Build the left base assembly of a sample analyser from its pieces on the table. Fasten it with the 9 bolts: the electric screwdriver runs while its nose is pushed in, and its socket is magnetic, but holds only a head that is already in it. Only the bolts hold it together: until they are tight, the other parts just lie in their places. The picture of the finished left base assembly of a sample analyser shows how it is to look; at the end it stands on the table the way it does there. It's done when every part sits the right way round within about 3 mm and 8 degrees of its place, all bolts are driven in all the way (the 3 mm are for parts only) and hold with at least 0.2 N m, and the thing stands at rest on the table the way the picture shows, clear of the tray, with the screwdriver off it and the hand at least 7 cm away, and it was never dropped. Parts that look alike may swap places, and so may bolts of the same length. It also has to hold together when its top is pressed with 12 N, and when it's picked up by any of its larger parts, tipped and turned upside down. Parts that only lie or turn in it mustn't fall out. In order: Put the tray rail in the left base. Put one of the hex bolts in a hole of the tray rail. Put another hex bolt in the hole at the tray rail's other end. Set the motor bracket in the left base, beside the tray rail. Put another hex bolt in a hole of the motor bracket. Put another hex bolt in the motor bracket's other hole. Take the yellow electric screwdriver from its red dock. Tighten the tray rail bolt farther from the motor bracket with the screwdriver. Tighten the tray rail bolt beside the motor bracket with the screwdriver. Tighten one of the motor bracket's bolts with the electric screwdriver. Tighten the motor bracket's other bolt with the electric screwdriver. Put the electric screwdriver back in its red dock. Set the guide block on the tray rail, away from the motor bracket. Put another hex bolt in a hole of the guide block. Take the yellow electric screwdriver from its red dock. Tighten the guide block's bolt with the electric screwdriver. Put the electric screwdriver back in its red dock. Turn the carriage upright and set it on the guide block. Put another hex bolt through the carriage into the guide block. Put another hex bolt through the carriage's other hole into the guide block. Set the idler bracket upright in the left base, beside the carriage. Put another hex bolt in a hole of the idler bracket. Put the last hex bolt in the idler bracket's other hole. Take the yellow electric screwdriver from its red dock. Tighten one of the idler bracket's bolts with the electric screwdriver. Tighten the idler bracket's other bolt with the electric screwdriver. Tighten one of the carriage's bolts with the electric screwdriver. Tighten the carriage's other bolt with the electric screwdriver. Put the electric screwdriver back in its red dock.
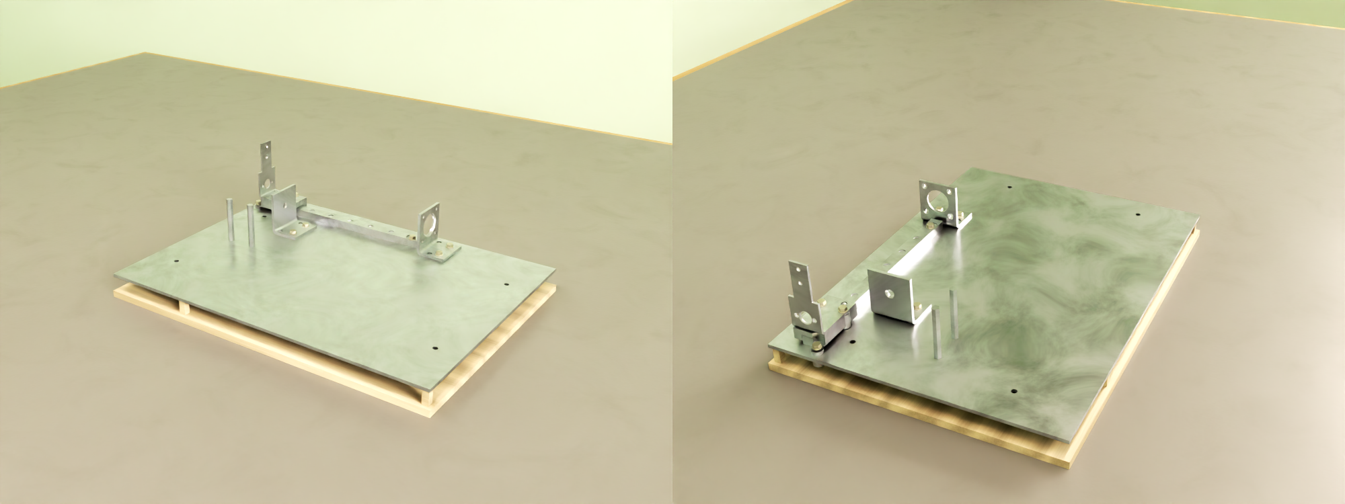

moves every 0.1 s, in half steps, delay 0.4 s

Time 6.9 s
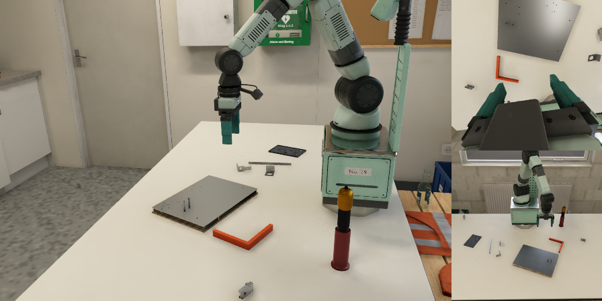C520 R502598541500600500524500597094e564487554

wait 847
R500496500
R501490502
R500486508
R500486519500500500460
R503496539500500500460
R507510559501500498460
R509530578502498499460
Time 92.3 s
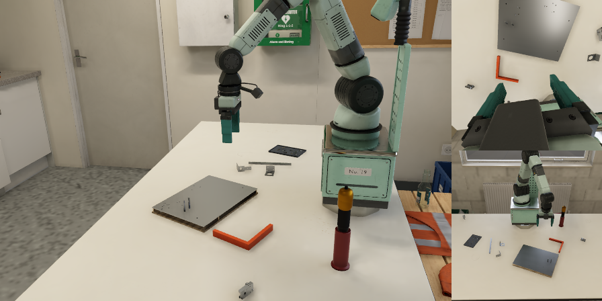C520 R502596542500600500524500597094e565487554

R512546590502498499470
R514552592501498498500
R515550595501498498500
R517548593
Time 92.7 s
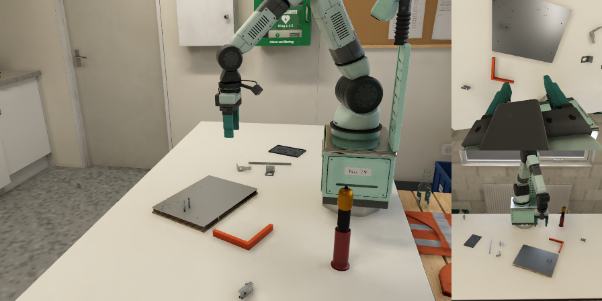C520 R503598553501600500523499597055e565486558

R522548592502498499500
R527548590
R533548592501498498500
R534548592
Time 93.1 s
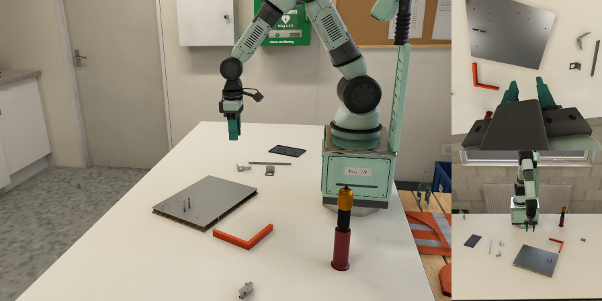C520 R507609573502600501522499597040e559489566

R534550592501498496500
R535552590
R536552586499500498500
R543550584499500498500
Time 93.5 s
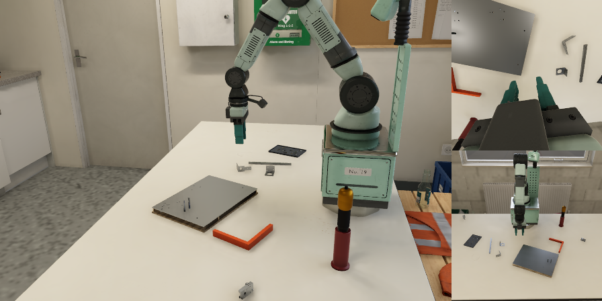C520 R514621595504600501521498598040e555493577

R543546578501498498500
R547548579501498498500
R548550582499498498500
R551552580499498498500
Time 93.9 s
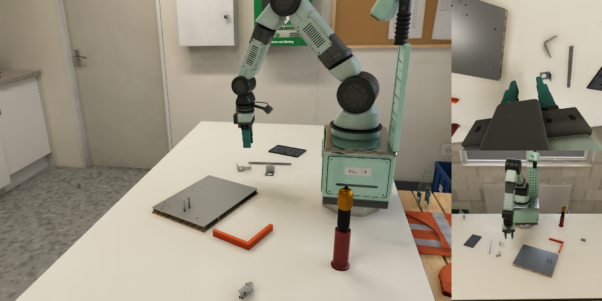C520 R522632613506600500520498598040e551500591

R550550576499498498500
R552548570
R552548568498500499500
R541546550
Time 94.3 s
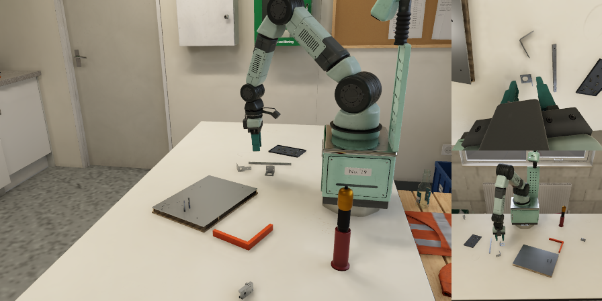C520 R531641628507600500518499598040e552508606

R529542534
R514532517501498498500
R506522508
R500510500
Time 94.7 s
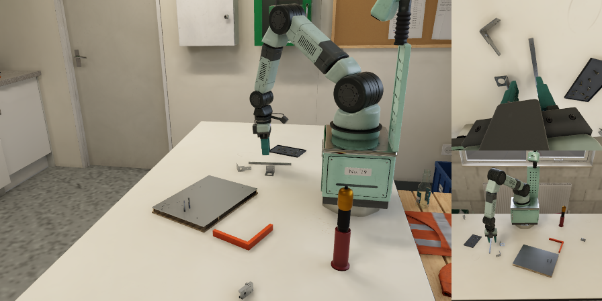C520 R542652643508600498518501598040e556517619

hold
hold
R500500500
hold
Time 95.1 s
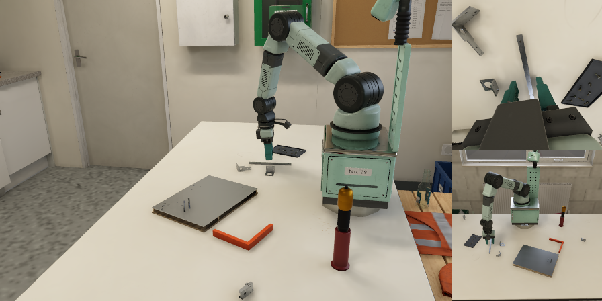C520 R543656644509600498517500598040e555521622

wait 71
R500500500500500500481
R500506500
R501512502
R501518502
R501524502
R502526501502500501500
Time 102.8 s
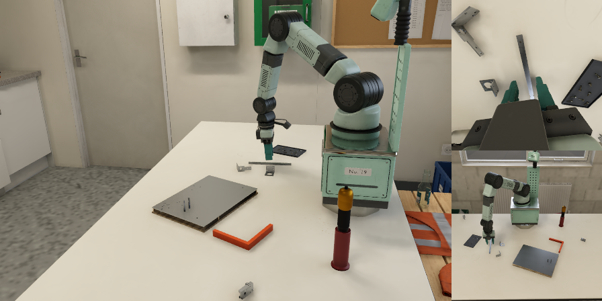C520 R543657644509600498517500598021e555522622

R502520501
R502512501
R500506500
hold
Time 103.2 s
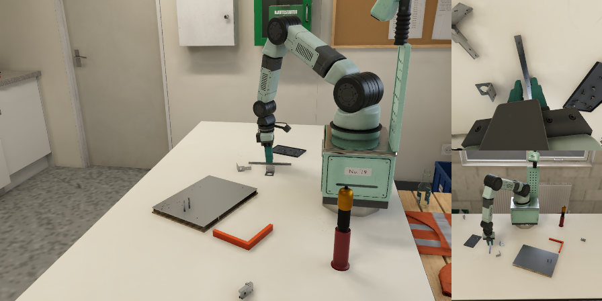C520 R543661645509600499517500598021e553526624

hold
hold
hold
hold
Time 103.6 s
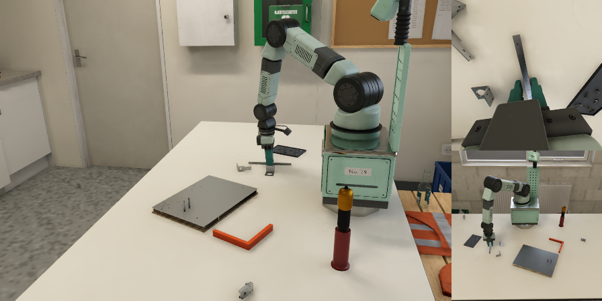C520 R543663645509600499517499598021e553527624

hold
hold
hold
hold
R500500500500500500479
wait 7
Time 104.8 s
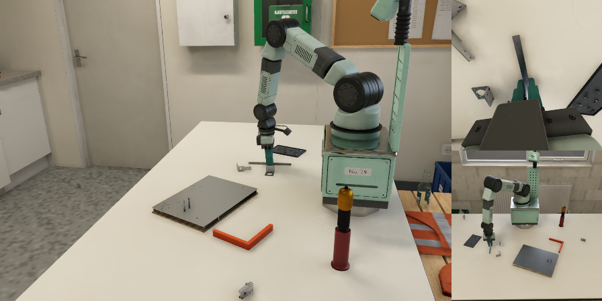C520 R543663645508600499517499598010e553527624

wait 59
R500496500
R498488501
R496472501500502500500
R491458495500506500500
R480454483502516501500
R464460468504528501500
R446474452503542503500
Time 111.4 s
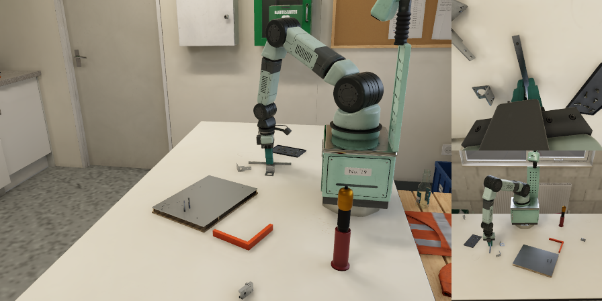C520 R543661645509600499517499598010e553525623

R433486440505554506500
R423494430505562506500
R422496426503564505500
R419496425503564505500
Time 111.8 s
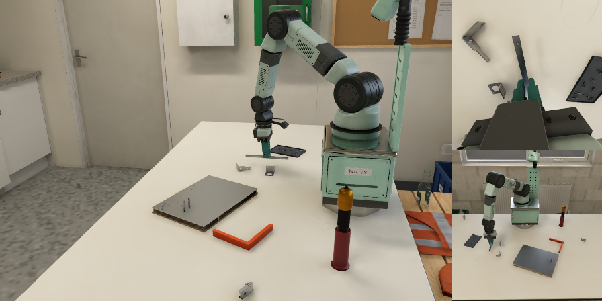C520 R537653640508600500532498595010e550518615

R416496426500564506500
R419498429500562506500
R420500427498560506500
R415496422498558506500
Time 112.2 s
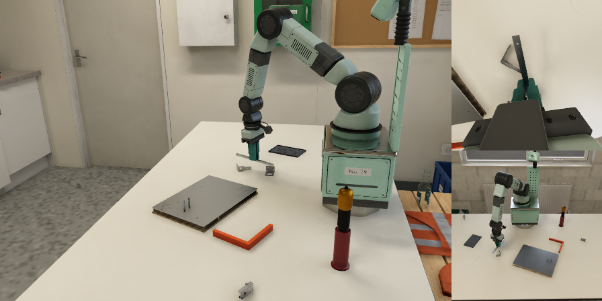C520 R519651623503600500575497566010e539517600

R420492425497556503500
R417490424497556503500
R419490429497552503500
R417494424495550503500
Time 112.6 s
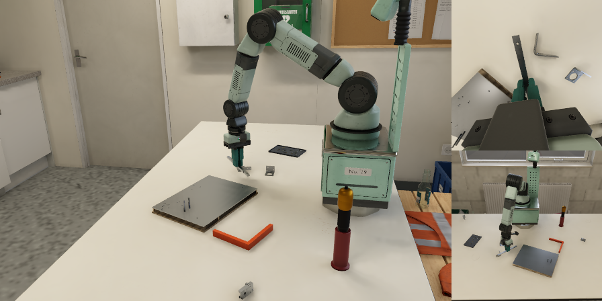C520 R502651607499600499596501528010e531519584

R417498424496546501500
R419500425496544501500
R420502427496542501500
R419500429496538501500
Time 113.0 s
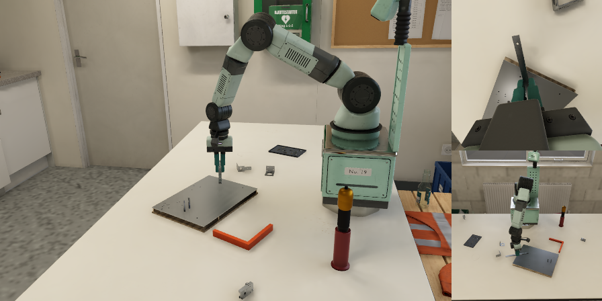C520 R487649593497600497600503493010e525524567

R418500427496536501500
R430506441496532501500
R444516451496526501500
R463524470498516501500
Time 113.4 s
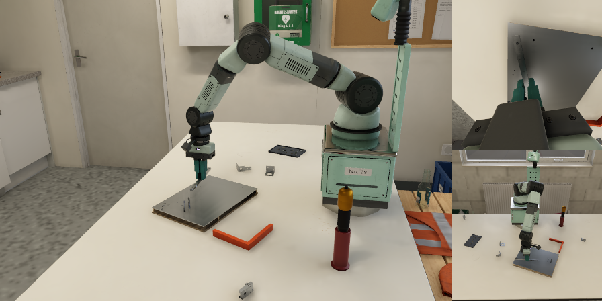C520 R467649575496600494591501458010e520533552

R480526483500508500500
R494522494
R499514498
hold
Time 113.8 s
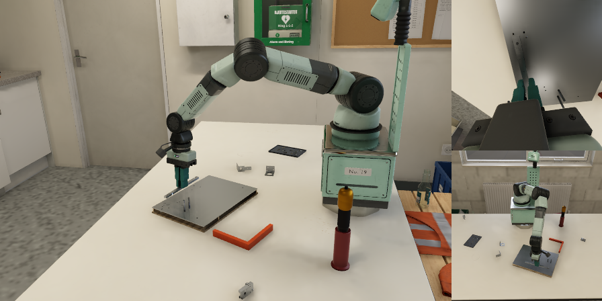C520 R456651565495600493582500443010e518543546

hold
hold
hold
hold
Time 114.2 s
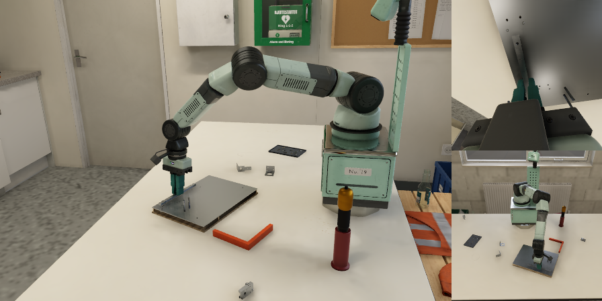C520 R454656564495600493581500441010e517546546

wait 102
R500500500
R500502500498502499500
R501502498
R501504498
R501506498501500498500
R500508500
R499506502
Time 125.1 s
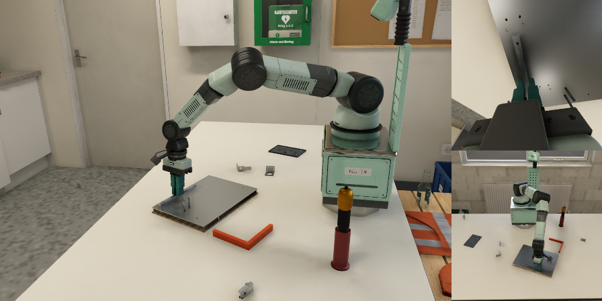C520 R454656563495600492580499441010e517546546

R499506502
R500504500
hold
hold
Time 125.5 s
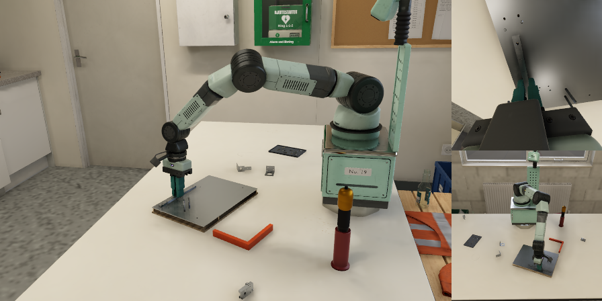C520 R454657563496600492580499441010e516548546

hold
hold
hold
hold
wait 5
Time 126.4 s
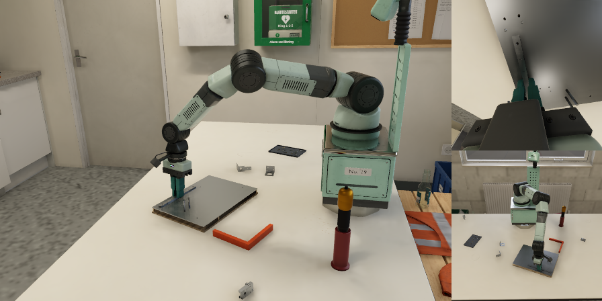C520 R454658563496600492580499441010e516548546

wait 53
R500502500
hold
hold
hold
hold
hold
hold
hold
hold
hold
hold
hold
hold
hold
hold
hold
hold
hold
hold
hold
hold
hold
hold
hold
hold
hold
hold
hold
hold
hold
hold
hold
hold
hold
hold
hold
hold
hold
hold
hold
hold
hold
hold
hold
hold
R500502500500500500514
R500502500500500500513
R498500499
hold
hold
hold
hold
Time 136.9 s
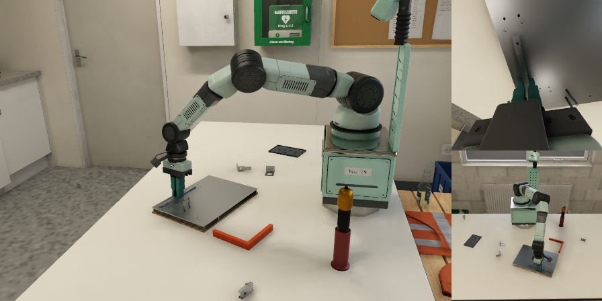C520 R454658563496600492581499441021e516548546

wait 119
R502496501
R501492502
R505484506500498500500
R512478514500494500503
R527478529499486502500
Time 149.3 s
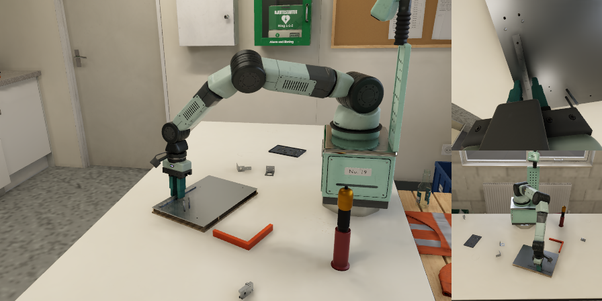C520 R454657563496600492581499441023e516547546

R542482546498478501500
R555486561495470503500
R566492571495464503500
R570498572496460505500
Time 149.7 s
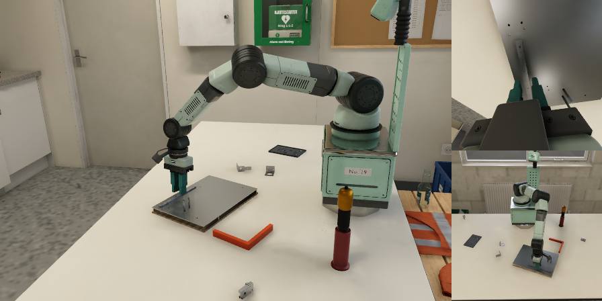C520 R457653567496600492583499445026e517542548

R568500571496458507500
R565500574494456506500
R566500579495454509500
R566500579495452511500
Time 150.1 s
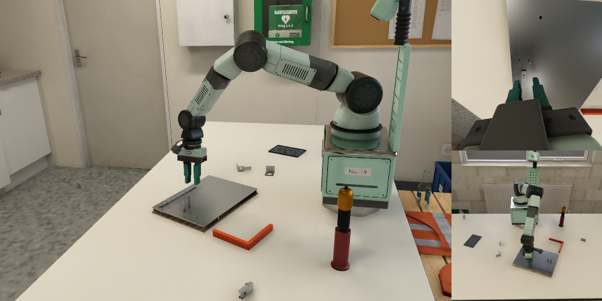C520 R472652583495599487596501471026e520532563

R570500578496450513500
R573502577495448515500
R570502578497448516500
R573502583499448518500
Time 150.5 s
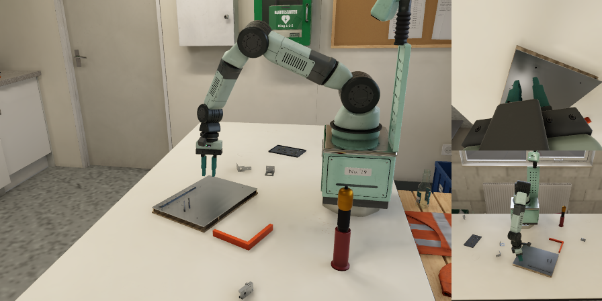C520 R486652599493598481599509505026e526526583

R570502578500446521500
R568504577501446523500
R566504579503444526500e581510590
R566502577503446526500
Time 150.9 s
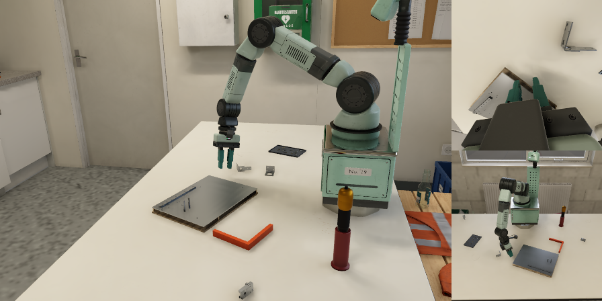C520 R501652616488596476589521541026e539524606

R568498577506446527500
R569498582508446530500
R565498581510446530500
R565502583514448529500
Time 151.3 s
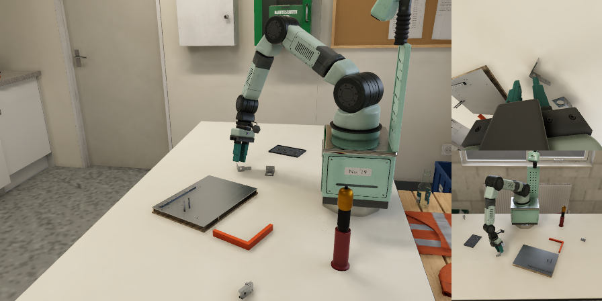C520 R513653631481594472564533569026e556525626

R563504582516450530500
R564506585516452530500
R566504585518454531500
R570502584520454531500
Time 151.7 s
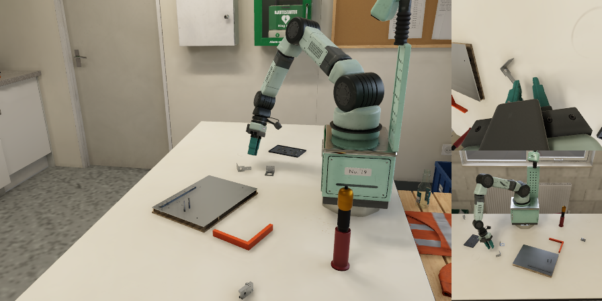C520 R529652650471591470519536591026e578530640

R568500579520456529500
R566500577523462526500
R564502572522466524500
R553510560519472520500
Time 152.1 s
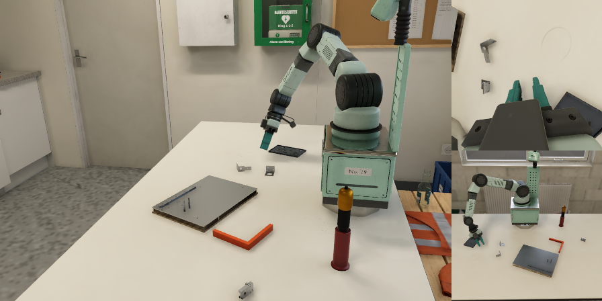C520 R542653666462588470484526595026e600538647

R535516544514478515500
R521516527510488509500
R507512511
R501508502502498501500
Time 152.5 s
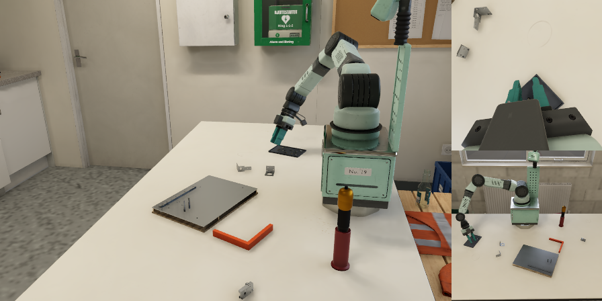C520 R556654683454584473455504589026e616548649

hold
R500502500500500500500
hold
R500500500
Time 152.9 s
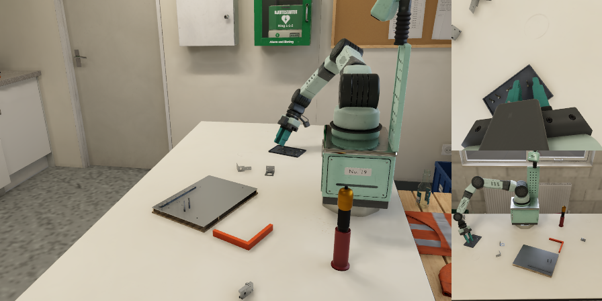C520 R558656685452584473451500587026e619552650

hold
hold
hold
hold
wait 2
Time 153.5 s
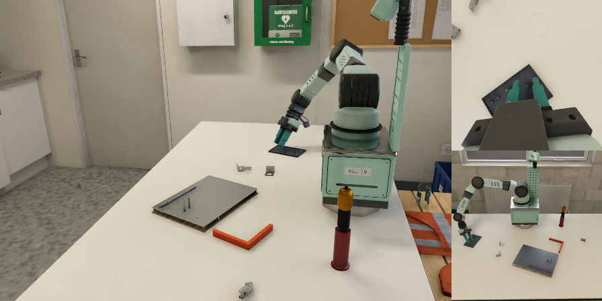C520 R557657685452584473451500587026e619553650

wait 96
R500500500499500502485
R500500500496500505500
R501502498495500511500
R499506498490500518500
R499508498486500525500
R497510497483500528500
R498508499485500529500
R498508499487500523500
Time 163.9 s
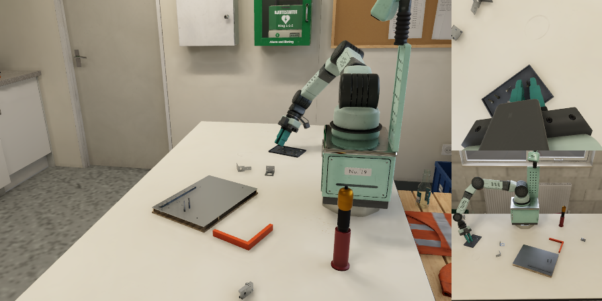C520 R557657685446579470451500587011e622557650

R501508498491500516500
R498506499
R500506500
R499504502
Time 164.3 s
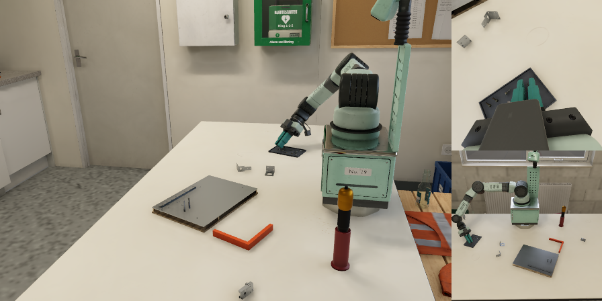C520 R557659685434565463451500587011e627571650

R500506500
hold
hold
hold
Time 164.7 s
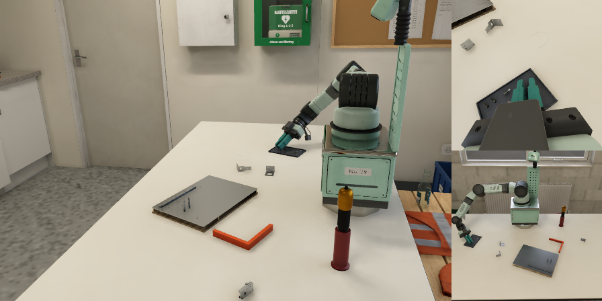C520 R557660685431560461451500587011e627574650

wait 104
R501500498
hold
hold
hold
hold
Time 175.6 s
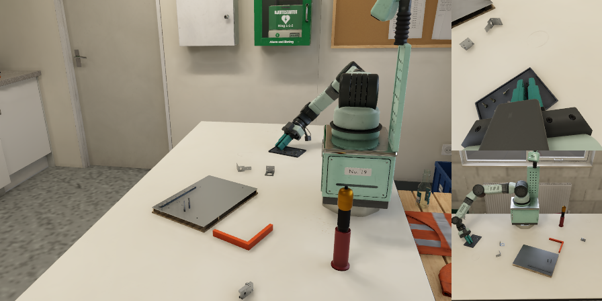C520 R557660685431560461451500587011e627575650

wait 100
R500500500499500502497
hold
R500500500500500500500
R499500502500500500497
hold
hold
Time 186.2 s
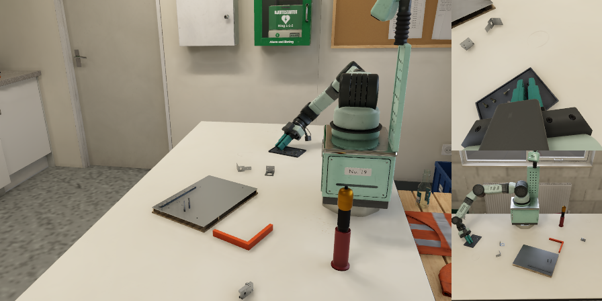C520 R557661684430560460451500587007e627575650

R500500500500500500505
hold
hold
hold
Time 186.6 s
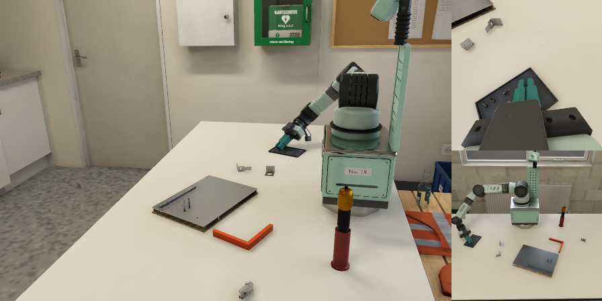C520 R557661684430560460451500587006e627575650

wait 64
R500498500
R500496500
R501486498
R497472495
R493462489502498499500
R486460479506494495500
R474466463507488492500
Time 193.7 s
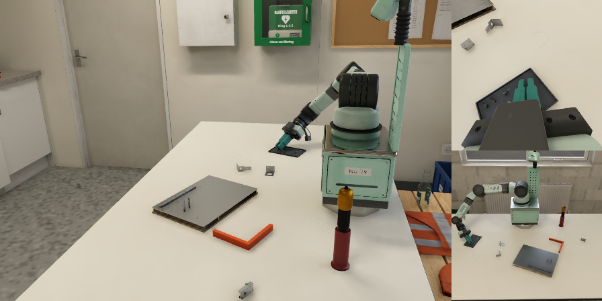C520 R557659684430560460451500587006e627574650

R457480441511482491500
R446492425516480490500
R444498418518478489500
R440498415519474485500
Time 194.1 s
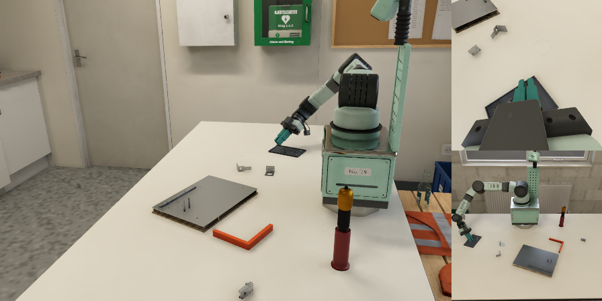C520 R554652680434563460447499585006e628564650

R440500417521472486500
R441502419522472488500
R437504420524472489500
R434502421524472489500
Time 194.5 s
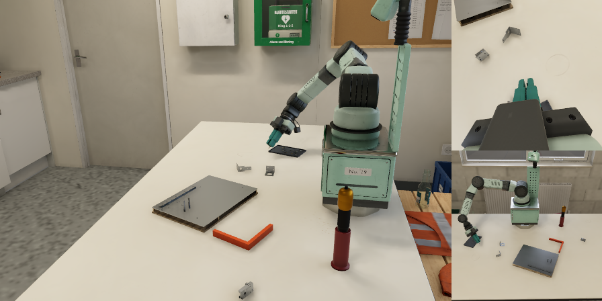C520 R540651661449575459431493572006e619551650

R434502423524470489500
R434500421526468489500
R438500422528468492500
R440502423528470492500
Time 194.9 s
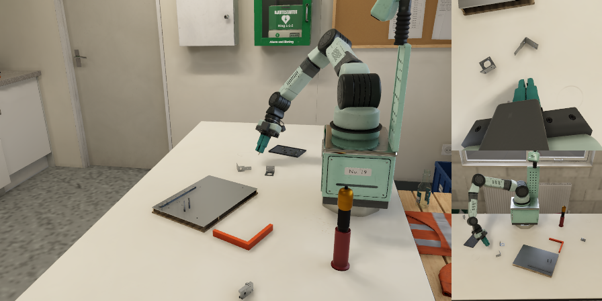C520 R527652643464586464417488555006e601540648

R439502425527470494500
R432500423529468494500
R432496423529468494500
R430494420528468496500
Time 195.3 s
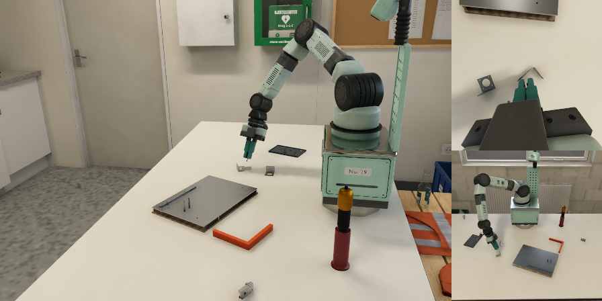C520 R514652627477594475406485532006e576530639

R431496418528470498500
R436500422527472500500
R434500415527470500500
R437500420525472501500
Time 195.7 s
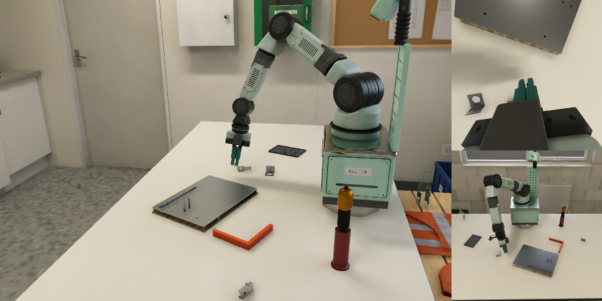C520 R501651612483598488402484508006e549522617

R437498420525472501500
R433498419525472501500
R430498422522476503500
R428500421522476505500e476526375
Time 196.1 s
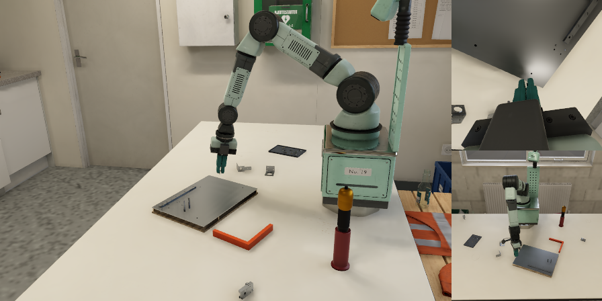C520 R486651593483598506403485482006e532520589

R427500423522476505500
R429498426520478504500
R431498426517480505500
R431498426517480505500
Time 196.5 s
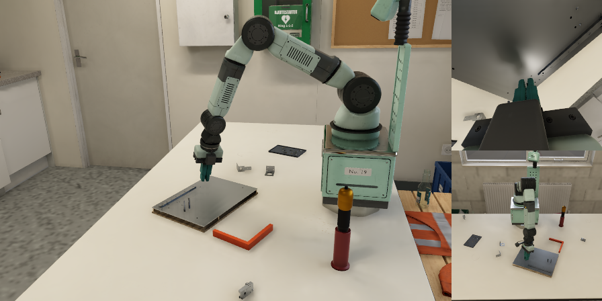C520 R473651579480597517407487464006e524524562

R427496423517480505500
R431500426515482507500
R442506436513486506500
R457512449509490505500
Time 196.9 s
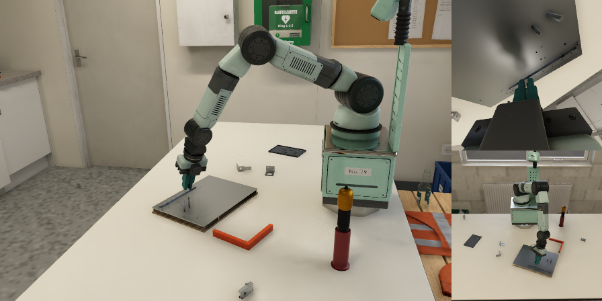C520 R458651563474593526415490449006e522531544

R471516466505494504500
R484518483504496501500
R494514492
R499508498
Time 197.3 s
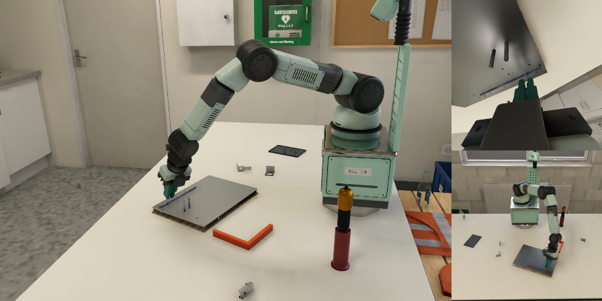C520 R445652548467589532421493439006e521541533

R500502500
hold
hold
hold
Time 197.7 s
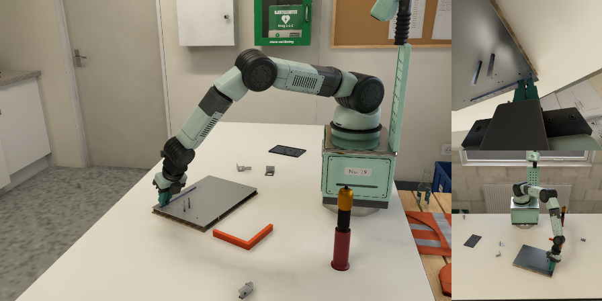C520 R443654547466588533422493438006e521545532

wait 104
R501500496501500498500
R499502496503500497500
R499502496503500497500
R501502496501500496500
hold
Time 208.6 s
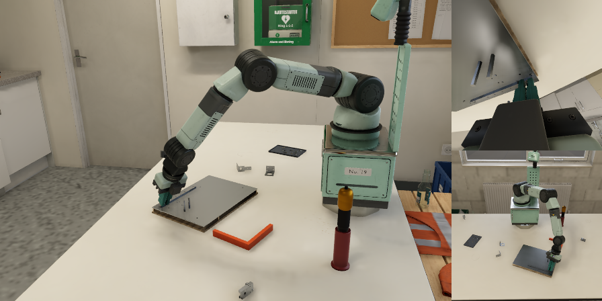C520 R444654546467589533422494438006e521545532

R502502501
R502504501
R500506500
hold
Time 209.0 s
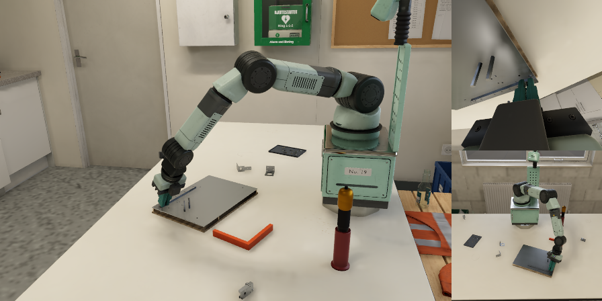C520 R444655546469589534422496438006e520546532

R500504500
R500504500
R500504500
R500504500
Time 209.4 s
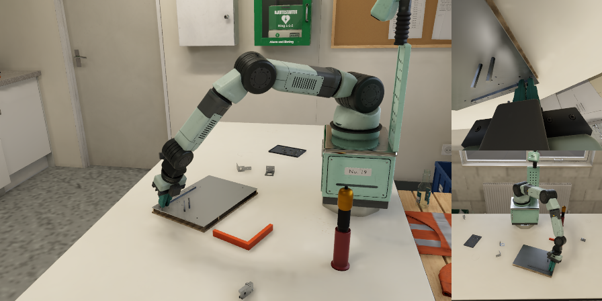C520 R444656546469589534422497438006e520546532

hold
R500502500
R500502500
hold
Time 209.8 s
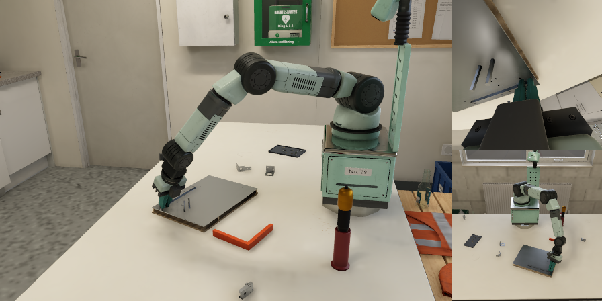C520 R444657546469589534422496438006e520547532

hold
hold
hold
hold
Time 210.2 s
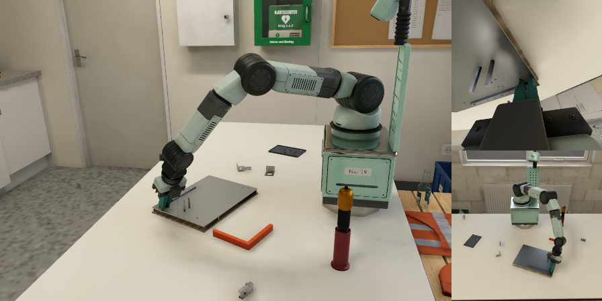C520 R444657546469589534422496438006e520547532

hold
hold
hold
R500500500500500500514
R500500500500500500504
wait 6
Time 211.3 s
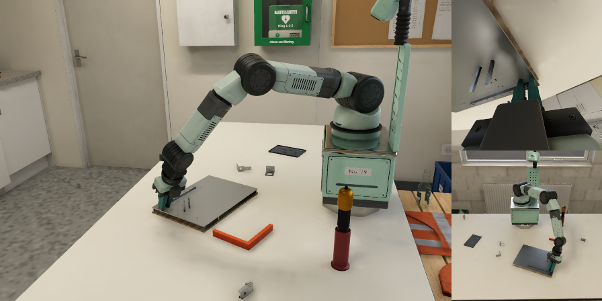C520 R444657546469589534422496438010e520547532

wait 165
R500498500
R501494498
R502488499
R509482505500502500500
R518476518498504501516
R532478533495510503500
R546484548493516502500
R562492565489522503500
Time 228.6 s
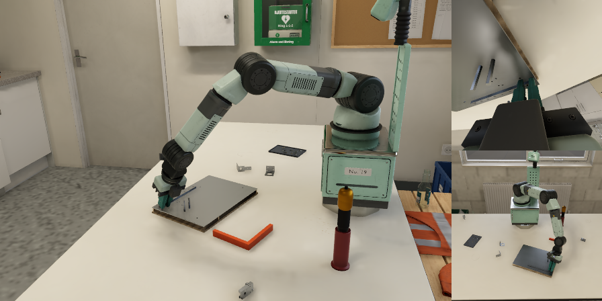C520 R445655546469589534421496438010e521545531

R571498576488524505500
R577504582486528504500
R578508580486530504500
R578508580486530506500
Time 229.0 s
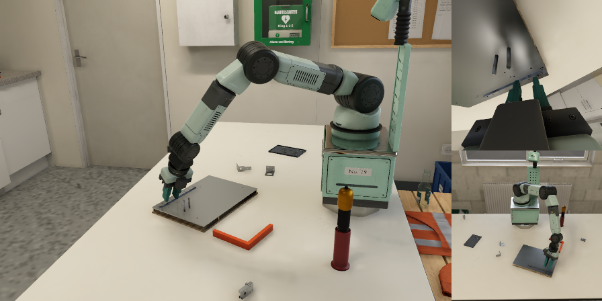C520 R452651553470590533417493445026e523535534

R575504575486532506500
R575500577484534505500
R571498574483536507500
R574498573483538509500
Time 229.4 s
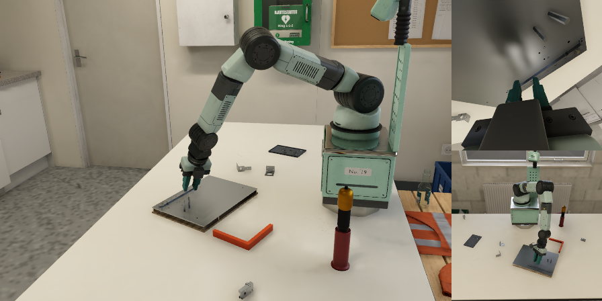C520 R468652571473592529408484464026e525528540

R576498574483540509500
R575500577481542509500
R572502579480542511500e519480617
R571504582479546513500
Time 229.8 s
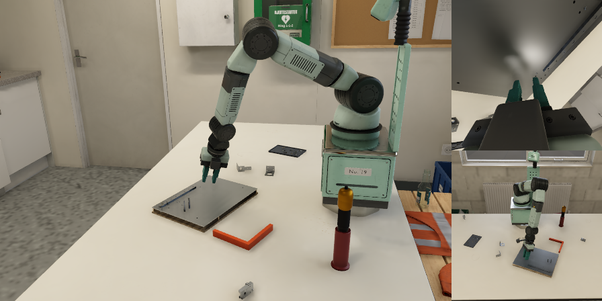C520 R484652587475594525403476492026e526522553

R570504580479548513500
R571504582479550513500
R571502582479550514500
R572504579479550514500
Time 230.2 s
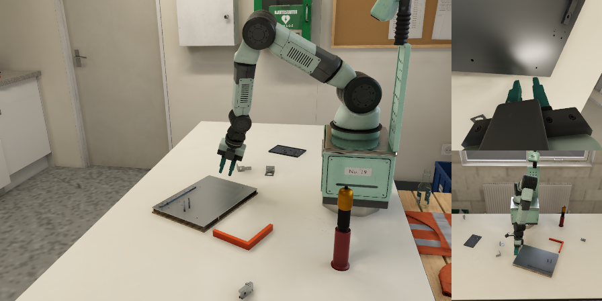C520 R500652604474595519408470525026e529518576

R573504577478552516500
R574506573478552516500
R576506572478552516500
R580506575478554518500
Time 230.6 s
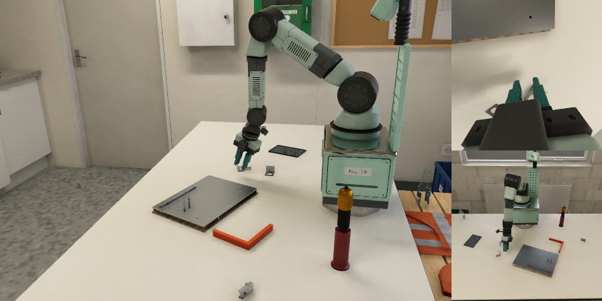C520 R515653621471595515427468561026e541517602

R578504579480554519500
R574502579481550519500
R573500581481548519500e655522567
R575498582482548518500
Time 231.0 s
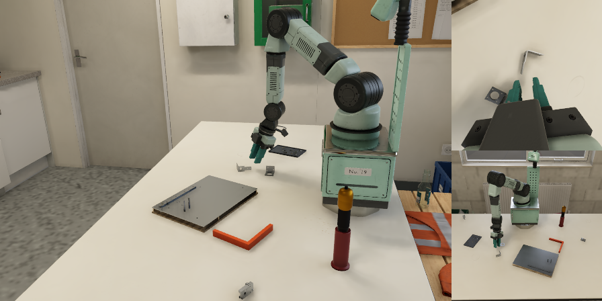C520 R530654636465593512460473588026e563519626

R573500581484546518500
R573500583484544518500
R568502577486540517500
R557506566490532514500
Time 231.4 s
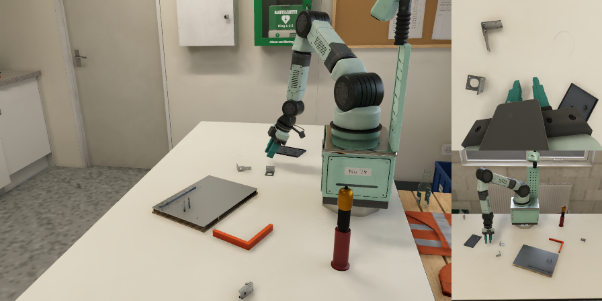C520 R548655655457589515503485599026e594524640

R540512546493522510500
R522514524496512507500
R506510508
R501506502
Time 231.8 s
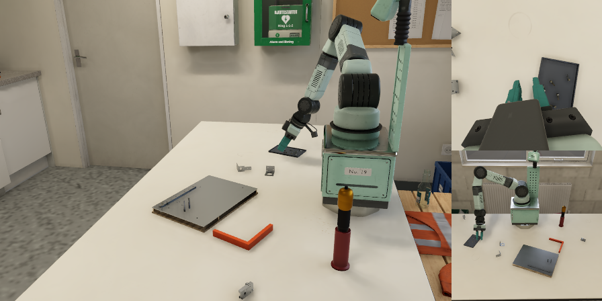C520 R561655670452586519530496595026e623532643

R500502500
hold
hold
hold
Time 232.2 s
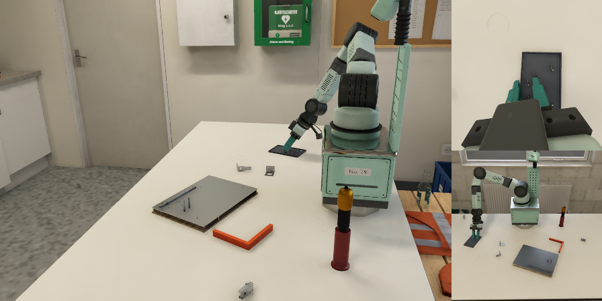C520 R565657674450584520537500593026e630537643

hold
hold
hold
hold
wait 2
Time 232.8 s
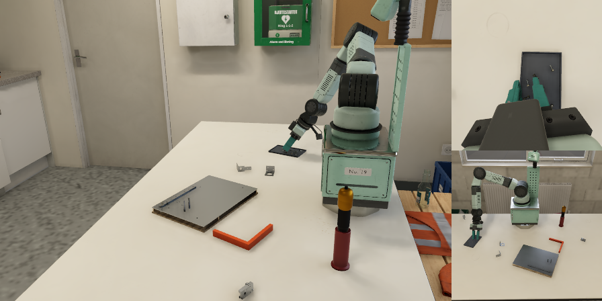C520 R565657674450584520537500593026e629537643

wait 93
R500500500500500500485
R500502500503500505500
R500502500505502510500
R498504501507502519500
R496504501509502526500e583566488
R498506501512502529500
R498506501513502531500
R498506501511502526500
R499506502509502519500
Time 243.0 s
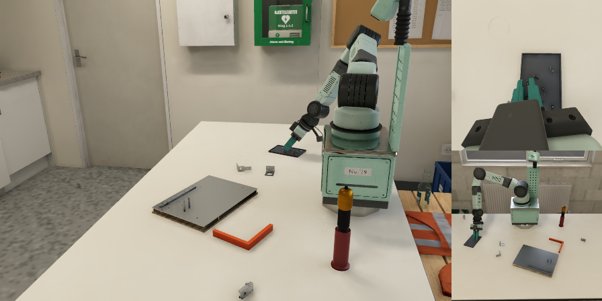C520 R564658675440576524538500593011e640545642

R498506501505500510500
R500508500
hold
R500502500
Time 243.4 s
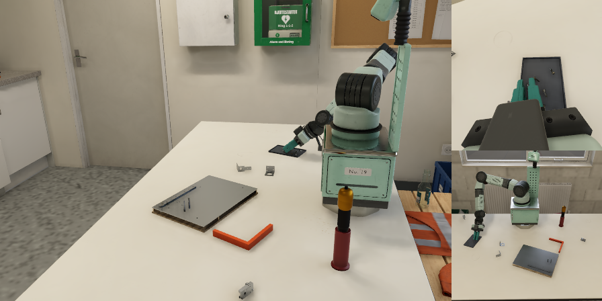C520 R564659675428562531539500592011e656562637

hold
hold
hold
hold
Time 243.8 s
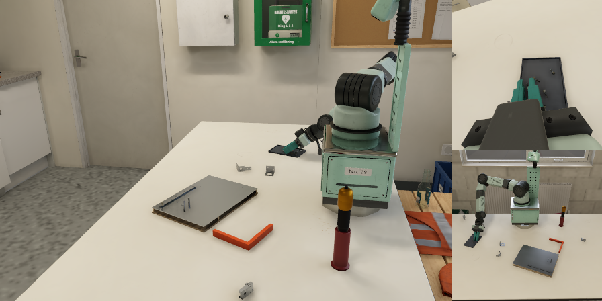C520 R564661675427560531539500592011e657565636

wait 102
R500500500500500500497
hold
hold
R500500500500500500497
hold
hold
hold
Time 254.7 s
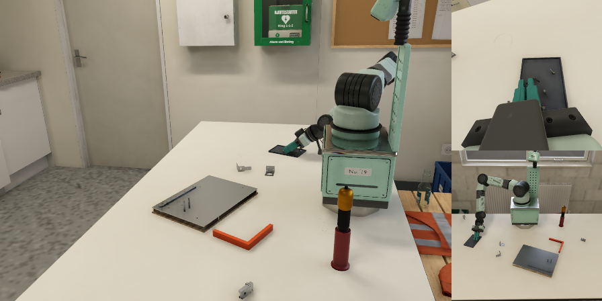C520 R564661675427560531539500592006e657565636

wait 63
R500496500
R498492499
R492484491494500500500
R481480481487502502500
R463478464476504503500
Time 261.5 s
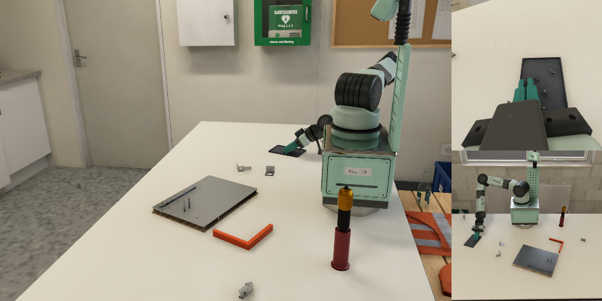C520 R564660675427560531539500592006e657564636

R445482448464504501500
R433488433454506499500
R423492424449508497500
R420496419446508492500
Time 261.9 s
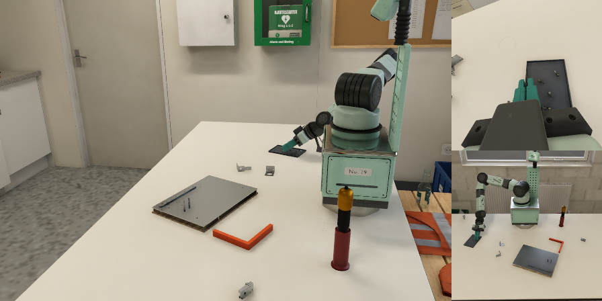C520 R559656671426562526540509591006e654559637

R420496421445510489500
R420496425446512485500
R422498428449514482500
R424498428453514477500
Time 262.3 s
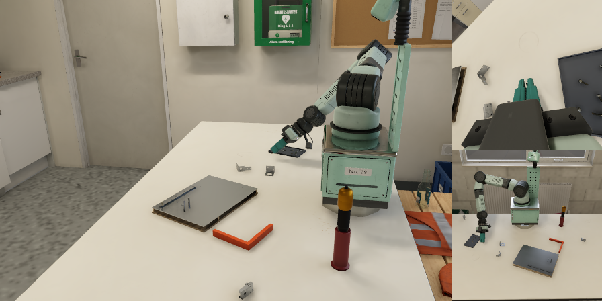C520 R542655653430571504547542578006e639552644

R420498425454514473500
R419496423457516470500
R425496425461516469500
R426494427464518466500
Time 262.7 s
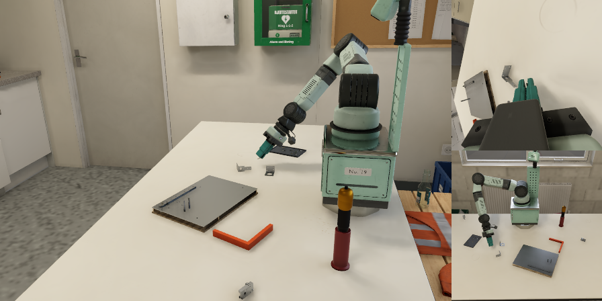C520 R528654640439578485559558556006e616546649

R427490431469518465500
R425488431473518465500
R424488426478518464500
R422488428480518463500
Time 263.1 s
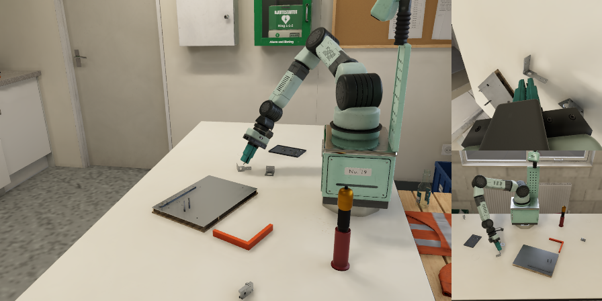C520 R509653622457584466580553527006e587539646

R423492430484516464500
R422494428488516465500e394506423
R422494426492516466500
R424494428494516467500
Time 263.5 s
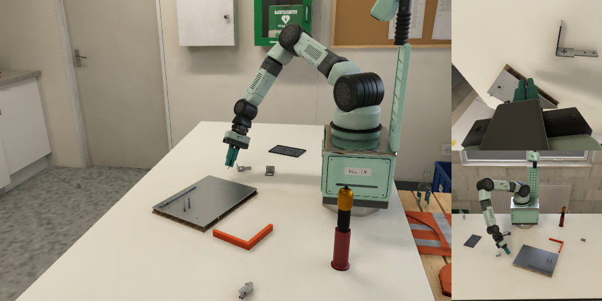C520 R493650607475587457594532508006e560534634

R426494429497514468500
R435502438498512472500
R448508451500510479500
R466518469500508487500
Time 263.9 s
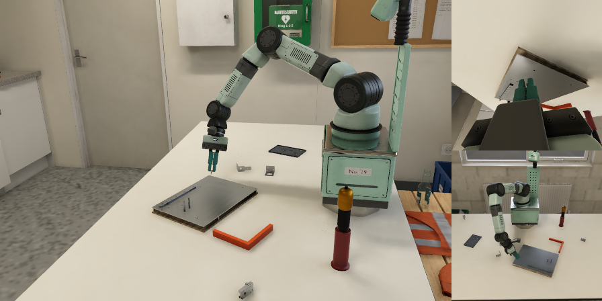C520 R479649593490588454599511498006e539536617

R481522481500504494500
R493522496
R498514499
R499508504
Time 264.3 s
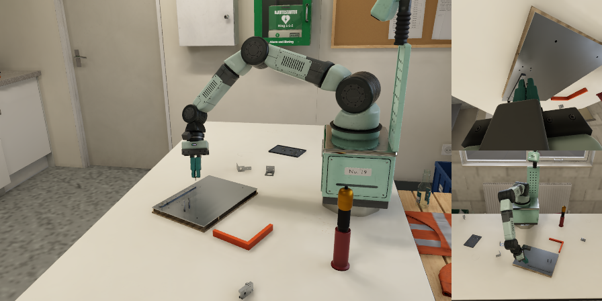C520 R467651582501588453599493490006e527543603

hold
hold
hold
hold
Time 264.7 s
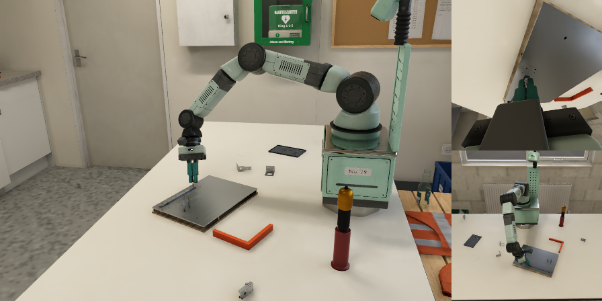C520 R466654582501588453599493489006e525547603

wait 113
R500502500
R502504501501500502500
R502506501
R500504500
R498504499
hold
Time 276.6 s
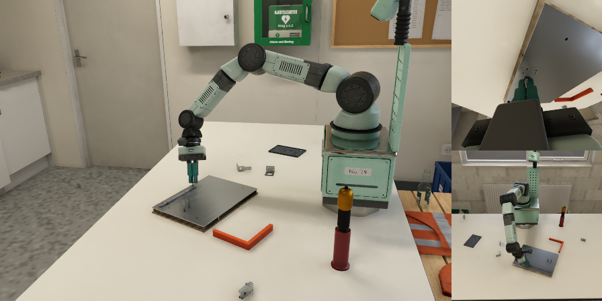C520 R467654582501589454599494489006e526547603

R500502500
R500504500
hold
R500504500
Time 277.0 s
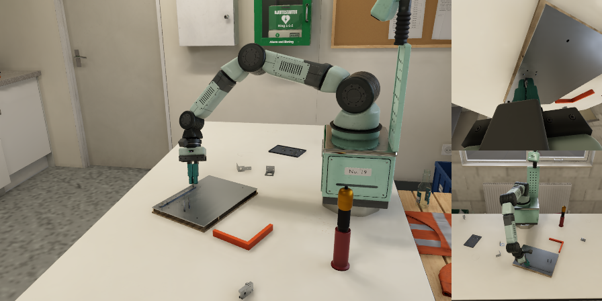C520 R466655582500589454599494489006e525547603

R502506501
hold
R500504500
hold
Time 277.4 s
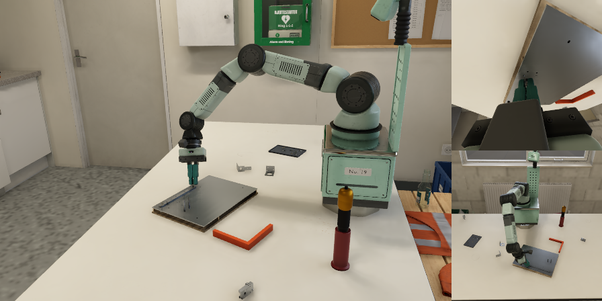C520 R466656582500589454599494489006e525548603

R500502500
hold
hold
hold
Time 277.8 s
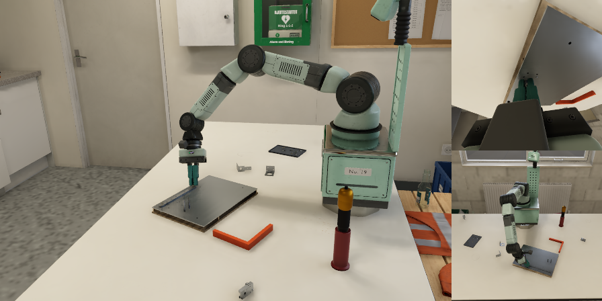C520 R466657582500589454599494489006e525548603

hold
hold
hold
hold
R500500500500502500504
hold
R500500500500500500500
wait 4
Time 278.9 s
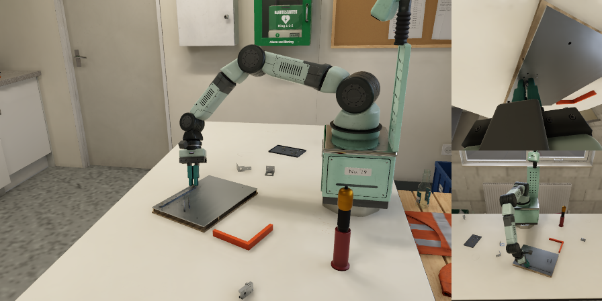C520 R466657582500589454599494489010e525548603

hold
hold
hold
hold
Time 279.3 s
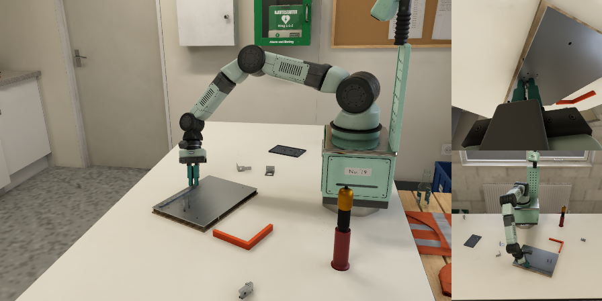C520 R466657582500589454599494489010e525548603

hold
hold
hold
hold
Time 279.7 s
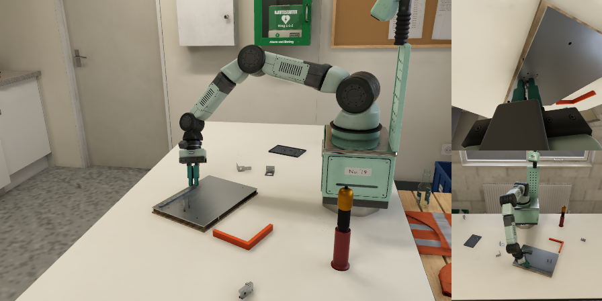C520 R466657582500589454599494489010e525548603

hold
hold
hold
hold
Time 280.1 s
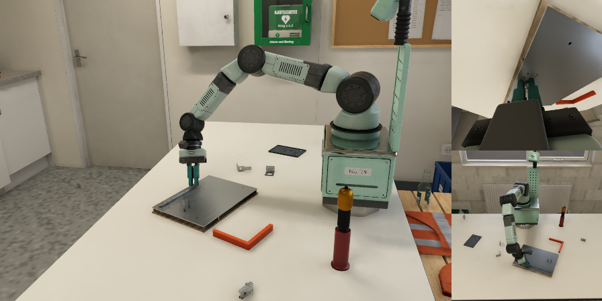C520 R466657582500589454599494489010e525548603

hold
hold
hold
hold
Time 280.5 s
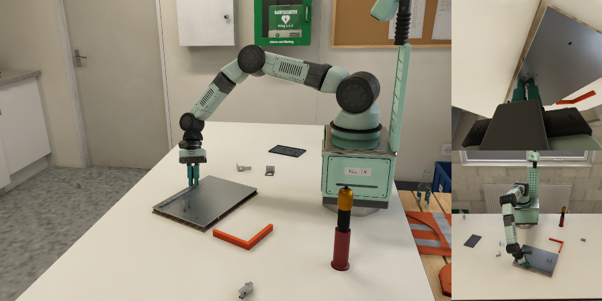C520 R466657582500589454599494489010e525548603

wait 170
R500496500
R502488501
R507478504503496503500
R518474510506488508540
R535476517510478514540
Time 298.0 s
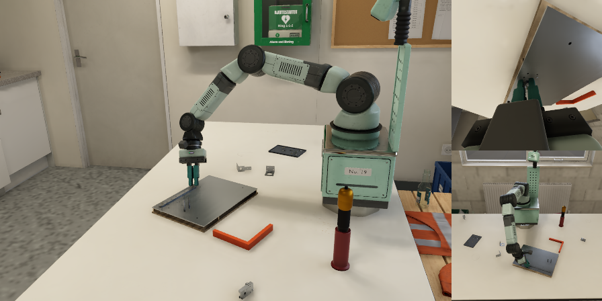C520 R466656582500589454599494489010e525548603

R551484526515468519540
R561494531520456523538e537444522
R567500533524450524500
R567502533526446523500
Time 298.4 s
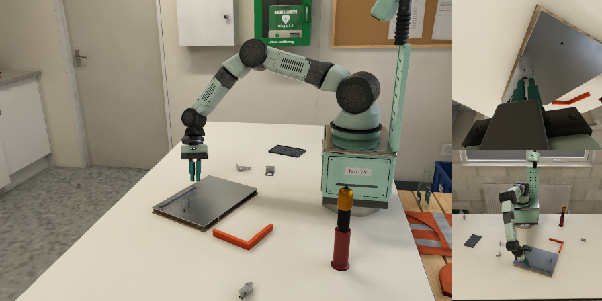C520 R470652584499591458600500497023e528541604

R564502530528446519500
R564502530528444517500
R563502532529444513500
R559502533531444509500
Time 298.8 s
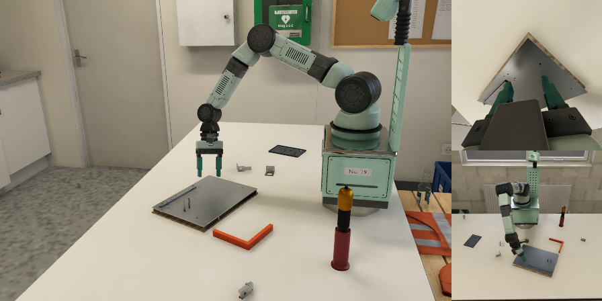C520 R486651592494596474591516538061e536529607

R555500532530444505500
R555500534531442501500
R549500532530444499500
R548500529531444495500
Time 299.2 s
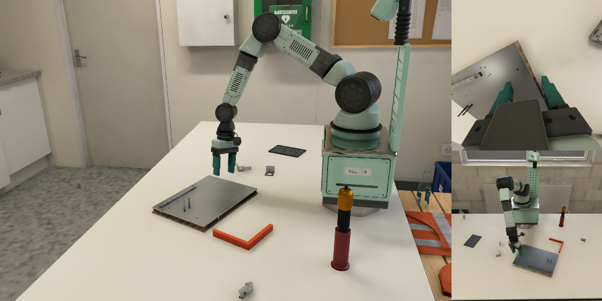C520 R499652598492599493565511575061e538521603

R544500526530446490500
R544498526529444488500
R544498528528444484500
R544498526529446480500
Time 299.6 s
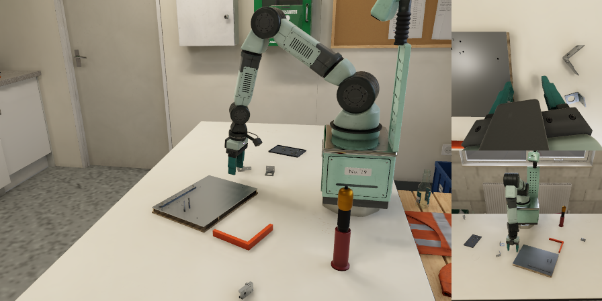C520 R508652604492599509534494594061e535516589

R544498522528448477500
R544498522527448475500
R543498524525448472500
R539498522525450468500
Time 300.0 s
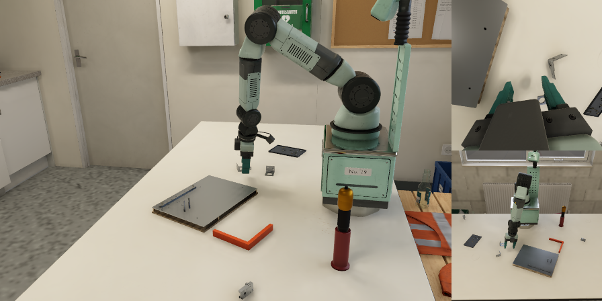C520 R519652611496596529487471595061e528518568

R537498522523450465500
R536500519522452463500
R536500519521454458500
R536498517520456456500
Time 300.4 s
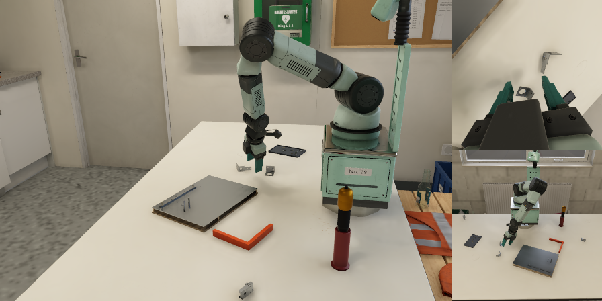C520 R527651615502589545446463576061e523529545

R536496517517458457500
R535498517514462456500
R531504516513466458500
R524516511508476467500
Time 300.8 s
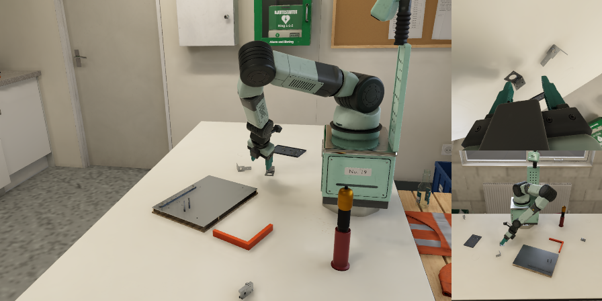C520 R535651619510580559415475547061e522544529

R517522505506486481500
R510522503503492490500
R502516501
R498508499
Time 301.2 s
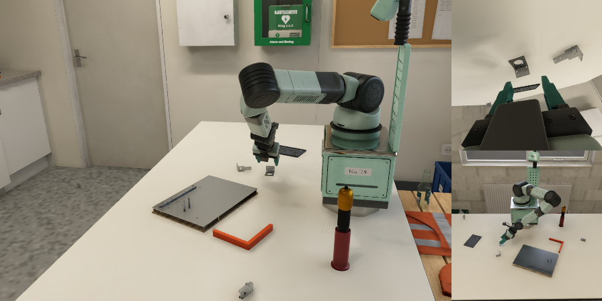C520 R541653622517572568404497526061e522557521

hold
hold
hold
hold
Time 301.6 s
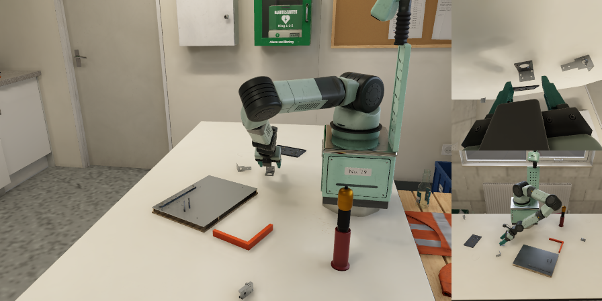C520 R541655622517570569403500524061e523563519

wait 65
R500502500500500500484
R500506500e501510498
R500514500
R500520500
R500522500
R500520500
R500516500
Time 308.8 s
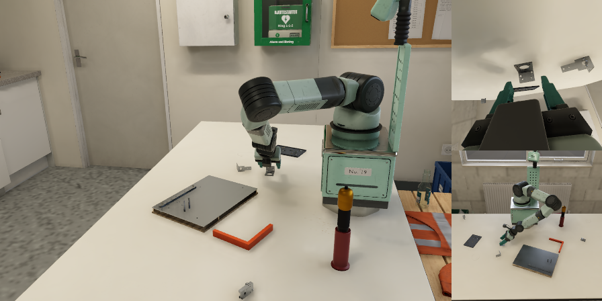C520 R541657622517570569403499524045e523565518

R500512500
hold
hold
hold
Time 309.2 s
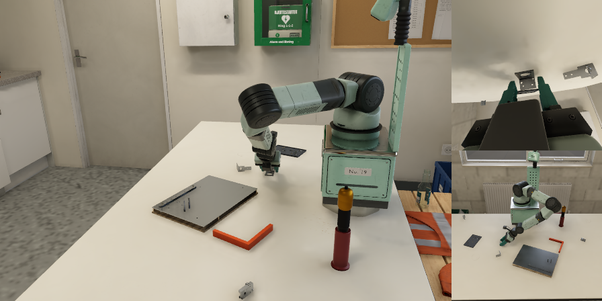C520 R541661622517570569403499524045e523569518

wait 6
R500500500498500499460
R500500500498500499460
R500500500500500500460
R500500500502500501460
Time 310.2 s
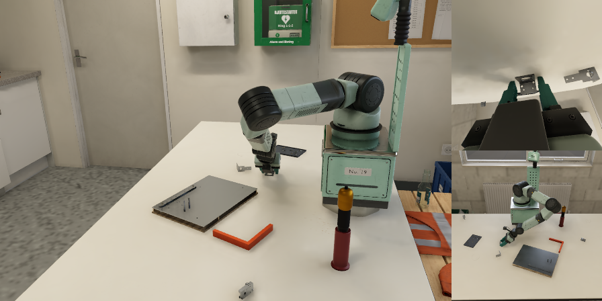C520 R541662622517570569403500524045e523569519

R500500500500500500490
R500500500500500500490
R500500500500500500490
hold
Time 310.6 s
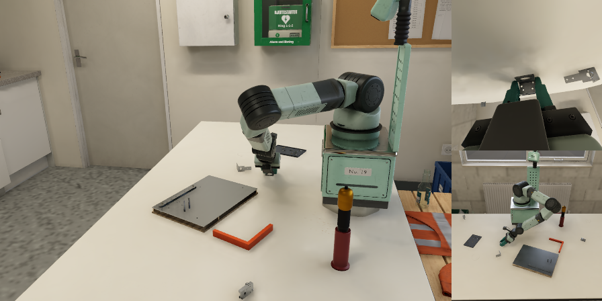C520 R541662622517571569403500524034e523569519

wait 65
R498498499
R498492499
R496484499498500501500
R490476497496500507500
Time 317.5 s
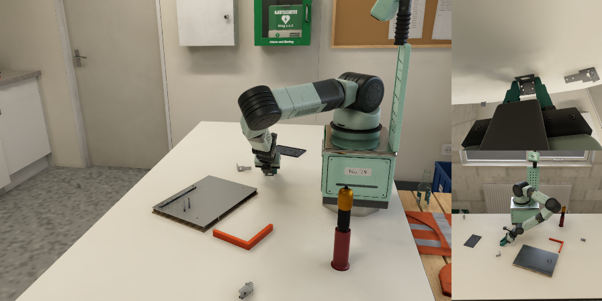C520 R541662622517571569403500524034e522569519

R478474491488500517500e509482486
R463478484479500527500
R449486474469500534500
R435496465462500541500
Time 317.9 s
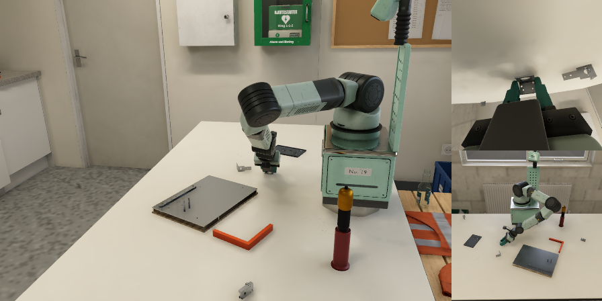C520 R540659622515572567403498524034e523565519

R428500461455502543500
R422500459452502542500e480438573
R417494458446504538500e481432590
R413490456444504533500
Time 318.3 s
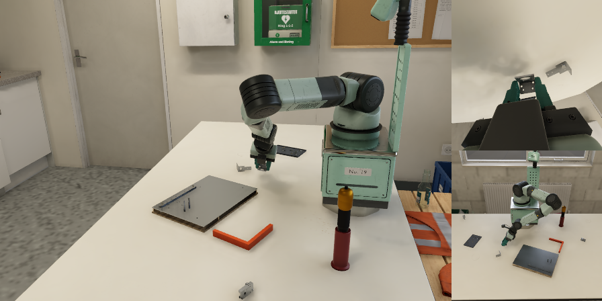C520 R530656617496586551406480526034e522559520

R410488453441504528500
R405486448440504525500e497448606
R404486445440504519500
R400484444440502513500e499486585
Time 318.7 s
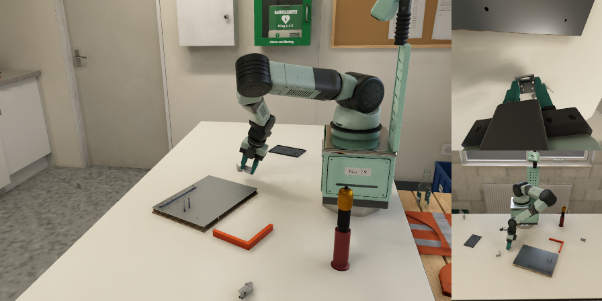C520 R511654607470595513415467541034e519545538

R399484446441500507500
R401488449444500504500
R409494455451500502500e490536551
R422502461460500500500
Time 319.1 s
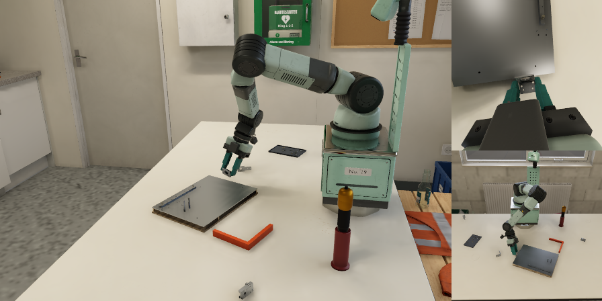C520 R493652597459589478419476554034e518537557

R444512470471500499500
R467520484484500499500
R488522492492500500500
R496516499
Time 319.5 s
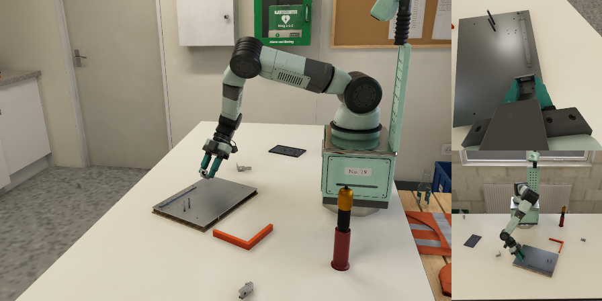C520 R472650586458574447419496559034e517543568

R498510499
R500504500
hold
hold
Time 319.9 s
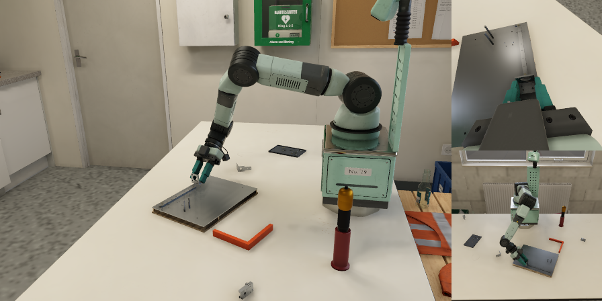C520 R469654585458571443419500559034e515549572

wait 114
R502502499
R502506499
R501506498
R500506500
R502506501
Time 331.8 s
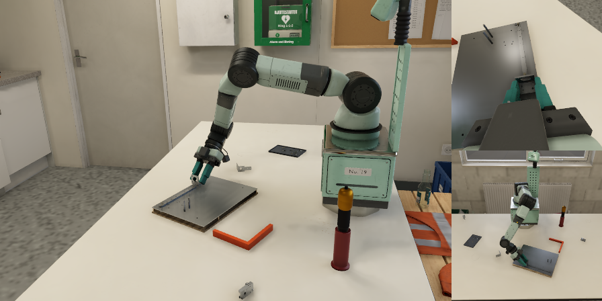C520 R470654585458571443419500559034e515549572

hold
R502504501
hold
R501504502501500498500
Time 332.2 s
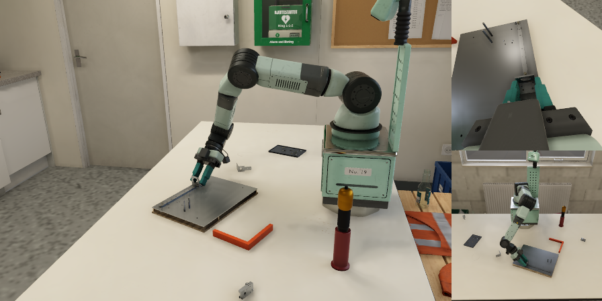C520 R470656585458571443419500559034e515550572

hold
R501504502
hold
hold
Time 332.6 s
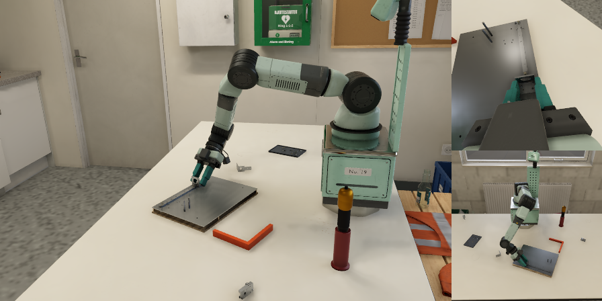C520 R470656585458570443419500559034e515550572

hold
hold
hold
hold
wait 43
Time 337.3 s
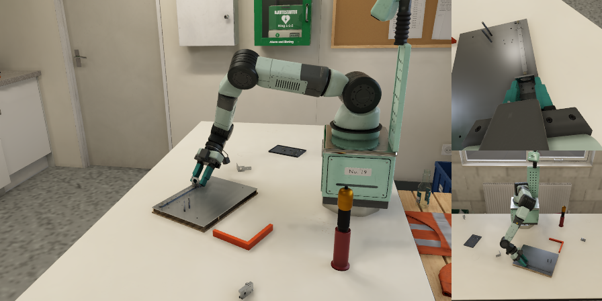C520 R470656585458570443419500559034e515550572

hold
hold
hold
hold
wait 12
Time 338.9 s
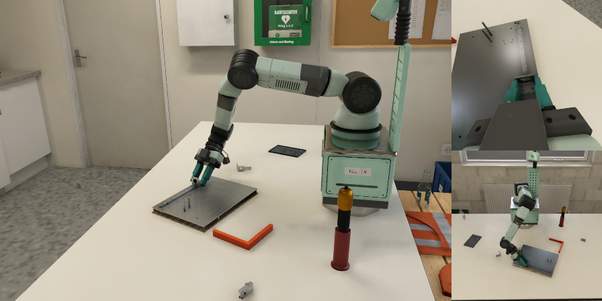C520 R470656585458570443419500559034e515550572

hold
hold
hold
hold
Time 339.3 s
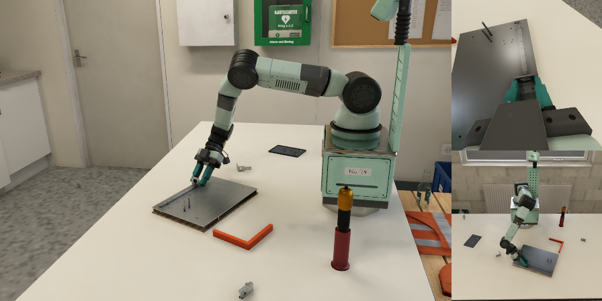C520 R470656585458570443419500559034e515550572

hold
hold
hold
hold
hold
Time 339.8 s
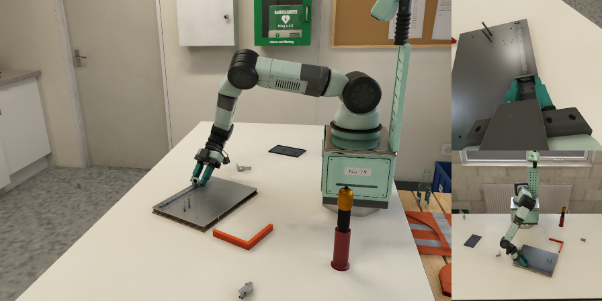C520 R470656585458570443419500559034e515550572

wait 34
R501502502501500498514
R501502502501500498506
hold
hold
R501502498500500500500
hold
hold
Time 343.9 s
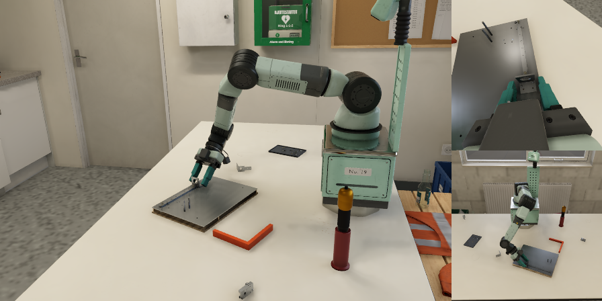C520 R470656585458571443419500559040e515550572

hold
hold
hold
hold
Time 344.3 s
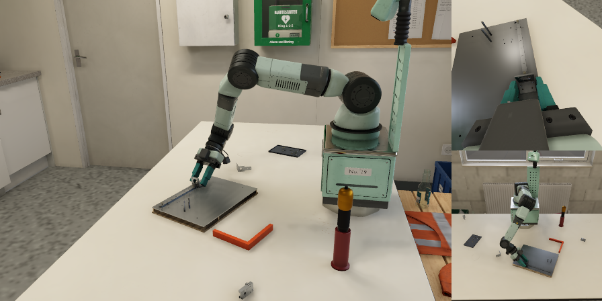C520 R470656585458571443419500559040e515550572

hold
hold
hold
hold
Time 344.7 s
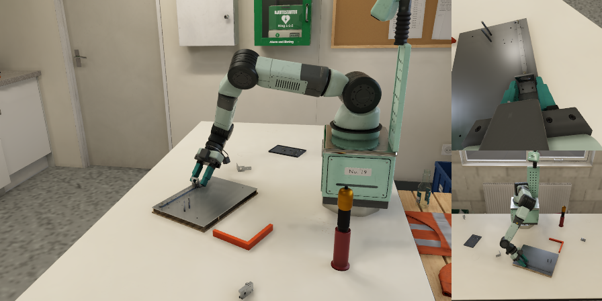C520 R470656585458571443419500559040e515550572

hold
hold
hold
hold
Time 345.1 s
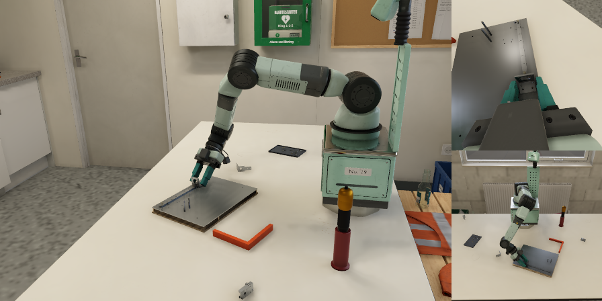C520 R470656585458571443419500559040e515550572

hold
hold
hold
hold
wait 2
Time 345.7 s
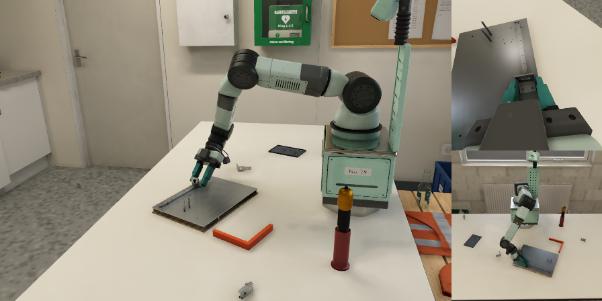C520 R470656585458571443419500559040e515550572

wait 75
R500500500
R501494498
R500482500
R500466500
R500452500
R499442498
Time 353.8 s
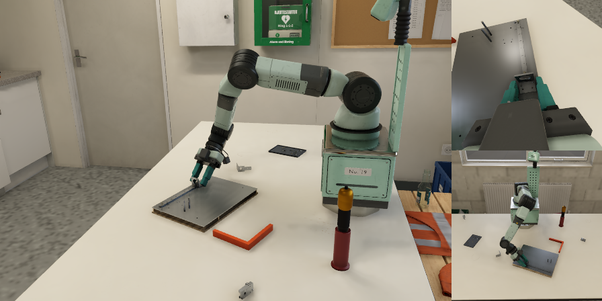C520 R470656585458571443419500559040e515550572

R497446497e510462482
R499464498
R500480500
hold
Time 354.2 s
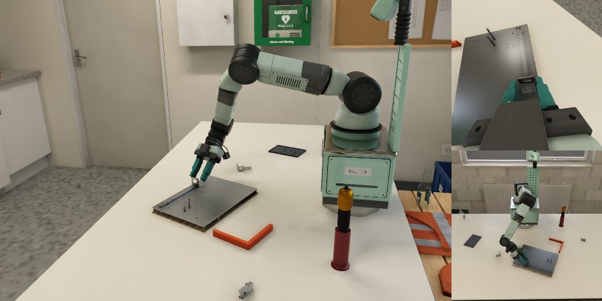C520 R470646585458571443420500559040e517542571

hold
hold
hold
hold
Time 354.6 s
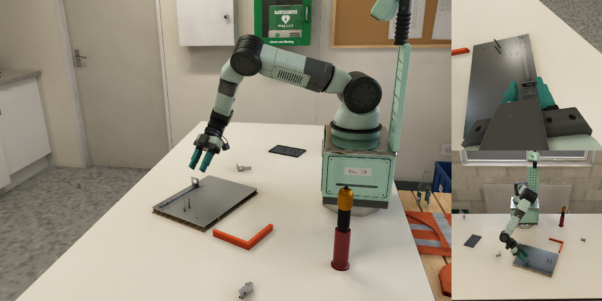C520 R470641585458571443419500559040e518539569

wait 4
R498500506501502502500
R497502516503504505500
R495502530504506507500e505496525
R495504542508508509500e508494536
R496506555509512511500e510492543
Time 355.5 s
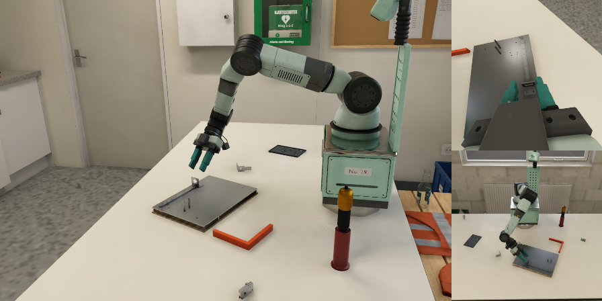C520 R470641585458571443420500560040e518539569

R497508570510516514500e511494552
R498506581514518515500e516492557
R502506595516520515500e522490565
R509506605519522514500e526488571
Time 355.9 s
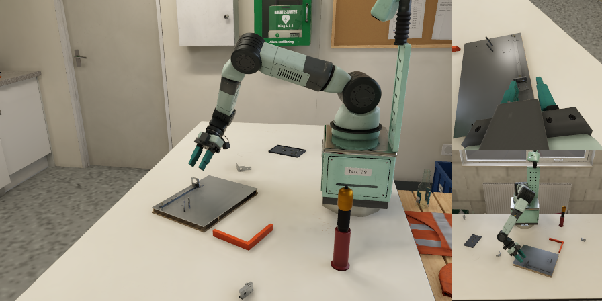C520 R469642594450570450424492564040e519538576

R520508617523526513500e533488577
R529508622524528510500e540486579
R540508629525530506500e548486582
R551506633526530504500e554486582
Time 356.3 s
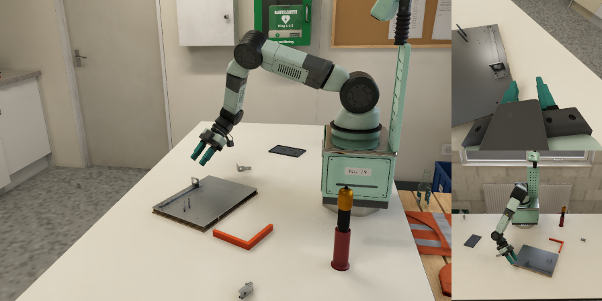C520 R469644613436569466435476572040e523536590

R565506635525532499500e561486581
R579506639525536495500e571486581
R589506634522538490500e576486578
R604508632517540486500e584488574
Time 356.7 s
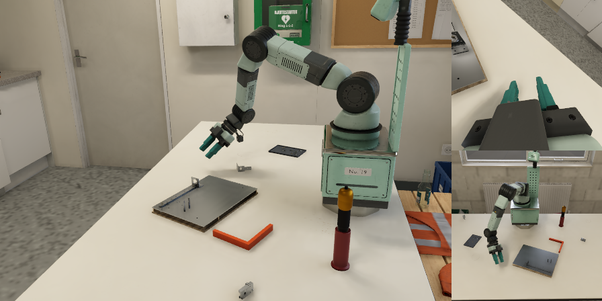C520 R479646644428569497456457579040e533533607

R613510623511542485500e588490569
R625510612507544483500e594492562
R632510595500542481500e598492555
R630510573491538481500e599492547
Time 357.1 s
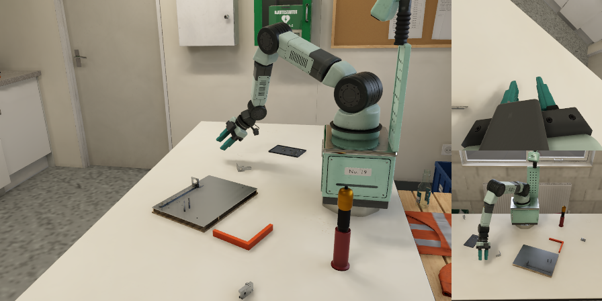C520 R499647672437573526474449582040e549531624

R629510556486536483500e602492542
R617506534480532490500e599494532
R609502519475528492500e601492525
R592496507473522498500
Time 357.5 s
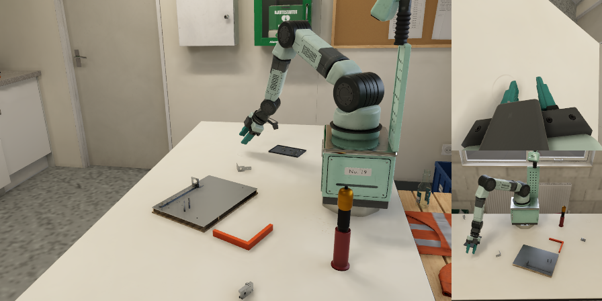C520 R523649690455580540491452587040e570529636

R580488499474518503500
R566482495475516507500e589492504
R555478492476512511500
R541474490479508514500e577496494
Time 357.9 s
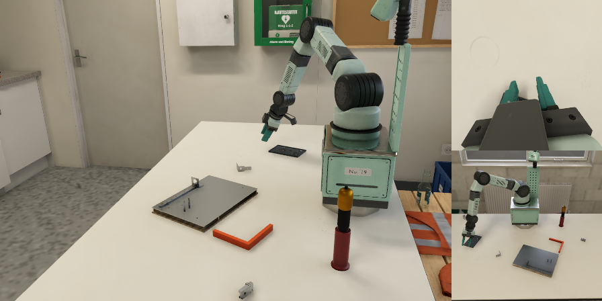C520 R546650694467588534508467594040e592528642

R532470491482506518500e566494491
R525466493484504518500
R521466494488502517500
R514468496491502516500e547496489
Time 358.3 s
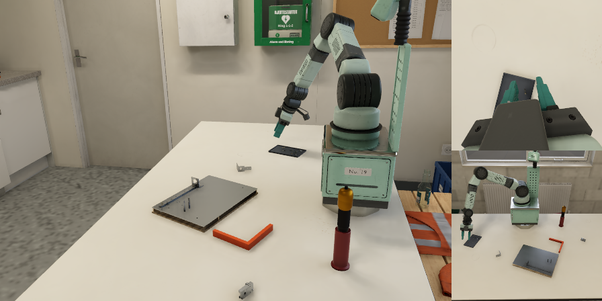C520 R558645693463591521518485597040e610526642

R509474497493502515500
R508478500496502511500
R506484500498500508500e518498495
R502490499498500506500
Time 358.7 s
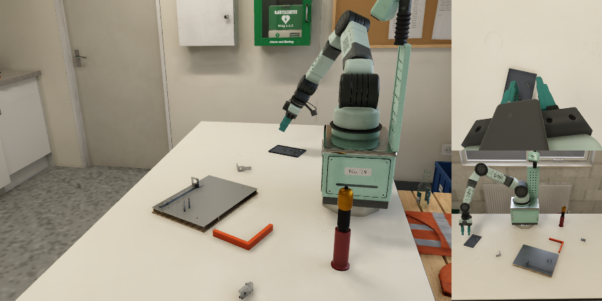C520 R563638691452587514522496598040e622525640

hold
hold
hold
hold
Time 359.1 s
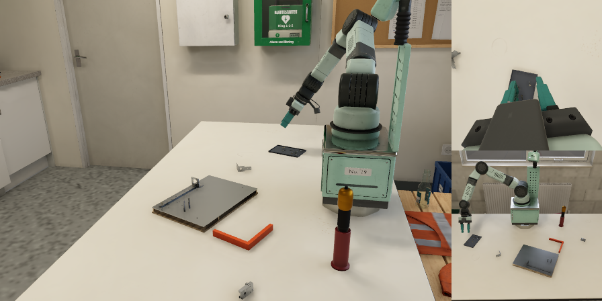C520 R564634691447584513523500597040e626525638

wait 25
R500504500
R500516500
R500536500500500500486
R500562500
R501578502
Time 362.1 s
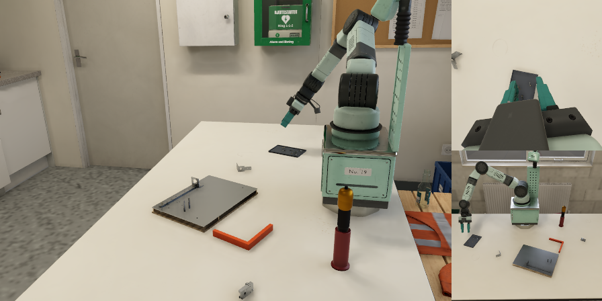C520 R564635691447584513523500597040e627525638

R501582504
R501572504
R499546502
R500524500
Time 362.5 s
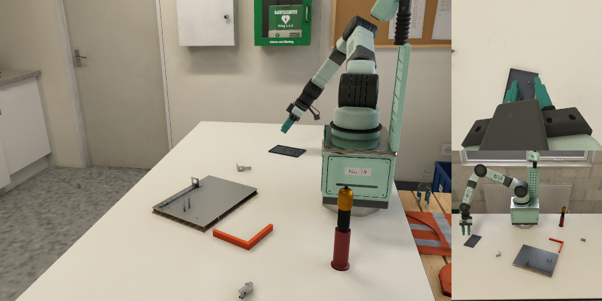C520 R564646691447584512523500597026e628534643

hold
hold
hold
hold
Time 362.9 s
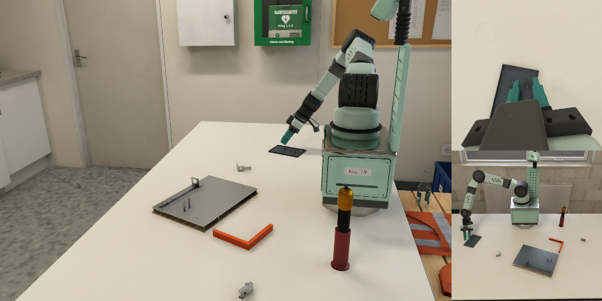C520 R564657692447584512523500597026e628544646

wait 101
R500502500499500502485
R498502499500500506500
R499504498504500514500
R498504499506500523500
R498506499508500530500
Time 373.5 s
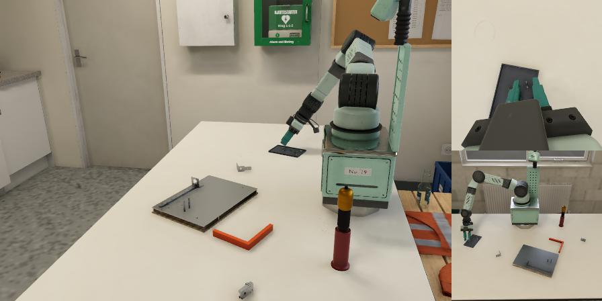C520 R564657692447584513523500597026e629544646

R498506499507502531500
R501506498508502530500
R500506500505500525500
R500506500504500516500
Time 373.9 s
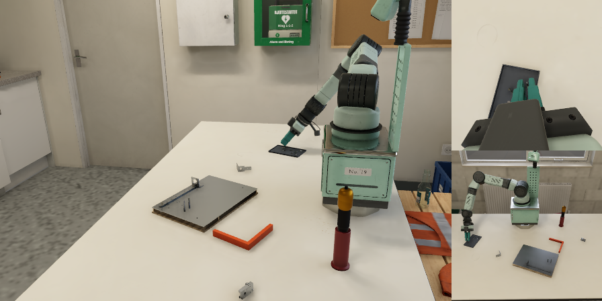C520 R563658692435574515523500597011e642555644

R500506500502500507500
R500506500501500502500
R500506500
hold
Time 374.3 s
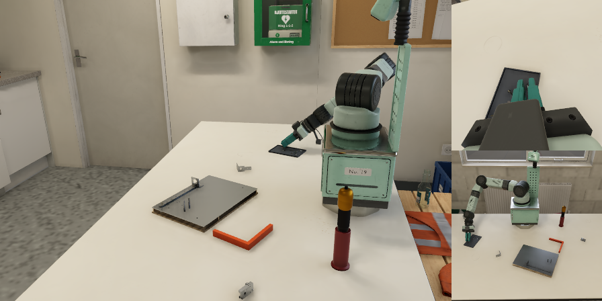C520 R563659691423561518523500597011e653570639

R501502498
hold
hold
hold
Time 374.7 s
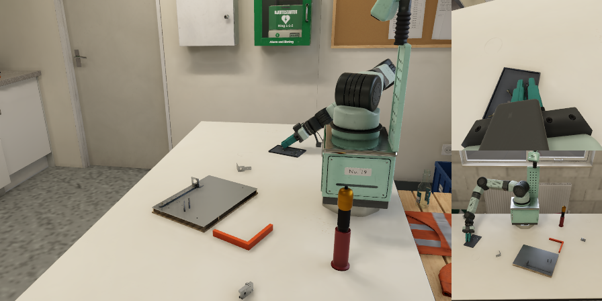C520 R563661691422560518523500597011e654572638

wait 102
R500500500500500500497
hold
hold
R500500500500500500497
hold
hold
hold
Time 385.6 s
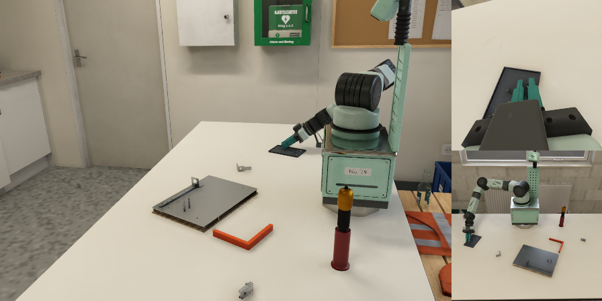C520 R563661691422560518523500597007e654572638

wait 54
R500496500
R498490499
R490480493496502501500
R478476483487504500500
R461476465477508501500
R446480446466512500500
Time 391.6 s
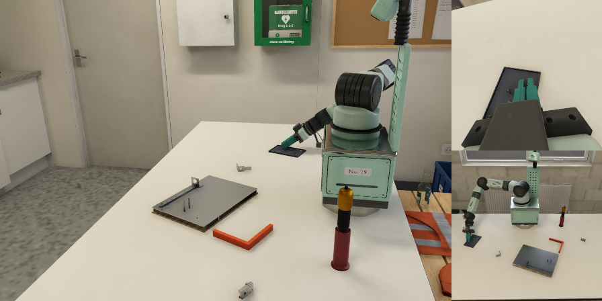C520 R563660691422560518523500597006e654571638

R435490432457514497500
R426494421451516495500
R423494416449520495500
R426494413448522492500
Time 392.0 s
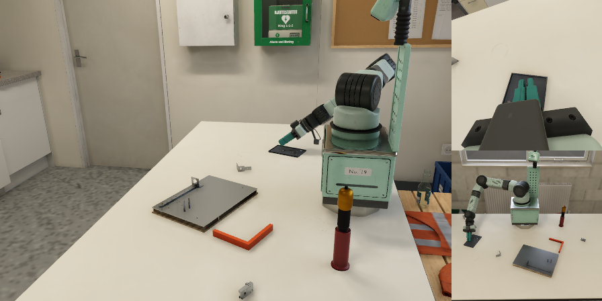C520 R557655686423562514527512595006e650563641

R430496416447522488500
R428498415446524485500
R428500415448526484500e391458515
R430498416450528480500
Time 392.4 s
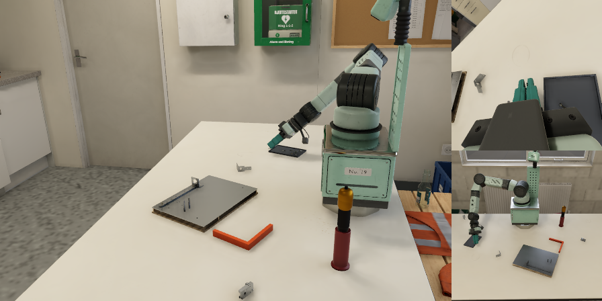C520 R540654667427568500542546578006e635554646

R429496419453528477500
R426494421453530475500
R425492418456530474500
R425492418458532473500
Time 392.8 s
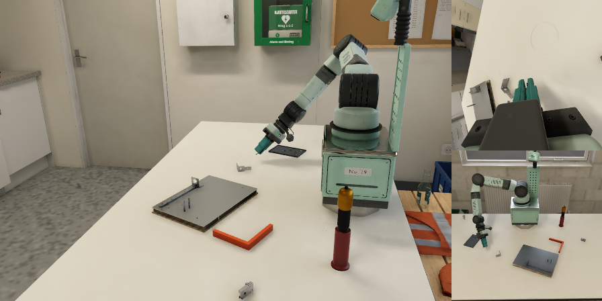C520 R527654651433573487559563551006e612545649

R425494418461534469500
R424494420464534468500
R424494420468534469500
R426498421472534468500
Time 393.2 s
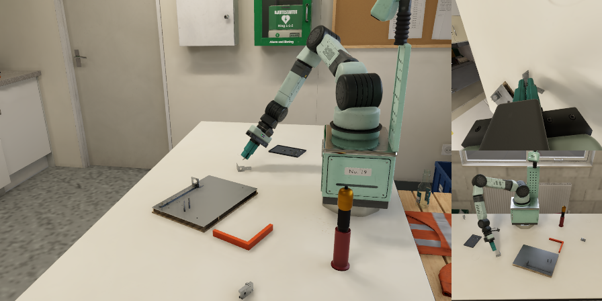C520 R509652632444579475580560510006e584535644

R430500422476532470500
R428498421478532470500
R427496423480532469500
R427494425484532470500
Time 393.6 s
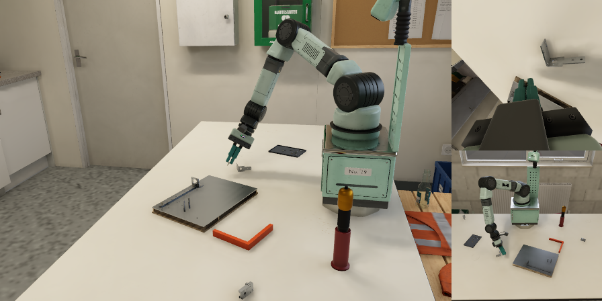C520 R494651615456584467589538476006e554528626

R433500431487528475500
R447508446489524480500
R465516464493516488500
R481520480498508493500
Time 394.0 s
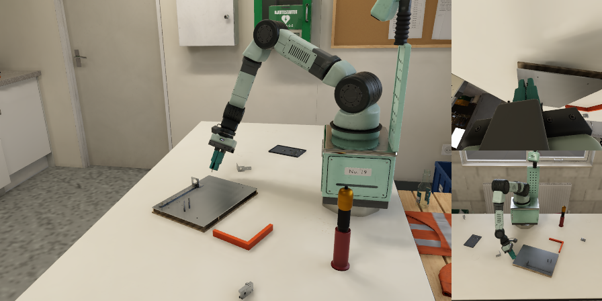C520 R478650598467587463587512452006e534528603

R494518494499504498500
R499514498
hold
hold
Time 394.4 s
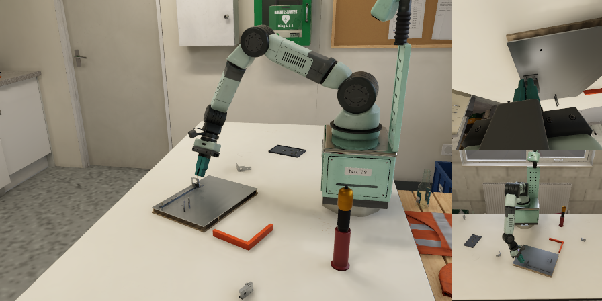C520 R471652590472588463581501442006e527532593

hold
hold
hold
hold
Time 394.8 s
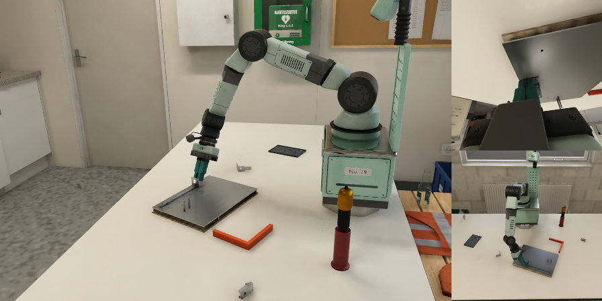C520 R470655589472588462580500441006e526534594

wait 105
R500502500
R502502501501500498500
R502504501
R500504500
R502506501500502500500
R502504501
R500504500
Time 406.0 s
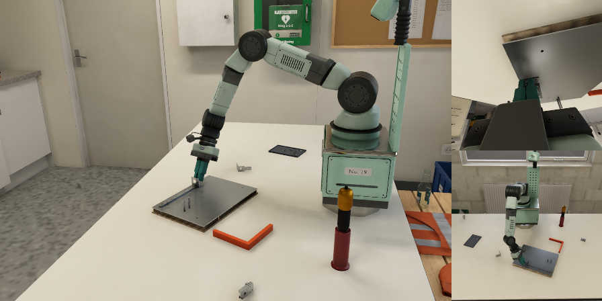C520 R470655589473589463581500441006e526534593

R498504499
R500504500
R500504500
R500504500
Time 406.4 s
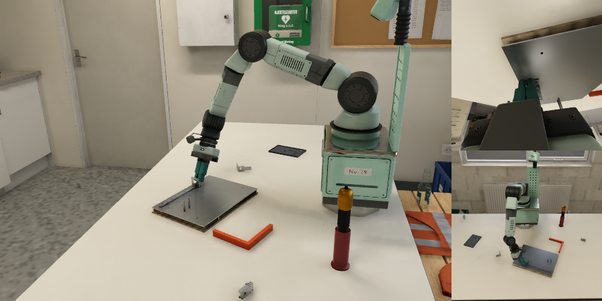C520 R470656590472589463580500440006e526535594

hold
hold
hold
hold
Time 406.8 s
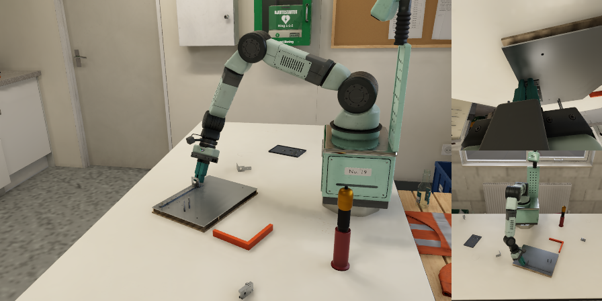C520 R470657590472589463580500440006e525535594

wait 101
R500500500500500500504
hold
hold
hold
hold
hold
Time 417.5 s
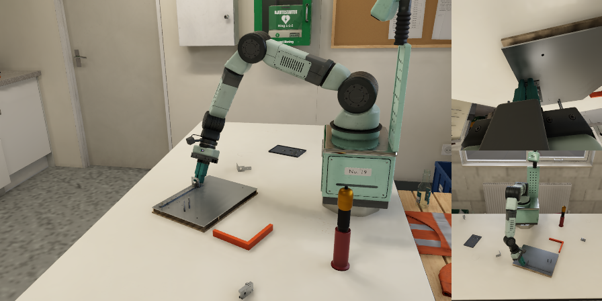C520 R470657590472589463580500440010e525535594

hold
hold
hold
hold
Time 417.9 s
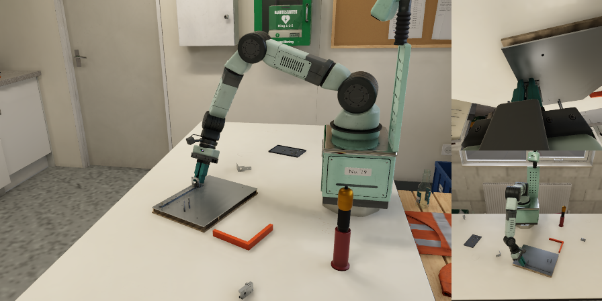C520 R470657590472589463580500440010e525535594

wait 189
R501496498
R500492500
R505484504502496501500
R515476513503492503516
R532474526506484506500
R546480539510476509500
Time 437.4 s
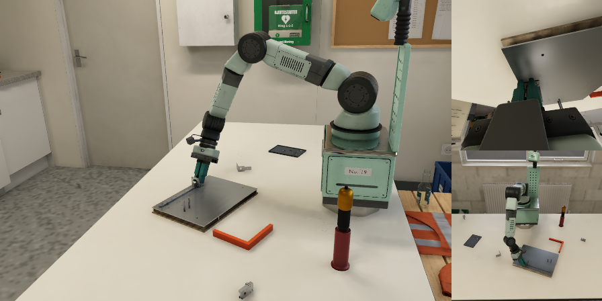C520 R470656589472589463580500440010e526535594

R562490550512464514500
R574498560514456517500
R579504562516452517500
R584506566517448520500
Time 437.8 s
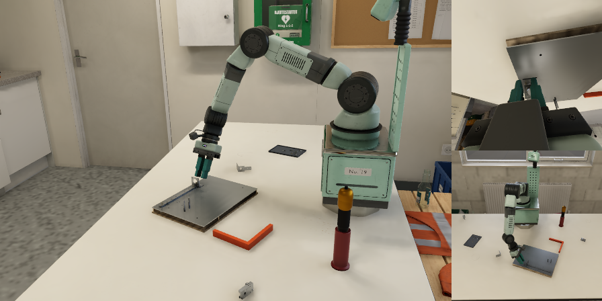C520 R475652593473589464585504447026e530529597

R583502563516446522500
R581496565516444522500
R579498564518444522500
R580504560518444522500
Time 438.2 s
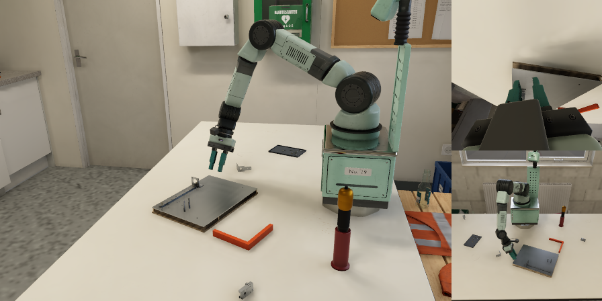C520 R493652608473590465596523483026e541526612

R580506560518444522500
R578506560518442522500
R571502562518442522500
R567500560516444522500
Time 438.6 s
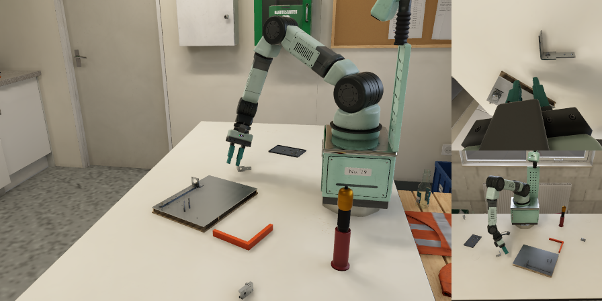C520 R507652619472589465591536519026e556525625

R566502558516446524500
R568504557518446524500
R570504557518444524500
R569500555518446524500
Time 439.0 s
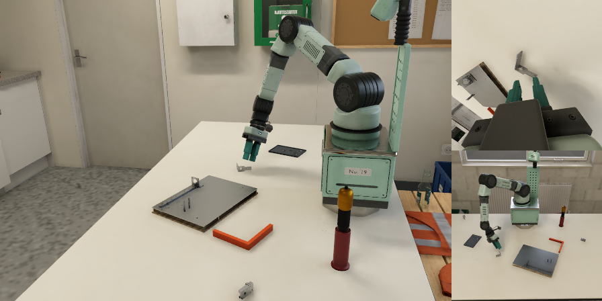C520 R525652634471589465563545563026e571526635

R567502554517446526500
R570504557519446527500
R571502555519446527500
R571496555519446527500
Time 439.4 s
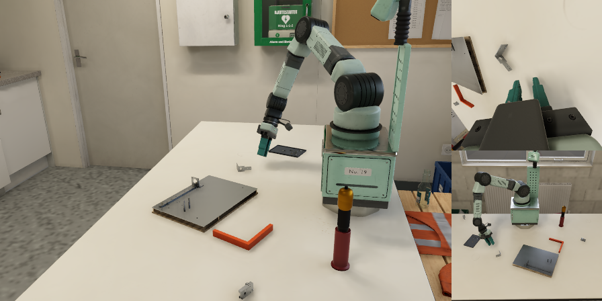C520 R540653646469588464524544587026e588529642

R572496558521448527500
R575498561520448529500
R574502560520450529500
R568508557519454527500
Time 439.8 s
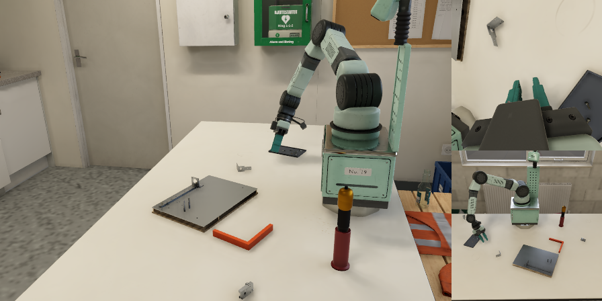C520 R554653658466587463480532593026e605534646

R557512547516462522500
R540516533514472515500
R521516519508486509500
R508514507503494503500
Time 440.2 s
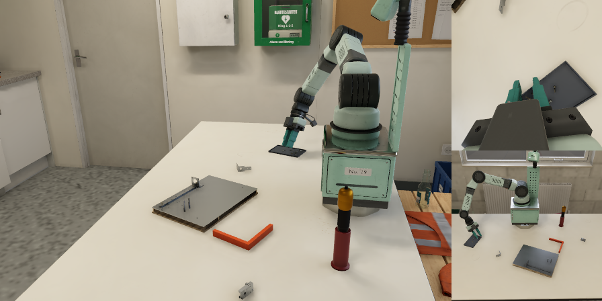C520 R568653669462585463447513584026e622542647

R501508502
hold
R500500500
hold
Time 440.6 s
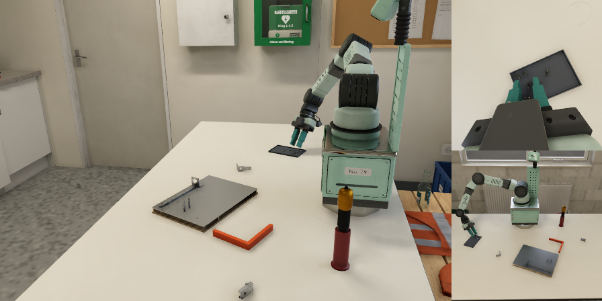C520 R576656675460584463432500573026e627548648

hold
hold
hold
hold
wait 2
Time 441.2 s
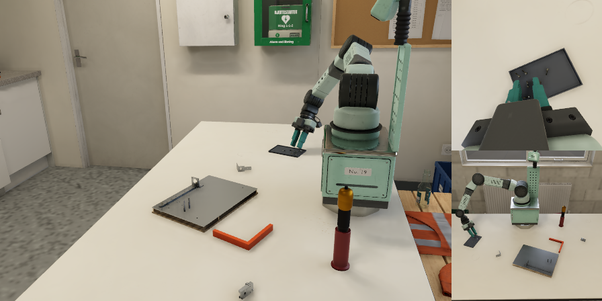C520 R576657675460584463432500573026e627549648

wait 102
R500502500499500504485
R500502500496500507500
R501504498490500512500
R501506498482500518500
R501508498478500523500
R499508498478500525500
R499508498481500521500
R498510499485500516500
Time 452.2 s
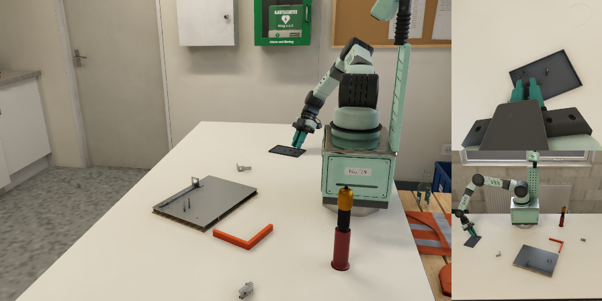C520 R576657675454577457432500573011e630555648

R498510499490500512500
R500508500
R500506500
R500506500
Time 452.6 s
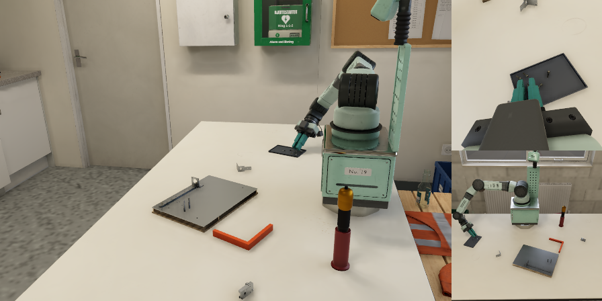C520 R576659675444564448432500573011e632568649

hold
hold
hold
hold
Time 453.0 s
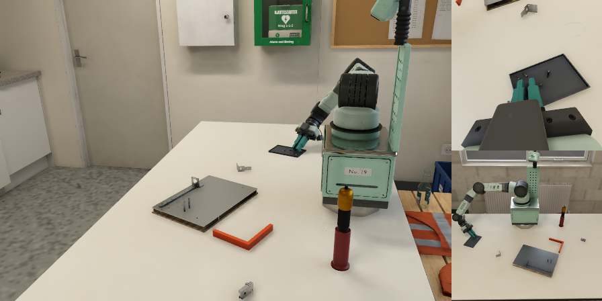C520 R575660675442560446432499573011e631572649

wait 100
R500500500500500500497
hold
R500500500500500500497
hold
hold
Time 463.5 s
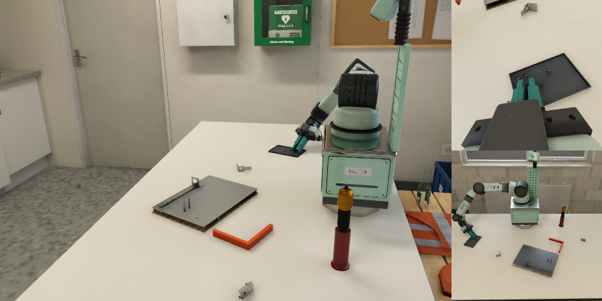C520 R576661675442560446432500573011e631572649

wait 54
R500498500
R500494500
R497488497499502498500
R490480491494506492500
R477476478488510484500
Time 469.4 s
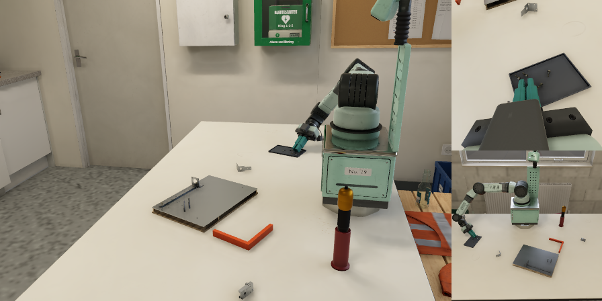C520 R576661675442560446432500573006e631572649

R459480462483518474500
R444486449477524466500
R434492442473530458500
R433498440472534454500
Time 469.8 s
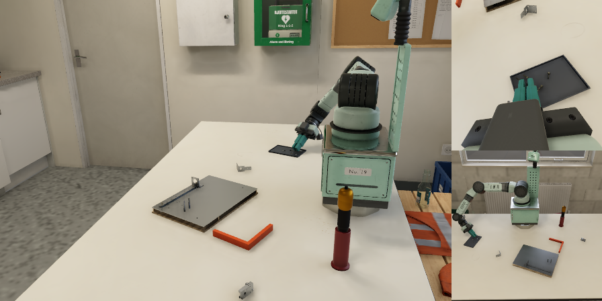C520 R574658674443561446434504575006e631566649

R431500439475538453500
R432498441477538453500
R432496441477540453500e406448494
R434496442479542454500
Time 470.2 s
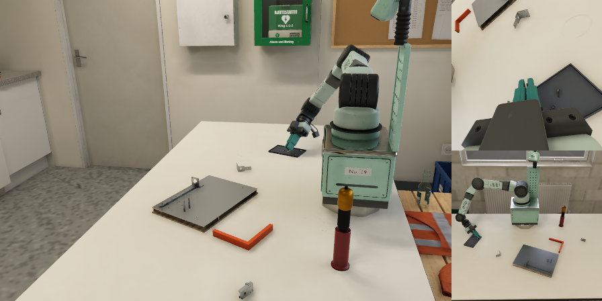C520 R560655661451567445459538583006e620553650

R434494442481544454500
R433494440481546454500
R436496443484546457500
R435496440485548460500
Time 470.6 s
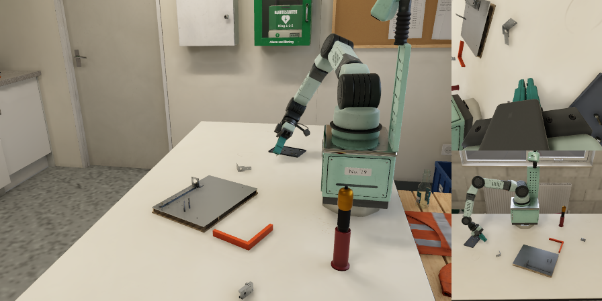C520 R548655650458573446495557582006e601543649

R435494440485550460500
R433492440485552460500
R430494441486552462500
R427496438488554463500
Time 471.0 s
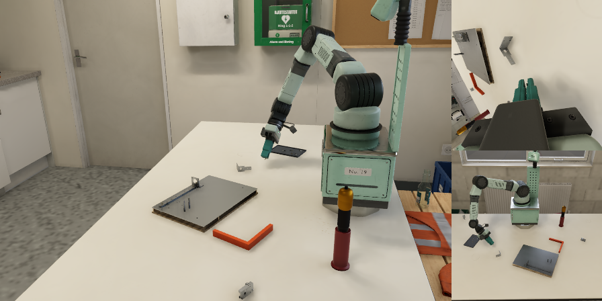C520 R534654637465579449541561568006e582535643

R423496439488554465500
R421494436489556467500
R417494435489558469500
R417492430488556471500
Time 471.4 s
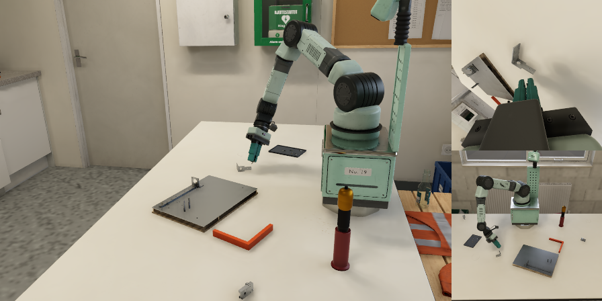C520 R519653624470583453578550539006e564529633

R420494427490556472500
R421496423489556474500
R417496429488554478500
R419496437489550480500
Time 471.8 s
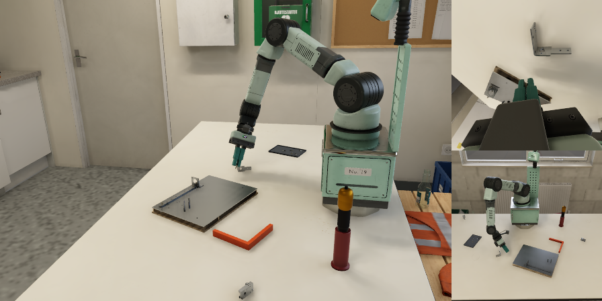C520 R500651608473587458596527493006e547527619

R430502447491542483500
R445510460493532488500
R466516475496520493500
R481518486497512497500
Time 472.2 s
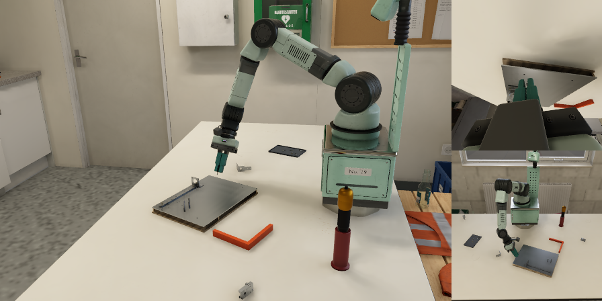C520 R483650593473588461589508455006e534526602

R493516496
R498510499
hold
R502502501
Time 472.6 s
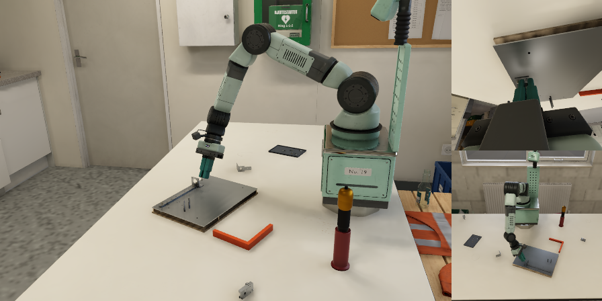C520 R474653587473589463580500441006e528530595

hold
hold
hold
hold
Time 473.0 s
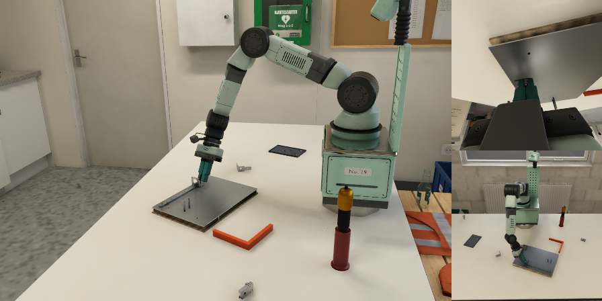C520 R474655587472589463580500440006e528531595

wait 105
R500502500
R501504498
R501504498
R501504498
R500504500
R500504500
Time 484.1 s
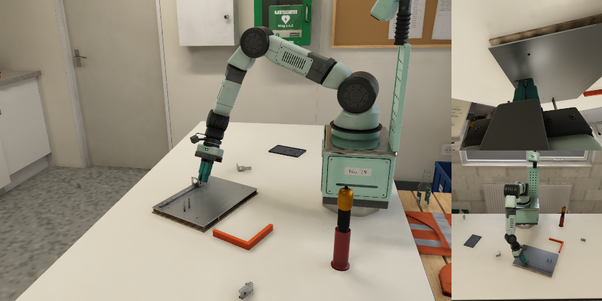C520 R474655587472589463580500440006e528532595

R500504500
hold
R500502500
R500502500
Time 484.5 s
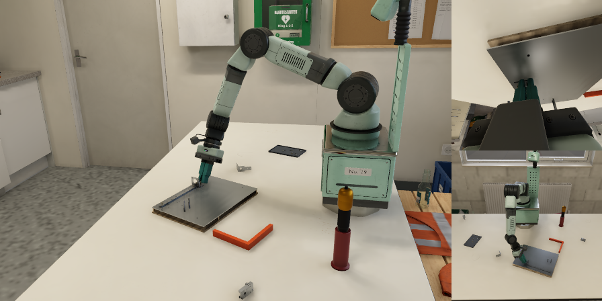C520 R474656586472589463580500440006e528532596

R500502500
hold
hold
hold
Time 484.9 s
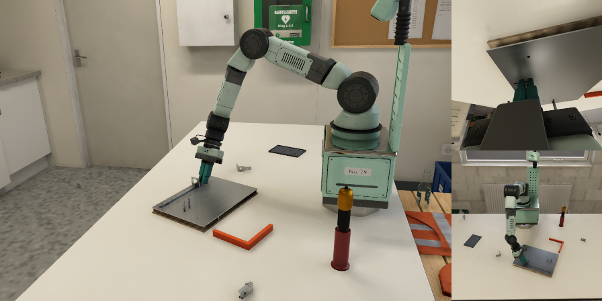C520 R474657586472589463580500440006e527533596

hold
hold
hold
hold
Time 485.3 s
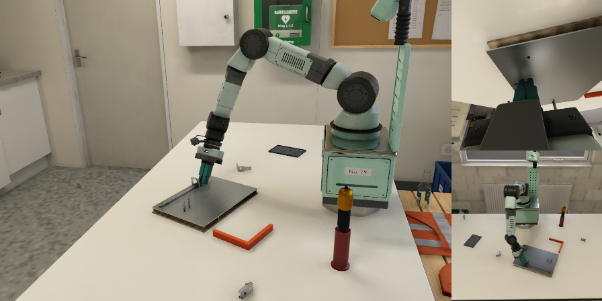C520 R474657586472589463580500440006e527533596

hold
hold
hold
hold
hold
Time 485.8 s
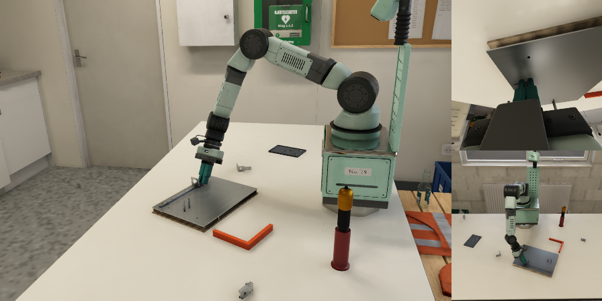C520 R474657586472589463580500440006e527533596

hold
hold
hold
hold
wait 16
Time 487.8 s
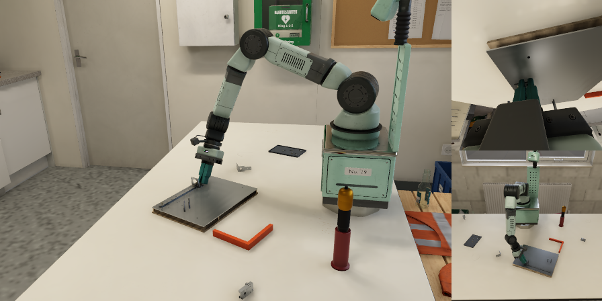C520 R474657586472589463580500440006e527533596

hold
hold
hold
hold
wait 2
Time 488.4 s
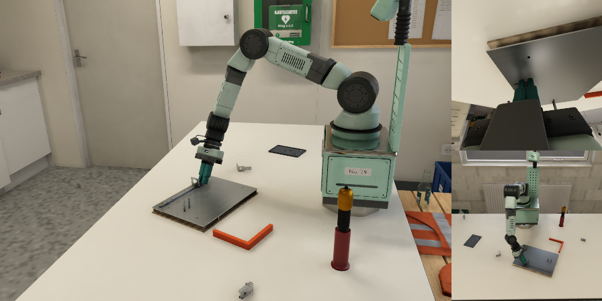C520 R474657586472589463580500440006e527533596

hold
hold
R500500500500498500500
hold
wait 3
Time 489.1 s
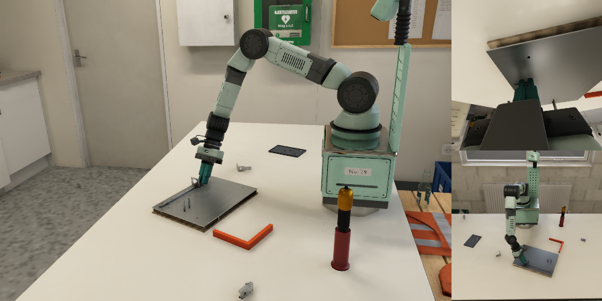C520 R474657587473589462581500441006e527533596

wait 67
R500500500500500500504
hold
hold
hold
hold
hold
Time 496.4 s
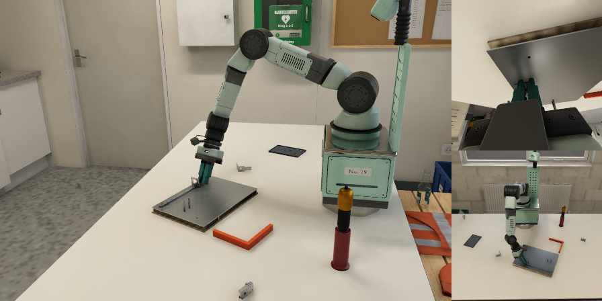C520 R474657586473589462581500441010e527533596

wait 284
R500496500
R500488500
R500472500
R499456502
R499436502
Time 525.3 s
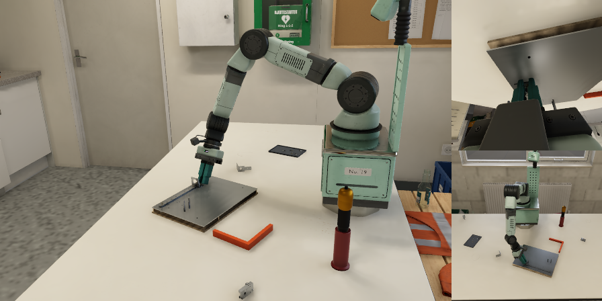C520 R474656587473589462581500441010e527533596

R500422500
R504416493502498501500
R507418483502492501540
R517434465503484503540
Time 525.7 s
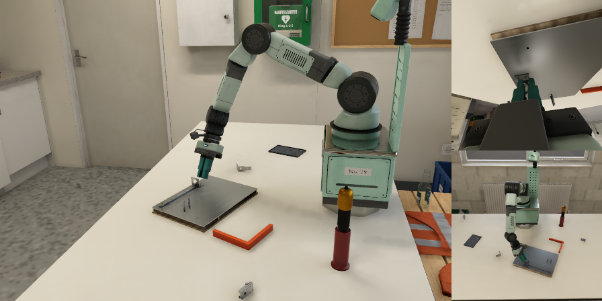C520 R474647587473589462581500441010e530526593

R526448443506474506540
R534462423510462507540
R537468407514454509530
R541468402514450510500
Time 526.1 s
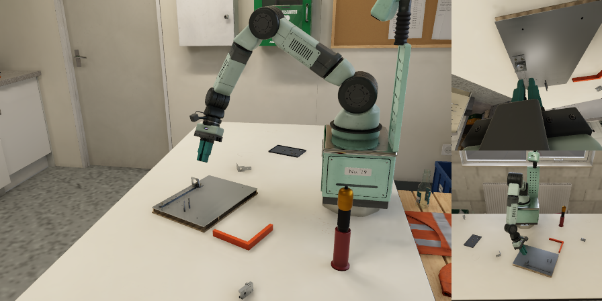C520 R476631583473589462584502446021e536513586

R543468400514448510500
R547468401514446510500
R547470401514444510500
R545472403513442512500
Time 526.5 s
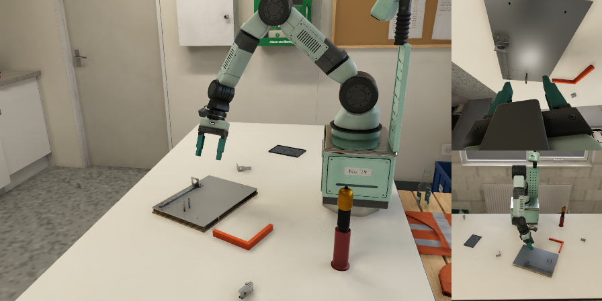C520 R485622562480591463597513479066e542503577

R542474404513440512500
R541472408513440512500
R543466407512436514500
R542468410510438514500
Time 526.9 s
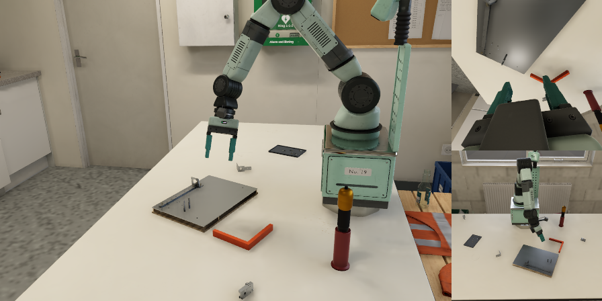C520 R494617544485593465596521516066e549496567

R545472407510436514500
R549480410510438514500
R554486414510438514500
R562490421510438514500
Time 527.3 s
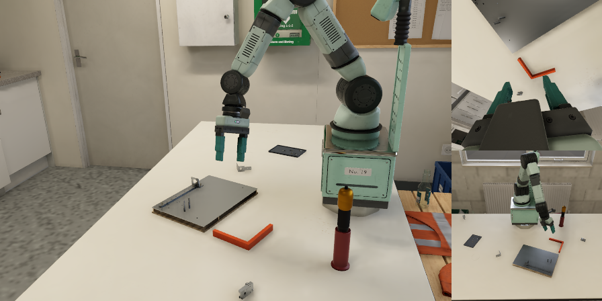C520 R503610524491595469576527559066e557491557

R570492429509438513500
R578494430509436513500
R577494432509438513500
R579496432509436513500
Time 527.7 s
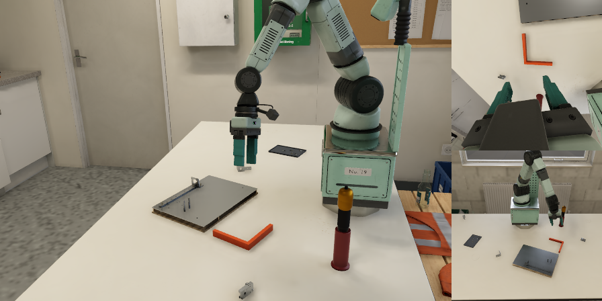C520 R515607507494596473539527588066e563488549

R573496441507438512500
R574496443507438512500
R574496443507438512500
R578494444507436512500
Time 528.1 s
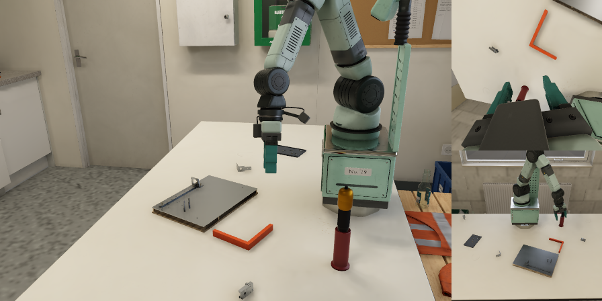C520 R533606490497597478485521597066e570486542

R577494448506438514500
R578496451506436514500
R580498451507436512500
R573506460505444510500
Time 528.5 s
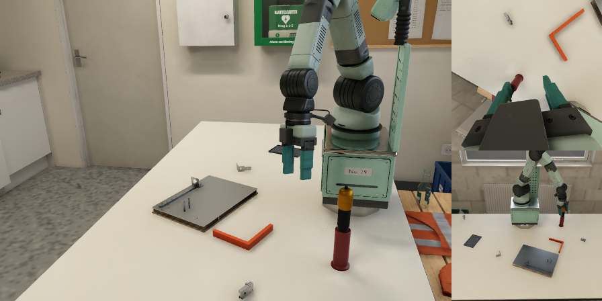C520 R547605480497598481447515583066e576485537

R565516466503450509500
R548526479502464507500e499512470
R528530490503478505500e487514475
R514526496501490502500
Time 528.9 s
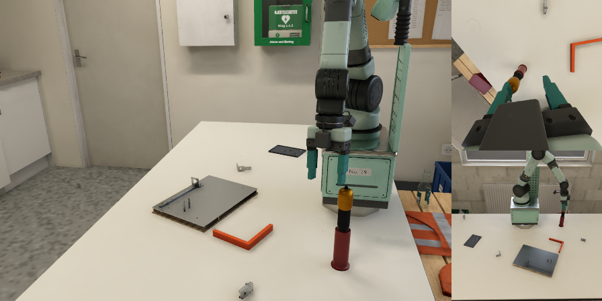C520 R563605470495598483415504552066e581485532

R504520499
hold
R499504502
hold
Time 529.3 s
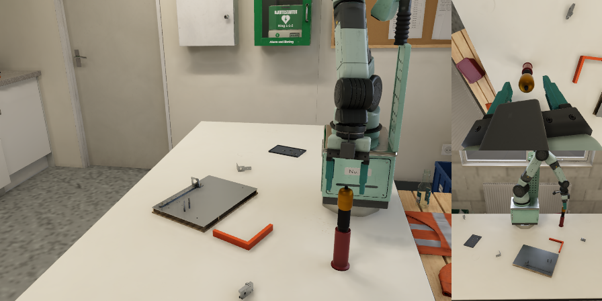C520 R571611467494599484406500534066e580488526

hold
hold
hold
hold
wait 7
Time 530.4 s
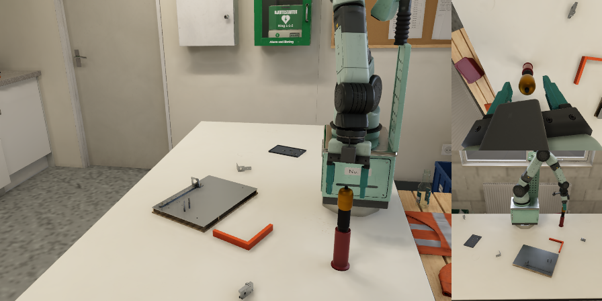C520 R571612468494599484406500534066e580488525

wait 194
R502502501500500500484
R502510501
R502520499
R501534498
R501544498
R501542498
R501530498
R499520498
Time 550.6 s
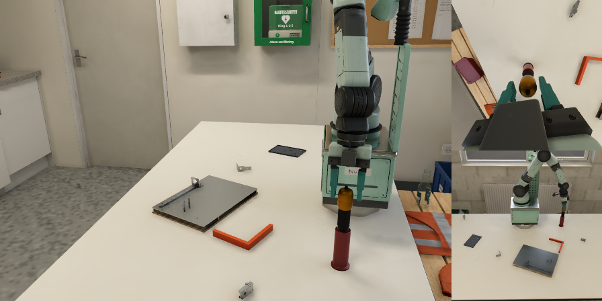C520 R571617467494599484406500535050e579490521

R498512499
hold
hold
hold
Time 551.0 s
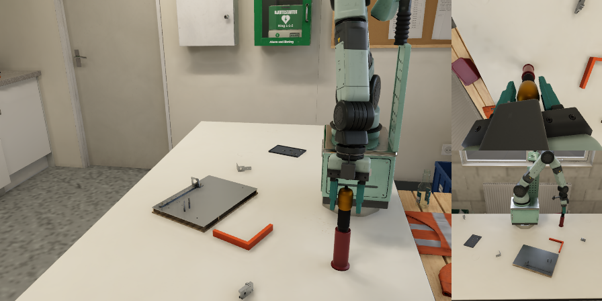C520 R571623467494599484406500534050e579494515

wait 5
R500500500500500500460
R500500500500500500460
R500500500500500500460
R500500500500500500460
hold
hold
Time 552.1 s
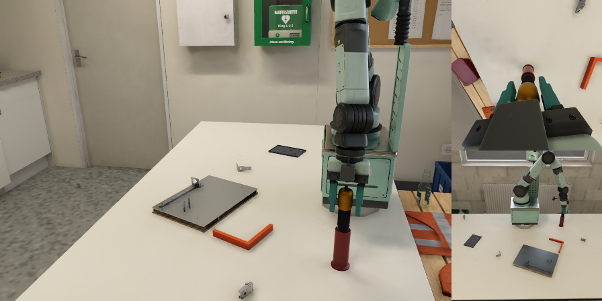C520 R571624467494599484406500534041e579494515

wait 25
R500498500
R500494500
R500484500
R500464500
R500442500
R502424501
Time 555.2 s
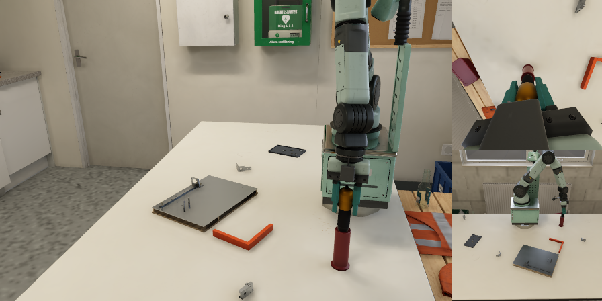C520 R571623467494599484406500534037e579494515

R502412501
R498404499
R489410503500504500500
R471430512500510500500
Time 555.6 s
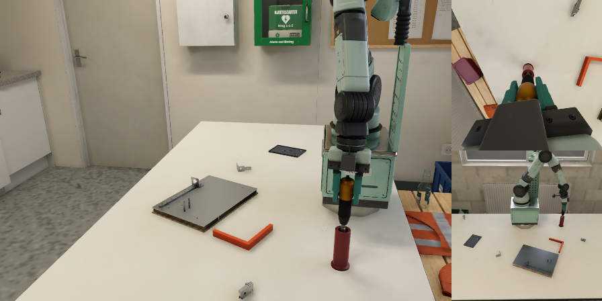C520 R571610467494599484406500534037e580489524

R451452525498518499500
R428482538500526500500
R412500548500534500500
R405508550500536500500
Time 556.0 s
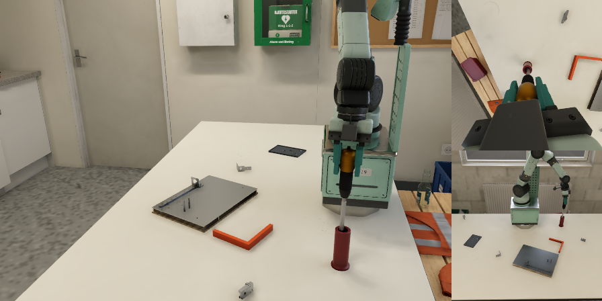C520 R568595468493599484407500538037e585483537

R403508552500536500500
R401512555502536501500
R401512555502536501500
R401506555499536502500
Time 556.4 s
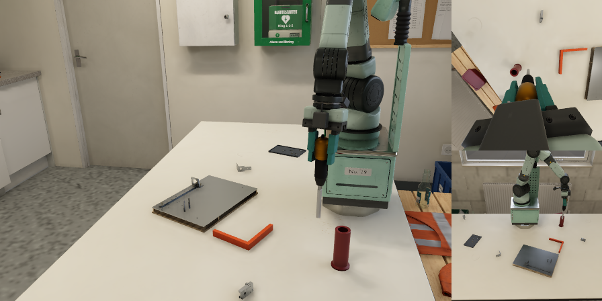C520 R549594479490599486420501560037e583482542

R403504558499534502500
R406508561500532500500
R409514564500532500500
R410514562500532500500
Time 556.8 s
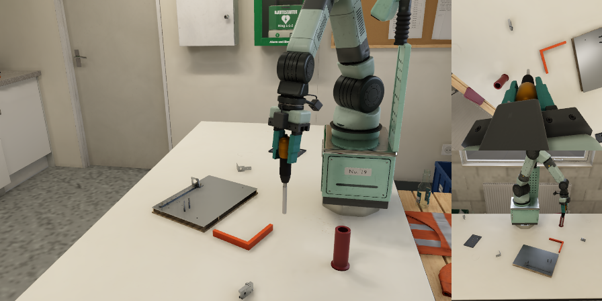C520 R528596490487598489438500579037e576484543

R411512556502530501500
R407512557502528501500
R405512559499526502500
R407506557499526502500e449526518
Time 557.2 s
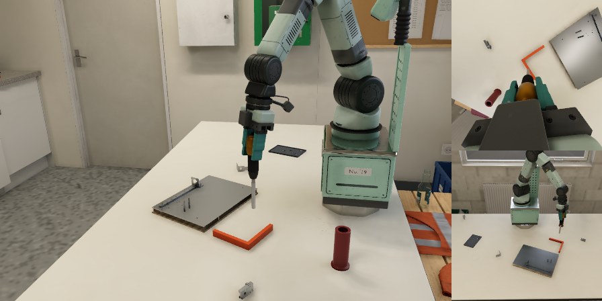C520 R511598502485599492456501590037e567487545

R409504558500524500500
R411508558500522500500
R413514557499522502500
R410516562501522502500
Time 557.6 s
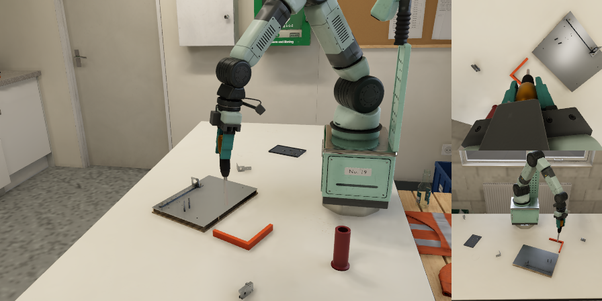C520 R488601515484599496477500597037e556492547

R409514564500520500500
R408510568500518500500
R409508566499518502500
R413510559501516502500
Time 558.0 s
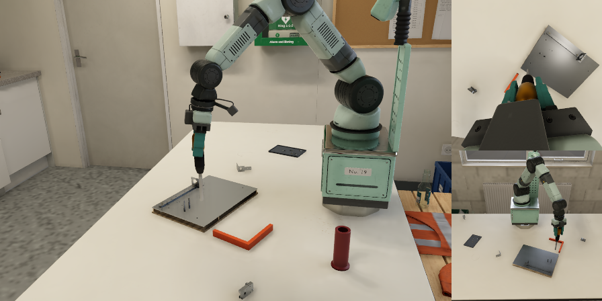C520 R472604526483599498491500600037e545500550

R420516555502514501500
R436522545500512500500
R453528536499508502500
R475528520499504502500
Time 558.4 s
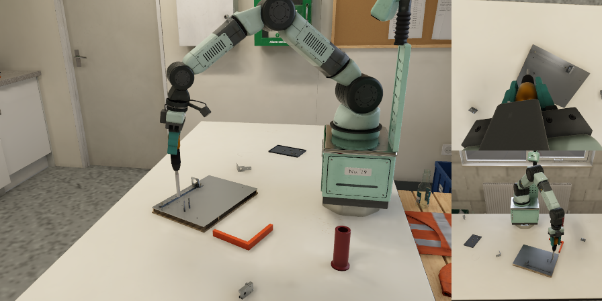C520 R450607541483599501505500600037e533511554

R489526507
R496518499
R499510498
hold
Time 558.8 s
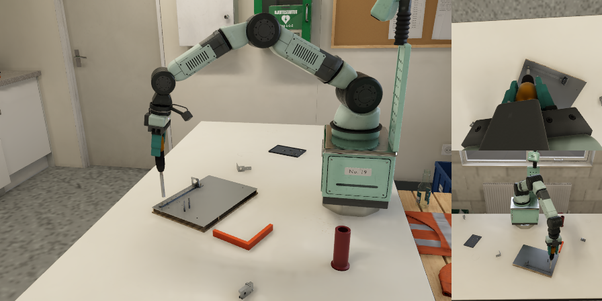C520 R442613548483599502510500599037e526521557

hold
R500498500
hold
hold
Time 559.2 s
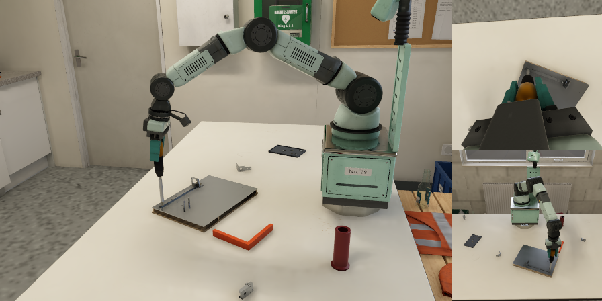C520 R441615548483598502510500599037e525523556

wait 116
R500500500
R498502499
R499504498
hold
R501504498
R500504500
R500504500
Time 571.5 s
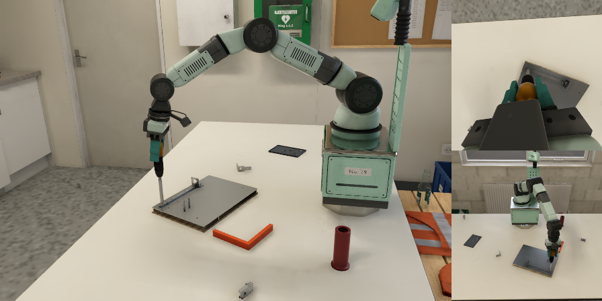C520 R441615547483598502510500599037e525523556

hold
R501504502
hold
hold
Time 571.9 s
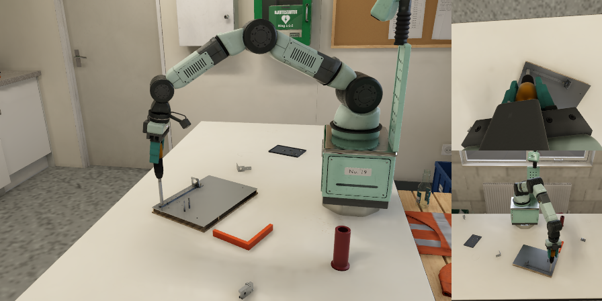C520 R441616547483598502510500599037e524524556

R500498500
hold
hold
hold
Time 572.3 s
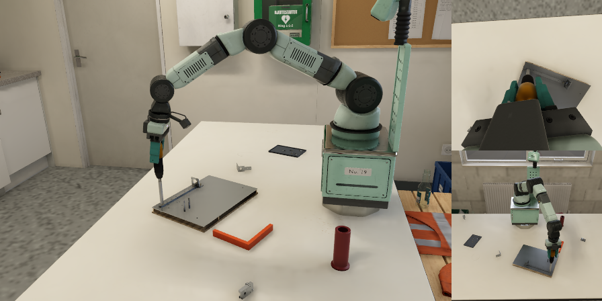C520 R441616547483598501510500599037e525524556

hold
hold
hold
hold
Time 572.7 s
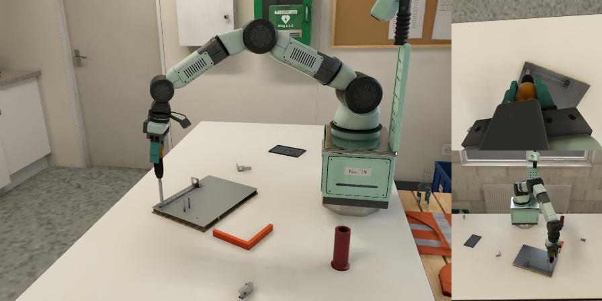C520 R441616547483599502510500599037e525524556

hold
hold
R500502500
R500506500
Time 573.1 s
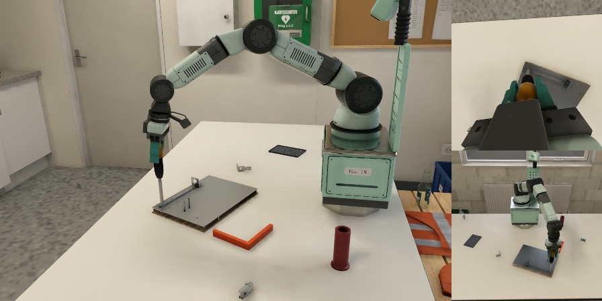C520 R441616547483599502510500599037e525524556

R500510500
R500512500
hold
R501510498
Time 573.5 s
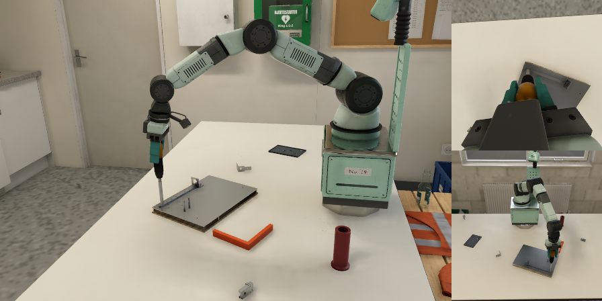C520 R441616547483599502510500599037e524524556

R501512498
hold
R500510500
R500512500
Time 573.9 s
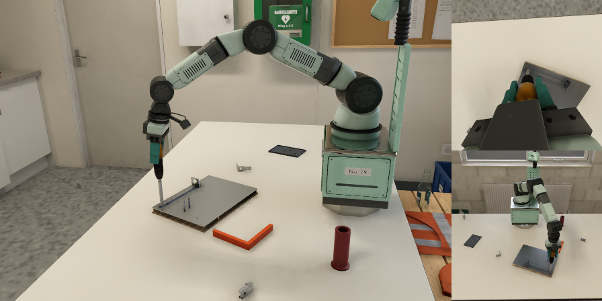C520 R441617547483599502510500599037e524524556

hold
hold
R502512501
hold
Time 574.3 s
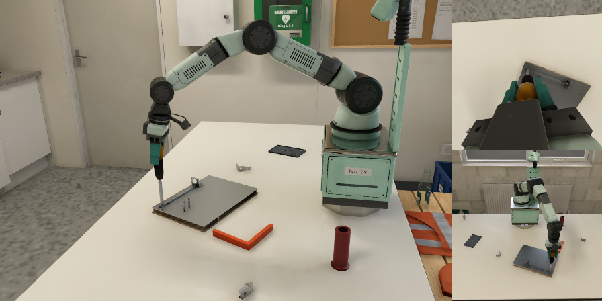C520 R441618547483599502510500599037e524525556

R500512500
hold
hold
R502512499
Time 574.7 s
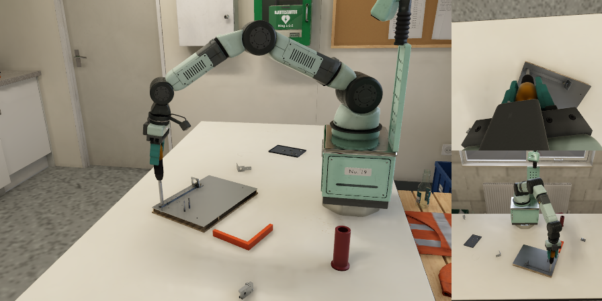C520 R441618548483599502510500599037e524525556

hold
R500514500
hold
R500512500
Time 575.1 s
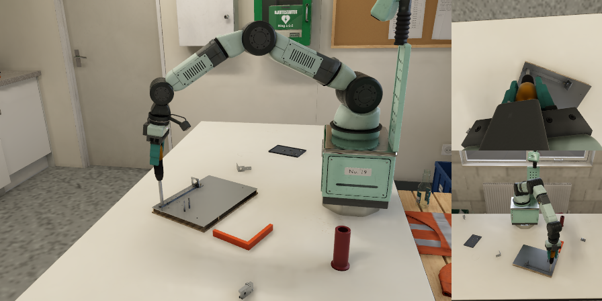C520 R441618547483599502510500599037e524525556

hold
hold
hold
R502514499
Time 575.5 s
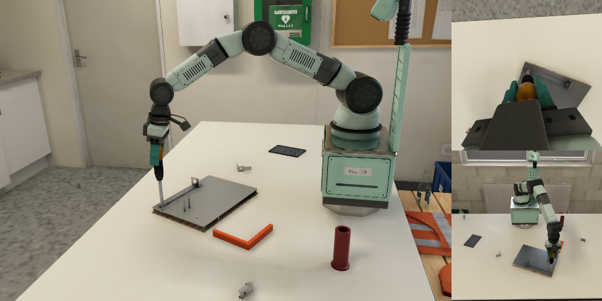C520 R441618548483599502510500599037e524525556

hold
hold
R500512500
hold
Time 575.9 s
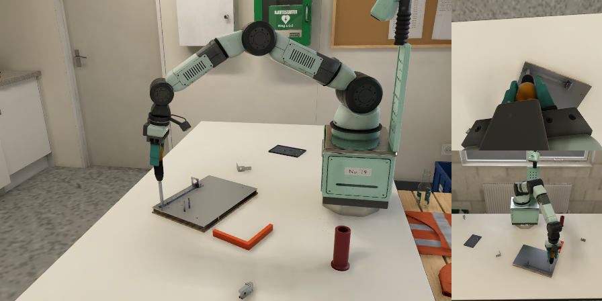C520 R441618547483599502510500599037e524525556

R500512500
hold
hold
R500514500
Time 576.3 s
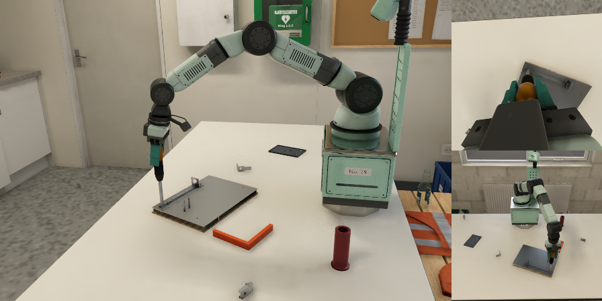C520 R441619547483599502510500599037e524525556

hold
hold
R502512499
hold
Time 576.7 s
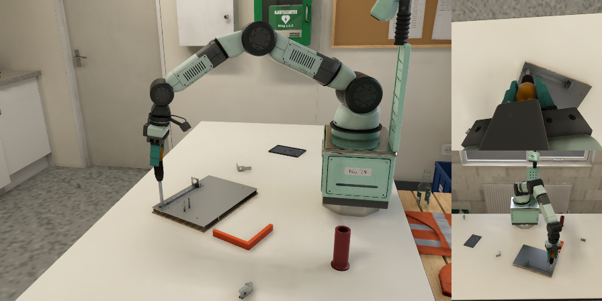C520 R441619547483599502510500599037e524525556

hold
R500512500
hold
hold
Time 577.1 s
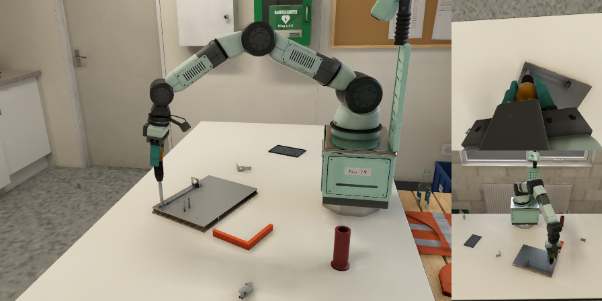C520 R441619547483598502510500599037e524525556

hold
Re498504485
hold
hold
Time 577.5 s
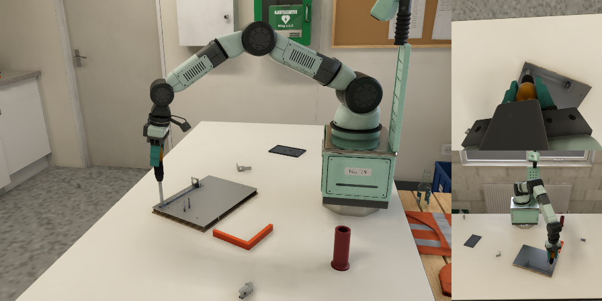C520 R441619548483599502510500599037e524525556

hold
hold
hold
hold
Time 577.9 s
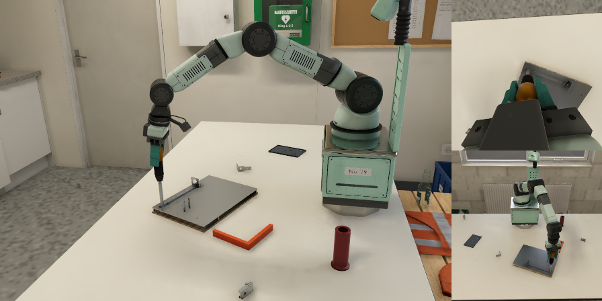C520 R441619548483599502510500599037e524525554

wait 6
R500510500
R500506500
R502496501
R505488504
R515482519
R526472539
R543470564
R558480570
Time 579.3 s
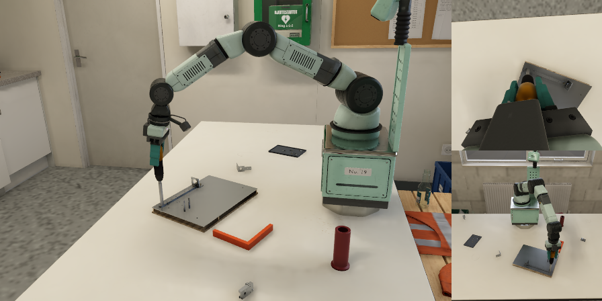C520 R441618548482598501510500599037e525524555

R567486581
R566488583
R563494582
R553500566
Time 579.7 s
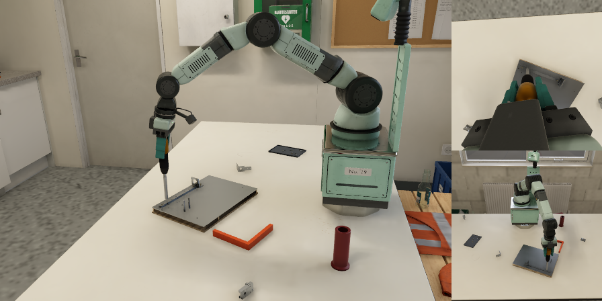C520 R448614557482598502510500599036e531514561

R538506547
R522510530
R509512511
R501510502
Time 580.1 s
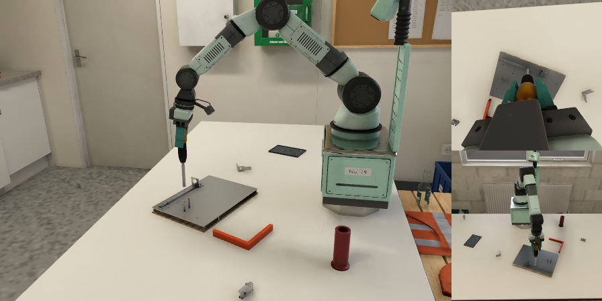C520 R463613575482598501510500599036e538506570

R498504499
hold
R500498500
hold
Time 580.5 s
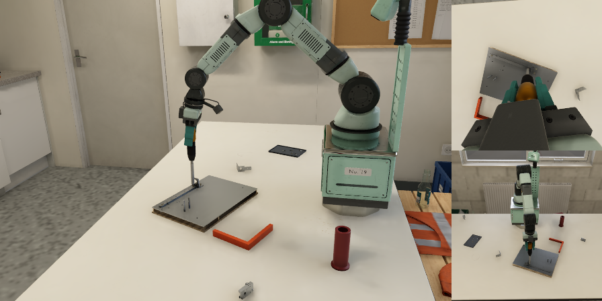C520 R466615579483598502510500599036e539506572

hold
hold
hold
hold
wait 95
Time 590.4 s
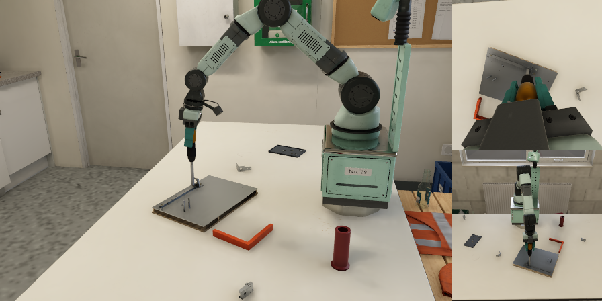C520 R465615579483598502510500599036e539506572

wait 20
R499498502
hold
R499500504
R499502502
R499504502
hold
R498502501
hold
R500498500
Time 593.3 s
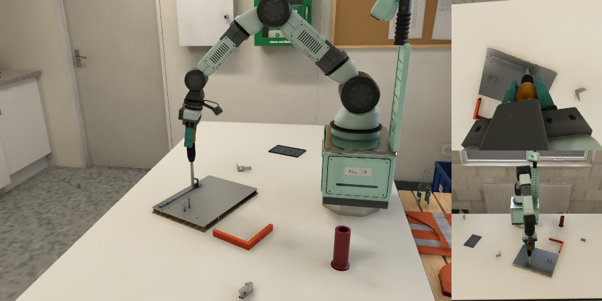C520 R465616580483598502510500599036e538506573

hold
hold
hold
hold
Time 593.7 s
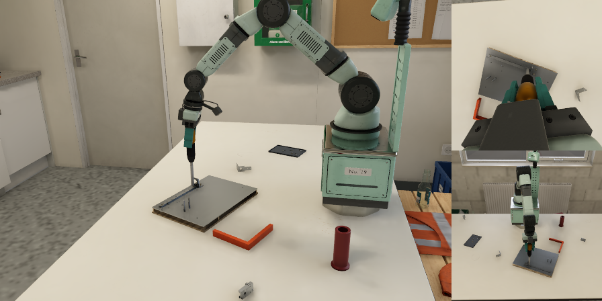C520 R465616580483599501510500599036e538507573

hold
hold
hold
hold
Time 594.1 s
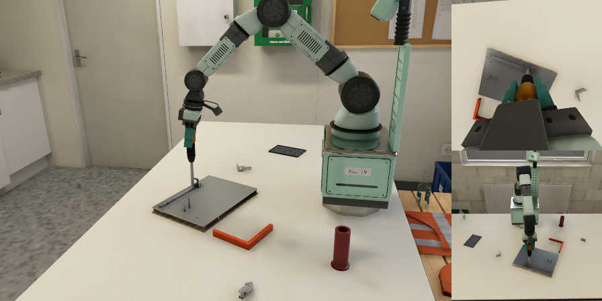C520 R465616580483598502510500599036e538507573

hold
hold
R500504500
R500508500
R500514500
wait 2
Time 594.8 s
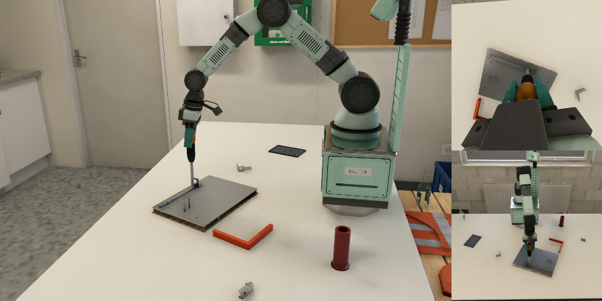C520 R465616580483598502510500599036e538507573

R501510498
hold
R501510498
R500510500
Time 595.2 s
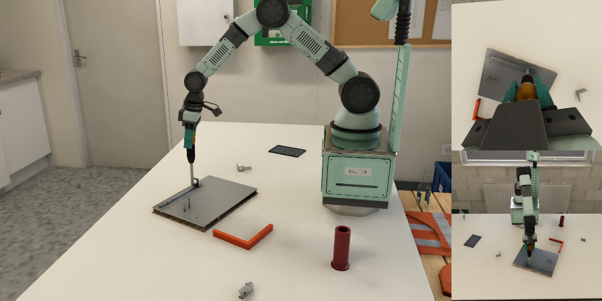C520 R465617580483599502510500599036e538507572

hold
R500510500
hold
R500510500
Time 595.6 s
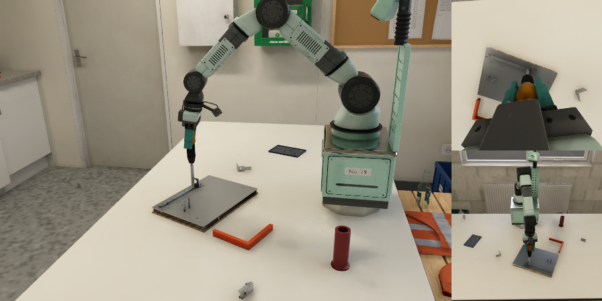C520 R465617580483599502510500599036e537507573

R500512500
hold
hold
hold
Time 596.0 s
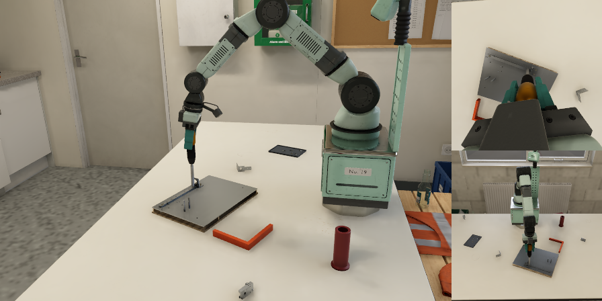C520 R465618580483599501510500599036e537508573

R500512500
hold
hold
hold
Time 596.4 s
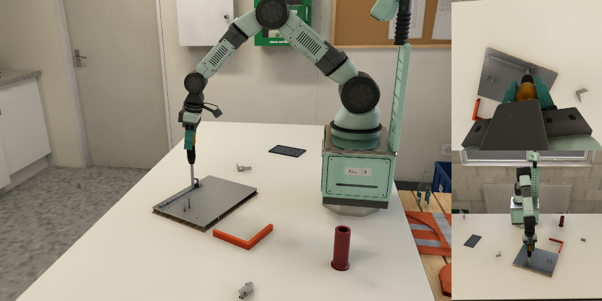C520 R465618580483599501510500599036e537508573

hold
R500512500
hold
R500512500
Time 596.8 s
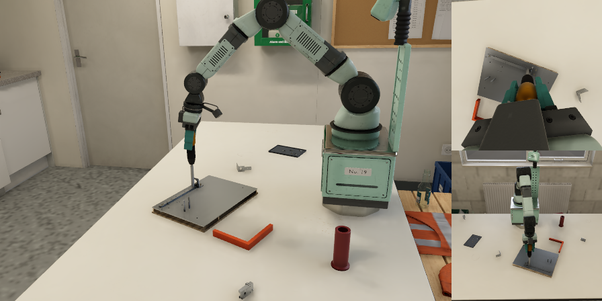C520 R465618580483599501510500599036e537508573

hold
hold
R500512500
hold
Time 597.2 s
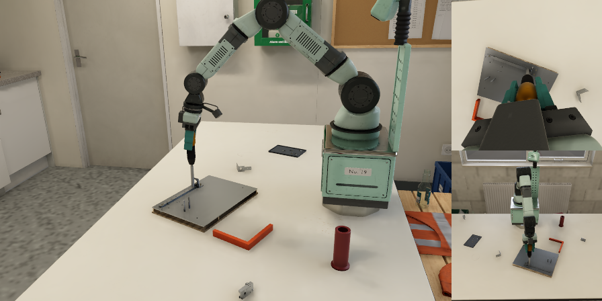C520 R465618580483599501510500599036e537508573

hold
R500512500
hold
hold
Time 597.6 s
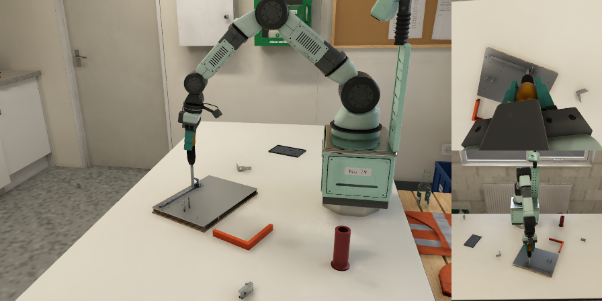C520 R465618580483599501510500599036e537508573

R500512500
hold
hold
R500512500
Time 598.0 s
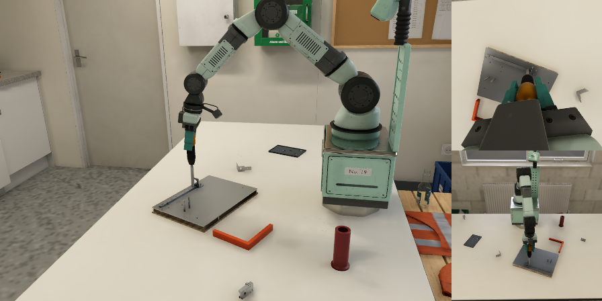C520 R465619580484599501510500599036e537508573

hold
hold
hold
hold
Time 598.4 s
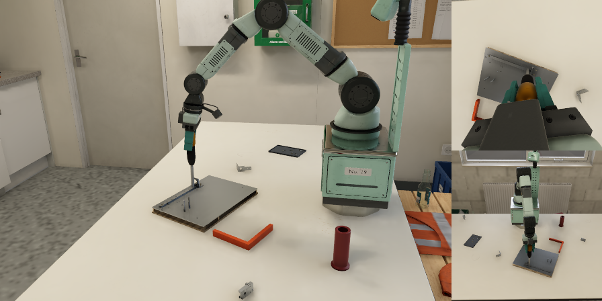C520 R465619580484599501510500599036e537508573

hold
hold
hold
hold
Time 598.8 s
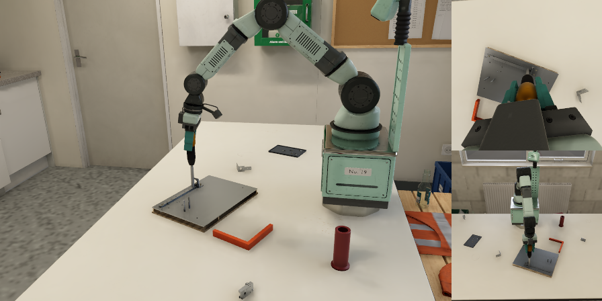C520 R465619580484599501510500600036e536508573

hold
hold
R502512501
hold
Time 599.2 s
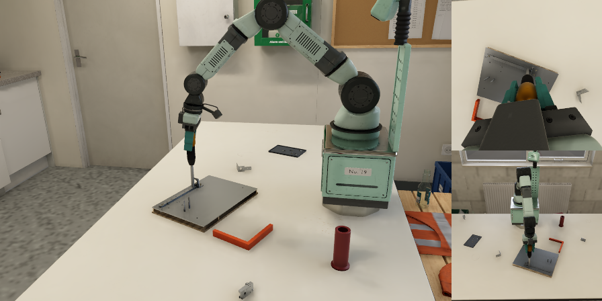C520 R465619580483599501510500599036e537508573

hold
R500512500
hold
hold
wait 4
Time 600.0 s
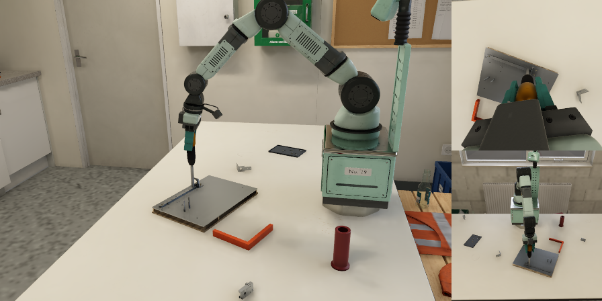C520 R465619580483599501510500599036e537508573

hold
hold
hold
hold
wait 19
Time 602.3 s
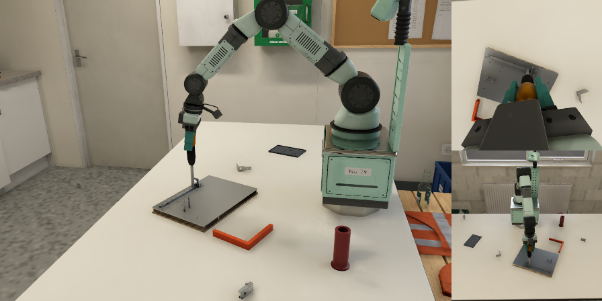C520 R465619580483599501510500599036e537508573

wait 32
R500510500
R500508500
R500498500
R500484500
R499466502
R498442501
R503430503
R514434509
R524458516
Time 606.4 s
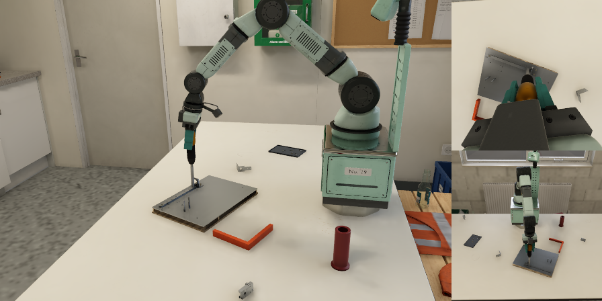C520 R465617580483599502510500599036e538506573

R529492521
R527522521
R521546515
R510550507
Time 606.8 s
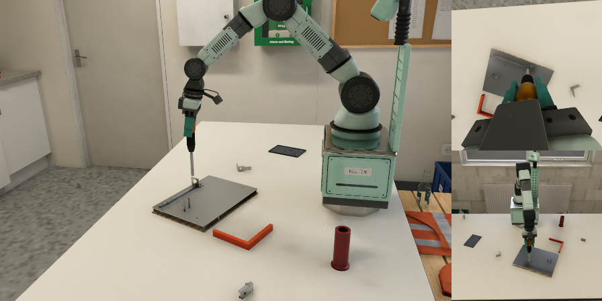C520 R467604581482598502510500599036e545500573

R505544506
R501528502
R502516501
R501504498
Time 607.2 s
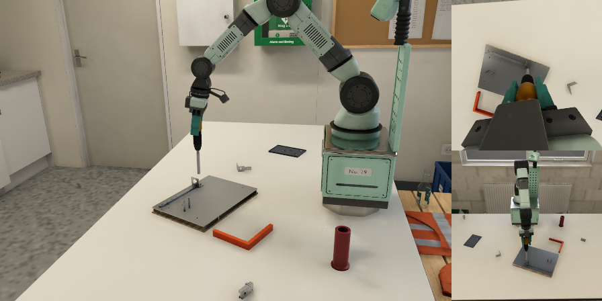C520 R472610585483598501510500599036e544501575

hold
hold
hold
hold
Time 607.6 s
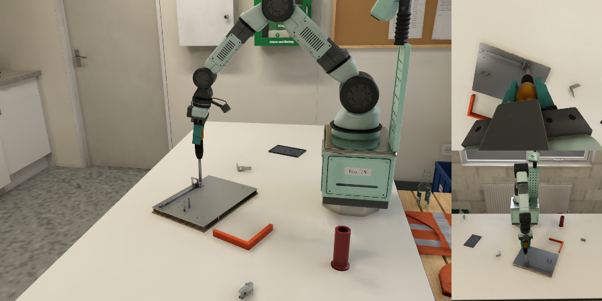C520 R472616586483598502510500599036e542503576

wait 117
R500500500
R498502499
R498504499
R501504498
R501504498
R502504499
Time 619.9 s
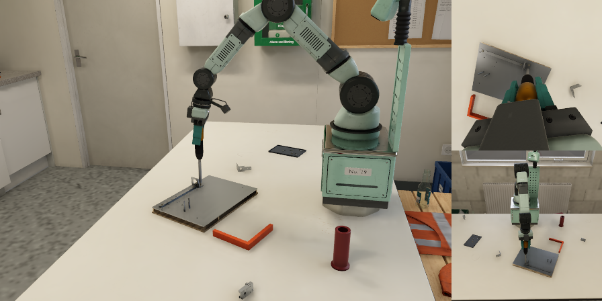C520 R472616585483598502510500599036e542503576

R502504501
R500498500
hold
hold
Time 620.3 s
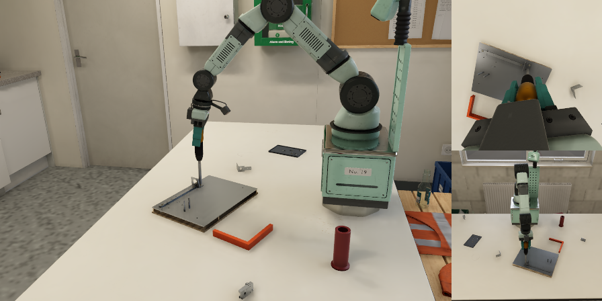C520 R472617585482598502510500599036e541504575

hold
hold
hold
hold
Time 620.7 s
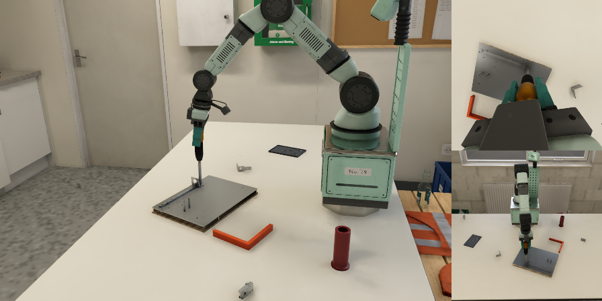C520 R472617585483598502510500599036e541504575

hold
hold
hold
hold
hold
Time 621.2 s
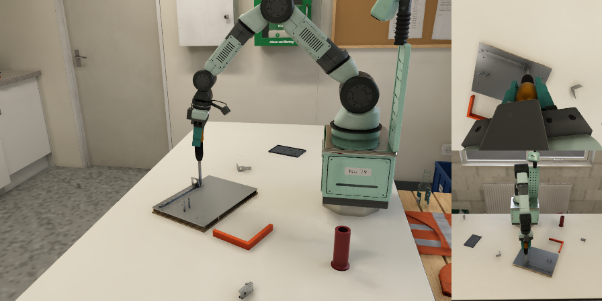C520 R472617585483598502510500599036e541504575

hold
hold
hold
hold
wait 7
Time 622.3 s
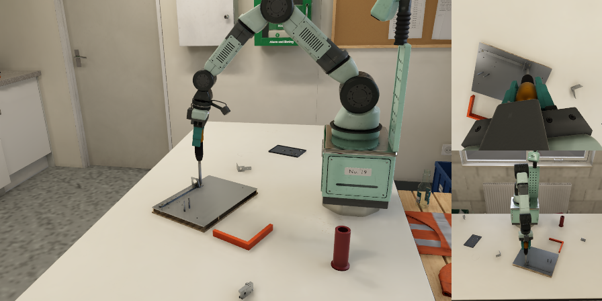C520 R472617585483598502510500599036e541504575

hold
hold
hold
hold
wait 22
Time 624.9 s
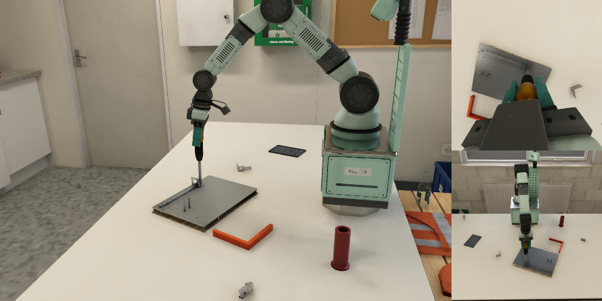C520 R472617585483598502510500599036e541504575

hold
hold
hold
hold
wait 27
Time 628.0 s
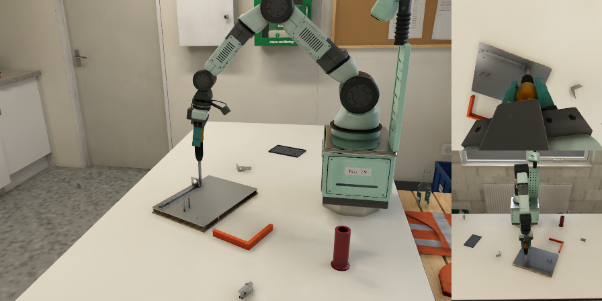C520 R472617585483598502510500599036e541504575

hold
hold
hold
hold
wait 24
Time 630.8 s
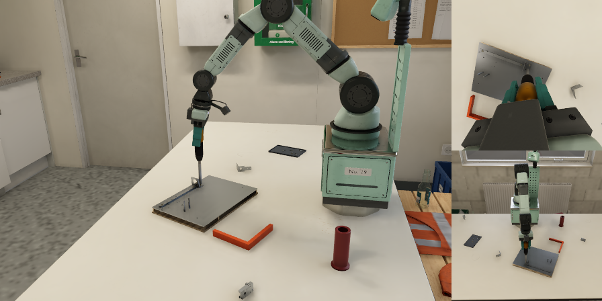C520 R472617585483598502510500599036e541504575

hold
hold
hold
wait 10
R502500501
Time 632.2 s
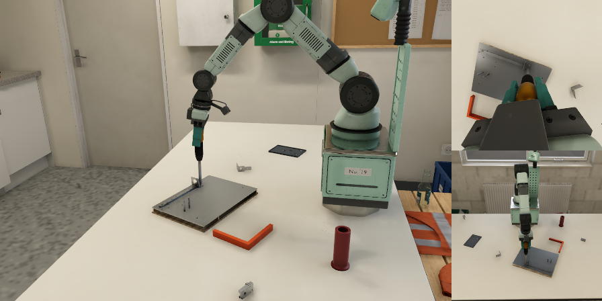C520 R472617585483598502510500599036e541504575

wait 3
R501502502
hold
R502504501
hold
R500498500500500500500
hold
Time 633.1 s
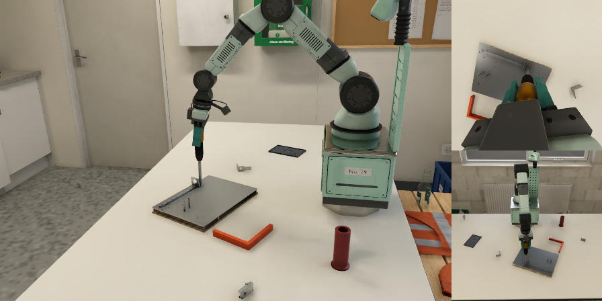C520 R472617585482598501510501599036e542504576

hold
hold
hold
hold
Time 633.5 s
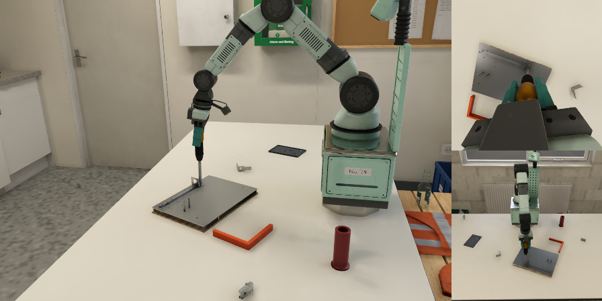C520 R472617585482598501510501599036e542504576

hold
hold
hold
hold
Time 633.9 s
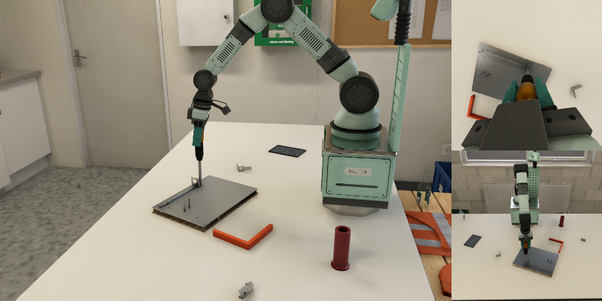C520 R472617585482598501510501599036e542504576

hold
R500500500
R500506500502500499500
R500508500
R500510500
hold
R502508501
R501510502
hold
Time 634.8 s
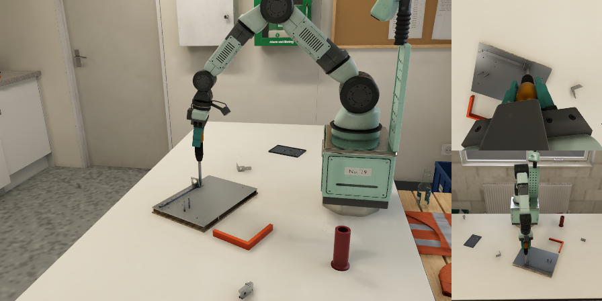C520 R472618585483598502510500599036e541504576

hold
R502510501
hold
hold
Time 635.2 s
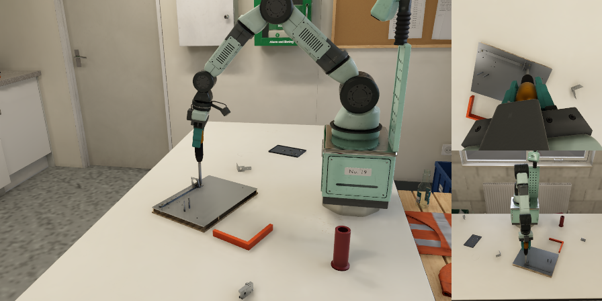C520 R472618585483598501510500599036e541504576

hold
hold
R501512502
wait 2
R502510501
hold
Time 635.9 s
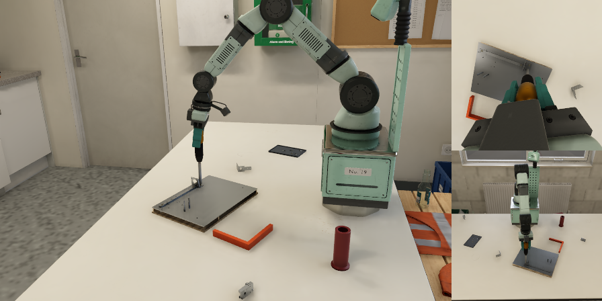C520 R472618585483599501510500599036e541504576

hold
hold
hold
R502512501
hold
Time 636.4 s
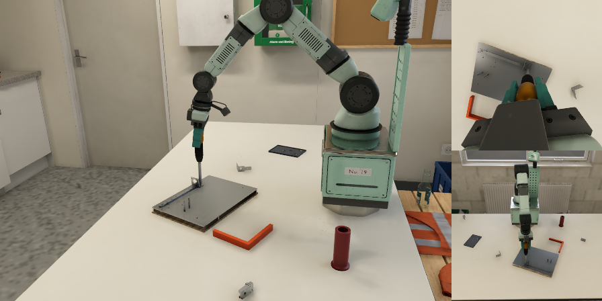C520 R472618585483598502510500599036e541504576

hold
R501510502
hold
hold
hold
R502512501
hold
hold
R502510501
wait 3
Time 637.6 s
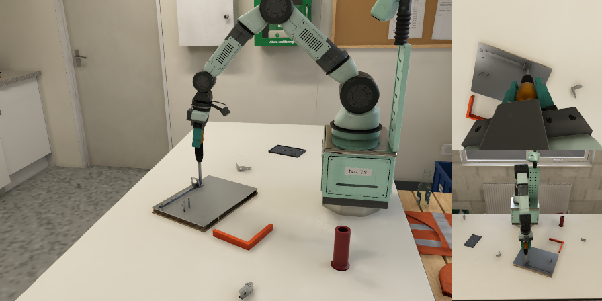C520 R472618585483598502510500599036e541504575

R501512502
hold
R501510502
hold
hold
hold
R502512501
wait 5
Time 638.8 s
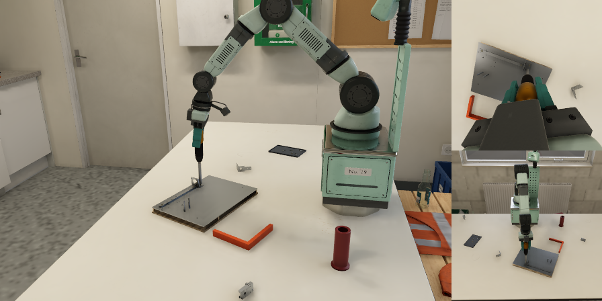C520 R472618585483599502510500599036e541504575

hold
hold
hold
hold
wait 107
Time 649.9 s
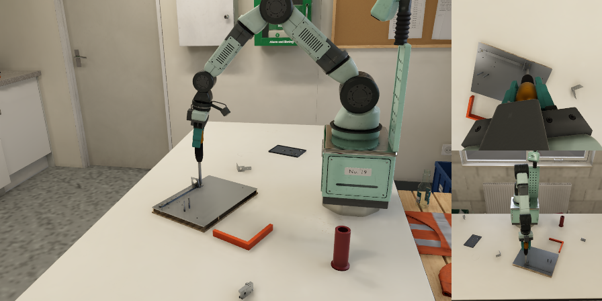C520 R472618585483598502510500599036e541504575

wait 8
R501510502
hold
R501508502
R500504500
R500502500
R500502500
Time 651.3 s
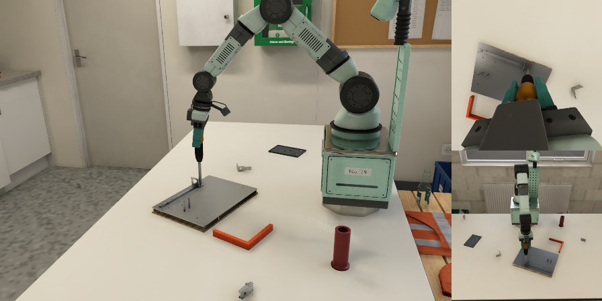C520 R472618585483599501510500599036e541504576

R502502501
R504502501
hold
R501502502
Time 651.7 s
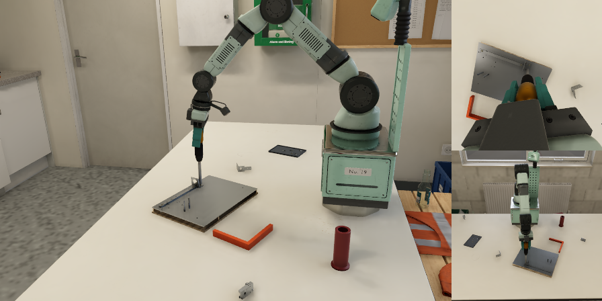C520 R472617585483599502510500599036e541504575

R501500502
R501500502
R501500502
hold
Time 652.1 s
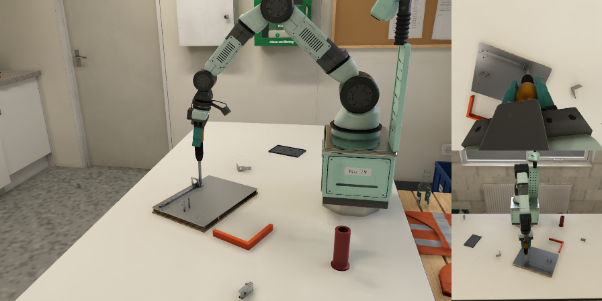C520 R472617585483598502510500599036e541504575

R502502501
hold
R500498500500500500500
hold
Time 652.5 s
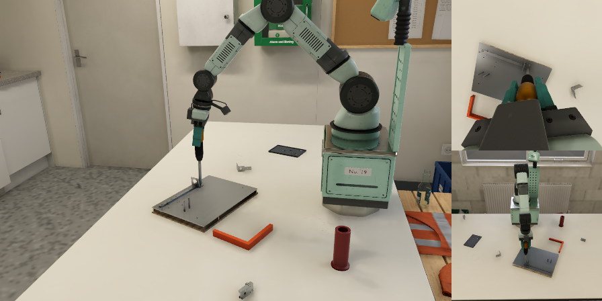C520 R472617585482598501510501599036e541504576

hold
hold
hold
hold
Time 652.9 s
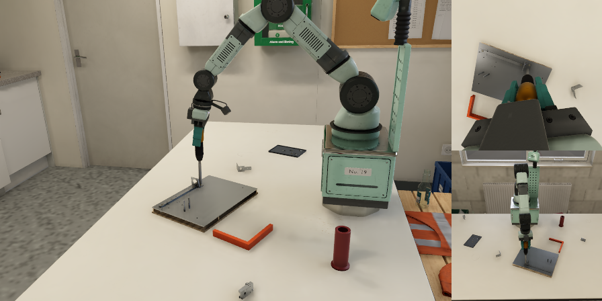C520 R472617585482598501510501599036e542504576

hold
hold
hold
hold
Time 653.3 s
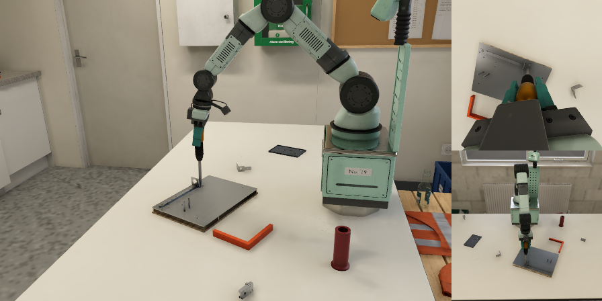C520 R472617585483598501510501599036e542504576

hold
hold
hold
hold
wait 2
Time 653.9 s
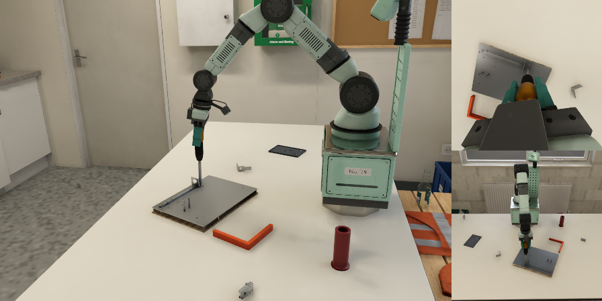C520 R472617585482598501510501599036e541504576

hold
hold
hold
hold
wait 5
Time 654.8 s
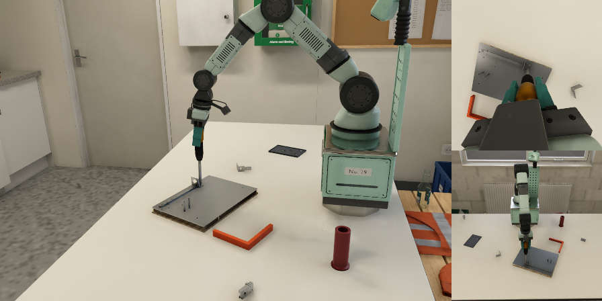C520 R472617585482598501510501599036e542504576

hold
hold
hold
hold
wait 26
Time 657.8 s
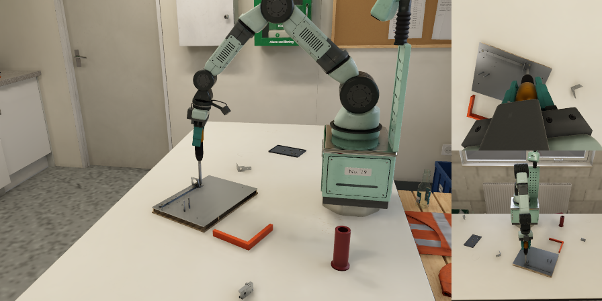C520 R472617585482598501510501599036e542504576

hold
hold
hold
hold
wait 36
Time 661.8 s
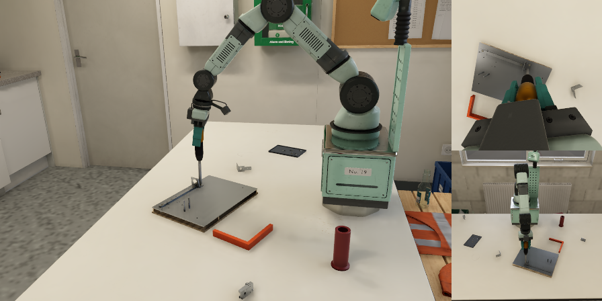C520 R472617585482598501510501599036e542504576

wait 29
R501500502
R502500501
R500502500
R500502500502500499500
hold
R502504501
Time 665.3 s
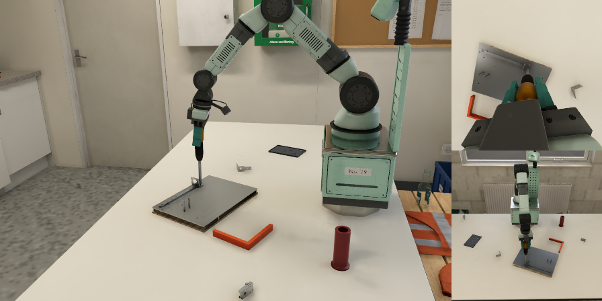C520 R472617585482598501510501599036e542504576

hold
R500498500500500500500
hold
hold
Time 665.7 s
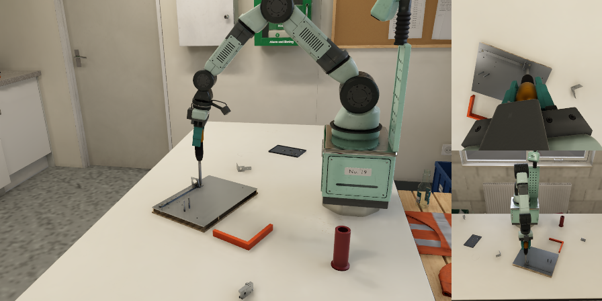C520 R472617585482598501510501599036e541504576

hold
hold
hold
hold
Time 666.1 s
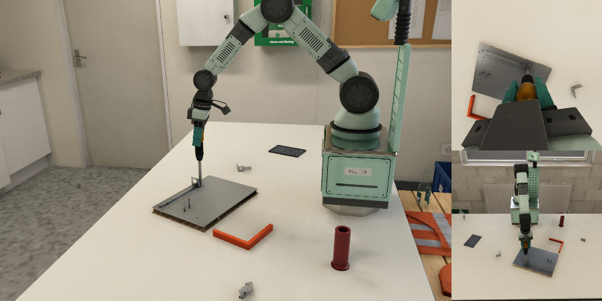C520 R472617585482598501510501599036e542504576

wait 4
R500500500
R500506500
R500510500
R500512500
hold
R502508501
R502508501
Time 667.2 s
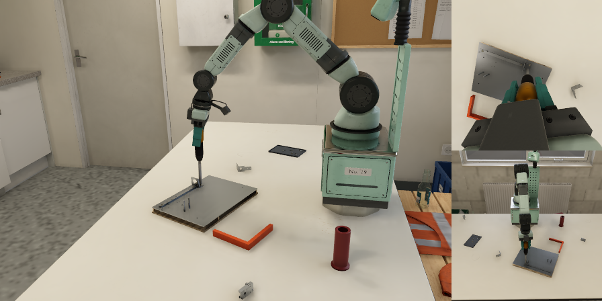C520 R472618585483598501510501599036e541504576

R502510501
R500510500
R500510500
hold
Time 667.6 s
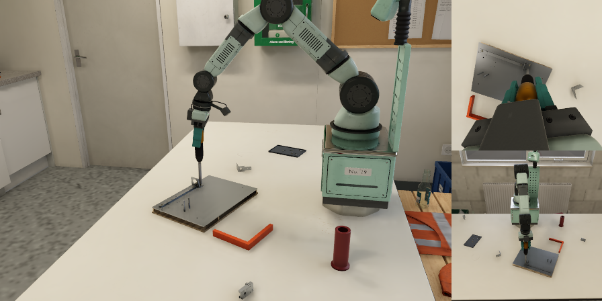C520 R472618585482598501510501599036e541504576

hold
R502512501
hold
hold
R500510500
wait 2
R502510501502500501500
hold
R502512501
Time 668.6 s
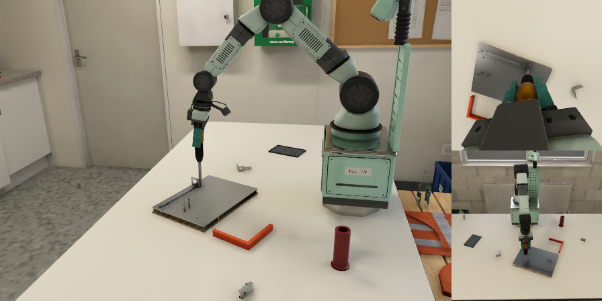C520 R472618585483598501510501599036e541504576

hold
hold
R502510501
hold
hold
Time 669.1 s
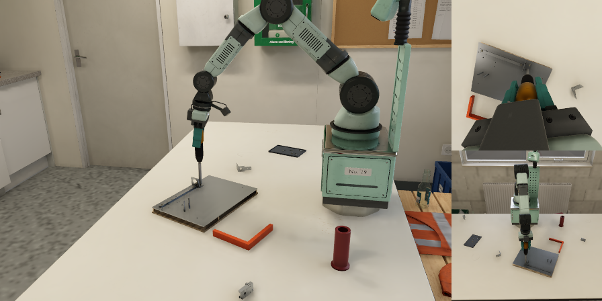C520 R472618585483598501510501599036e541504576

hold
R502512501
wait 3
R502510501
hold
hold
R499512502
hold
R502512501
R502510501
hold
hold
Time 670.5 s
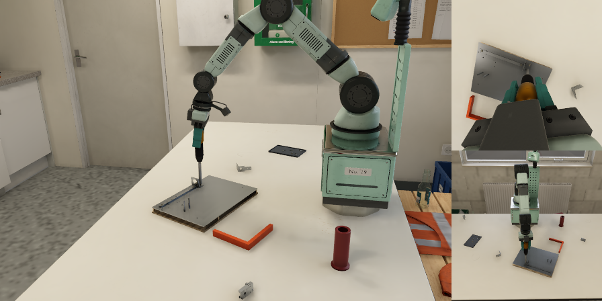C520 R472618585483599501510500599036e541504576

hold
R502512501
hold
hold
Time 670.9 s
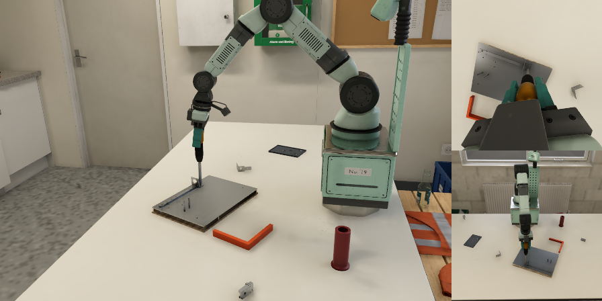C520 R472618585483598501510500599036e541504576

hold
hold
hold
hold
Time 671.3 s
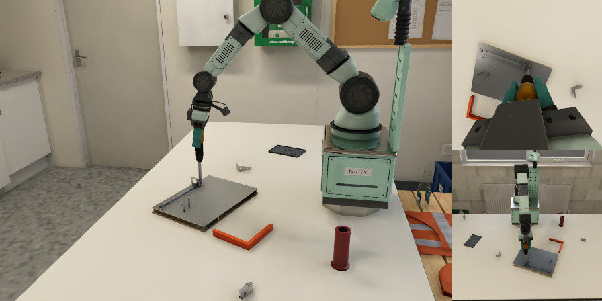C520 R472618585483598501510500599036e541504576

hold
hold
hold
hold
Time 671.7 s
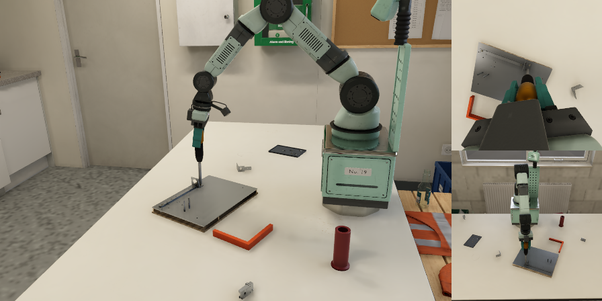C520 R472618585483598501510500599036e541504576

hold
R502510501
hold
hold
hold
R501512502
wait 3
R502510501
hold
hold
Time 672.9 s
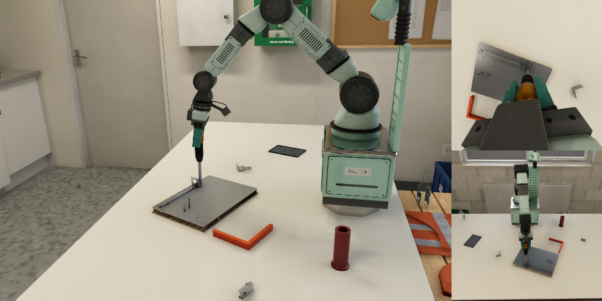C520 R472618585482598501510501599036e541504576

hold
hold
hold
hold
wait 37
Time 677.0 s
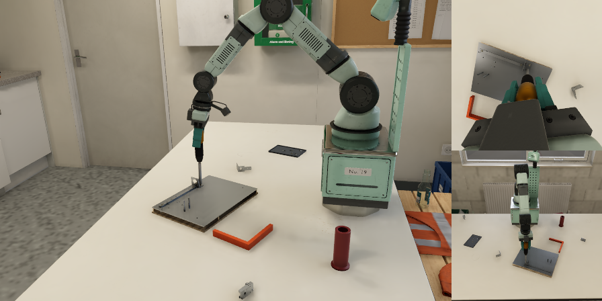C520 R472618585482598501510501599036e541504576

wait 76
R501506502
hold
R500504500
R500502500
R500500500
R500500500
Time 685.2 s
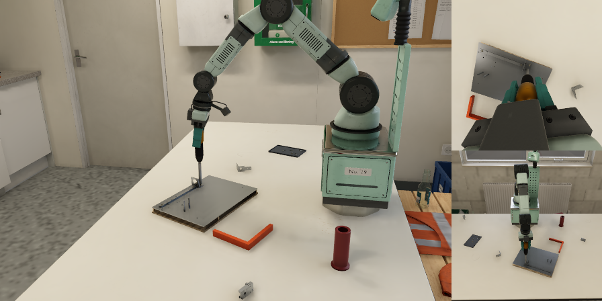C520 R472618585482598501510501599036e541504576

R500500500
R502500501
R501500502
R502498501
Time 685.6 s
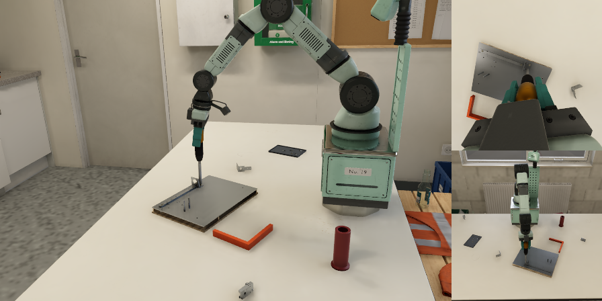C520 R472617585483598502510500599036e541504575

hold
R498496499
hold
hold
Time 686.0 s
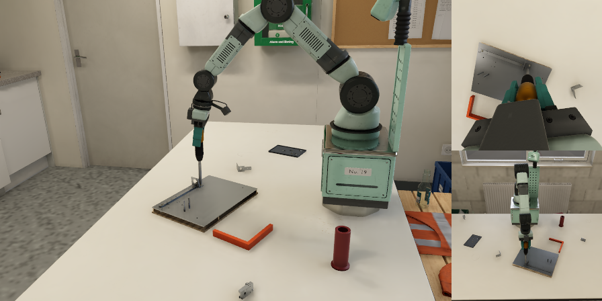C520 R472617585483598502510500599036e541504575

hold
R500500500
R500502500
R502500501
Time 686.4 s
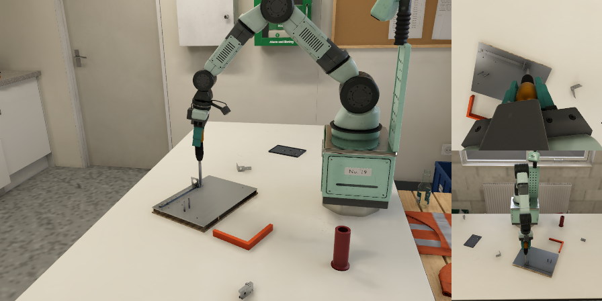C520 R472617585483599502510500599036e541504575

R502498501
hold
hold
hold
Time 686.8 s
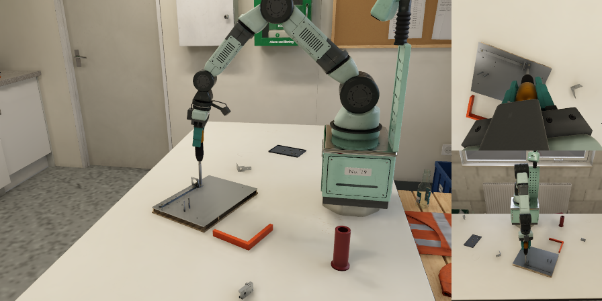C520 R472617585483599502510500599036e541504575

hold
hold
hold
hold
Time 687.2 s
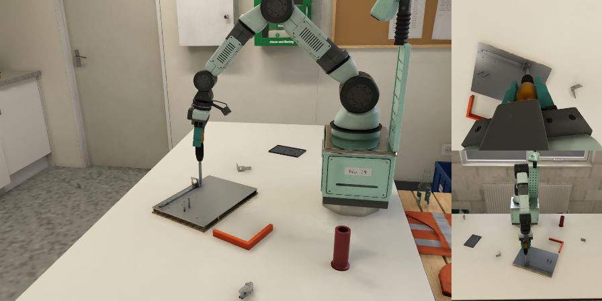C520 R472617585482598502510500599036e541504575

hold
hold
R500502500
R500506500
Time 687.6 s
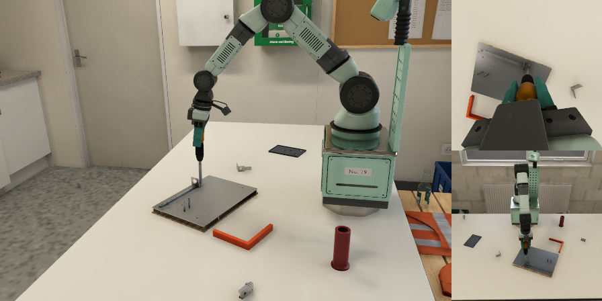C520 R472617585483598502510500599036e541504575

R500512500
hold
R500510500
hold
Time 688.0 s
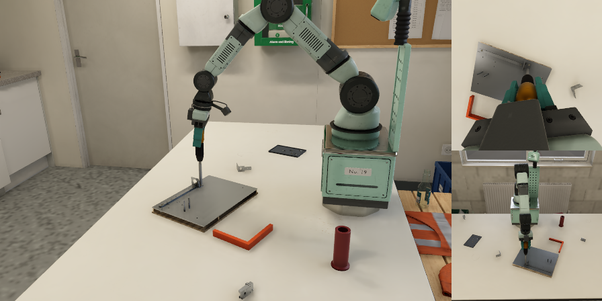C520 R472618585483598502510500599036e541504575

hold
R502510501
hold
hold
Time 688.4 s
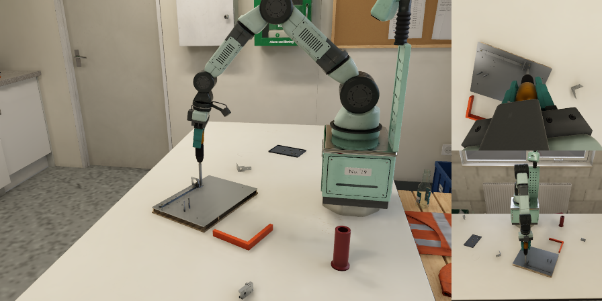C520 R472618585483599502510500599036e541504576

R500510500
hold
R500510500
hold
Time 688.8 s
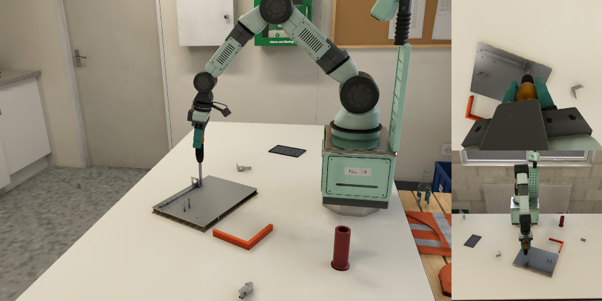C520 R472619585483598502510500599036e541504576

hold
R502510501
R502512501
hold
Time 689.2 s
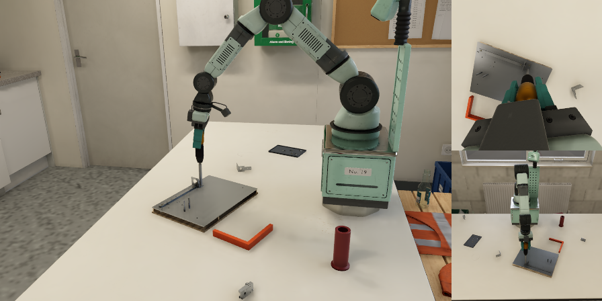C520 R472619585483599502510500599036e541505576

R500510500
hold
hold
R502510501
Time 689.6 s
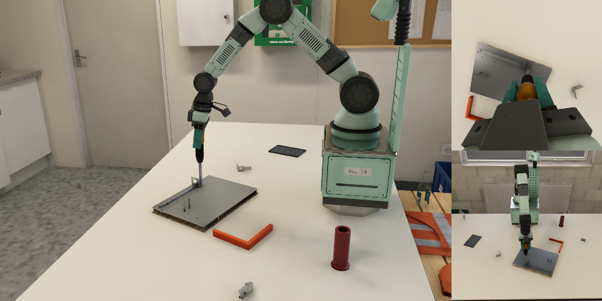C520 R472619585483598502510500599036e541505576

hold
R500512500
R500510500
hold
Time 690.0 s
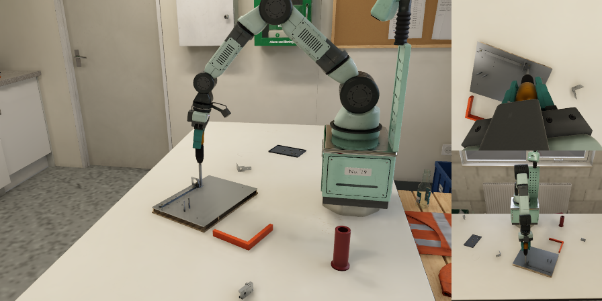C520 R472619585483598502510500599036e540505576

hold
R502510501
hold
R500512500
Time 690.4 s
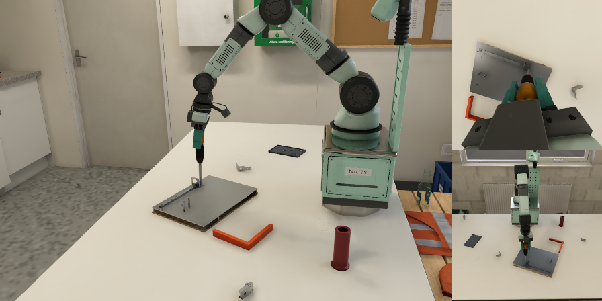C520 R472619585483599502510500599036e540505576

hold
hold
R502510501
hold
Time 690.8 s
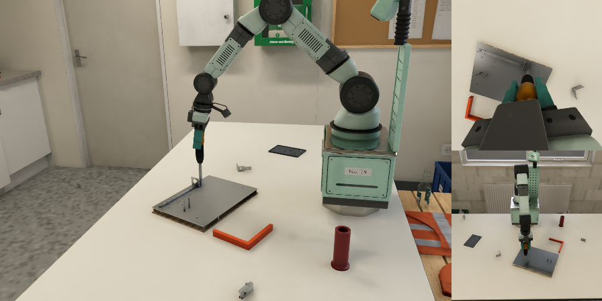C520 R472620585483599502510500599036e540505576

hold
R500510500
hold
R502512501
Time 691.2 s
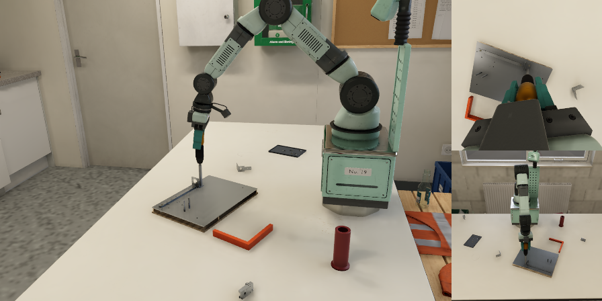C520 R472620585483598502510500599036e540505576

hold
hold
R500510500
hold
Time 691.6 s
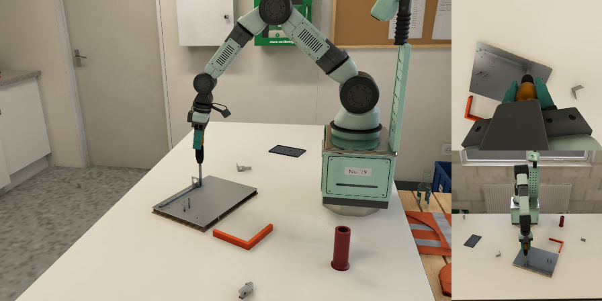C520 R472620585483598502510500599036e540505576

hold
hold
hold
hold
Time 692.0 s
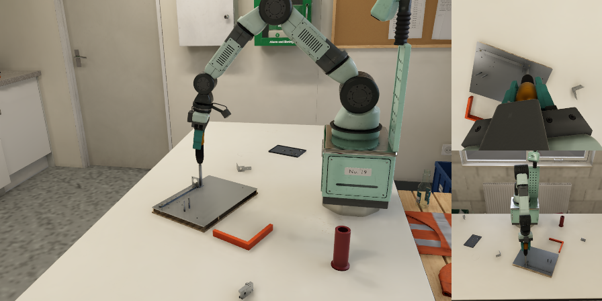C520 R472620585483599502510500599036e540505576

hold
hold
hold
hold
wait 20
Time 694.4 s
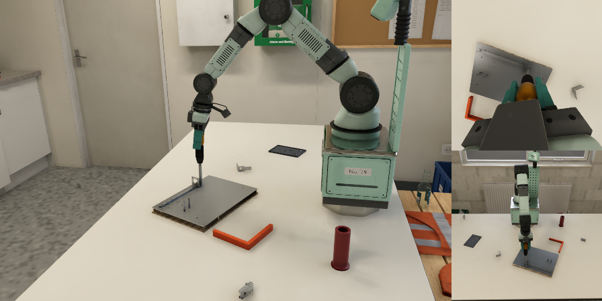C520 R472620585483599502510500599036e540505576

hold
hold
hold
hold
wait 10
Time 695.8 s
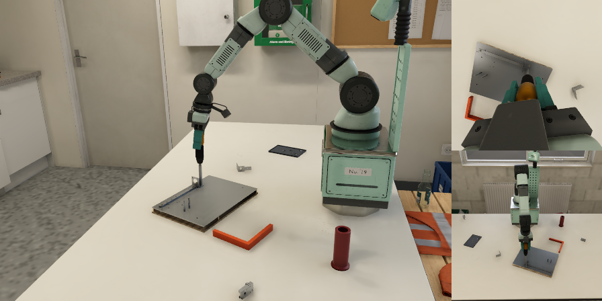C520 R472620585483599502510500599036e540505576

hold
hold
hold
hold
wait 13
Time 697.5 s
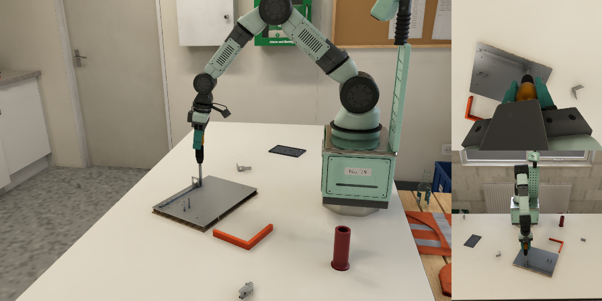C520 R472620585483599502510500599036e540505576

hold
hold
hold
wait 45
R502506499
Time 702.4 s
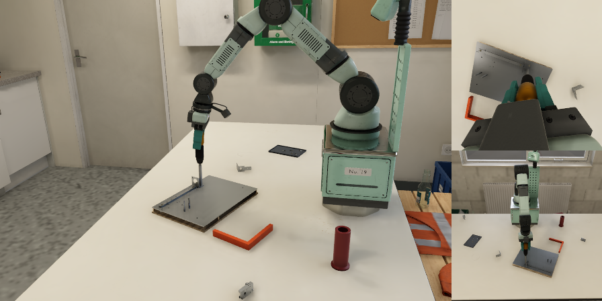C520 R472620585483599502510500599036e540505576

R500500500
R498492501
R492486506
R486482510
R481478515
R484488512
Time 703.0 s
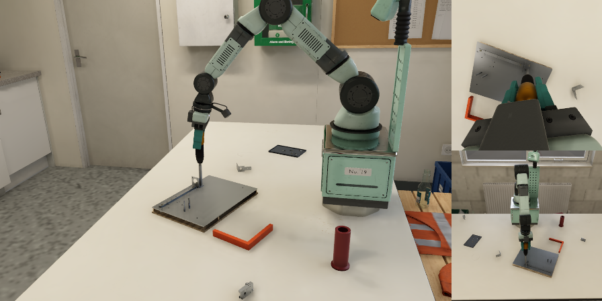C520 R472619585483599502510500599036e541505576

R489496509
R494500505
hold
hold
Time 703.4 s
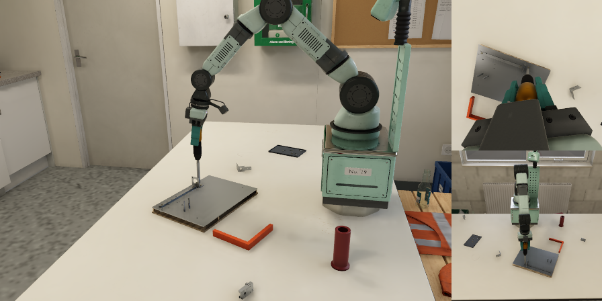C520 R469616587483598502511500599036e540505577

hold
hold
hold
hold
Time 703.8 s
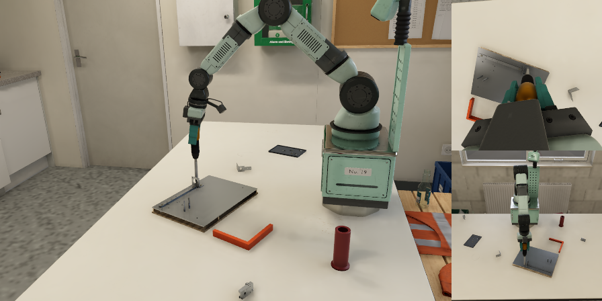C520 R468616588483598502510500599036e540506577

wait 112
R500500500
hold
R502502499
R502502499
R500504500
hold
hold
hold
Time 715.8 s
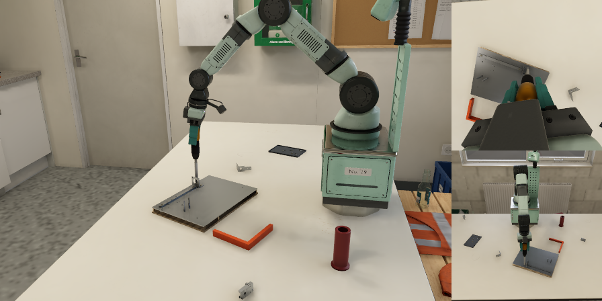C520 R468617588482598502510500599036e540506577

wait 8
R500506500
R500508500
R500508500
R500508500
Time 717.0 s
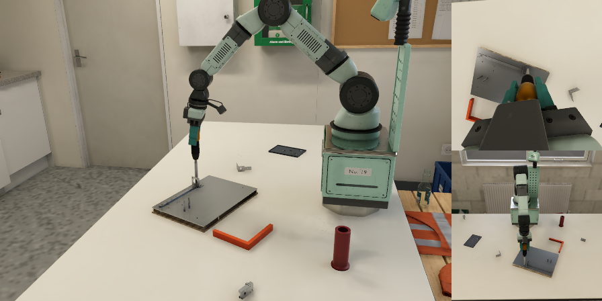C520 R468617588482598502510500599036e540506577

hold
R500506500
R500508500
R500508500
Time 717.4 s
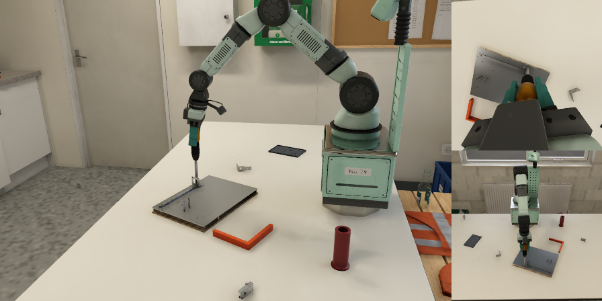C520 R468618588482598502510500599036e539506577

R500508500
R502508501
R502508501
R500508500
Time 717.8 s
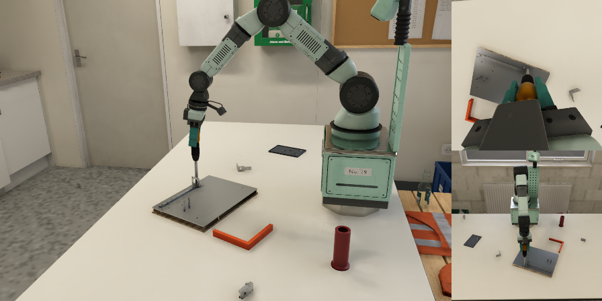C520 R468618588483598502510500599036e539507577

R500510500
hold
hold
R502510501
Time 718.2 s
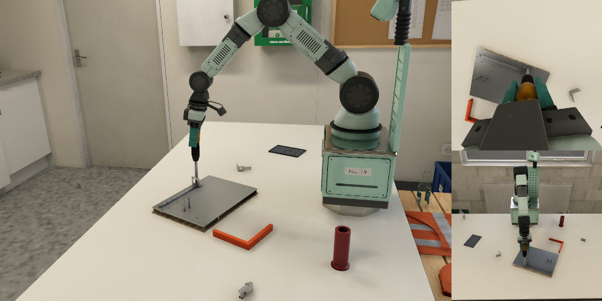C520 R468619588482598502510500599036e539507577

hold
hold
hold
R500510500
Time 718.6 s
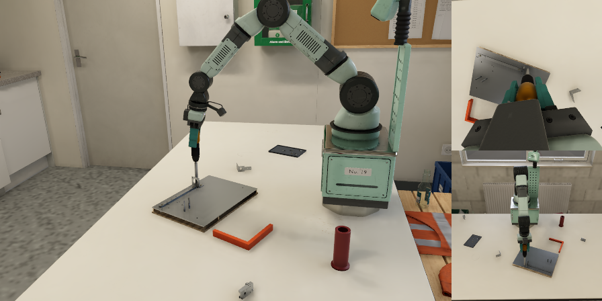C520 R468619588482598502510500599036e539507577

hold
hold
hold
R502510501
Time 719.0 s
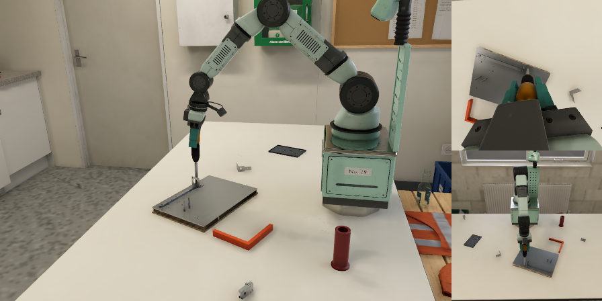C520 R468619588482598502510500599036e539507577

hold
hold
R500510500
hold
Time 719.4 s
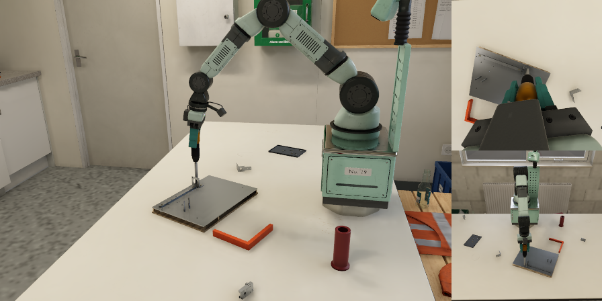C520 R468619588482598502510500599036e539507577

hold
hold
R502510501
hold
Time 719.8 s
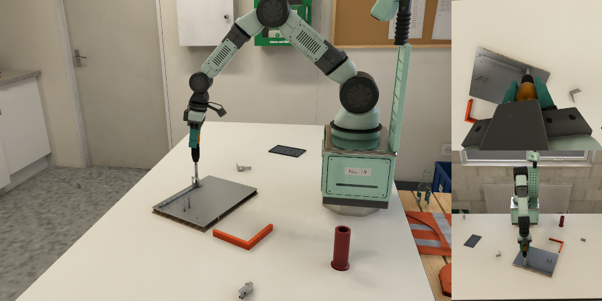C520 R468619588483598502510500599036e538507577

hold
R500510500
hold
hold
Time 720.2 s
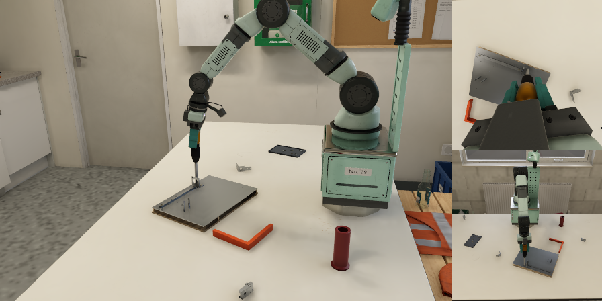C520 R468620588482598502510500599036e539507577

R502510501
hold
hold
hold
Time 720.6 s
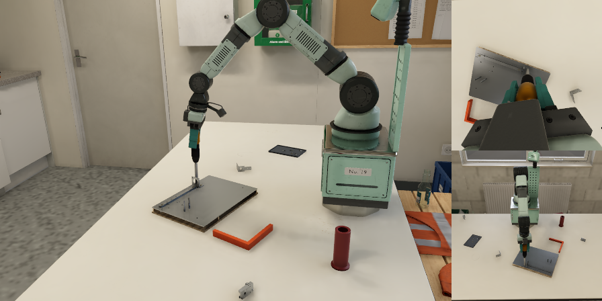C520 R468620588483598502510500599036e538507577

R500512500
hold
R502510501
R502510501
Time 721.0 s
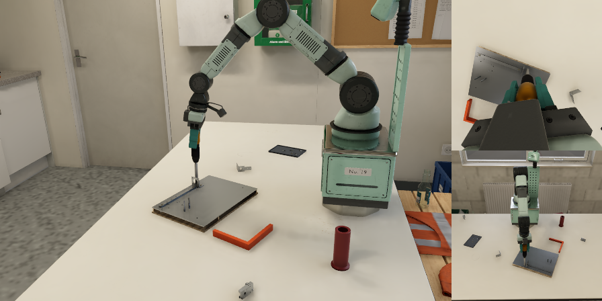C520 R468620588482598502510500599036e538507578

hold
hold
hold
hold
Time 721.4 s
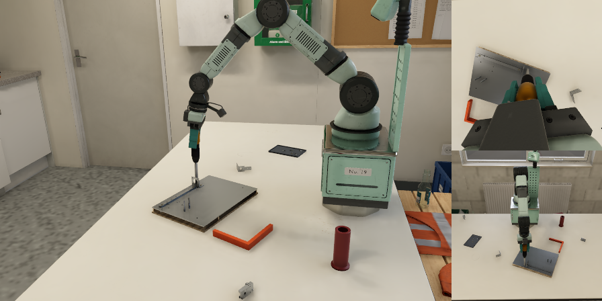C520 R468620588482598502510500599036e538507578

hold
hold
hold
hold
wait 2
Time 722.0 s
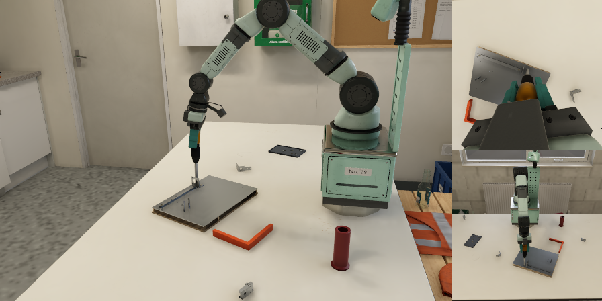C520 R468620588482598502510500599036e538507578

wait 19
R500506500
R500502500
R502492501
R502480501
R500460500
R498436499
R501428490500498500500
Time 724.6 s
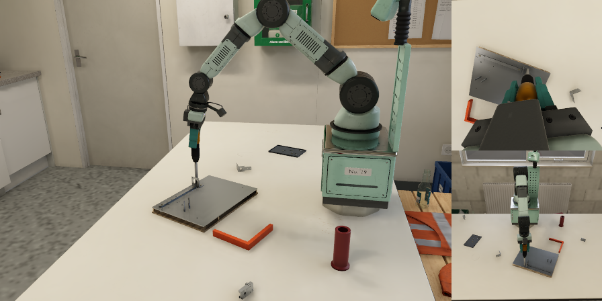C520 R468619588482598502510500599036e539507577

R506428479500496500500
R514444456500492500500
R521462433500488500500
R527478412500484500500
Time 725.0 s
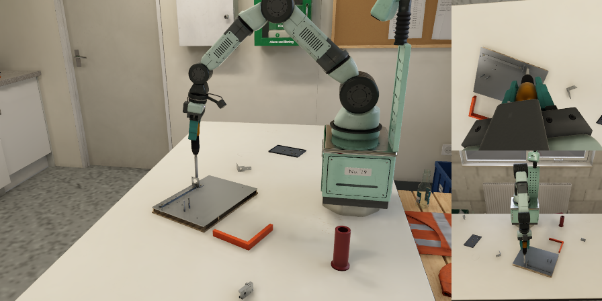C520 R469606587482598502509500600036e544502576

R534492404500480500500
R538496397501478498500
R539494399501480498500
R544492398498480499500
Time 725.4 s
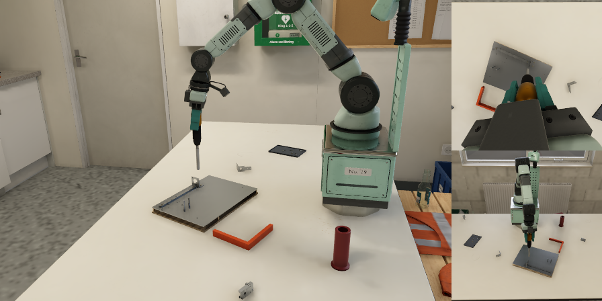C520 R473599575482598500502500600036e550495570

R545490403498478499500
R548488406500478500500
R554490408500478500500
R559494405500476500500
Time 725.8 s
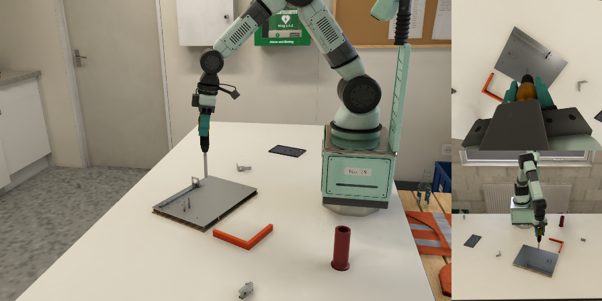C520 R482599553483599498486500599036e556491562

R558494407501476498500
R562496408501476498500
R569496410500474500500
R569496419498474499500
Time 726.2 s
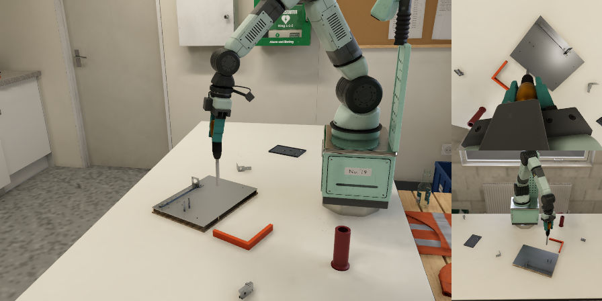C520 R493597533483598495470500595036e562488556

R571494419499474498500
R572492424501474498500
R574490429500474500500
R576492431500474500500
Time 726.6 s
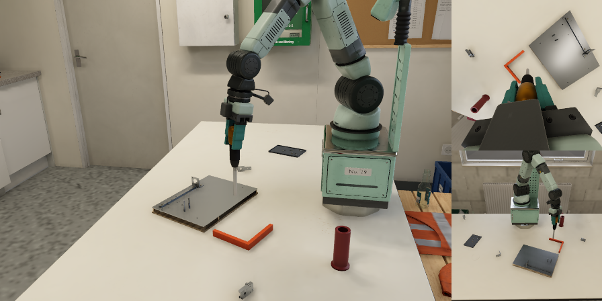C520 R507596514485599492453500588036e568485551

R579492426500472500500
R583494427500472500500
R588494433500472500500
R588492439501472498500
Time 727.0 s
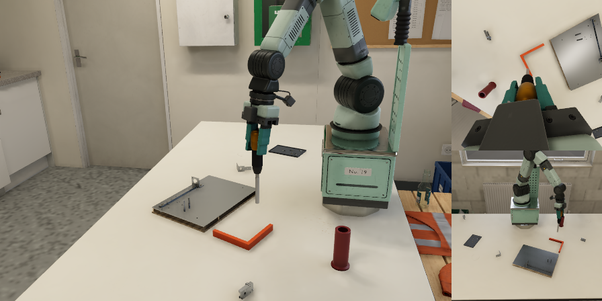C520 R522595499487599490437500577036e574483547

R590490438501470498500
R587492443500472500500
R590494444500470500500
R591496449501472498500
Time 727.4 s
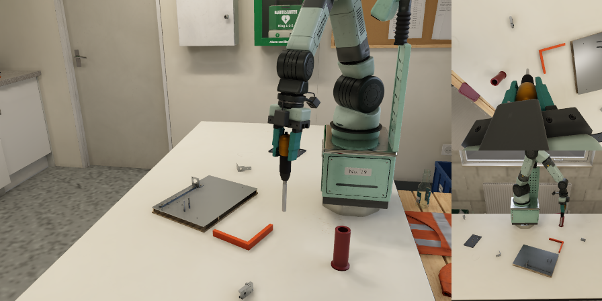C520 R543594483490599488420499561036e580482543

R584498457501476498500
R564504467498480499500
R543508476498486499500
R522508488500492500500
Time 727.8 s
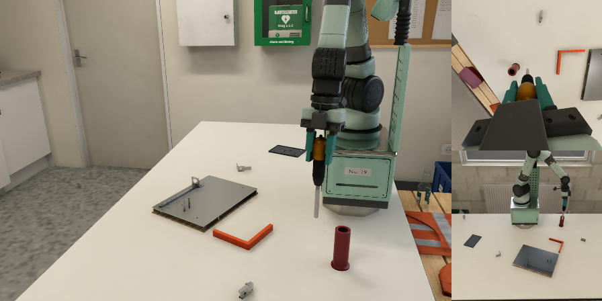C520 R560593473492599487411499545036e583482540

R510506495
hold
hold
hold
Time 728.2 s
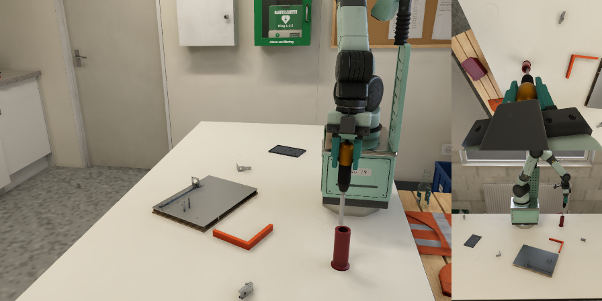C520 R570595468494599486406499534036e584483537

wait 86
R500500500
R501506498
R501516498
R501530498
R501544498
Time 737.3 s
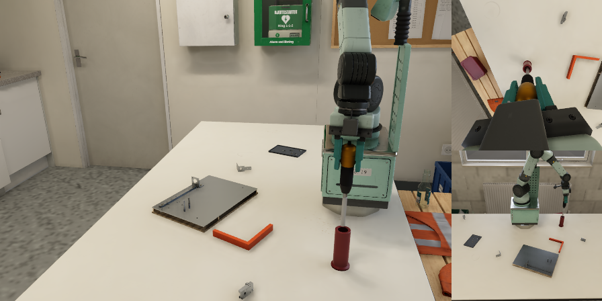C520 R570595467494599486406499534036e584483536

R500556500
R500564500
R502564501
R504558501
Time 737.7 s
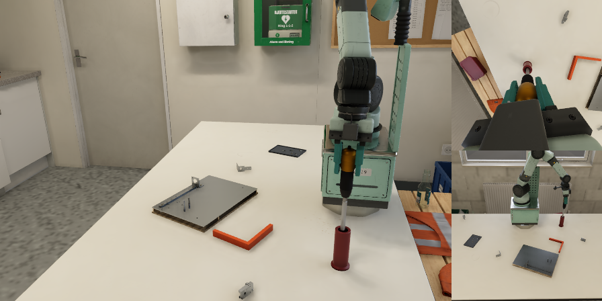C520 R570600467494599486406499534036e581485532

R502548501
R501538498
R500526500
R500516500
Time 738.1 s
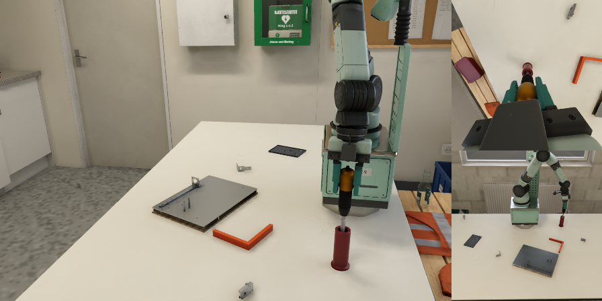C520 R571615467494599486406499534036e578490522

R502512501
R500510500
R500506500
hold
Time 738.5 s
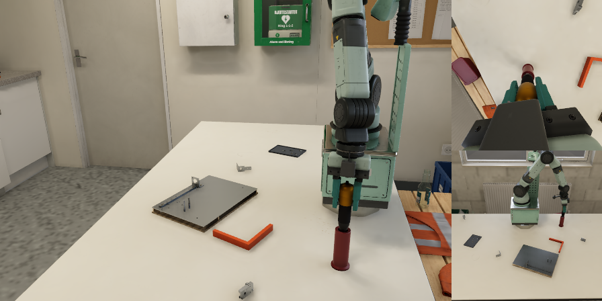C520 R571622467494599486406499534036e577493517

R501500498
hold
hold
hold
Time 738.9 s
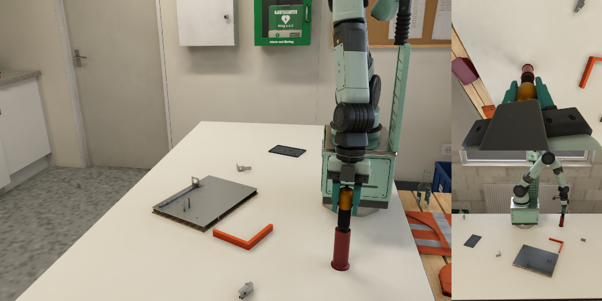C520 R571623467494599486406499535036e577494515

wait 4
R499502498498500499526
hold
hold
R501500498
hold
hold
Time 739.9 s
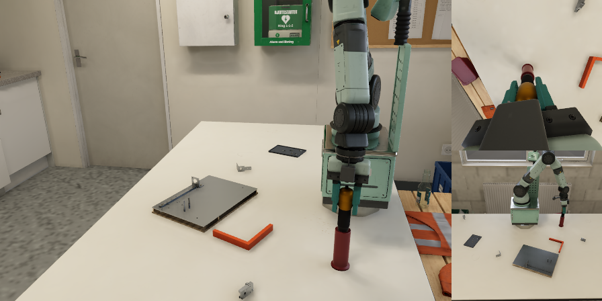C520 R571624467494599486406499534037e577494515

hold
hold
hold
hold
hold
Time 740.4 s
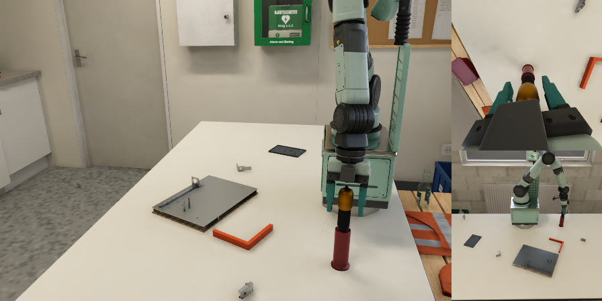C520 R571624467494599485406499535062e577494515

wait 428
R500498500
R500494500
R500482500
R498466499
R496454499500502500500
R493446496502508501500
R487448494504520501505
R478458491504532501500
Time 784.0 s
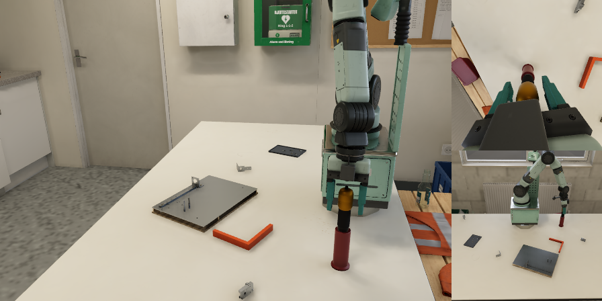C520 R571620467494599485406499535062e577492518

R466474488506546502500e501500498
R459488483508554502500
R451494481507562504500e491516474
R447498482505564506500
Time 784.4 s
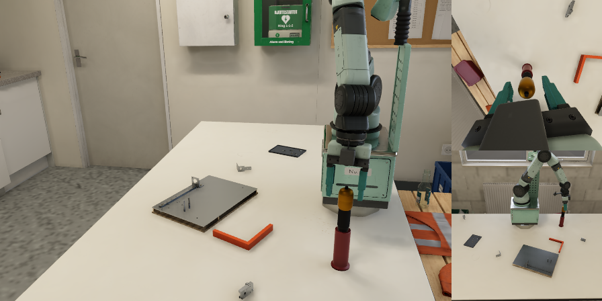C520 R569610466492599488410498544067e579489524

R445496481504562507500
R442496478505562510500
R443498474503560511500
R441506474503562511500
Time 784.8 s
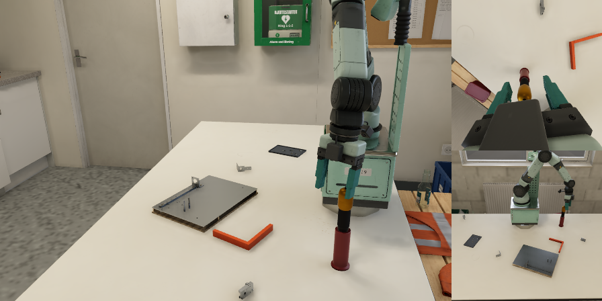C520 R560607462487599497435494576067e578491520

R437516474502562513500
R434530476502560513500
R430542474502560515500
R430550470501560517500
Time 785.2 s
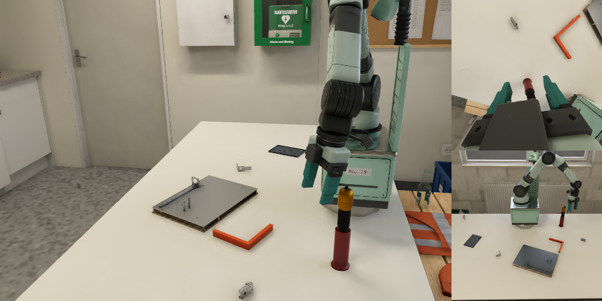C520 R548607457481598507476488596067e577497511

R425554464500560519500
R425556466500556519500
R426558469499552518500
R432558469499544516500
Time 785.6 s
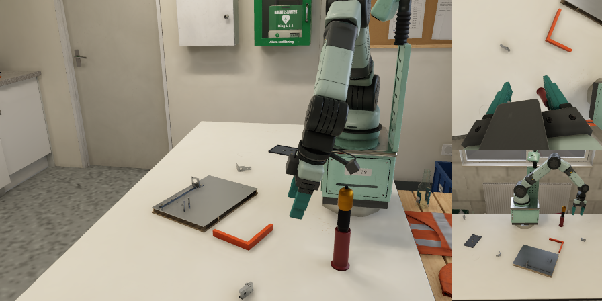C520 R531615451476595520528487595067e574510497

R445562475500534513500
R463572484499524510500
R480578492498514506500
R493580496
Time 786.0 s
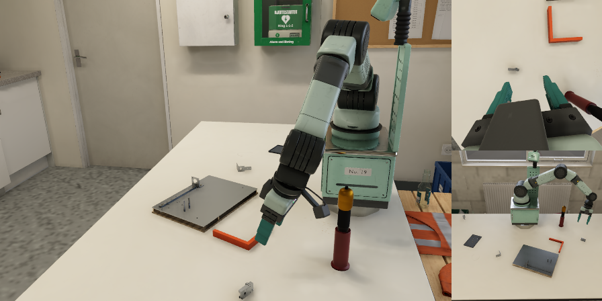C520 R516627444474592530563492577067e568532485

R499576498
R501566498
R499548498
R496530499
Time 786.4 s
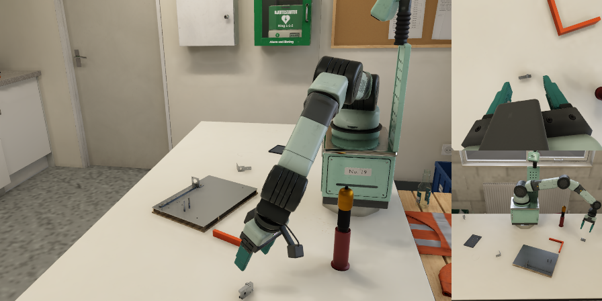C520 R511643441474591533573495569067e564549481

R496516499
hold
hold
R500500500
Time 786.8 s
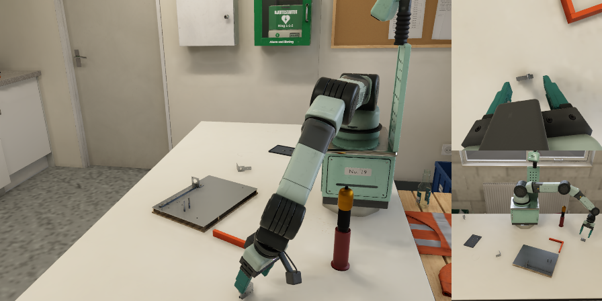C520 R510654441474591533572495569067e563558479

hold
hold
hold
hold
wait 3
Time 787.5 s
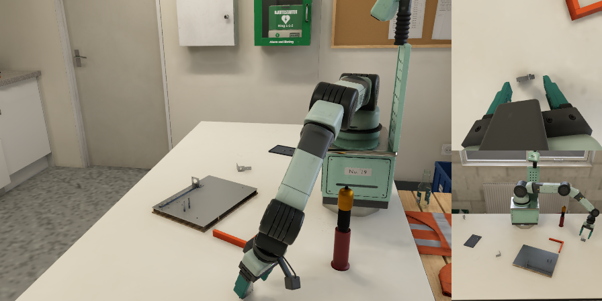C520 R510655441474591533572496569067e563559479

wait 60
R500500500500500500491
R500504500
R500508500
R499516498
R497524497
R498526499
R498520501
R499514502
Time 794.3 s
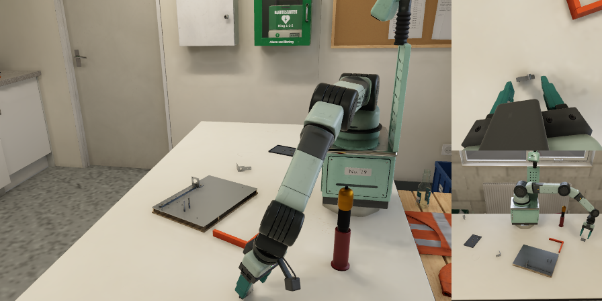C520 R510657440474591533572496569058e563560479

R500508500499500502500
R500504500
hold
hold
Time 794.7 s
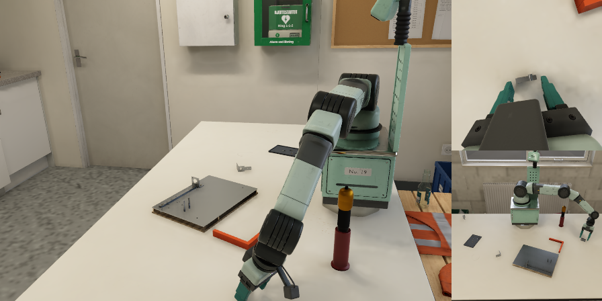C520 R510661441474591533572495569058e563565479

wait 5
R500500500500500500460
R500500500500500500460
R500500500500500500460
R502500501500500500460
R500502500500500500490
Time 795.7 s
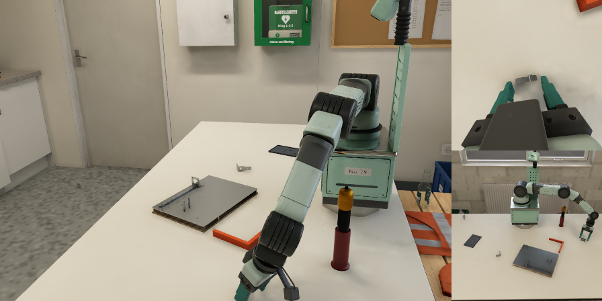C520 R510662441473591533572496569058e563565479

R500502500500500500490
R500500500500500500490
hold
hold
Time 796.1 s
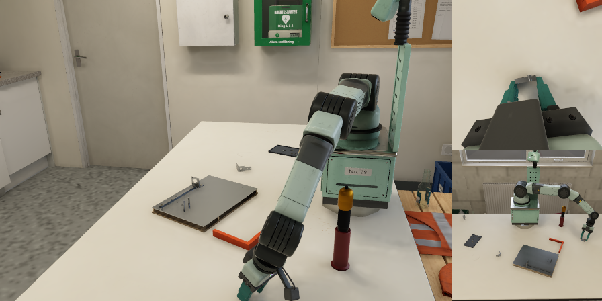C520 R510662441473591533572496569040e563565479

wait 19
R500498500
R500494500
R501486504499500498500
R503478509498500493500
R508476521495498482500
R513480533492498470500
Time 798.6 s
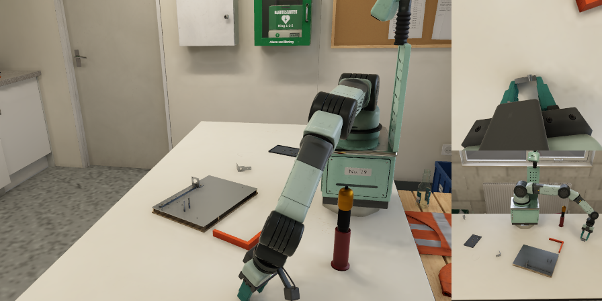C520 R510661441474591533572496569040e563564479

R516488545485498460500
R520496552482496450500
R520498556477494445500
R523498555473494444500e402484593
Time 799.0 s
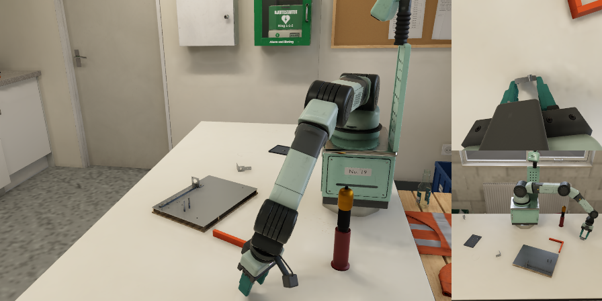C520 R511657445485594529571490570040e558554483

R520498556471496443500
R521494555469496444500
R524492551466496446500
R523490547464498447500
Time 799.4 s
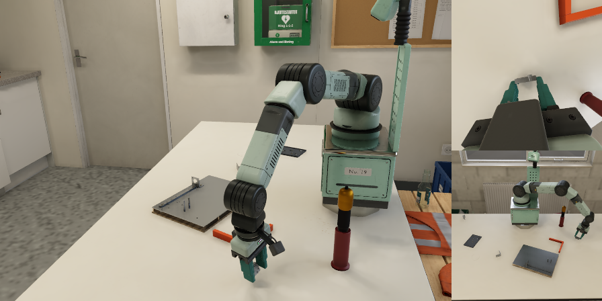C520 R516656458525596512560475576040e541547498

R521490546463498449500
R519490546461498450500
R517492541462500453500
R512498537463502457500
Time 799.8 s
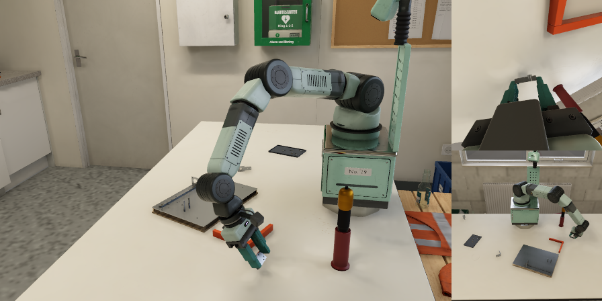C520 R520654467555583493549474583040e525551519

R510504530469502465500
R506508521477500474500
R503512511486500485500
R498516506
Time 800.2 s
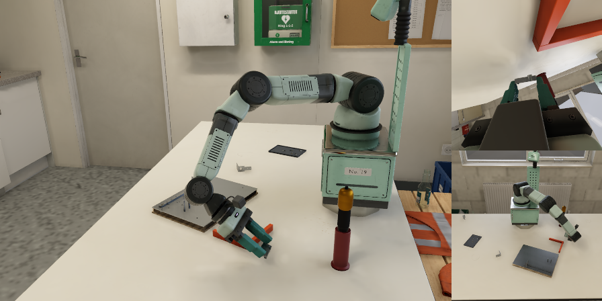C520 R524653477581552472541484590040e516564536

R498510501
hold
R500502500
hold
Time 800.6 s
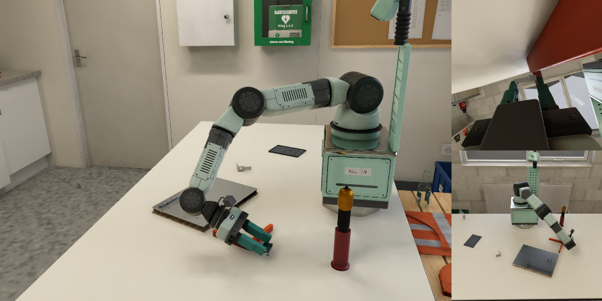C520 R524655479585542468540488591040e515575541

hold
hold
hold
hold
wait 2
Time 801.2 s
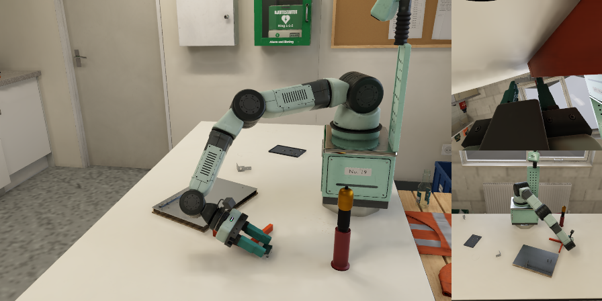C520 R524656479585542468540488591040e515575541

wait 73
R500502500
R500506500
R500512500501500498500
R500514500
R502514501
R500512500
hold
R500504500
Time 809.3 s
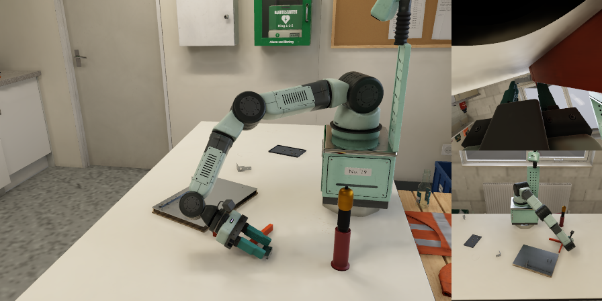C520 R524658479585542468540488591040e515578540

hold
hold
hold
hold
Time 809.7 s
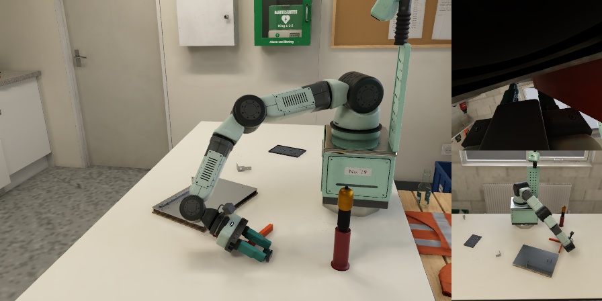C520 R524660479585541468540488591040e515579540

hold
R500500500500500500500
hold
hold
R500500500500500500515
R500500500500500500512
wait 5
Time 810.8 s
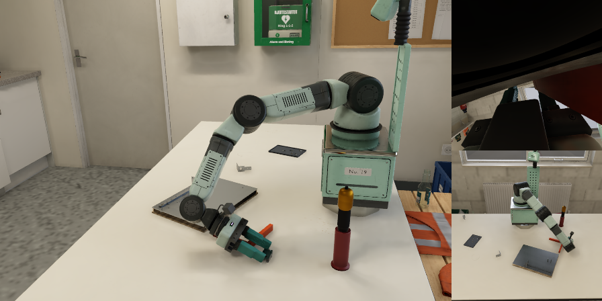C520 R524660479585541468540488591055e515579540

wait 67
R500498500
R500494500
R498488499499500502500
R498480499496498507503
R500476500491494514500
R502476499484488524500
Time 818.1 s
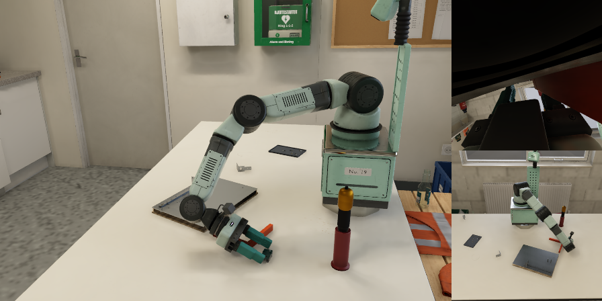C520 R524659479585541468540488591052e515579540

R502482499479482533495
R501490498476476543500e500438515
R499496498475472547500
R499498496475470549500
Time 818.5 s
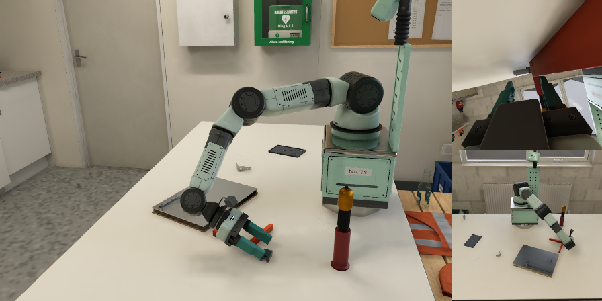C520 R524655479582548469537498593055e514570542

R501500498477468547500
R500500500480466546500
R499498498480462544500
R497496497482460545500
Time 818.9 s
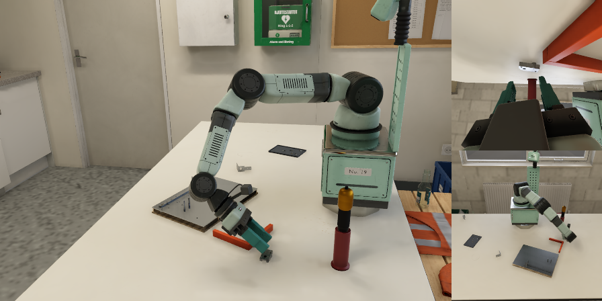C520 R524654478566570473511527596050e515557544

R496494499486460544500
R498494499488458545500
R499494498491458543500
R499494498493458542500
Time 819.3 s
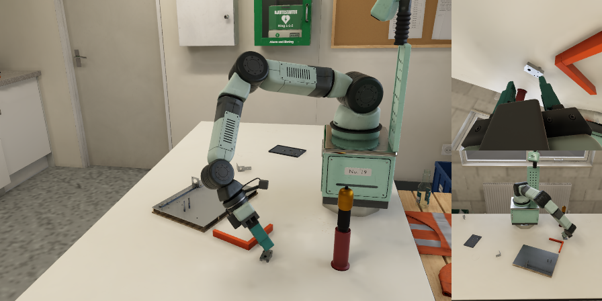C520 R524653478547586478473538589050e517546543

R496494499498456541500
R496494499500454542500
R497496497501456538500
R496500499502460534500
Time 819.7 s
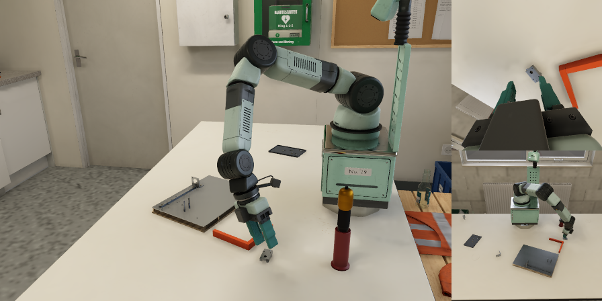C520 R523652478524596484437528572050e523534537

R498508499504468528500
R499516498504478520500
R501518498503486511500
R502516501
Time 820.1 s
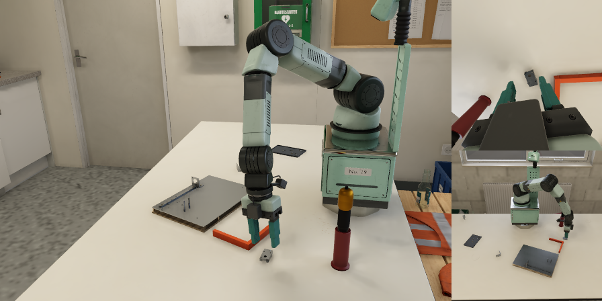C520 R523652477504599488415510551050e533524525

R502512501
hold
hold
hold
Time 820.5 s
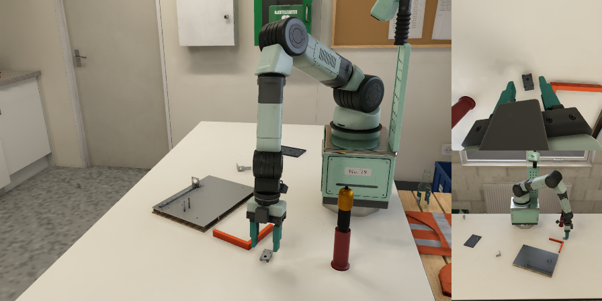C520 R523655477496599490409500541050e538523516

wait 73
R498502499499500502484
R498506499
R498514499
R498522499498500499500
R498526499
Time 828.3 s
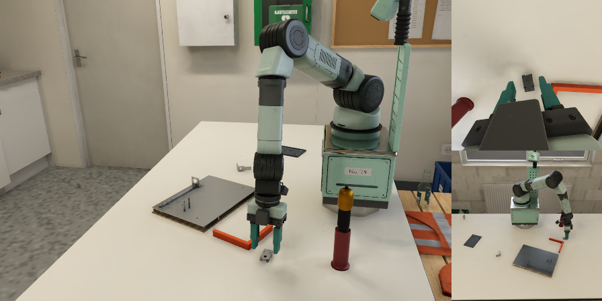C520 R523656477496599490409500541050e538524515

R498522501
R499518502
R499512502
R500508500
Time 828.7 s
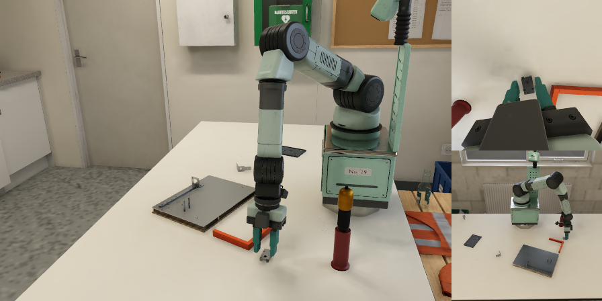C520 R522660477495599489409500541034e538527514

hold
hold
hold
hold
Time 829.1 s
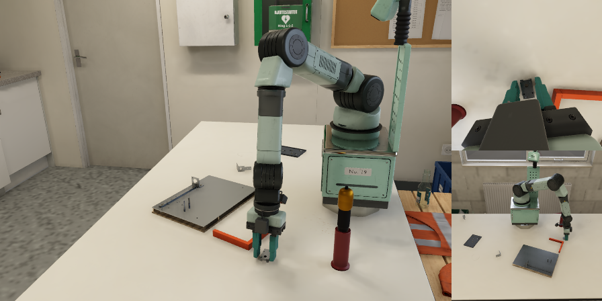C520 R522663477495599489409500541034e537529512

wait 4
R500500500499500502466
hold
hold
R499500502
hold
hold
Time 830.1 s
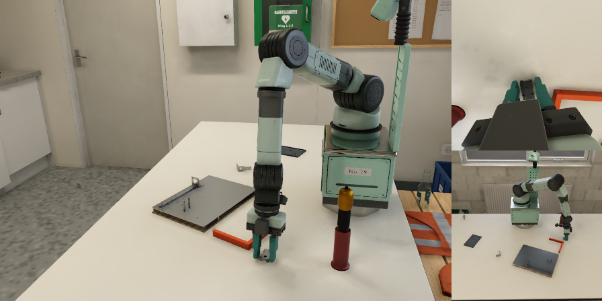C520 R522663477495599488409500541034e538529511

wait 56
R500498500
R500494500
R500486500
R500470500
R498452501
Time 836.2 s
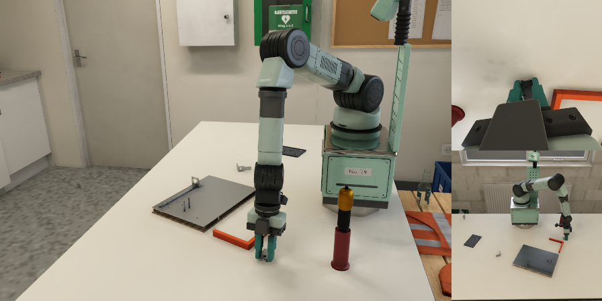C520 R522663477494599488409500541024e538529511

R494438505
R486432512
R469440526498502499500
R450452541498504499500e476476578
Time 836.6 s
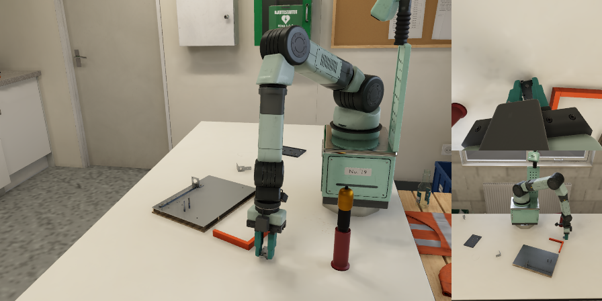C520 R522658477494599488409499541024e539524515

R431464554498506501500
R420472563497508503500
R421476568497508503500
R421476572497508503500
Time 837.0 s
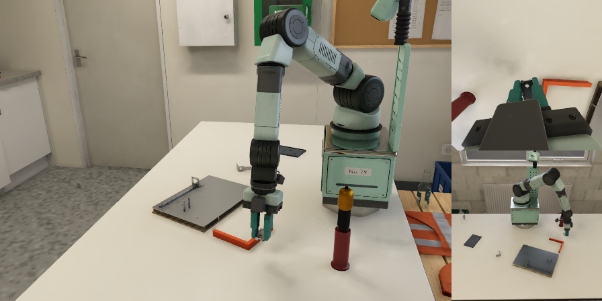C520 R516644482494599488409500542024e537516528

R424476571497508503500
R421476574499508504500
R423482573499506504500
R424490571499506504500
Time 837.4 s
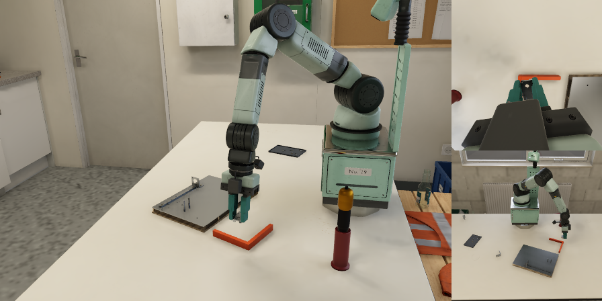C520 R501639495492599486411499546024e532515545

R423500573499506504500
R419510573499506504500
R417520573499506504500e474548557
R418526571499506504500
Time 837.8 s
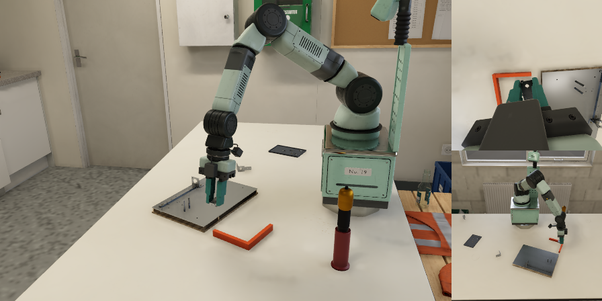C520 R485635510489598485414498551024e529517559

R421528572500506506500
R423526575501506504500
R422524570501504504500
R425526567499504504500
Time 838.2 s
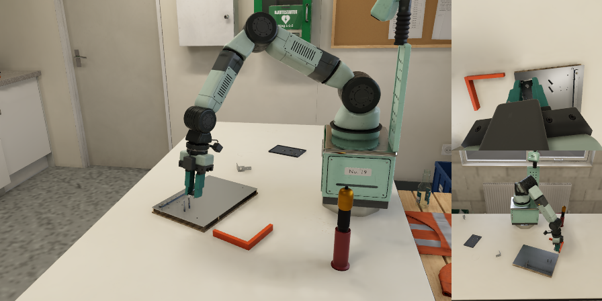C520 R468638525486598485416497554024e523527571

R440534553499504504500
R457540539
R475542520
R489538509
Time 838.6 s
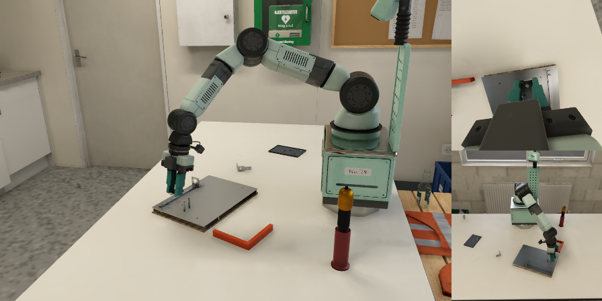C520 R449644542483597485419494558024e519539579

R496526501
R499512498
R501504498
hold
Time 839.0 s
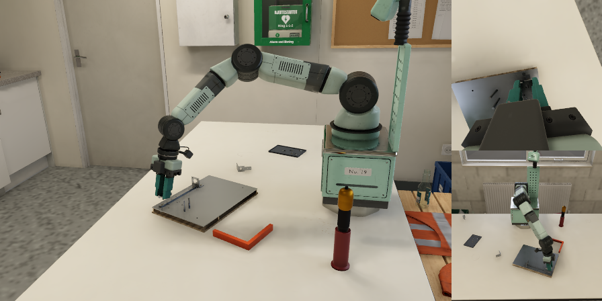C520 R443652548482597485419494559024e517549581

hold
hold
hold
hold
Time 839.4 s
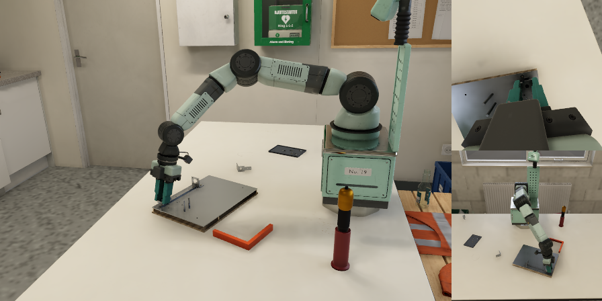C520 R443654547481597485419494559024e516551580

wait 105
R498502499502502501500
R496504499501502502500
R496504499501502502500
R498504499
R501506498
R502506501
R502506501
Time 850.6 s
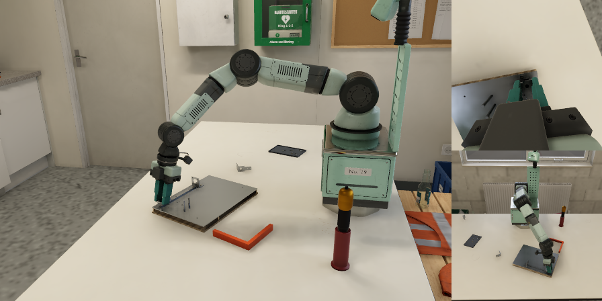C520 R442655547480597486420492560024e516551579

hold
hold
hold
hold
hold
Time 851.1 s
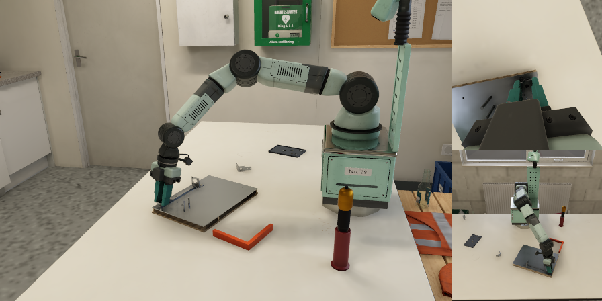C520 R442655547480597486420492560024e516551579

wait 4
R500504500
R499504502
R499506502
R499506502498500499500
R499506502497500497500
R499504502495500494500
R499504502495500494500
R499504502495500494500
R500506500
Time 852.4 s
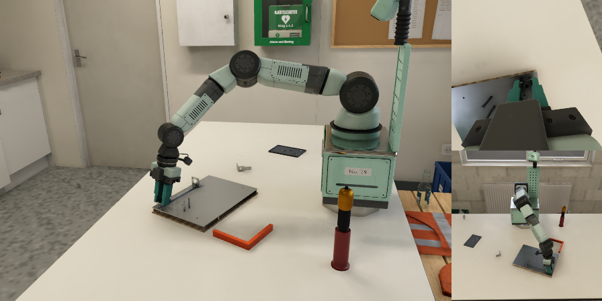C520 R442655547482597485420495560024e516552579

hold
hold
R500504500
hold
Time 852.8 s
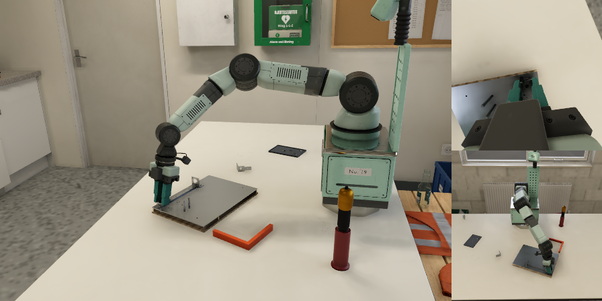C520 R442655547485597482420499560024e516555581

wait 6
Re496482465
hold
hold
R502506501
hold
hold
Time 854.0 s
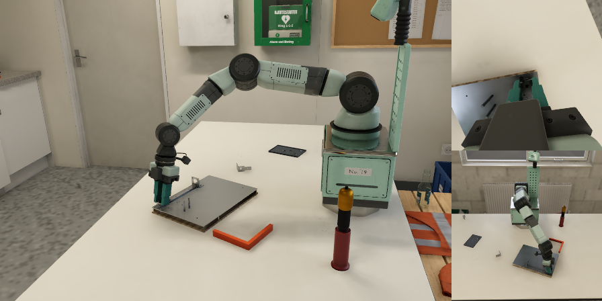C520 R442655547485597482420499560024e515552576

hold
hold
hold
hold
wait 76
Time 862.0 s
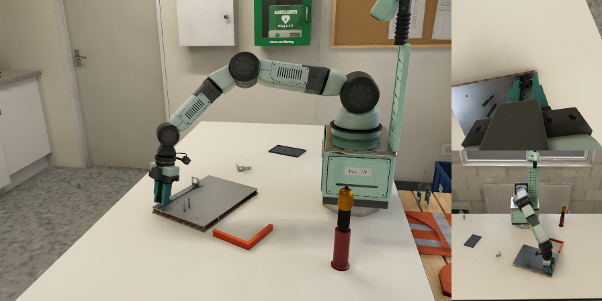C520 R442655547485597482420498560024e515552576

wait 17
R500498500
hold
R501496498
R501496498
R500494500501500502500
R500496500505500506500
R499498502506500508500
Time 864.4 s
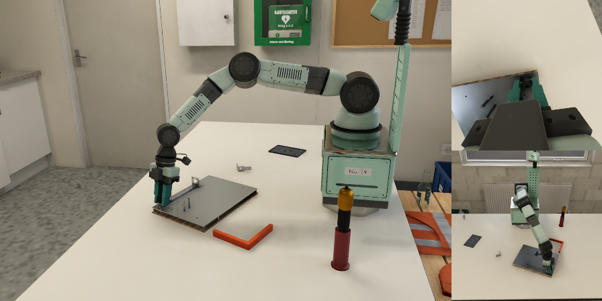C520 R442656547485597482420499560024e515552576

R500500500505500506500
R499500502503500505500
R500498500
hold
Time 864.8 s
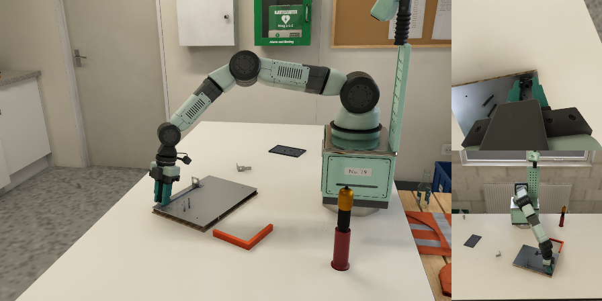C520 R442655547482597484420495560024e516549575

hold
hold
hold
hold
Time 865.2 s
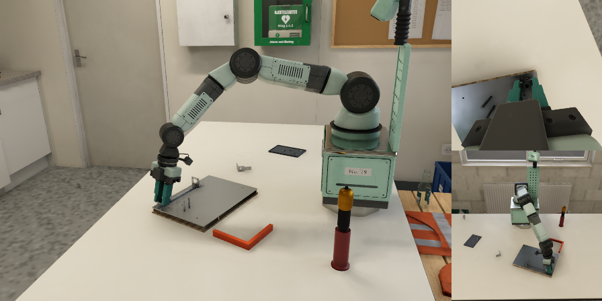C520 R442655547479597486420492560024e516548574

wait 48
R500504500
R499506502501500498500
R500506500
R500504500
R500506500
R500506500
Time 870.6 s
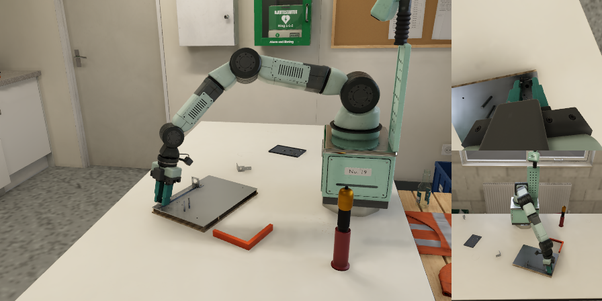C520 R442656547480597486420492560024e516549574

R500506500
R500506500
R500506500
hold
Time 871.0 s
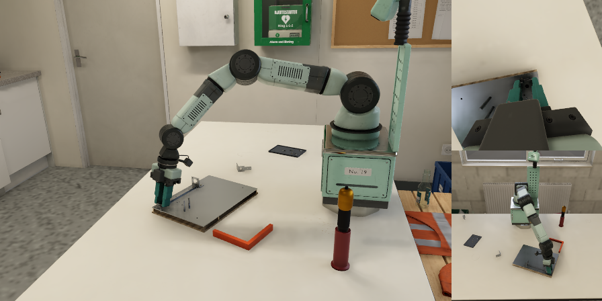C520 R442657547480597486420492560024e515550574

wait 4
R498506501
hold
R498504501498500499500
R498504501499500498500
R498504501497500495500
R498504501497500495500
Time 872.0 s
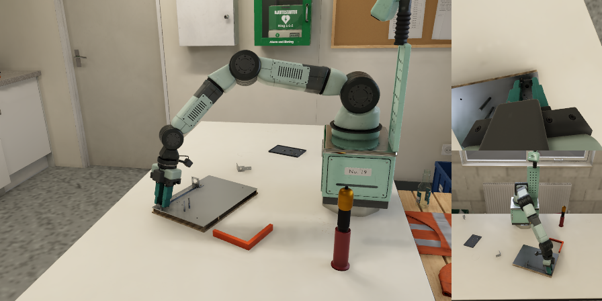C520 R442657547481597486420493560024e515550574

R498504501497500497500
R499504502497500497500
hold
hold
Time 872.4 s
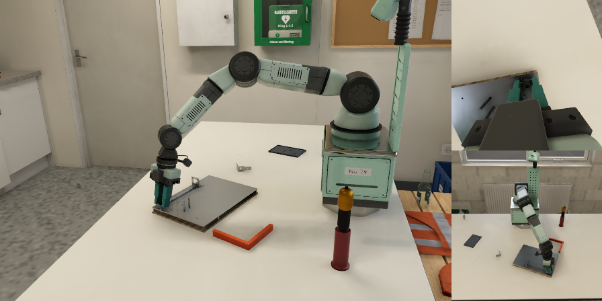C520 R442657547484597483420497560024e515552576

R500504500
hold
R500506500
hold
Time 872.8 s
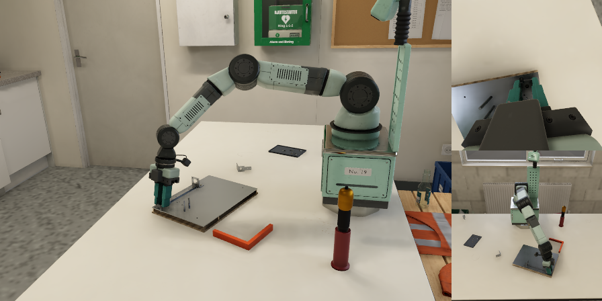C520 R442657547486597481420500560024e515554577

hold
hold
hold
hold
Re498496480
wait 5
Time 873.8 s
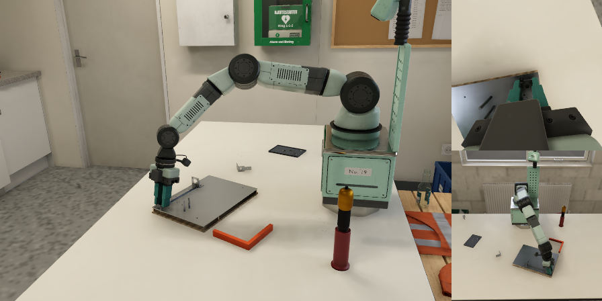C520 R442657547486597481420500560024e515553574

hold
hold
hold
hold
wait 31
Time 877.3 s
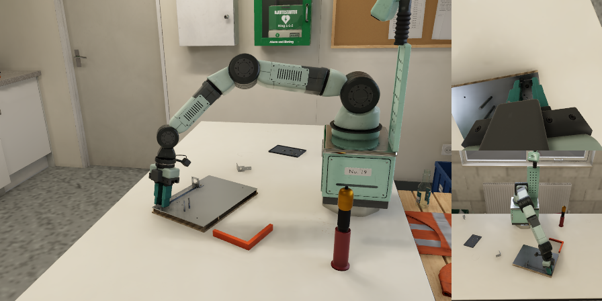C520 R442657547486597481420500560024e515553574

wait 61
R500504500502500501514
R499502502502500501513
R499500502
hold
hold
hold
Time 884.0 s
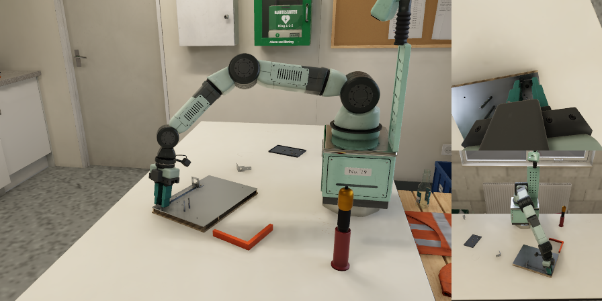C520 R442657547485597482420499560037e515553574

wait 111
R500498500
R500492500
R502482501
R503466503
R511458512501506498489
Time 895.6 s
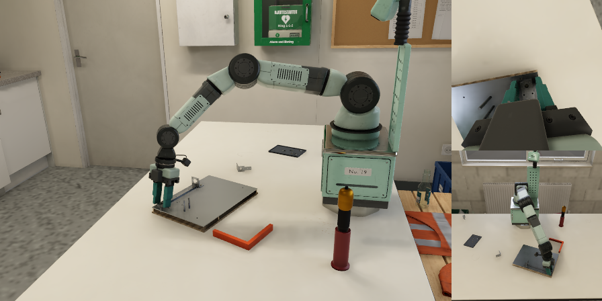C520 R442657547485597482420499560037e515552574

R522458524501512498500
R537466543501522496500
R552478562502532494500
R563490576504540495500
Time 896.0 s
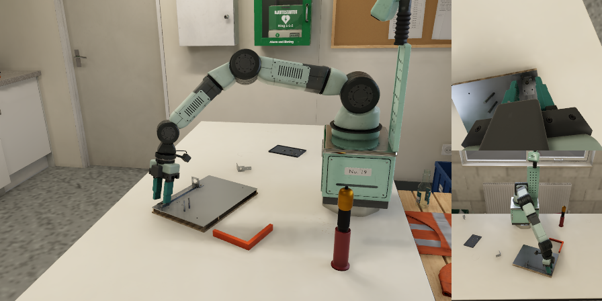C520 R444650549485597483421499562030e516547575

R569498582504544493500
R571502581504548493500
R572504585504552493500
R570502580506552494500
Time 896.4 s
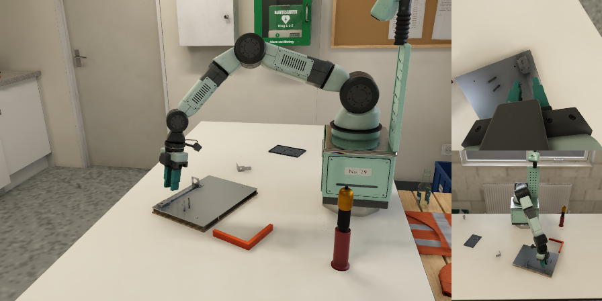C520 R453646560485598488436500577026e522534579

R570502580506556494500
R571500582506558494500
R572502587506562494500
R572500585507562496500
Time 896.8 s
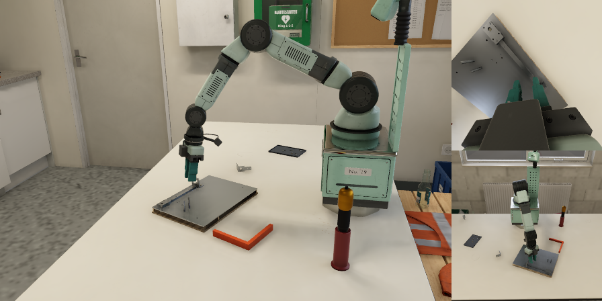C520 R470646580486599498473499596026e527524581

R571498582507562496500
R570496578507562496500
R568496577507564496500
R568498573509564497500
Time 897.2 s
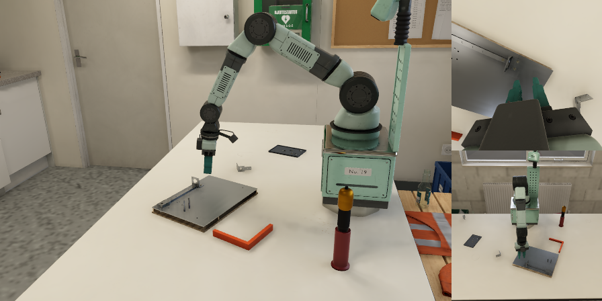C520 R485646598491599507518494598026e530519581

R566500571509564497500
R563500567509562497500
R566498572511564497500
R560498569513564498500
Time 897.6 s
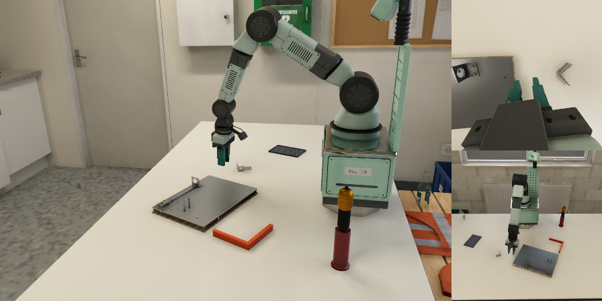C520 R500646614499599515560489579026e532516581

R558500564513564498500
R556502561513562500500
R558502562513562500500
R562500565515562498500
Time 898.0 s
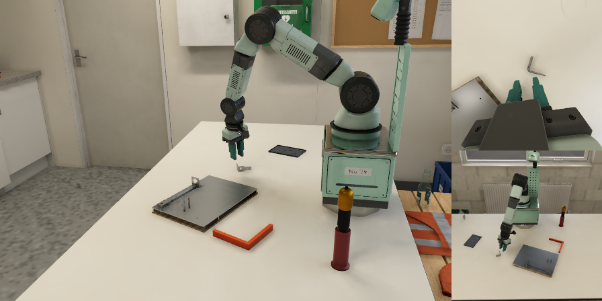C520 R513646629509597522590482541026e530518581

R563500567515564498500
R564500564517562499500
R567496562517562499500
R567496562518562497500
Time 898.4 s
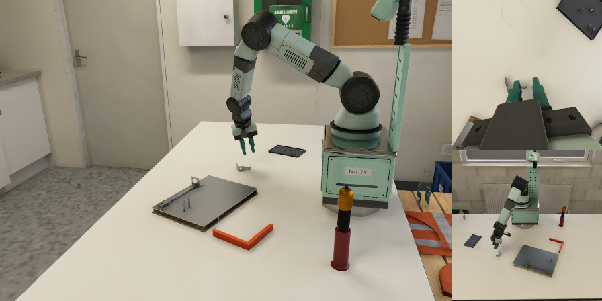C520 R525646642520595524598480495026e528523582

R569500567520562498500
R567502569520560498500
R568500571520560496500
R566498571522560496500
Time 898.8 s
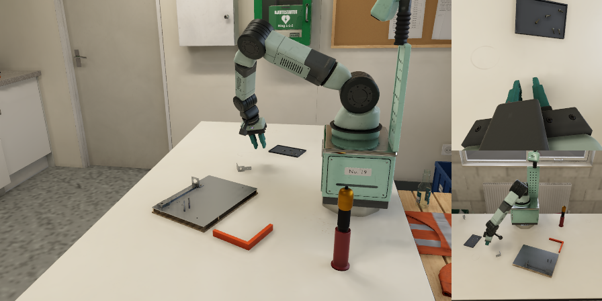C520 R538645654531592524587482454026e525531586

R564498570522558496500
R562508565520552496500
R547524552516540496500
R527540534509524497500
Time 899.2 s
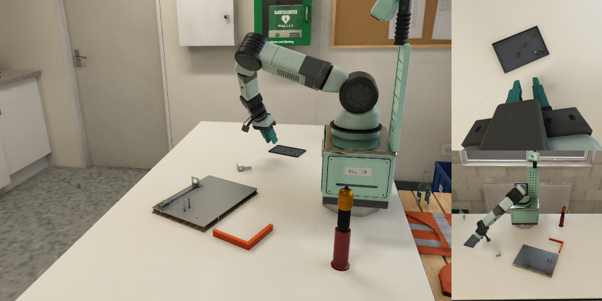C520 R551646669543588520558490419026e523542594

R516548517505512497500
R507544504502504499500
R502532501
R500516500
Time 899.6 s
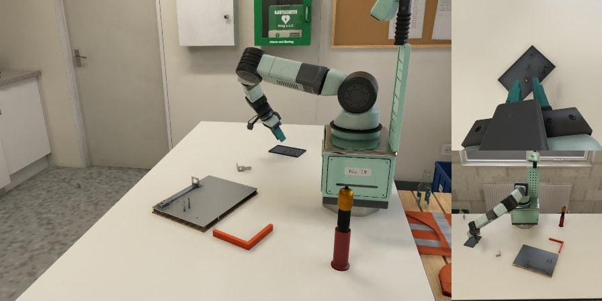C520 R562650680551584515530499405026e524555603

hold
hold
R500500500
hold
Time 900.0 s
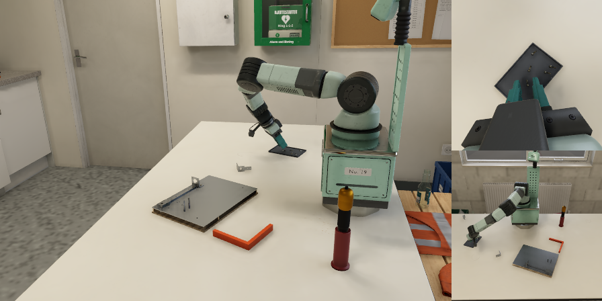C520 R562657681552584515529500404026e524561605

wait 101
R502500501501500498485
R502500501502500494500
R502502501505500485500
R504506499507500477500
R504508499509500471500
R501506502510500468500
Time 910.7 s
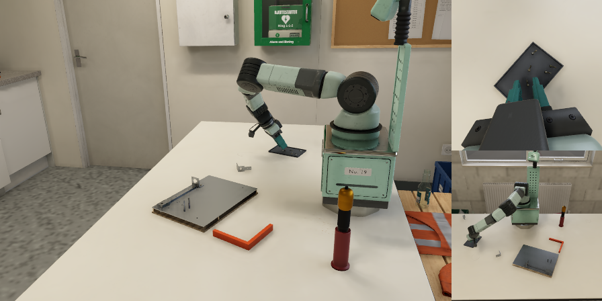C520 R563657681553583516529500404024e524562604

R499506502509500471500
R502506501507500477500
R504506501505500485500
R502508501
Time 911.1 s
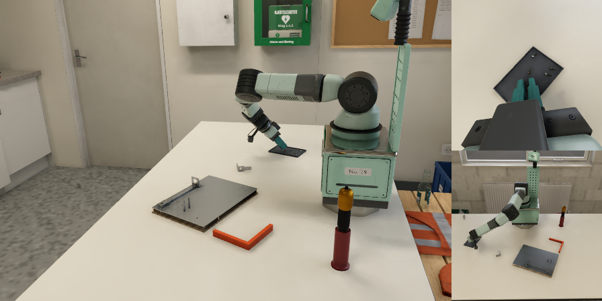C520 R563658681566572520529500404011e521576599

R500508500
hold
R500502500
hold
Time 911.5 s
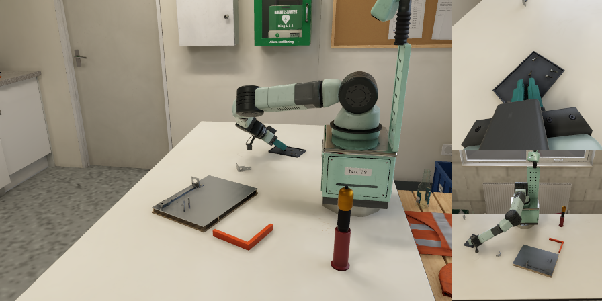C520 R564660681576561523528500404011e521584596

hold
hold
hold
hold
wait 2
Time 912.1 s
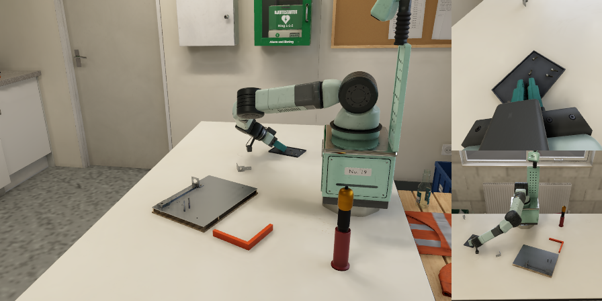C520 R564660681576561523528500404011e521585597

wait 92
R500500500500500500497
hold
hold
R500500500500500500497
hold
hold
hold
R502500501500500500505
hold
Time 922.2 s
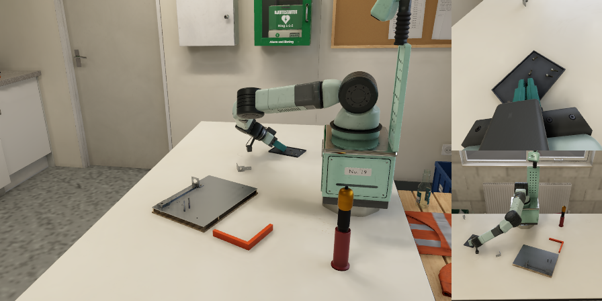C520 R564660681576561523528500404006e521585597

R500500500
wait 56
R500498500
R500494500
R500480500
R498466501
R494450498498498499500
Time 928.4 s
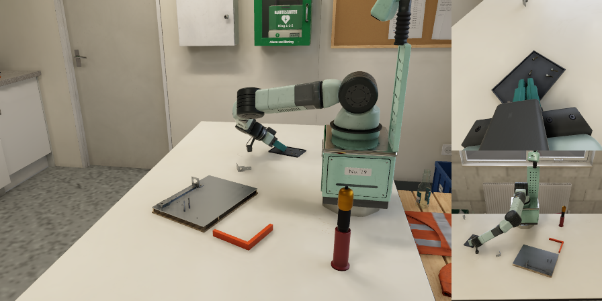C520 R564660681576561523528500404006e521585597

R492440493496494499500
R481442480490484497500
R469456463480474496500
R455476449473462494500
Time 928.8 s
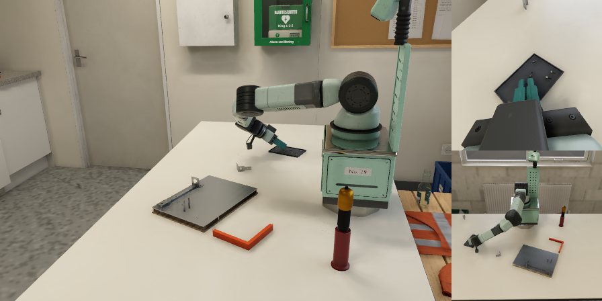C520 R563654681576561523529499404006e520580595

R445492439467454492500
R441502432465448491500
R446504431463446491500
R447502434464446489500
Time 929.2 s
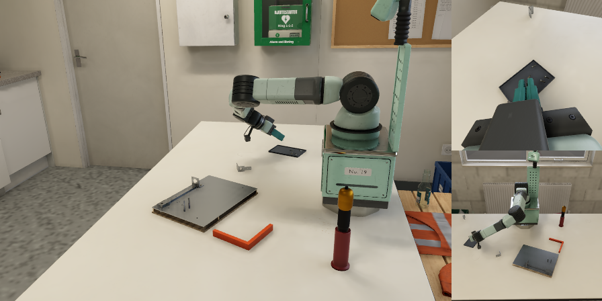C520 R557644674573562529546487412006e516568585

R448500438466446488500
R444498437469444486500
R444496439469444484500
R447498442469446484500
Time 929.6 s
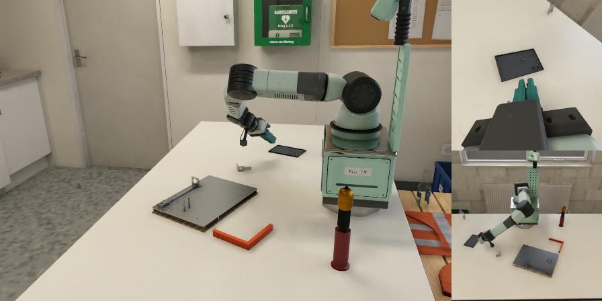C520 R547645661565566538571466438006e514557571

R447500442470446482500
R449502442472444483500
R451502443474444482500
R449500442474442482500
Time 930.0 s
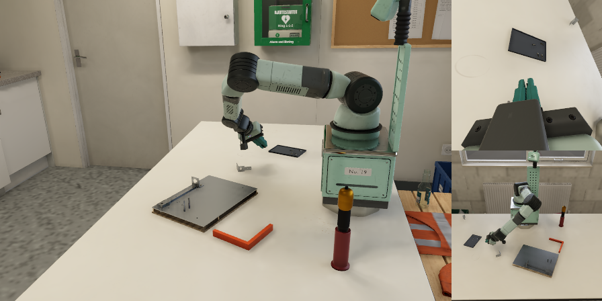C520 R535644648554569547583447482006e515548559

R448500444477442480500
R448502444479442481500
R447502442479442479500
R446500444480442477500
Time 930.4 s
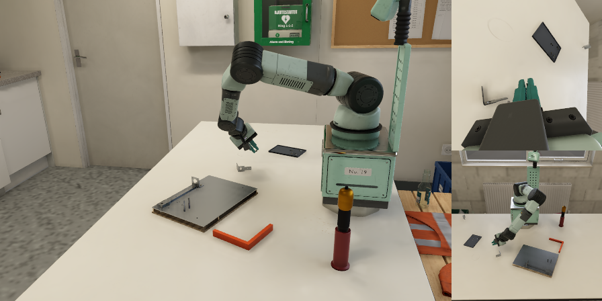C520 R524644636543573553573437527006e518540551

R444498443482440478500
R446500444484440478500
R447500440484440476500
R447500440486442477500
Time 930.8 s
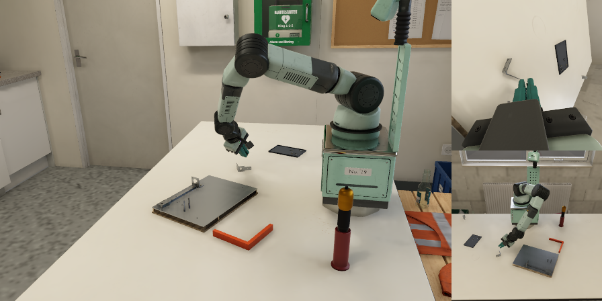C520 R512644622529577557539436566006e520535546

R444502439486440477500
R444504439488440478500
R444504439490438478500
R440504436492438479500
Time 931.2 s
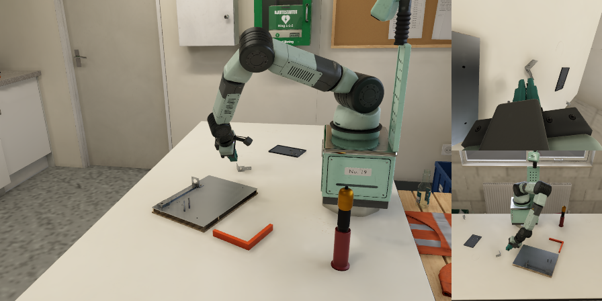C520 R502644611518579558500441581006e523530542

R441504434492440477500
R438502429492438477500
R439500427494438477500
R437498420496438478500
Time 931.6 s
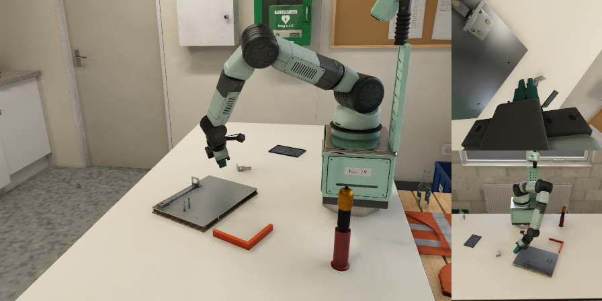C520 R490645598506582557455451575006e525529540

R432498414498438480500
R431498412498440480500
R430498407500438481500
R431500412501442482500
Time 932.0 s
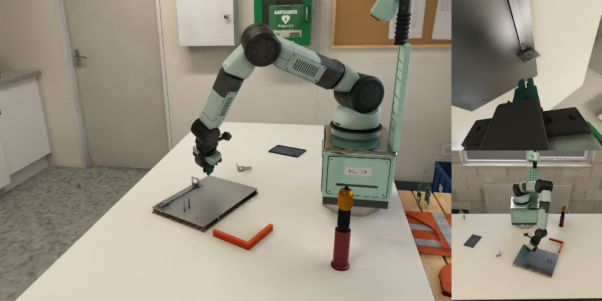C520 R477645583495584553419465547006e525528540

R428502413501444484500
R429502418500448485500
R434504421502452486500
R447514434504460489500
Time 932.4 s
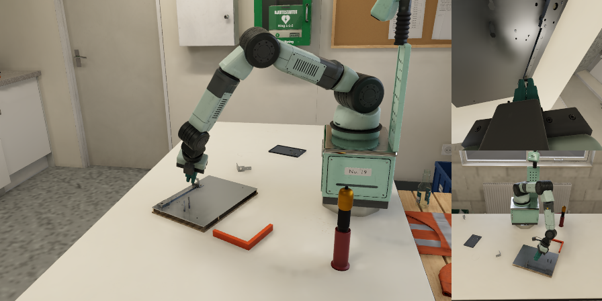C520 R463644564485586548403479507006e523532539

R461528450502470492500
R473538471501482496500
R485542487498492499500
R495534496
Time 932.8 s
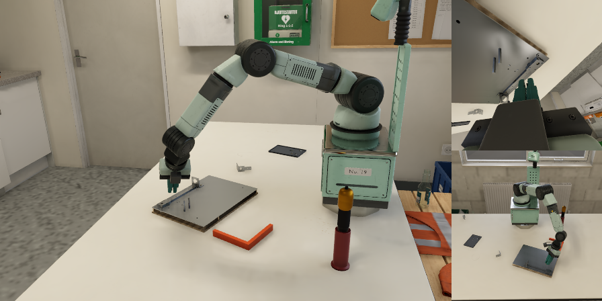C520 R447646545478588542406491468006e520541539

R500522500
R500508500
hold
hold
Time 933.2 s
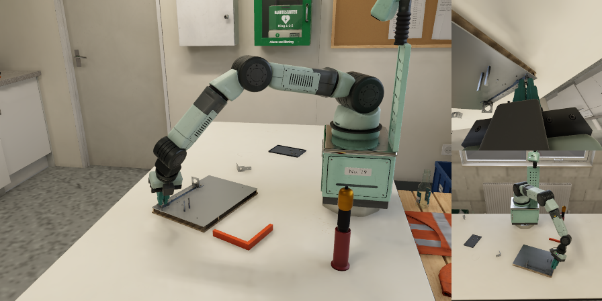C520 R444654541476588540409493460006e517550538

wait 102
R500502500
R498502499
R498504499
R496504499
R498506499
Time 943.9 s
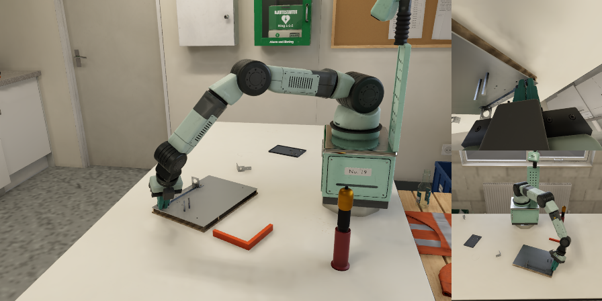C520 R443655541476588540408493460006e517551538

hold
R500502500
R500502500
hold
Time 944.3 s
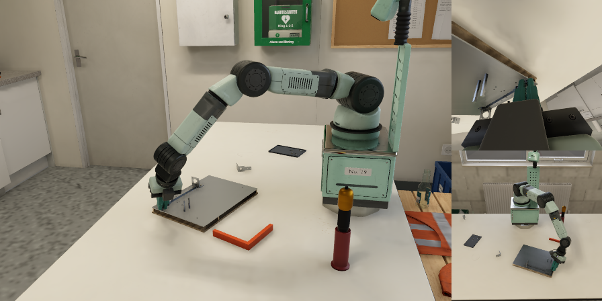C520 R443655541476588540408493460006e517552538

R499504502
hold
R500502500
hold
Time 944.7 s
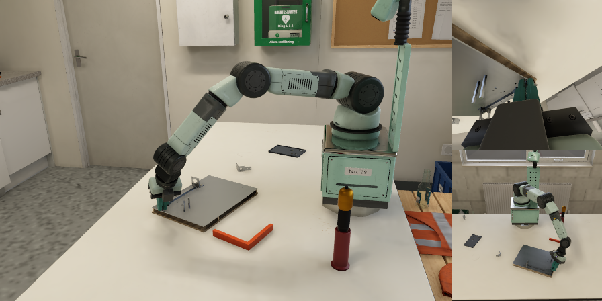C520 R443656541476588540408493460006e517552538

hold
hold
hold
R500502500
hold
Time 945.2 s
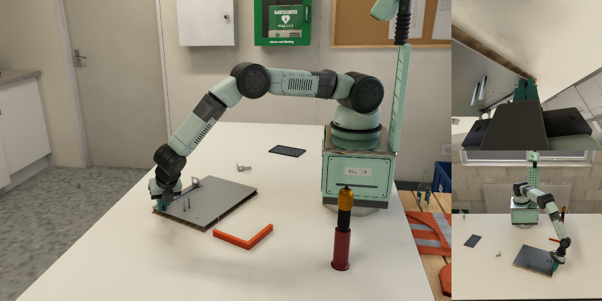C520 R443657541476588540408493460006e517553538

R500500500
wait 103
R502500499
hold
hold
R500500500
hold
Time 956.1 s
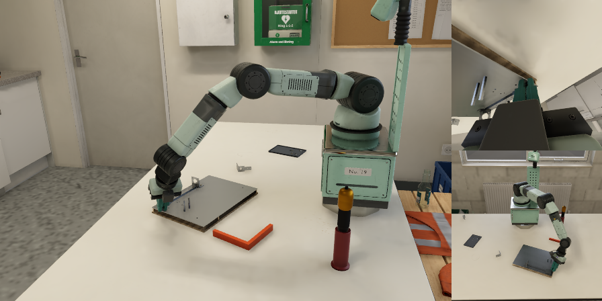C520 R443657541476588540408493460006e517553537

hold
hold
hold
hold
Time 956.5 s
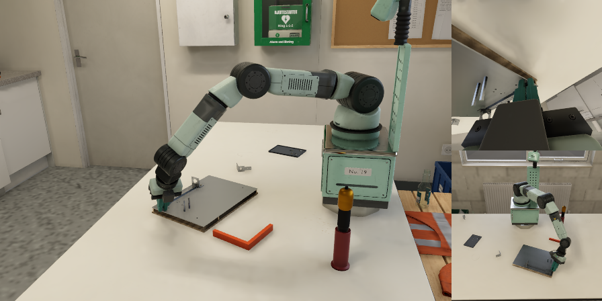C520 R443657541476588540408493460006e517553537

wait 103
R498502499
hold
R500500500
hold
hold
hold
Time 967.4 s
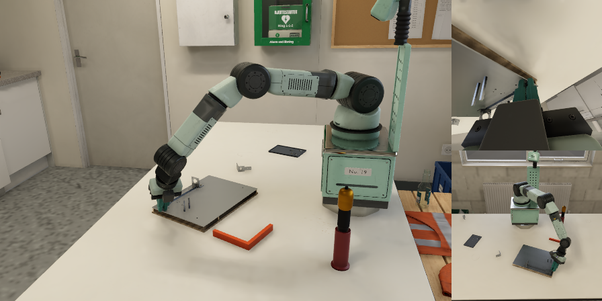C520 R443657541476588540408493460006e517553537

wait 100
R500500500501498498515
R500500500501498498504
R500500500500500500500
R501500498500500500495
R501500498500500500500
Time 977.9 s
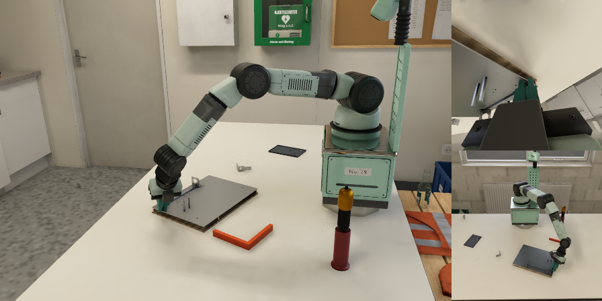C520 R443657541476588540409493460007e517553538

hold
R500500500500500500495
hold
hold
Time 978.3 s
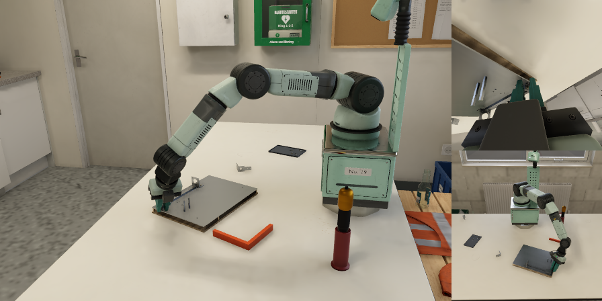C520 R443657541476588540409493460015e517553537

hold
hold
hold
R500500500500500500503
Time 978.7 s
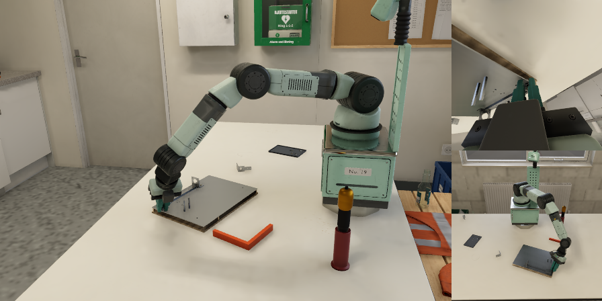C520 R443657541476588540409493460011e517553537

hold
hold
R500500500500500500496
hold
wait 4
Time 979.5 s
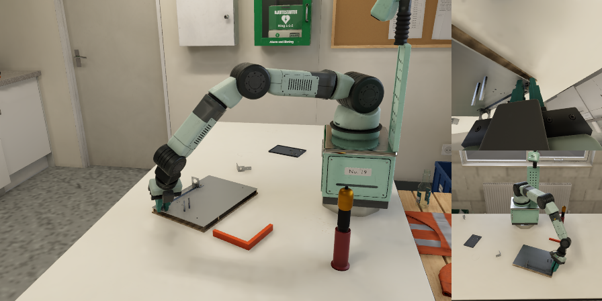C520 R443657541476588540409493460010e517553537

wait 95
R500496500
R500490500
R500476500
R500460500
R500440500
R499422502
R500414500
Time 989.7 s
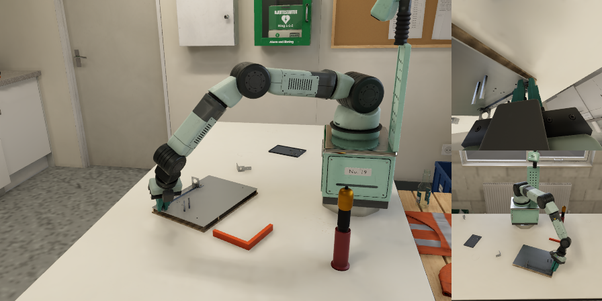C520 R443654541476588540409493460010e517551538

R496410499
R498408499
R498412501
R498408501
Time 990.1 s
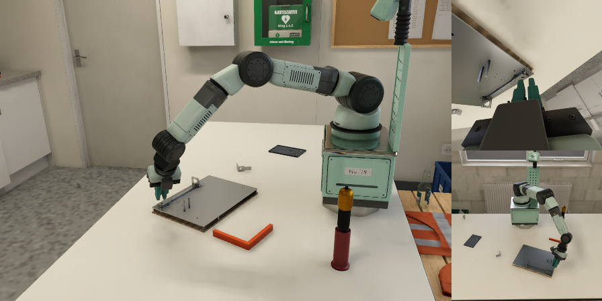C520 R443641541476588540409493460010e520540539

R499404502
R501404502
R504408501500502500540
R512418495498502501540
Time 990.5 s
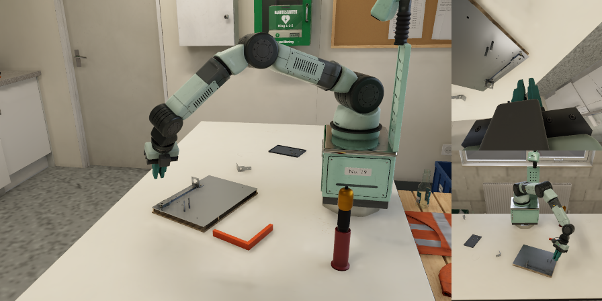C520 R443622541476589540409493460010e524529542

R525436487498502501540
R546456474495504503540
R567478460493504504533
R582492450490506505500
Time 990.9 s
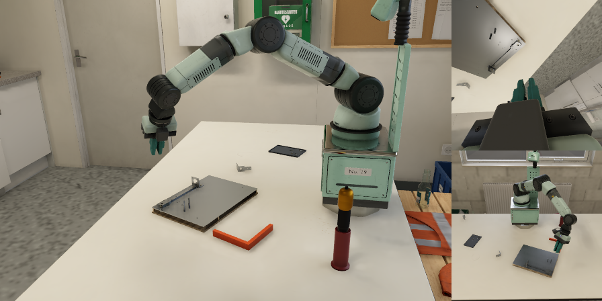C520 R444600541476589539409492460018e529519544

R592498445488506507500
R594502445488508507500
R597502444486508506500
R595504443486508504500
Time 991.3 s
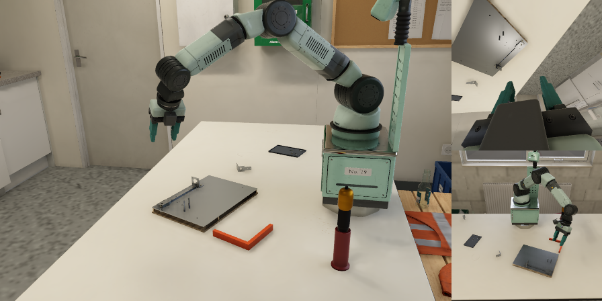C520 R457594533474590535408487464066e539507543

R596504440484510504500
R597502438482510503500
R593500443482510503500
R595500443482512503500
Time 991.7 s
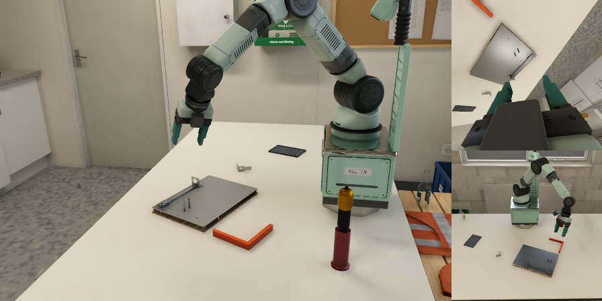C520 R477595521471591528407479470066e552496540

R597500444481512500500
R599500443480512498500
R597500442480514498500
R598500440478516497500
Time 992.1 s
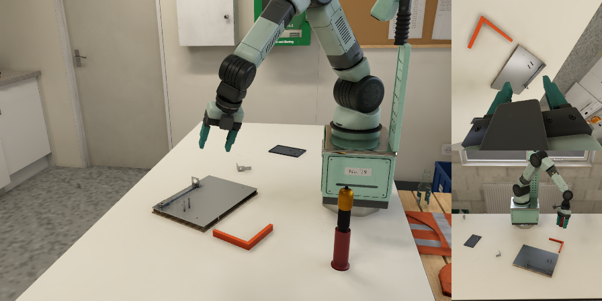C520 R495595510470593520406474479066e564490539

R592502445478516495500
R592504445480516492500
R596504440480516490500
R596504440481518488500
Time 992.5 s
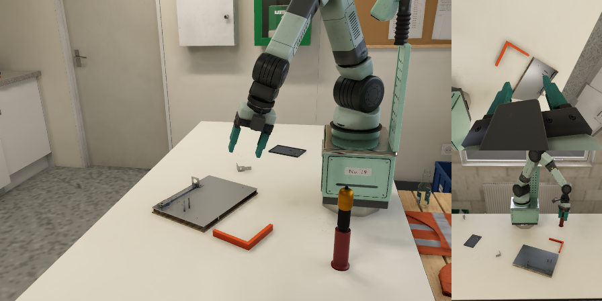C520 R518595497472596507404472495066e575485539

R595502443481518488500
R599502445482520484500
R601504445484520483500
R593508449486518483500
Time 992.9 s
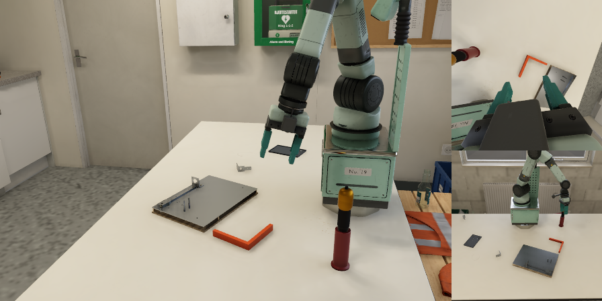C520 R536596486477597498403477508066e581483539

R586512451488516484500
R566528462492512485500
R548544473495508490500e477516466
R527554485498506493500
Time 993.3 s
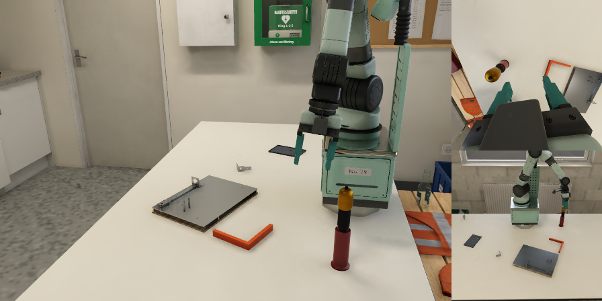C520 R557597474486598488404490525066e585483537

R513556491
R503544497
R500528500
R499512502
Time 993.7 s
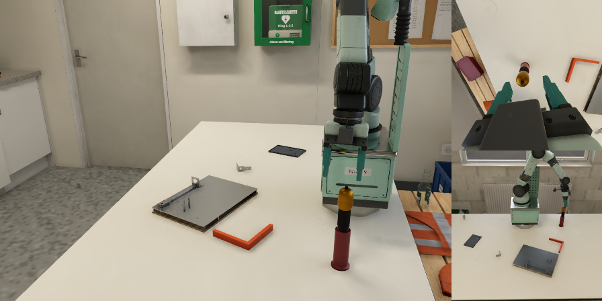C520 R570603467493598484406499533066e582486529

hold
hold
hold
hold
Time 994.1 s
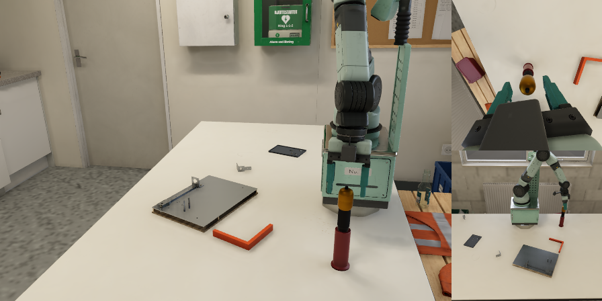C520 R571612467494599484406500534066e580488524

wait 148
R500500500500500500484
R500506500
R500516500
R500530500
R502542501
R502544501
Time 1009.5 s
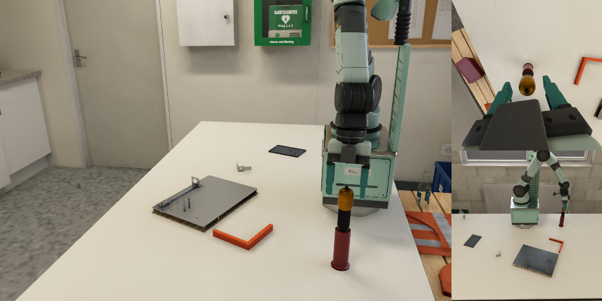C520 R570612467494599484406500534063e580489524

R501536498
R501524498
R502516501
hold
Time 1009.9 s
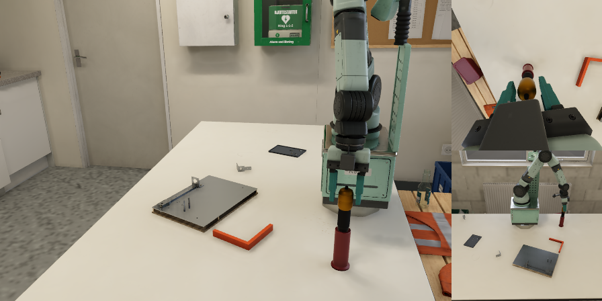C520 R571619467494599484406500534050e579492518

hold
hold
hold
hold
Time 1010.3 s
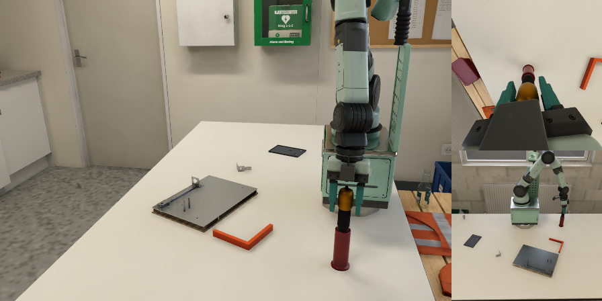C520 R571624467494599484406500534050e579494514

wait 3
R500500500500500500460
R500500500500500500460
R500500500500500500460
hold
R500500500500500500463
hold
hold
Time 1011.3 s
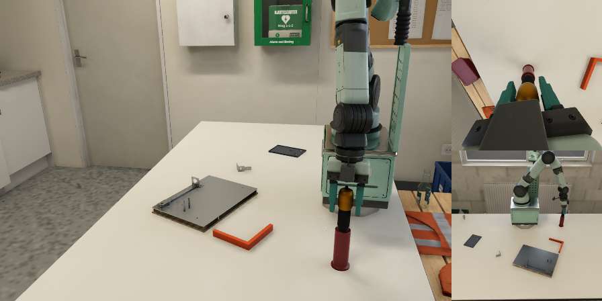C520 R571624467494599484406500534037e579494515

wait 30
R500498500
R500494500
R500482500
R499464498
R495440496e495474551
R495418496
R494404500
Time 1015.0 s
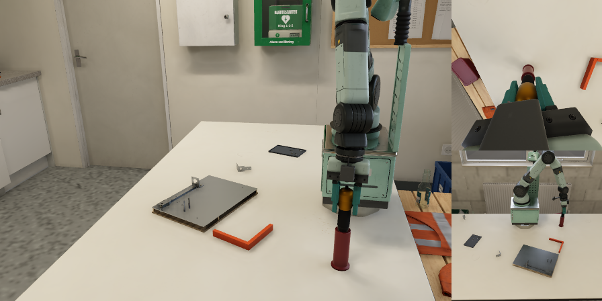C520 R571623467494599484406500534037e579493516

R494406505
R485414514500504500500
R468434522500512500500
R444458533500518500500
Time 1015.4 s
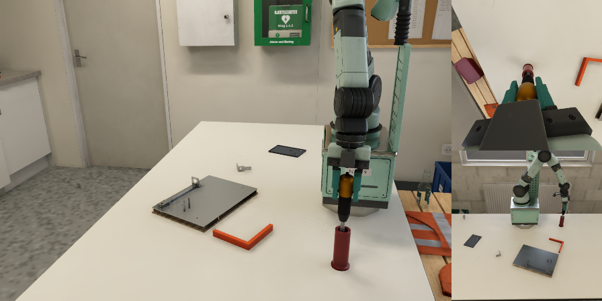C520 R570607466494599484406500534037e580487528

R424476544500524500500
R409488550500530500500
R405494550499532502500
R403496550499532502500
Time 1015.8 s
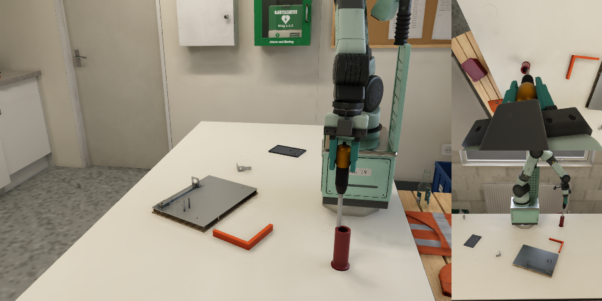C520 R563593471493599485409500541036e585482540

R403496552500532500500
R402494554500530500500
R402490554500530500500
R406490553500528500500
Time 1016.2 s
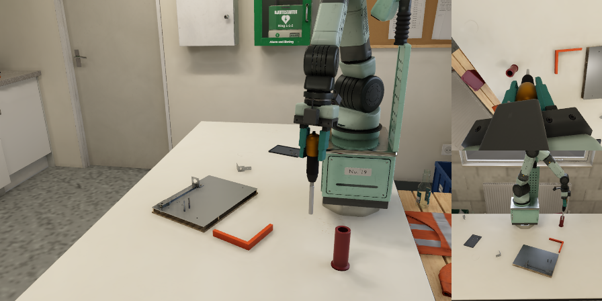C520 R546591480490598486418500558036e582482544

R401490555500528500500
R406494553499526502500
R408500553501526502500
R408506555501524502500
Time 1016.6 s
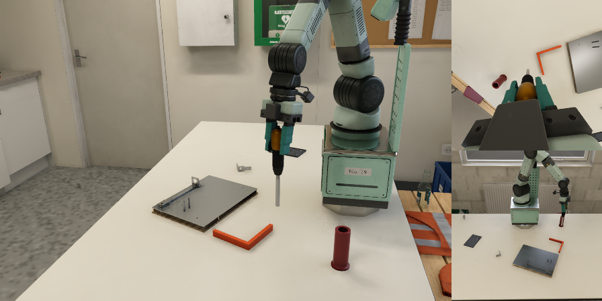C520 R523590493488599488435501576036e576483546

R407512557500522500500
R409516558500522500500
R411520558500522500500
R411524558499520502500
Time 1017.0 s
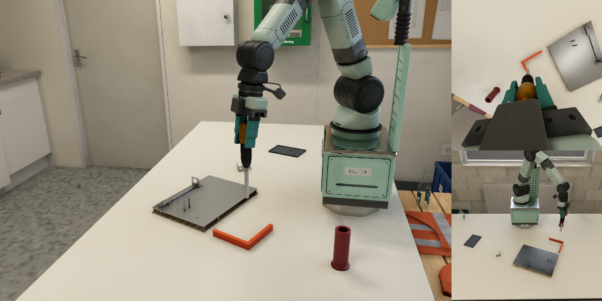C520 R506589502485598491449500586036e567486547

R409524558499518502500
R406526559500518500500
R410526556500516500500
R410526556499516502500
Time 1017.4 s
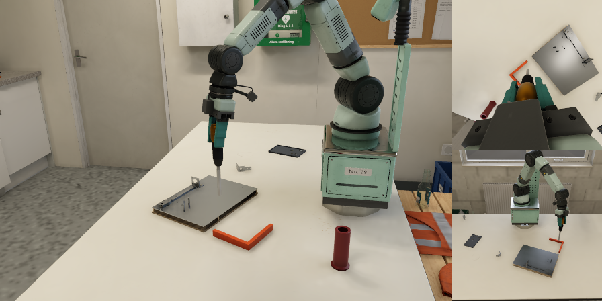C520 R484594516484598493465501594036e555492549

R411524552499516502500
R408528553500514500500
R412532555500512500500
R425534548499510502500
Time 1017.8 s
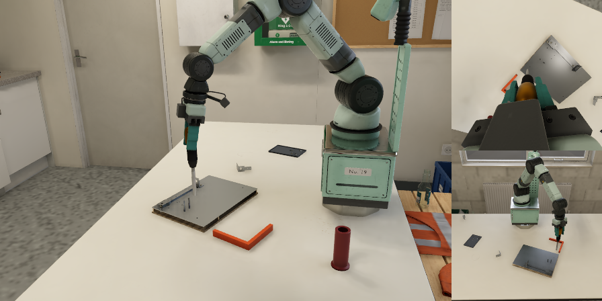C520 R467599527484599495475501597036e542502552

R440536538501510502500
R461536526
R481534513
R493524504500502500500
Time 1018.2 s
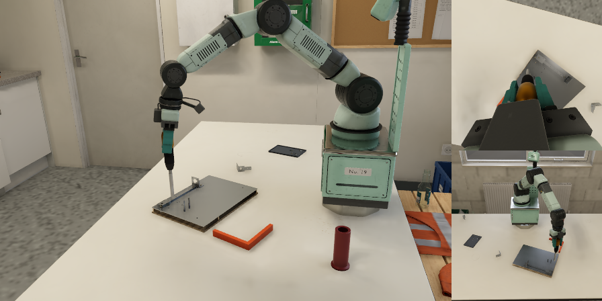C520 R448606538483599496485501599036e529516555

R498514499
R500504500
R501500498
hold
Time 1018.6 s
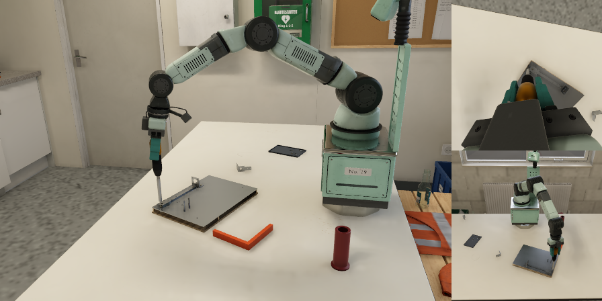C520 R441614543483598498489500599036e525524556

hold
hold
hold
hold
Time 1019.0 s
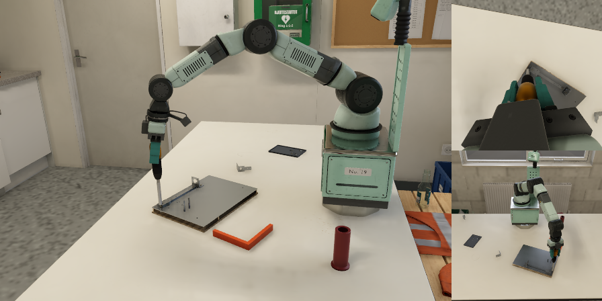C520 R441615543483598498489500599036e524524556

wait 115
R501498502
R501498504
R499500504
R499500502
R501502502
R501504502
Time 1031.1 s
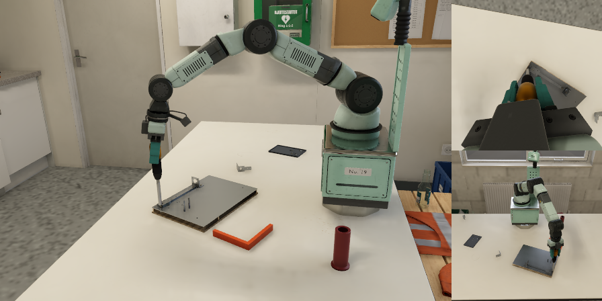C520 R441615543483598498489500599036e524524556

R500504500
R501504498
R501502498
R500502500
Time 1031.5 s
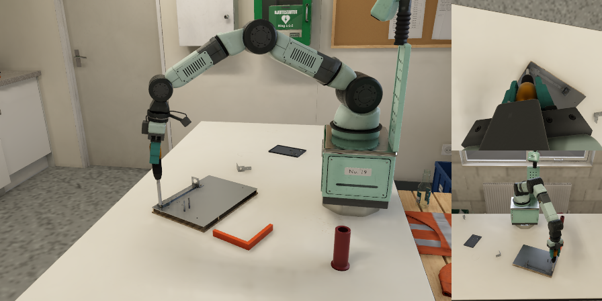C520 R441616544483598498489500599036e524524556

R500502500
R500498500
hold
hold
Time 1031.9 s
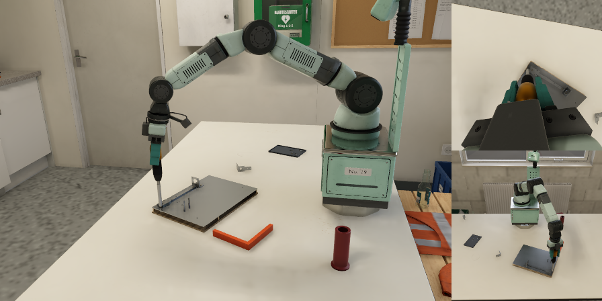C520 R441616543483598498489500599036e524525556

hold
hold
hold
hold
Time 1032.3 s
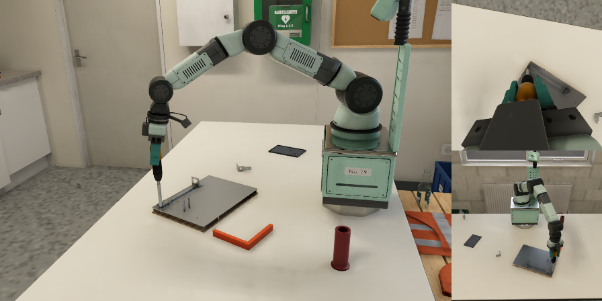C520 R441617543483598498489500599036e524525556

hold
hold
hold
hold
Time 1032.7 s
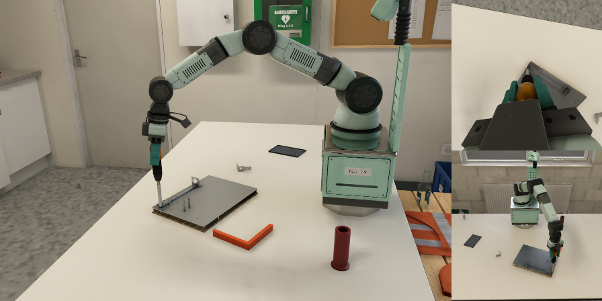C520 R441616543483598498489500599036e524525556

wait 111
R500500500
hold
R500502500
R500504500
hold
R500498500
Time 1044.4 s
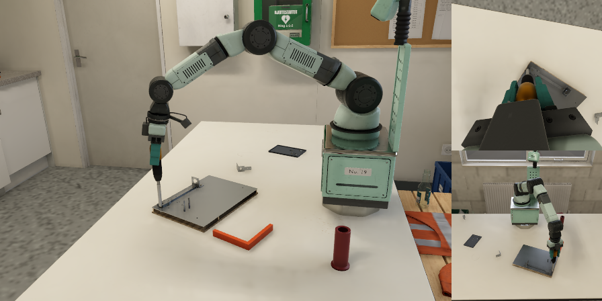C520 R441617543483599498489500599036e524525556

hold
hold
hold
hold
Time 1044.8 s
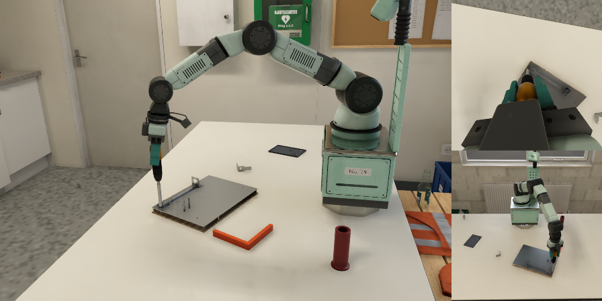C520 R441617543483599498489500599036e524525556

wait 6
R500504500
R500510500
R500514500
R500512500
R500510500
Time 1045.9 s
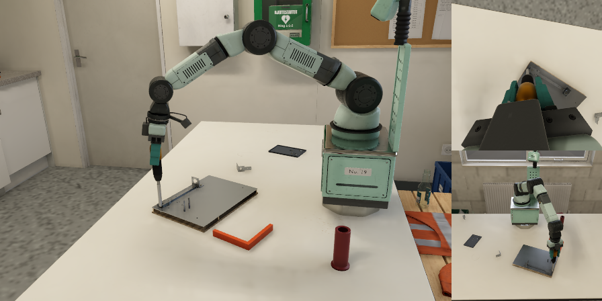C520 R441617543483598498489500599036e524525556

R500512500
hold
hold
hold
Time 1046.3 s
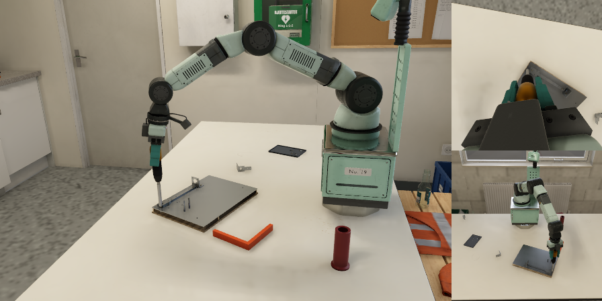C520 R441617544483599498489500599036e524525556

R500510500
R500512500
hold
hold
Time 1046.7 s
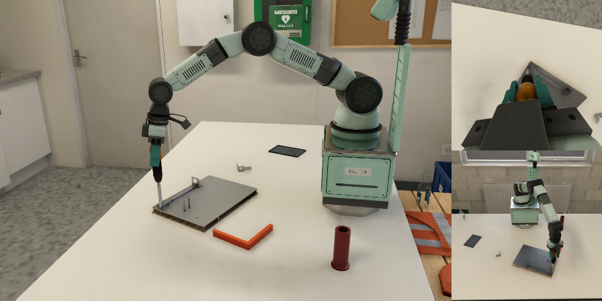C520 R441618543483599498489500599036e524526556

R500512500
hold
hold
R500512500
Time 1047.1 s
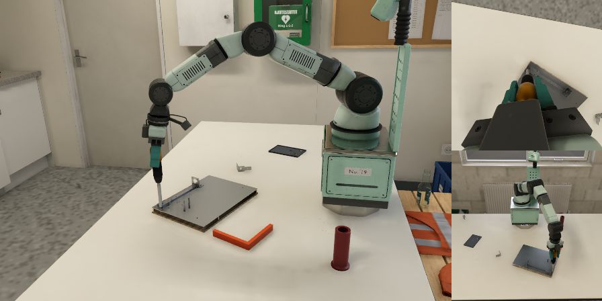C520 R441618543483599498489500599036e523526556

hold
R500512500
hold
R500514500
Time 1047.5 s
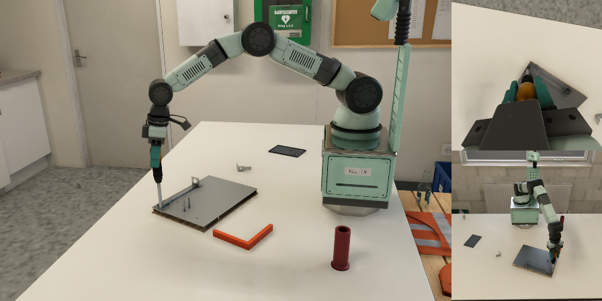C520 R441618543483599498489500599036e523526556

hold
R500512500
hold
R500512500
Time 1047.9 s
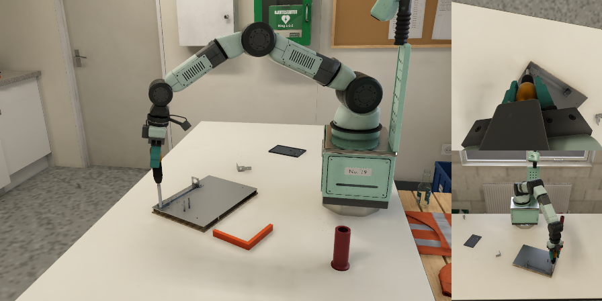C520 R441619543483599498489500599036e523526556

hold
R500514500
hold
hold
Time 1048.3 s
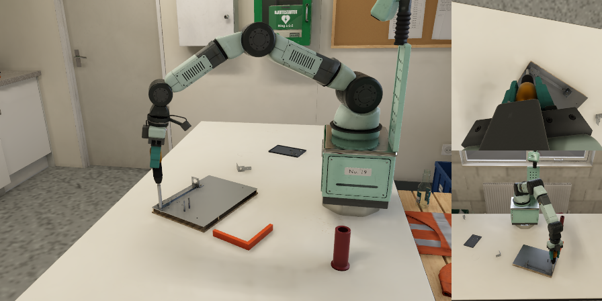C520 R441619543483599498489500599036e523526556

hold
hold
hold
hold
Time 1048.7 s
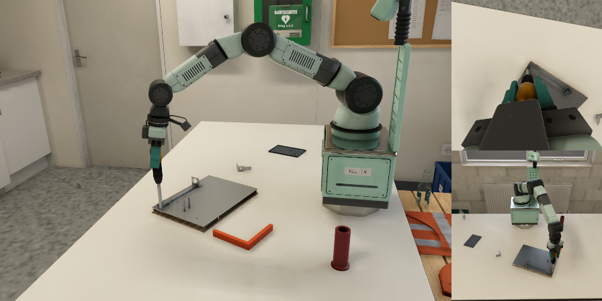C520 R441619543483599498489500599036e523526556

hold
R500512500
R500514500
hold
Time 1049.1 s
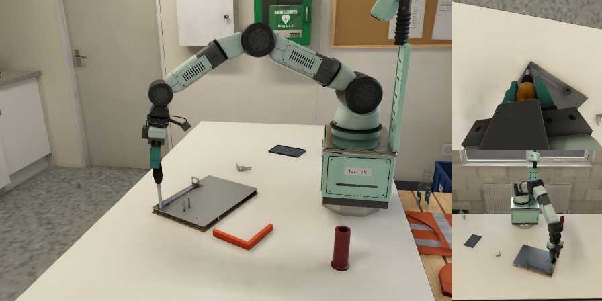C520 R441619543483599498489500599036e523526556

hold
hold
hold
hold
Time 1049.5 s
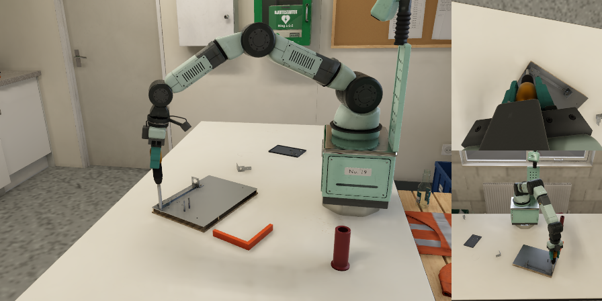C520 R441619543483599498489500599036e523526556

R500512500499500502500
hold
R500514500
hold
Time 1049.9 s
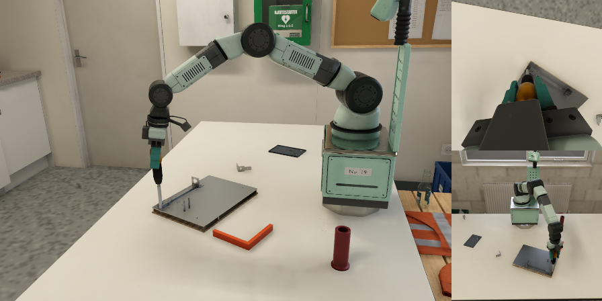C520 R441619543483599498489500599036e523526556

hold
hold
hold
hold
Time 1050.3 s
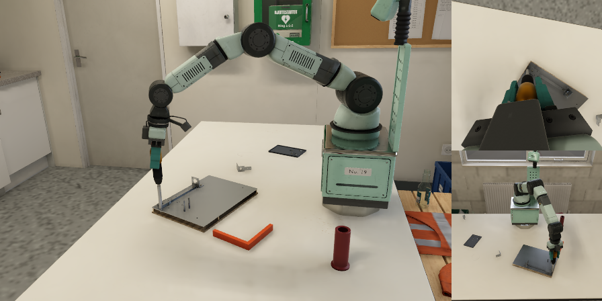C520 R441619543483599498489500599036e523526556

hold
hold
hold
hold
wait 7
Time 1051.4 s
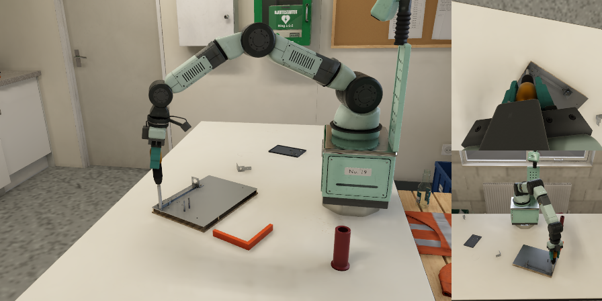C520 R441619543483599498489500599036e523526556

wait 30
R500512500
R500508500
R502500501
R505490497
R518484489499498502500
R534476477500494500500e523462486
R560470456497490495500
R577476446499488498500
R587482441500488500500
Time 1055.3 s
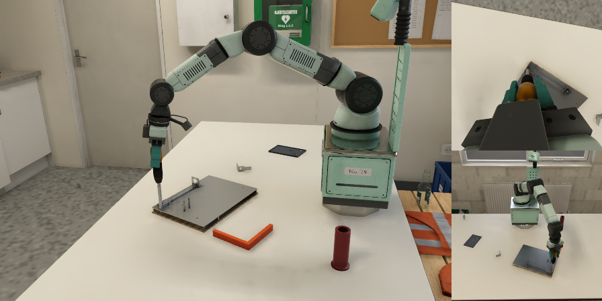C520 R443617542481598498488500599036e525523555

R587484441501486498500
R587482441501484498500
R593478436500482500500
R597476438500482500500
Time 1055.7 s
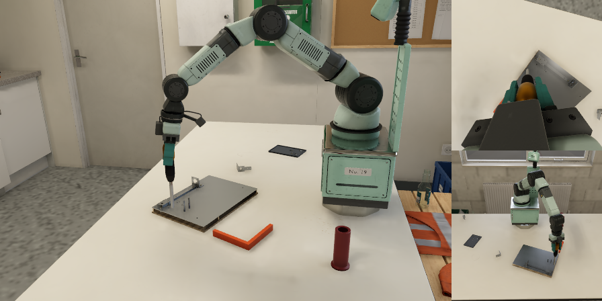C520 R459613531482598496480500598036e534511551

R595478443501482498500
R593480443501482498500
R590482438501480498500
R590484440500478500500
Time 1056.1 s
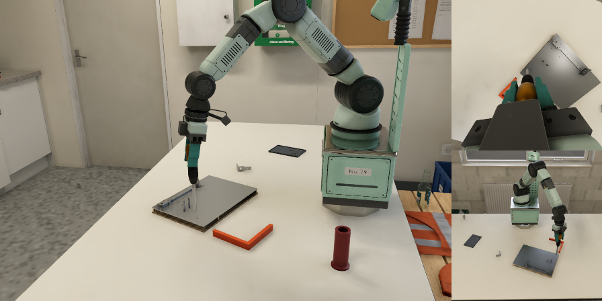C520 R476609520483598494469500595036e545500547

R595484443500478500500
R599482445500476500500
R596480446501476498500
R595478443501474498500
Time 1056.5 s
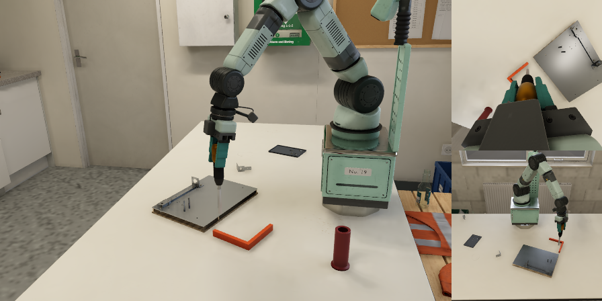C520 R498606506484598492453500588036e556493543

R592478445501474498500
R592480445500474500500
R595478441500472500500
R595480443500470500500
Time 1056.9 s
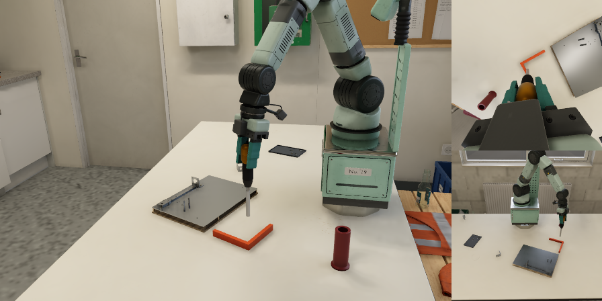C520 R519602494486599490438500578036e568487541

R594482445501470498500
R598482446501470498500
R597478448500470500500
R595480450500470500500
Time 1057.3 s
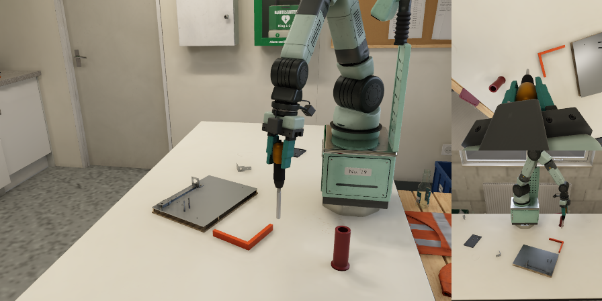C520 R537598484488598487425500566036e577484540

R591484450500470500500
R577494461500474500500
R558504474500482500500
R534508485501490498500
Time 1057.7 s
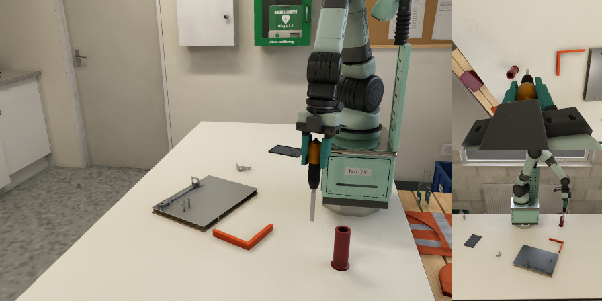C520 R560594472492599486411499545036e584482538

R512508493
R502506499
hold
hold
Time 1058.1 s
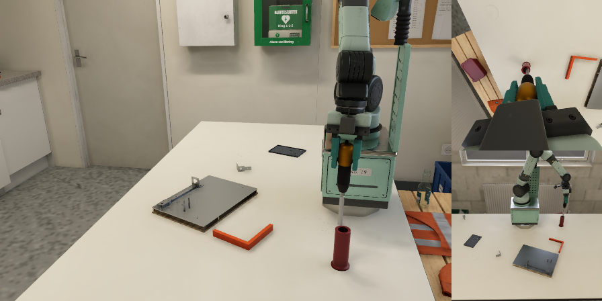C520 R570595467494599485406499534036e586483536

hold
hold
hold
hold
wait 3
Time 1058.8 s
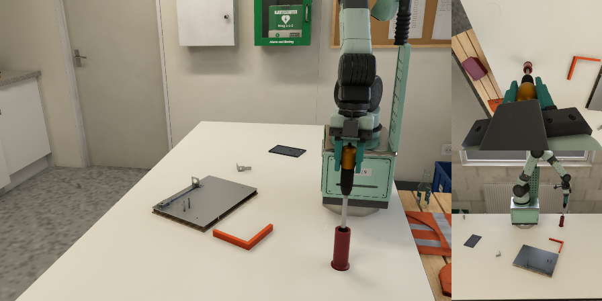C520 R570596466494599485406500534036e585483535

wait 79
R500502500
R501510502
R501526502500498500500
R501546502
R501562502e472522462
R501574502
R502574501
R502568499
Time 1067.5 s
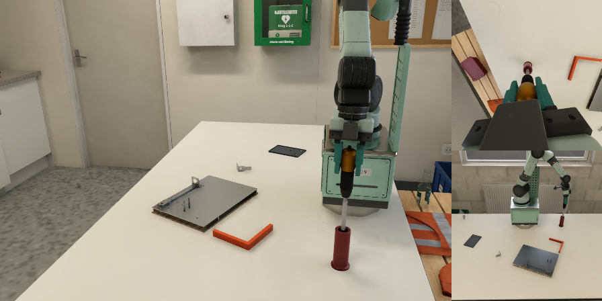C520 R570601467494599485406500534036e583485532

R501548498
R498532501
R498520501
R499512502
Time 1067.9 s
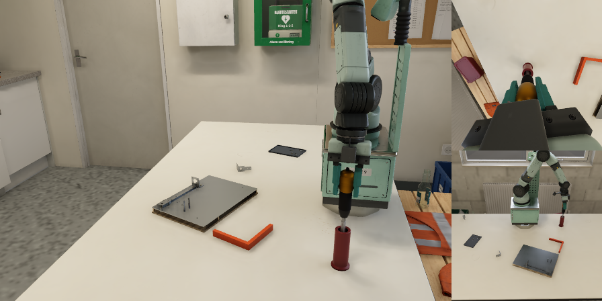C520 R571617467494599485406500534036e578491520

R501508502
R501506502
R500504500
hold
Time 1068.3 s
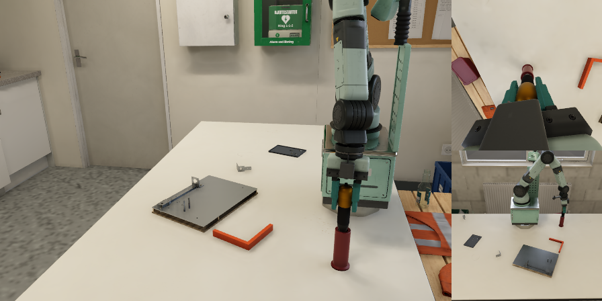C520 R570622467494599485406500534036e578494516

hold
hold
hold
hold
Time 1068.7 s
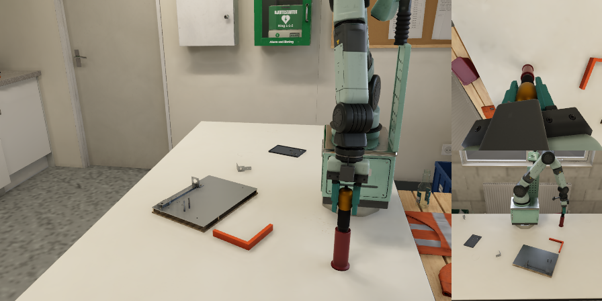C520 R571623467494599485406500534036e578494515

hold
hold
R500502500500500500526
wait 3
R500500500
hold
hold
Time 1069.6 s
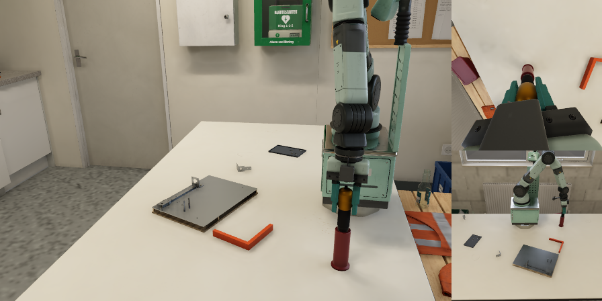C520 R570624467495599485406500534055e578494515

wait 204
R500498500
R498494499
R498484501
R498466501
R499450502
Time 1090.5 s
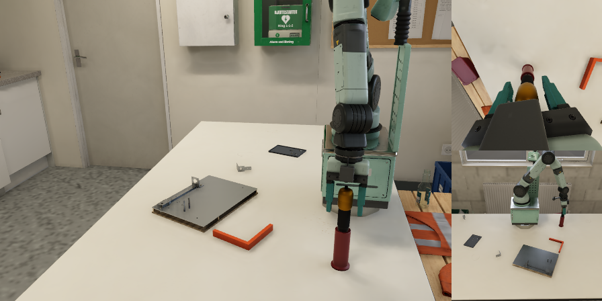C520 R570623467494599485406500534062e578494515

R499434502
R499424502
R493420502500502500500
R480426504498504499478
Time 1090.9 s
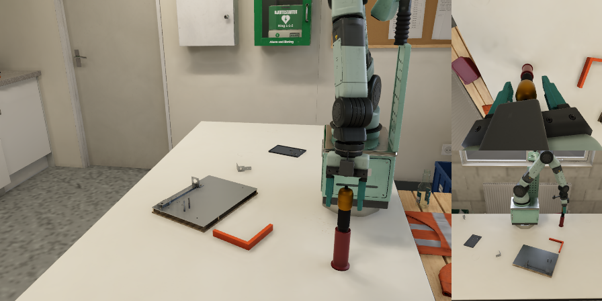C520 R570615467494599485406500534062e578491521

R462444515496506499500
R442464526494510498500
R426484538492514498500
R418496548492518498500
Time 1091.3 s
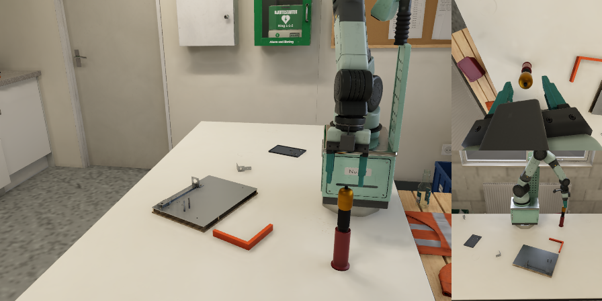C520 R568601468494599484406500535062e581485533

R412498561492518498500
R412498569490518499500
R416498570490518499500
R417500573491518501500
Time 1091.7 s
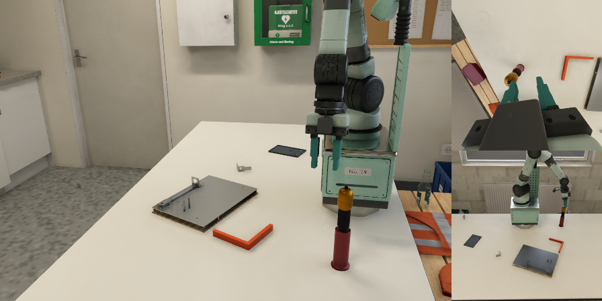C520 R552596477494598479411504545040e580483542

R420504578491518501500
R425504580491518503500
R429502581491518503500
R432500584491518503500
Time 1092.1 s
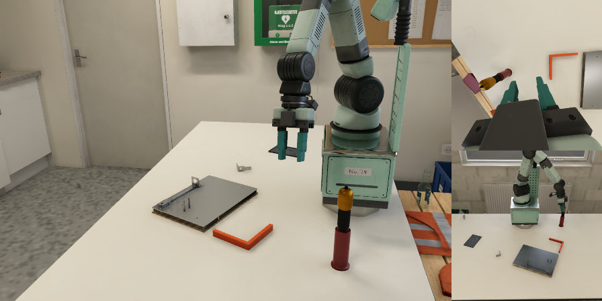C520 R533596492491596473418508556040e577482551

R438498586492520506500
R444498587492520506500
R449500597491518508500
R454502601491518508500
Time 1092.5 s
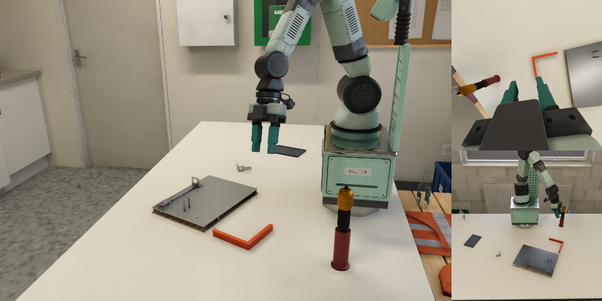C520 R518596510485593467425511566040e574483560

R461500607493520508500
R469498608493520508500
R474498611495518509500
R478498612495518509500
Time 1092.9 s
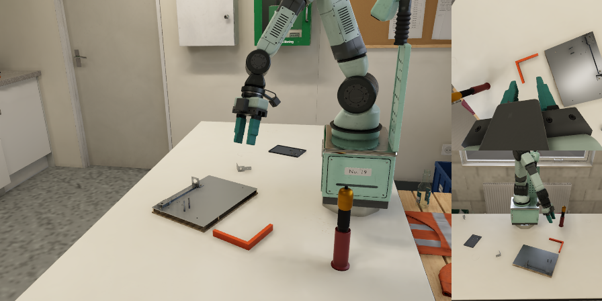C520 R509596528477591464434512574040e573483571

R483498610495520511500
R490498608496520511500
R498496608496520511500
R504494610498520512500
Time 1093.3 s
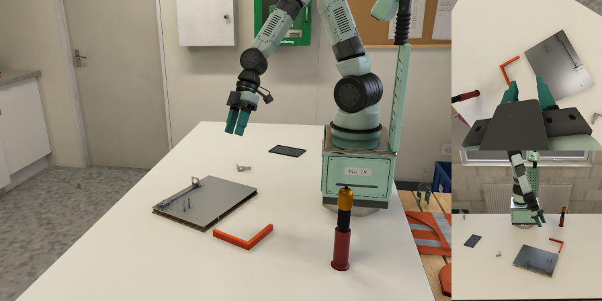C520 R503596551466587464444512582040e577485584

R508496611498520512500
R510500610498518512500
R515500614500520513500
R524498612503520511500
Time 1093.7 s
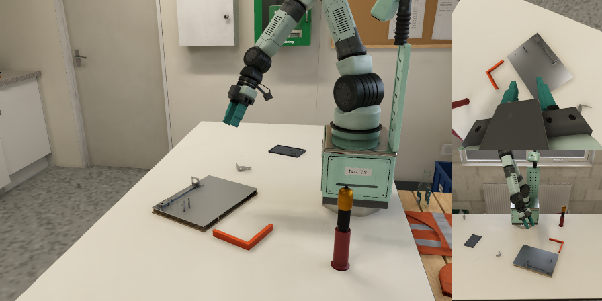C520 R502595577453582468456509590040e585487597

R532498606503518511500
R537498605503520511500
R538496602503520511500
R536500593503518511500
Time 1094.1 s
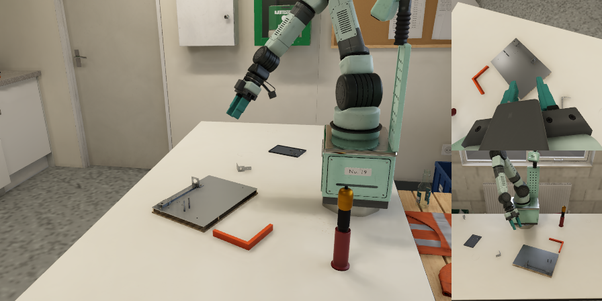C520 R505594598443578475467507594040e596491608

R534514581503516509500
R528534565504512507500
R519556539503508505500
R507572517
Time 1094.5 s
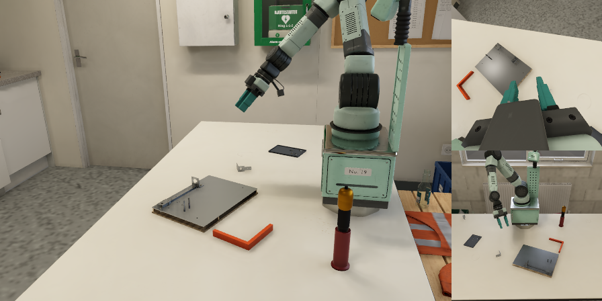C520 R513594619434573485480503598040e611496616

R503588505500502500500
R499594502
R498594499
R499594498
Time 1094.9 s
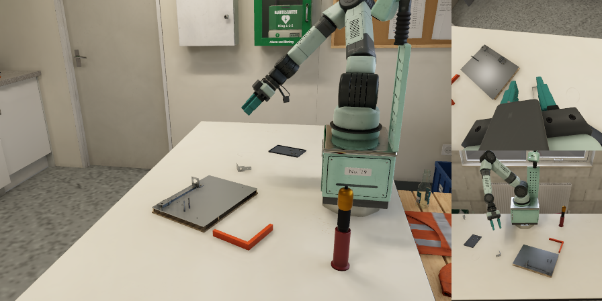C520 R517607629430571490486500599040e619508628

R501594498
R502594499
R502588501e502598534
R502584501
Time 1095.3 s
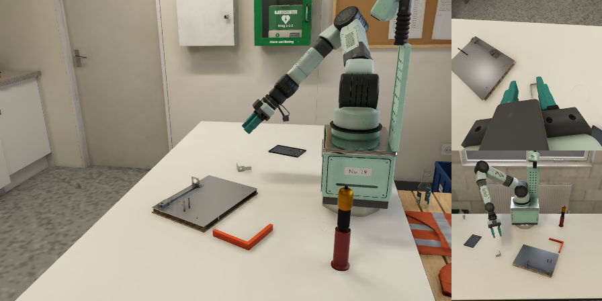C520 R517627629430571490487500599040e618528642

R502574501
R502558499
R502538499
R502520499
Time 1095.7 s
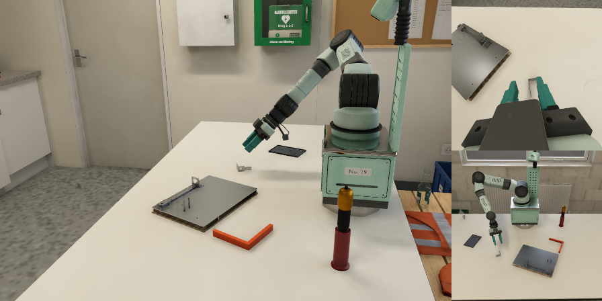C520 R517644629430570490487500599040e618549649

hold
hold
hold
hold
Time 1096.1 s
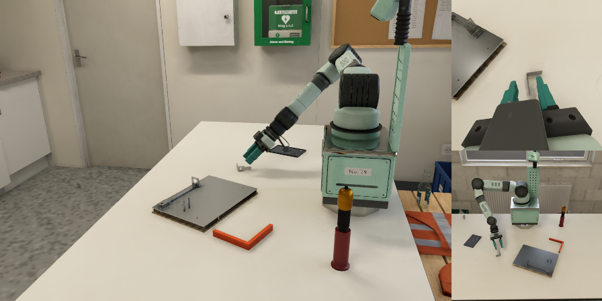C520 R517653629430571490487500599040e618558651

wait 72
R500502500500500500471
R499506502
R498512501
R498520499
R501526498
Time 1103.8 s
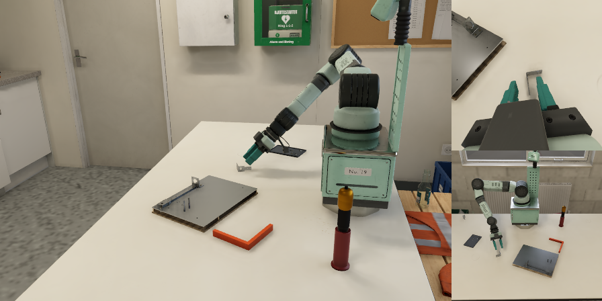C520 R517653629430571490487500599040e618558651

R501526498
R500520500
R500512500
R501506502
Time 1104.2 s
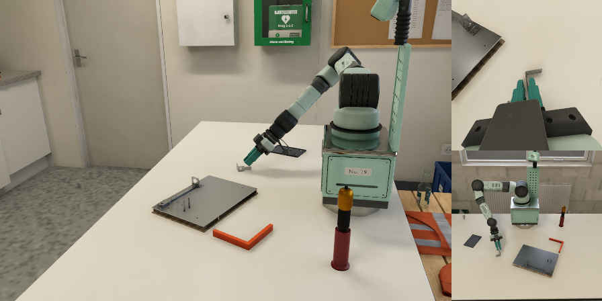C520 R517658629430571490487500599011e618562651

hold
R500502500
hold
hold
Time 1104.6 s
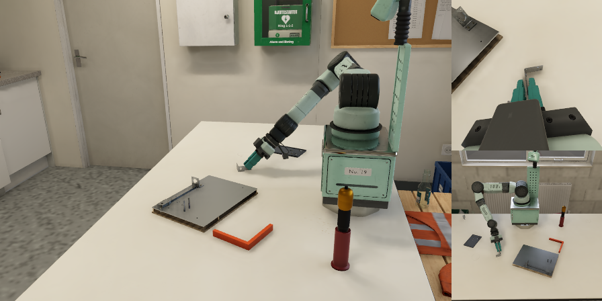C520 R517660629430571490487500599011e618565652

hold
hold
hold
hold
R500500500500502500489
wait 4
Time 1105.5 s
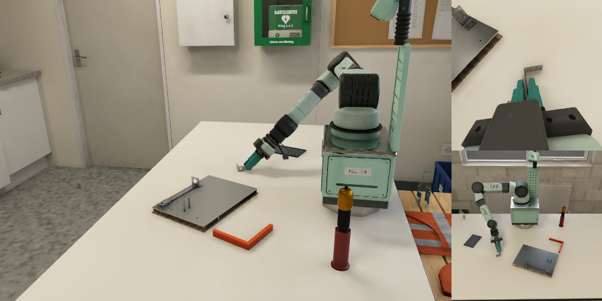C520 R517660629430571491487500599011e618565652

hold
hold
hold
hold
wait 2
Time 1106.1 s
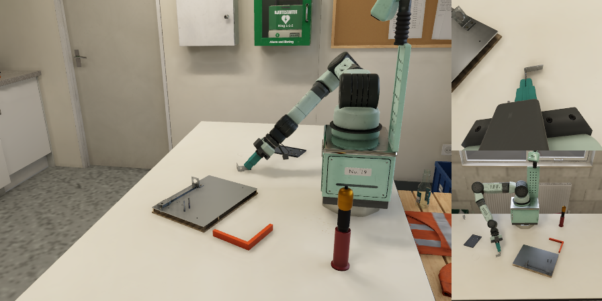C520 R517660629430571491488500599000e618565652

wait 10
R500498500
R500494500
R500486500501500498500
R499480498500500494500
R497476497498500487500
R495480494495500475500
R495486494496500465500
R495494494496500459500
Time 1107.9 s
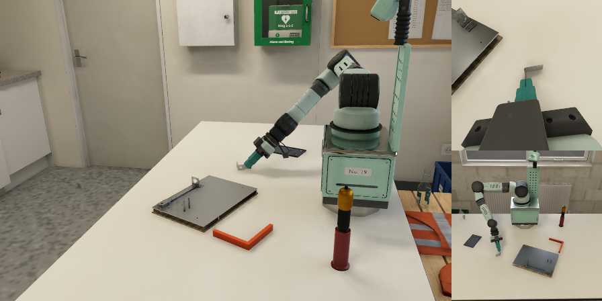C520 R517657629432573491488501599000e616561652

R495498496496500459500
R493498496496502459500
R492496498497502461500
R490494497499502462500
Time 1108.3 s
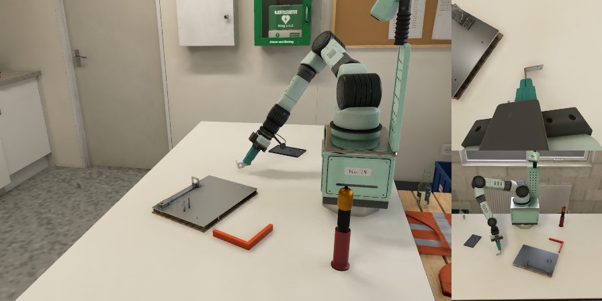C520 R517655627449585489489506599000e592538646

R492496498500502460500e357474372
R492496498499502456500
R493494496499502448500e383522378
R493492496503504442500
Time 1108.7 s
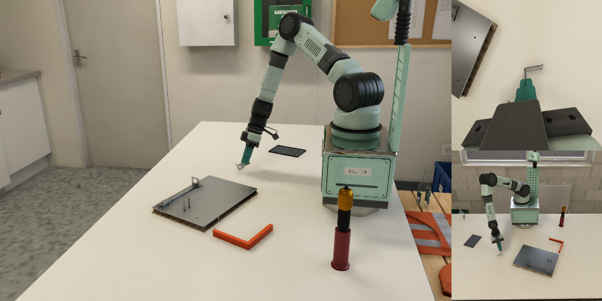C520 R515654626477597487493512599000e557522624

R494492494505504437500
R490490493507502435500
R491490495509502438500
R491494495509502442500
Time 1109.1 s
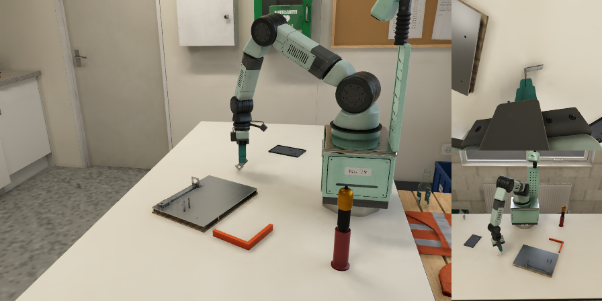C520 R513652625515598487500513599000e533525599

R491498495508502446500
R493506496507500456500
R496512499506500468500
R500514500501500482500
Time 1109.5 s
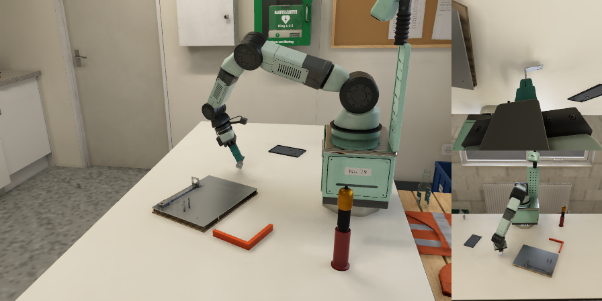C520 R510650624550586492506506600000e520543585

R502514501500500492500
R502510501
hold
hold
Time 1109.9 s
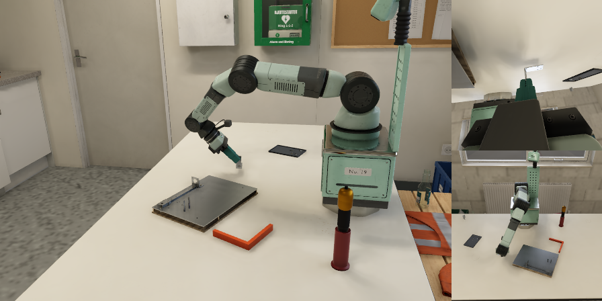C520 R509651624570571495507501600000e516559584

hold
hold
hold
hold
hold
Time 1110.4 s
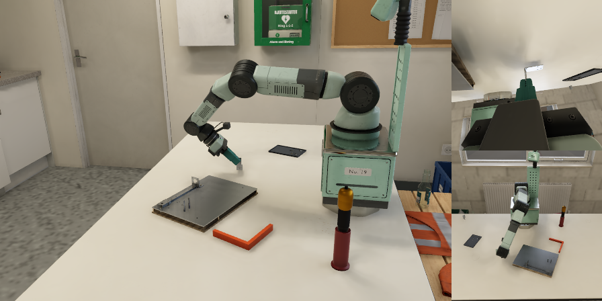C520 R509652624570571495507500600000e516560584

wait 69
R502504499
R502508499501500498500
R502510499499500496500
R502512499499500496500
R504512499
R502508501501500498500
R499504502
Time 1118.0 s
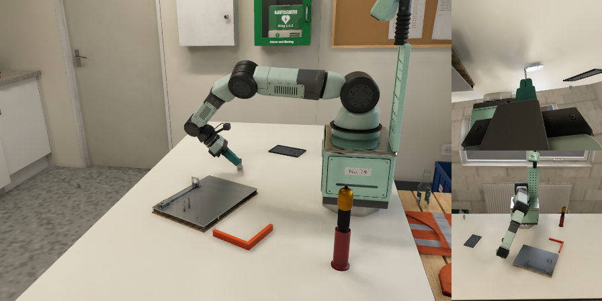C520 R510653623571570495507500600000e516562584

hold
R500502500
hold
hold
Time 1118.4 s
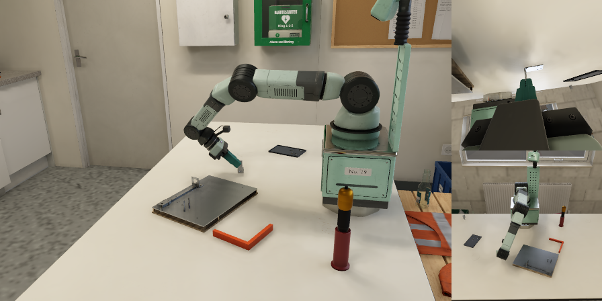C520 R510655624573569495507500600000e516564584

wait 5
R500500500500500500514
R500500500500500500512
hold
hold
hold
hold
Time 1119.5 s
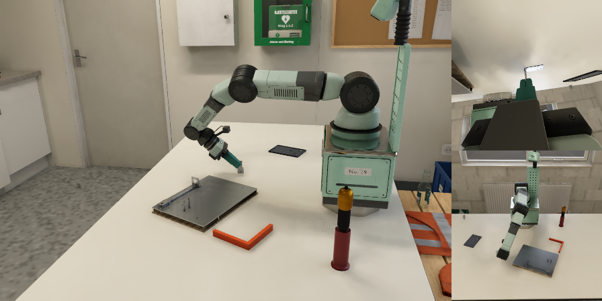C520 R510655623573569495507500600005e516564584

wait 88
R500496500
R502490501
R500482500497498503500
R498476499492494506528
R500474500484488510500
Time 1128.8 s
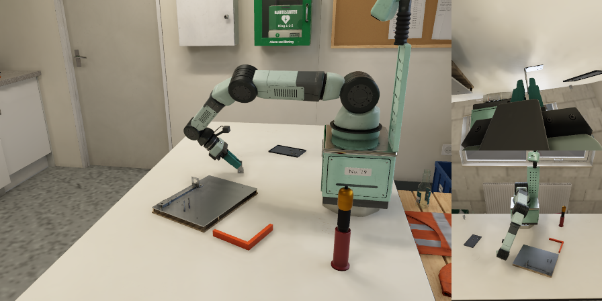C520 R510655623573569495507500600012e516564584

R501476502478480516500
R499484502470472524500
R500490500466466529500
R502494501465460531500
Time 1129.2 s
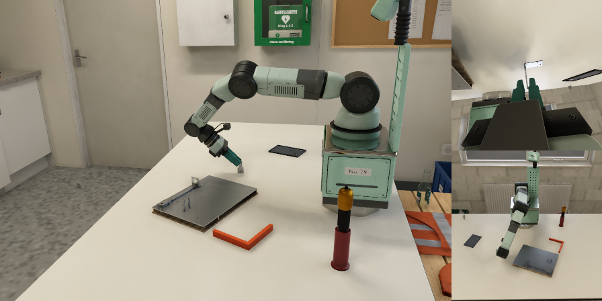C520 R510651623571570494504504600016e516558584

R502496501467458532500
R503496503467458532500
R503494503471456533500
R501492502475456534500
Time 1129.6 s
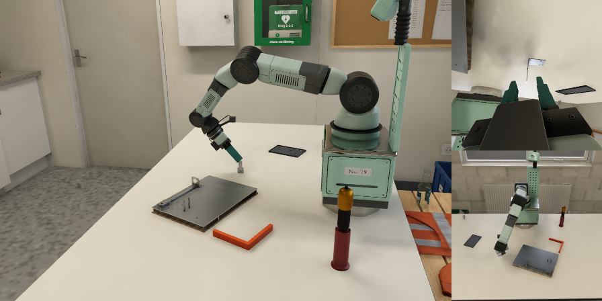C520 R510648624558581492480525595040e520544588

R501492502475454534500
R502494501479454535500
R504492501481452536500e547456537
R502492501485452535500
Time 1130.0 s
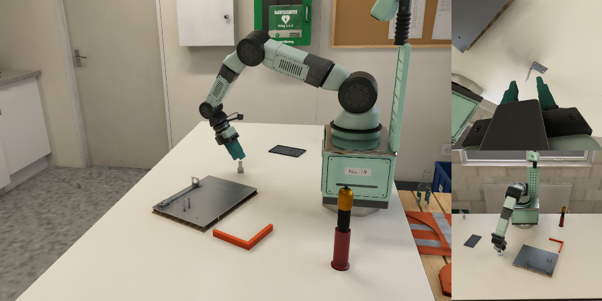C520 R511647624541591488444535575040e528532596

R501492502487452536500
R501496502489454534500
R499502502493458529500
R498510501495468524500
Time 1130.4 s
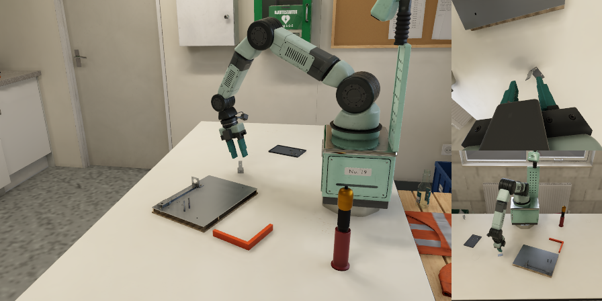C520 R511646624519597484412524541040e538523604

R498516499497478516500
R500518500499488510500
R500514500
R500508500
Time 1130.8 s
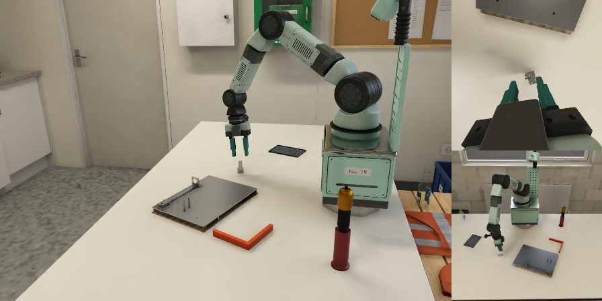C520 R511646625504598482401506514040e548520614

hold
hold
hold
hold
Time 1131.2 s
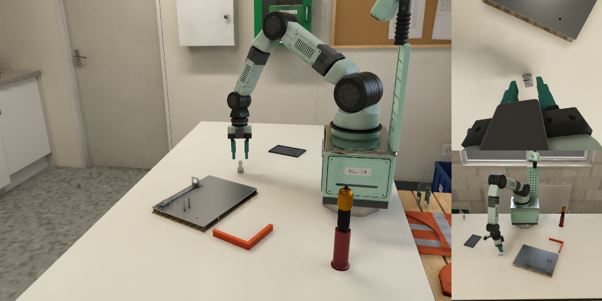C520 R511649625499598481400500506040e549521617

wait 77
R500504500500500500484
R500508500
R501516502
R501522502
R502524501
R500520500
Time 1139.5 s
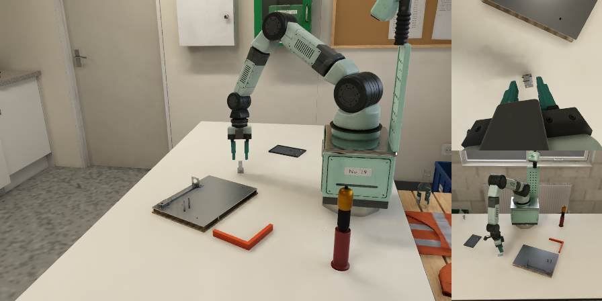C520 R511650625499598481400500507040e549522617

R500516500
R500510500
hold
hold
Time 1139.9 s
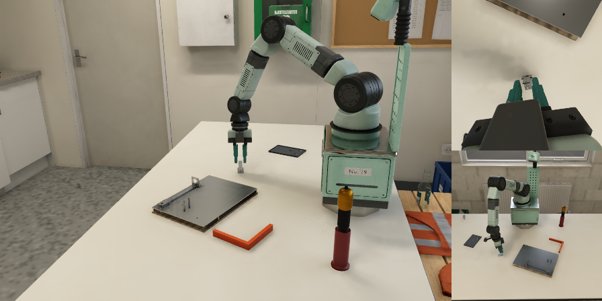C520 R511655625499598481400500507024e547525618

hold
hold
hold
hold
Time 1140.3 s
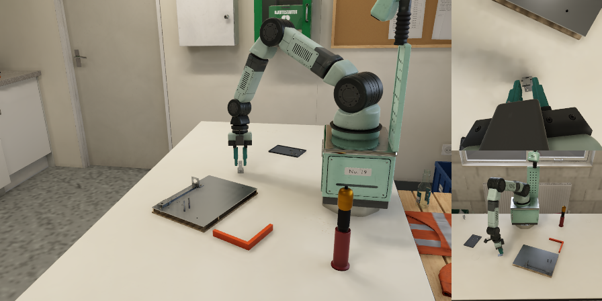C520 R511656625499598481400500507024e547526619

hold
hold
R500500500500500500476
hold
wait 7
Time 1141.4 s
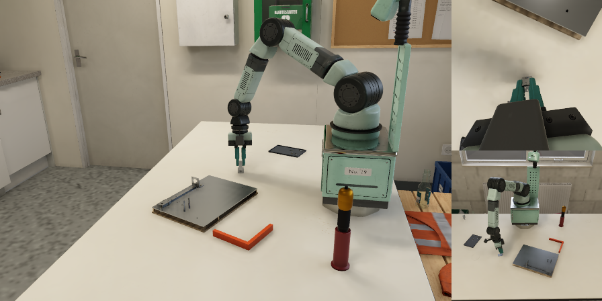C520 R511656625499598481400500507013e547526619

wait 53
R502498501
R502494499
R501480498
R497464497
R488452490500504500500
R479448475501508498500
R463452457502512499500
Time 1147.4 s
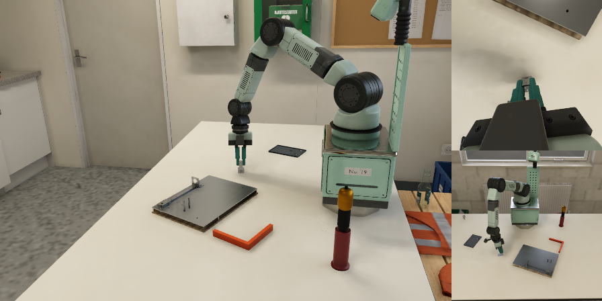C520 R512655625499598481400500507013e548525618

R449464440502514499500
R436470430502518499500
R428472428502520499500
R427472425502520499500e463488424
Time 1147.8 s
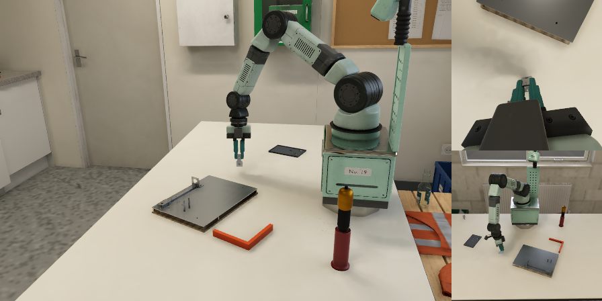C520 R507644620499598483401501512013e548517611

R430472422502518501500
R428472421502518501500
R425472423502518501500
R427480419502518501500
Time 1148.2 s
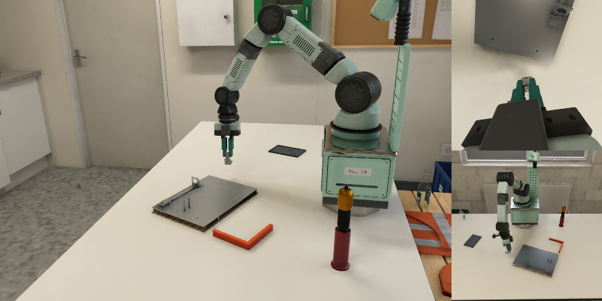C520 R495638607498599485403501524013e540514597

R430492420499516502500
R432502421499516502500
R430510420499516502500
R429514418499514502500
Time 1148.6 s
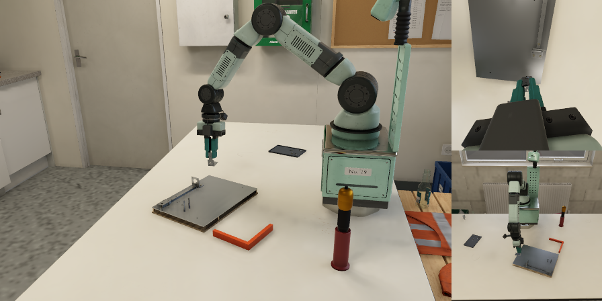C520 R479633590496599486407501536013e534514583

R429518418499514502500
R430518420499514502500
R429518418498512501500
R433522425498510501500
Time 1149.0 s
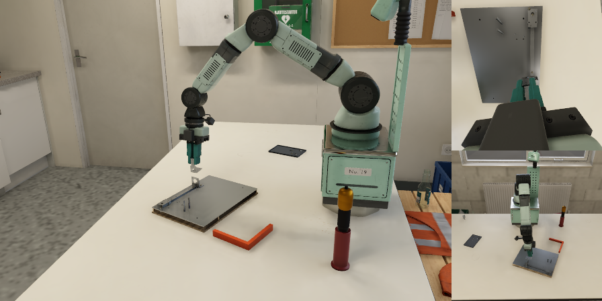C520 R465633572493599487412500547013e527521571

R443526434498510501500
R460530454
R475532473499504502500
R487528488
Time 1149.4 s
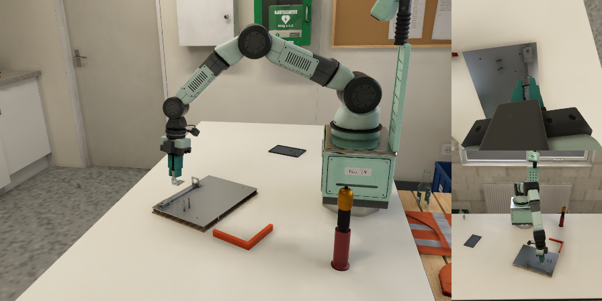C520 R448638553492599487417501556013e520533560

R497518497
R500510500
Re500504494
hold
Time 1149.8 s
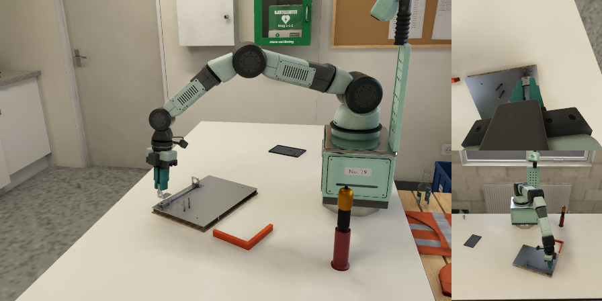C520 R442644546491599486419501559013e516543556

hold
R500500500
hold
hold
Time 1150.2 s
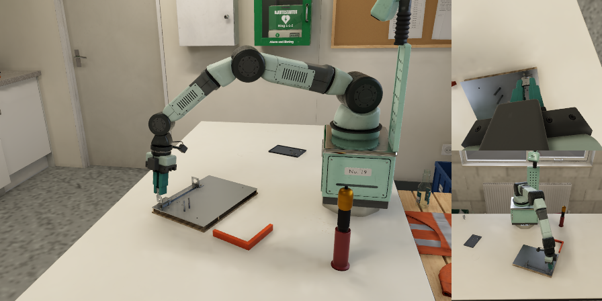C520 R442646546490599486419500559013e516543555

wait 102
R498502501
R498504501
R501508502
R501506502
R502506501
R500504500
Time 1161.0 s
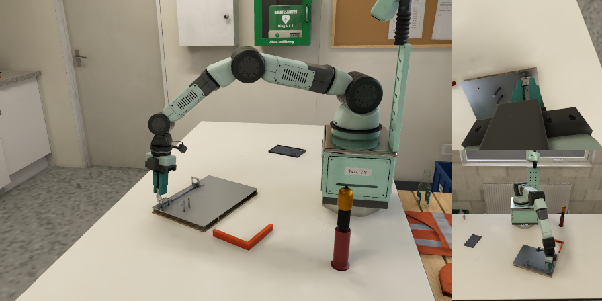C520 R442646546491599486419500559013e516544555

R500504500
hold
R500504500
hold
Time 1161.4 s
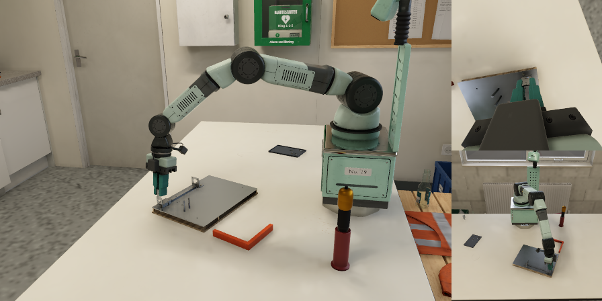C520 R442647547490599486419500559013e516544555

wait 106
R500504500500500500514
R500502500500500500513
hold
hold
hold
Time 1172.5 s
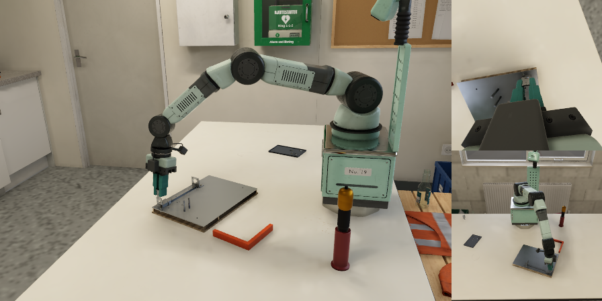C520 R442647547490599486419500559013e516545555

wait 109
R500498500
R499494502
R503486505500502500500
R509478511501506498500
R524476524501512498500
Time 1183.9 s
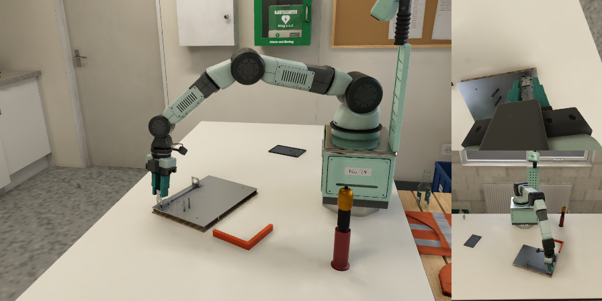C520 R442648547490599486419500559026e516545555

R540480541501522496500
R555488559502532494500
R565500568502540492500
R573506575504548493500
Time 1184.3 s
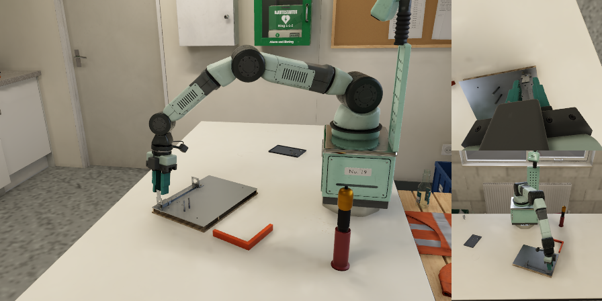C520 R443644548491599487421501561026e517540556

R578506579505552491500
R578508580505554491500
R577510584505556491500
R577510582505558491500e511482505
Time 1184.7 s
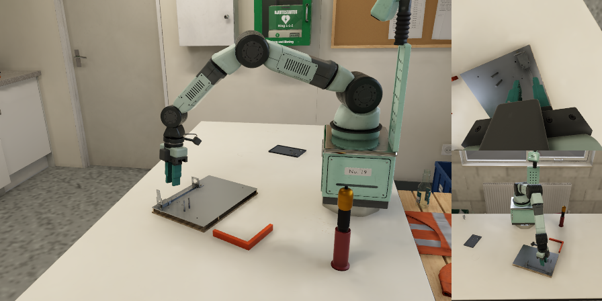C520 R457643563492599491443502582026e521529560

R574508579507560492500
R572508579507562492500
R566508577507562492500
R565508574507564492500
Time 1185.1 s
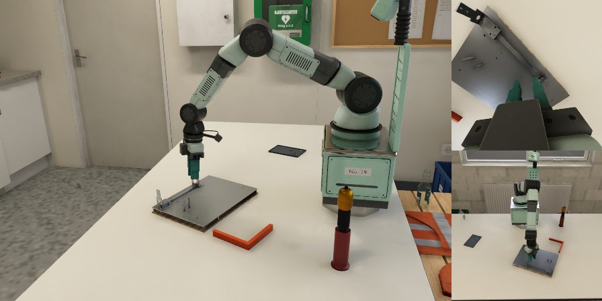C520 R473645580495600497481502598026e525523563

R564508566509562492500
R564506564509564492500
R563504561509562492500
R560502564509562492500
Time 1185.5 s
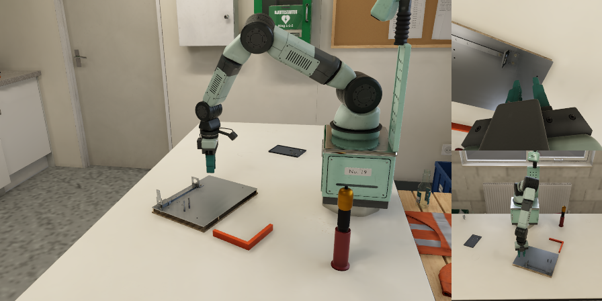C520 R486646595501600502521498598026e525522565

R556504563510562495500
R554504563510564495500
R555506559511564493500
R554506556511562493500
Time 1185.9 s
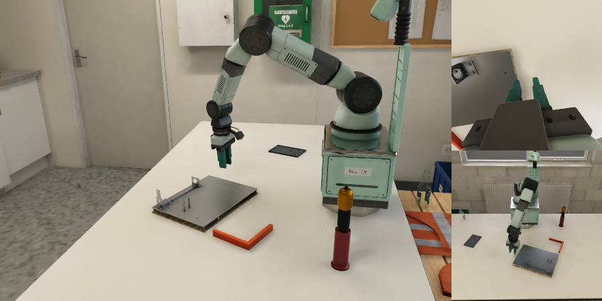C520 R501648610509599507567489574026e524524566

R553504552512562493500e484534504
R555504552512562493500
R556506555513560491500
R558506557515562492500
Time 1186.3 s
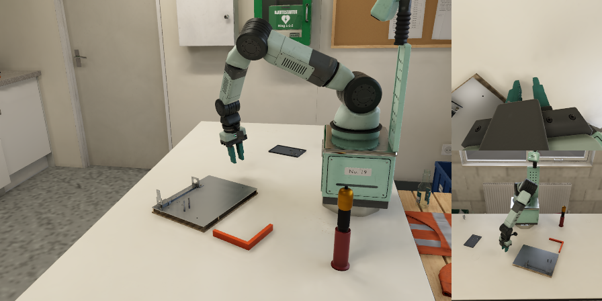C520 R511649621516598508590482539026e522529569

R558506557515562492500
R557506553515560492500
R556506549515560492500
R558506549515562492500
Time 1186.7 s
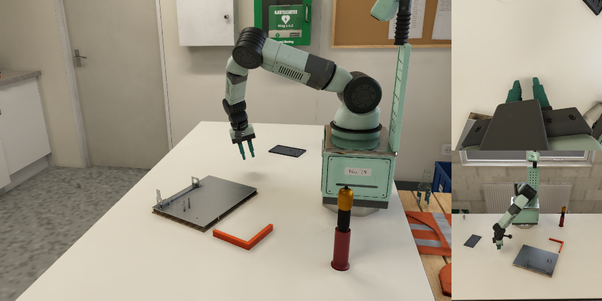C520 R525650635526596507596475487026e519537572

R555506552516560490500e493552536
R554506556517560491500
R558506557518560489500
R558506556518560489500
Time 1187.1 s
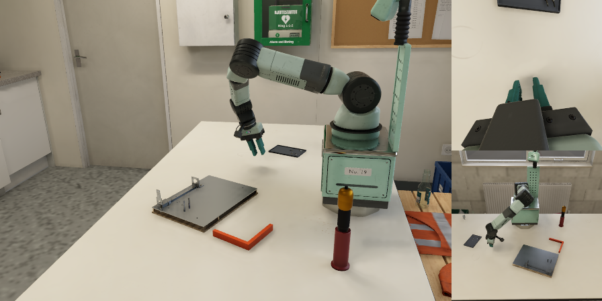C520 R537651646535594504578473444026e517546579

R560504556518560489500
R561504559519560487500
R562504563519560487500e522558563
R562506563521558486500
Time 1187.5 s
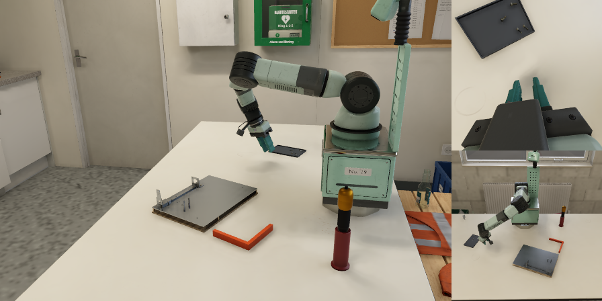C520 R547652656542591499549477416026e518557589

R564506564519556485500
R559510554517548486500
R548514540514536490500
R528516523508522494500
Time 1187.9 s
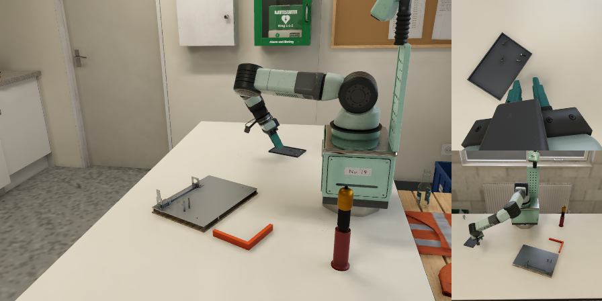C520 R561653671549587490500489401026e522569603

R515514513505512497500
R503510505
R499504502
R500500500500500500500
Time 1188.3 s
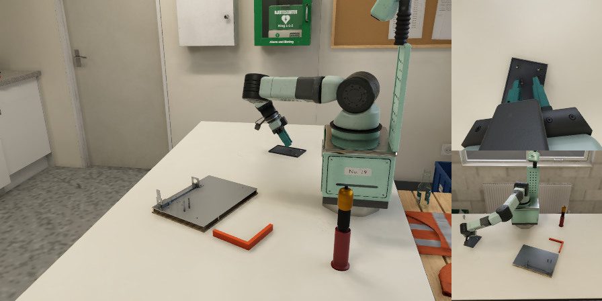C520 R571656680552584484472499404026e530576614

R500500500
hold
hold
hold
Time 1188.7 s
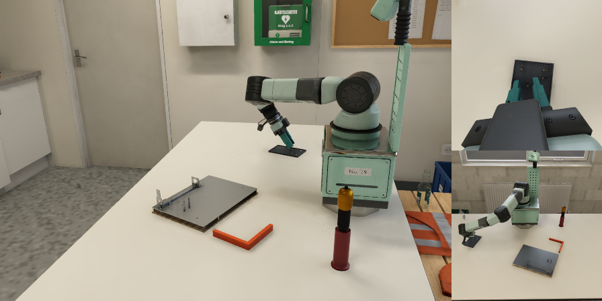C520 R572657680552584484470500405026e530577615

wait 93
R500500500500500500485
R500500500497500495500
R500502500497500489500
R502506501494500479500
R500506500492498472500
R502506501491498468500
R502506501492498470500
R502510501492500477500
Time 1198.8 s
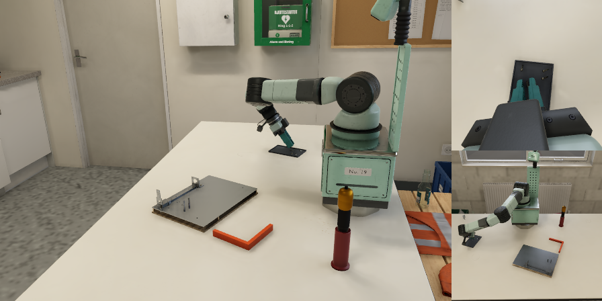C520 R572657680556581482470500405011e531581615

R502510501495500484500
R502508501497500491500
R502508501
hold
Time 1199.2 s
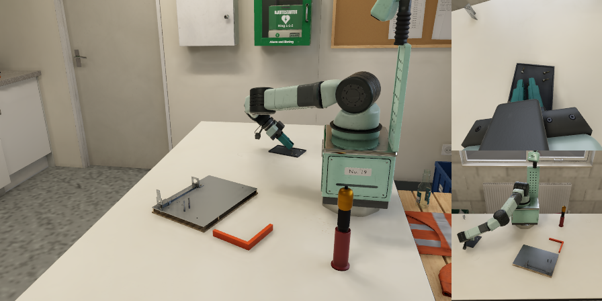C520 R572659681574564478471500404011e535591618

R501504498
hold
hold
hold
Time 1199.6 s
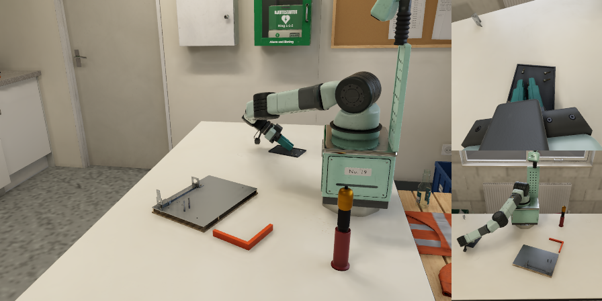C520 R573660681576560477471500404011e537594619

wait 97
R500502500500500500497
hold
R500500500
R500500500500500500497
hold
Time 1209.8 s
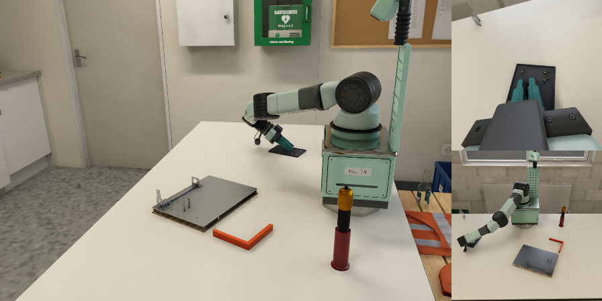C520 R573661680576560477471500404011e537594619

hold
hold
hold
hold
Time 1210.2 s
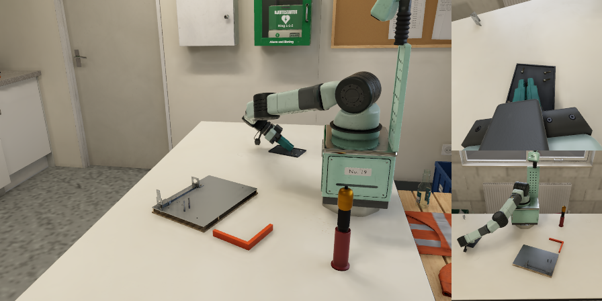C520 R573661680576560477471500404006e537594619

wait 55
R500498500
R500494500
R498486499
R499472498498498499500
R492460491495492503500
R481456480489482507500e457470457
R468460467483472509500
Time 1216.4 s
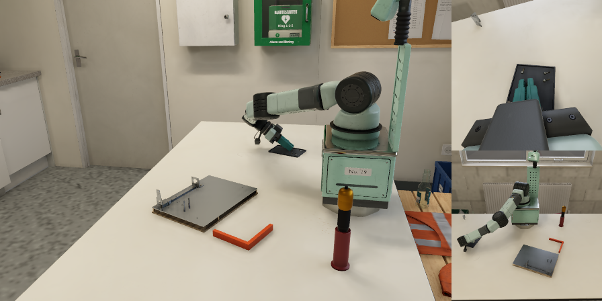C520 R572659680576560477471500404006e537593619

R458470454476460511500
R449480447469452513500
R448486444467446513500
R451488449467446511500
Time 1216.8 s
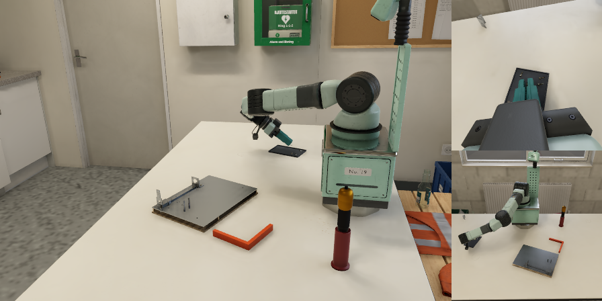C520 R569651676576562482484492402006e529586610

R448490451465444510500
R451492454466446508500
R452494452466444508500
R453494450469444507500e486452431
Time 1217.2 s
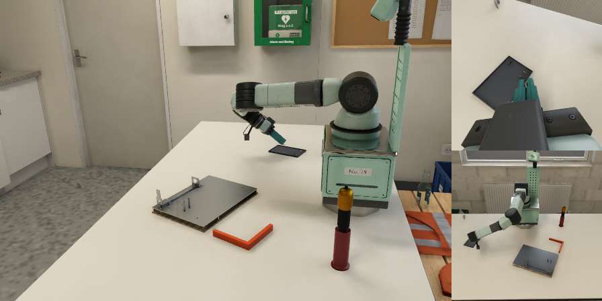C520 R558647665574567496523469408006e518576592

R452490452469444505500
R455488455470444501500
R453486454468442501500
R455490457471442499500
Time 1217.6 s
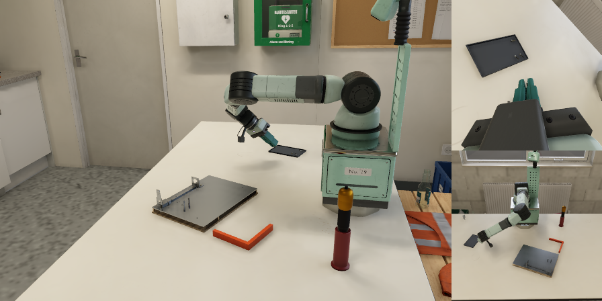C520 R548646654569572509559452435006e514565577

R454492459473442500500
R453492456473440498500
R455490455474442496500
R455490450475440494500
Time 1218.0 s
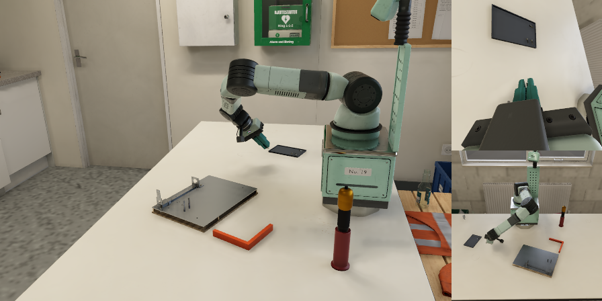C520 R537643644560577522580442483006e514554566

R454490452475438494500
R455490455477438493500e517456464
R457490457479440494500
R457492455480440492500
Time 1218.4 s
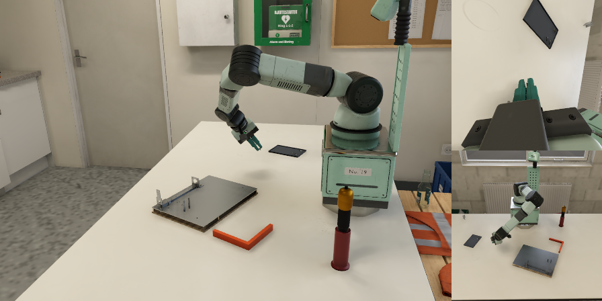C520 R529642635552580531577441523006e516543557

R459492456480440490500
R456496453481438488500
R451502454483438488500
R450506453485436489500
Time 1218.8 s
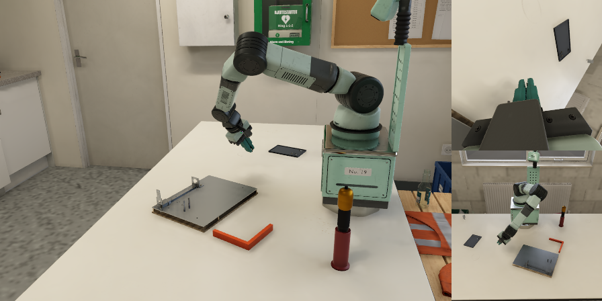C520 R519640625539583539550445567006e520534550

R451506454486438490500
R452506452487438488500
R452508452489438488500
R451508449491438489500
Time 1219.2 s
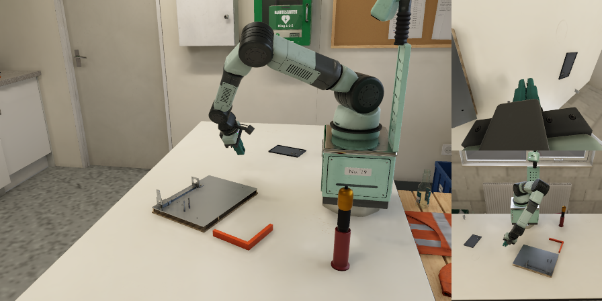C520 R508640615526586544508452588006e524528546

R450508445491436487500
R448508444491434487500e506496479
R447506446493436488500
R446506446496436486500
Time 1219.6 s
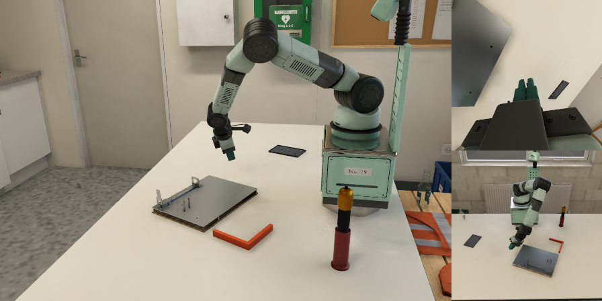C520 R500641606515587547470459586006e526525543

R447504442498436487500
R447506440500436487500
R443506434500436487500
R441508434502438488500
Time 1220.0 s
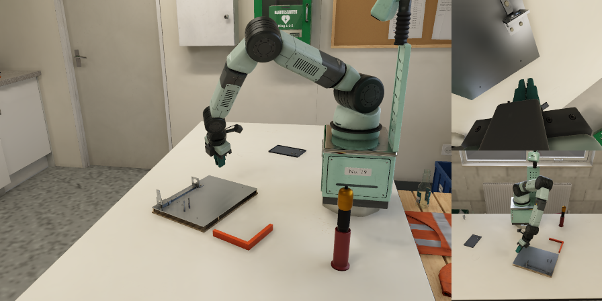C520 R488643594502589546429468563006e527525539

R439508433504436489500
R438508431504436489500
R436508428505438489500
R433508425507438490500
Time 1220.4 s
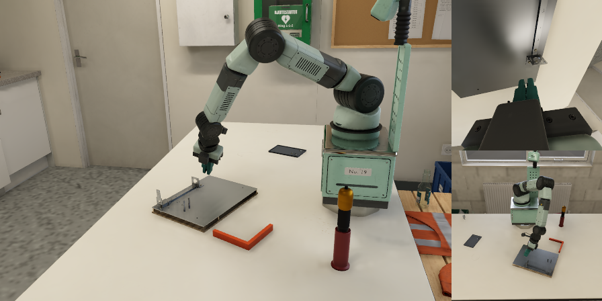C520 R475644578487589544404477517006e527525536

R430508422507436490500
R430508428507440492500
R438514437506450494500
R451522447506462495500
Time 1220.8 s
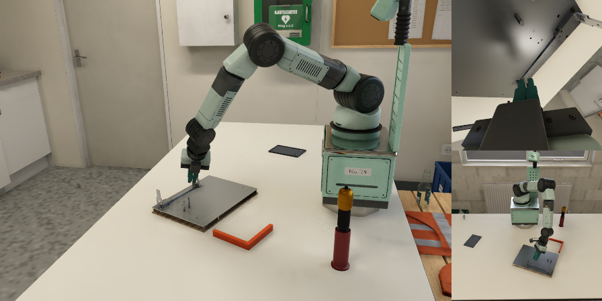C520 R461646563475589539405486471006e526529534

R470526468502476499500
R484522483502488501500
R494516494
R499510498
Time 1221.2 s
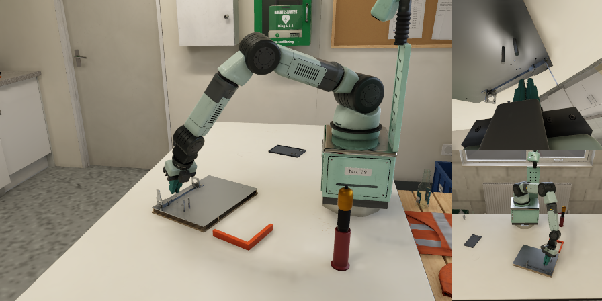C520 R449649550467588533420493440006e523536535

hold
hold
hold
hold
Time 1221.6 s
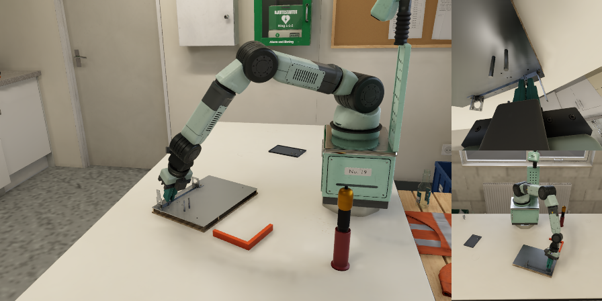C520 R448652549466588533422493438006e522539534

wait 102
R500500500501500498500
R501500498501500496500
R501502498501500496500
R501502498501500496500
R501504498
R502504499
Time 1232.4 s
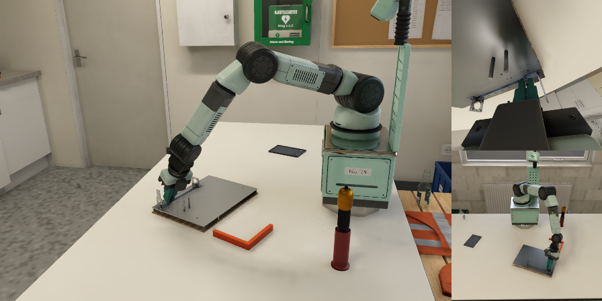C520 R448652549467588533422494438006e521540534

R502504499
R500504500
hold
R500502500
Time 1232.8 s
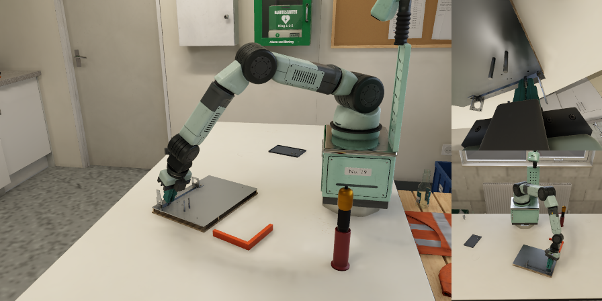C520 R448653548469589533422496438006e521540535

R500502500
R500504500
R500506500
R501506498
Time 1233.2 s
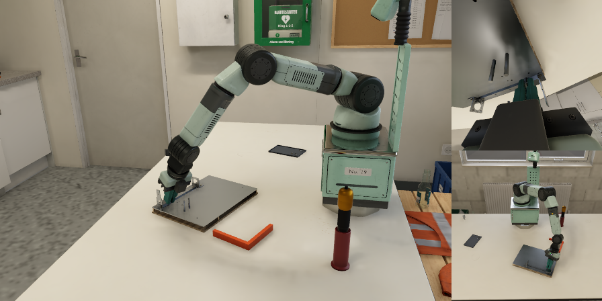C520 R448654548469589533422496438006e521541535

R501504498
hold
hold
hold
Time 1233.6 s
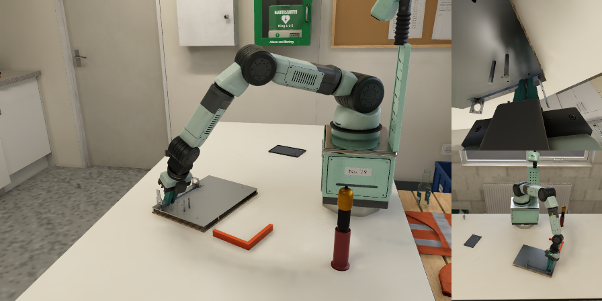C520 R448655548469589533422496438006e521542534

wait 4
R500502500
hold
hold
R500500500500500500504
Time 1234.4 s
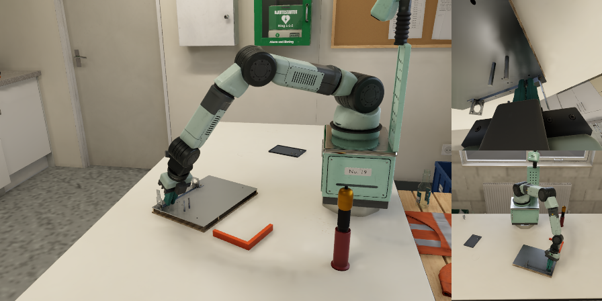C520 R448655548469589534422496438006e521542534

hold
hold
hold
hold
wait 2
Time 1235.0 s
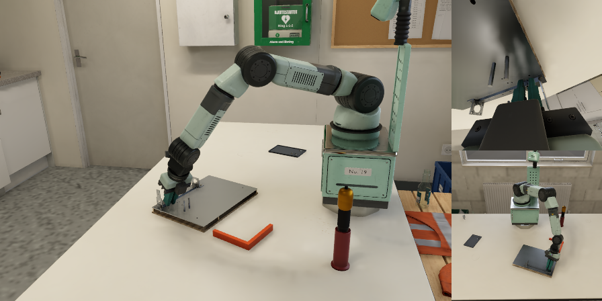C520 R448655548469589534422496438010e521542534

hold
hold
hold
hold
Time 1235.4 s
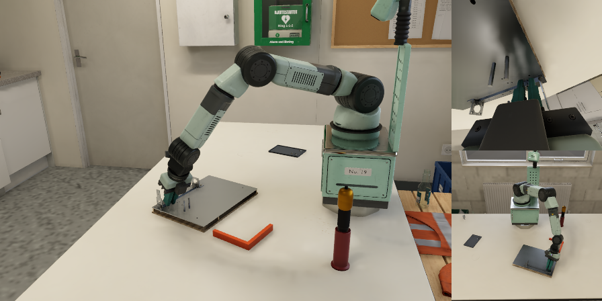C520 R448655548469589534422496438010e521542534

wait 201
R500498500
R500494500
R501488502
R508478509
R518470518499502498516
R535470536497504495500
R553474554498506493500
R567480569497508491500
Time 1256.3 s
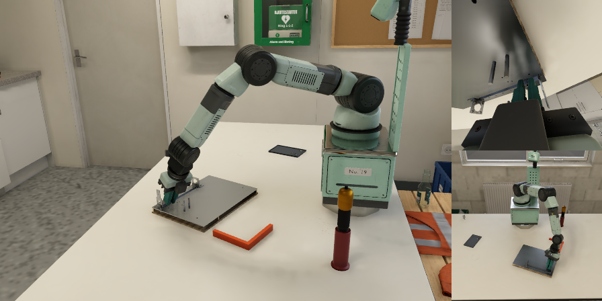C520 R448653549469589534422496438010e521539535

R573486575495510488500
R578490579493512488500
R577492576493512488500
R576490578491514487500
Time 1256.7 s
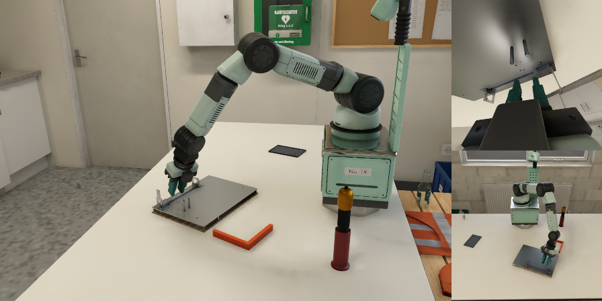C520 R457647557473590533420498440026e524529540

R573490575491514487500
R578488580490514486500
R580490579488514486500
R582488580488516486500e528472592
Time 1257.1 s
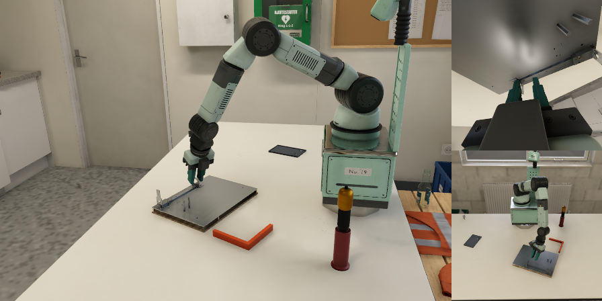C520 R473645574483594531415502447026e527520553

R578488572485516487500
R581486575483516486500
R581488577483516486500
R580494575483518488500
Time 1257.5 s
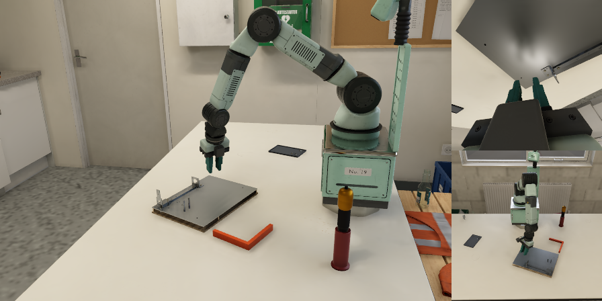C520 R492643592497597523410507457026e532514572

R580500573480518490500
R579506570478518491500
R575508569478518491500e558514591
R576510572477520493500
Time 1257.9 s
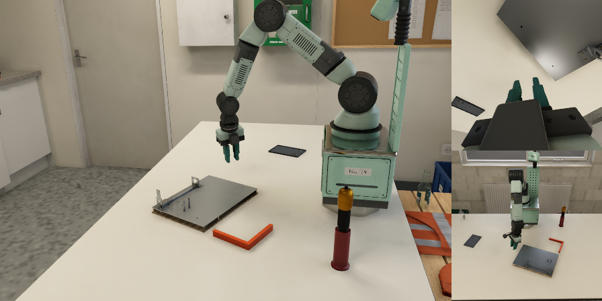C520 R507640606507599513407511466026e542510593

R579512577476520495500
R578516574476520497500
R574516571475520499500
R578516572477520501500
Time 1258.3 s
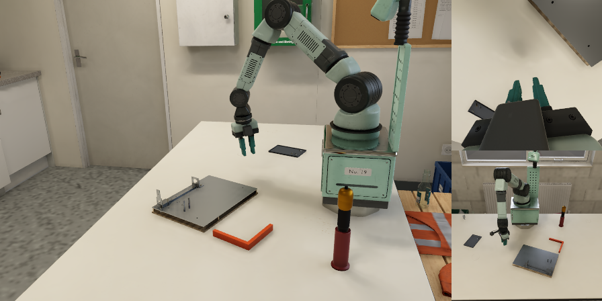C520 R525642623514599493403512478026e555512613

R576514574478520504500
R570516572477520506500
R568516573477520506500
R568516573479518506500
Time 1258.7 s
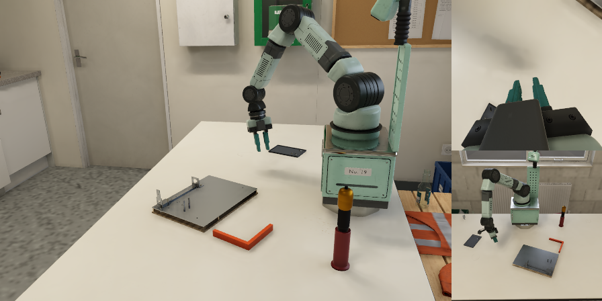C520 R542645639513596473401510491026e572520631

R569516574481518509500
R568522571483516509500
R558526562485514508500
R544530547490512505500
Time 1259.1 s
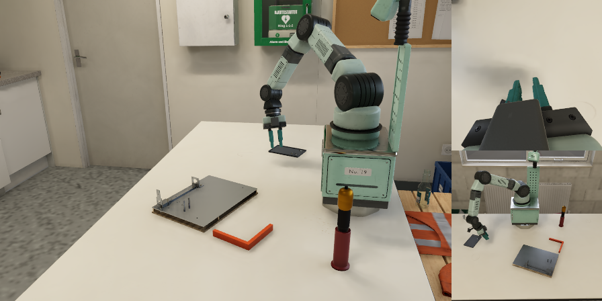C520 R556648655504590457400506504026e589531643

R530530530494508505500
R516526515
R507518504
hold
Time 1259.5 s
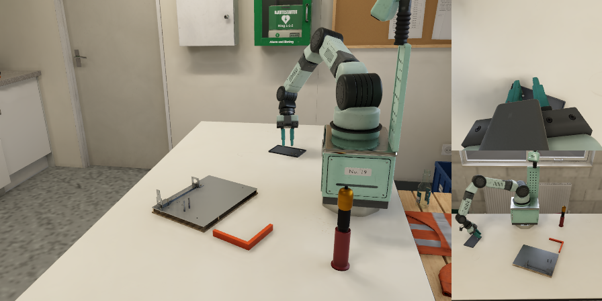C520 R568652667494585448401501514026e601545649

hold
hold
hold
hold
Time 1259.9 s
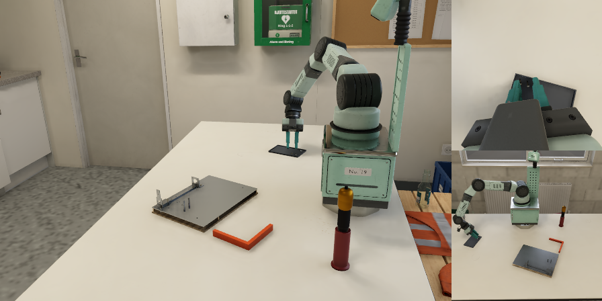C520 R571657670491584446401500516026e603549651

hold
R500500500498500499500
hold
hold
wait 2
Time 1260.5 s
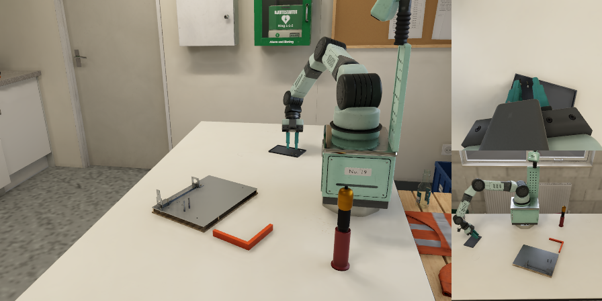C520 R571657670491584446401500516026e602549651

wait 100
R500500500500500500485
R500502500496500501500
R500502500489500503500
R499506498480500504500
R499508498472500504500
R499510498467500505500
R499510498469502505500
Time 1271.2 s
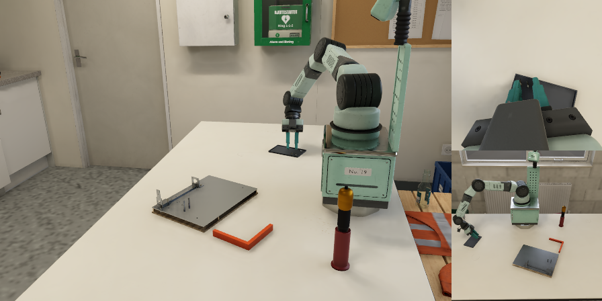C520 R571657670491582444401500516018e602552651

R499510498475502505500
R499508498482500503500
R500508500489500501500
R500506500496500501500
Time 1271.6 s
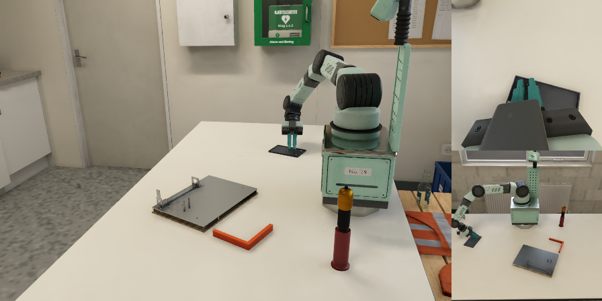C520 R571659669488567427401500516011e601568653

R500504500
R500502500
R500502500
hold
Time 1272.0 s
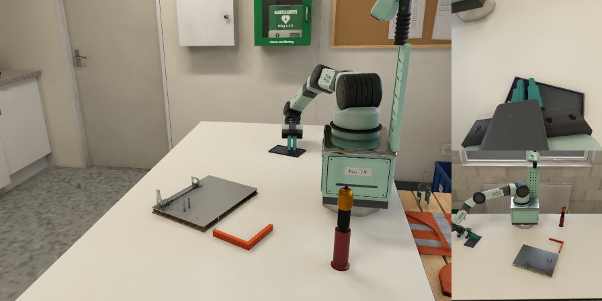C520 R571660669487560421401500516011e599578652

hold
hold
hold
hold
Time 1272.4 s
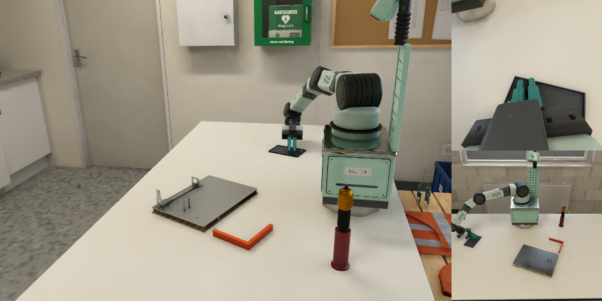C520 R571661669487560421401500516011e599578652

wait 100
R500500500500500500497
hold
hold
R500500500500500500497
hold
hold
R500500500500500500505
hold
hold
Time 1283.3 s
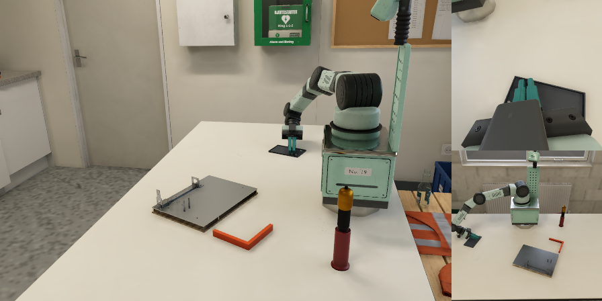C520 R571661669487560421401500516006e599578652

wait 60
R499494502
R499486502
R498474499501500498500
R494462494500504494500
R481454481501508484500
R466456469502514473500
R450468453505522462500
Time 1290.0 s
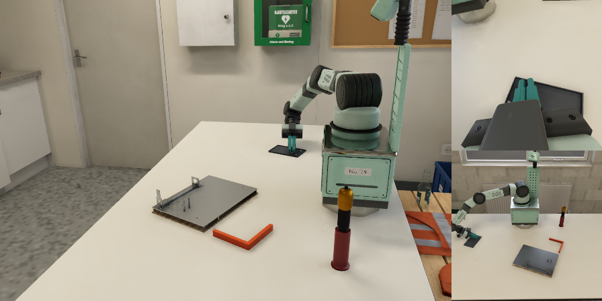C520 R570658669487560421401500516006e599575652

R440480442506530452500
R433484440508534448500
R432486443510536449500
R435488445511538451500
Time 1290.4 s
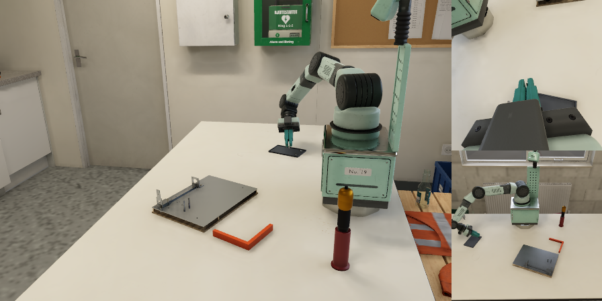C520 R562649661491565424407522529006e597559652

R438490443511540451500e424442462
R440486444512542454500
R438484443512544454500
R434484444514546456500
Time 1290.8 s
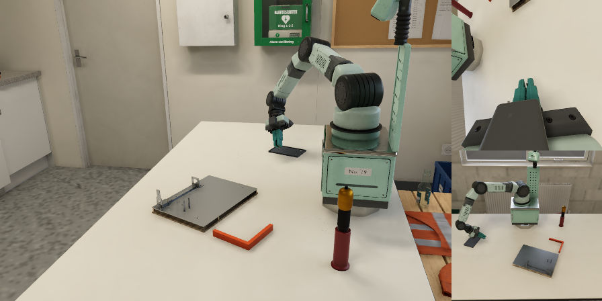C520 R550647650497571430428547551006e583544647

R434486444513546458500
R430484441512550460500
R431486439512552462500
R431486439513552464500
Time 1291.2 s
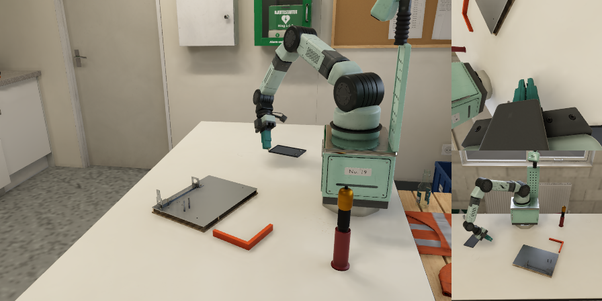C520 R536644638501578437467560573006e568533637

R431486439512552466500
R433488440510554468500
R431492437509556469500
R428496434509556471500
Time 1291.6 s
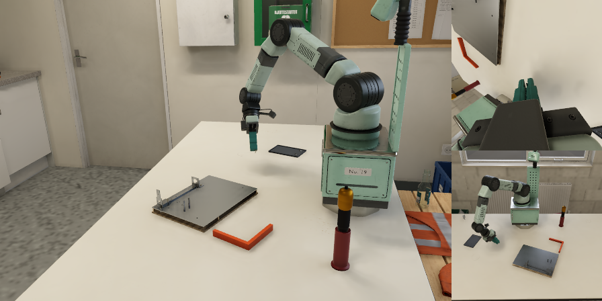C520 R520640624502584445519553582006e554526624

R424502428509556471500
R422510428506556473500
R420514427506556475500
R422512428505556478500
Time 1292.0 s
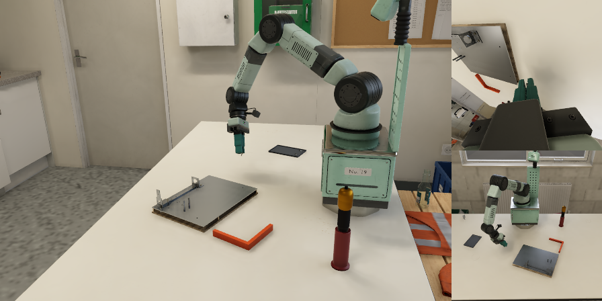C520 R507639612501587450556541572006e543522611

R422510428502554480500
R425510431500550481500
R421510430499548483500
R415510428498546485500
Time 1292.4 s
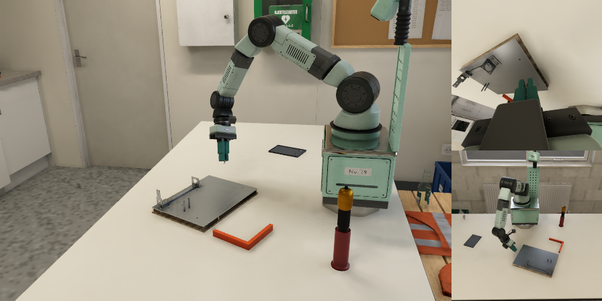C520 R488641594497589455589523539006e533524596

R418512433498544485500
R417510429496542484500
R417510424496538486500
R419512425495536488500
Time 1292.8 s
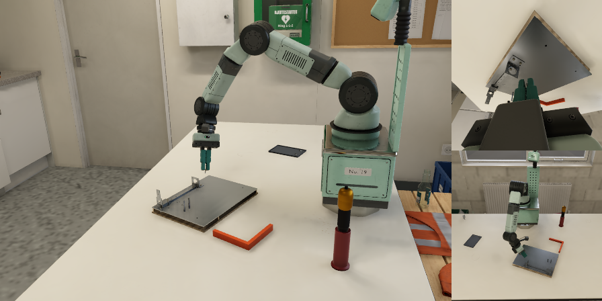C520 R473643581494589455599511510006e525529584

R424514428495534488500
R435518440497528491500
R450520453495522494500
R469524472497514497500
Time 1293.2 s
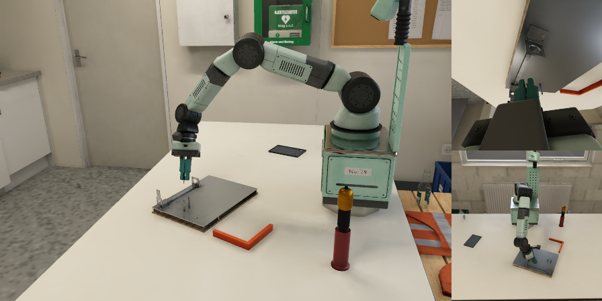C520 R454646563491589455598499478006e518539572

R485524487499508498500
R495518496
R498508499
hold
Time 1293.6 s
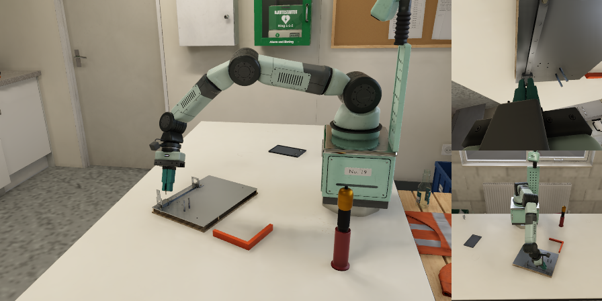C520 R445650555489588454594494466006e515549566

hold
hold
hold
hold
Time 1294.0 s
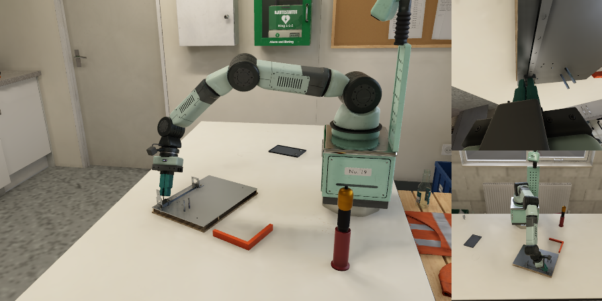C520 R444652554489588454593493464006e514552566

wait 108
R499502502
R501502502
R501502502501500498500
R502502501
R502504501
hold
R498502501
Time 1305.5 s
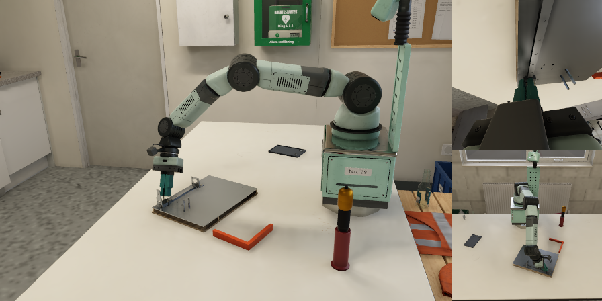C520 R444653555489588454593493464006e514552566

R498504499
hold
R500504500
R500504500
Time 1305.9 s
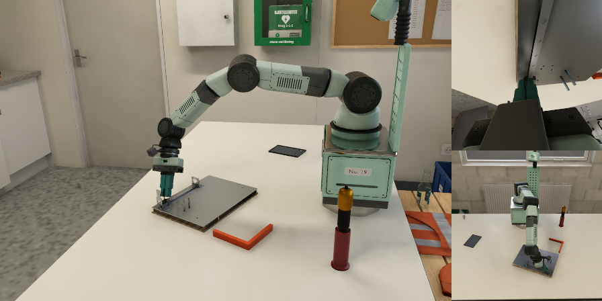C520 R444653555490588454593492464006e514552566

R500504500
R500504500
R500504500
hold
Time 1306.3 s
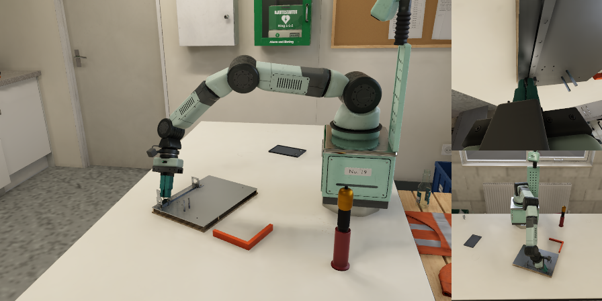C520 R444654555490588454593492464006e514553566

R499502502
hold
hold
hold
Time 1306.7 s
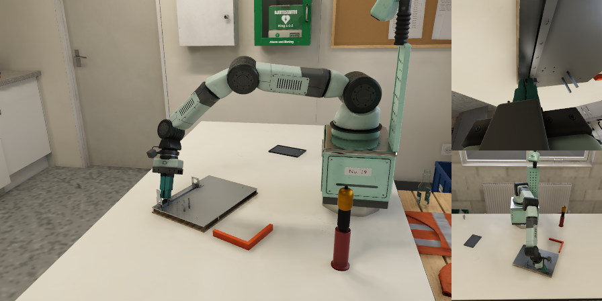C520 R444655555490588454593492464006e514554566

hold
hold
hold
hold
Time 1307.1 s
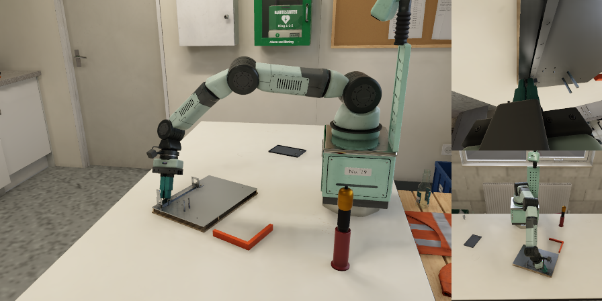C520 R444655555490588454593492464006e514554567

hold
R500500500500500500514
R500500500500500500504
hold
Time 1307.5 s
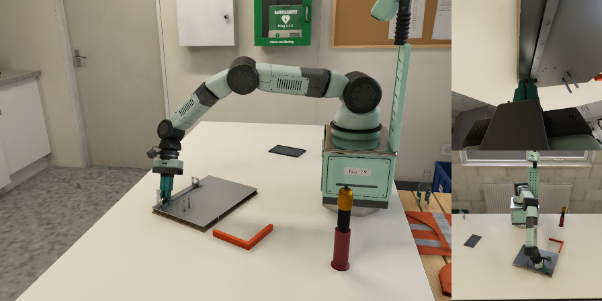C520 R444655555490588454593492464006e514554567

hold
hold
hold
hold
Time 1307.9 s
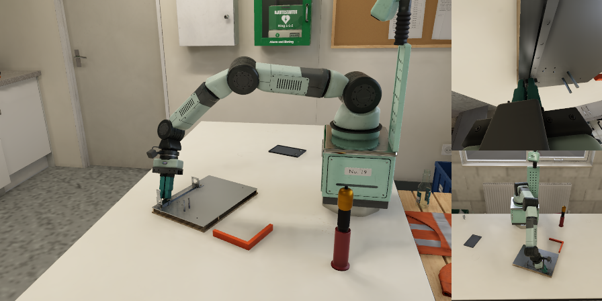C520 R444655555490588454593492464010e514554567

hold
hold
hold
hold
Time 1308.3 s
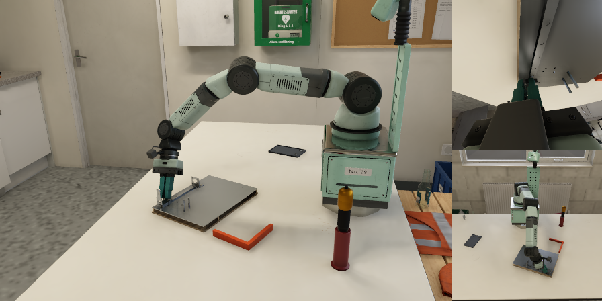C520 R444655555490588454593492464010e514554567

hold
hold
hold
hold
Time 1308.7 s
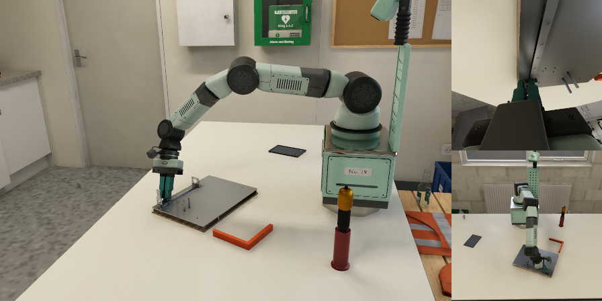C520 R444655555490588454593492464010e514554567

hold
hold
hold
hold
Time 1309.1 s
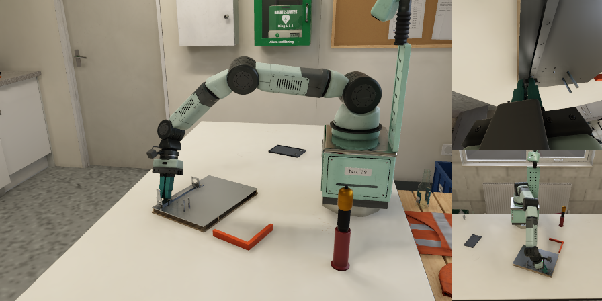C520 R444655555490588454593492464010e514554567

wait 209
R500498500
R500494500
R500482500
R503468503
R512460514502502501530
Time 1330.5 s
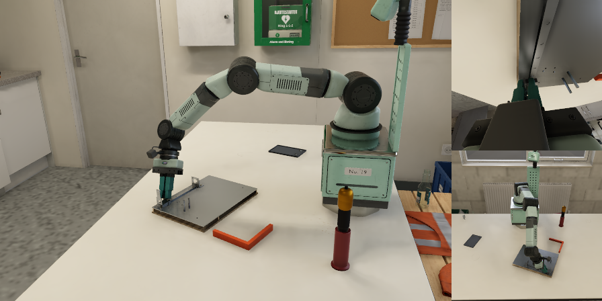C520 R444655555490588454593492464010e514554567

R527462529503504503500e515442500
R542470546505504504500
R556482561507504504500
R568492573508506507500
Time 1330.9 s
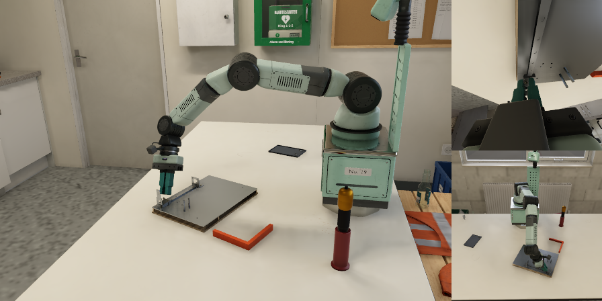C520 R445649556489588455593493464010e515548567

R575498575508508507500
R576500574511508505500
R578502574511508505500
R580504575513508506500
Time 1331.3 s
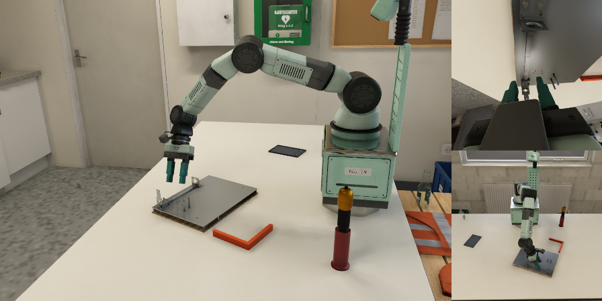C520 R457645568484590459592499460040e520534571

R580504579513508506500
R580502579513508504500
R581498577513508504500
R582498573515510505500
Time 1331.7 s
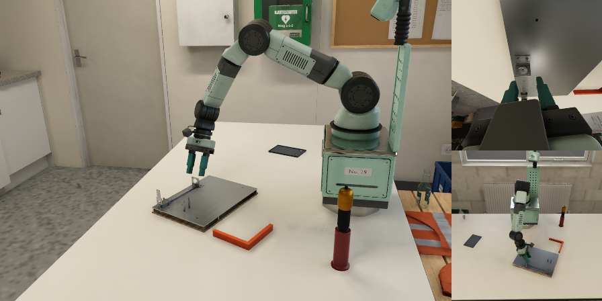C520 R473645584477592468589506454040e527524581

R583500571516510503500
R583500570516510501500e553476558
R576500565516510501500
R578502566519510500500e549484546
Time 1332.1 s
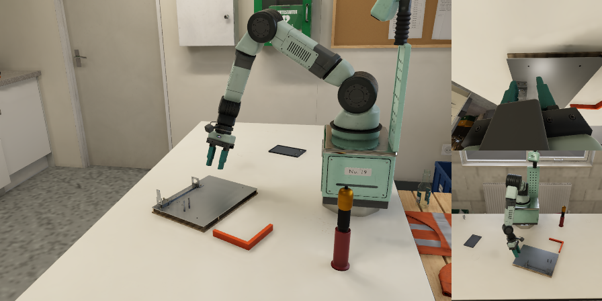C520 R492645603470594481584516449040e536517594

R581504565517510499500e515488505
R587506564520510498500
R588504567520512496500
R593504571523512494500
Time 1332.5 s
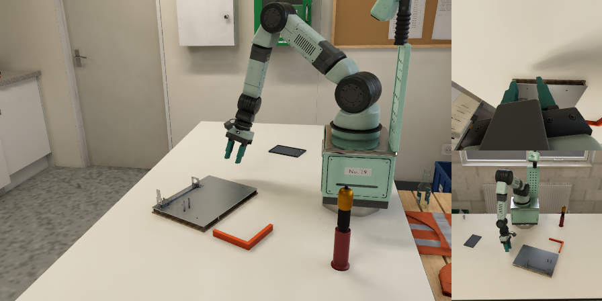C520 R509645617469595495580523445040e548512606

R595504571521512494500
R592504568521514492500
R594502569520514489500e482522503
R598500570521514487500
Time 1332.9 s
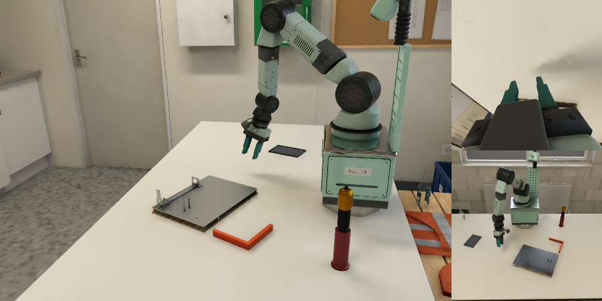C520 R526646630471595510576529442040e544512601

R594498569519514487500
R596498567517514484500
R594498562516514482500e492528520
R593498560514514481500
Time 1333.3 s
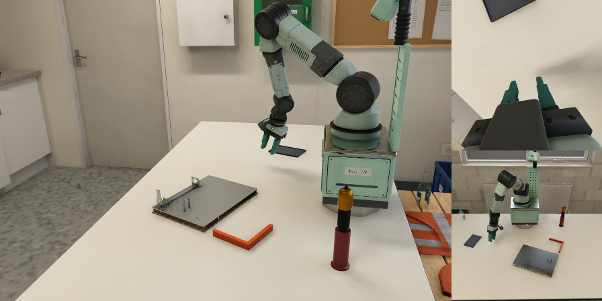C520 R548647646481594528572533439040e541516601

R599498560512514481500
R602498556512514481500
R601498552510514480500
R600498550508514480500e507534538
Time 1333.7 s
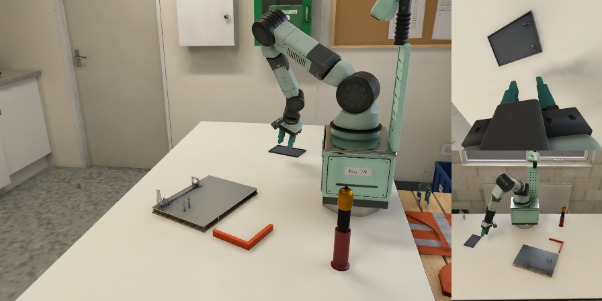C520 R569646660496592539570531435040e539523606

R604496549506514479500
R604496549505512478500
R603498546502512480500
R603500546501512482500
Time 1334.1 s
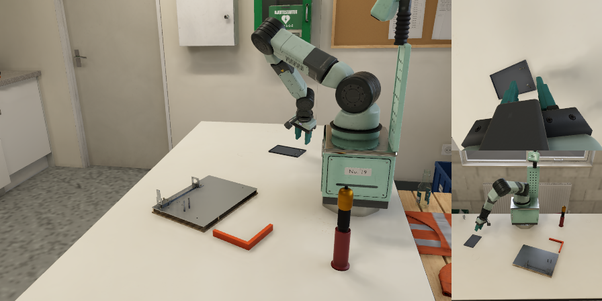C520 R590646671514588545567525430040e540530613

R605502547501512482500e539532552
R605502547501512482500
R605498545499512483500
R602496542498510485500
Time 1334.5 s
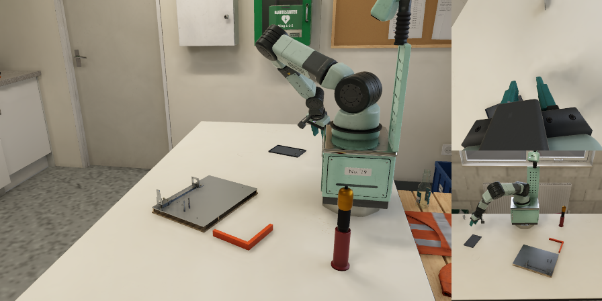C520 R610646680528585544564518426040e545537623

R604494542498510485500e571510547
R598498541496510484500
R595502538496508486500
R575512529497506491500
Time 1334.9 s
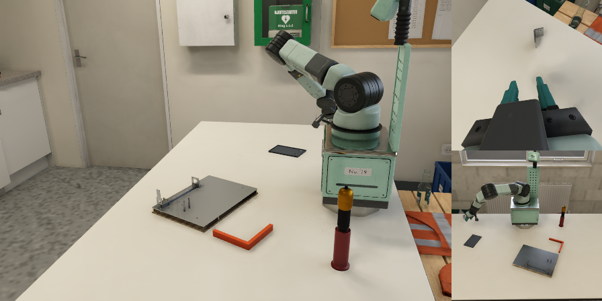C520 R635645691543581541559509420040e557542635

R552522520500506494500
R529528513499504496500
R511524505
R504516501
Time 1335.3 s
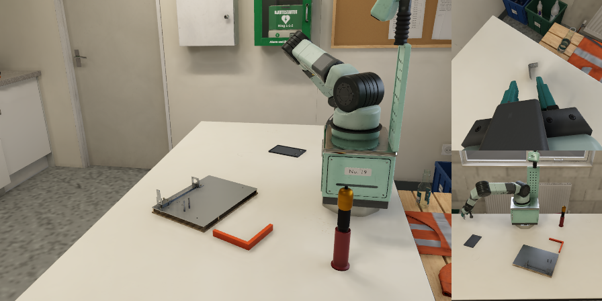C520 R653647698552577536555502416040e573544643

R499510502
hold
hold
hold
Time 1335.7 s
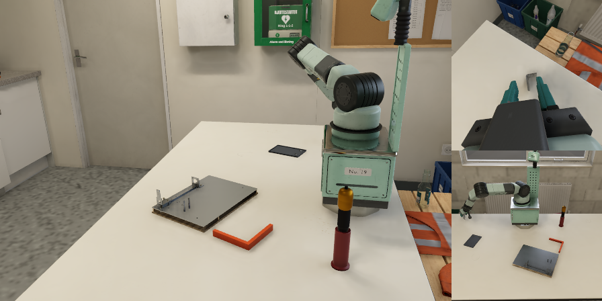C520 R656651699554577535554501416040e576549646

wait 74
R500502500500500500473
R500508500
R500516500
R499522498
R499524498499500498500
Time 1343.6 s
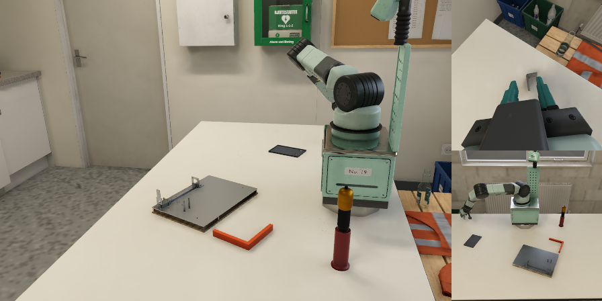C520 R656652699554577535554501416040e576550646

R500522500
R500516500500500500500
R499508502
R499504502
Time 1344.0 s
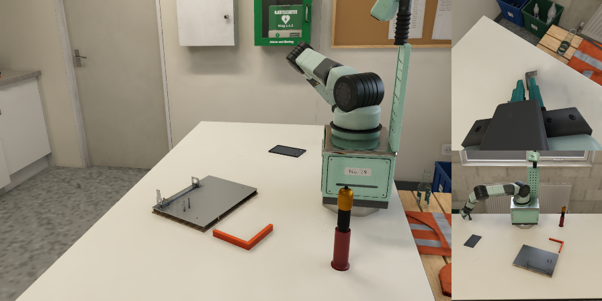C520 R655656699555576534554500416013e574554647

hold
hold
hold
hold
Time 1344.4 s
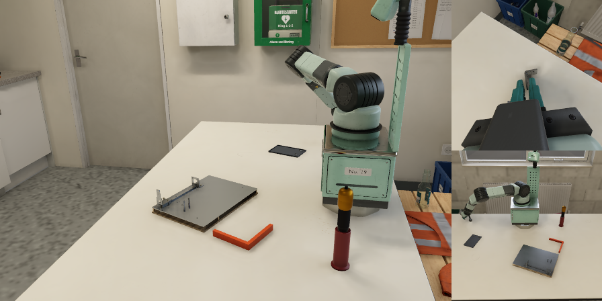C520 R655658699554577535554500416013e574557647

hold
hold
hold
R500500500500500500487
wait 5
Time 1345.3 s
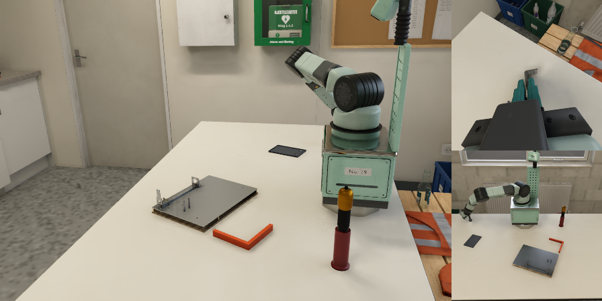C520 R655658699554577535554500416002e574557647

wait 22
R500498500
R501494498
R501482498
R500468500
R489458496499498502500
R470456489498496506500
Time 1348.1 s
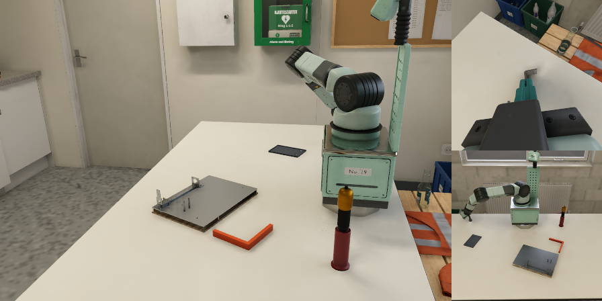C520 R656657699554577534554500416001e574557647

R444466479498494512500e486434477
R425482466497490516500
R410494458494488519500
R405502456494486521500
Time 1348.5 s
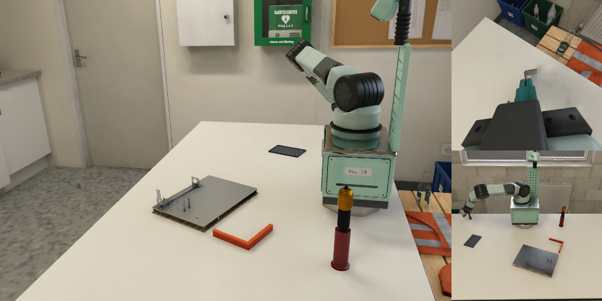C520 R651649698551578535555501417001e574547645

R402504457492486525500e491448474
R395504455490484526500
R398502458488484526500
R395506459486484525500e532442483
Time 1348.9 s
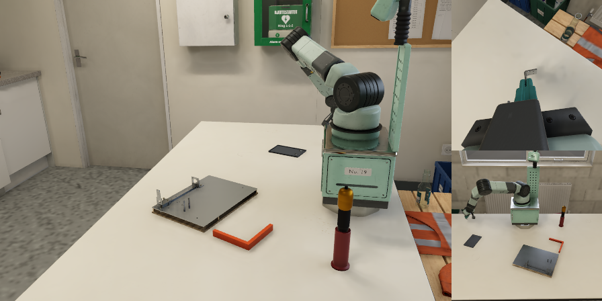C520 R632648689536586536562507422001e567537638

R397506460484484526500
R394502457483482528500
R393502454481482528500
R391504452477480528500
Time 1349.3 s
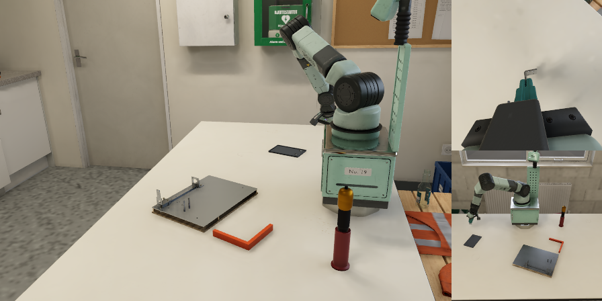C520 R610649680515594531569513429001e568525633

R394504451475480528500
R397504447473480525500
R397502447470480522500
R394500444468478524500
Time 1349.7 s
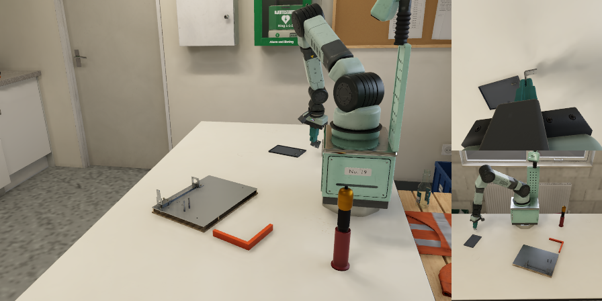C520 R587649670492598517576517437001e578516631

R396496443466478521500
R400492444465478519500
R400494444464478514500
R402496445463478512500e449536495
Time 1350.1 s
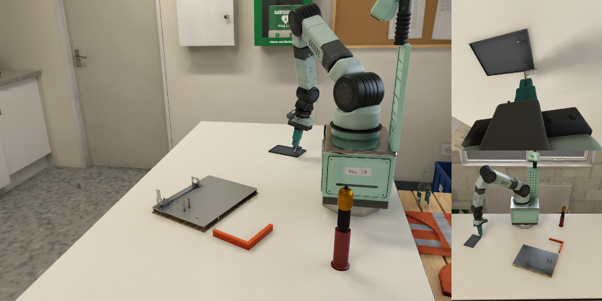C520 R567649659477597496581517445001e571518629

R401496447464480510500
R402494451462478509500
R406496452463478505500
R406498450465480504500
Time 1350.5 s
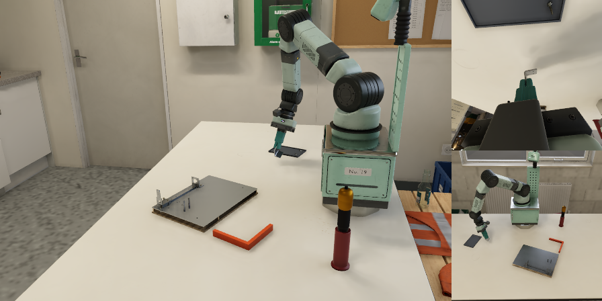C520 R546648647470589467588513454001e561524628

R413502450468482501500
R424510456473484500500
R442518465479486500500
R464526481487492500500
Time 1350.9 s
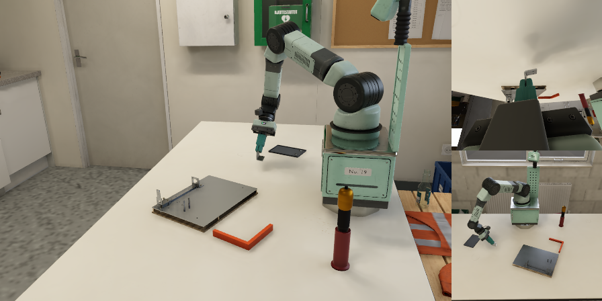C520 R523647635475574437594505468001e551535628

R482528490494496500500
R494524498
R498514499
hold
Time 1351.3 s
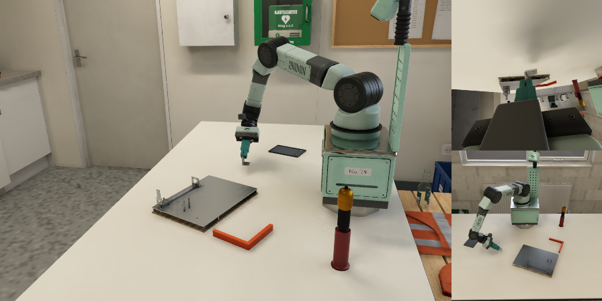C520 R513650629481565427597500476001e545547627

hold
hold
hold
hold
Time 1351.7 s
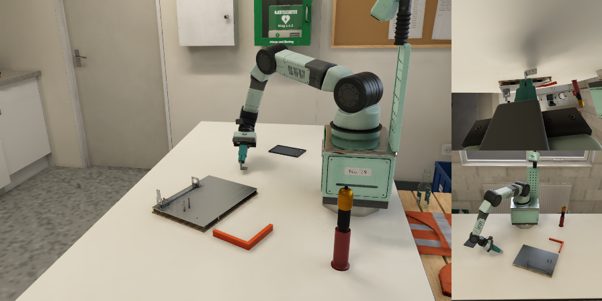C520 R512654628482565426597500476001e544550628

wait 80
R502504501
R502508501
R502510499
R501512498499500498500
R501512498
R500510500
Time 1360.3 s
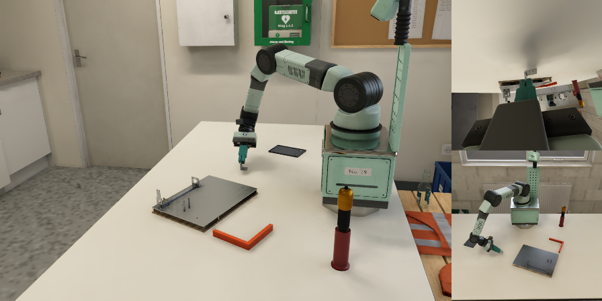C520 R512655628482565426597500476001e544551628

R500508500
hold
hold
hold
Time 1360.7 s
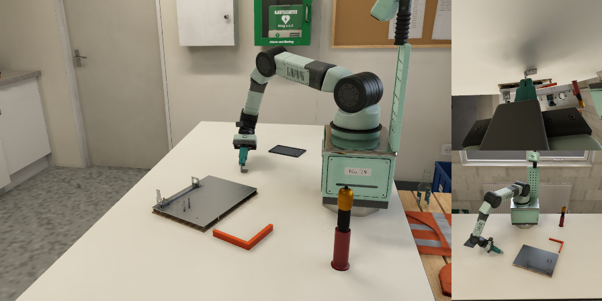C520 R513657628482564426597499476001e544553628

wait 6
R500500500500500500514
R500500500500500500512
hold
hold
hold
hold
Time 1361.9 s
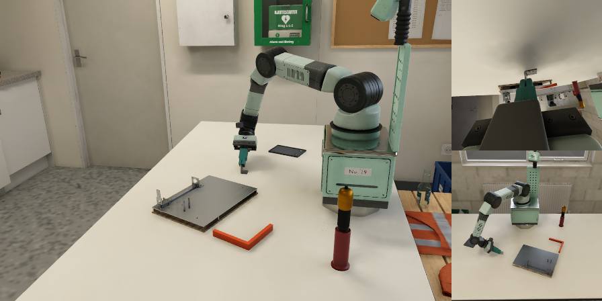C520 R513657628482564426597499476002e544554629

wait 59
R502494501
R502488499502500501500
R501478498505496504500
R499472498510490509540
R501476498519480514540
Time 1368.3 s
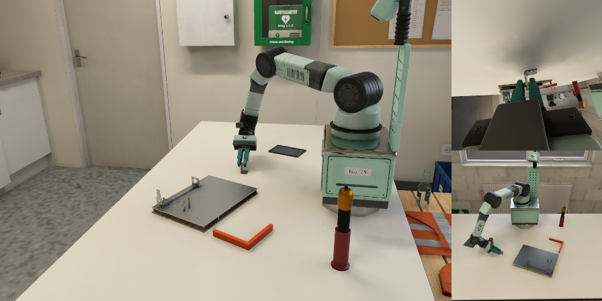C520 R513657628482564426597499476013e544553628

R501480496527470521540
R501486496534462525540e490442465
R501492498538456526527
R501496498538452526500
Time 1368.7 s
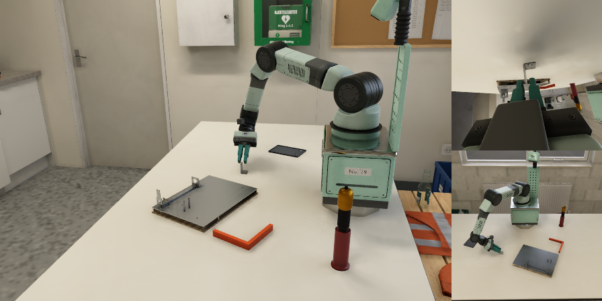C520 R513652628483569429598507483019e544546626

R501496498537450524500
R503494497538450520500
R503494497538448518500
R503494497538444514500
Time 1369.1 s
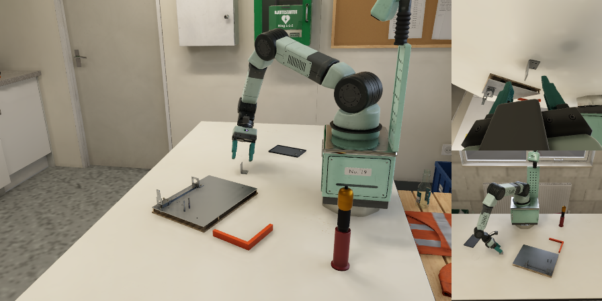C520 R513650627488583445595526519060e543534619

R503494497534444511500
R503494497533444508500
R502496499534444506500
R502498501532446504500
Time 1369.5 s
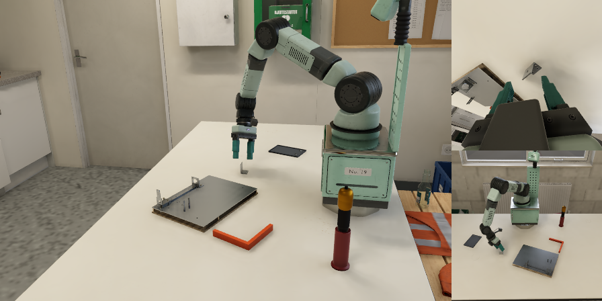C520 R514649626494595469572526564060e542524612

R502502501529450501500
R500510500521460498500
R498518499513474498500
R500520500509488499500
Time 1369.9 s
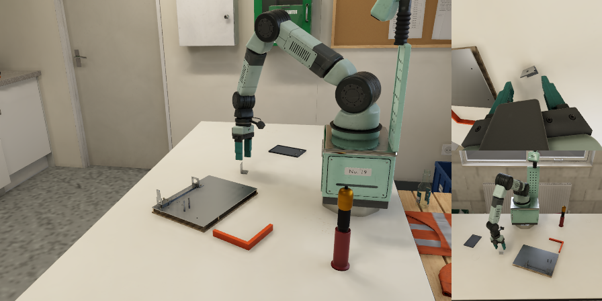C520 R515649626498600491539509592060e541518604

R502516501504496499500
hold
R500504500
hold
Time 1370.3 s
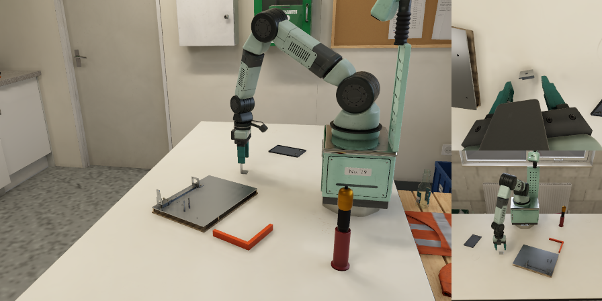C520 R514652626500600500524500597060e537519599

R500500500
hold
hold
hold
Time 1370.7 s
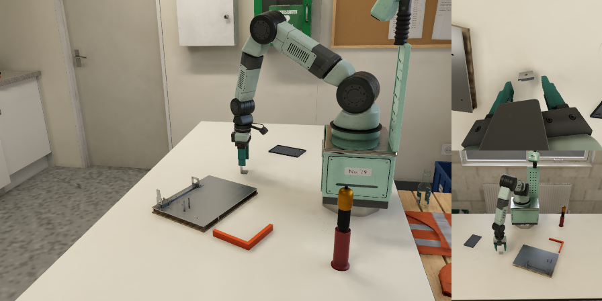C520 R515653626500600500523500597060e537520599

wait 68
R500500500500500500484
R500504500
R499510502
R499516502500502500500
R500522500
R502522499
R502518499
R500510500
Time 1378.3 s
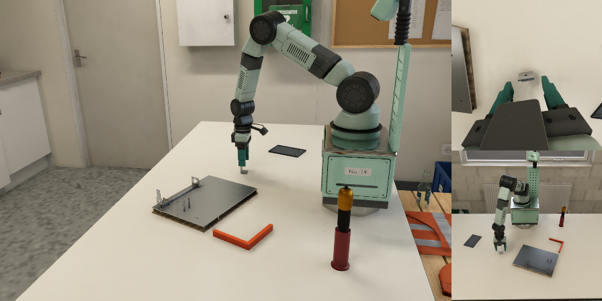C520 R514655626500600500524500597060e536522600

R500508500
hold
hold
hold
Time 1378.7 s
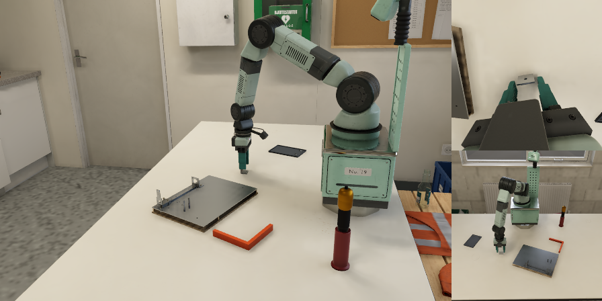C520 R515658626500600500524500597044e535524602

hold
hold
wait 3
R500500500498500499460
R500500500498500499460
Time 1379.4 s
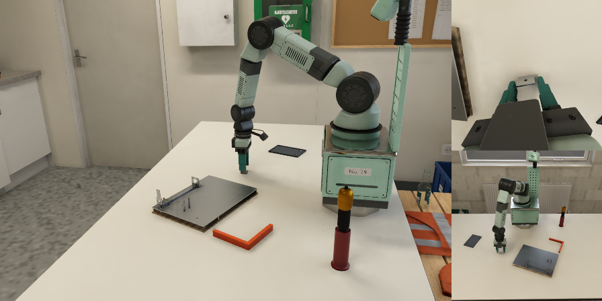C520 R515659626500600500524500597044e535525602

R500500500500500500460
hold
hold
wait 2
R500500500500500500464
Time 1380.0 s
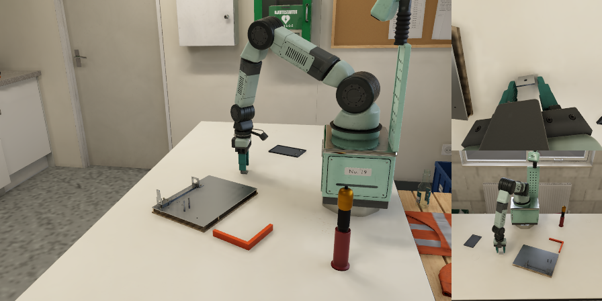C520 R515659626500600500524500597044e535525602

hold
hold
hold
hold
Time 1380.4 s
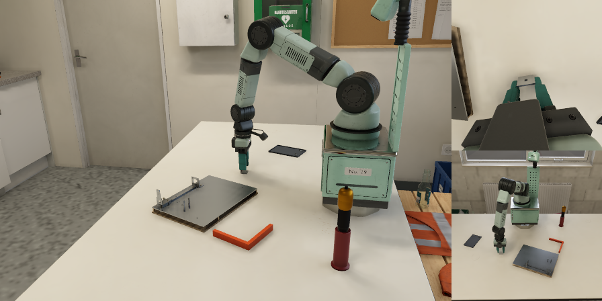C520 R515659626500600500524500597033e535525602

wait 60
R500494500
R500488500
R498474499
R495460494500498500500
R486450483500490500500
R474450469500480500500
R457460449501470498500
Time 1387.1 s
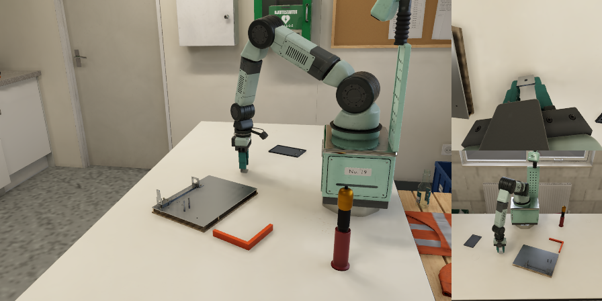C520 R515656626500600500524500597033e536523601

R443468434501462498500
R436472424500456500500
R437470420499456502500e489486440
R438470416500456500500
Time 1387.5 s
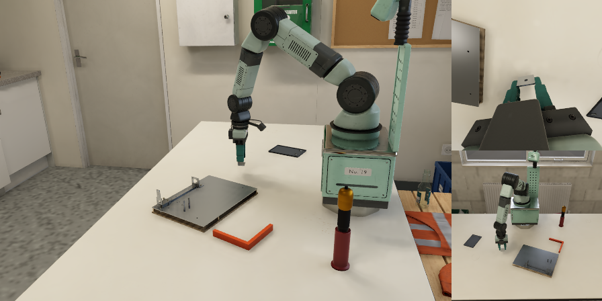C520 R508646617501600500507500600033e537516593

R437472414500458500500
R433480410498460499500
R434490415498462499500
R432502414499460502500
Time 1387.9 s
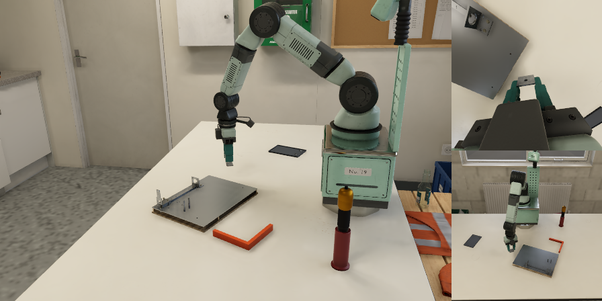C520 R496640603500600500479500598033e534513580

R430512414499462502500
R432520414500464500500
R433522419500466500500
R434524415499466502500
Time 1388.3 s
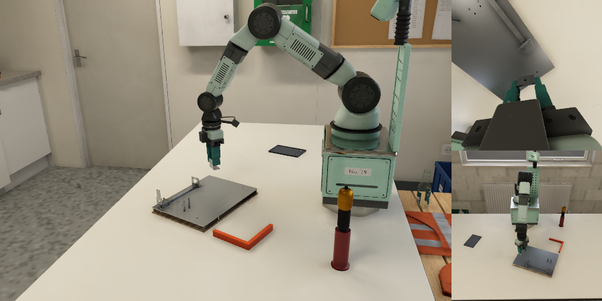C520 R482638584500600500451500587033e531515570

R435524417499470502500
R445526429499474502500
R454528440500478500500
R469528459500486500500
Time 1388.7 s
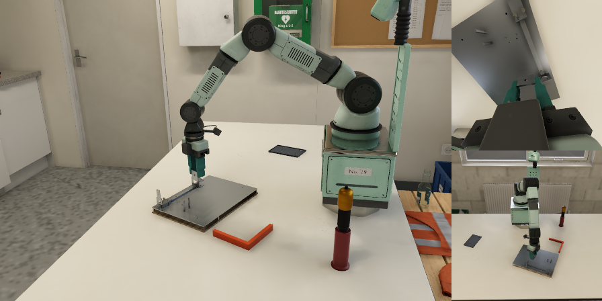C520 R468642566501600500431501572033e524525561

R482528476499494502500
R493524489499498502500
R497514497
hold
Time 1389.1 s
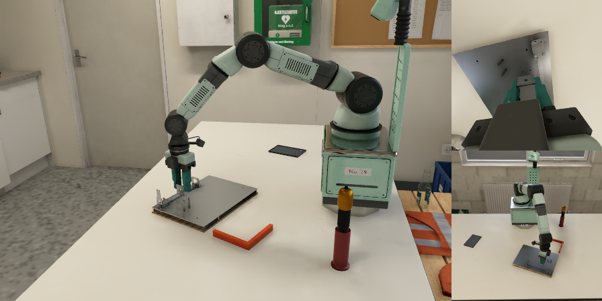C520 R458649553501600500420501560033e519535555

hold
hold
hold
hold
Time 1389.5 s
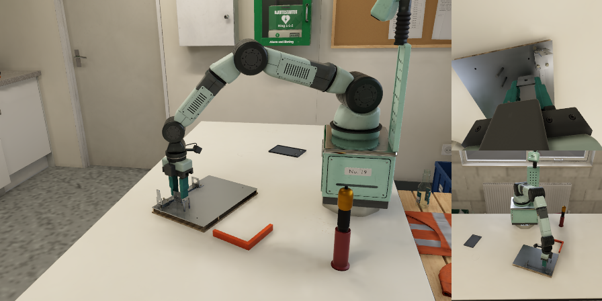C520 R457651552500600500420500559033e518538555

hold
R500500500
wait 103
R500502500
R498504499
R498506499500498500500
R499506502
R501506502
R500506500
R500504500
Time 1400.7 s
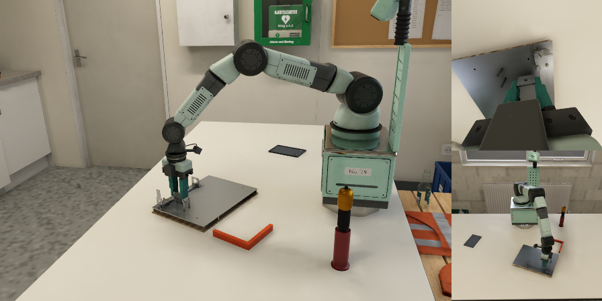C520 R457652552500600500419500559033e518539555

R500502500
R499502502
hold
hold
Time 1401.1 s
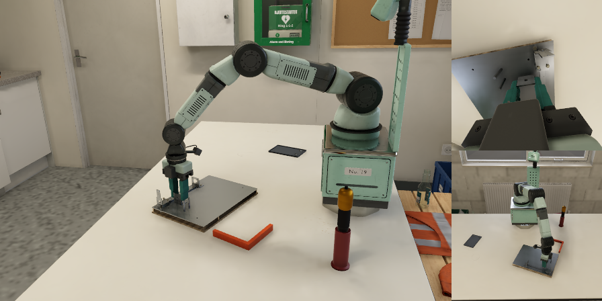C520 R457653552500600500419500559033e517540555

hold
hold
hold
hold
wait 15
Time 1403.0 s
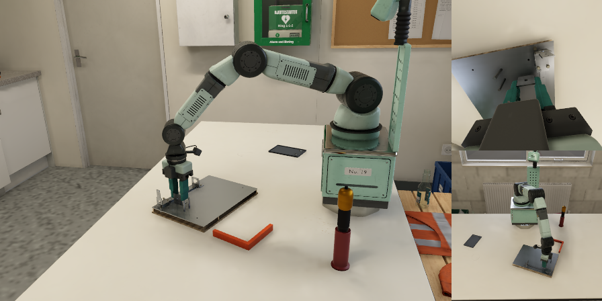C520 R457653552500600499419500559033e517540555

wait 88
R500502500502500501514
R500502500502500501513
hold
R500500500
hold
hold
hold
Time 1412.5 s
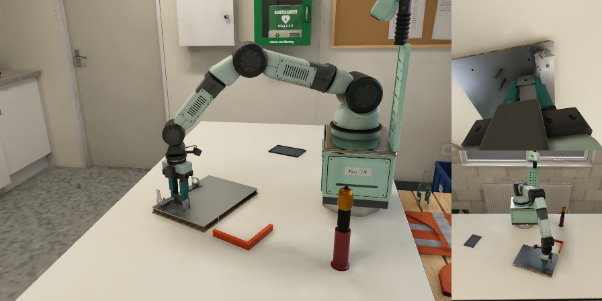C520 R457654552500600500419500559046e517540555

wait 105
R500496500
R502490501
R506482506e507484498
R514476515499500498480
R529476530499498498500
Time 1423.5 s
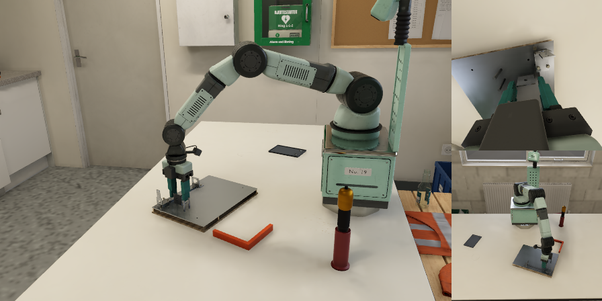C520 R457653552500600500419500559046e517540555

R546484548497496495500
R567494562497496495500
R583502571497496495500
R587506577495494494500
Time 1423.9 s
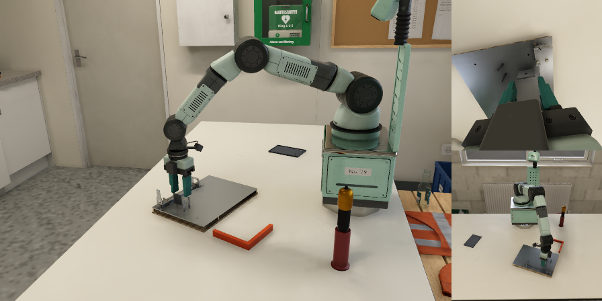C520 R460649556501600500419501558044e519534556

R583506578494494492500
R579506577494494492500
R577506576494492494500
R577504576492492493500
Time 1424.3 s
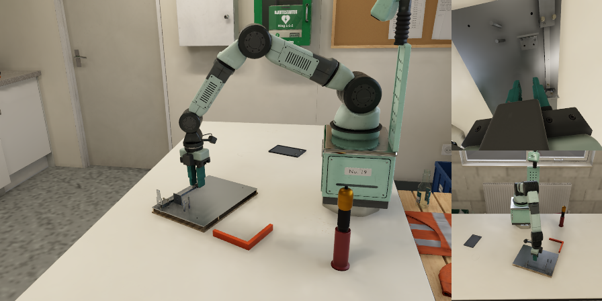C520 R478649572505600497416506555026e524526568

R573500575491492495500
R572502572489492495500e533490571
R575504575489492495500
R579506577489492496500
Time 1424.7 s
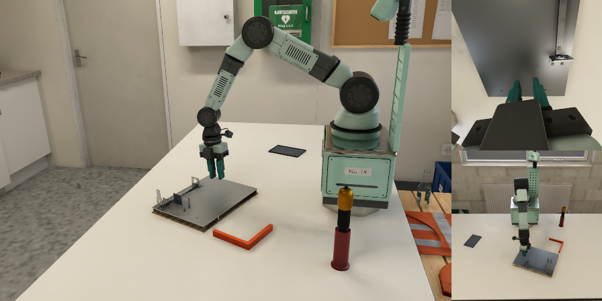C520 R495650588510599492414513550026e529522584

R580506575486492498500
R581506575485492500500
R583506578483492501500
R576504572482492503500
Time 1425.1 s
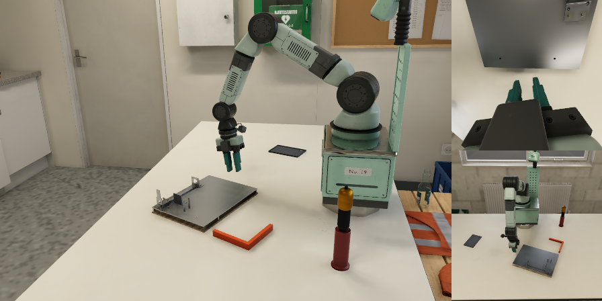C520 R511651604513598484412519543026e537520600

R578502574484492504500
R573502575484492505500
R569502576483492507500
R575506577483492509500
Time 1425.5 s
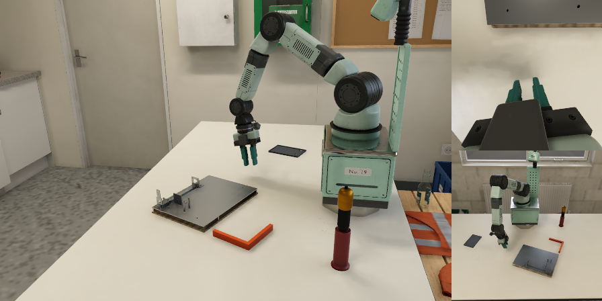C520 R526652618513596474409522536026e551522619

R576508574484492512500
R578506572485494514500e585528549
R578504572485494516500
R578504572486494517500
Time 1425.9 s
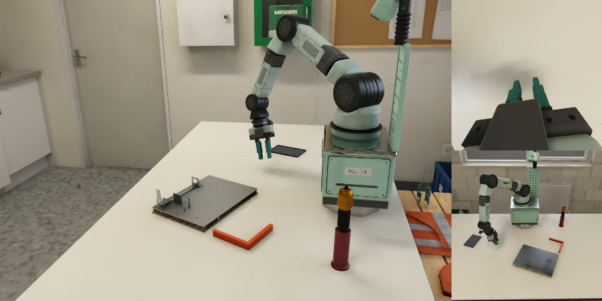C520 R543652636509592462406521526026e568526634

R574502571489494515500
R574502573489496515500
R569504574491496516500
R557510559493498515500
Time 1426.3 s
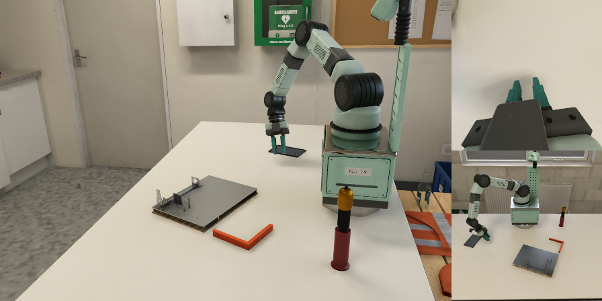C520 R558653650502589454403513521026e587533644

R540514540495498511500
R523516522
R512514510499500502500
R503508503
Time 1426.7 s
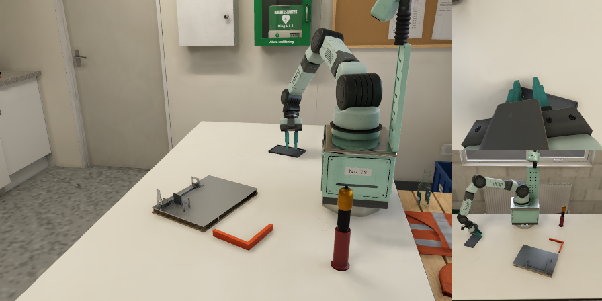C520 R573655666492585447402502518026e602542649

hold
hold
hold
hold
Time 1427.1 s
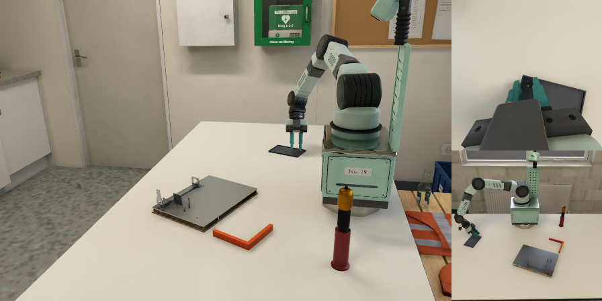C520 R575657668491584446402500517026e604547650

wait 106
R500502500500500500485
R500502500496500501500
R499502498489500503500
R499504498480500504500
R499506496473500506500
R499508496467500506500
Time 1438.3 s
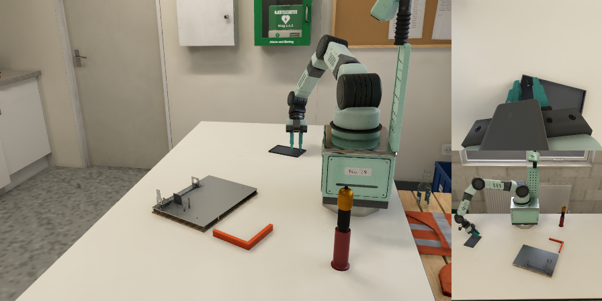C520 R575657668491583446402500517025e604547650

R497508495467500505500
R497508497474500504500
R499508498482500505500
R501508498
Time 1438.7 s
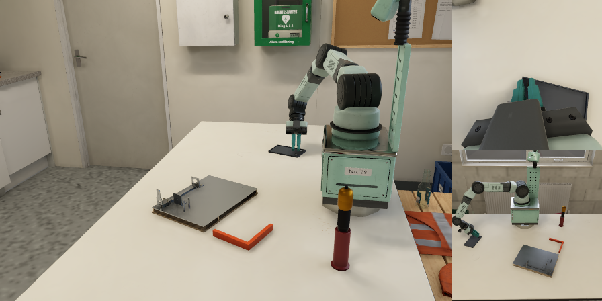C520 R575658667488571431402500517011e604560652

R501508498496500501500
R501506498
R500506500
hold
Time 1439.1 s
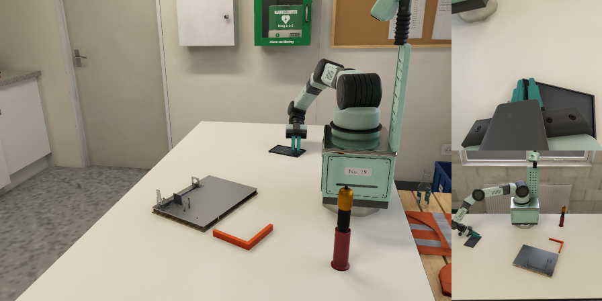C520 R574660667486561422402499517011e603572653

hold
hold
hold
hold
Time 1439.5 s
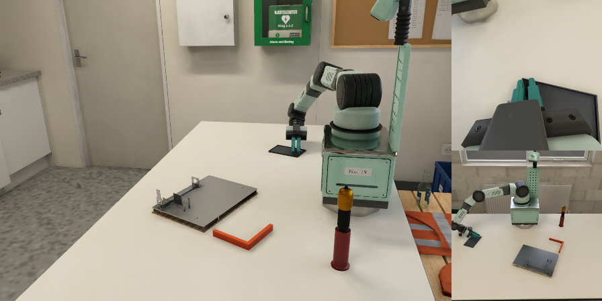C520 R574661667486560421402500517011e603573653

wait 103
R500500500500500500497
hold
R500500500500500500497
hold
hold
hold
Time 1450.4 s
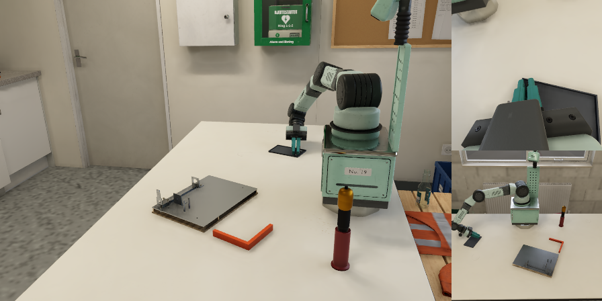C520 R574661667486560421402500517006e603573653

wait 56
R500498500
R500494500
R498488499501500498500
R492480493502504492500
R480478483503510482500
R468480469503518470500
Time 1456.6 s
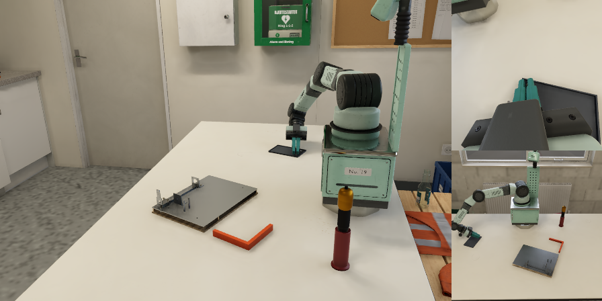C520 R574660666486560421402500517006e603573653

R455486455506524460500
R446494446508530452500
R439498441510536449500
R439500439512540447500
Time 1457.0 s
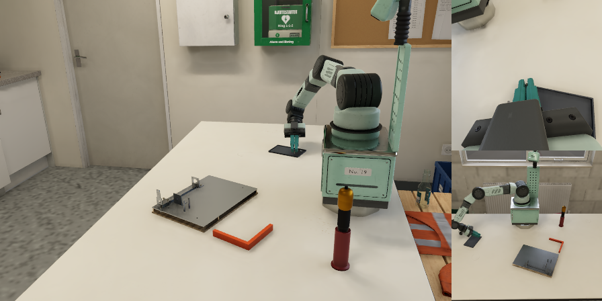C520 R570656663488563423404512525006e600563652

R443500441513542450500
R439500441513544452500
R440498444512544455500
R435498445514548456500
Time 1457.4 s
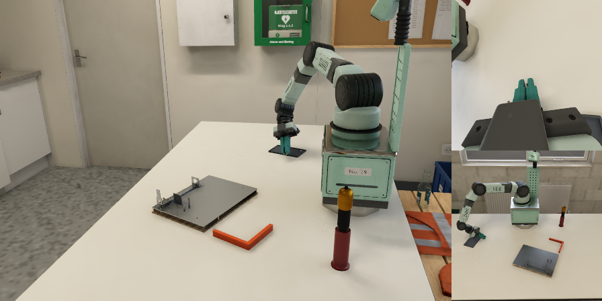C520 R558656651495572431423541549006e588549649

R437496447515550459500e419458450
R439496448514552460500
R442498449515552465500
R442498449514554467500
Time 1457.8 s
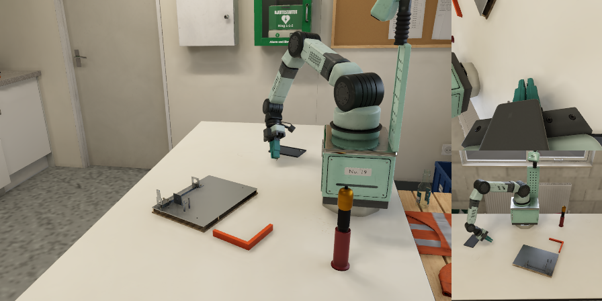C520 R544655637499580440467556576006e572539641

R441498448514556469500
R437498447511558470500
R437498447510558474500
R436498443509560478500
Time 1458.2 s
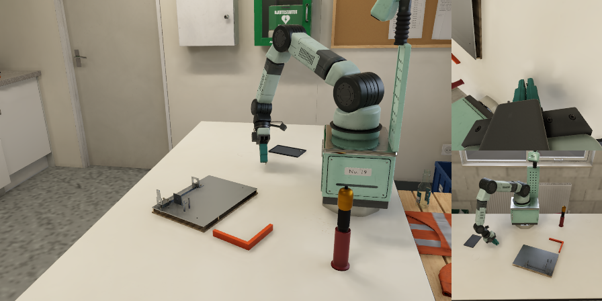C520 R531655626499586450514550586006e557531630

R431496437508564480500
R436496436506562479500
R431498431504564480500
R429498432501564484500
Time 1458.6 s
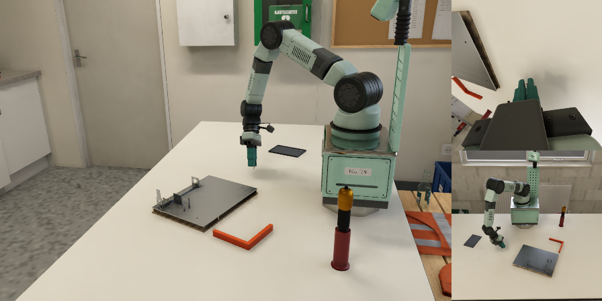C520 R519655615496590456553539576006e545527617

R423496430498566485500
R422498428496564486500
R422498428493562488500
R422496426491562489500
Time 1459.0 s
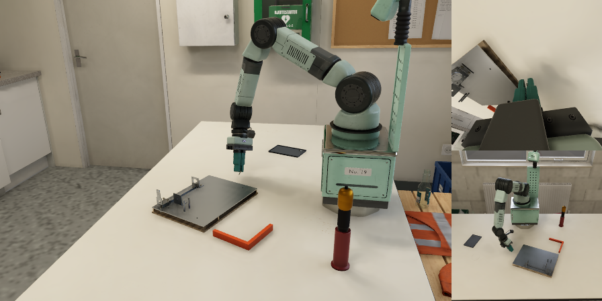C520 R503654599490592463589525539006e536525604

R424492426491558489500
R419492423488554490500
R416494420488552492500
R416496418486548491500
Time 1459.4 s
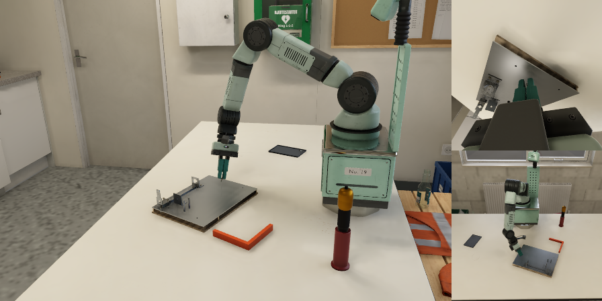C520 R488653585483592464598518499006e529526590

R423498424486542491500e476522434
R433500433487536494500
R446506446489530495500
R465514470493518496500
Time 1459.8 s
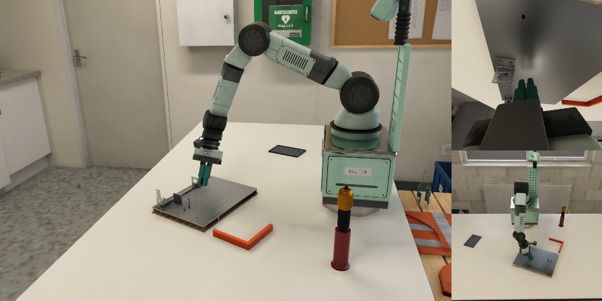C520 R469652566476590463590507458006e523528577

R480518483496510499500
R489516495
R496510499
R499504502
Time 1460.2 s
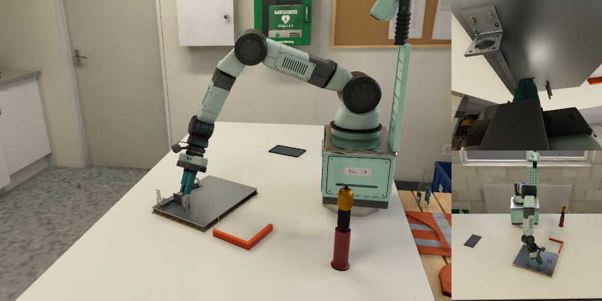C520 R459653557473589462582500443006e520534567

hold
hold
hold
hold
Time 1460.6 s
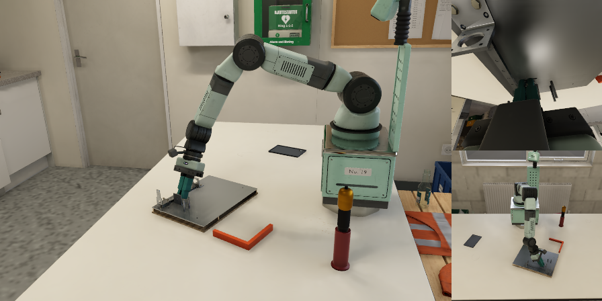C520 R458656556472588462581500441006e519536567

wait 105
R499500502
R497500503
hold
hold
R500502500
R500504500
R498504499
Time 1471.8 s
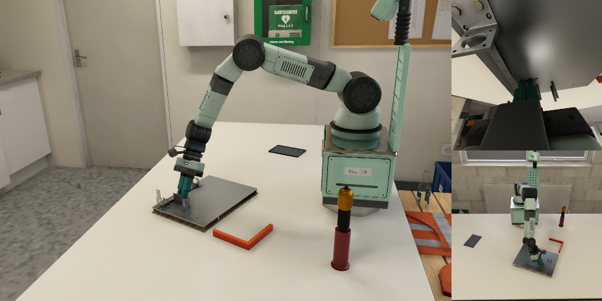C520 R458656557472588462581500441006e519536568

hold
R500502500
hold
R501504498
R501504498
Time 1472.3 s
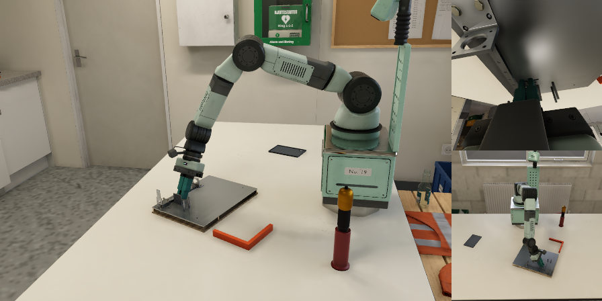C520 R458656557472588462581500441006e518537568

hold
R501502498501500498500
hold
R501500498500500500500
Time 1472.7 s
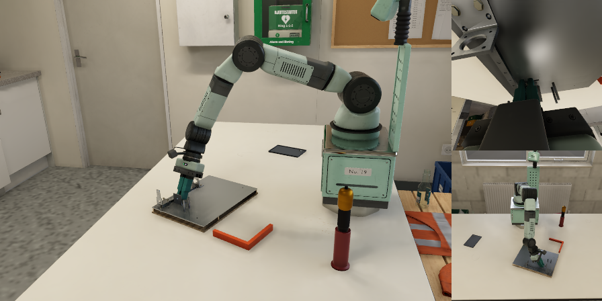C520 R458657557472588462581500441006e518537568

hold
hold
hold
hold
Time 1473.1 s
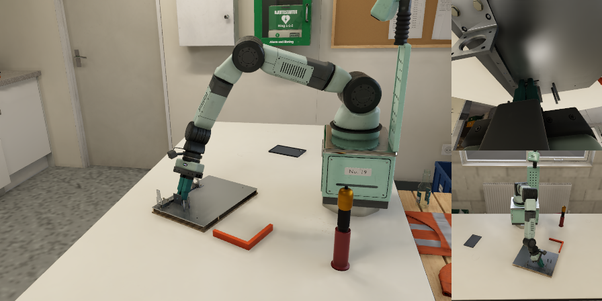C520 R458657557472589463580500441006e518537567

hold
hold
hold
hold
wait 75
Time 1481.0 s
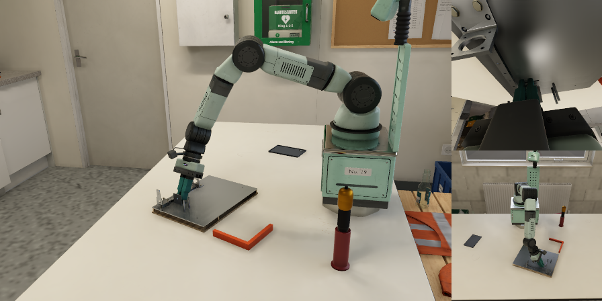C520 R458657557472589463580500441006e518537567

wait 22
R500500500
hold
hold
hold
hold
hold
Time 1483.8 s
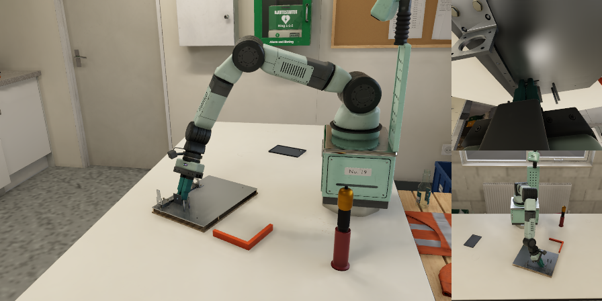C520 R458657557472589463580500441006e518537567

hold
hold
hold
hold
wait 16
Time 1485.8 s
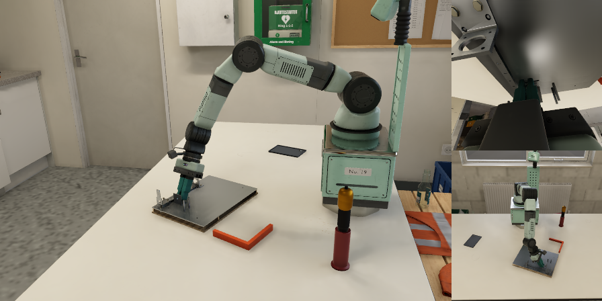C520 R458657557472589463580500441006e518537567

hold
hold
hold
hold
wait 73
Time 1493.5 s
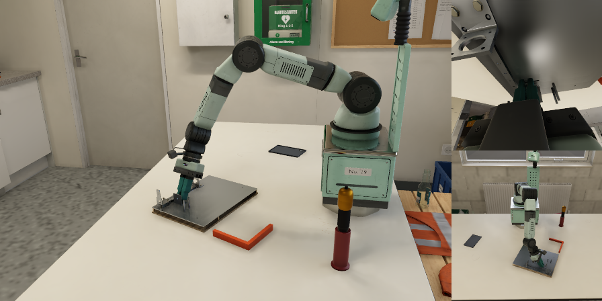C520 R458657557472589463580500441006e518537567

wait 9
R500500500500500500504
hold
hold
hold
hold
hold
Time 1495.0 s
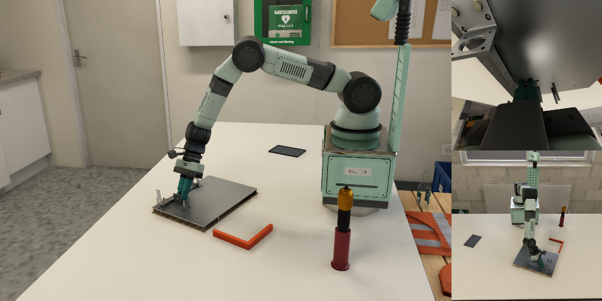C520 R458657557472589463581500441010e518537567

hold
hold
hold
hold
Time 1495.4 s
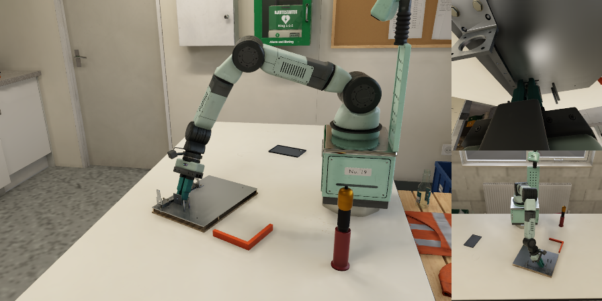C520 R458657557472589463581500441010e518537567

hold
hold
hold
hold
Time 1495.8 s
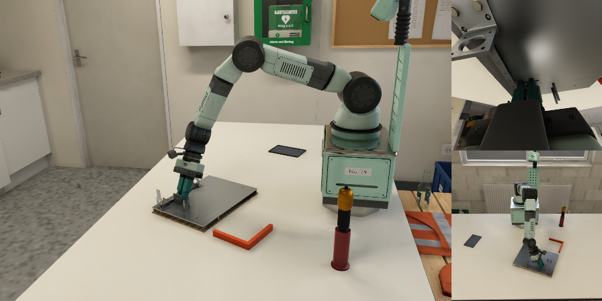C520 R458657557472589463581500441010e518537567

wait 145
R500498500
R500494500
R500482500
R501466502
R508452509501502498516
R519446520501506496500
R537452536504510495500
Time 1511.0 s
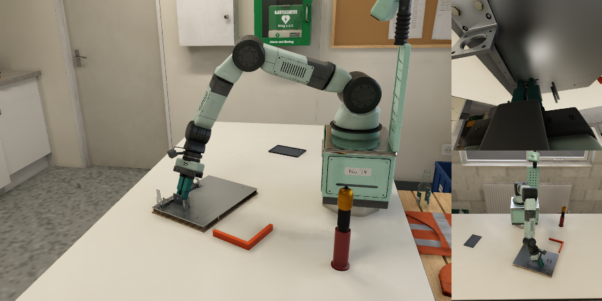C520 R458655557472589463581500441010e519536567

R553466554506514494500
R566476571505518489500
R575486582506520487500
R579490585507522485500
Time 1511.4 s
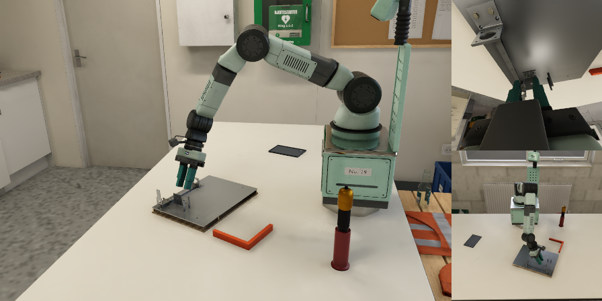C520 R463644563473590466577499436026e523526567

R578490580509522486500
R576490578507524485500
R576490578507526483500
R576488580508528481500e511484497
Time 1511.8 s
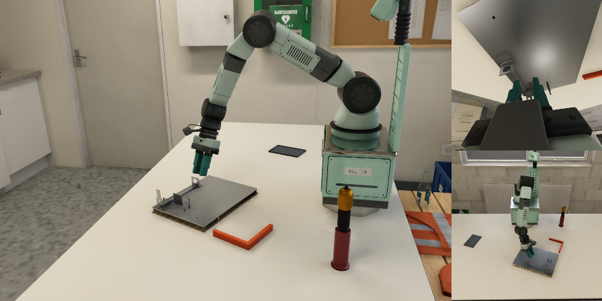C520 R477641577476593473568496427026e529518571

R578486580508530481500
R576486580506530481500
R578486580505530478500
R578486579505532478500
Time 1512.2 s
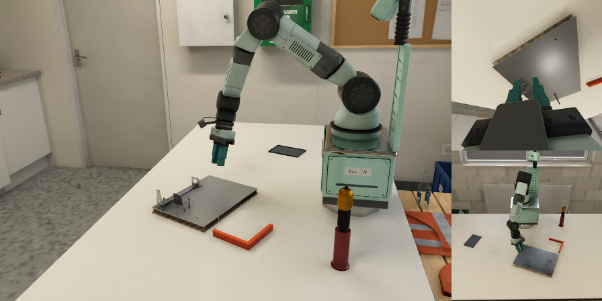C520 R495639597483597483549494413026e533513573

R579488577505534478500
R579494577505534478500
R579500577503536476500
R580504575501536475500
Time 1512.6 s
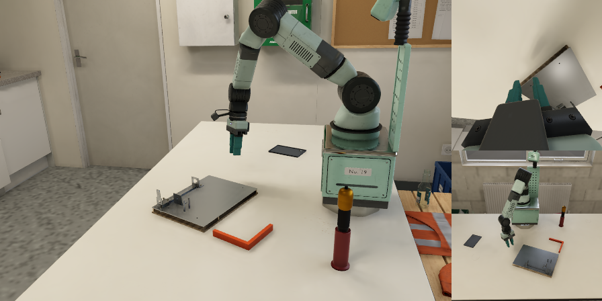C520 R512635613495599489527491404026e534511575

R583506578501536475500
R581510575501534477500
R586518575499536475500
R585522572499536477500
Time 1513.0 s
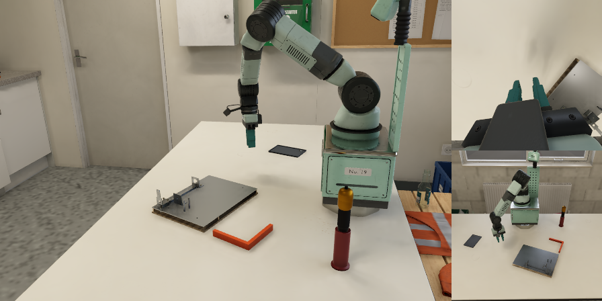C520 R529636630509599490499490401026e532516580

R582520573498534479500
R581516575496534478500
R580514573496532478500e505572573
R576512572496532480500
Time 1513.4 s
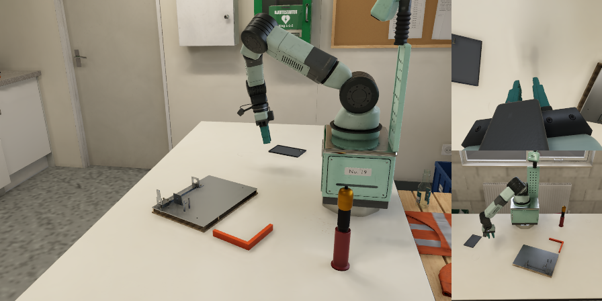C520 R545639644522597486474492404026e528527591

R576512574496532480500
R574514573493530481500
R572516566493526483500
R566522558496522486500
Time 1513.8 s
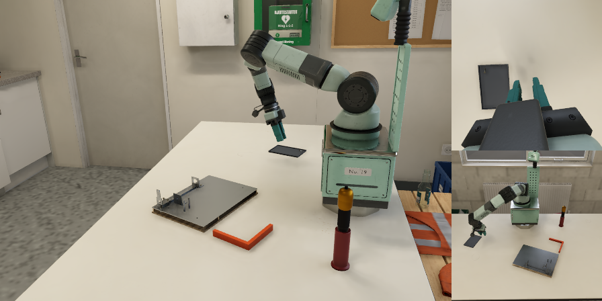C520 R564642662533591475448495415026e530542607

R552534547497518489500
R538544535498512493500
R518548516499506498500
R506544506
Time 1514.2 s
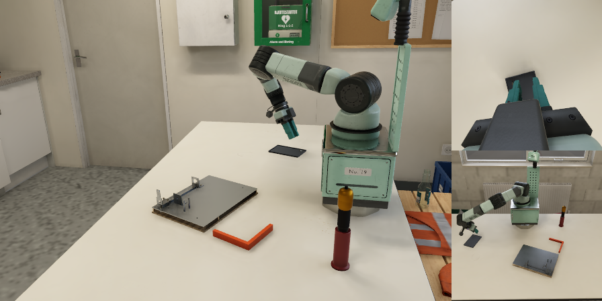C520 R576645674538586465434498425026e539556624

R502532501
R502518501
hold
R500502500
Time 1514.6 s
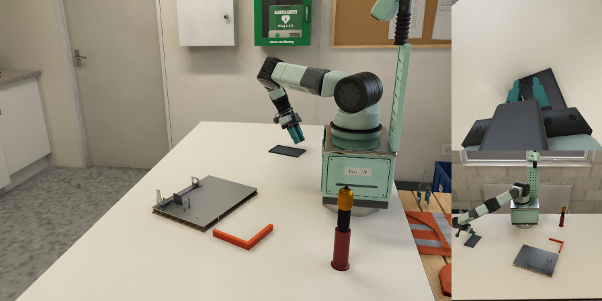C520 R582654679538584461429500429026e545566631

hold
hold
hold
hold
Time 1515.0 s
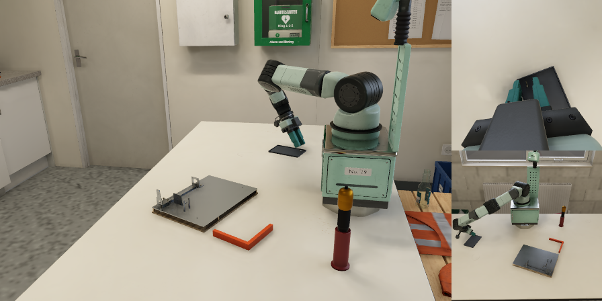C520 R582657679538584462429500429026e545567631

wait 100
R500500500499500498483
R502502501495500494500
R502504499489498488500
R502506499482498484500
R502508501479498479500
R503508503478500476500
R504508501479500479500
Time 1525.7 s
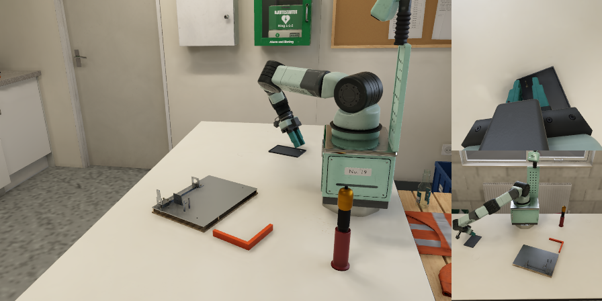C520 R582657679541582460430500429011e546570632

R504510499484498485500
R502510499489498488500
R501508498
R501506498
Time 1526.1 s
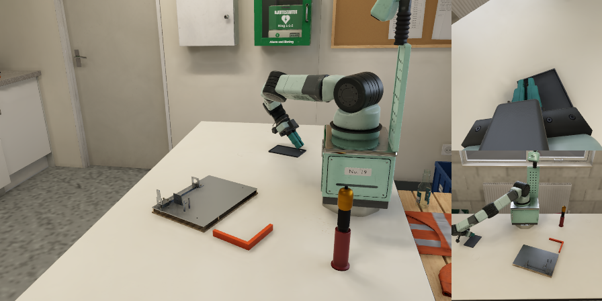C520 R583659679554566448430500428008e554584636

R500504500
hold
R500502500
hold
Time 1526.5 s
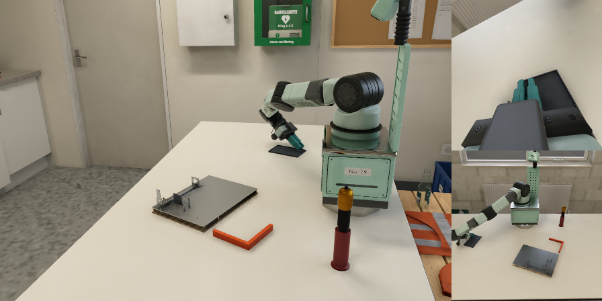C520 R583660679558560445431500427008e558589638

hold
hold
hold
hold
hold
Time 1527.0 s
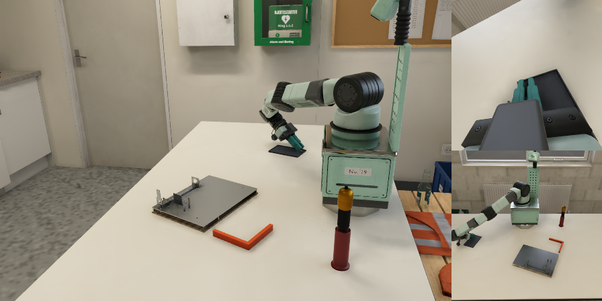C520 R583661679558561445431500427008e558590638

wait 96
R500500500500500500497
hold
hold
hold
hold
hold
hold
hold
hold
hold
hold
hold
hold
hold
hold
hold
hold
hold
hold
hold
hold
hold
hold
hold
hold
hold
hold
hold
hold
hold
hold
hold
hold
hold
hold
hold
hold
hold
hold
hold
hold
hold
hold
hold
hold
hold
hold
hold
hold
hold
hold
hold
hold
hold
hold
hold
hold
hold
hold
hold
hold
hold
hold
hold
R500496500
R498492499
R492484493499498502500
R482480484501494504500
R468480469504490507500
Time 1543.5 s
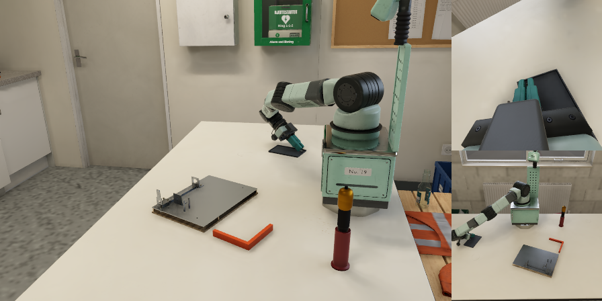C520 R583661679558561445431500428006e558589638

R452486452507484512500
R436492436509478517500e397434414
R428496428508476521500
R425496425508474523500
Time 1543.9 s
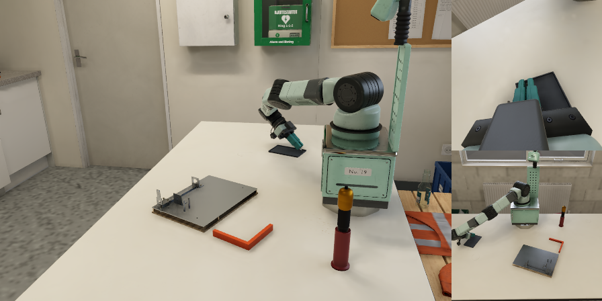C520 R580657675558563448434499425006e549583633

R423496424509472526500
R426496427509470526500
R426496429507470525500
R422496426506468527500
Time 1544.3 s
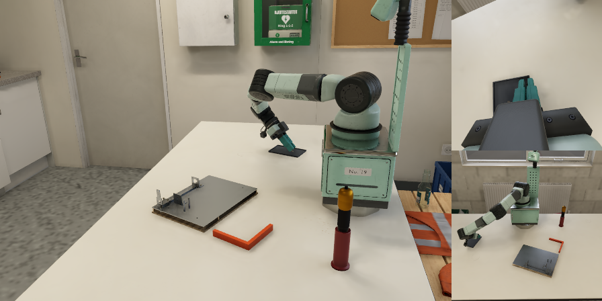C520 R565656660555574462448495415006e529568614

R419498423503466530500
R423500424501466530500e490438424
R420502421501466532500
R421500423501466532500
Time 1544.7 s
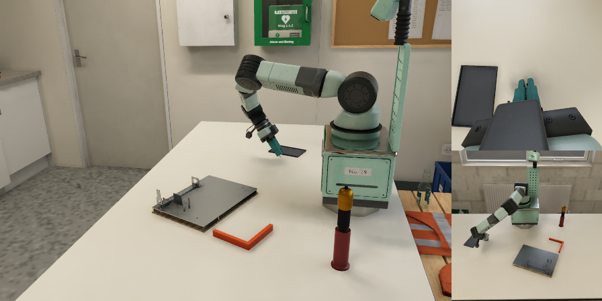C520 R551655647548585476467492406006e520552594

R420496425499466531500
R419496423499466531500
R418498420497464530500
R418498420495464530500
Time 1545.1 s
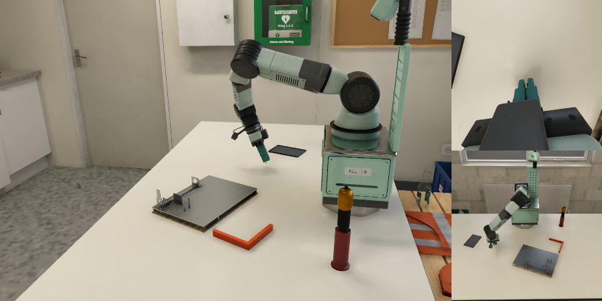C520 R533655628529595489498489401006e520539580

R419496425493468529500
R416494420491468529500
R418492420492468527500
R419492423492470527500
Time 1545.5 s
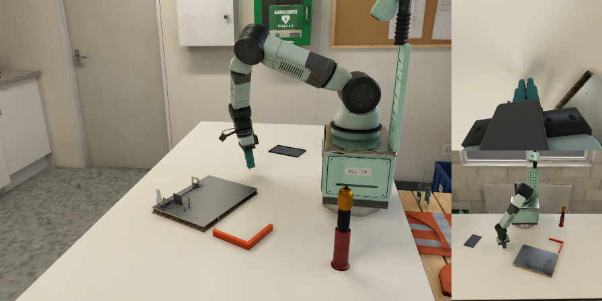C520 R516655612510599492525490404006e523528574

R418494420490470524500
R419494416489472524500
R422492413489474522500
R426492414489474522500
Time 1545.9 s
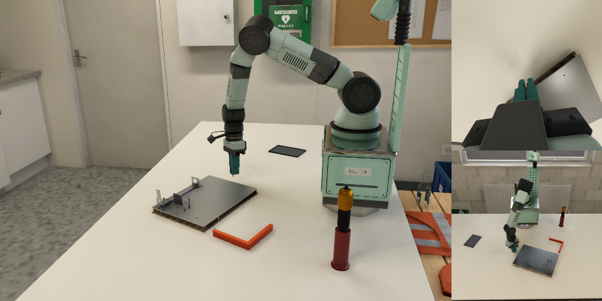C520 R500654597495599488546492412006e526523574

R426492413490474520500
R429492419488478517500
R427494417488480517500
R436502430491482514500
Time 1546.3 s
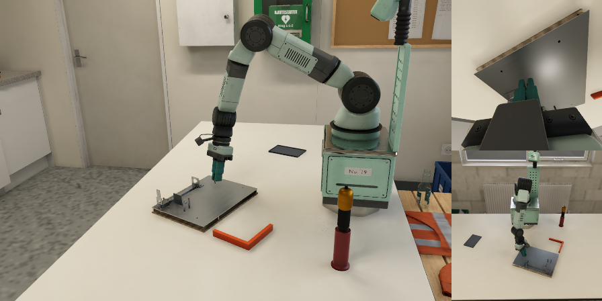C520 R482652576481595477567495426006e526523574

R445508441493486510500
R462516459494490506500
R478518476496494505500
R490516491
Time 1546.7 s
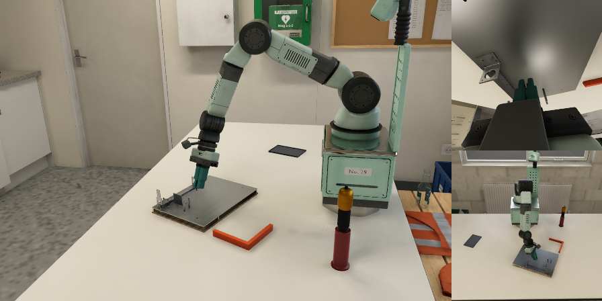C520 R467651560474591467578499437006e523527572

R497510497
R500506500
hold
hold
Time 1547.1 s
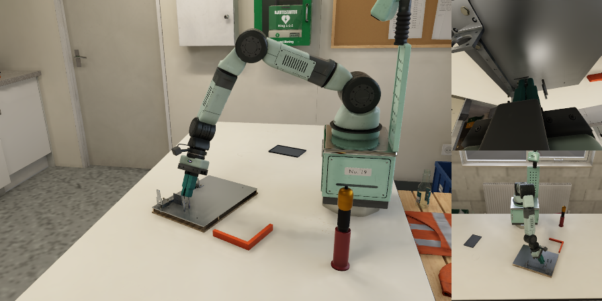C520 R461654554473589463581500441006e520533571

hold
hold
hold
hold
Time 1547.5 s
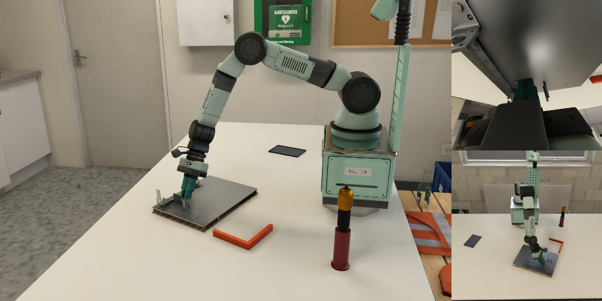C520 R461655554473589463581500441006e520534571

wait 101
Re499500496
R502500501
R502502501
hold
R500504500498500501500
R500504500
R501506502500500500500
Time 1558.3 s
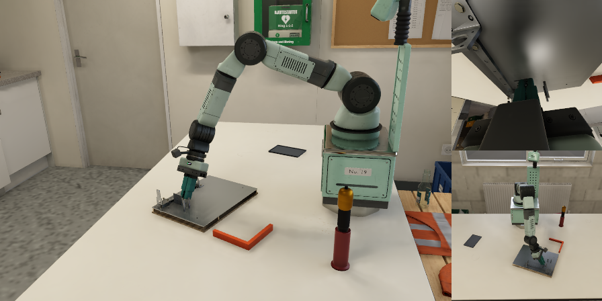C520 R462655554473589463581500441006e520533571

hold
R500504500
R500504500
R500504500
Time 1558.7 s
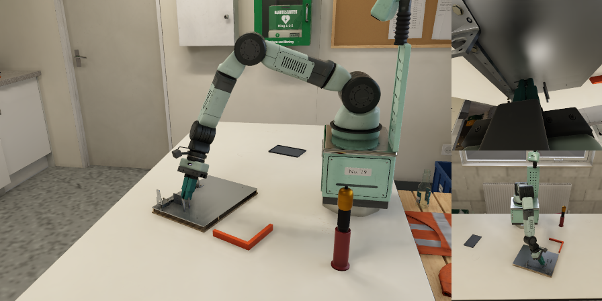C520 R462656554472588462581500441006e520534572

R500504500
hold
hold
hold
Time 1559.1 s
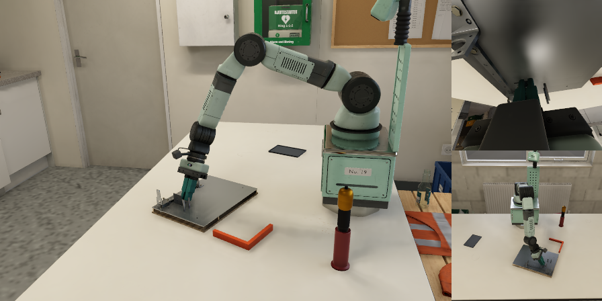C520 R462657554472588462581500441006e520535572

hold
hold
hold
hold
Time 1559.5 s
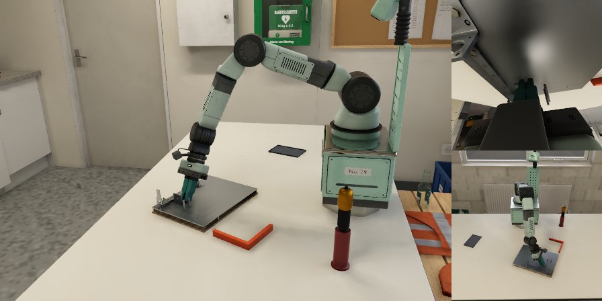C520 R462657554472588462581500441006e520535573

hold
hold
hold
hold
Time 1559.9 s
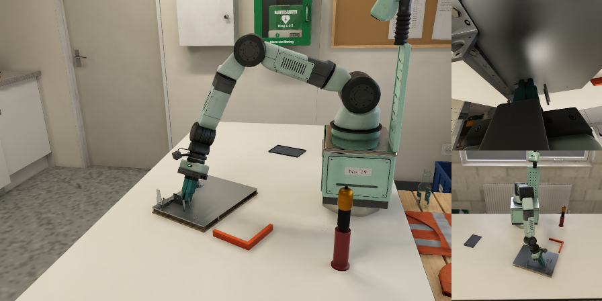C520 R462657554472588462581500441006e520535572

hold
hold
hold
hold
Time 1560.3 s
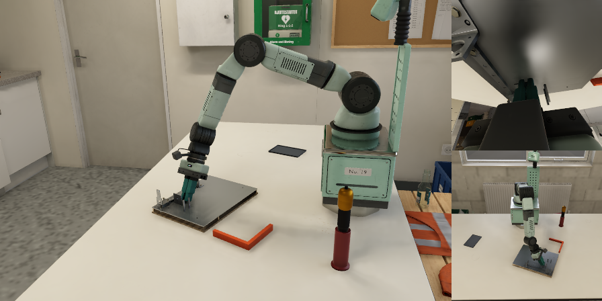C520 R462657554472588462581500441006e520535572

hold
hold
hold
hold
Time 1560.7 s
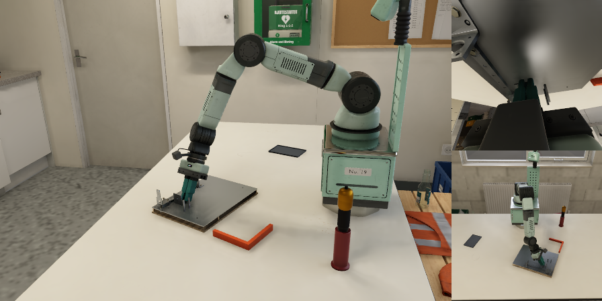C520 R462657554472588462581500441006e520535572

hold
hold
hold
hold
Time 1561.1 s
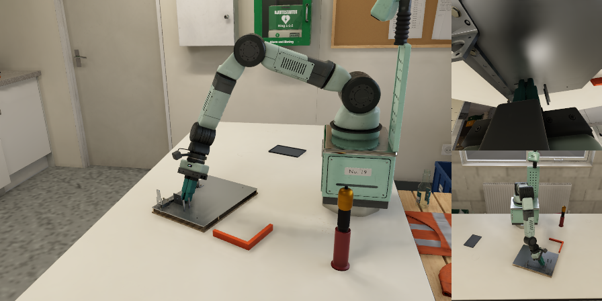C520 R462657554472588462581500441006e520535572

hold
hold
hold
hold
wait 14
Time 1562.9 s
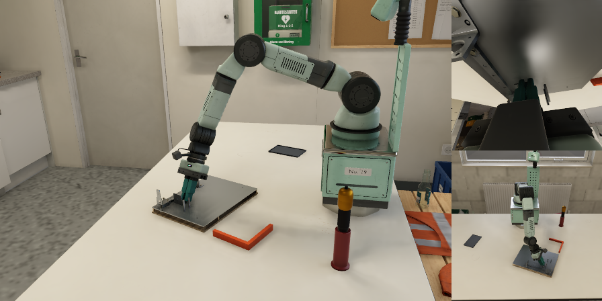C520 R462657554472588462581500441006e520535572

hold
hold
hold
hold
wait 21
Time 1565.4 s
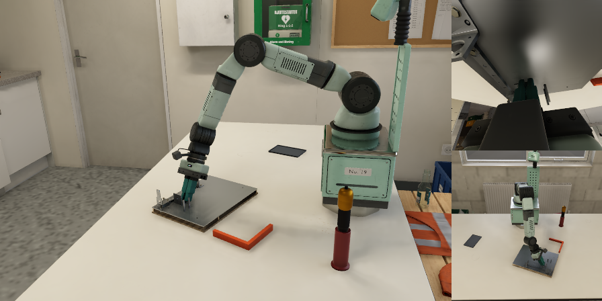C520 R462657554472588462581500441006e520535572

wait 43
R501502498
hold
hold
hold
hold
hold
hold
hold
hold
hold
hold
hold
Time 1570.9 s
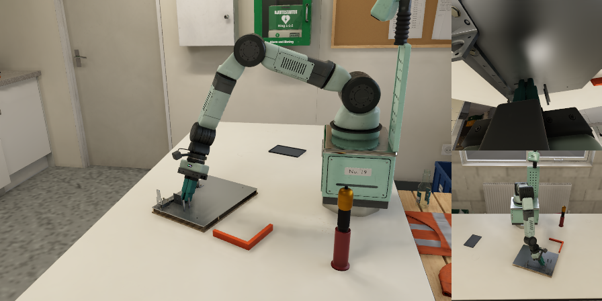C520 R462657554472588463581500441006e520535572

hold
hold
hold
hold
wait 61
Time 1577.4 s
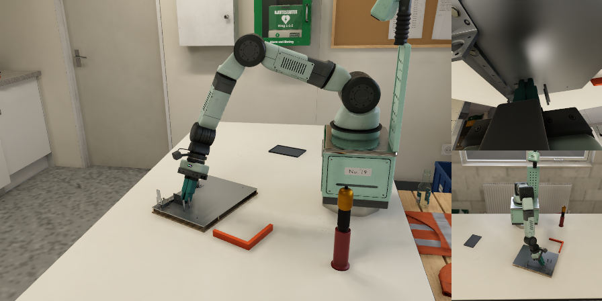C520 R462657554472588463581500441006e520535572

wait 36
R501502498500500500504
hold
hold
R500502500
hold
hold
hold
hold
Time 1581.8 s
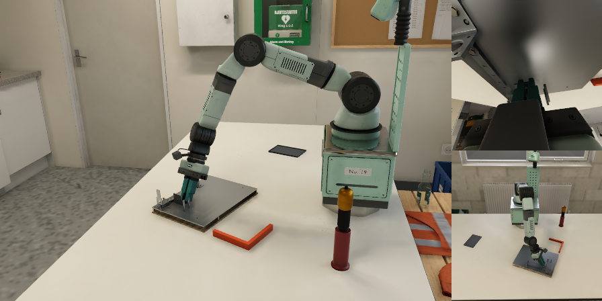C520 R462657554472588463581500441010e520535572

hold
hold
hold
hold
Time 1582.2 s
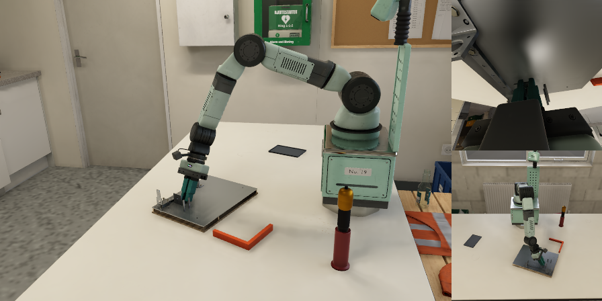C520 R462657554472588463581500441010e520535572

hold
hold
hold
hold
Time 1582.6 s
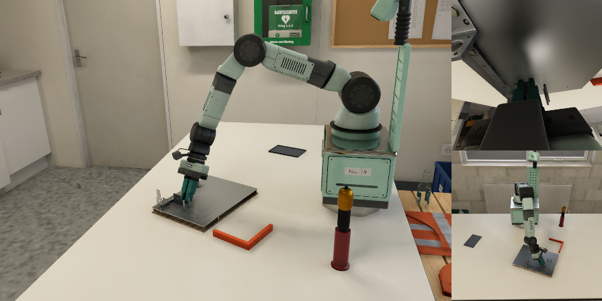C520 R462657554472588463581500441010e520535572

hold
hold
hold
hold
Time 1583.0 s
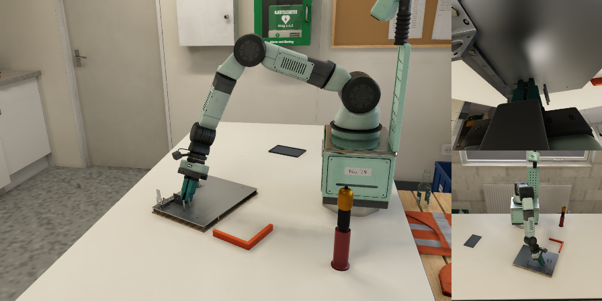C520 R462657554472588462581500441010e520535572

hold
hold
hold
hold
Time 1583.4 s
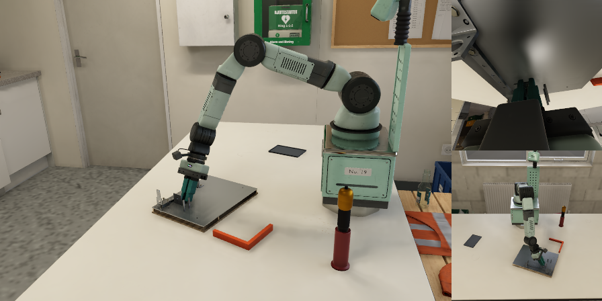C520 R462657554472588462581500441010e520535572

hold
hold
hold
hold
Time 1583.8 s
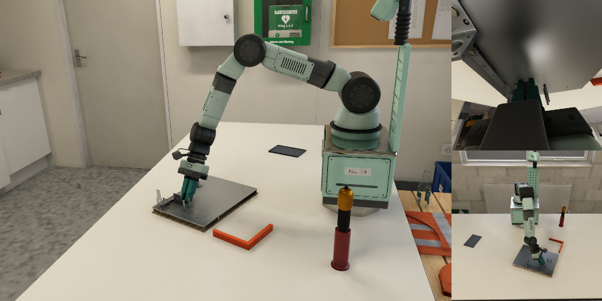C520 R462657554472588462581500441010e520535572

hold
hold
hold
hold
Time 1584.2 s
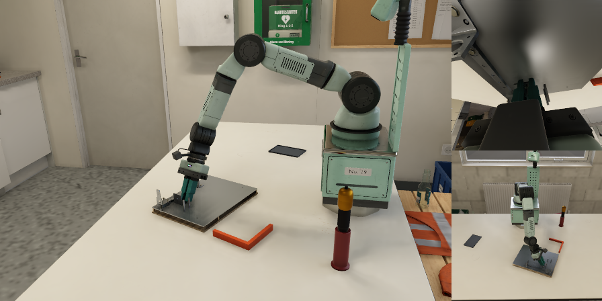C520 R462657554472588462581500441010e520535572

hold
hold
hold
hold
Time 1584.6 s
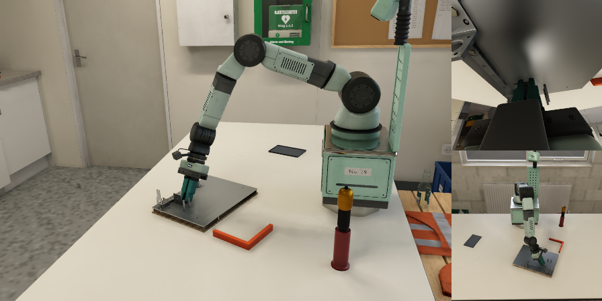C520 R462657554472588462581500441010e520535572

hold
hold
hold
hold
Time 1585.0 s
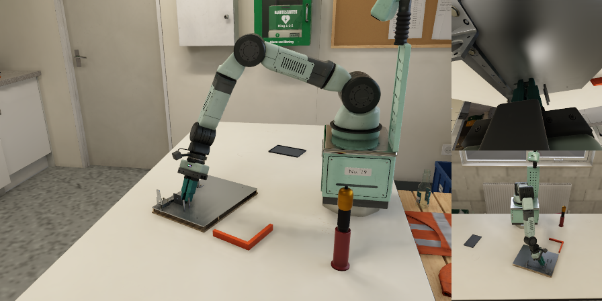C520 R462657554472588462581500441010e520535572

hold
hold
hold
hold
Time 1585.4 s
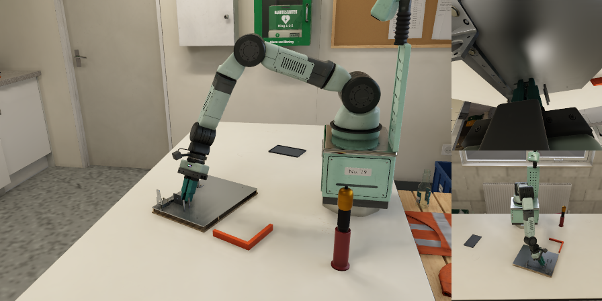C520 R462657554472588462581500441010e520535572

hold
hold
hold
hold
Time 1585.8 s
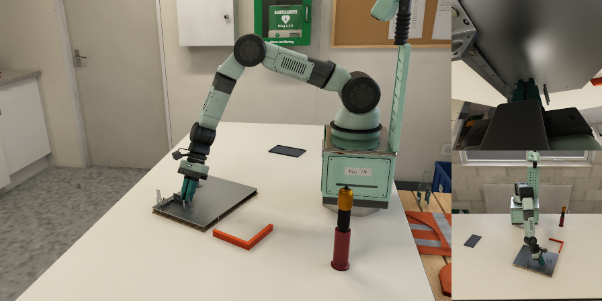C520 R462657554472588462581500441010e520535572

hold
hold
hold
hold
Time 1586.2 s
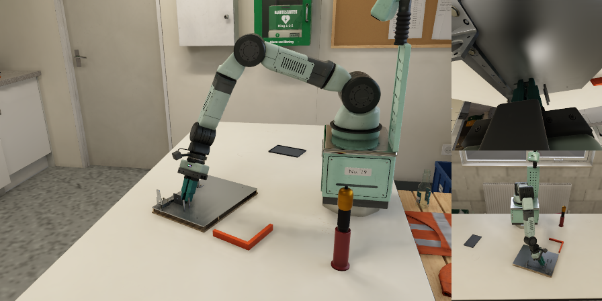C520 R462657554472588462581500441010e520535572

hold
hold
hold
hold
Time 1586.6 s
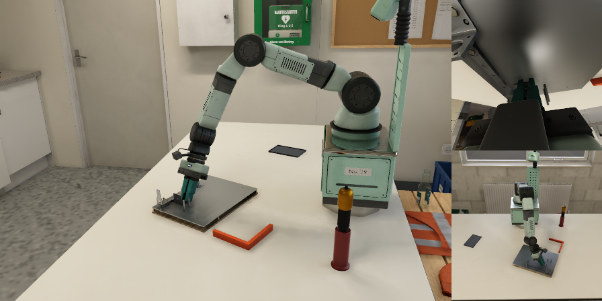C520 R462657554472588462581500441010e520535572

hold
hold
hold
hold
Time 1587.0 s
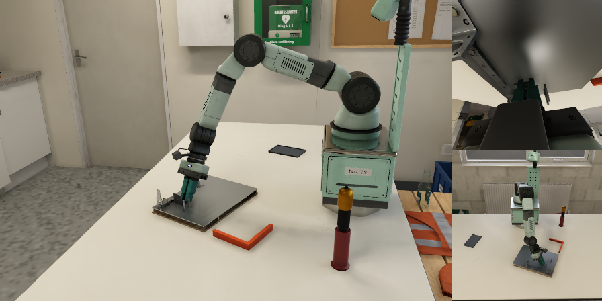C520 R462657554472588462581500441010e520535572

hold
hold
hold
hold
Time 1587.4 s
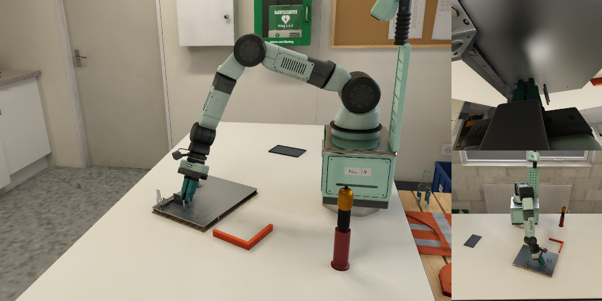C520 R462657554472588462581500441010e520535572

hold
hold
hold
hold
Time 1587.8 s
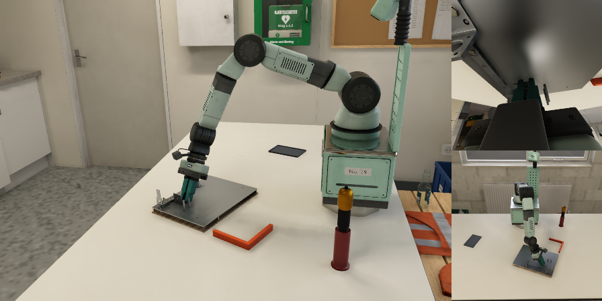C520 R462657554472588462581500441010e520535572

hold
hold
hold
hold
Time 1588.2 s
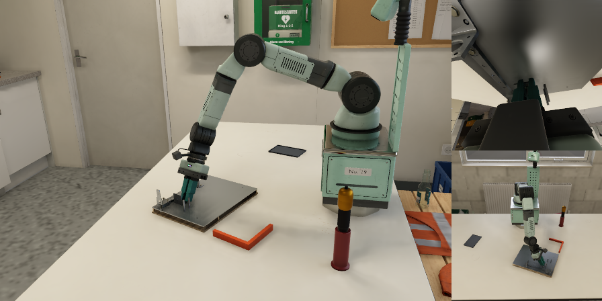C520 R462657554472588462581500441010e520535572

hold
hold
hold
hold
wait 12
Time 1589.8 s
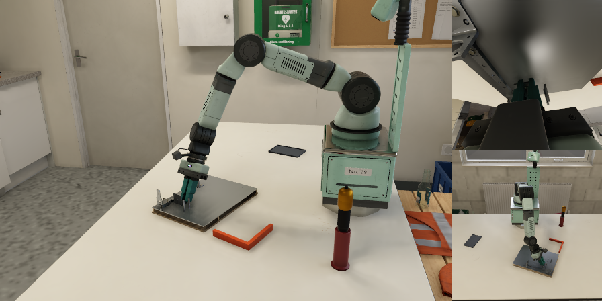C520 R462657554472588462581500441010e520535572

hold
hold
hold
hold
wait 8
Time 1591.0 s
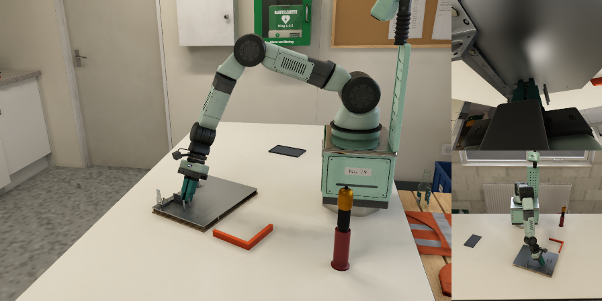C520 R462657554472588462581500441010e520535572

hold
hold
hold
hold
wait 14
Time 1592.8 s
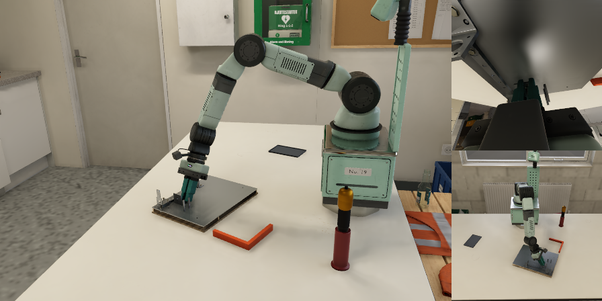C520 R462657554472588462581500441010e520535572

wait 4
R500500500
R500494500
R500484500
R500466500
R500448500
R498430501
R501418498500498500500
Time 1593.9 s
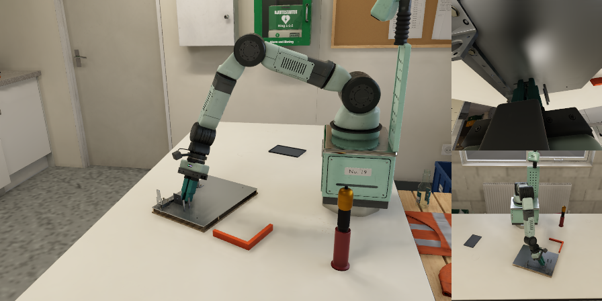C520 R462656554472588463581500441010e520534572

R506418494500496500500
R515422484502490501540
R531436468506480502540
R544446451509470505540
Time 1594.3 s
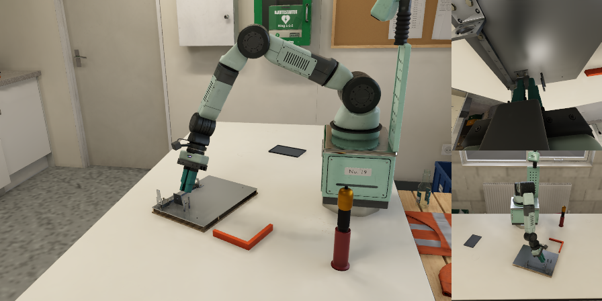C520 R462644554472588463581500441010e525523569

R558458440512462508540
R572462430512454508540
R574468429514450509500
R575472427514444509500
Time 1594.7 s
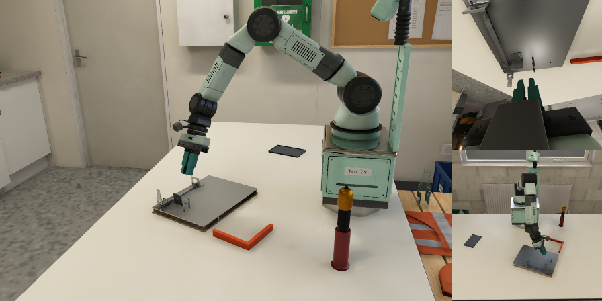C520 R468628547475589462588504452026e533511563

R574474429514442509500
R574474429514440509500
R573472426514438510500
R571468426514436510500
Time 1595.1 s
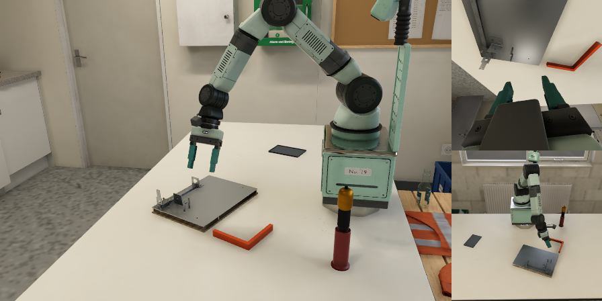C520 R483620533482592464598514487066e542501557

R568470429514438510500
R565472432512438510500
R564472434512438510500
R562474440512438510500
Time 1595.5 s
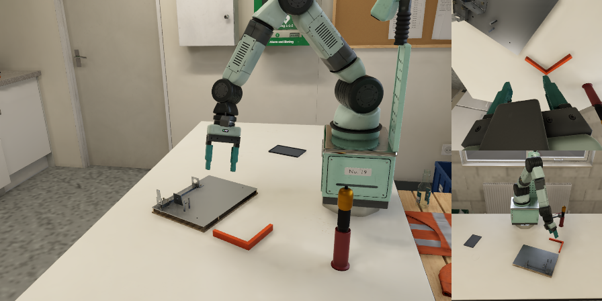C520 R497615519490594467594520528066e552494549

R564478442510436509500
R565484447508438509500
R572490449510436509500
R574496451510436509500
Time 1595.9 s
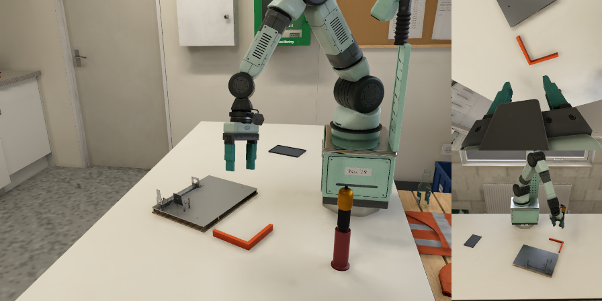C520 R513609503497596473565522573066e562490542

R570496455508436509500
R567496458508438507500
R569498460508436507500
R568500462508436507500
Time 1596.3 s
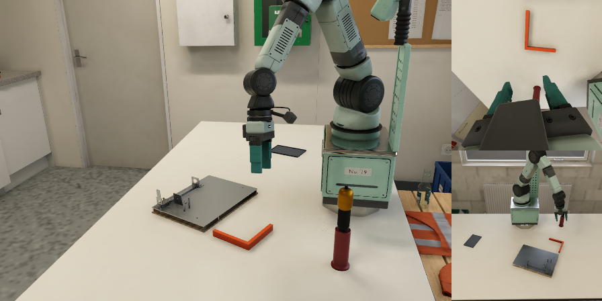C520 R528606493501598480523520595066e569487538

R570500463508436507500
R566500462506438506500
R567498460506436506500
R564496463506436506500
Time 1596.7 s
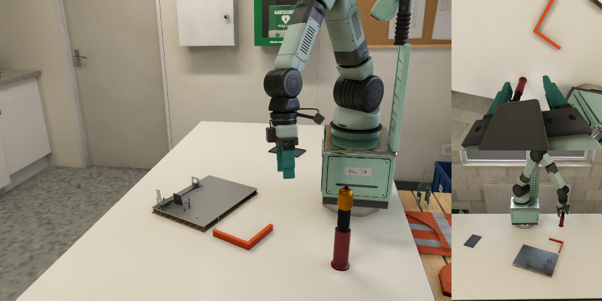C520 R543606484503599487475514596066e574487535

R566498464506436506500
R565502466506438506500
R558506468507444504500
R548512473505454504500
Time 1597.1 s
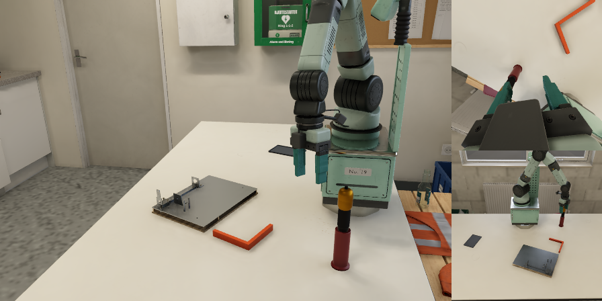C520 R557605476503600494434507575066e578487530

R532522483504470501500
R520528489502482501500
R507524496500492500500
R500518500
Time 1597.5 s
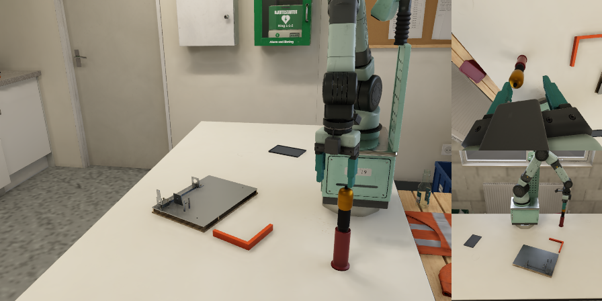C520 R568606470501600499411501545066e580488525

R500508500500500500500
hold
hold
hold
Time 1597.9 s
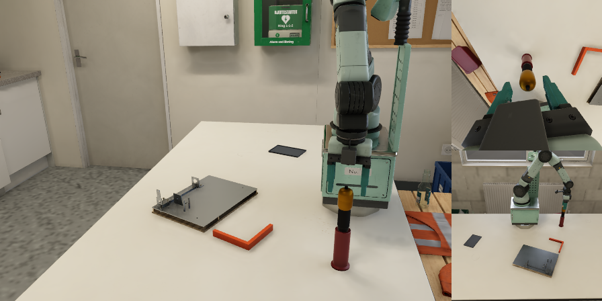C520 R571612468500600500406500534066e579491521

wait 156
R499504502500500500484
R499512502
R499524502
R499536502
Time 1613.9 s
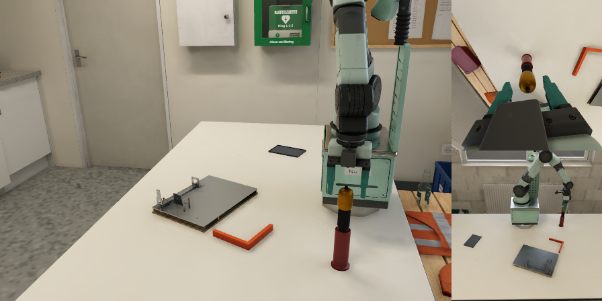C520 R571612468500600500406500534066e579491520

R500540500
R500540500
R498530499
R500516500
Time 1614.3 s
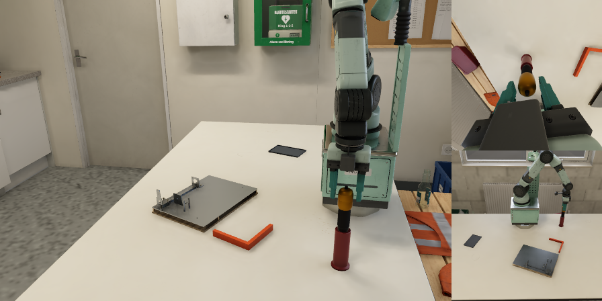C520 R571618469500600500406500534050e577493517

R500508500
hold
hold
hold
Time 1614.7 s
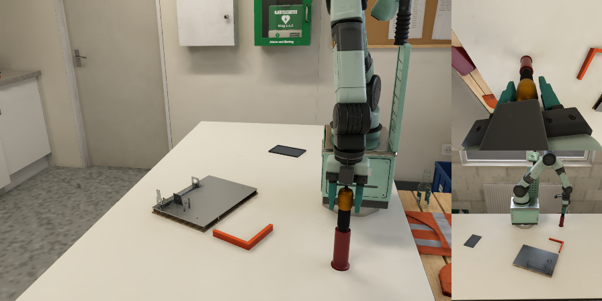C520 R571623469500600500406500534050e576496513

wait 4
R500500500500500500460
R500500500500500500460
R500500500500500500460
R500500500500500500464
hold
hold
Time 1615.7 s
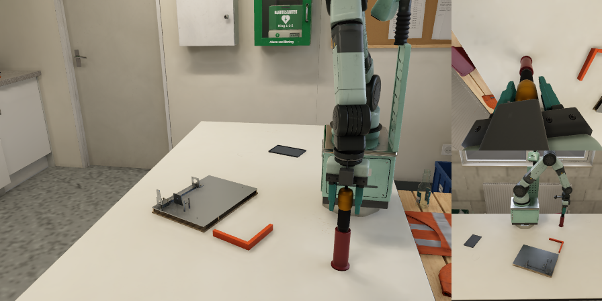C520 R571623469500600500406500534041e576496513

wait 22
R498496499
R498490499
R496474499
R497456497
R501432498
R502414501
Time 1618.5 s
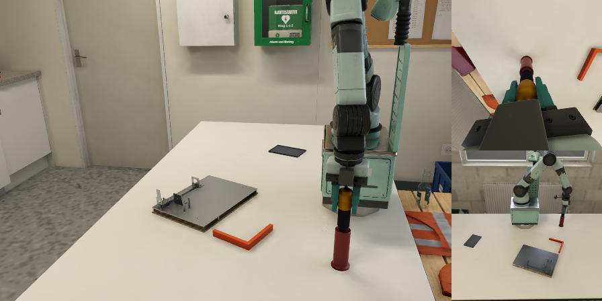C520 R571623469500600500406500534036e576496513

R498404501e516464564
R491408503500502500500
R476428511500508500500
R460452521500516500500
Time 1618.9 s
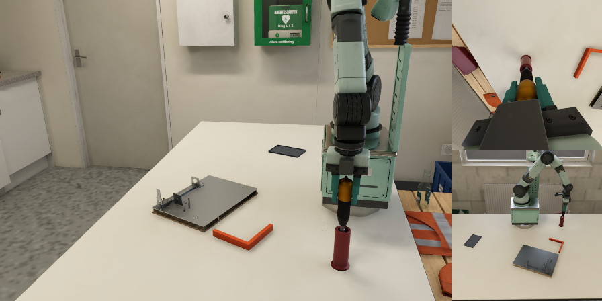C520 R571609469500600500406500534036e579490522

R437478535500522500500
R423496547500528500500
R408506555500530500500
R406510555500532500500
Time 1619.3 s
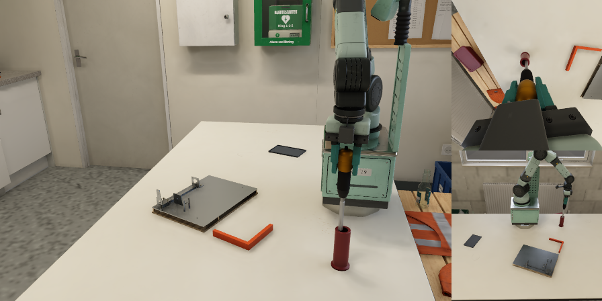C520 R566594471500600500408500540036e582485533

R405512557502532501500
R405510557501530502500
R405508559499530502500
R410508556500530500500
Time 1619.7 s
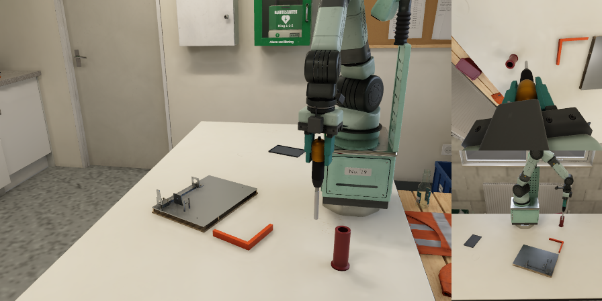C520 R550595480501600500417501556036e578485537

R408512560500530500500
R412514561500530500500
R411512565500528500500
R410508567502526501500
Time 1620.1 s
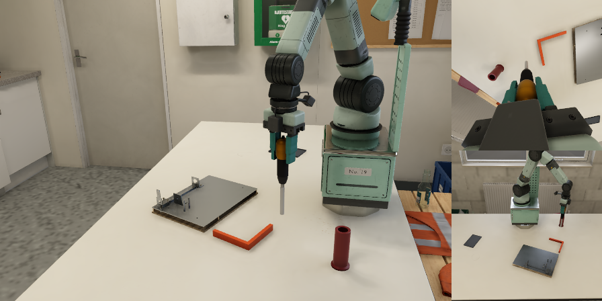C520 R530597492500600500432500573036e570486540

R412508567501526502500
R413510565499526502500
R415512564500524500500
R416514568500524500500
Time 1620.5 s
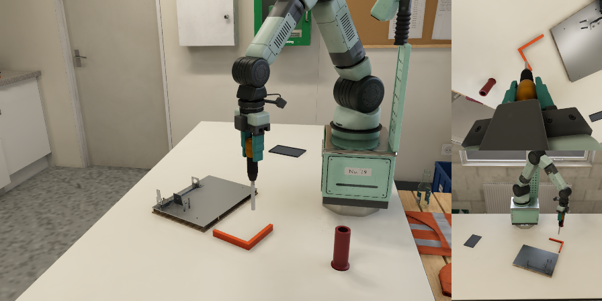C520 R509600507501600500451500587036e561490542

R420512570500522500500
R420510576499522502500
R424510577499520502500
R425512581502520501500
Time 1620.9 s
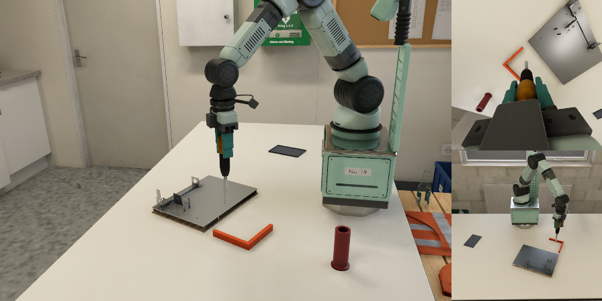C520 R493602519501600500465500594036e551496546

R425516581502520501500
R431518575500516500500
R443524562500514500500
R457528543499510502500
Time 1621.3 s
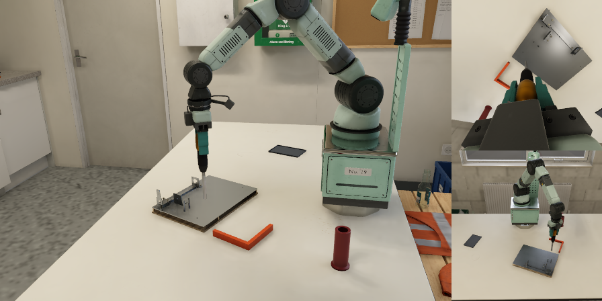C520 R474606538501600500483500599036e541503552

R474530523499506502500
R490528512
R499520502
R500512500
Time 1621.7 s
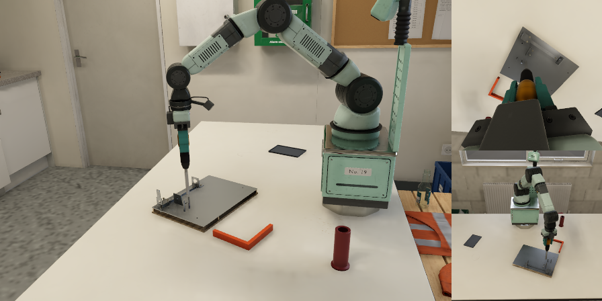C520 R462611551501600500493500600036e532512557

R501504498
hold
hold
hold
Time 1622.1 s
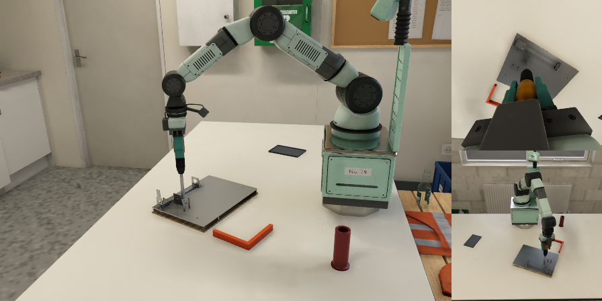C520 R460616552500600500494500600036e530515558

hold
hold
hold
hold
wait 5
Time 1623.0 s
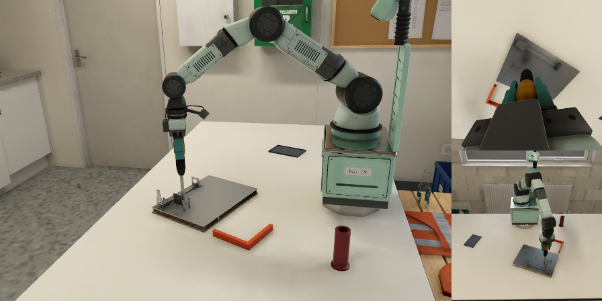C520 R460616552500600500494500600036e530515558

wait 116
R498498499
R498500501
R499502502
R499502502
R500502500
R502502501
hold
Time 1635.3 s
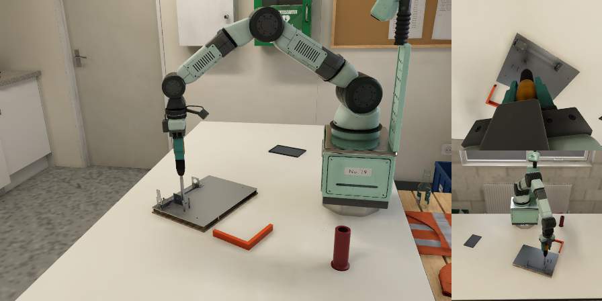C520 R460616552500600500494500600036e530516558

R502502501
R500504500
hold
R500498500
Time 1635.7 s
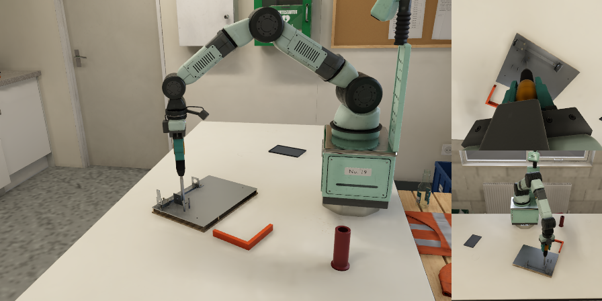C520 R460617552500600499494501600036e530516558

hold
hold
hold
hold
hold
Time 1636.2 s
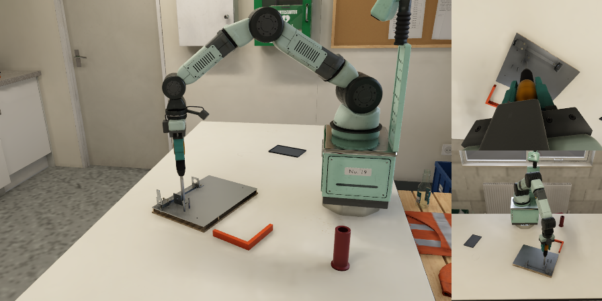C520 R460617552500600500494500600036e530516558

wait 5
R500500500
R500504500
R500510500
R502512501
hold
R500510500
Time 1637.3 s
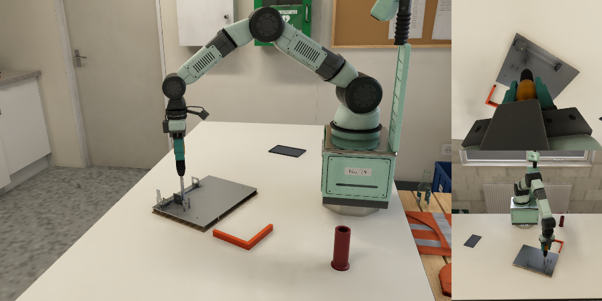C520 R460617552500600500494500600036e530516558

hold
R499510502
hold
R500510500
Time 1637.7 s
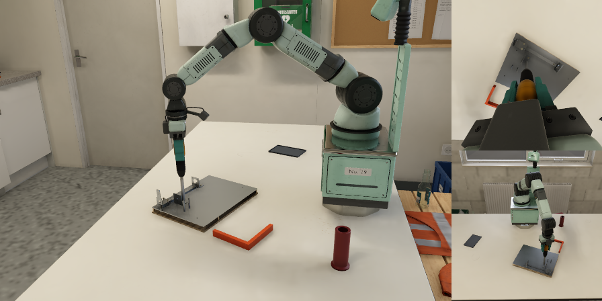C520 R460617552501600500494500600036e529516558

R500512500
hold
hold
R502510501
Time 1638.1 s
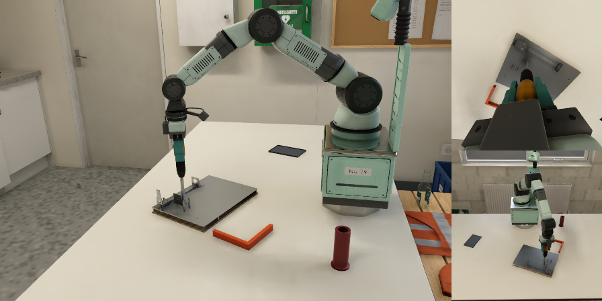C520 R460618552501600499494501600036e529517558

R502512501
hold
hold
R500512500
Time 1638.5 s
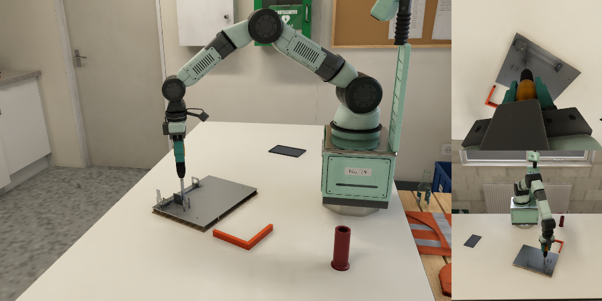C520 R460618552501600499494501600036e529517558

hold
hold
R501512502
hold
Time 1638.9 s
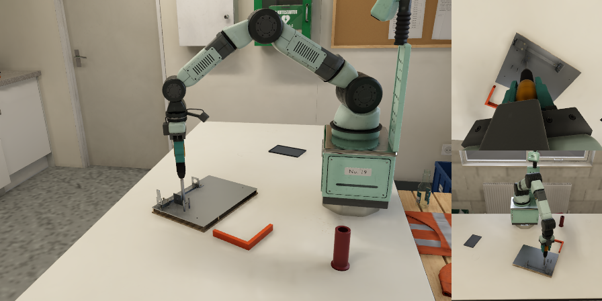C520 R460619552501600499494501600036e529517558

hold
R500512500
hold
R502512501
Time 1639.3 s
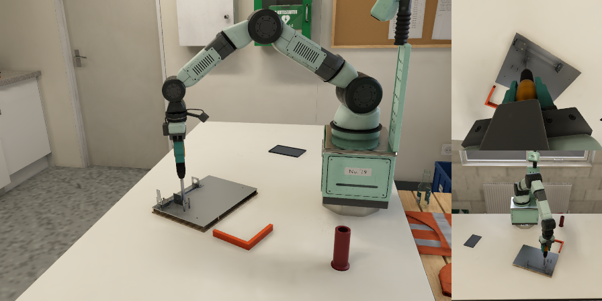C520 R460619552501600499494501600036e529517558

hold
hold
R500512500
hold
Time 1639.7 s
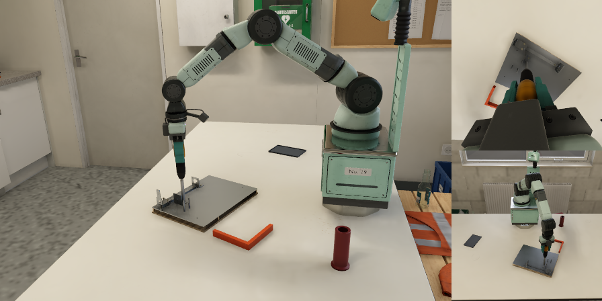C520 R460619552501600499494501600036e529517558

hold
R502512501
hold
hold
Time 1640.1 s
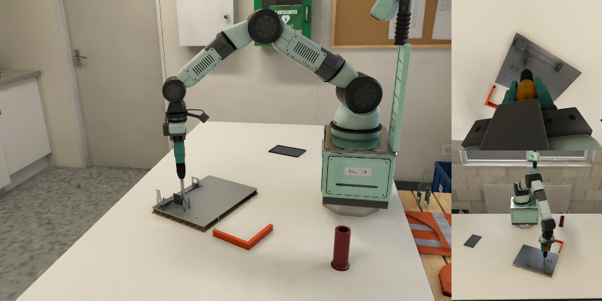C520 R460619552501600499494501600036e529517558

R499512502
hold
R502512501
R502512501
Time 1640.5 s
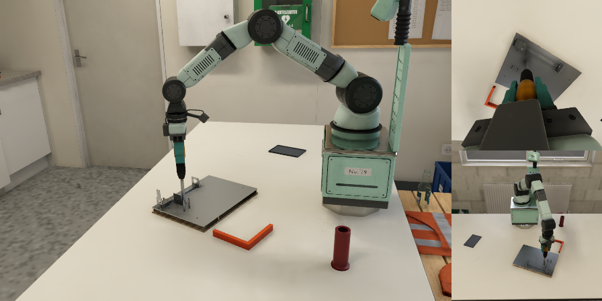C520 R460619552501600500494501600036e529517558

hold
hold
hold
R500514500
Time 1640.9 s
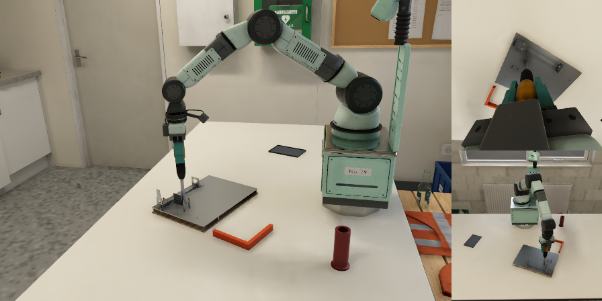C520 R460619552500600500493500600036e529517558

hold
hold
R501512502
hold
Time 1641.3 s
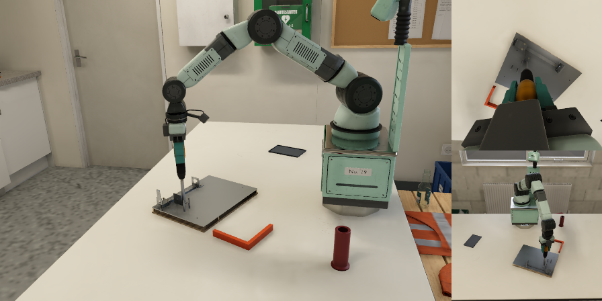C520 R460619552501600499494501600036e529517558

hold
hold
hold
hold
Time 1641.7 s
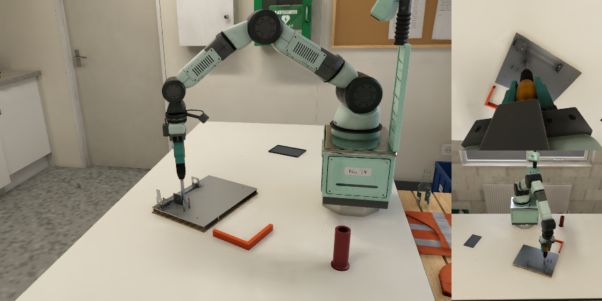C520 R460619552501600499494501600036e529517558

hold
hold
hold
hold
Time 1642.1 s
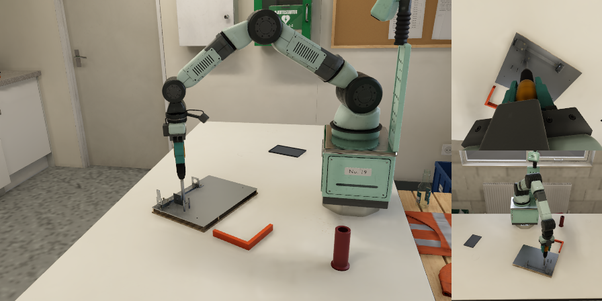C520 R460619552501600499494501600036e529517558

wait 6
R500510500
R500506500
R499498502
R496490505
R491486510
R485480514
R483482516
R484490510502500501500
hold
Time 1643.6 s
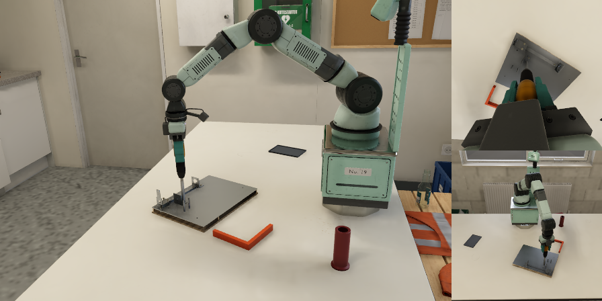C520 R460618553502600498494502600036e529517559

R497498503
hold
hold
hold
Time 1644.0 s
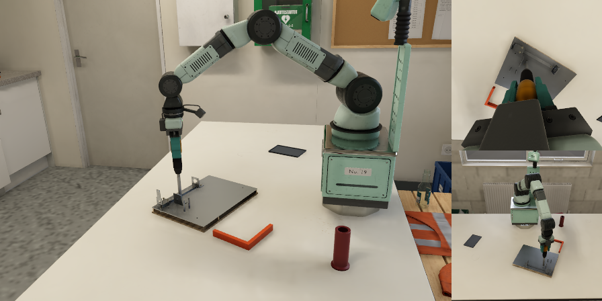C520 R457616555500600500494500600036e528518559

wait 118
R498500499
R497500497
R497502497
R497502497
R498502499
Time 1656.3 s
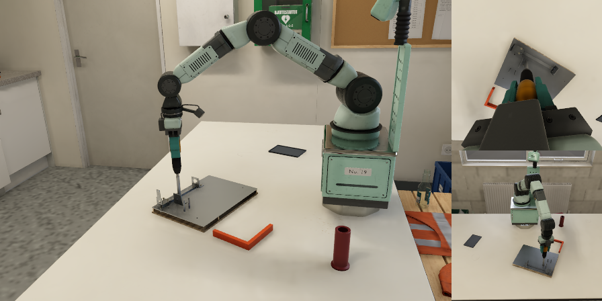C520 R456616555500600500494500600036e528518559

R500502500
R502502501
R502504501
R502504501
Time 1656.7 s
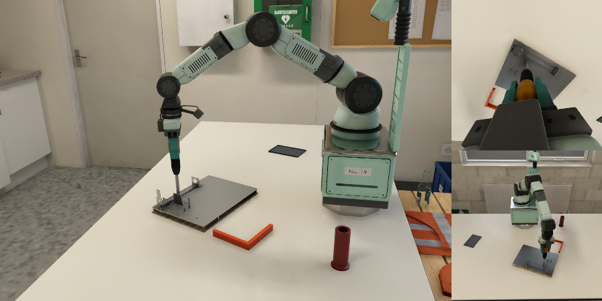C520 R456616555500600500494500600036e527519559

R500498500
hold
hold
hold
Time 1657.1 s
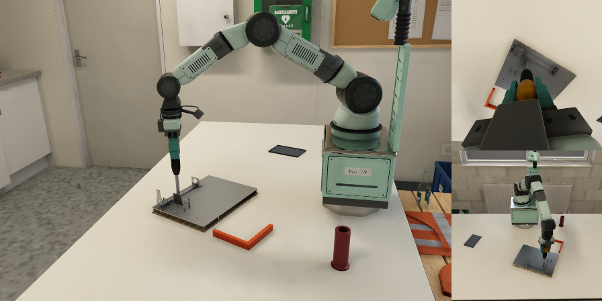C520 R456617555500600500494500600036e527519559

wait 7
R501504498
R501510498
R501514498
R502514501
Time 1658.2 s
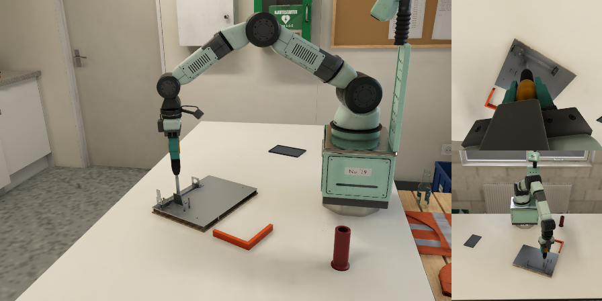C520 R456617555500600500494500600036e527519559

hold
hold
R500510494
R499512498
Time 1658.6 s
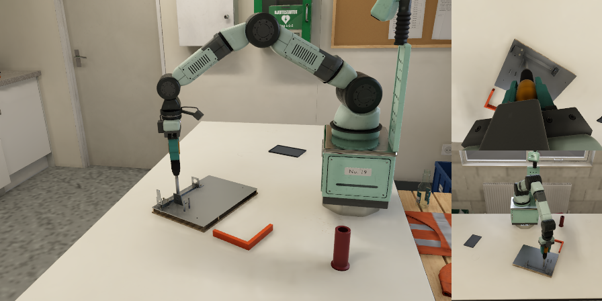C520 R456617555500600501494499600036e527519558

hold
hold
R500510500
hold
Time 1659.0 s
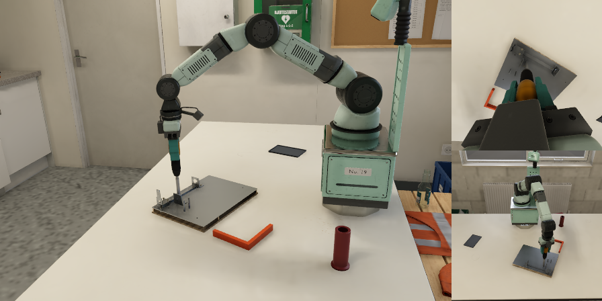C520 R456618555501600500494500600036e527520559

R500510500
R500510500
R500512500
hold
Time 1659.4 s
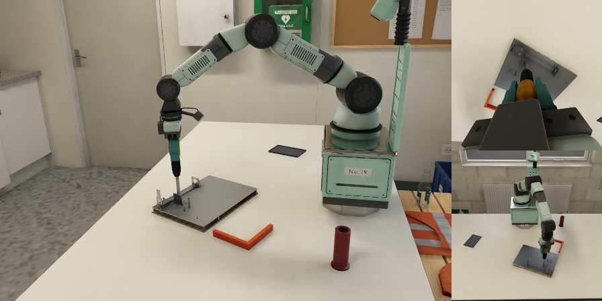C520 R456618555501600500494500600036e527520559

hold
hold
R500512500
hold
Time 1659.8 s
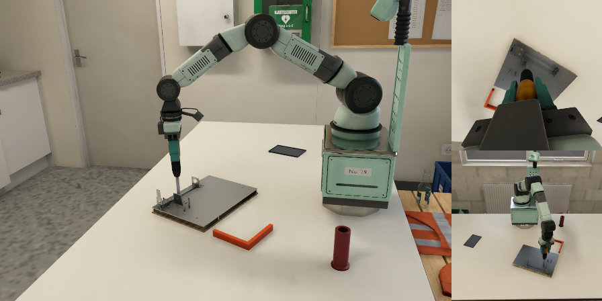C520 R456619555501600500494500600036e527520559

hold
hold
hold
R500512500
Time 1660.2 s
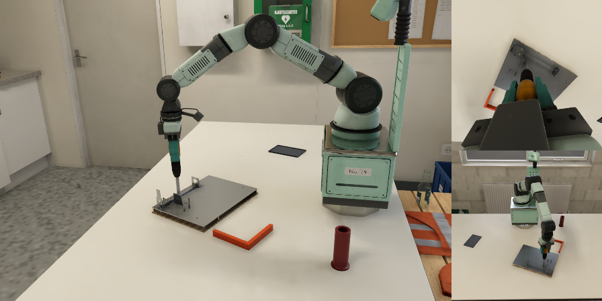C520 R456619555501600500494500600036e527520559

hold
hold
hold
hold
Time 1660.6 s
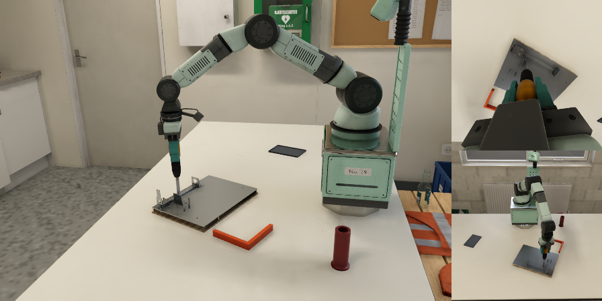C520 R456619555501600500494500600036e526520559

R500512500
hold
hold
hold
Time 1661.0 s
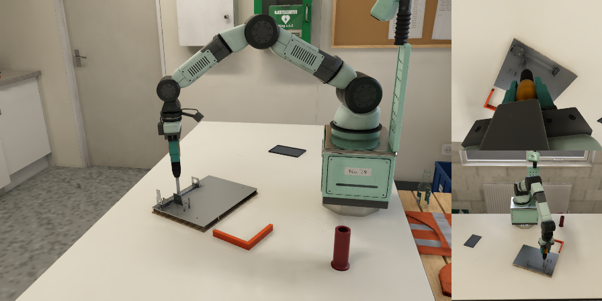C520 R456619555501600500494500600036e526520559

hold
R500512500
hold
hold
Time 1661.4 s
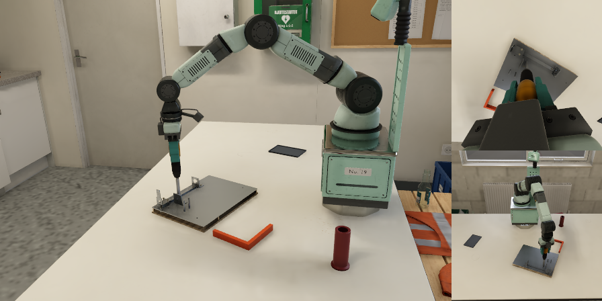C520 R456619555501600500494500600036e526520559

hold
hold
hold
R500512500
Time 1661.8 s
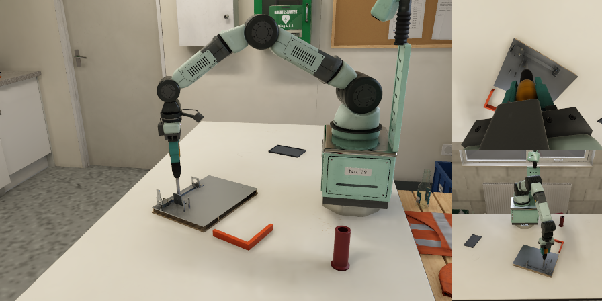C520 R456619555501600500494500600036e526521559

hold
hold
hold
hold
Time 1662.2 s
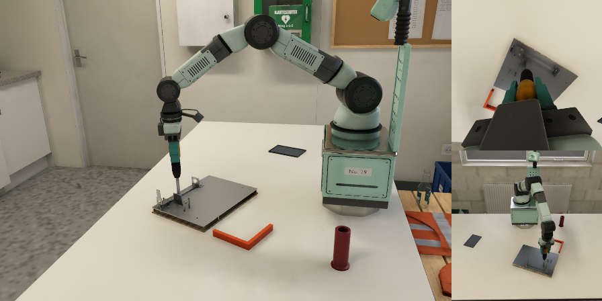C520 R456619555501600500494500600036e526521559

hold
hold
hold
hold
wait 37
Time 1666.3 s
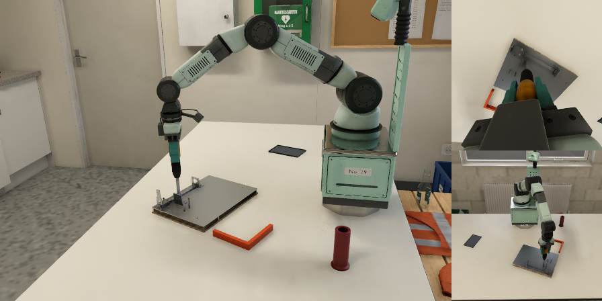C520 R456619555501600500494500600036e526521559

hold
hold
hold
hold
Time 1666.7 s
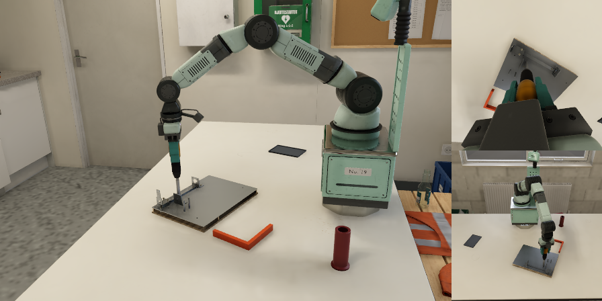C520 R456619555501600500494500600036e526521559

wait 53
R500508500
R499504498
R499494498
R501482498
R500462500
R496440499
R491432495
R486432490
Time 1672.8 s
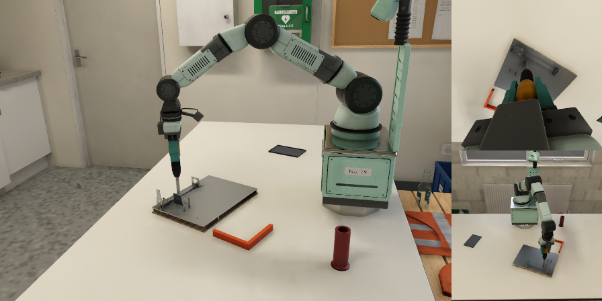C520 R456617555500600500494500600036e527520558

R476452484
R466482481
R466514481
R472534483
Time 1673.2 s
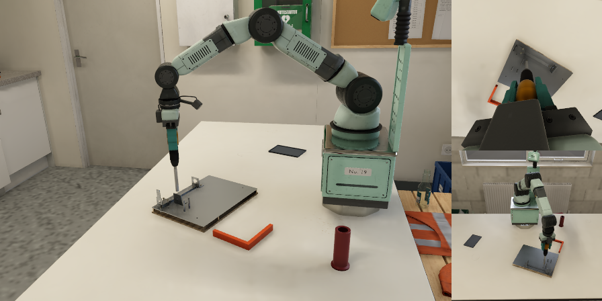C520 R454603553500600500494500600036e530516558

R484540491
R493538496
R498524499
R502514501
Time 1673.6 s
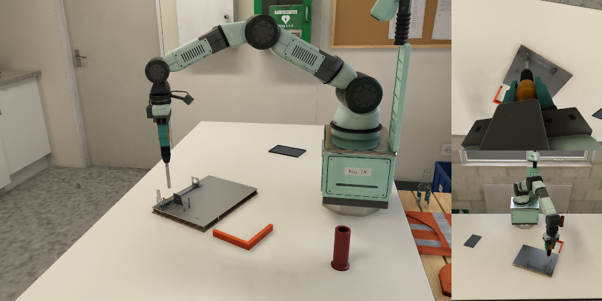C520 R447607550501600500494500600036e525523556

hold
hold
hold
hold
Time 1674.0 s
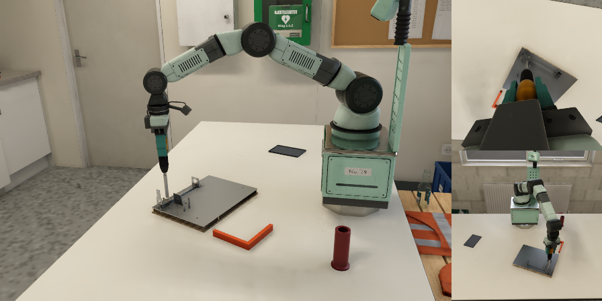C520 R447612550500600500494500600036e523526556

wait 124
R498500501
hold
R499502502
R499504502
R499506502
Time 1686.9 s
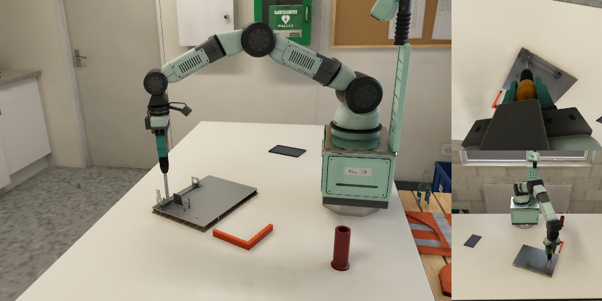C520 R447612550500600500494500600036e523526556

R498504499
R499504498
R501504498
R500498500
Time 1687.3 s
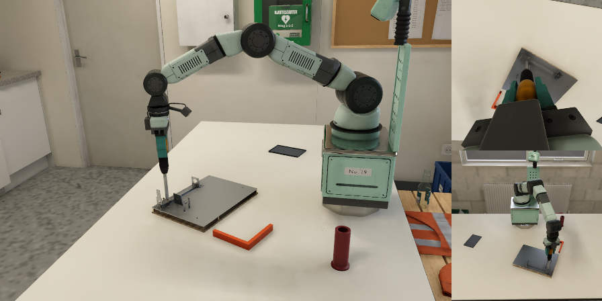C520 R447613550500600500494500600036e523527556

R499498502
hold
hold
hold
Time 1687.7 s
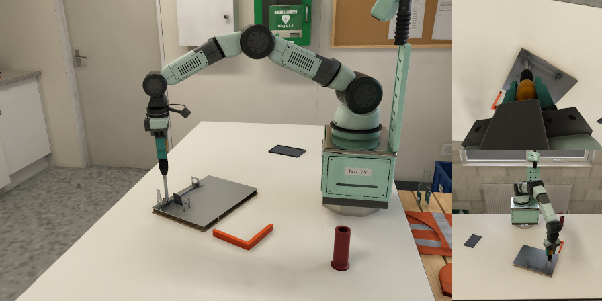C520 R447614550501600500494500600036e523527556

hold
hold
hold
hold
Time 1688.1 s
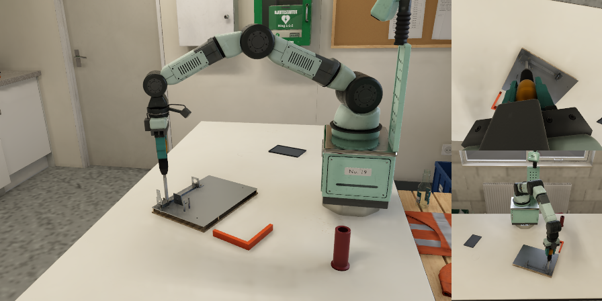C520 R447614550500600500494500600036e523527556

hold
hold
hold
hold
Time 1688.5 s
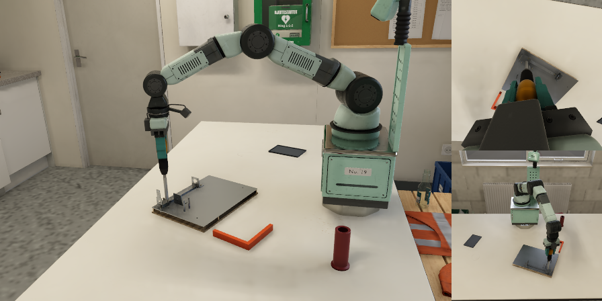C520 R447614550500600500494500600036e523527556

hold
hold
hold
hold
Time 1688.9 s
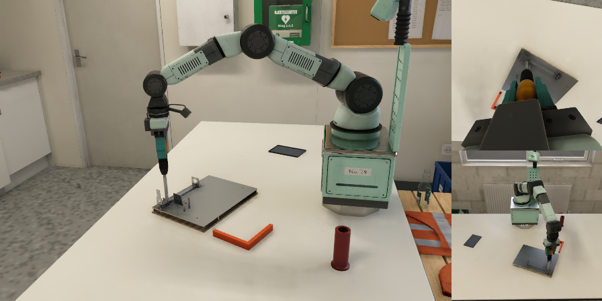C520 R447614550500600500494500600036e523527556

hold
hold
hold
hold
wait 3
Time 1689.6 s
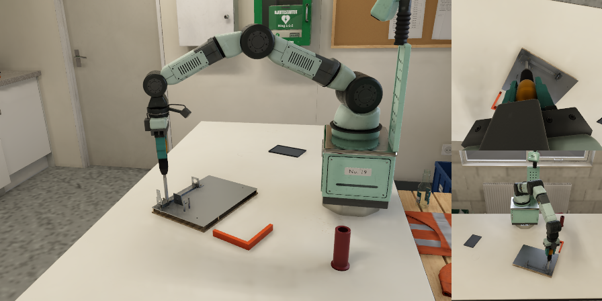C520 R447614550500600500494500600036e523527556

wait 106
R499498502
hold
hold
R502498501
R502500501
hold
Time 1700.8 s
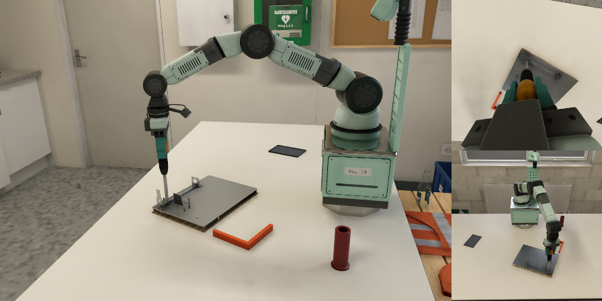C520 R447614550500600500494500600036e523527556

R502502501
R502504501
R500498500
R499498502
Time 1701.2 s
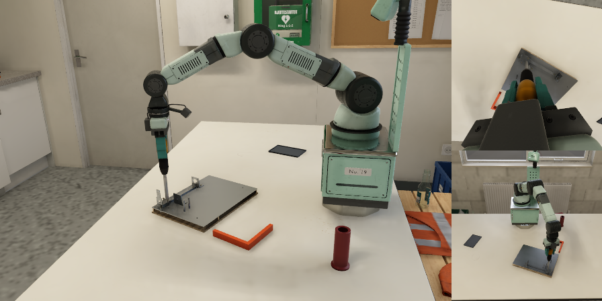C520 R447614550500600500494500600036e523527556

hold
hold
hold
hold
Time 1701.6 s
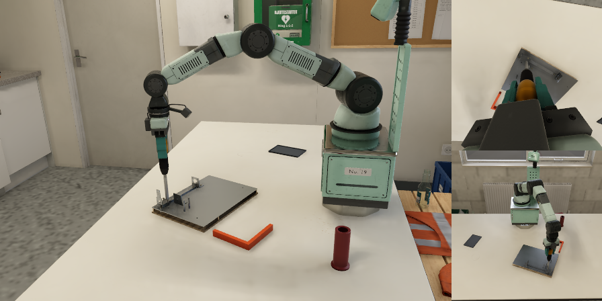C520 R447614550500600500494500600036e523527556

hold
hold
hold
hold
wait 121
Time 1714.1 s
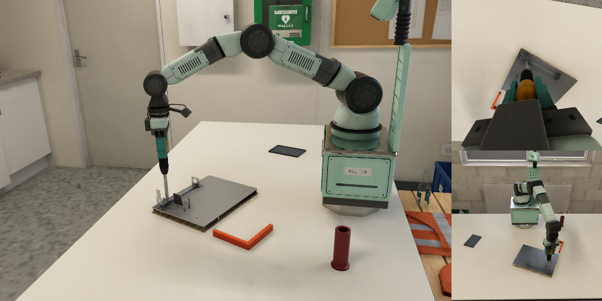C520 R447614551500600500494500600036e523527556

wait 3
R501496498
R501498496
R499500498
R500502500
R501502502
R502504501
R500498500
R500498500
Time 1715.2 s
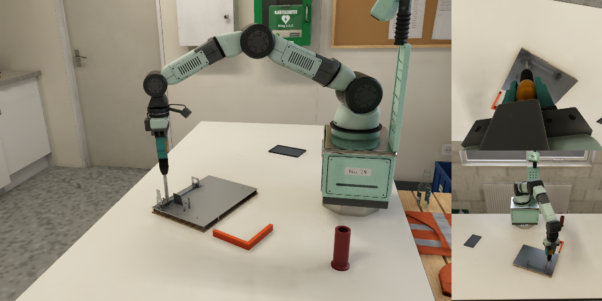C520 R447614550500600500494500600036e523527556

hold
hold
hold
hold
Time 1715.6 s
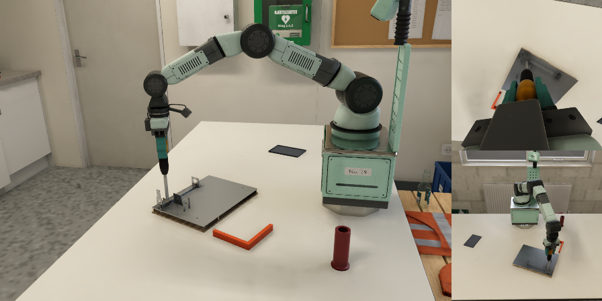C520 R447614550500600500494500600036e523527556

hold
hold
hold
hold
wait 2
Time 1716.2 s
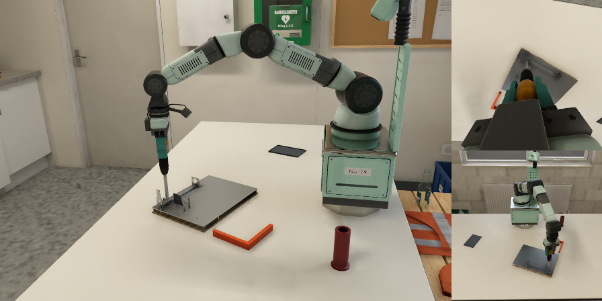C520 R447614550500600500494500600036e523527556

hold
hold
hold
hold
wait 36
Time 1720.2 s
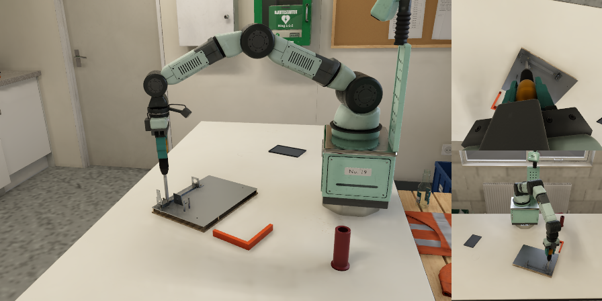C520 R447614550500600500494500600036e523527556

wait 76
R500500500
hold
R501502498
hold
R501504498
R501504498
hold
R500498500
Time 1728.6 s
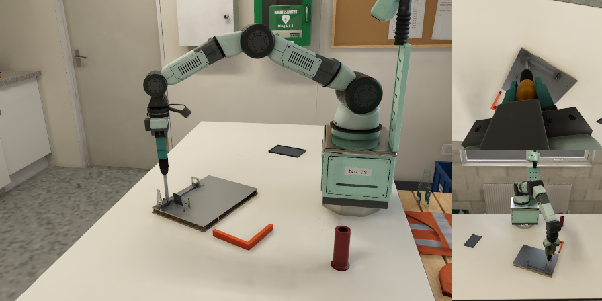C520 R447614550500600500494500600036e523527556

hold
hold
hold
hold
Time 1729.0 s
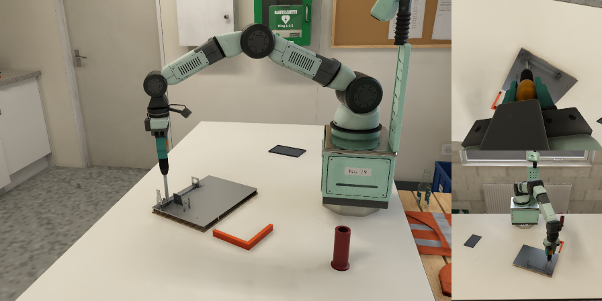C520 R447614550500600500494500600036e523527556

hold
hold
hold
hold
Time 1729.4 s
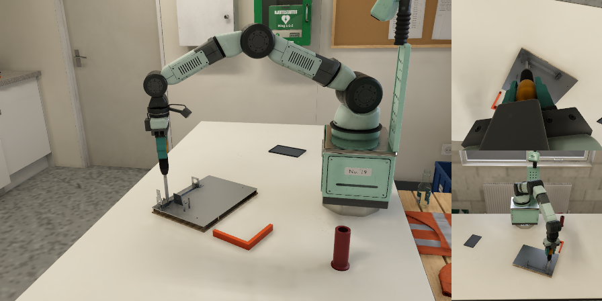C520 R447614550500600500494500600036e523527556

hold
R498500501
R498506501
R500512500
hold
R500510500
R500510500
R501512498
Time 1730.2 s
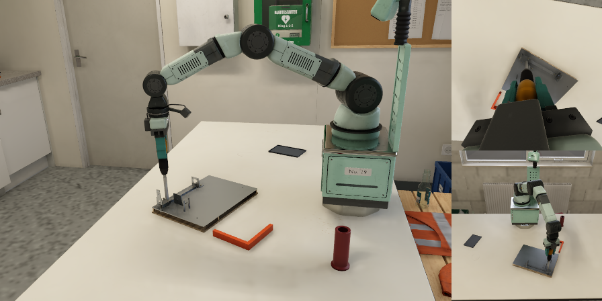C520 R447614550501600500494500600036e523527556

hold
hold
R498512501
hold
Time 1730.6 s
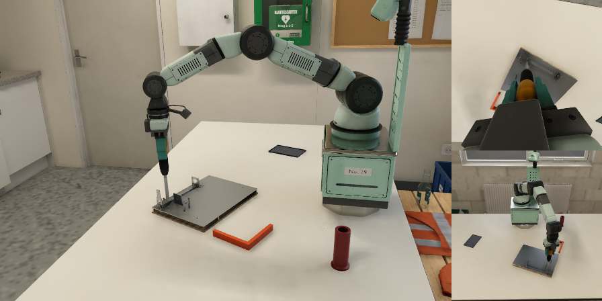C520 R447615550502600501494500600036e522528556

hold
R500510500
hold
R500510500
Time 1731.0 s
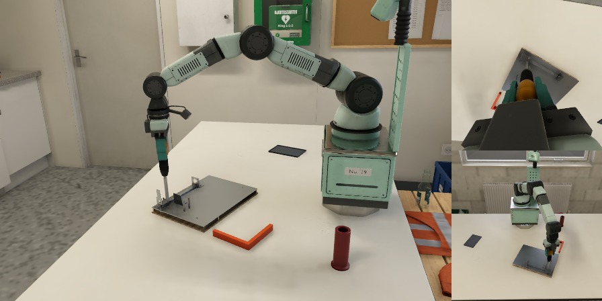C520 R447615550501600500494500600036e522528556

R499512502
hold
hold
hold
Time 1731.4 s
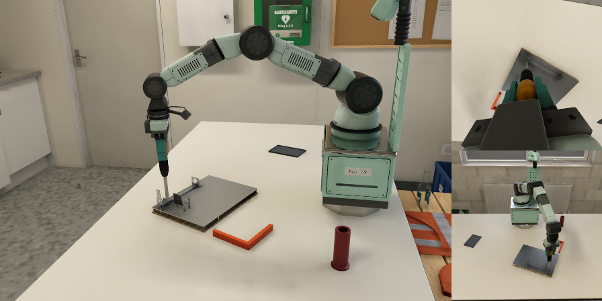C520 R447616550501600500494500600036e522528556

R500512500
hold
hold
hold
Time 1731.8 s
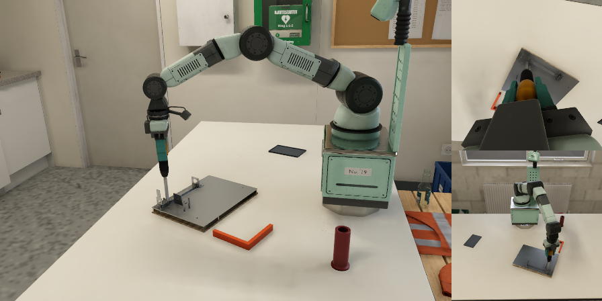C520 R447616550501600500494500600036e522528556

R499512502
hold
R500512500
R500512500
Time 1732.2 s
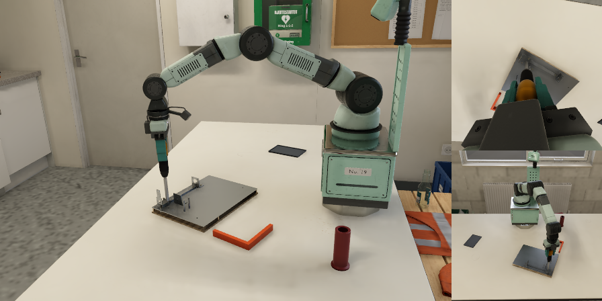C520 R447616550501600500494500600036e522528556

hold
hold
R499512502
hold
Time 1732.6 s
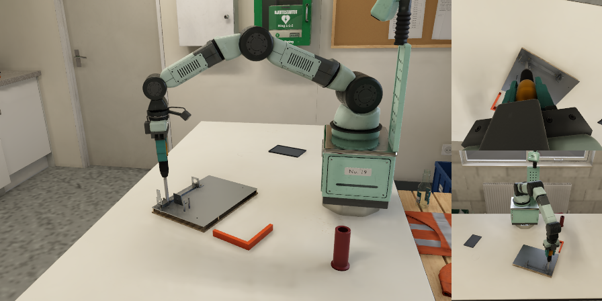C520 R447616550501600500494500600036e522529556

R500512500
R500512500
hold
hold
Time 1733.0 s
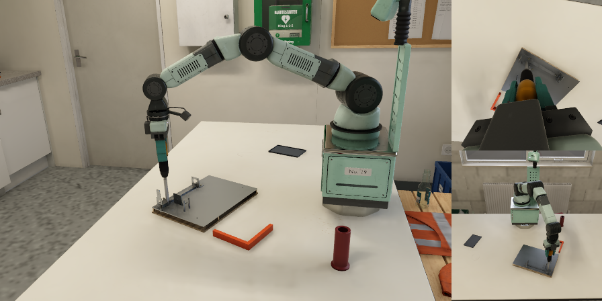C520 R447616550501600500494500600036e522529556

R499512502
hold
R500512500
R500512500
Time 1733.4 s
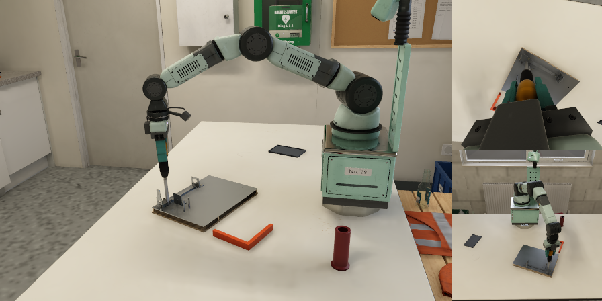C520 R447616550501600500494500600036e522529556

hold
hold
R499514502
hold
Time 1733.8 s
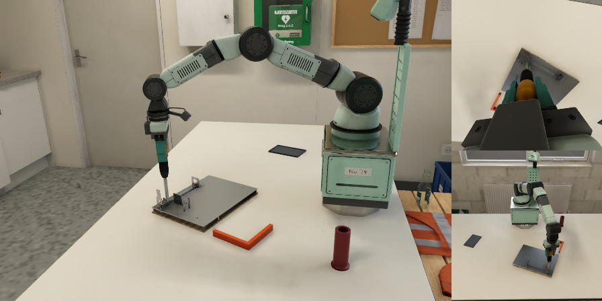C520 R447617550501600500494500600036e522529556

R501512502
hold
hold
hold
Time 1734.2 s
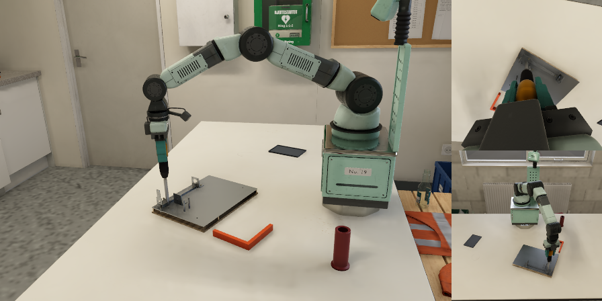C520 R447617550501600500494500600036e522529556

hold
hold
R500512500
hold
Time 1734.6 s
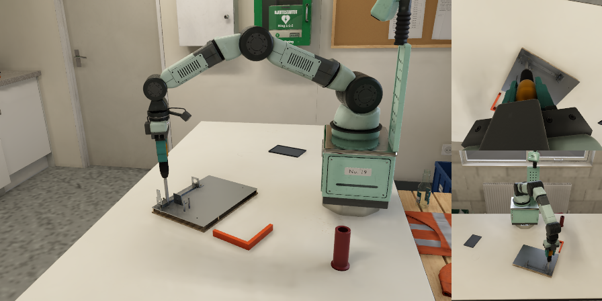C520 R447617550501600500494500600036e522528556

hold
hold
hold
hold
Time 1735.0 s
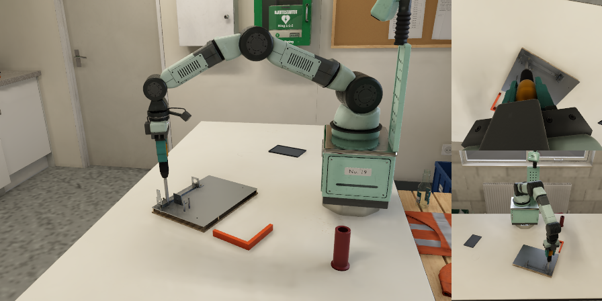C520 R447617550501600500494500600036e522529556

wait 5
R499508502
R499504502
R497494503
R494486505
R487484509
R482478511
R482484511
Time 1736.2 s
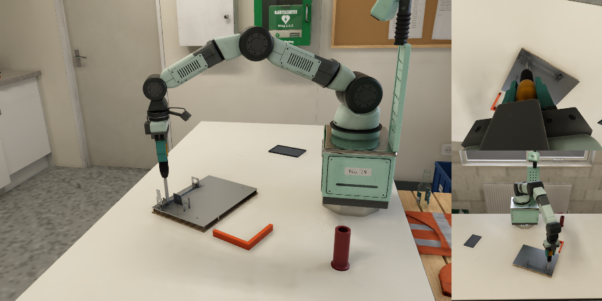C520 R447616550501600500494500600036e522528556

R488494505
hold
hold
R500496500
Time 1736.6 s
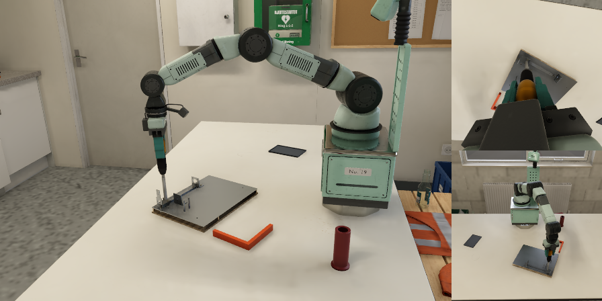C520 R444613552500600500494500600036e521530557

hold
hold
hold
hold
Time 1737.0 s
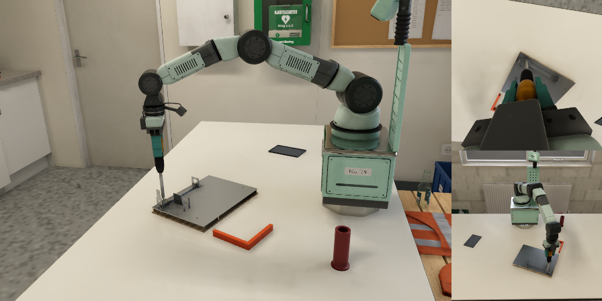C520 R443613552500600500494500600036e521531557

hold
hold
hold
hold
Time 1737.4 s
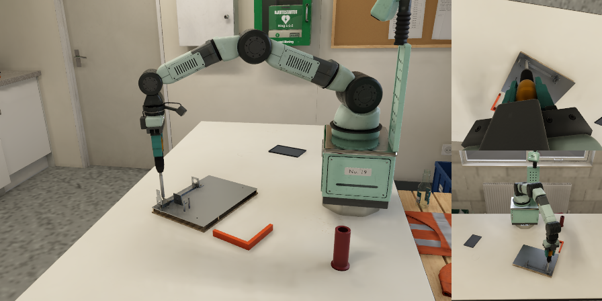C520 R443613552500600500494500600036e521531557

hold
hold
hold
hold
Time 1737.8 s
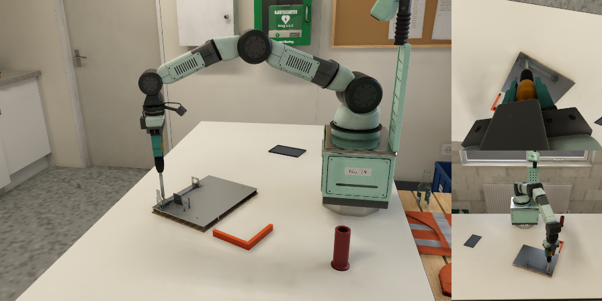C520 R443613552500600500494500600036e521531557

hold
hold
hold
hold
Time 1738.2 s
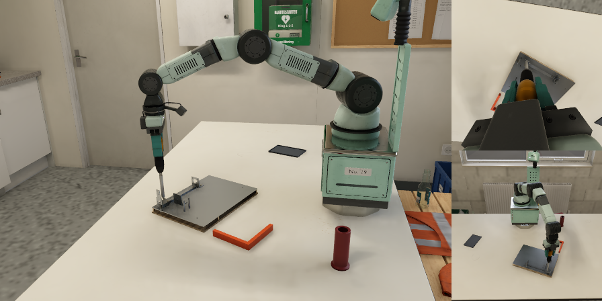C520 R443613552500600500494500600036e521531557

hold
hold
hold
hold
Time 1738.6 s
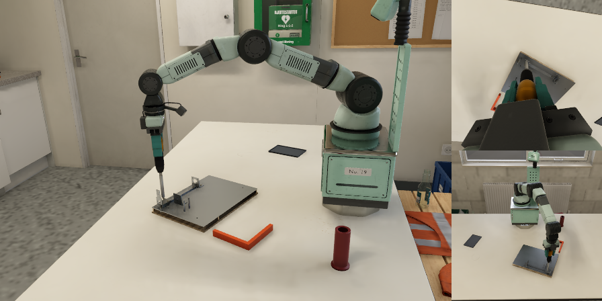C520 R443613552500600500494500600036e521531557

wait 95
R501500502
hold
R501500502
R501502502
R501502502
R501502502
R500502500
hold
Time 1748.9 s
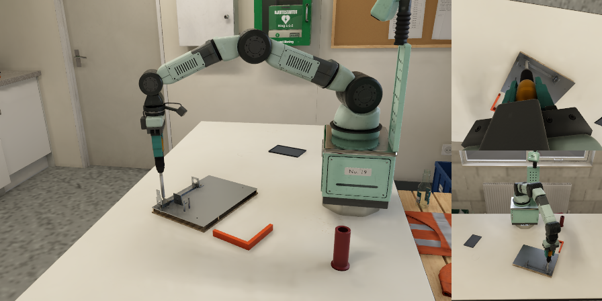C520 R443613553500600500494500600036e521531557

R499504498
hold
R500498500
hold
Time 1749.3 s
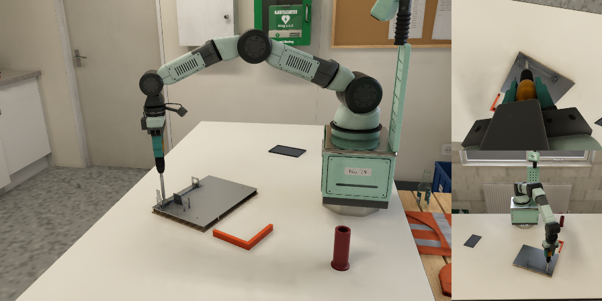C520 R443614553500600500494500600036e521531558

hold
hold
hold
hold
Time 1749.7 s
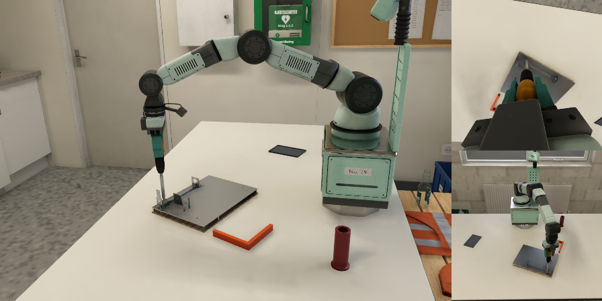C520 R443614553500600500494500600036e521531557

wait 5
R500500500
R500506500
R500512500
R500514500
R500512500
hold
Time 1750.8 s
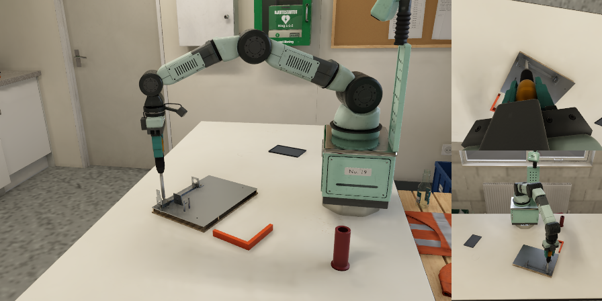C520 R443614553500600500494500600036e521531557

R500512500
hold
R500510500
R500512500
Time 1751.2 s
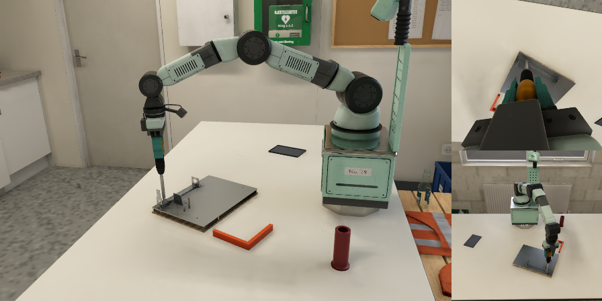C520 R443615553500600500494500600036e521531558

hold
R502512501
R501512502
R501512502
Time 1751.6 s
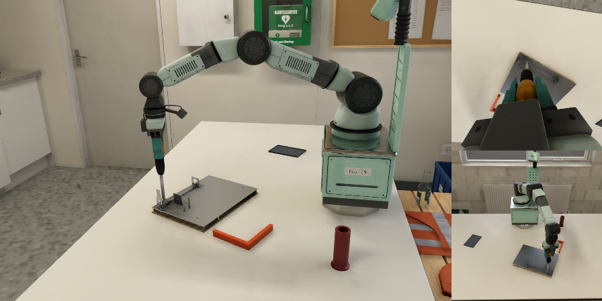C520 R443615553500600500494500600036e520532557

hold
R500512500
R500514500
hold
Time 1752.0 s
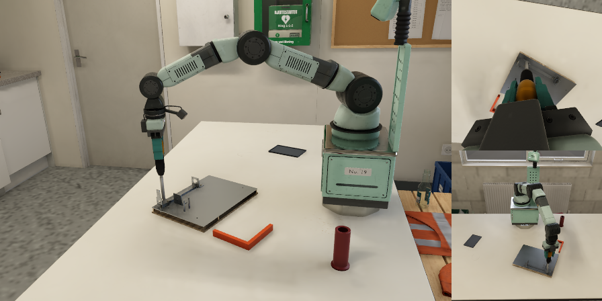C520 R443616553500600500494500600036e520532558

hold
hold
hold
R502514501
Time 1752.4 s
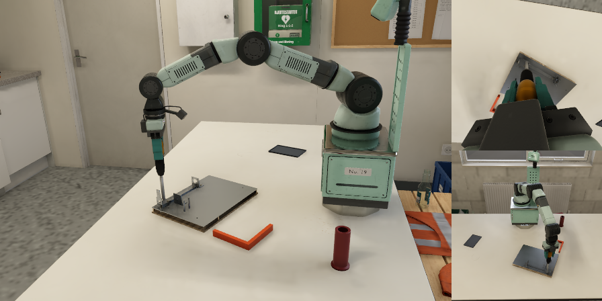C520 R443616553501600500494500600036e520532557

hold
hold
hold
R501514502
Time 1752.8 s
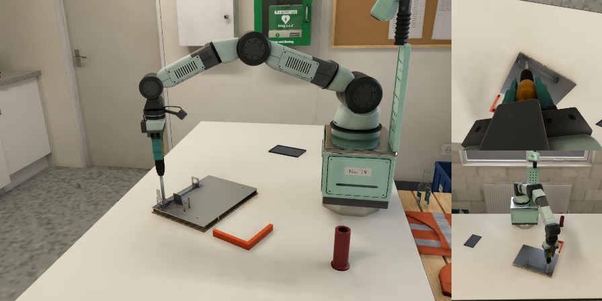C520 R443616553500600500494500600036e520532557

hold
hold
R500514500
hold
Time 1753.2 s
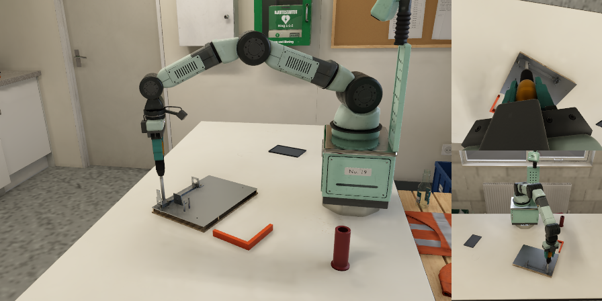C520 R443616553500600500494500600036e520532558

hold
R502514501
hold
hold
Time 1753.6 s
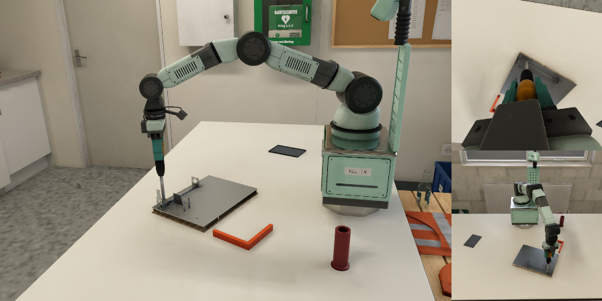C520 R443616553501600500494500600036e520532558

hold
R501514502
hold
hold
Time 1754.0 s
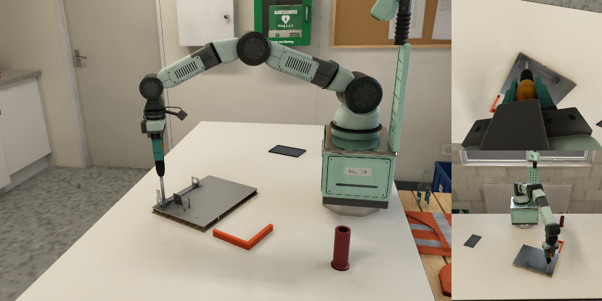C520 R443616553500600500494500600036e520532557

R500514500
hold
hold
R501514502
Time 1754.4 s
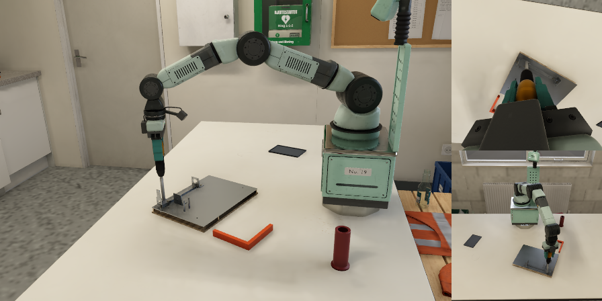C520 R443617553500600500494500600036e520532558

hold
hold
hold
hold
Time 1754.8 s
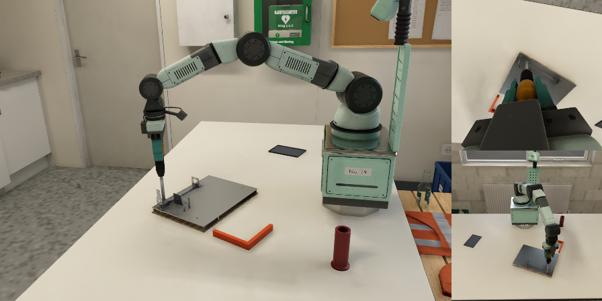C520 R443617553501600500494500600036e520532558

hold
hold
hold
hold
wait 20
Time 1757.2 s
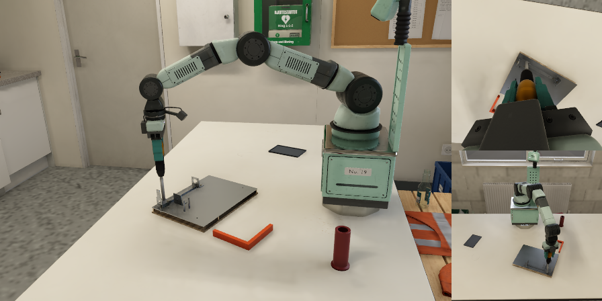C520 R443617553500600500494500600036e520532558

hold
hold
hold
hold
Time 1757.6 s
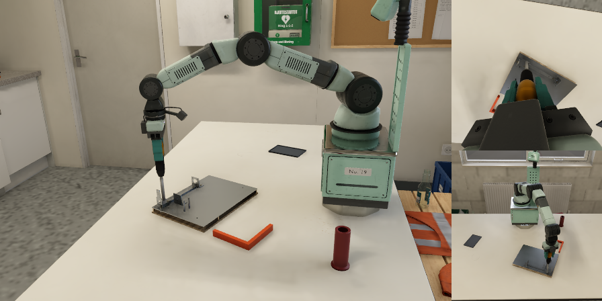C520 R443617553500600500494500600036e520532558

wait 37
R502512501
R502508501
R500496500
R500482500
R502462501
R505436504
R513432512
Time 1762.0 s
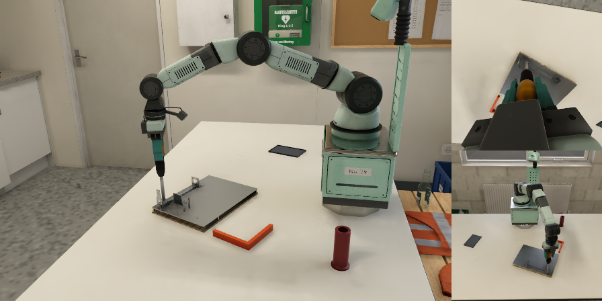C520 R443616553500600500494500600036e520532558

R527442527
R543460545
R555478559
R566490571
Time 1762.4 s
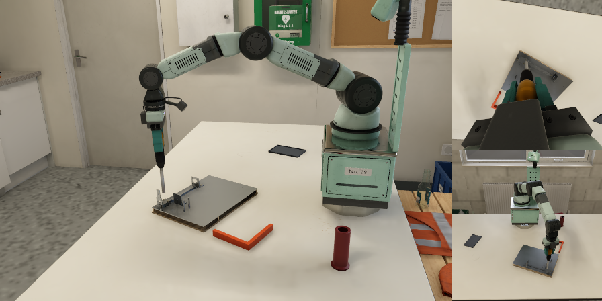C520 R445604554500600500494500600036e523526558

R571496576
R570500578
R567502575
R557516559
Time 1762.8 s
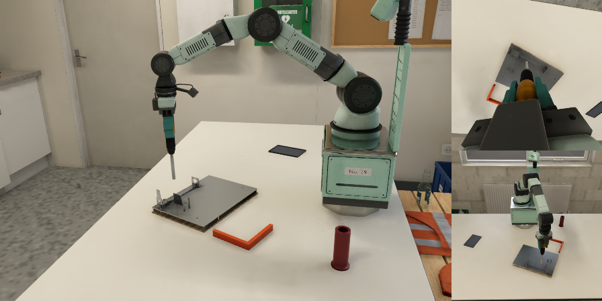C520 R458600568500600500494500600036e532512564

R543532543
R525548529
R509556517
R502552507
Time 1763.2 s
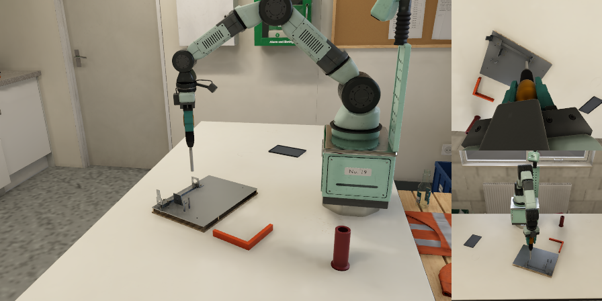C520 R470602581500600500494500600036e540504571

R499538504
R500524500
R500512500
hold
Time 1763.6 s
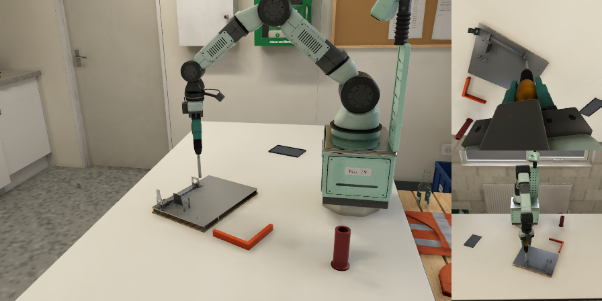C520 R473614585500600500494500600036e538507574

hold
R500498500
hold
hold
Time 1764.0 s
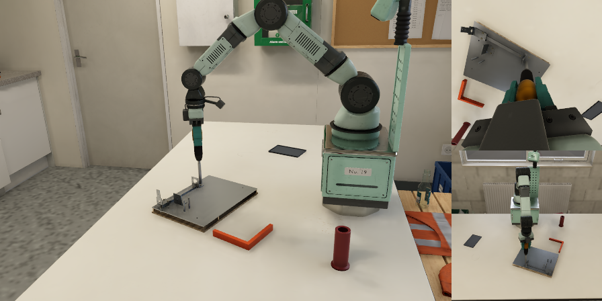C520 R473617585500600500494500600036e537508574

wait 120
R500500500
R500502500
R500504500
R500504500
R500502500
R500502500
R499502502
R500498500
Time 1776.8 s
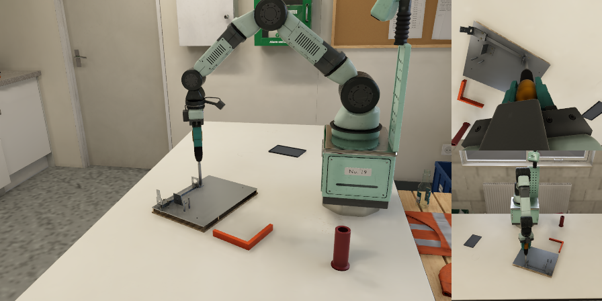C520 R473618585500600500494500600036e536509574

hold
hold
hold
hold
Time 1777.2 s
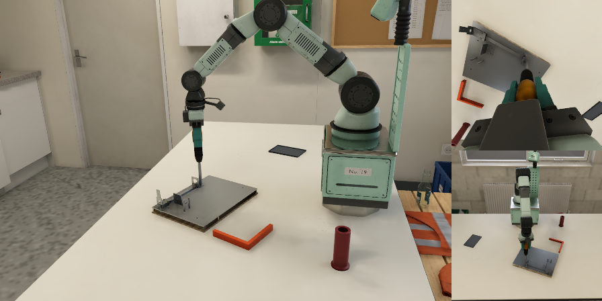C520 R473618585500600500494500600036e536509575

hold
hold
hold
hold
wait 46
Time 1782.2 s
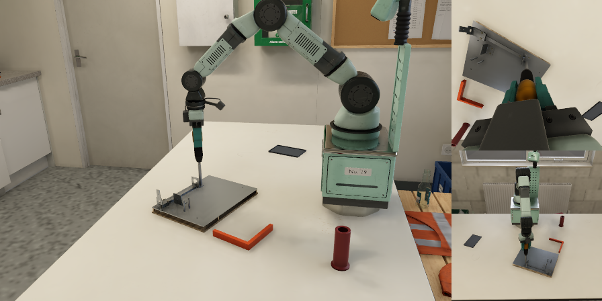C520 R473618585500600500494500600036e536509574

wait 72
R500500500
R500506500
R500510500
R502512501
hold
R500508500
R500508500
R500510500
R502510501
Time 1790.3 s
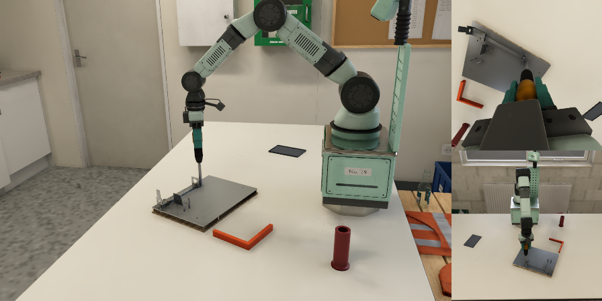C520 R473619585500600500494500600036e536509574

R500510500
R500510500
R500510500
R502512501
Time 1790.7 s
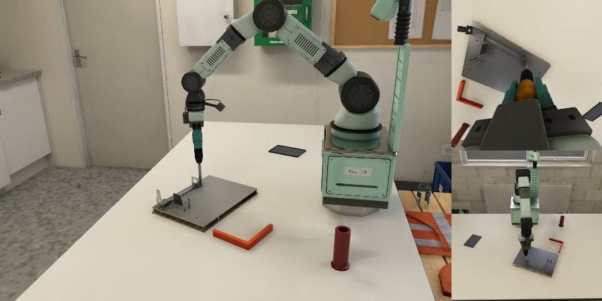C520 R473619585500600500494500600036e536510575

hold
hold
hold
hold
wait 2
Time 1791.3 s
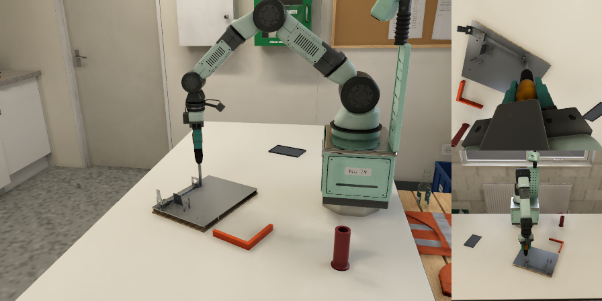C520 R473619585501600500494500600036e535510575

hold
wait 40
R500510500
R502506501
R502500499
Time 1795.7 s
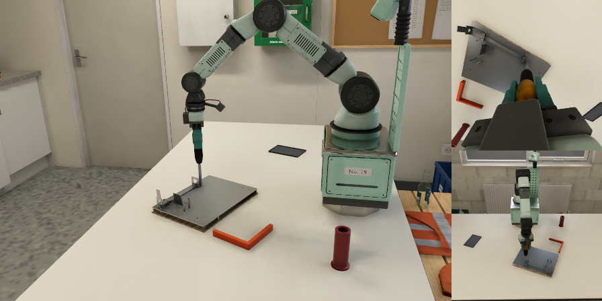C520 R473619585501600500494500600036e535510575

R504492495
R505484483500498500500
R509476463498494499500
R517472436496488499500
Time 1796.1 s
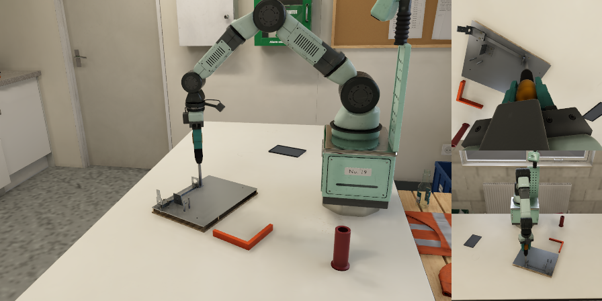C520 R473619585500600500494500600036e536509575

R526476422498486499500
R533480408500484500500
R538484405500482500500
R543488402500480500500
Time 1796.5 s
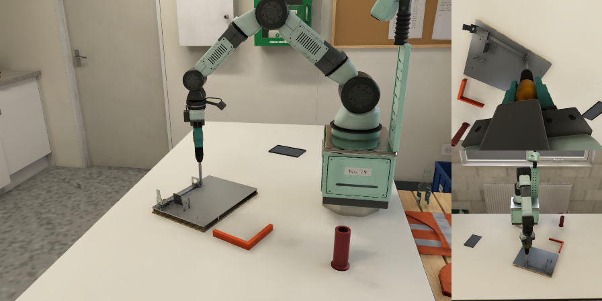C520 R474615580500600500491500600036e539506571

R545488401501480498500
R546486405500480500500
R547480410500480500500
R549478408498480499500
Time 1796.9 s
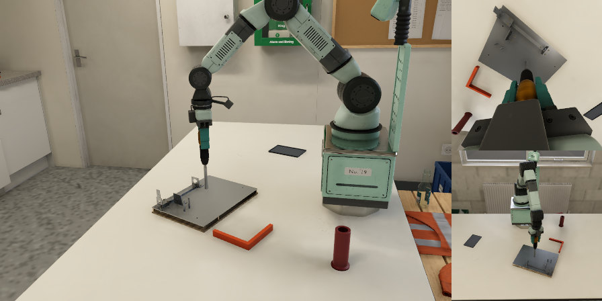C520 R483612558500600500477500597036e545499562

R553482410498480499500
R560484414500478500500
R566482416500476500500
R567480418500478500500
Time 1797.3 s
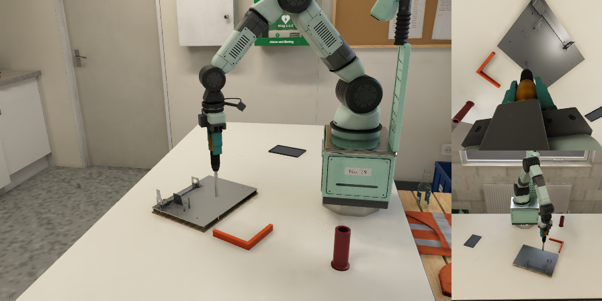C520 R492609540500600500464500593036e551495554

R569480412500478500500
R568482414501478498500
R570486417499476498500
R573486420498474499500
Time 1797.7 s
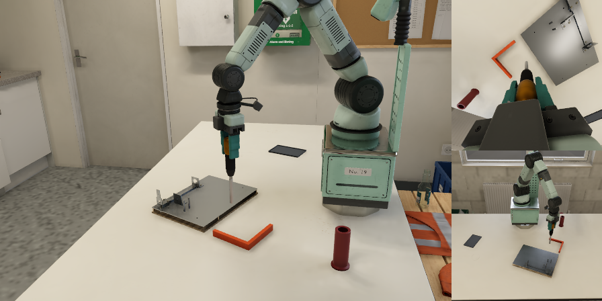C520 R507605520499600500448500585036e559490548

R577484427500476500500
R582482429500476500500
R584480432500476500500
R586478432498474499500
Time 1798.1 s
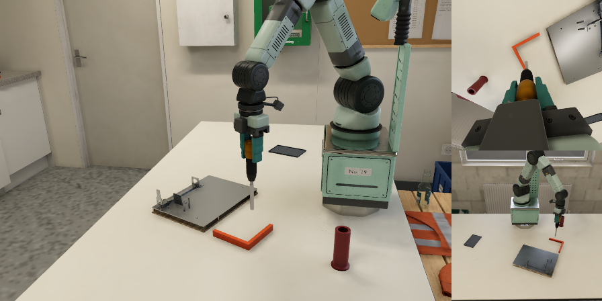C520 R522602502500600500434500575036e566488542

R584476438498474499500
R587476441500474500500
R591476442500474500500
R587480447500476500500
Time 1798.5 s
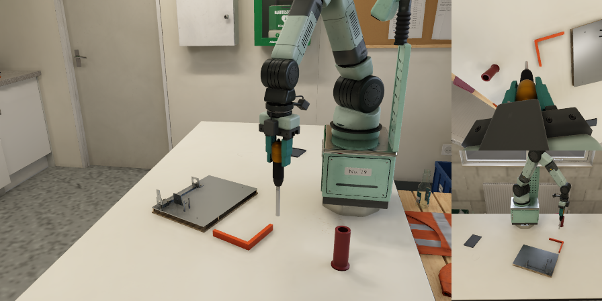C520 R540598488500600500421500562036e574485539

R584486452498476499500
R573492460499478498500
R553500470501486498500
R535506481500492500500
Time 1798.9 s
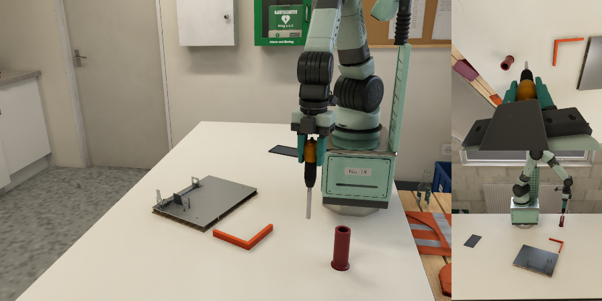C520 R558594476499600500411500546036e580484536

R517508491500494500500
R504506499
R500502500
R500500500
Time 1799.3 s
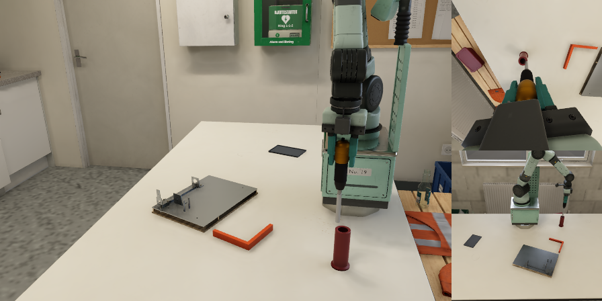C520 R570593469500600500407500536036e582485532

hold
hold
hold
hold
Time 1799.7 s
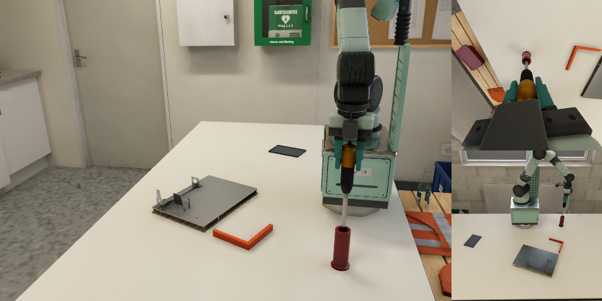C520 R571595469500600500406500534036e582485532

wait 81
R500504500
R500512500
R499524502
R501536502
R501550502
R502562501
R501566498
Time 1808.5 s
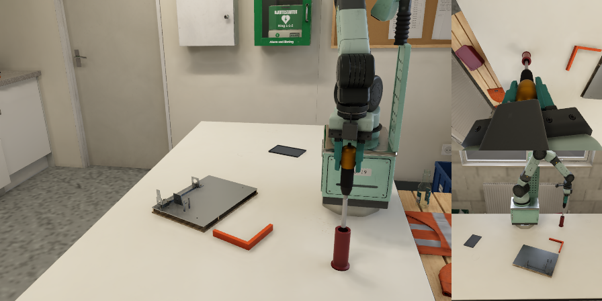C520 R571597469500600500406500534036e581486530

R500566500
R502558501
R500542500
R500528500
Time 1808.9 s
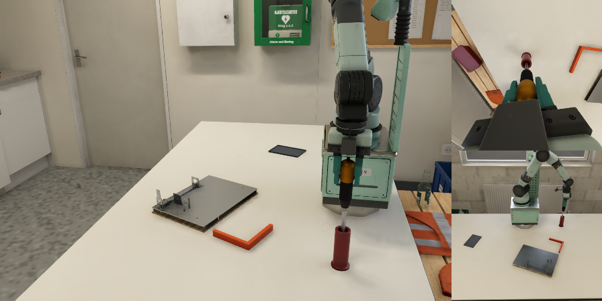C520 R571610469500600500406500534036e576490523

R502518501
R500512500
R500510500
R500508500
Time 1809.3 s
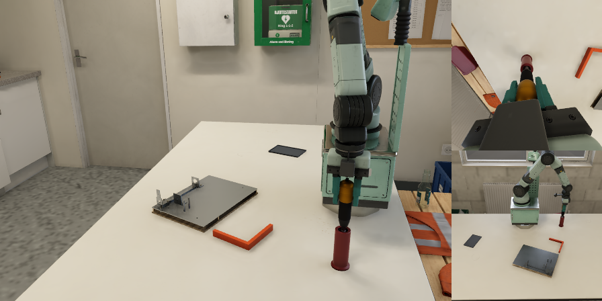C520 R571621469500600500406500534036e574495516

R501504502
R501502502
hold
hold
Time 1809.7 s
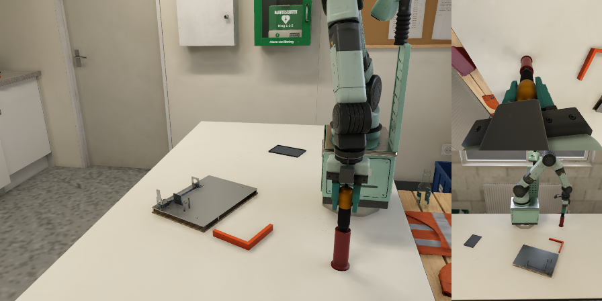C520 R571623469500600499406500534036e574496514

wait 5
R501502502500500500526
hold
hold
hold
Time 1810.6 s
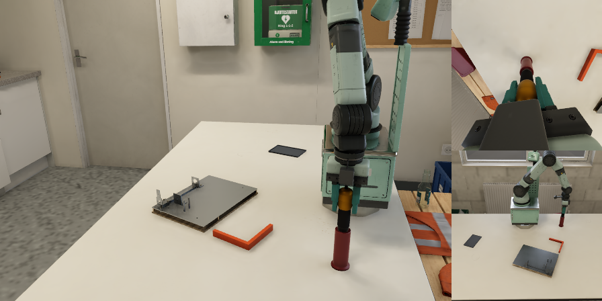C520 R571623469500600499406500534036e574496514

hold
hold
hold
hold
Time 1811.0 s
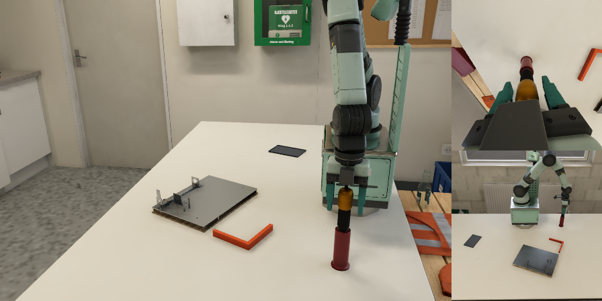C520 R571623469500600499406500534062e574496514

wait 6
R500498500
R498494499
R498484499
R499472498
R501456498
R498444499
R499442498
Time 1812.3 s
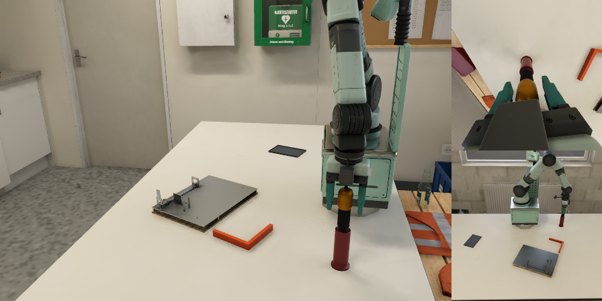C520 R571622469500600499406500534062e574496515

R499446498
R501460498
R500474500
R499486502
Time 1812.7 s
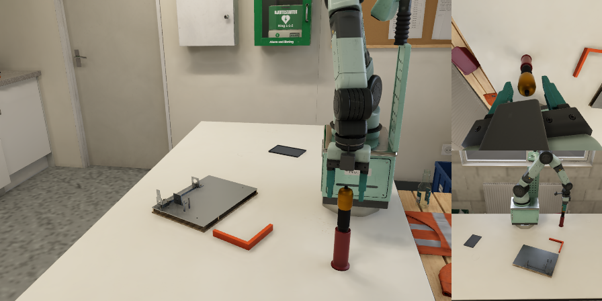C520 R571610469500600499406500534062e576491522

hold
hold
hold
hold
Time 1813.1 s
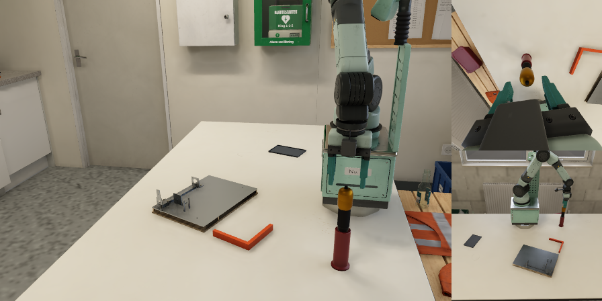C520 R571605469500600499406500534062e578488526

hold
hold
hold
hold
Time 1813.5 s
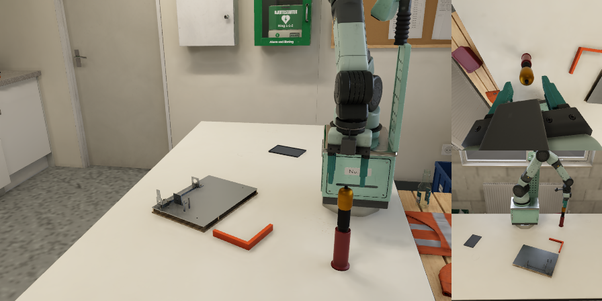C520 R571605469500600499406500534062e578488526

hold
hold
hold
hold
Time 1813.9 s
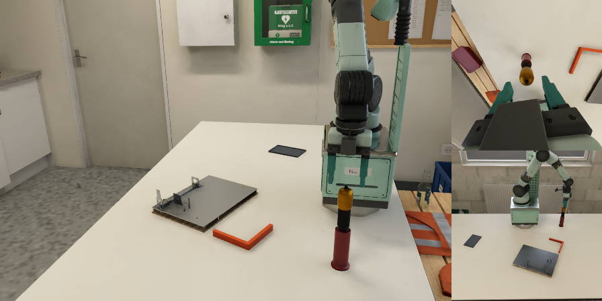C520 R571605469500600499406500534062e578488526

done
